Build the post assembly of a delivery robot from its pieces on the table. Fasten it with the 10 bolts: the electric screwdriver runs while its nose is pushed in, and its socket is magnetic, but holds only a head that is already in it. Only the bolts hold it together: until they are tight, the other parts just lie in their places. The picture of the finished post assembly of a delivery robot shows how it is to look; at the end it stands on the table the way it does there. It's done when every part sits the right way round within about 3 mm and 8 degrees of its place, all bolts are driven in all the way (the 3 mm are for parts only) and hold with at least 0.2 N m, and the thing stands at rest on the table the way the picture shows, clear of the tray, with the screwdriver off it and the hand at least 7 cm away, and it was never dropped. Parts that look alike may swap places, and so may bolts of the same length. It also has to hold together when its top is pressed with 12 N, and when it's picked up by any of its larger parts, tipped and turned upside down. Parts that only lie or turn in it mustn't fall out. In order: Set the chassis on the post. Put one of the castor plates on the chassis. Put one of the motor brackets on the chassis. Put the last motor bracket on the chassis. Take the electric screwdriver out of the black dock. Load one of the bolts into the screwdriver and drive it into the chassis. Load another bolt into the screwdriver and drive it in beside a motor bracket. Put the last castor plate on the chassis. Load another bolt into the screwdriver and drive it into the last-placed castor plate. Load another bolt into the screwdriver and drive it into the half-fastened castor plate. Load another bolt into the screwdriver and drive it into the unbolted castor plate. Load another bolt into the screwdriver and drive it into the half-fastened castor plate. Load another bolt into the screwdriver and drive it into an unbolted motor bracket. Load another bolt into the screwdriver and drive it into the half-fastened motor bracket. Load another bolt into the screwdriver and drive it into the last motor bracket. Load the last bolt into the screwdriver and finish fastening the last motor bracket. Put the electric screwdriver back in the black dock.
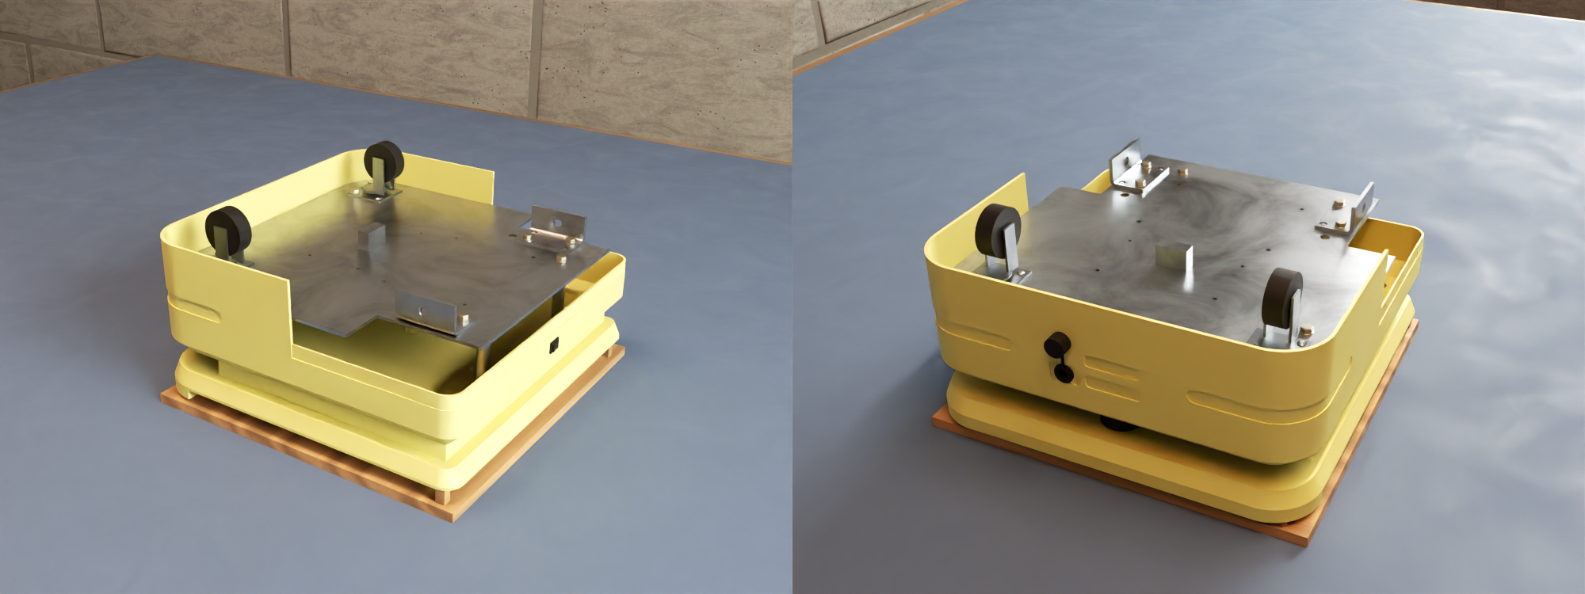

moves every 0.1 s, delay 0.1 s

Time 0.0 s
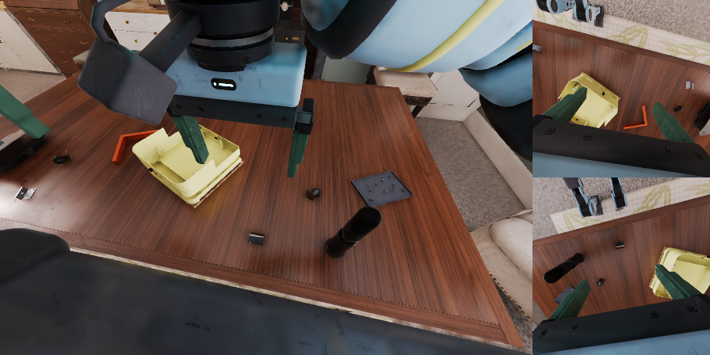C553 R494548290500600500402500518110e566520287 L406544304500600500402500518110e364500240 E511554

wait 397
R500498500 L500498500
R500492500 L500492500
R500484499 L500484499e498489501
R500477499501500500500 L500477499501500500500e496481501
R500472500 L500472500e496473500
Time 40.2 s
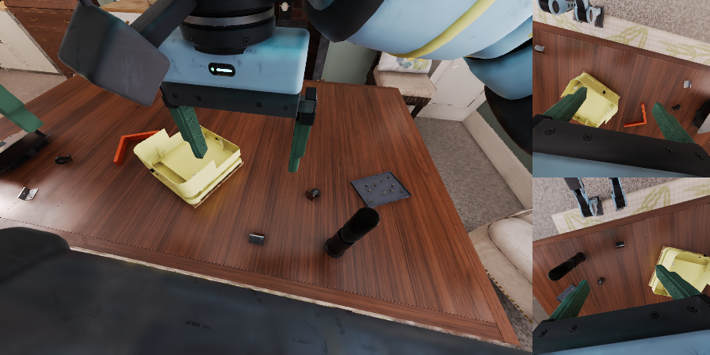C553 R494545291500600501402500518110e566520288 L406541305500600501402500518110e365502241 E511554

R500470500 L500470500e497468500
R500468500 L500468500e497464500
R500469500 L500469499e495463500
R500473500 L500472499e493464501
R500478500 L500478501e492467502
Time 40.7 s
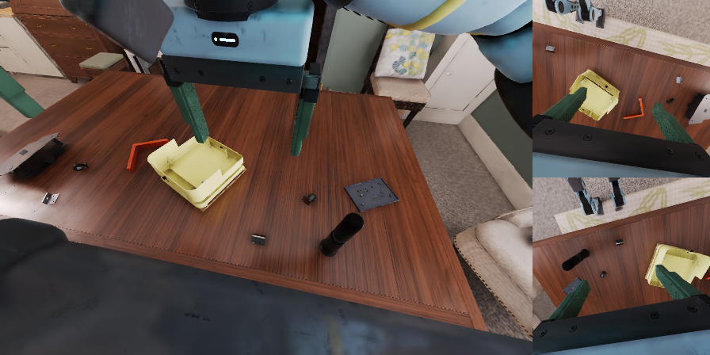C553 R495542295500600501402500518110e566516288 L407538308500600501402500518110e367498243 E511554

R500486501 L500486501e491474504
R500495501499500500500e498499500 L500495501499500500500e491484505
R500501501 L500501501e493492505
Re499506501
L500501500
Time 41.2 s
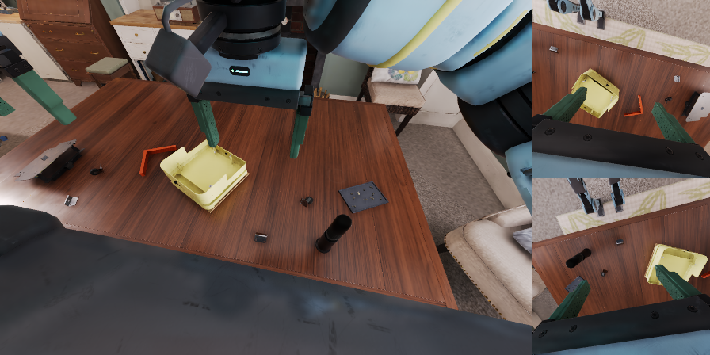C553 R496551301500600500402500518110e567525293 L408547314500600500402500518110e366503250 E511554

hold
hold
hold
hold
hold
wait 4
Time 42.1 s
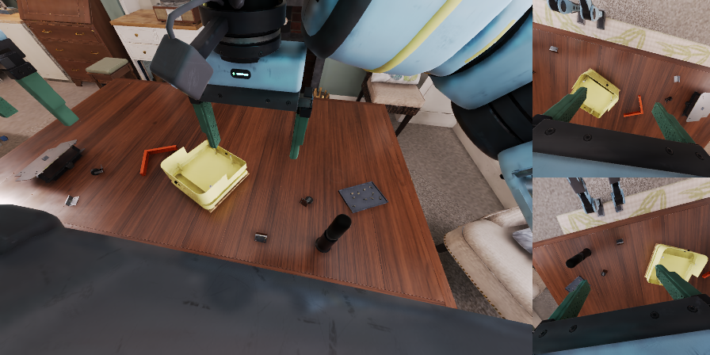C553 R496550300500600500402500518110e566526293 L408547314500600500402500518110e366503250 E511554

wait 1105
B500501500
B500504500
B500508500
B499511500
B499514500
B499518500
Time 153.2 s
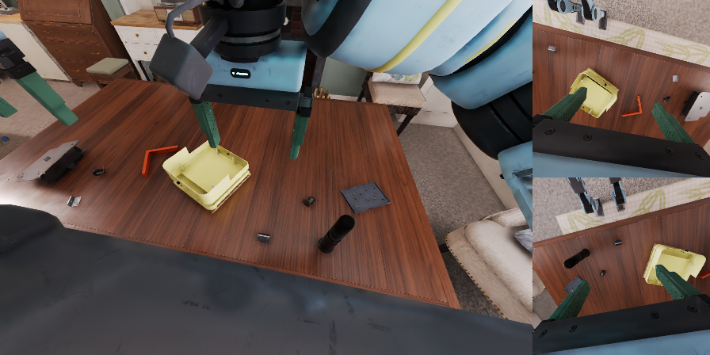C553 R496550300500600500402500518110e565525293 L408547314500600500402500518110e365502250 E511554

B499521500
B499524500
B499526500
B498528500
B498530500
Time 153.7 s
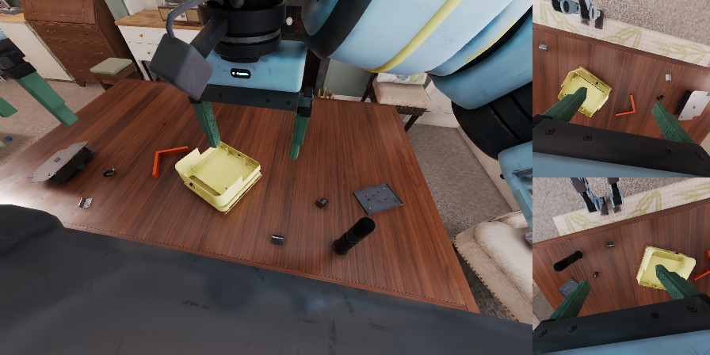C553 R496550300500600500402500518110e565525293 L408547314500600500402500518110e365502250 E511554

B498533500
B498535501
B498536501
B498537500
B498538500
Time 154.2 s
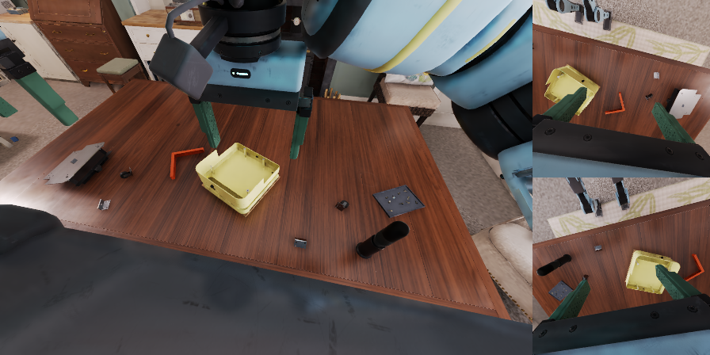C553 R496550300500600500402500518110e565525293 L408547314500600500402500518110e364502250 E511554

B498539500
B498539500
B498539500
B498539500
B498538500
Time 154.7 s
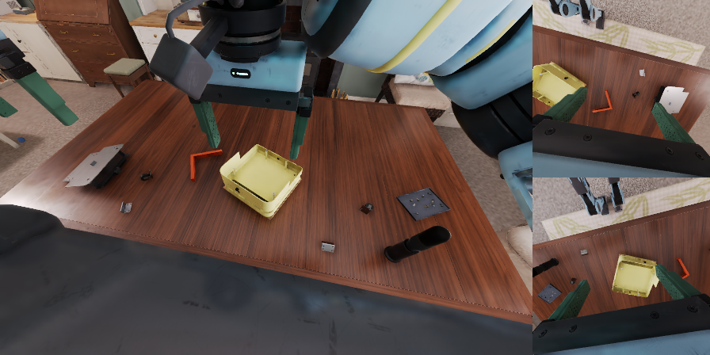C553 R496550300500600500402500518110e564525293 L408547314500600500402500518110e364502250 E511554

B498537500
B499535500
B499534500
B498533501
B498531501
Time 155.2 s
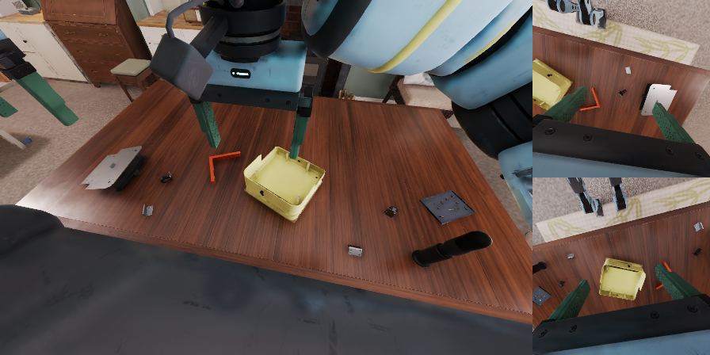C553 R496550300500600500402500518110e565525293 L408547314500600500402500518110e365502250 E511554

B498528500
B499525500
B499523500
B499520500
B499517500
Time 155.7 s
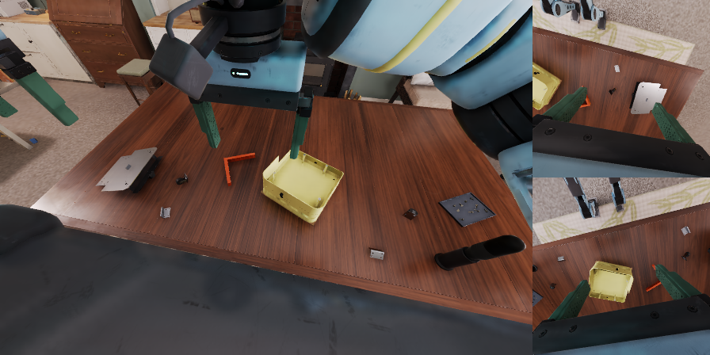C553 R496550300500600500402500518110e565525293 L408547314500600500402500518110e365502250 E511554

B499514500
B499511500
B500508500
hold
hold
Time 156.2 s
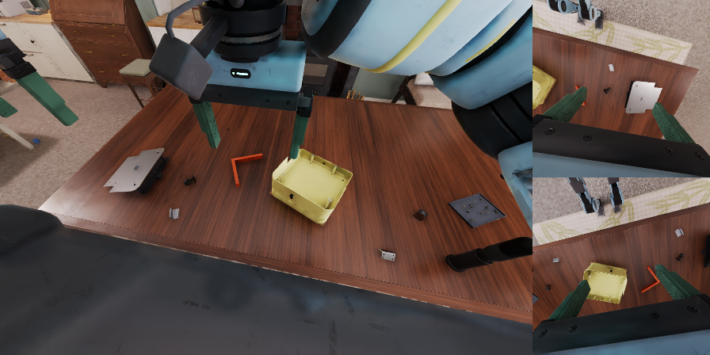C553 R496550300500600500402500518110e567525293 L408547314500600500402500518110e367502250 E511554

hold
hold
hold
hold
hold
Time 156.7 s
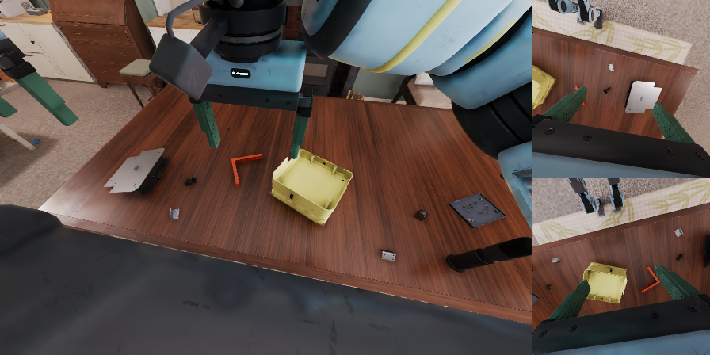C553 R496550300500600500402500518110e566525293 L408547314500600500402500518110e366502250 E511554

hold
hold
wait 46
L498500500
L496500501500499499500
L494501502500498497500
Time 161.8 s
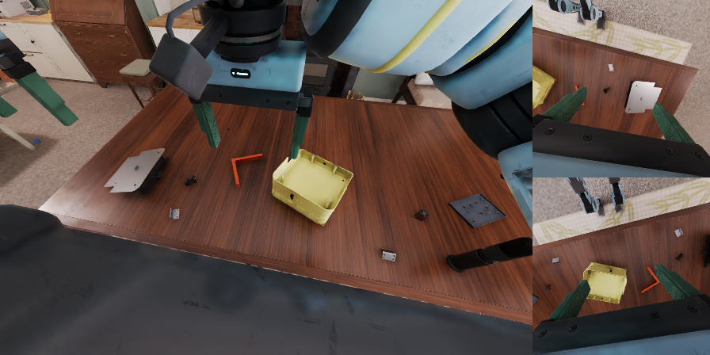C553 R496550300500600500402500518110e566525293 L407547314500600500402500518110e366503249 E511554

L491502503500497496500e496506496
L488503503500497496500
L487503504501496496500e494508494
L485504504501496494500e494510494
L483505505500496493500
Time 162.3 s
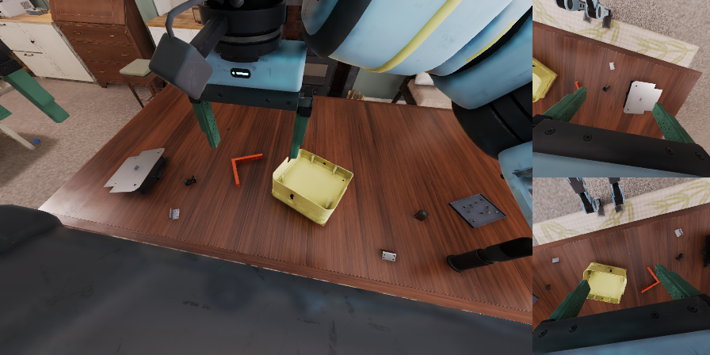C553 R496550300500600500402500518110e566526293 L401548316508600501401508512110e363508247 E511554

L481508505500495493500e492516495
L480510506500495493500
L480512506500495492500e492518496
L480515506500496491500
L480517507500496491500
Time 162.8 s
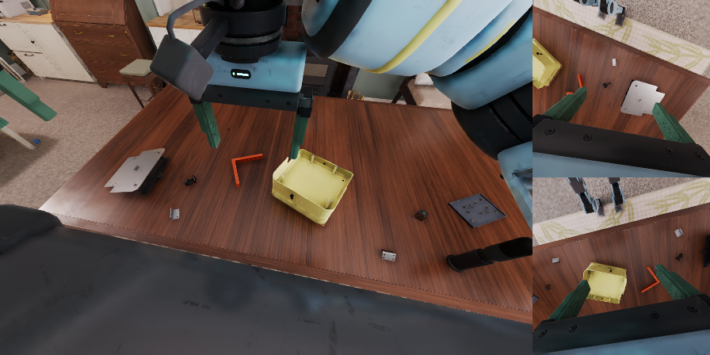C553 R496551301500600500402500518110e567526293 L391554319523597503403523503110e358518244 E511554

L482519508499496491500e494523501
L483521509499497490500e495525503
L485524510499498490500e495525505
L488526511499498491500e496525507
L491527512499498492500e498524510
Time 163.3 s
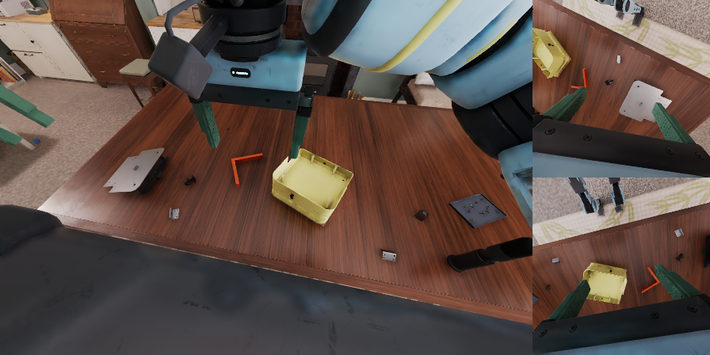C553 R496551301500600500402500518110e567525293 L382565324541591503409541497110e356532247 E511554

L494530513498500493500
L496528514499501493500e502521515
Re500500500 L499528515499501494500
L502527516499501495500
L503522517499502496500e505514520
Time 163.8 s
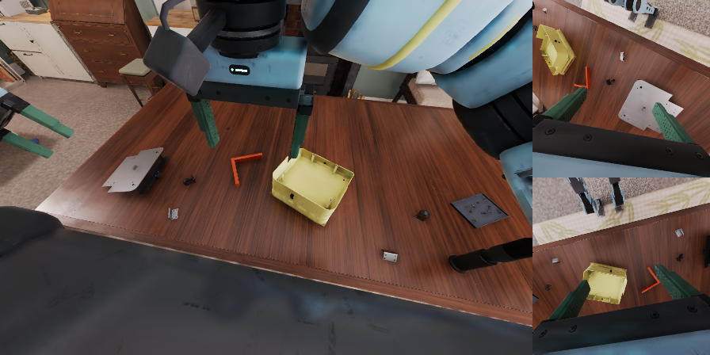C553 R496550300500600500402500518110e566524292 L379579331553585501415553497110e357541255 E511554

L506527517498503497500e507515524
L505520519500504499500e508508523
L506519518499504500500e509506524
L505513518500504501500
L504511517500504502500e509499521
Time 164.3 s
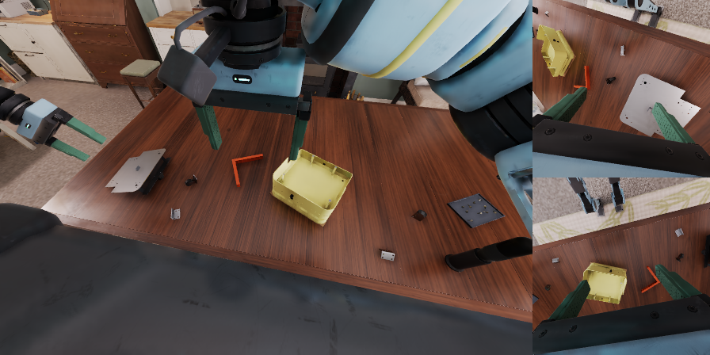C553 R496551301500600500402500518110e567526293 L382592341556583496417556501110e361548268 E511554

L503509516500504503500
L501503518501504505500e511492521
L499500517501504505500
L498501515501503505500e511490517
L496500514501503506500
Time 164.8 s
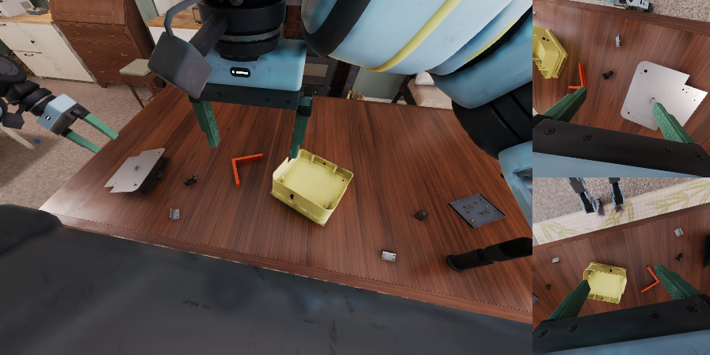C553 R496551301500600500402500518110e566526293 L382595350550586492414550508110e367545279 E511554

L495493514502502506500e509487513
L494493512502502506500
L493491511502502506500e508487510
L493491510502502506500
L493490509502501505500e506489507
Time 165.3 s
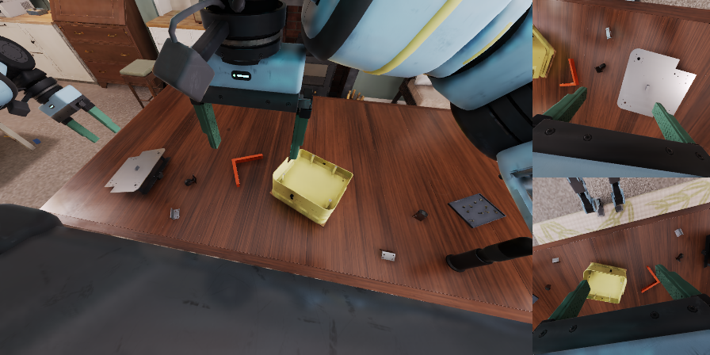C553 R496551301500600500402500518110e567526293 L379592357540591493409540513110e372538285 E511554

L493492507501501505500
L494492506501501504500
L496492505501500503500e504492503
L496495503501500503500
L497496502
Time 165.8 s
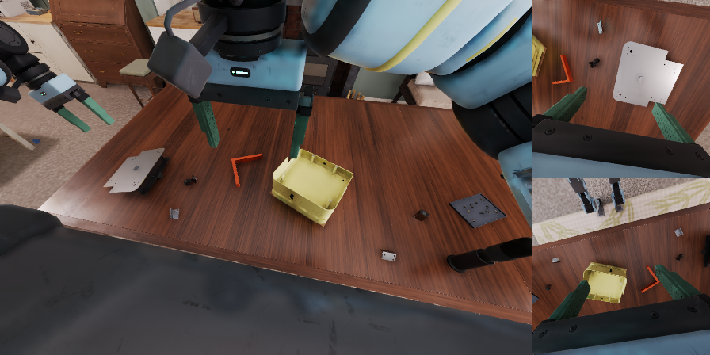C553 R496550300500600500402500518110e566525293 L376586360532595495407533515110e374534287 E511554

hold
hold
hold
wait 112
L500502500500500500494
L499507500
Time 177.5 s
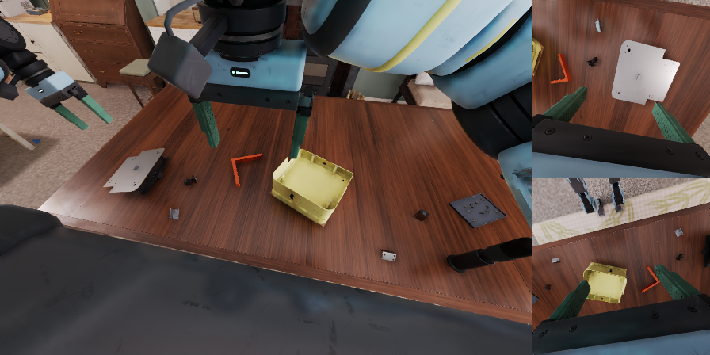C553 R496550300500600500402500518110e566525293 L375586360532595495407532515108e374534288 E511554

L497515501500500500483
L496525501
L496532500500500500477
L495535500
L494537501501500500475e504512505
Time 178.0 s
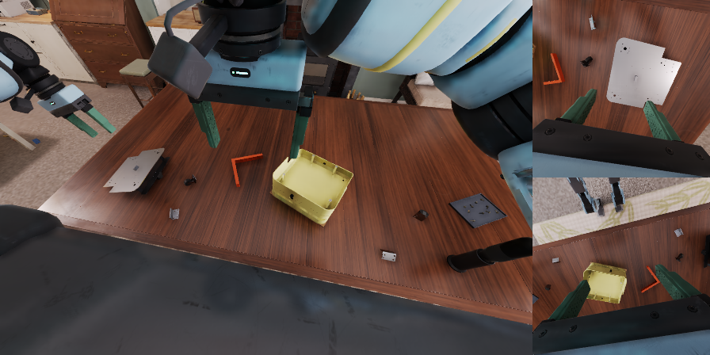C553 R496550300500600500402500518110e566525293 L374598360532595495407532515067e375539289 E511554

L495537502
L496537501500500500477
L497538500
L499534501500500500489
L501531500
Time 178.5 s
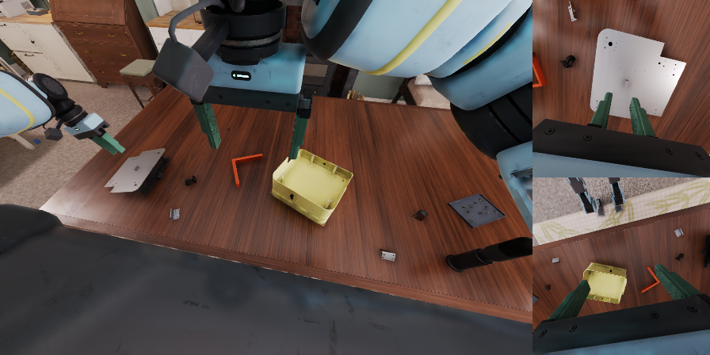C553 R496551301500600500402500518110e567526293 L372619361532595495407532515024e379549294 E511554

L504525499
L504517499
L503509500
hold
L500501500500500501503
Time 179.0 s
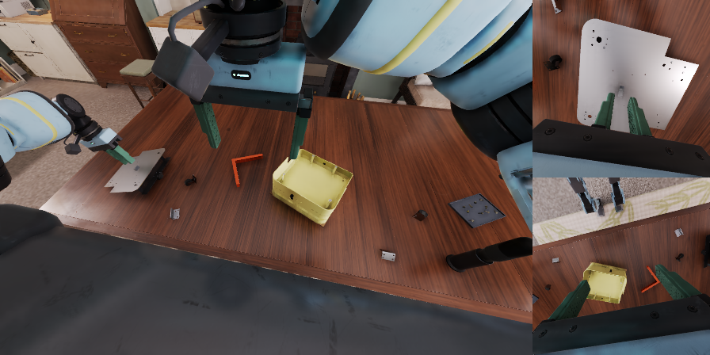C553 R496551301500600500402500518110e567526293 L373629361532595495407532515023e381554295 E511554

hold
L500500500500500500496
hold
hold
hold
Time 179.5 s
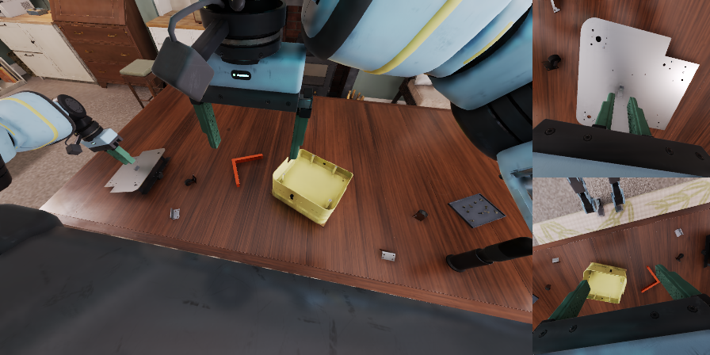C553 R496551301500600500402500518110e566526293 L373629361531595495406532515022e381554294 E511554

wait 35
L500500500500500500503
L501502499
L502505498500500500496
L503508497500499500500
L504510497
L503510498
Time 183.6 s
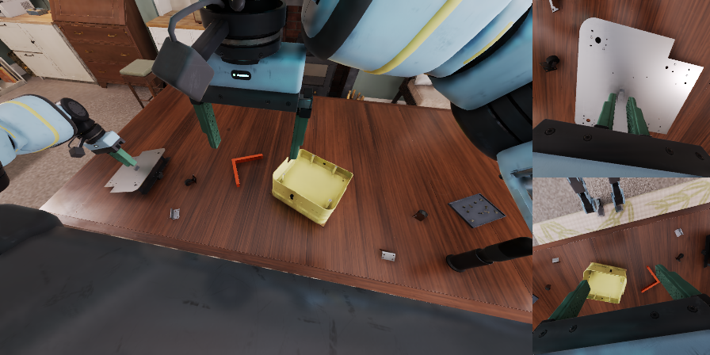C553 R496551301500600500402500518110e567526293 L375632360531595495406532515019e380554293 E511554

L503510499
L503509500e501500501
L503508500
hold
hold
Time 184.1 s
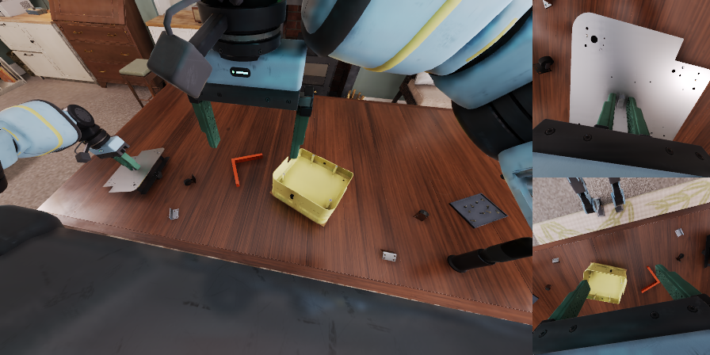C553 R496550300500600500402500518110e566525293 L376635359531595495406532515019e380554293 E511554

L500501499500500500481
L500501500
hold
hold
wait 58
Le499503497
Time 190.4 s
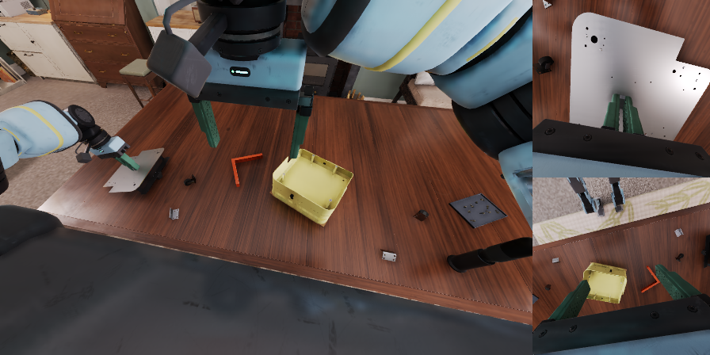C553 R495550300500600500402500518110e566525293 L376635359531595495406532515007e380555294 E511554

hold
Le498507496
hold
Le498508496
hold
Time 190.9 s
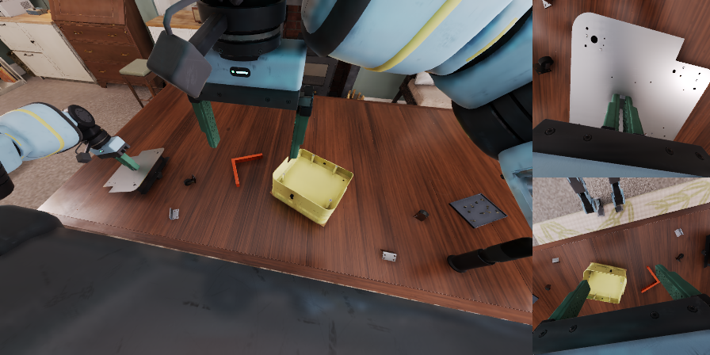C553 R496550300500600500402500518110e566525293 L376635359531595495406532515007e379558292 E511554

Le499508496
hold
Le500508496
hold
L500499500e500507496
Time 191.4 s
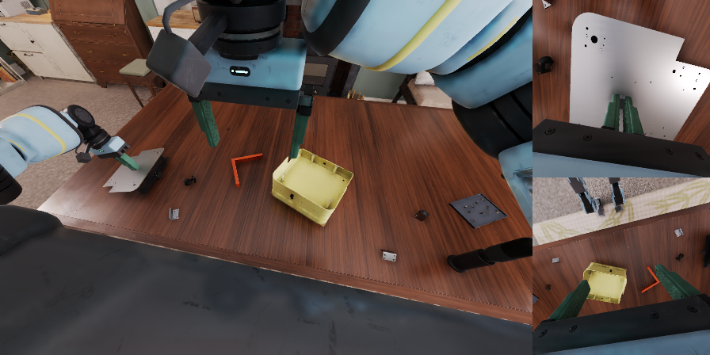C553 R495550300500600500402500518110e566525293 L376635359531595495406532515007e379562291 E511554

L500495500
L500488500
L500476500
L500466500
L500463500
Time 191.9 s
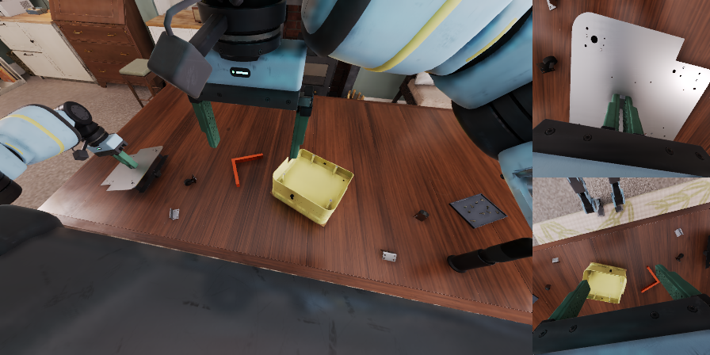C553 R496550300500600500402500518110e566525293 L376627359531595495406531515007e376559288 E511554

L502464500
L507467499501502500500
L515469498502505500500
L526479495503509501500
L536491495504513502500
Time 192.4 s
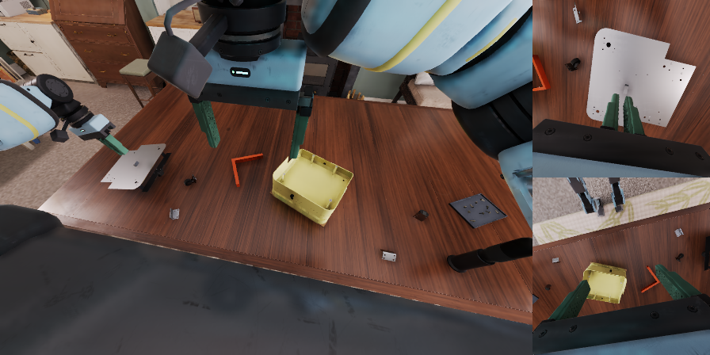C553 R496550300500600500402500518110e566525293 L380611359530595496407531520009e371553284 E511554

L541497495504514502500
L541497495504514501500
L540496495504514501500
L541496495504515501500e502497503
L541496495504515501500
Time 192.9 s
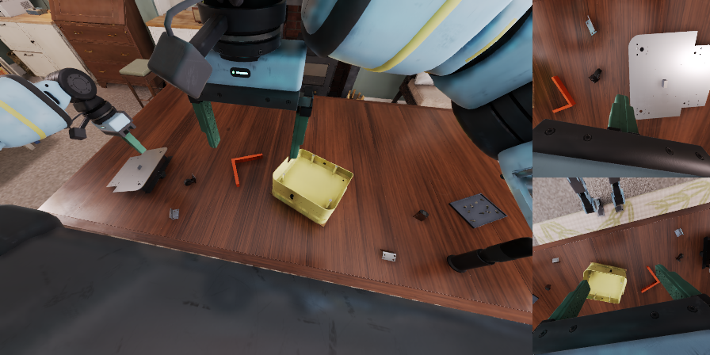C553 R496550300500600500402500518110e566525293 L402609356526597496415525546000e371553283 E511554

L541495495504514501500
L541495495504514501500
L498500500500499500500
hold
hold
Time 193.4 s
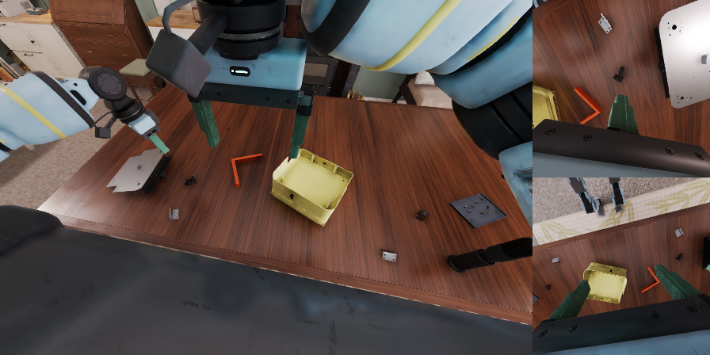C553 R495550300500600500402500518110e566525293 L413607355523597497421521558000e371553284 E511554

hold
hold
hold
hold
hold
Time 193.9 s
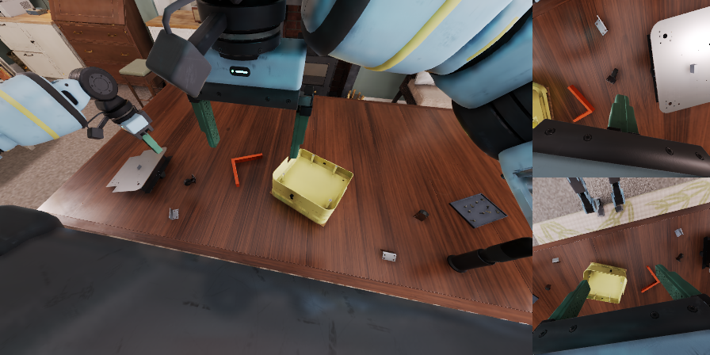C553 R495550300500600500402500518110e566525293 L413607355524597497421521558000e372553284 E511554

hold
hold
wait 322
L498501501
L494502501499498500500
L486504502498495499514
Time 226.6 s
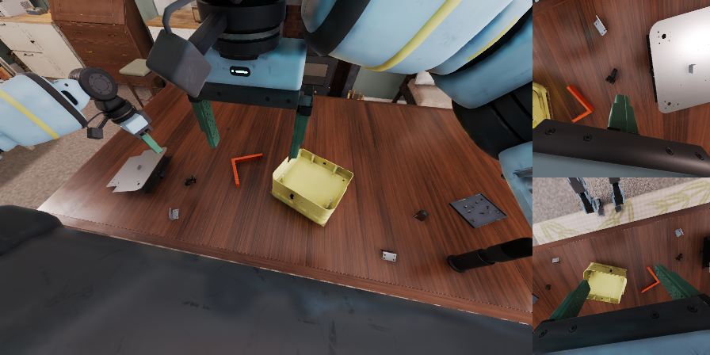C553 R495550300500600500402500518110e566525293 L412608355524597497421522557000e372553284 E511554

L476507504498492499508
L468510505497489499512
L461512506496487498500
L457513507496485498512
L457513507496485498500
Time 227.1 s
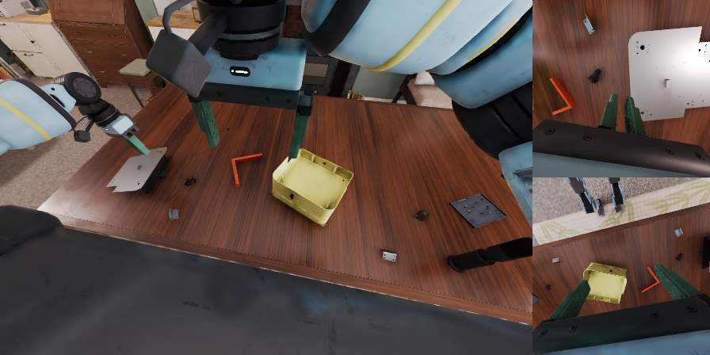C553 R495550300500600500402500518110e566525293 L394613358528596496411527537020e371555283 E511554

L458513507495486498505e506502508
L460516508495486499500
L469518507497488499500
L483522503498492500500
L495522500499496500497
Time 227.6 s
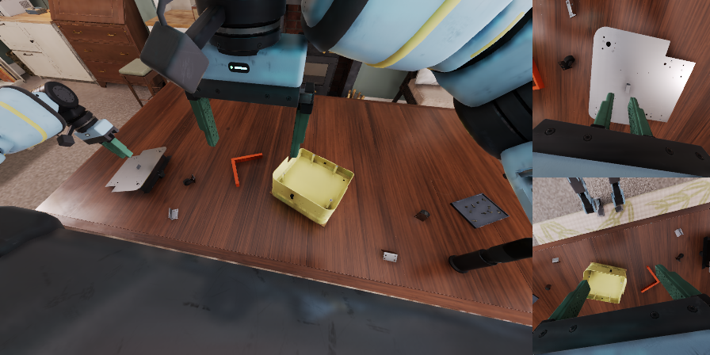C553 R495549300500600500402500518110e566525292 L376622360532595496406532514025e376557288 E511554

L501518500
L502510500
L502504500
hold
hold
hold
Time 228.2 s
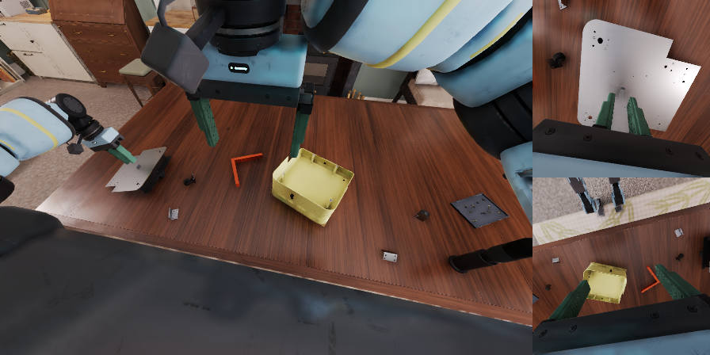C553 R495549300500600500402500518110e566525292 L376627360532595496406532513022e377560289 E511554

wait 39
L500501500500500500503
L501505499
L503509499500500501494
L504512499
L504513499
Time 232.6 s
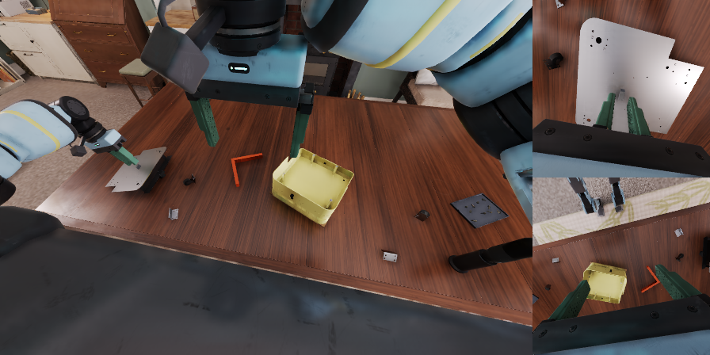C553 R495549300500600500402500518110e566525292 L377630360531595496406532513019e377561289 E511554

L503511499
L503509499
L502506500
hold
hold
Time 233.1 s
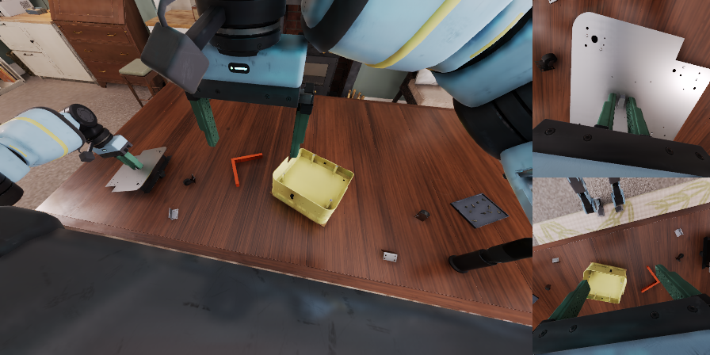C553 R495549300500600500402500518110e566525292 L379634359531595496406532513019e378563289 E511554

L500500500500500500481
hold
hold
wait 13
L500498500
L500494500
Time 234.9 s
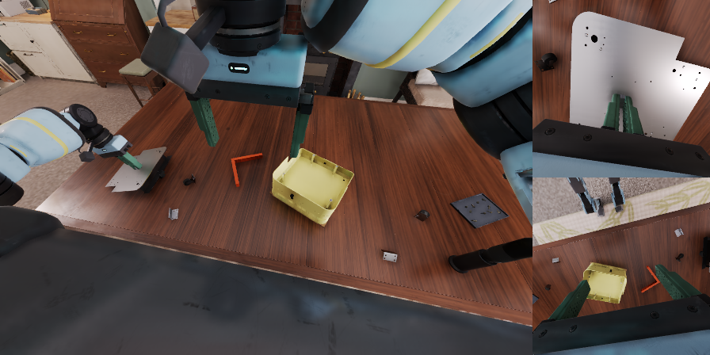C553 R495549300500600500402500518110e566525292 L378634359531595496406532513007e378563289 E511554

L500489500
L500486500
L500487500
hold
L500496500
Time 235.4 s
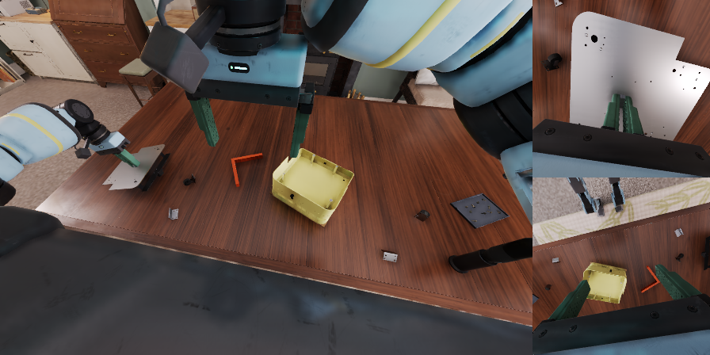C553 R495549300500600500402500518110e566525292 L379630359531595496406531513007e376561288 E511554

hold
hold
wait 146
L500494500
L500489500
L500481500
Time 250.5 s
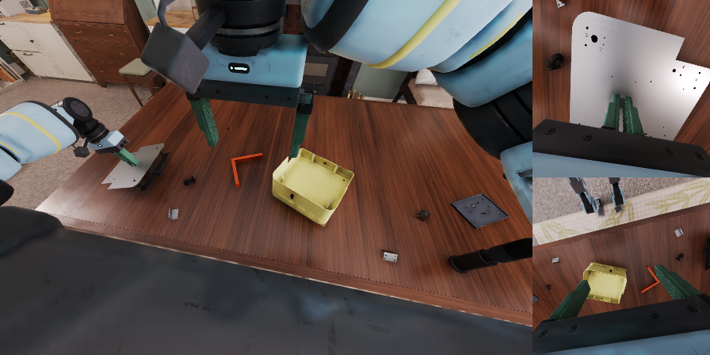C553 R495549300500600500402500518110e566525292 L379628359531595496406531513007e376560287 E511554

L500474500e496487498
L501469499
L503469499
L509473498501503500500
L518475498502507500500
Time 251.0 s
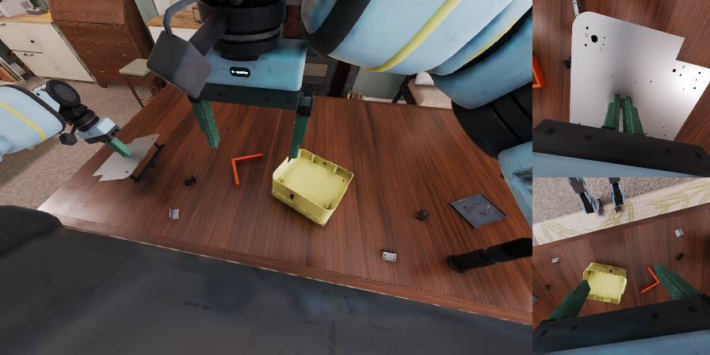C553 R496550300500600500402500518110e566525292 L380615360531595496406531514007e373555285 E511554

L529481496503511500500
L537488495504513501500
L542492494505514501500
L542493494505515501500e499497499
L541492494504515501500
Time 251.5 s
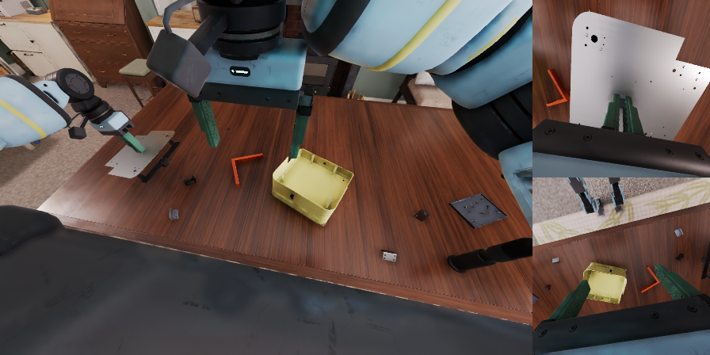C553 R495550300500600500402500518110e566525293 L400610357527596496412526539007e371553283 E511554

L542492494504515501500
L542493493504515501500
L542493494504515501500
L542493495504515502500e510499512
L543493495504515501500
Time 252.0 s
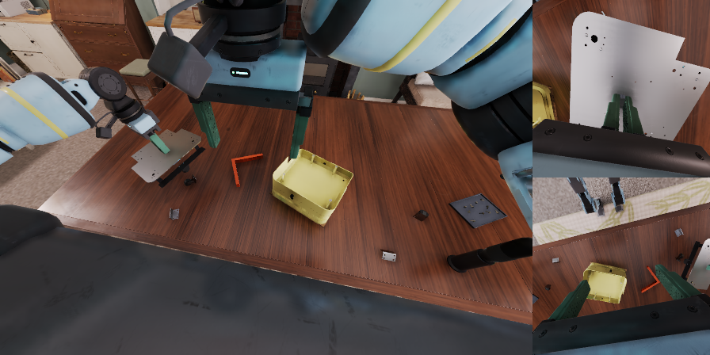C553 R496550300500600500402500518110e566525293 L423607354523597497426519565007e375554288 E511554

L542493495504515501500
L542493494503515501500
L542493494503515502500e518499518
L543493494503515502500
L543493494503515501500
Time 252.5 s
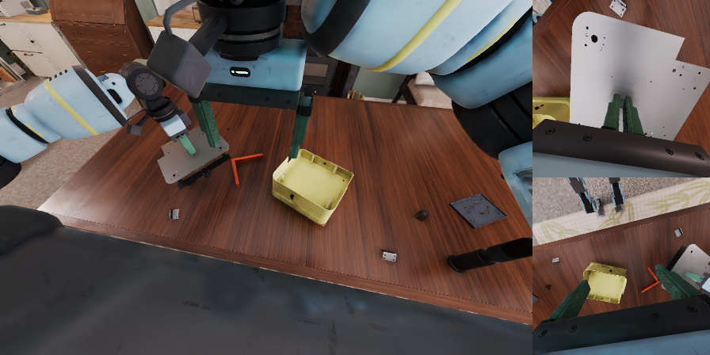C553 R496550300500600500402500518110e566525292 L446604351518598497447512584007e383554296 E511554

L542492494503516501500
L540493494503515502500
L541493494503515502500e527496518
L541494494503515502500
L541493494503515501500
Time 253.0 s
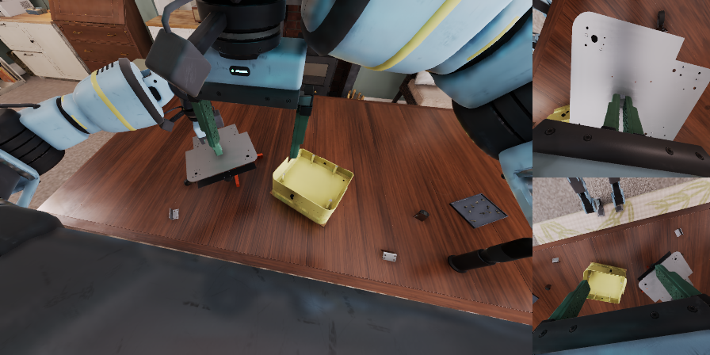C553 R495550300500600500402500518110e566525292 L468601349514599498473505596007e397554306 E511554

L541493493502515501500
L541492494502516502500
L541493495502516502500e537494514
L542493494502515502500
L542493494502515502500
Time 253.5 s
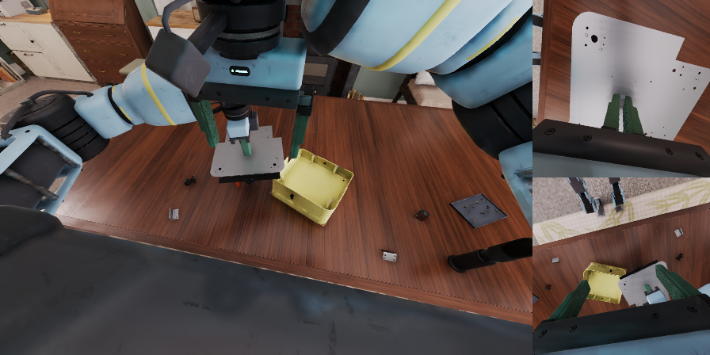C553 R495550300500600500402500518110e566525292 L491599346509600498502502600007e416552314 E511554

L542493494502515502500
L542493494502515502500
L541493494502515501500e541491503
L541492494502515501500
L542492494501515502500
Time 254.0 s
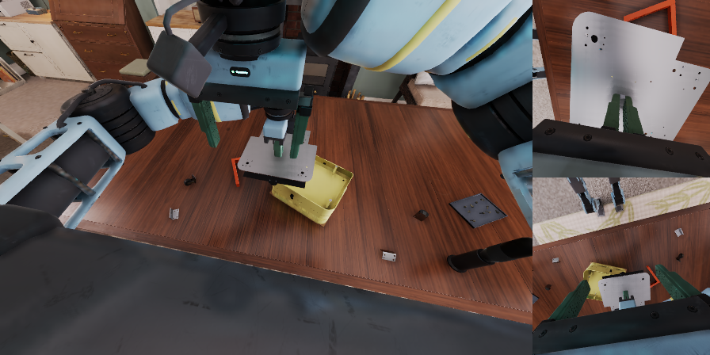C553 R495550300500600500402500518110e566525293 L514597343505600499531499595007e439549317 E511554

L542494493501516503500
L541493494501515502500
L537496495501513501500
L532502495501512501500
L522511497501508501500
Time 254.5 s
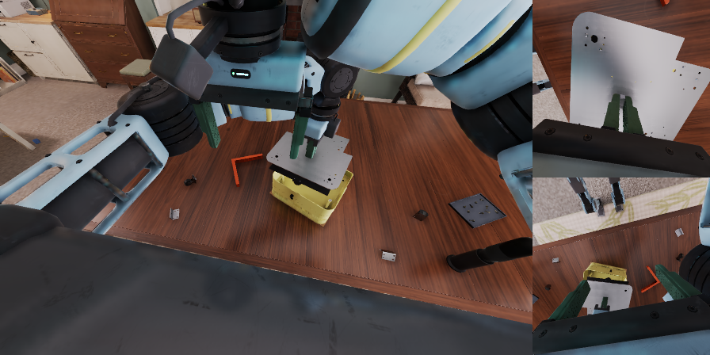C553 R496551300500600500402500518110e566526293 L535596340501600499556500583007e463547313 E511554

L511518499501504500500
L503522500500501500500e504509499
L500523500
L500523499
L500522499
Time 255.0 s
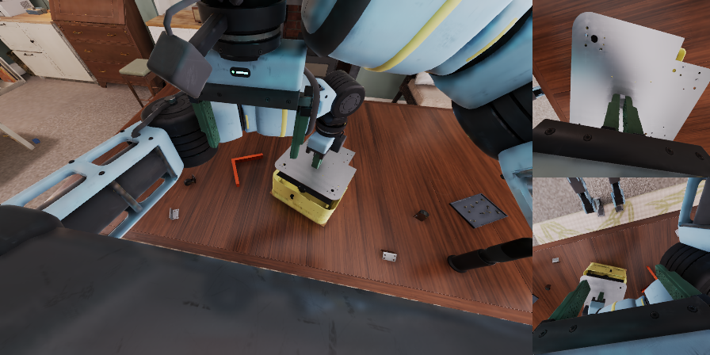C553 R496550300500600500402500518110e566525292 L538608340500600500559500581007e466553311 E511554

L500520499
L499515500
L499508500
L500502500
hold
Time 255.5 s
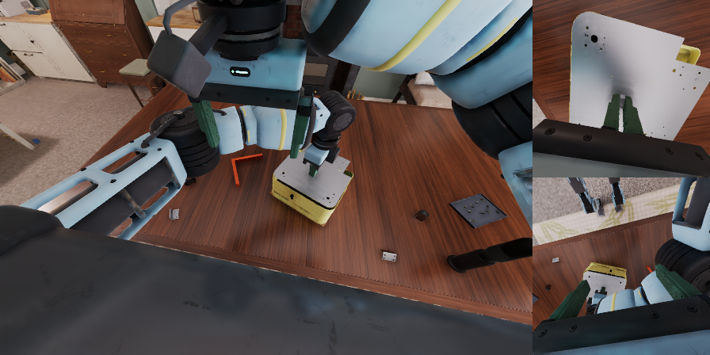C553 R495550300500600500402500518110e566525293 L538616340500600500559500581007e466557311 E511554

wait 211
L500498499
L500499499
L500501499
L500503499
L500503499
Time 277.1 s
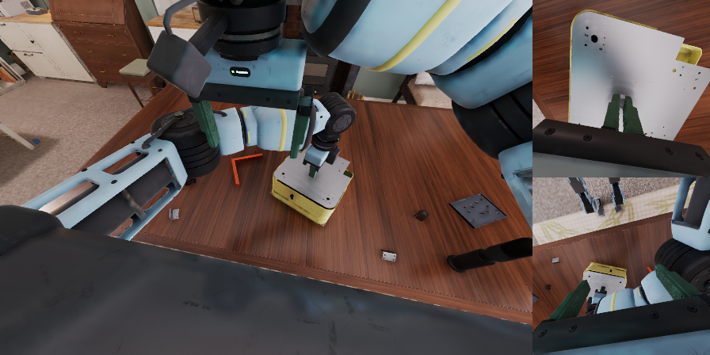C553 R495550300500600500402500518110e566525293 L538617340500600500559500581007e466558311 E511554

L500503499
L500503500
L500504500
L500503500
L500503499
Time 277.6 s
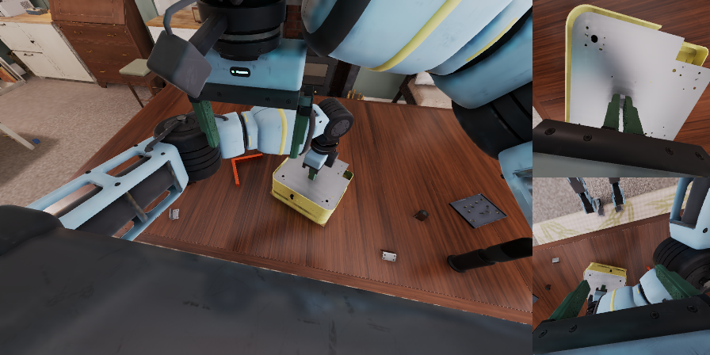C553 R495550300500600500402500518110e566525293 L538620339500600500559500581007e467559310 E511554

L500503500
L500503500
L500502500
hold
L500499500
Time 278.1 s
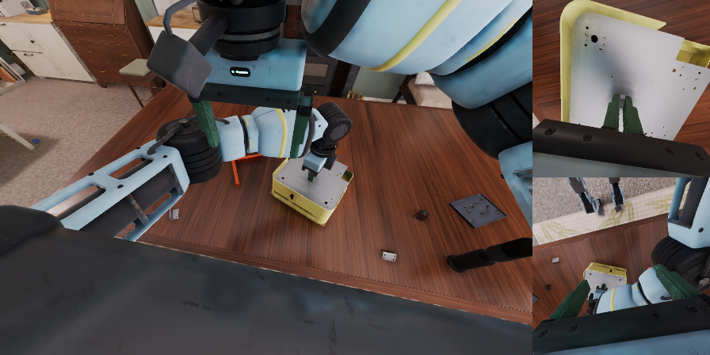C553 R495550300500600500402500518110e566525293 L538623339500600500559500581007e467561310 E511554

hold
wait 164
L499498499
L499499499
L499500499
L500501500
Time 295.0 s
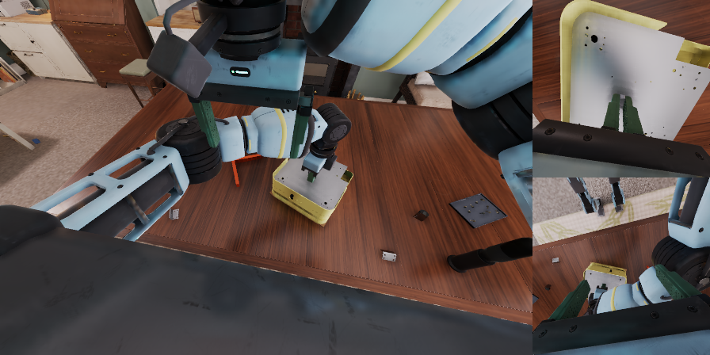C553 R495550300500600500402500518110e566525293 L538623339500600500559500581007e467561310 E511554

L500501500
L500501500
hold
hold
hold
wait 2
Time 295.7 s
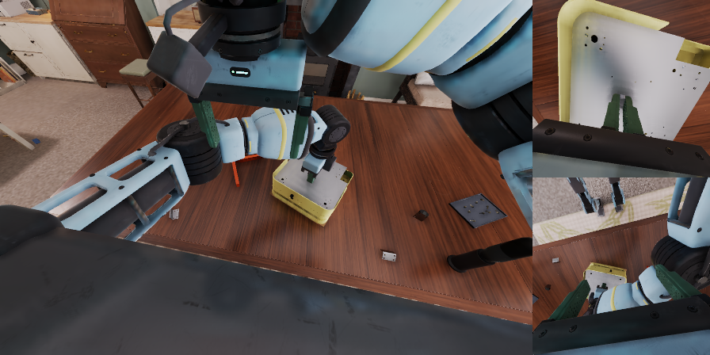C553 R495550300500600500402500518110e566525293 L537624339500600500559500581007e467561310 E511554

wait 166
L500502500500500501514
L500501500500500501511e501497501
L500500500
hold
hold
hold
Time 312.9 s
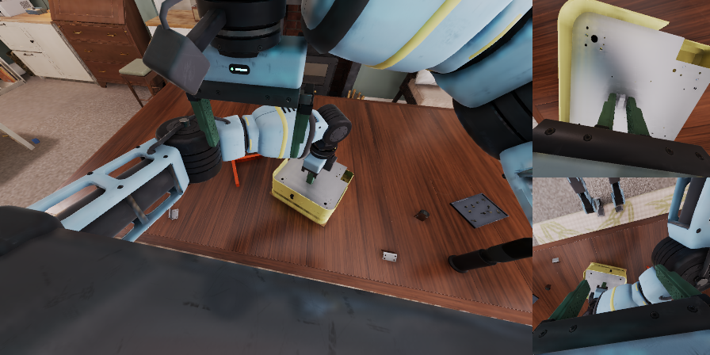C553 R495549300500600500402500518110e566525292 L537623339499600500559500581018e467560310 E511554

hold
L500496500
L500490500
L500482500
L500476500
L500478500
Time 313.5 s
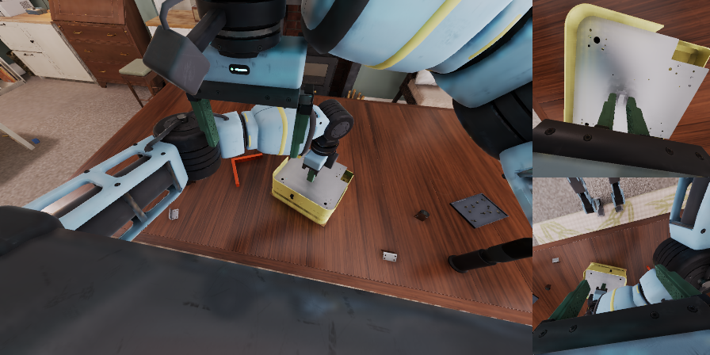C553 R495549300500600500402500518110e566525292 L537618339499600500559500581018e466557311 E511554

L500485500
L500493500
hold
hold
hold
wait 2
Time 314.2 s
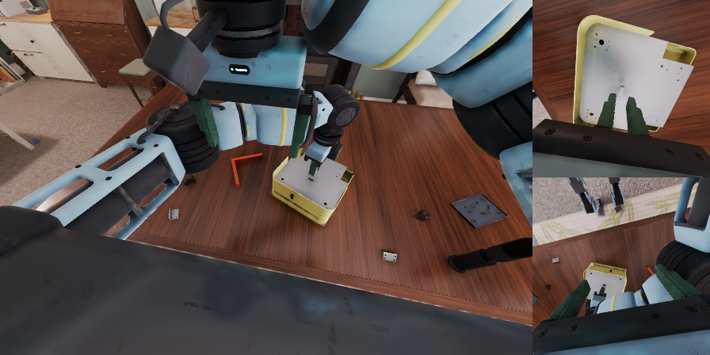C553 R495549300500600500402500518110e566525292 L537612339499600500559500581018e466555311 E511554

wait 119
L497500500500499499500
L492500501501498499500
L481500502502494498505
L470500502502490497500e461500510
L460500503502487496500
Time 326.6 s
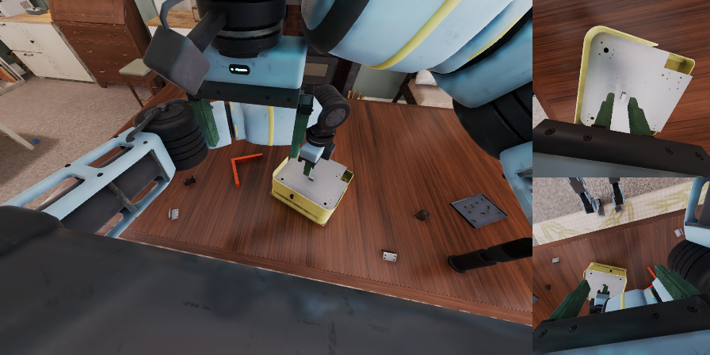C553 R495550300500600500402500518110e566525293 L530612340502600503551497586023e455555314 E511554

L454500503502485496500
L452501503502484496500
L452499503502484495500
L452500502502484494500e444501496
L452501503502484495500
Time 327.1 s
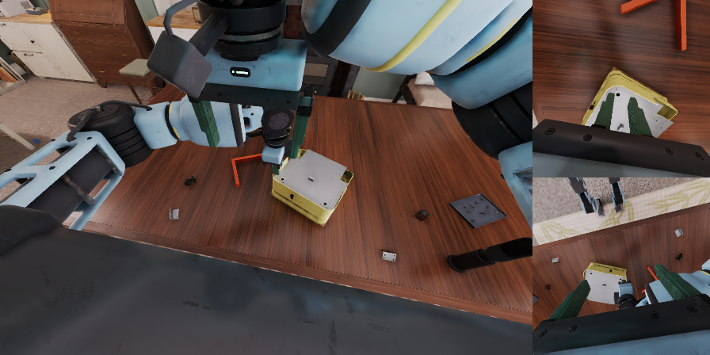C553 R495550300500600500402500518110e566525293 L504612341510599509523489597023e424557315 E511554

L451500503501484495505
L451500503500484494500
L451500503501484494500
L451500503501484494500
L451499503500484493500e453497474
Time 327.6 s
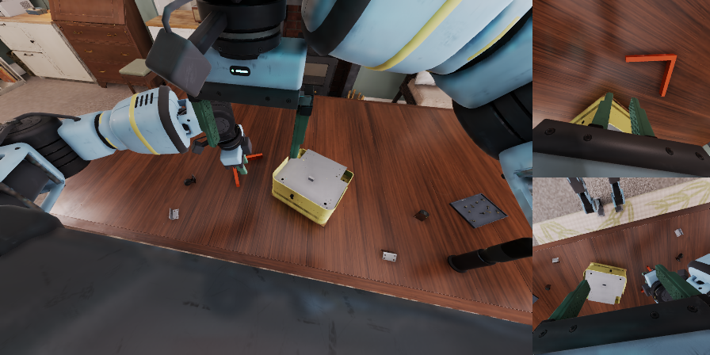C553 R495550300500600500402500518110e566525293 L477612342517597516492485599028e396559305 E511554

L451499503500484493500
L451499504500484493500
L452499504500485493500
L452499503499485492505
L451500503499485492500
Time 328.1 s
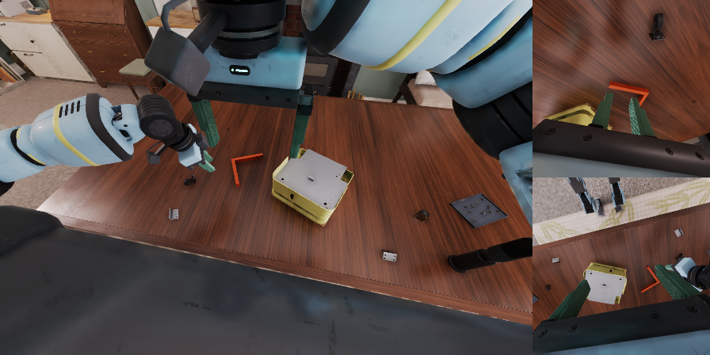C553 R495550300500600500402500518110e566525293 L451611344525594522461489592032e374556287 E511554

L450500503499485492500
L451500502499485492500
L455504502499486492500
L459514502499487493500
L470527503499491495500
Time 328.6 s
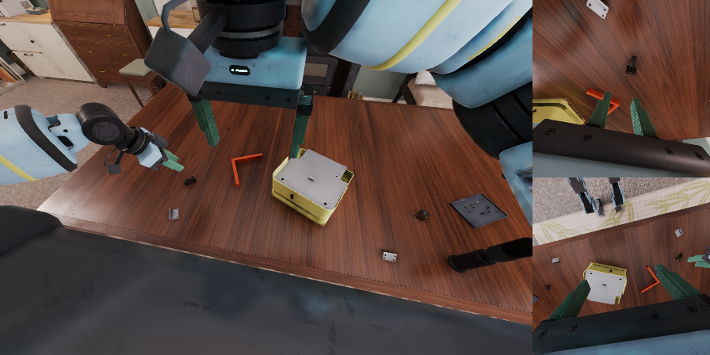C553 R495550300500600500402500518110e566525293 L426614345532590528437498578033e362552269 E511554

L486539502499495498503e500504499
L499542503500498499496
L505537506500500500500
L506530505500500501496
L506520504
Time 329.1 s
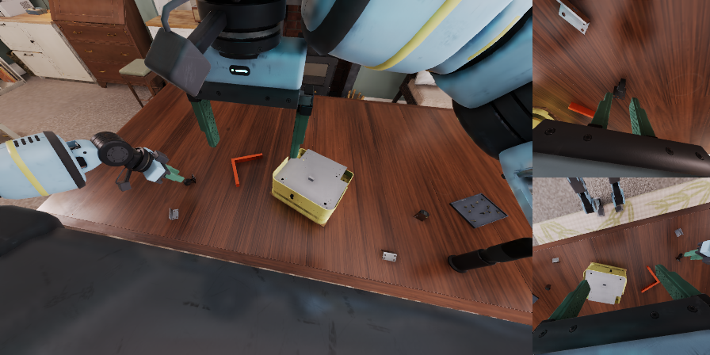C553 R495550300500600500402500518110e566525292 L424633347533590529434500575027e364557272 E511554

L503511503500500500500
L501504501
L501501500
hold
hold
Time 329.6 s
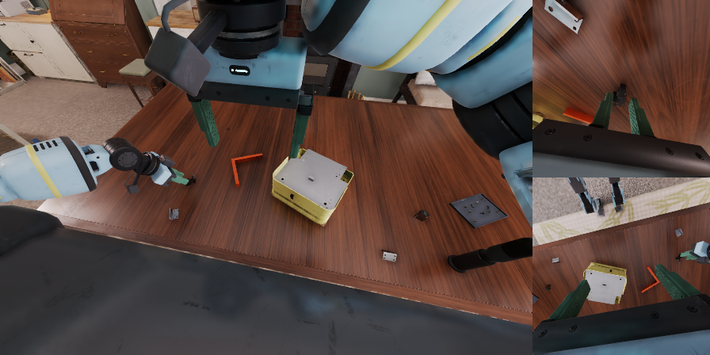C553 R495550300500600500402500518110e566525293 L424636348533590529434500575027e365559273 E511554

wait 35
L500501500500500500503
L501505501
L503509502501500500494
L504512503
L504512503
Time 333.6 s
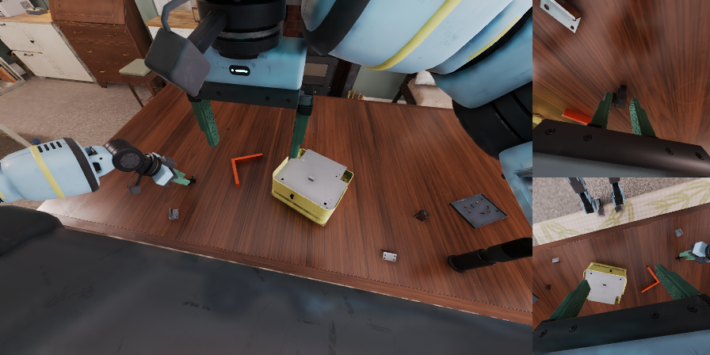C553 R495550300500600500402500518110e566525293 L425640349533590530434500575025e366560275 E511554

L505511503
L504509503
L502505502
hold
L500500500
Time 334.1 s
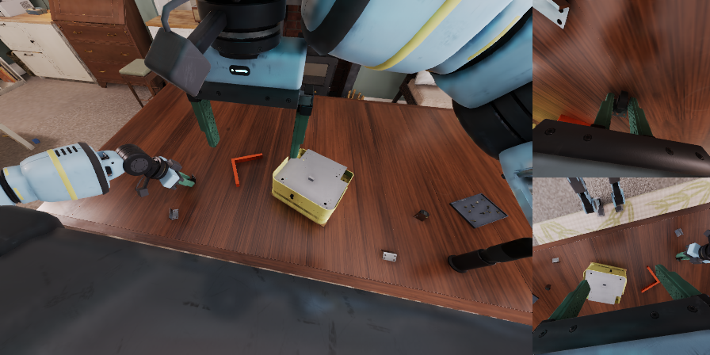C553 R495550300500600500402500518110e566525293 L427644350533590529434500575025e368563277 E511554

L500500500500500500475
hold
hold
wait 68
R501500500
R505502500 L500495499
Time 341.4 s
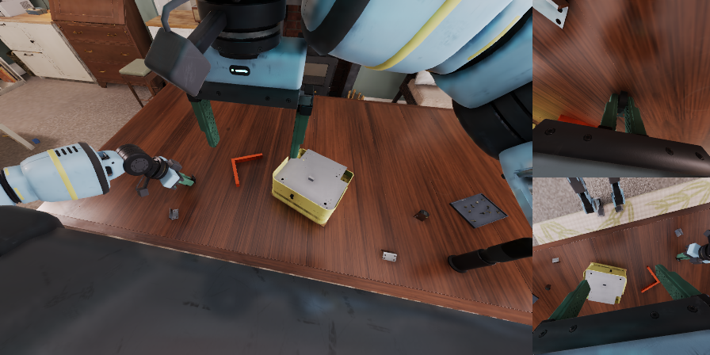C553 R495550300500600500402500518110e566525293 L427644350533590529434500575013e368563277 E511554

R511504501e513496498 L500489499
R522507501e527491494 L500480500
R533510501e538488490 L501473500
R540513501e546485486 L500466501e494488495
R545518502e549487482 L500465499499501500500
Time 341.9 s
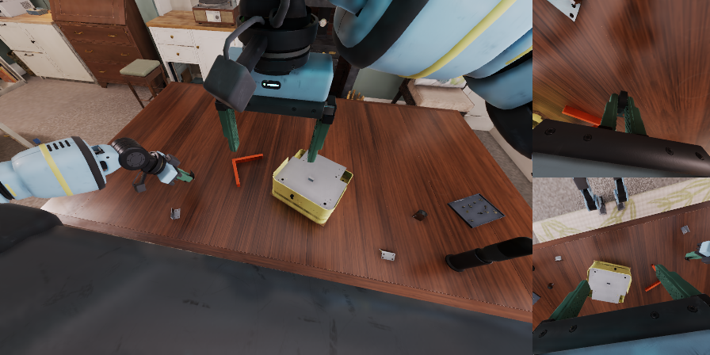C553 R507556302500600500402500518110e583523290 L427636351533590530434499575013e367560276 E511554

R546515501e547495481 L502457500501502500500
R545512501 L506452501503504501500e495488496
R546519501e541516484 L518465497506514504500
R547517502 L530471497512525507500
R546513502 L539480497517533510500e508498513
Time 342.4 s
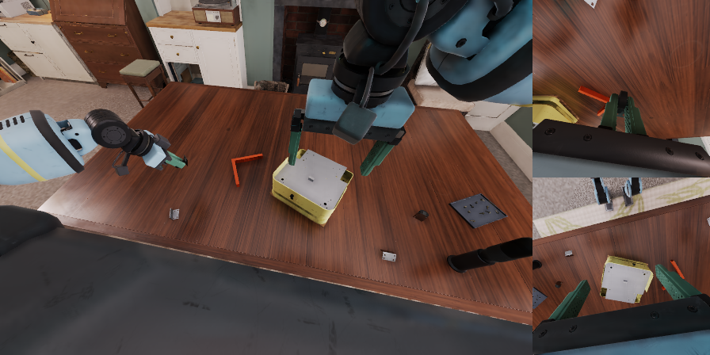C553 R532562301500600500402500518110e606523278 L432612349534589531446491584013e365553274 E511554

R546516502 L545493495519536512500
R546517502 L547499495520537513500
R546518502 L547501495521537514500
R547516502 L546499496522537515500
R547516501 L546498496522536516500
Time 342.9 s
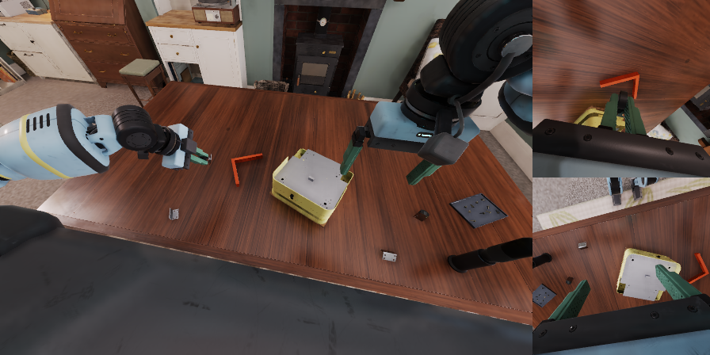C553 R557571303499600500402499518110e625533264 L457609347536584539516453587013e373557285 E511554

R547516501 L546498496521536516500e524503525
R546515502 L546499495521535517500
R546516502 L546499495522535518500
R546517501e516507471 L546500494522534518500
R543515502 L547499495523534519500e536498526
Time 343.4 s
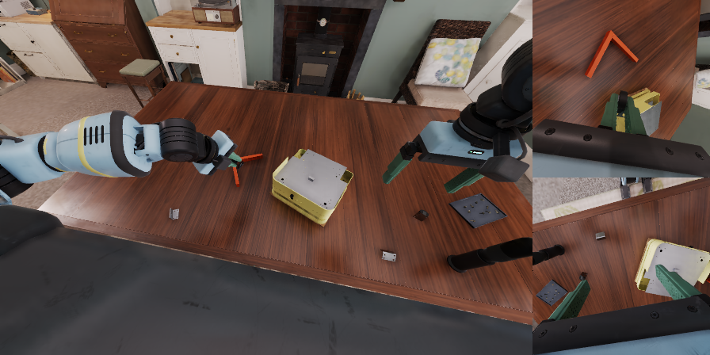C553 R582581304500600500402500518110e636539248 L482609345539579548577444531013e388559300 E511554

R538512502 L547499496523534520500
R527508501 L546498497523533520500
R517507500 L545502495522531521500
R508502501 L539503496520527519500
L531509496516522515500
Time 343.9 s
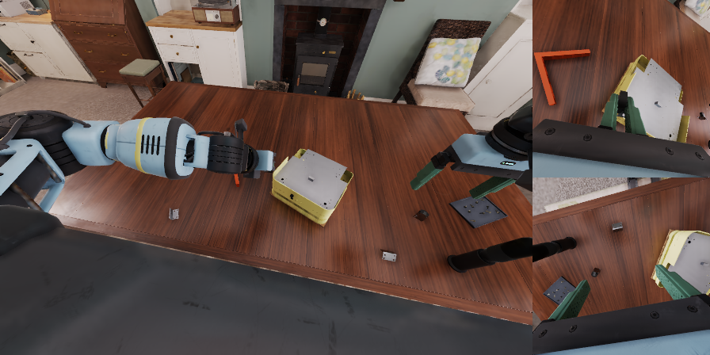C553 R598586305500600500402500518110e639541240 L507609343541573555589480459013e410556312 E511554

R500500500 L521516497511514510500
L512519499506508506500
L505518500
L501514499501501500500
L500508499
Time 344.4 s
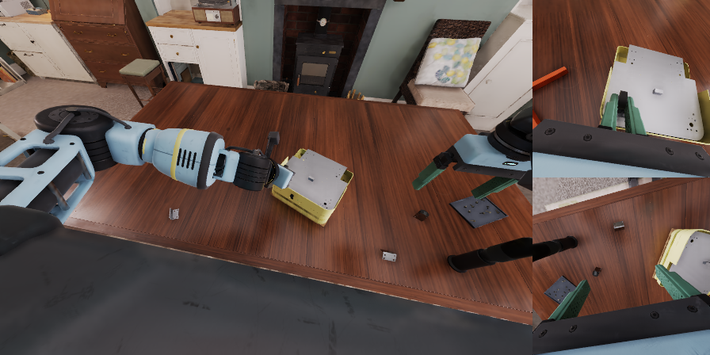C553 R598586305500600500402500518110e639541240 L515617342542571557581500441013e418559313 E511554

hold
hold
hold
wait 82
L499502501
L499504501499500500500
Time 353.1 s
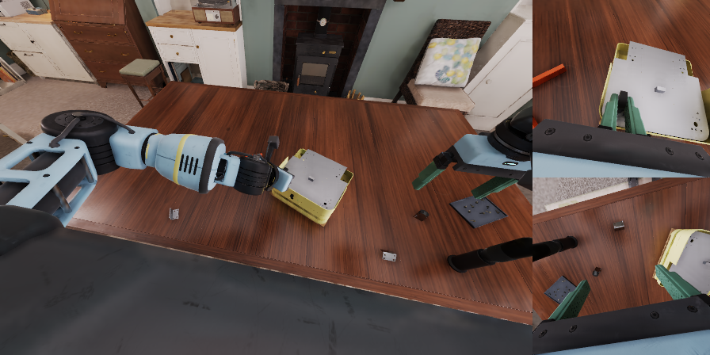C553 R598586305500600500402500518110e639541240 L515619342542570558581500441013e418560313 E511554

L500505500
L501504500
L501503500
L500503500
hold
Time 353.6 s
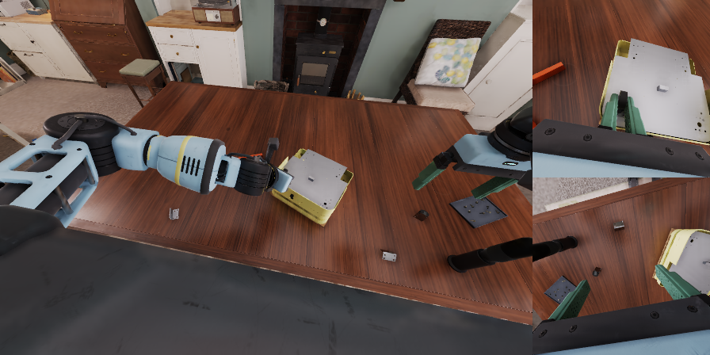C553 R598586305500600500402500518110e640541240 L515621342542571557581499441013e418561313 E511554

hold
hold
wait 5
L500501500500500500514
L500501500500500500508
hold
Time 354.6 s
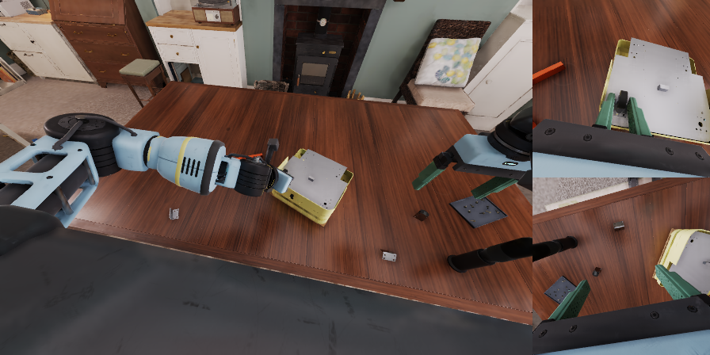C553 R598586305500600500402500518110e639541240 L515621342542571557581499441027e418561313 E511554

L500499500
hold
hold
hold
L500497500
L499493498
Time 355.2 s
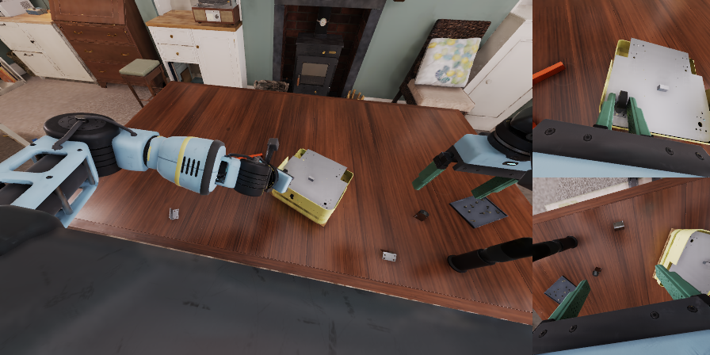C553 R598586305500600500402500518110e639541240 L515620342542570557581499441021e418561313 E511554

L497487496
L496481495
L497481495
L498485496
L498492498
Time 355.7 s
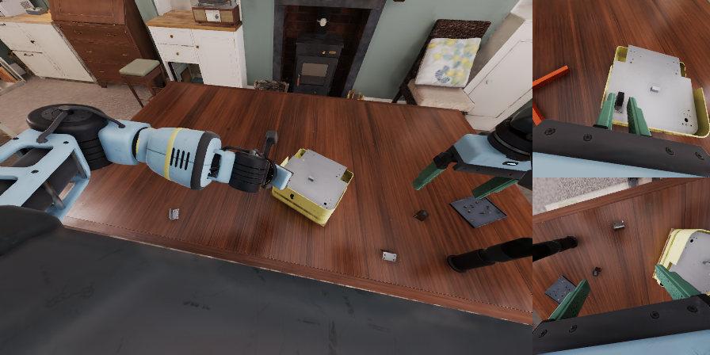C553 R598586305500600500402500518110e639541240 L514612340542570557581499441021e416556313 E511554

L499497500
hold
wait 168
L499500499
L495501499497500500500
L489503499494499499500
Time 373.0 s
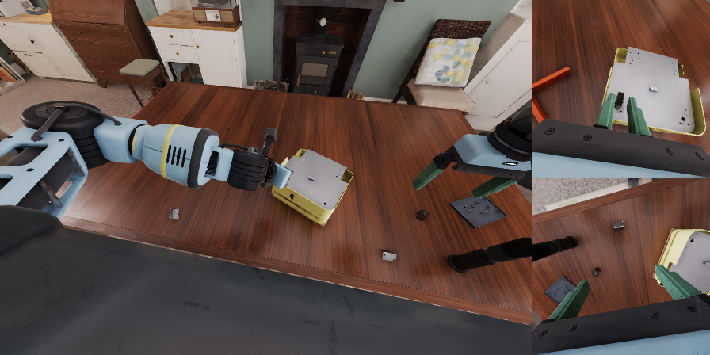C553 R598586305500600500402500518110e639541240 L513611339542571557581499441021e414555313 E511554

L478505498489497498500
L467508497484496498500e469491490
L459509496481495498500
L455511494478494498500
L453512494476493499500
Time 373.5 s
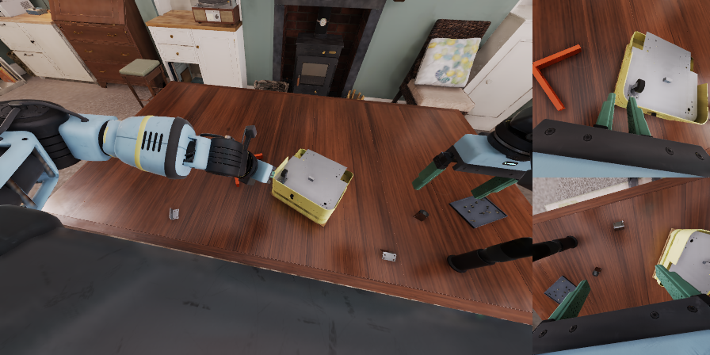C553 R598586305500600500402500518110e639541240 L497615338541582539584481450021e398552307 E511554

L453510495477493500500
L453510494477492502500
L452510494477492503500
L452509494477492504500
L452509494477492504500
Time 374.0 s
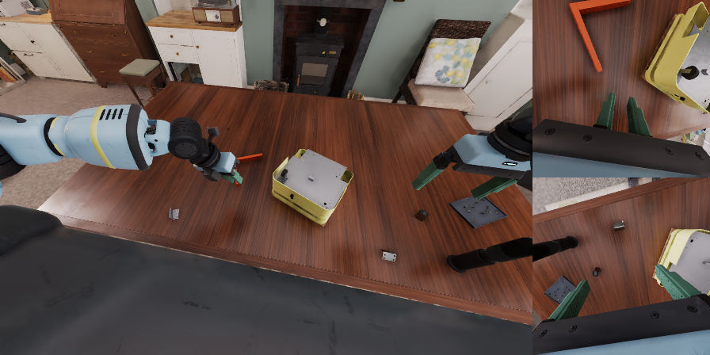C553 R598586305500600500402500518110e639541240 L471621334537593507591466475021e383549297 E511554

L452510493478492505500e488499490
L452510493478492507500
L452508494478492508500
L452507494479492509500
L452508494479492510500e501501501
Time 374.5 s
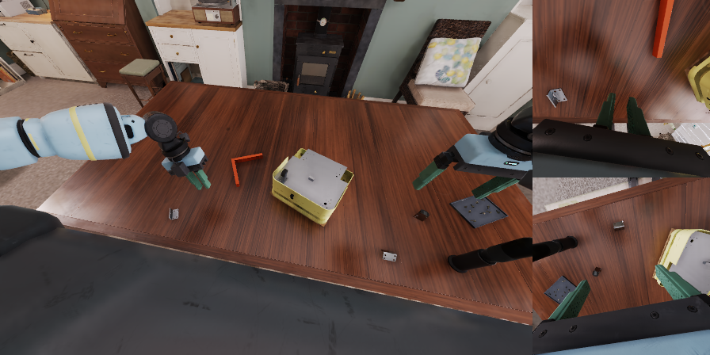C553 R598585305500600500402500518110e639540240 L445625331529592473596471503021e378550293 E511554

L452508494480492511500
L454509494481493512500
L457511492482494512497
L470515489487496509507
L483518486492498506500
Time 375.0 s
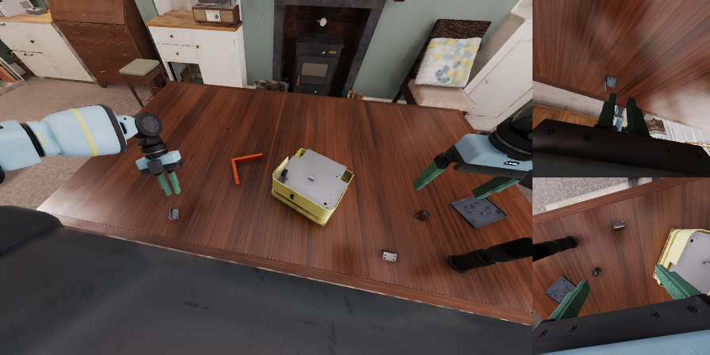C553 R598585305500600500402500518110e639540240 L420630327517582445597495523018e380553294 E511554

L494516488
L500511492e501501500
L501506496
L501502499500500501503
hold
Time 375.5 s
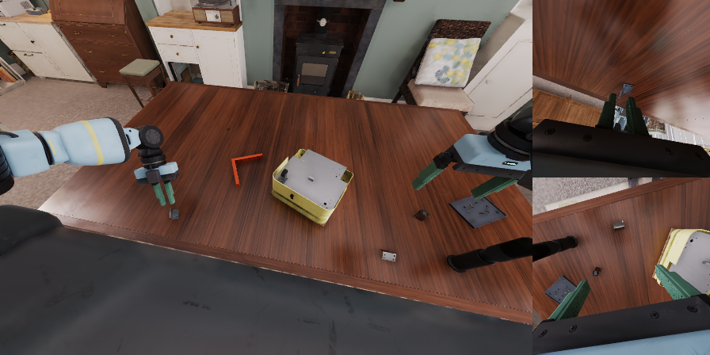C553 R598586305500600500402500518110e639541241 L418637322515579441597499524021e381555294 E511554

L500499500500500500495
hold
hold
hold
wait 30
L500502499500500500503
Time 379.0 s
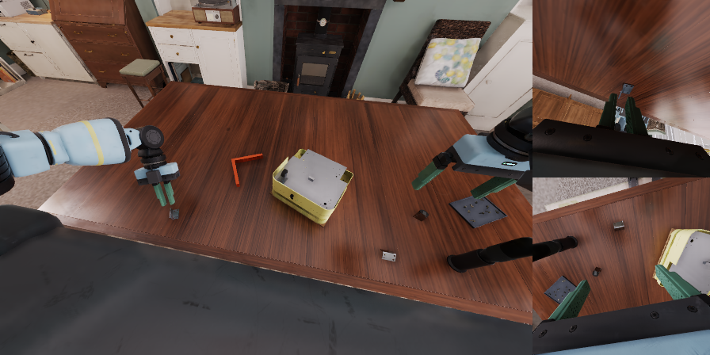C553 R598586305500600500402500518110e639541240 L418637322515579441597500524016e381555294 E511554

L500505497
L501507495500500500494
L501508493
L501509492
L501509492
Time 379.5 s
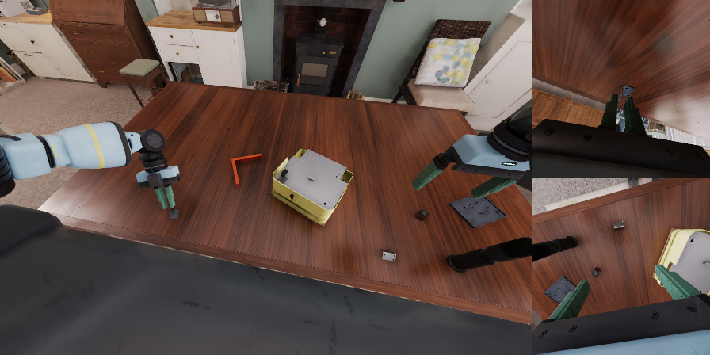C553 R598586305500600500402500518110e639541240 L418640320515579441597500524013e380556293 E511554

L502508494
L502506495
L501504496
L500502498
hold
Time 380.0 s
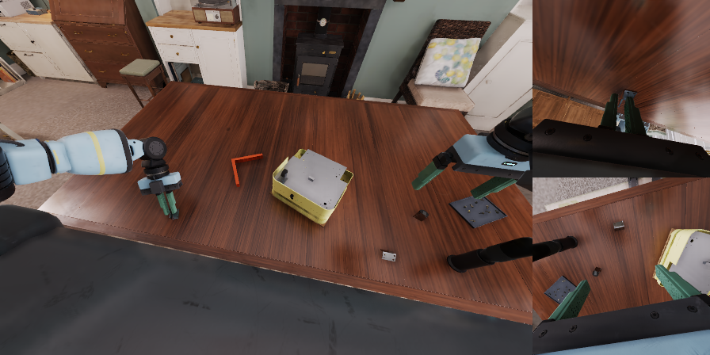C553 R598586305500600500402500518110e639541240 L419643317515579441597500524013e380558293 E511554

L500500500500500500487
hold
hold
hold
hold
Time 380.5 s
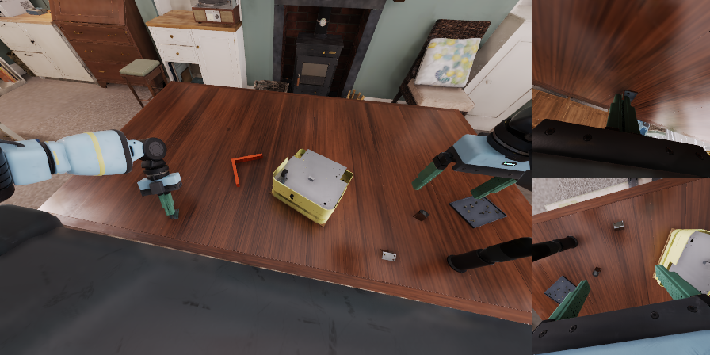C553 R598586305500600500402500518110e639541240 L419643317515579441597500524001e380558293 E511554

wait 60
L500499500
L500494500
L500488501
L500479501
L500471500
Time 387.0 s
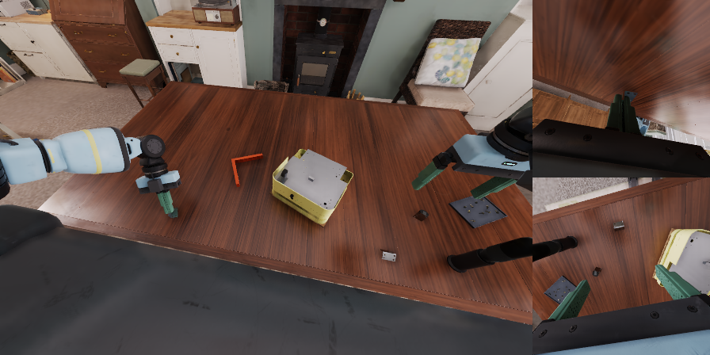C553 R598586305500600500402500518110e639541240 L419638317515579441597500524001e378555292 E511554

L500464500e490483493
L499460499
L500455499
L502453500500499500500
L509455501501496501500e495483495
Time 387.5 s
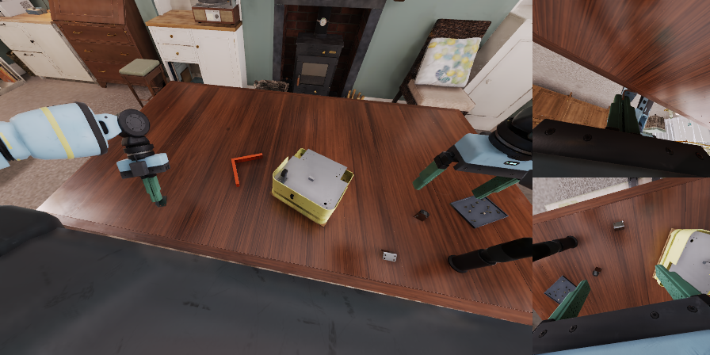C553 R598585305500600500402500518110e639540240 L419615316515580442597500525001e373547286 E511554

L518459503502493503500
L530469505503488505500
R500500500 L540481507505484507500
L546491509506481508500
L548498510506480507500e515492516
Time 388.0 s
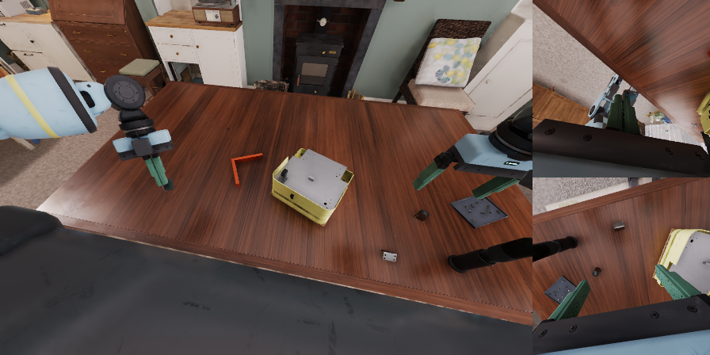C553 R598585305500600500402500518110e639540240 L437601320519586452588507548001e375540289 E511554

L549500509506479506500
L549500509506479506500
L549500510506478505500
L549501510506478504500e523492517
L549501510506478503500
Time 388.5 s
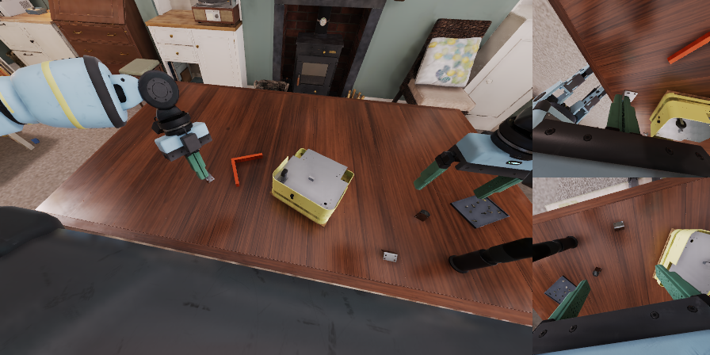C553 R598586305500600500402500518110e639540240 L463601325525593471561508579001e386537299 E511554

L549500510505478502500
L548503509504478501500e529493518
L549500510505477501500
L548500509505477500500
L549498509505478499500
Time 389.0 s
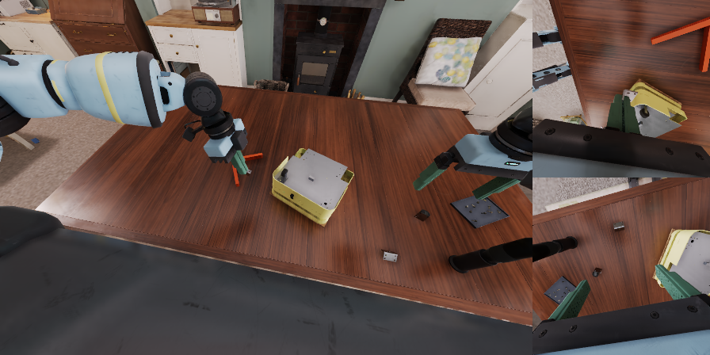C553 R598585305500600500402500518110e639540240 L490600330530595491524501597001e403532309 E511554

L548500509505478499500e539490513
L549500510505477498500
L549500510504477497500
L548499510504477496500e543492506
L548500510504478495500
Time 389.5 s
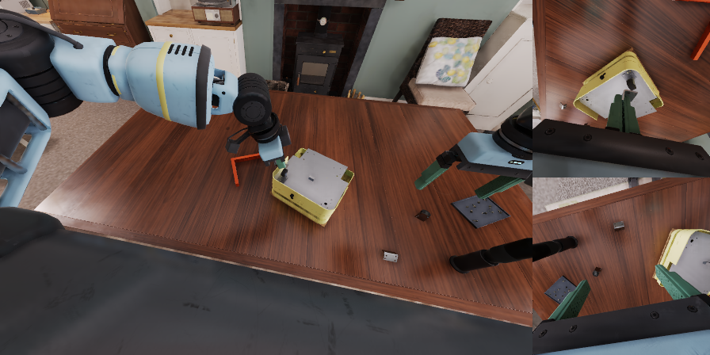C553 R598584304500600500402500518110e639540240 L517600335533594512482494598001e426527314 E511554

L548499510504478494500
L548501509503478493500e545500500
L549499510504478492500
L548499510504479492500
L547499509504479491500
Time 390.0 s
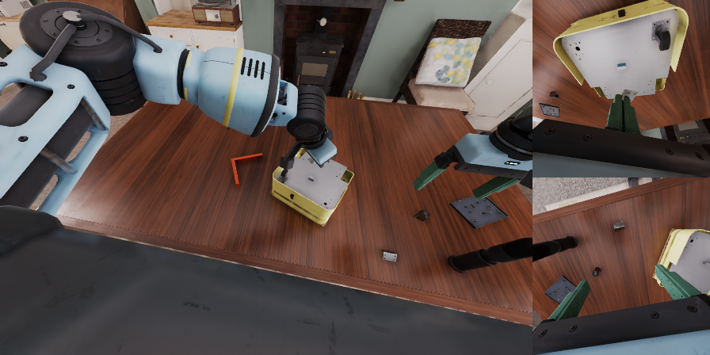C553 R598585305500600500402500518110e639540240 L543600341535588532444493582001e451528314 E511554

L548499510504479490500e547508489
L545501510503480490500
L537509508503484492500
L526521506502488494500
L513525504
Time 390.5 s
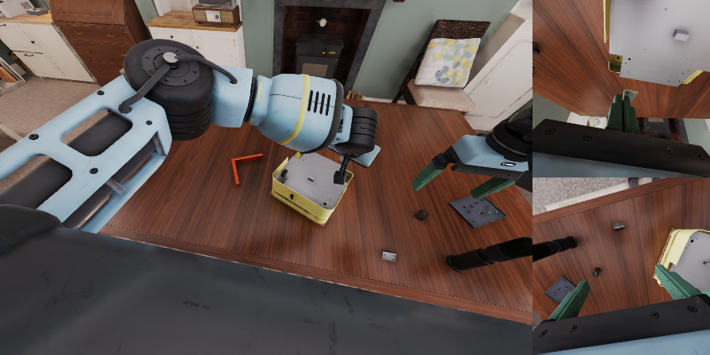C553 R598586305500600500402500518110e639541241 L565605346536580548420499560001e473537309 E511554

L503528502e508517497
L499527501
L499524501
L499519500
L499514499
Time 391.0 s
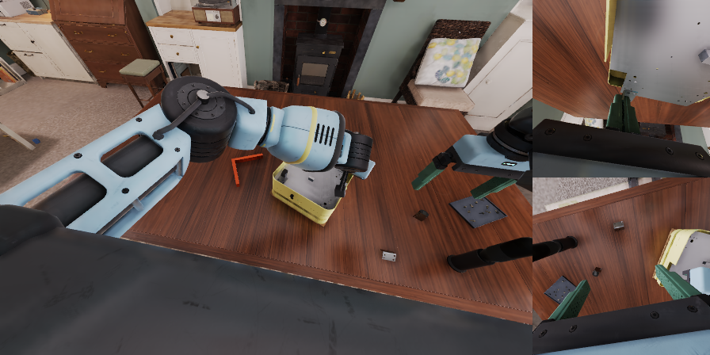C553 R598586305500600500402500518110e639541240 L566618346535580548419500559001e476546308 E511554

L500507500500499499500
hold
hold
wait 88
L500501500
L500503501501500500500
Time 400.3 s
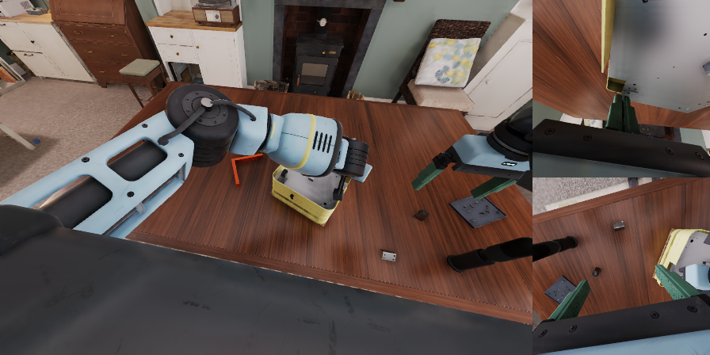C553 R598586305500600500402500518110e639541240 L566620346536580549419501558001e476547308 E511554

L500504501
L500504500
L500503500
L500503500
L500503500
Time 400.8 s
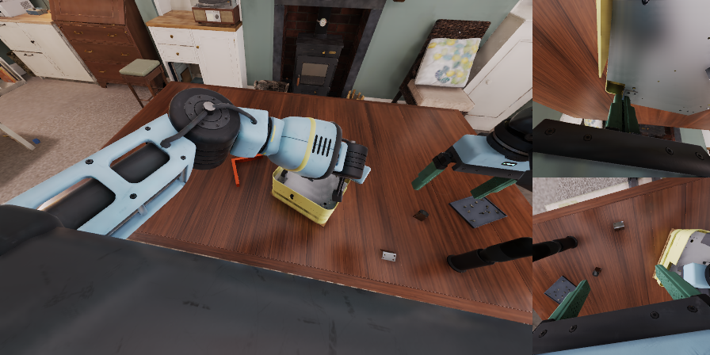C553 R598586305500600500402500518110e639541241 L566622346536579550419500559001e476548307 E511554

hold
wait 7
L500501500500500500514
L500501500500500500509
L500500500
hold
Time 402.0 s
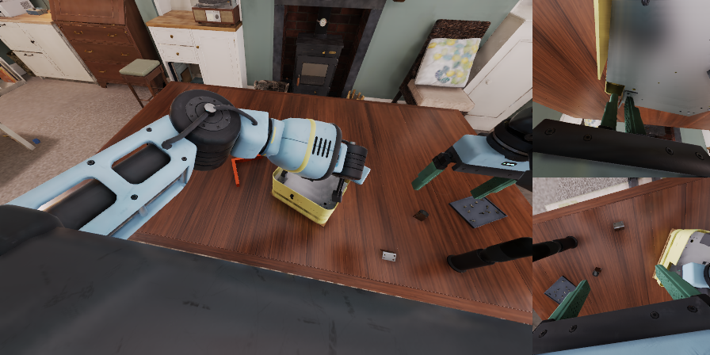C553 R598586305500600500402500518110e639541240 L566622346536579550419500559010e476549307 E511554

hold
hold
L500498500
L499494499e500492501
L498489498
L496483496
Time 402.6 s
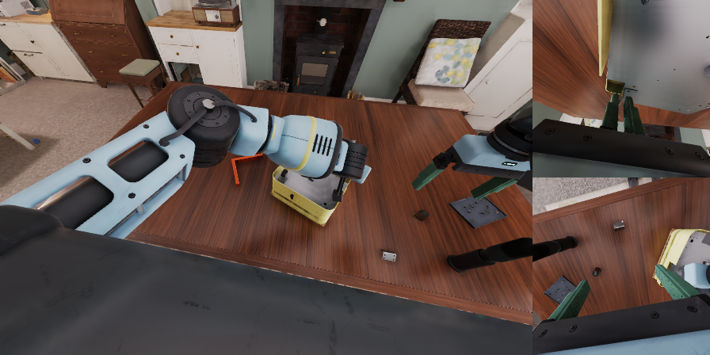C553 R598586305500600500402500518110e639541240 L566619346536579550419500559010e476545308 E511554

L496480496
L497482497
L498489498
L500495499
hold
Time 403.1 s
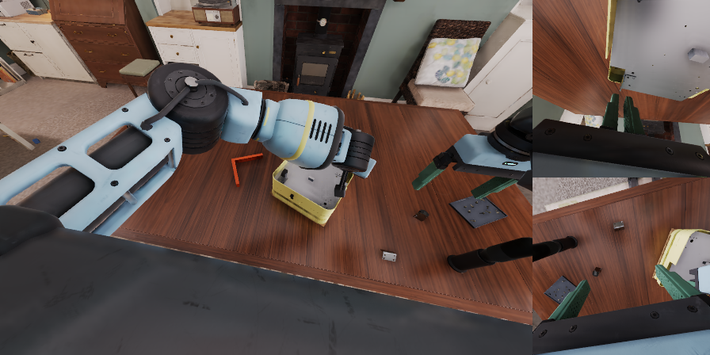C553 R598586305500600500402500518110e639541240 L564612344536579550419500558010e473540309 E511554

hold
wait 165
R499503499500500500496
R499508497
R498517493498500500488
R496528489497500501500
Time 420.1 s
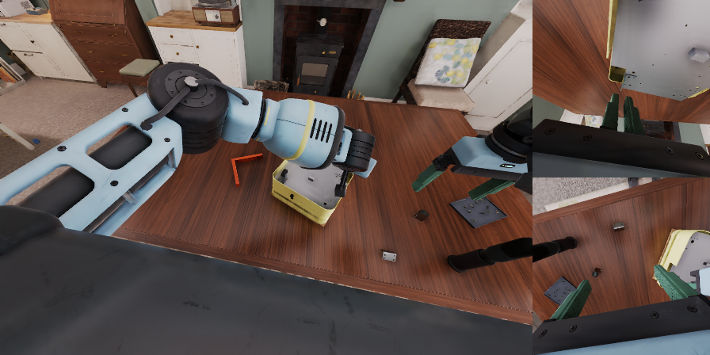C553 R598588304500600500402500518099e640542240 L564612344536579550419500559010e473541309 E511554

R495538485497500501487
R494543483497501501500
R493546481496501501487
R493546481496500501500
R494545482496500501488
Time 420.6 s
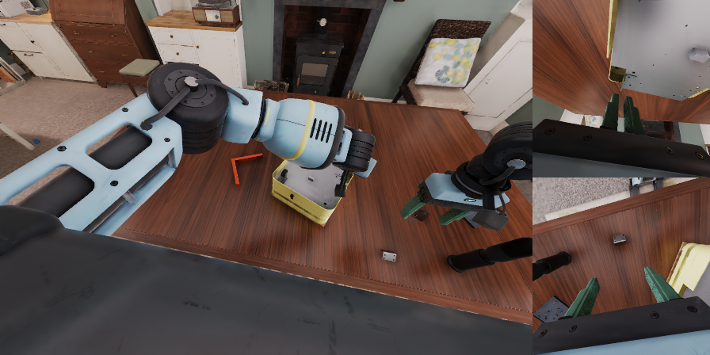C553 R595610295498600493402500519070e641550237 L564612344536579550419500559010e473541309 E511554

R494544482497501501500
R495542484498501500494e499511499
R497537489498500500500
R499528494
R499520497
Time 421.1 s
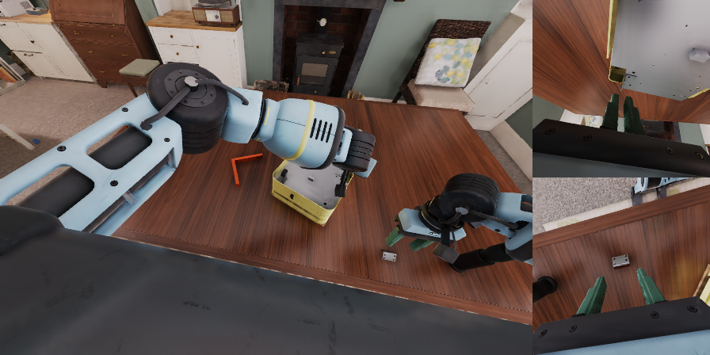C553 R592632287497599487402500519052e640556237 L564612344536579550419500559010e473540309 E511554

R500512498
hold
R500500500500500500503
hold
R500500500500500500496
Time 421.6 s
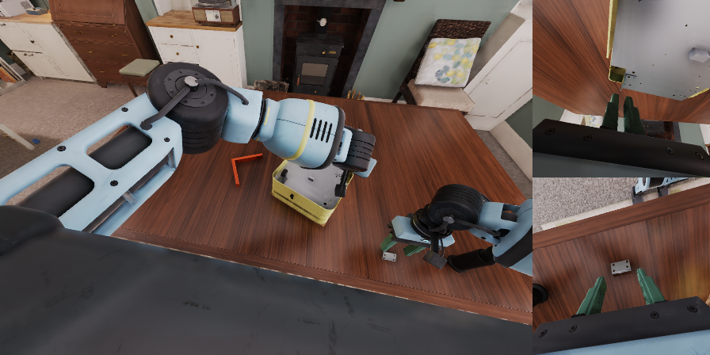C553 R592637287497599487402500519055e640557237 L564612344536579550419500559010e473540309 E511554

R500500500
hold
hold
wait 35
R500502500500500500503
R500505501
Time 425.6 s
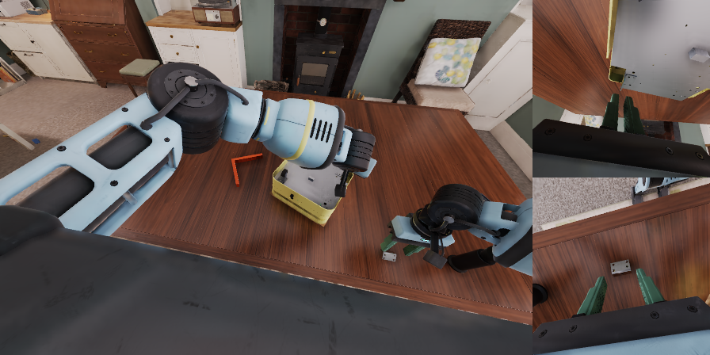C553 R592637287497599487402500519051e640558237 L564612344536579550419500559010e473540309 E511554

R500508500500500500497
R500511499
R500512498
R500511498
R500510498
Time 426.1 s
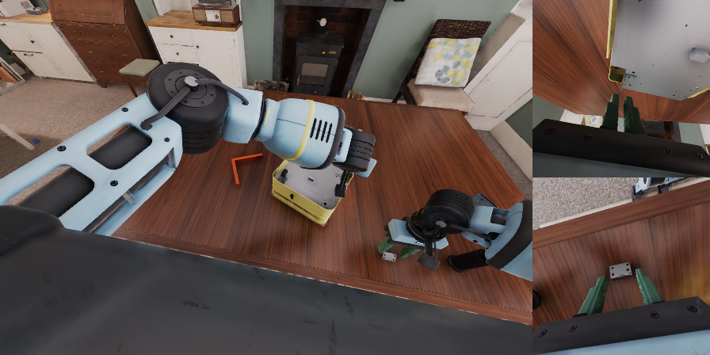C553 R592642286497599487402500519048e639560237 L564612344536579550419500559010e473540309 E511554

R499509499
R500506499
hold
hold
R500500500500500500460
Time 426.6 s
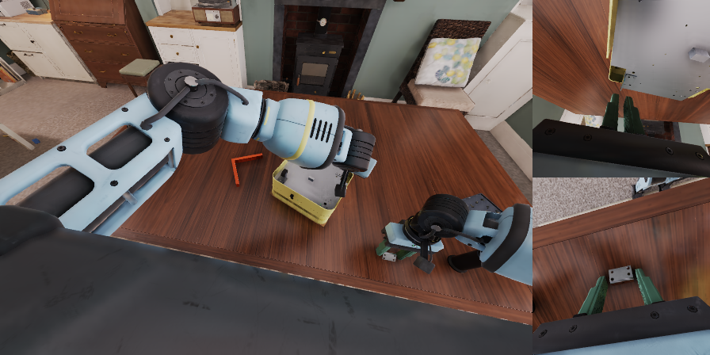C553 R592645286497599487402500519047e639561237 L564612344536579550419500559010e473540309 E511554

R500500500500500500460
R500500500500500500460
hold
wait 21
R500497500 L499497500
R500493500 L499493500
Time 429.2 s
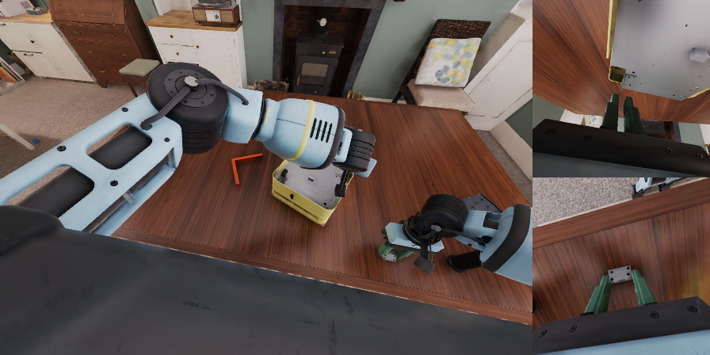C553 R592645286497599487402500519036e639561237 L564611344536579550419500559010e473540309 E511554

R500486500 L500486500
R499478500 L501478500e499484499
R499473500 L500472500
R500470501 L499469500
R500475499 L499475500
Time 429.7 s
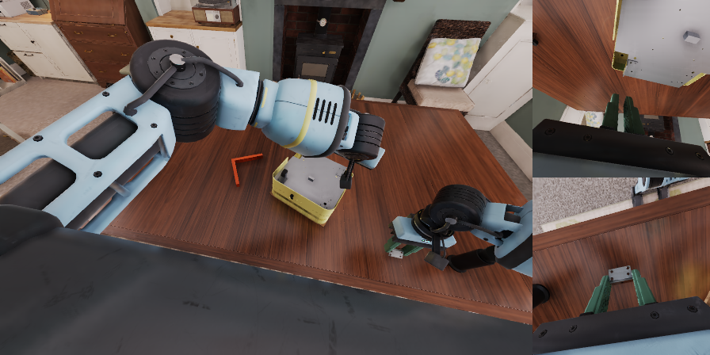C553 R592633286497599488402500519036e640556235 L564599344536579550419500559010e471533309 E511554

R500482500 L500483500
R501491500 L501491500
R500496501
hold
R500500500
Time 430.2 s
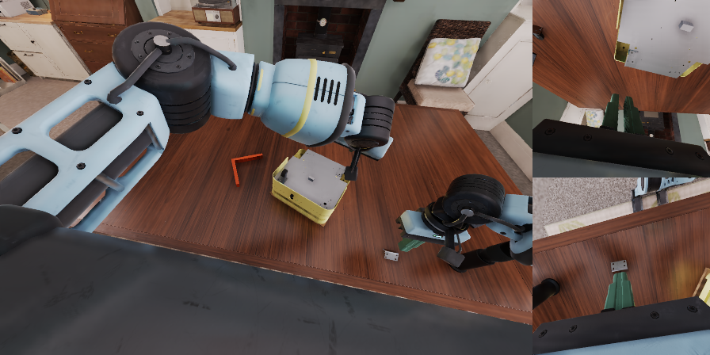C553 R592628286497599487402500519000e641555235 L564594344536579550419500559010e471531309 E511554

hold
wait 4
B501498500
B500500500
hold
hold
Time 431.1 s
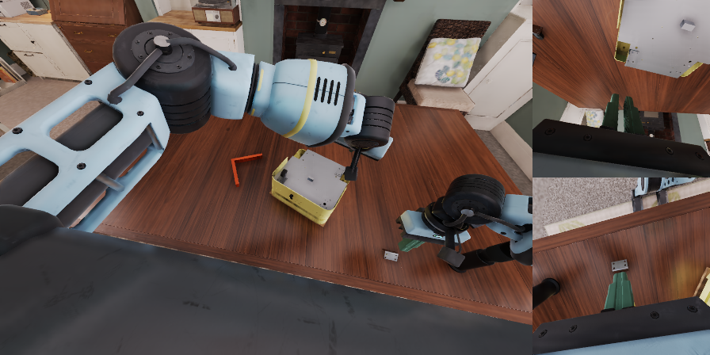C553 R592628286497599487402500519000e640555234 L564594344536579550419500559010e470531309 E511554

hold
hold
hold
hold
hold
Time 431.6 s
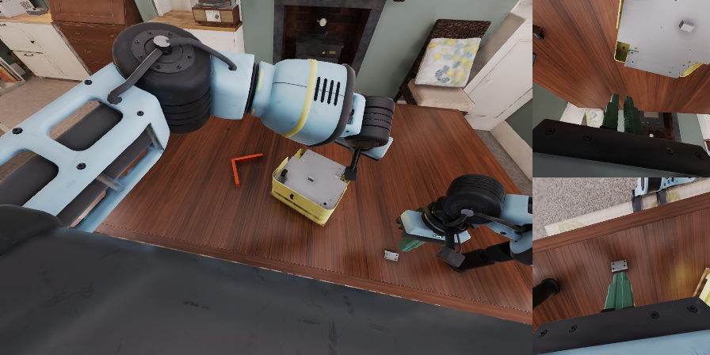C553 R592628286497599487402500519000e641555234 L564594344536579550419500559010e471531309 E511554

hold
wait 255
R500500500500500500517
R502501502
R503502503500501500535
R504503504
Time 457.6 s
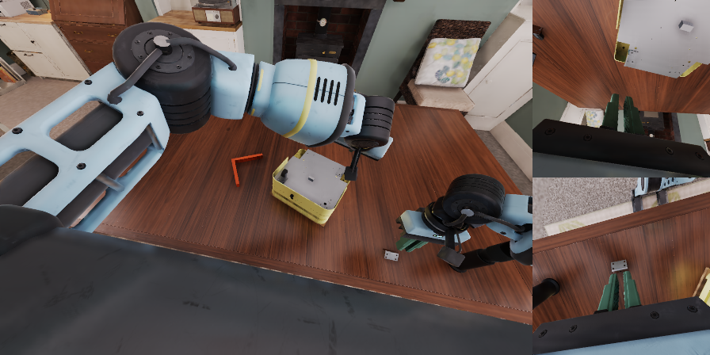C553 R593628287497599487402500519023e641555235 L564594344536579550419500559010e471531309 E511554

R504506504500501500522
R504513504
R503519502501501500500
R501518500
R500513499
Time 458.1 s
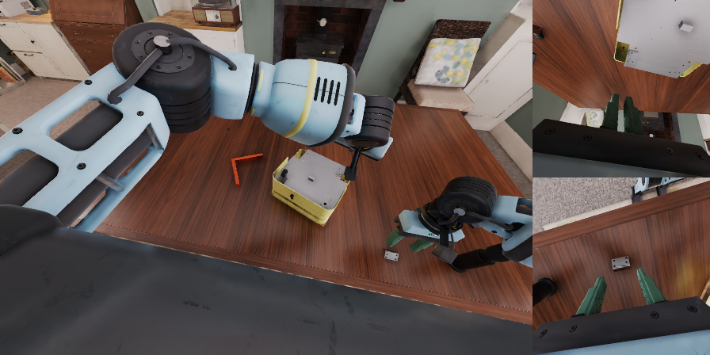C553 R595634288497599488402500521052e640557235 L564594344536579550419500559010e471531309 E511554

R500507499
R500502499500500500503
R500500500
hold
R500500500500500500495
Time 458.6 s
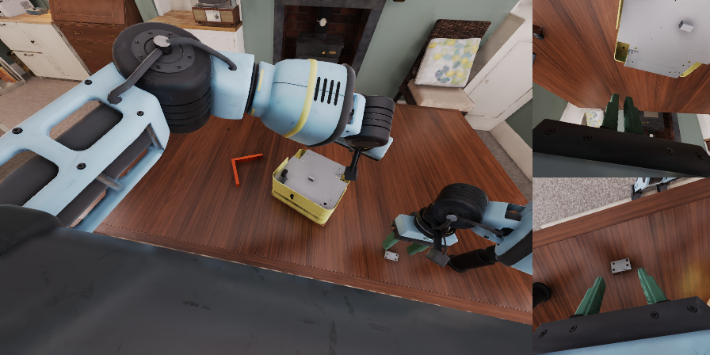C553 R595637288497599488402500521055e640558235 L564594344536579550419500559010e471531309 E511554

hold
hold
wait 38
R500502500500500500503
R499505499
R499508498500500500497
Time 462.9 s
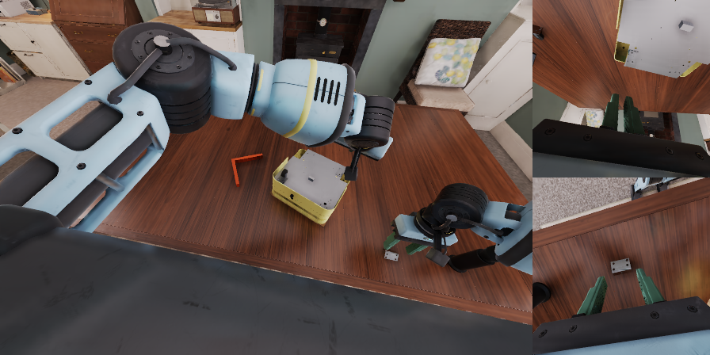C553 R594638288497599488402500521050e640558236 L564594344536579550419500559010e471531309 E511554

R499511498
R499512498
R499512498
R500510499
R500508499
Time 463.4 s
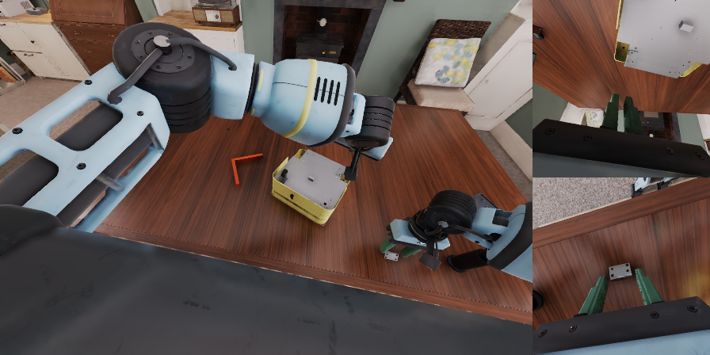C553 R594643287497599488402500521047e639561236 L564594344536579550419500559010e471531309 E511554

R500505499
hold
R500501500
R500500500500500499460
R500500500499500499460
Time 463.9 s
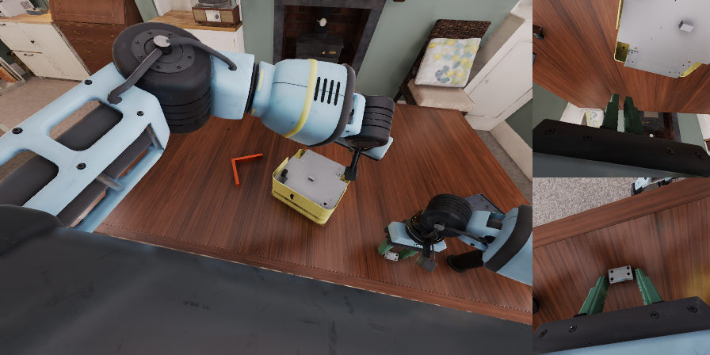C553 R594645286497599488402500521047e639561236 L564594344536579550419500559010e471531309 E511554

R500500500500500500460
R500500500500500500490
R500500500500500500490
R500500500500500500490
hold
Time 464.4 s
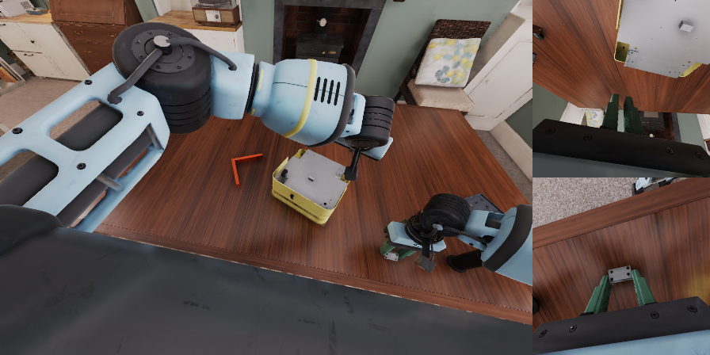C553 R594645286498599488402500521036e639561236 L564594344536579550419500559010e471531309 E511554

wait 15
R500496500
R500491500
R500482501
R500475500
R500471500
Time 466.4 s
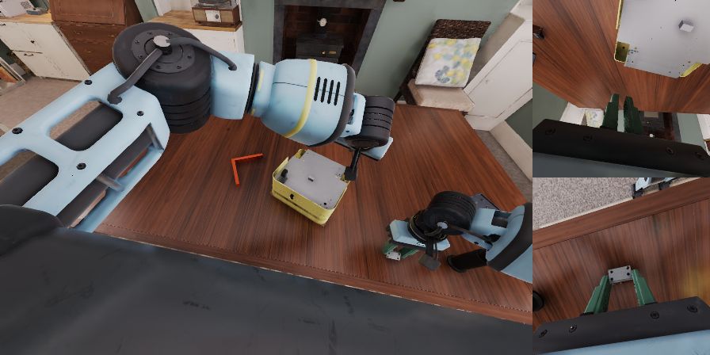C553 R594640286498599488402500521036e640559235 L564594344536579550419500559010e471531309 E511554

R500471500
R500478500
R500486500
R500493500
hold
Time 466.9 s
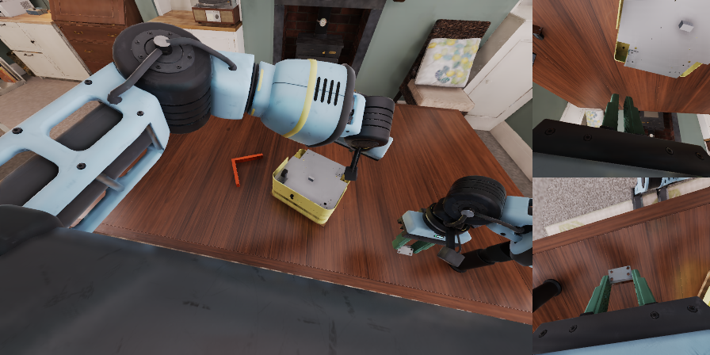C553 R594628286498599488402500521036e641555233 L564594344536579550419500559010e471531309 E511554

hold
hold
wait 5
B504496500
B512489500
B521481500
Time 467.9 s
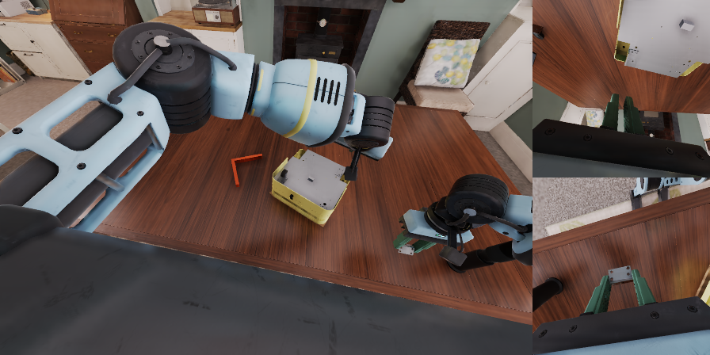C553 R594627287498599488402501521036e642556234 L565594344536579550419500559010e472531310 E511554

B527475500
B531472500
B530472500
B525477500
B517484500
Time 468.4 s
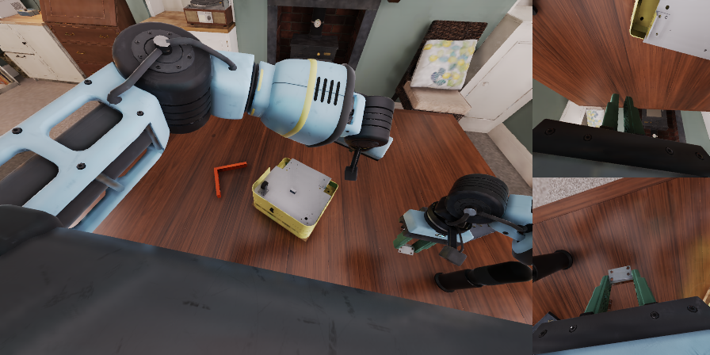C553 R594628286497599488402500521036e640555233 L564595344536579550419500558010e470530309 E511554

B508493500
hold
hold
hold
hold
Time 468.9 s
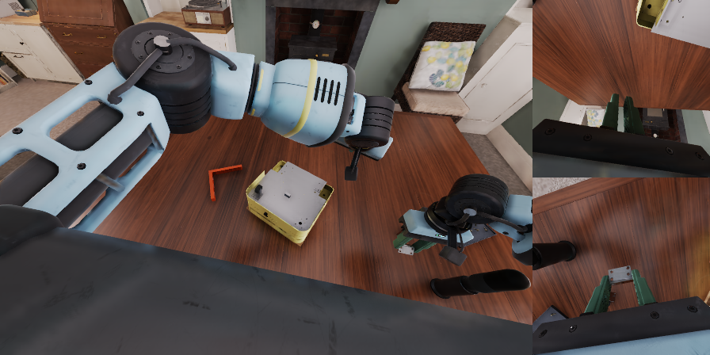C553 R594628286498599488402500521036e641555234 L564594344536579550419500559010e471531309 E511554

hold
hold
hold
hold
hold
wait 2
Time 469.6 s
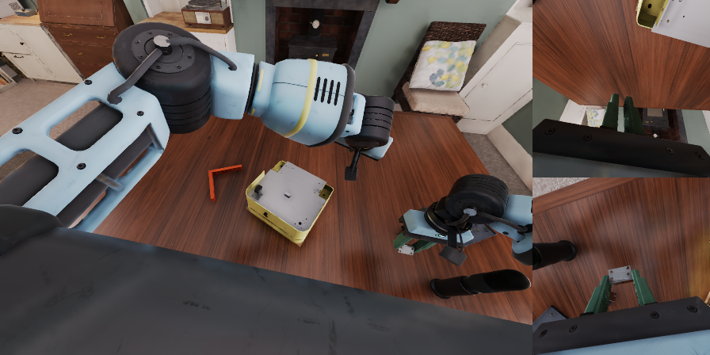C553 R594628286498599488402500521036e641555233 L564594344536579550419500559010e471531309 E511554

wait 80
R500498500
R500493500
R499485500500502500500
R498477501500505501500
R495474503499513502500
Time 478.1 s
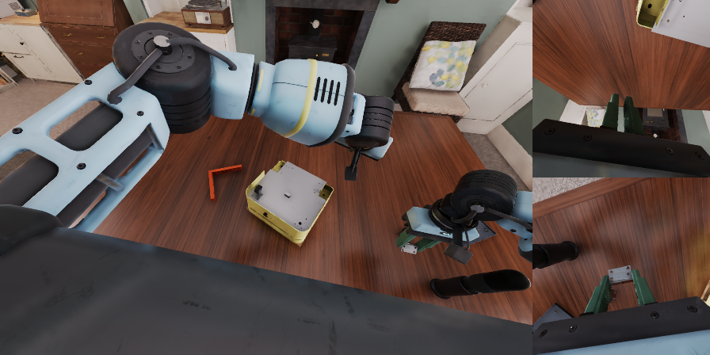C553 R594622287497599488403500525036e641554233 L564594344536579550419500559010e471531309 E511554

R491480507497526504500
R487487510496537505500
R485492511494542506500
R485495510492543506500e499499504
R484496510491543506500
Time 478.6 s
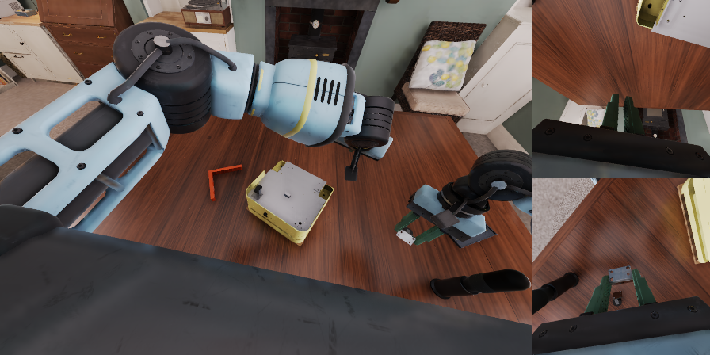C553 R587615291479597486439498579036e641553235 L564594344536579550419500559010e471531309 E511554

R484496511489543506500
R485496510487542506500
R485495511485541506500
R485495511484540507500
R485495510482540507500e499500505
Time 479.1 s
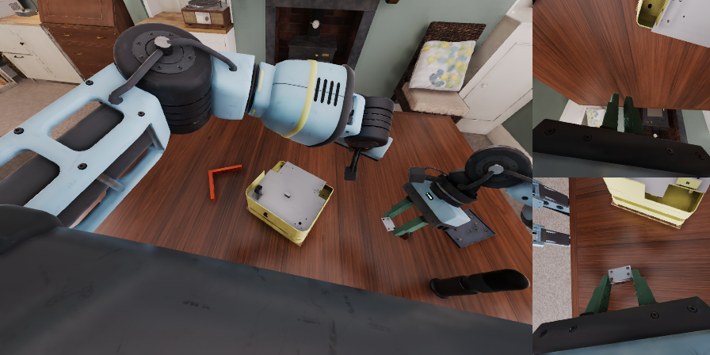C553 R578612297458590487512520597036e640555238 L564595344536579550419500559010e471531309 E511554

R485495510480539506500
R485495511478538506500 L499500499500502500500
R485494511477537506500 L497498498501507501500
R485495510475536507500 L493500495503514502504
R485495511473535507500 L489499492505524504500
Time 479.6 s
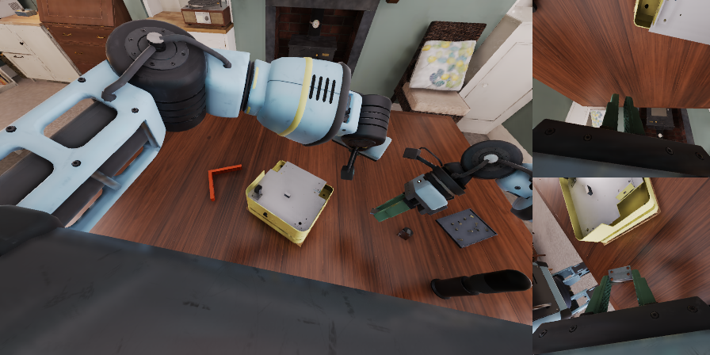C553 R570609303439578488564558551036e638555241 L563594343540578547426497567014e467530310 E511554

R485494511471534507500e496500508 L485499489507532504500e468492509
R485493511471532507500 L484499488509536503500
R486494510470530507500 L483499487511537502500
R486496510467529507500 L482500486512536501500e465496506
R486494511466528507500 L483497487514535499505
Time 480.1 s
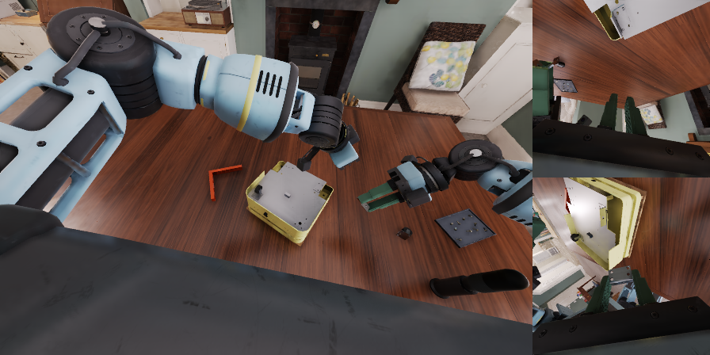C553 R563607309423562489562572471036e636557246 L554594337561574529481478596014e448527315 E511554

R485493510465527507500 L483498487516535498500
R487494509467524507500 L483499487516533497500e476490499
R489495509472518506500 L486497489514527496500e484485497
R491496507476514505500 L489497491512522496500
R492498506476513505500 L489501491511520496500e474524505
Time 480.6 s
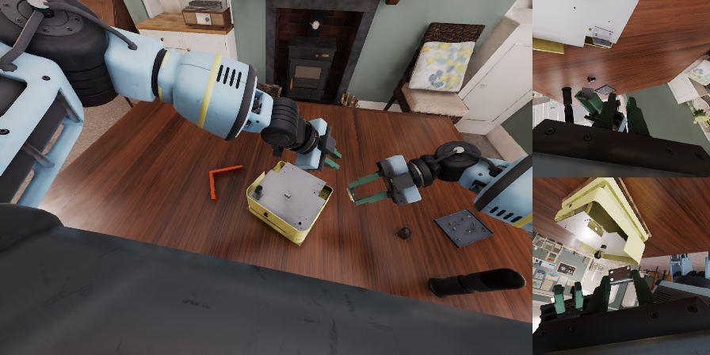C553 R556605314412547490533543416036e633560251 L546594331575565510530453583019e436524315 E511554

R491494508474514506500 L489496491514522494500e463546506
R490495508471514506500 L486499490515523493500e461561503
R489493509470514506500 L486497490517524491504e465565497
R489496508469513507500 L487501488518525490500e472570491
R491495508471511507500 L490502488518524489495e482563488
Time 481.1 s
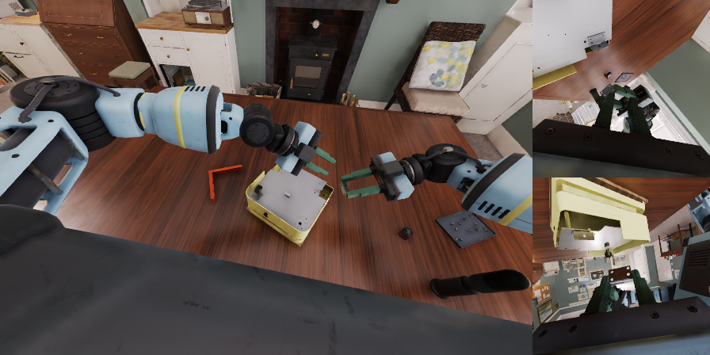C553 R550601318405532493506494400036e631560254 L539591325584553492550428547023e418554314 E511554

R493496506477508505500 L500505489515518491500
R496498504485505503500e497498505 L509508491509511494500
L513506494505505497500
R500500500 L510507496
L505504499
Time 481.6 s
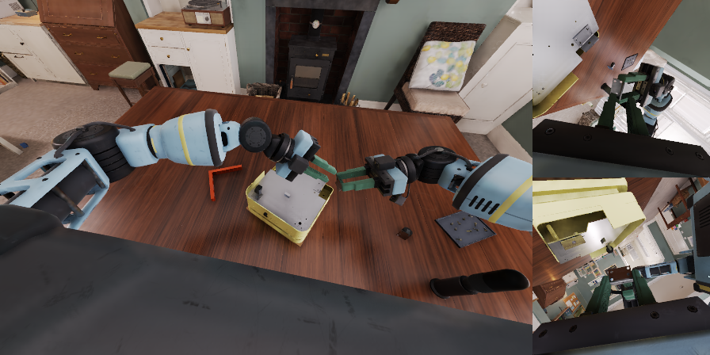C553 R548600320403525494498470405036e630560256 L542595321587547484550417525018e419566312 E511554

R500500500500500500500 L502501500500500500503
L500500500
R500500500
hold
L500500500500500500503
L500500500500500500495
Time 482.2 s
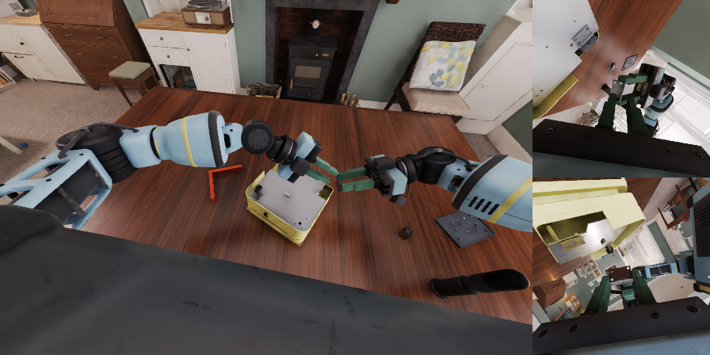C553 R548600320403525494498470405036e630560256 L543595321587547484550417525021e420566312 E511554

hold
hold
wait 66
L502501500499500499503
L506503499
L509505498500500499494
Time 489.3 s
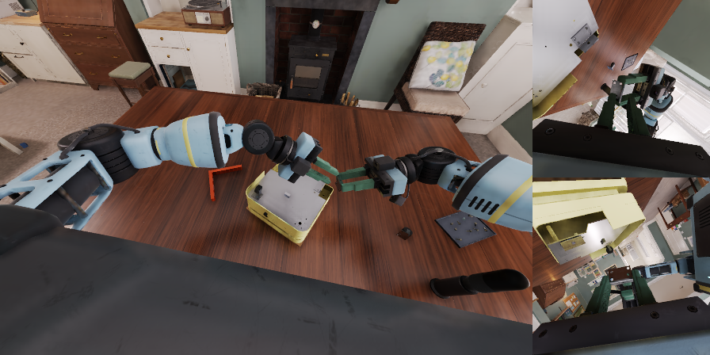C553 R548600320403525494498470405036e630560256 L544596320587546484549417526019e421568312 E511554

L511505498
L511506498
L510505498
L507504498
hold
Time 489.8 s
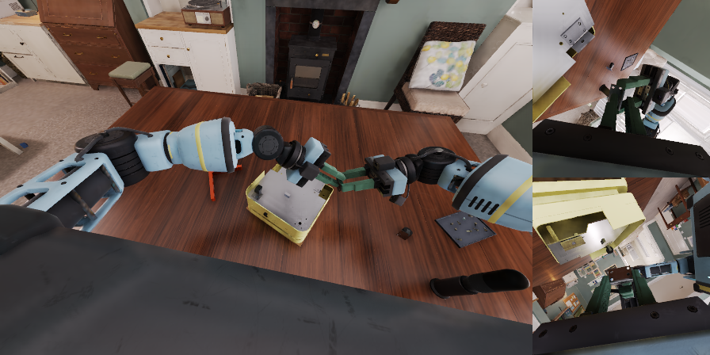C553 R548600320403525494498470405036e630560256 L549598319587546484548416526013e426569312 E511554

hold
hold
L500500501500499500487
hold
hold
hold
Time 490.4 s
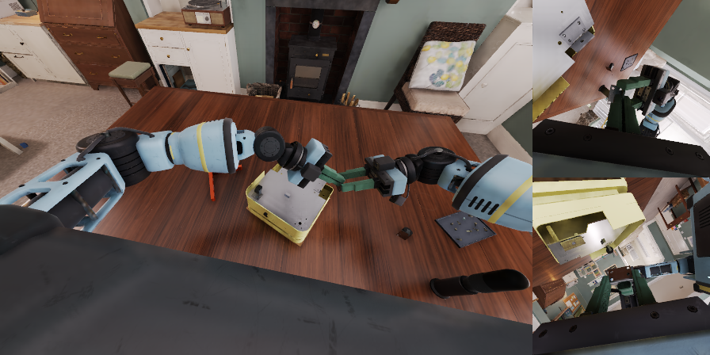C553 R548600320404526493499470405036e630560256 L549598320588546484548416526001e426569312 E511554

hold
hold
hold
hold
hold
hold
hold
hold
hold
hold
hold
hold
hold
hold
hold
hold
hold
hold
hold
hold
hold
R500500500500500501500
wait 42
R500500500500500500514
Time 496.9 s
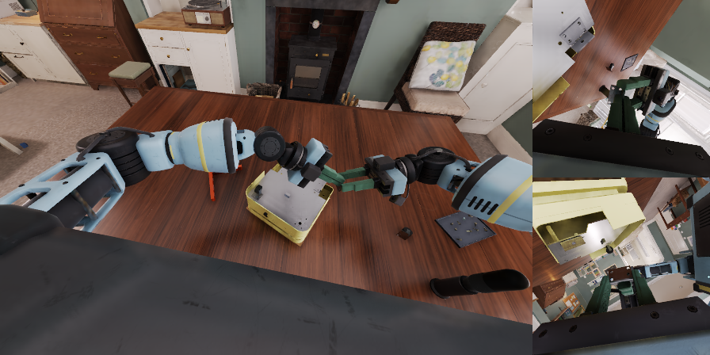C553 R548600320403525493499470405036e630561256 L549598320587546485548417526001e426569312 E511554

R500500500500500500512
hold
hold
hold
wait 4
R504499500
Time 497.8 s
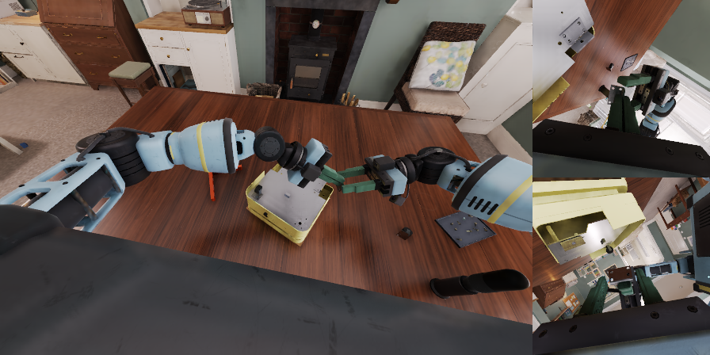C553 R548600320403525493499470405048e630561256 L549598320588546485548416526001e426569312 E511554

R510497500
R519494501500500499500 L498501502497498502500
R527493500500500497500 L495502505492496506500
R531493497500500491500 L491504510485491512500
R531493494501500482500 L487506514479485518500
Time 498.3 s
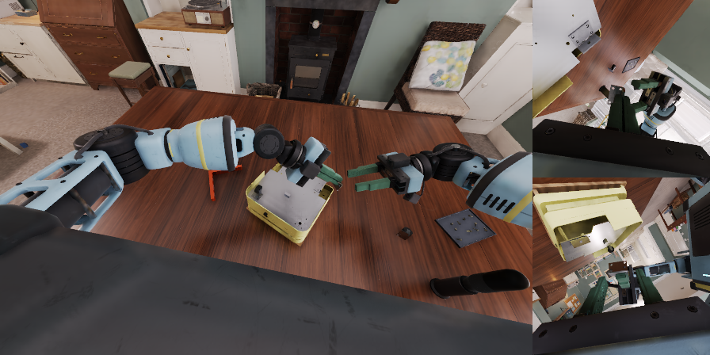C553 R559597319405531494497470405048e633557252 L547599322584552485553425540001e426566313 E511554

R529494491502500476500 L483507517476480521500
R527494490502500473500 L482508518476477522500e505469507
R527494489501500472500 L482508519476475522500
R528493489501500472500 L482507519478473522500
R529493490502499472500 L482507519480471522500
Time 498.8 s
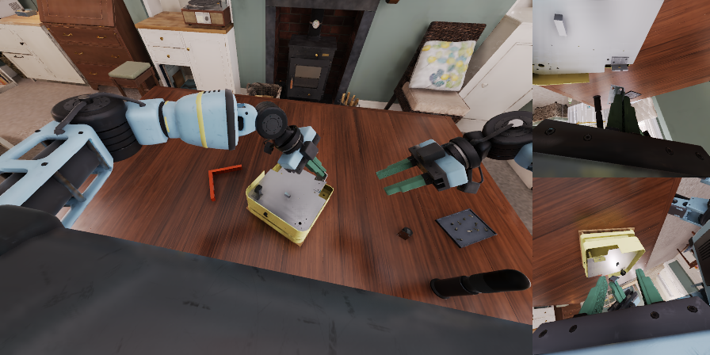C553 R576593313435576496482480404048e638541244 L537603332562578489541480589001e429551316 E511554

R529493489501499472500e501475492 L482507519482470521500e514475502
R530492489501500472500 L481507520484469521500
R530491490502500472500 L481506519485468520500
R529492490501500472500 L481507518487466520500e518481500
R528490491501500473500 L481506519490465520500
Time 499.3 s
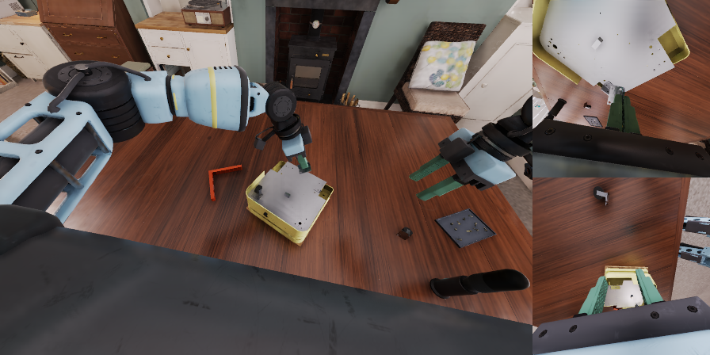C553 R592588308481598499475494403048e639530240 L526607342534594494482513598001e437539317 E511554

R523492493501499479500 L481506520493465519500
R515494495500499486500 L481505520495464518500e522487497
R508498497500500492500 L481509518497465517500
R503499499500500497500 L483512517499468516500
L487519512500476512500
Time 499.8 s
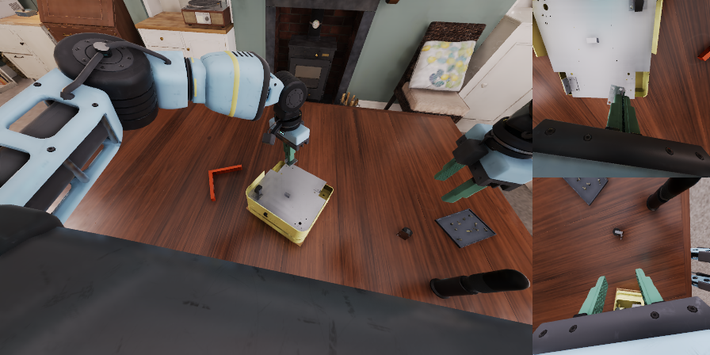C553 R599586306500600500475500403048e638527240 L517612352507600498428506569001e449535316 E511554

L493521508501485507500
L495521504501493504500
L498516501
L500510500
L500504500500500500500
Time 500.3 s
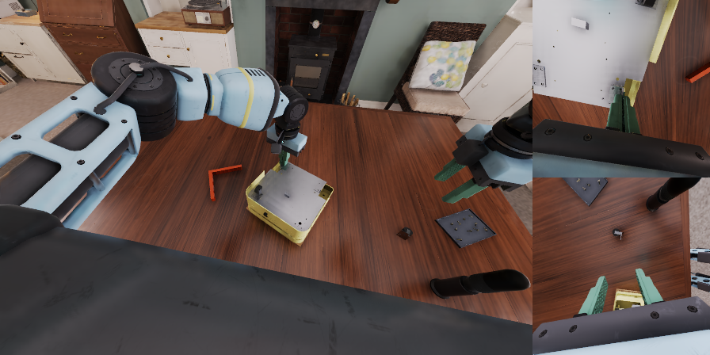C553 R598586306500600500475500403048e638527240 L515621354500600500419500559001e453540316 E511554

hold
hold
hold
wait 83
Le501496500
Re499498500 L500501499
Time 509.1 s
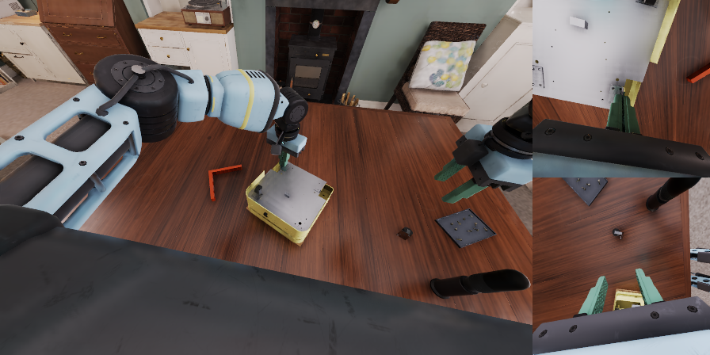C553 R598586306500600500475500403048e638527240 L515621354500600500419500559001e453540316 E511554

L500502499501500499500
L499502499
L500502501
L500505500
hold
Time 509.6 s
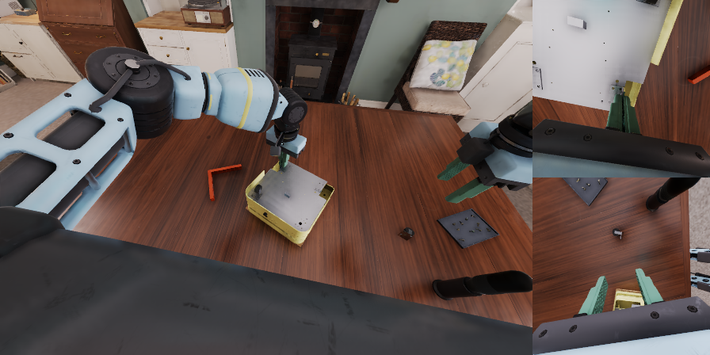C553 R598584305500600500475500403048e638525239 L515621353501600501419500559001e452539315 E511554

L500502500
hold
hold
R500500501
hold
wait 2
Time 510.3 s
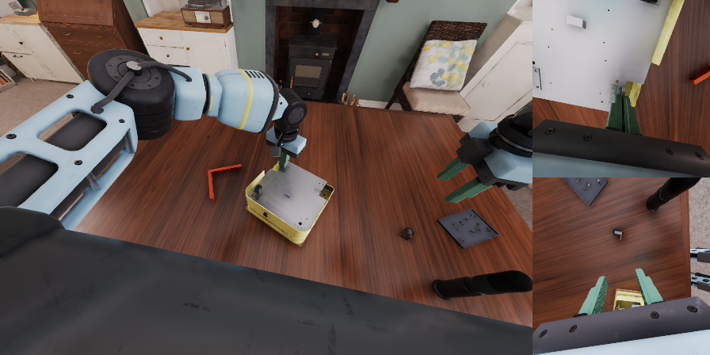C553 R598584305500600500475500403048e638525239 L515621353501600500419500559001e452539315 E511554

hold
hold
L500501500500500500514
L500500500500500500508
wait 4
L500497500
L500492500
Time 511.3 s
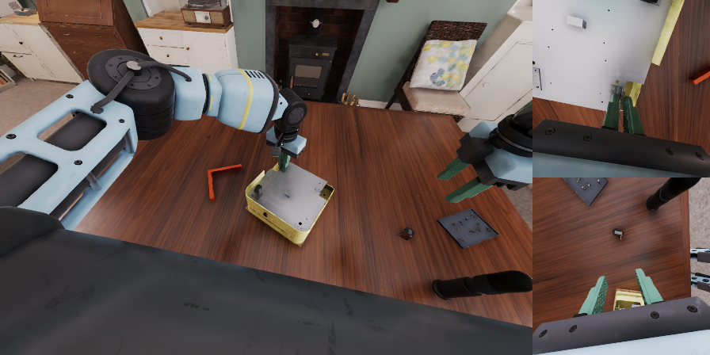C553 R598584305500600500475500403048e638525239 L515621353501600500419500559008e452539315 E511554

L500486500
L500479500
L500478500
L500483500
L500490500
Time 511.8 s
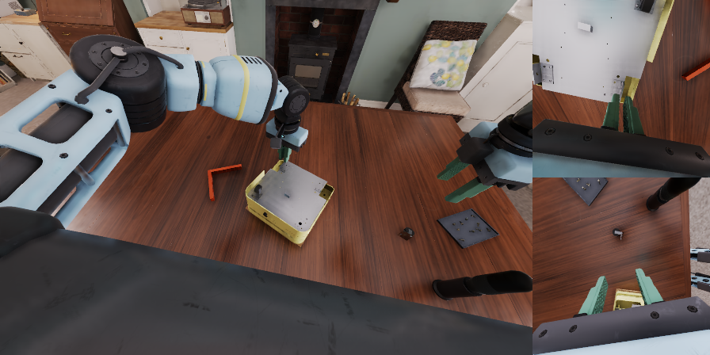C553 R598584305500600500475500403048e638525239 L514612353501600501419500559008e450534315 E511554

L500496500
hold
hold
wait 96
E490499
E466497
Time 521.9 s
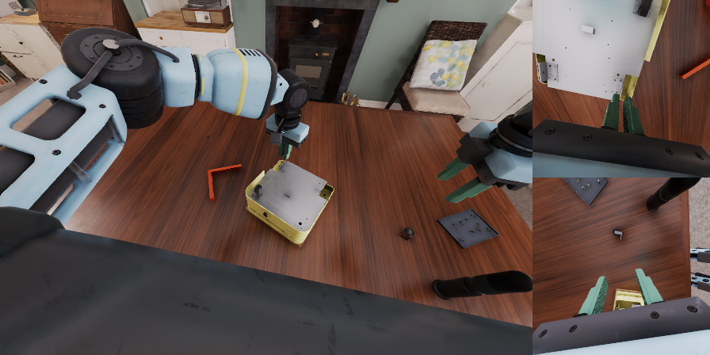C553 R598584306500600500476500403048e638525240 L514610353501600500419500558008e449533315 E510554

E433495
E400493
E375491
E361490
E360490
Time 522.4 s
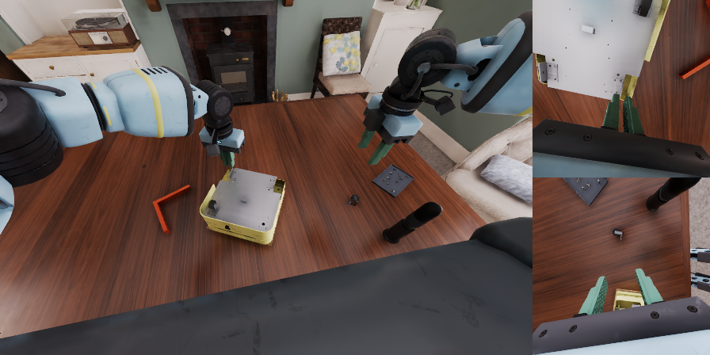C551 R549585344500600500527500404048e616526306 L453611343501600501401500510008e416534278 E481551

E373491
E397492
E432495
hold
hold
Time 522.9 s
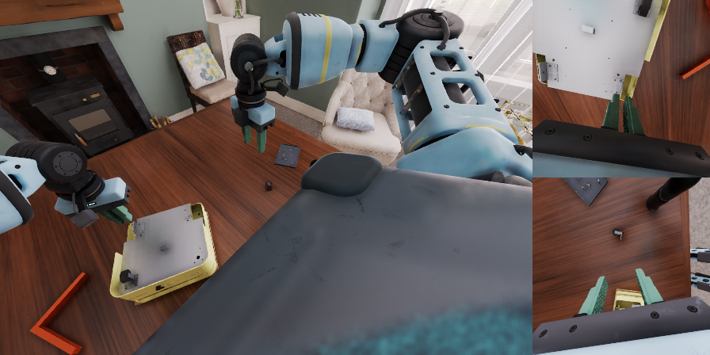C549 R487586352500600500571500430048e564526353 L404611304500600501409500459008e404535229 E451549

hold
hold
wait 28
B500499500
B499496500
B499492500
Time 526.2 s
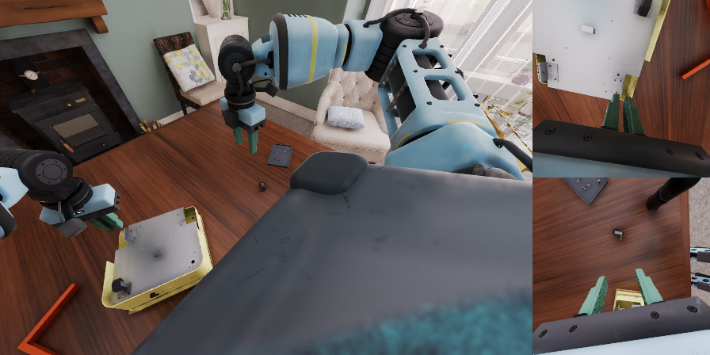C549 R486586352500600500572500431048e563526354 L404611302500600501409501458008e405535228 E450549

B499489500
B499485500
B498482500
B497479500
B497477500
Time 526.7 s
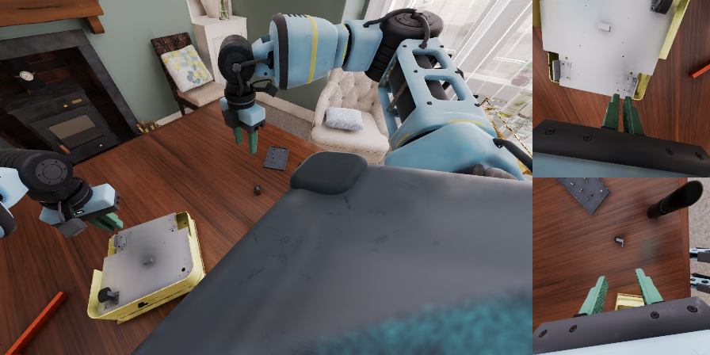C549 R486586352500600500572500431048e563526354 L403611302500600501409501458008e405535228 E450549

B497474500
B497471500
B497469500
B497467500
B496465500
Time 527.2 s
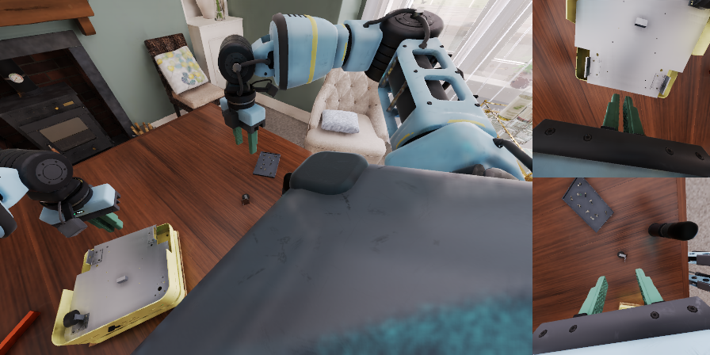C549 R486586352500600500572500431048e563526354 L403611302500600501409500458008e404535228 E450549

B496463500
B496463500
B496462500
B495461500
B495461500
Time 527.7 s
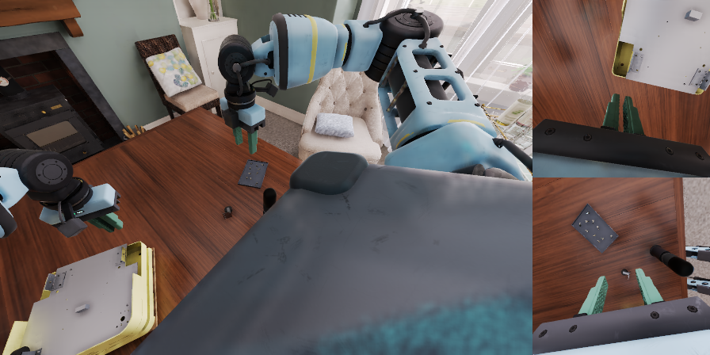C549 R486586352500600500572500431048e563526354 L403611302500600501409501458008e405535228 E450549

B496462499
B496462499
B496462500
B496463501
B496464500
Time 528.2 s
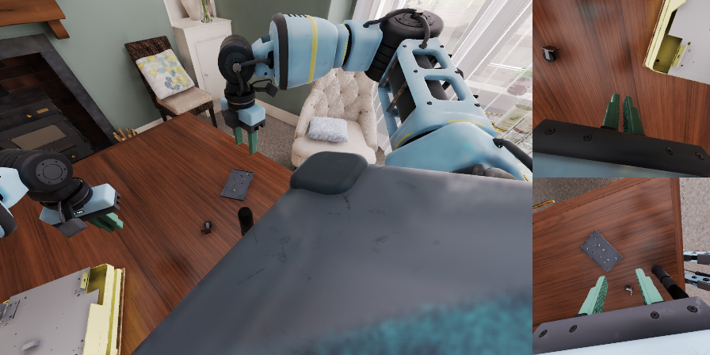C549 R486586352500600500572500431048e563526354 L403611302500600501409500458008e404535228 E450549

B496466500
B497469500
B497471500
B497473500
B497475500
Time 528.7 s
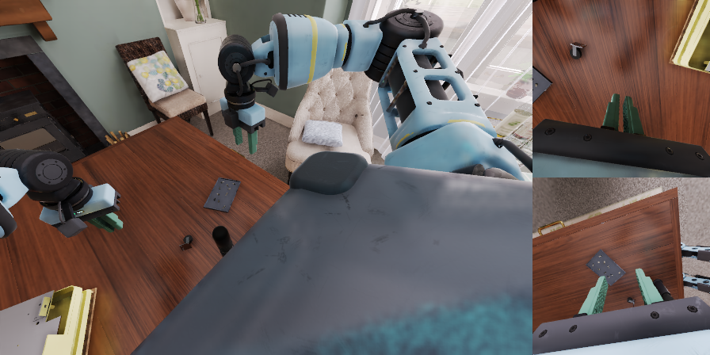C549 R486586352500600500572500431048e563526354 L403611302500600501409500458008e404535228 E450549

B498478500
B498481500
B498484500
B498488500
B499491500
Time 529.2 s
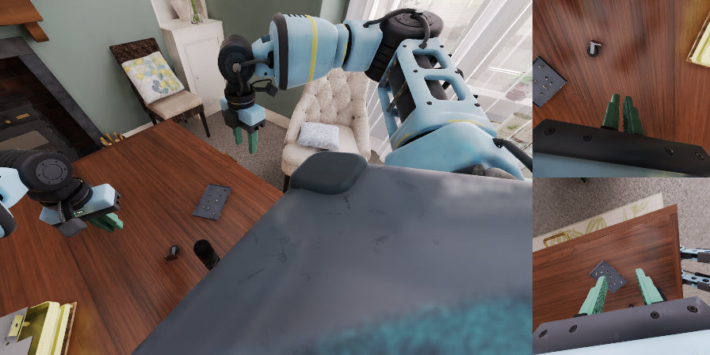C549 R486586352500600500572500431048e562526354 L403611302500600501409500458008e404535227 E450549

B500494500
hold
hold
hold
hold
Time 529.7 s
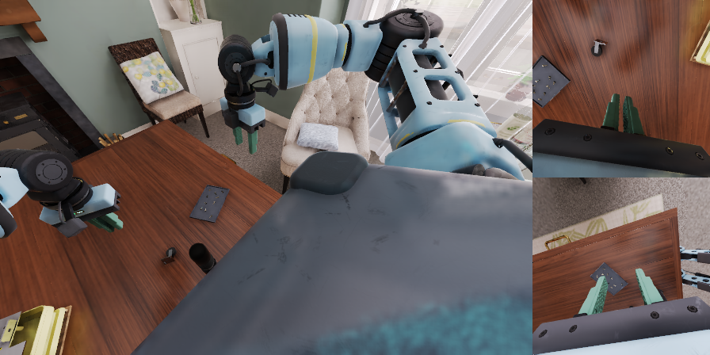C549 R486586352500600500572500431048e563526354 L403611302500600501409501458008e405535228 E450549

hold
hold
hold
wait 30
L500500500500500500503
L503499499
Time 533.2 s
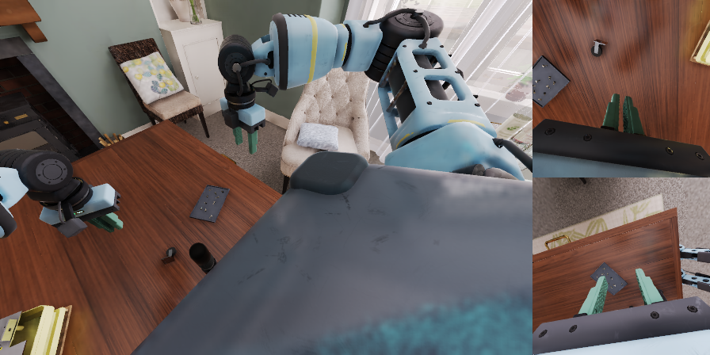C549 R486586352500600500572500431048e563526354 L403611302500600501409500458011e404535228 E450549

L508496498500500500506
L517492495500501500500
L527487492500501500509
L535484490500501500500
L540482489500502500507e503478497
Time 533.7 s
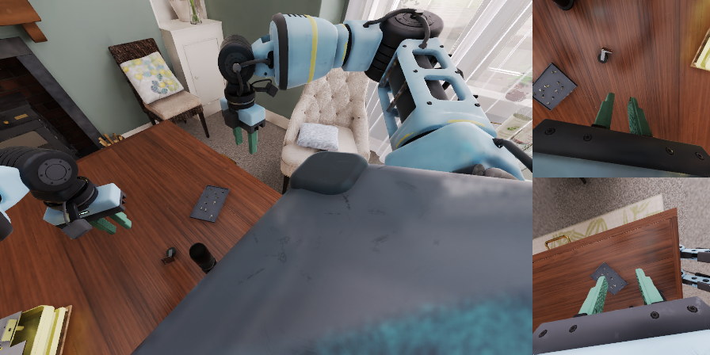C549 R486586352500600500572500431048e563526354 L415606299500600501409500459026e404529225 E450549

L544481488
L545481487499501500508
L544480488499502500500e509480502
L543482488499502499509
L543482488500502499500
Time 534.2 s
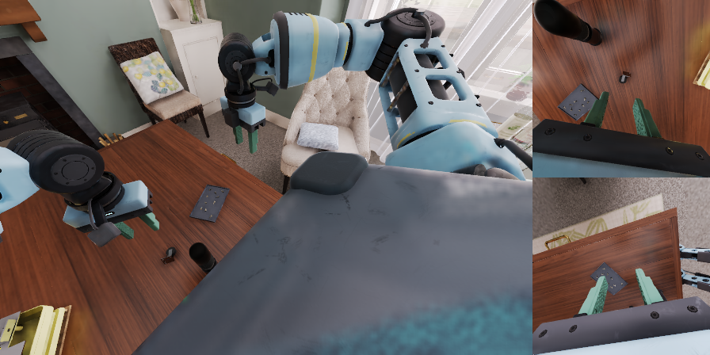C549 R485586352500600500572500431048e562526354 L436597294499600501407500462048e408518226 E450549

L543483487499502499508e513483505
L544480489
L543481488499501500500
L537487489500502500500
L527499492
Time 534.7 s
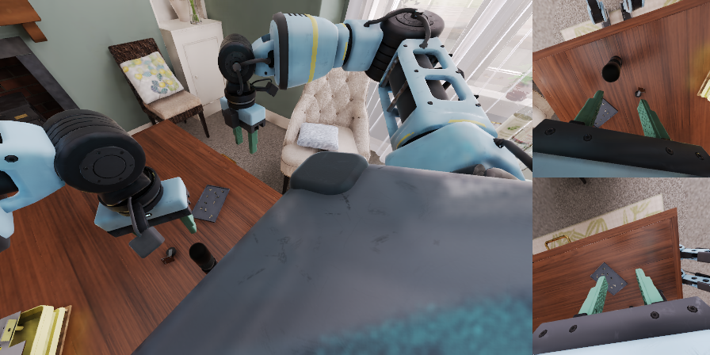C549 R486585352500600500572500431048e563526354 L460587287500600500406500465058e415509229 E450549

L515507495
L506510498e503501504
L502509499
hold
hold
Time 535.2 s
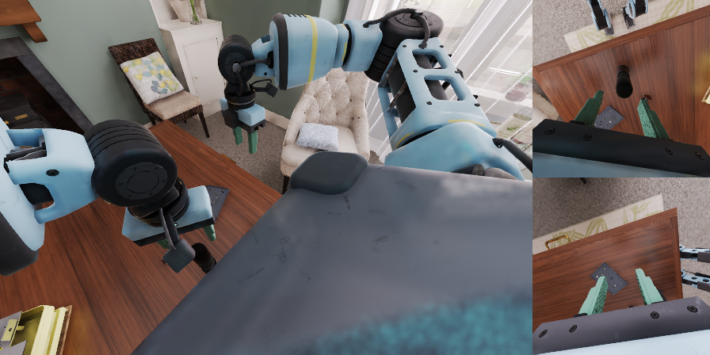C549 R486586352500600500572500431048e563527354 L466590285500600500406500466058e417510231 E450549

hold
hold
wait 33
L500501500500500500497
L498504499
L497509498500500500497
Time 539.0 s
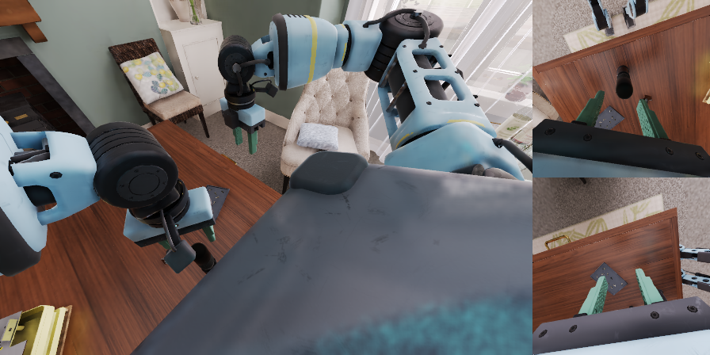C549 R486586352500600500572500431048e562526354 L465591285500600500406500466055e417510231 E450549

L497517498
L498524498500500500497
L500531499
L500533500e502515510
Re500501500 L501531500
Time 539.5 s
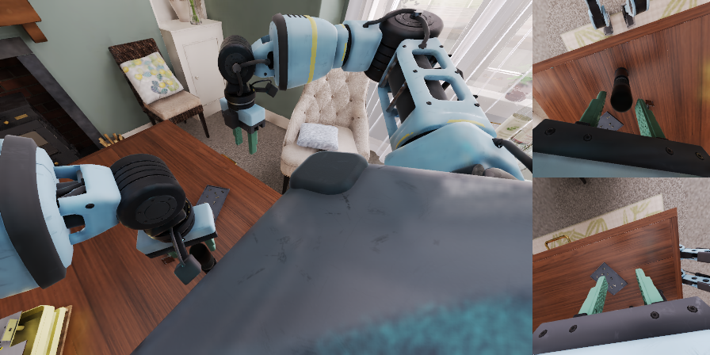C549 R485587352500600500572500431048e562527354 L464605284500600500406500466049e416517234 E450549

L501526500e503512508
L500521499
L499510501500500500503
L499510499
L500506500500500500496
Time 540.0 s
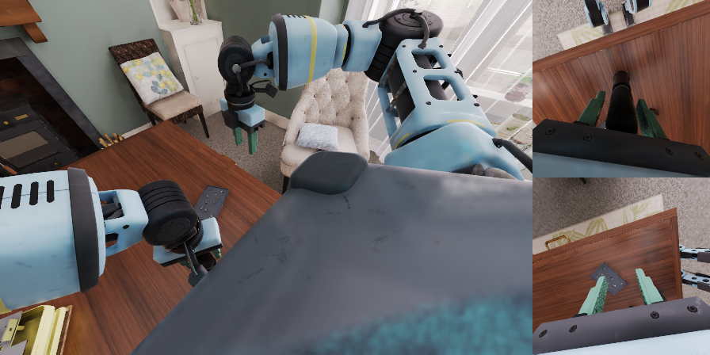C549 R486586352500600500572500431048e562526354 L464615284500600499406500466052e416522237 E450549

L500504500
hold
L500500500
L500500500500500500460
L500500500500500500460
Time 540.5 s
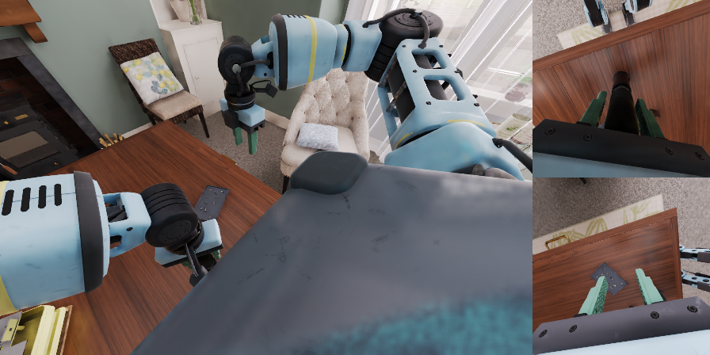C549 R486586352500600500572500431048e562526354 L464616284500600499406500466036e417523237 E450549

L500500500500500500464
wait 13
L500499500
L500495500
L501488500
L501477500
L500469500e499482491
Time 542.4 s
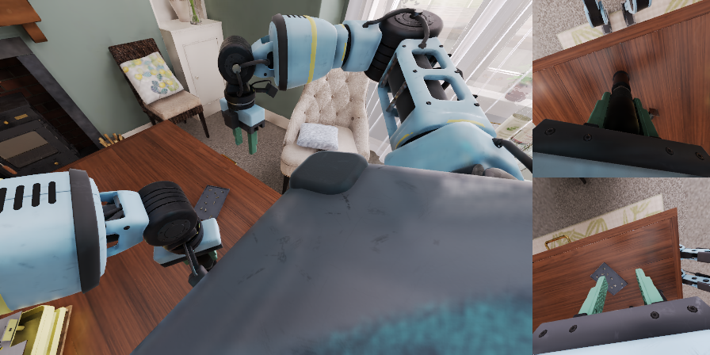C549 R486586352500600500572500431048e563526354 L464612284500600499406500466036e416520236 E450549

L499465500
L499464500
L500463501e500480490
L501466500
L501467500
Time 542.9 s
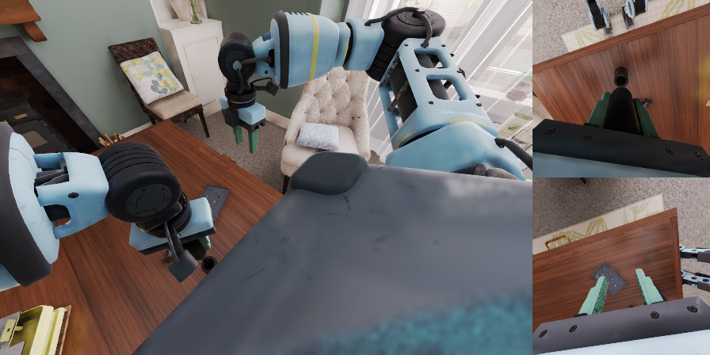C549 R485586352500600500572500431048e562526354 L464594284500600500406500466036e416510231 E450549

L500472499
L500477501
L500486500
L500493500
hold
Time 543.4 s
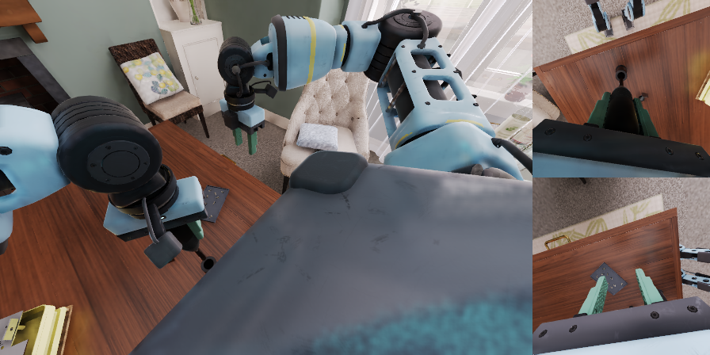C549 R485587352500600500572500431048e562526354 L464583284500600499406500466036e416507228 E450549

hold
hold
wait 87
E511500
E533501
E565502
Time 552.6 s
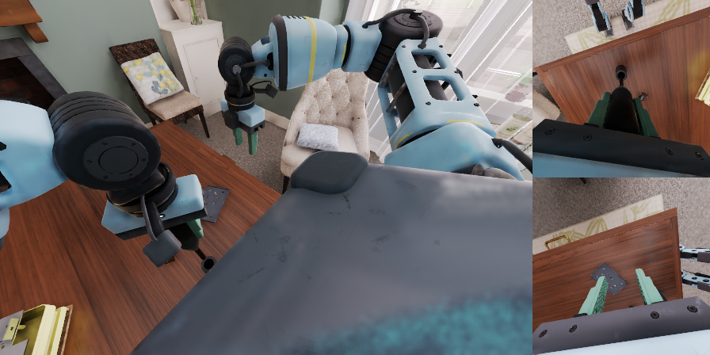C549 R488587353500600500571500429048e565526353 L465582285500600499405500468036e416507230 E451549

E596504
E624505
E643505
E653505
E652505
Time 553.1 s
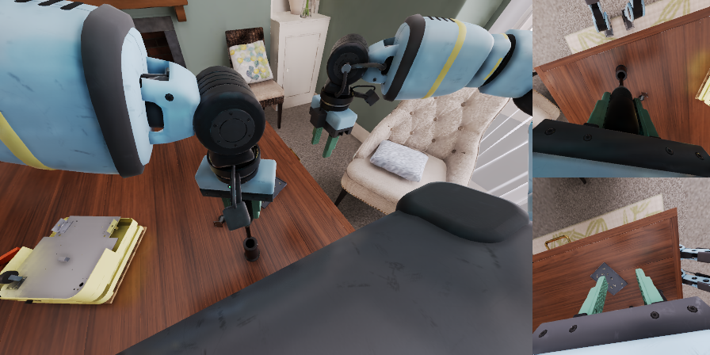C550 R557586340500600500520500402048e621526298 L501582296500600500403500525036e429506278 E485550

E642505
E622504
E594503
E559502
hold
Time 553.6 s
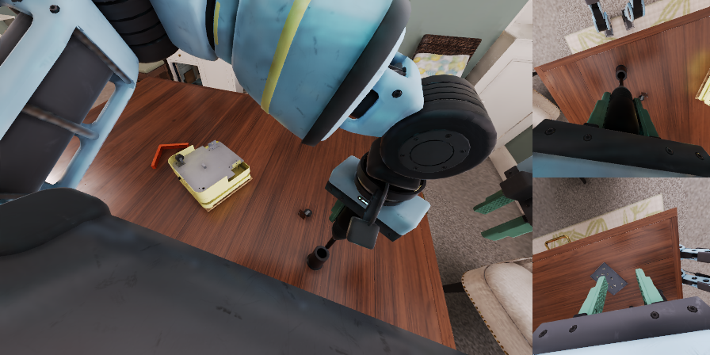C551 R613586281500600500454500411048e635526207 L541582283499600500441500581036e474506314 E524552

hold
hold
hold
hold
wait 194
L498499502500499499500
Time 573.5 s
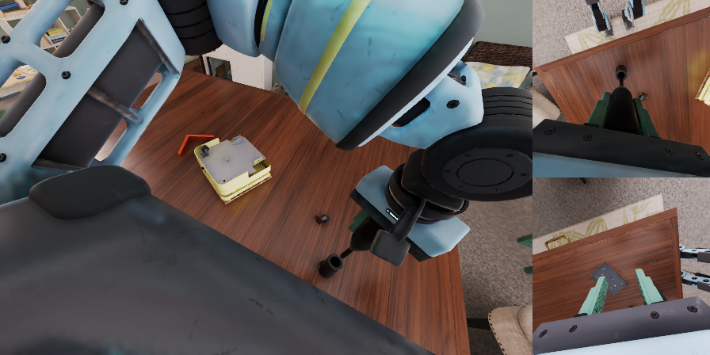C552 R615586273500600500448500415048e633526198 L544582280499600500447500585036e479506315 E528552

L495498507500498499500e492496501
L490497514500495500500
L483496523500491501500
L477493531500487500500
L472494536500486500500e463495514
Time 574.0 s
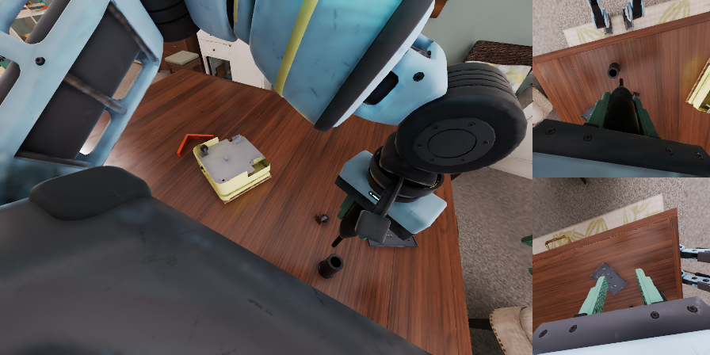C551 R615584273500600500448500415048e633525198 L537579289500600500436500577036e469503319 E528552

L471493539500485500500
L471493540500485500500
L471495539500485501500e462500508
L473493539500484501500
L473492538500484500500
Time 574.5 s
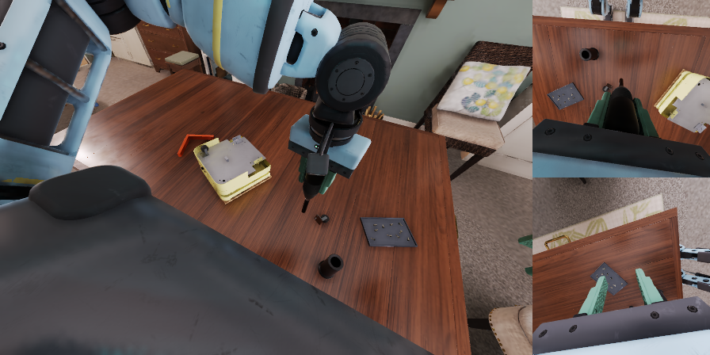C552 R615585273500600500448500415048e633525198 L521577310500600499417500555036e448503324 E528552

L472492539501485500500e465500502
L471493539501485500500
L471494538500485500500
L471494538500485500500e471504499
L472493538500485501500
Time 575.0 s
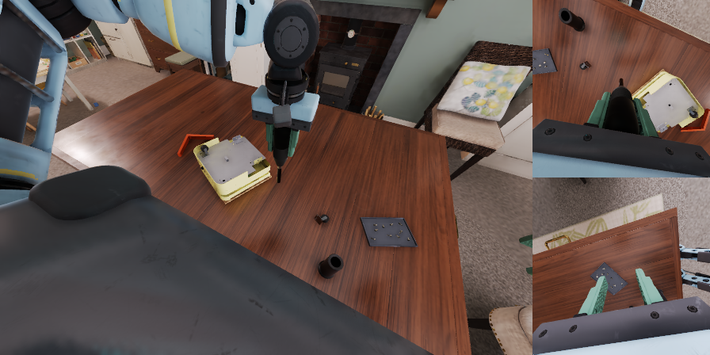C552 R615585273500600500448500415048e633525198 L504573333500600499404500527036e429505325 E528552

L474492536500485501500e476512502
L476494533501487500500
L480496526501490500500
L486497518500493500500
L493498509500496500500
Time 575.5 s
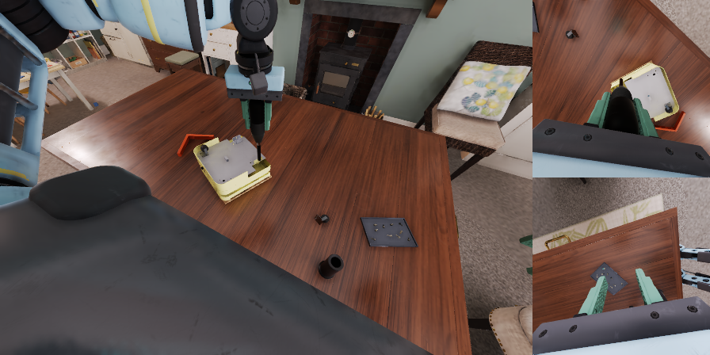C552 R615585273500600500448500415048e633525198 L494571347500600500400500508036e420510325 E528552

L498499503
hold
hold
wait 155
R499501501
R498505503
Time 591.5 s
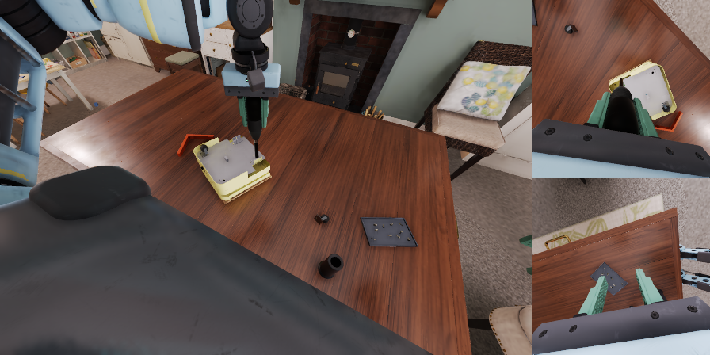C552 R615585273500600500448500415048e633525198 L493571348500600500400500507036e419510325 E528552

R496511508500499500500
R493520514500498500500
R490527519500497500500
R488532523500496500500
R487534525500496500500
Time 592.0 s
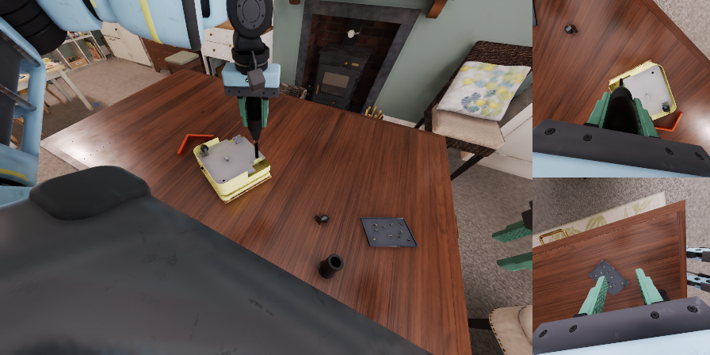C552 R611595280500600500451500413048e633528209 L493571348500600500400500507036e419510325 E528552

R486536526501496500500
R486536526501496500500e492511534
R486536525501497500500
R486536526501497500500
R486537525500496500500
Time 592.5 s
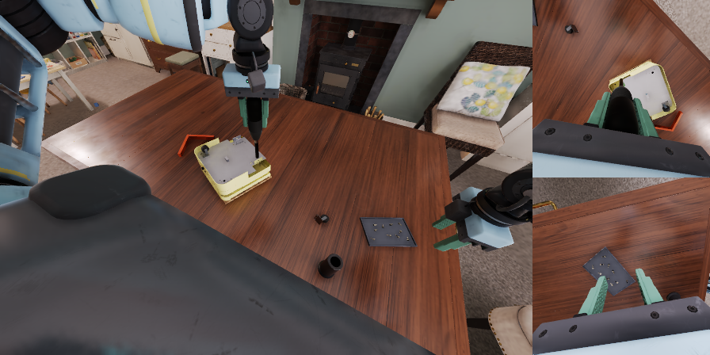C551 R604616294500600500457500410048e628536228 L493572348500600500400500507036e420510326 E528552

R487535524501496500491 L500498500
R489534521501497500500
R491533516501498500475e488516523
R495530510
R498525505500499499484
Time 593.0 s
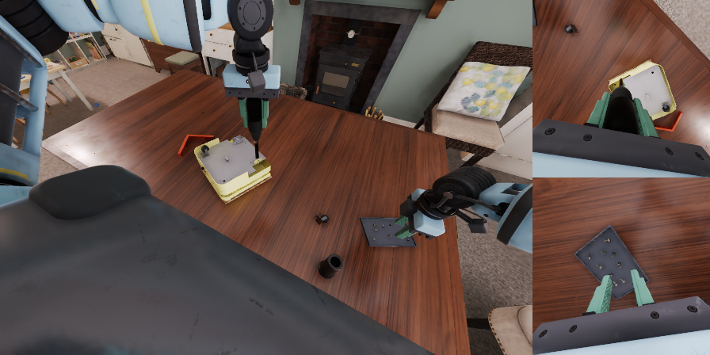C552 R598634305499600500462500407019e621545241 L493571348500600500400500507036e419510325 E528552

R500516502
R500512499
hold
hold
hold
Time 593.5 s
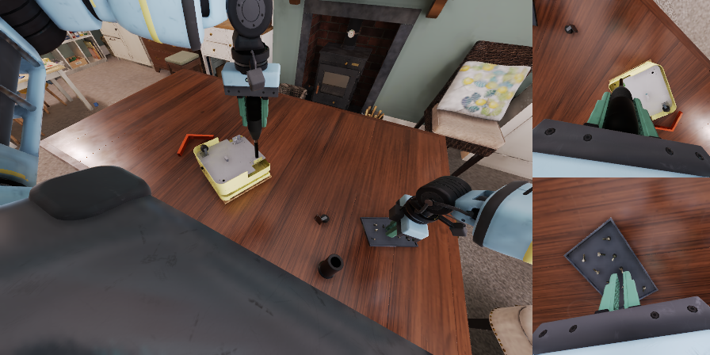C552 R597641306500600500463500407008e620548242 L493571348500600500400500507036e419510325 E528552

R500500500
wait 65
R499502499500499500500
R498504499500498500500
R498505499
R499504499500499500500
R499504499
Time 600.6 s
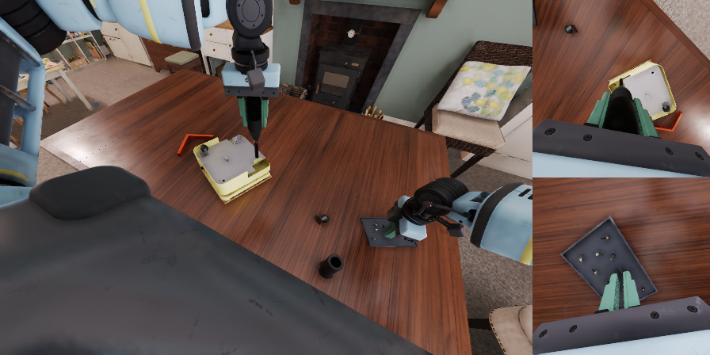C552 R597642305500600500465500407008e620549242 L493571348500600500400500507036e419510325 E528552

R500504500
R500504500
R500504500
R500504500
R500503500
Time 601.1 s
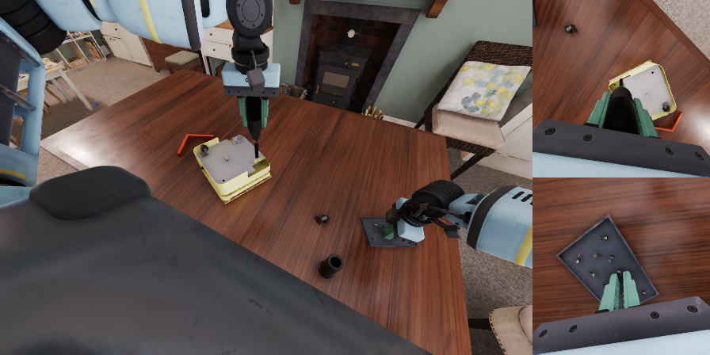C552 R597644305500600500465500406008e619551243 L493571348500600500400500507036e419510325 E528552

hold
R500503500500500500491
hold
hold
hold
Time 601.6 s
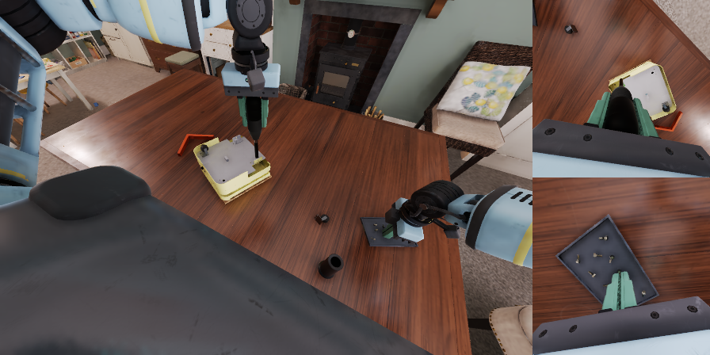C551 R597644305500600500465500406002e619551243 L493571348500600500400500507036e419510325 E528552

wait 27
R500502500
R500497500
R500491500500499501500
R495483502501495502500
R489479504503490504500
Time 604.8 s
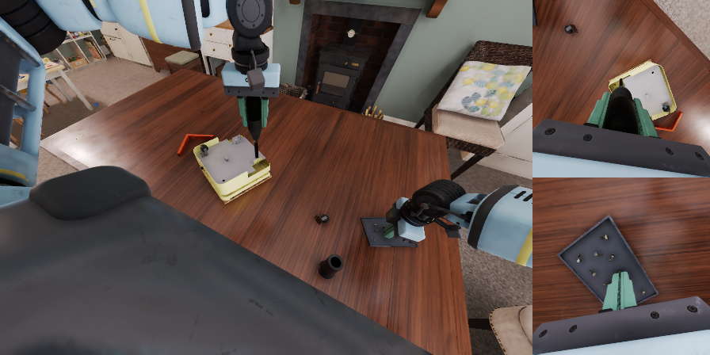C552 R596642305499600500466500406002e620549242 L493571348500600500400500507036e419510325 E528552

R477482509506480507500
R466490513509470510500
R459495517512465512500
R459496518514464512500
R459496518517463510500
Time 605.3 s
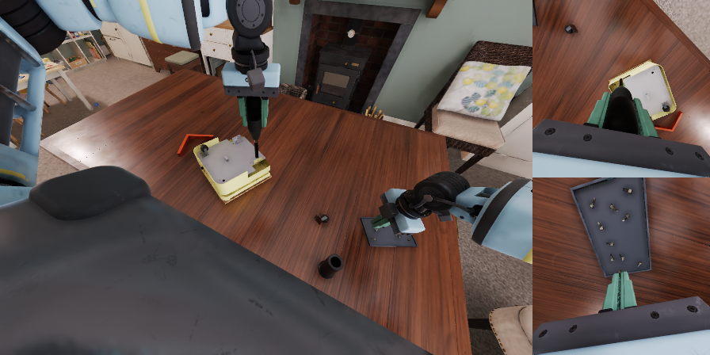C552 R580635312480597511513514402002e620552241 L493571348500600500400500507036e419510325 E528552

R458496517520464509500e496514503
R458496516521465508500
R458496517523466507500
R459496517525467506500
R459496516527469505500
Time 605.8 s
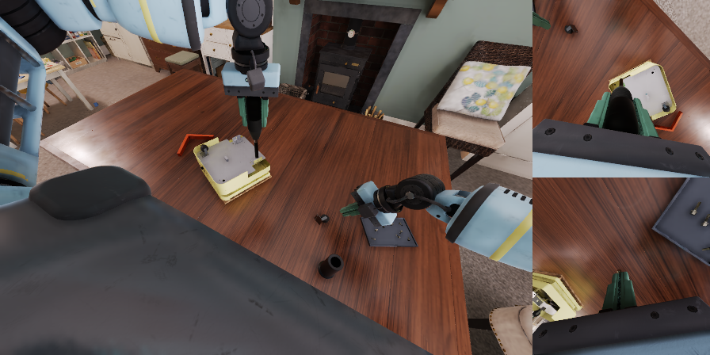C552 R557633321454585524564551442002e617562244 L493571348500600500400500507036e419510325 E528552

R459495516529470504500
R459495516530471503500
R459495516532473502500 L503502499
R459495516533475502500 L506505497
R460494517535477501500 L512510493
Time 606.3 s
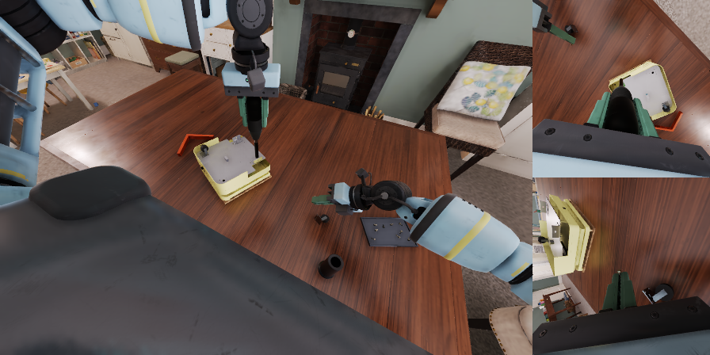C552 R535630330432564535572567516002e608578246 L494571347500600500400500507036e420510326 E528552

R461493516536479500500 L518515490
R462494515537482499500 L518519491
R462494514537484499500 L515520492
R462494514537486498500 L510520494e511504504
R464494514537488498500 L506519497
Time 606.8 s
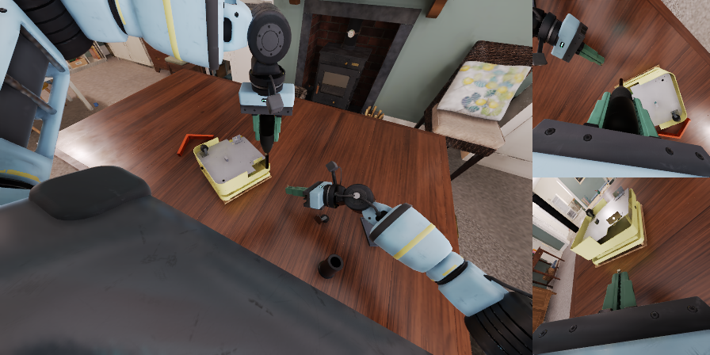C552 R514627338418538543555534576002e590596246 L502581343500600500400500507036e428513328 E528552

R472495511529492498500 L502515499
R482499507519496499500 L500512499
R491497504511498499500 L500505500
hold
hold
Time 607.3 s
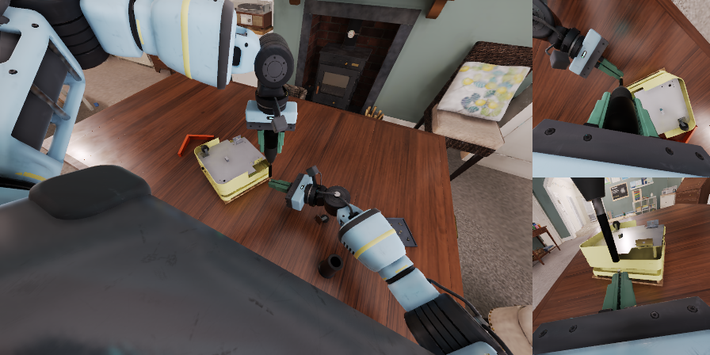C552 R503625343414522546547500588002e579603247 L503589343500600500400500507036e429516330 E528552

R500500500
hold
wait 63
L500501499
L500503499
L499505500499500500500
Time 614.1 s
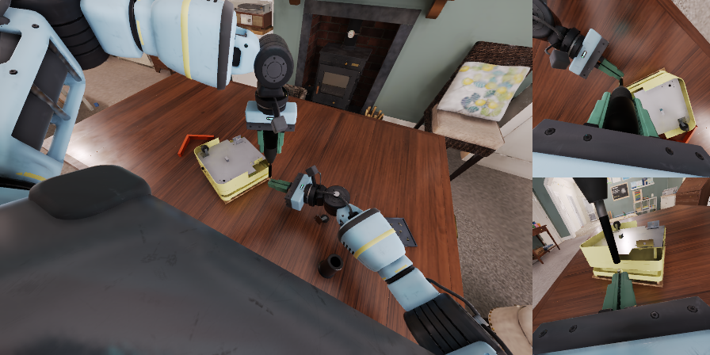C552 R503625343414522546547500588002e579603247 L503589343500600500400500507036e429516330 E528552

L499505500
L500505500
L501504500
L500503500
L500502500
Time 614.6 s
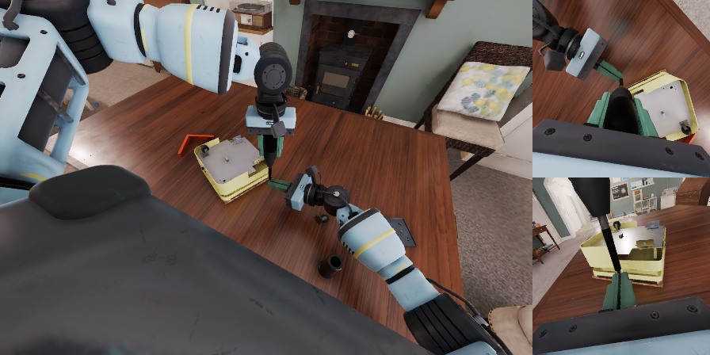C552 R503625343414522546547501588002e579603247 L503592343500600499400500507036e429518331 E528552

L499501500500505500500
L499500500500513500500e500500500
L499500501500520500500
L501499501500525501500
L502500500500527501500
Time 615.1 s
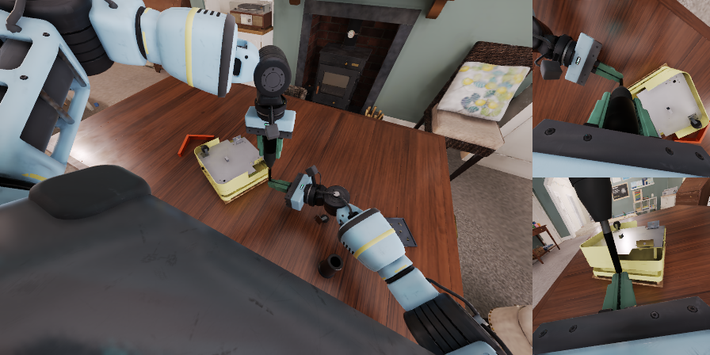C552 R503625343414522546547501588002e579603247 L503593343500600499404501529036e429519331 E528552

L502499498500528500500e502501500
Re501504500 L500499498500529500500
L498499498500531500500
L499496500500536499500
L499502500499542500500
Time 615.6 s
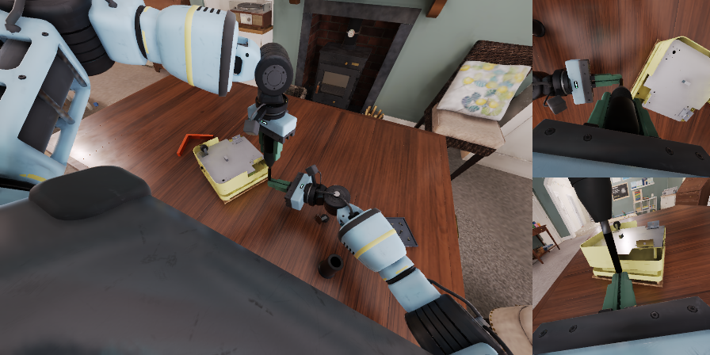C551 R503624343414522546547500588001e579603247 L503592343500600500435500576036e429520331 E528552

L500500501500546501500e500506502
L500499500500549500500
L500499500500549500500e499503501
Re502503500 L499501500500547501500
L500499500500533501500
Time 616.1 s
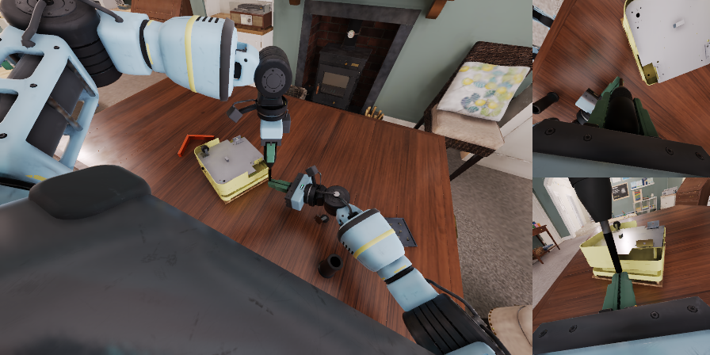C551 R503626343414522546547501588001e579604247 L503593343500600500517500599036e428524332 E528552

hold
L500497500501503500500
hold
hold
hold
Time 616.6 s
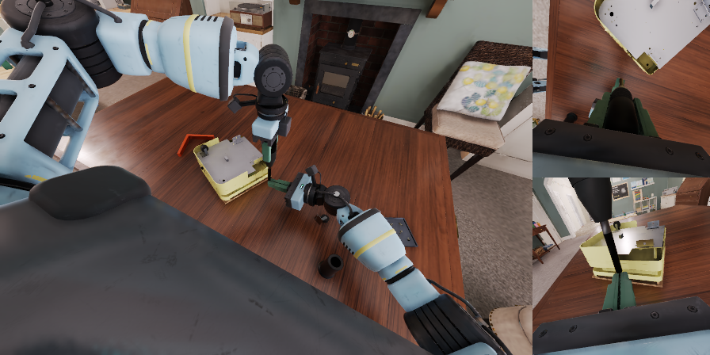C552 R503625343414522546547500588001e579603246 L503592343499600500537500593036e428524332 E528552

hold
L500499500
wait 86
R500500500500500500515
R500500500500500500514
hold
hold
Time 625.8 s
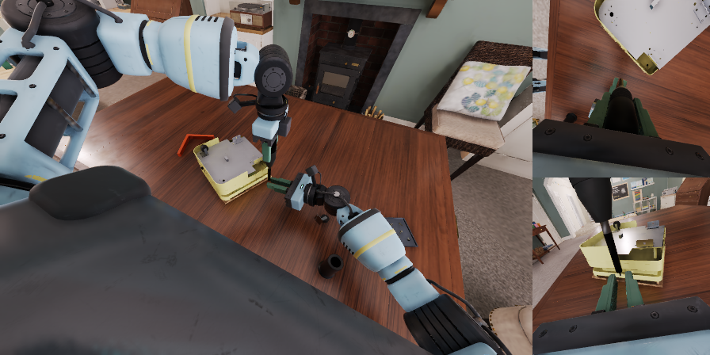C552 R503625343414522546547501588015e579603246 L503592343499600500537500593036e428524332 E528552

hold
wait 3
R502500499 L500497500
R506499497 L500491500e499494498
R512498494501500499500 L498486500500498500500
R519497491502499496500 L493483500500494500500
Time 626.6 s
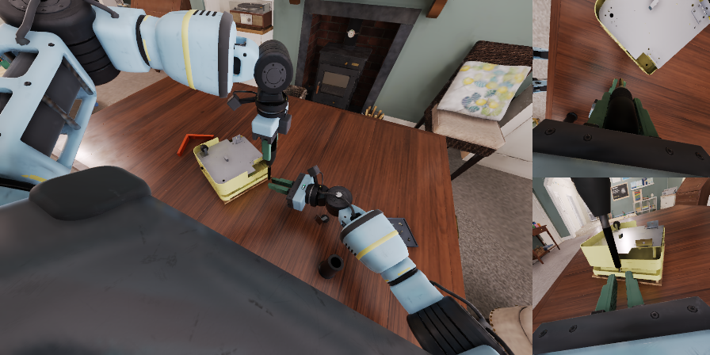C552 R505624341414522546547500588015e581603245 L502589342499600500536500593036e427522331 E528552

R527498490504497490500 L483482501500485500500
R536502489507495481500 L467485503500473500500e468493491
R542504488509492474500 L455488504500464500500
R546504487510489471500 L451489505500460500500
R548505486509487471500 L453491504500461500500e457502484
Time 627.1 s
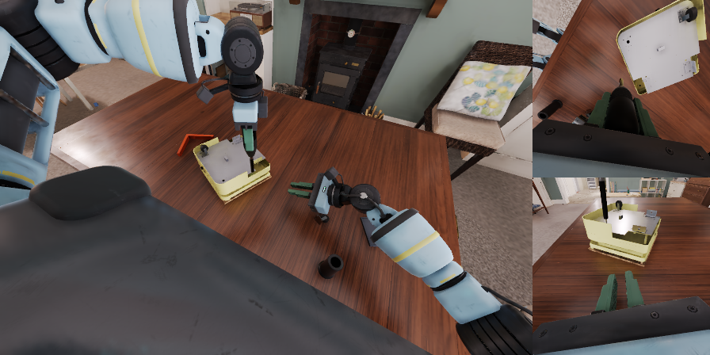C552 R525625335422547541531472591015e599593242 L484582344499600500484500599036e410520326 E528552

R548505486508486472500 L458496503500466500500
R548505487508484472500 L468504502500473500500
R549509485506482472500 L481517501499485501500
R549504486505481473500 L494519501500495501500
R550503486504480474500 L500518500500499500500
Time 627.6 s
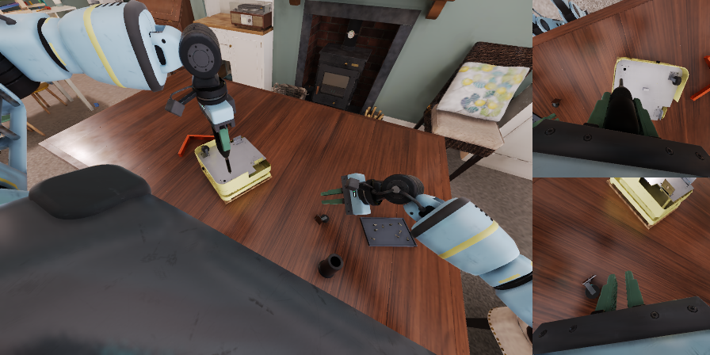C552 R552629328444578529483455587015e612579241 L470588346499600500447500585036e398526322 E528552

R550503486502479475500 L501512499e501501500
R550503485500478475500e512478502
R550503484499476476500
R552499487498476477500
R550507484495476478503
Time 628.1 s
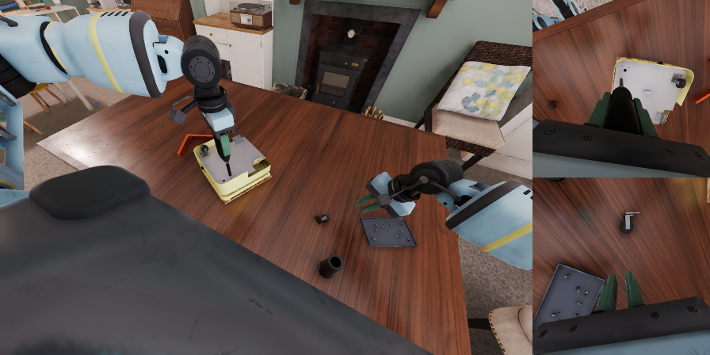C551 R579630320476596513431474568015e617567240 L470590345499600500447500585036e398524321 E528552

R549504486494476480500
R542509488494479483492
R527517492495486489500
R513521496497493494491
R505519498499497497500
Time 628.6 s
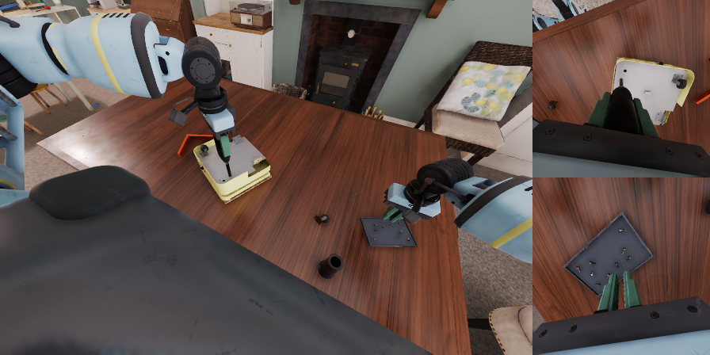C552 R598637315499600500410499543008e617565242 L470590345499600500447500585036e398524321 E528552

R500512500
hold
hold
R500500500
hold
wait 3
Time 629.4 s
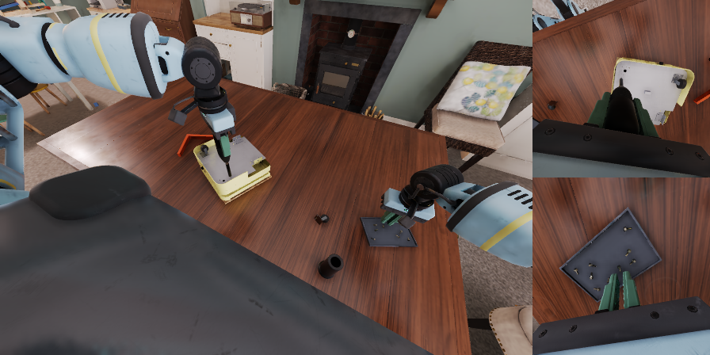C552 R598640315500600500409500542008e617566242 L470590345500600500447500585036e398524321 E528552

hold
hold
hold
hold
hold
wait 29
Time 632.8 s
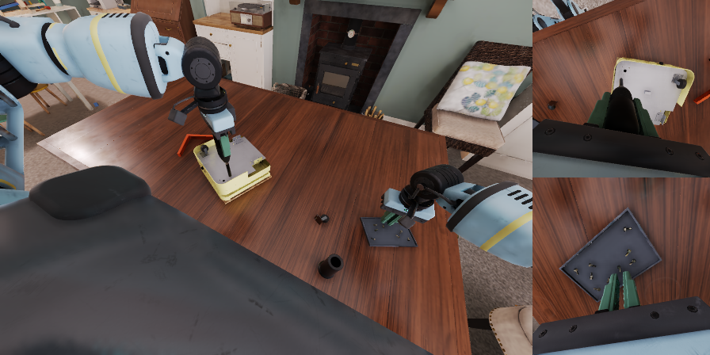C552 R598640315500600500409500542008e617566242 L470590345500600500447500585036e398524321 E528552

hold
hold
hold
hold
hold
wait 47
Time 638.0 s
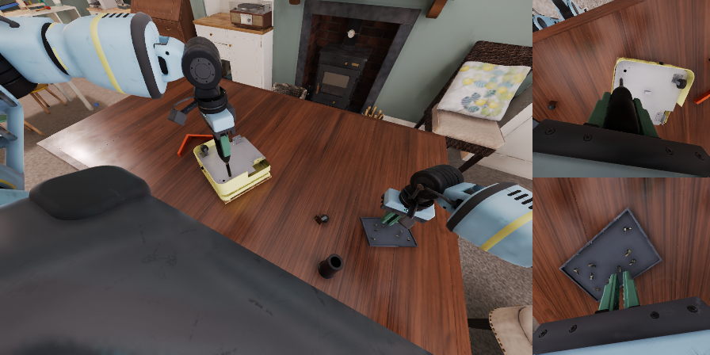C552 R598640315500600500409500542008e617566242 L470590345500600500447500585036e398524321 E528552

hold
hold
hold
hold
hold
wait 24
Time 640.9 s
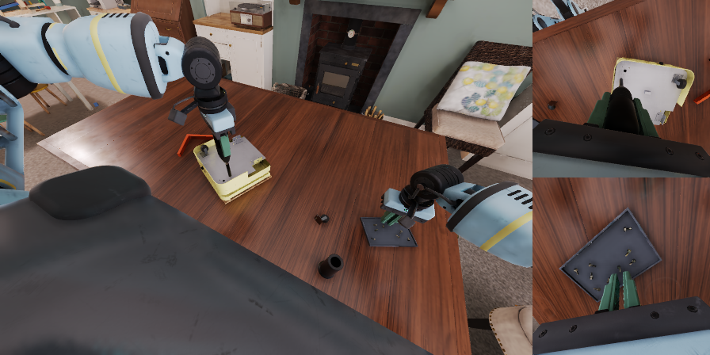C552 R598640315500600500409500542008e617566242 L470590345500600500447500585036e398524321 E528552

hold
hold
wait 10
R500502499500499500500 L499501500
R500504499500497500500 L499502500
R500505500 L500503499
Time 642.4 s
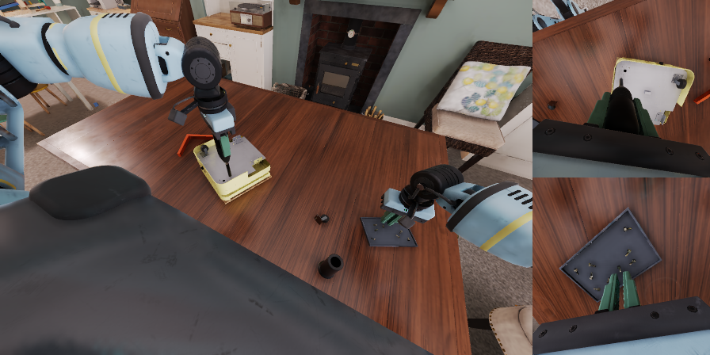C552 R598641315500600500409500541008e616566242 L470591345499600500447500585036e398525321 E528552

R500504500500498500500 L500503499
R500504500 L500503500
R500504500 L500503500
R500504500 L500503500
R501504500 L500503500
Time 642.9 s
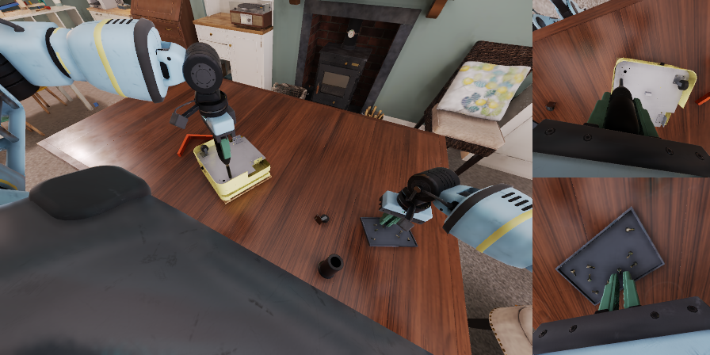C552 R598643315500600500408500539008e616568242 L470593345500600500447500585036e398526321 E528552

R500503500
R499503499
hold
R500501500
R500501500500500500491 L500500500
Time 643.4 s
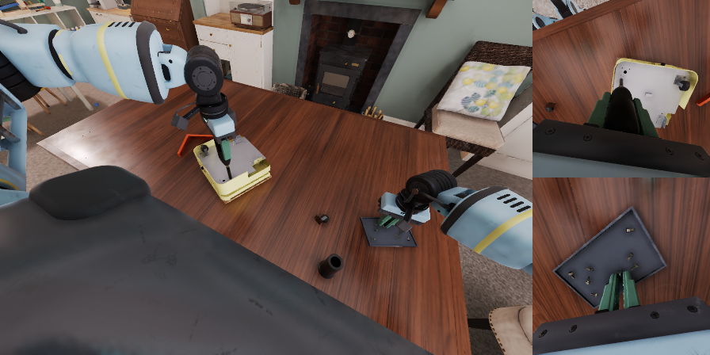C551 R598645315500600500408500539008e616568242 L470593345499600499447500585036e398526322 E528552

hold
hold
hold
R500501500
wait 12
L501500501
L502501501
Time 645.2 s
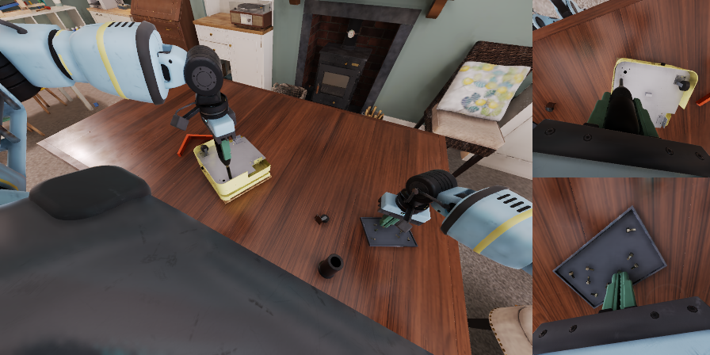C551 R598645315500600500408500539002e616568242 L470593345500600500447500585036e398526322 E528552

L500501499
L499501498
L499501500
L500501502
L499501502
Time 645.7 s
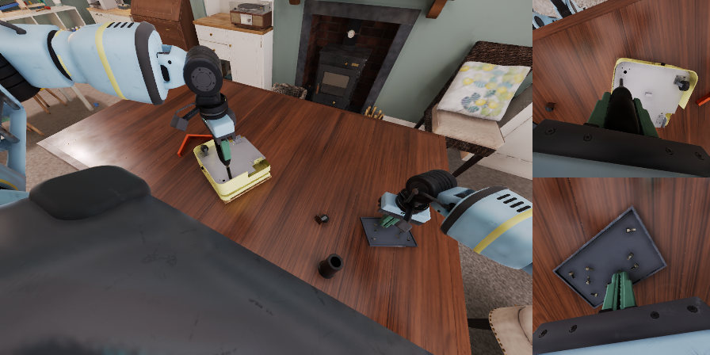C551 R598645315500600500408500539002e616568242 L470594345500600500447500585036e398526322 E528552

L499501500
hold
L500501500
L501501500
hold
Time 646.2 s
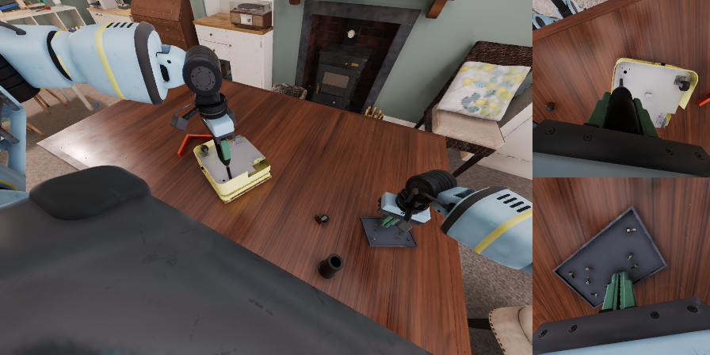C551 R598645315500600500408500539002e616568242 L470594345500600500447500585036e398526322 E528552

hold
hold
hold
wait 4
L500502500
L500503500
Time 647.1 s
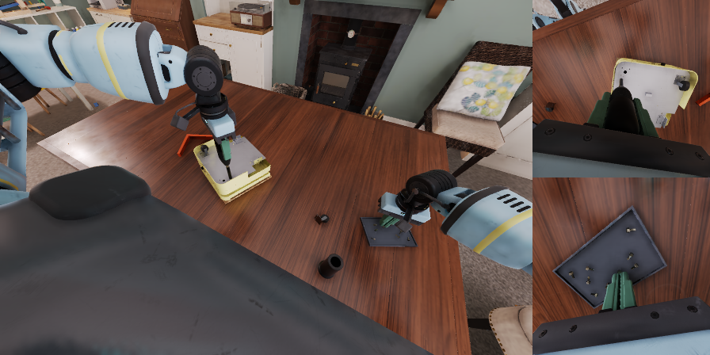C551 R598645315500600500408500539002e616568242 L470594345499600500447500585036e398526322 E528552

L500504500
hold
L500503500
L500504500
hold
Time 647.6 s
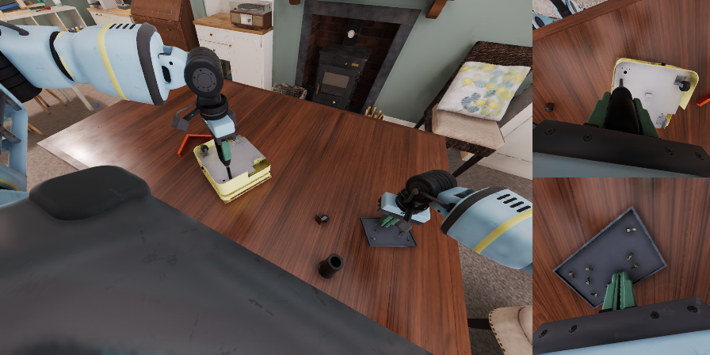C551 R598645315500600500408500539002e616568243 L470594345499600500447500585036e398526322 E528552

L500504500
hold
L500504500
hold
L500504500
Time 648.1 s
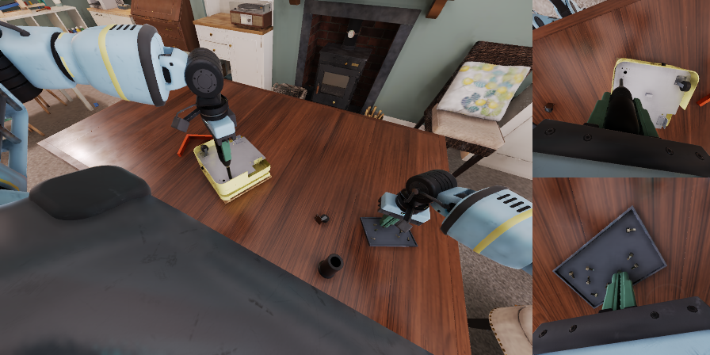C551 R598645315500600500408500539002e616568243 L470595345499600500447500585036e398526322 E528552

L500505500
hold
hold
hold
hold
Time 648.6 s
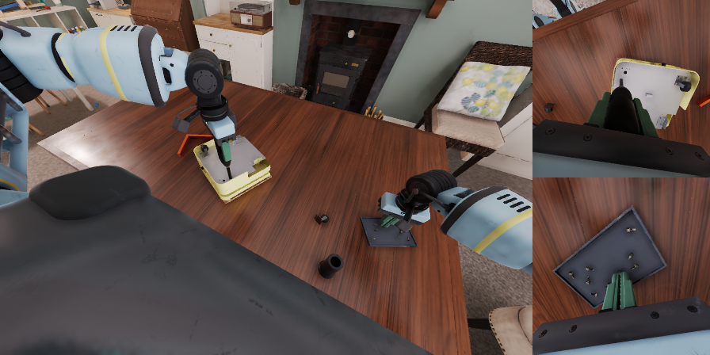C551 R598645315500600500408500539002e616568243 L470595345499600500447500585036e398526322 E528552

L500505500
hold
hold
hold
hold
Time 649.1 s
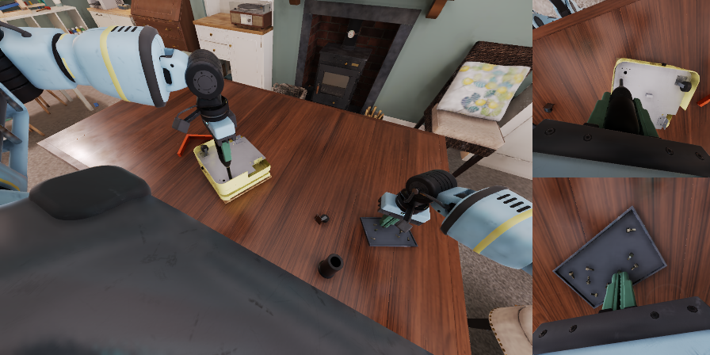C551 R598645315500600500408500539002e616568243 L470595345499600500447500585036e398527322 E528552

hold
L500505500
hold
hold
hold
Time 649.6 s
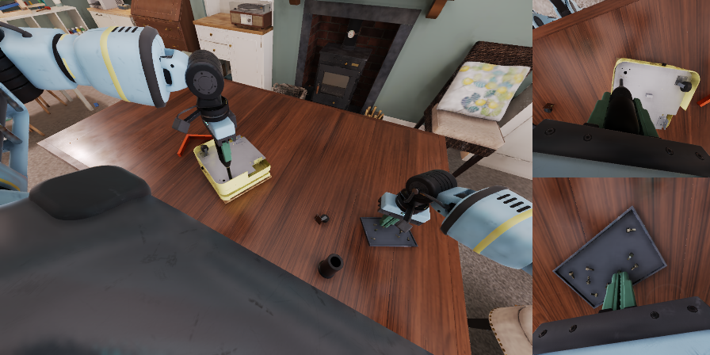C551 R598645315500600500408500539002e616568243 L470595345499600500447500585036e398527322 E528552

hold
hold
L500505500
hold
hold
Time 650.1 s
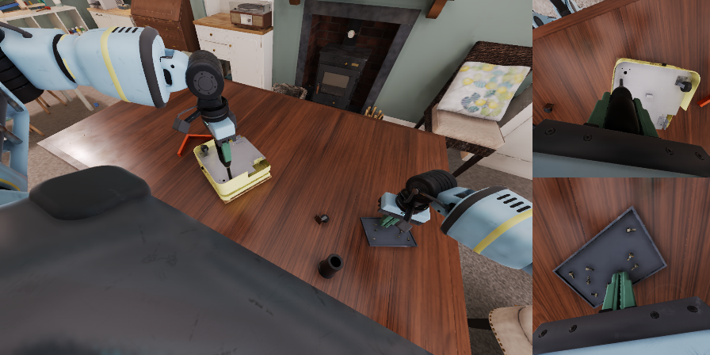C551 R598645315500600500408500539002e616568243 L470595345499600500446500584036e398527322 E528552

hold
hold
Le495589505
Re500499501
Le491571499
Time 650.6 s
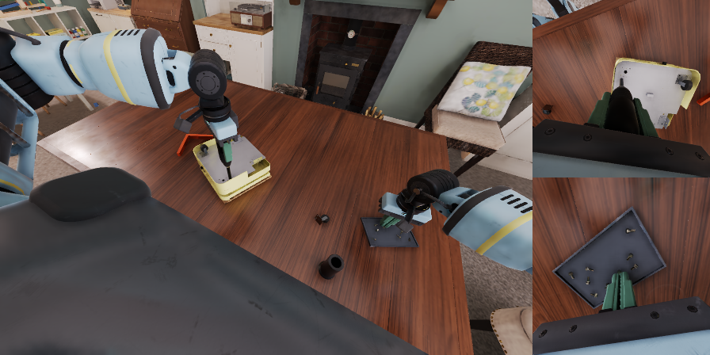C552 R597643314500600500408500539002e616567242 L471594344496600503449495586036e399535324 E528552

R501501502e500501499 L499502504497499498500e500481497
L496504503499498502500
R499501500
hold
hold
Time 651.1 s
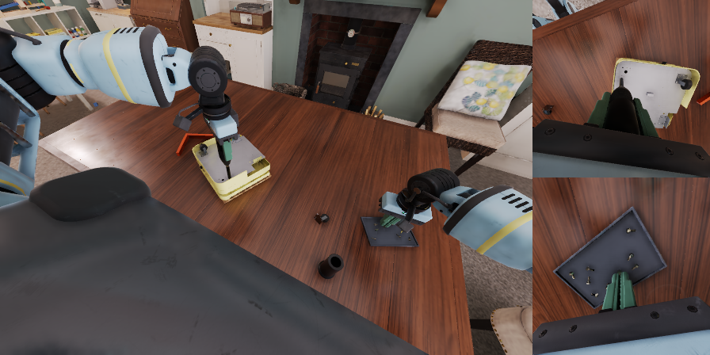C551 R597643314500600500408500539002e616567242 L471594345497600501448498585036e399530323 E528552

hold
hold
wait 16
R500500501
R500496501
R499489501
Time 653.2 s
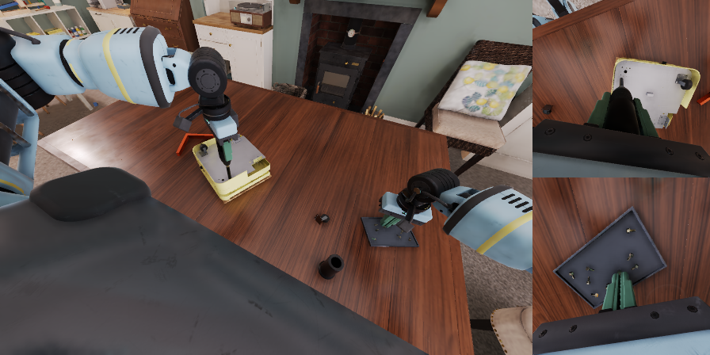C551 R597642314500600500408500539002e616567242 L471594344497600500448498585036e399530323 E528552

R496481503501502502500
R489479504502505504500
R476484508504512509500
R463490512505518514500
R455495514505521517500
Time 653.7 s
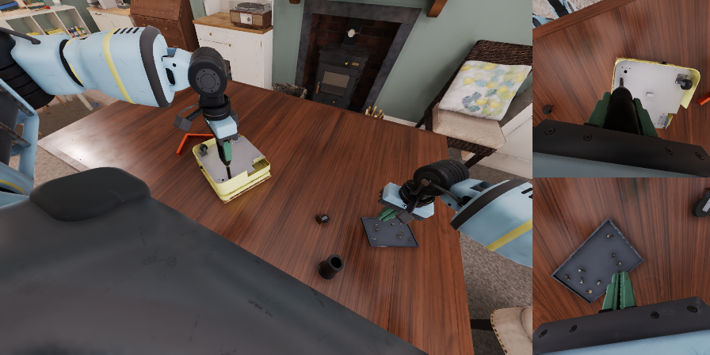C551 R587634317488599506417486553002e617566241 L471594345497600500448498585036e399530323 E528552

R452497515505523519500 L500500500
R451496515504523521500 L500496500
R451495515502523522500 L500489500
R451494515500522522500 L500478501
R451494514499521523500 L501472500
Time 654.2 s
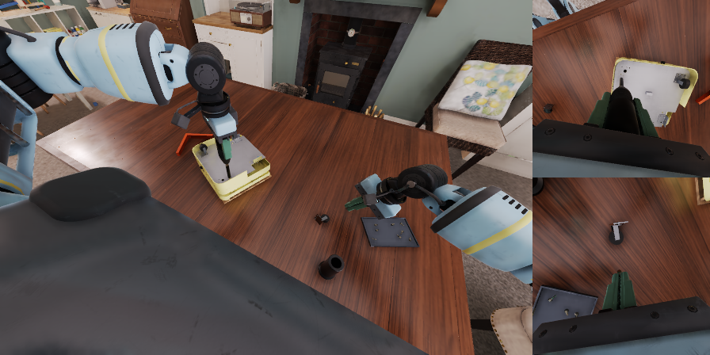C552 R561631325458588522457459581002e613575241 L471589344497600500448498585036e398529322 E528552

R451494515498520524500 L504472500500498500500
R452494515497519525500 L510475499500492500500
R452494515495518525500 L525482499500480500500e523484508
R453494514494517525500 L539491498500469500500
R452494515493515527500 L547495497500463500500
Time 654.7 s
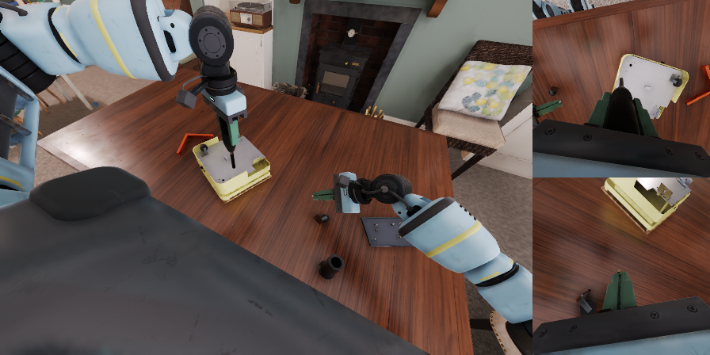C551 R535628333432564536508459591002e603587243 L481579345497600500426498567036e408523326 E528552

R453496513492514527500e475526504 L547499497500461500500e544488511
R452493514492513527500 L545499497501462500500
R453493513491511527500 L540502496500467500500
R459493512492508525500 L527508497500478499500
R466495510492506521500 L513515499500488499500
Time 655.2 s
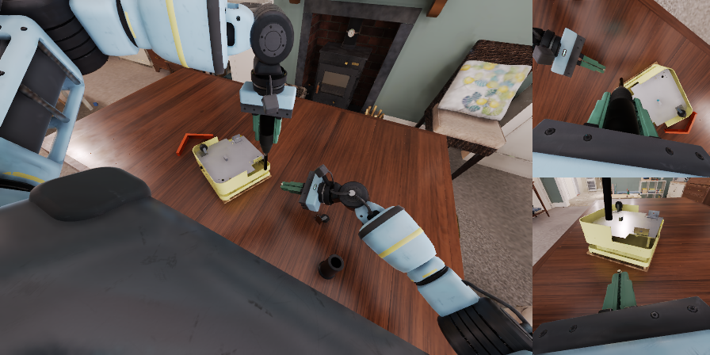C551 R509624340416532544542488590002e586600245 L503580343497600498401498513036e428518330 E528552

R475496508494504514500 L504515500
R485497505497503509500 L500511499500499500500
R494499502 L500506499
hold
hold
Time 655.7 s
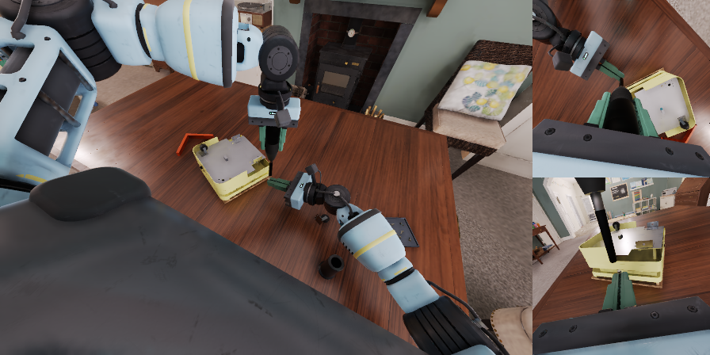C552 R502623343414522546547500588002e578603246 L504586342498600498400498508036e430521331 E528552

hold
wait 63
L499499500e500496499
L498503500
L497506500501500499500
L497509501
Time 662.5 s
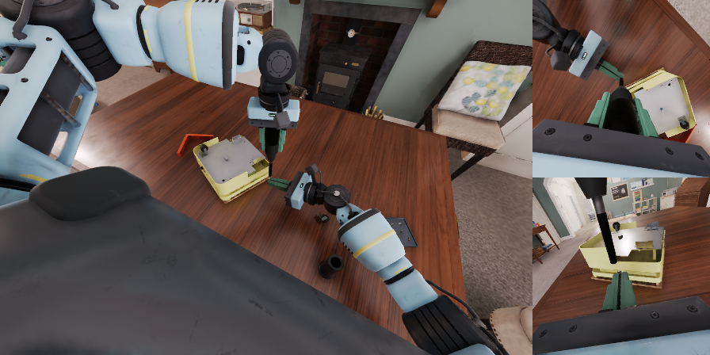C551 R502624343414522546547500588002e578604246 L503588343498600498400498508036e429521331 E528552

L498506502501500499500
L500505502
L501504501
L501504500501500500500
L500503500501501500500
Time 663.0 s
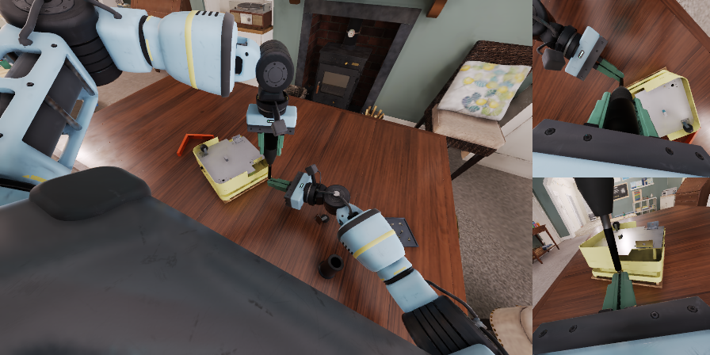C552 R502624343414522546547500588002e578604246 L503592343499600500400499508036e428523332 E528552

L499501500500508500500
R500499499 L499500501500516500500
L500499501500522500500
L502499500500526500500e502500500
L502500499500528500500
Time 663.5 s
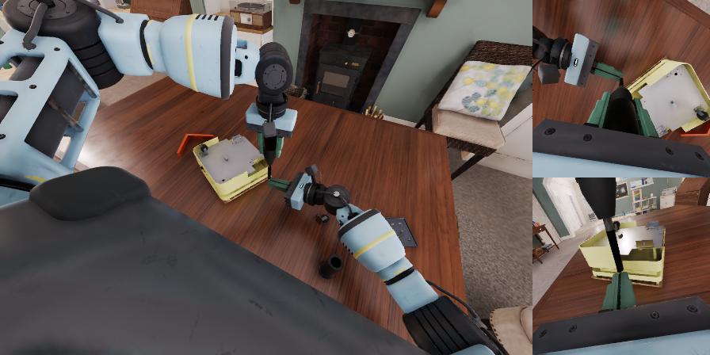C552 R502624343414522546547500588002e578604246 L503592344499600500408499539036e428524332 E528552

R500499500 L501500498500528500500
L500499498500529500500
L499500499500533500500e499502500
L499500500500538500500
L500499500500544500500
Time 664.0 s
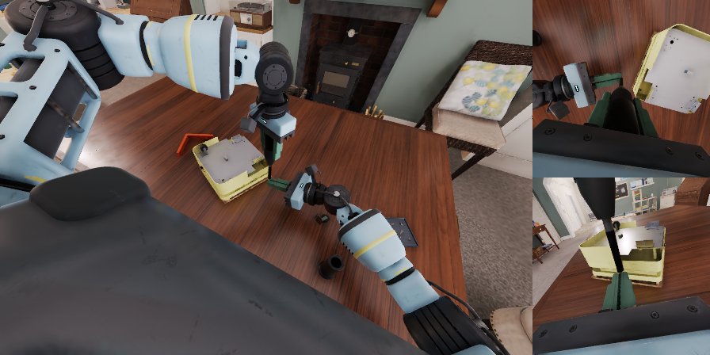C552 R502623342414522546547500588002e578603246 L503591343500600501447499585036e428525332 E528552

L501499500500548501500e500503501
L501500500500549501500
R500500500 L500500500500549500500e499503500
Re500500500 L500500500500543500500
L500500500501526500500e499500500
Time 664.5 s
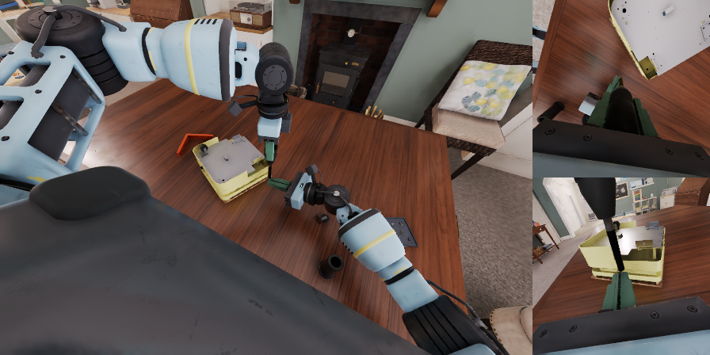C551 R502623343414522546547500588002e578603246 L504592344500600501531499595036e428528333 E528552

L499502499500508500500
hold
hold
hold
hold
hold
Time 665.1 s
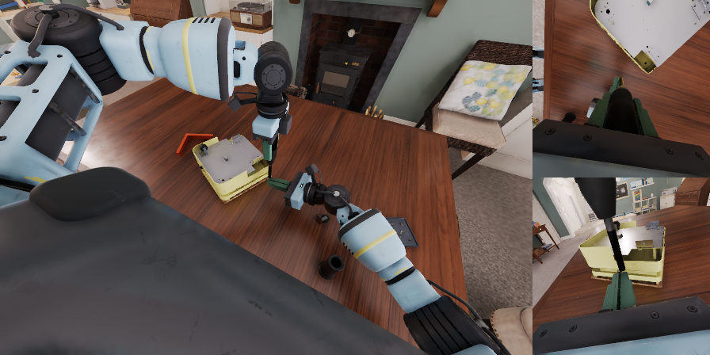C552 R502623343414522546547500588002e578603246 L503591343500600501538499593036e427527332 E528552

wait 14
L500499500500495500500
L499499501500487500500
L500499501500480500500
L501499501500475500500
L502499500500473500500e503496500
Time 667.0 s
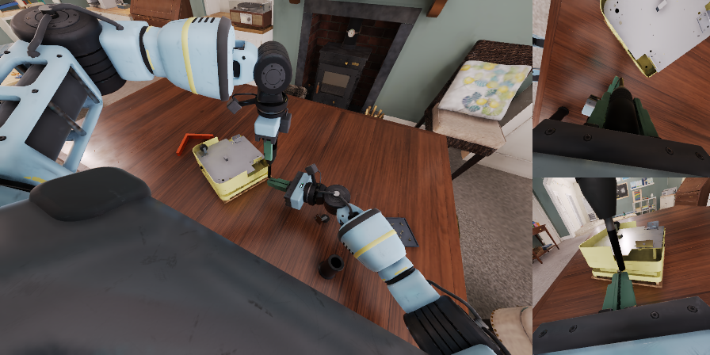C552 R502623343414522546547500588002e578603246 L503591343500600501517499599036e427527332 E528552

L501499498500472500500
L500499498500471500500
L499499499500469500500e500496499
L498500500500464500500
R500499500 L500500500500459500500
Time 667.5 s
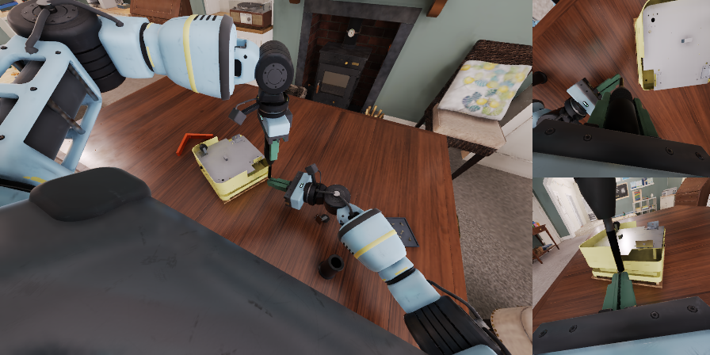C552 R502623343414522546547500588002e578603246 L503591343500600501461499592036e428525332 E528552

L500500500500454500500e502495499
L500499500500451500500
L500499500500451500500e502494499
Re501503500 L500501500500453500500
R500499500 L500500500500467500500e501496499
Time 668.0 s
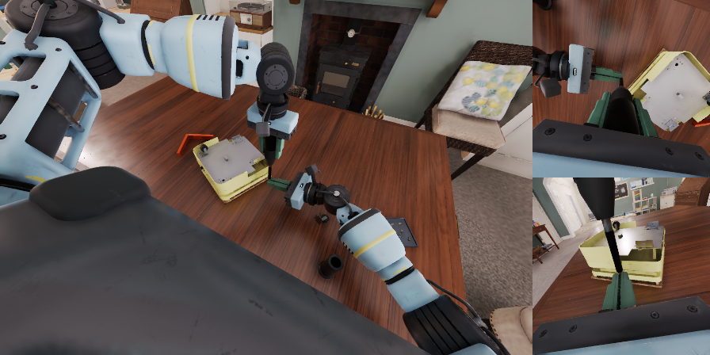C551 R502624343414522546547500588002e578604246 L503592344499600500404499529036e429524332 E528552

L500500500500486499500
hold
hold
hold
hold
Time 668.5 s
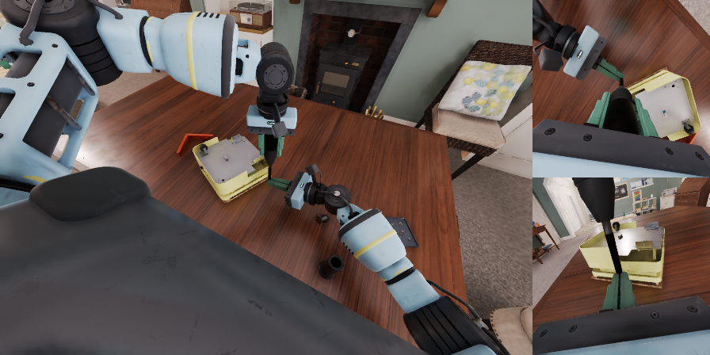C552 R502623343414522546547500588001e578603246 L503592343499600499400499508036e429523332 E528552

hold
hold
hold
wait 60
R499500500500500500515
R499500500500499500514
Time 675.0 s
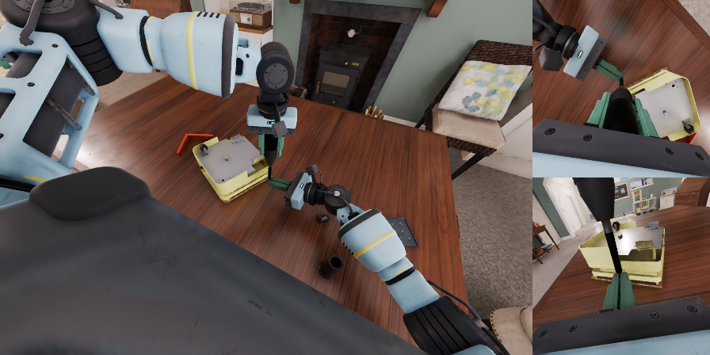C552 R502623343414522546547500588009e578603246 L503592343499600499400499508036e429523332 E528552

R500500500
R501500500
hold
hold
hold
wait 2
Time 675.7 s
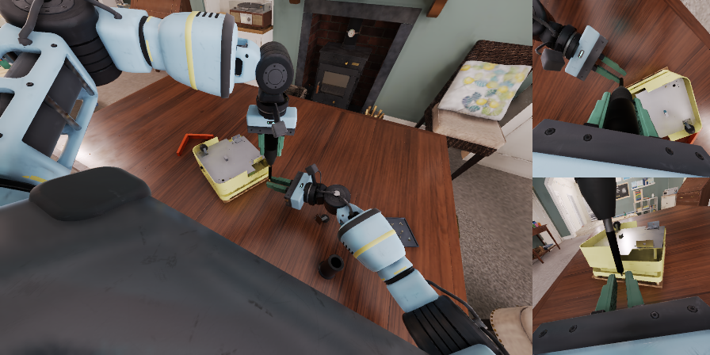C552 R502623343414522545546500589015e578603246 L503592343499600500400499508036e429523332 E528552

R503499498 L500495500
R508498496 L500490500
R514496492499500499500 L498485504500502500500
R520494488499500498504 L495483509500505500500
R527492484497500494500 L489485521500511500500
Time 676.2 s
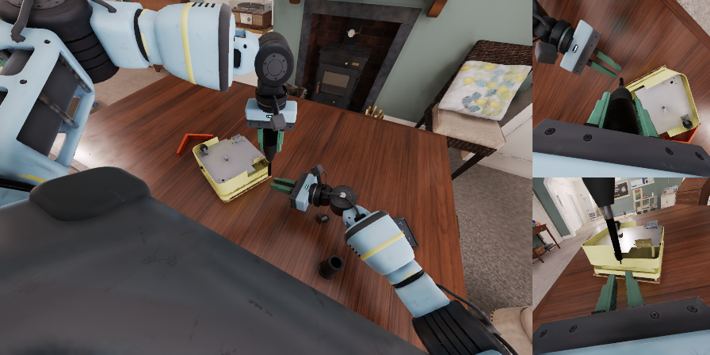C552 R508622339414524545547500588019e584603243 L502586345499600500401499512036e427521331 E528552

R532490480495500491500 L483489534500519500500
R536487478494500489500 L479491542500523501500e492503499
R538488476493500487500e545470488 L478491545500524501500
R539486476493500487500 L479491545501524500500e497502500
R539493472491499487500e539475487 L478497543500525501500
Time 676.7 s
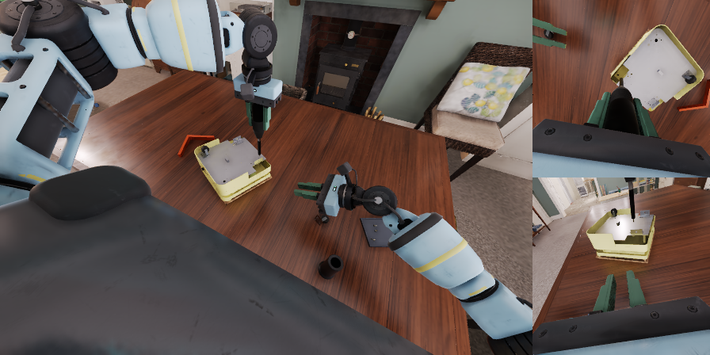C552 R528618327422547542547501588019e607590236 L491584367498600499413499550036e424526332 E528552

R540479477494499487500 L480484545502525499500e503497500
R538492471492499487505e529476484 L477497542500525501500
R539481476494500487500 L481491541501523499500e510500502
R540491472492500487500 L482506534499520501500
R541483476493499487500 L490507524501513500500
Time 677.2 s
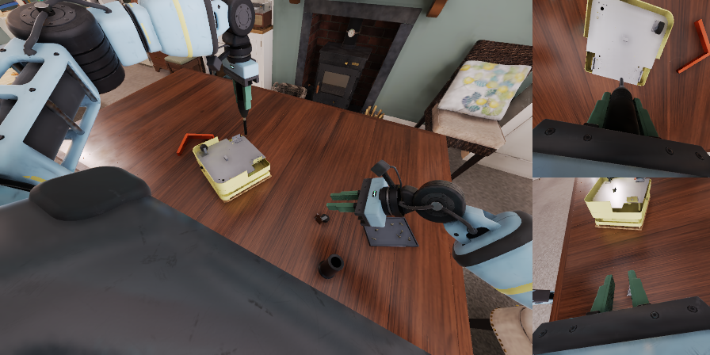C552 R550609314436568535548499588024e623573227 L480580390500600500443500582036e428527333 E528552

R540488473492499487500 L495522510
R540484475493499487500 L499521503501502500500
R540485475493500487500 L500516500
R540485475493500487500 L501509499
R540485474492499487505
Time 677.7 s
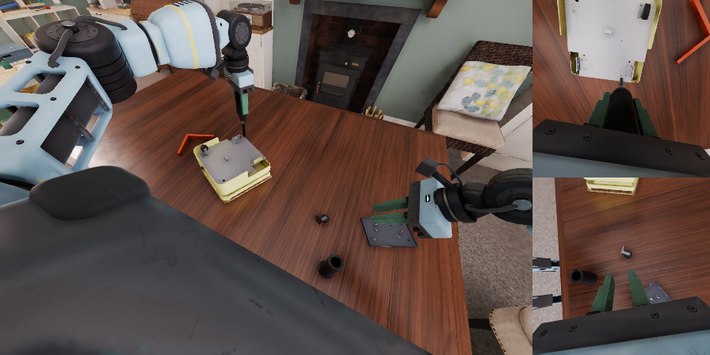C552 R571602300455586525548499588024e630561217 L479589392499600501447499585036e429532334 E528552

R540484475492499487500
R540484475493499487500
R541483475493499487500
R541483475492500487500
R541484474492500487500
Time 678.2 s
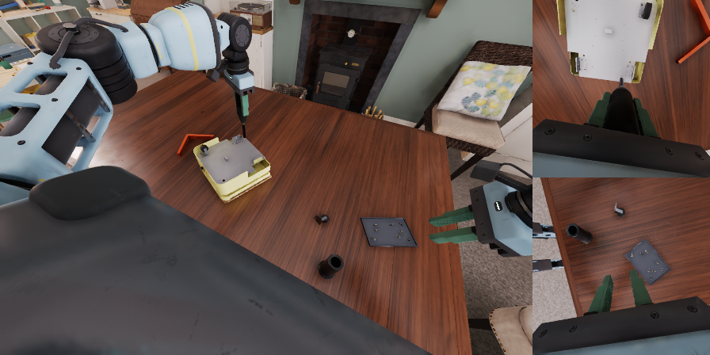C552 R596592285480597511547500588029e634552208 L479589392499600501447499585036e429532334 E528552

R542484474493500487500
R539484476493499488500
R534486478494499489500
R526490483495500492500
R516493489497500495500
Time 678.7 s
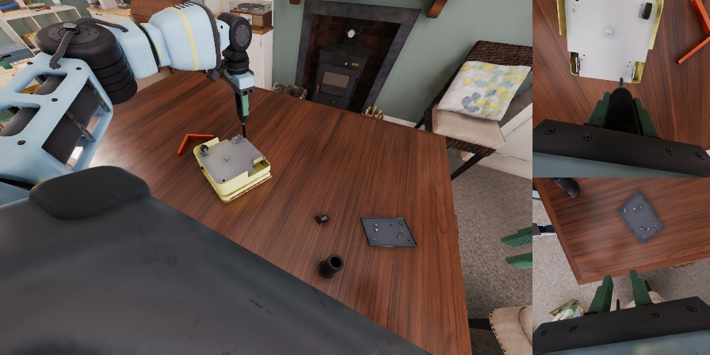C552 R613586274497600501547500588029e635546201 L479589392499600501447499585036e429532334 E528552

R508496495498500497500
hold
R500500500
hold
hold
hold
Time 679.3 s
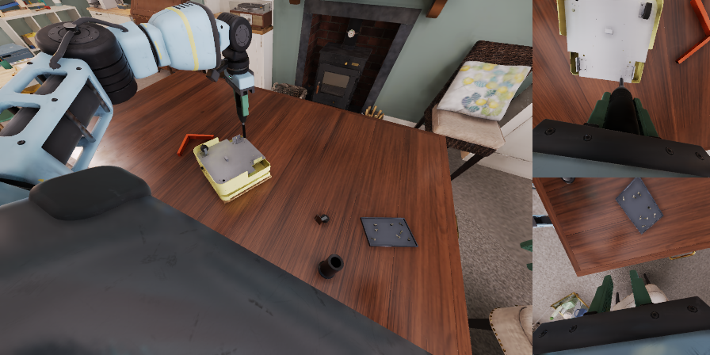C552 R615585273500600500547500588029e635546200 L479589392499600501447499585036e429532334 E528552

hold
hold
hold
hold
hold
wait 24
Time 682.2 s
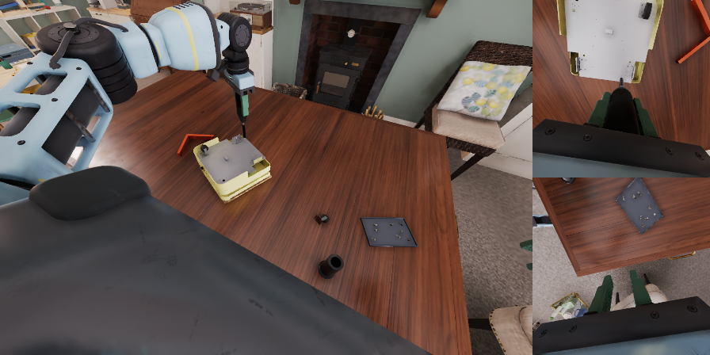C552 R615585273500600500547500588029e635546200 L479589392499600501447499585036e429532334 E528552

hold
hold
hold
hold
hold
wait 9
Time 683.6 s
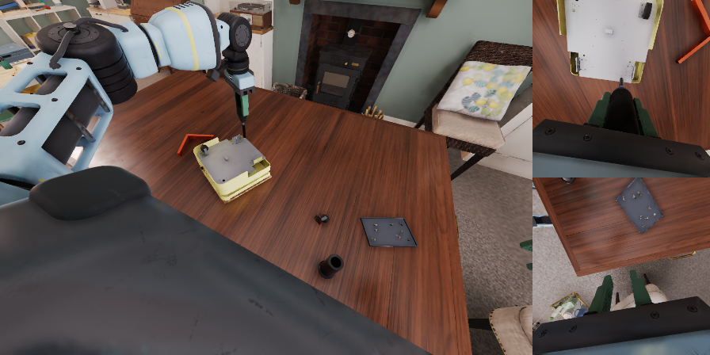C552 R615585273500600500547500588029e635546200 L479589392499600501447499585036e429532334 E528552

hold
hold
hold
hold
hold
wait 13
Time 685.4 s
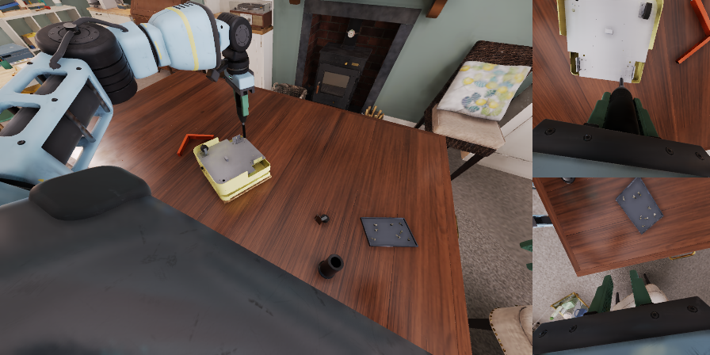C552 R615585273500600500547500588029e635546200 L479589392499600501447499585036e429532334 E528552

hold
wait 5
L499500500
L498502500
L498504499
L499504499
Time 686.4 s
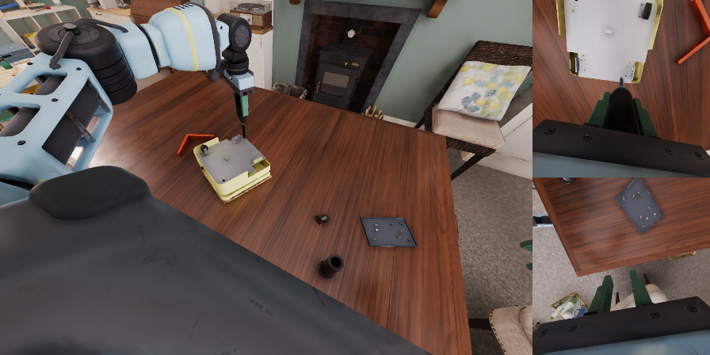C552 R615585273500600500547500588029e635546200 L478590392499600501447499585036e428533334 E528552

L500503500
L500503500
L501503500
L502503501
L502501501
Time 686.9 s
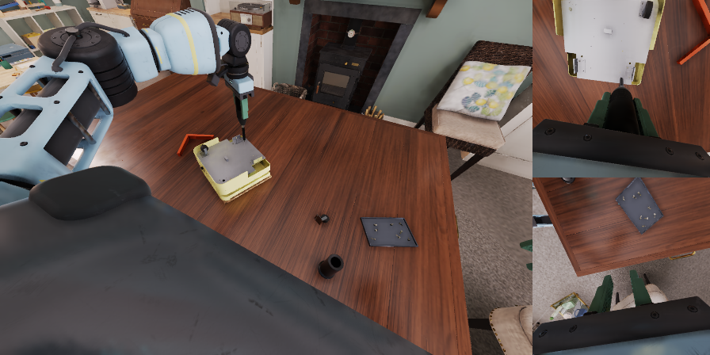C552 R615585273500600500547500588029e635546200 L479593392499600501447499585036e428534334 E528552

L500501498
L498501497
L499501500
L500501503
L500499501
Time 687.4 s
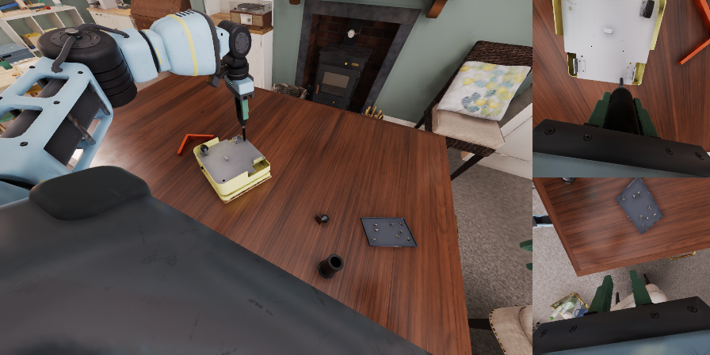C551 R615585273500600500547500588029e635546200 L479593392499600501447499585036e429534334 E528552

L499497499
L500497499
L501498500
hold
hold
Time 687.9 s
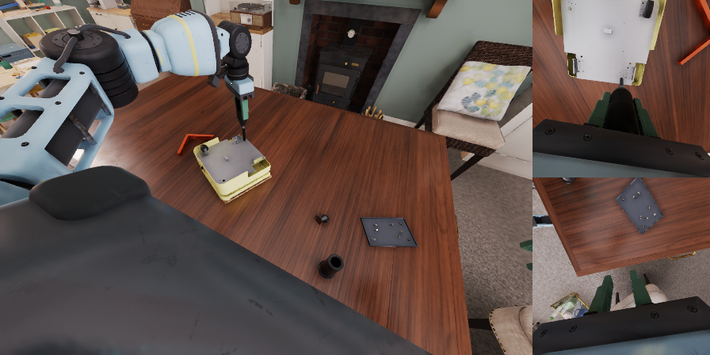C552 R615585273500600500547500588029e635546200 L479593392499600501447499585036e428534334 E528552

hold
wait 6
L500500500
L500501500
hold
hold
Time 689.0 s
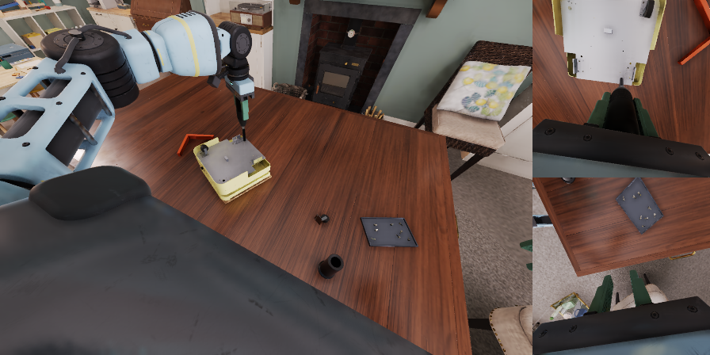C552 R615585273500600500547500588029e635546200 L479594392499600501447499585036e428534334 E528552

hold
hold
hold
hold
hold
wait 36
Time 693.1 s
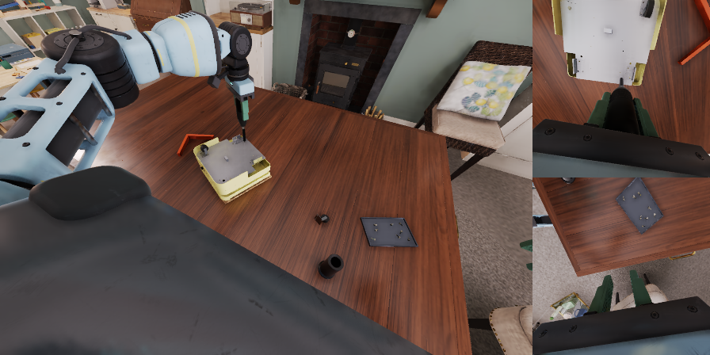C552 R615585273500600500547500588029e635546200 L479594392499600501447499585036e428534334 E528552

hold
hold
hold
hold
hold
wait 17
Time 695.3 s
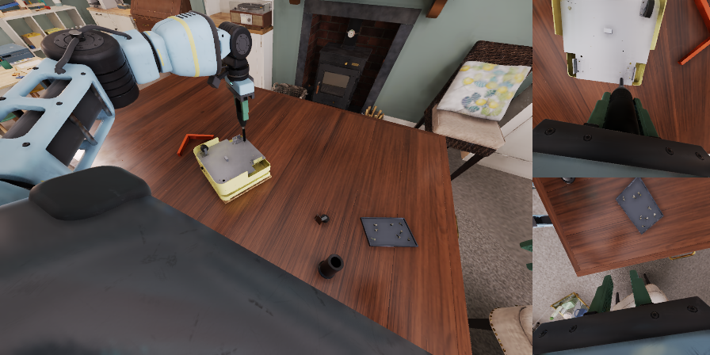C552 R615585273500600500547500588029e635546200 L479594392499600501447499585036e428534334 E528552

hold
hold
hold
hold
hold
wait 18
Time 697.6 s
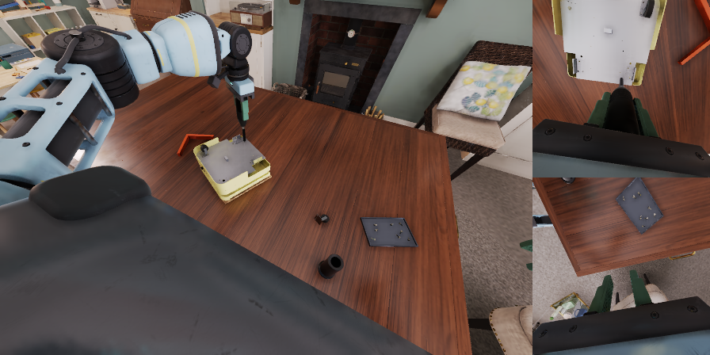C552 R615585273500600500547500588029e635546200 L479594392499600501447499585036e428534334 E528552

hold
hold
hold
hold
hold
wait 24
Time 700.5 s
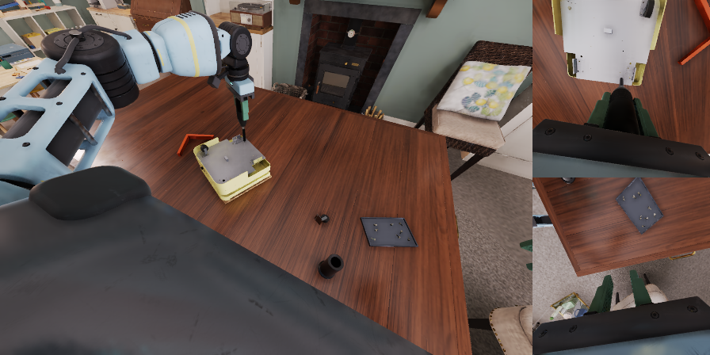C552 R615585273500600500547500588029e635546200 L479594392499600501447499585036e428534334 E528552

hold
hold
hold
hold
hold
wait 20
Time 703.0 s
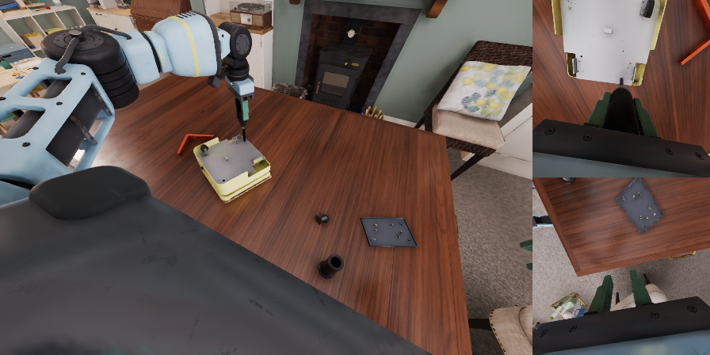C552 R615585273500600500547500588029e635546200 L479594392499600501447499585036e428534334 E528552

hold
hold
hold
hold
hold
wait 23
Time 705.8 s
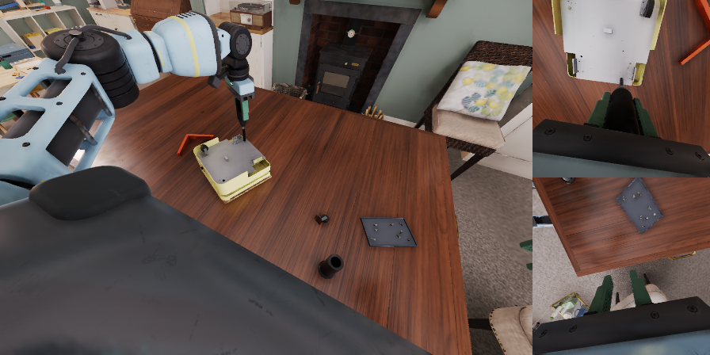C552 R615585273500600500547500588029e635546200 L479594392499600501447499585036e428534334 E528552

hold
hold
hold
hold
hold
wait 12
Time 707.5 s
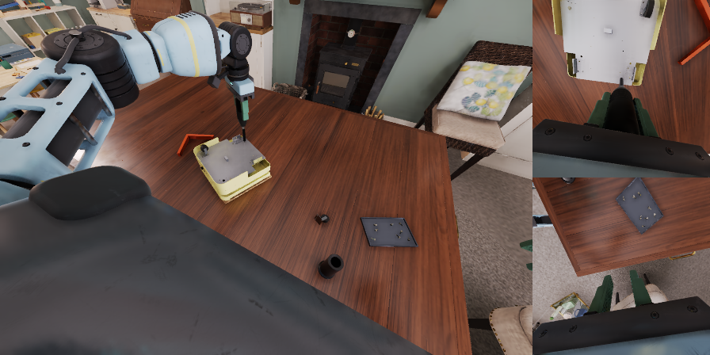C552 R615585273500600500547500588029e635546200 L479594392499600501447499585036e428534334 E528552

hold
hold
hold
hold
hold
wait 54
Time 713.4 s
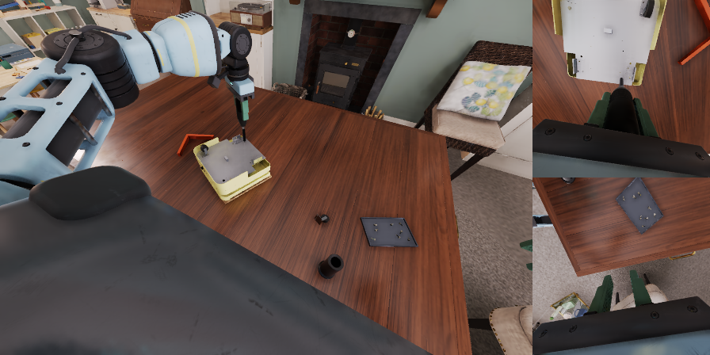C552 R615585273500600500547500588029e635546200 L479594392499600501447499585036e428534334 E528552

hold
hold
hold
hold
hold
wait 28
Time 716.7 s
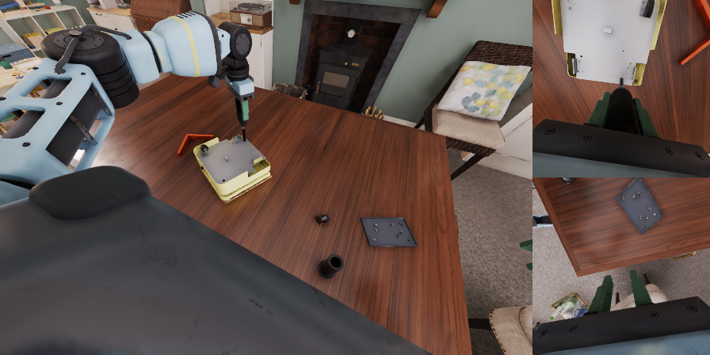C552 R615585273500600500547500588029e635546200 L479594392499600501447499585036e428534334 E528552

hold
hold
hold
hold
hold
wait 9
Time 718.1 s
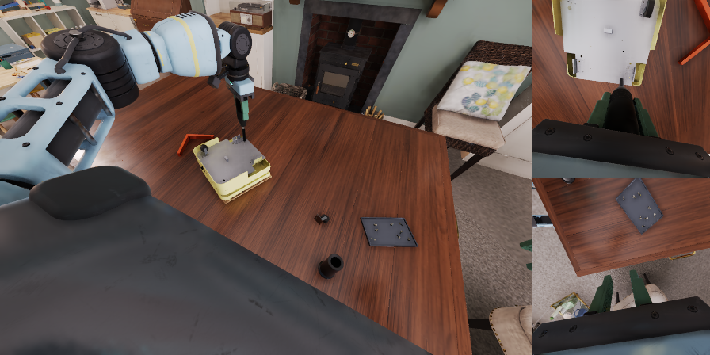C552 R615585273500600500547500588029e635546200 L479594392499600501447499585036e428534334 E528552

hold
hold
hold
hold
hold
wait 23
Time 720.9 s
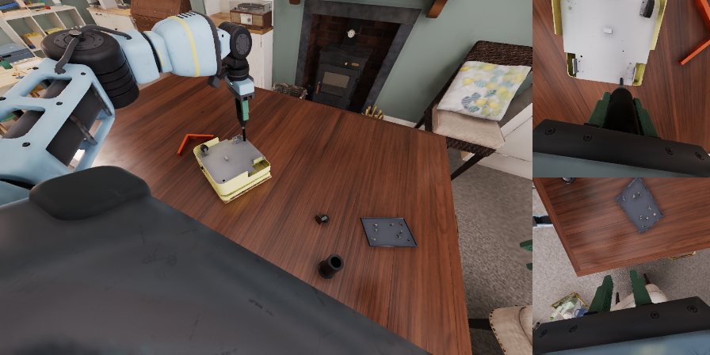C552 R615585273500600500547500588029e635546200 L479594392499600501447499585036e428534334 E528552

hold
hold
hold
hold
hold
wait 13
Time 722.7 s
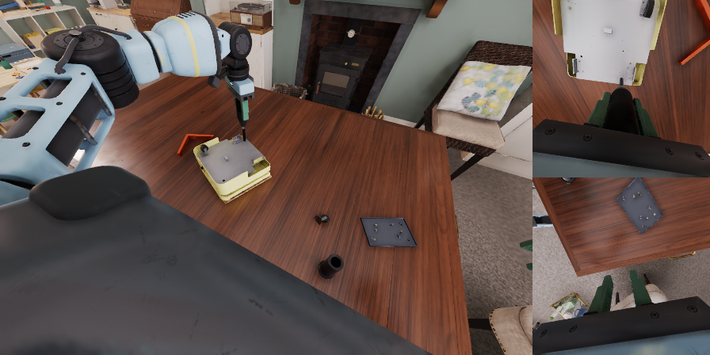C552 R615585273500600500547500588029e635546200 L479594392499600501447499585036e428534334 E528552

hold
hold
hold
hold
hold
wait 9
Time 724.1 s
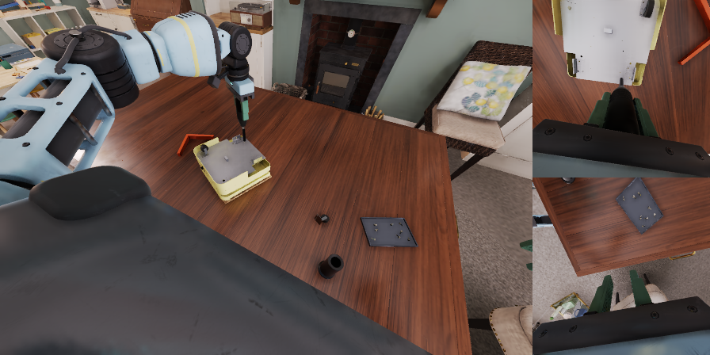C552 R615585273500600500547500588029e635546200 L479594392499600501447499585036e428534334 E528552

hold
hold
hold
hold
hold
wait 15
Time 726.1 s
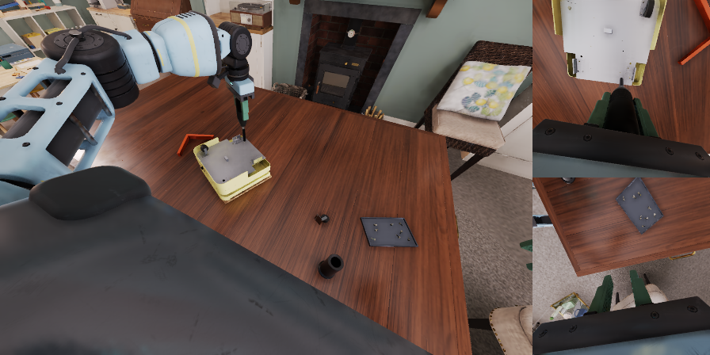C552 R615585273500600500547500588029e635546200 L479594392499600501447499585036e428534334 E528552

hold
hold
hold
hold
hold
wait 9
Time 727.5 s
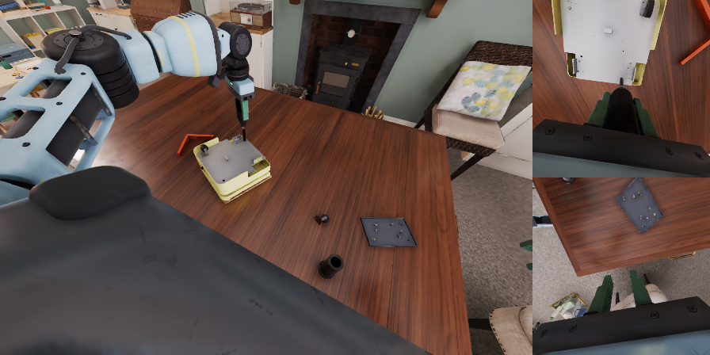C552 R615585273500600500547500588029e635546200 L479594392499600501447499585036e428534334 E528552

hold
hold
hold
hold
hold
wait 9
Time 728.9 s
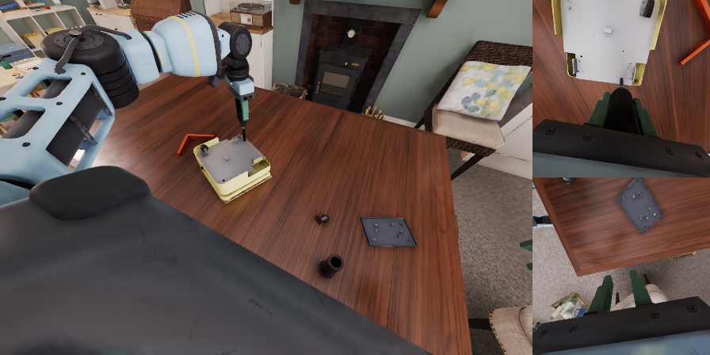C552 R615585273500600500547500588029e635546200 L479594392499600501447499585036e428534334 E528552

hold
hold
hold
hold
hold
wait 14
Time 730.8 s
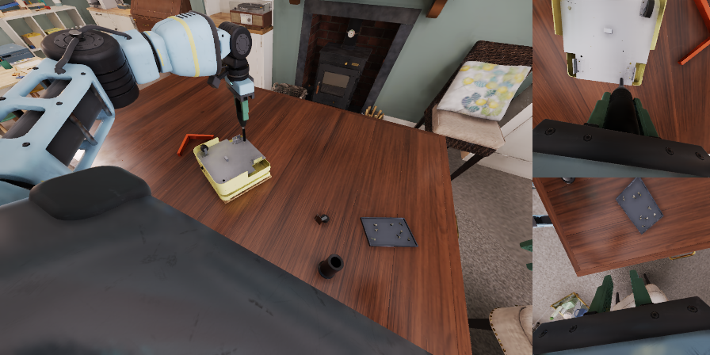C552 R615585273500600500547500588029e635546200 L479594392499600501447499585036e428534334 E528552

hold
hold
hold
hold
hold
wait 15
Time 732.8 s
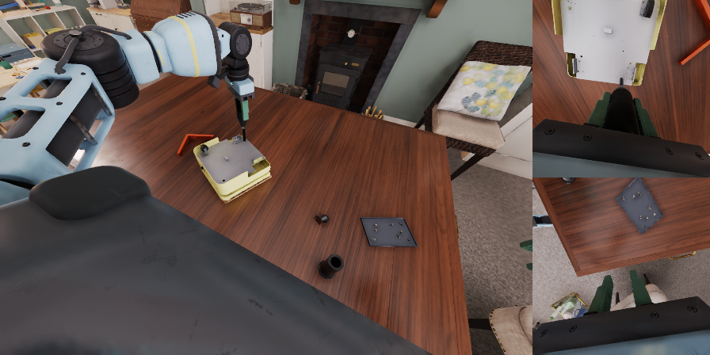C552 R615585273500600500547500588029e635546200 L479594392499600501447499585036e428534334 E528552

hold
hold
hold
hold
hold
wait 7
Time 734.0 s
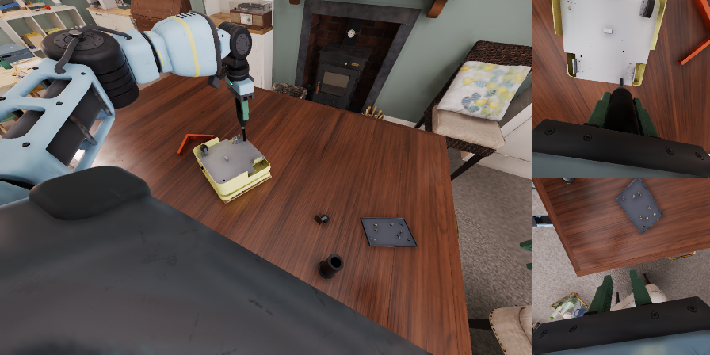C552 R615585273500600500547500588029e635546200 L479594392499600501447499585036e428534334 E528552

hold
hold
hold
hold
hold
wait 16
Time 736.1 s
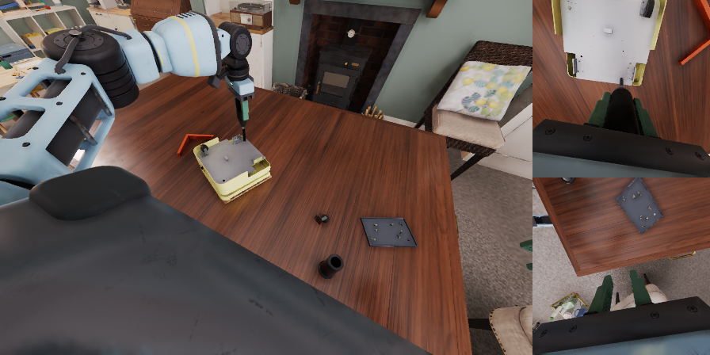C552 R615585273500600500547500588029e635546200 L479594392499600501447499585036e428534334 E528552

hold
hold
hold
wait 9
L501500501500500499500
L500501502500500498500
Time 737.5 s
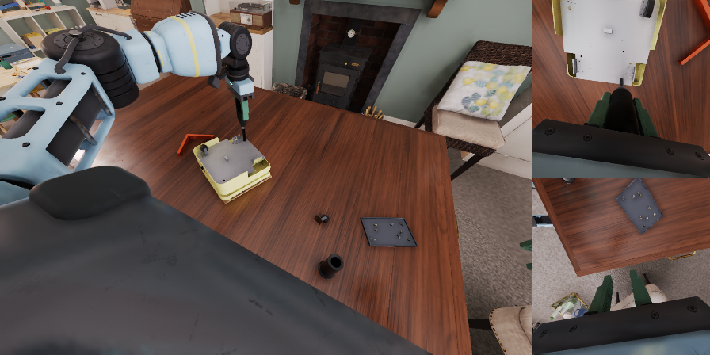C552 R615585273500600500547500588029e635546200 L479594392499600501447499585036e428535334 E528552

L499501500
L498501497
L499501498
L500501502
L500500503
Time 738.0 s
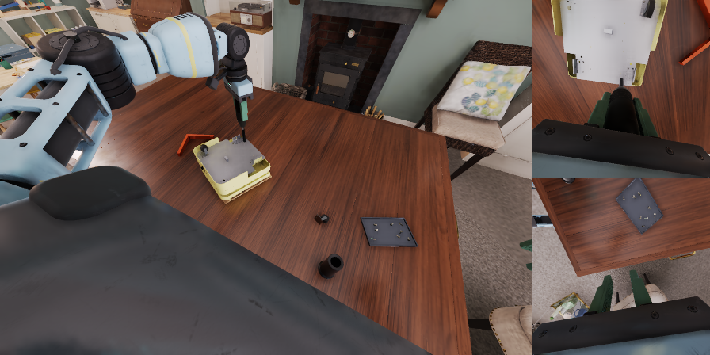C551 R615585273500600500547500588029e635546200 L478594392501600501447500585036e427535334 E528552

L499500500
L499500499
L500500500
hold
L501500500
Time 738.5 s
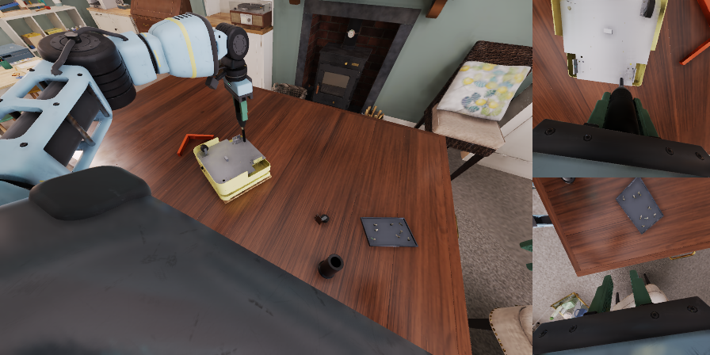C551 R615585273500600500547500588029e635546200 L478594392501600501447500585036e427535334 E528552

hold
hold
hold
hold
hold
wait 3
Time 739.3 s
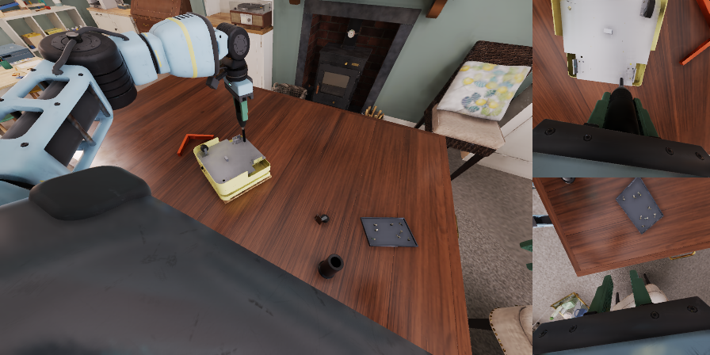C551 R615585273500600500547500588029e635546200 L478594392501600501447500585036e427535334 E528552

L500501500
L500503500
L500504500
L500505501
hold
L500504500
L500505500
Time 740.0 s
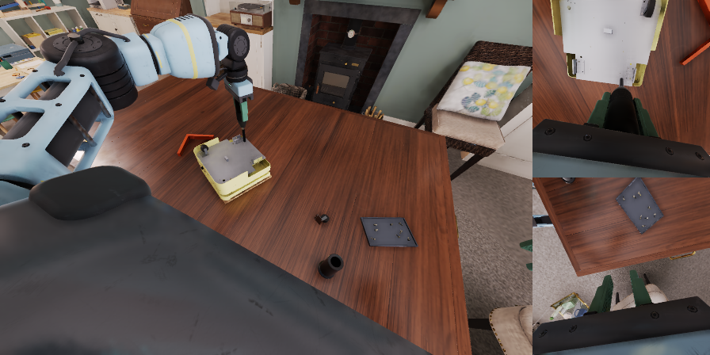C551 R615585273500600500547500588029e635546201 L478595392501600501447500585036e427535334 E528552

hold
L500505501
hold
L500505500
L500506500
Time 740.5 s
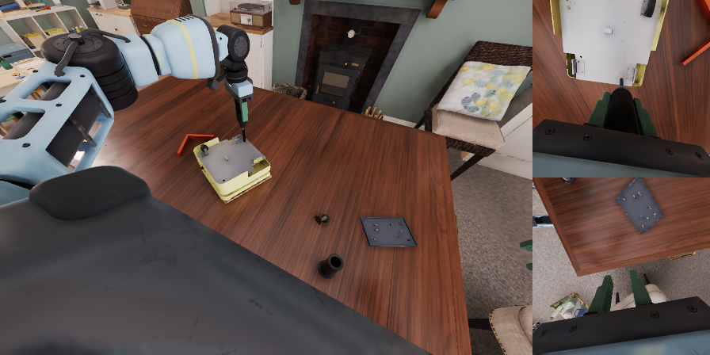C551 R615585273500600500547500588029e635546201 L478595392501600501447500585036e427536334 E528552

hold
hold
hold
hold
L500506501
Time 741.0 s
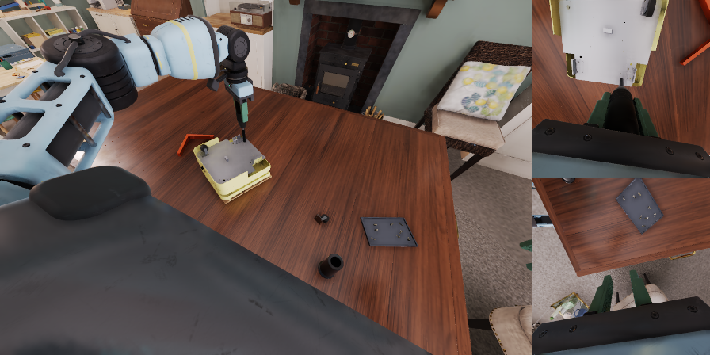C551 R615585273500600500547500588029e635546201 L478595392501600501447500585036e427536334 E528552

hold
hold
hold
L500506500
hold
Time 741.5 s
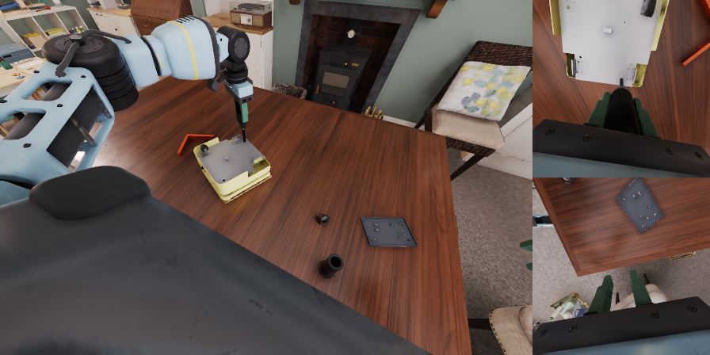C551 R615585273500600500547500588029e635546201 L478596392501600501447500585036e427536334 E528552

hold
hold
hold
L500506501
hold
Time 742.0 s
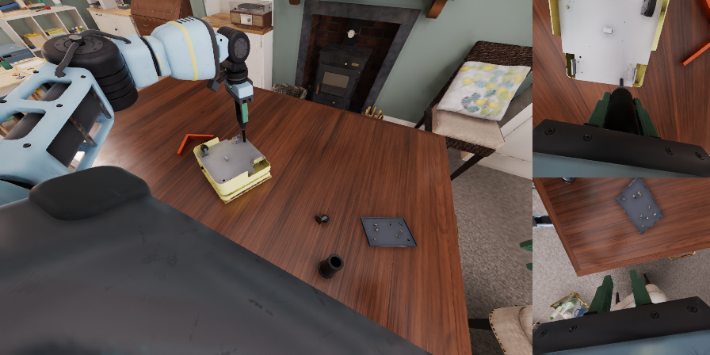C551 R615585273500600500547500588029e635546201 L478596392501600501447500585036e427536334 E528552

hold
hold
L500506500
hold
hold
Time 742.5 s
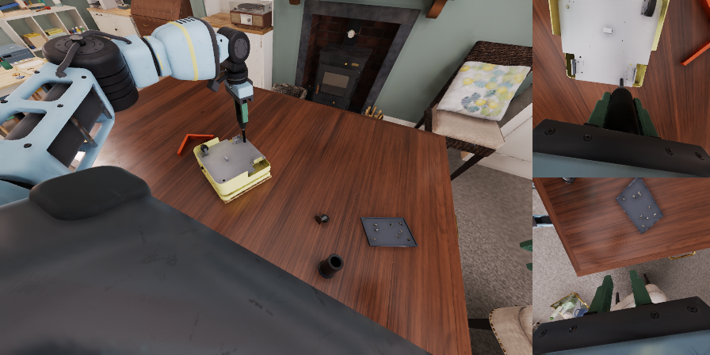C551 R615585273500600500547500588029e635546201 L478596392501600501447500585036e427536334 E528552

hold
hold
Le506574500
hold
L498508501
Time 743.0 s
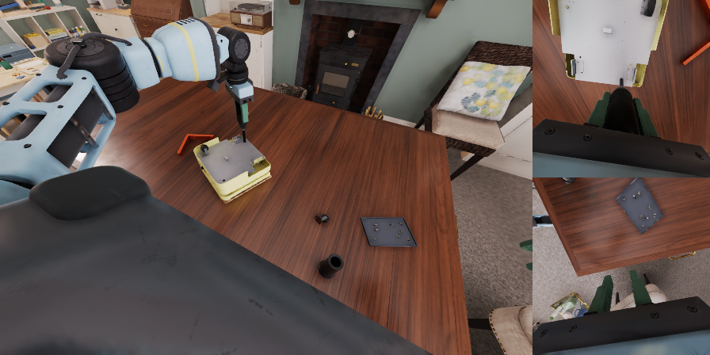C551 R615585273500600500547500588029e635546201 L480596392498600502450497586036e429544335 E528552

L494507502
hold
hold
L499506500499500500500
hold
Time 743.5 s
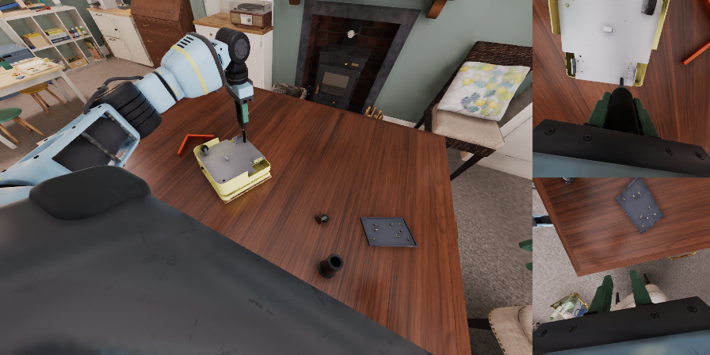C551 R615585273500600500547500588029e635546201 L478596393502600501447500585036e429554334 E528552

hold
hold
hold
hold
hold
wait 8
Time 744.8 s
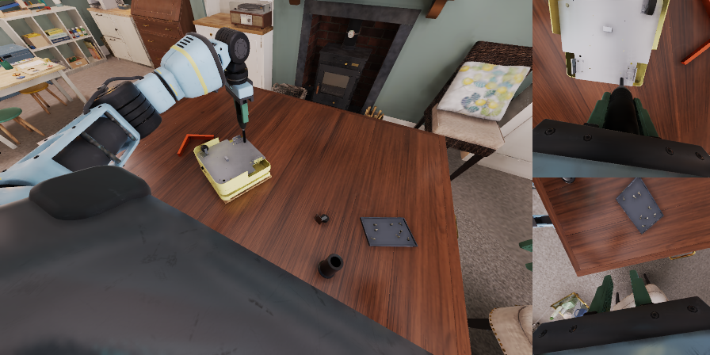C551 R615585273500600500547500588029e635546201 L478596393502600501447500585036e428554334 E528552

hold
hold
hold
hold
hold
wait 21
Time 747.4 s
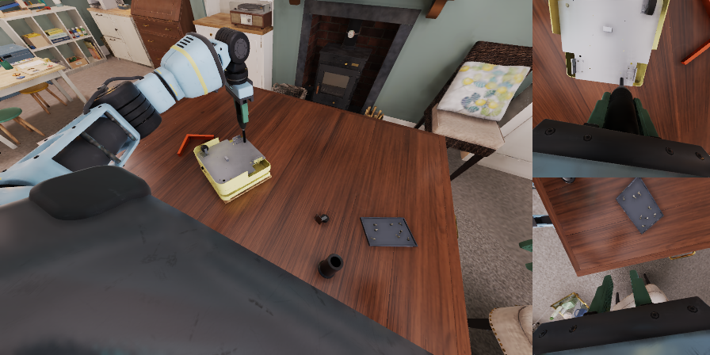C551 R615585273500600500547500588029e635546201 L478596393502600501447500585036e428554334 E528552

hold
hold
hold
hold
hold
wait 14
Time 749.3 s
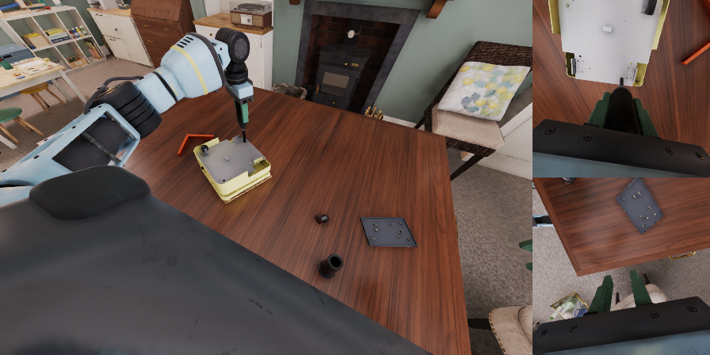C551 R615585273500600500547500588029e635546201 L478596393502600501447500585036e428554334 E528552

hold
hold
hold
hold
hold
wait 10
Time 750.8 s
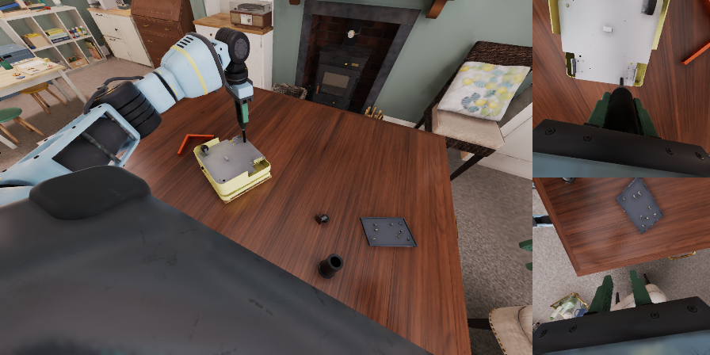C551 R615585273500600500547500588029e635546201 L478596393502600501447500585036e428554334 E528552

hold
hold
hold
hold
hold
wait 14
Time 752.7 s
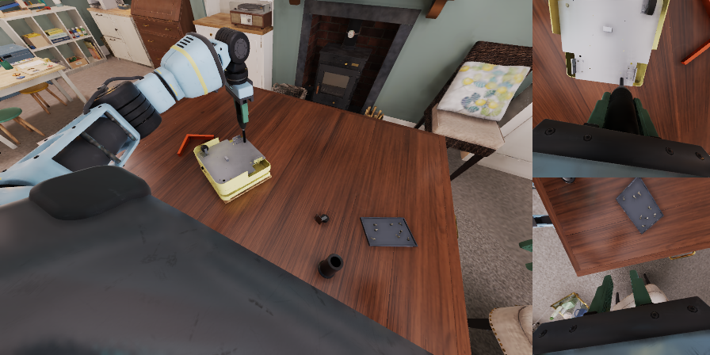C551 R615585273500600500547500588029e635546201 L478596393502600501447500585036e428554334 E528552

hold
hold
hold
hold
hold
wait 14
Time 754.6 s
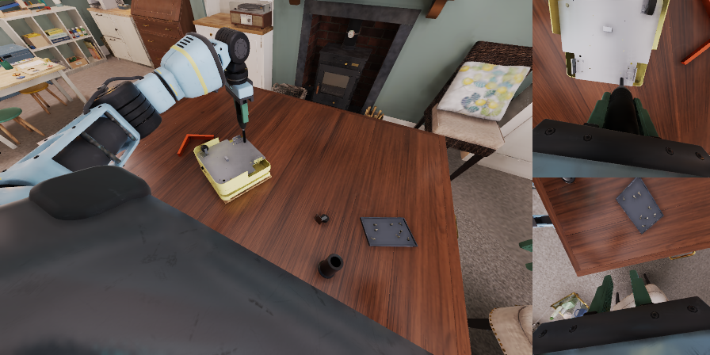C551 R615585273500600500547500588029e635546201 L478596393502600501447500585036e428554334 E528552

hold
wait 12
L499504500
L499500500
L499493500
L500484499
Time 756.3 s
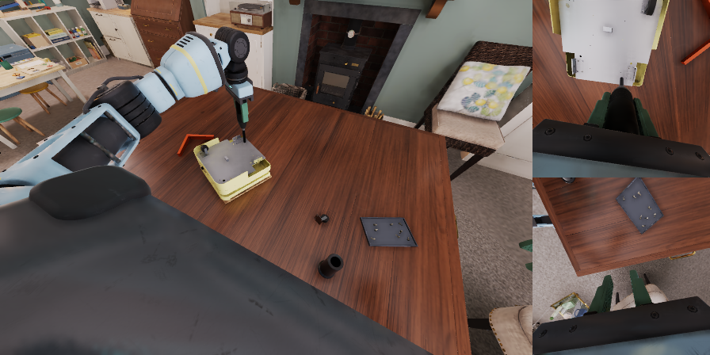C551 R615585273500600500547500588029e635546201 L478595393502600501447500585036e429554334 E528552

L500473499
L500468499
L500472499
L500480500
L500487500
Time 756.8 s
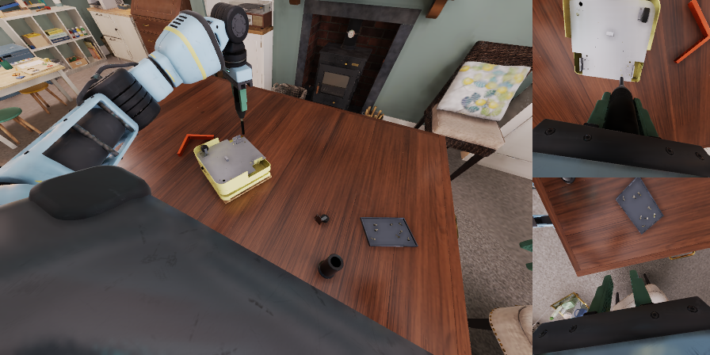C551 R615585273500600500547500588029e635546201 L478583392501600500447500585036e430548335 E528552

hold
hold
hold
hold
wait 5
B505504500
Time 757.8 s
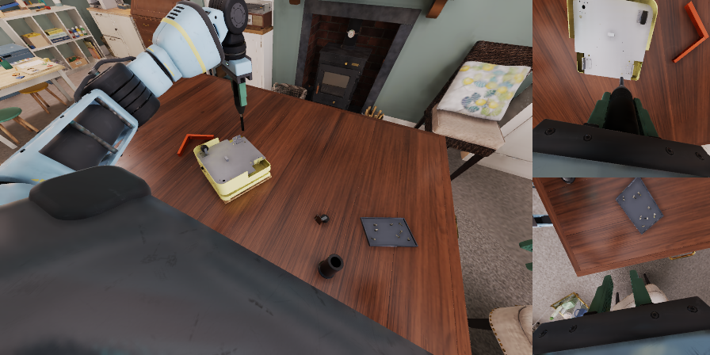C552 R615585273500600500547500588029e635546200 L478581392501600500447500585036e431547335 E528552

B513512500
B522520500
B529526500
B532529501
B532529501
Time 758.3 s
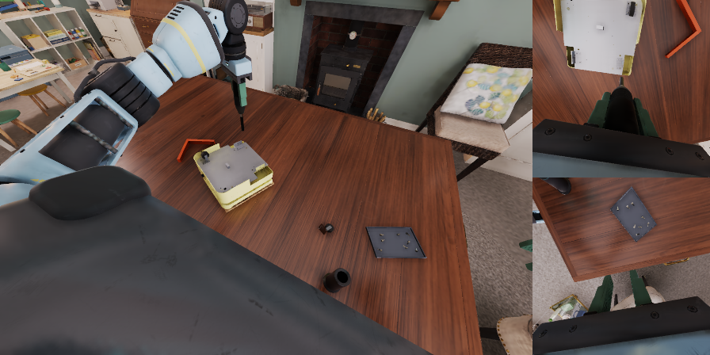C552 R615585273500600500547500588029e635546203 L478581392501600500447500585036e430547337 E528552

L500498499 B529525500
R501500498 B522519500
B513511500
hold
hold
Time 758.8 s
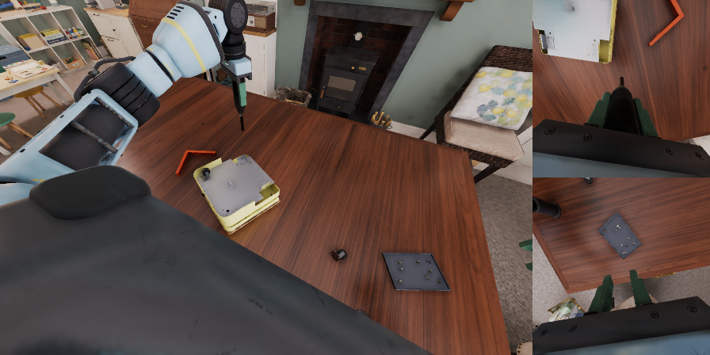C552 R615585273500600499547501588029e635546199 L478581392501600500447501585036e431547334 E528552

hold
hold
hold
hold
hold
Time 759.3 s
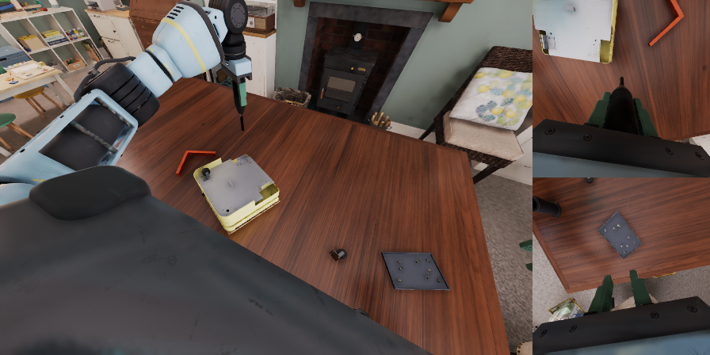C552 R615585273500600500547500588029e635546200 L478581392501600500447500585036e431547334 E528552

hold
hold
hold
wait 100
R499500500500500500504
R497503501499498502500
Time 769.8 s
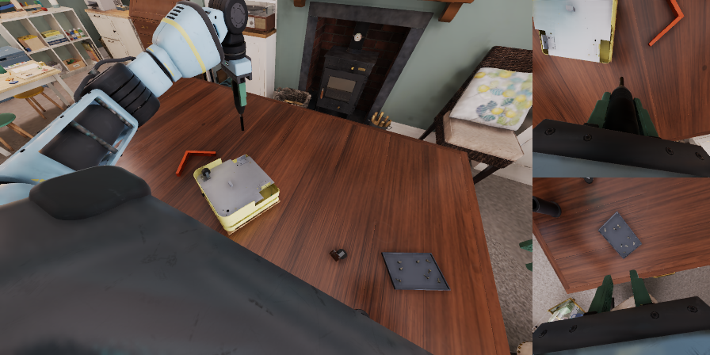C552 R615585273500600500547501588033e635546200 L478581392501600500447500585036e431547335 E528552

R493508503498495504500
R486516507496491508500
R479523510494487511500
R473529513493483515500
R470532515493481518504
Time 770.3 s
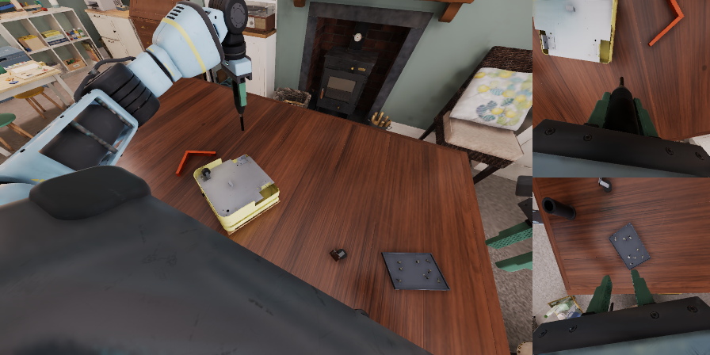C552 R606595278484598489527515595033e634551209 L478581392501600500447500585036e431547335 E528552

R469532516494481519500
R469531516496481520505
R469531516497482520500
R470531516498483521500
R470531516499483522500
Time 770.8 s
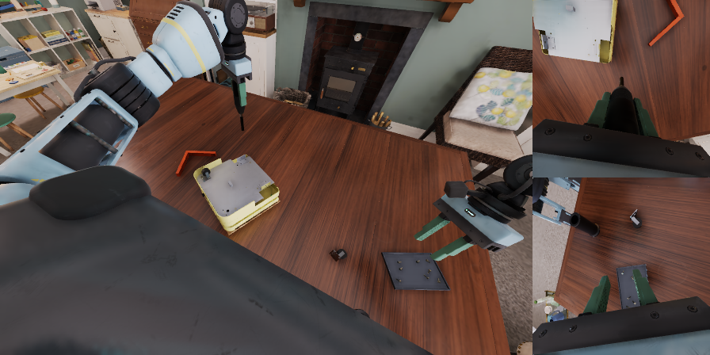C552 R589612286456585470485525595039e626564226 L478581392501600500447500585036e431547335 E528552

R470531515500484522505
R470530515501485523500
R470530515502486523500
R471530514502488522500
R472528511503490520500
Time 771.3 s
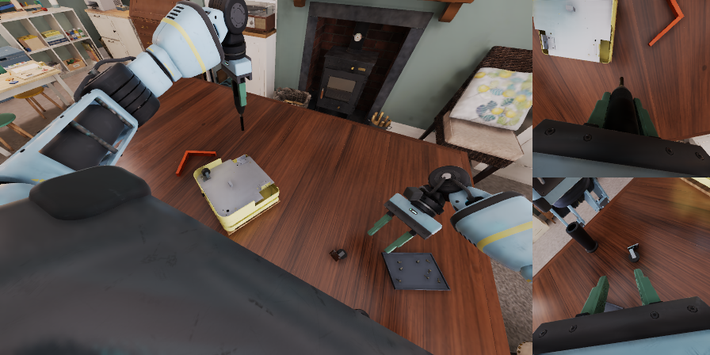C552 R573628294434561456451510587044e610579243 L478581392501600500447500585036e431547335 E528552

R474524503503493515500
R478519496502496508497
R485513494501499503500
R490508494
R496504497500500500500
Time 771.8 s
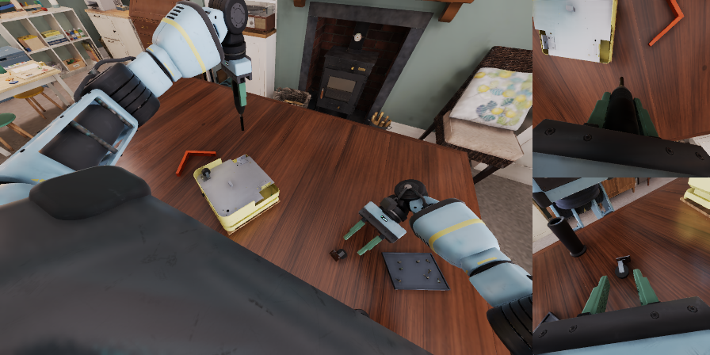C552 R562638293429551452444500583041e602586246 L478581392501600500447500585036e431547335 E528552

hold
R500500500
hold
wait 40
R499500499500500500503
R495503497
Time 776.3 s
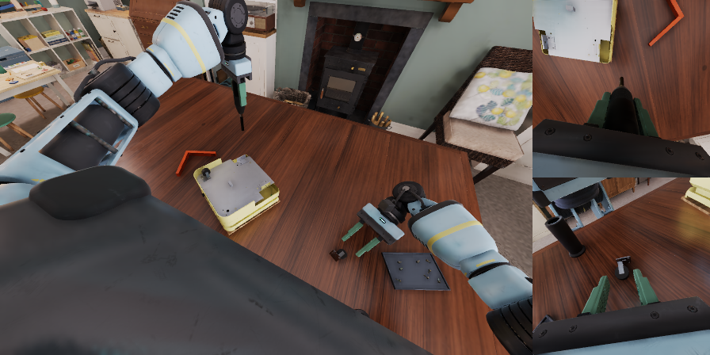C552 R562638293429551452444500583041e602586246 L478581392501600500447500585036e431547335 E528552

R492506494500500499494
R490507493
R490506494
R491506494
R493505495
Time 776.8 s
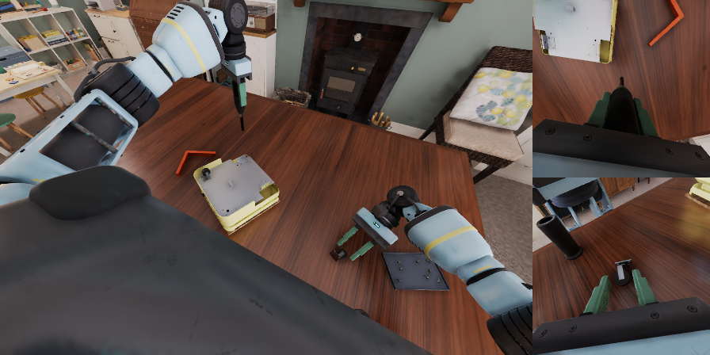C552 R557641290429552452444500583037e602589243 L478581392501600500447500585036e431547335 E528552

hold
hold
R500500500500500500462
hold
hold
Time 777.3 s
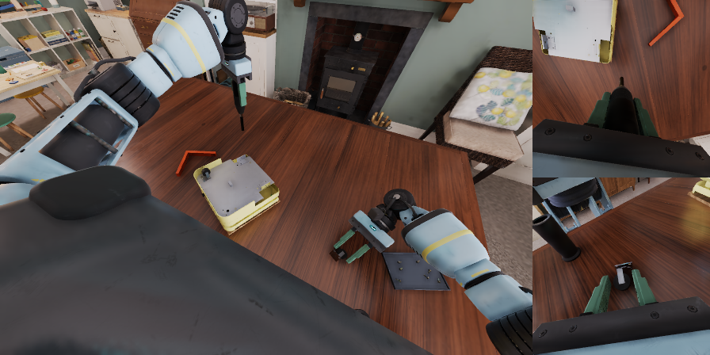C552 R556642289429552452444500583026e602590242 L478581392501600500447500585036e431547335 E528552

hold
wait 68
R500496499
R500491499
R500483500
R500475500e511489498
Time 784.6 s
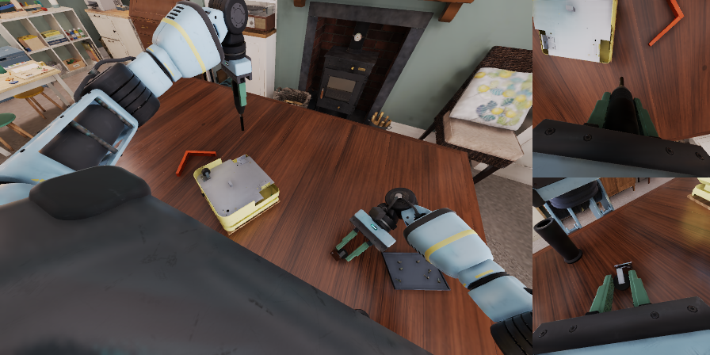C552 R556638289429552452444500583026e604588241 L478581392501600500447500585036e431547335 E528552

R500468500
R500464499
R500459500
R499455500501500501500
R492457503506499502500
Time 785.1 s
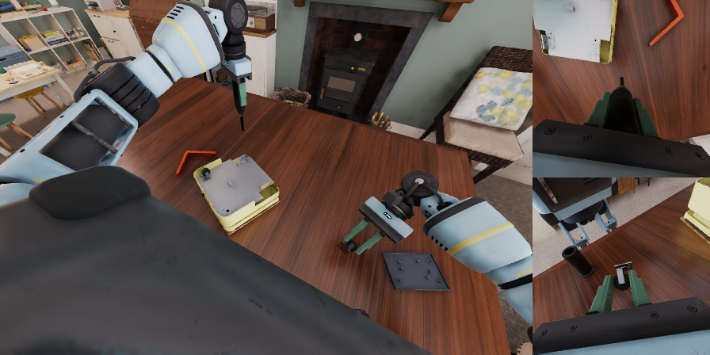C552 R556618289429553453444499583026e611581240 L478581392501600500447500585036e431547335 E528552

R481463507514497504500
R469474511524495506500
R460487513531494506500
R455497514534493505500e495506502
R453500515536491503500
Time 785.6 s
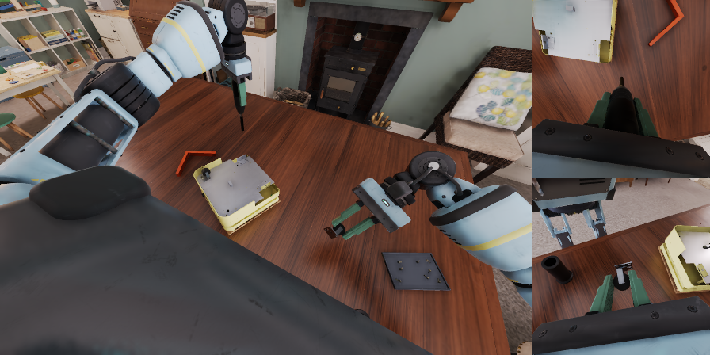C552 R538606295428564472438459567026e611580241 L478581392501600500447500585036e431547335 E528552

R454501515537490501500
R455502515537490499500
R455502515536489497500
R455501516535488494500
R455501516534488492500
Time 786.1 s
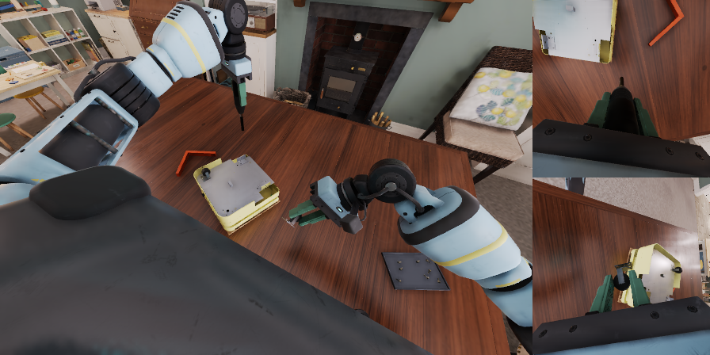C552 R511607303434574508426433508026e603583246 L478581392501600500447500585036e431547335 E528552

R455501516534488490500
R455500516534488488500
R456500516533488486500
R456500515532488483500
R457500515530488481500
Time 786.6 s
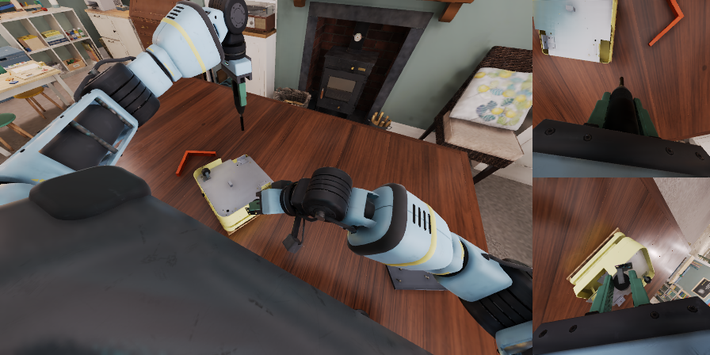C552 R489607311445575537418460460026e588581259 L478581392501600500447500585036e431547335 E528552

R461503513526489482500
R468508511521492484500
R479514508515495488500
R489519505509497493500
R495520502504498496500
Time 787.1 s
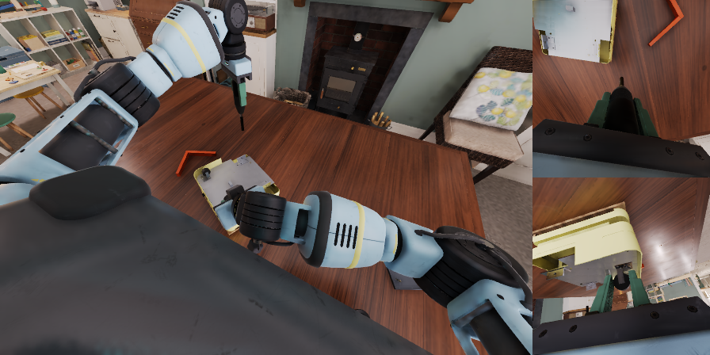C552 R474612316457571556420498441026e573578267 L478581392501600500447500585036e431547335 E528552

R498516500
R500510500
hold
hold
hold
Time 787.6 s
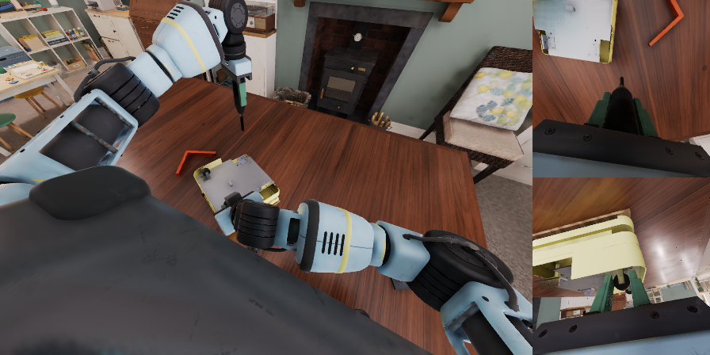C552 R474617316457571556420500440026e572580267 L478581392501600500447500585036e431547335 E528552

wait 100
R499501499
R499503499
R499504499
R499503499
R500503499
R500503499
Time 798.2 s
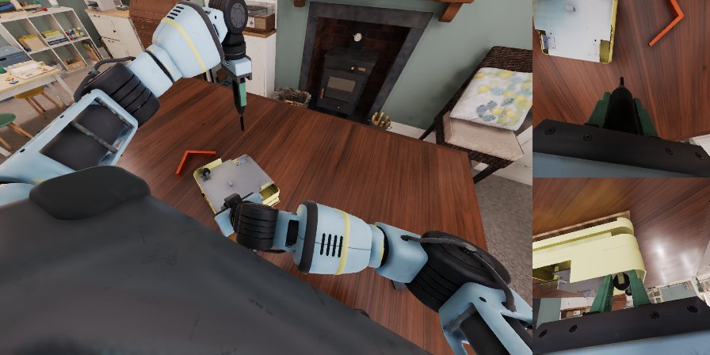C552 R473618315457571556420500440026e572581266 L478581392501600500447500585036e431547335 E528552

R500503500
R500502500
hold
hold
hold
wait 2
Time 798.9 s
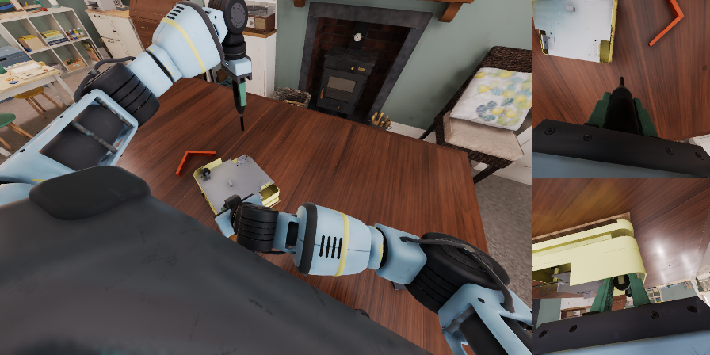C552 R473619315457571556420500440026e572581266 L478581392501600500447500585036e431547335 E528552

hold
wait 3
R500501500500500500515
R500500500500500500508
hold
hold
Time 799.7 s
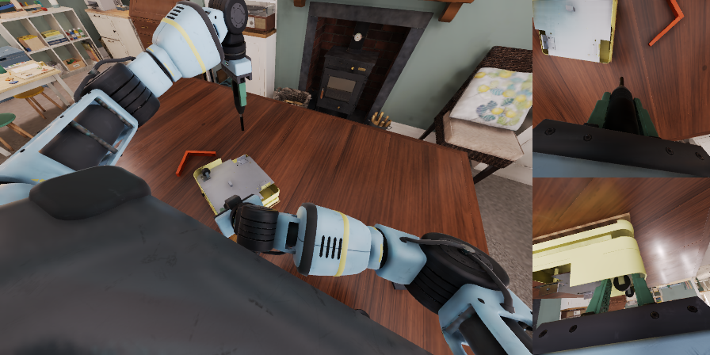C552 R473619315457571556420500440034e572581266 L478581392501600500447500585036e431547335 E528552

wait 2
R500498499
R501493498
R503488497
R504482495e504495501
R503481495
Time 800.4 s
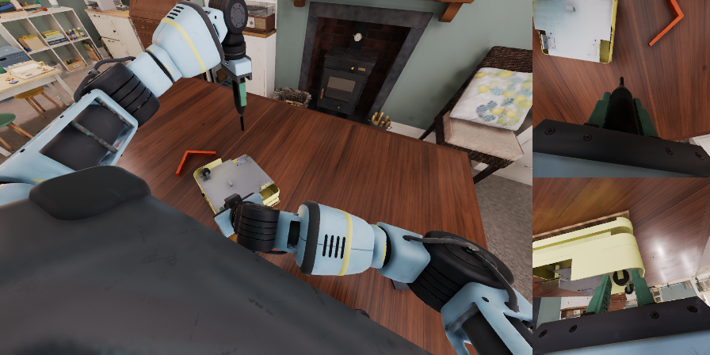C552 R474615314457571556420500440034e573579266 L478581392501600500447500585036e431547335 E528552

R503485496
R502490497
hold
hold
R500500500
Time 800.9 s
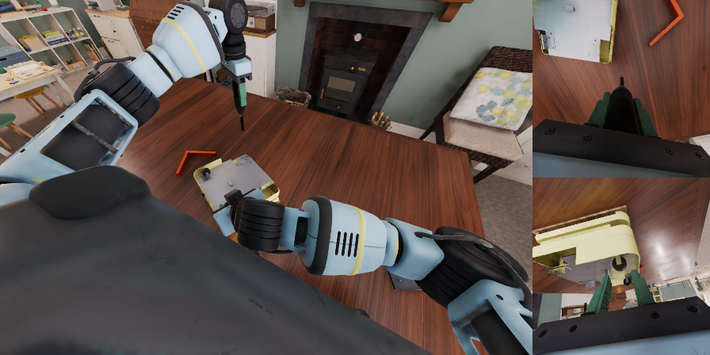C552 R475609313457571556420500440034e574577267 L478581392501600500447500585036e431547335 E528552

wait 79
R500499500
R500495500
R500489500
R500480500
R500473500
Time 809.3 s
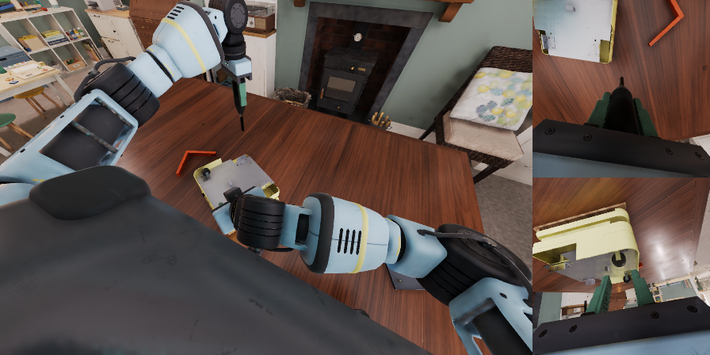C552 R475605313457571556420500440034e574574268 L478581392501600500447500585036e431547335 E528552

R500470499
R500471499
R499479499
R500488500
hold
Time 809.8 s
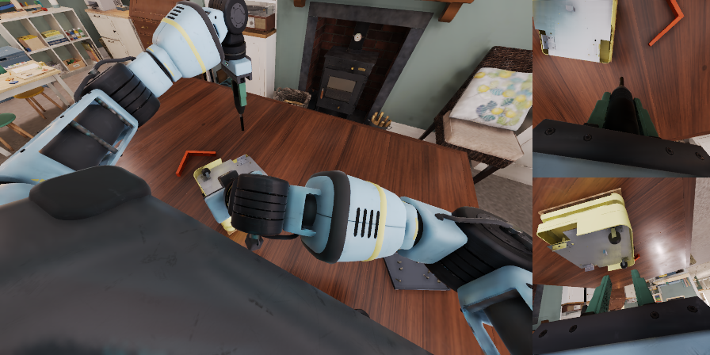C552 R475592313457571556420500440034e574567271 L478581392501600500447500585036e431547335 E528552

hold
R500500500
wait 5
B498500500
B488500500
B473500500
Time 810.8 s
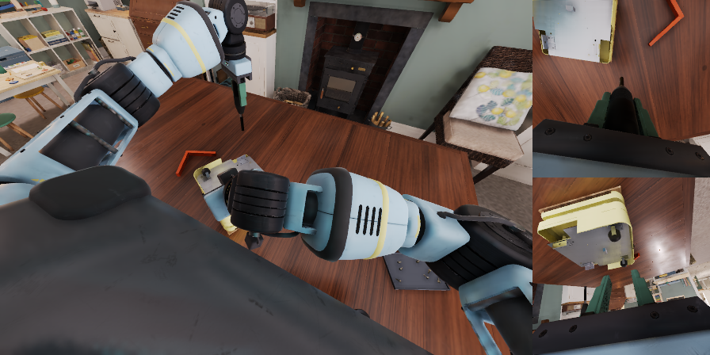C552 R475592312457571556420499440034e573567270 L478581392501600500447501585036e430547334 E528552

B459500500
B450500500
B447500500
B452500500
B465500500
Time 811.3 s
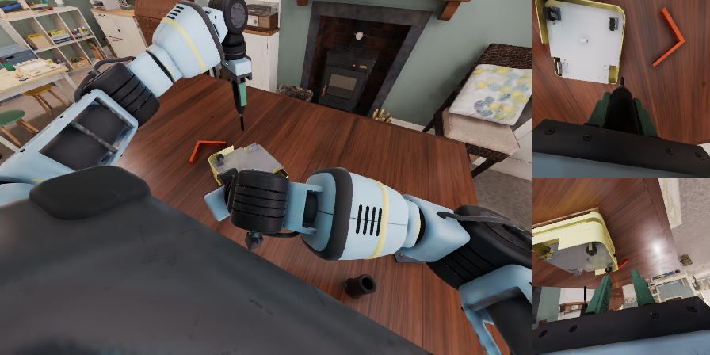C551 R475592313457571556420500440034e573567269 L478580392501600500447500585036e430547333 E528552

B481500500
hold
hold
hold
hold
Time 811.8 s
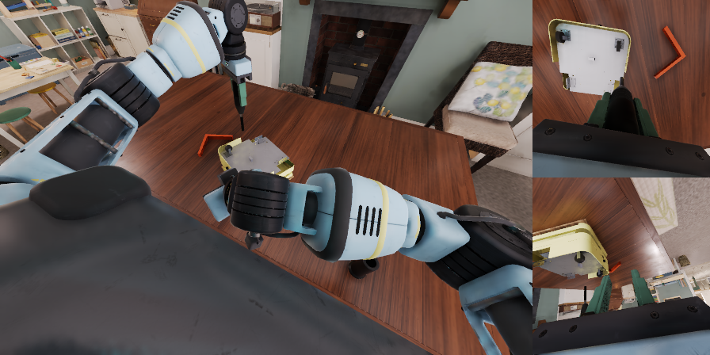C552 R475592313457571556420499440034e574567271 L478581392501600500447501585036e430547334 E528552

hold
hold
hold
hold
hold
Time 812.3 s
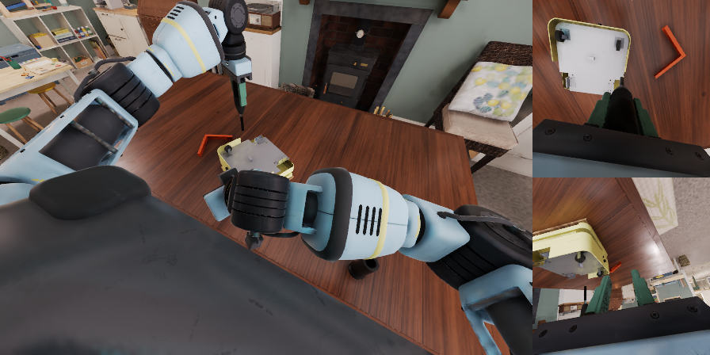C552 R475592313457571556420500440034e574567271 L478581392501600500447500585036e431547335 E528552

hold
hold
hold
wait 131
R504501500499501500500
R509502500497502501500
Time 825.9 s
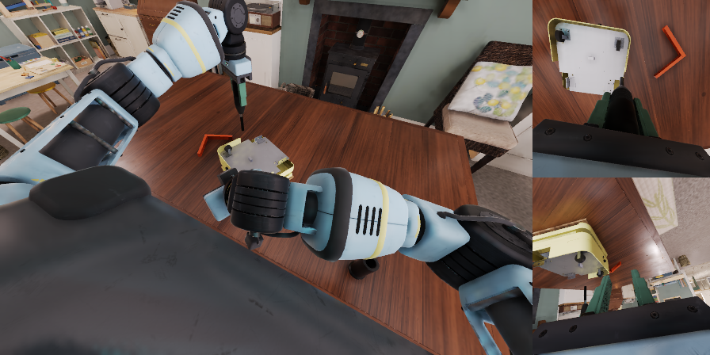C552 R476592313458571556420499440034e574567271 L478581392501600500447500585036e431547335 E528552

R519505500495505503500
R530509500492509504500
R540512500489512504500
R545513500487513505500
R547514499486514505500
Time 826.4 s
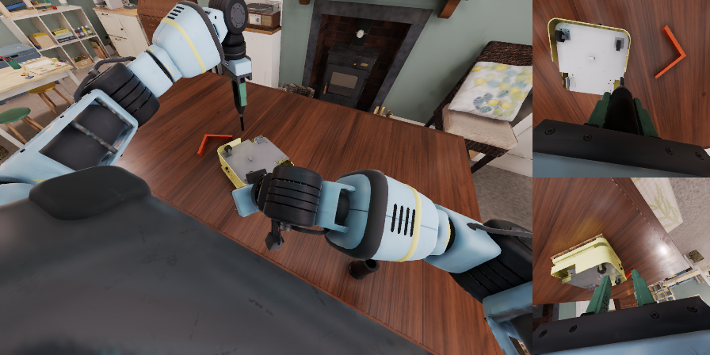C552 R493597313462577551411484456034e587571265 L478581392501600500447500585036e431547335 E528552

R548514500487515504500
R548515500487515504500e527510479
R549514499487516504500
R549514499488516503500
R549513500488516502500
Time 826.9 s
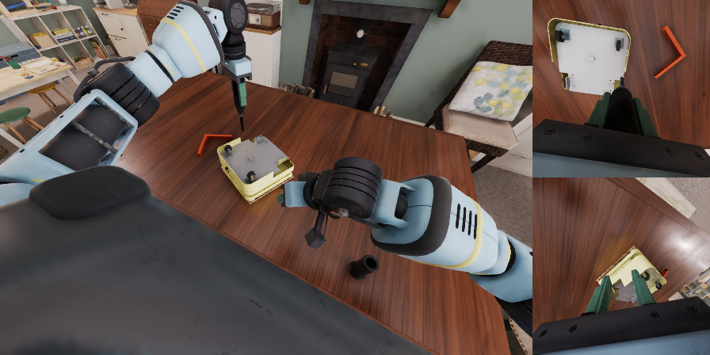C552 R519604313469586541405471489034e602575253 L478580392501600500447500585036e430547335 E528552

R549514500488517502500
R548514499489517502500
R548513499489517502500
R548513500489517501500
R548513500490517501500
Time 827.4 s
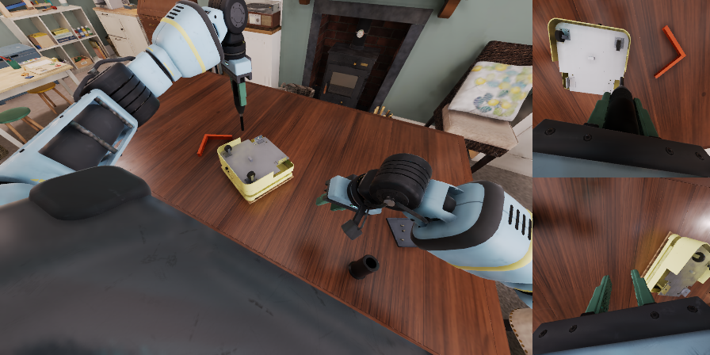C552 R546612313477592530409469526034e612575243 L478580392501600500447500585036e430547335 E528552

R549514499490518500500
R549514498490518500500
R549513499490518500500
R549513499491518499500
R549513500491518498500
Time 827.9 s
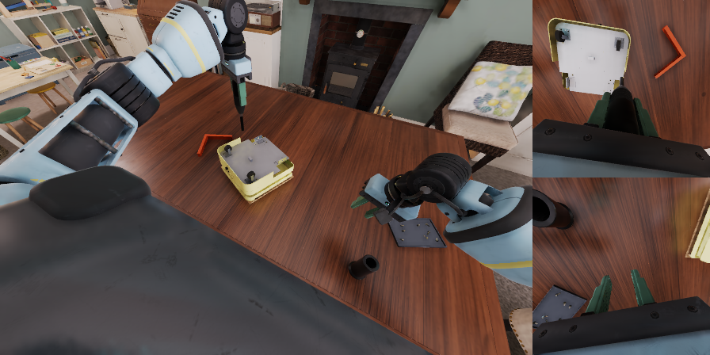C552 R572619313485597519424477560034e618574235 L478580392501600500447500585036e430547335 E528552

R549514500491518498500
R549513500492518498500
R549513500493519497500
R549513500493519496497
R547514500493518496507
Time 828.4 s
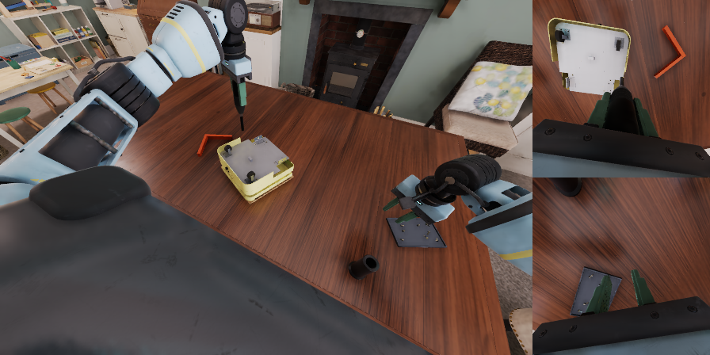C552 R599627314494600507449491585033e620572234 L478580392501600500447500585036e430547335 E528552

R545515500494517496490
R535519500495514497485
R522524500497509498480
R510524499499504498500
R503518500
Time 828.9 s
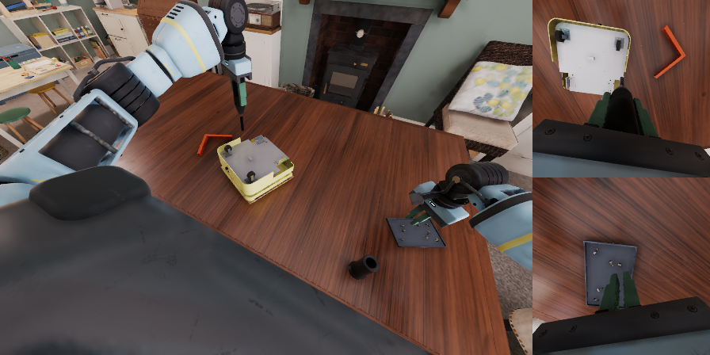C552 R615639314500600500469500595008e617574237 L478580392501600500447500585036e430547335 E528552

R500510500
R500504499500500500500
hold
R500500500
hold
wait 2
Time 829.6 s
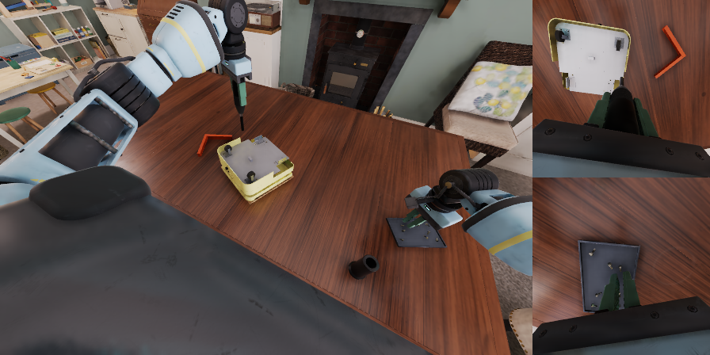C552 R615640314500600500469500595008e616575237 L478580392501600500447500585036e431547335 E528552

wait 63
R500502500
R500504500
R499504500
R499504500
R500504500
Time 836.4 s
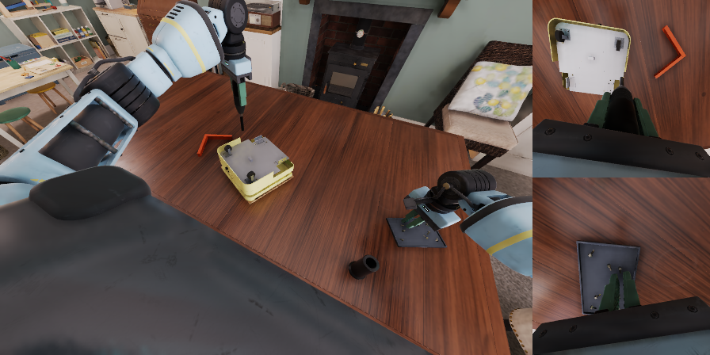C552 R615642314500600500469500595008e616576237 L478580392501600500447500585036e431547335 E528552

R500504500
R500503500
R500503500
R500503500
R500503499
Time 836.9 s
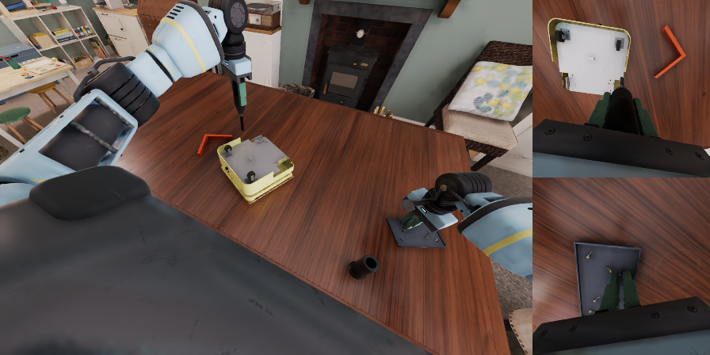C552 R615644314500600500469500595008e615576237 L478580392501600500447500585036e431547335 E528552

hold
hold
R500501500500500500491
hold
R500501500
hold
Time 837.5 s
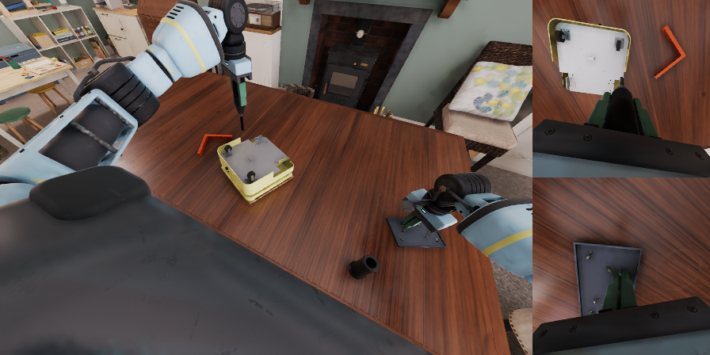C552 R615644314500600500469500595002e615576237 L478580392501600500447500585036e431547335 E528552

hold
hold
hold
hold
hold
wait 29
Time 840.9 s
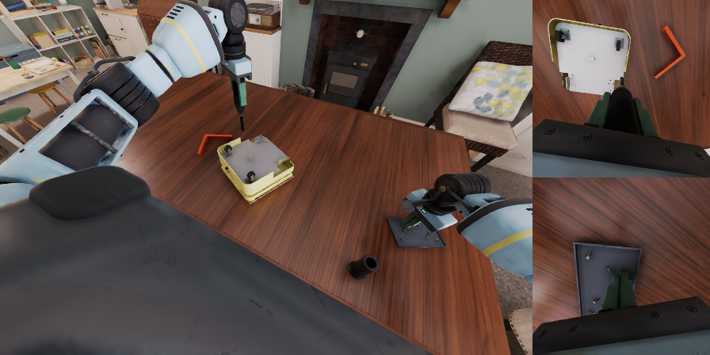C552 R615644314500600500468500595002e615576237 L478580392501600500447500585036e431547335 E528552

hold
hold
hold
hold
hold
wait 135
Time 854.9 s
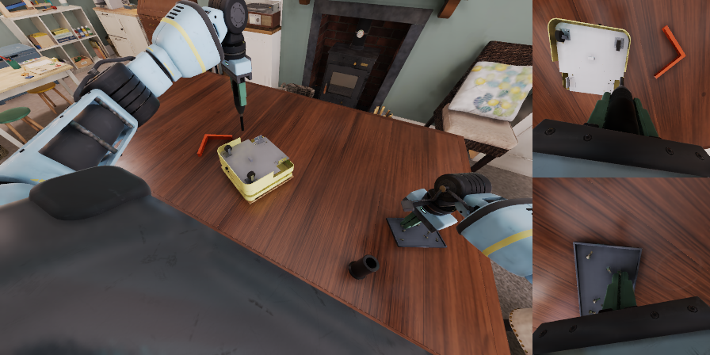C552 R615644314500600500469500595002e615576237 L478580392501600500447500585036e431547335 E528552

hold
hold
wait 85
R500498500
R500493500
R499486501501500501500
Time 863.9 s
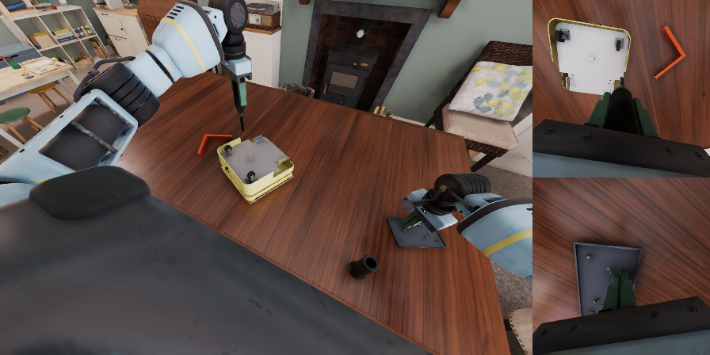C552 R615643314500600500468500595002e616576237 L478580392501600500447500585036e430547335 E528552

R494480502501501503500
R483478505503504506500 L502498498500499500500
R469481510505508512500 L505498494500497500500
R457486514507511517500 L512496487500493500500
R450489517508512520500 L521494479500488500500e499494500
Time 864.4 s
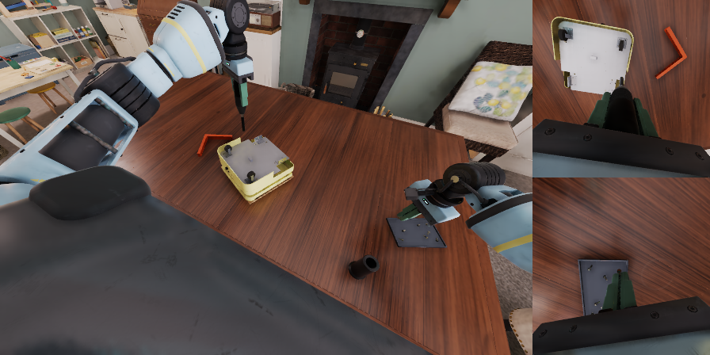C552 R603633318484598508480489597002e617575236 L481580389501600500443500582036e430548335 E528552

R448489518508513521500 L528492472500485500500e500488500
R449488518507513522500e489518500 L532491468500482500500e503487500
R448487519506512522500 L534491465499480500500e507488501
R448488518505511522500 L534491465499480500500e510488501
R450486517504510523500 L533490465499481500500e513487500
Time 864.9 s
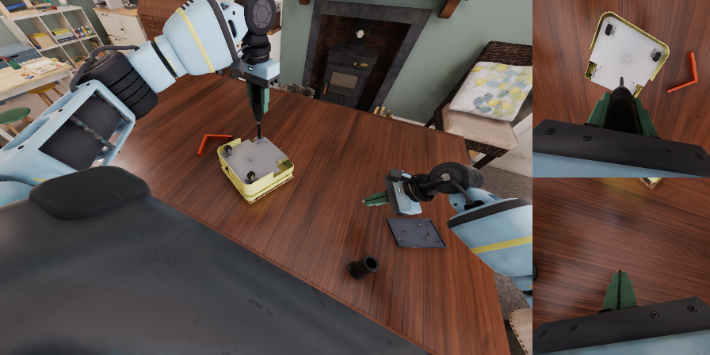C552 R574626327450583526511476596002e611585236 L498576372500600500419500558036e433541335 E528552

R450484517503510524500 L534488465500481500500
R449487516502509524500 L535491464500480500500e518485499
R449488516502509524500 L535492464499480500500
R451485517502508524500 L534489465500480499500e523488498
R451485516501507524500 L534492465500481500500
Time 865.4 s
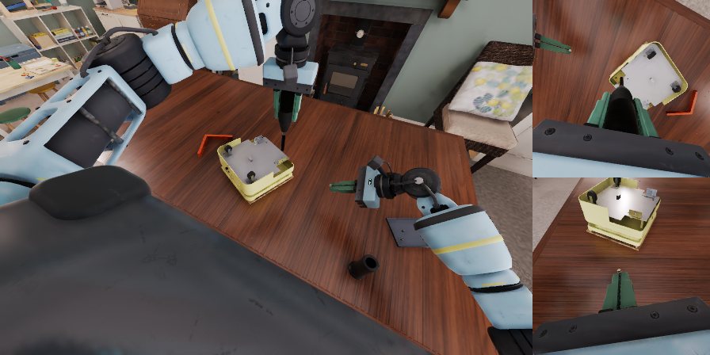C552 R547619337425553539536483592002e600596239 L517572354500600500403500525036e444536335 E528552

R453485516501506524500 L528497471500483500500
R457488514500505522500 L518508481500489500500
R466489512500504518500 L508513491500494499500
R476492508500502512500 L503514497
R487496505500501507500 L500510499
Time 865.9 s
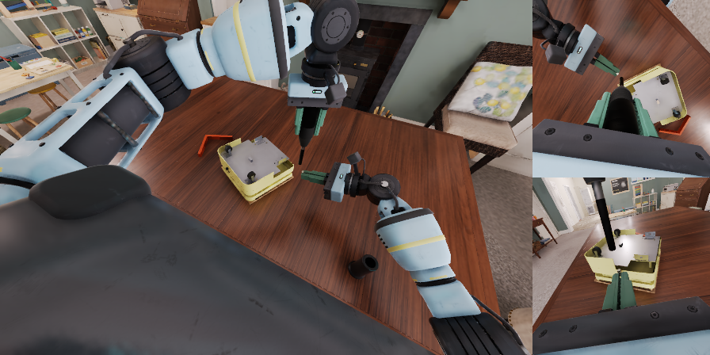C552 R527613344414524546547499588002e586604242 L526576345501600500400501507036e451538335 E528552

R495498502 L500504500
hold
hold
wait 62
L500500499
L500503499
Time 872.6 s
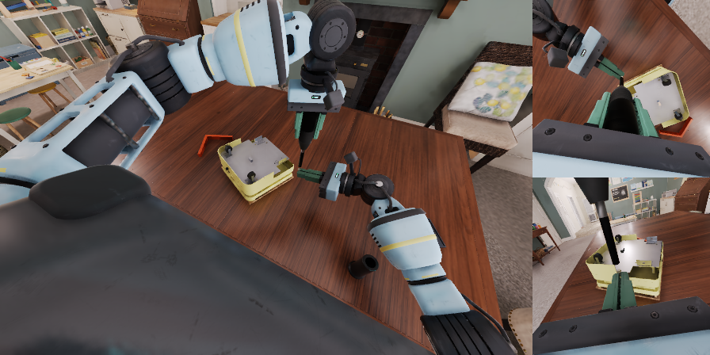C552 R526613344414522546547500588002e584604242 L526577345501600500400501507036e450538335 E528552

L500505500501500501500
L500505500
L500503499e499498501
L499503500
L499502500
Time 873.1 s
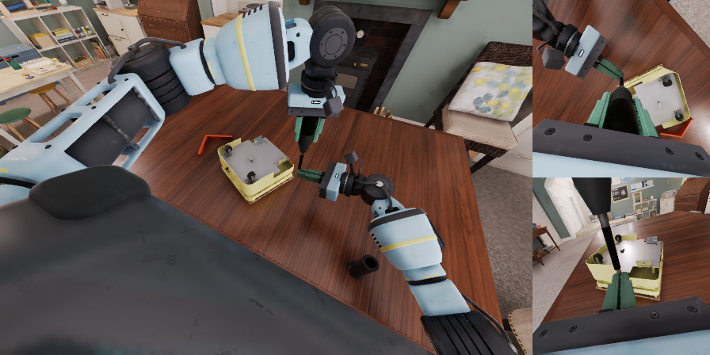C552 R525612344414522546547500588002e585604242 L525579344500600501400500507036e450538334 E528552

R500497500 L500500500
L500502500500505500500
L500502500500512500500
L500501501500519500500
L501500501500525500500
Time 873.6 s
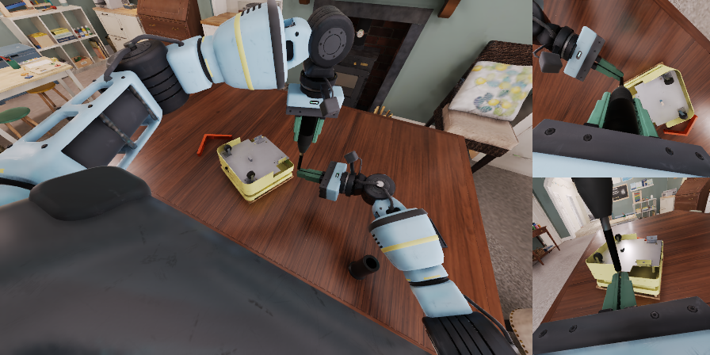C552 R525612343414522546547500588002e585604242 L525580344500600501402500519036e450538334 E528552

L502500500500527500500
L502500498500527500500e500499499
L500501497500529500500
L499500498500531500500
R499500500500500501500 L499502499500535500500
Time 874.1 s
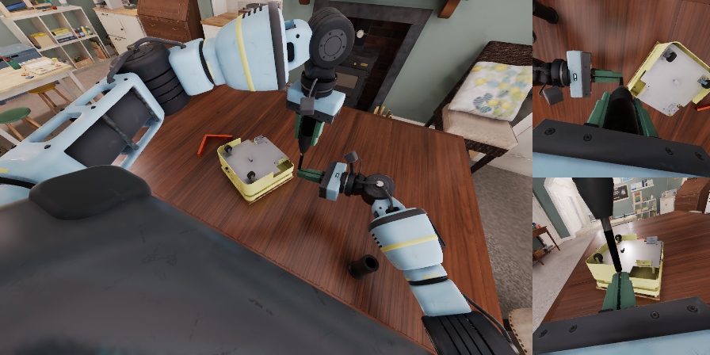C551 R525613344414522546547500588002e584604242 L526581344501600501425500566036e450540335 E528552

L500500500500542500500e499499500
L500500500500547500500
L500500500500549500500
L500500499500549500500
L500500499501548501500e501499500
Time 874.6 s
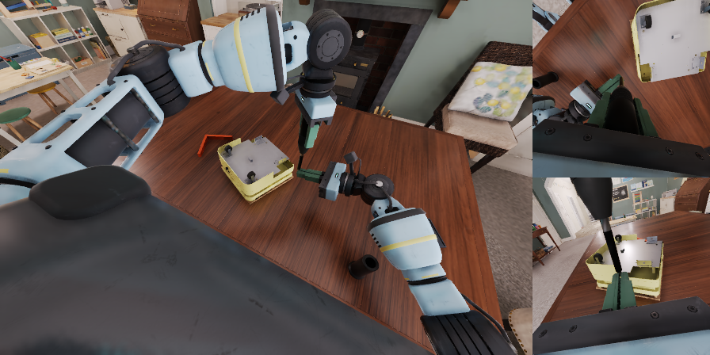C552 R525613344414522546547500588002e584604242 L526581344502600499498501600036e450540335 E528552

L500500499501534500500
L499499500500515500500
hold
hold
hold
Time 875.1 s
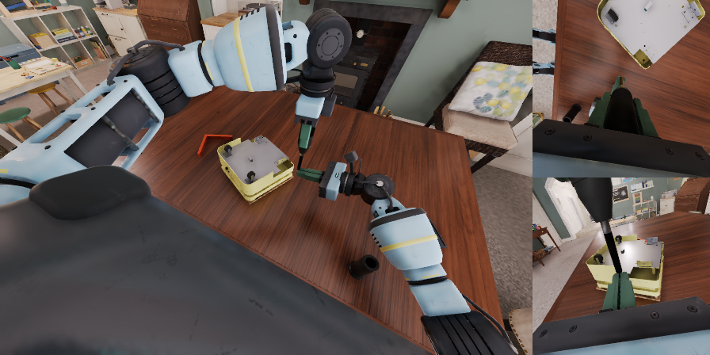C552 R525612344414521546547500588001e584604242 L526580344502600499537500593036e449540335 E528552

L500499500
hold
hold
hold
hold
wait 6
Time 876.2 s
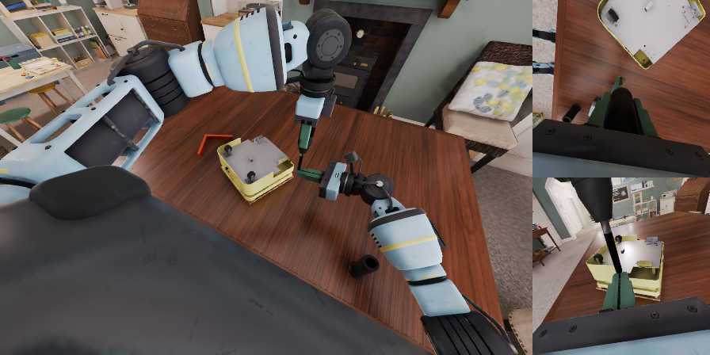C552 R525612344414521546547500588001e584604242 L526581344502600499537501593036e450540335 E528552

hold
hold
hold
hold
hold
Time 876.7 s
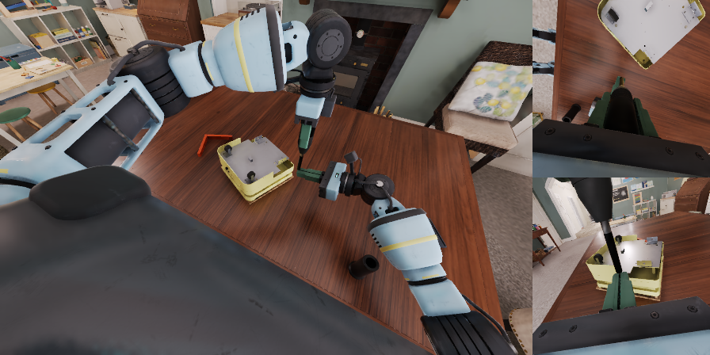C552 R525612344414521546547500588001e584604242 L526581344502600499537500593036e450540335 E528552

hold
hold
hold
hold
hold
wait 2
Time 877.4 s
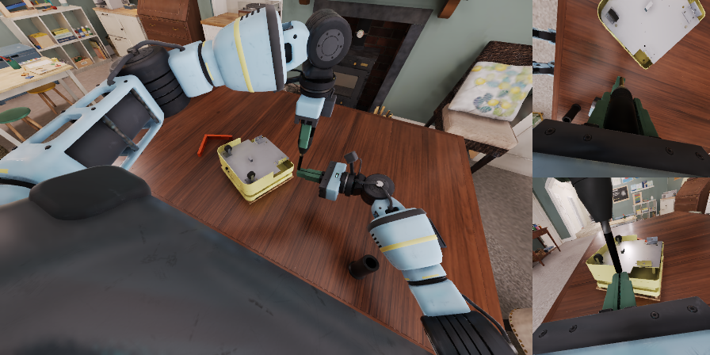C552 R525612344414521546547500588001e584604242 L526581344502600499537500593036e450540335 E528552

hold
hold
hold
hold
hold
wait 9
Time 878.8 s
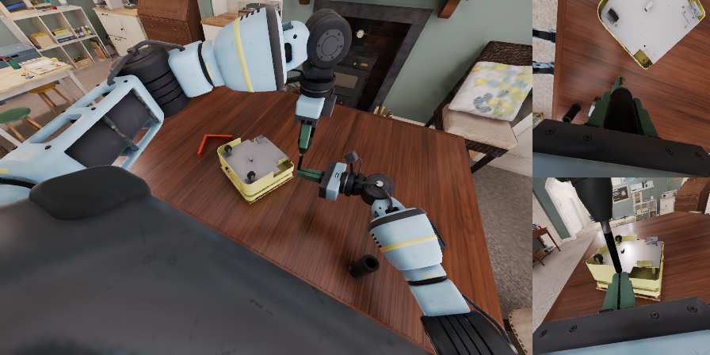C552 R525612344414521546547500588001e584604242 L526581344502600499537500593036e450540335 E528552

hold
hold
hold
hold
hold
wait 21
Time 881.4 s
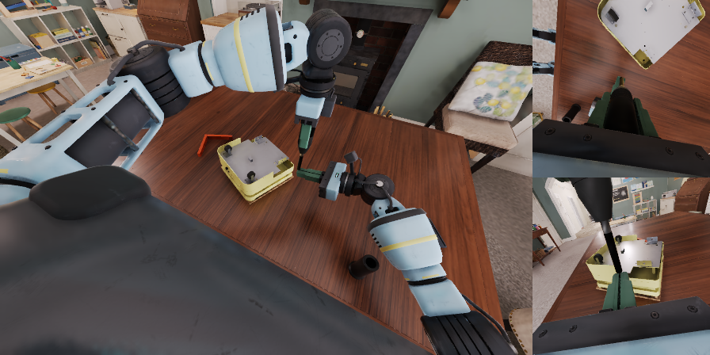C552 R525612344414521546547500588001e584604242 L526581344502600499537500593036e450540335 E528552

hold
hold
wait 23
R501501500500500500515
R501501500500500500514
hold
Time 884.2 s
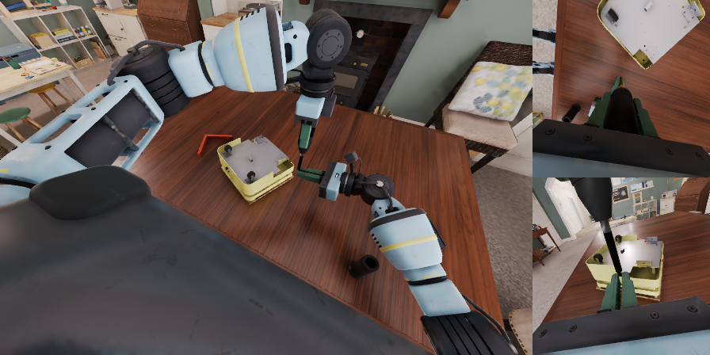C552 R525612344414521546547500588015e584604242 L526581344502600499537500593036e450540335 E528552

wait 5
R500499499 L500498500
R504498497 L500494500
R509498495500500499500 L498488500
R516498492500500497500 L492485500501496500500
R522500489501499494500 L484486500501490500500
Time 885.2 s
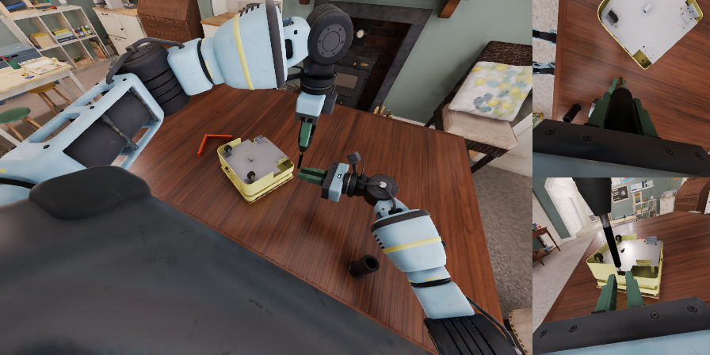C552 R528612342414522546547500588015e587604240 L525577344502600499537500593036e449538335 E528552

R531504486501497487500 L469494501500481500500
R538509485501496480500 L456501501499473500500
R543512484501495477500 L450505501499470500500e451502499
R544513482501493476500 L450505500500469501500
R545513481500492475500 L451504501500469501500
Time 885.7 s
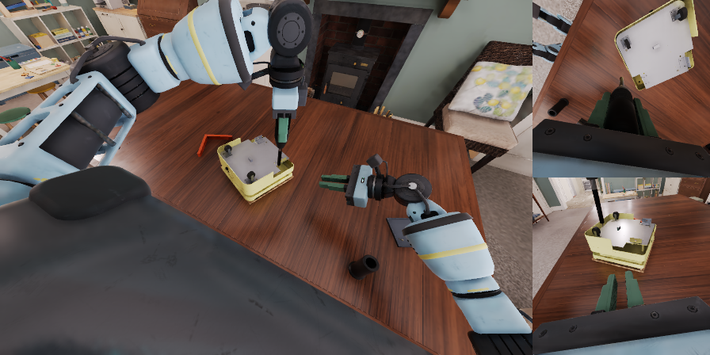C552 R547615334422547541539484591015e603596235 L505576344502600500494500600036e427538334 E528552

R546511483500491475500 L452504501500470500500
R546512483499491476500 L458509501499474500500
R547512483498490476500 L466514501499479500500
R547512482497489476500 L481519501500488500500
R548511481496488477500 L493523500500495500500
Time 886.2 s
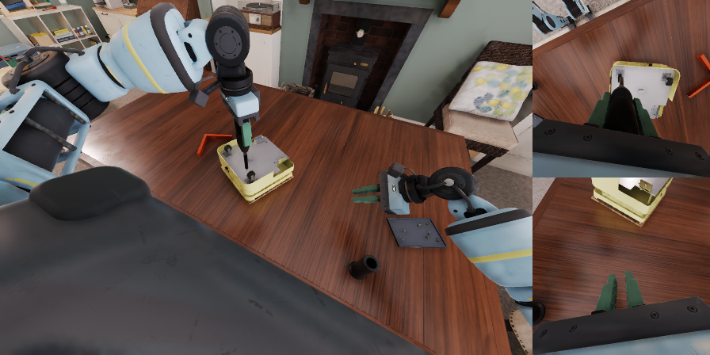C552 R573622325446579529512473595015e614584232 L483582344502600501449500586036e407542328 E528552

R548510481495487478500 L499520500e497505498
R547510482495487478500 L500514500
R547509482494486478500 L500507500
R547511481493487479503
R545510483493487481500
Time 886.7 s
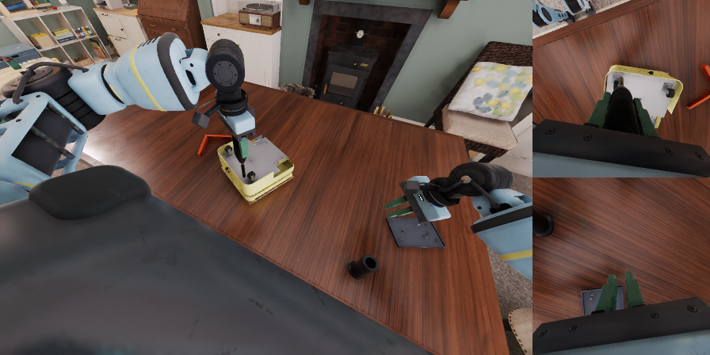C552 R599628315478597511478484596015e619575232 L482591344502600501447500585036e406545328 E528552

R541515484492488483492
R528520489494492488500
R515523495497495493496
R505520498499498497500
R501514499
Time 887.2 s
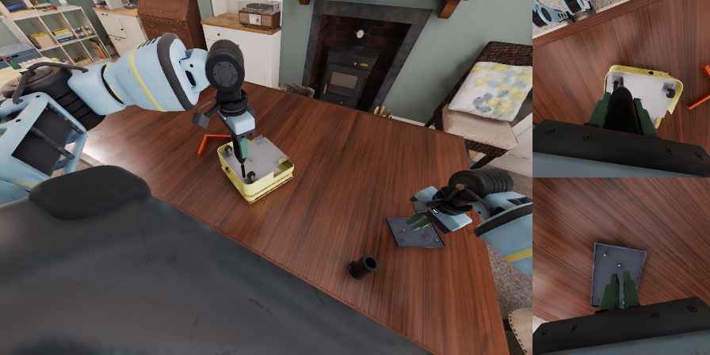C552 R614638310499600500461500592008e619575233 L482591344502600501447500585036e406545328 E528552

R499507500
hold
hold
hold
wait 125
R501502500 L502500499
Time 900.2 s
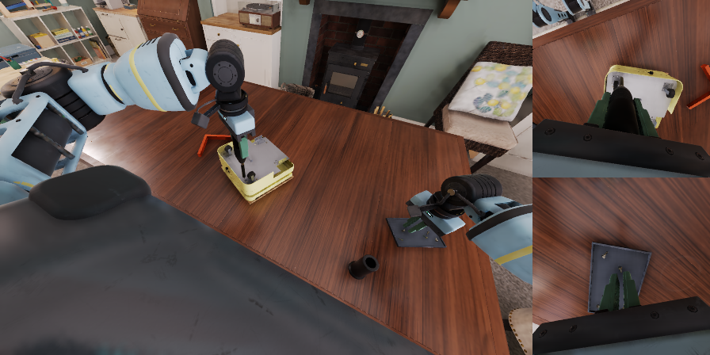C552 R614641310500600500461500592008e619576233 L482591344502600501447500585036e406545328 E528552

R501503500 L503502498
R500504500 L503502498
R500504500 L502501499
R500504500 L501501500
R500504500 L500502500
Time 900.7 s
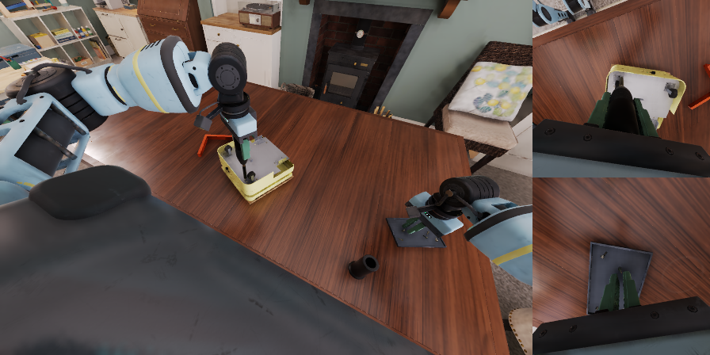C552 R614643310500600500461500592008e618577233 L483592344502600501447500585036e407546329 E528552

R500504500 L499503500
R500504500500501500500 L499503500
R500503500 L500502499
R500503500 L500502499
hold
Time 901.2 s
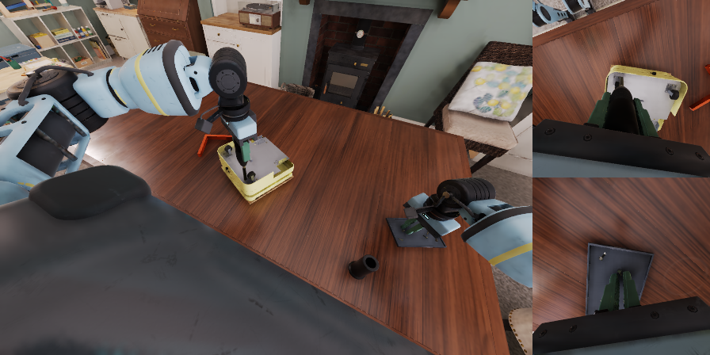C552 R614645310500600500462500592008e618577233 L483594344502600501447500585036e407547329 E528552

hold
R500500499500500500491
hold
hold
hold
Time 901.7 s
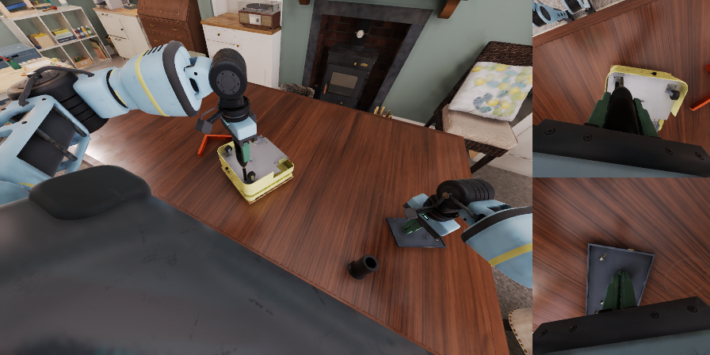C552 R614645310500600500462500592002e618578233 L483594344502600501447500585036e407547329 E528552

hold
hold
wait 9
L502500501
hold
L500500499
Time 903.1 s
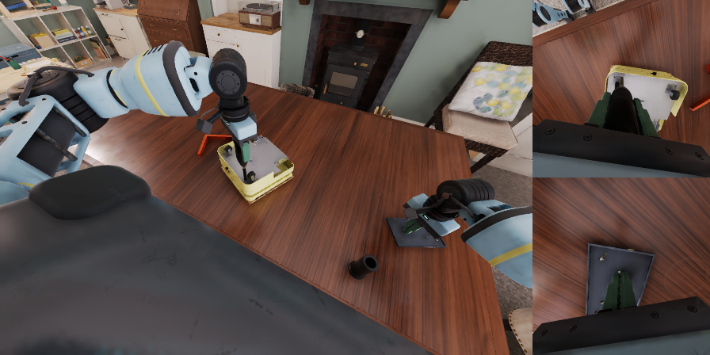C552 R614645310500600500462500592002e618578233 L483594344501600501447500585036e408547329 E528552

L498500497
L499500500
L500500502
L499500500
hold
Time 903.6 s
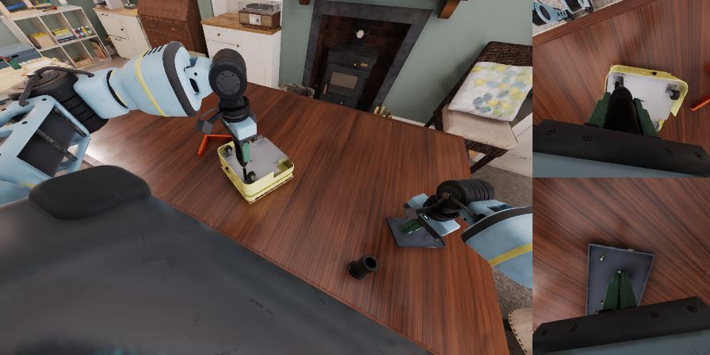C551 R614645310500600500462500592002e618578233 L483594344502600500447501585036e407547329 E528552

hold
L501500499
hold
hold
L500500500
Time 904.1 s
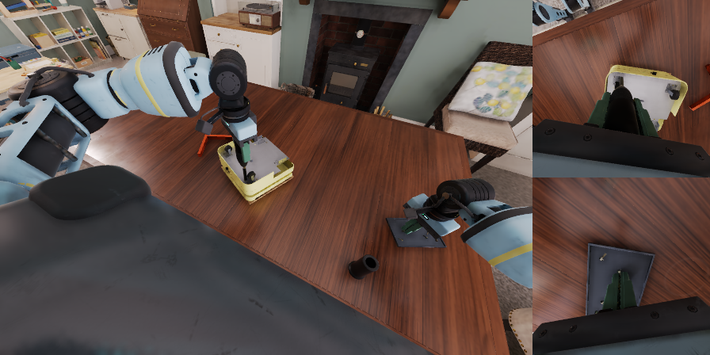C552 R614645310500600500462500592002e618578233 L483594344502600501447500585036e407547329 E528552

hold
hold
L500500500500500500500
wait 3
L500502500
L500503500
L500504500
R500501501 L500504500
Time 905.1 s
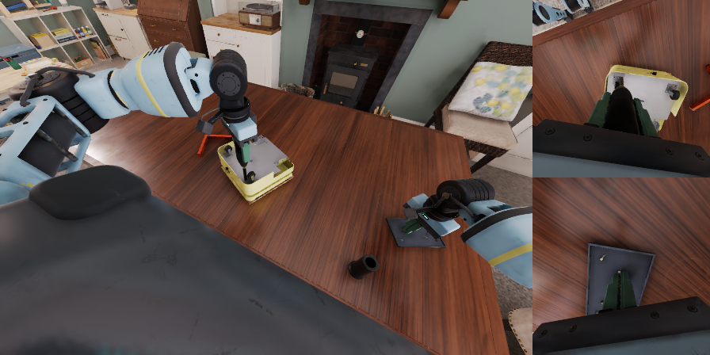C551 R614645310500600500462500592002e618578233 L483595344502600501447500585036e407547329 E528552

hold
L500504500
hold
L500504500
L500505500
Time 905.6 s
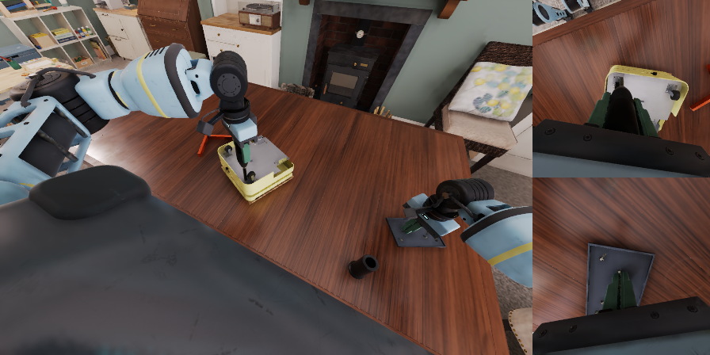C551 R615645310500600500462500592002e618578234 L483595344502600501447500585036e407547329 E528552

hold
hold
hold
L500504500
L500505500
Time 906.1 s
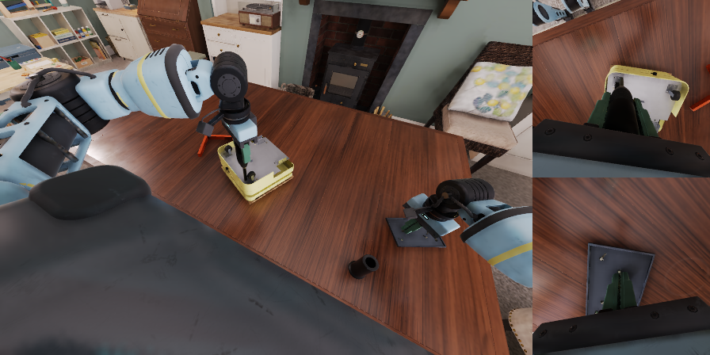C551 R614645310500600500462500592002e618578234 L483596344502600501447500585036e407548329 E528552

hold
hold
hold
hold
L500505500
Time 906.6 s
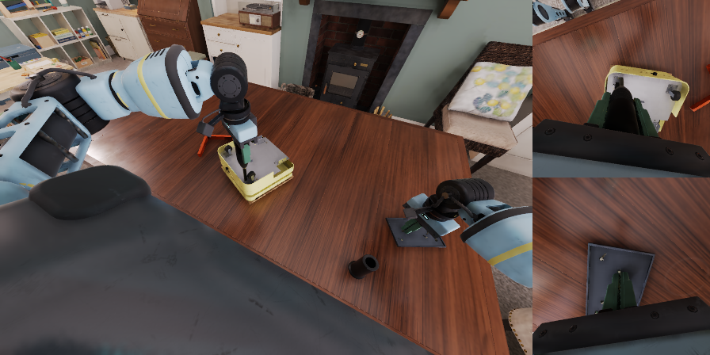C551 R614645310500600500462500592002e618578234 L483596344502600501447500585036e407548329 E528552

hold
hold
hold
hold
L500505500
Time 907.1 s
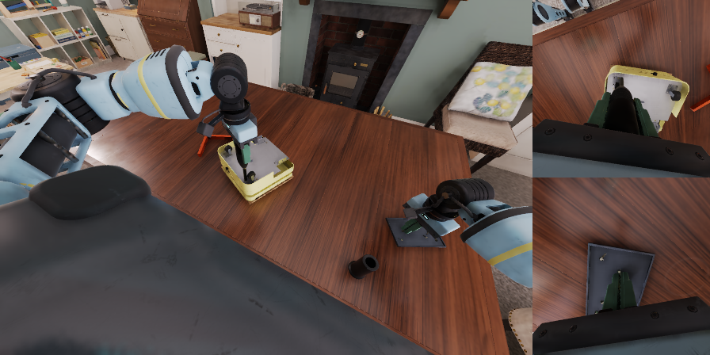C551 R615645310500600500462500592002e618578234 L483596344502600501447500585036e407548329 E528552

hold
hold
hold
L500505500
hold
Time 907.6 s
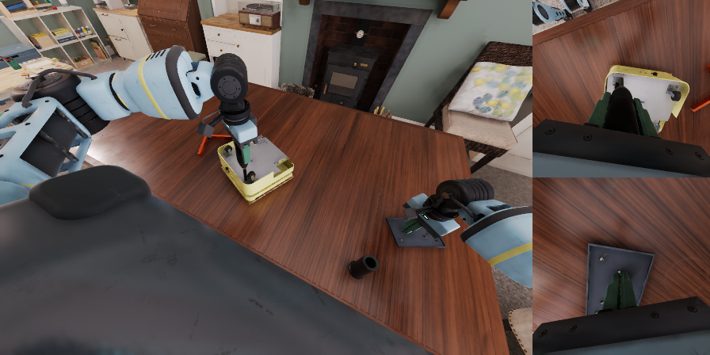C551 R614645310500600500462500592002e618578234 L483596344502600501447500585036e407548329 E528552

hold
hold
hold
hold
hold
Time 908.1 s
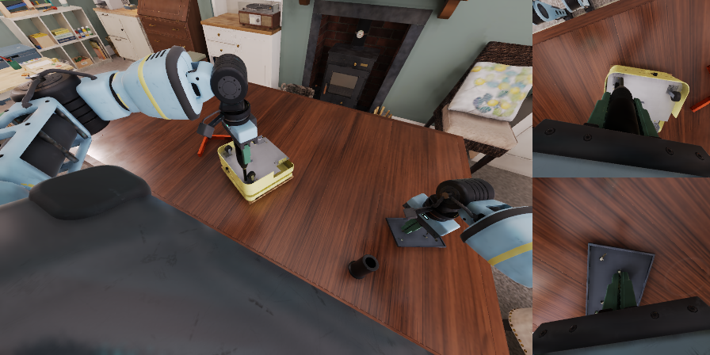C551 R615645310500600500462500592002e618578234 L483596344502600501446500584036e407548329 E528552

Le511561496
hold
hold
hold
hold
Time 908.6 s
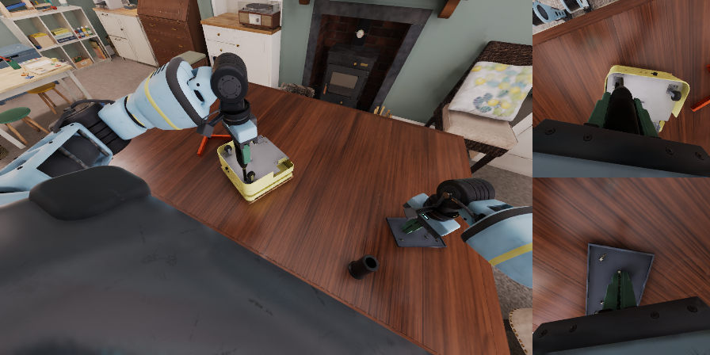C551 R614644310500600500462500592002e618577233 L483596344502600501447500585036e410562328 E528552

hold
hold
hold
hold
hold
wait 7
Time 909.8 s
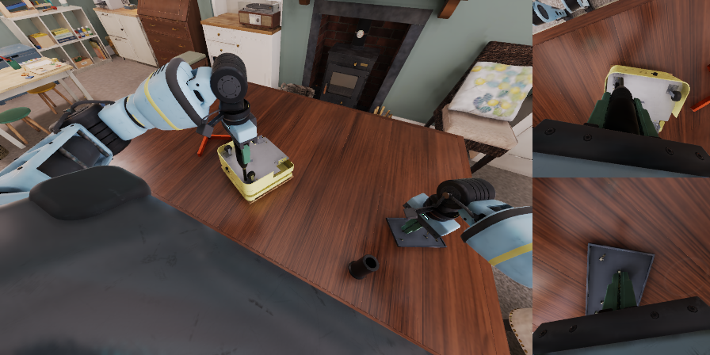C551 R614644310500600500462500592002e618577233 L483596344502600501447500585036e410562328 E528552

hold
hold
hold
hold
hold
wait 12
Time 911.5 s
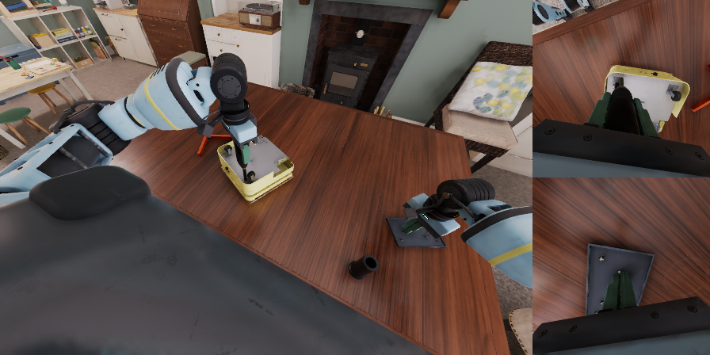C551 R614644310500600500462500592002e618577233 L483596344502600501447500585036e410562328 E528552

hold
hold
hold
hold
hold
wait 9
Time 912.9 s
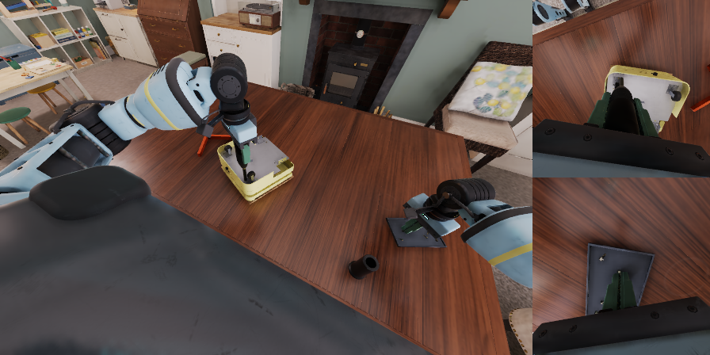C551 R614644310500600500462500592002e618577233 L483596344502600501447500585036e410562328 E528552

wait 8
R500499500
R500494500
R499488501
R495481503501501502500
R487478506502503505500 L500503500
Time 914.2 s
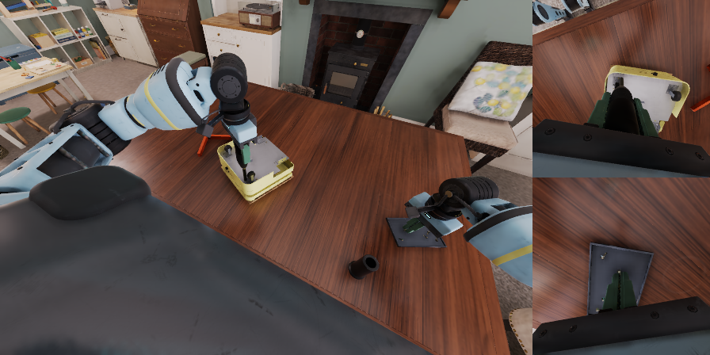C551 R614641310499600500462499592002e619576233 L483596344502600501447500585036e410562328 E528552

R473480512505507511500 L500499500
R459485516507511516500 L500492500e499490502
R452488518507513519500 L500483500e499482503
R449488520507514520500 L500473500e500477504
R448488520506514522500 L502470500500498500500e503476505
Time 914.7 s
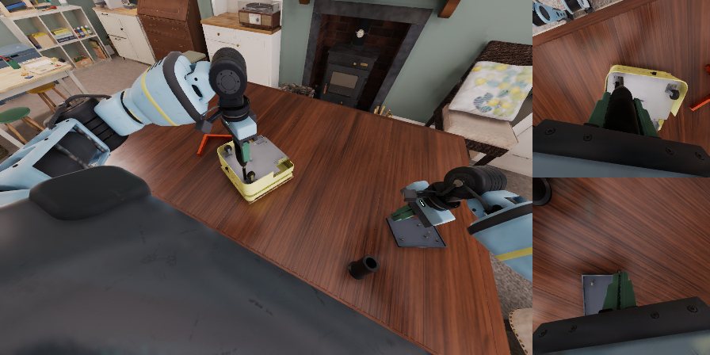C552 R595631317475596513481482597002e617579233 L483591344502600501447500585036e410556329 E528552

R449489519505513522500 L508473499500495500500e508476506
R450488520505512522500 L523477500500487500500e520473508
R449488520504512523500e482522502 L536480500500478500500e531468510
R450488519503511524500 L543483500500473500500e538472510
R450489518502510524500 L545485500500471500500
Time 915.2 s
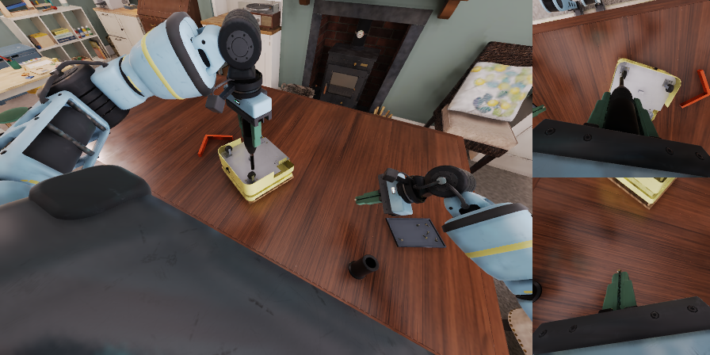C551 R567625328443577529514474596002e608590235 L495579344501600501428500569036e422542333 E528552

R451485520502510524500 L546483501500470500500e545479505
R451487519501509525500 L546485500500471500500e544477502
R452486519500508525500 L545486500501471499500
R454486519500507525500 L541490500501473499500
R458485518500506523500e467513508 L529499500501481499500
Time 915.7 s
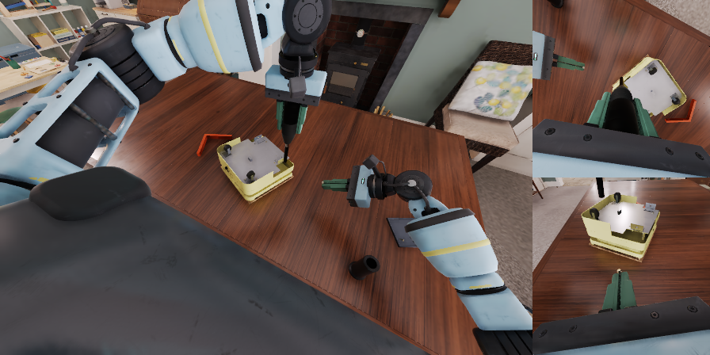C552 R540616338421545542540486591002e594600239 L519570344500600501402500521036e446532334 E528552

R462489514499504520500 L516511500500490500500
R472492510499503514500 L506515500500496500500
R483497505499502508500 L501514500
R494497502500501504500
hold
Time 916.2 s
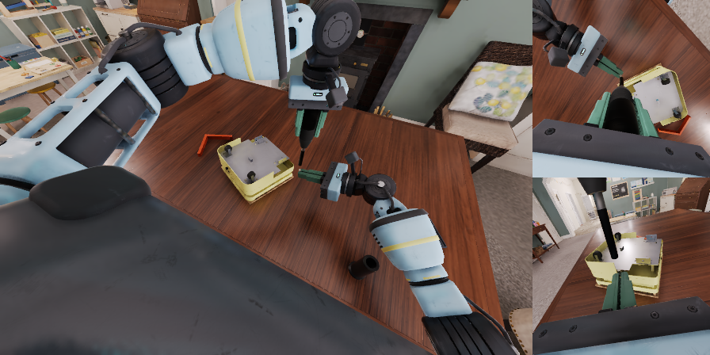C552 R525612344414522546547500588002e584604242 L526576344500600502400500507036e450535334 E528552

R500500500 L500499500
hold
hold
hold
hold
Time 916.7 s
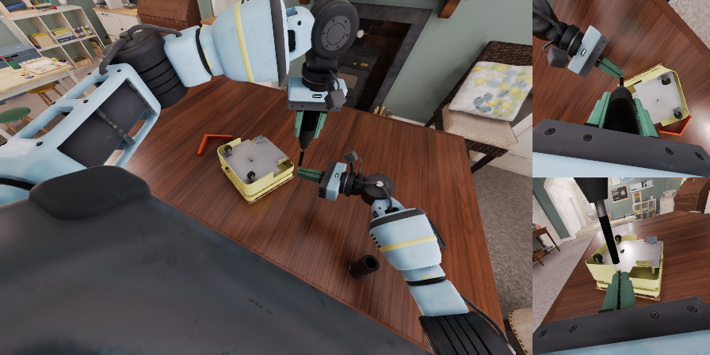C552 R525612344414522546547500588002e584604242 L526576344500600502400500507036e450535334 E528552

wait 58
L499502499
L499504499
L499505500
L500505500
L500505500
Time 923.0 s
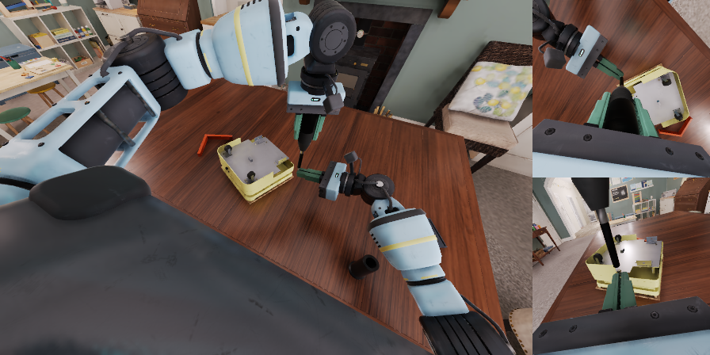C552 R525612344414522546547500588002e584604242 L525579344500600502400500507036e450536334 E528552

L500504500
L500502500
L500502500500502499500
L499501500500508499500
L499500500500516500500
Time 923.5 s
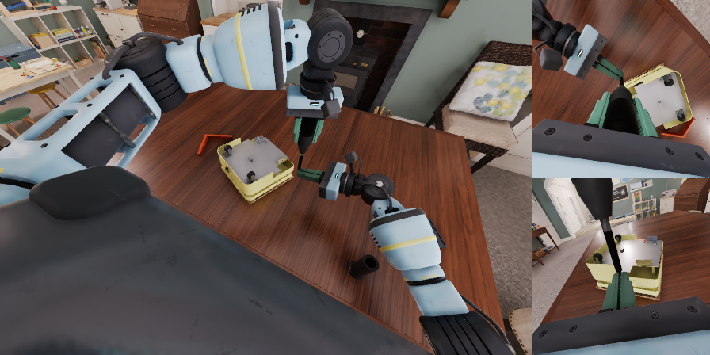C552 R525612344414522546547500588002e584604242 L525581344501600502401501512036e449538335 E528552

L500499500500522501500
L502500500500526501500e502498500
L502500499500528500500
L501499498500528500500
L500498498500529500500
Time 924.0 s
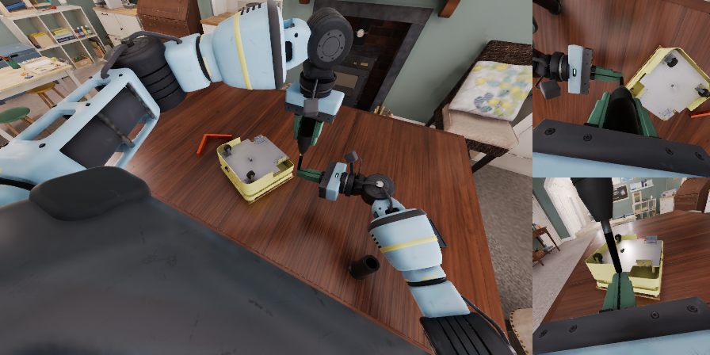C552 R525611344414522546547500588001e584604242 L526580344501600502418500557036e449537334 E528552

L499500498499533500500
L499500499499539500500e499500500
L500499499499544501500
R501499500 L500499499500548501500
L500500499500550501500e501501500
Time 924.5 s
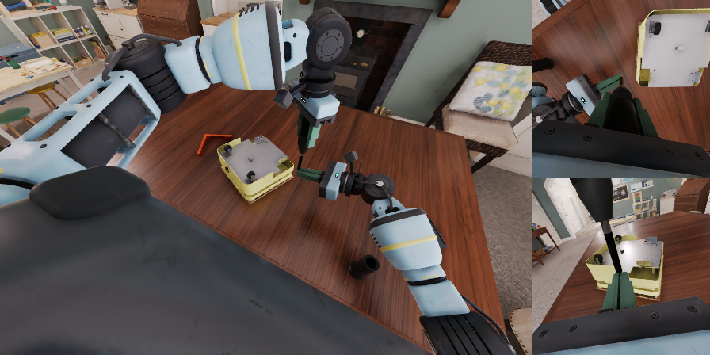C552 R525612344414522546547500588001e584604242 L526580344502600501479500598036e449538335 E528552

L499499499499549501500
L499499499500543501500
L500500499500525500500
hold
L500499500500501501500
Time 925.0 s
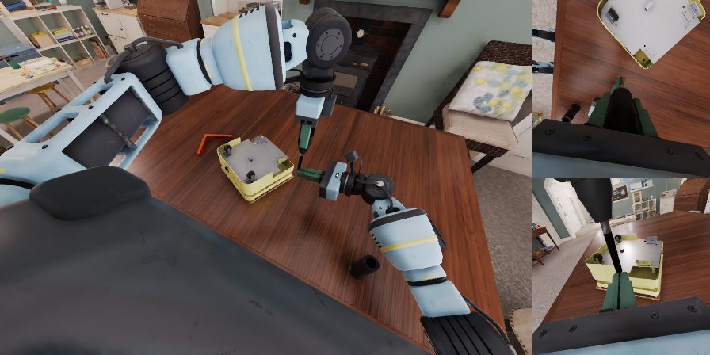C552 R525612344414522546547500588001e584604242 L526580343502600499537500593036e449539335 E528552

hold
hold
hold
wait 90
R500501500500500500514
hold
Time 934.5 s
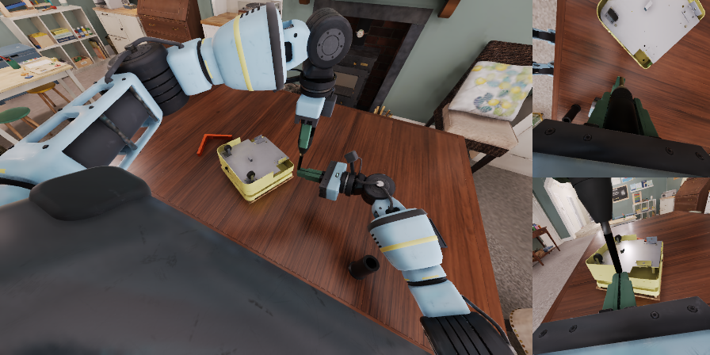C552 R525612344414522546547500588009e584604242 L526580343502600499538500593036e449539335 E528552

hold
hold
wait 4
R501499499 L500498500
R505498497 L500493500
R511498494 L498488499500499500500
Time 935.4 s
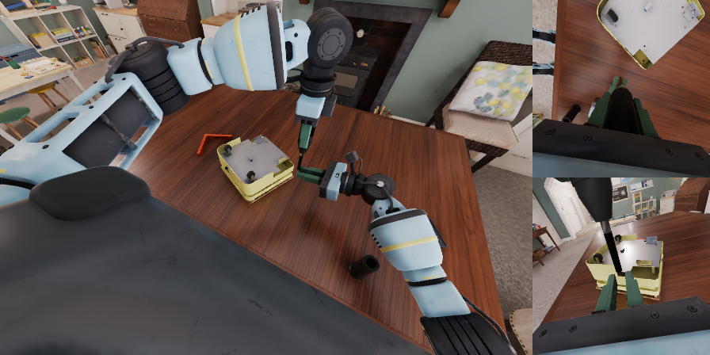C552 R526611343414522546547500588015e585604241 L526579343502600499538500593036e450538334 E528552

R518498491500499497500 L493485499500495500500e492490500
R525500489500499493500 L483487498500489500500
R535504489500498487500 L469494496500479500500
R541508488500497483500 L458502495500472500500
R544510488499496480500 L453506495500469500500
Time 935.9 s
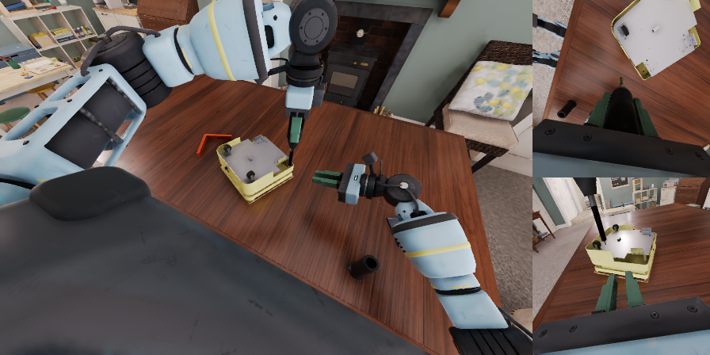C552 R542612338418537544544492589015e596600237 L513575342502600500509500600036e437536335 E528552

R546512487498495479500 L453506494499468500500
R548511487498494479500 L453505494499467500500e453502492
R548512486498494479500 L455506494500469501500
R548510486498493479500 L463510495500475500500
R548512485497493479500 L473517497499482500500
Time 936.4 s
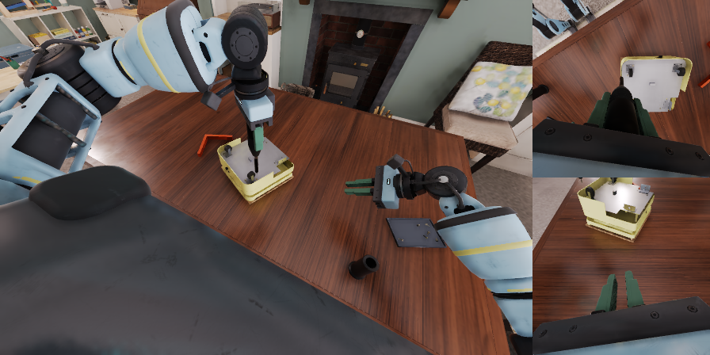C551 R568620331435567534529480594015e609589235 L490581339502600501454500589036e413540331 E528552

R549509487497493480500 L487520499499491500500
R550510487496492480500 L496522500
R549510487496491480500 L500518500
R549510487495491480500 L500512500
R549509486494491481500
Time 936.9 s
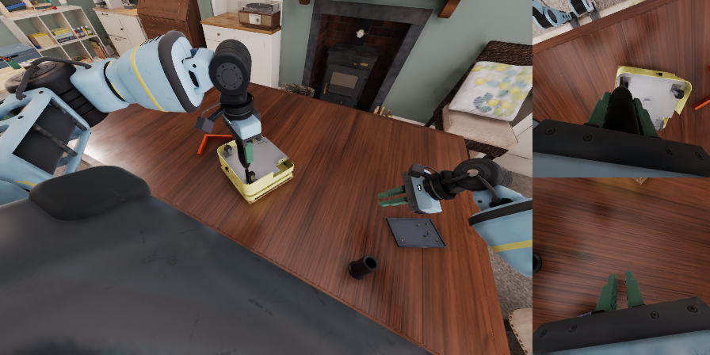C552 R594625324460589521506479598015e616579235 L486591338502600500447501585036e409544329 E528552

R550508486494490481500
R549508486494490482500
R548509486493490482503
R546511487493491483500 L500499500
R540513489493492485495
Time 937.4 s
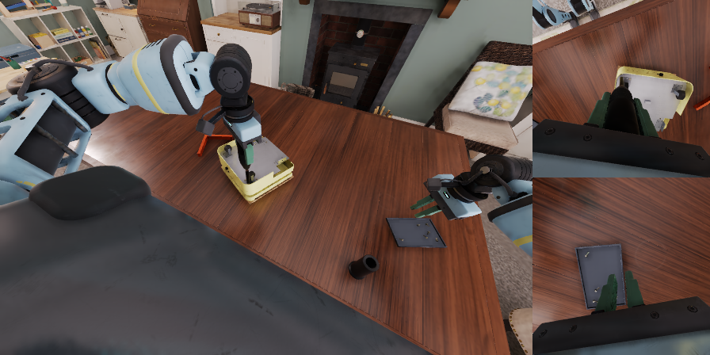C552 R623631316492600504481495598015e618572237 L486591339502600501447501585036e409544329 E528552

R527519492495494490500
R514523496497497495494
R506520497499499498500
R501513499
hold
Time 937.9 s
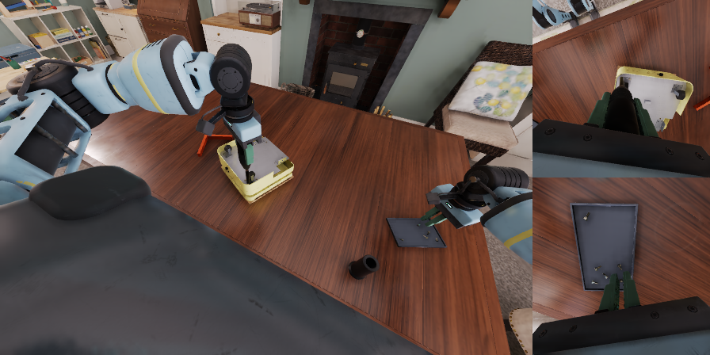C552 R629640314500600500476500597008e616573239 L486591339502600500447501585036e409544329 E528552

hold
hold
hold
R500500500
hold
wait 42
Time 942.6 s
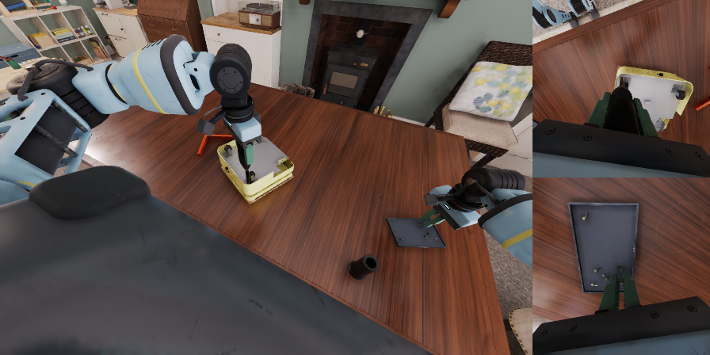C552 R629640314500600500476500597008e616573239 L486591339502600501447501585036e409544329 E528552

hold
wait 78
R500502500 L500500501
R501504500500501500500 L500501503
R500505500 L501502504
R500505500500501500500
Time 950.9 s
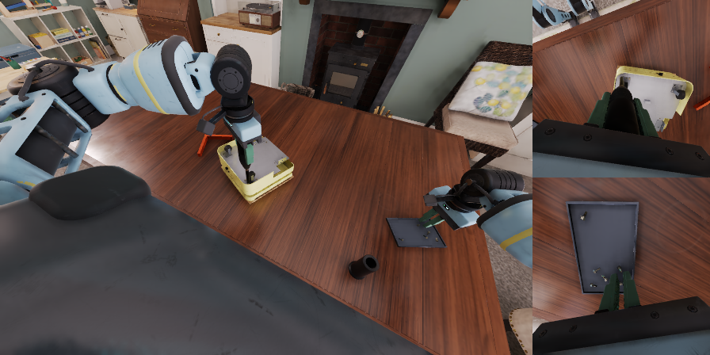C552 R629641314500600500477500597008e615574239 L486592340502600500447501585036e409545329 E528552

R500504500 L500501501
R500504500 L500503500
R500504500 L499504500
R500504499 L500503500
R500503499 L501502501
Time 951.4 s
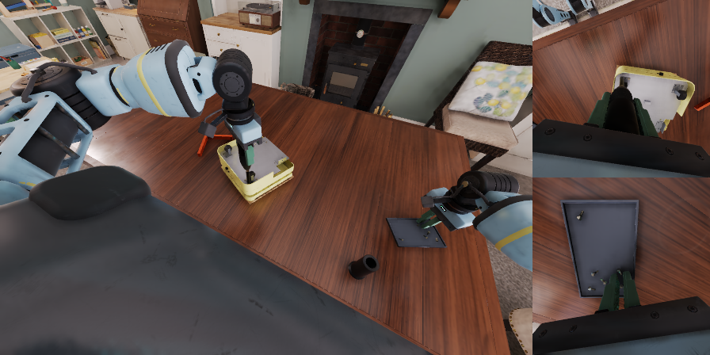C552 R629644314499600500478500598008e615575239 L486594340502600501447501585036e409546329 E528552

R500503500 L502502501e502497501
L501501499
R500501500500500500491 L499501497501500500500
L499501498
L499501502
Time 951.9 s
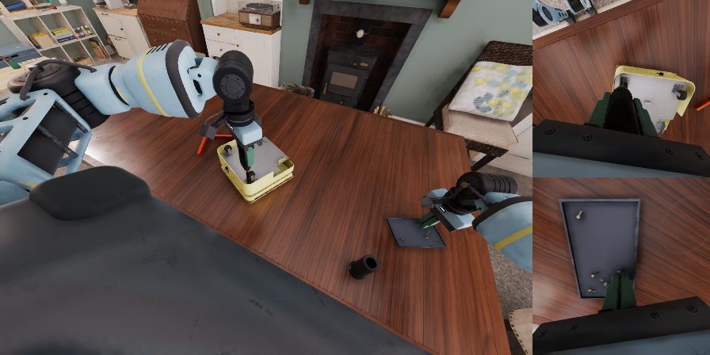C551 R629644314500600500478500598002e615575239 L486594340502600502447499585036e409544329 E528552

hold
L498501500
L499501499
L500501500
hold
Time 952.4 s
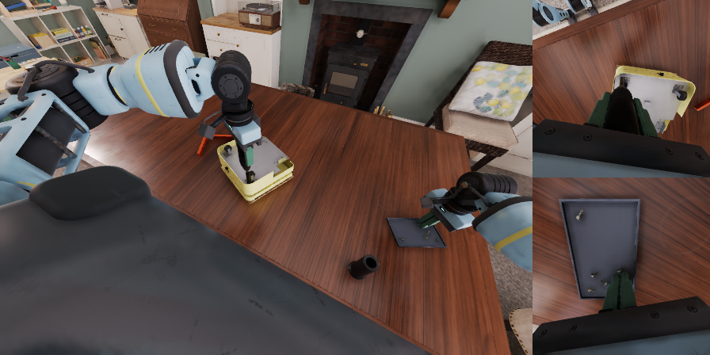C551 R629644314499600500478500598002e615575239 L486594340502600501447500585036e409545329 E528552

hold
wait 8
L500502500
L500503500
L500503500
L500504500
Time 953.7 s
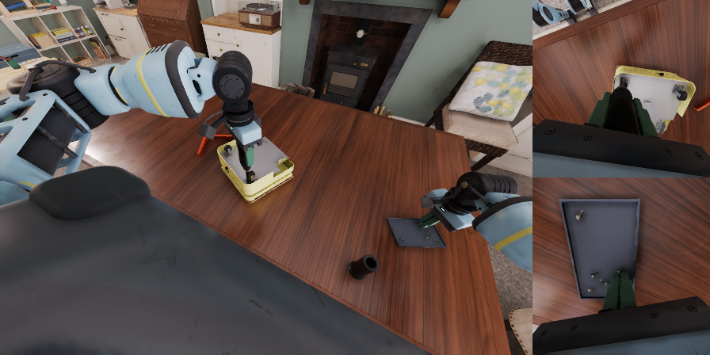C551 R629644314499600500478500598002e615575239 L486594340502600501447500585036e409545329 E528552

hold
hold
L500504500
hold
L500504500
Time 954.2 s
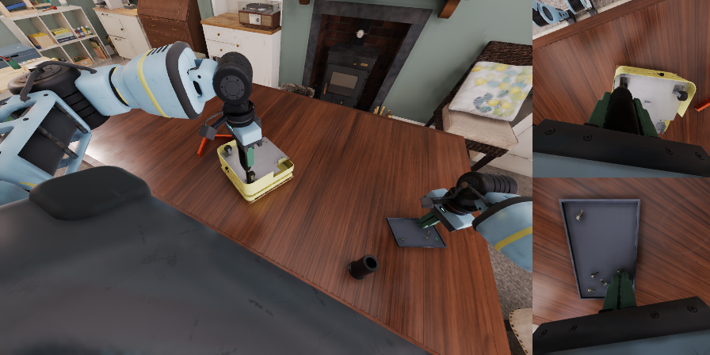C551 R629644314499600500478500598002e615575240 L486595340502600501447500585036e409545329 E528552

hold
L500504500
L500505500
hold
hold
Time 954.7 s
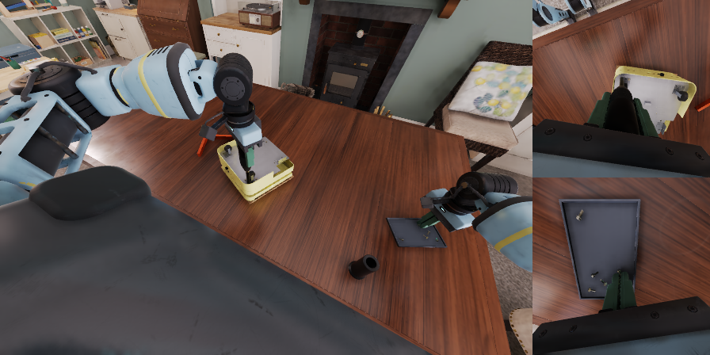C551 R629644314499600500478500598002e615575240 L486595340502600501447500585036e409545329 E528552

hold
hold
L500505500
hold
hold
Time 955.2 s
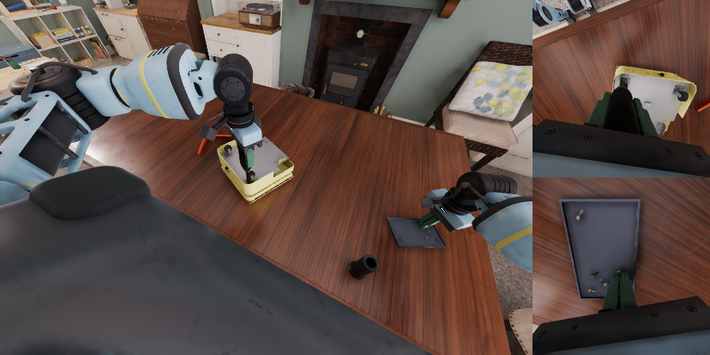C551 R629644314499600500478500598002e615575240 L486595340502600501447500585036e409545329 E528552

hold
hold
hold
L500505500
hold
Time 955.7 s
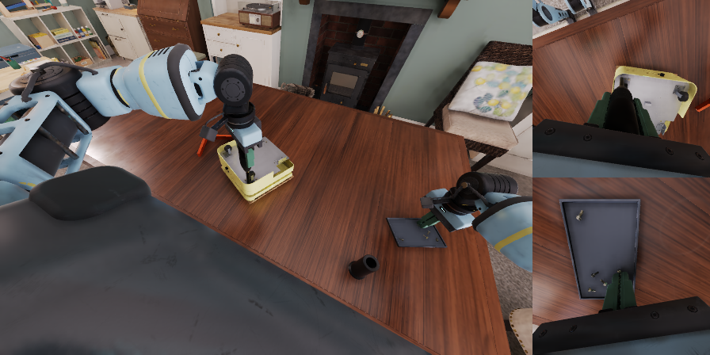C551 R629644314499600500478500598002e615575240 L486595340502600501447500585036e409545329 E528552

hold
hold
hold
hold
L500505500
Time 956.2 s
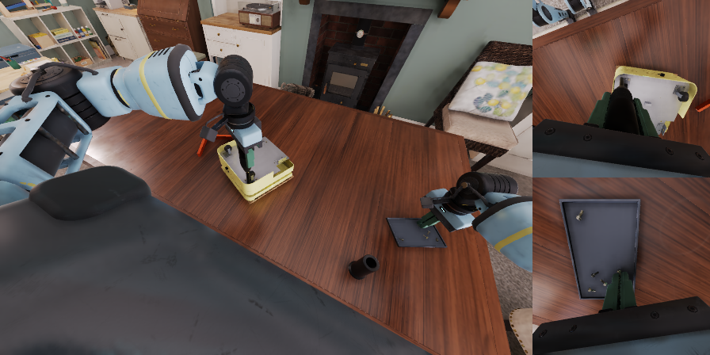C551 R629644314499600500478500598002e615575240 L486595340502600501447500585036e409545329 E528552

hold
hold
hold
hold
hold
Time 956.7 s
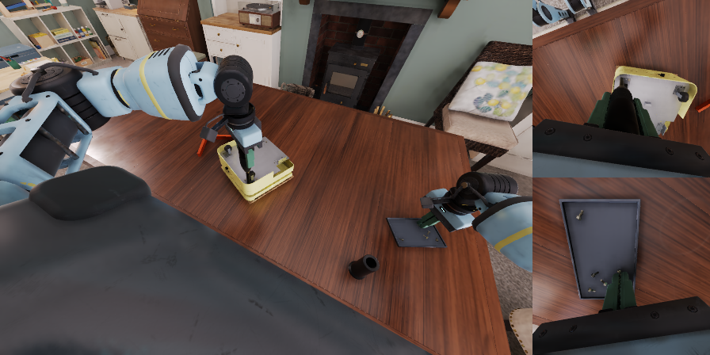C551 R629644314499600500478500598002e615575240 L486596340502600501446500584036e409545329 E528552

hold
Le510565495
hold
hold
R500501501
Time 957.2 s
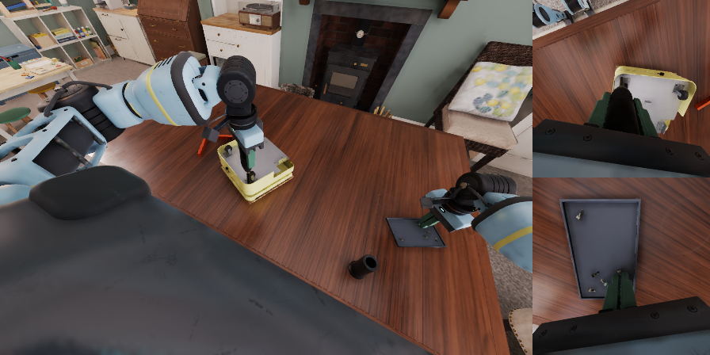C551 R629645314499600500478500598002e615575240 L486596340501600502448499585036e412561329 E528552

hold
hold
hold
hold
hold
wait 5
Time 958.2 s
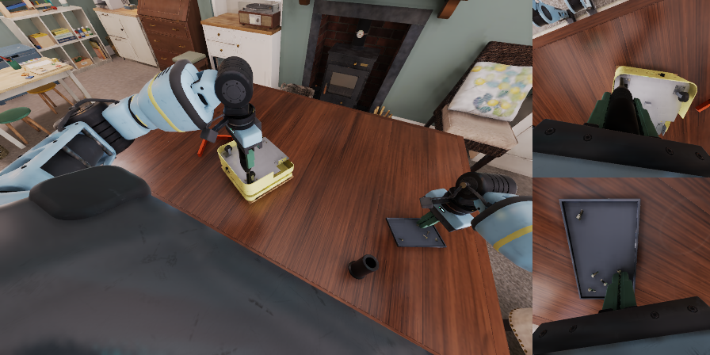C551 R629645315500600500478500598002e614575240 L486596340502600501447500585036e412562329 E528552

hold
hold
hold
hold
hold
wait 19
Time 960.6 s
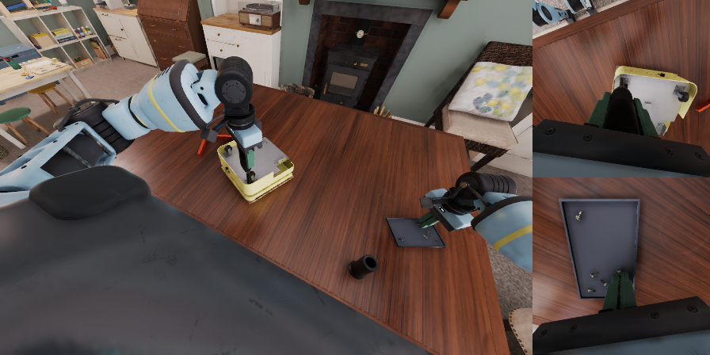C551 R629645315499600500478500598002e614575240 L486596340502600501447500585036e412562329 E528552

hold
hold
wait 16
R500498500
R500493500
R498486501500501500500
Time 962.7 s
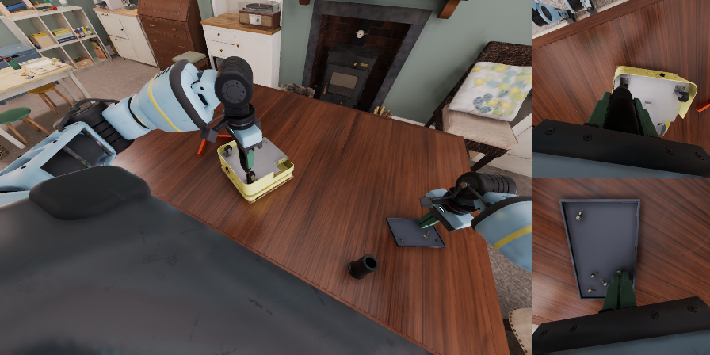C551 R629644314500600500478500598002e615575240 L486596340502600501447500585036e412562329 E528552

R494480503501502502500
R484480506503503505500
R471483509505505510500
R460488512505507514500
R455491514506509516500
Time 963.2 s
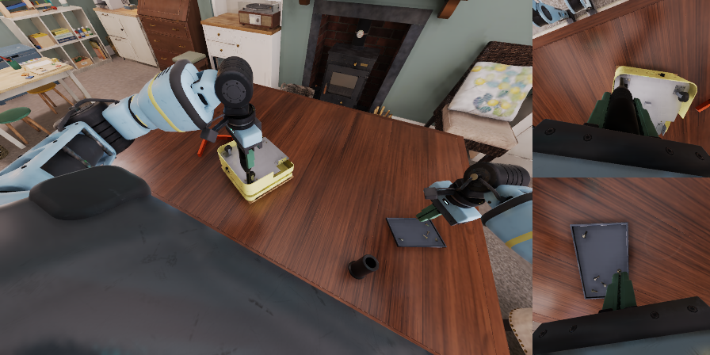C551 R620634317489599506485492599002e617574238 L486596340502600501447500585036e412562329 E528552

R451492515507509517500e495515496 L500501501
R452491515506509517500 L500496501e499494501
R452490515505509517500 L500488500e499487502
R451490514505508518500 L500479500e499481503
R452489514505508518500 L502471499500499500500e502476505
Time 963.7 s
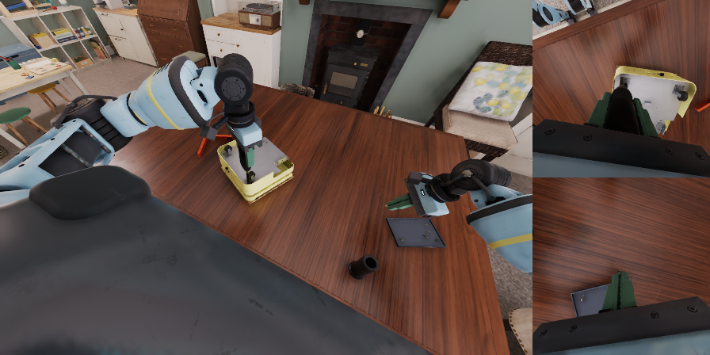C552 R594629325461590520506481598002e613581236 L486593340502600501447500585036e412557329 E528552

R453490514505508518500 L504471499500498500500e504476505
R452490515504508519500 L513474501500491500500e512475506
R453490515504507519500 L525478503500482500500e523473508
R453490514503507519500 L536482504500476500500e533474509
R452490512502507519500 L542484504500472500500e539474508
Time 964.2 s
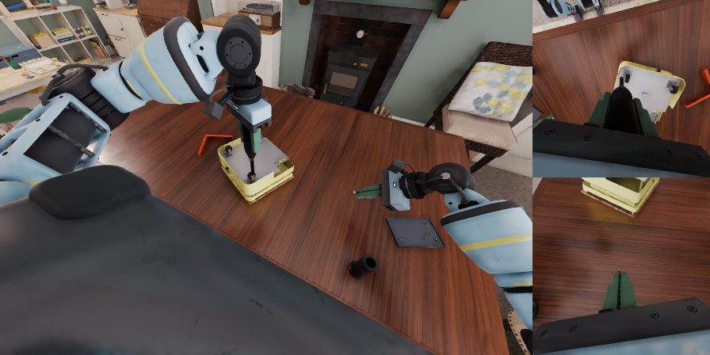C552 R568624333437570533527480594002e606591237 L494580341501600501432500573036e422544333 E528552

R453488512502506519500 L544484504500470500500
R453488512502505519500 L544485504500469499500e544484503
R453487513502505520500 L544485505501470499500
R454488513502504520500 L542487505501471500500
R457490512501504519500 L534496503500477500500
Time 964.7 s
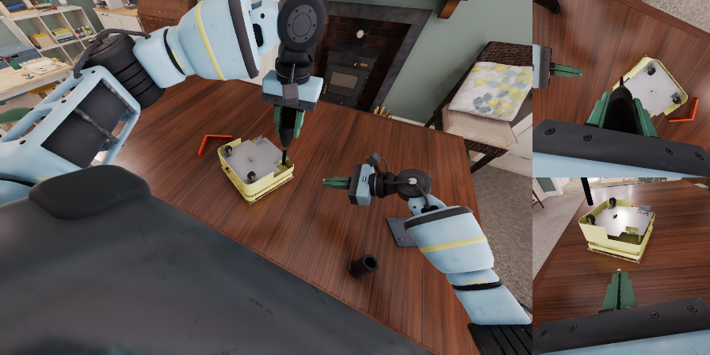C552 R542617340420543542542490590002e594600240 L518572344500600501403500526036e446535335 E528552

R462490511501503516500 L520507502500486499500
R470492509501502512500 L508514501501493499500
R480495506501501508500 L502513501
R491497502500501505500 L501508500500500500500
R497499500
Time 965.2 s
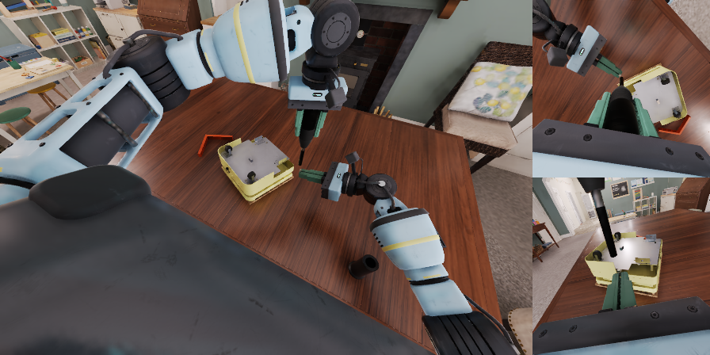C552 R526613344414522546547500588002e584604242 L526577345500600502400500507036e451537335 E528552

hold
hold
hold
hold
hold
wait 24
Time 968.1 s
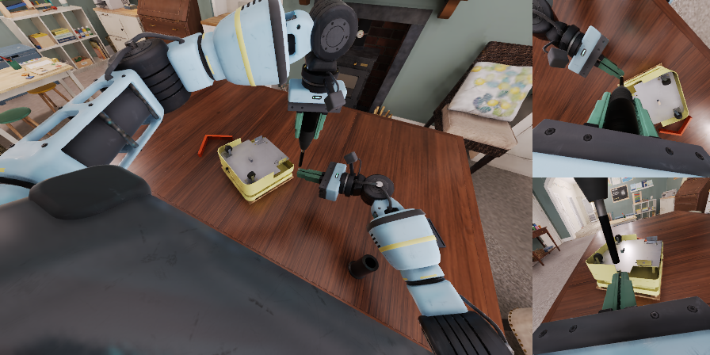C552 R526613344414522546547500588002e583605242 L526577345500600502400500507036e451538335 E528552

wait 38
L499500500
L499503500
L499505500
L500505500
L500504500
L500504500
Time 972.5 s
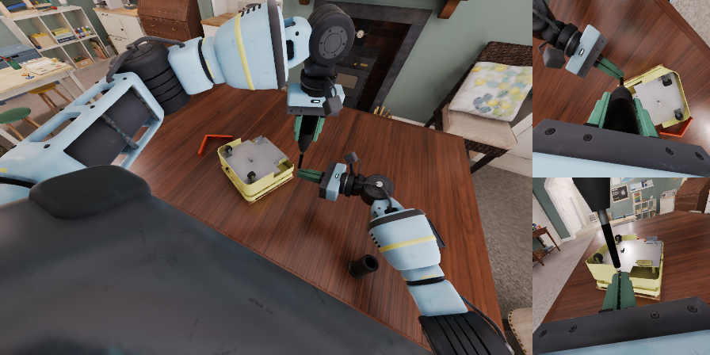C552 R526613344414522546547500588002e583605242 L526580345500600502400500507036e450539335 E528552

L499503500
L499502500
L499501500500503500500
L499501500500510500500
L499500501500518500500e499498500
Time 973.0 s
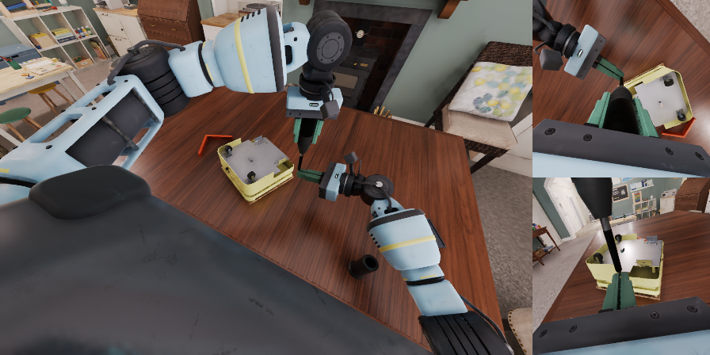C552 R525613344414522546547501588002e583605242 L525581345501600502401501514036e449540335 E528552

L501500501500524501500
L502500500500527501500
L502500498501527501500
L501500498501528500500
L499500498500531500500e498499501
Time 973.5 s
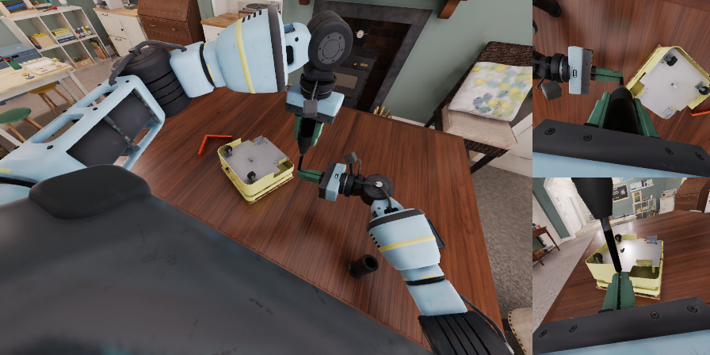C552 R526613344414522546547500588002e583605242 L526581345501600502419500559036e450540335 E528552

L499500499500535500500
L500499499500540500500
L500497500500545500500
L500500500500548501500e501499500
L500500500500549501500
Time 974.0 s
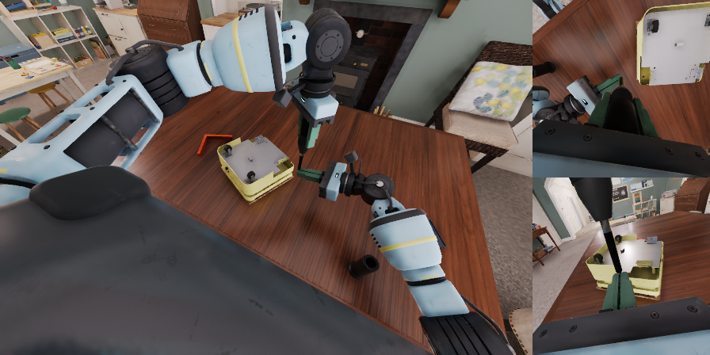C551 R525612344414522546547500588001e584604242 L526580344503600500485500599036e449540335 E528552

L500499499500548501500
L499498499501538500500
L499499499501520500500
hold
hold
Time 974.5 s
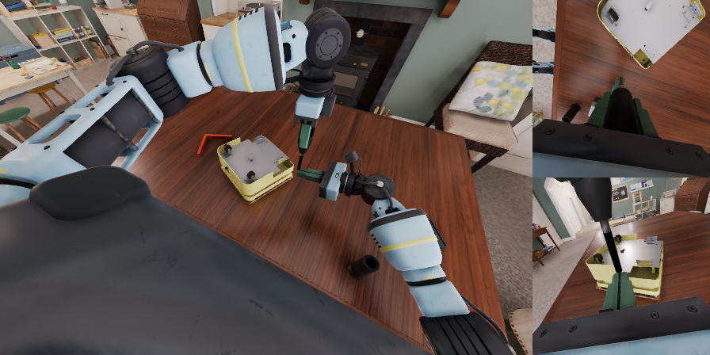C552 R525612344414522546547500588001e584604242 L526580343503600499538500593036e449540335 E528552

hold
hold
hold
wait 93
R501500500500500500515
R500500500500500500514
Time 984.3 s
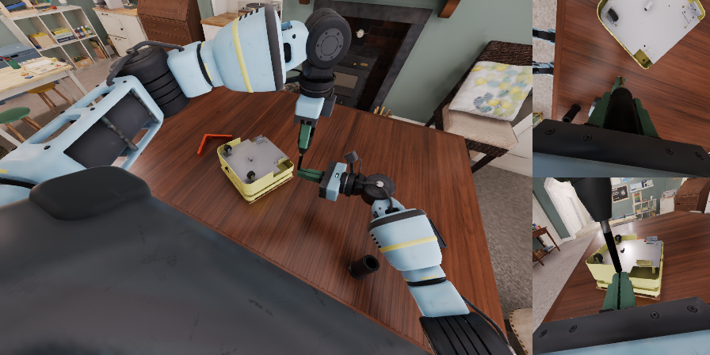C552 R525612344414522546547500588002e584604242 L526580343502600499537500593036e449540335 E528552

R500500500
hold
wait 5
R503499498 L500496500
R507498496 L500491500
R514498493497501500500 L498486501500499500500e499490499
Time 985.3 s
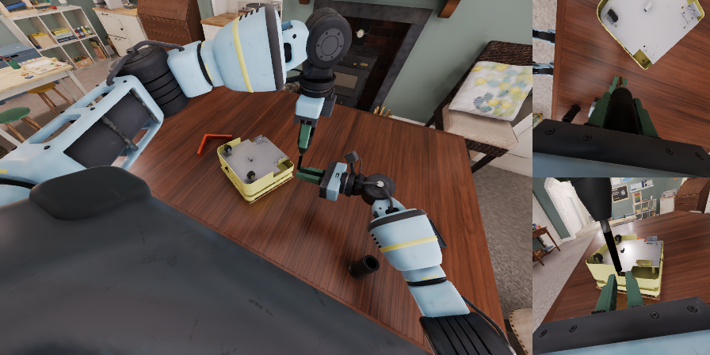C552 R526611343414522546547500588015e585604241 L525579343502600499537500593036e450539335 E528552

R521499490491502501500 L493484503500497500500
R528502487480505502500 L482489508500492500500
R532508486469508503500 L468498514500486501500
R535508487464512504500 L459501518500483500500
R535509487462515504500 L456502519500482500500
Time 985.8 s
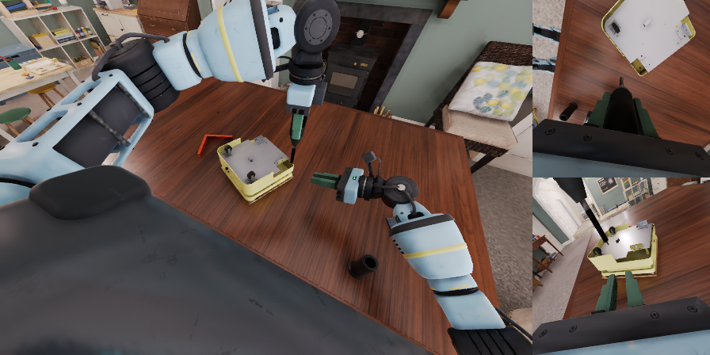C552 R540614338418535544555532577015e597600236 L516576348502600500523500597036e438539335 E528552

R536509486462517503500 L457502518500482500500e461501498
R536509486463518503500 L458502518500482500500
R536510486465520502500 L458502518499482500500
R537506487466522501500 L457501518500481500500
R537509486467524501500e513484494 L457503518500481501500e468500491
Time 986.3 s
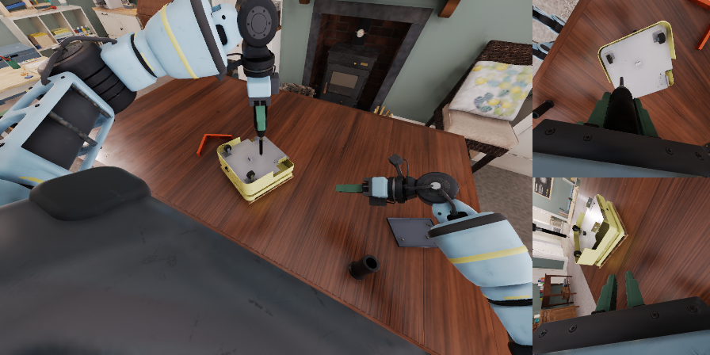C552 R560618330430560538569570518015e610590232 L492576358502600500488500599036e418539332 E528552

R537508486468526500500 L457502518500482501500
R537509485469528499500 L457502518500482500500
R538509485470529499500 L457504518500482500500
R537507486473530498500 L463506516500484500500
R537507486474532497500 L472511512500488500500
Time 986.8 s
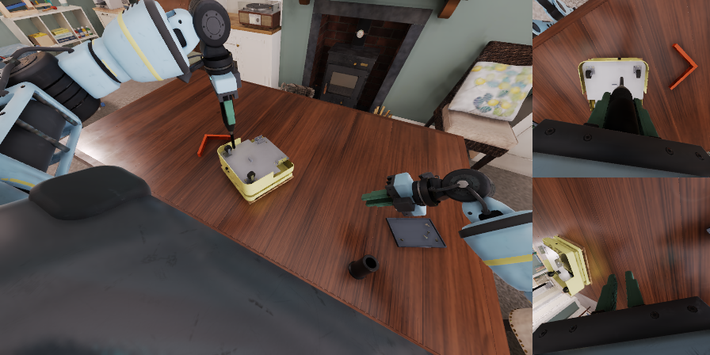C552 R581623323448580528559558444015e616583230 L469579368502600501455500589036e403542327 E528552

R537508485475533496500 L483517507500493500500
R538507486477534495500 L493521503500497500500
R538507486479534494500 L499520500e497504498
R538507485481535493500 L501515500
R538506485483536492500 L500508500
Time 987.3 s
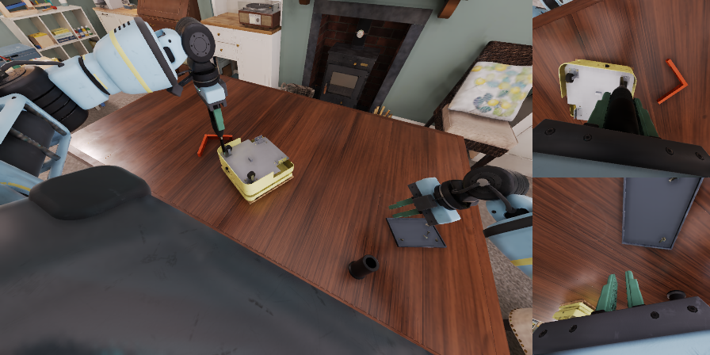C552 R601627315470594516511520403015e620577229 L463590370502600501447500585036e400545325 E528552

R538507485484537491503
R538507485487537490500
R537509485489537489493
R530515488492530490500
R519521492495520493495
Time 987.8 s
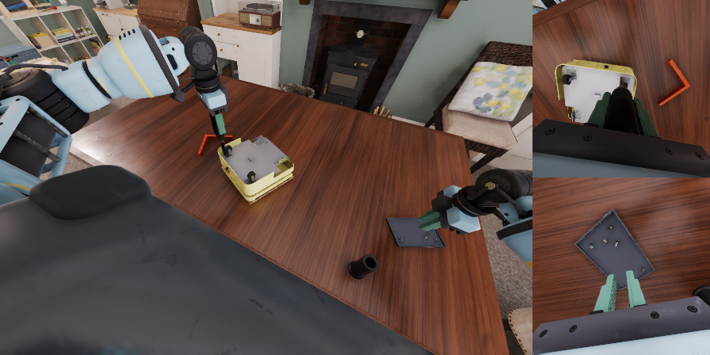C552 R622632307494600503447500415011e621575228 L462592370502600501447500585036e399545325 E528552

R509523496497511496500
R503517499
R501510500
hold
hold
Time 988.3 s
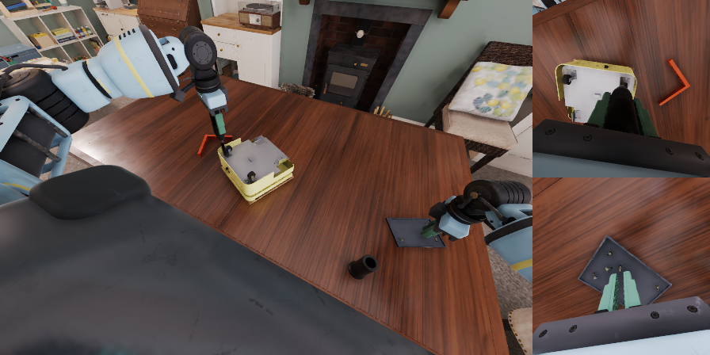C552 R626641306500600500436500423010e620578229 L462592370502600501447500585036e400545325 E528552

hold
hold
hold
hold
hold
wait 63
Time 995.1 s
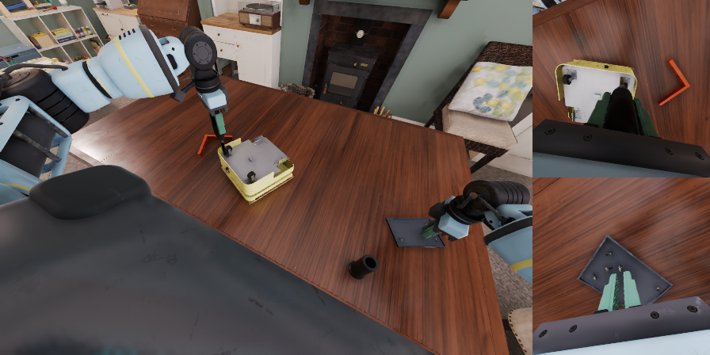C552 R625641306500600500436500423010e620578229 L462592370502600501447500585036e400545325 E528552

hold
hold
hold
hold
hold
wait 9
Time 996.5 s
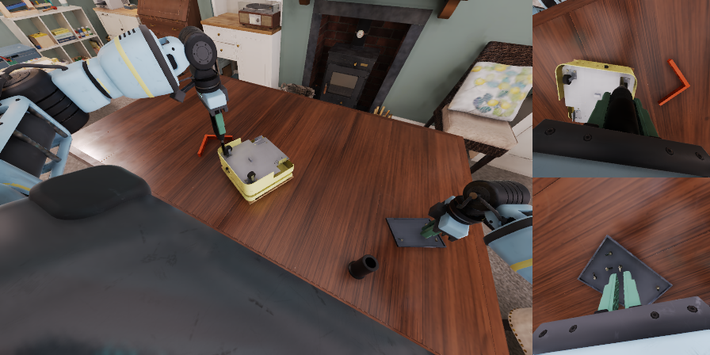C552 R625641306500600500436500423010e620578229 L462592370502600501447500585036e400545325 E528552

hold
hold
hold
hold
hold
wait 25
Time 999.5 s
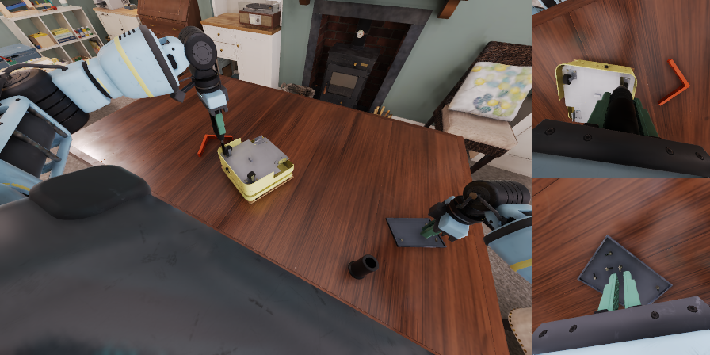C552 R625641306500600500436500423010e620578229 L462592370502600501447500585036e400545325 E528552

hold
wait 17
R500502500 L501500501
R500504500500500500504 L502501503
R500505500 L502502503
R500504500
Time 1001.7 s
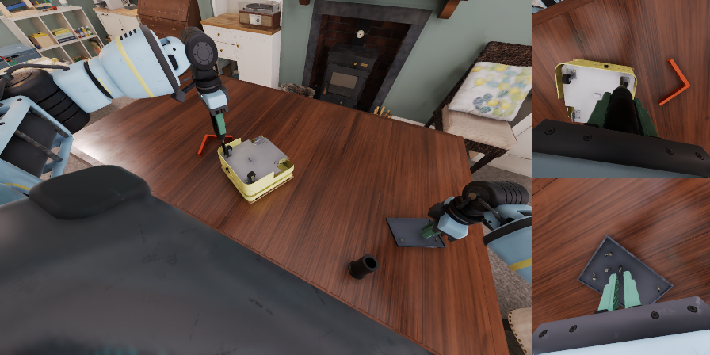C552 R626642306500600500436500423014e619578229 L463592371502600501447500585036e400546325 E528552

R499504500 L500501500
R500504499 L499502500
R500504499 L499503500
R500504500500500500503 L500503500
R500504500 L501502500
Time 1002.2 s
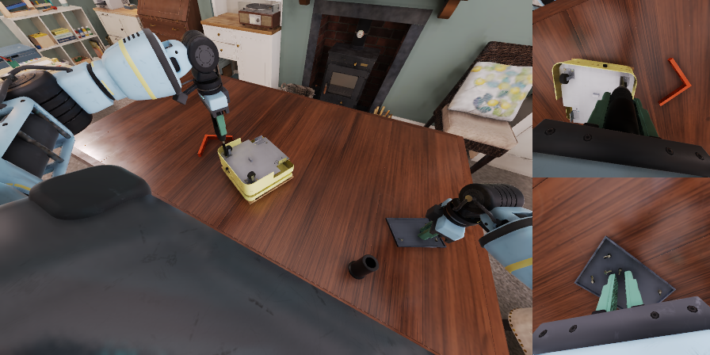C552 R625644306500600500436500423014e619579229 L463594372502600501447500585036e400546325 E528552

R500503500500500500494 L502502501
R501502500 L501501500
R500501500500500500484 L499501497
L498501498
L499501502500499500500
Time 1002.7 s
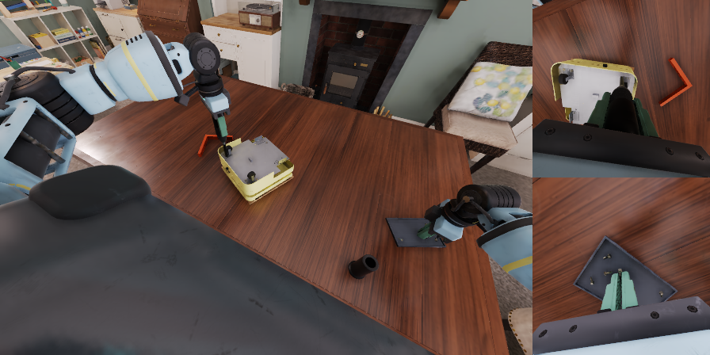C551 R625645306500600500436500423002e619580230 L463595371502600501447500585036e400547325 E528552

hold
L499500500
L499500499
L500500500
hold
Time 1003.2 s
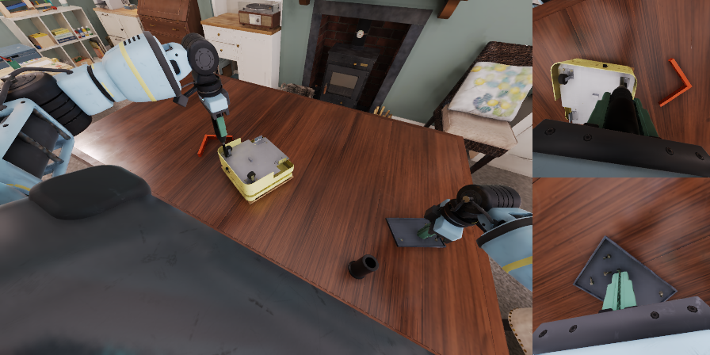C551 R625645306500600500436500423002e619580230 L463595371502600501447500585036e400547325 E528552

hold
hold
hold
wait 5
L501501500
L501503500
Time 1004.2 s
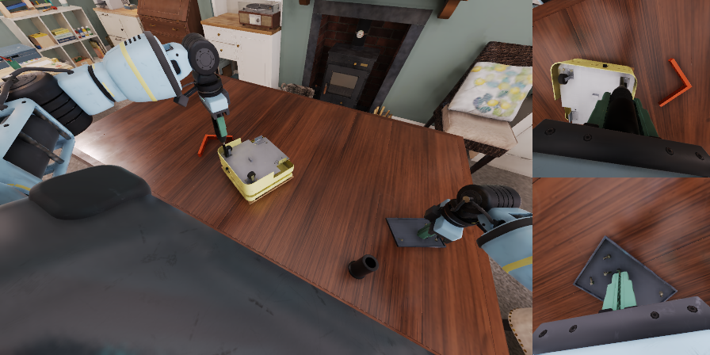C551 R625645306500600500436500423002e619580230 L463595372502600501447500584036e400547325 E528552

L500504500
hold
L500504501
hold
L500504500
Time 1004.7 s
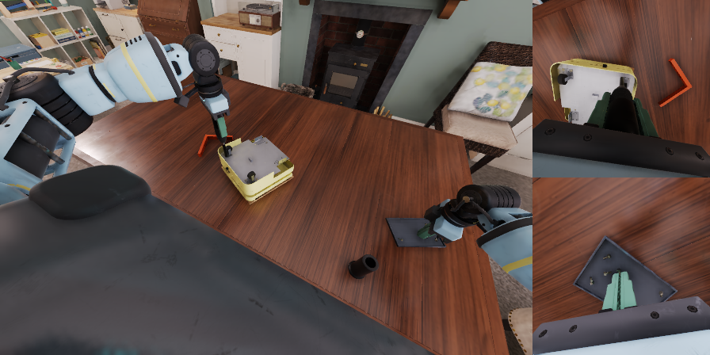C551 R625645306500600500436500423002e619580230 L463595372502600501446500584036e401547326 E528552

L500505500
hold
hold
hold
L500505501
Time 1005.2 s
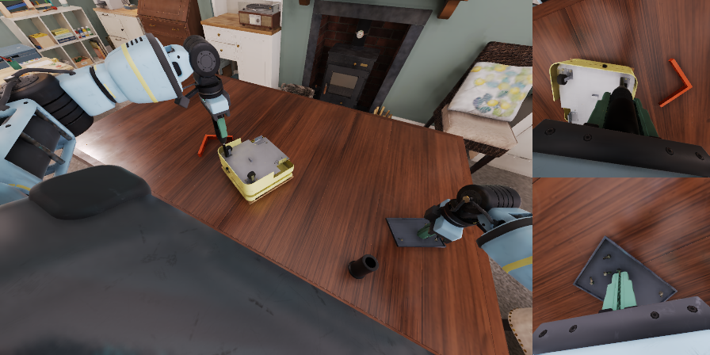C551 R625645306500600500436500423002e619580230 L463596372502600501447500584036e400547326 E528552

hold
hold
L500505500
hold
hold
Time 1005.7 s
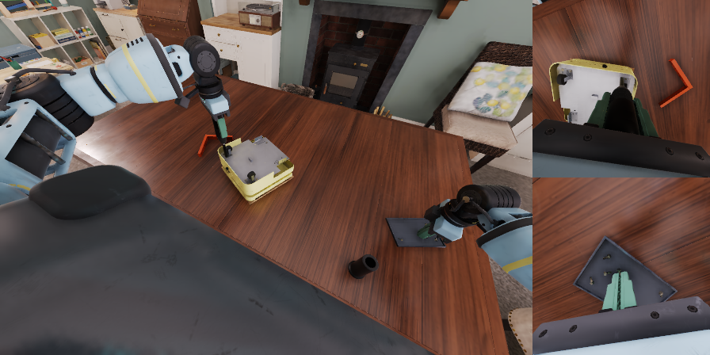C551 R625645306500600500436500423002e619580230 L463596372502600501446500584036e400547326 E528552

hold
L500505501
hold
L500505500
L500505500
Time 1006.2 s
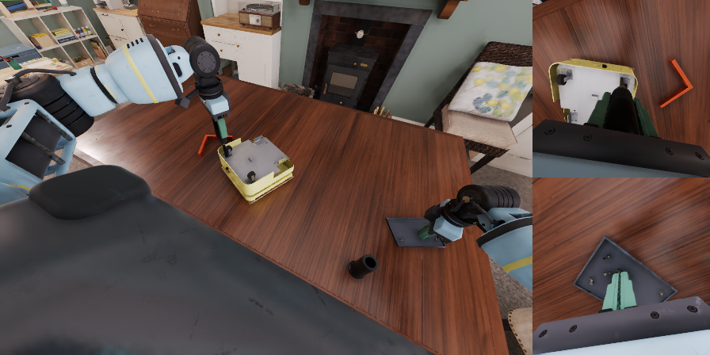C551 R625645306500600500436500423002e619580230 L463596372502600501446500584036e400547326 E528552

hold
hold
L500505501
L500506501
hold
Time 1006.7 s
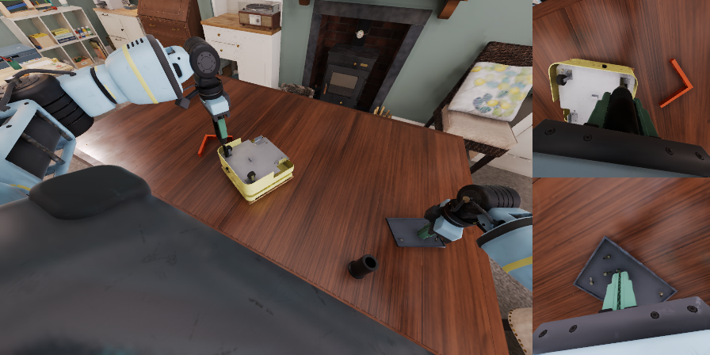C551 R625645306500600500436500423002e619580230 L463596372502600501446500584036e400548326 E528552

L500505500
hold
hold
hold
hold
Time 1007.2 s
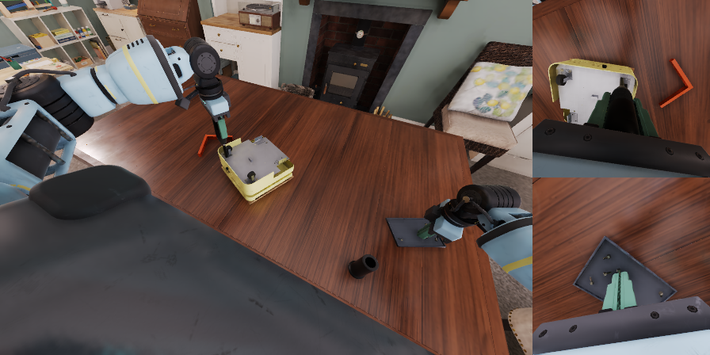C551 R625645306500600500436500423002e619580230 L463597372502600501446500584036e400548326 E528552

hold
hold
hold
Le512557498
hold
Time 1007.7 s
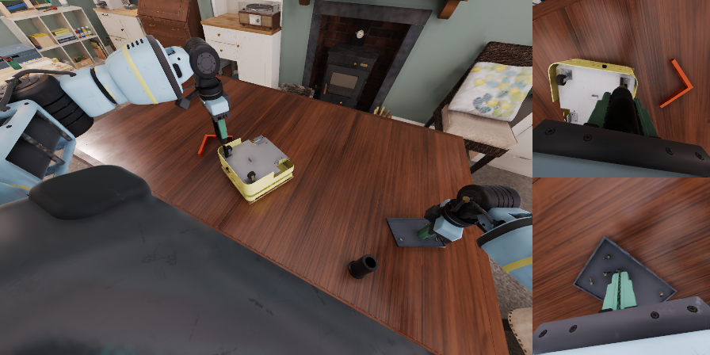C551 R625645306500600500436500423002e619580230 L463596372501600501447500585036e401551326 E528552

hold
hold
L499505501
hold
hold
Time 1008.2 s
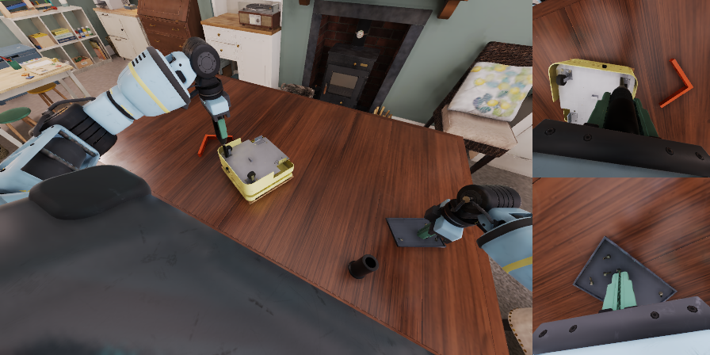C551 R625645306500600500436500423002e619580230 L463597372502600501447500585036e404561325 E528552

hold
hold
hold
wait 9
R501499500
R501493500
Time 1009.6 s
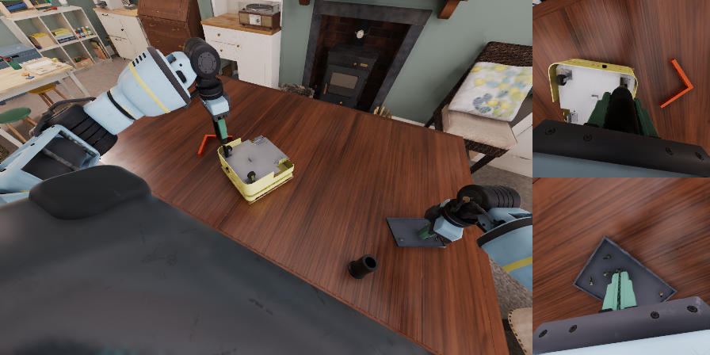C551 R625645306500600500436500423002e619580230 L463597372502600501447500585036e403561325 E528552

R498486502501498501500
R494480503501494502500
R485479506503486505500
R473483511506475508500
R464489515509467510500 L500502500
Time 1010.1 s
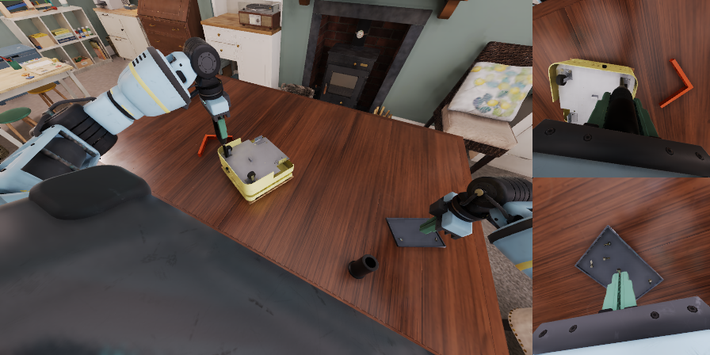C551 R617635309490599506460501408002e620577229 L463597372502600501447500585036e403561325 E528552

R460491517512463511500 L500497500
R459492517514462510500 L500489500
R459492516517463509500 L500479501e500488503
R458491516519464508500 L502469500e501479505
R459491515520464507500 L504470497500498500500e502478505
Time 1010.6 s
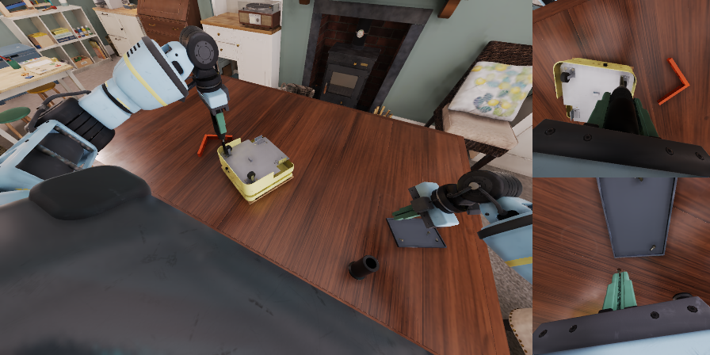C552 R597630316467593518520525405002e618580230 L463588371502600501447500584036e404556326 E528552

R459491516522465506500 L513474493500494500500e506479505
R459492516524466505500 L528482488500488500500e513480508
R459491516526467504500 L541487483500483500500e521481510
R460493515527468503500 L545490480500481500500e526482510
R461489517530470502500 L546488480500481500500
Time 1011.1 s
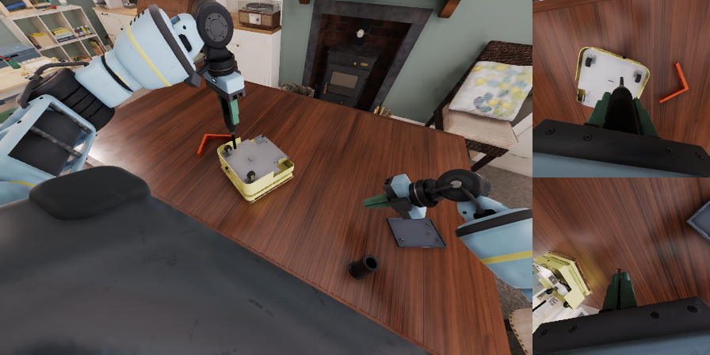C552 R574625325445578529564562454002e613586233 L479579365501600502428500569036e412546331 E528552

R460492515531472501500 L546491479499481500500e532487510
R461492515532474500500 L545491480500480500500e532484508
R461489515534475500500 L545488480501480500500
R461487516535477499500 L546487480500481499500e536484504
R460492515535479498500 L545492480499480499500e536482502
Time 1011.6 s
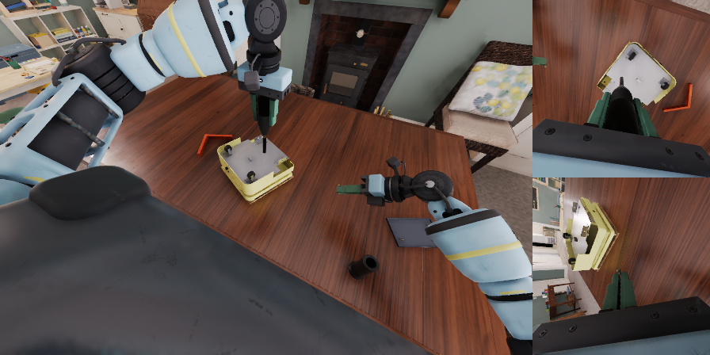C551 R553619334427556539568567530002e604594236 L504573353500600501408500539036e431538335 E528552

R461489515537480497500 L544491481500480499500
R462487514538482497500 L544491481501481500500
R463490513538485497500 L537497483500484500500
R464490514537487496500 L525506489500489500500e521499498
R469492512532490496500e471510508 L512514495500494499500
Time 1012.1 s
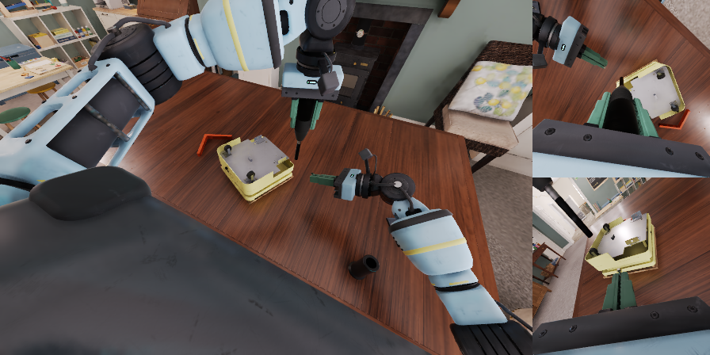C551 R532613341416530545552522583002e590602240 L524571344500600502400500508036e449533334 E528552

R477495508523494498500 L503514499
R487496505514497499500 L501509500
R495502501
hold
hold
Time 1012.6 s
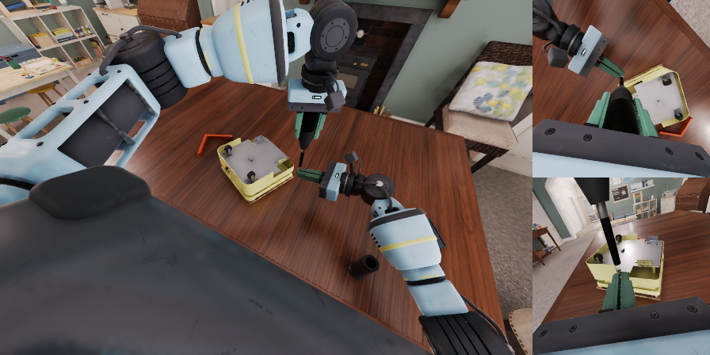C552 R525612344414522546547501588002e584604242 L526577345501600502400501507036e450535334 E528552

hold
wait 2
R500500500501500500500
hold
R500500500
hold
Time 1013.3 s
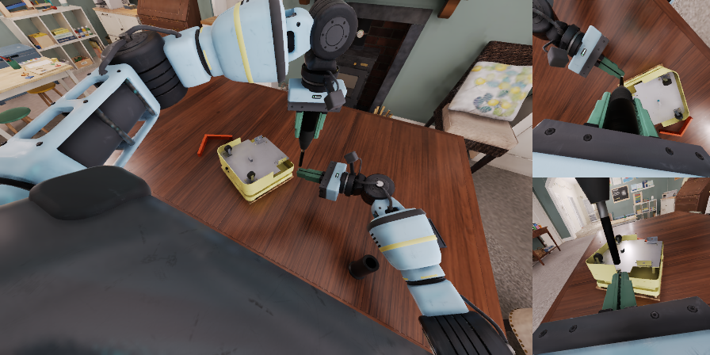C552 R525612344414522546547500588002e584604242 L526577345501600502400501507036e450535334 E528552

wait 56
L499500499
L499502499
L499505500
L499506500
L499505500
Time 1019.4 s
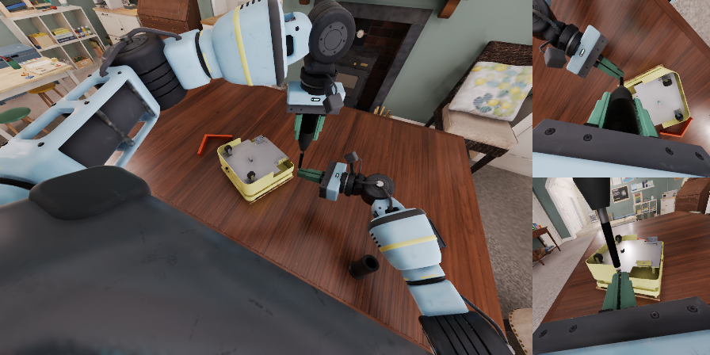C552 R525612344414522546547500588002e584604242 L525579344501600502400501507036e449536334 E528552

L500503500
L500502500500502501500
L499501500500509501500
L499501501500517500500
L500500501500523500500
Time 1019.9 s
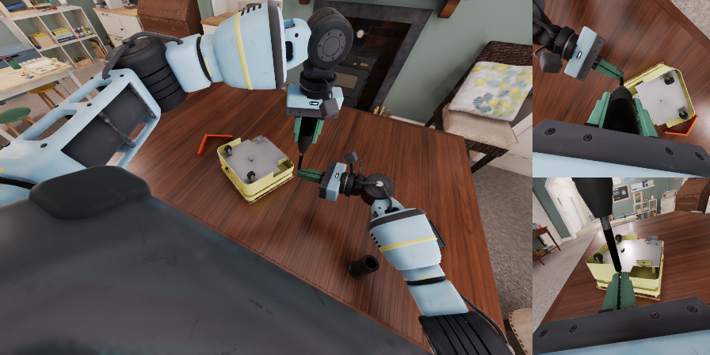C552 R525612344414522546547500588002e583604242 L525580345501600501402501520036e449537335 E528552

L501499500500526501500
R501499499 L502499499501527501500
L501499498501528500500
L499499498500530500500
L499500498500533500500e498499500
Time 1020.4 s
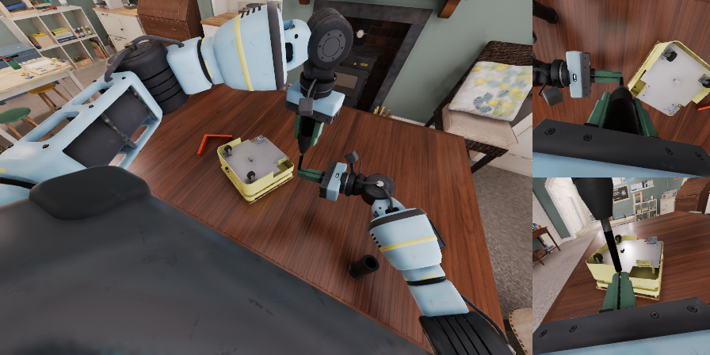C552 R525612344414522546547500588002e584604242 L526580344502600501425500566036e449539335 E528552

L500500499500539500500
L500499500500545501500
L500500500500548501500
L500500500500550501500e501499500
L500499500500549501500
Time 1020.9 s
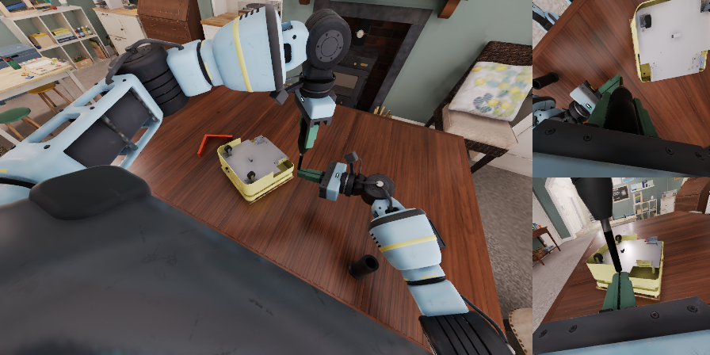C552 R525612344414522546547500588002e584604242 L526580344502600499500501600036e449539335 E528552

L500499499501541500500
R500499500500500500500 L500499499501523500500
hold
L500500500500501500500
hold
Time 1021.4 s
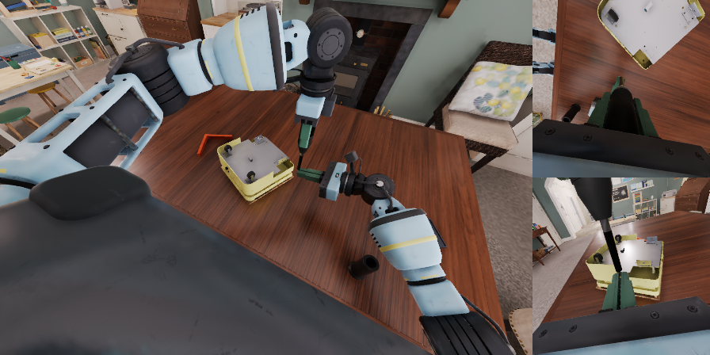C552 R525612344414522546547500588002e584604242 L526580344502600499537500593036e450539335 E528552

L500499500
hold
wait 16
L500500500501495500500
L499500501501487500500
L499501502500479500500
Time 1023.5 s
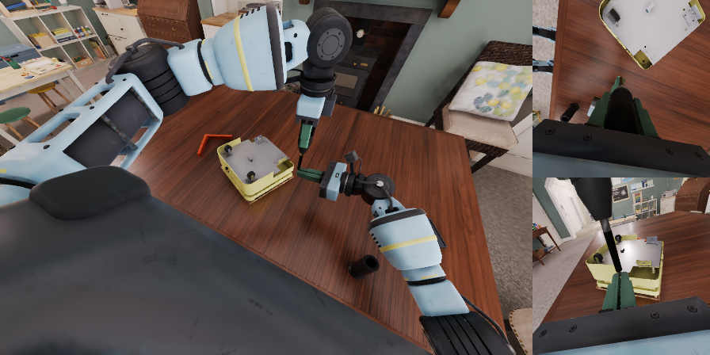C552 R525612344414522546547500588002e584604242 L526580344502600499529500596036e449539335 E528552

L500500502500475500500e500497500
L501500501501473500500
L502500499501472500500
L500500499501471500500
L499500499500470500500
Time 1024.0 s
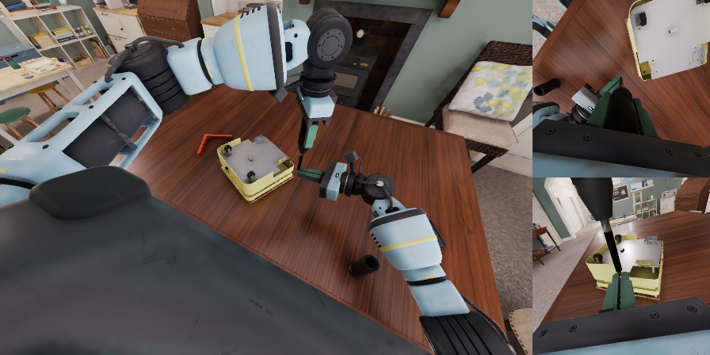C552 R525612344414522546547500588001e584604242 L526580344502600501478500597036e449539335 E528552

L498500500500464500500e498498500
L499500501500458500500
L500500501500453500500
L500500501500451500500e501498500
L499500500500451500500
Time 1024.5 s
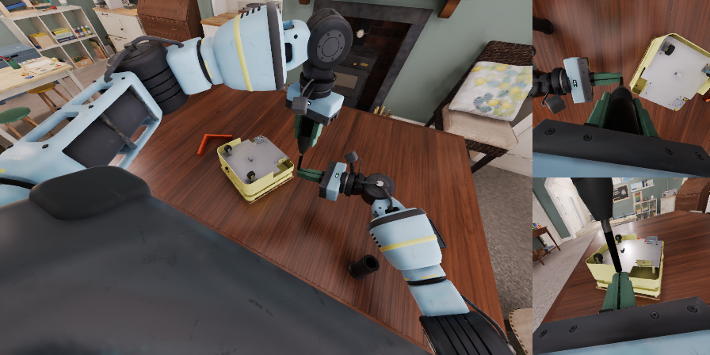C552 R525612344414522546547500588001e584604242 L526580344501600502415500552036e449538334 E528552

L499500500500453500500
L499499500500467500500
L500500500500486500500
hold
hold
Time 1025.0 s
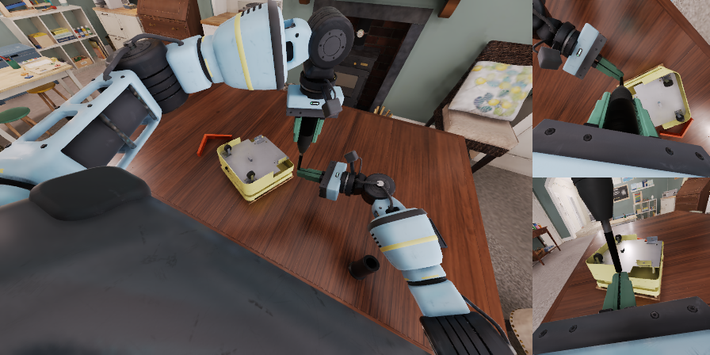C552 R525611344414522546547500588001e584604242 L525580344500600502400500507036e450538334 E528552

L500500499500500499500
hold
hold
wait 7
L500499500
hold
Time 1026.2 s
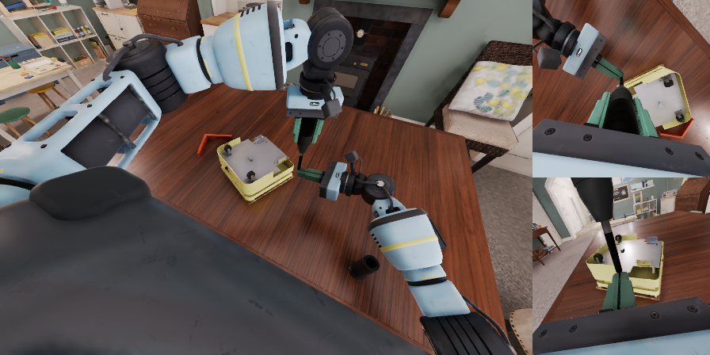C552 R525611344414522546547500588001e584604242 L525580344500600502400500507036e449538334 E528552

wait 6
L500496500
L500492500e500493499
L500489500
L500488500
L500494500
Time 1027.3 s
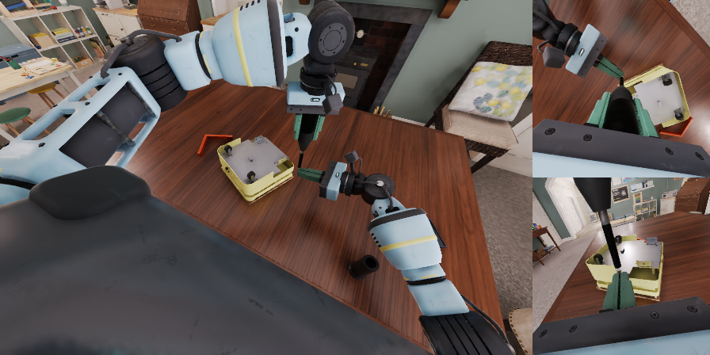C551 R525612344414522546547500588001e584604242 L525578345501600502400500507036e450536335 E528552

R500500500
hold
hold
hold
hold
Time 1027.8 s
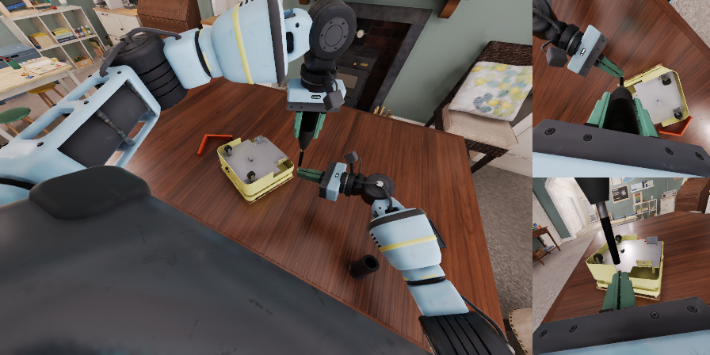C552 R525612344414522546547500588002e584604242 L525577345501600502400500507036e450536334 E528552

hold
hold
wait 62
L500501500
L499503500
L499505499
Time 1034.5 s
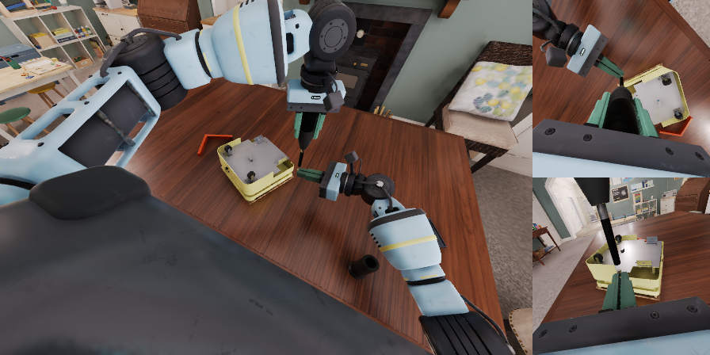C552 R525612344414522546547500588002e584604242 L525578345500600502400500507036e449536334 E528552

L499505499
L500504500
L500502500
L500502500
L500502500500501500500
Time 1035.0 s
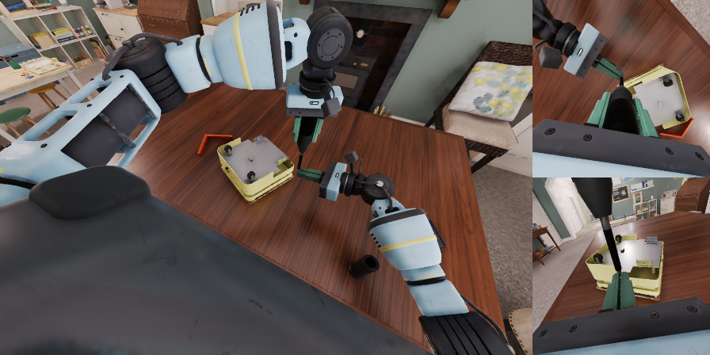C552 R525612344414522546547500588002e584604242 L525580345501600502400500507036e449538335 E528552

L500501500500507500500
L499500500500514500500
L500500501500521501500
L501499501500526501500
L502499500500527500500e501498500
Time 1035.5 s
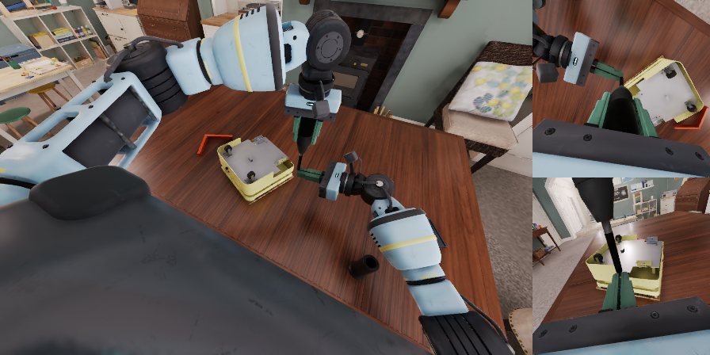C552 R525612344414522546547500588002e584604242 L525581345501600501407500536036e449539335 E528552

L502499498501528500500
L500499497500529500500
L499498498500532500500
L499499499499537500500
L499500500499543501500e500499500
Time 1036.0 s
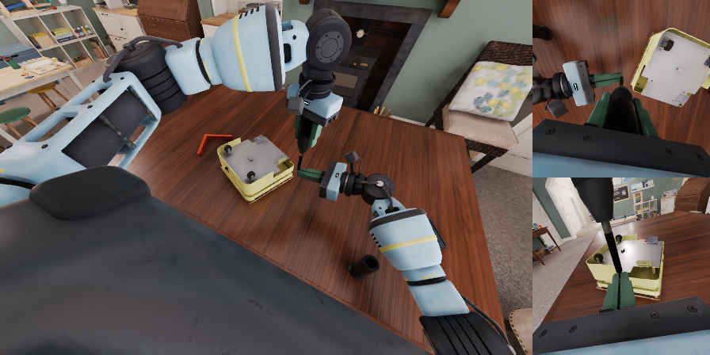C552 R525612344414522546547500588000e584604242 L525581344502600501443500582036e449539335 E528552

L500500500500547501500
R501499500 L500499499500550501500
L501498498500549500500
L500499499500545500500e500499500
L500499500500490500500
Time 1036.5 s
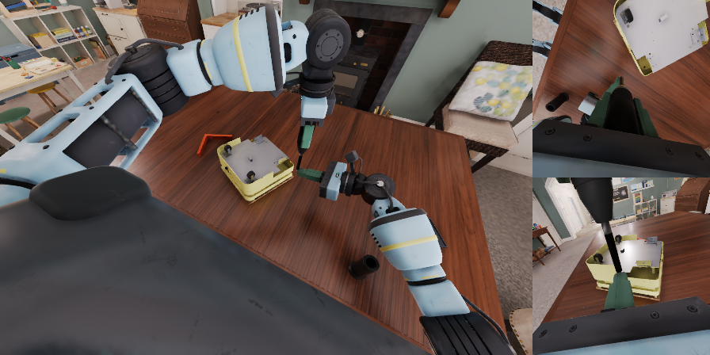C552 R525611344414522546547500588000e584604242 L525581344502600499528500596036e449539335 E528552

L500498501500471500500
L500498500
hold
hold
hold
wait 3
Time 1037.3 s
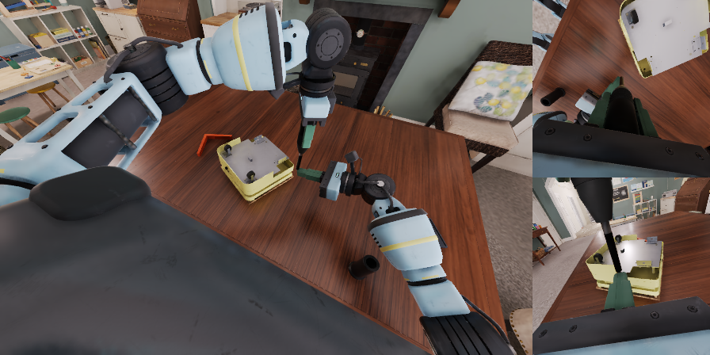C552 R525611344414522546547500588000e584604242 L525580344502600500503500600036e449539335 E528552

hold
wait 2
L500495500
L500491500
L500489499
L500490499
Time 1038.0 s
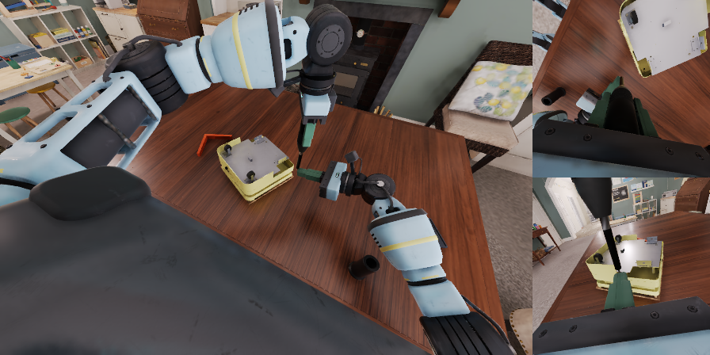C552 R525611344414522546547500588000e584604242 L525578344502600500503500600036e449537334 E528552

hold
hold
hold
L500499500
hold
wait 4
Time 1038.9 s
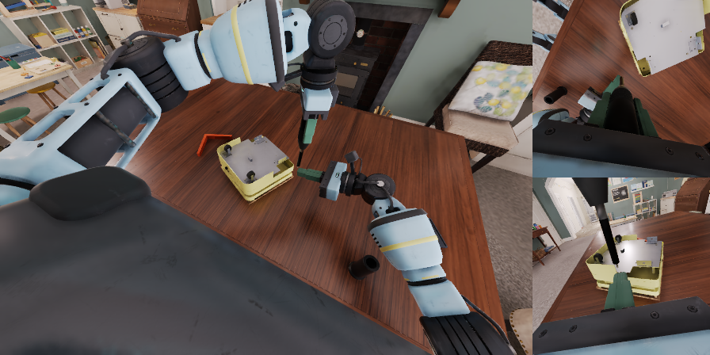C552 R525611344414522546547500588000e584604242 L525576344502600500503500600036e449537334 E528552

hold
hold
hold
hold
hold
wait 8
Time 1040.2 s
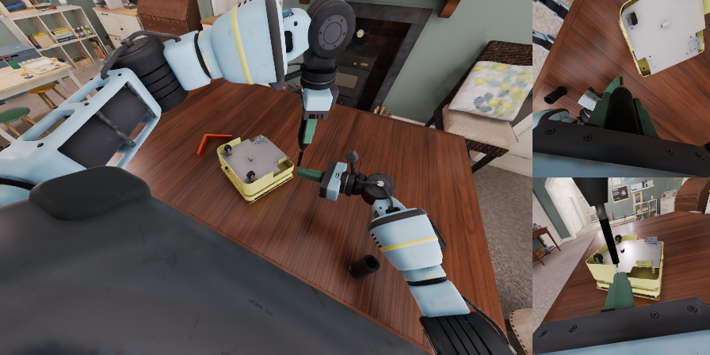C552 R525611344414522546547500588000e584604242 L525576344502600500503500600036e449537334 E528552

hold
hold
hold
hold
hold
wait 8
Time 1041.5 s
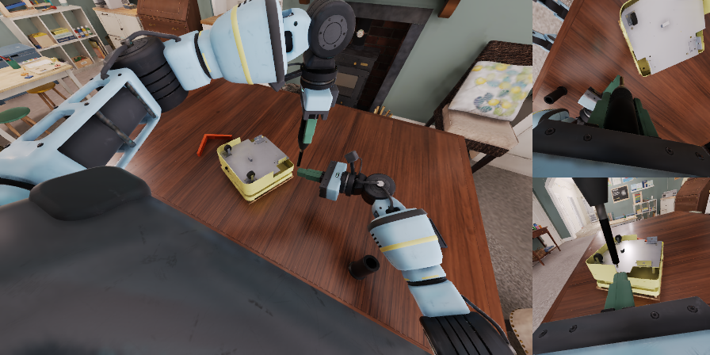C552 R525611344414522546547500588000e584604242 L525576344502600500503500600036e449537334 E528552

hold
hold
hold
hold
hold
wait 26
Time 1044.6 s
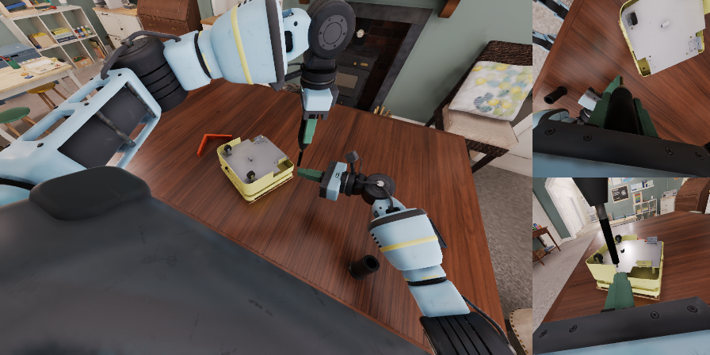C552 R525611344414522546547500588000e584604242 L525576344502600500503500600036e449537334 E528552

hold
hold
hold
hold
hold
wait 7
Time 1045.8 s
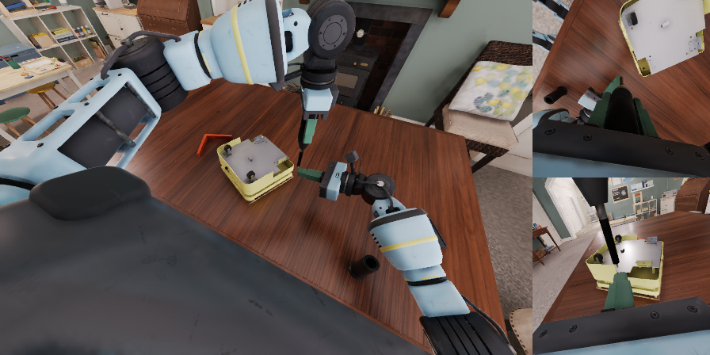C552 R525611344414522546547500588000e584604242 L525576344502600500503500600036e449537334 E528552

hold
hold
hold
hold
hold
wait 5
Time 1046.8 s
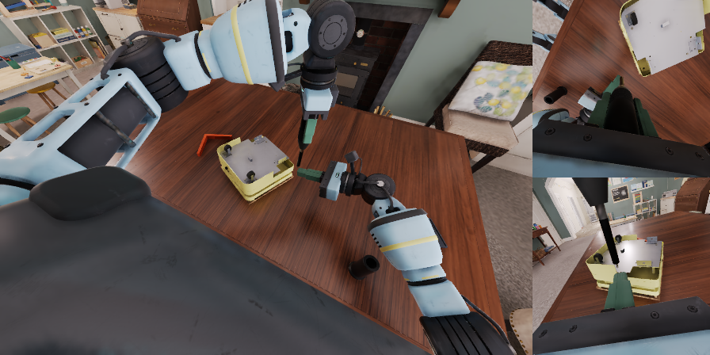C552 R525611344414522546547500588000e584604242 L525576344502600500503500600036e449537334 E528552

hold
hold
hold
hold
hold
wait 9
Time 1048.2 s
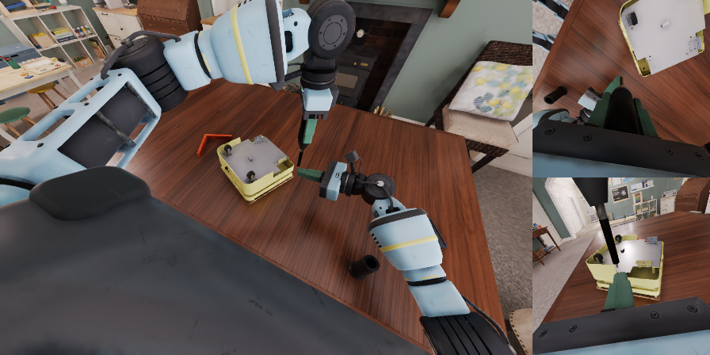C552 R525611344414522546547500588000e584604242 L525576344502600500503500600036e449537334 E528552

hold
R500500500500500500515
hold
hold
hold
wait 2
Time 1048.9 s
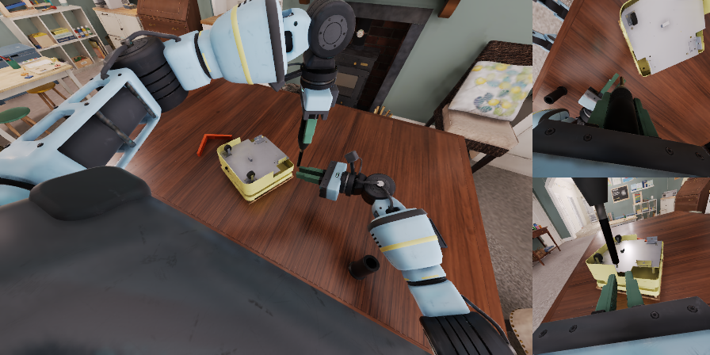C552 R525611344414522546547500588015e584604242 L525576344502600500503500600036e449537334 E528552

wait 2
R501499499 L500498500
R505499497 L500493500
R510498495 L499488500
R517498491496501499500 L494485503500499500500
R523500488492502499500 L486487506500497500500
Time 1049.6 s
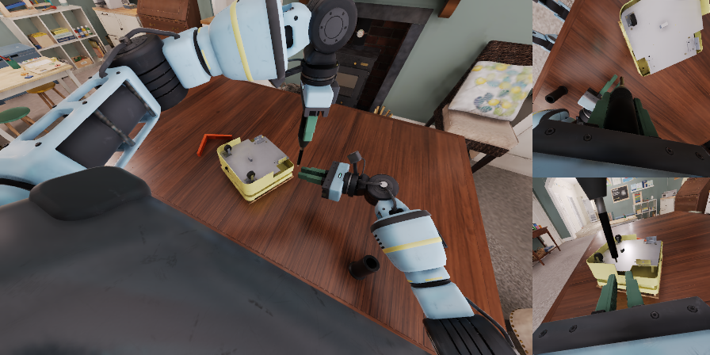C552 R528611342414522546547501588015e587604240 L525573344502600500503500600036e449535334 E528552

R533505486483504498500 L473493513500493500500
R541509485475506496500 L462501518500490500500
R545510484471509495500 L456505521500489500500
R546511483471511495500 L456506521500489500500e460503498
R547510482471513494500 L456505520500489500500
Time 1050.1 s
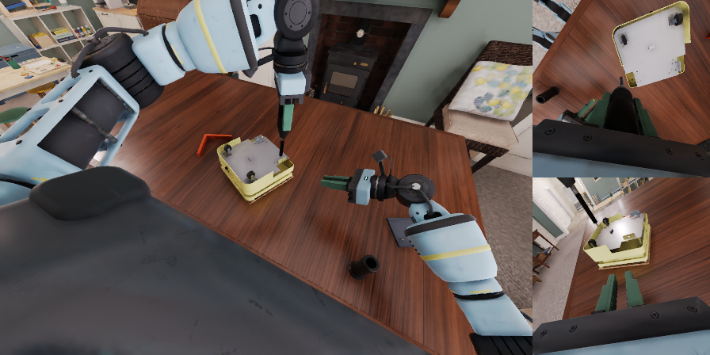C552 R549615334422545542558531575015e603596234 L507573352502600500487500599036e431537334 E528552

R547510481472514493500 L456504520500489500500
R547511481473516493500 L456506520500489501500
R547511482474517493500 L457505521500489501500
R548511483475519492500 L457505521500489500500
R548511482476520491500 L457505522500489500500e470501490
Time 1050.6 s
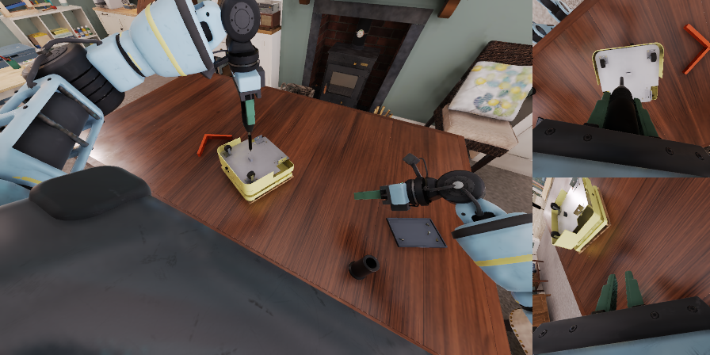C552 R575621325441574532580550533015e615585230 L483576363502600500467500594036e413540331 E528552

R548510482478521490500 L456505521500489500500
R548509482479522490500 L457505520500489500500
R549508482481523489500 L464508517500491500500
R550509481482524488500 L472514513500493500500
R549509481483524487500 L485519508
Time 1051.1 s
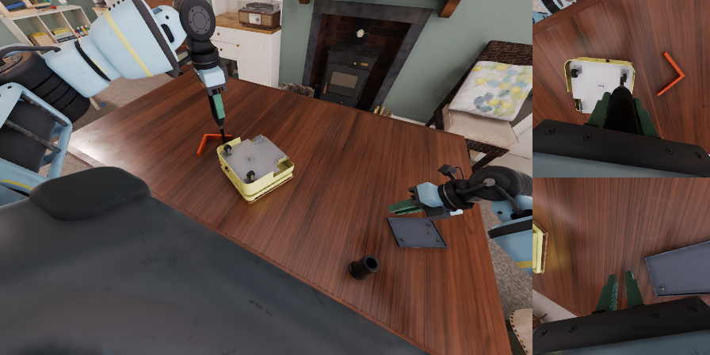C552 R602626315468593518591536478015e621576227 L461580373502600500450501586036e401542325 E528552

R548509481485524487500 L494522503
R547510482487524486500 L499519500
R543512484489523486496 L500513499500499500500
R530517489493516490500 L501506499
R517523493497509494500
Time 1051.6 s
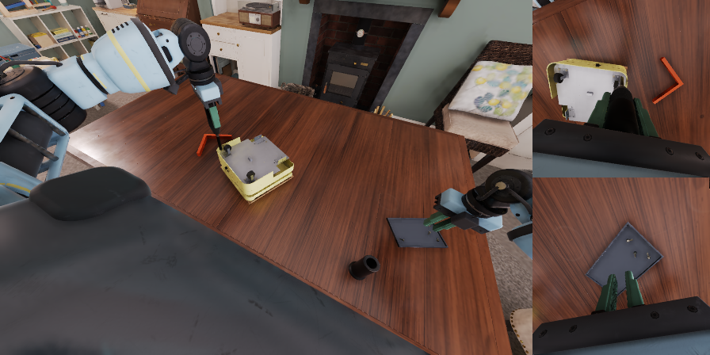C552 R626631306496600502576504435011e622573227 L458590375502600501447500585036e399545324 E528552

R507521497499504497500
R502515499
R500508500
R500503500500500500503
hold
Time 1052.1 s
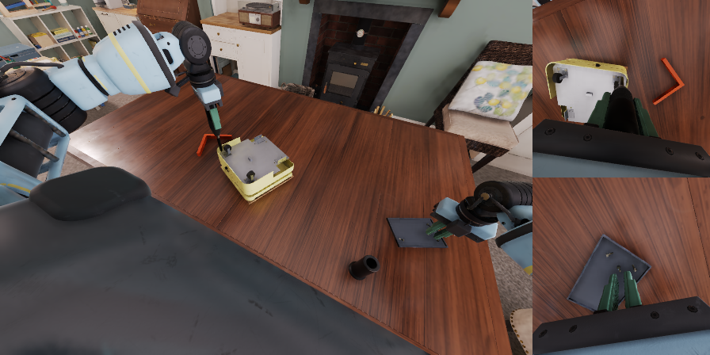C552 R629640304500600500572501431011e621576228 L459590375502600501447500585036e399545324 E528552

R499499500500500500495
hold
R500500500
hold
hold
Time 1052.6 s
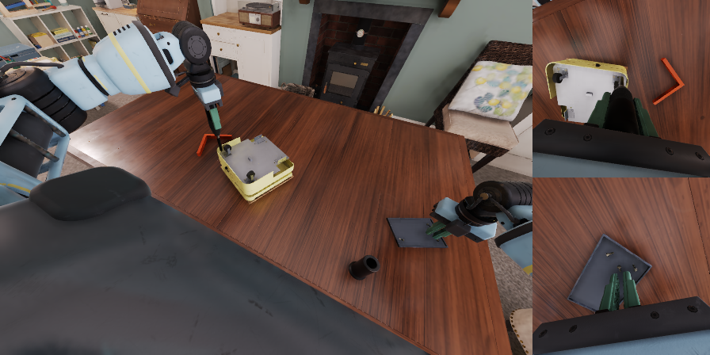C552 R629639304500600500572500431008e621576228 L459590375502600501447500585036e399545324 E528552

hold
hold
hold
hold
hold
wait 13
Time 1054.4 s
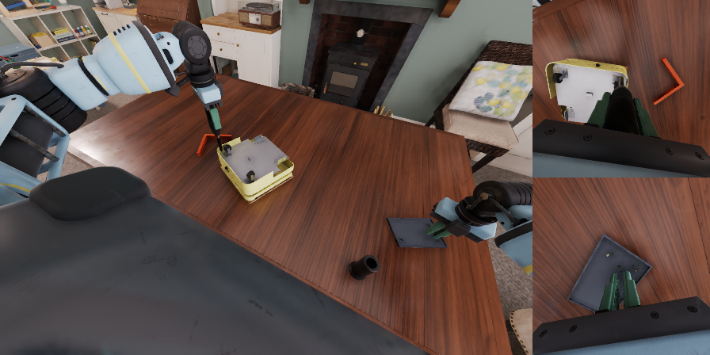C552 R629639304500600500572500431008e621576228 L459590375502600501447500585036e399545324 E528552

hold
hold
hold
hold
hold
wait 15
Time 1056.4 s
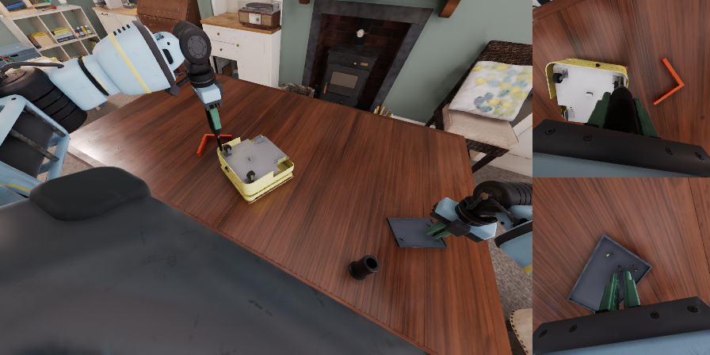C552 R629639304500600500572500431008e621576228 L459590375502600501447500585036e399545324 E528552

hold
hold
hold
hold
hold
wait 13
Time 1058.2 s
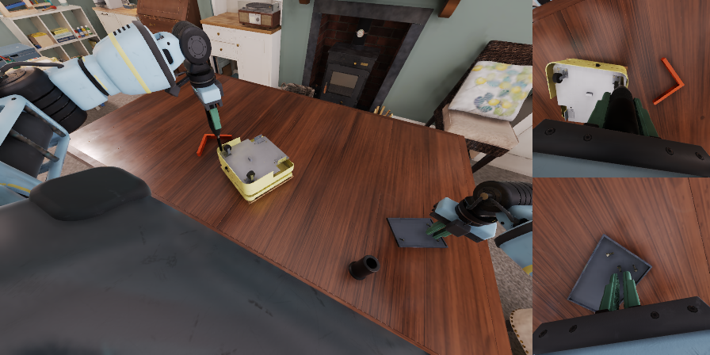C552 R629639304500600500572500431008e621576228 L459590375502600501447500585036e399545324 E528552

hold
hold
hold
hold
hold
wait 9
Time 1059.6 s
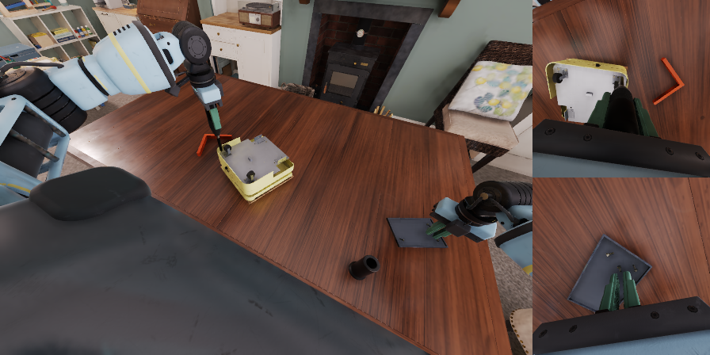C552 R629639304500600500572500431008e621576228 L459590375502600501447500585036e399545324 E528552

hold
hold
hold
hold
hold
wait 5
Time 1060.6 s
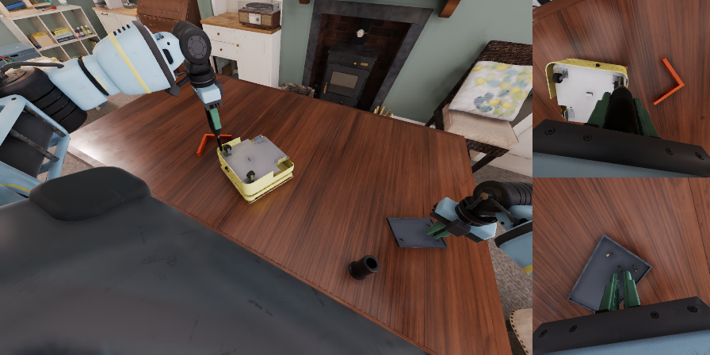C552 R629639304500600500572500431008e621576228 L459590375502600501447500585036e399545324 E528552

hold
hold
hold
hold
hold
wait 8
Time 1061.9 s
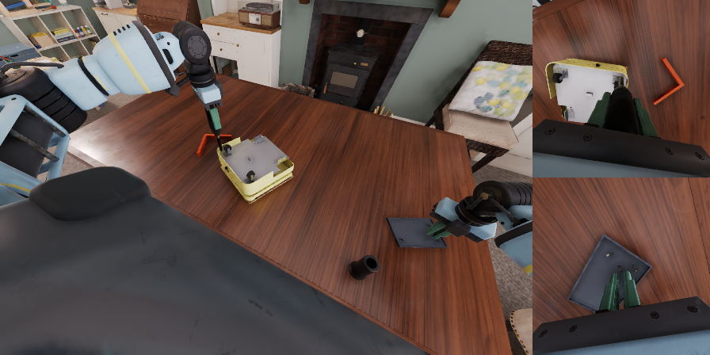C552 R629639304500600500572500431008e621576228 L459590375502600501447500585036e399545324 E528552

hold
hold
hold
hold
hold
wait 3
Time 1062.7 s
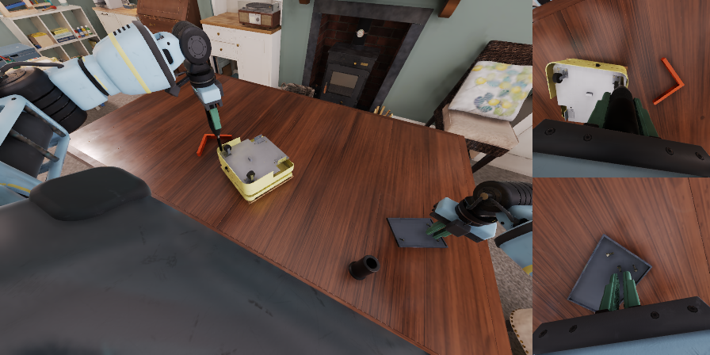C552 R629639304500600500572500431008e621576228 L459590375502600501447500585036e399545324 E528552

hold
hold
hold
hold
hold
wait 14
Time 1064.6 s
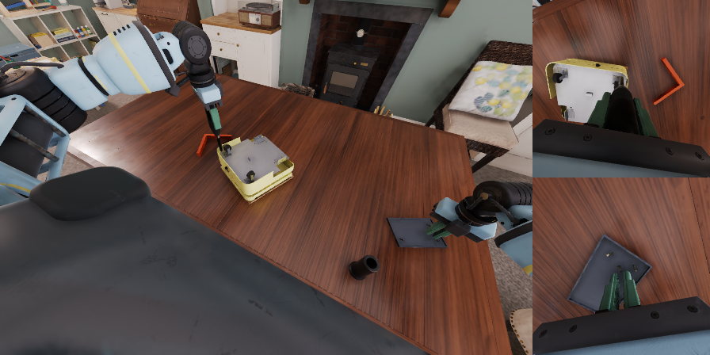C552 R629639304500600500572500431008e621576228 L459590375502600501447500585036e399545324 E528552

hold
R500501500 L500499500
R500503500 L502500500
R500505500 L503501500e502497501
R501505500 L503501500
R501505500 L501501500
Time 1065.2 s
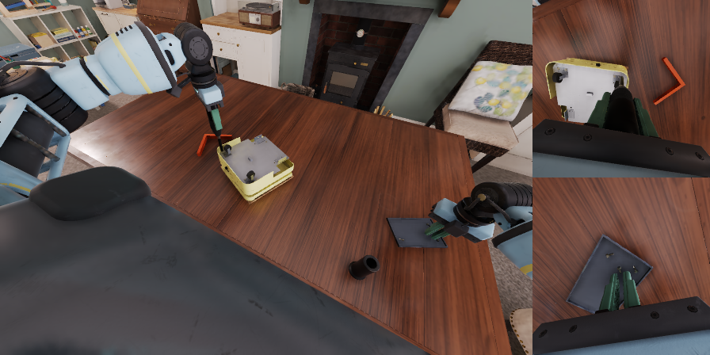C552 R629641305500600500572501431008e621576228 L459591375502600501447500585036e400544325 E528552

R500505500 L500503500
R500504500 L500503500
R500504500 L500503499
R500504500 L501502500
L501502501
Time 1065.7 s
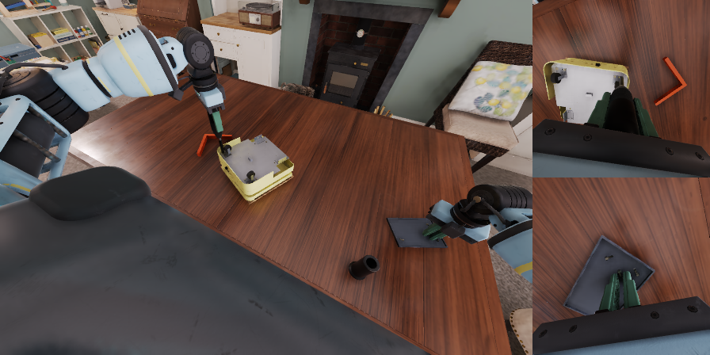C552 R629644305500600500572500431008e620577229 L460593375502600501447500585036e400545325 E528552

R500501500500500500492
L499501498
R500501500
L499501501
hold
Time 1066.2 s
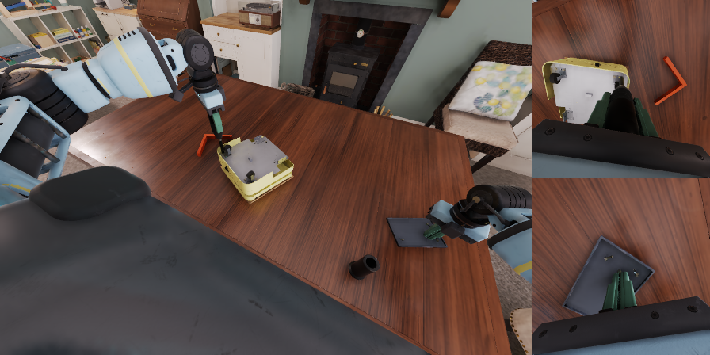C551 R630644305500600500572500431002e620577229 L460593375503600501447500585036e400545325 E528552

L498501500
hold
L499501499
L501501500500500501500
hold
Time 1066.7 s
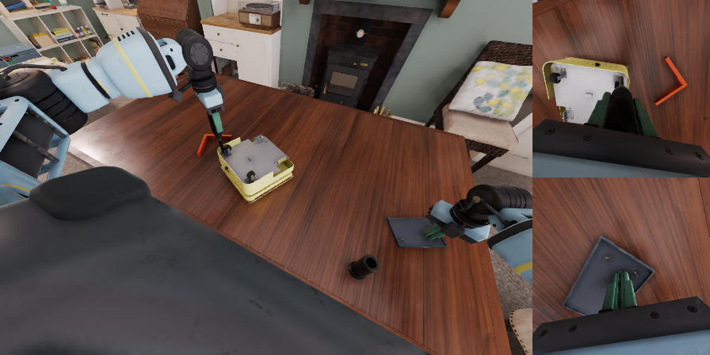C551 R630644305500600500572500431002e620577229 L459593375503600501447500585036e399546325 E528552

hold
hold
hold
hold
hold
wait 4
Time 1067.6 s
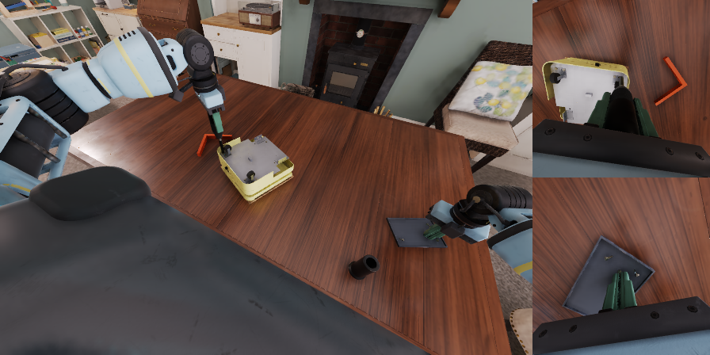C551 R630644305500600500572500431002e620577229 L460593375503600501447500585036e399545325 E528552

L500502500
L500503500
L500504500
L500504500
hold
L500504500
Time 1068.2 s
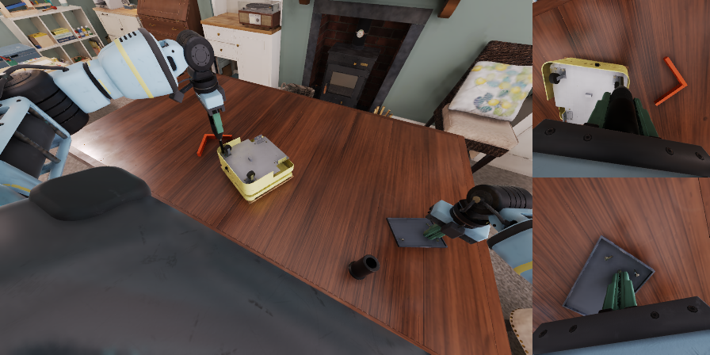C551 R630644305500600500572500431002e620577229 L460594375502600502447500585036e399546325 E528552

hold
L500505500
hold
hold
hold
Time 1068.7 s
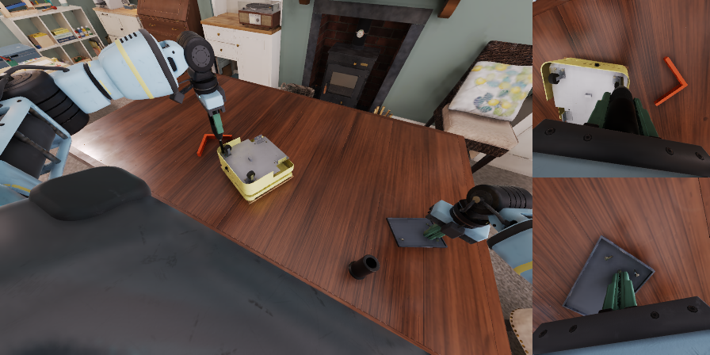C551 R629644305500600500572500431002e620577229 L460594375502600502447500585036e399546325 E528552

L500505500
hold
hold
hold
L500505500
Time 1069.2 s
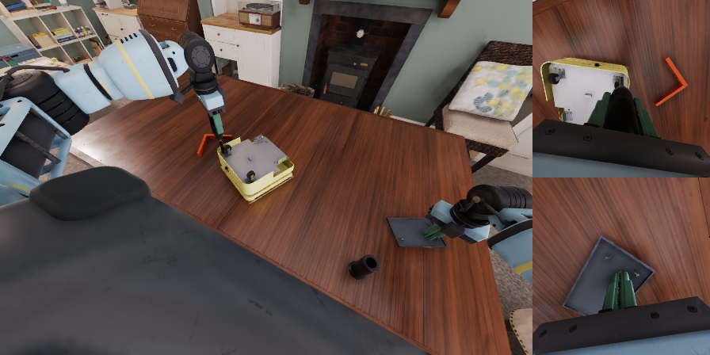C551 R629644305500600500572500431002e620577229 L460595375502600502447500585036e399546325 E528552

hold
hold
hold
L500505500
hold
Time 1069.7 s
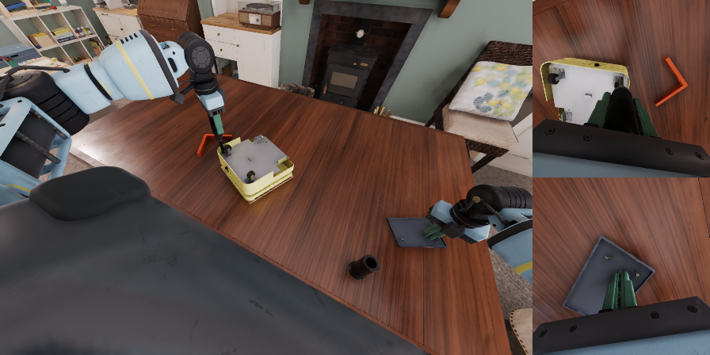C551 R629644305500600500572500431002e620577229 L460595375502600502447500585036e399546325 E528552

hold
L500505500
hold
hold
L500505500
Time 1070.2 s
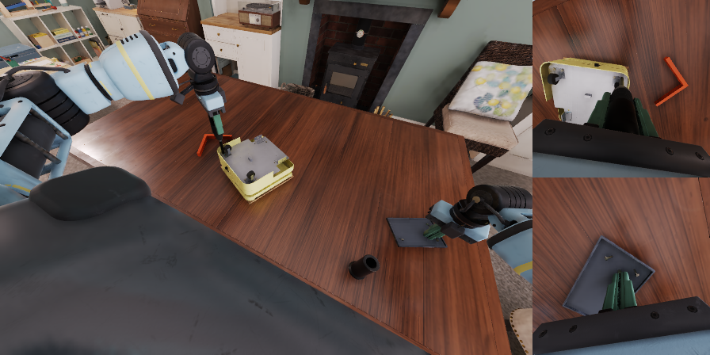C551 R629644305500600500572500431002e620577229 L460595375502600502447500585036e399546325 E528552

hold
hold
L500505500
hold
hold
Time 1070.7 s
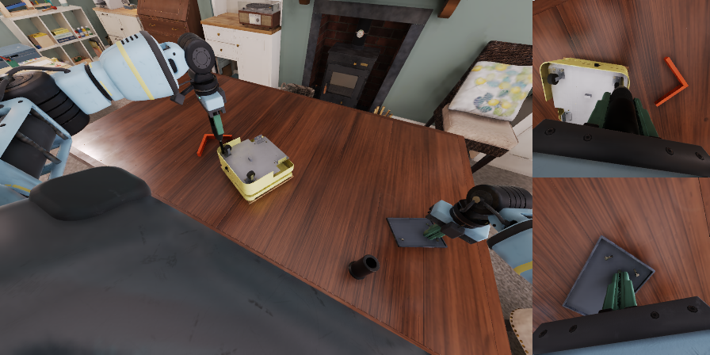C551 R629644305500600500572500431002e620577229 L460595375502600502447500585036e399546325 E528552

L500505500
hold
hold
Le512558499
hold
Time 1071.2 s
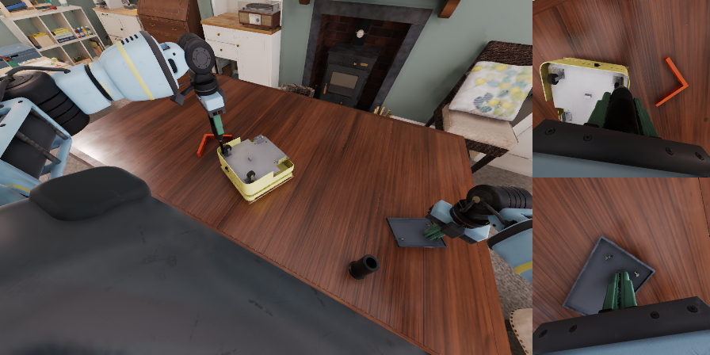C551 R629644305500600500572500431002e620577229 L460595375501600502448499585036e401549325 E528552

hold
hold
hold
hold
hold
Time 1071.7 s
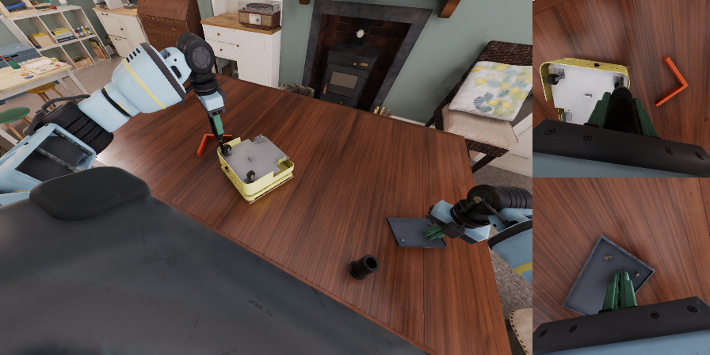C551 R629643305500600500572501431002e620577229 L459595375503600502447500585036e402560325 E528552

hold
hold
hold
hold
hold
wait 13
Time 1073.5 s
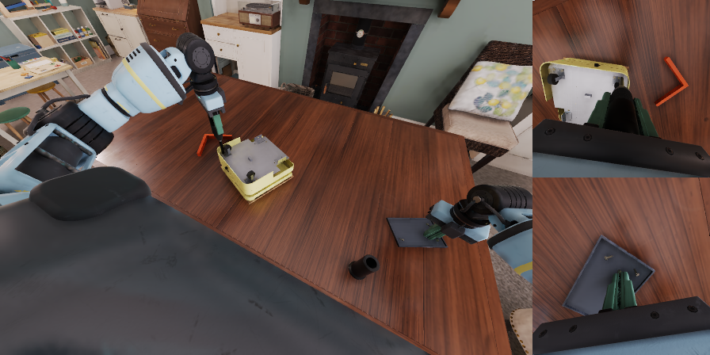C551 R629643305500600500572501431002e620577229 L459595375503600502447500585036e402560325 E528552

hold
hold
hold
hold
hold
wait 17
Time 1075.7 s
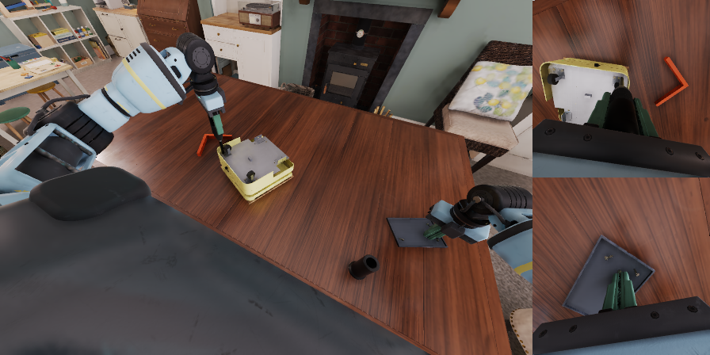C551 R629643305500600500572501431002e620577229 L459595375503600502447500585036e402560325 E528552

hold
hold
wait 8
R500500500
R500496500
R499490501500499500500 L500504500
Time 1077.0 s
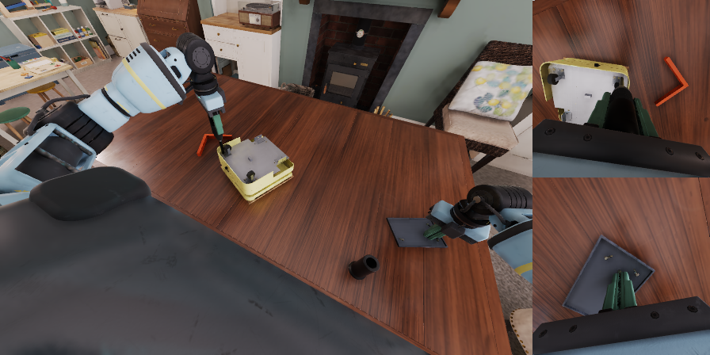C551 R629643305500600500572500431002e620577229 L459595375502600502447500585036e402560325 E528552

R496482503501498501500 L500500500
R490479504502495503500 L500494500
R477481509504489507500 L500485500
R465485513507483511500 L500475500e502487503
R457488516510479512500 L502469499e502480504
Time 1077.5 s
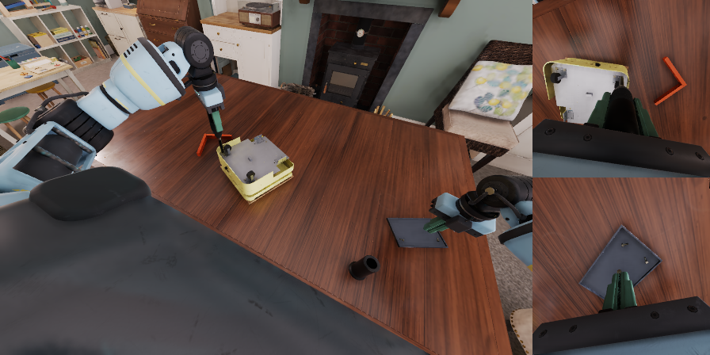C552 R620633308490599506582512444002e622575228 L460589375502600501447500585036e403557325 E528552

R453491517512477513500 L506472497500498500500e503480504
R451492518514476513500 L518479491500492500500e508483506
R452490519515477513500 L531485486500487500500e513483507
R453491519516478512500 L539489482500485500500e518483508
R454490519518479511500 L542490480500483500500e521482509
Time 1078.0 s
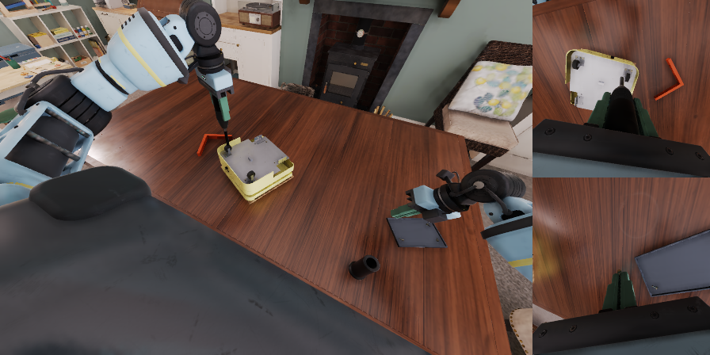C552 R594628319462590521591541490002e618580230 L472579370502600502434500575036e409548329 E528552

R452492518519479510500 L542492479499482500500e524485509
R452490518521480509500 L542491480500483500500e527485509
R453488518522482508500 L543489480500483500500e529483507
R453490517522482508500 L543491479500482500500
R453488519524483508500 L543490479500482499500e533490505
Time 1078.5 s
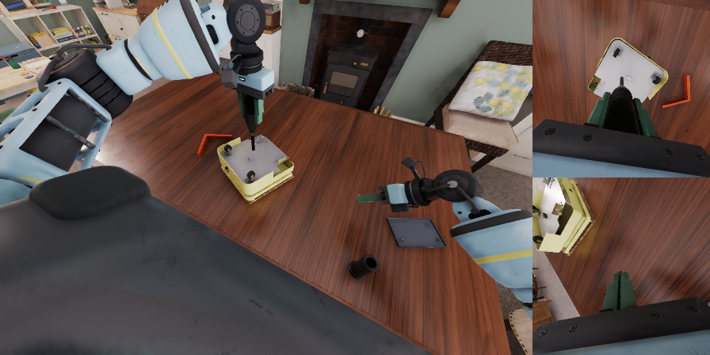C551 R568623329438571533577549540002e611588233 L495575359501600502413500549036e424541334 E528552

R452491517524485507500e479523508 L541493480500483500500e532485504
R453488518526486506500 L541490480500483500500
R454487517527487506500 L541490479500482499500e536488500
R455486518528489506500e472517510 L541491479500483499500
R455489517527490505500 L537496482500485500500
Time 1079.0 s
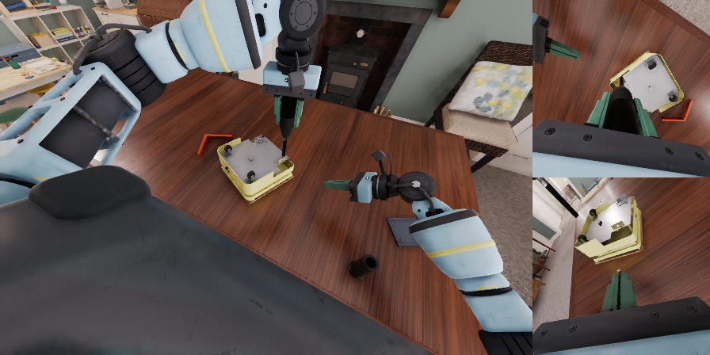C551 R543616338421543543557528577002e598598238 L518571348501600502402500519036e443534335 E528552

R458493514525492504500 L526507487500489500500e524500498
R465488514523494503500 L514509494501494499500
R474493509516496502500 L504514498
R484497505510498502500 L500513500
R494498502 L500506501
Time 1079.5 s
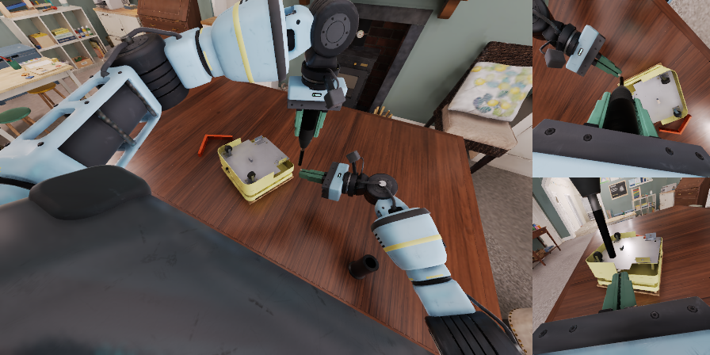C552 R526612344414522546547501588002e585604242 L525577345501600502400500508036e450537334 E528552

R498499500
hold
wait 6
R500500500501500500500
hold
hold
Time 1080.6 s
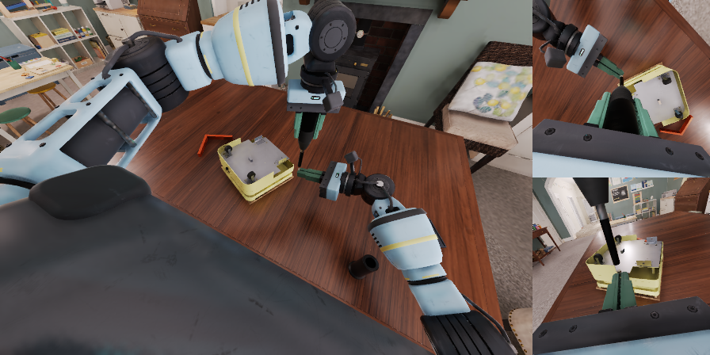C552 R526612344414521546547500588002e584604242 L525577345501600502400500508036e450537335 E528552

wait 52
L501502499
L501505499
L500506500
L500505500
L500504500
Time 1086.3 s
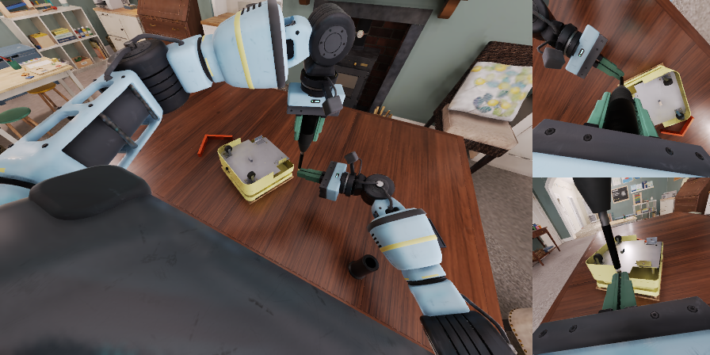C552 R526612344414521546547500588002e584604242 L526580345501600502400500508036e450538335 E528552

L500503500500502500500
L499501500500509500500
L499500501500516500500
R500498500 L500500501500523501500
L501500500500526501500
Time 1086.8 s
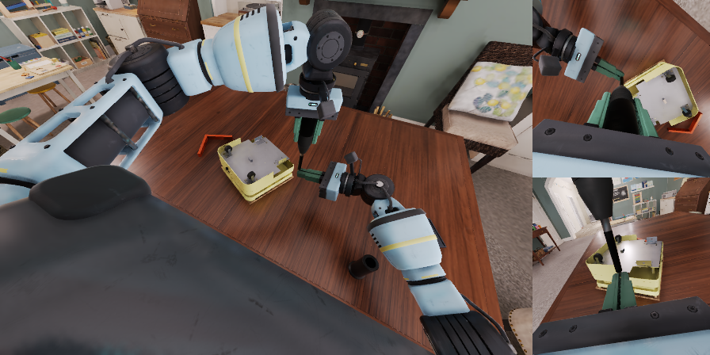C552 R526612344414522546547500588002e584604242 L526581345502600502403501525036e449539335 E528552

L502500499501527501500e501498500
L501500498500528500500
L500499498500530500500
R500499500500500500500 L499499498500534500500
R500500500 L499500499500539500500e499500500
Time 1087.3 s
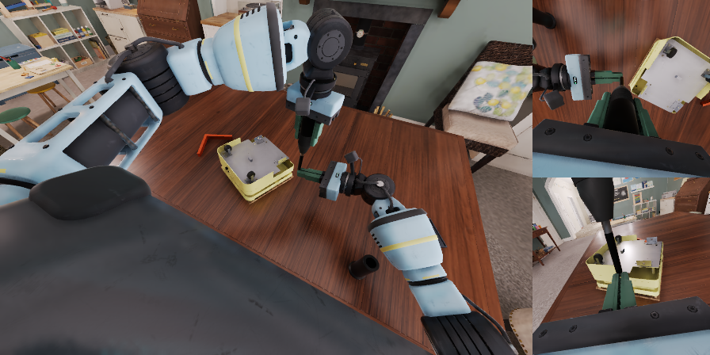C552 R525611344414521546547500588001e584604242 L526580344502600502430500572036e449539335 E528552

L500500500500544501500
L500499500500548501500
L500500499500550501500
L499500499500548501500e501499500
L499500499500541501500
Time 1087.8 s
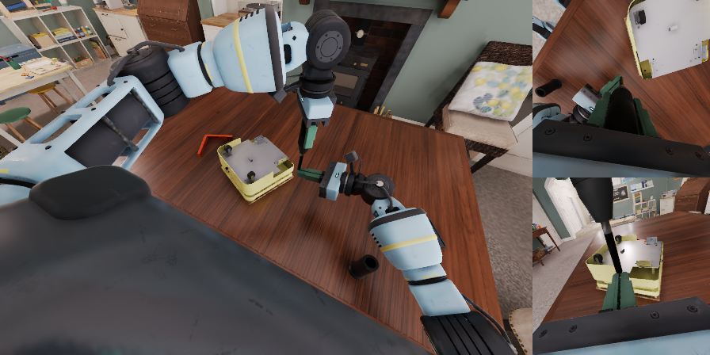C552 R525612344414522546547500588001e584604242 L526581344503600499509500600036e449540335 E528552

L500499500500523500500
L500499500501507500500
hold
hold
hold
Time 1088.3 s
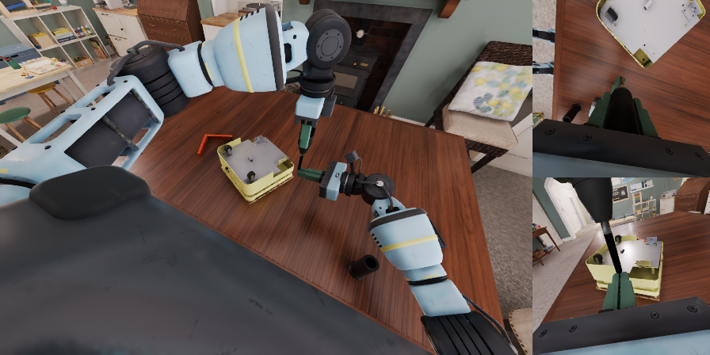C552 R525612344414522546547500588001e584604242 L526581344503600499538500593036e449540335 E528552

L500499500500500501500
hold
hold
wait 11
L499499500
hold
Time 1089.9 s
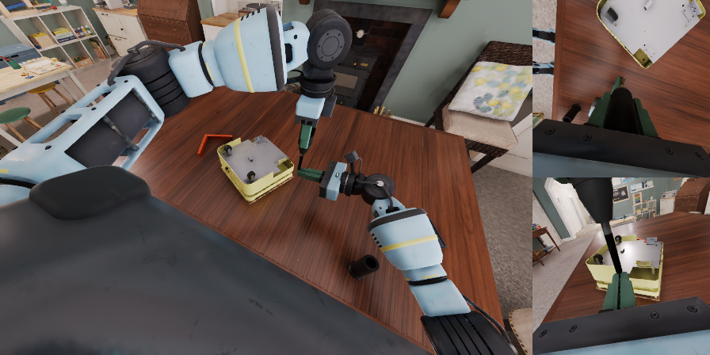C552 R525612344414521546547500588001e584604242 L526581344502600499538500593036e450540335 E528552

hold
hold
hold
hold
hold
hold
hold
hold
hold
hold
hold
hold
hold
hold
hold
hold
hold
hold
hold
hold
hold
hold
L500499500
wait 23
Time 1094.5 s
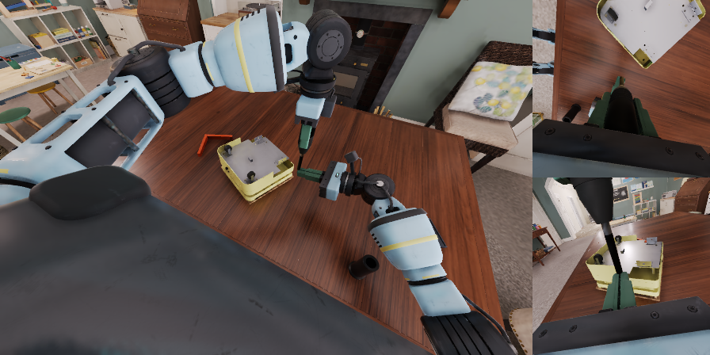C552 R525612344414521546547500588001e584604242 L526581344502600499538500593036e450540335 E528552

hold
hold
hold
hold
hold
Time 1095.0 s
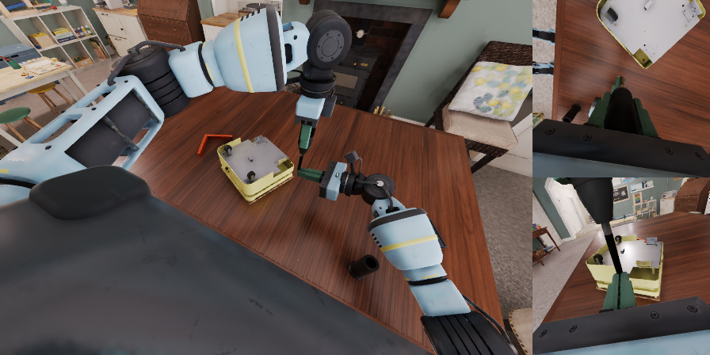C552 R525612344414521546547500588001e584604242 L526581344502600499538500593036e450540335 E528552

hold
hold
hold
hold
hold
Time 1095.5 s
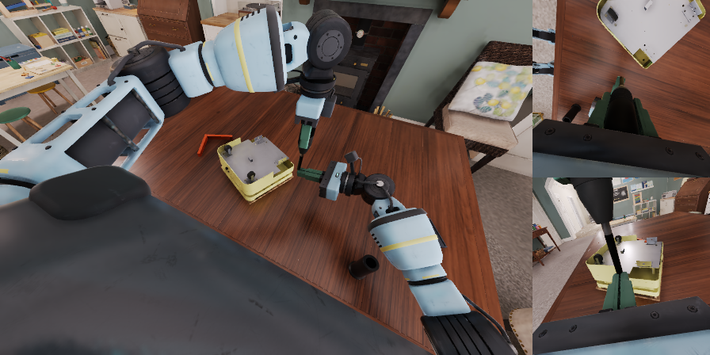C552 R525612344414521546547500588001e584604242 L526581344502600499538500593036e450540335 E528552

hold
hold
hold
hold
hold
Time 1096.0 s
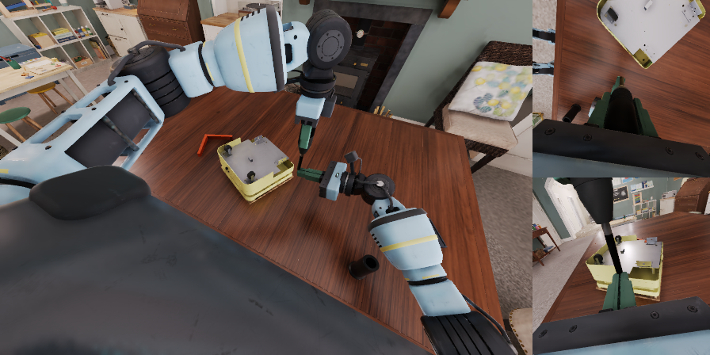C552 R525612344414521546547500588001e584604242 L526581344502600499538500593036e450540335 E528552

hold
hold
hold
hold
hold
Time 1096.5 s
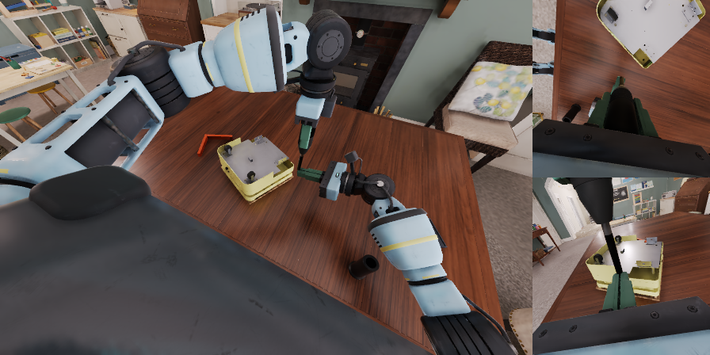C552 R525612344414521546547500588001e584604242 L526581344502600499538500593036e450540335 E528552

hold
hold
hold
hold
hold
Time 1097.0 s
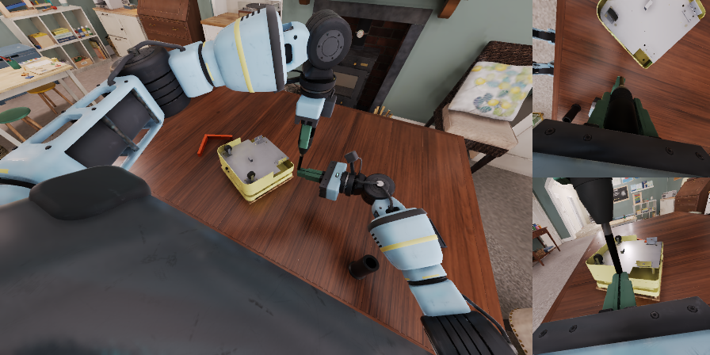C552 R525612344414521546547500588001e584604242 L526581344502600499538500593036e450540335 E528552

hold
hold
hold
hold
hold
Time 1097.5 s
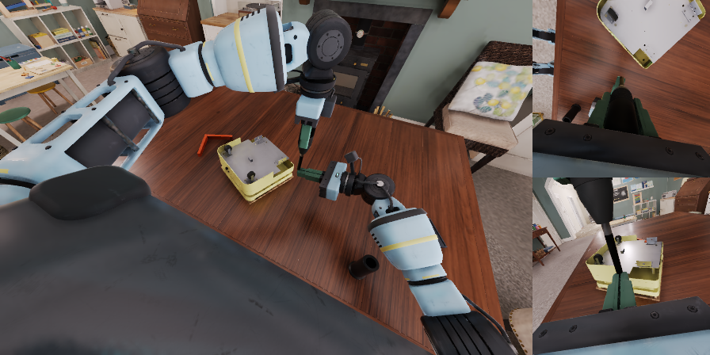C552 R525612344414521546547500588001e584604242 L526581344502600499538500593036e450540335 E528552

R500500500500500500514
hold
hold
hold
hold
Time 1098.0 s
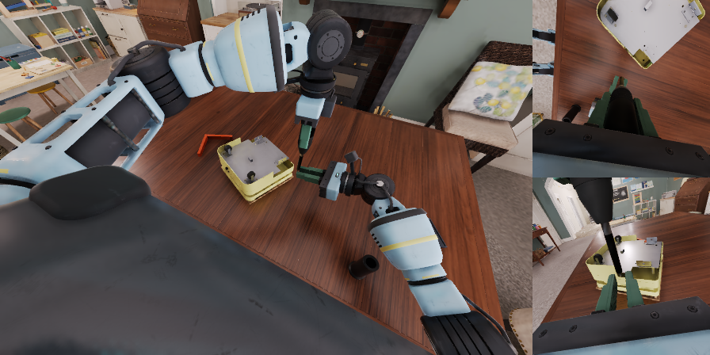C552 R525612344414521546547500588015e584604242 L526581344502600499538500593036e450540335 E528552

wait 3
R502500498 L500497500
R507499495 L500492500
R514498493500500499500 L498487501500498500500
R522499491499500496500 L496485505500493500500
R530502490498499492500 L490489514500483500500
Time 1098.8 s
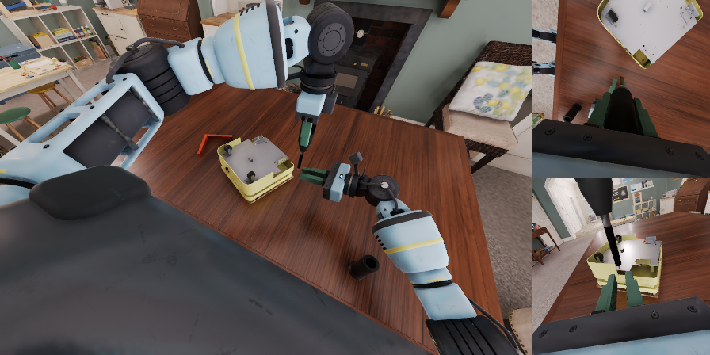C552 R530611342414523546547500588015e589604239 L525577344502600499535500594036e449538335 E528552

R539507489497498487500 L482499526500469500500e485497502
R545510488496498483500 L476506534500459500500
R548511487495498481500 L475507536500455500500
R549509487496497481500 L479507531501460500500
R551512486495497482500 L483514524501469500500
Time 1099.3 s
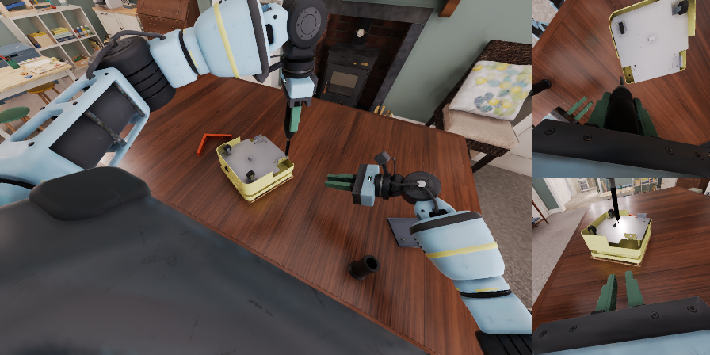C552 R553614335423549541543492590015e604594235 L514577359502600500470501596036e441538335 E528552

R551511487495497482500 L489519516500480500500e492506500
R551510487494496481500 L495522508500490500500
R552510487494496481500 L499520502
R552511486494495482500 L500517500
R551510486494495482500 L500509500
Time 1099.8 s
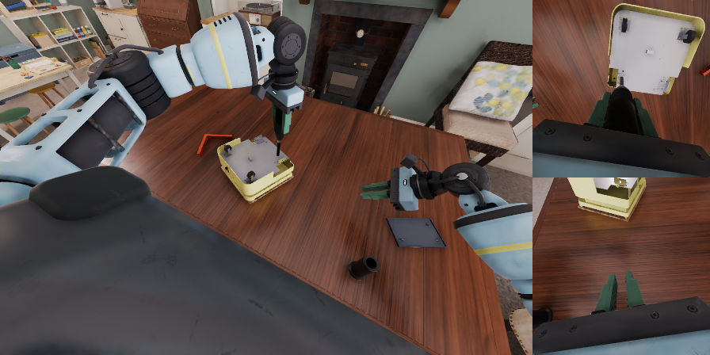C552 R581621328443576531534488593015e614583234 L511589365502600501447500585036e439543335 E528552

R552509485494495482500
R552508485493495482500 L500500499
R552508486493495482500
R551508487493495482500
R552509486492495482500
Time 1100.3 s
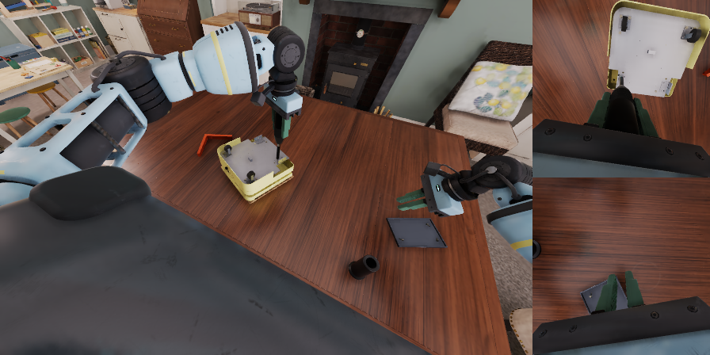C552 R609626321469594516520490597015e618574235 L511590365502600501447500585036e439544335 E528552

R552509486492495483500
R550510486492495484500
R542513488493496486496
R528520493495497490500
R514523496498498494500
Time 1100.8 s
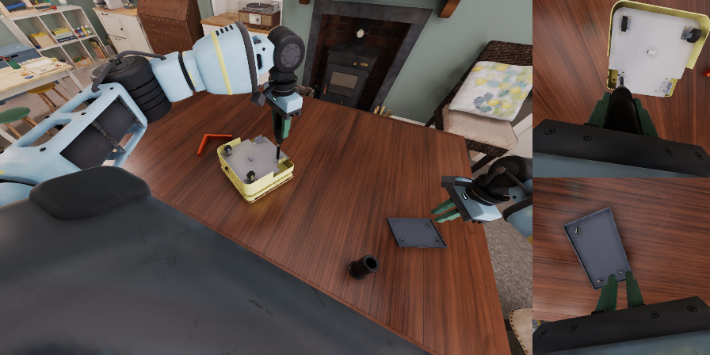C552 R635632314496600501510499599011e617570239 L511590365502600501447500585036e439544335 E528552

R505520498
R501513500
R500505501500500500500
R500501500500500500503
hold
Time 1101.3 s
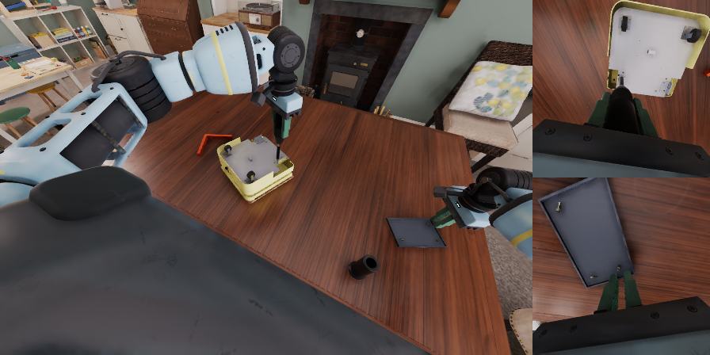C552 R637640314499600500509500600012e615572240 L511590365502600501447500585036e439544335 E528552

R500500499500500500495
hold
hold
hold
hold
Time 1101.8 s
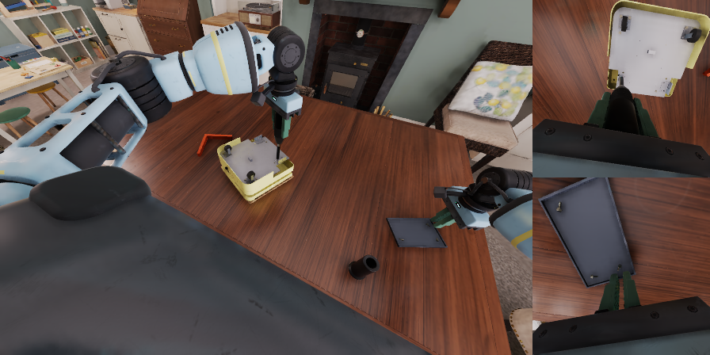C552 R637640313500600500509500600008e615572240 L511590365502600501447500585036e439544335 E528552

hold
hold
hold
hold
hold
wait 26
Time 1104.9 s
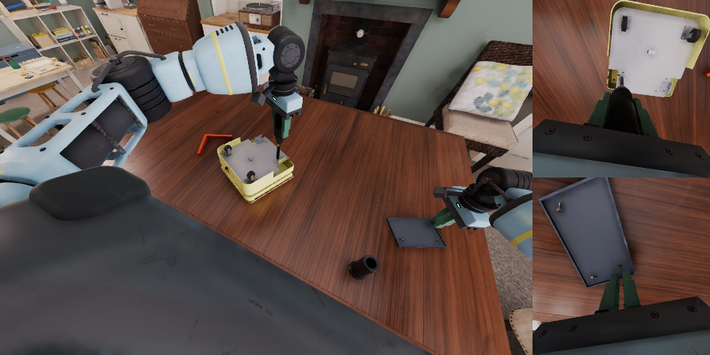C552 R637640313500600500509500600008e615572240 L511590365502600501447500585036e439544335 E528552

hold
hold
hold
hold
hold
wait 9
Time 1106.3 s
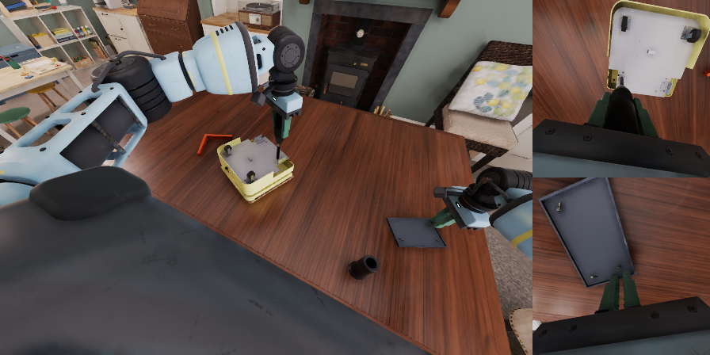C552 R637640313500600500509500600008e615572240 L511590365502600501447500585036e439544335 E528552

hold
hold
hold
hold
hold
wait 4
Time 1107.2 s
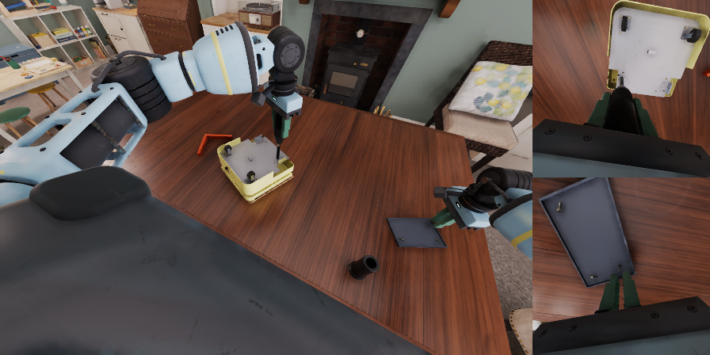C552 R637640313500600500509500600008e615572240 L511590365502600501447500585036e439544335 E528552

hold
hold
hold
hold
hold
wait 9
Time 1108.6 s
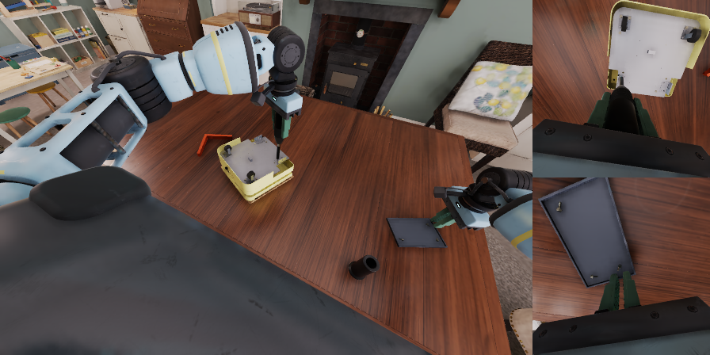C552 R637640313500600500509500600008e615572240 L511590365502600501447500585036e439544335 E528552

hold
hold
hold
hold
hold
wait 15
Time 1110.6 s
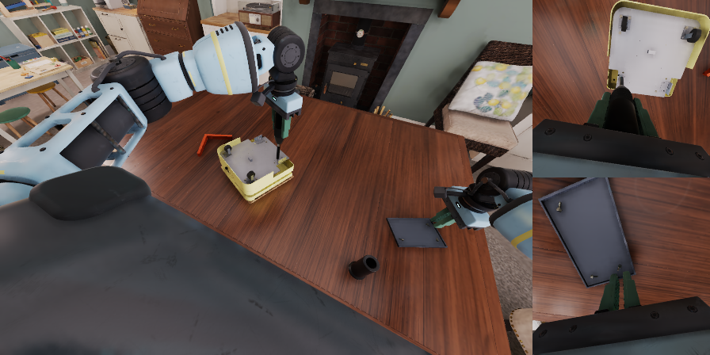C552 R637640313500600500509500600008e615572240 L511590365502600501447500585036e439544335 E528552

hold
hold
hold
hold
hold
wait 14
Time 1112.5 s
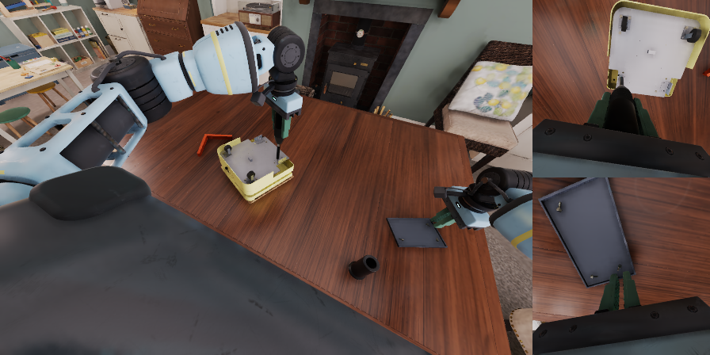C552 R637640313500600500509500600008e615572240 L511590365502600501447500585036e439544335 E528552

hold
hold
hold
hold
hold
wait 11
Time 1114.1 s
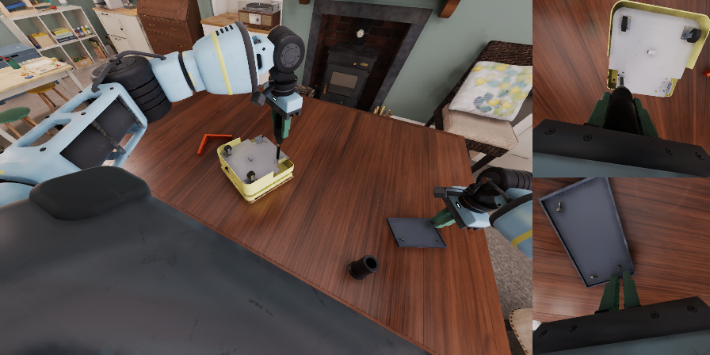C552 R637640313500600500509500600008e615572240 L511590365502600501447500585036e439544335 E528552

hold
R498500500500500500505
R494500501 L501500499
R490501501500499500500 L502502499
R488501501 L501503499
R490502501500499500500 L500503500
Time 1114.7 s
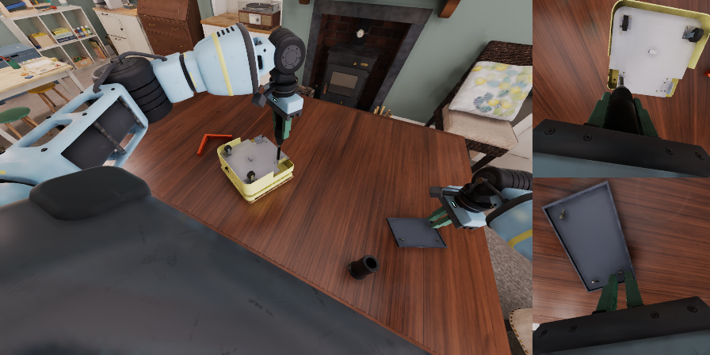C552 R633640314500600500508500600013e616573239 L511592365502600501447500585036e439544335 E528552

R494503501 L500503500
R497503500500499500503 L500503500
R499503500 L501503501
R500504500500500500496 L502502501
R500505500 L500501498
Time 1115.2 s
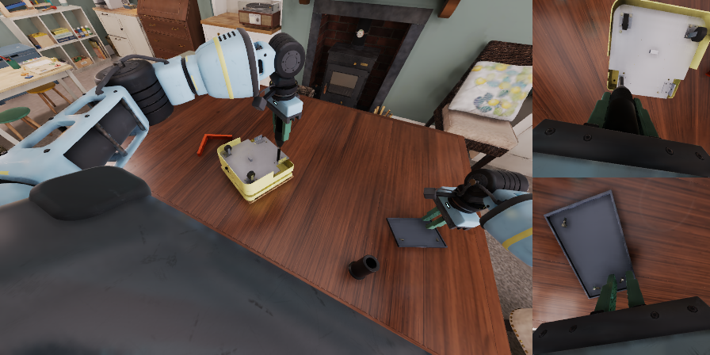C551 R632642314500600500507500600012e615574240 L512593365502600501447500585036e440545335 E528552

R500504500 L498501497
R500504500 L498501501
R500503500 L499501503
R500502500 L499501501
R500500500500500500494 L498501499
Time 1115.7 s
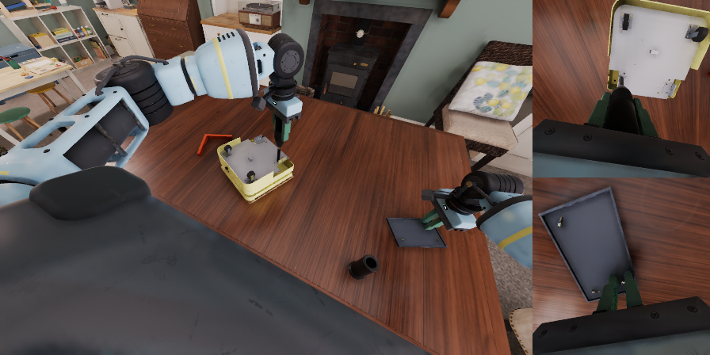C551 R632644314500600500507500600013e615574240 L511593365503600501447501585036e439545335 E528552

R499500500 L499501499
L500501500
hold
hold
hold
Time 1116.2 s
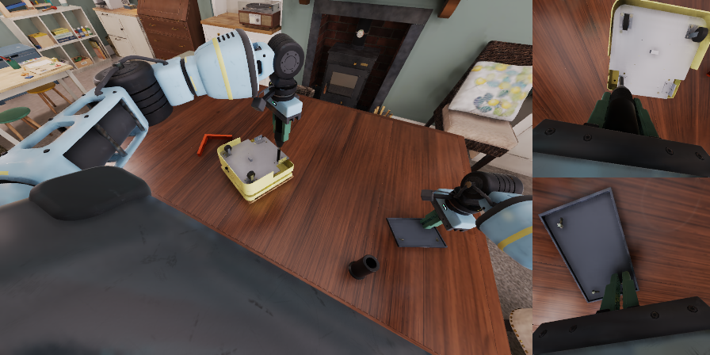C551 R631644314500600500507500600006e615574240 L511593365503600501447500585036e439545335 E528552

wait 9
L500503500
L500504500
L500504500
L500504500
L500504500
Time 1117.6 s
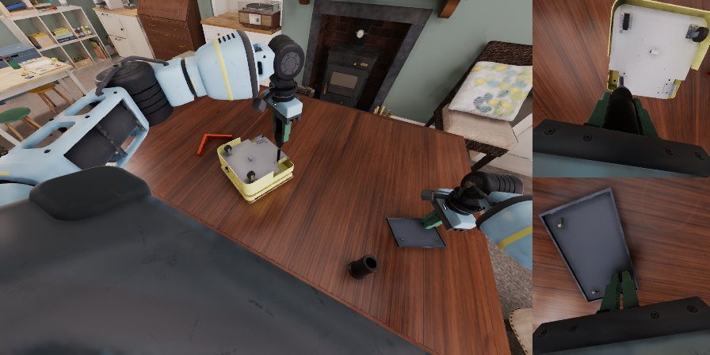C551 R632644314500600500507500600006e615574240 L511594365502600501447500585036e439546335 E528552

L500504500
L500505500
hold
hold
L500504500
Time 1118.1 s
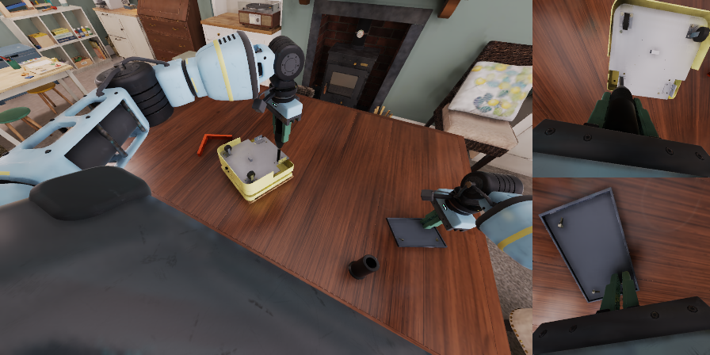C551 R632644314500600500507500600006e615574240 L511594365502600501447500585036e439546335 E528552

L500505500
hold
hold
hold
L500505500
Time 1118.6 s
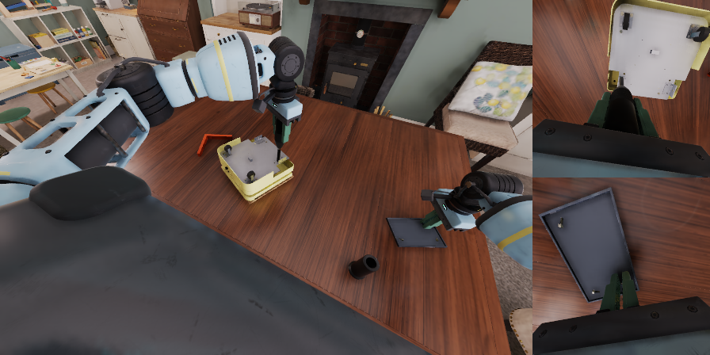C551 R632644314500600500507500600006e615574240 L511595365502600501447500585036e439546335 E528552

hold
hold
hold
L500505500
hold
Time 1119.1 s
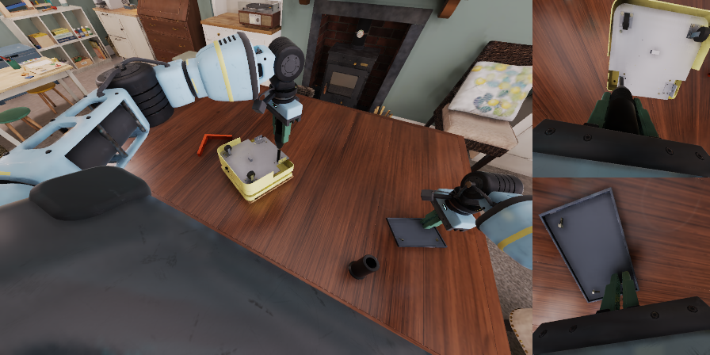C551 R632644314500600500507500600006e615574240 L511595365502600501447500585036e439546335 E528552

hold
hold
L500505500
hold
hold
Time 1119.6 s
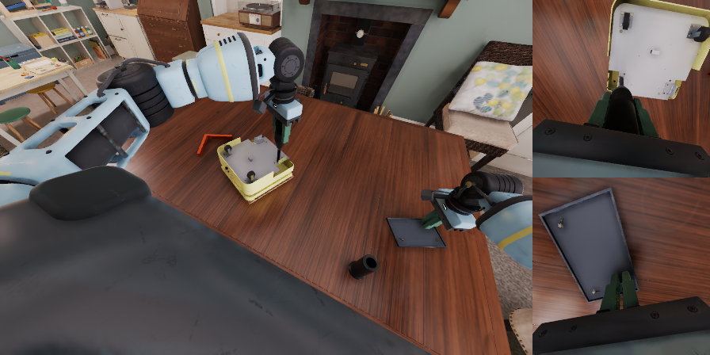C551 R632644314500600500507500600006e615574240 L511595365502600501447500585036e439546335 E528552

L500505500
hold
hold
L500505500
hold
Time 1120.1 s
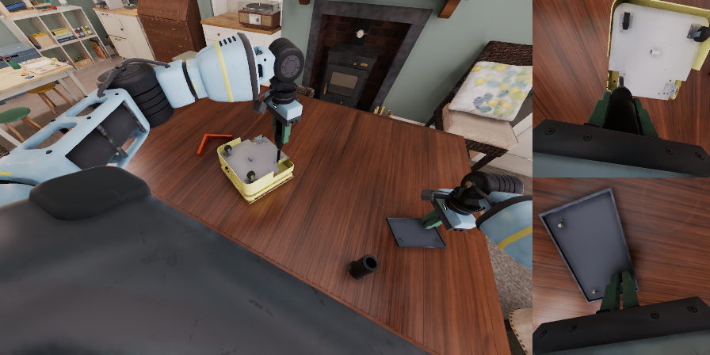C551 R632644314500600500507500600006e615574240 L511595365502600501447500585036e439546335 E528552

hold
hold
hold
hold
Le514565491
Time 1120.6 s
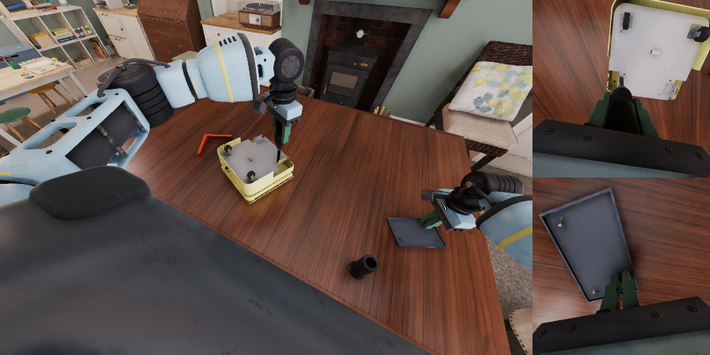C551 R632644314500600500507500600006e615574240 L511595365502600501447500585036e439546335 E528552

hold
hold
L497506502
hold
R499500500
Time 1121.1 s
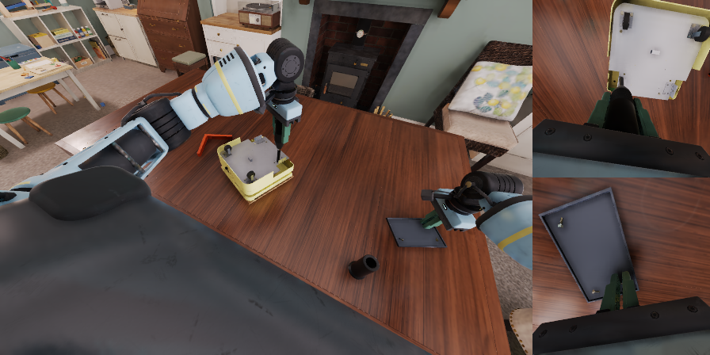C551 R632644314500600500507500600006e615574240 L511595365503600501447500585036e443562334 E528552

R496501500
R494501499
R494501498
R496500499
R498500500500500500506
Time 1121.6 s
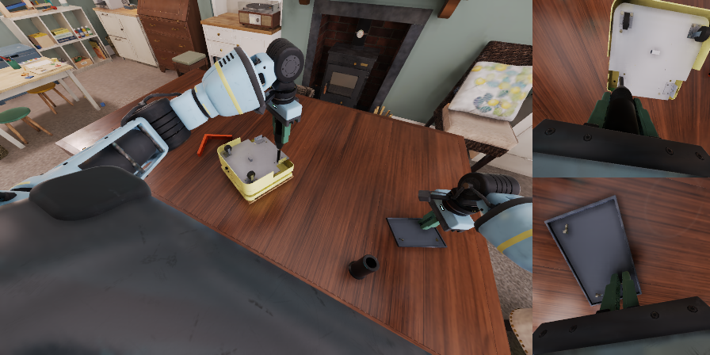C551 R629644313500600500507500600006e615575239 L511595365503600501447500585036e443562334 E528552

hold
hold
hold
hold
hold
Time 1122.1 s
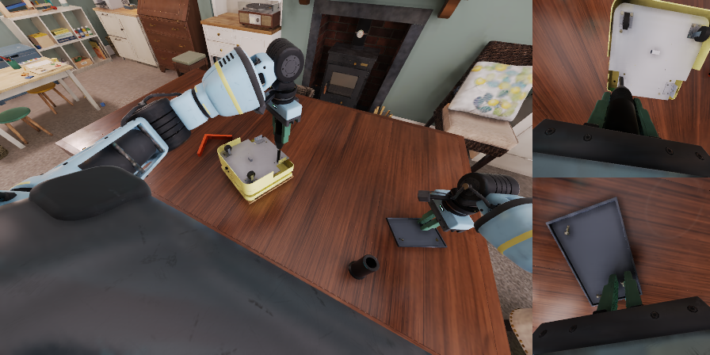C551 R629644313500600500507500600012e616575238 L511595365503600501447500585036e443562334 E528552

hold
hold
hold
R500497501
R501493500500501500503
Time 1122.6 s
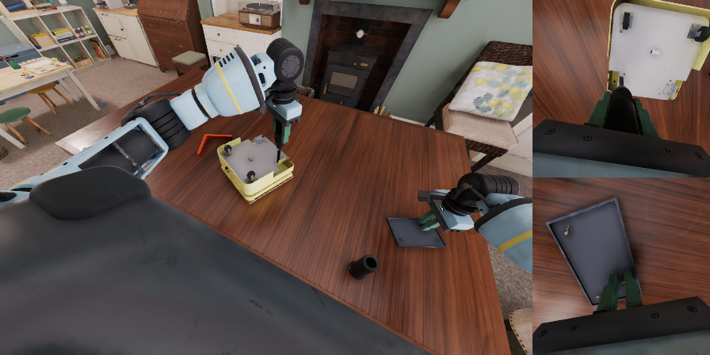C551 R629643314500600500507500600012e616575238 L511595365503600501447500585036e443562334 E528552

R503492499500510500500
R505495497500522500494
R507497496500531500500
R509498496500535500500
R508498497500529500500
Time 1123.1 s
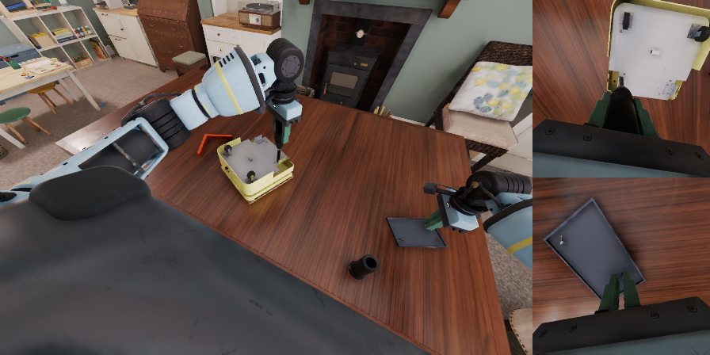C551 R632640312500600501547500588009e617574237 L511595365503600501447500585036e443562334 E528552

R505499498499519500500e499504500
R502500500500510500500
R500501501500504500500
hold
hold
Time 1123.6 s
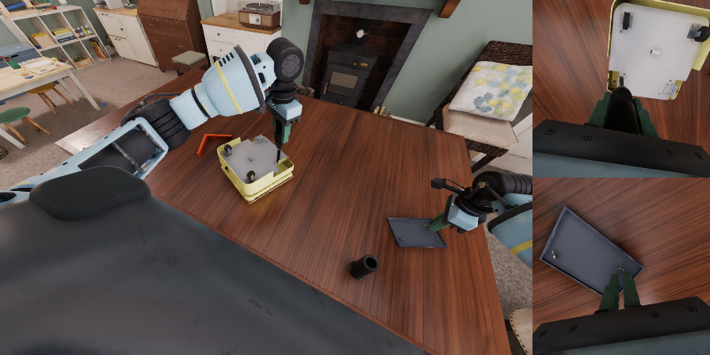C551 R633640311500600500563500577009e617575236 L511595365503600501447500585036e443562333 E528552

hold
hold
hold
hold
hold
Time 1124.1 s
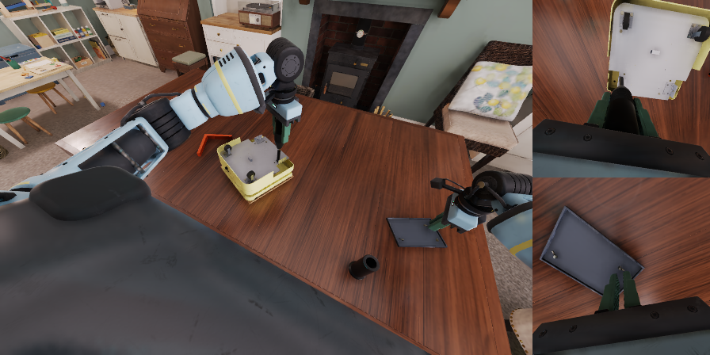C551 R633640311500600500563500578009e617575236 L511595365503600501447500585036e443562333 E528552

hold
hold
hold
hold
hold
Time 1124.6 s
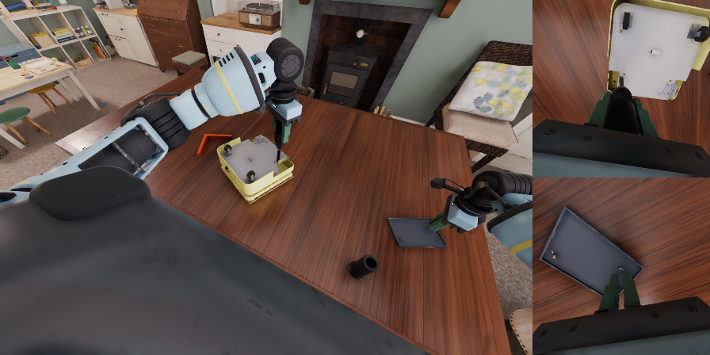C551 R633640311500600500563500578009e617575236 L511595365503600501447500585036e443562333 E528552

hold
hold
hold
hold
hold
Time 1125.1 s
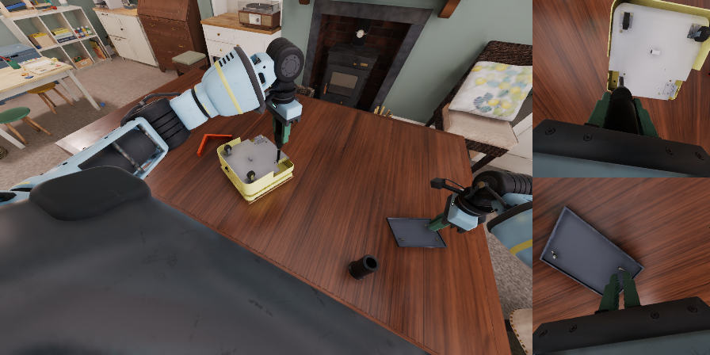C551 R633640311500600500563500578009e617575236 L511595365503600501447500585036e443562333 E528552

hold
hold
hold
hold
hold
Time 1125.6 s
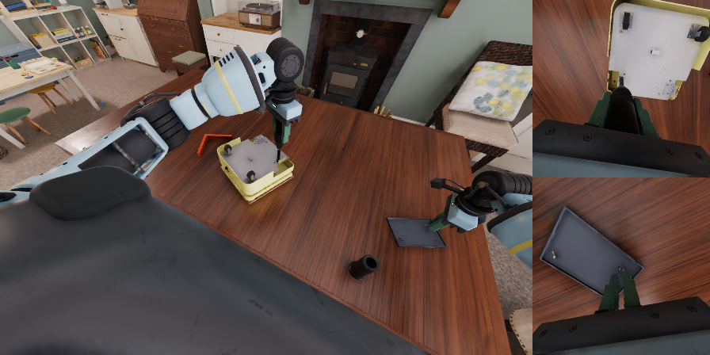C551 R633640311500600500563500578009e617575236 L511595365503600501447500585036e443562333 E528552

hold
hold
hold
hold
hold
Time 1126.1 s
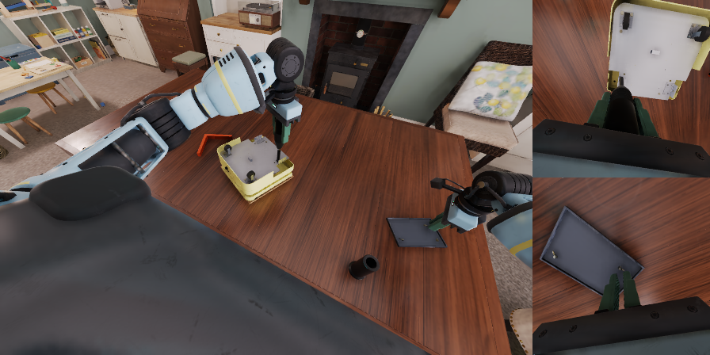C551 R633640311500600500563500578009e617575236 L511595365503600501447500585036e443562333 E528552

hold
hold
hold
hold
hold
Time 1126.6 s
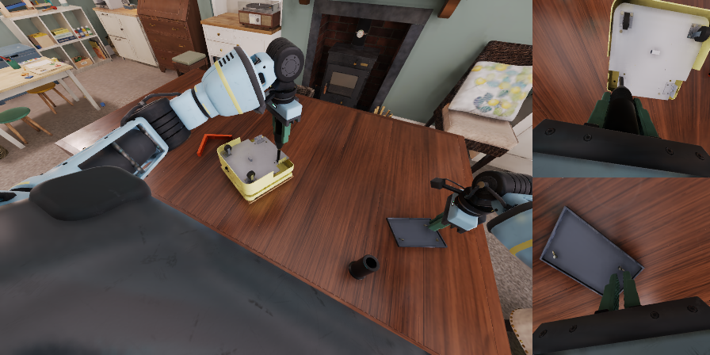C551 R633640311500600500563500578009e617575236 L511595365503600501447500585036e443562333 E528552

hold
hold
hold
hold
hold
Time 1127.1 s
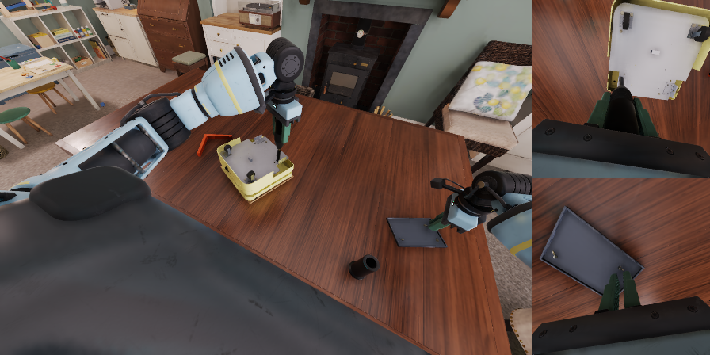C551 R633640311500600500563500578009e617575236 L511595365503600501447500585036e443562333 E528552

hold
hold
hold
hold
hold
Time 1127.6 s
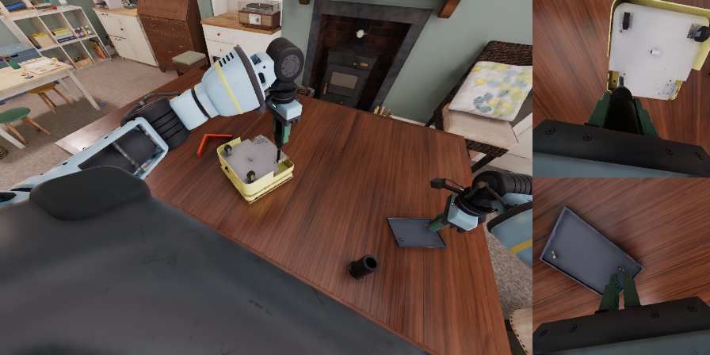C551 R633640311500600500563500578009e617575236 L511595365503600501447500585036e443562333 E528552

hold
hold
hold
hold
hold
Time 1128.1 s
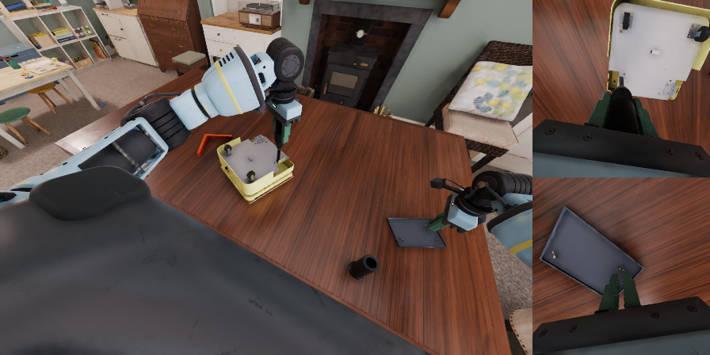C551 R633640311500600500563500578009e617575236 L511595365503600501447500585036e443562333 E528552

hold
hold
hold
hold
hold
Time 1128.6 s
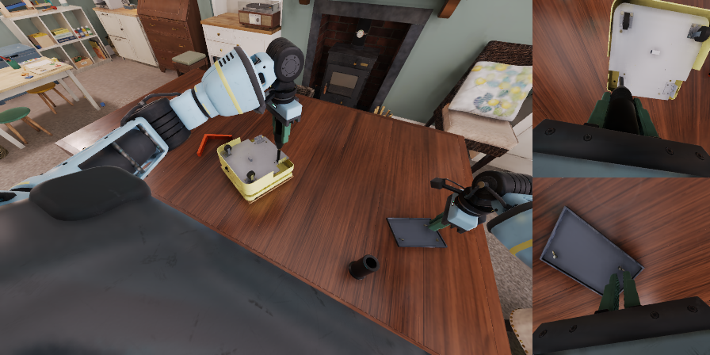C551 R633640311500600500563500578009e617575236 L511595365503600501447500585036e443562333 E528552

hold
hold
hold
hold
hold
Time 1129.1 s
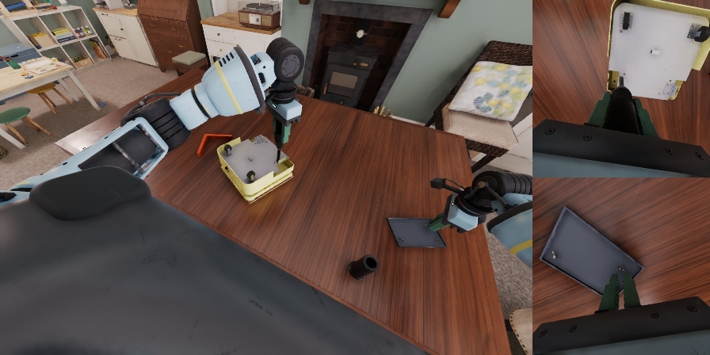C551 R633640311500600500563500578009e617575236 L511595365503600501447500585036e443562333 E528552

hold
hold
hold
hold
hold
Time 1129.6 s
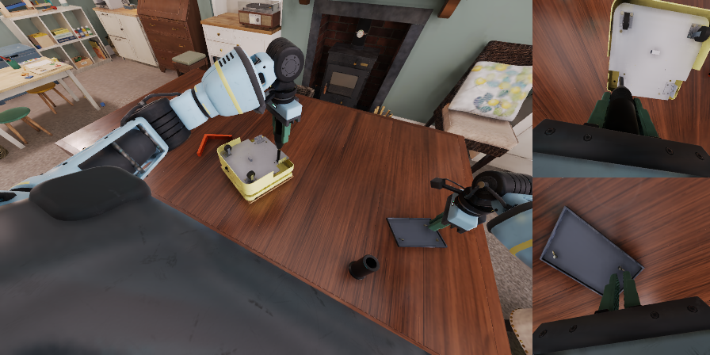C551 R633640311500600500563500578009e617575236 L511595365503600501447500585036e443562333 E528552

hold
hold
hold
hold
hold
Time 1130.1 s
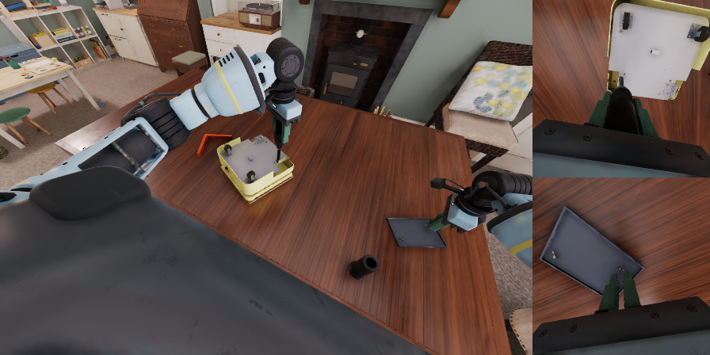C551 R633640311500600500563500578009e617575236 L511595365503600501447500585036e443562333 E528552

R500500500500498500500
R501501501500493500500
R501501502500486500500
R501501504500475500500
R502501504500467500500
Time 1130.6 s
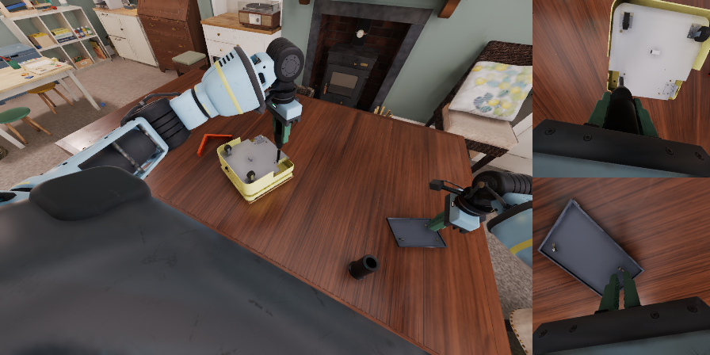C551 R634640312500600500544500590009e617574237 L511595365503600501447500585036e443562334 E528552

R502501503500467500500
R502502502500474500500
R501503502500485500500
R500504501499494500500
R500505501499498500500
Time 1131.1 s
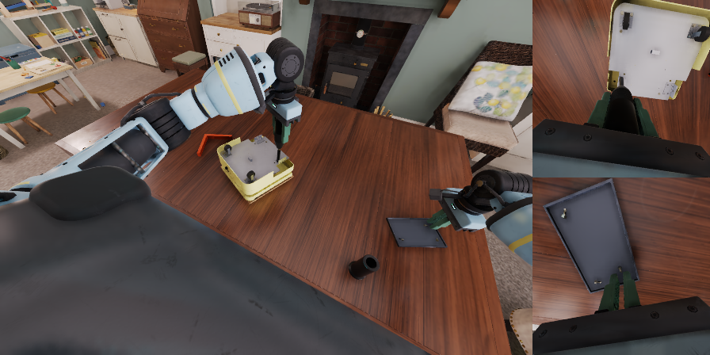C551 R634641313500600500507500600009e616573239 L511595365503600501447500585036e443562334 E528552

R500505501
R500505500
R500505500
R500505500
R500504501
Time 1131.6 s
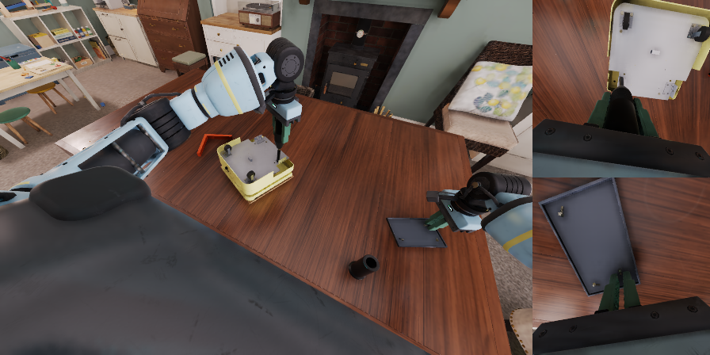C551 R634643313500600500506500600009e615574240 L511595365503600501447500585036e443562333 E528552

hold
R500501500500500500491
hold
hold
hold
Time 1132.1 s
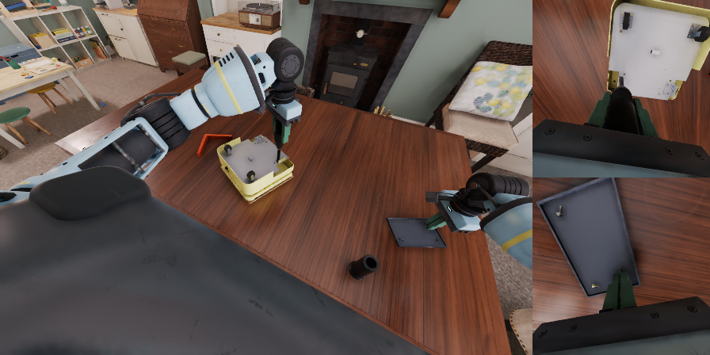C551 R634644313500600500506500600001e615574240 L511595365503600501447500585036e443562333 E528552

hold
hold
hold
hold
hold
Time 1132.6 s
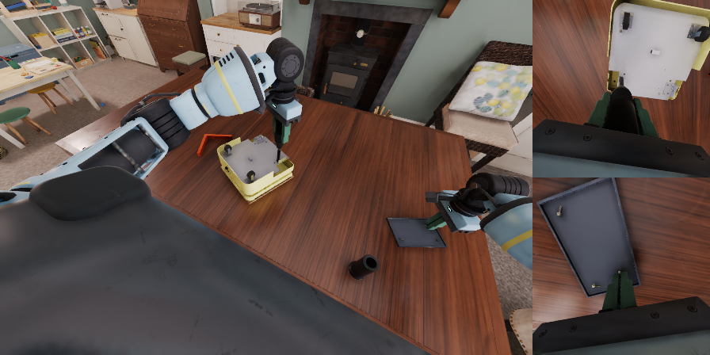C551 R634644313500600500506500600002e615574239 L511595365503600501447500585036e443562333 E528552

hold
hold
hold
hold
hold
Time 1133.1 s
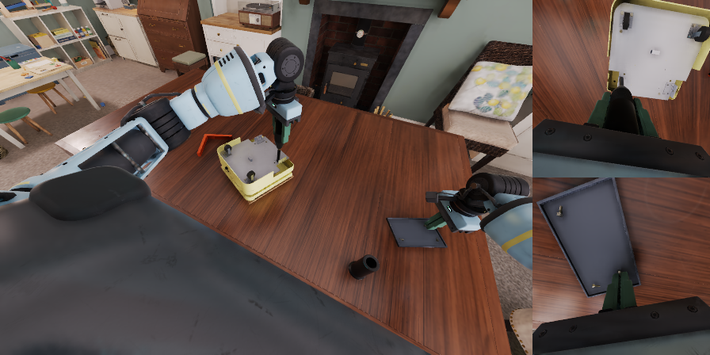C551 R634644313500600500506500600002e615574239 L511595365503600501447500585036e443562333 E528552

hold
hold
hold
hold
hold
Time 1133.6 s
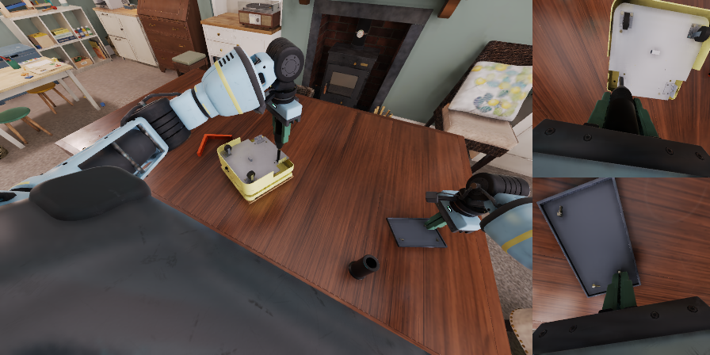C551 R634644313500600500506500600002e615574239 L511595365503600501447500585036e443562333 E528552

hold
hold
hold
hold
hold
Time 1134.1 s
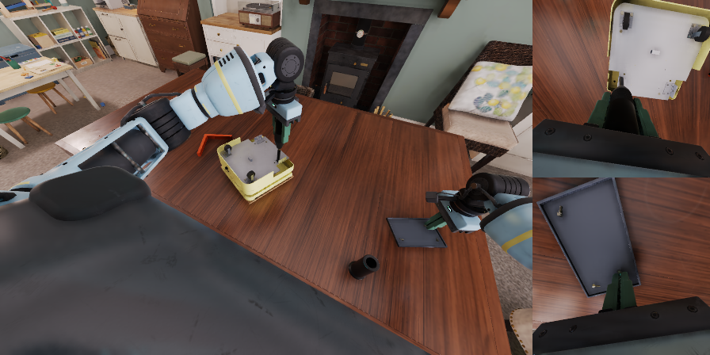C551 R634644313500600500506500600002e615574239 L511595365503600501447500585036e443562334 E528552

hold
hold
hold
hold
hold
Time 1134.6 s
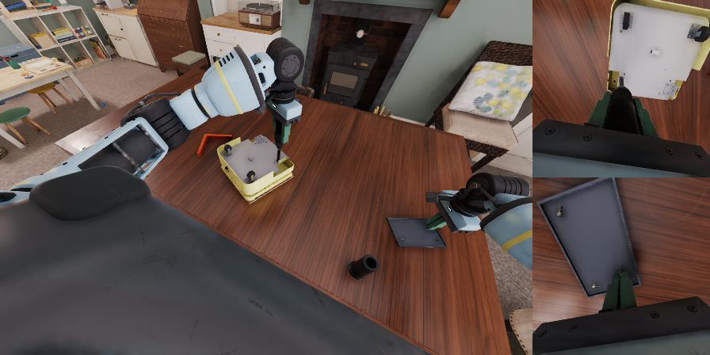C551 R634644313500600500506500600002e615574239 L511595365503600501447500585036e443562333 E528552

hold
hold
hold
hold
hold
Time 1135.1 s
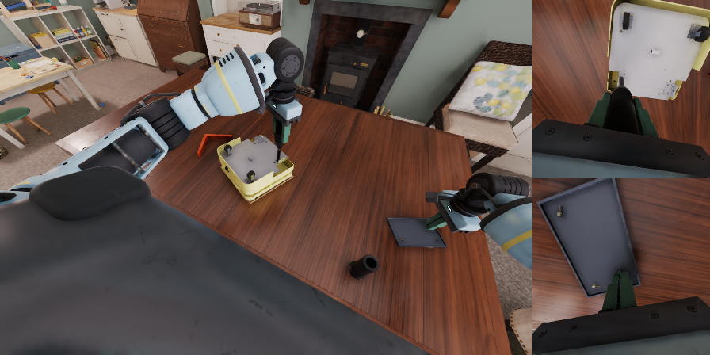C551 R634644313500600500506500600002e615574239 L511595365503600501447500585036e443562334 E528552

R501497501
R500492501
R497484502501500501500
R492479503502501503500
R480480507503502507500
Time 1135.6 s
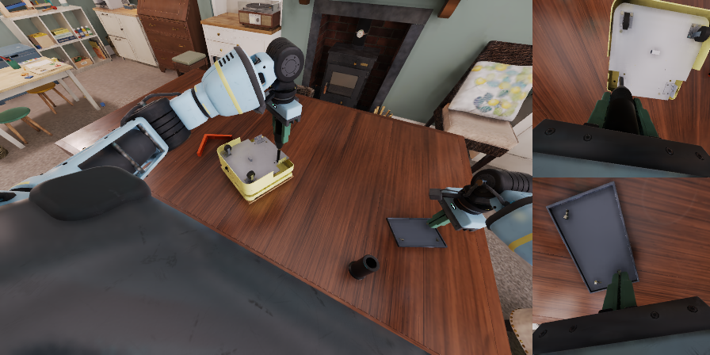C551 R633638313498600501507499600002e617572238 L511595365503600501447500585036e443562333 E528552

R465485511505504511500
R455489514506505514500
R452491516507505515500
R450491516507505516500
R450491515507505517500
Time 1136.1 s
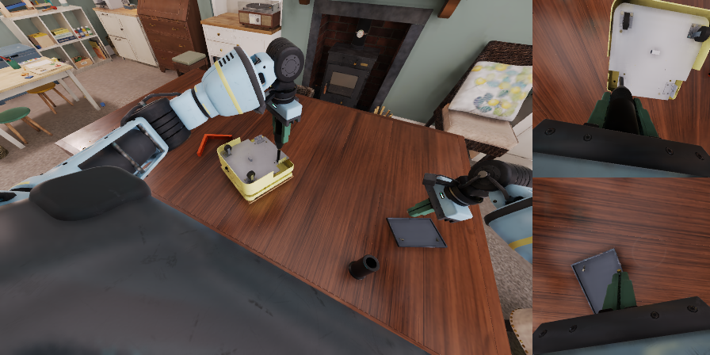C551 R610631320474596514517491598002e617576236 L511595365503600501447500585036e443562333 E528552

R449491515507505517500 L500502500
R450491515507505517500 L500497500e499494501
R450490515506505517500 L500489500e498486502
R450490514505505517500 L499480500e498480503
R450489514506505517500 L500471499500499500500e499474504
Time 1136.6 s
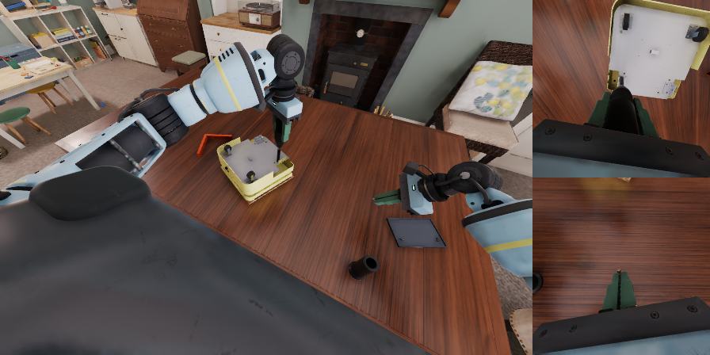C552 R582625328448581527530487595002e613584235 L511591365502600501447500585036e442557334 E528552

R451489514506504518500 L501471498500498500500e500474503
R452489514505504518500 L506473492500490500500e501473502
R452488515505504518500 L512474484500479500500e503469501
R451490514505503518500 L517477475500468500500e507470500
R451488514505503518500 L521478469500461500500e510471499
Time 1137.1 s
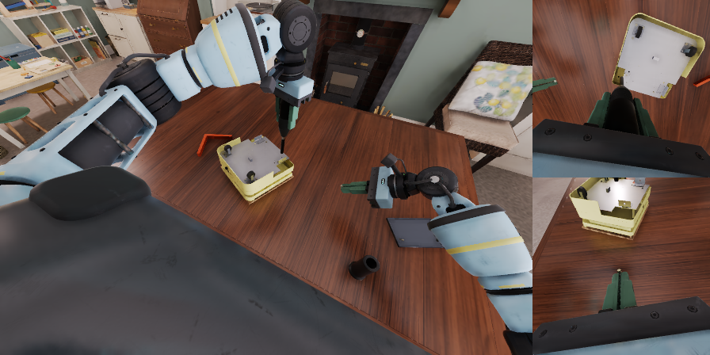C552 R555619335427556538540490591002e603593237 L516577358502600502424500565036e444542335 E528552

R452489513504503517500e472521506 L521480468500458500500e514476498
R452489513504503517500 L520482469500459500500e515480496
R455487513504503517500 L516490477500469499500e511482496
R459492510503502516500 L509509486499481500500
R471492509503501512500 L504513494499491499500
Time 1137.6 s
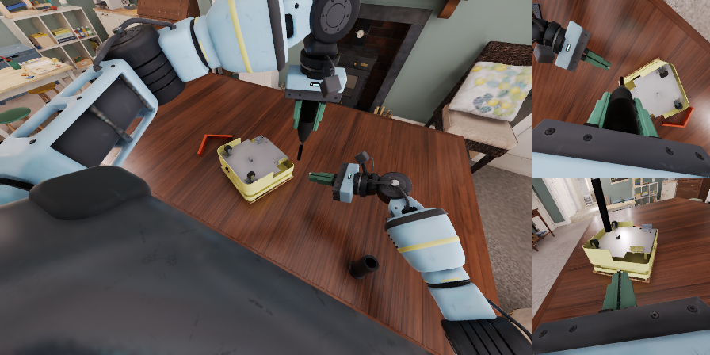C551 R531613343415528545547498588002e588603241 L525573345500600502400500510036e450534334 E528552

R481496506502501507500 L501513498500497500500e499504501
R491497502 L500507500
R497499500500500501500
hold
hold
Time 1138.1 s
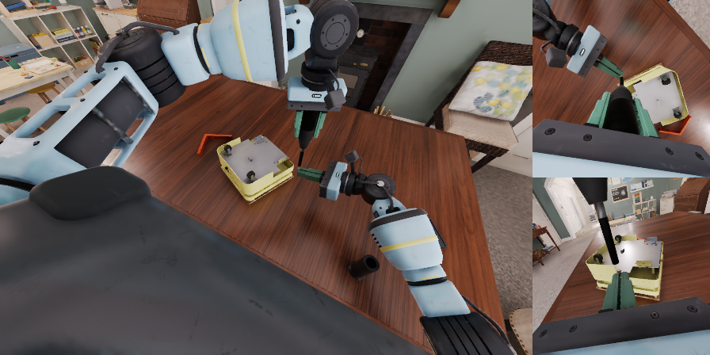C551 R525611344414522546547500588002e584604242 L525576344500600503400500507036e450534334 E528552

hold
hold
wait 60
L501501500
L501504500
L501506500
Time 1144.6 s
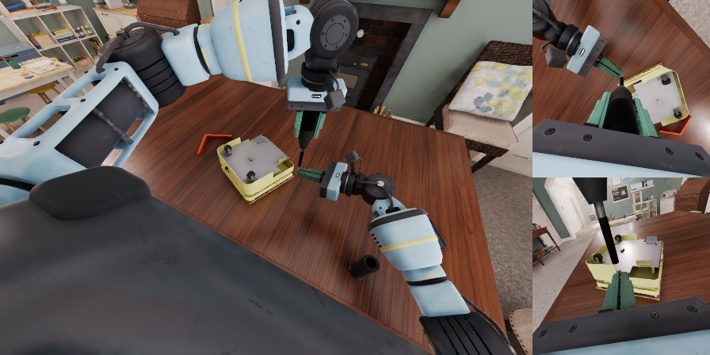C552 R526611344414522546547500588002e584604242 L525577344500600502400500507036e450535334 E528552

R500499500 L500505500
L500503500
L500502500
L500502500
L499502500500502499500
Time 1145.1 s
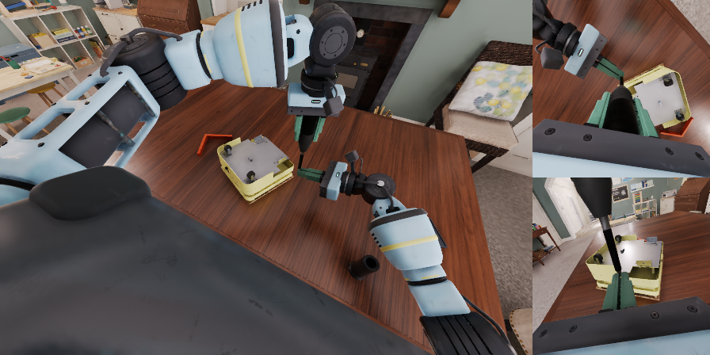C552 R525611344414522546547500588002e584604242 L526579344500600502400500507036e450536334 E528552

L499501500500508499500
L499501501500516500500
L501500501500522501500
L502500500500526501500
L502500499500527500500e501499500
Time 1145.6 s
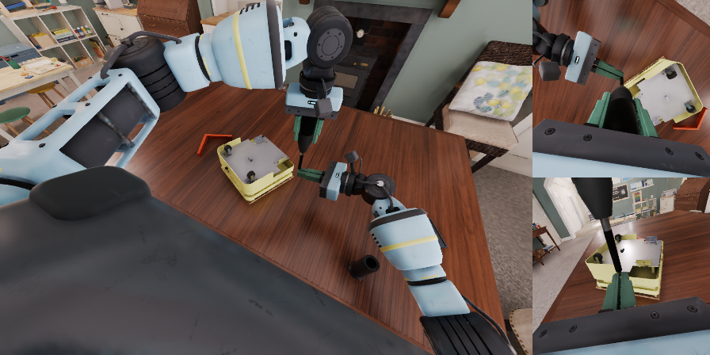C552 R525612344414522546547500588002e584604242 L526580344501600502406501533036e450537334 E528552

R500499499501500501500 L501500498500528500500
L500500498500530500500
L499500498500533500500
L499500499500538500500e498500500
L500500500500544500500
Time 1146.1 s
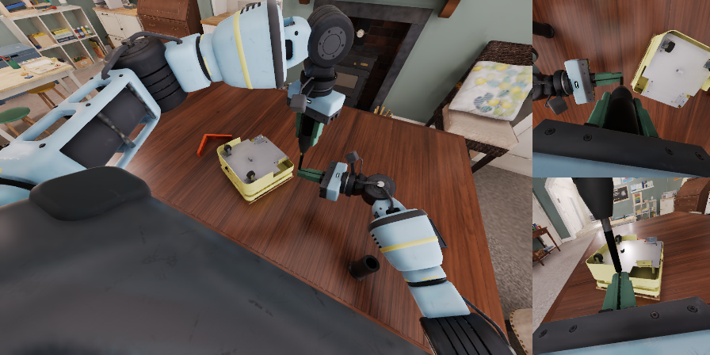C552 R525611343414521546547500588002e584604242 L526580344502600501440500580036e449537334 E528552

L500500500500548500500
L500500499500549501500e502501500
R500499500 L500499499500549501500
L500499499500543500500
L500499499500525500500
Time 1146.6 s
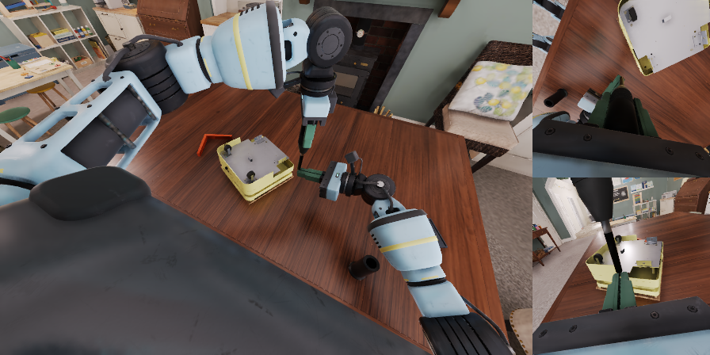C552 R525611344414521546547500588001e584604242 L526580343503600499524501597036e449539335 E528552

hold
L500500500
L500500500500500500500
hold
hold
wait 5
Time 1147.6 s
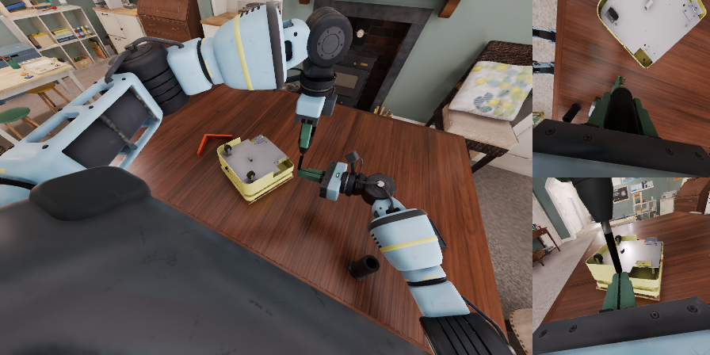C552 R525611344414521546547500588001e584604242 L526580343503600498537501593036e450539335 E528552

hold
hold
hold
hold
hold
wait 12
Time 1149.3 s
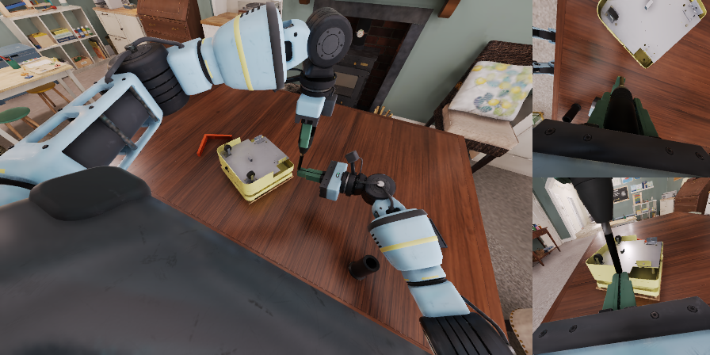C552 R525611344414521546547500588001e584604242 L526580343502600498537501593036e450539335 E528552

hold
hold
hold
hold
hold
hold
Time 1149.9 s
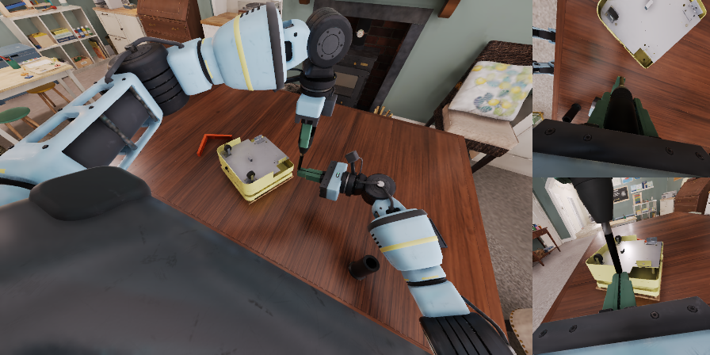C552 R525611344414521546547500588001e584604242 L526580343502600498537501593036e450539335 E528552

hold
hold
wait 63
R500500500500500500514
R500501500500500500513
hold
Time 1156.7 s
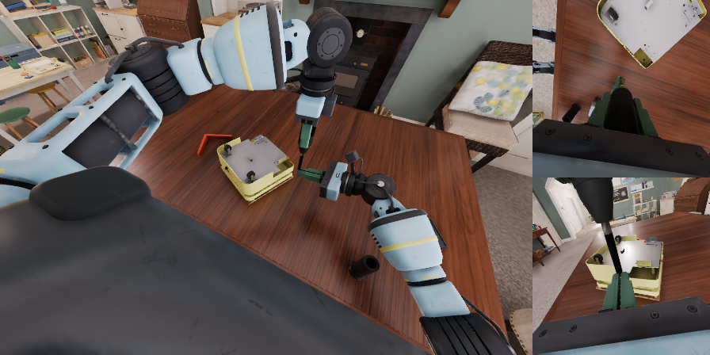C552 R525611344414521546547500588010e584604242 L526580343502600498537501593036e450539335 E528552

hold
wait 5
R503498498 L500495500
R507497496 L500491500
R514498492496501500500 L499487503500497500500
R521500488489502500500 L496485508500491500500e498489499
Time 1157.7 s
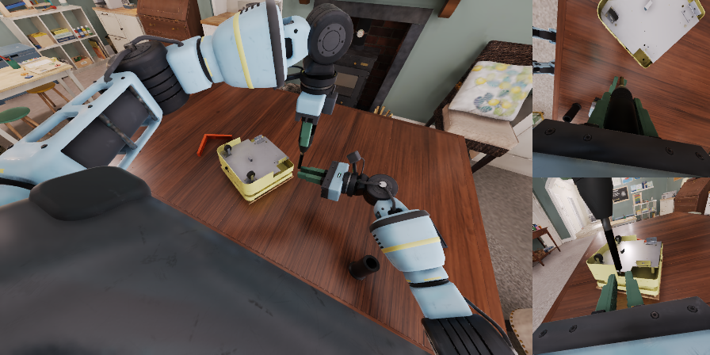C552 R528611342414521546548501588015e586604240 L526578343503600498537501593036e450537334 E528552

R527504485479505500500 L492490520500480500500
R530508483469509500500 L487500533501467500500
R532511482464512500500 L483508541500459501500
R533510481463515499500 L482507544500456500500
R533511481464517499500 L484509538500461500500e495501501
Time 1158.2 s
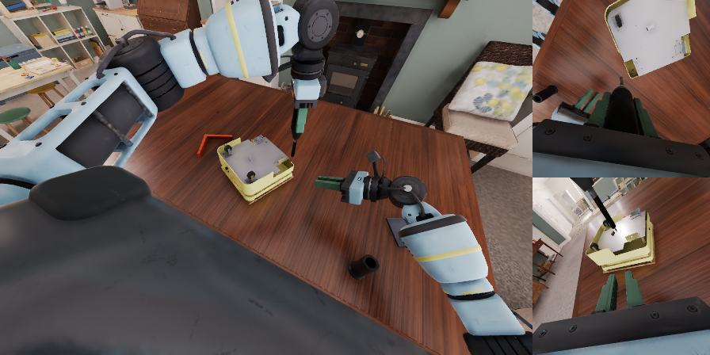C552 R543615334421545543560541569015e602597234 L520577359502600500483501599036e447537335 E528552

R533511481465519499500 L487513529501471500500
R533511481466521498500 L492517518501482500500
R534508482468523497500 L497520508500492500500
R534510481469525496500 L500521501500498500500
R535510481471527495500 L501516499
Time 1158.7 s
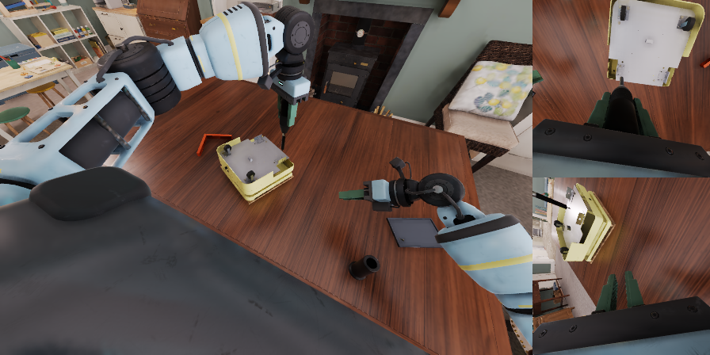C552 R562620324439572533577563506015e613588230 L515586370502600500447501585036e445541335 E528552

R534509481473528494500 L500508500
R535509480474530493500
R535508480476531492500
R534509480478532492500 L500499499
R534508480480533491500
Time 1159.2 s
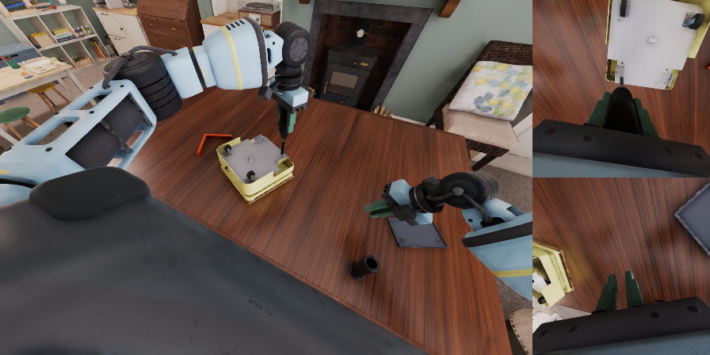C552 R581625313465591520567540437015e619581227 L515589370502600501447501585036e445542335 E528552

R535508480481534489500
R536508481484534488500
R534511481486534487496
R528516484490529488500
R520522488494520491500
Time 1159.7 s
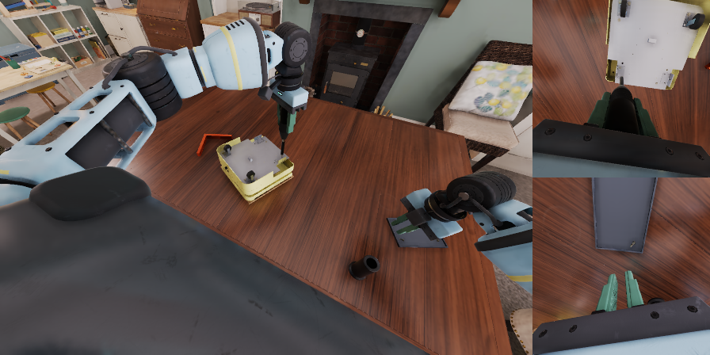C552 R600630303493600504518505402011e621579225 L515590370502600501447501585036e445542335 E528552

R511523493497511495500
R504518497
R500511500
R499505500500500500503
R499501500500500500503
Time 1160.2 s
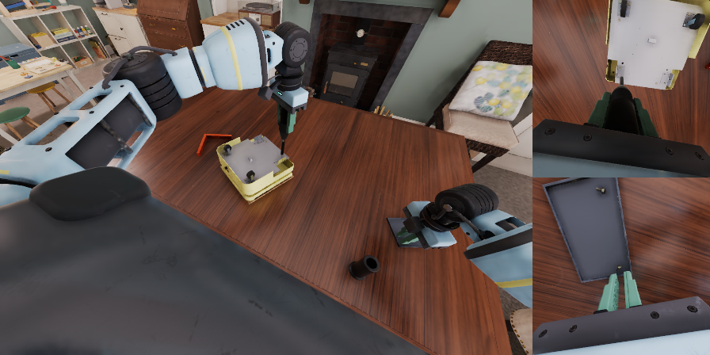C552 R604639300500600501504501400011e620581225 L515590370502600501447501585036e445542335 E528552

R500499500500500500503
R500499500500500500496
hold
hold
hold
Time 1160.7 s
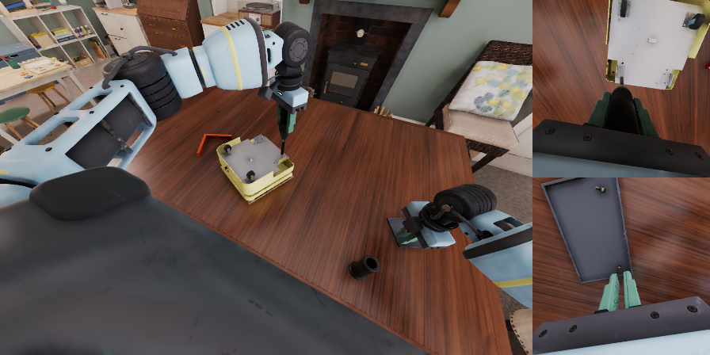C552 R604639300500600500504500400009e620581225 L515590370502600501447501585036e445542335 E528552

hold
hold
hold
hold
hold
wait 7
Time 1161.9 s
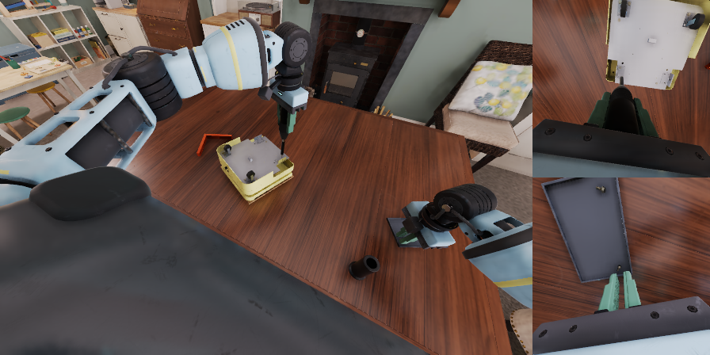C552 R604639300500600500504500400009e620581225 L515590370502600501447501585036e445542335 E528552

hold
hold
hold
hold
hold
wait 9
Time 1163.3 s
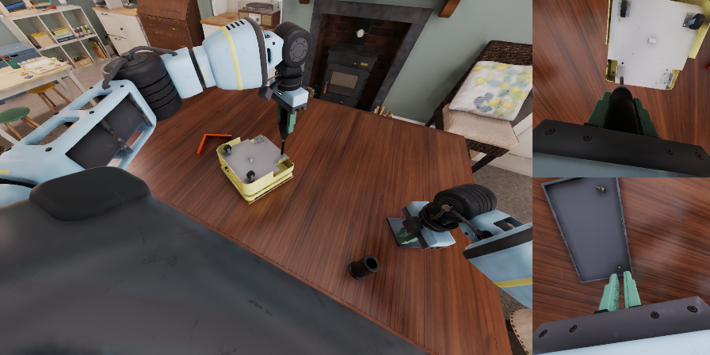C552 R604639300500600500504500400009e620581225 L515590370502600501447501585036e445542335 E528552

hold
hold
hold
hold
hold
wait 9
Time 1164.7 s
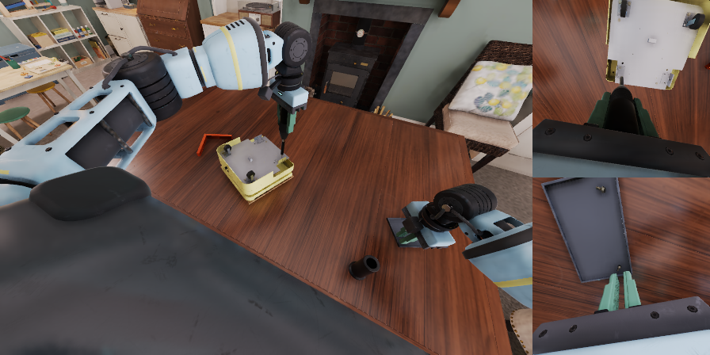C552 R604639300500600500504500400009e620581225 L515590370502600501447501585036e445542335 E528552

hold
hold
hold
hold
hold
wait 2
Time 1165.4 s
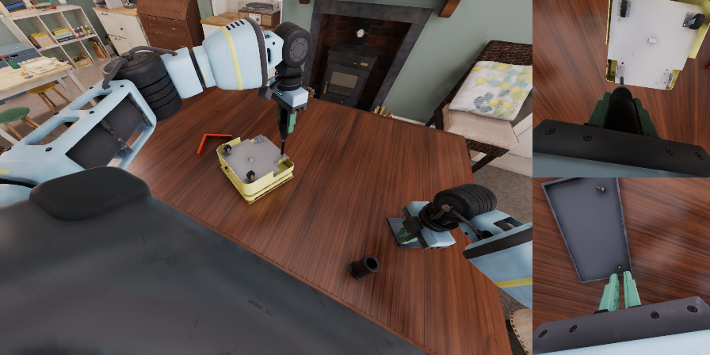C552 R604639300500600500504500400009e620581225 L515590370502600501447501585036e445542335 E528552

hold
hold
hold
hold
hold
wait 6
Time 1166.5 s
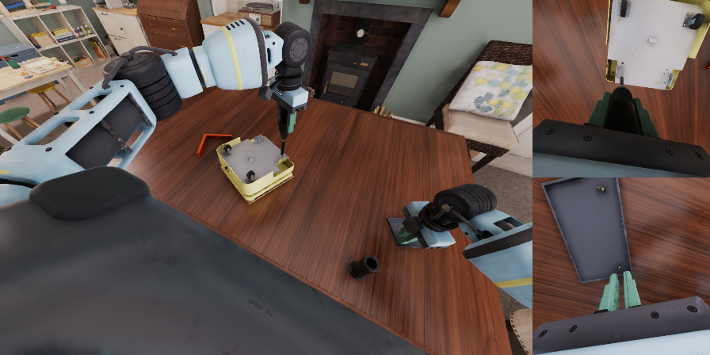C552 R604639300500600500504500400009e620581225 L515590370502600501447501585036e445542335 E528552

hold
hold
hold
hold
hold
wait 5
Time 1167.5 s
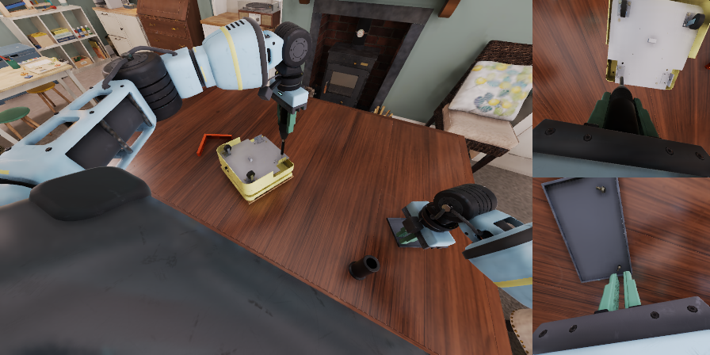C552 R604639300500600500504500400009e620581225 L515590370502600501447501585036e445542335 E528552

hold
hold
hold
hold
hold
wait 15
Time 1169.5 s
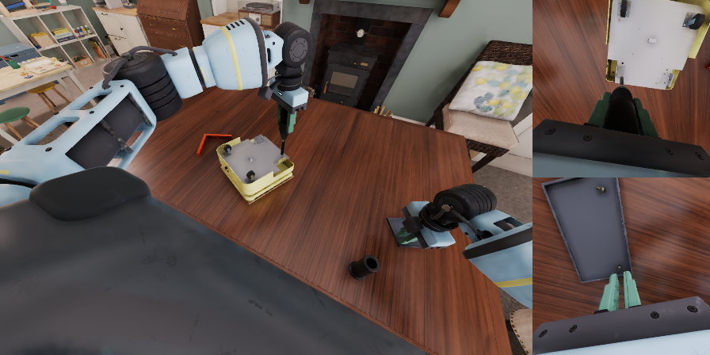C552 R604639300500600500504500400009e620581225 L515590370502600501447501585036e445542335 E528552

hold
hold
hold
hold
hold
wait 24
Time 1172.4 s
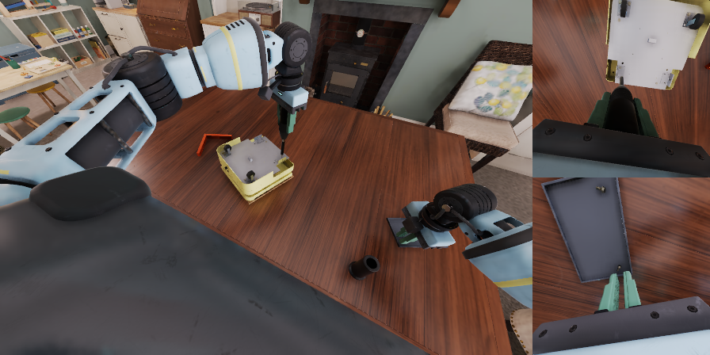C552 R604639300500600500504500400009e620581225 L515590370502600501447501585036e445542335 E528552

hold
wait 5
R503500500 L500500500
R508501501500500500505 L500502501
R512501501 L500504501
R512501501 L500503500
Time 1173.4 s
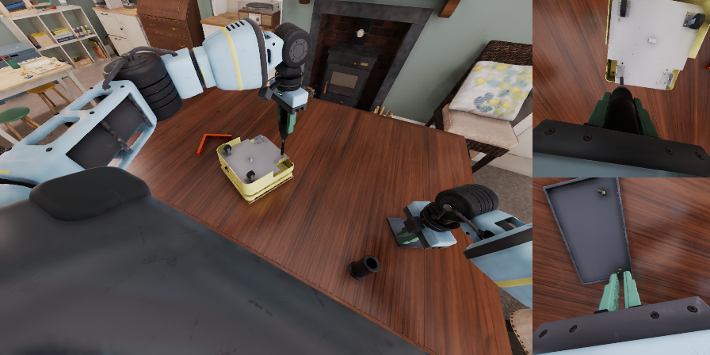C552 R606639301500600500504500400015e620581225 L515590370502600501447501585036e445543335 E528552

R509502500500499500497 L500503500
R504503500 L500503500
R501504500 L501503501
R500504500 L502502501
R500504499 L500501499
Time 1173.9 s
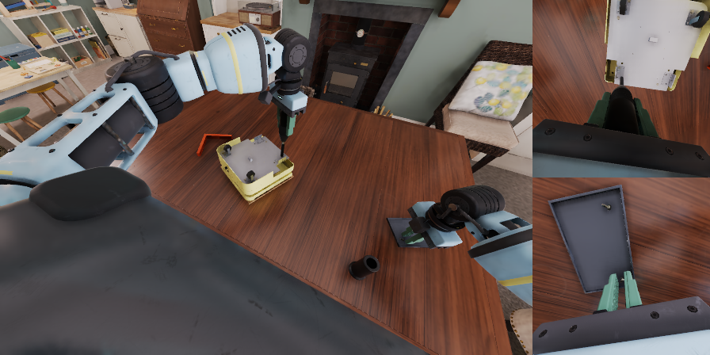C552 R609641301500600500505500400011e620581224 L515593370502600501447501585036e446544335 E528552

R500504500 L498501497
R500504500 L498501499
R500504500 L500500503
L500500502
R500501500500500500495 L499500499
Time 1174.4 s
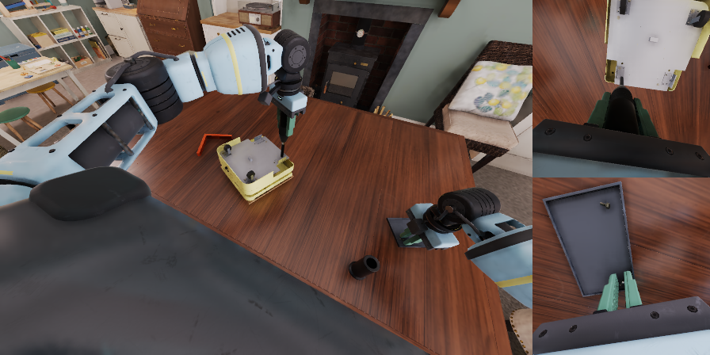C551 R609643301500600500505500400011e620582224 L515593371502600500447501585036e445544335 E528552

hold
L500500500
hold
hold
hold
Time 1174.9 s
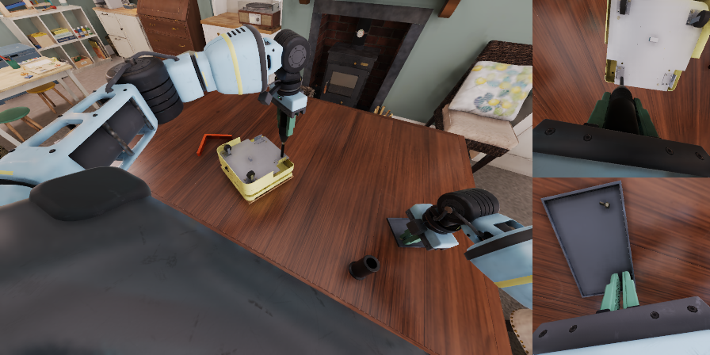C552 R609643301500600500505500400006e620582224 L515593370503600501447501585036e445544335 E528552

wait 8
L500501500
L500502500
L500503500
L500504500
L500504500
L500505500
hold
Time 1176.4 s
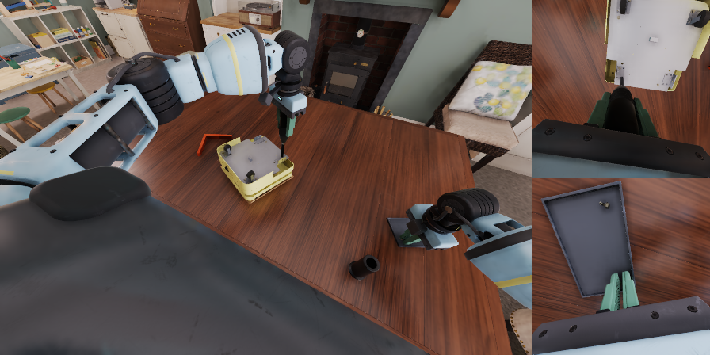C551 R609643301500600500505500400006e620582225 L515593370502600501447501585036e445544335 E528552

hold
L500504500
L500505500
hold
hold
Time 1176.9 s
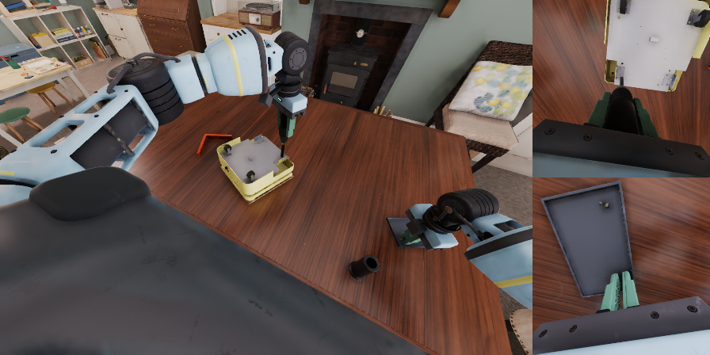C551 R609643301500600500505500400006e620582225 L515594370502600501447500585036e445544335 E528552

L500505501
hold
L500505500
hold
hold
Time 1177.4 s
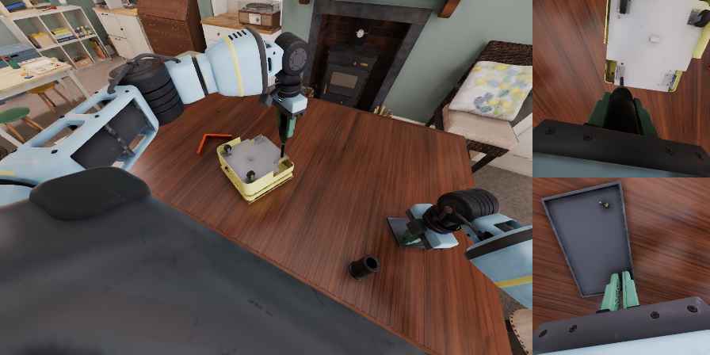C551 R609643301500600500505500400006e620582225 L515594370502600501447500585036e445545335 E528552

L500505500
hold
L500505500
hold
L500505501
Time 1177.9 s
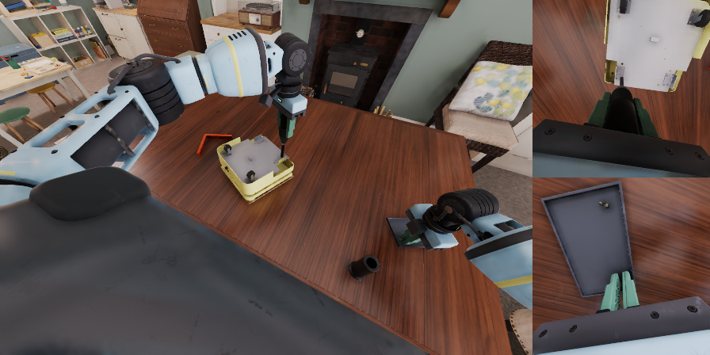C551 R609643301500600500505500400006e620582225 L515594370502600501447500585036e445545335 E528552

hold
L500505500
L500505500
hold
hold
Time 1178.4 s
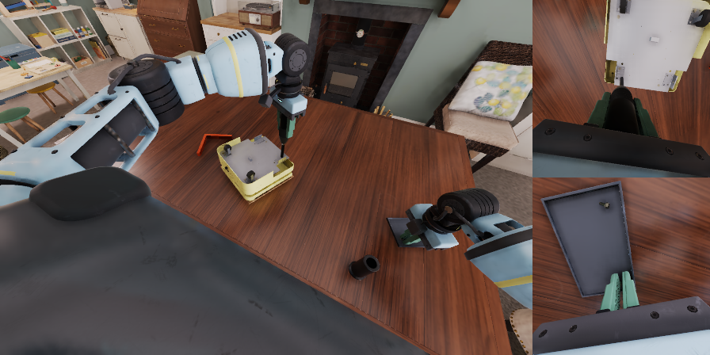C551 R609643301500600500505500400006e620582225 L515594370502600501447500585036e445545335 E528552

L500506500
hold
L500505500
hold
hold
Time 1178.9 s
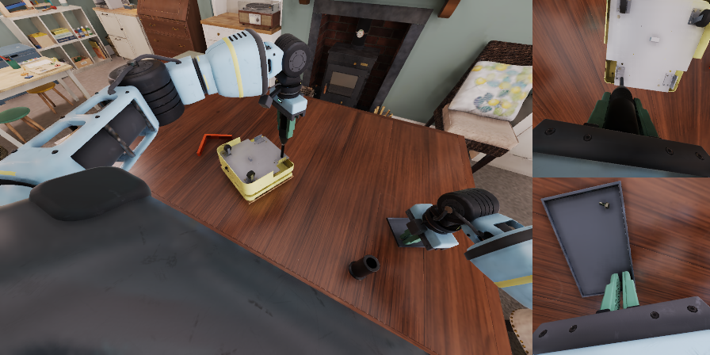C551 R609643301500600500505500400006e620582225 L515595370502600501447500585036e445545335 E528552

hold
hold
hold
Le515563491
hold
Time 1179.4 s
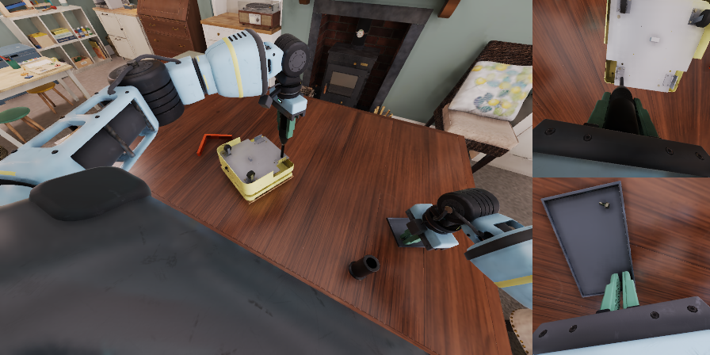C551 R609643301500600500505500400006e620582225 L515594370501600502448499586036e447549335 E528552

hold
hold
hold
hold
R501500501
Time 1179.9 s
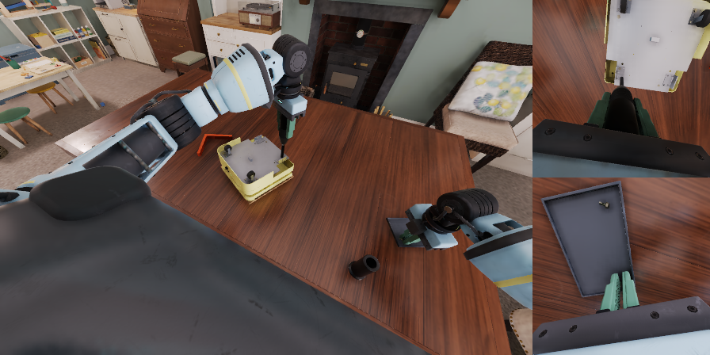C551 R609643301500600500505500400006e620582225 L515595371503600501447500585036e449561333 E528552

hold
hold
hold
hold
hold
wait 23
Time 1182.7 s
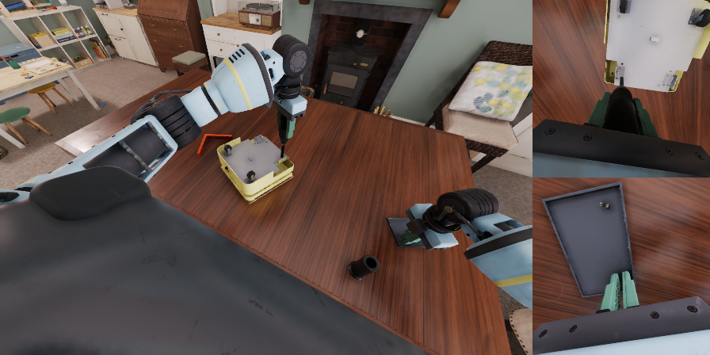C551 R609643301500600500505500400006e620582225 L515595371502600501447500585036e449561333 E528552

hold
hold
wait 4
R503500501
R505500502
R507500502
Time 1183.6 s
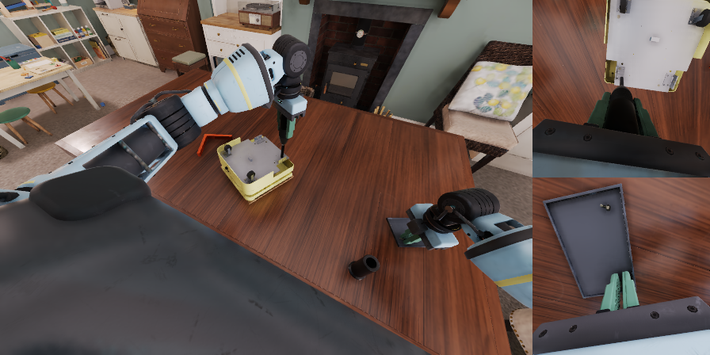C551 R610643301500600500505500400006e620582225 L515595371502600501447500585036e449561333 E528552

R507501502
R507501502
R504501502
R502500502
R501500501500500500505
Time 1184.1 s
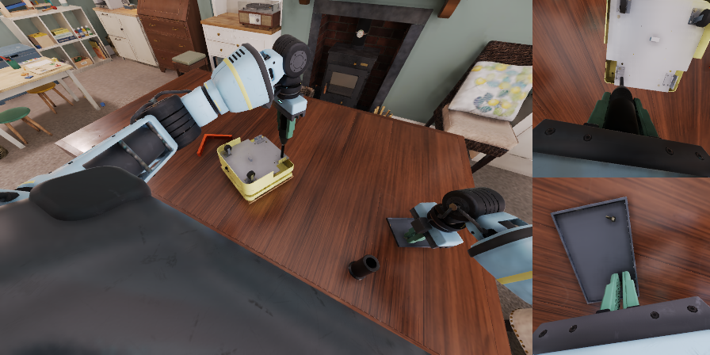C551 R613643302500600500505500400006e620581226 L515595371502600501447500585036e449561333 E528552

hold
hold
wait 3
R500499500
R500495500
R499492501500504500500
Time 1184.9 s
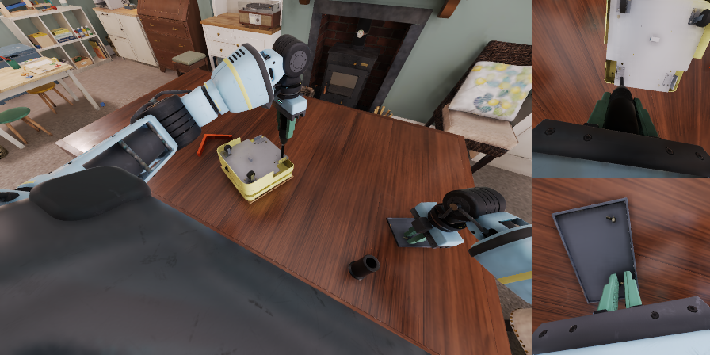C551 R613642302500600500505500400011e620581225 L515595371502600501447500585036e449561333 E528552

R496493503500516500500
R493496503500527500503
R491498503500534500500
R491499503499533500495
R494499503499525500500
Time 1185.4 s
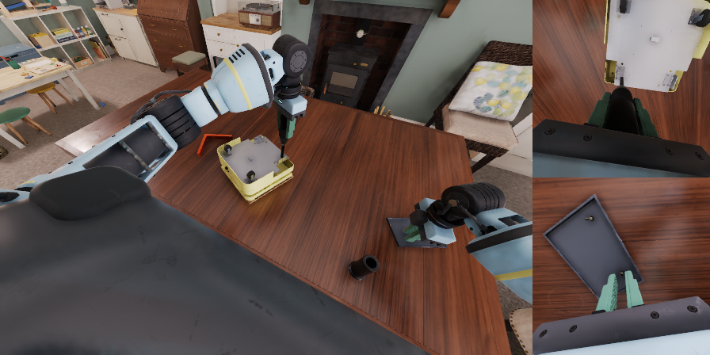C551 R609640303500600500458500409009e618583227 L515595371502600501447500585036e449561333 E528552

R497499502500515500500
hold
hold
R500500501500500500500
hold
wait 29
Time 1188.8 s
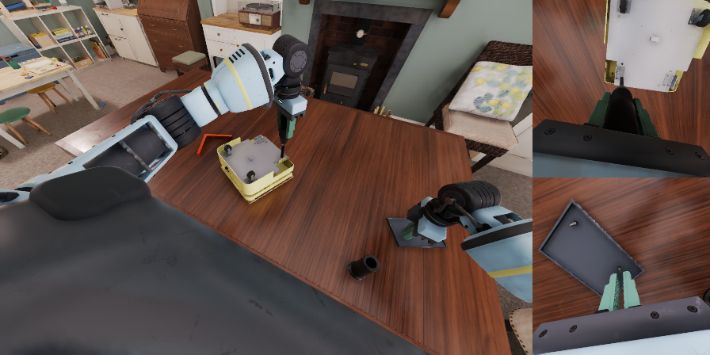C551 R609640304500600500446500416009e618583227 L515595371502600501447500585036e449561333 E528552

hold
hold
hold
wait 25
R500501500
R500502500
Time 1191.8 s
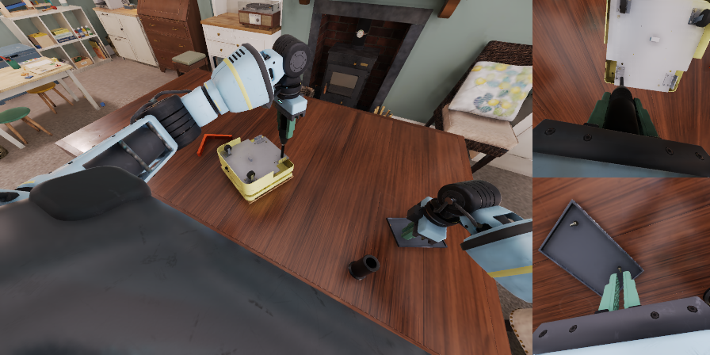C551 R608640304500600500447500416009e618583227 L515595371502600501447500585036e449561333 E528552

R500504501500499500500
R500505501500498500500
R499505500
R500504500500499500500
R500504501
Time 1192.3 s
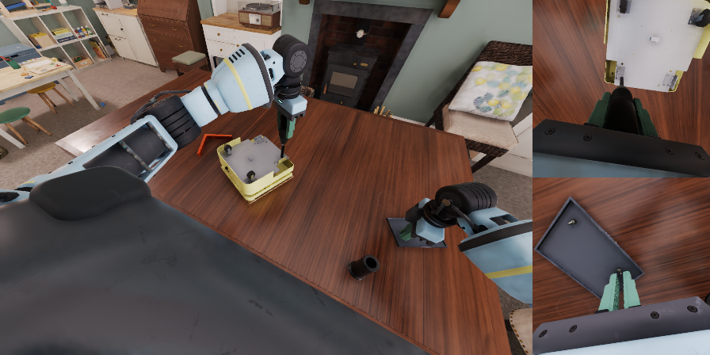C551 R608642304500600500448500414009e617584227 L515595371502600501447500585036e449561333 E528552

R500504501
R500504500
R500504500
R500504501
R500503501
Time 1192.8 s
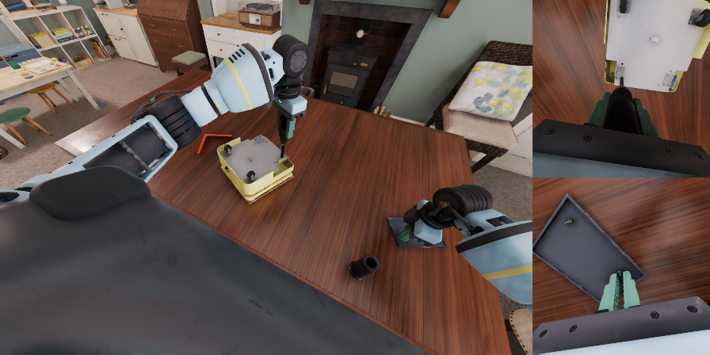C551 R608644304500600500448500414009e617585227 L515595371502600501447500585036e449561333 E528552

hold
R500501500500500500491
hold
hold
hold
hold
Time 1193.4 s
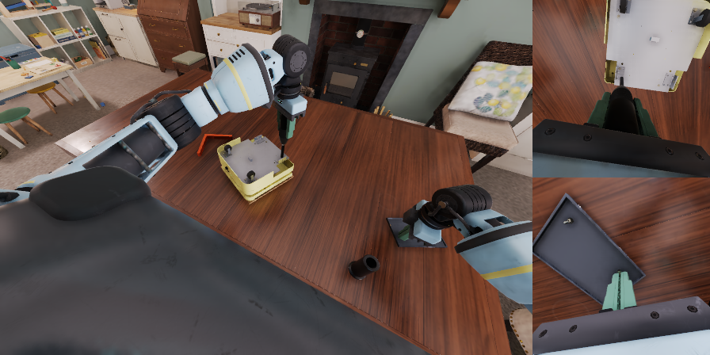C551 R608644304500600500448500414002e617585227 L515595371502600501447500585036e449561333 E528552

hold
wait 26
R500498501
R500493501
R498485502500498501500
R495480503501494503500
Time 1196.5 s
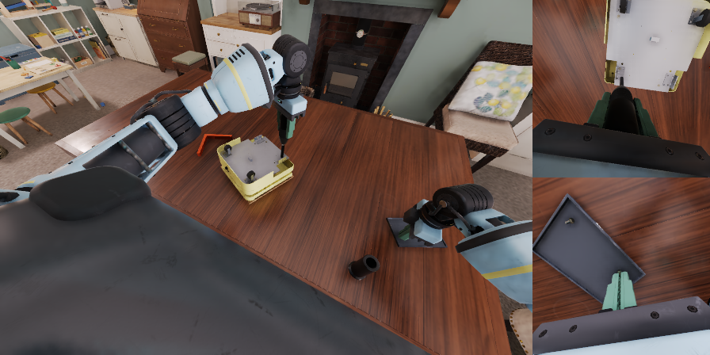C551 R608642304500600500449500414002e617584227 L515595370502600501447500585036e449561333 E528552

R487480507504485505500
R476484512507474509500
R468489516509467511500
R466491518512465511500
R466492517515465509500
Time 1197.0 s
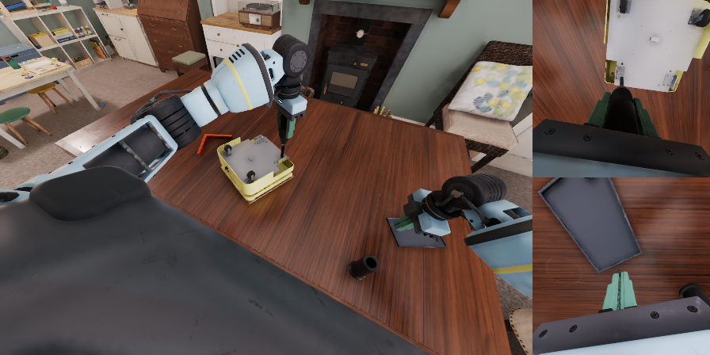C551 R597633309484598508488506401002e617583229 L515595371502600501447500585036e449561333 E528552

R466492517517464509500
R466492517518465508500
R467492517520466507500
R467493517522467506500 L500502501
R466492517523468505500 L500497501e498494501
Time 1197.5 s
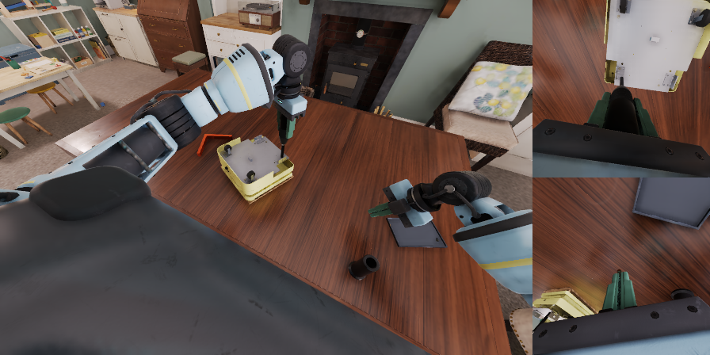C551 R578628318460589522546541421002e614586231 L515595371502600501447500585036e449560333 E528552

R467491517525469504500 L500489500
R467490517527470503500 L500480500e498481503
R467490516529471502500 L500470499500499500500e498473503
R467490515530473502500 L500469497500497500500e498474503
R467491515531475501500 L503473489500489500500e498475502
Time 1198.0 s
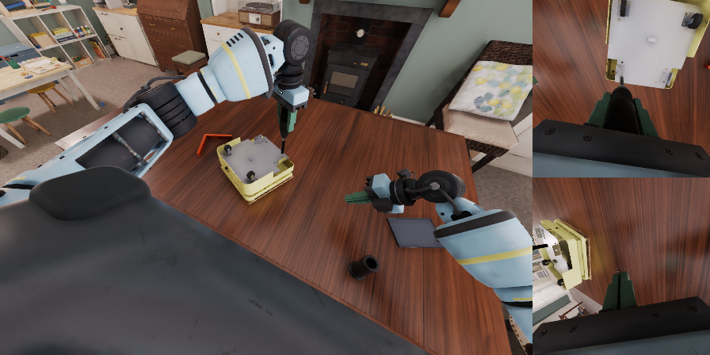C551 R560623327438572533571568485002e608592234 L515586370502600501446501584036e448550335 E528552

R467491516532477500500 L508476479500478500500e497474501
R467488517534478499500 L513476469500469500500e499472500
R467491514535479499500 L514481463499463500500e501476499
R468489515536481498500 L515481461500460500500e504478498
R468489516537484498500 L515482461500460500500e507478497
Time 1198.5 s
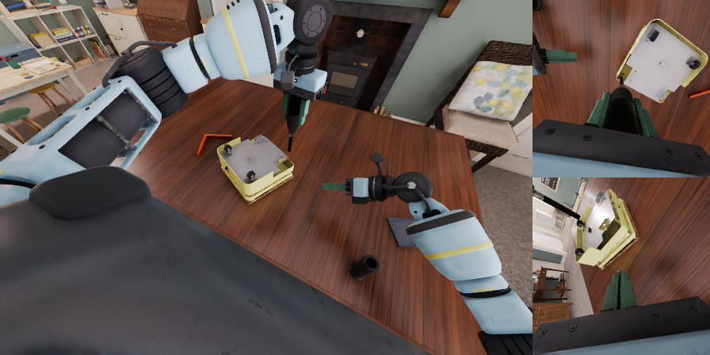C552 R542617336422548541563555555002e597599238 L521574356501600502412500547036e448537335 E528552

R468491515537486497500 L512493469500468500500e505484498
R470489515536488497500 L507504481500480499500
R475492512529491497500 L503513491499490500500
R484492509521495498500 L502511498
R492498503512498499500 L501509500
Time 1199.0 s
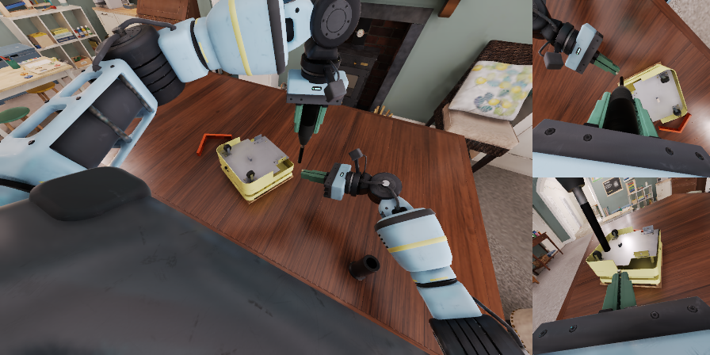C552 R527611343414525545548506587002e585604242 L525574344500600502400500507036e450534334 E528552

R497500501
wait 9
L500499499
hold
hold
hold
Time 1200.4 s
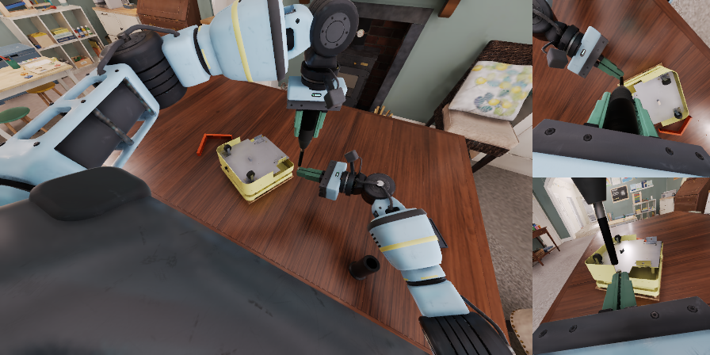C552 R525611344414522546547500588002e583604242 L525575344500600502400500507036e450535334 E528552

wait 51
L500500500
L500502501
L500504501
L500504501
R500499499 L500504501
L500504501
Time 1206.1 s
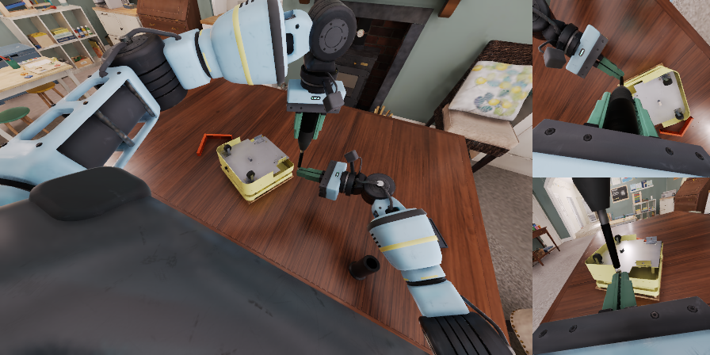C552 R525611344414522546547500588002e583604242 L525578344500600502400500507036e450536334 E528552

L500504500
L500503500
L500502500500502499500
L499501500500509500500
L499501500501517500500e498498500
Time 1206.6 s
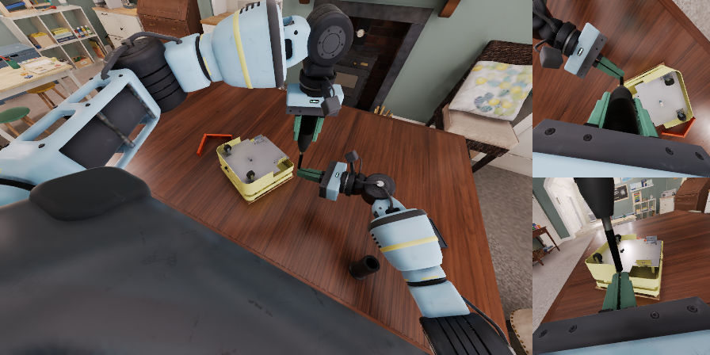C552 R525611343414522546547500588002e584604242 L525579345501600502401501513036e449537334 E528552

L501501500500523500500
L502500500500526500500
L502501499500527500500
L501501498500528500500
L500501497500530500500e499499500
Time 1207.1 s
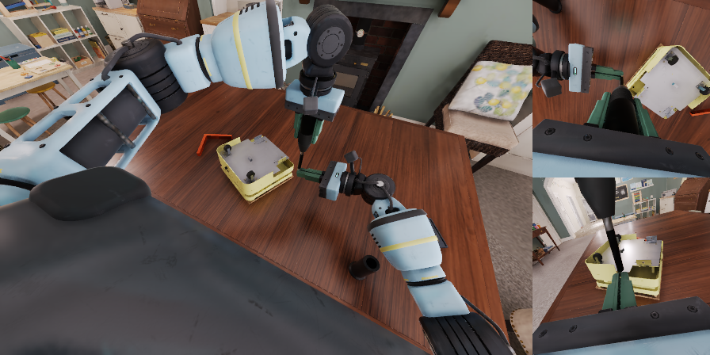C552 R525611343414522546547500588002e584604242 L526579345502600502418501558036e449538334 E528552

L499500498500533500500
L499500499500539501500
L500501500500545501500
L501501500500548500500e501501500
L500501500500549500500
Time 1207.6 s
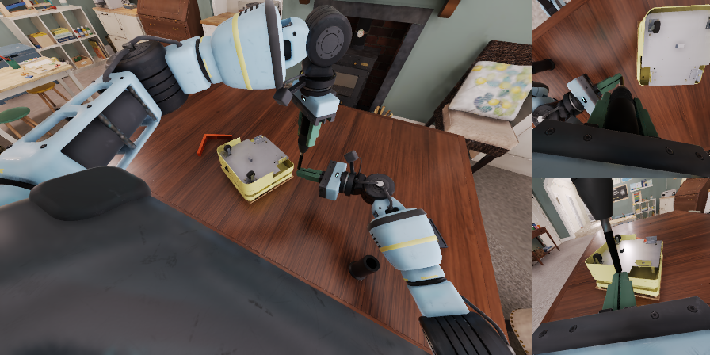C552 R525611344414522546548500588001e583604242 L526580344503600499481501598036e449538334 E528552

L499500499501548500500
L499501500501542500500
L500501500501524500500
hold
L500499500
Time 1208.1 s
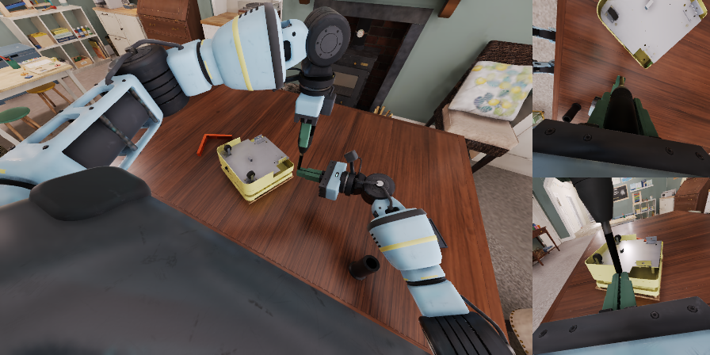C552 R525611344414522546548500588001e583604242 L526580344503600498538501593036e449540334 E528552

hold
hold
hold
hold
hold
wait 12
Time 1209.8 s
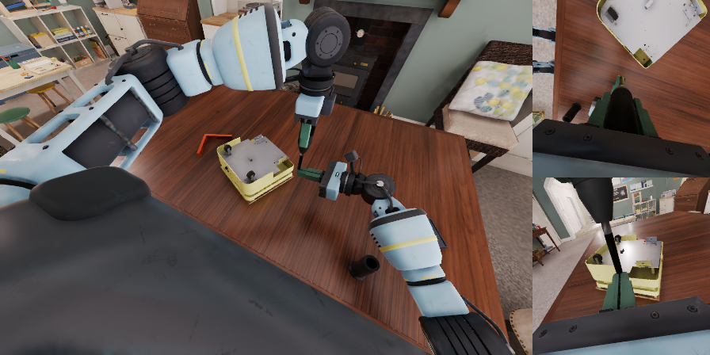C552 R525611344414522546548500588001e583604242 L526580344503600498537501593036e449540335 E528552

hold
hold
hold
hold
hold
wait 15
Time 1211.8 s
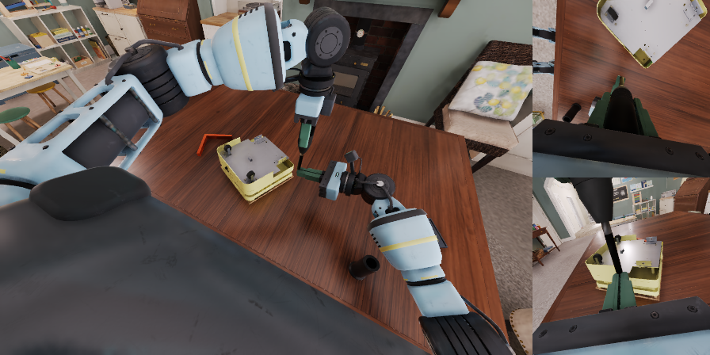C552 R525611344414522546548500588001e583604242 L526580344503600498537501593036e449540335 E528552

hold
hold
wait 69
R500500500500499500514
R500500500500499500513
R500500500
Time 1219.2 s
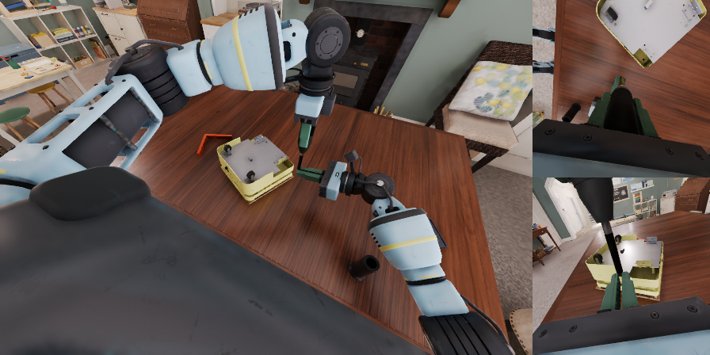C552 R525611344414522546547500588015e583604242 L526580344503600499537500593036e449540335 E528552

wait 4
L500499500
R502499499 L500497500
R506498496 L500492500e501493499
R512498493500500499500 L500487501500499500500
R519499490499500498500 L497485505500497500500
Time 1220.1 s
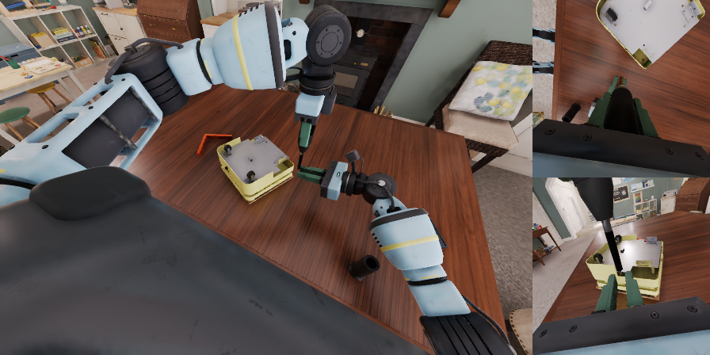C552 R527611343414522546547500588015e585604241 L526578344503600499537500593036e450538334 E528552

R526503487497500495500 L492489513500493501500
R535505485495500491500 L485493527500486500500
R542508483493500487500 L480500537500481500500
R544510483492500485500 L477503541500479500500
R546511482491500485500 L477503541501478500500e489499501
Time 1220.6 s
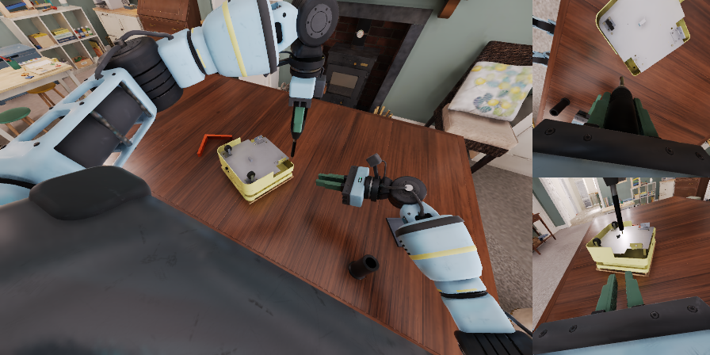C552 R545614335419539543547500588015e600599234 L519576357503600499515501599036e445538335 E528552

R546511481491500485500 L476503541501478500500
R546510481491500485500 L476503541500479500500
R546508482492500485500 L477502540500479500500
R547509482491500485500 L477503540500478500500
R547509481491500485500 L477503540501479500500
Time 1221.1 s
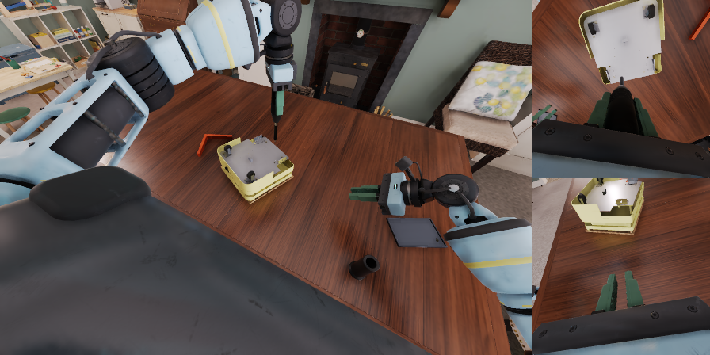C552 R570619326434566536548500588015e613589229 L506577379503600500474501597036e443537335 E528552

R547509481491500485500 L478505538501481501500
R547508481492500485500 L483509530500484501500
R548508481492500485500 L490514520500489500500
R548508481491500485500 L496520510501495500500e501506500
R548509481491500485500 L499522503
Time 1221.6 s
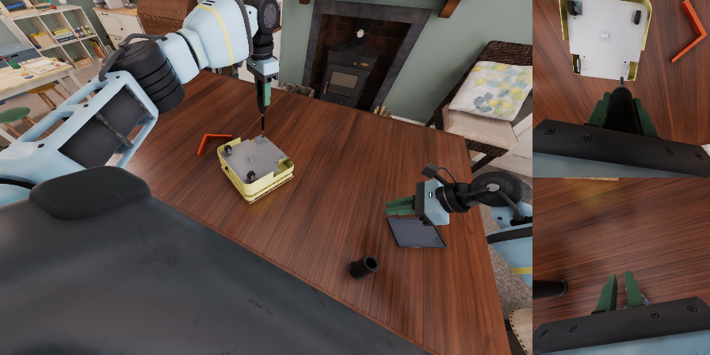C552 R596624315456587523548501588015e620580225 L496583395503600501447501585036e447539335 E528552

R547508480492500485500 L500517500
R548507480492501484500 L500509500
R548507480491500484500 L500503500
R547507481491500485500
R545510482492500486500
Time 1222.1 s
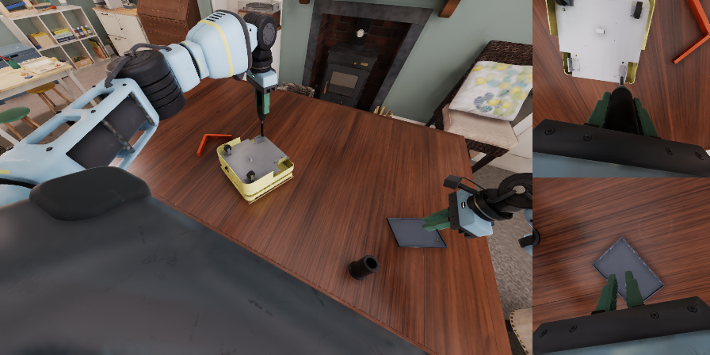C552 R622628305483598509549501587015e624574223 L496590395502600501447500585036e447541335 E528552

R539514484493501487496 L501499499
R527520489496501491500
R514522495498500495495
R505519498
R501512500
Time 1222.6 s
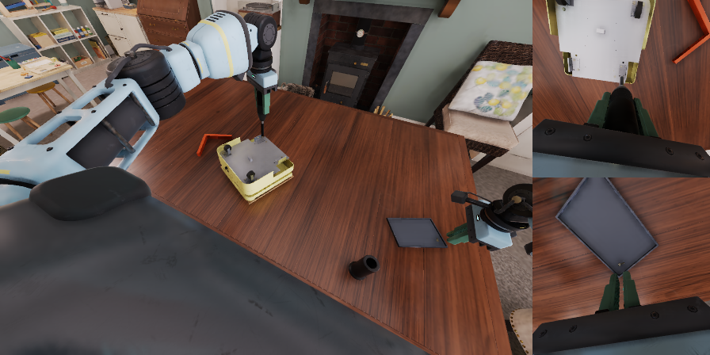C552 R637637299500600500549500587008e624574223 L496590395502600501447500585036e447541335 E528552

R499506500
hold
hold
hold
hold
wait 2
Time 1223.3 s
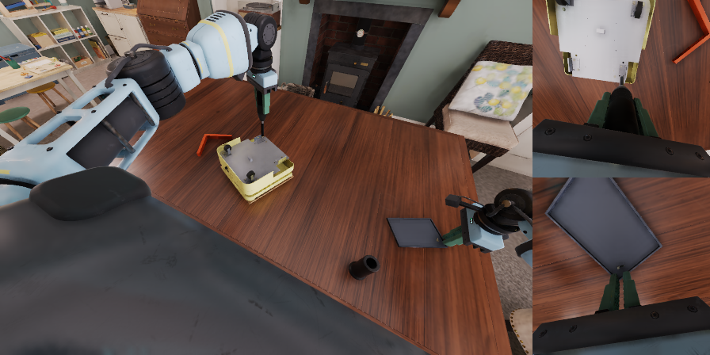C552 R637639299500600500549500587008e623575224 L496590395502600501447500585036e447541335 E528552

hold
hold
hold
hold
hold
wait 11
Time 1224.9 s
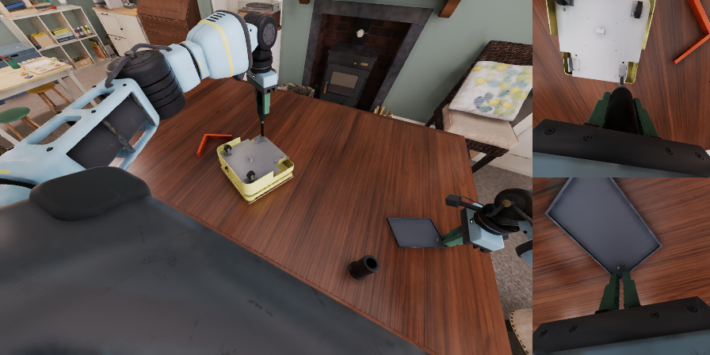C552 R637639299500600500549500587008e623575223 L496590395502600501447500585036e447541335 E528552

hold
hold
hold
hold
hold
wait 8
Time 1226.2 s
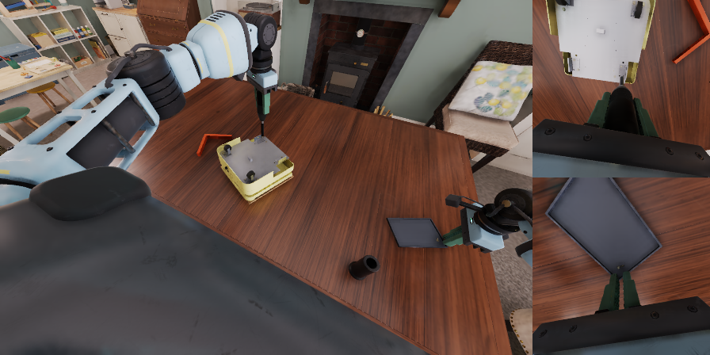C552 R637639299500600500549500587008e623575223 L496590395502600501447500585036e447541335 E528552

hold
hold
hold
hold
hold
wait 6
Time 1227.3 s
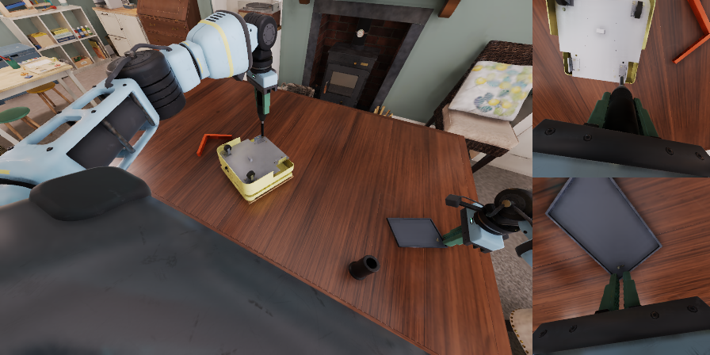C552 R637639299500600500549500587008e623575223 L496590395502600501447500585036e447541335 E528552

hold
hold
hold
hold
hold
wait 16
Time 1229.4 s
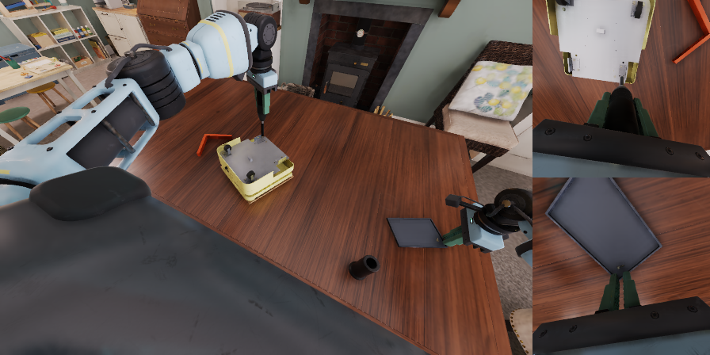C552 R637639299500600500549500587008e623575223 L496590395502600501447500585036e447541335 E528552

hold
hold
hold
hold
hold
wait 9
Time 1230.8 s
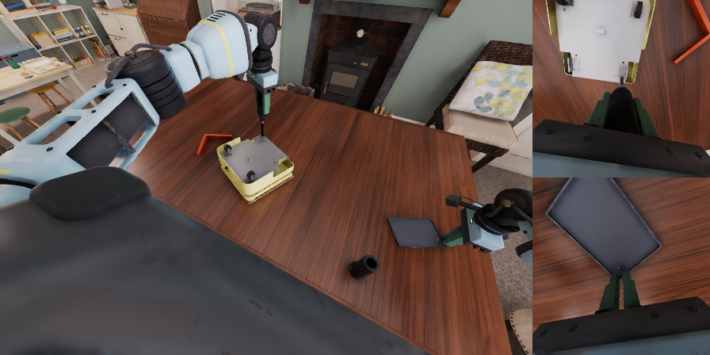C552 R637639299500600500549500587008e623575223 L496590395502600501447500585036e447541335 E528552

hold
hold
hold
hold
hold
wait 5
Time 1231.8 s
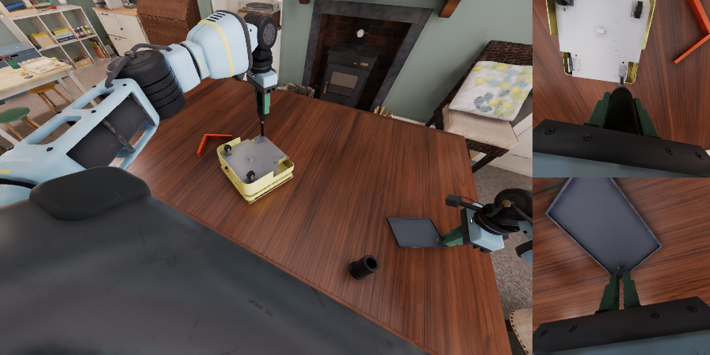C552 R637639299500600500549500587008e623575223 L496590395502600501447500585036e447541335 E528552

hold
hold
hold
hold
hold
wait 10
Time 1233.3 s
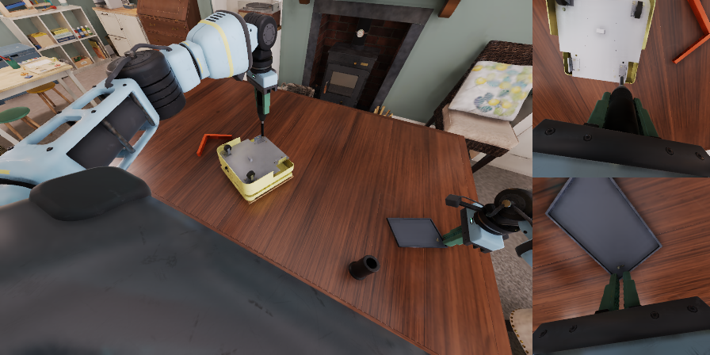C552 R637639299500600500549500587008e623575223 L496590395502600501447500585036e447541335 E528552

hold
hold
hold
hold
hold
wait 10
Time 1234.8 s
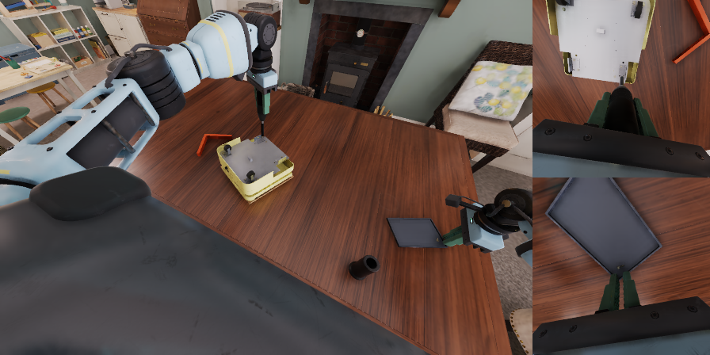C552 R637639299500600500549500587008e623575223 L496590395502600501447500585036e447541335 E528552

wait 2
R498500501500500500504 L499500500
R494500503 L498502501
R491500505500499500505 L497502502
R490501507 L498501501
R492502506500499500500 L500501500
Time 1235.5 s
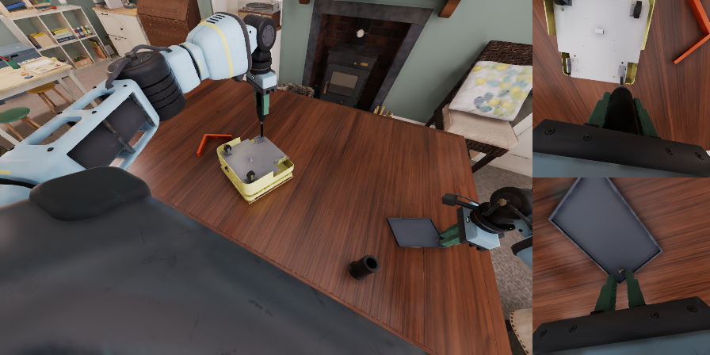C552 R635640301500600500549500587017e622575225 L496591396502600501447500585036e447542335 E528552

R496503503 L500502500
R499503501 L500502500
R500504500 L500502500
R500504500 L501502500
R500504500 L502502501
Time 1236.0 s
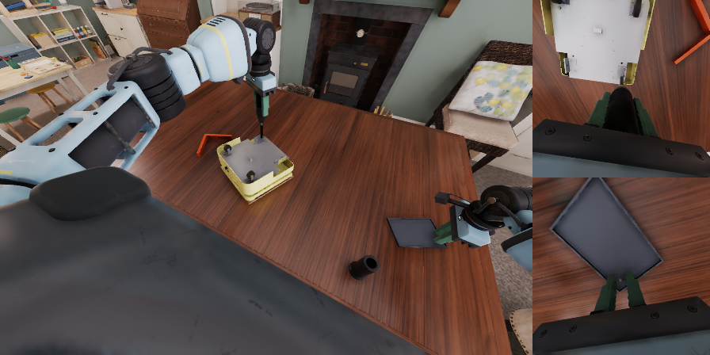C552 R633641302500600500548500588017e622576226 L496592396502600501447500585036e447543335 E528552

R500504500 L501501500
R500504500 L499501497
R500503500 L498501498
L499501502
R500501500500500500492 L500501503
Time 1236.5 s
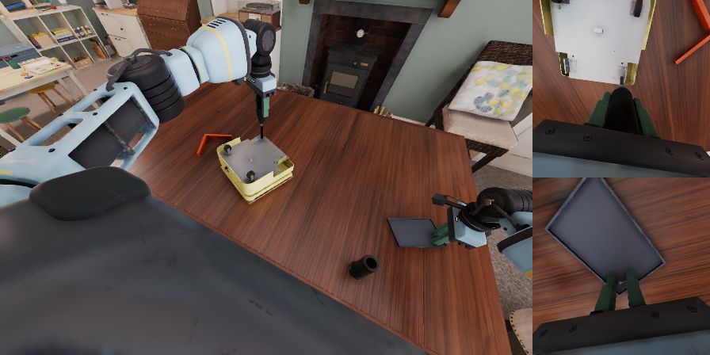C551 R633643302500600500548500588017e621577227 L496593396503600501447500585036e447543335 E528552

R500500500 L499500500
hold
hold
L500501500
hold
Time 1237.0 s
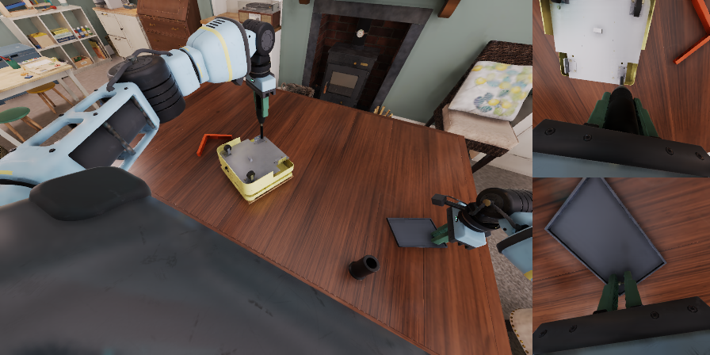C551 R633643302500600500548500588011e621577227 L495593396503600501447501585036e446543335 E528552

hold
hold
hold
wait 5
L500502500
L500503500
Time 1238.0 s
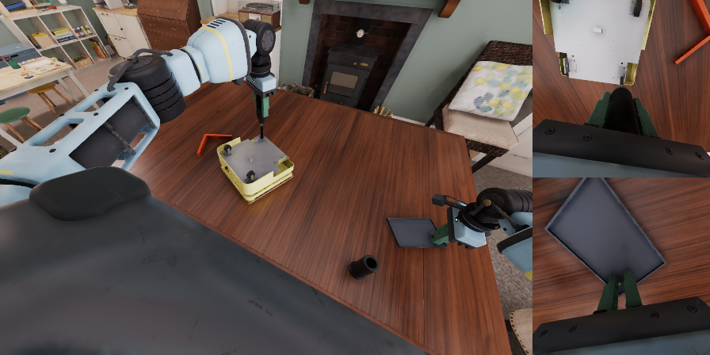C551 R633643302500600500548500588011e621577227 L496593396503600501447500585036e446543335 E528552

L500504500
L500504500
L500504500
L500504500
L500505501
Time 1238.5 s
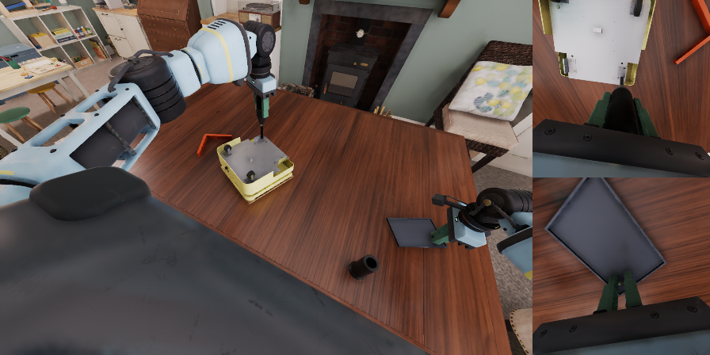C551 R633643302500600500548500588011e621577227 L496594396503600501447500585036e446544335 E528552

hold
hold
L500505500
hold
hold
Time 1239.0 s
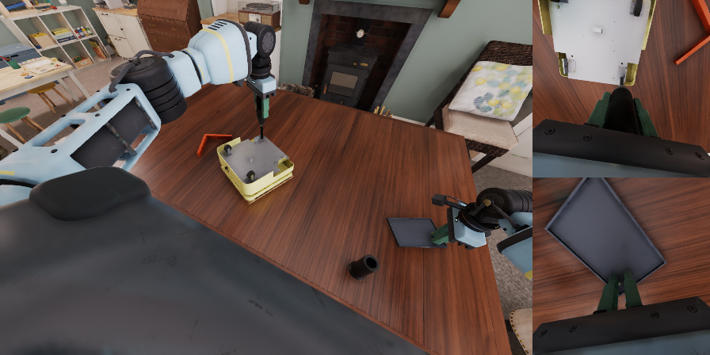C551 R633643302500600500548500588011e621577227 L496594396502600501447500585036e447544335 E528552

hold
L500505501
hold
L500505500
L500505500
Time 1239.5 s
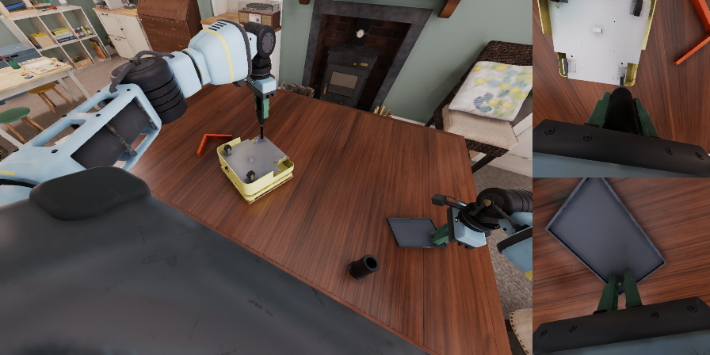C551 R633643302500600500548500588011e621577227 L496594396502600501447500585036e447544335 E528552

hold
hold
L500506501
hold
hold
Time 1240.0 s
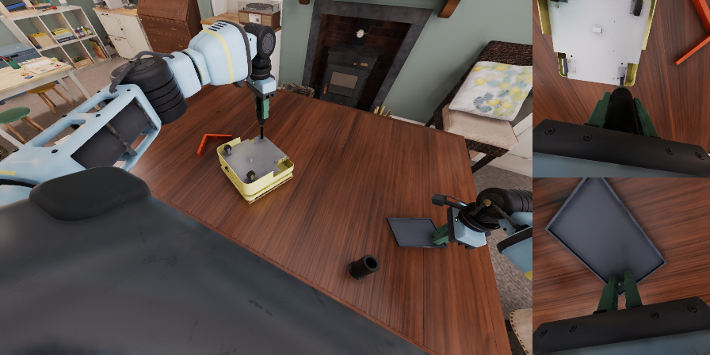C551 R633643302500600500548500588011e621577227 L496594396503600501447500585036e447544335 E528552

hold
hold
hold
hold
L500505500
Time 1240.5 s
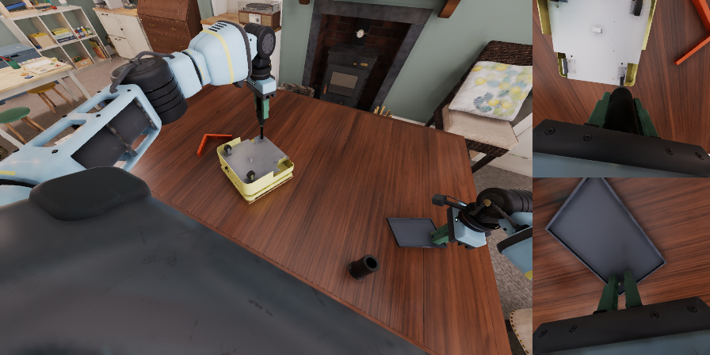C551 R633643302500600500548500588011e621577227 L496595396502600501447500585036e447544335 E528552

hold
hold
L500506501
hold
hold
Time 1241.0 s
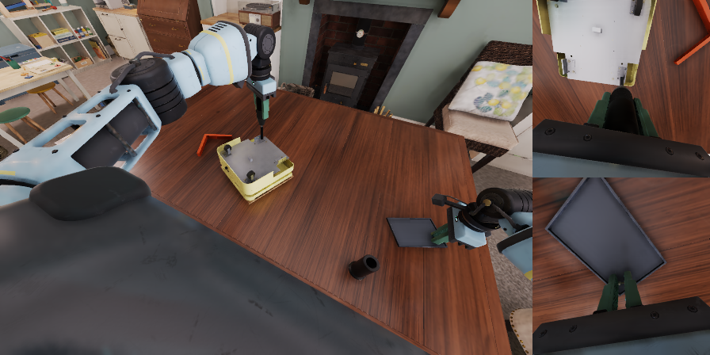C551 R633643302500600500548500588011e621577227 L496595396502600501447500585036e447544335 E528552

hold
hold
Le513545495
hold
L498506501
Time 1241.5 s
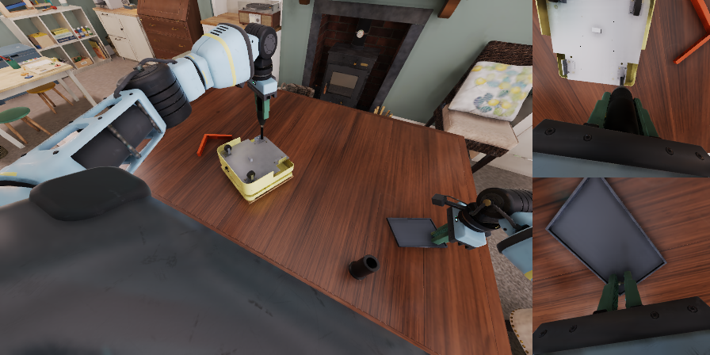C551 R633643302500600500548500588011e621577227 L497594396500600502449498586036e450550335 E528552

hold
hold
hold
R498501501
R496501503
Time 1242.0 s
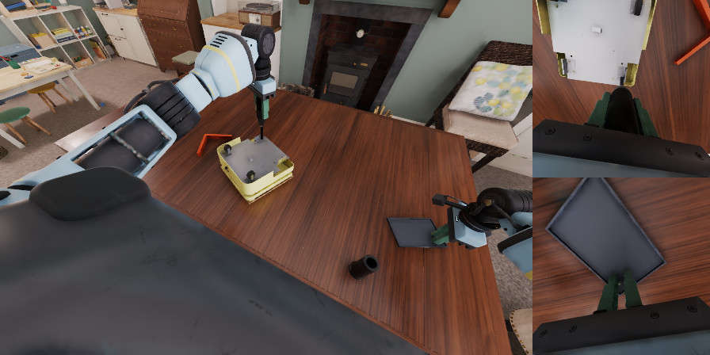C551 R633643302500600500548500588011e621577227 L496595396503600501447500585036e450555334 E528552

R494501504
R494500504
R496500503
R498500501500500500506
hold
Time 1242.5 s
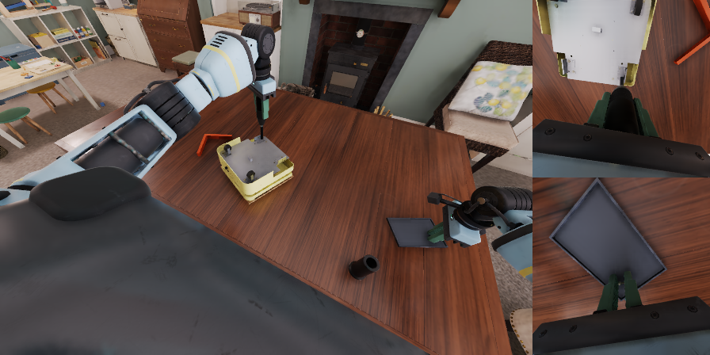C551 R630643304500600500548500588016e621577228 L496595396503600501447500585036e450555334 E528552

hold
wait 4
R500497501
R500493501500499500503
R501492501500490500503
R502495501500479500495
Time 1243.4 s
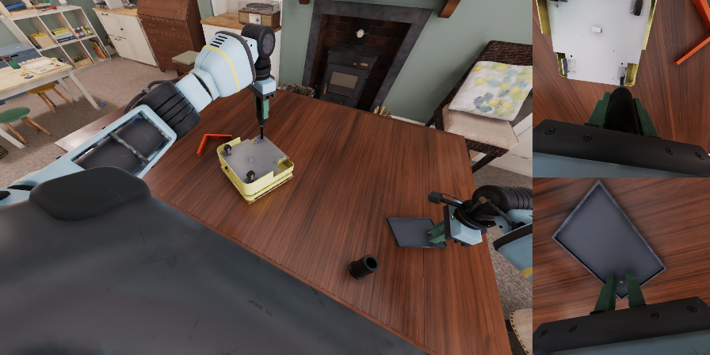C551 R630641304500600500546500589021e621576227 L496595396503600501447500585036e450555334 E528552

R502498502500468500500
R503499502500460500494
R503500502500456500500
R503499502500456500500
R503500502500456500500
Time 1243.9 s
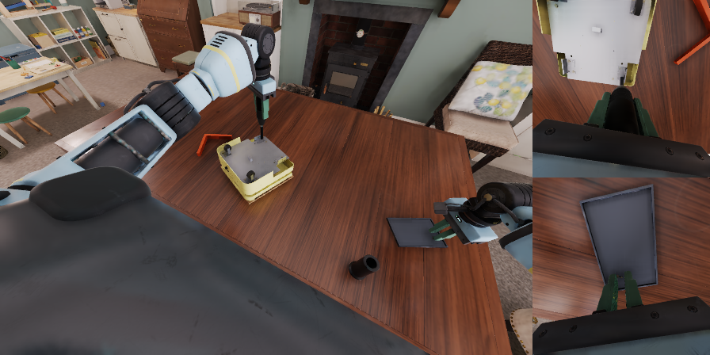C551 R631640304500600501480499598013e622574228 L496595396503600501447500585036e450555334 E528552

R503499502500456500497
R503499501499459500507
R502499502500463500500
R501500501500472500500
R501500501500482500500
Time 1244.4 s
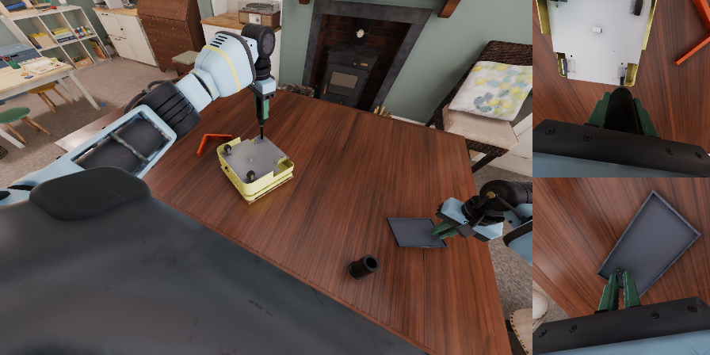C551 R633639305499600500418499558010e622572229 L496595396503600501447500585036e450555334 E528552

R501500501500491500500
hold
hold
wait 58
R500501501500501500500
R500503501500502500500
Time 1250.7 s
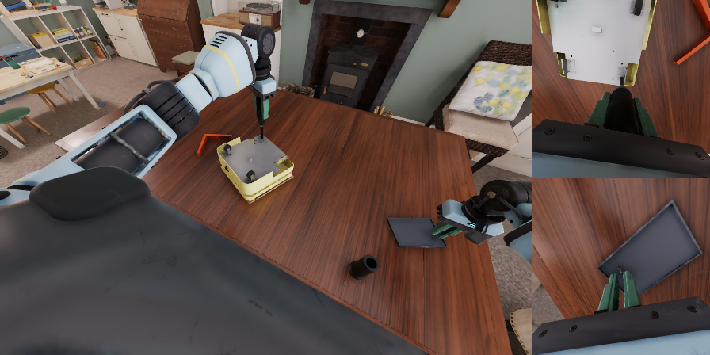C551 R633639305499600500412499548010e622571230 L496595396503600501447500585036e450555334 E528552

R501505501
R501505501500501500500
R500505501
R499504501
R500504500
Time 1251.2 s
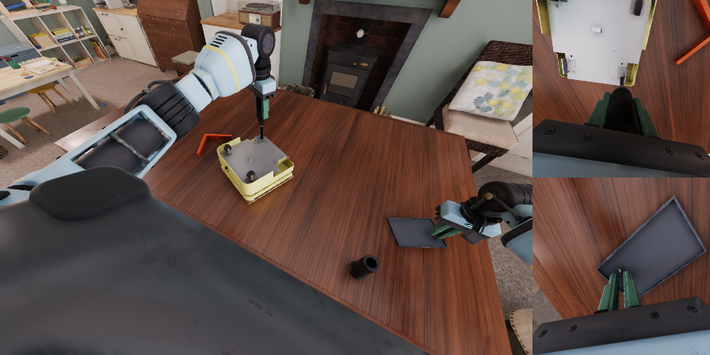C551 R633642305499600500413499550010e621572230 L496595396503600501447500585036e450555334 E528552

R500504500
R500504500
R500504501
hold
hold
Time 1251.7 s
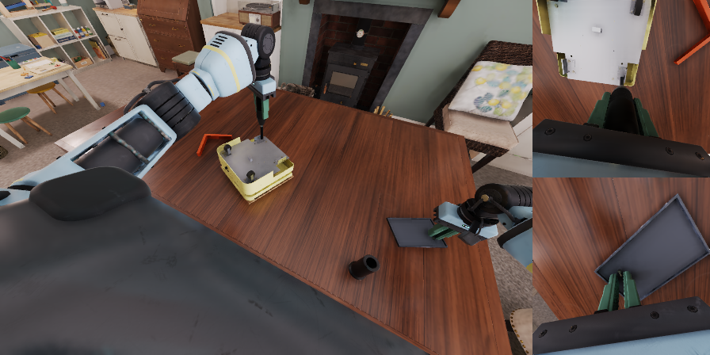C551 R633643305499600500413499550010e621573230 L496595396503600501447500585036e450555334 E528552

R500501500500501500490
hold
hold
hold
hold
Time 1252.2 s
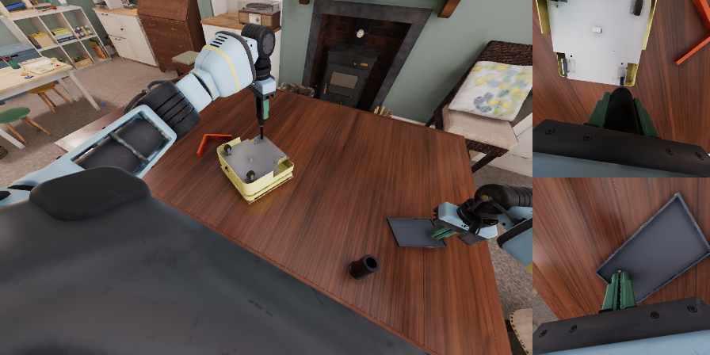C551 R633643305500600500414499551002e621573230 L496595396503600501447500585036e450555334 E528552

hold
hold
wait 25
R500498501
R500493501
R498486502
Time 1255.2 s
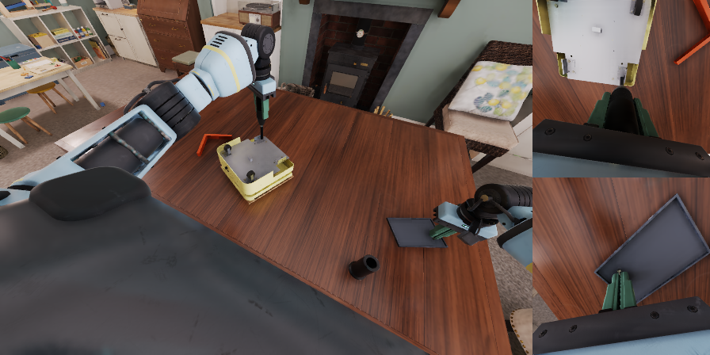C551 R633642305499600500414499551002e621573230 L496595396503600501447500585036e450555334 E528552

R494480503501502502500
R483479508502507505500 L500502500
R469483512504513510500 L500498500
R457488515505517514500 L500490500
R452491517505519517500 L499481500
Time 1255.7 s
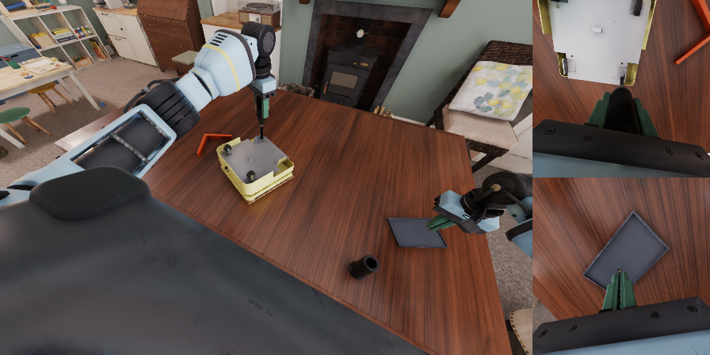C552 R621633309487599507425486564002e622572229 L496593396503600501447500585036e450554334 E528552

R450490518505519518500 L500471499500499500500
R450490518504519519500 L502469497
R449490518502518519500 L506474490500495500500
R449491518501518520500e488516504 L512481479500489500500
R450491518500518520500 L517486469500484500500e490503500
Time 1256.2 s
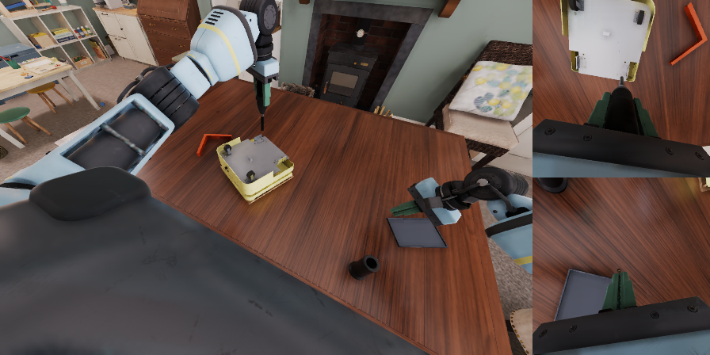C552 R593627319459588521462462584002e618579230 L498580391502600502440500580036e450550334 E528552

R451490518500517520500 L520488463500481500500e488498501
R451491517499516521500 L522490460499479500500e489494502
R451489518498515522500 L523489459499479500500e493488502
R452489517496514522500 L523490460499479500500e496484501
R452488517496513522500 L522488461500479499500e498479500
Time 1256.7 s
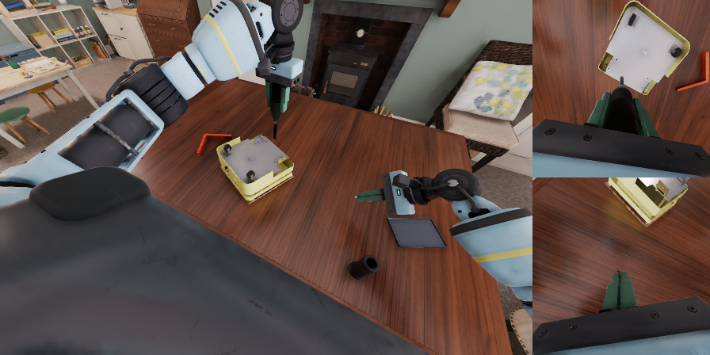C552 R566621329435568534505459591002e611587233 L510574370501600503415500552036e445545335 E528552

R451489517495512523500 L522490459499479499500e501477499
R451488517494512524500 L523489458499479500500e505473498
R452489517494511524500 L523491460499480500500e508474497
R454489517494509523500 L522493462500480500500e511481497
R456488517493508522500 L518498470500484499500
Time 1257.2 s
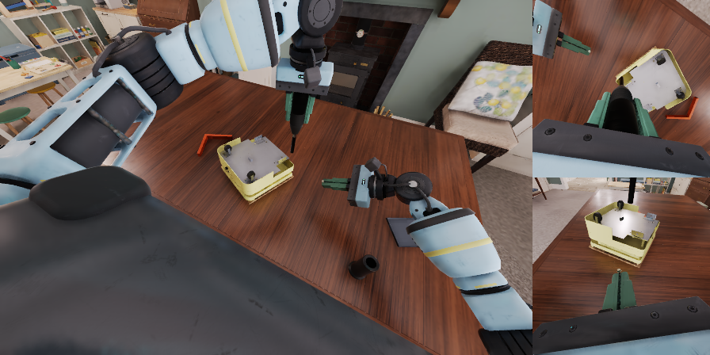C551 R540615339419540543538479590002e598597239 L522570350501600503401500516036e448534334 E528552

R459491514493506521500 L510510481499491500500
R468490512495504517500 L505513492500495500500
R479495507496503511500 L502514498500498500500
R489497503498502506500 L500508500
L500503499
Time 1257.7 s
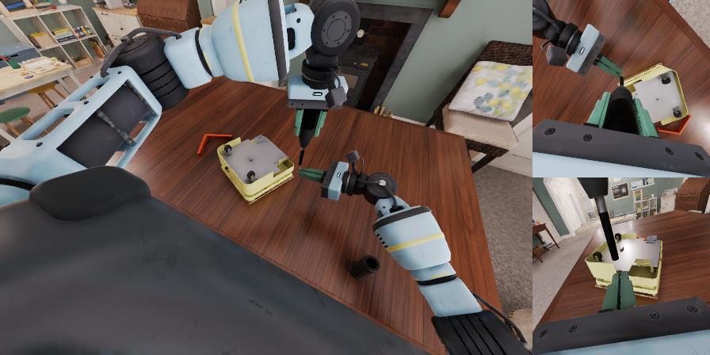C552 R525611344414522546547500588002e587602242 L525576344500600503400500507036e450536334 E528552

R499500500500500501500
hold
hold
hold
hold
L500499500
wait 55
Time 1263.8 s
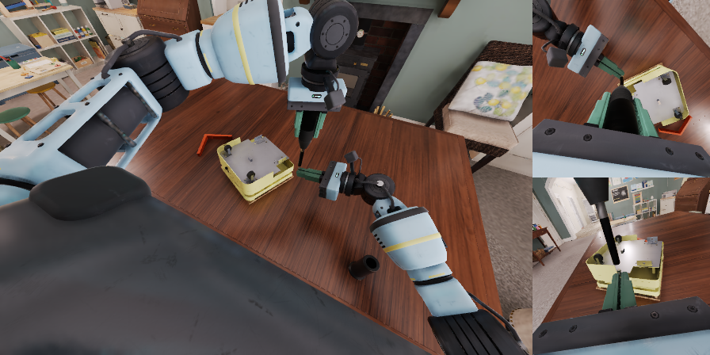C552 R525611344414521546547500588002e587602242 L525576344500600503400500507036e450537334 E528552

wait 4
L499502500
L499505500
L499506500
L500504500
L500503500
L500503500500502500500
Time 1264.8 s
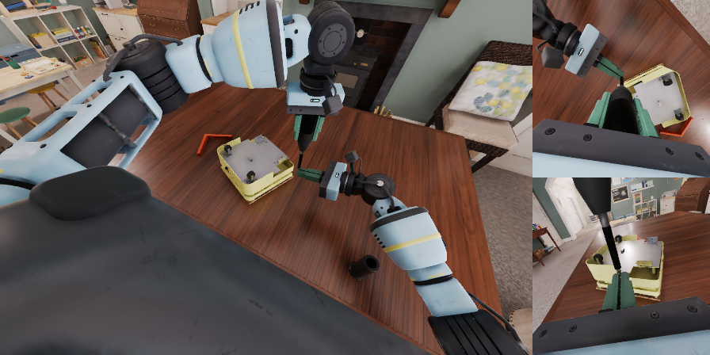C552 R525611344414521546547500588002e587602242 L525579344500600503400500507036e450538335 E528552

L499502500500509500500
R500499500 L499500501500516500500
L500500501500522500500
L501500501500525500500e500498500
L502500499501527500500
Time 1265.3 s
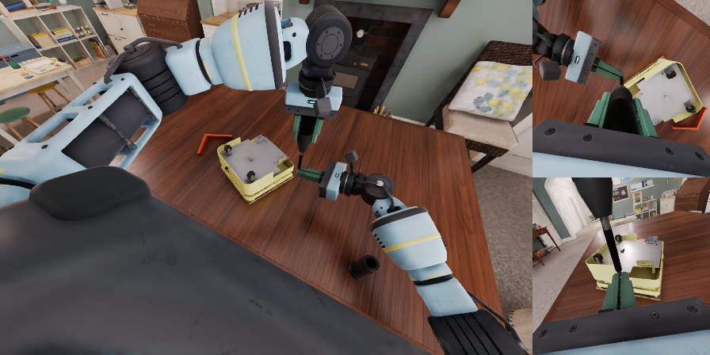C552 R525612344414522546547501588002e587602242 L525580344502600502406501533036e449539335 E528552

L502500498501528500500
L500500498501530500500
L499500499500533500500
L499500500499538500500e499500500
L500499500500543501500
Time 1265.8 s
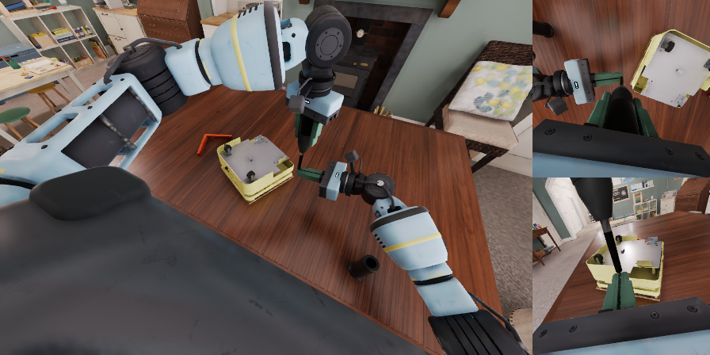C552 R525611344414522546547500588001e587602242 L526580344503600501440501580036e449539335 E528552

L501499499500548501500
L500500499500550501500e501500500
L500499499500549500500
L499499499500543500500
L500499499501525500500
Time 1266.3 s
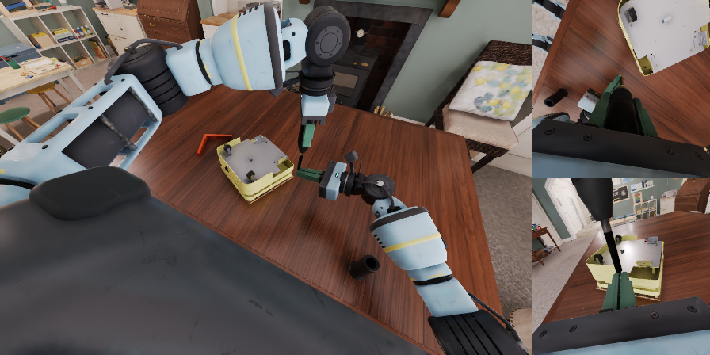C552 R525611344414522546547500588001e587602242 L526579344503600498524501597036e449540335 E528552

L500499500501508500500
hold
hold
hold
hold
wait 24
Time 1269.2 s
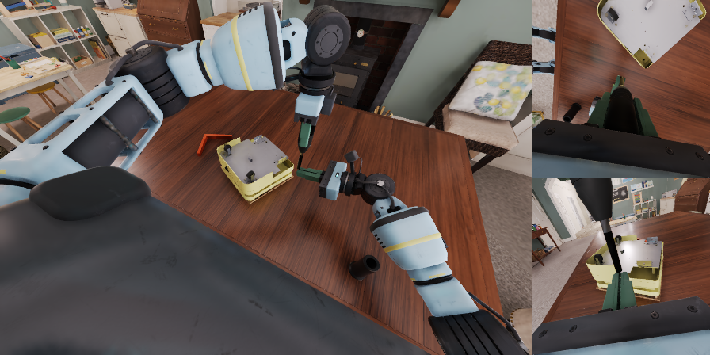C552 R525611344414521546547500588002e587602242 L526579343503600498537501593036e449540335 E528552

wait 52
R500500500500500500514
R500500500500500500513
hold
hold
hold
hold
hold
hold
R501500499
R504499497 L500495499
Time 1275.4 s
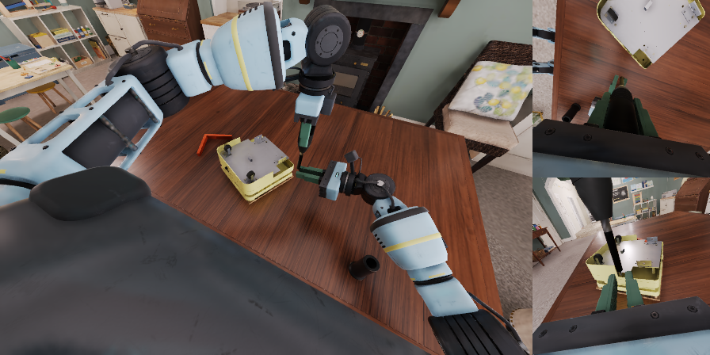C552 R525611344414521546547500588015e587602242 L526579344503600499537500593036e449540335 E528552

R509498494 L499490500
R516496490499500498500 L497485504500498500500
R522494485498500496505 L494484509500495500500
R528492480496500492500 L486491520500488500500e490493500
R531491474493499488500 L478500531500482501500
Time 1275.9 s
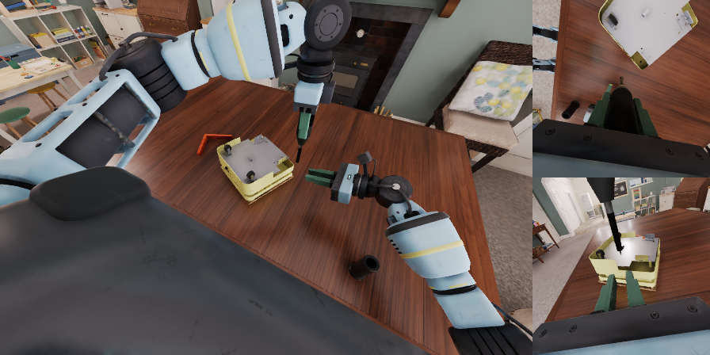C552 R535609337416529545548500588020e596600237 L522574348503600499528500596036e447537335 E528552

R534490472492499486500 L474503536500479500500
R536492470492500485500 L473506537500478500500
R537489470492500484500 L473503537500478500500
R536489469491499484500 L473503537500479500500
R536490469491499485504 L473503538500479500500e489498500
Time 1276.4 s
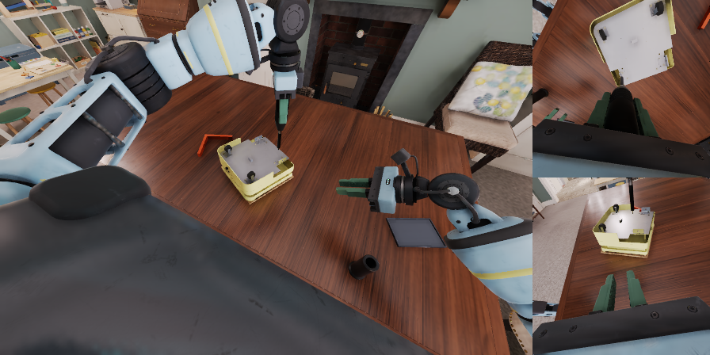C552 R555604322428558539547500588020e615587227 L508577368503600499488501599036e439539335 E528552

R537490469491500485503 L473503538501478500500
R538489469491500485500 L473502537501478500500
R538487470492499485500 L475502535500479500500
R538489469491499484500 L479509529500483500500
R537489469491499484503 L486514521501488500500
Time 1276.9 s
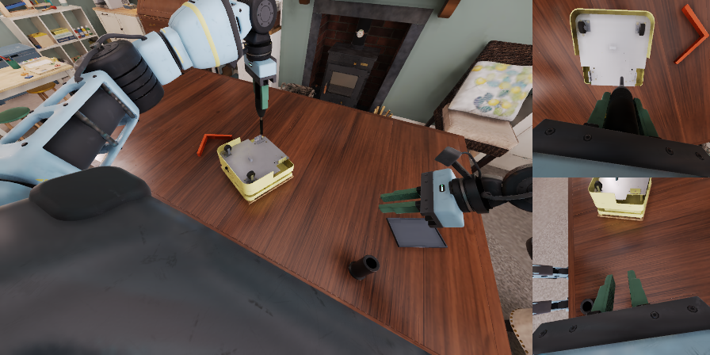C552 R575597305448581528547500588023e627573218 L494580387503600500452501588036e437539335 E528552

R537488469491499485500 L492519511
R537488469491500485500 L498521503500498500500
R538487469491500485500 L500518500
R538487469491499484503 L500512500e499503500
R538487468491499484500 L500506500
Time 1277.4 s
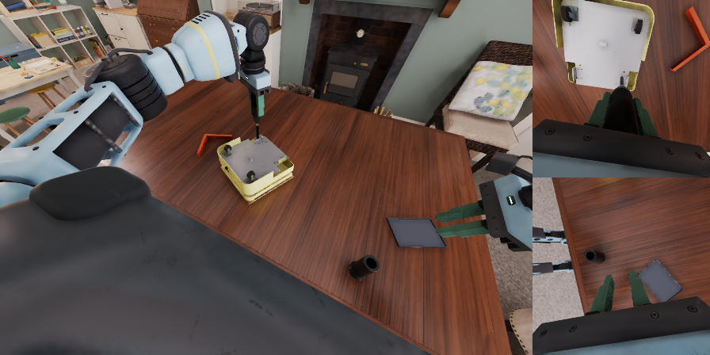C552 R596591288474596514547500588029e632561209 L492590390503600501447501585036e436543335 E528552

R538487468491500485500
R535488471492500486500
R530490476493499488500e504484487
R522493483495499491500
R513495489497500495500e502489493
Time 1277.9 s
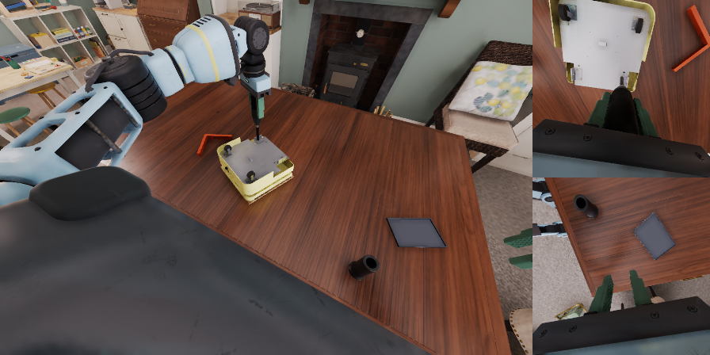C552 R613585274498600502547500588029e634553202 L492590390503600501447501585036e436543335 E528552

R506497494498500498500
hold
R500500500
hold
hold
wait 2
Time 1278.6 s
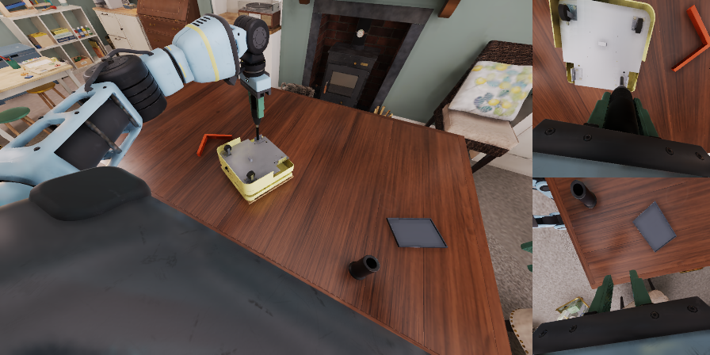C552 R614585273499600500547501588029e635551201 L492590390503600501447501585036e436543335 E528552

hold
hold
hold
hold
hold
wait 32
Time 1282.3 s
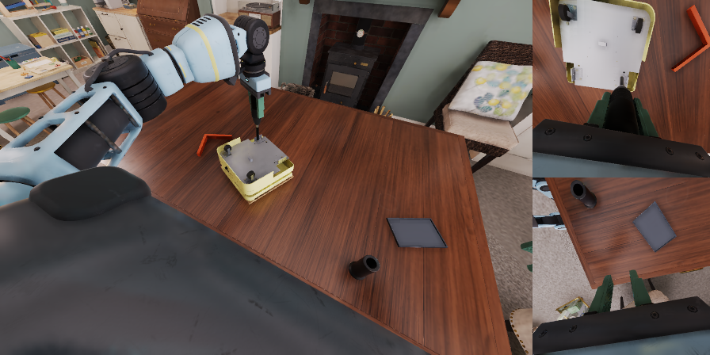C552 R614585273499600500547501588029e635551201 L492590390503600501447501585036e436543335 E528552

hold
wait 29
L500500500
L501502500
L501503500
L500503500
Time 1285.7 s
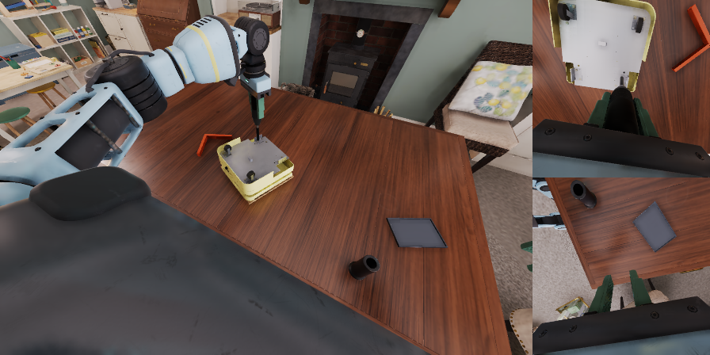C552 R614585273499600500547501588029e635551201 L492591390503600501447501585036e436544335 E528552

L500503500
L500503500
L501502501
L501502501
L500501499
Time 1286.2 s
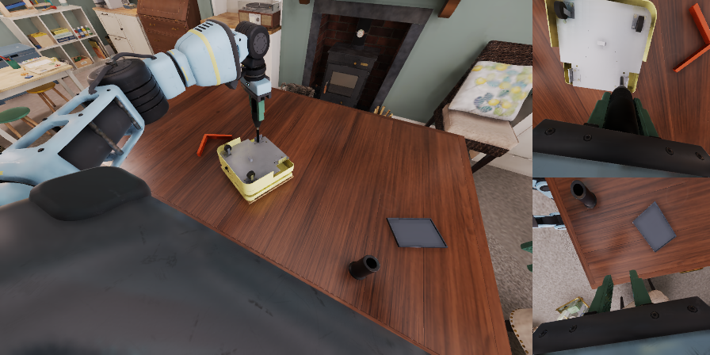C552 R614585273499600500547501588029e635551201 L492593391503600501447501585036e437545335 E528552

L499501498
L499500500
L500500502
L499500501
L499500499
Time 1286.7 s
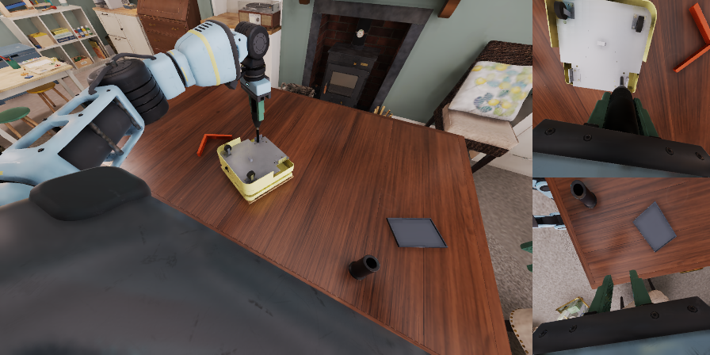C552 R614585273499600500547501588029e635551201 L492593390503600501447501585036e436545335 E528552

L500500499
L501500500
hold
hold
hold
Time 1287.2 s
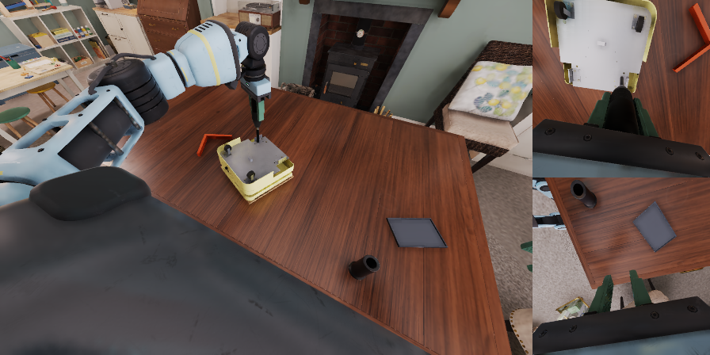C552 R614585273499600500547501588029e635551201 L492593390503600501447501585036e436545335 E528552

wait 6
L500501500
L500503500
L500504500
L500504500
L500504500500500500500
L500505500
hold
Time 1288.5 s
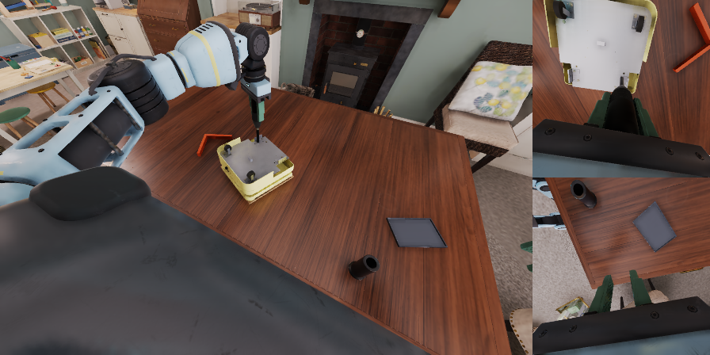C551 R614585273499600500547500588029e635551201 L492594390503600501447500585036e436545335 E528552

hold
L500505501
hold
L500505500
L500505500
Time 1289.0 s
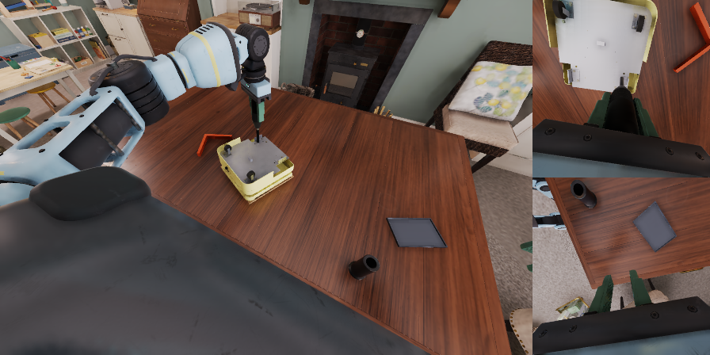C551 R614585273499600500547500588029e635551201 L492594391503600501447501585036e436545335 E528552

hold
hold
L500506500
hold
hold
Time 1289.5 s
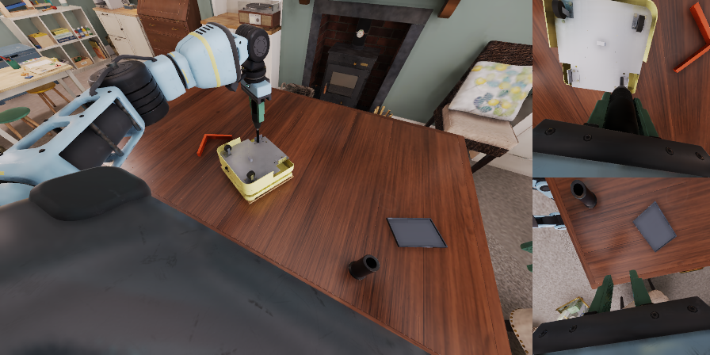C551 R614585273499600500547500588029e635551201 L492594390503600501447500585036e436546335 E528552

hold
hold
L500506501
hold
hold
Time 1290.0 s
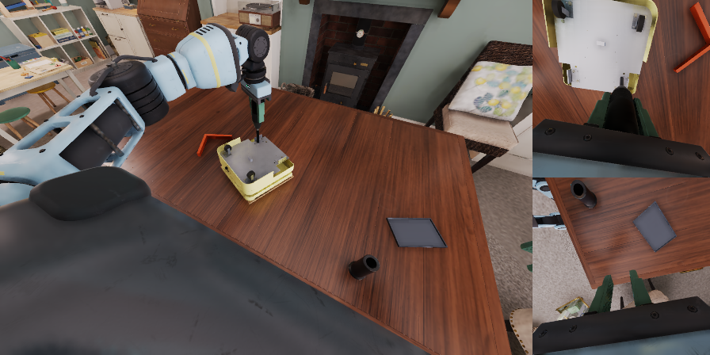C551 R614585273499600500547500588029e635551201 L492595391503600501447501585036e437546335 E528552

hold
hold
L500506500
hold
hold
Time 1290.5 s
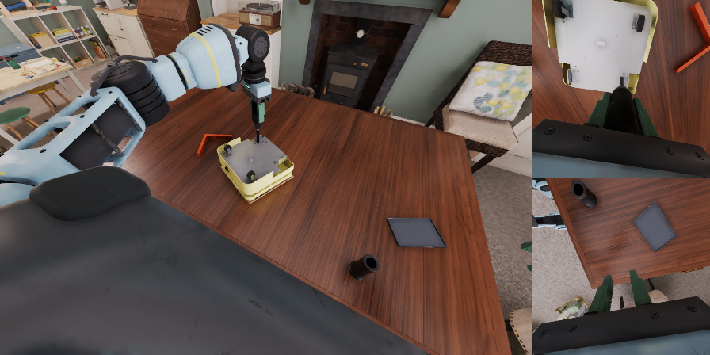C551 R614585273499600500547500588029e635551201 L492595391503600501447500585036e436546335 E528552

hold
hold
L500506500
hold
hold
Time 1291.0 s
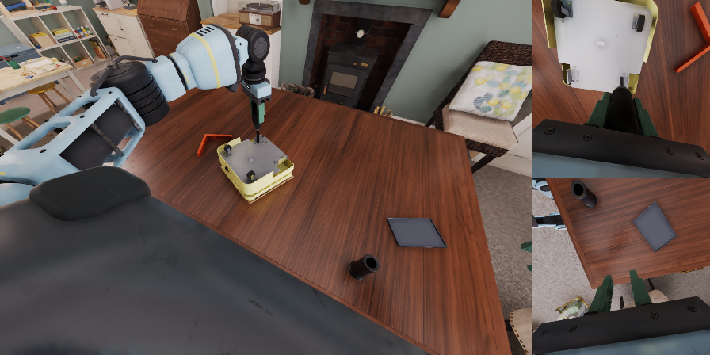C551 R614585273499600500547500588029e635551201 L492595390503600501447500585036e436546335 E528552

hold
hold
hold
Le517553494
hold
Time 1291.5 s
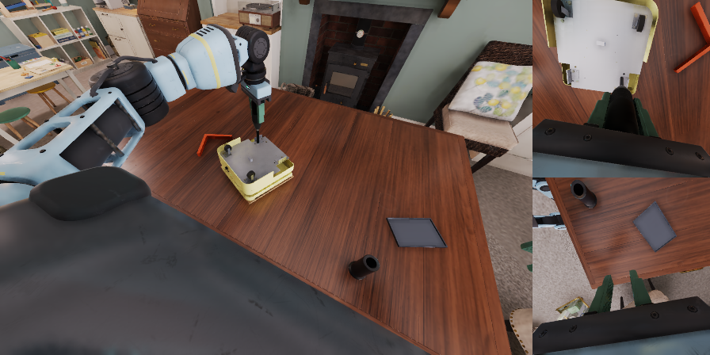C551 R614585273499600500547500588029e635551201 L492595390502600502447500585036e438549335 E528552

hold
hold
hold
hold
hold
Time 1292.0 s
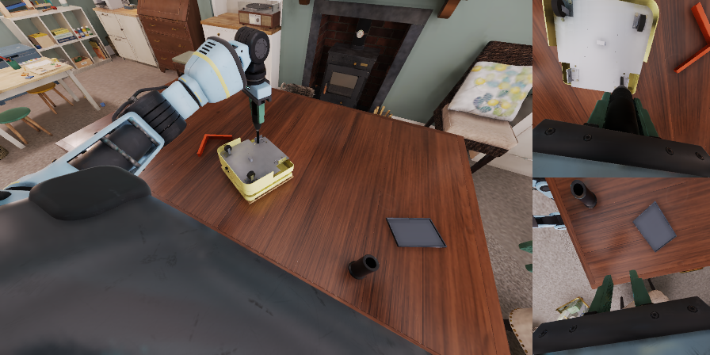C551 R615585273499600500547500588029e635551201 L492596391503600502447500585036e441559334 E528552

hold
hold
hold
hold
hold
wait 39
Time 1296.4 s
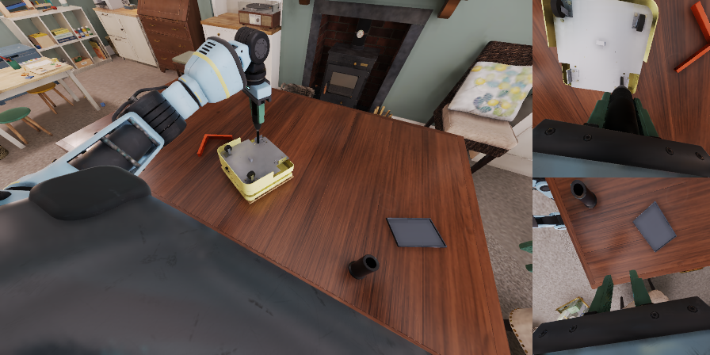C551 R615585273499600500547500588029e635551201 L492596391503600502447500585036e441559334 E528552

hold
hold
hold
R499500500 L500503500
R499500498 L500498501
R499500497 L500491501
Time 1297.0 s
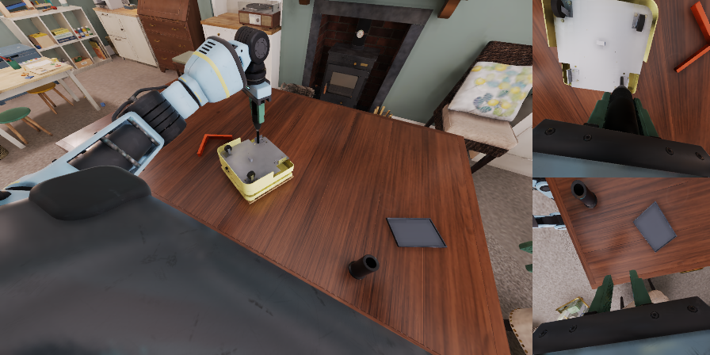C551 R614585272499600500547500588029e635551201 L492595391503600501447501585036e441559334 E528552

R499500498 L500481500
L501470498
L503469495
L507478488e498486502
L516487476e491487502
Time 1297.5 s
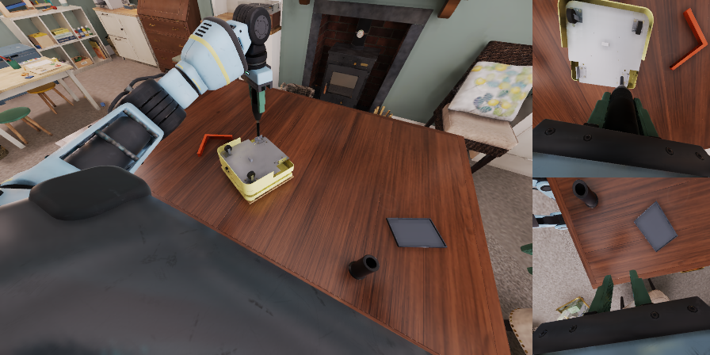C552 R614585272499600500547501588029e635551200 L494582387503600502447500585035e441552335 E528552

L523495466e490490501
R500500499 L526499460e493489501
L527499459e496486500
L526500459
L526500459e507498500
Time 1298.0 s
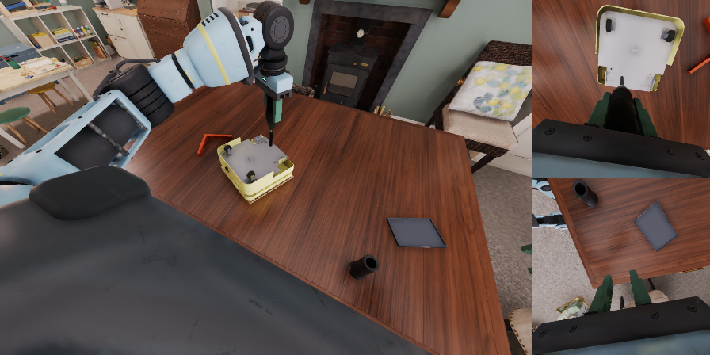C551 R614585272499600500547500588029e635551200 L507582368503600502447500585036e439547335 E528552

L527501459e510493500
L528499459
L528499459e518496500
L528500459
L528498460
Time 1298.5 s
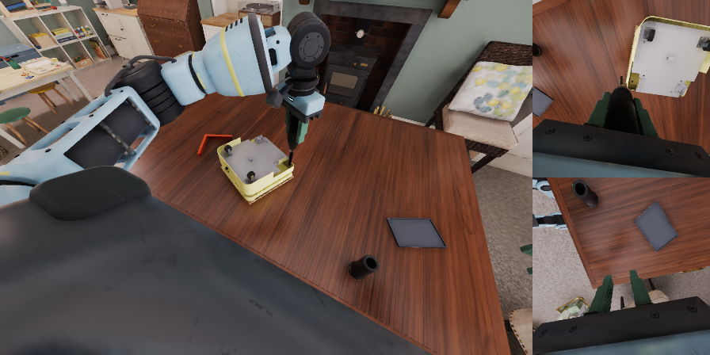C552 R614585271499600500547501588029e635551200 L522582346503600501447500585036e447545335 E528552

L528497459
L527500459e525489496
L527500460
L527500460e528492493
L527501459
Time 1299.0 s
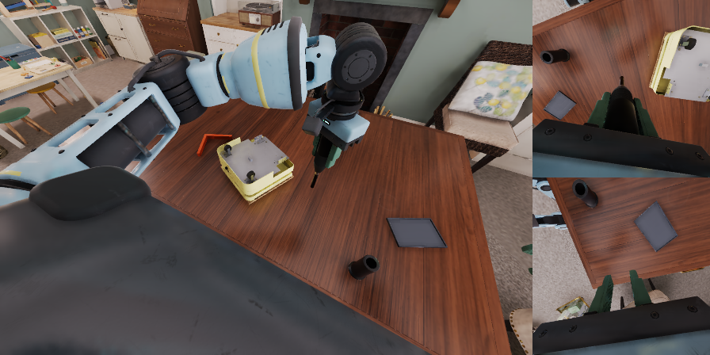C552 R614585271499600500547501588029e635551200 L538582324503600501447500585036e461542333 E528552

L526499460
L526500460
L526499460
L526500460
L526500459e533495482
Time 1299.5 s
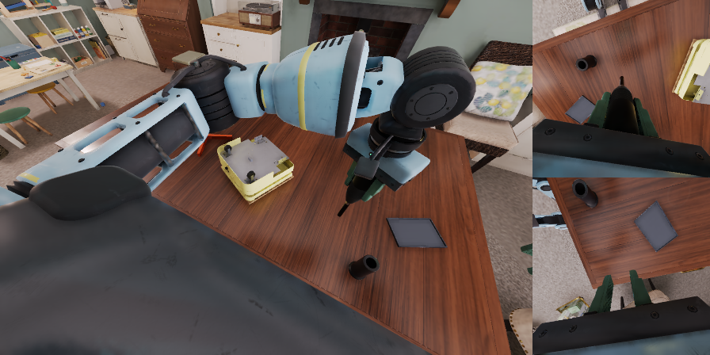C552 R614585271499600500547501588029e635551200 L554583300502600501447500585036e479542326 E528552

L527500459
L526499459
L523502463
L518507471
L512511482
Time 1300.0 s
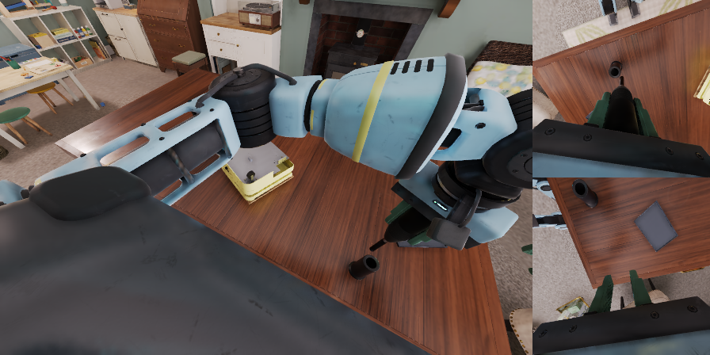C551 R614585271499600500547501588029e635551200 L565584282502600501447500585036e495541315 E528552

L505512492
L501509498
hold
hold
hold
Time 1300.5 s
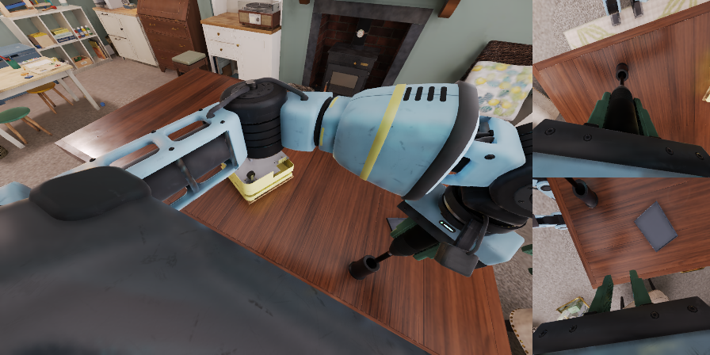C552 R614585271499600500547501588029e635551200 L567588280503600501447501585036e497543313 E528552

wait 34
L500502500
L499506500
L499511500
L499516500
L500521499e499508500
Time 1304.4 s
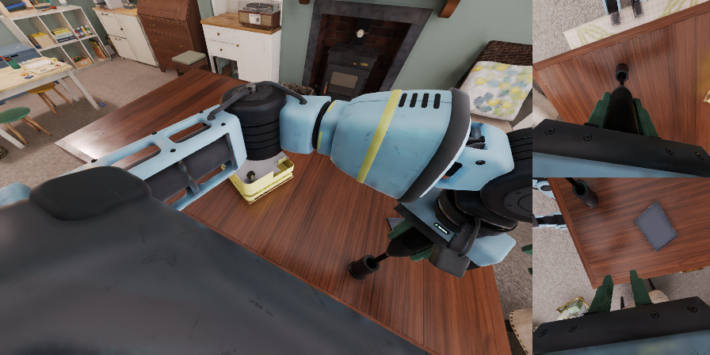C552 R614585271499600500547501588029e635551200 L566592280503600501447501585036e496546313 E528552

L500524499
L500525500
L499526500
L500524501
L500522500
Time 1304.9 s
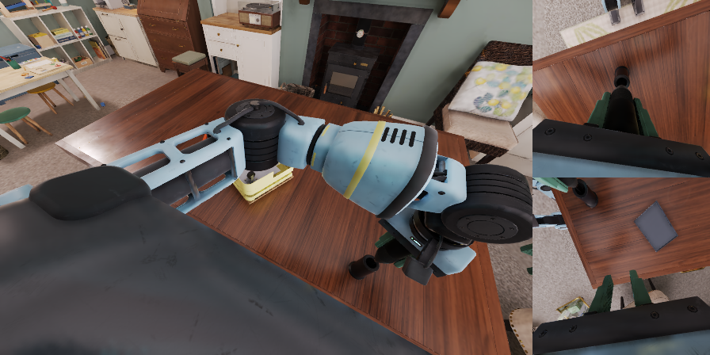C552 R614585272499600500547501588029e635551200 L566606280503600501447501585036e496554313 E528552

L500516500
L500510499
L500505500
L500504500
L500504500
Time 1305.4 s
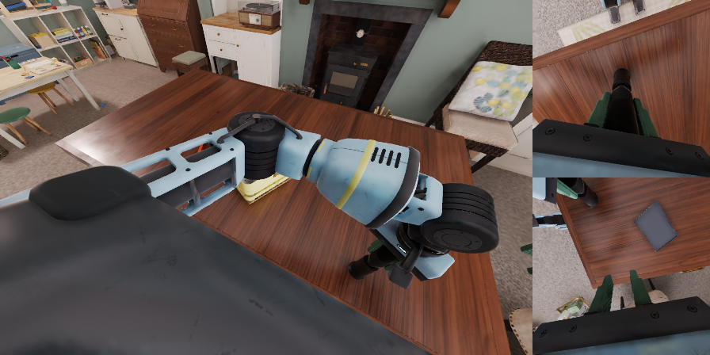C552 R614585272499600500547501588029e635551200 L567614280503600501447501585036e496557313 E528552

L500504500
L500502500
hold
hold
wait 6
L501501501501500500520
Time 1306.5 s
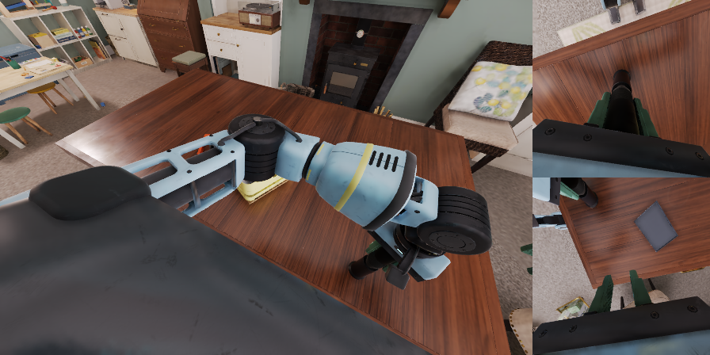C551 R614585272499600500547501588029e635551200 L566615280502600501447501585036e496558313 E528552

hold
hold
hold
hold
hold
hold
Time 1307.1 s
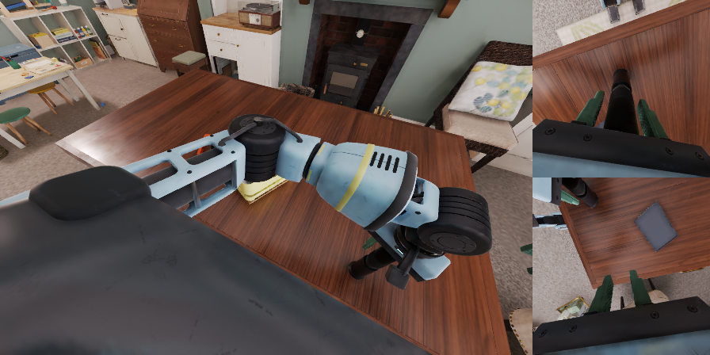C552 R614585272499600500547501588029e635551200 L567615280502600502447500585056e496558312 E528552

hold
L500498500
L499493500
L499485500
L499475500e500484503
L499466499500500500505
L498458499
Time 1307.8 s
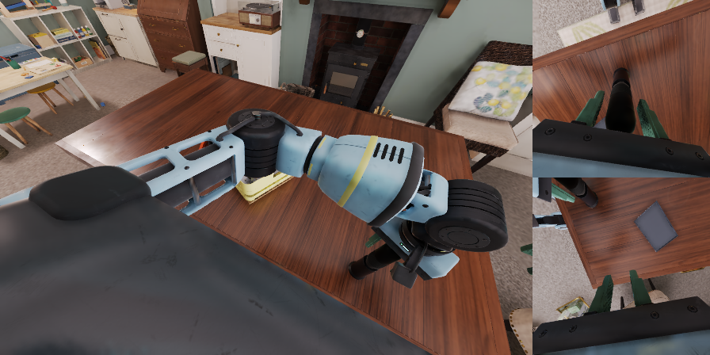C552 R614585272499600500547501588029e635551200 L566607280503600502447500585056e496552313 E528552

L498455499
L499459500
L500467499
L500478500e501485499
L500487500
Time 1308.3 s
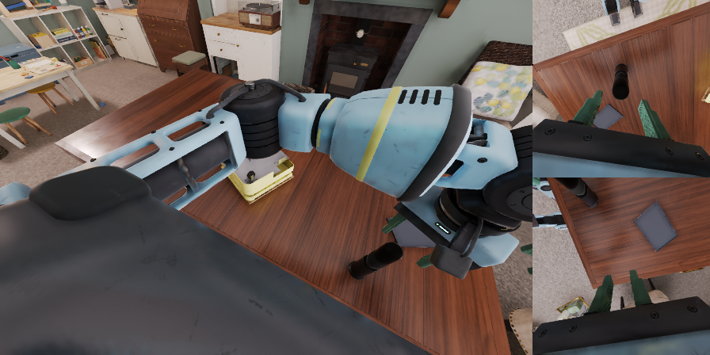C551 R614585272499600500547501588029e635551200 L566586279503600502447500585061e496542313 E528552

L500494500500500500503
hold
hold
L500501500500500500496
hold
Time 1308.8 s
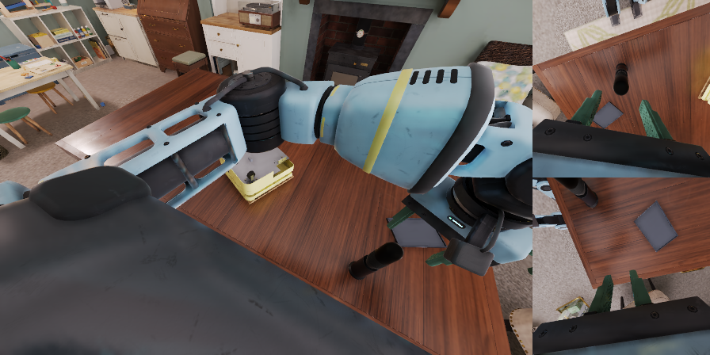C552 R614585271499600500547501588029e635551200 L566584279503600502447500585064e496540313 E528552

hold
hold
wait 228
R500500501 L499500502
R500500503 L497498506
R500500504 L493497512
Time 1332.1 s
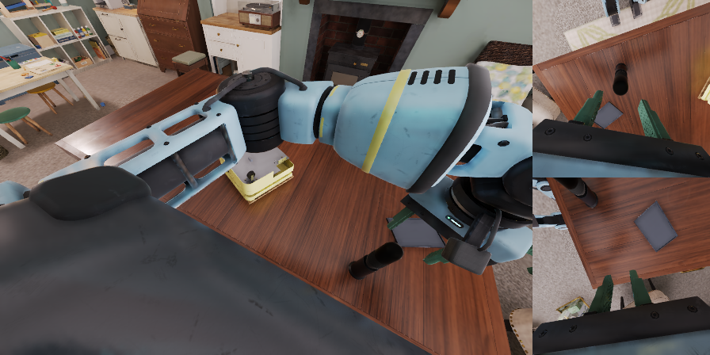C551 R614585272499600500547501588029e635551201 L565584280503600502447500585060e496541314 E528552

L487495522
L482493531
L478492537
L476491540
L475491542
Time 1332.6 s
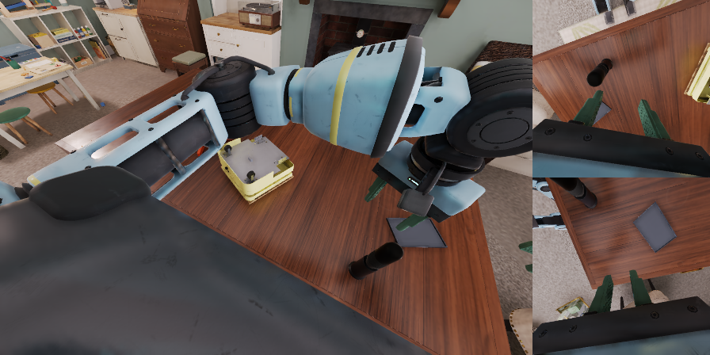C551 R614585273499600500547500588029e635551201 L555580297503600502447500585060e483540324 E528552

L475490542e468494517
L476490542
L475490543
L475490543e468489511
L476491542e469484508
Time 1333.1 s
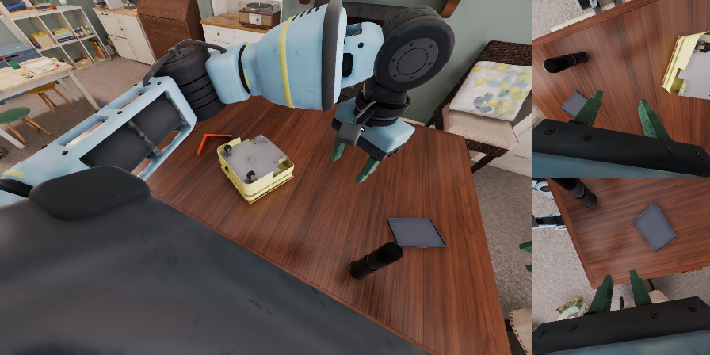C551 R614584272499600500547501588029e635551201 L541574320503600501447500585060e465536331 E528552

L478491538
L481492532
L487496523
L493497514
L496498506
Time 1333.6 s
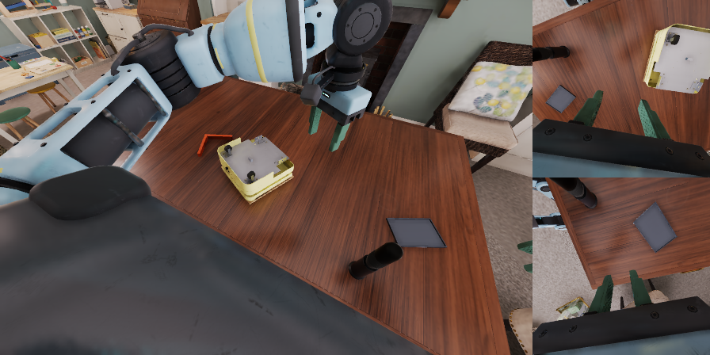C552 R614585273499600500547501588029e635552201 L532572335503600501447500585060e456535333 E528552

L499499502
L500500500
hold
hold
hold
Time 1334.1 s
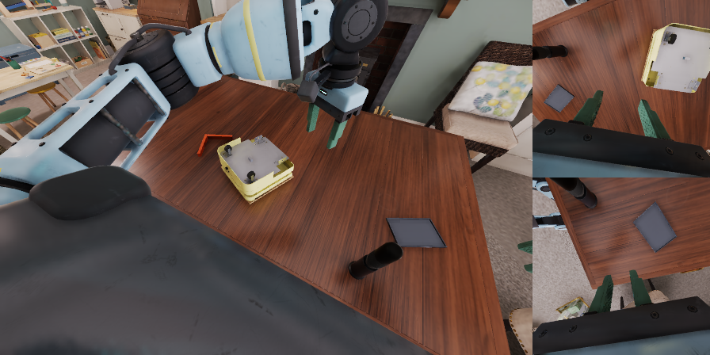C552 R614585273499600500547501588029e635552201 L532571336503600502447500585060e455535333 E528552

hold
hold
hold
hold
hold
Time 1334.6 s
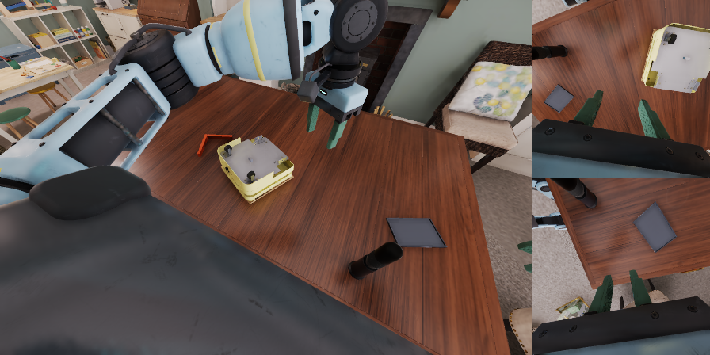C552 R614585273499600500547501588029e635552201 L532571336503600502447500585060e455535333 E528552

done
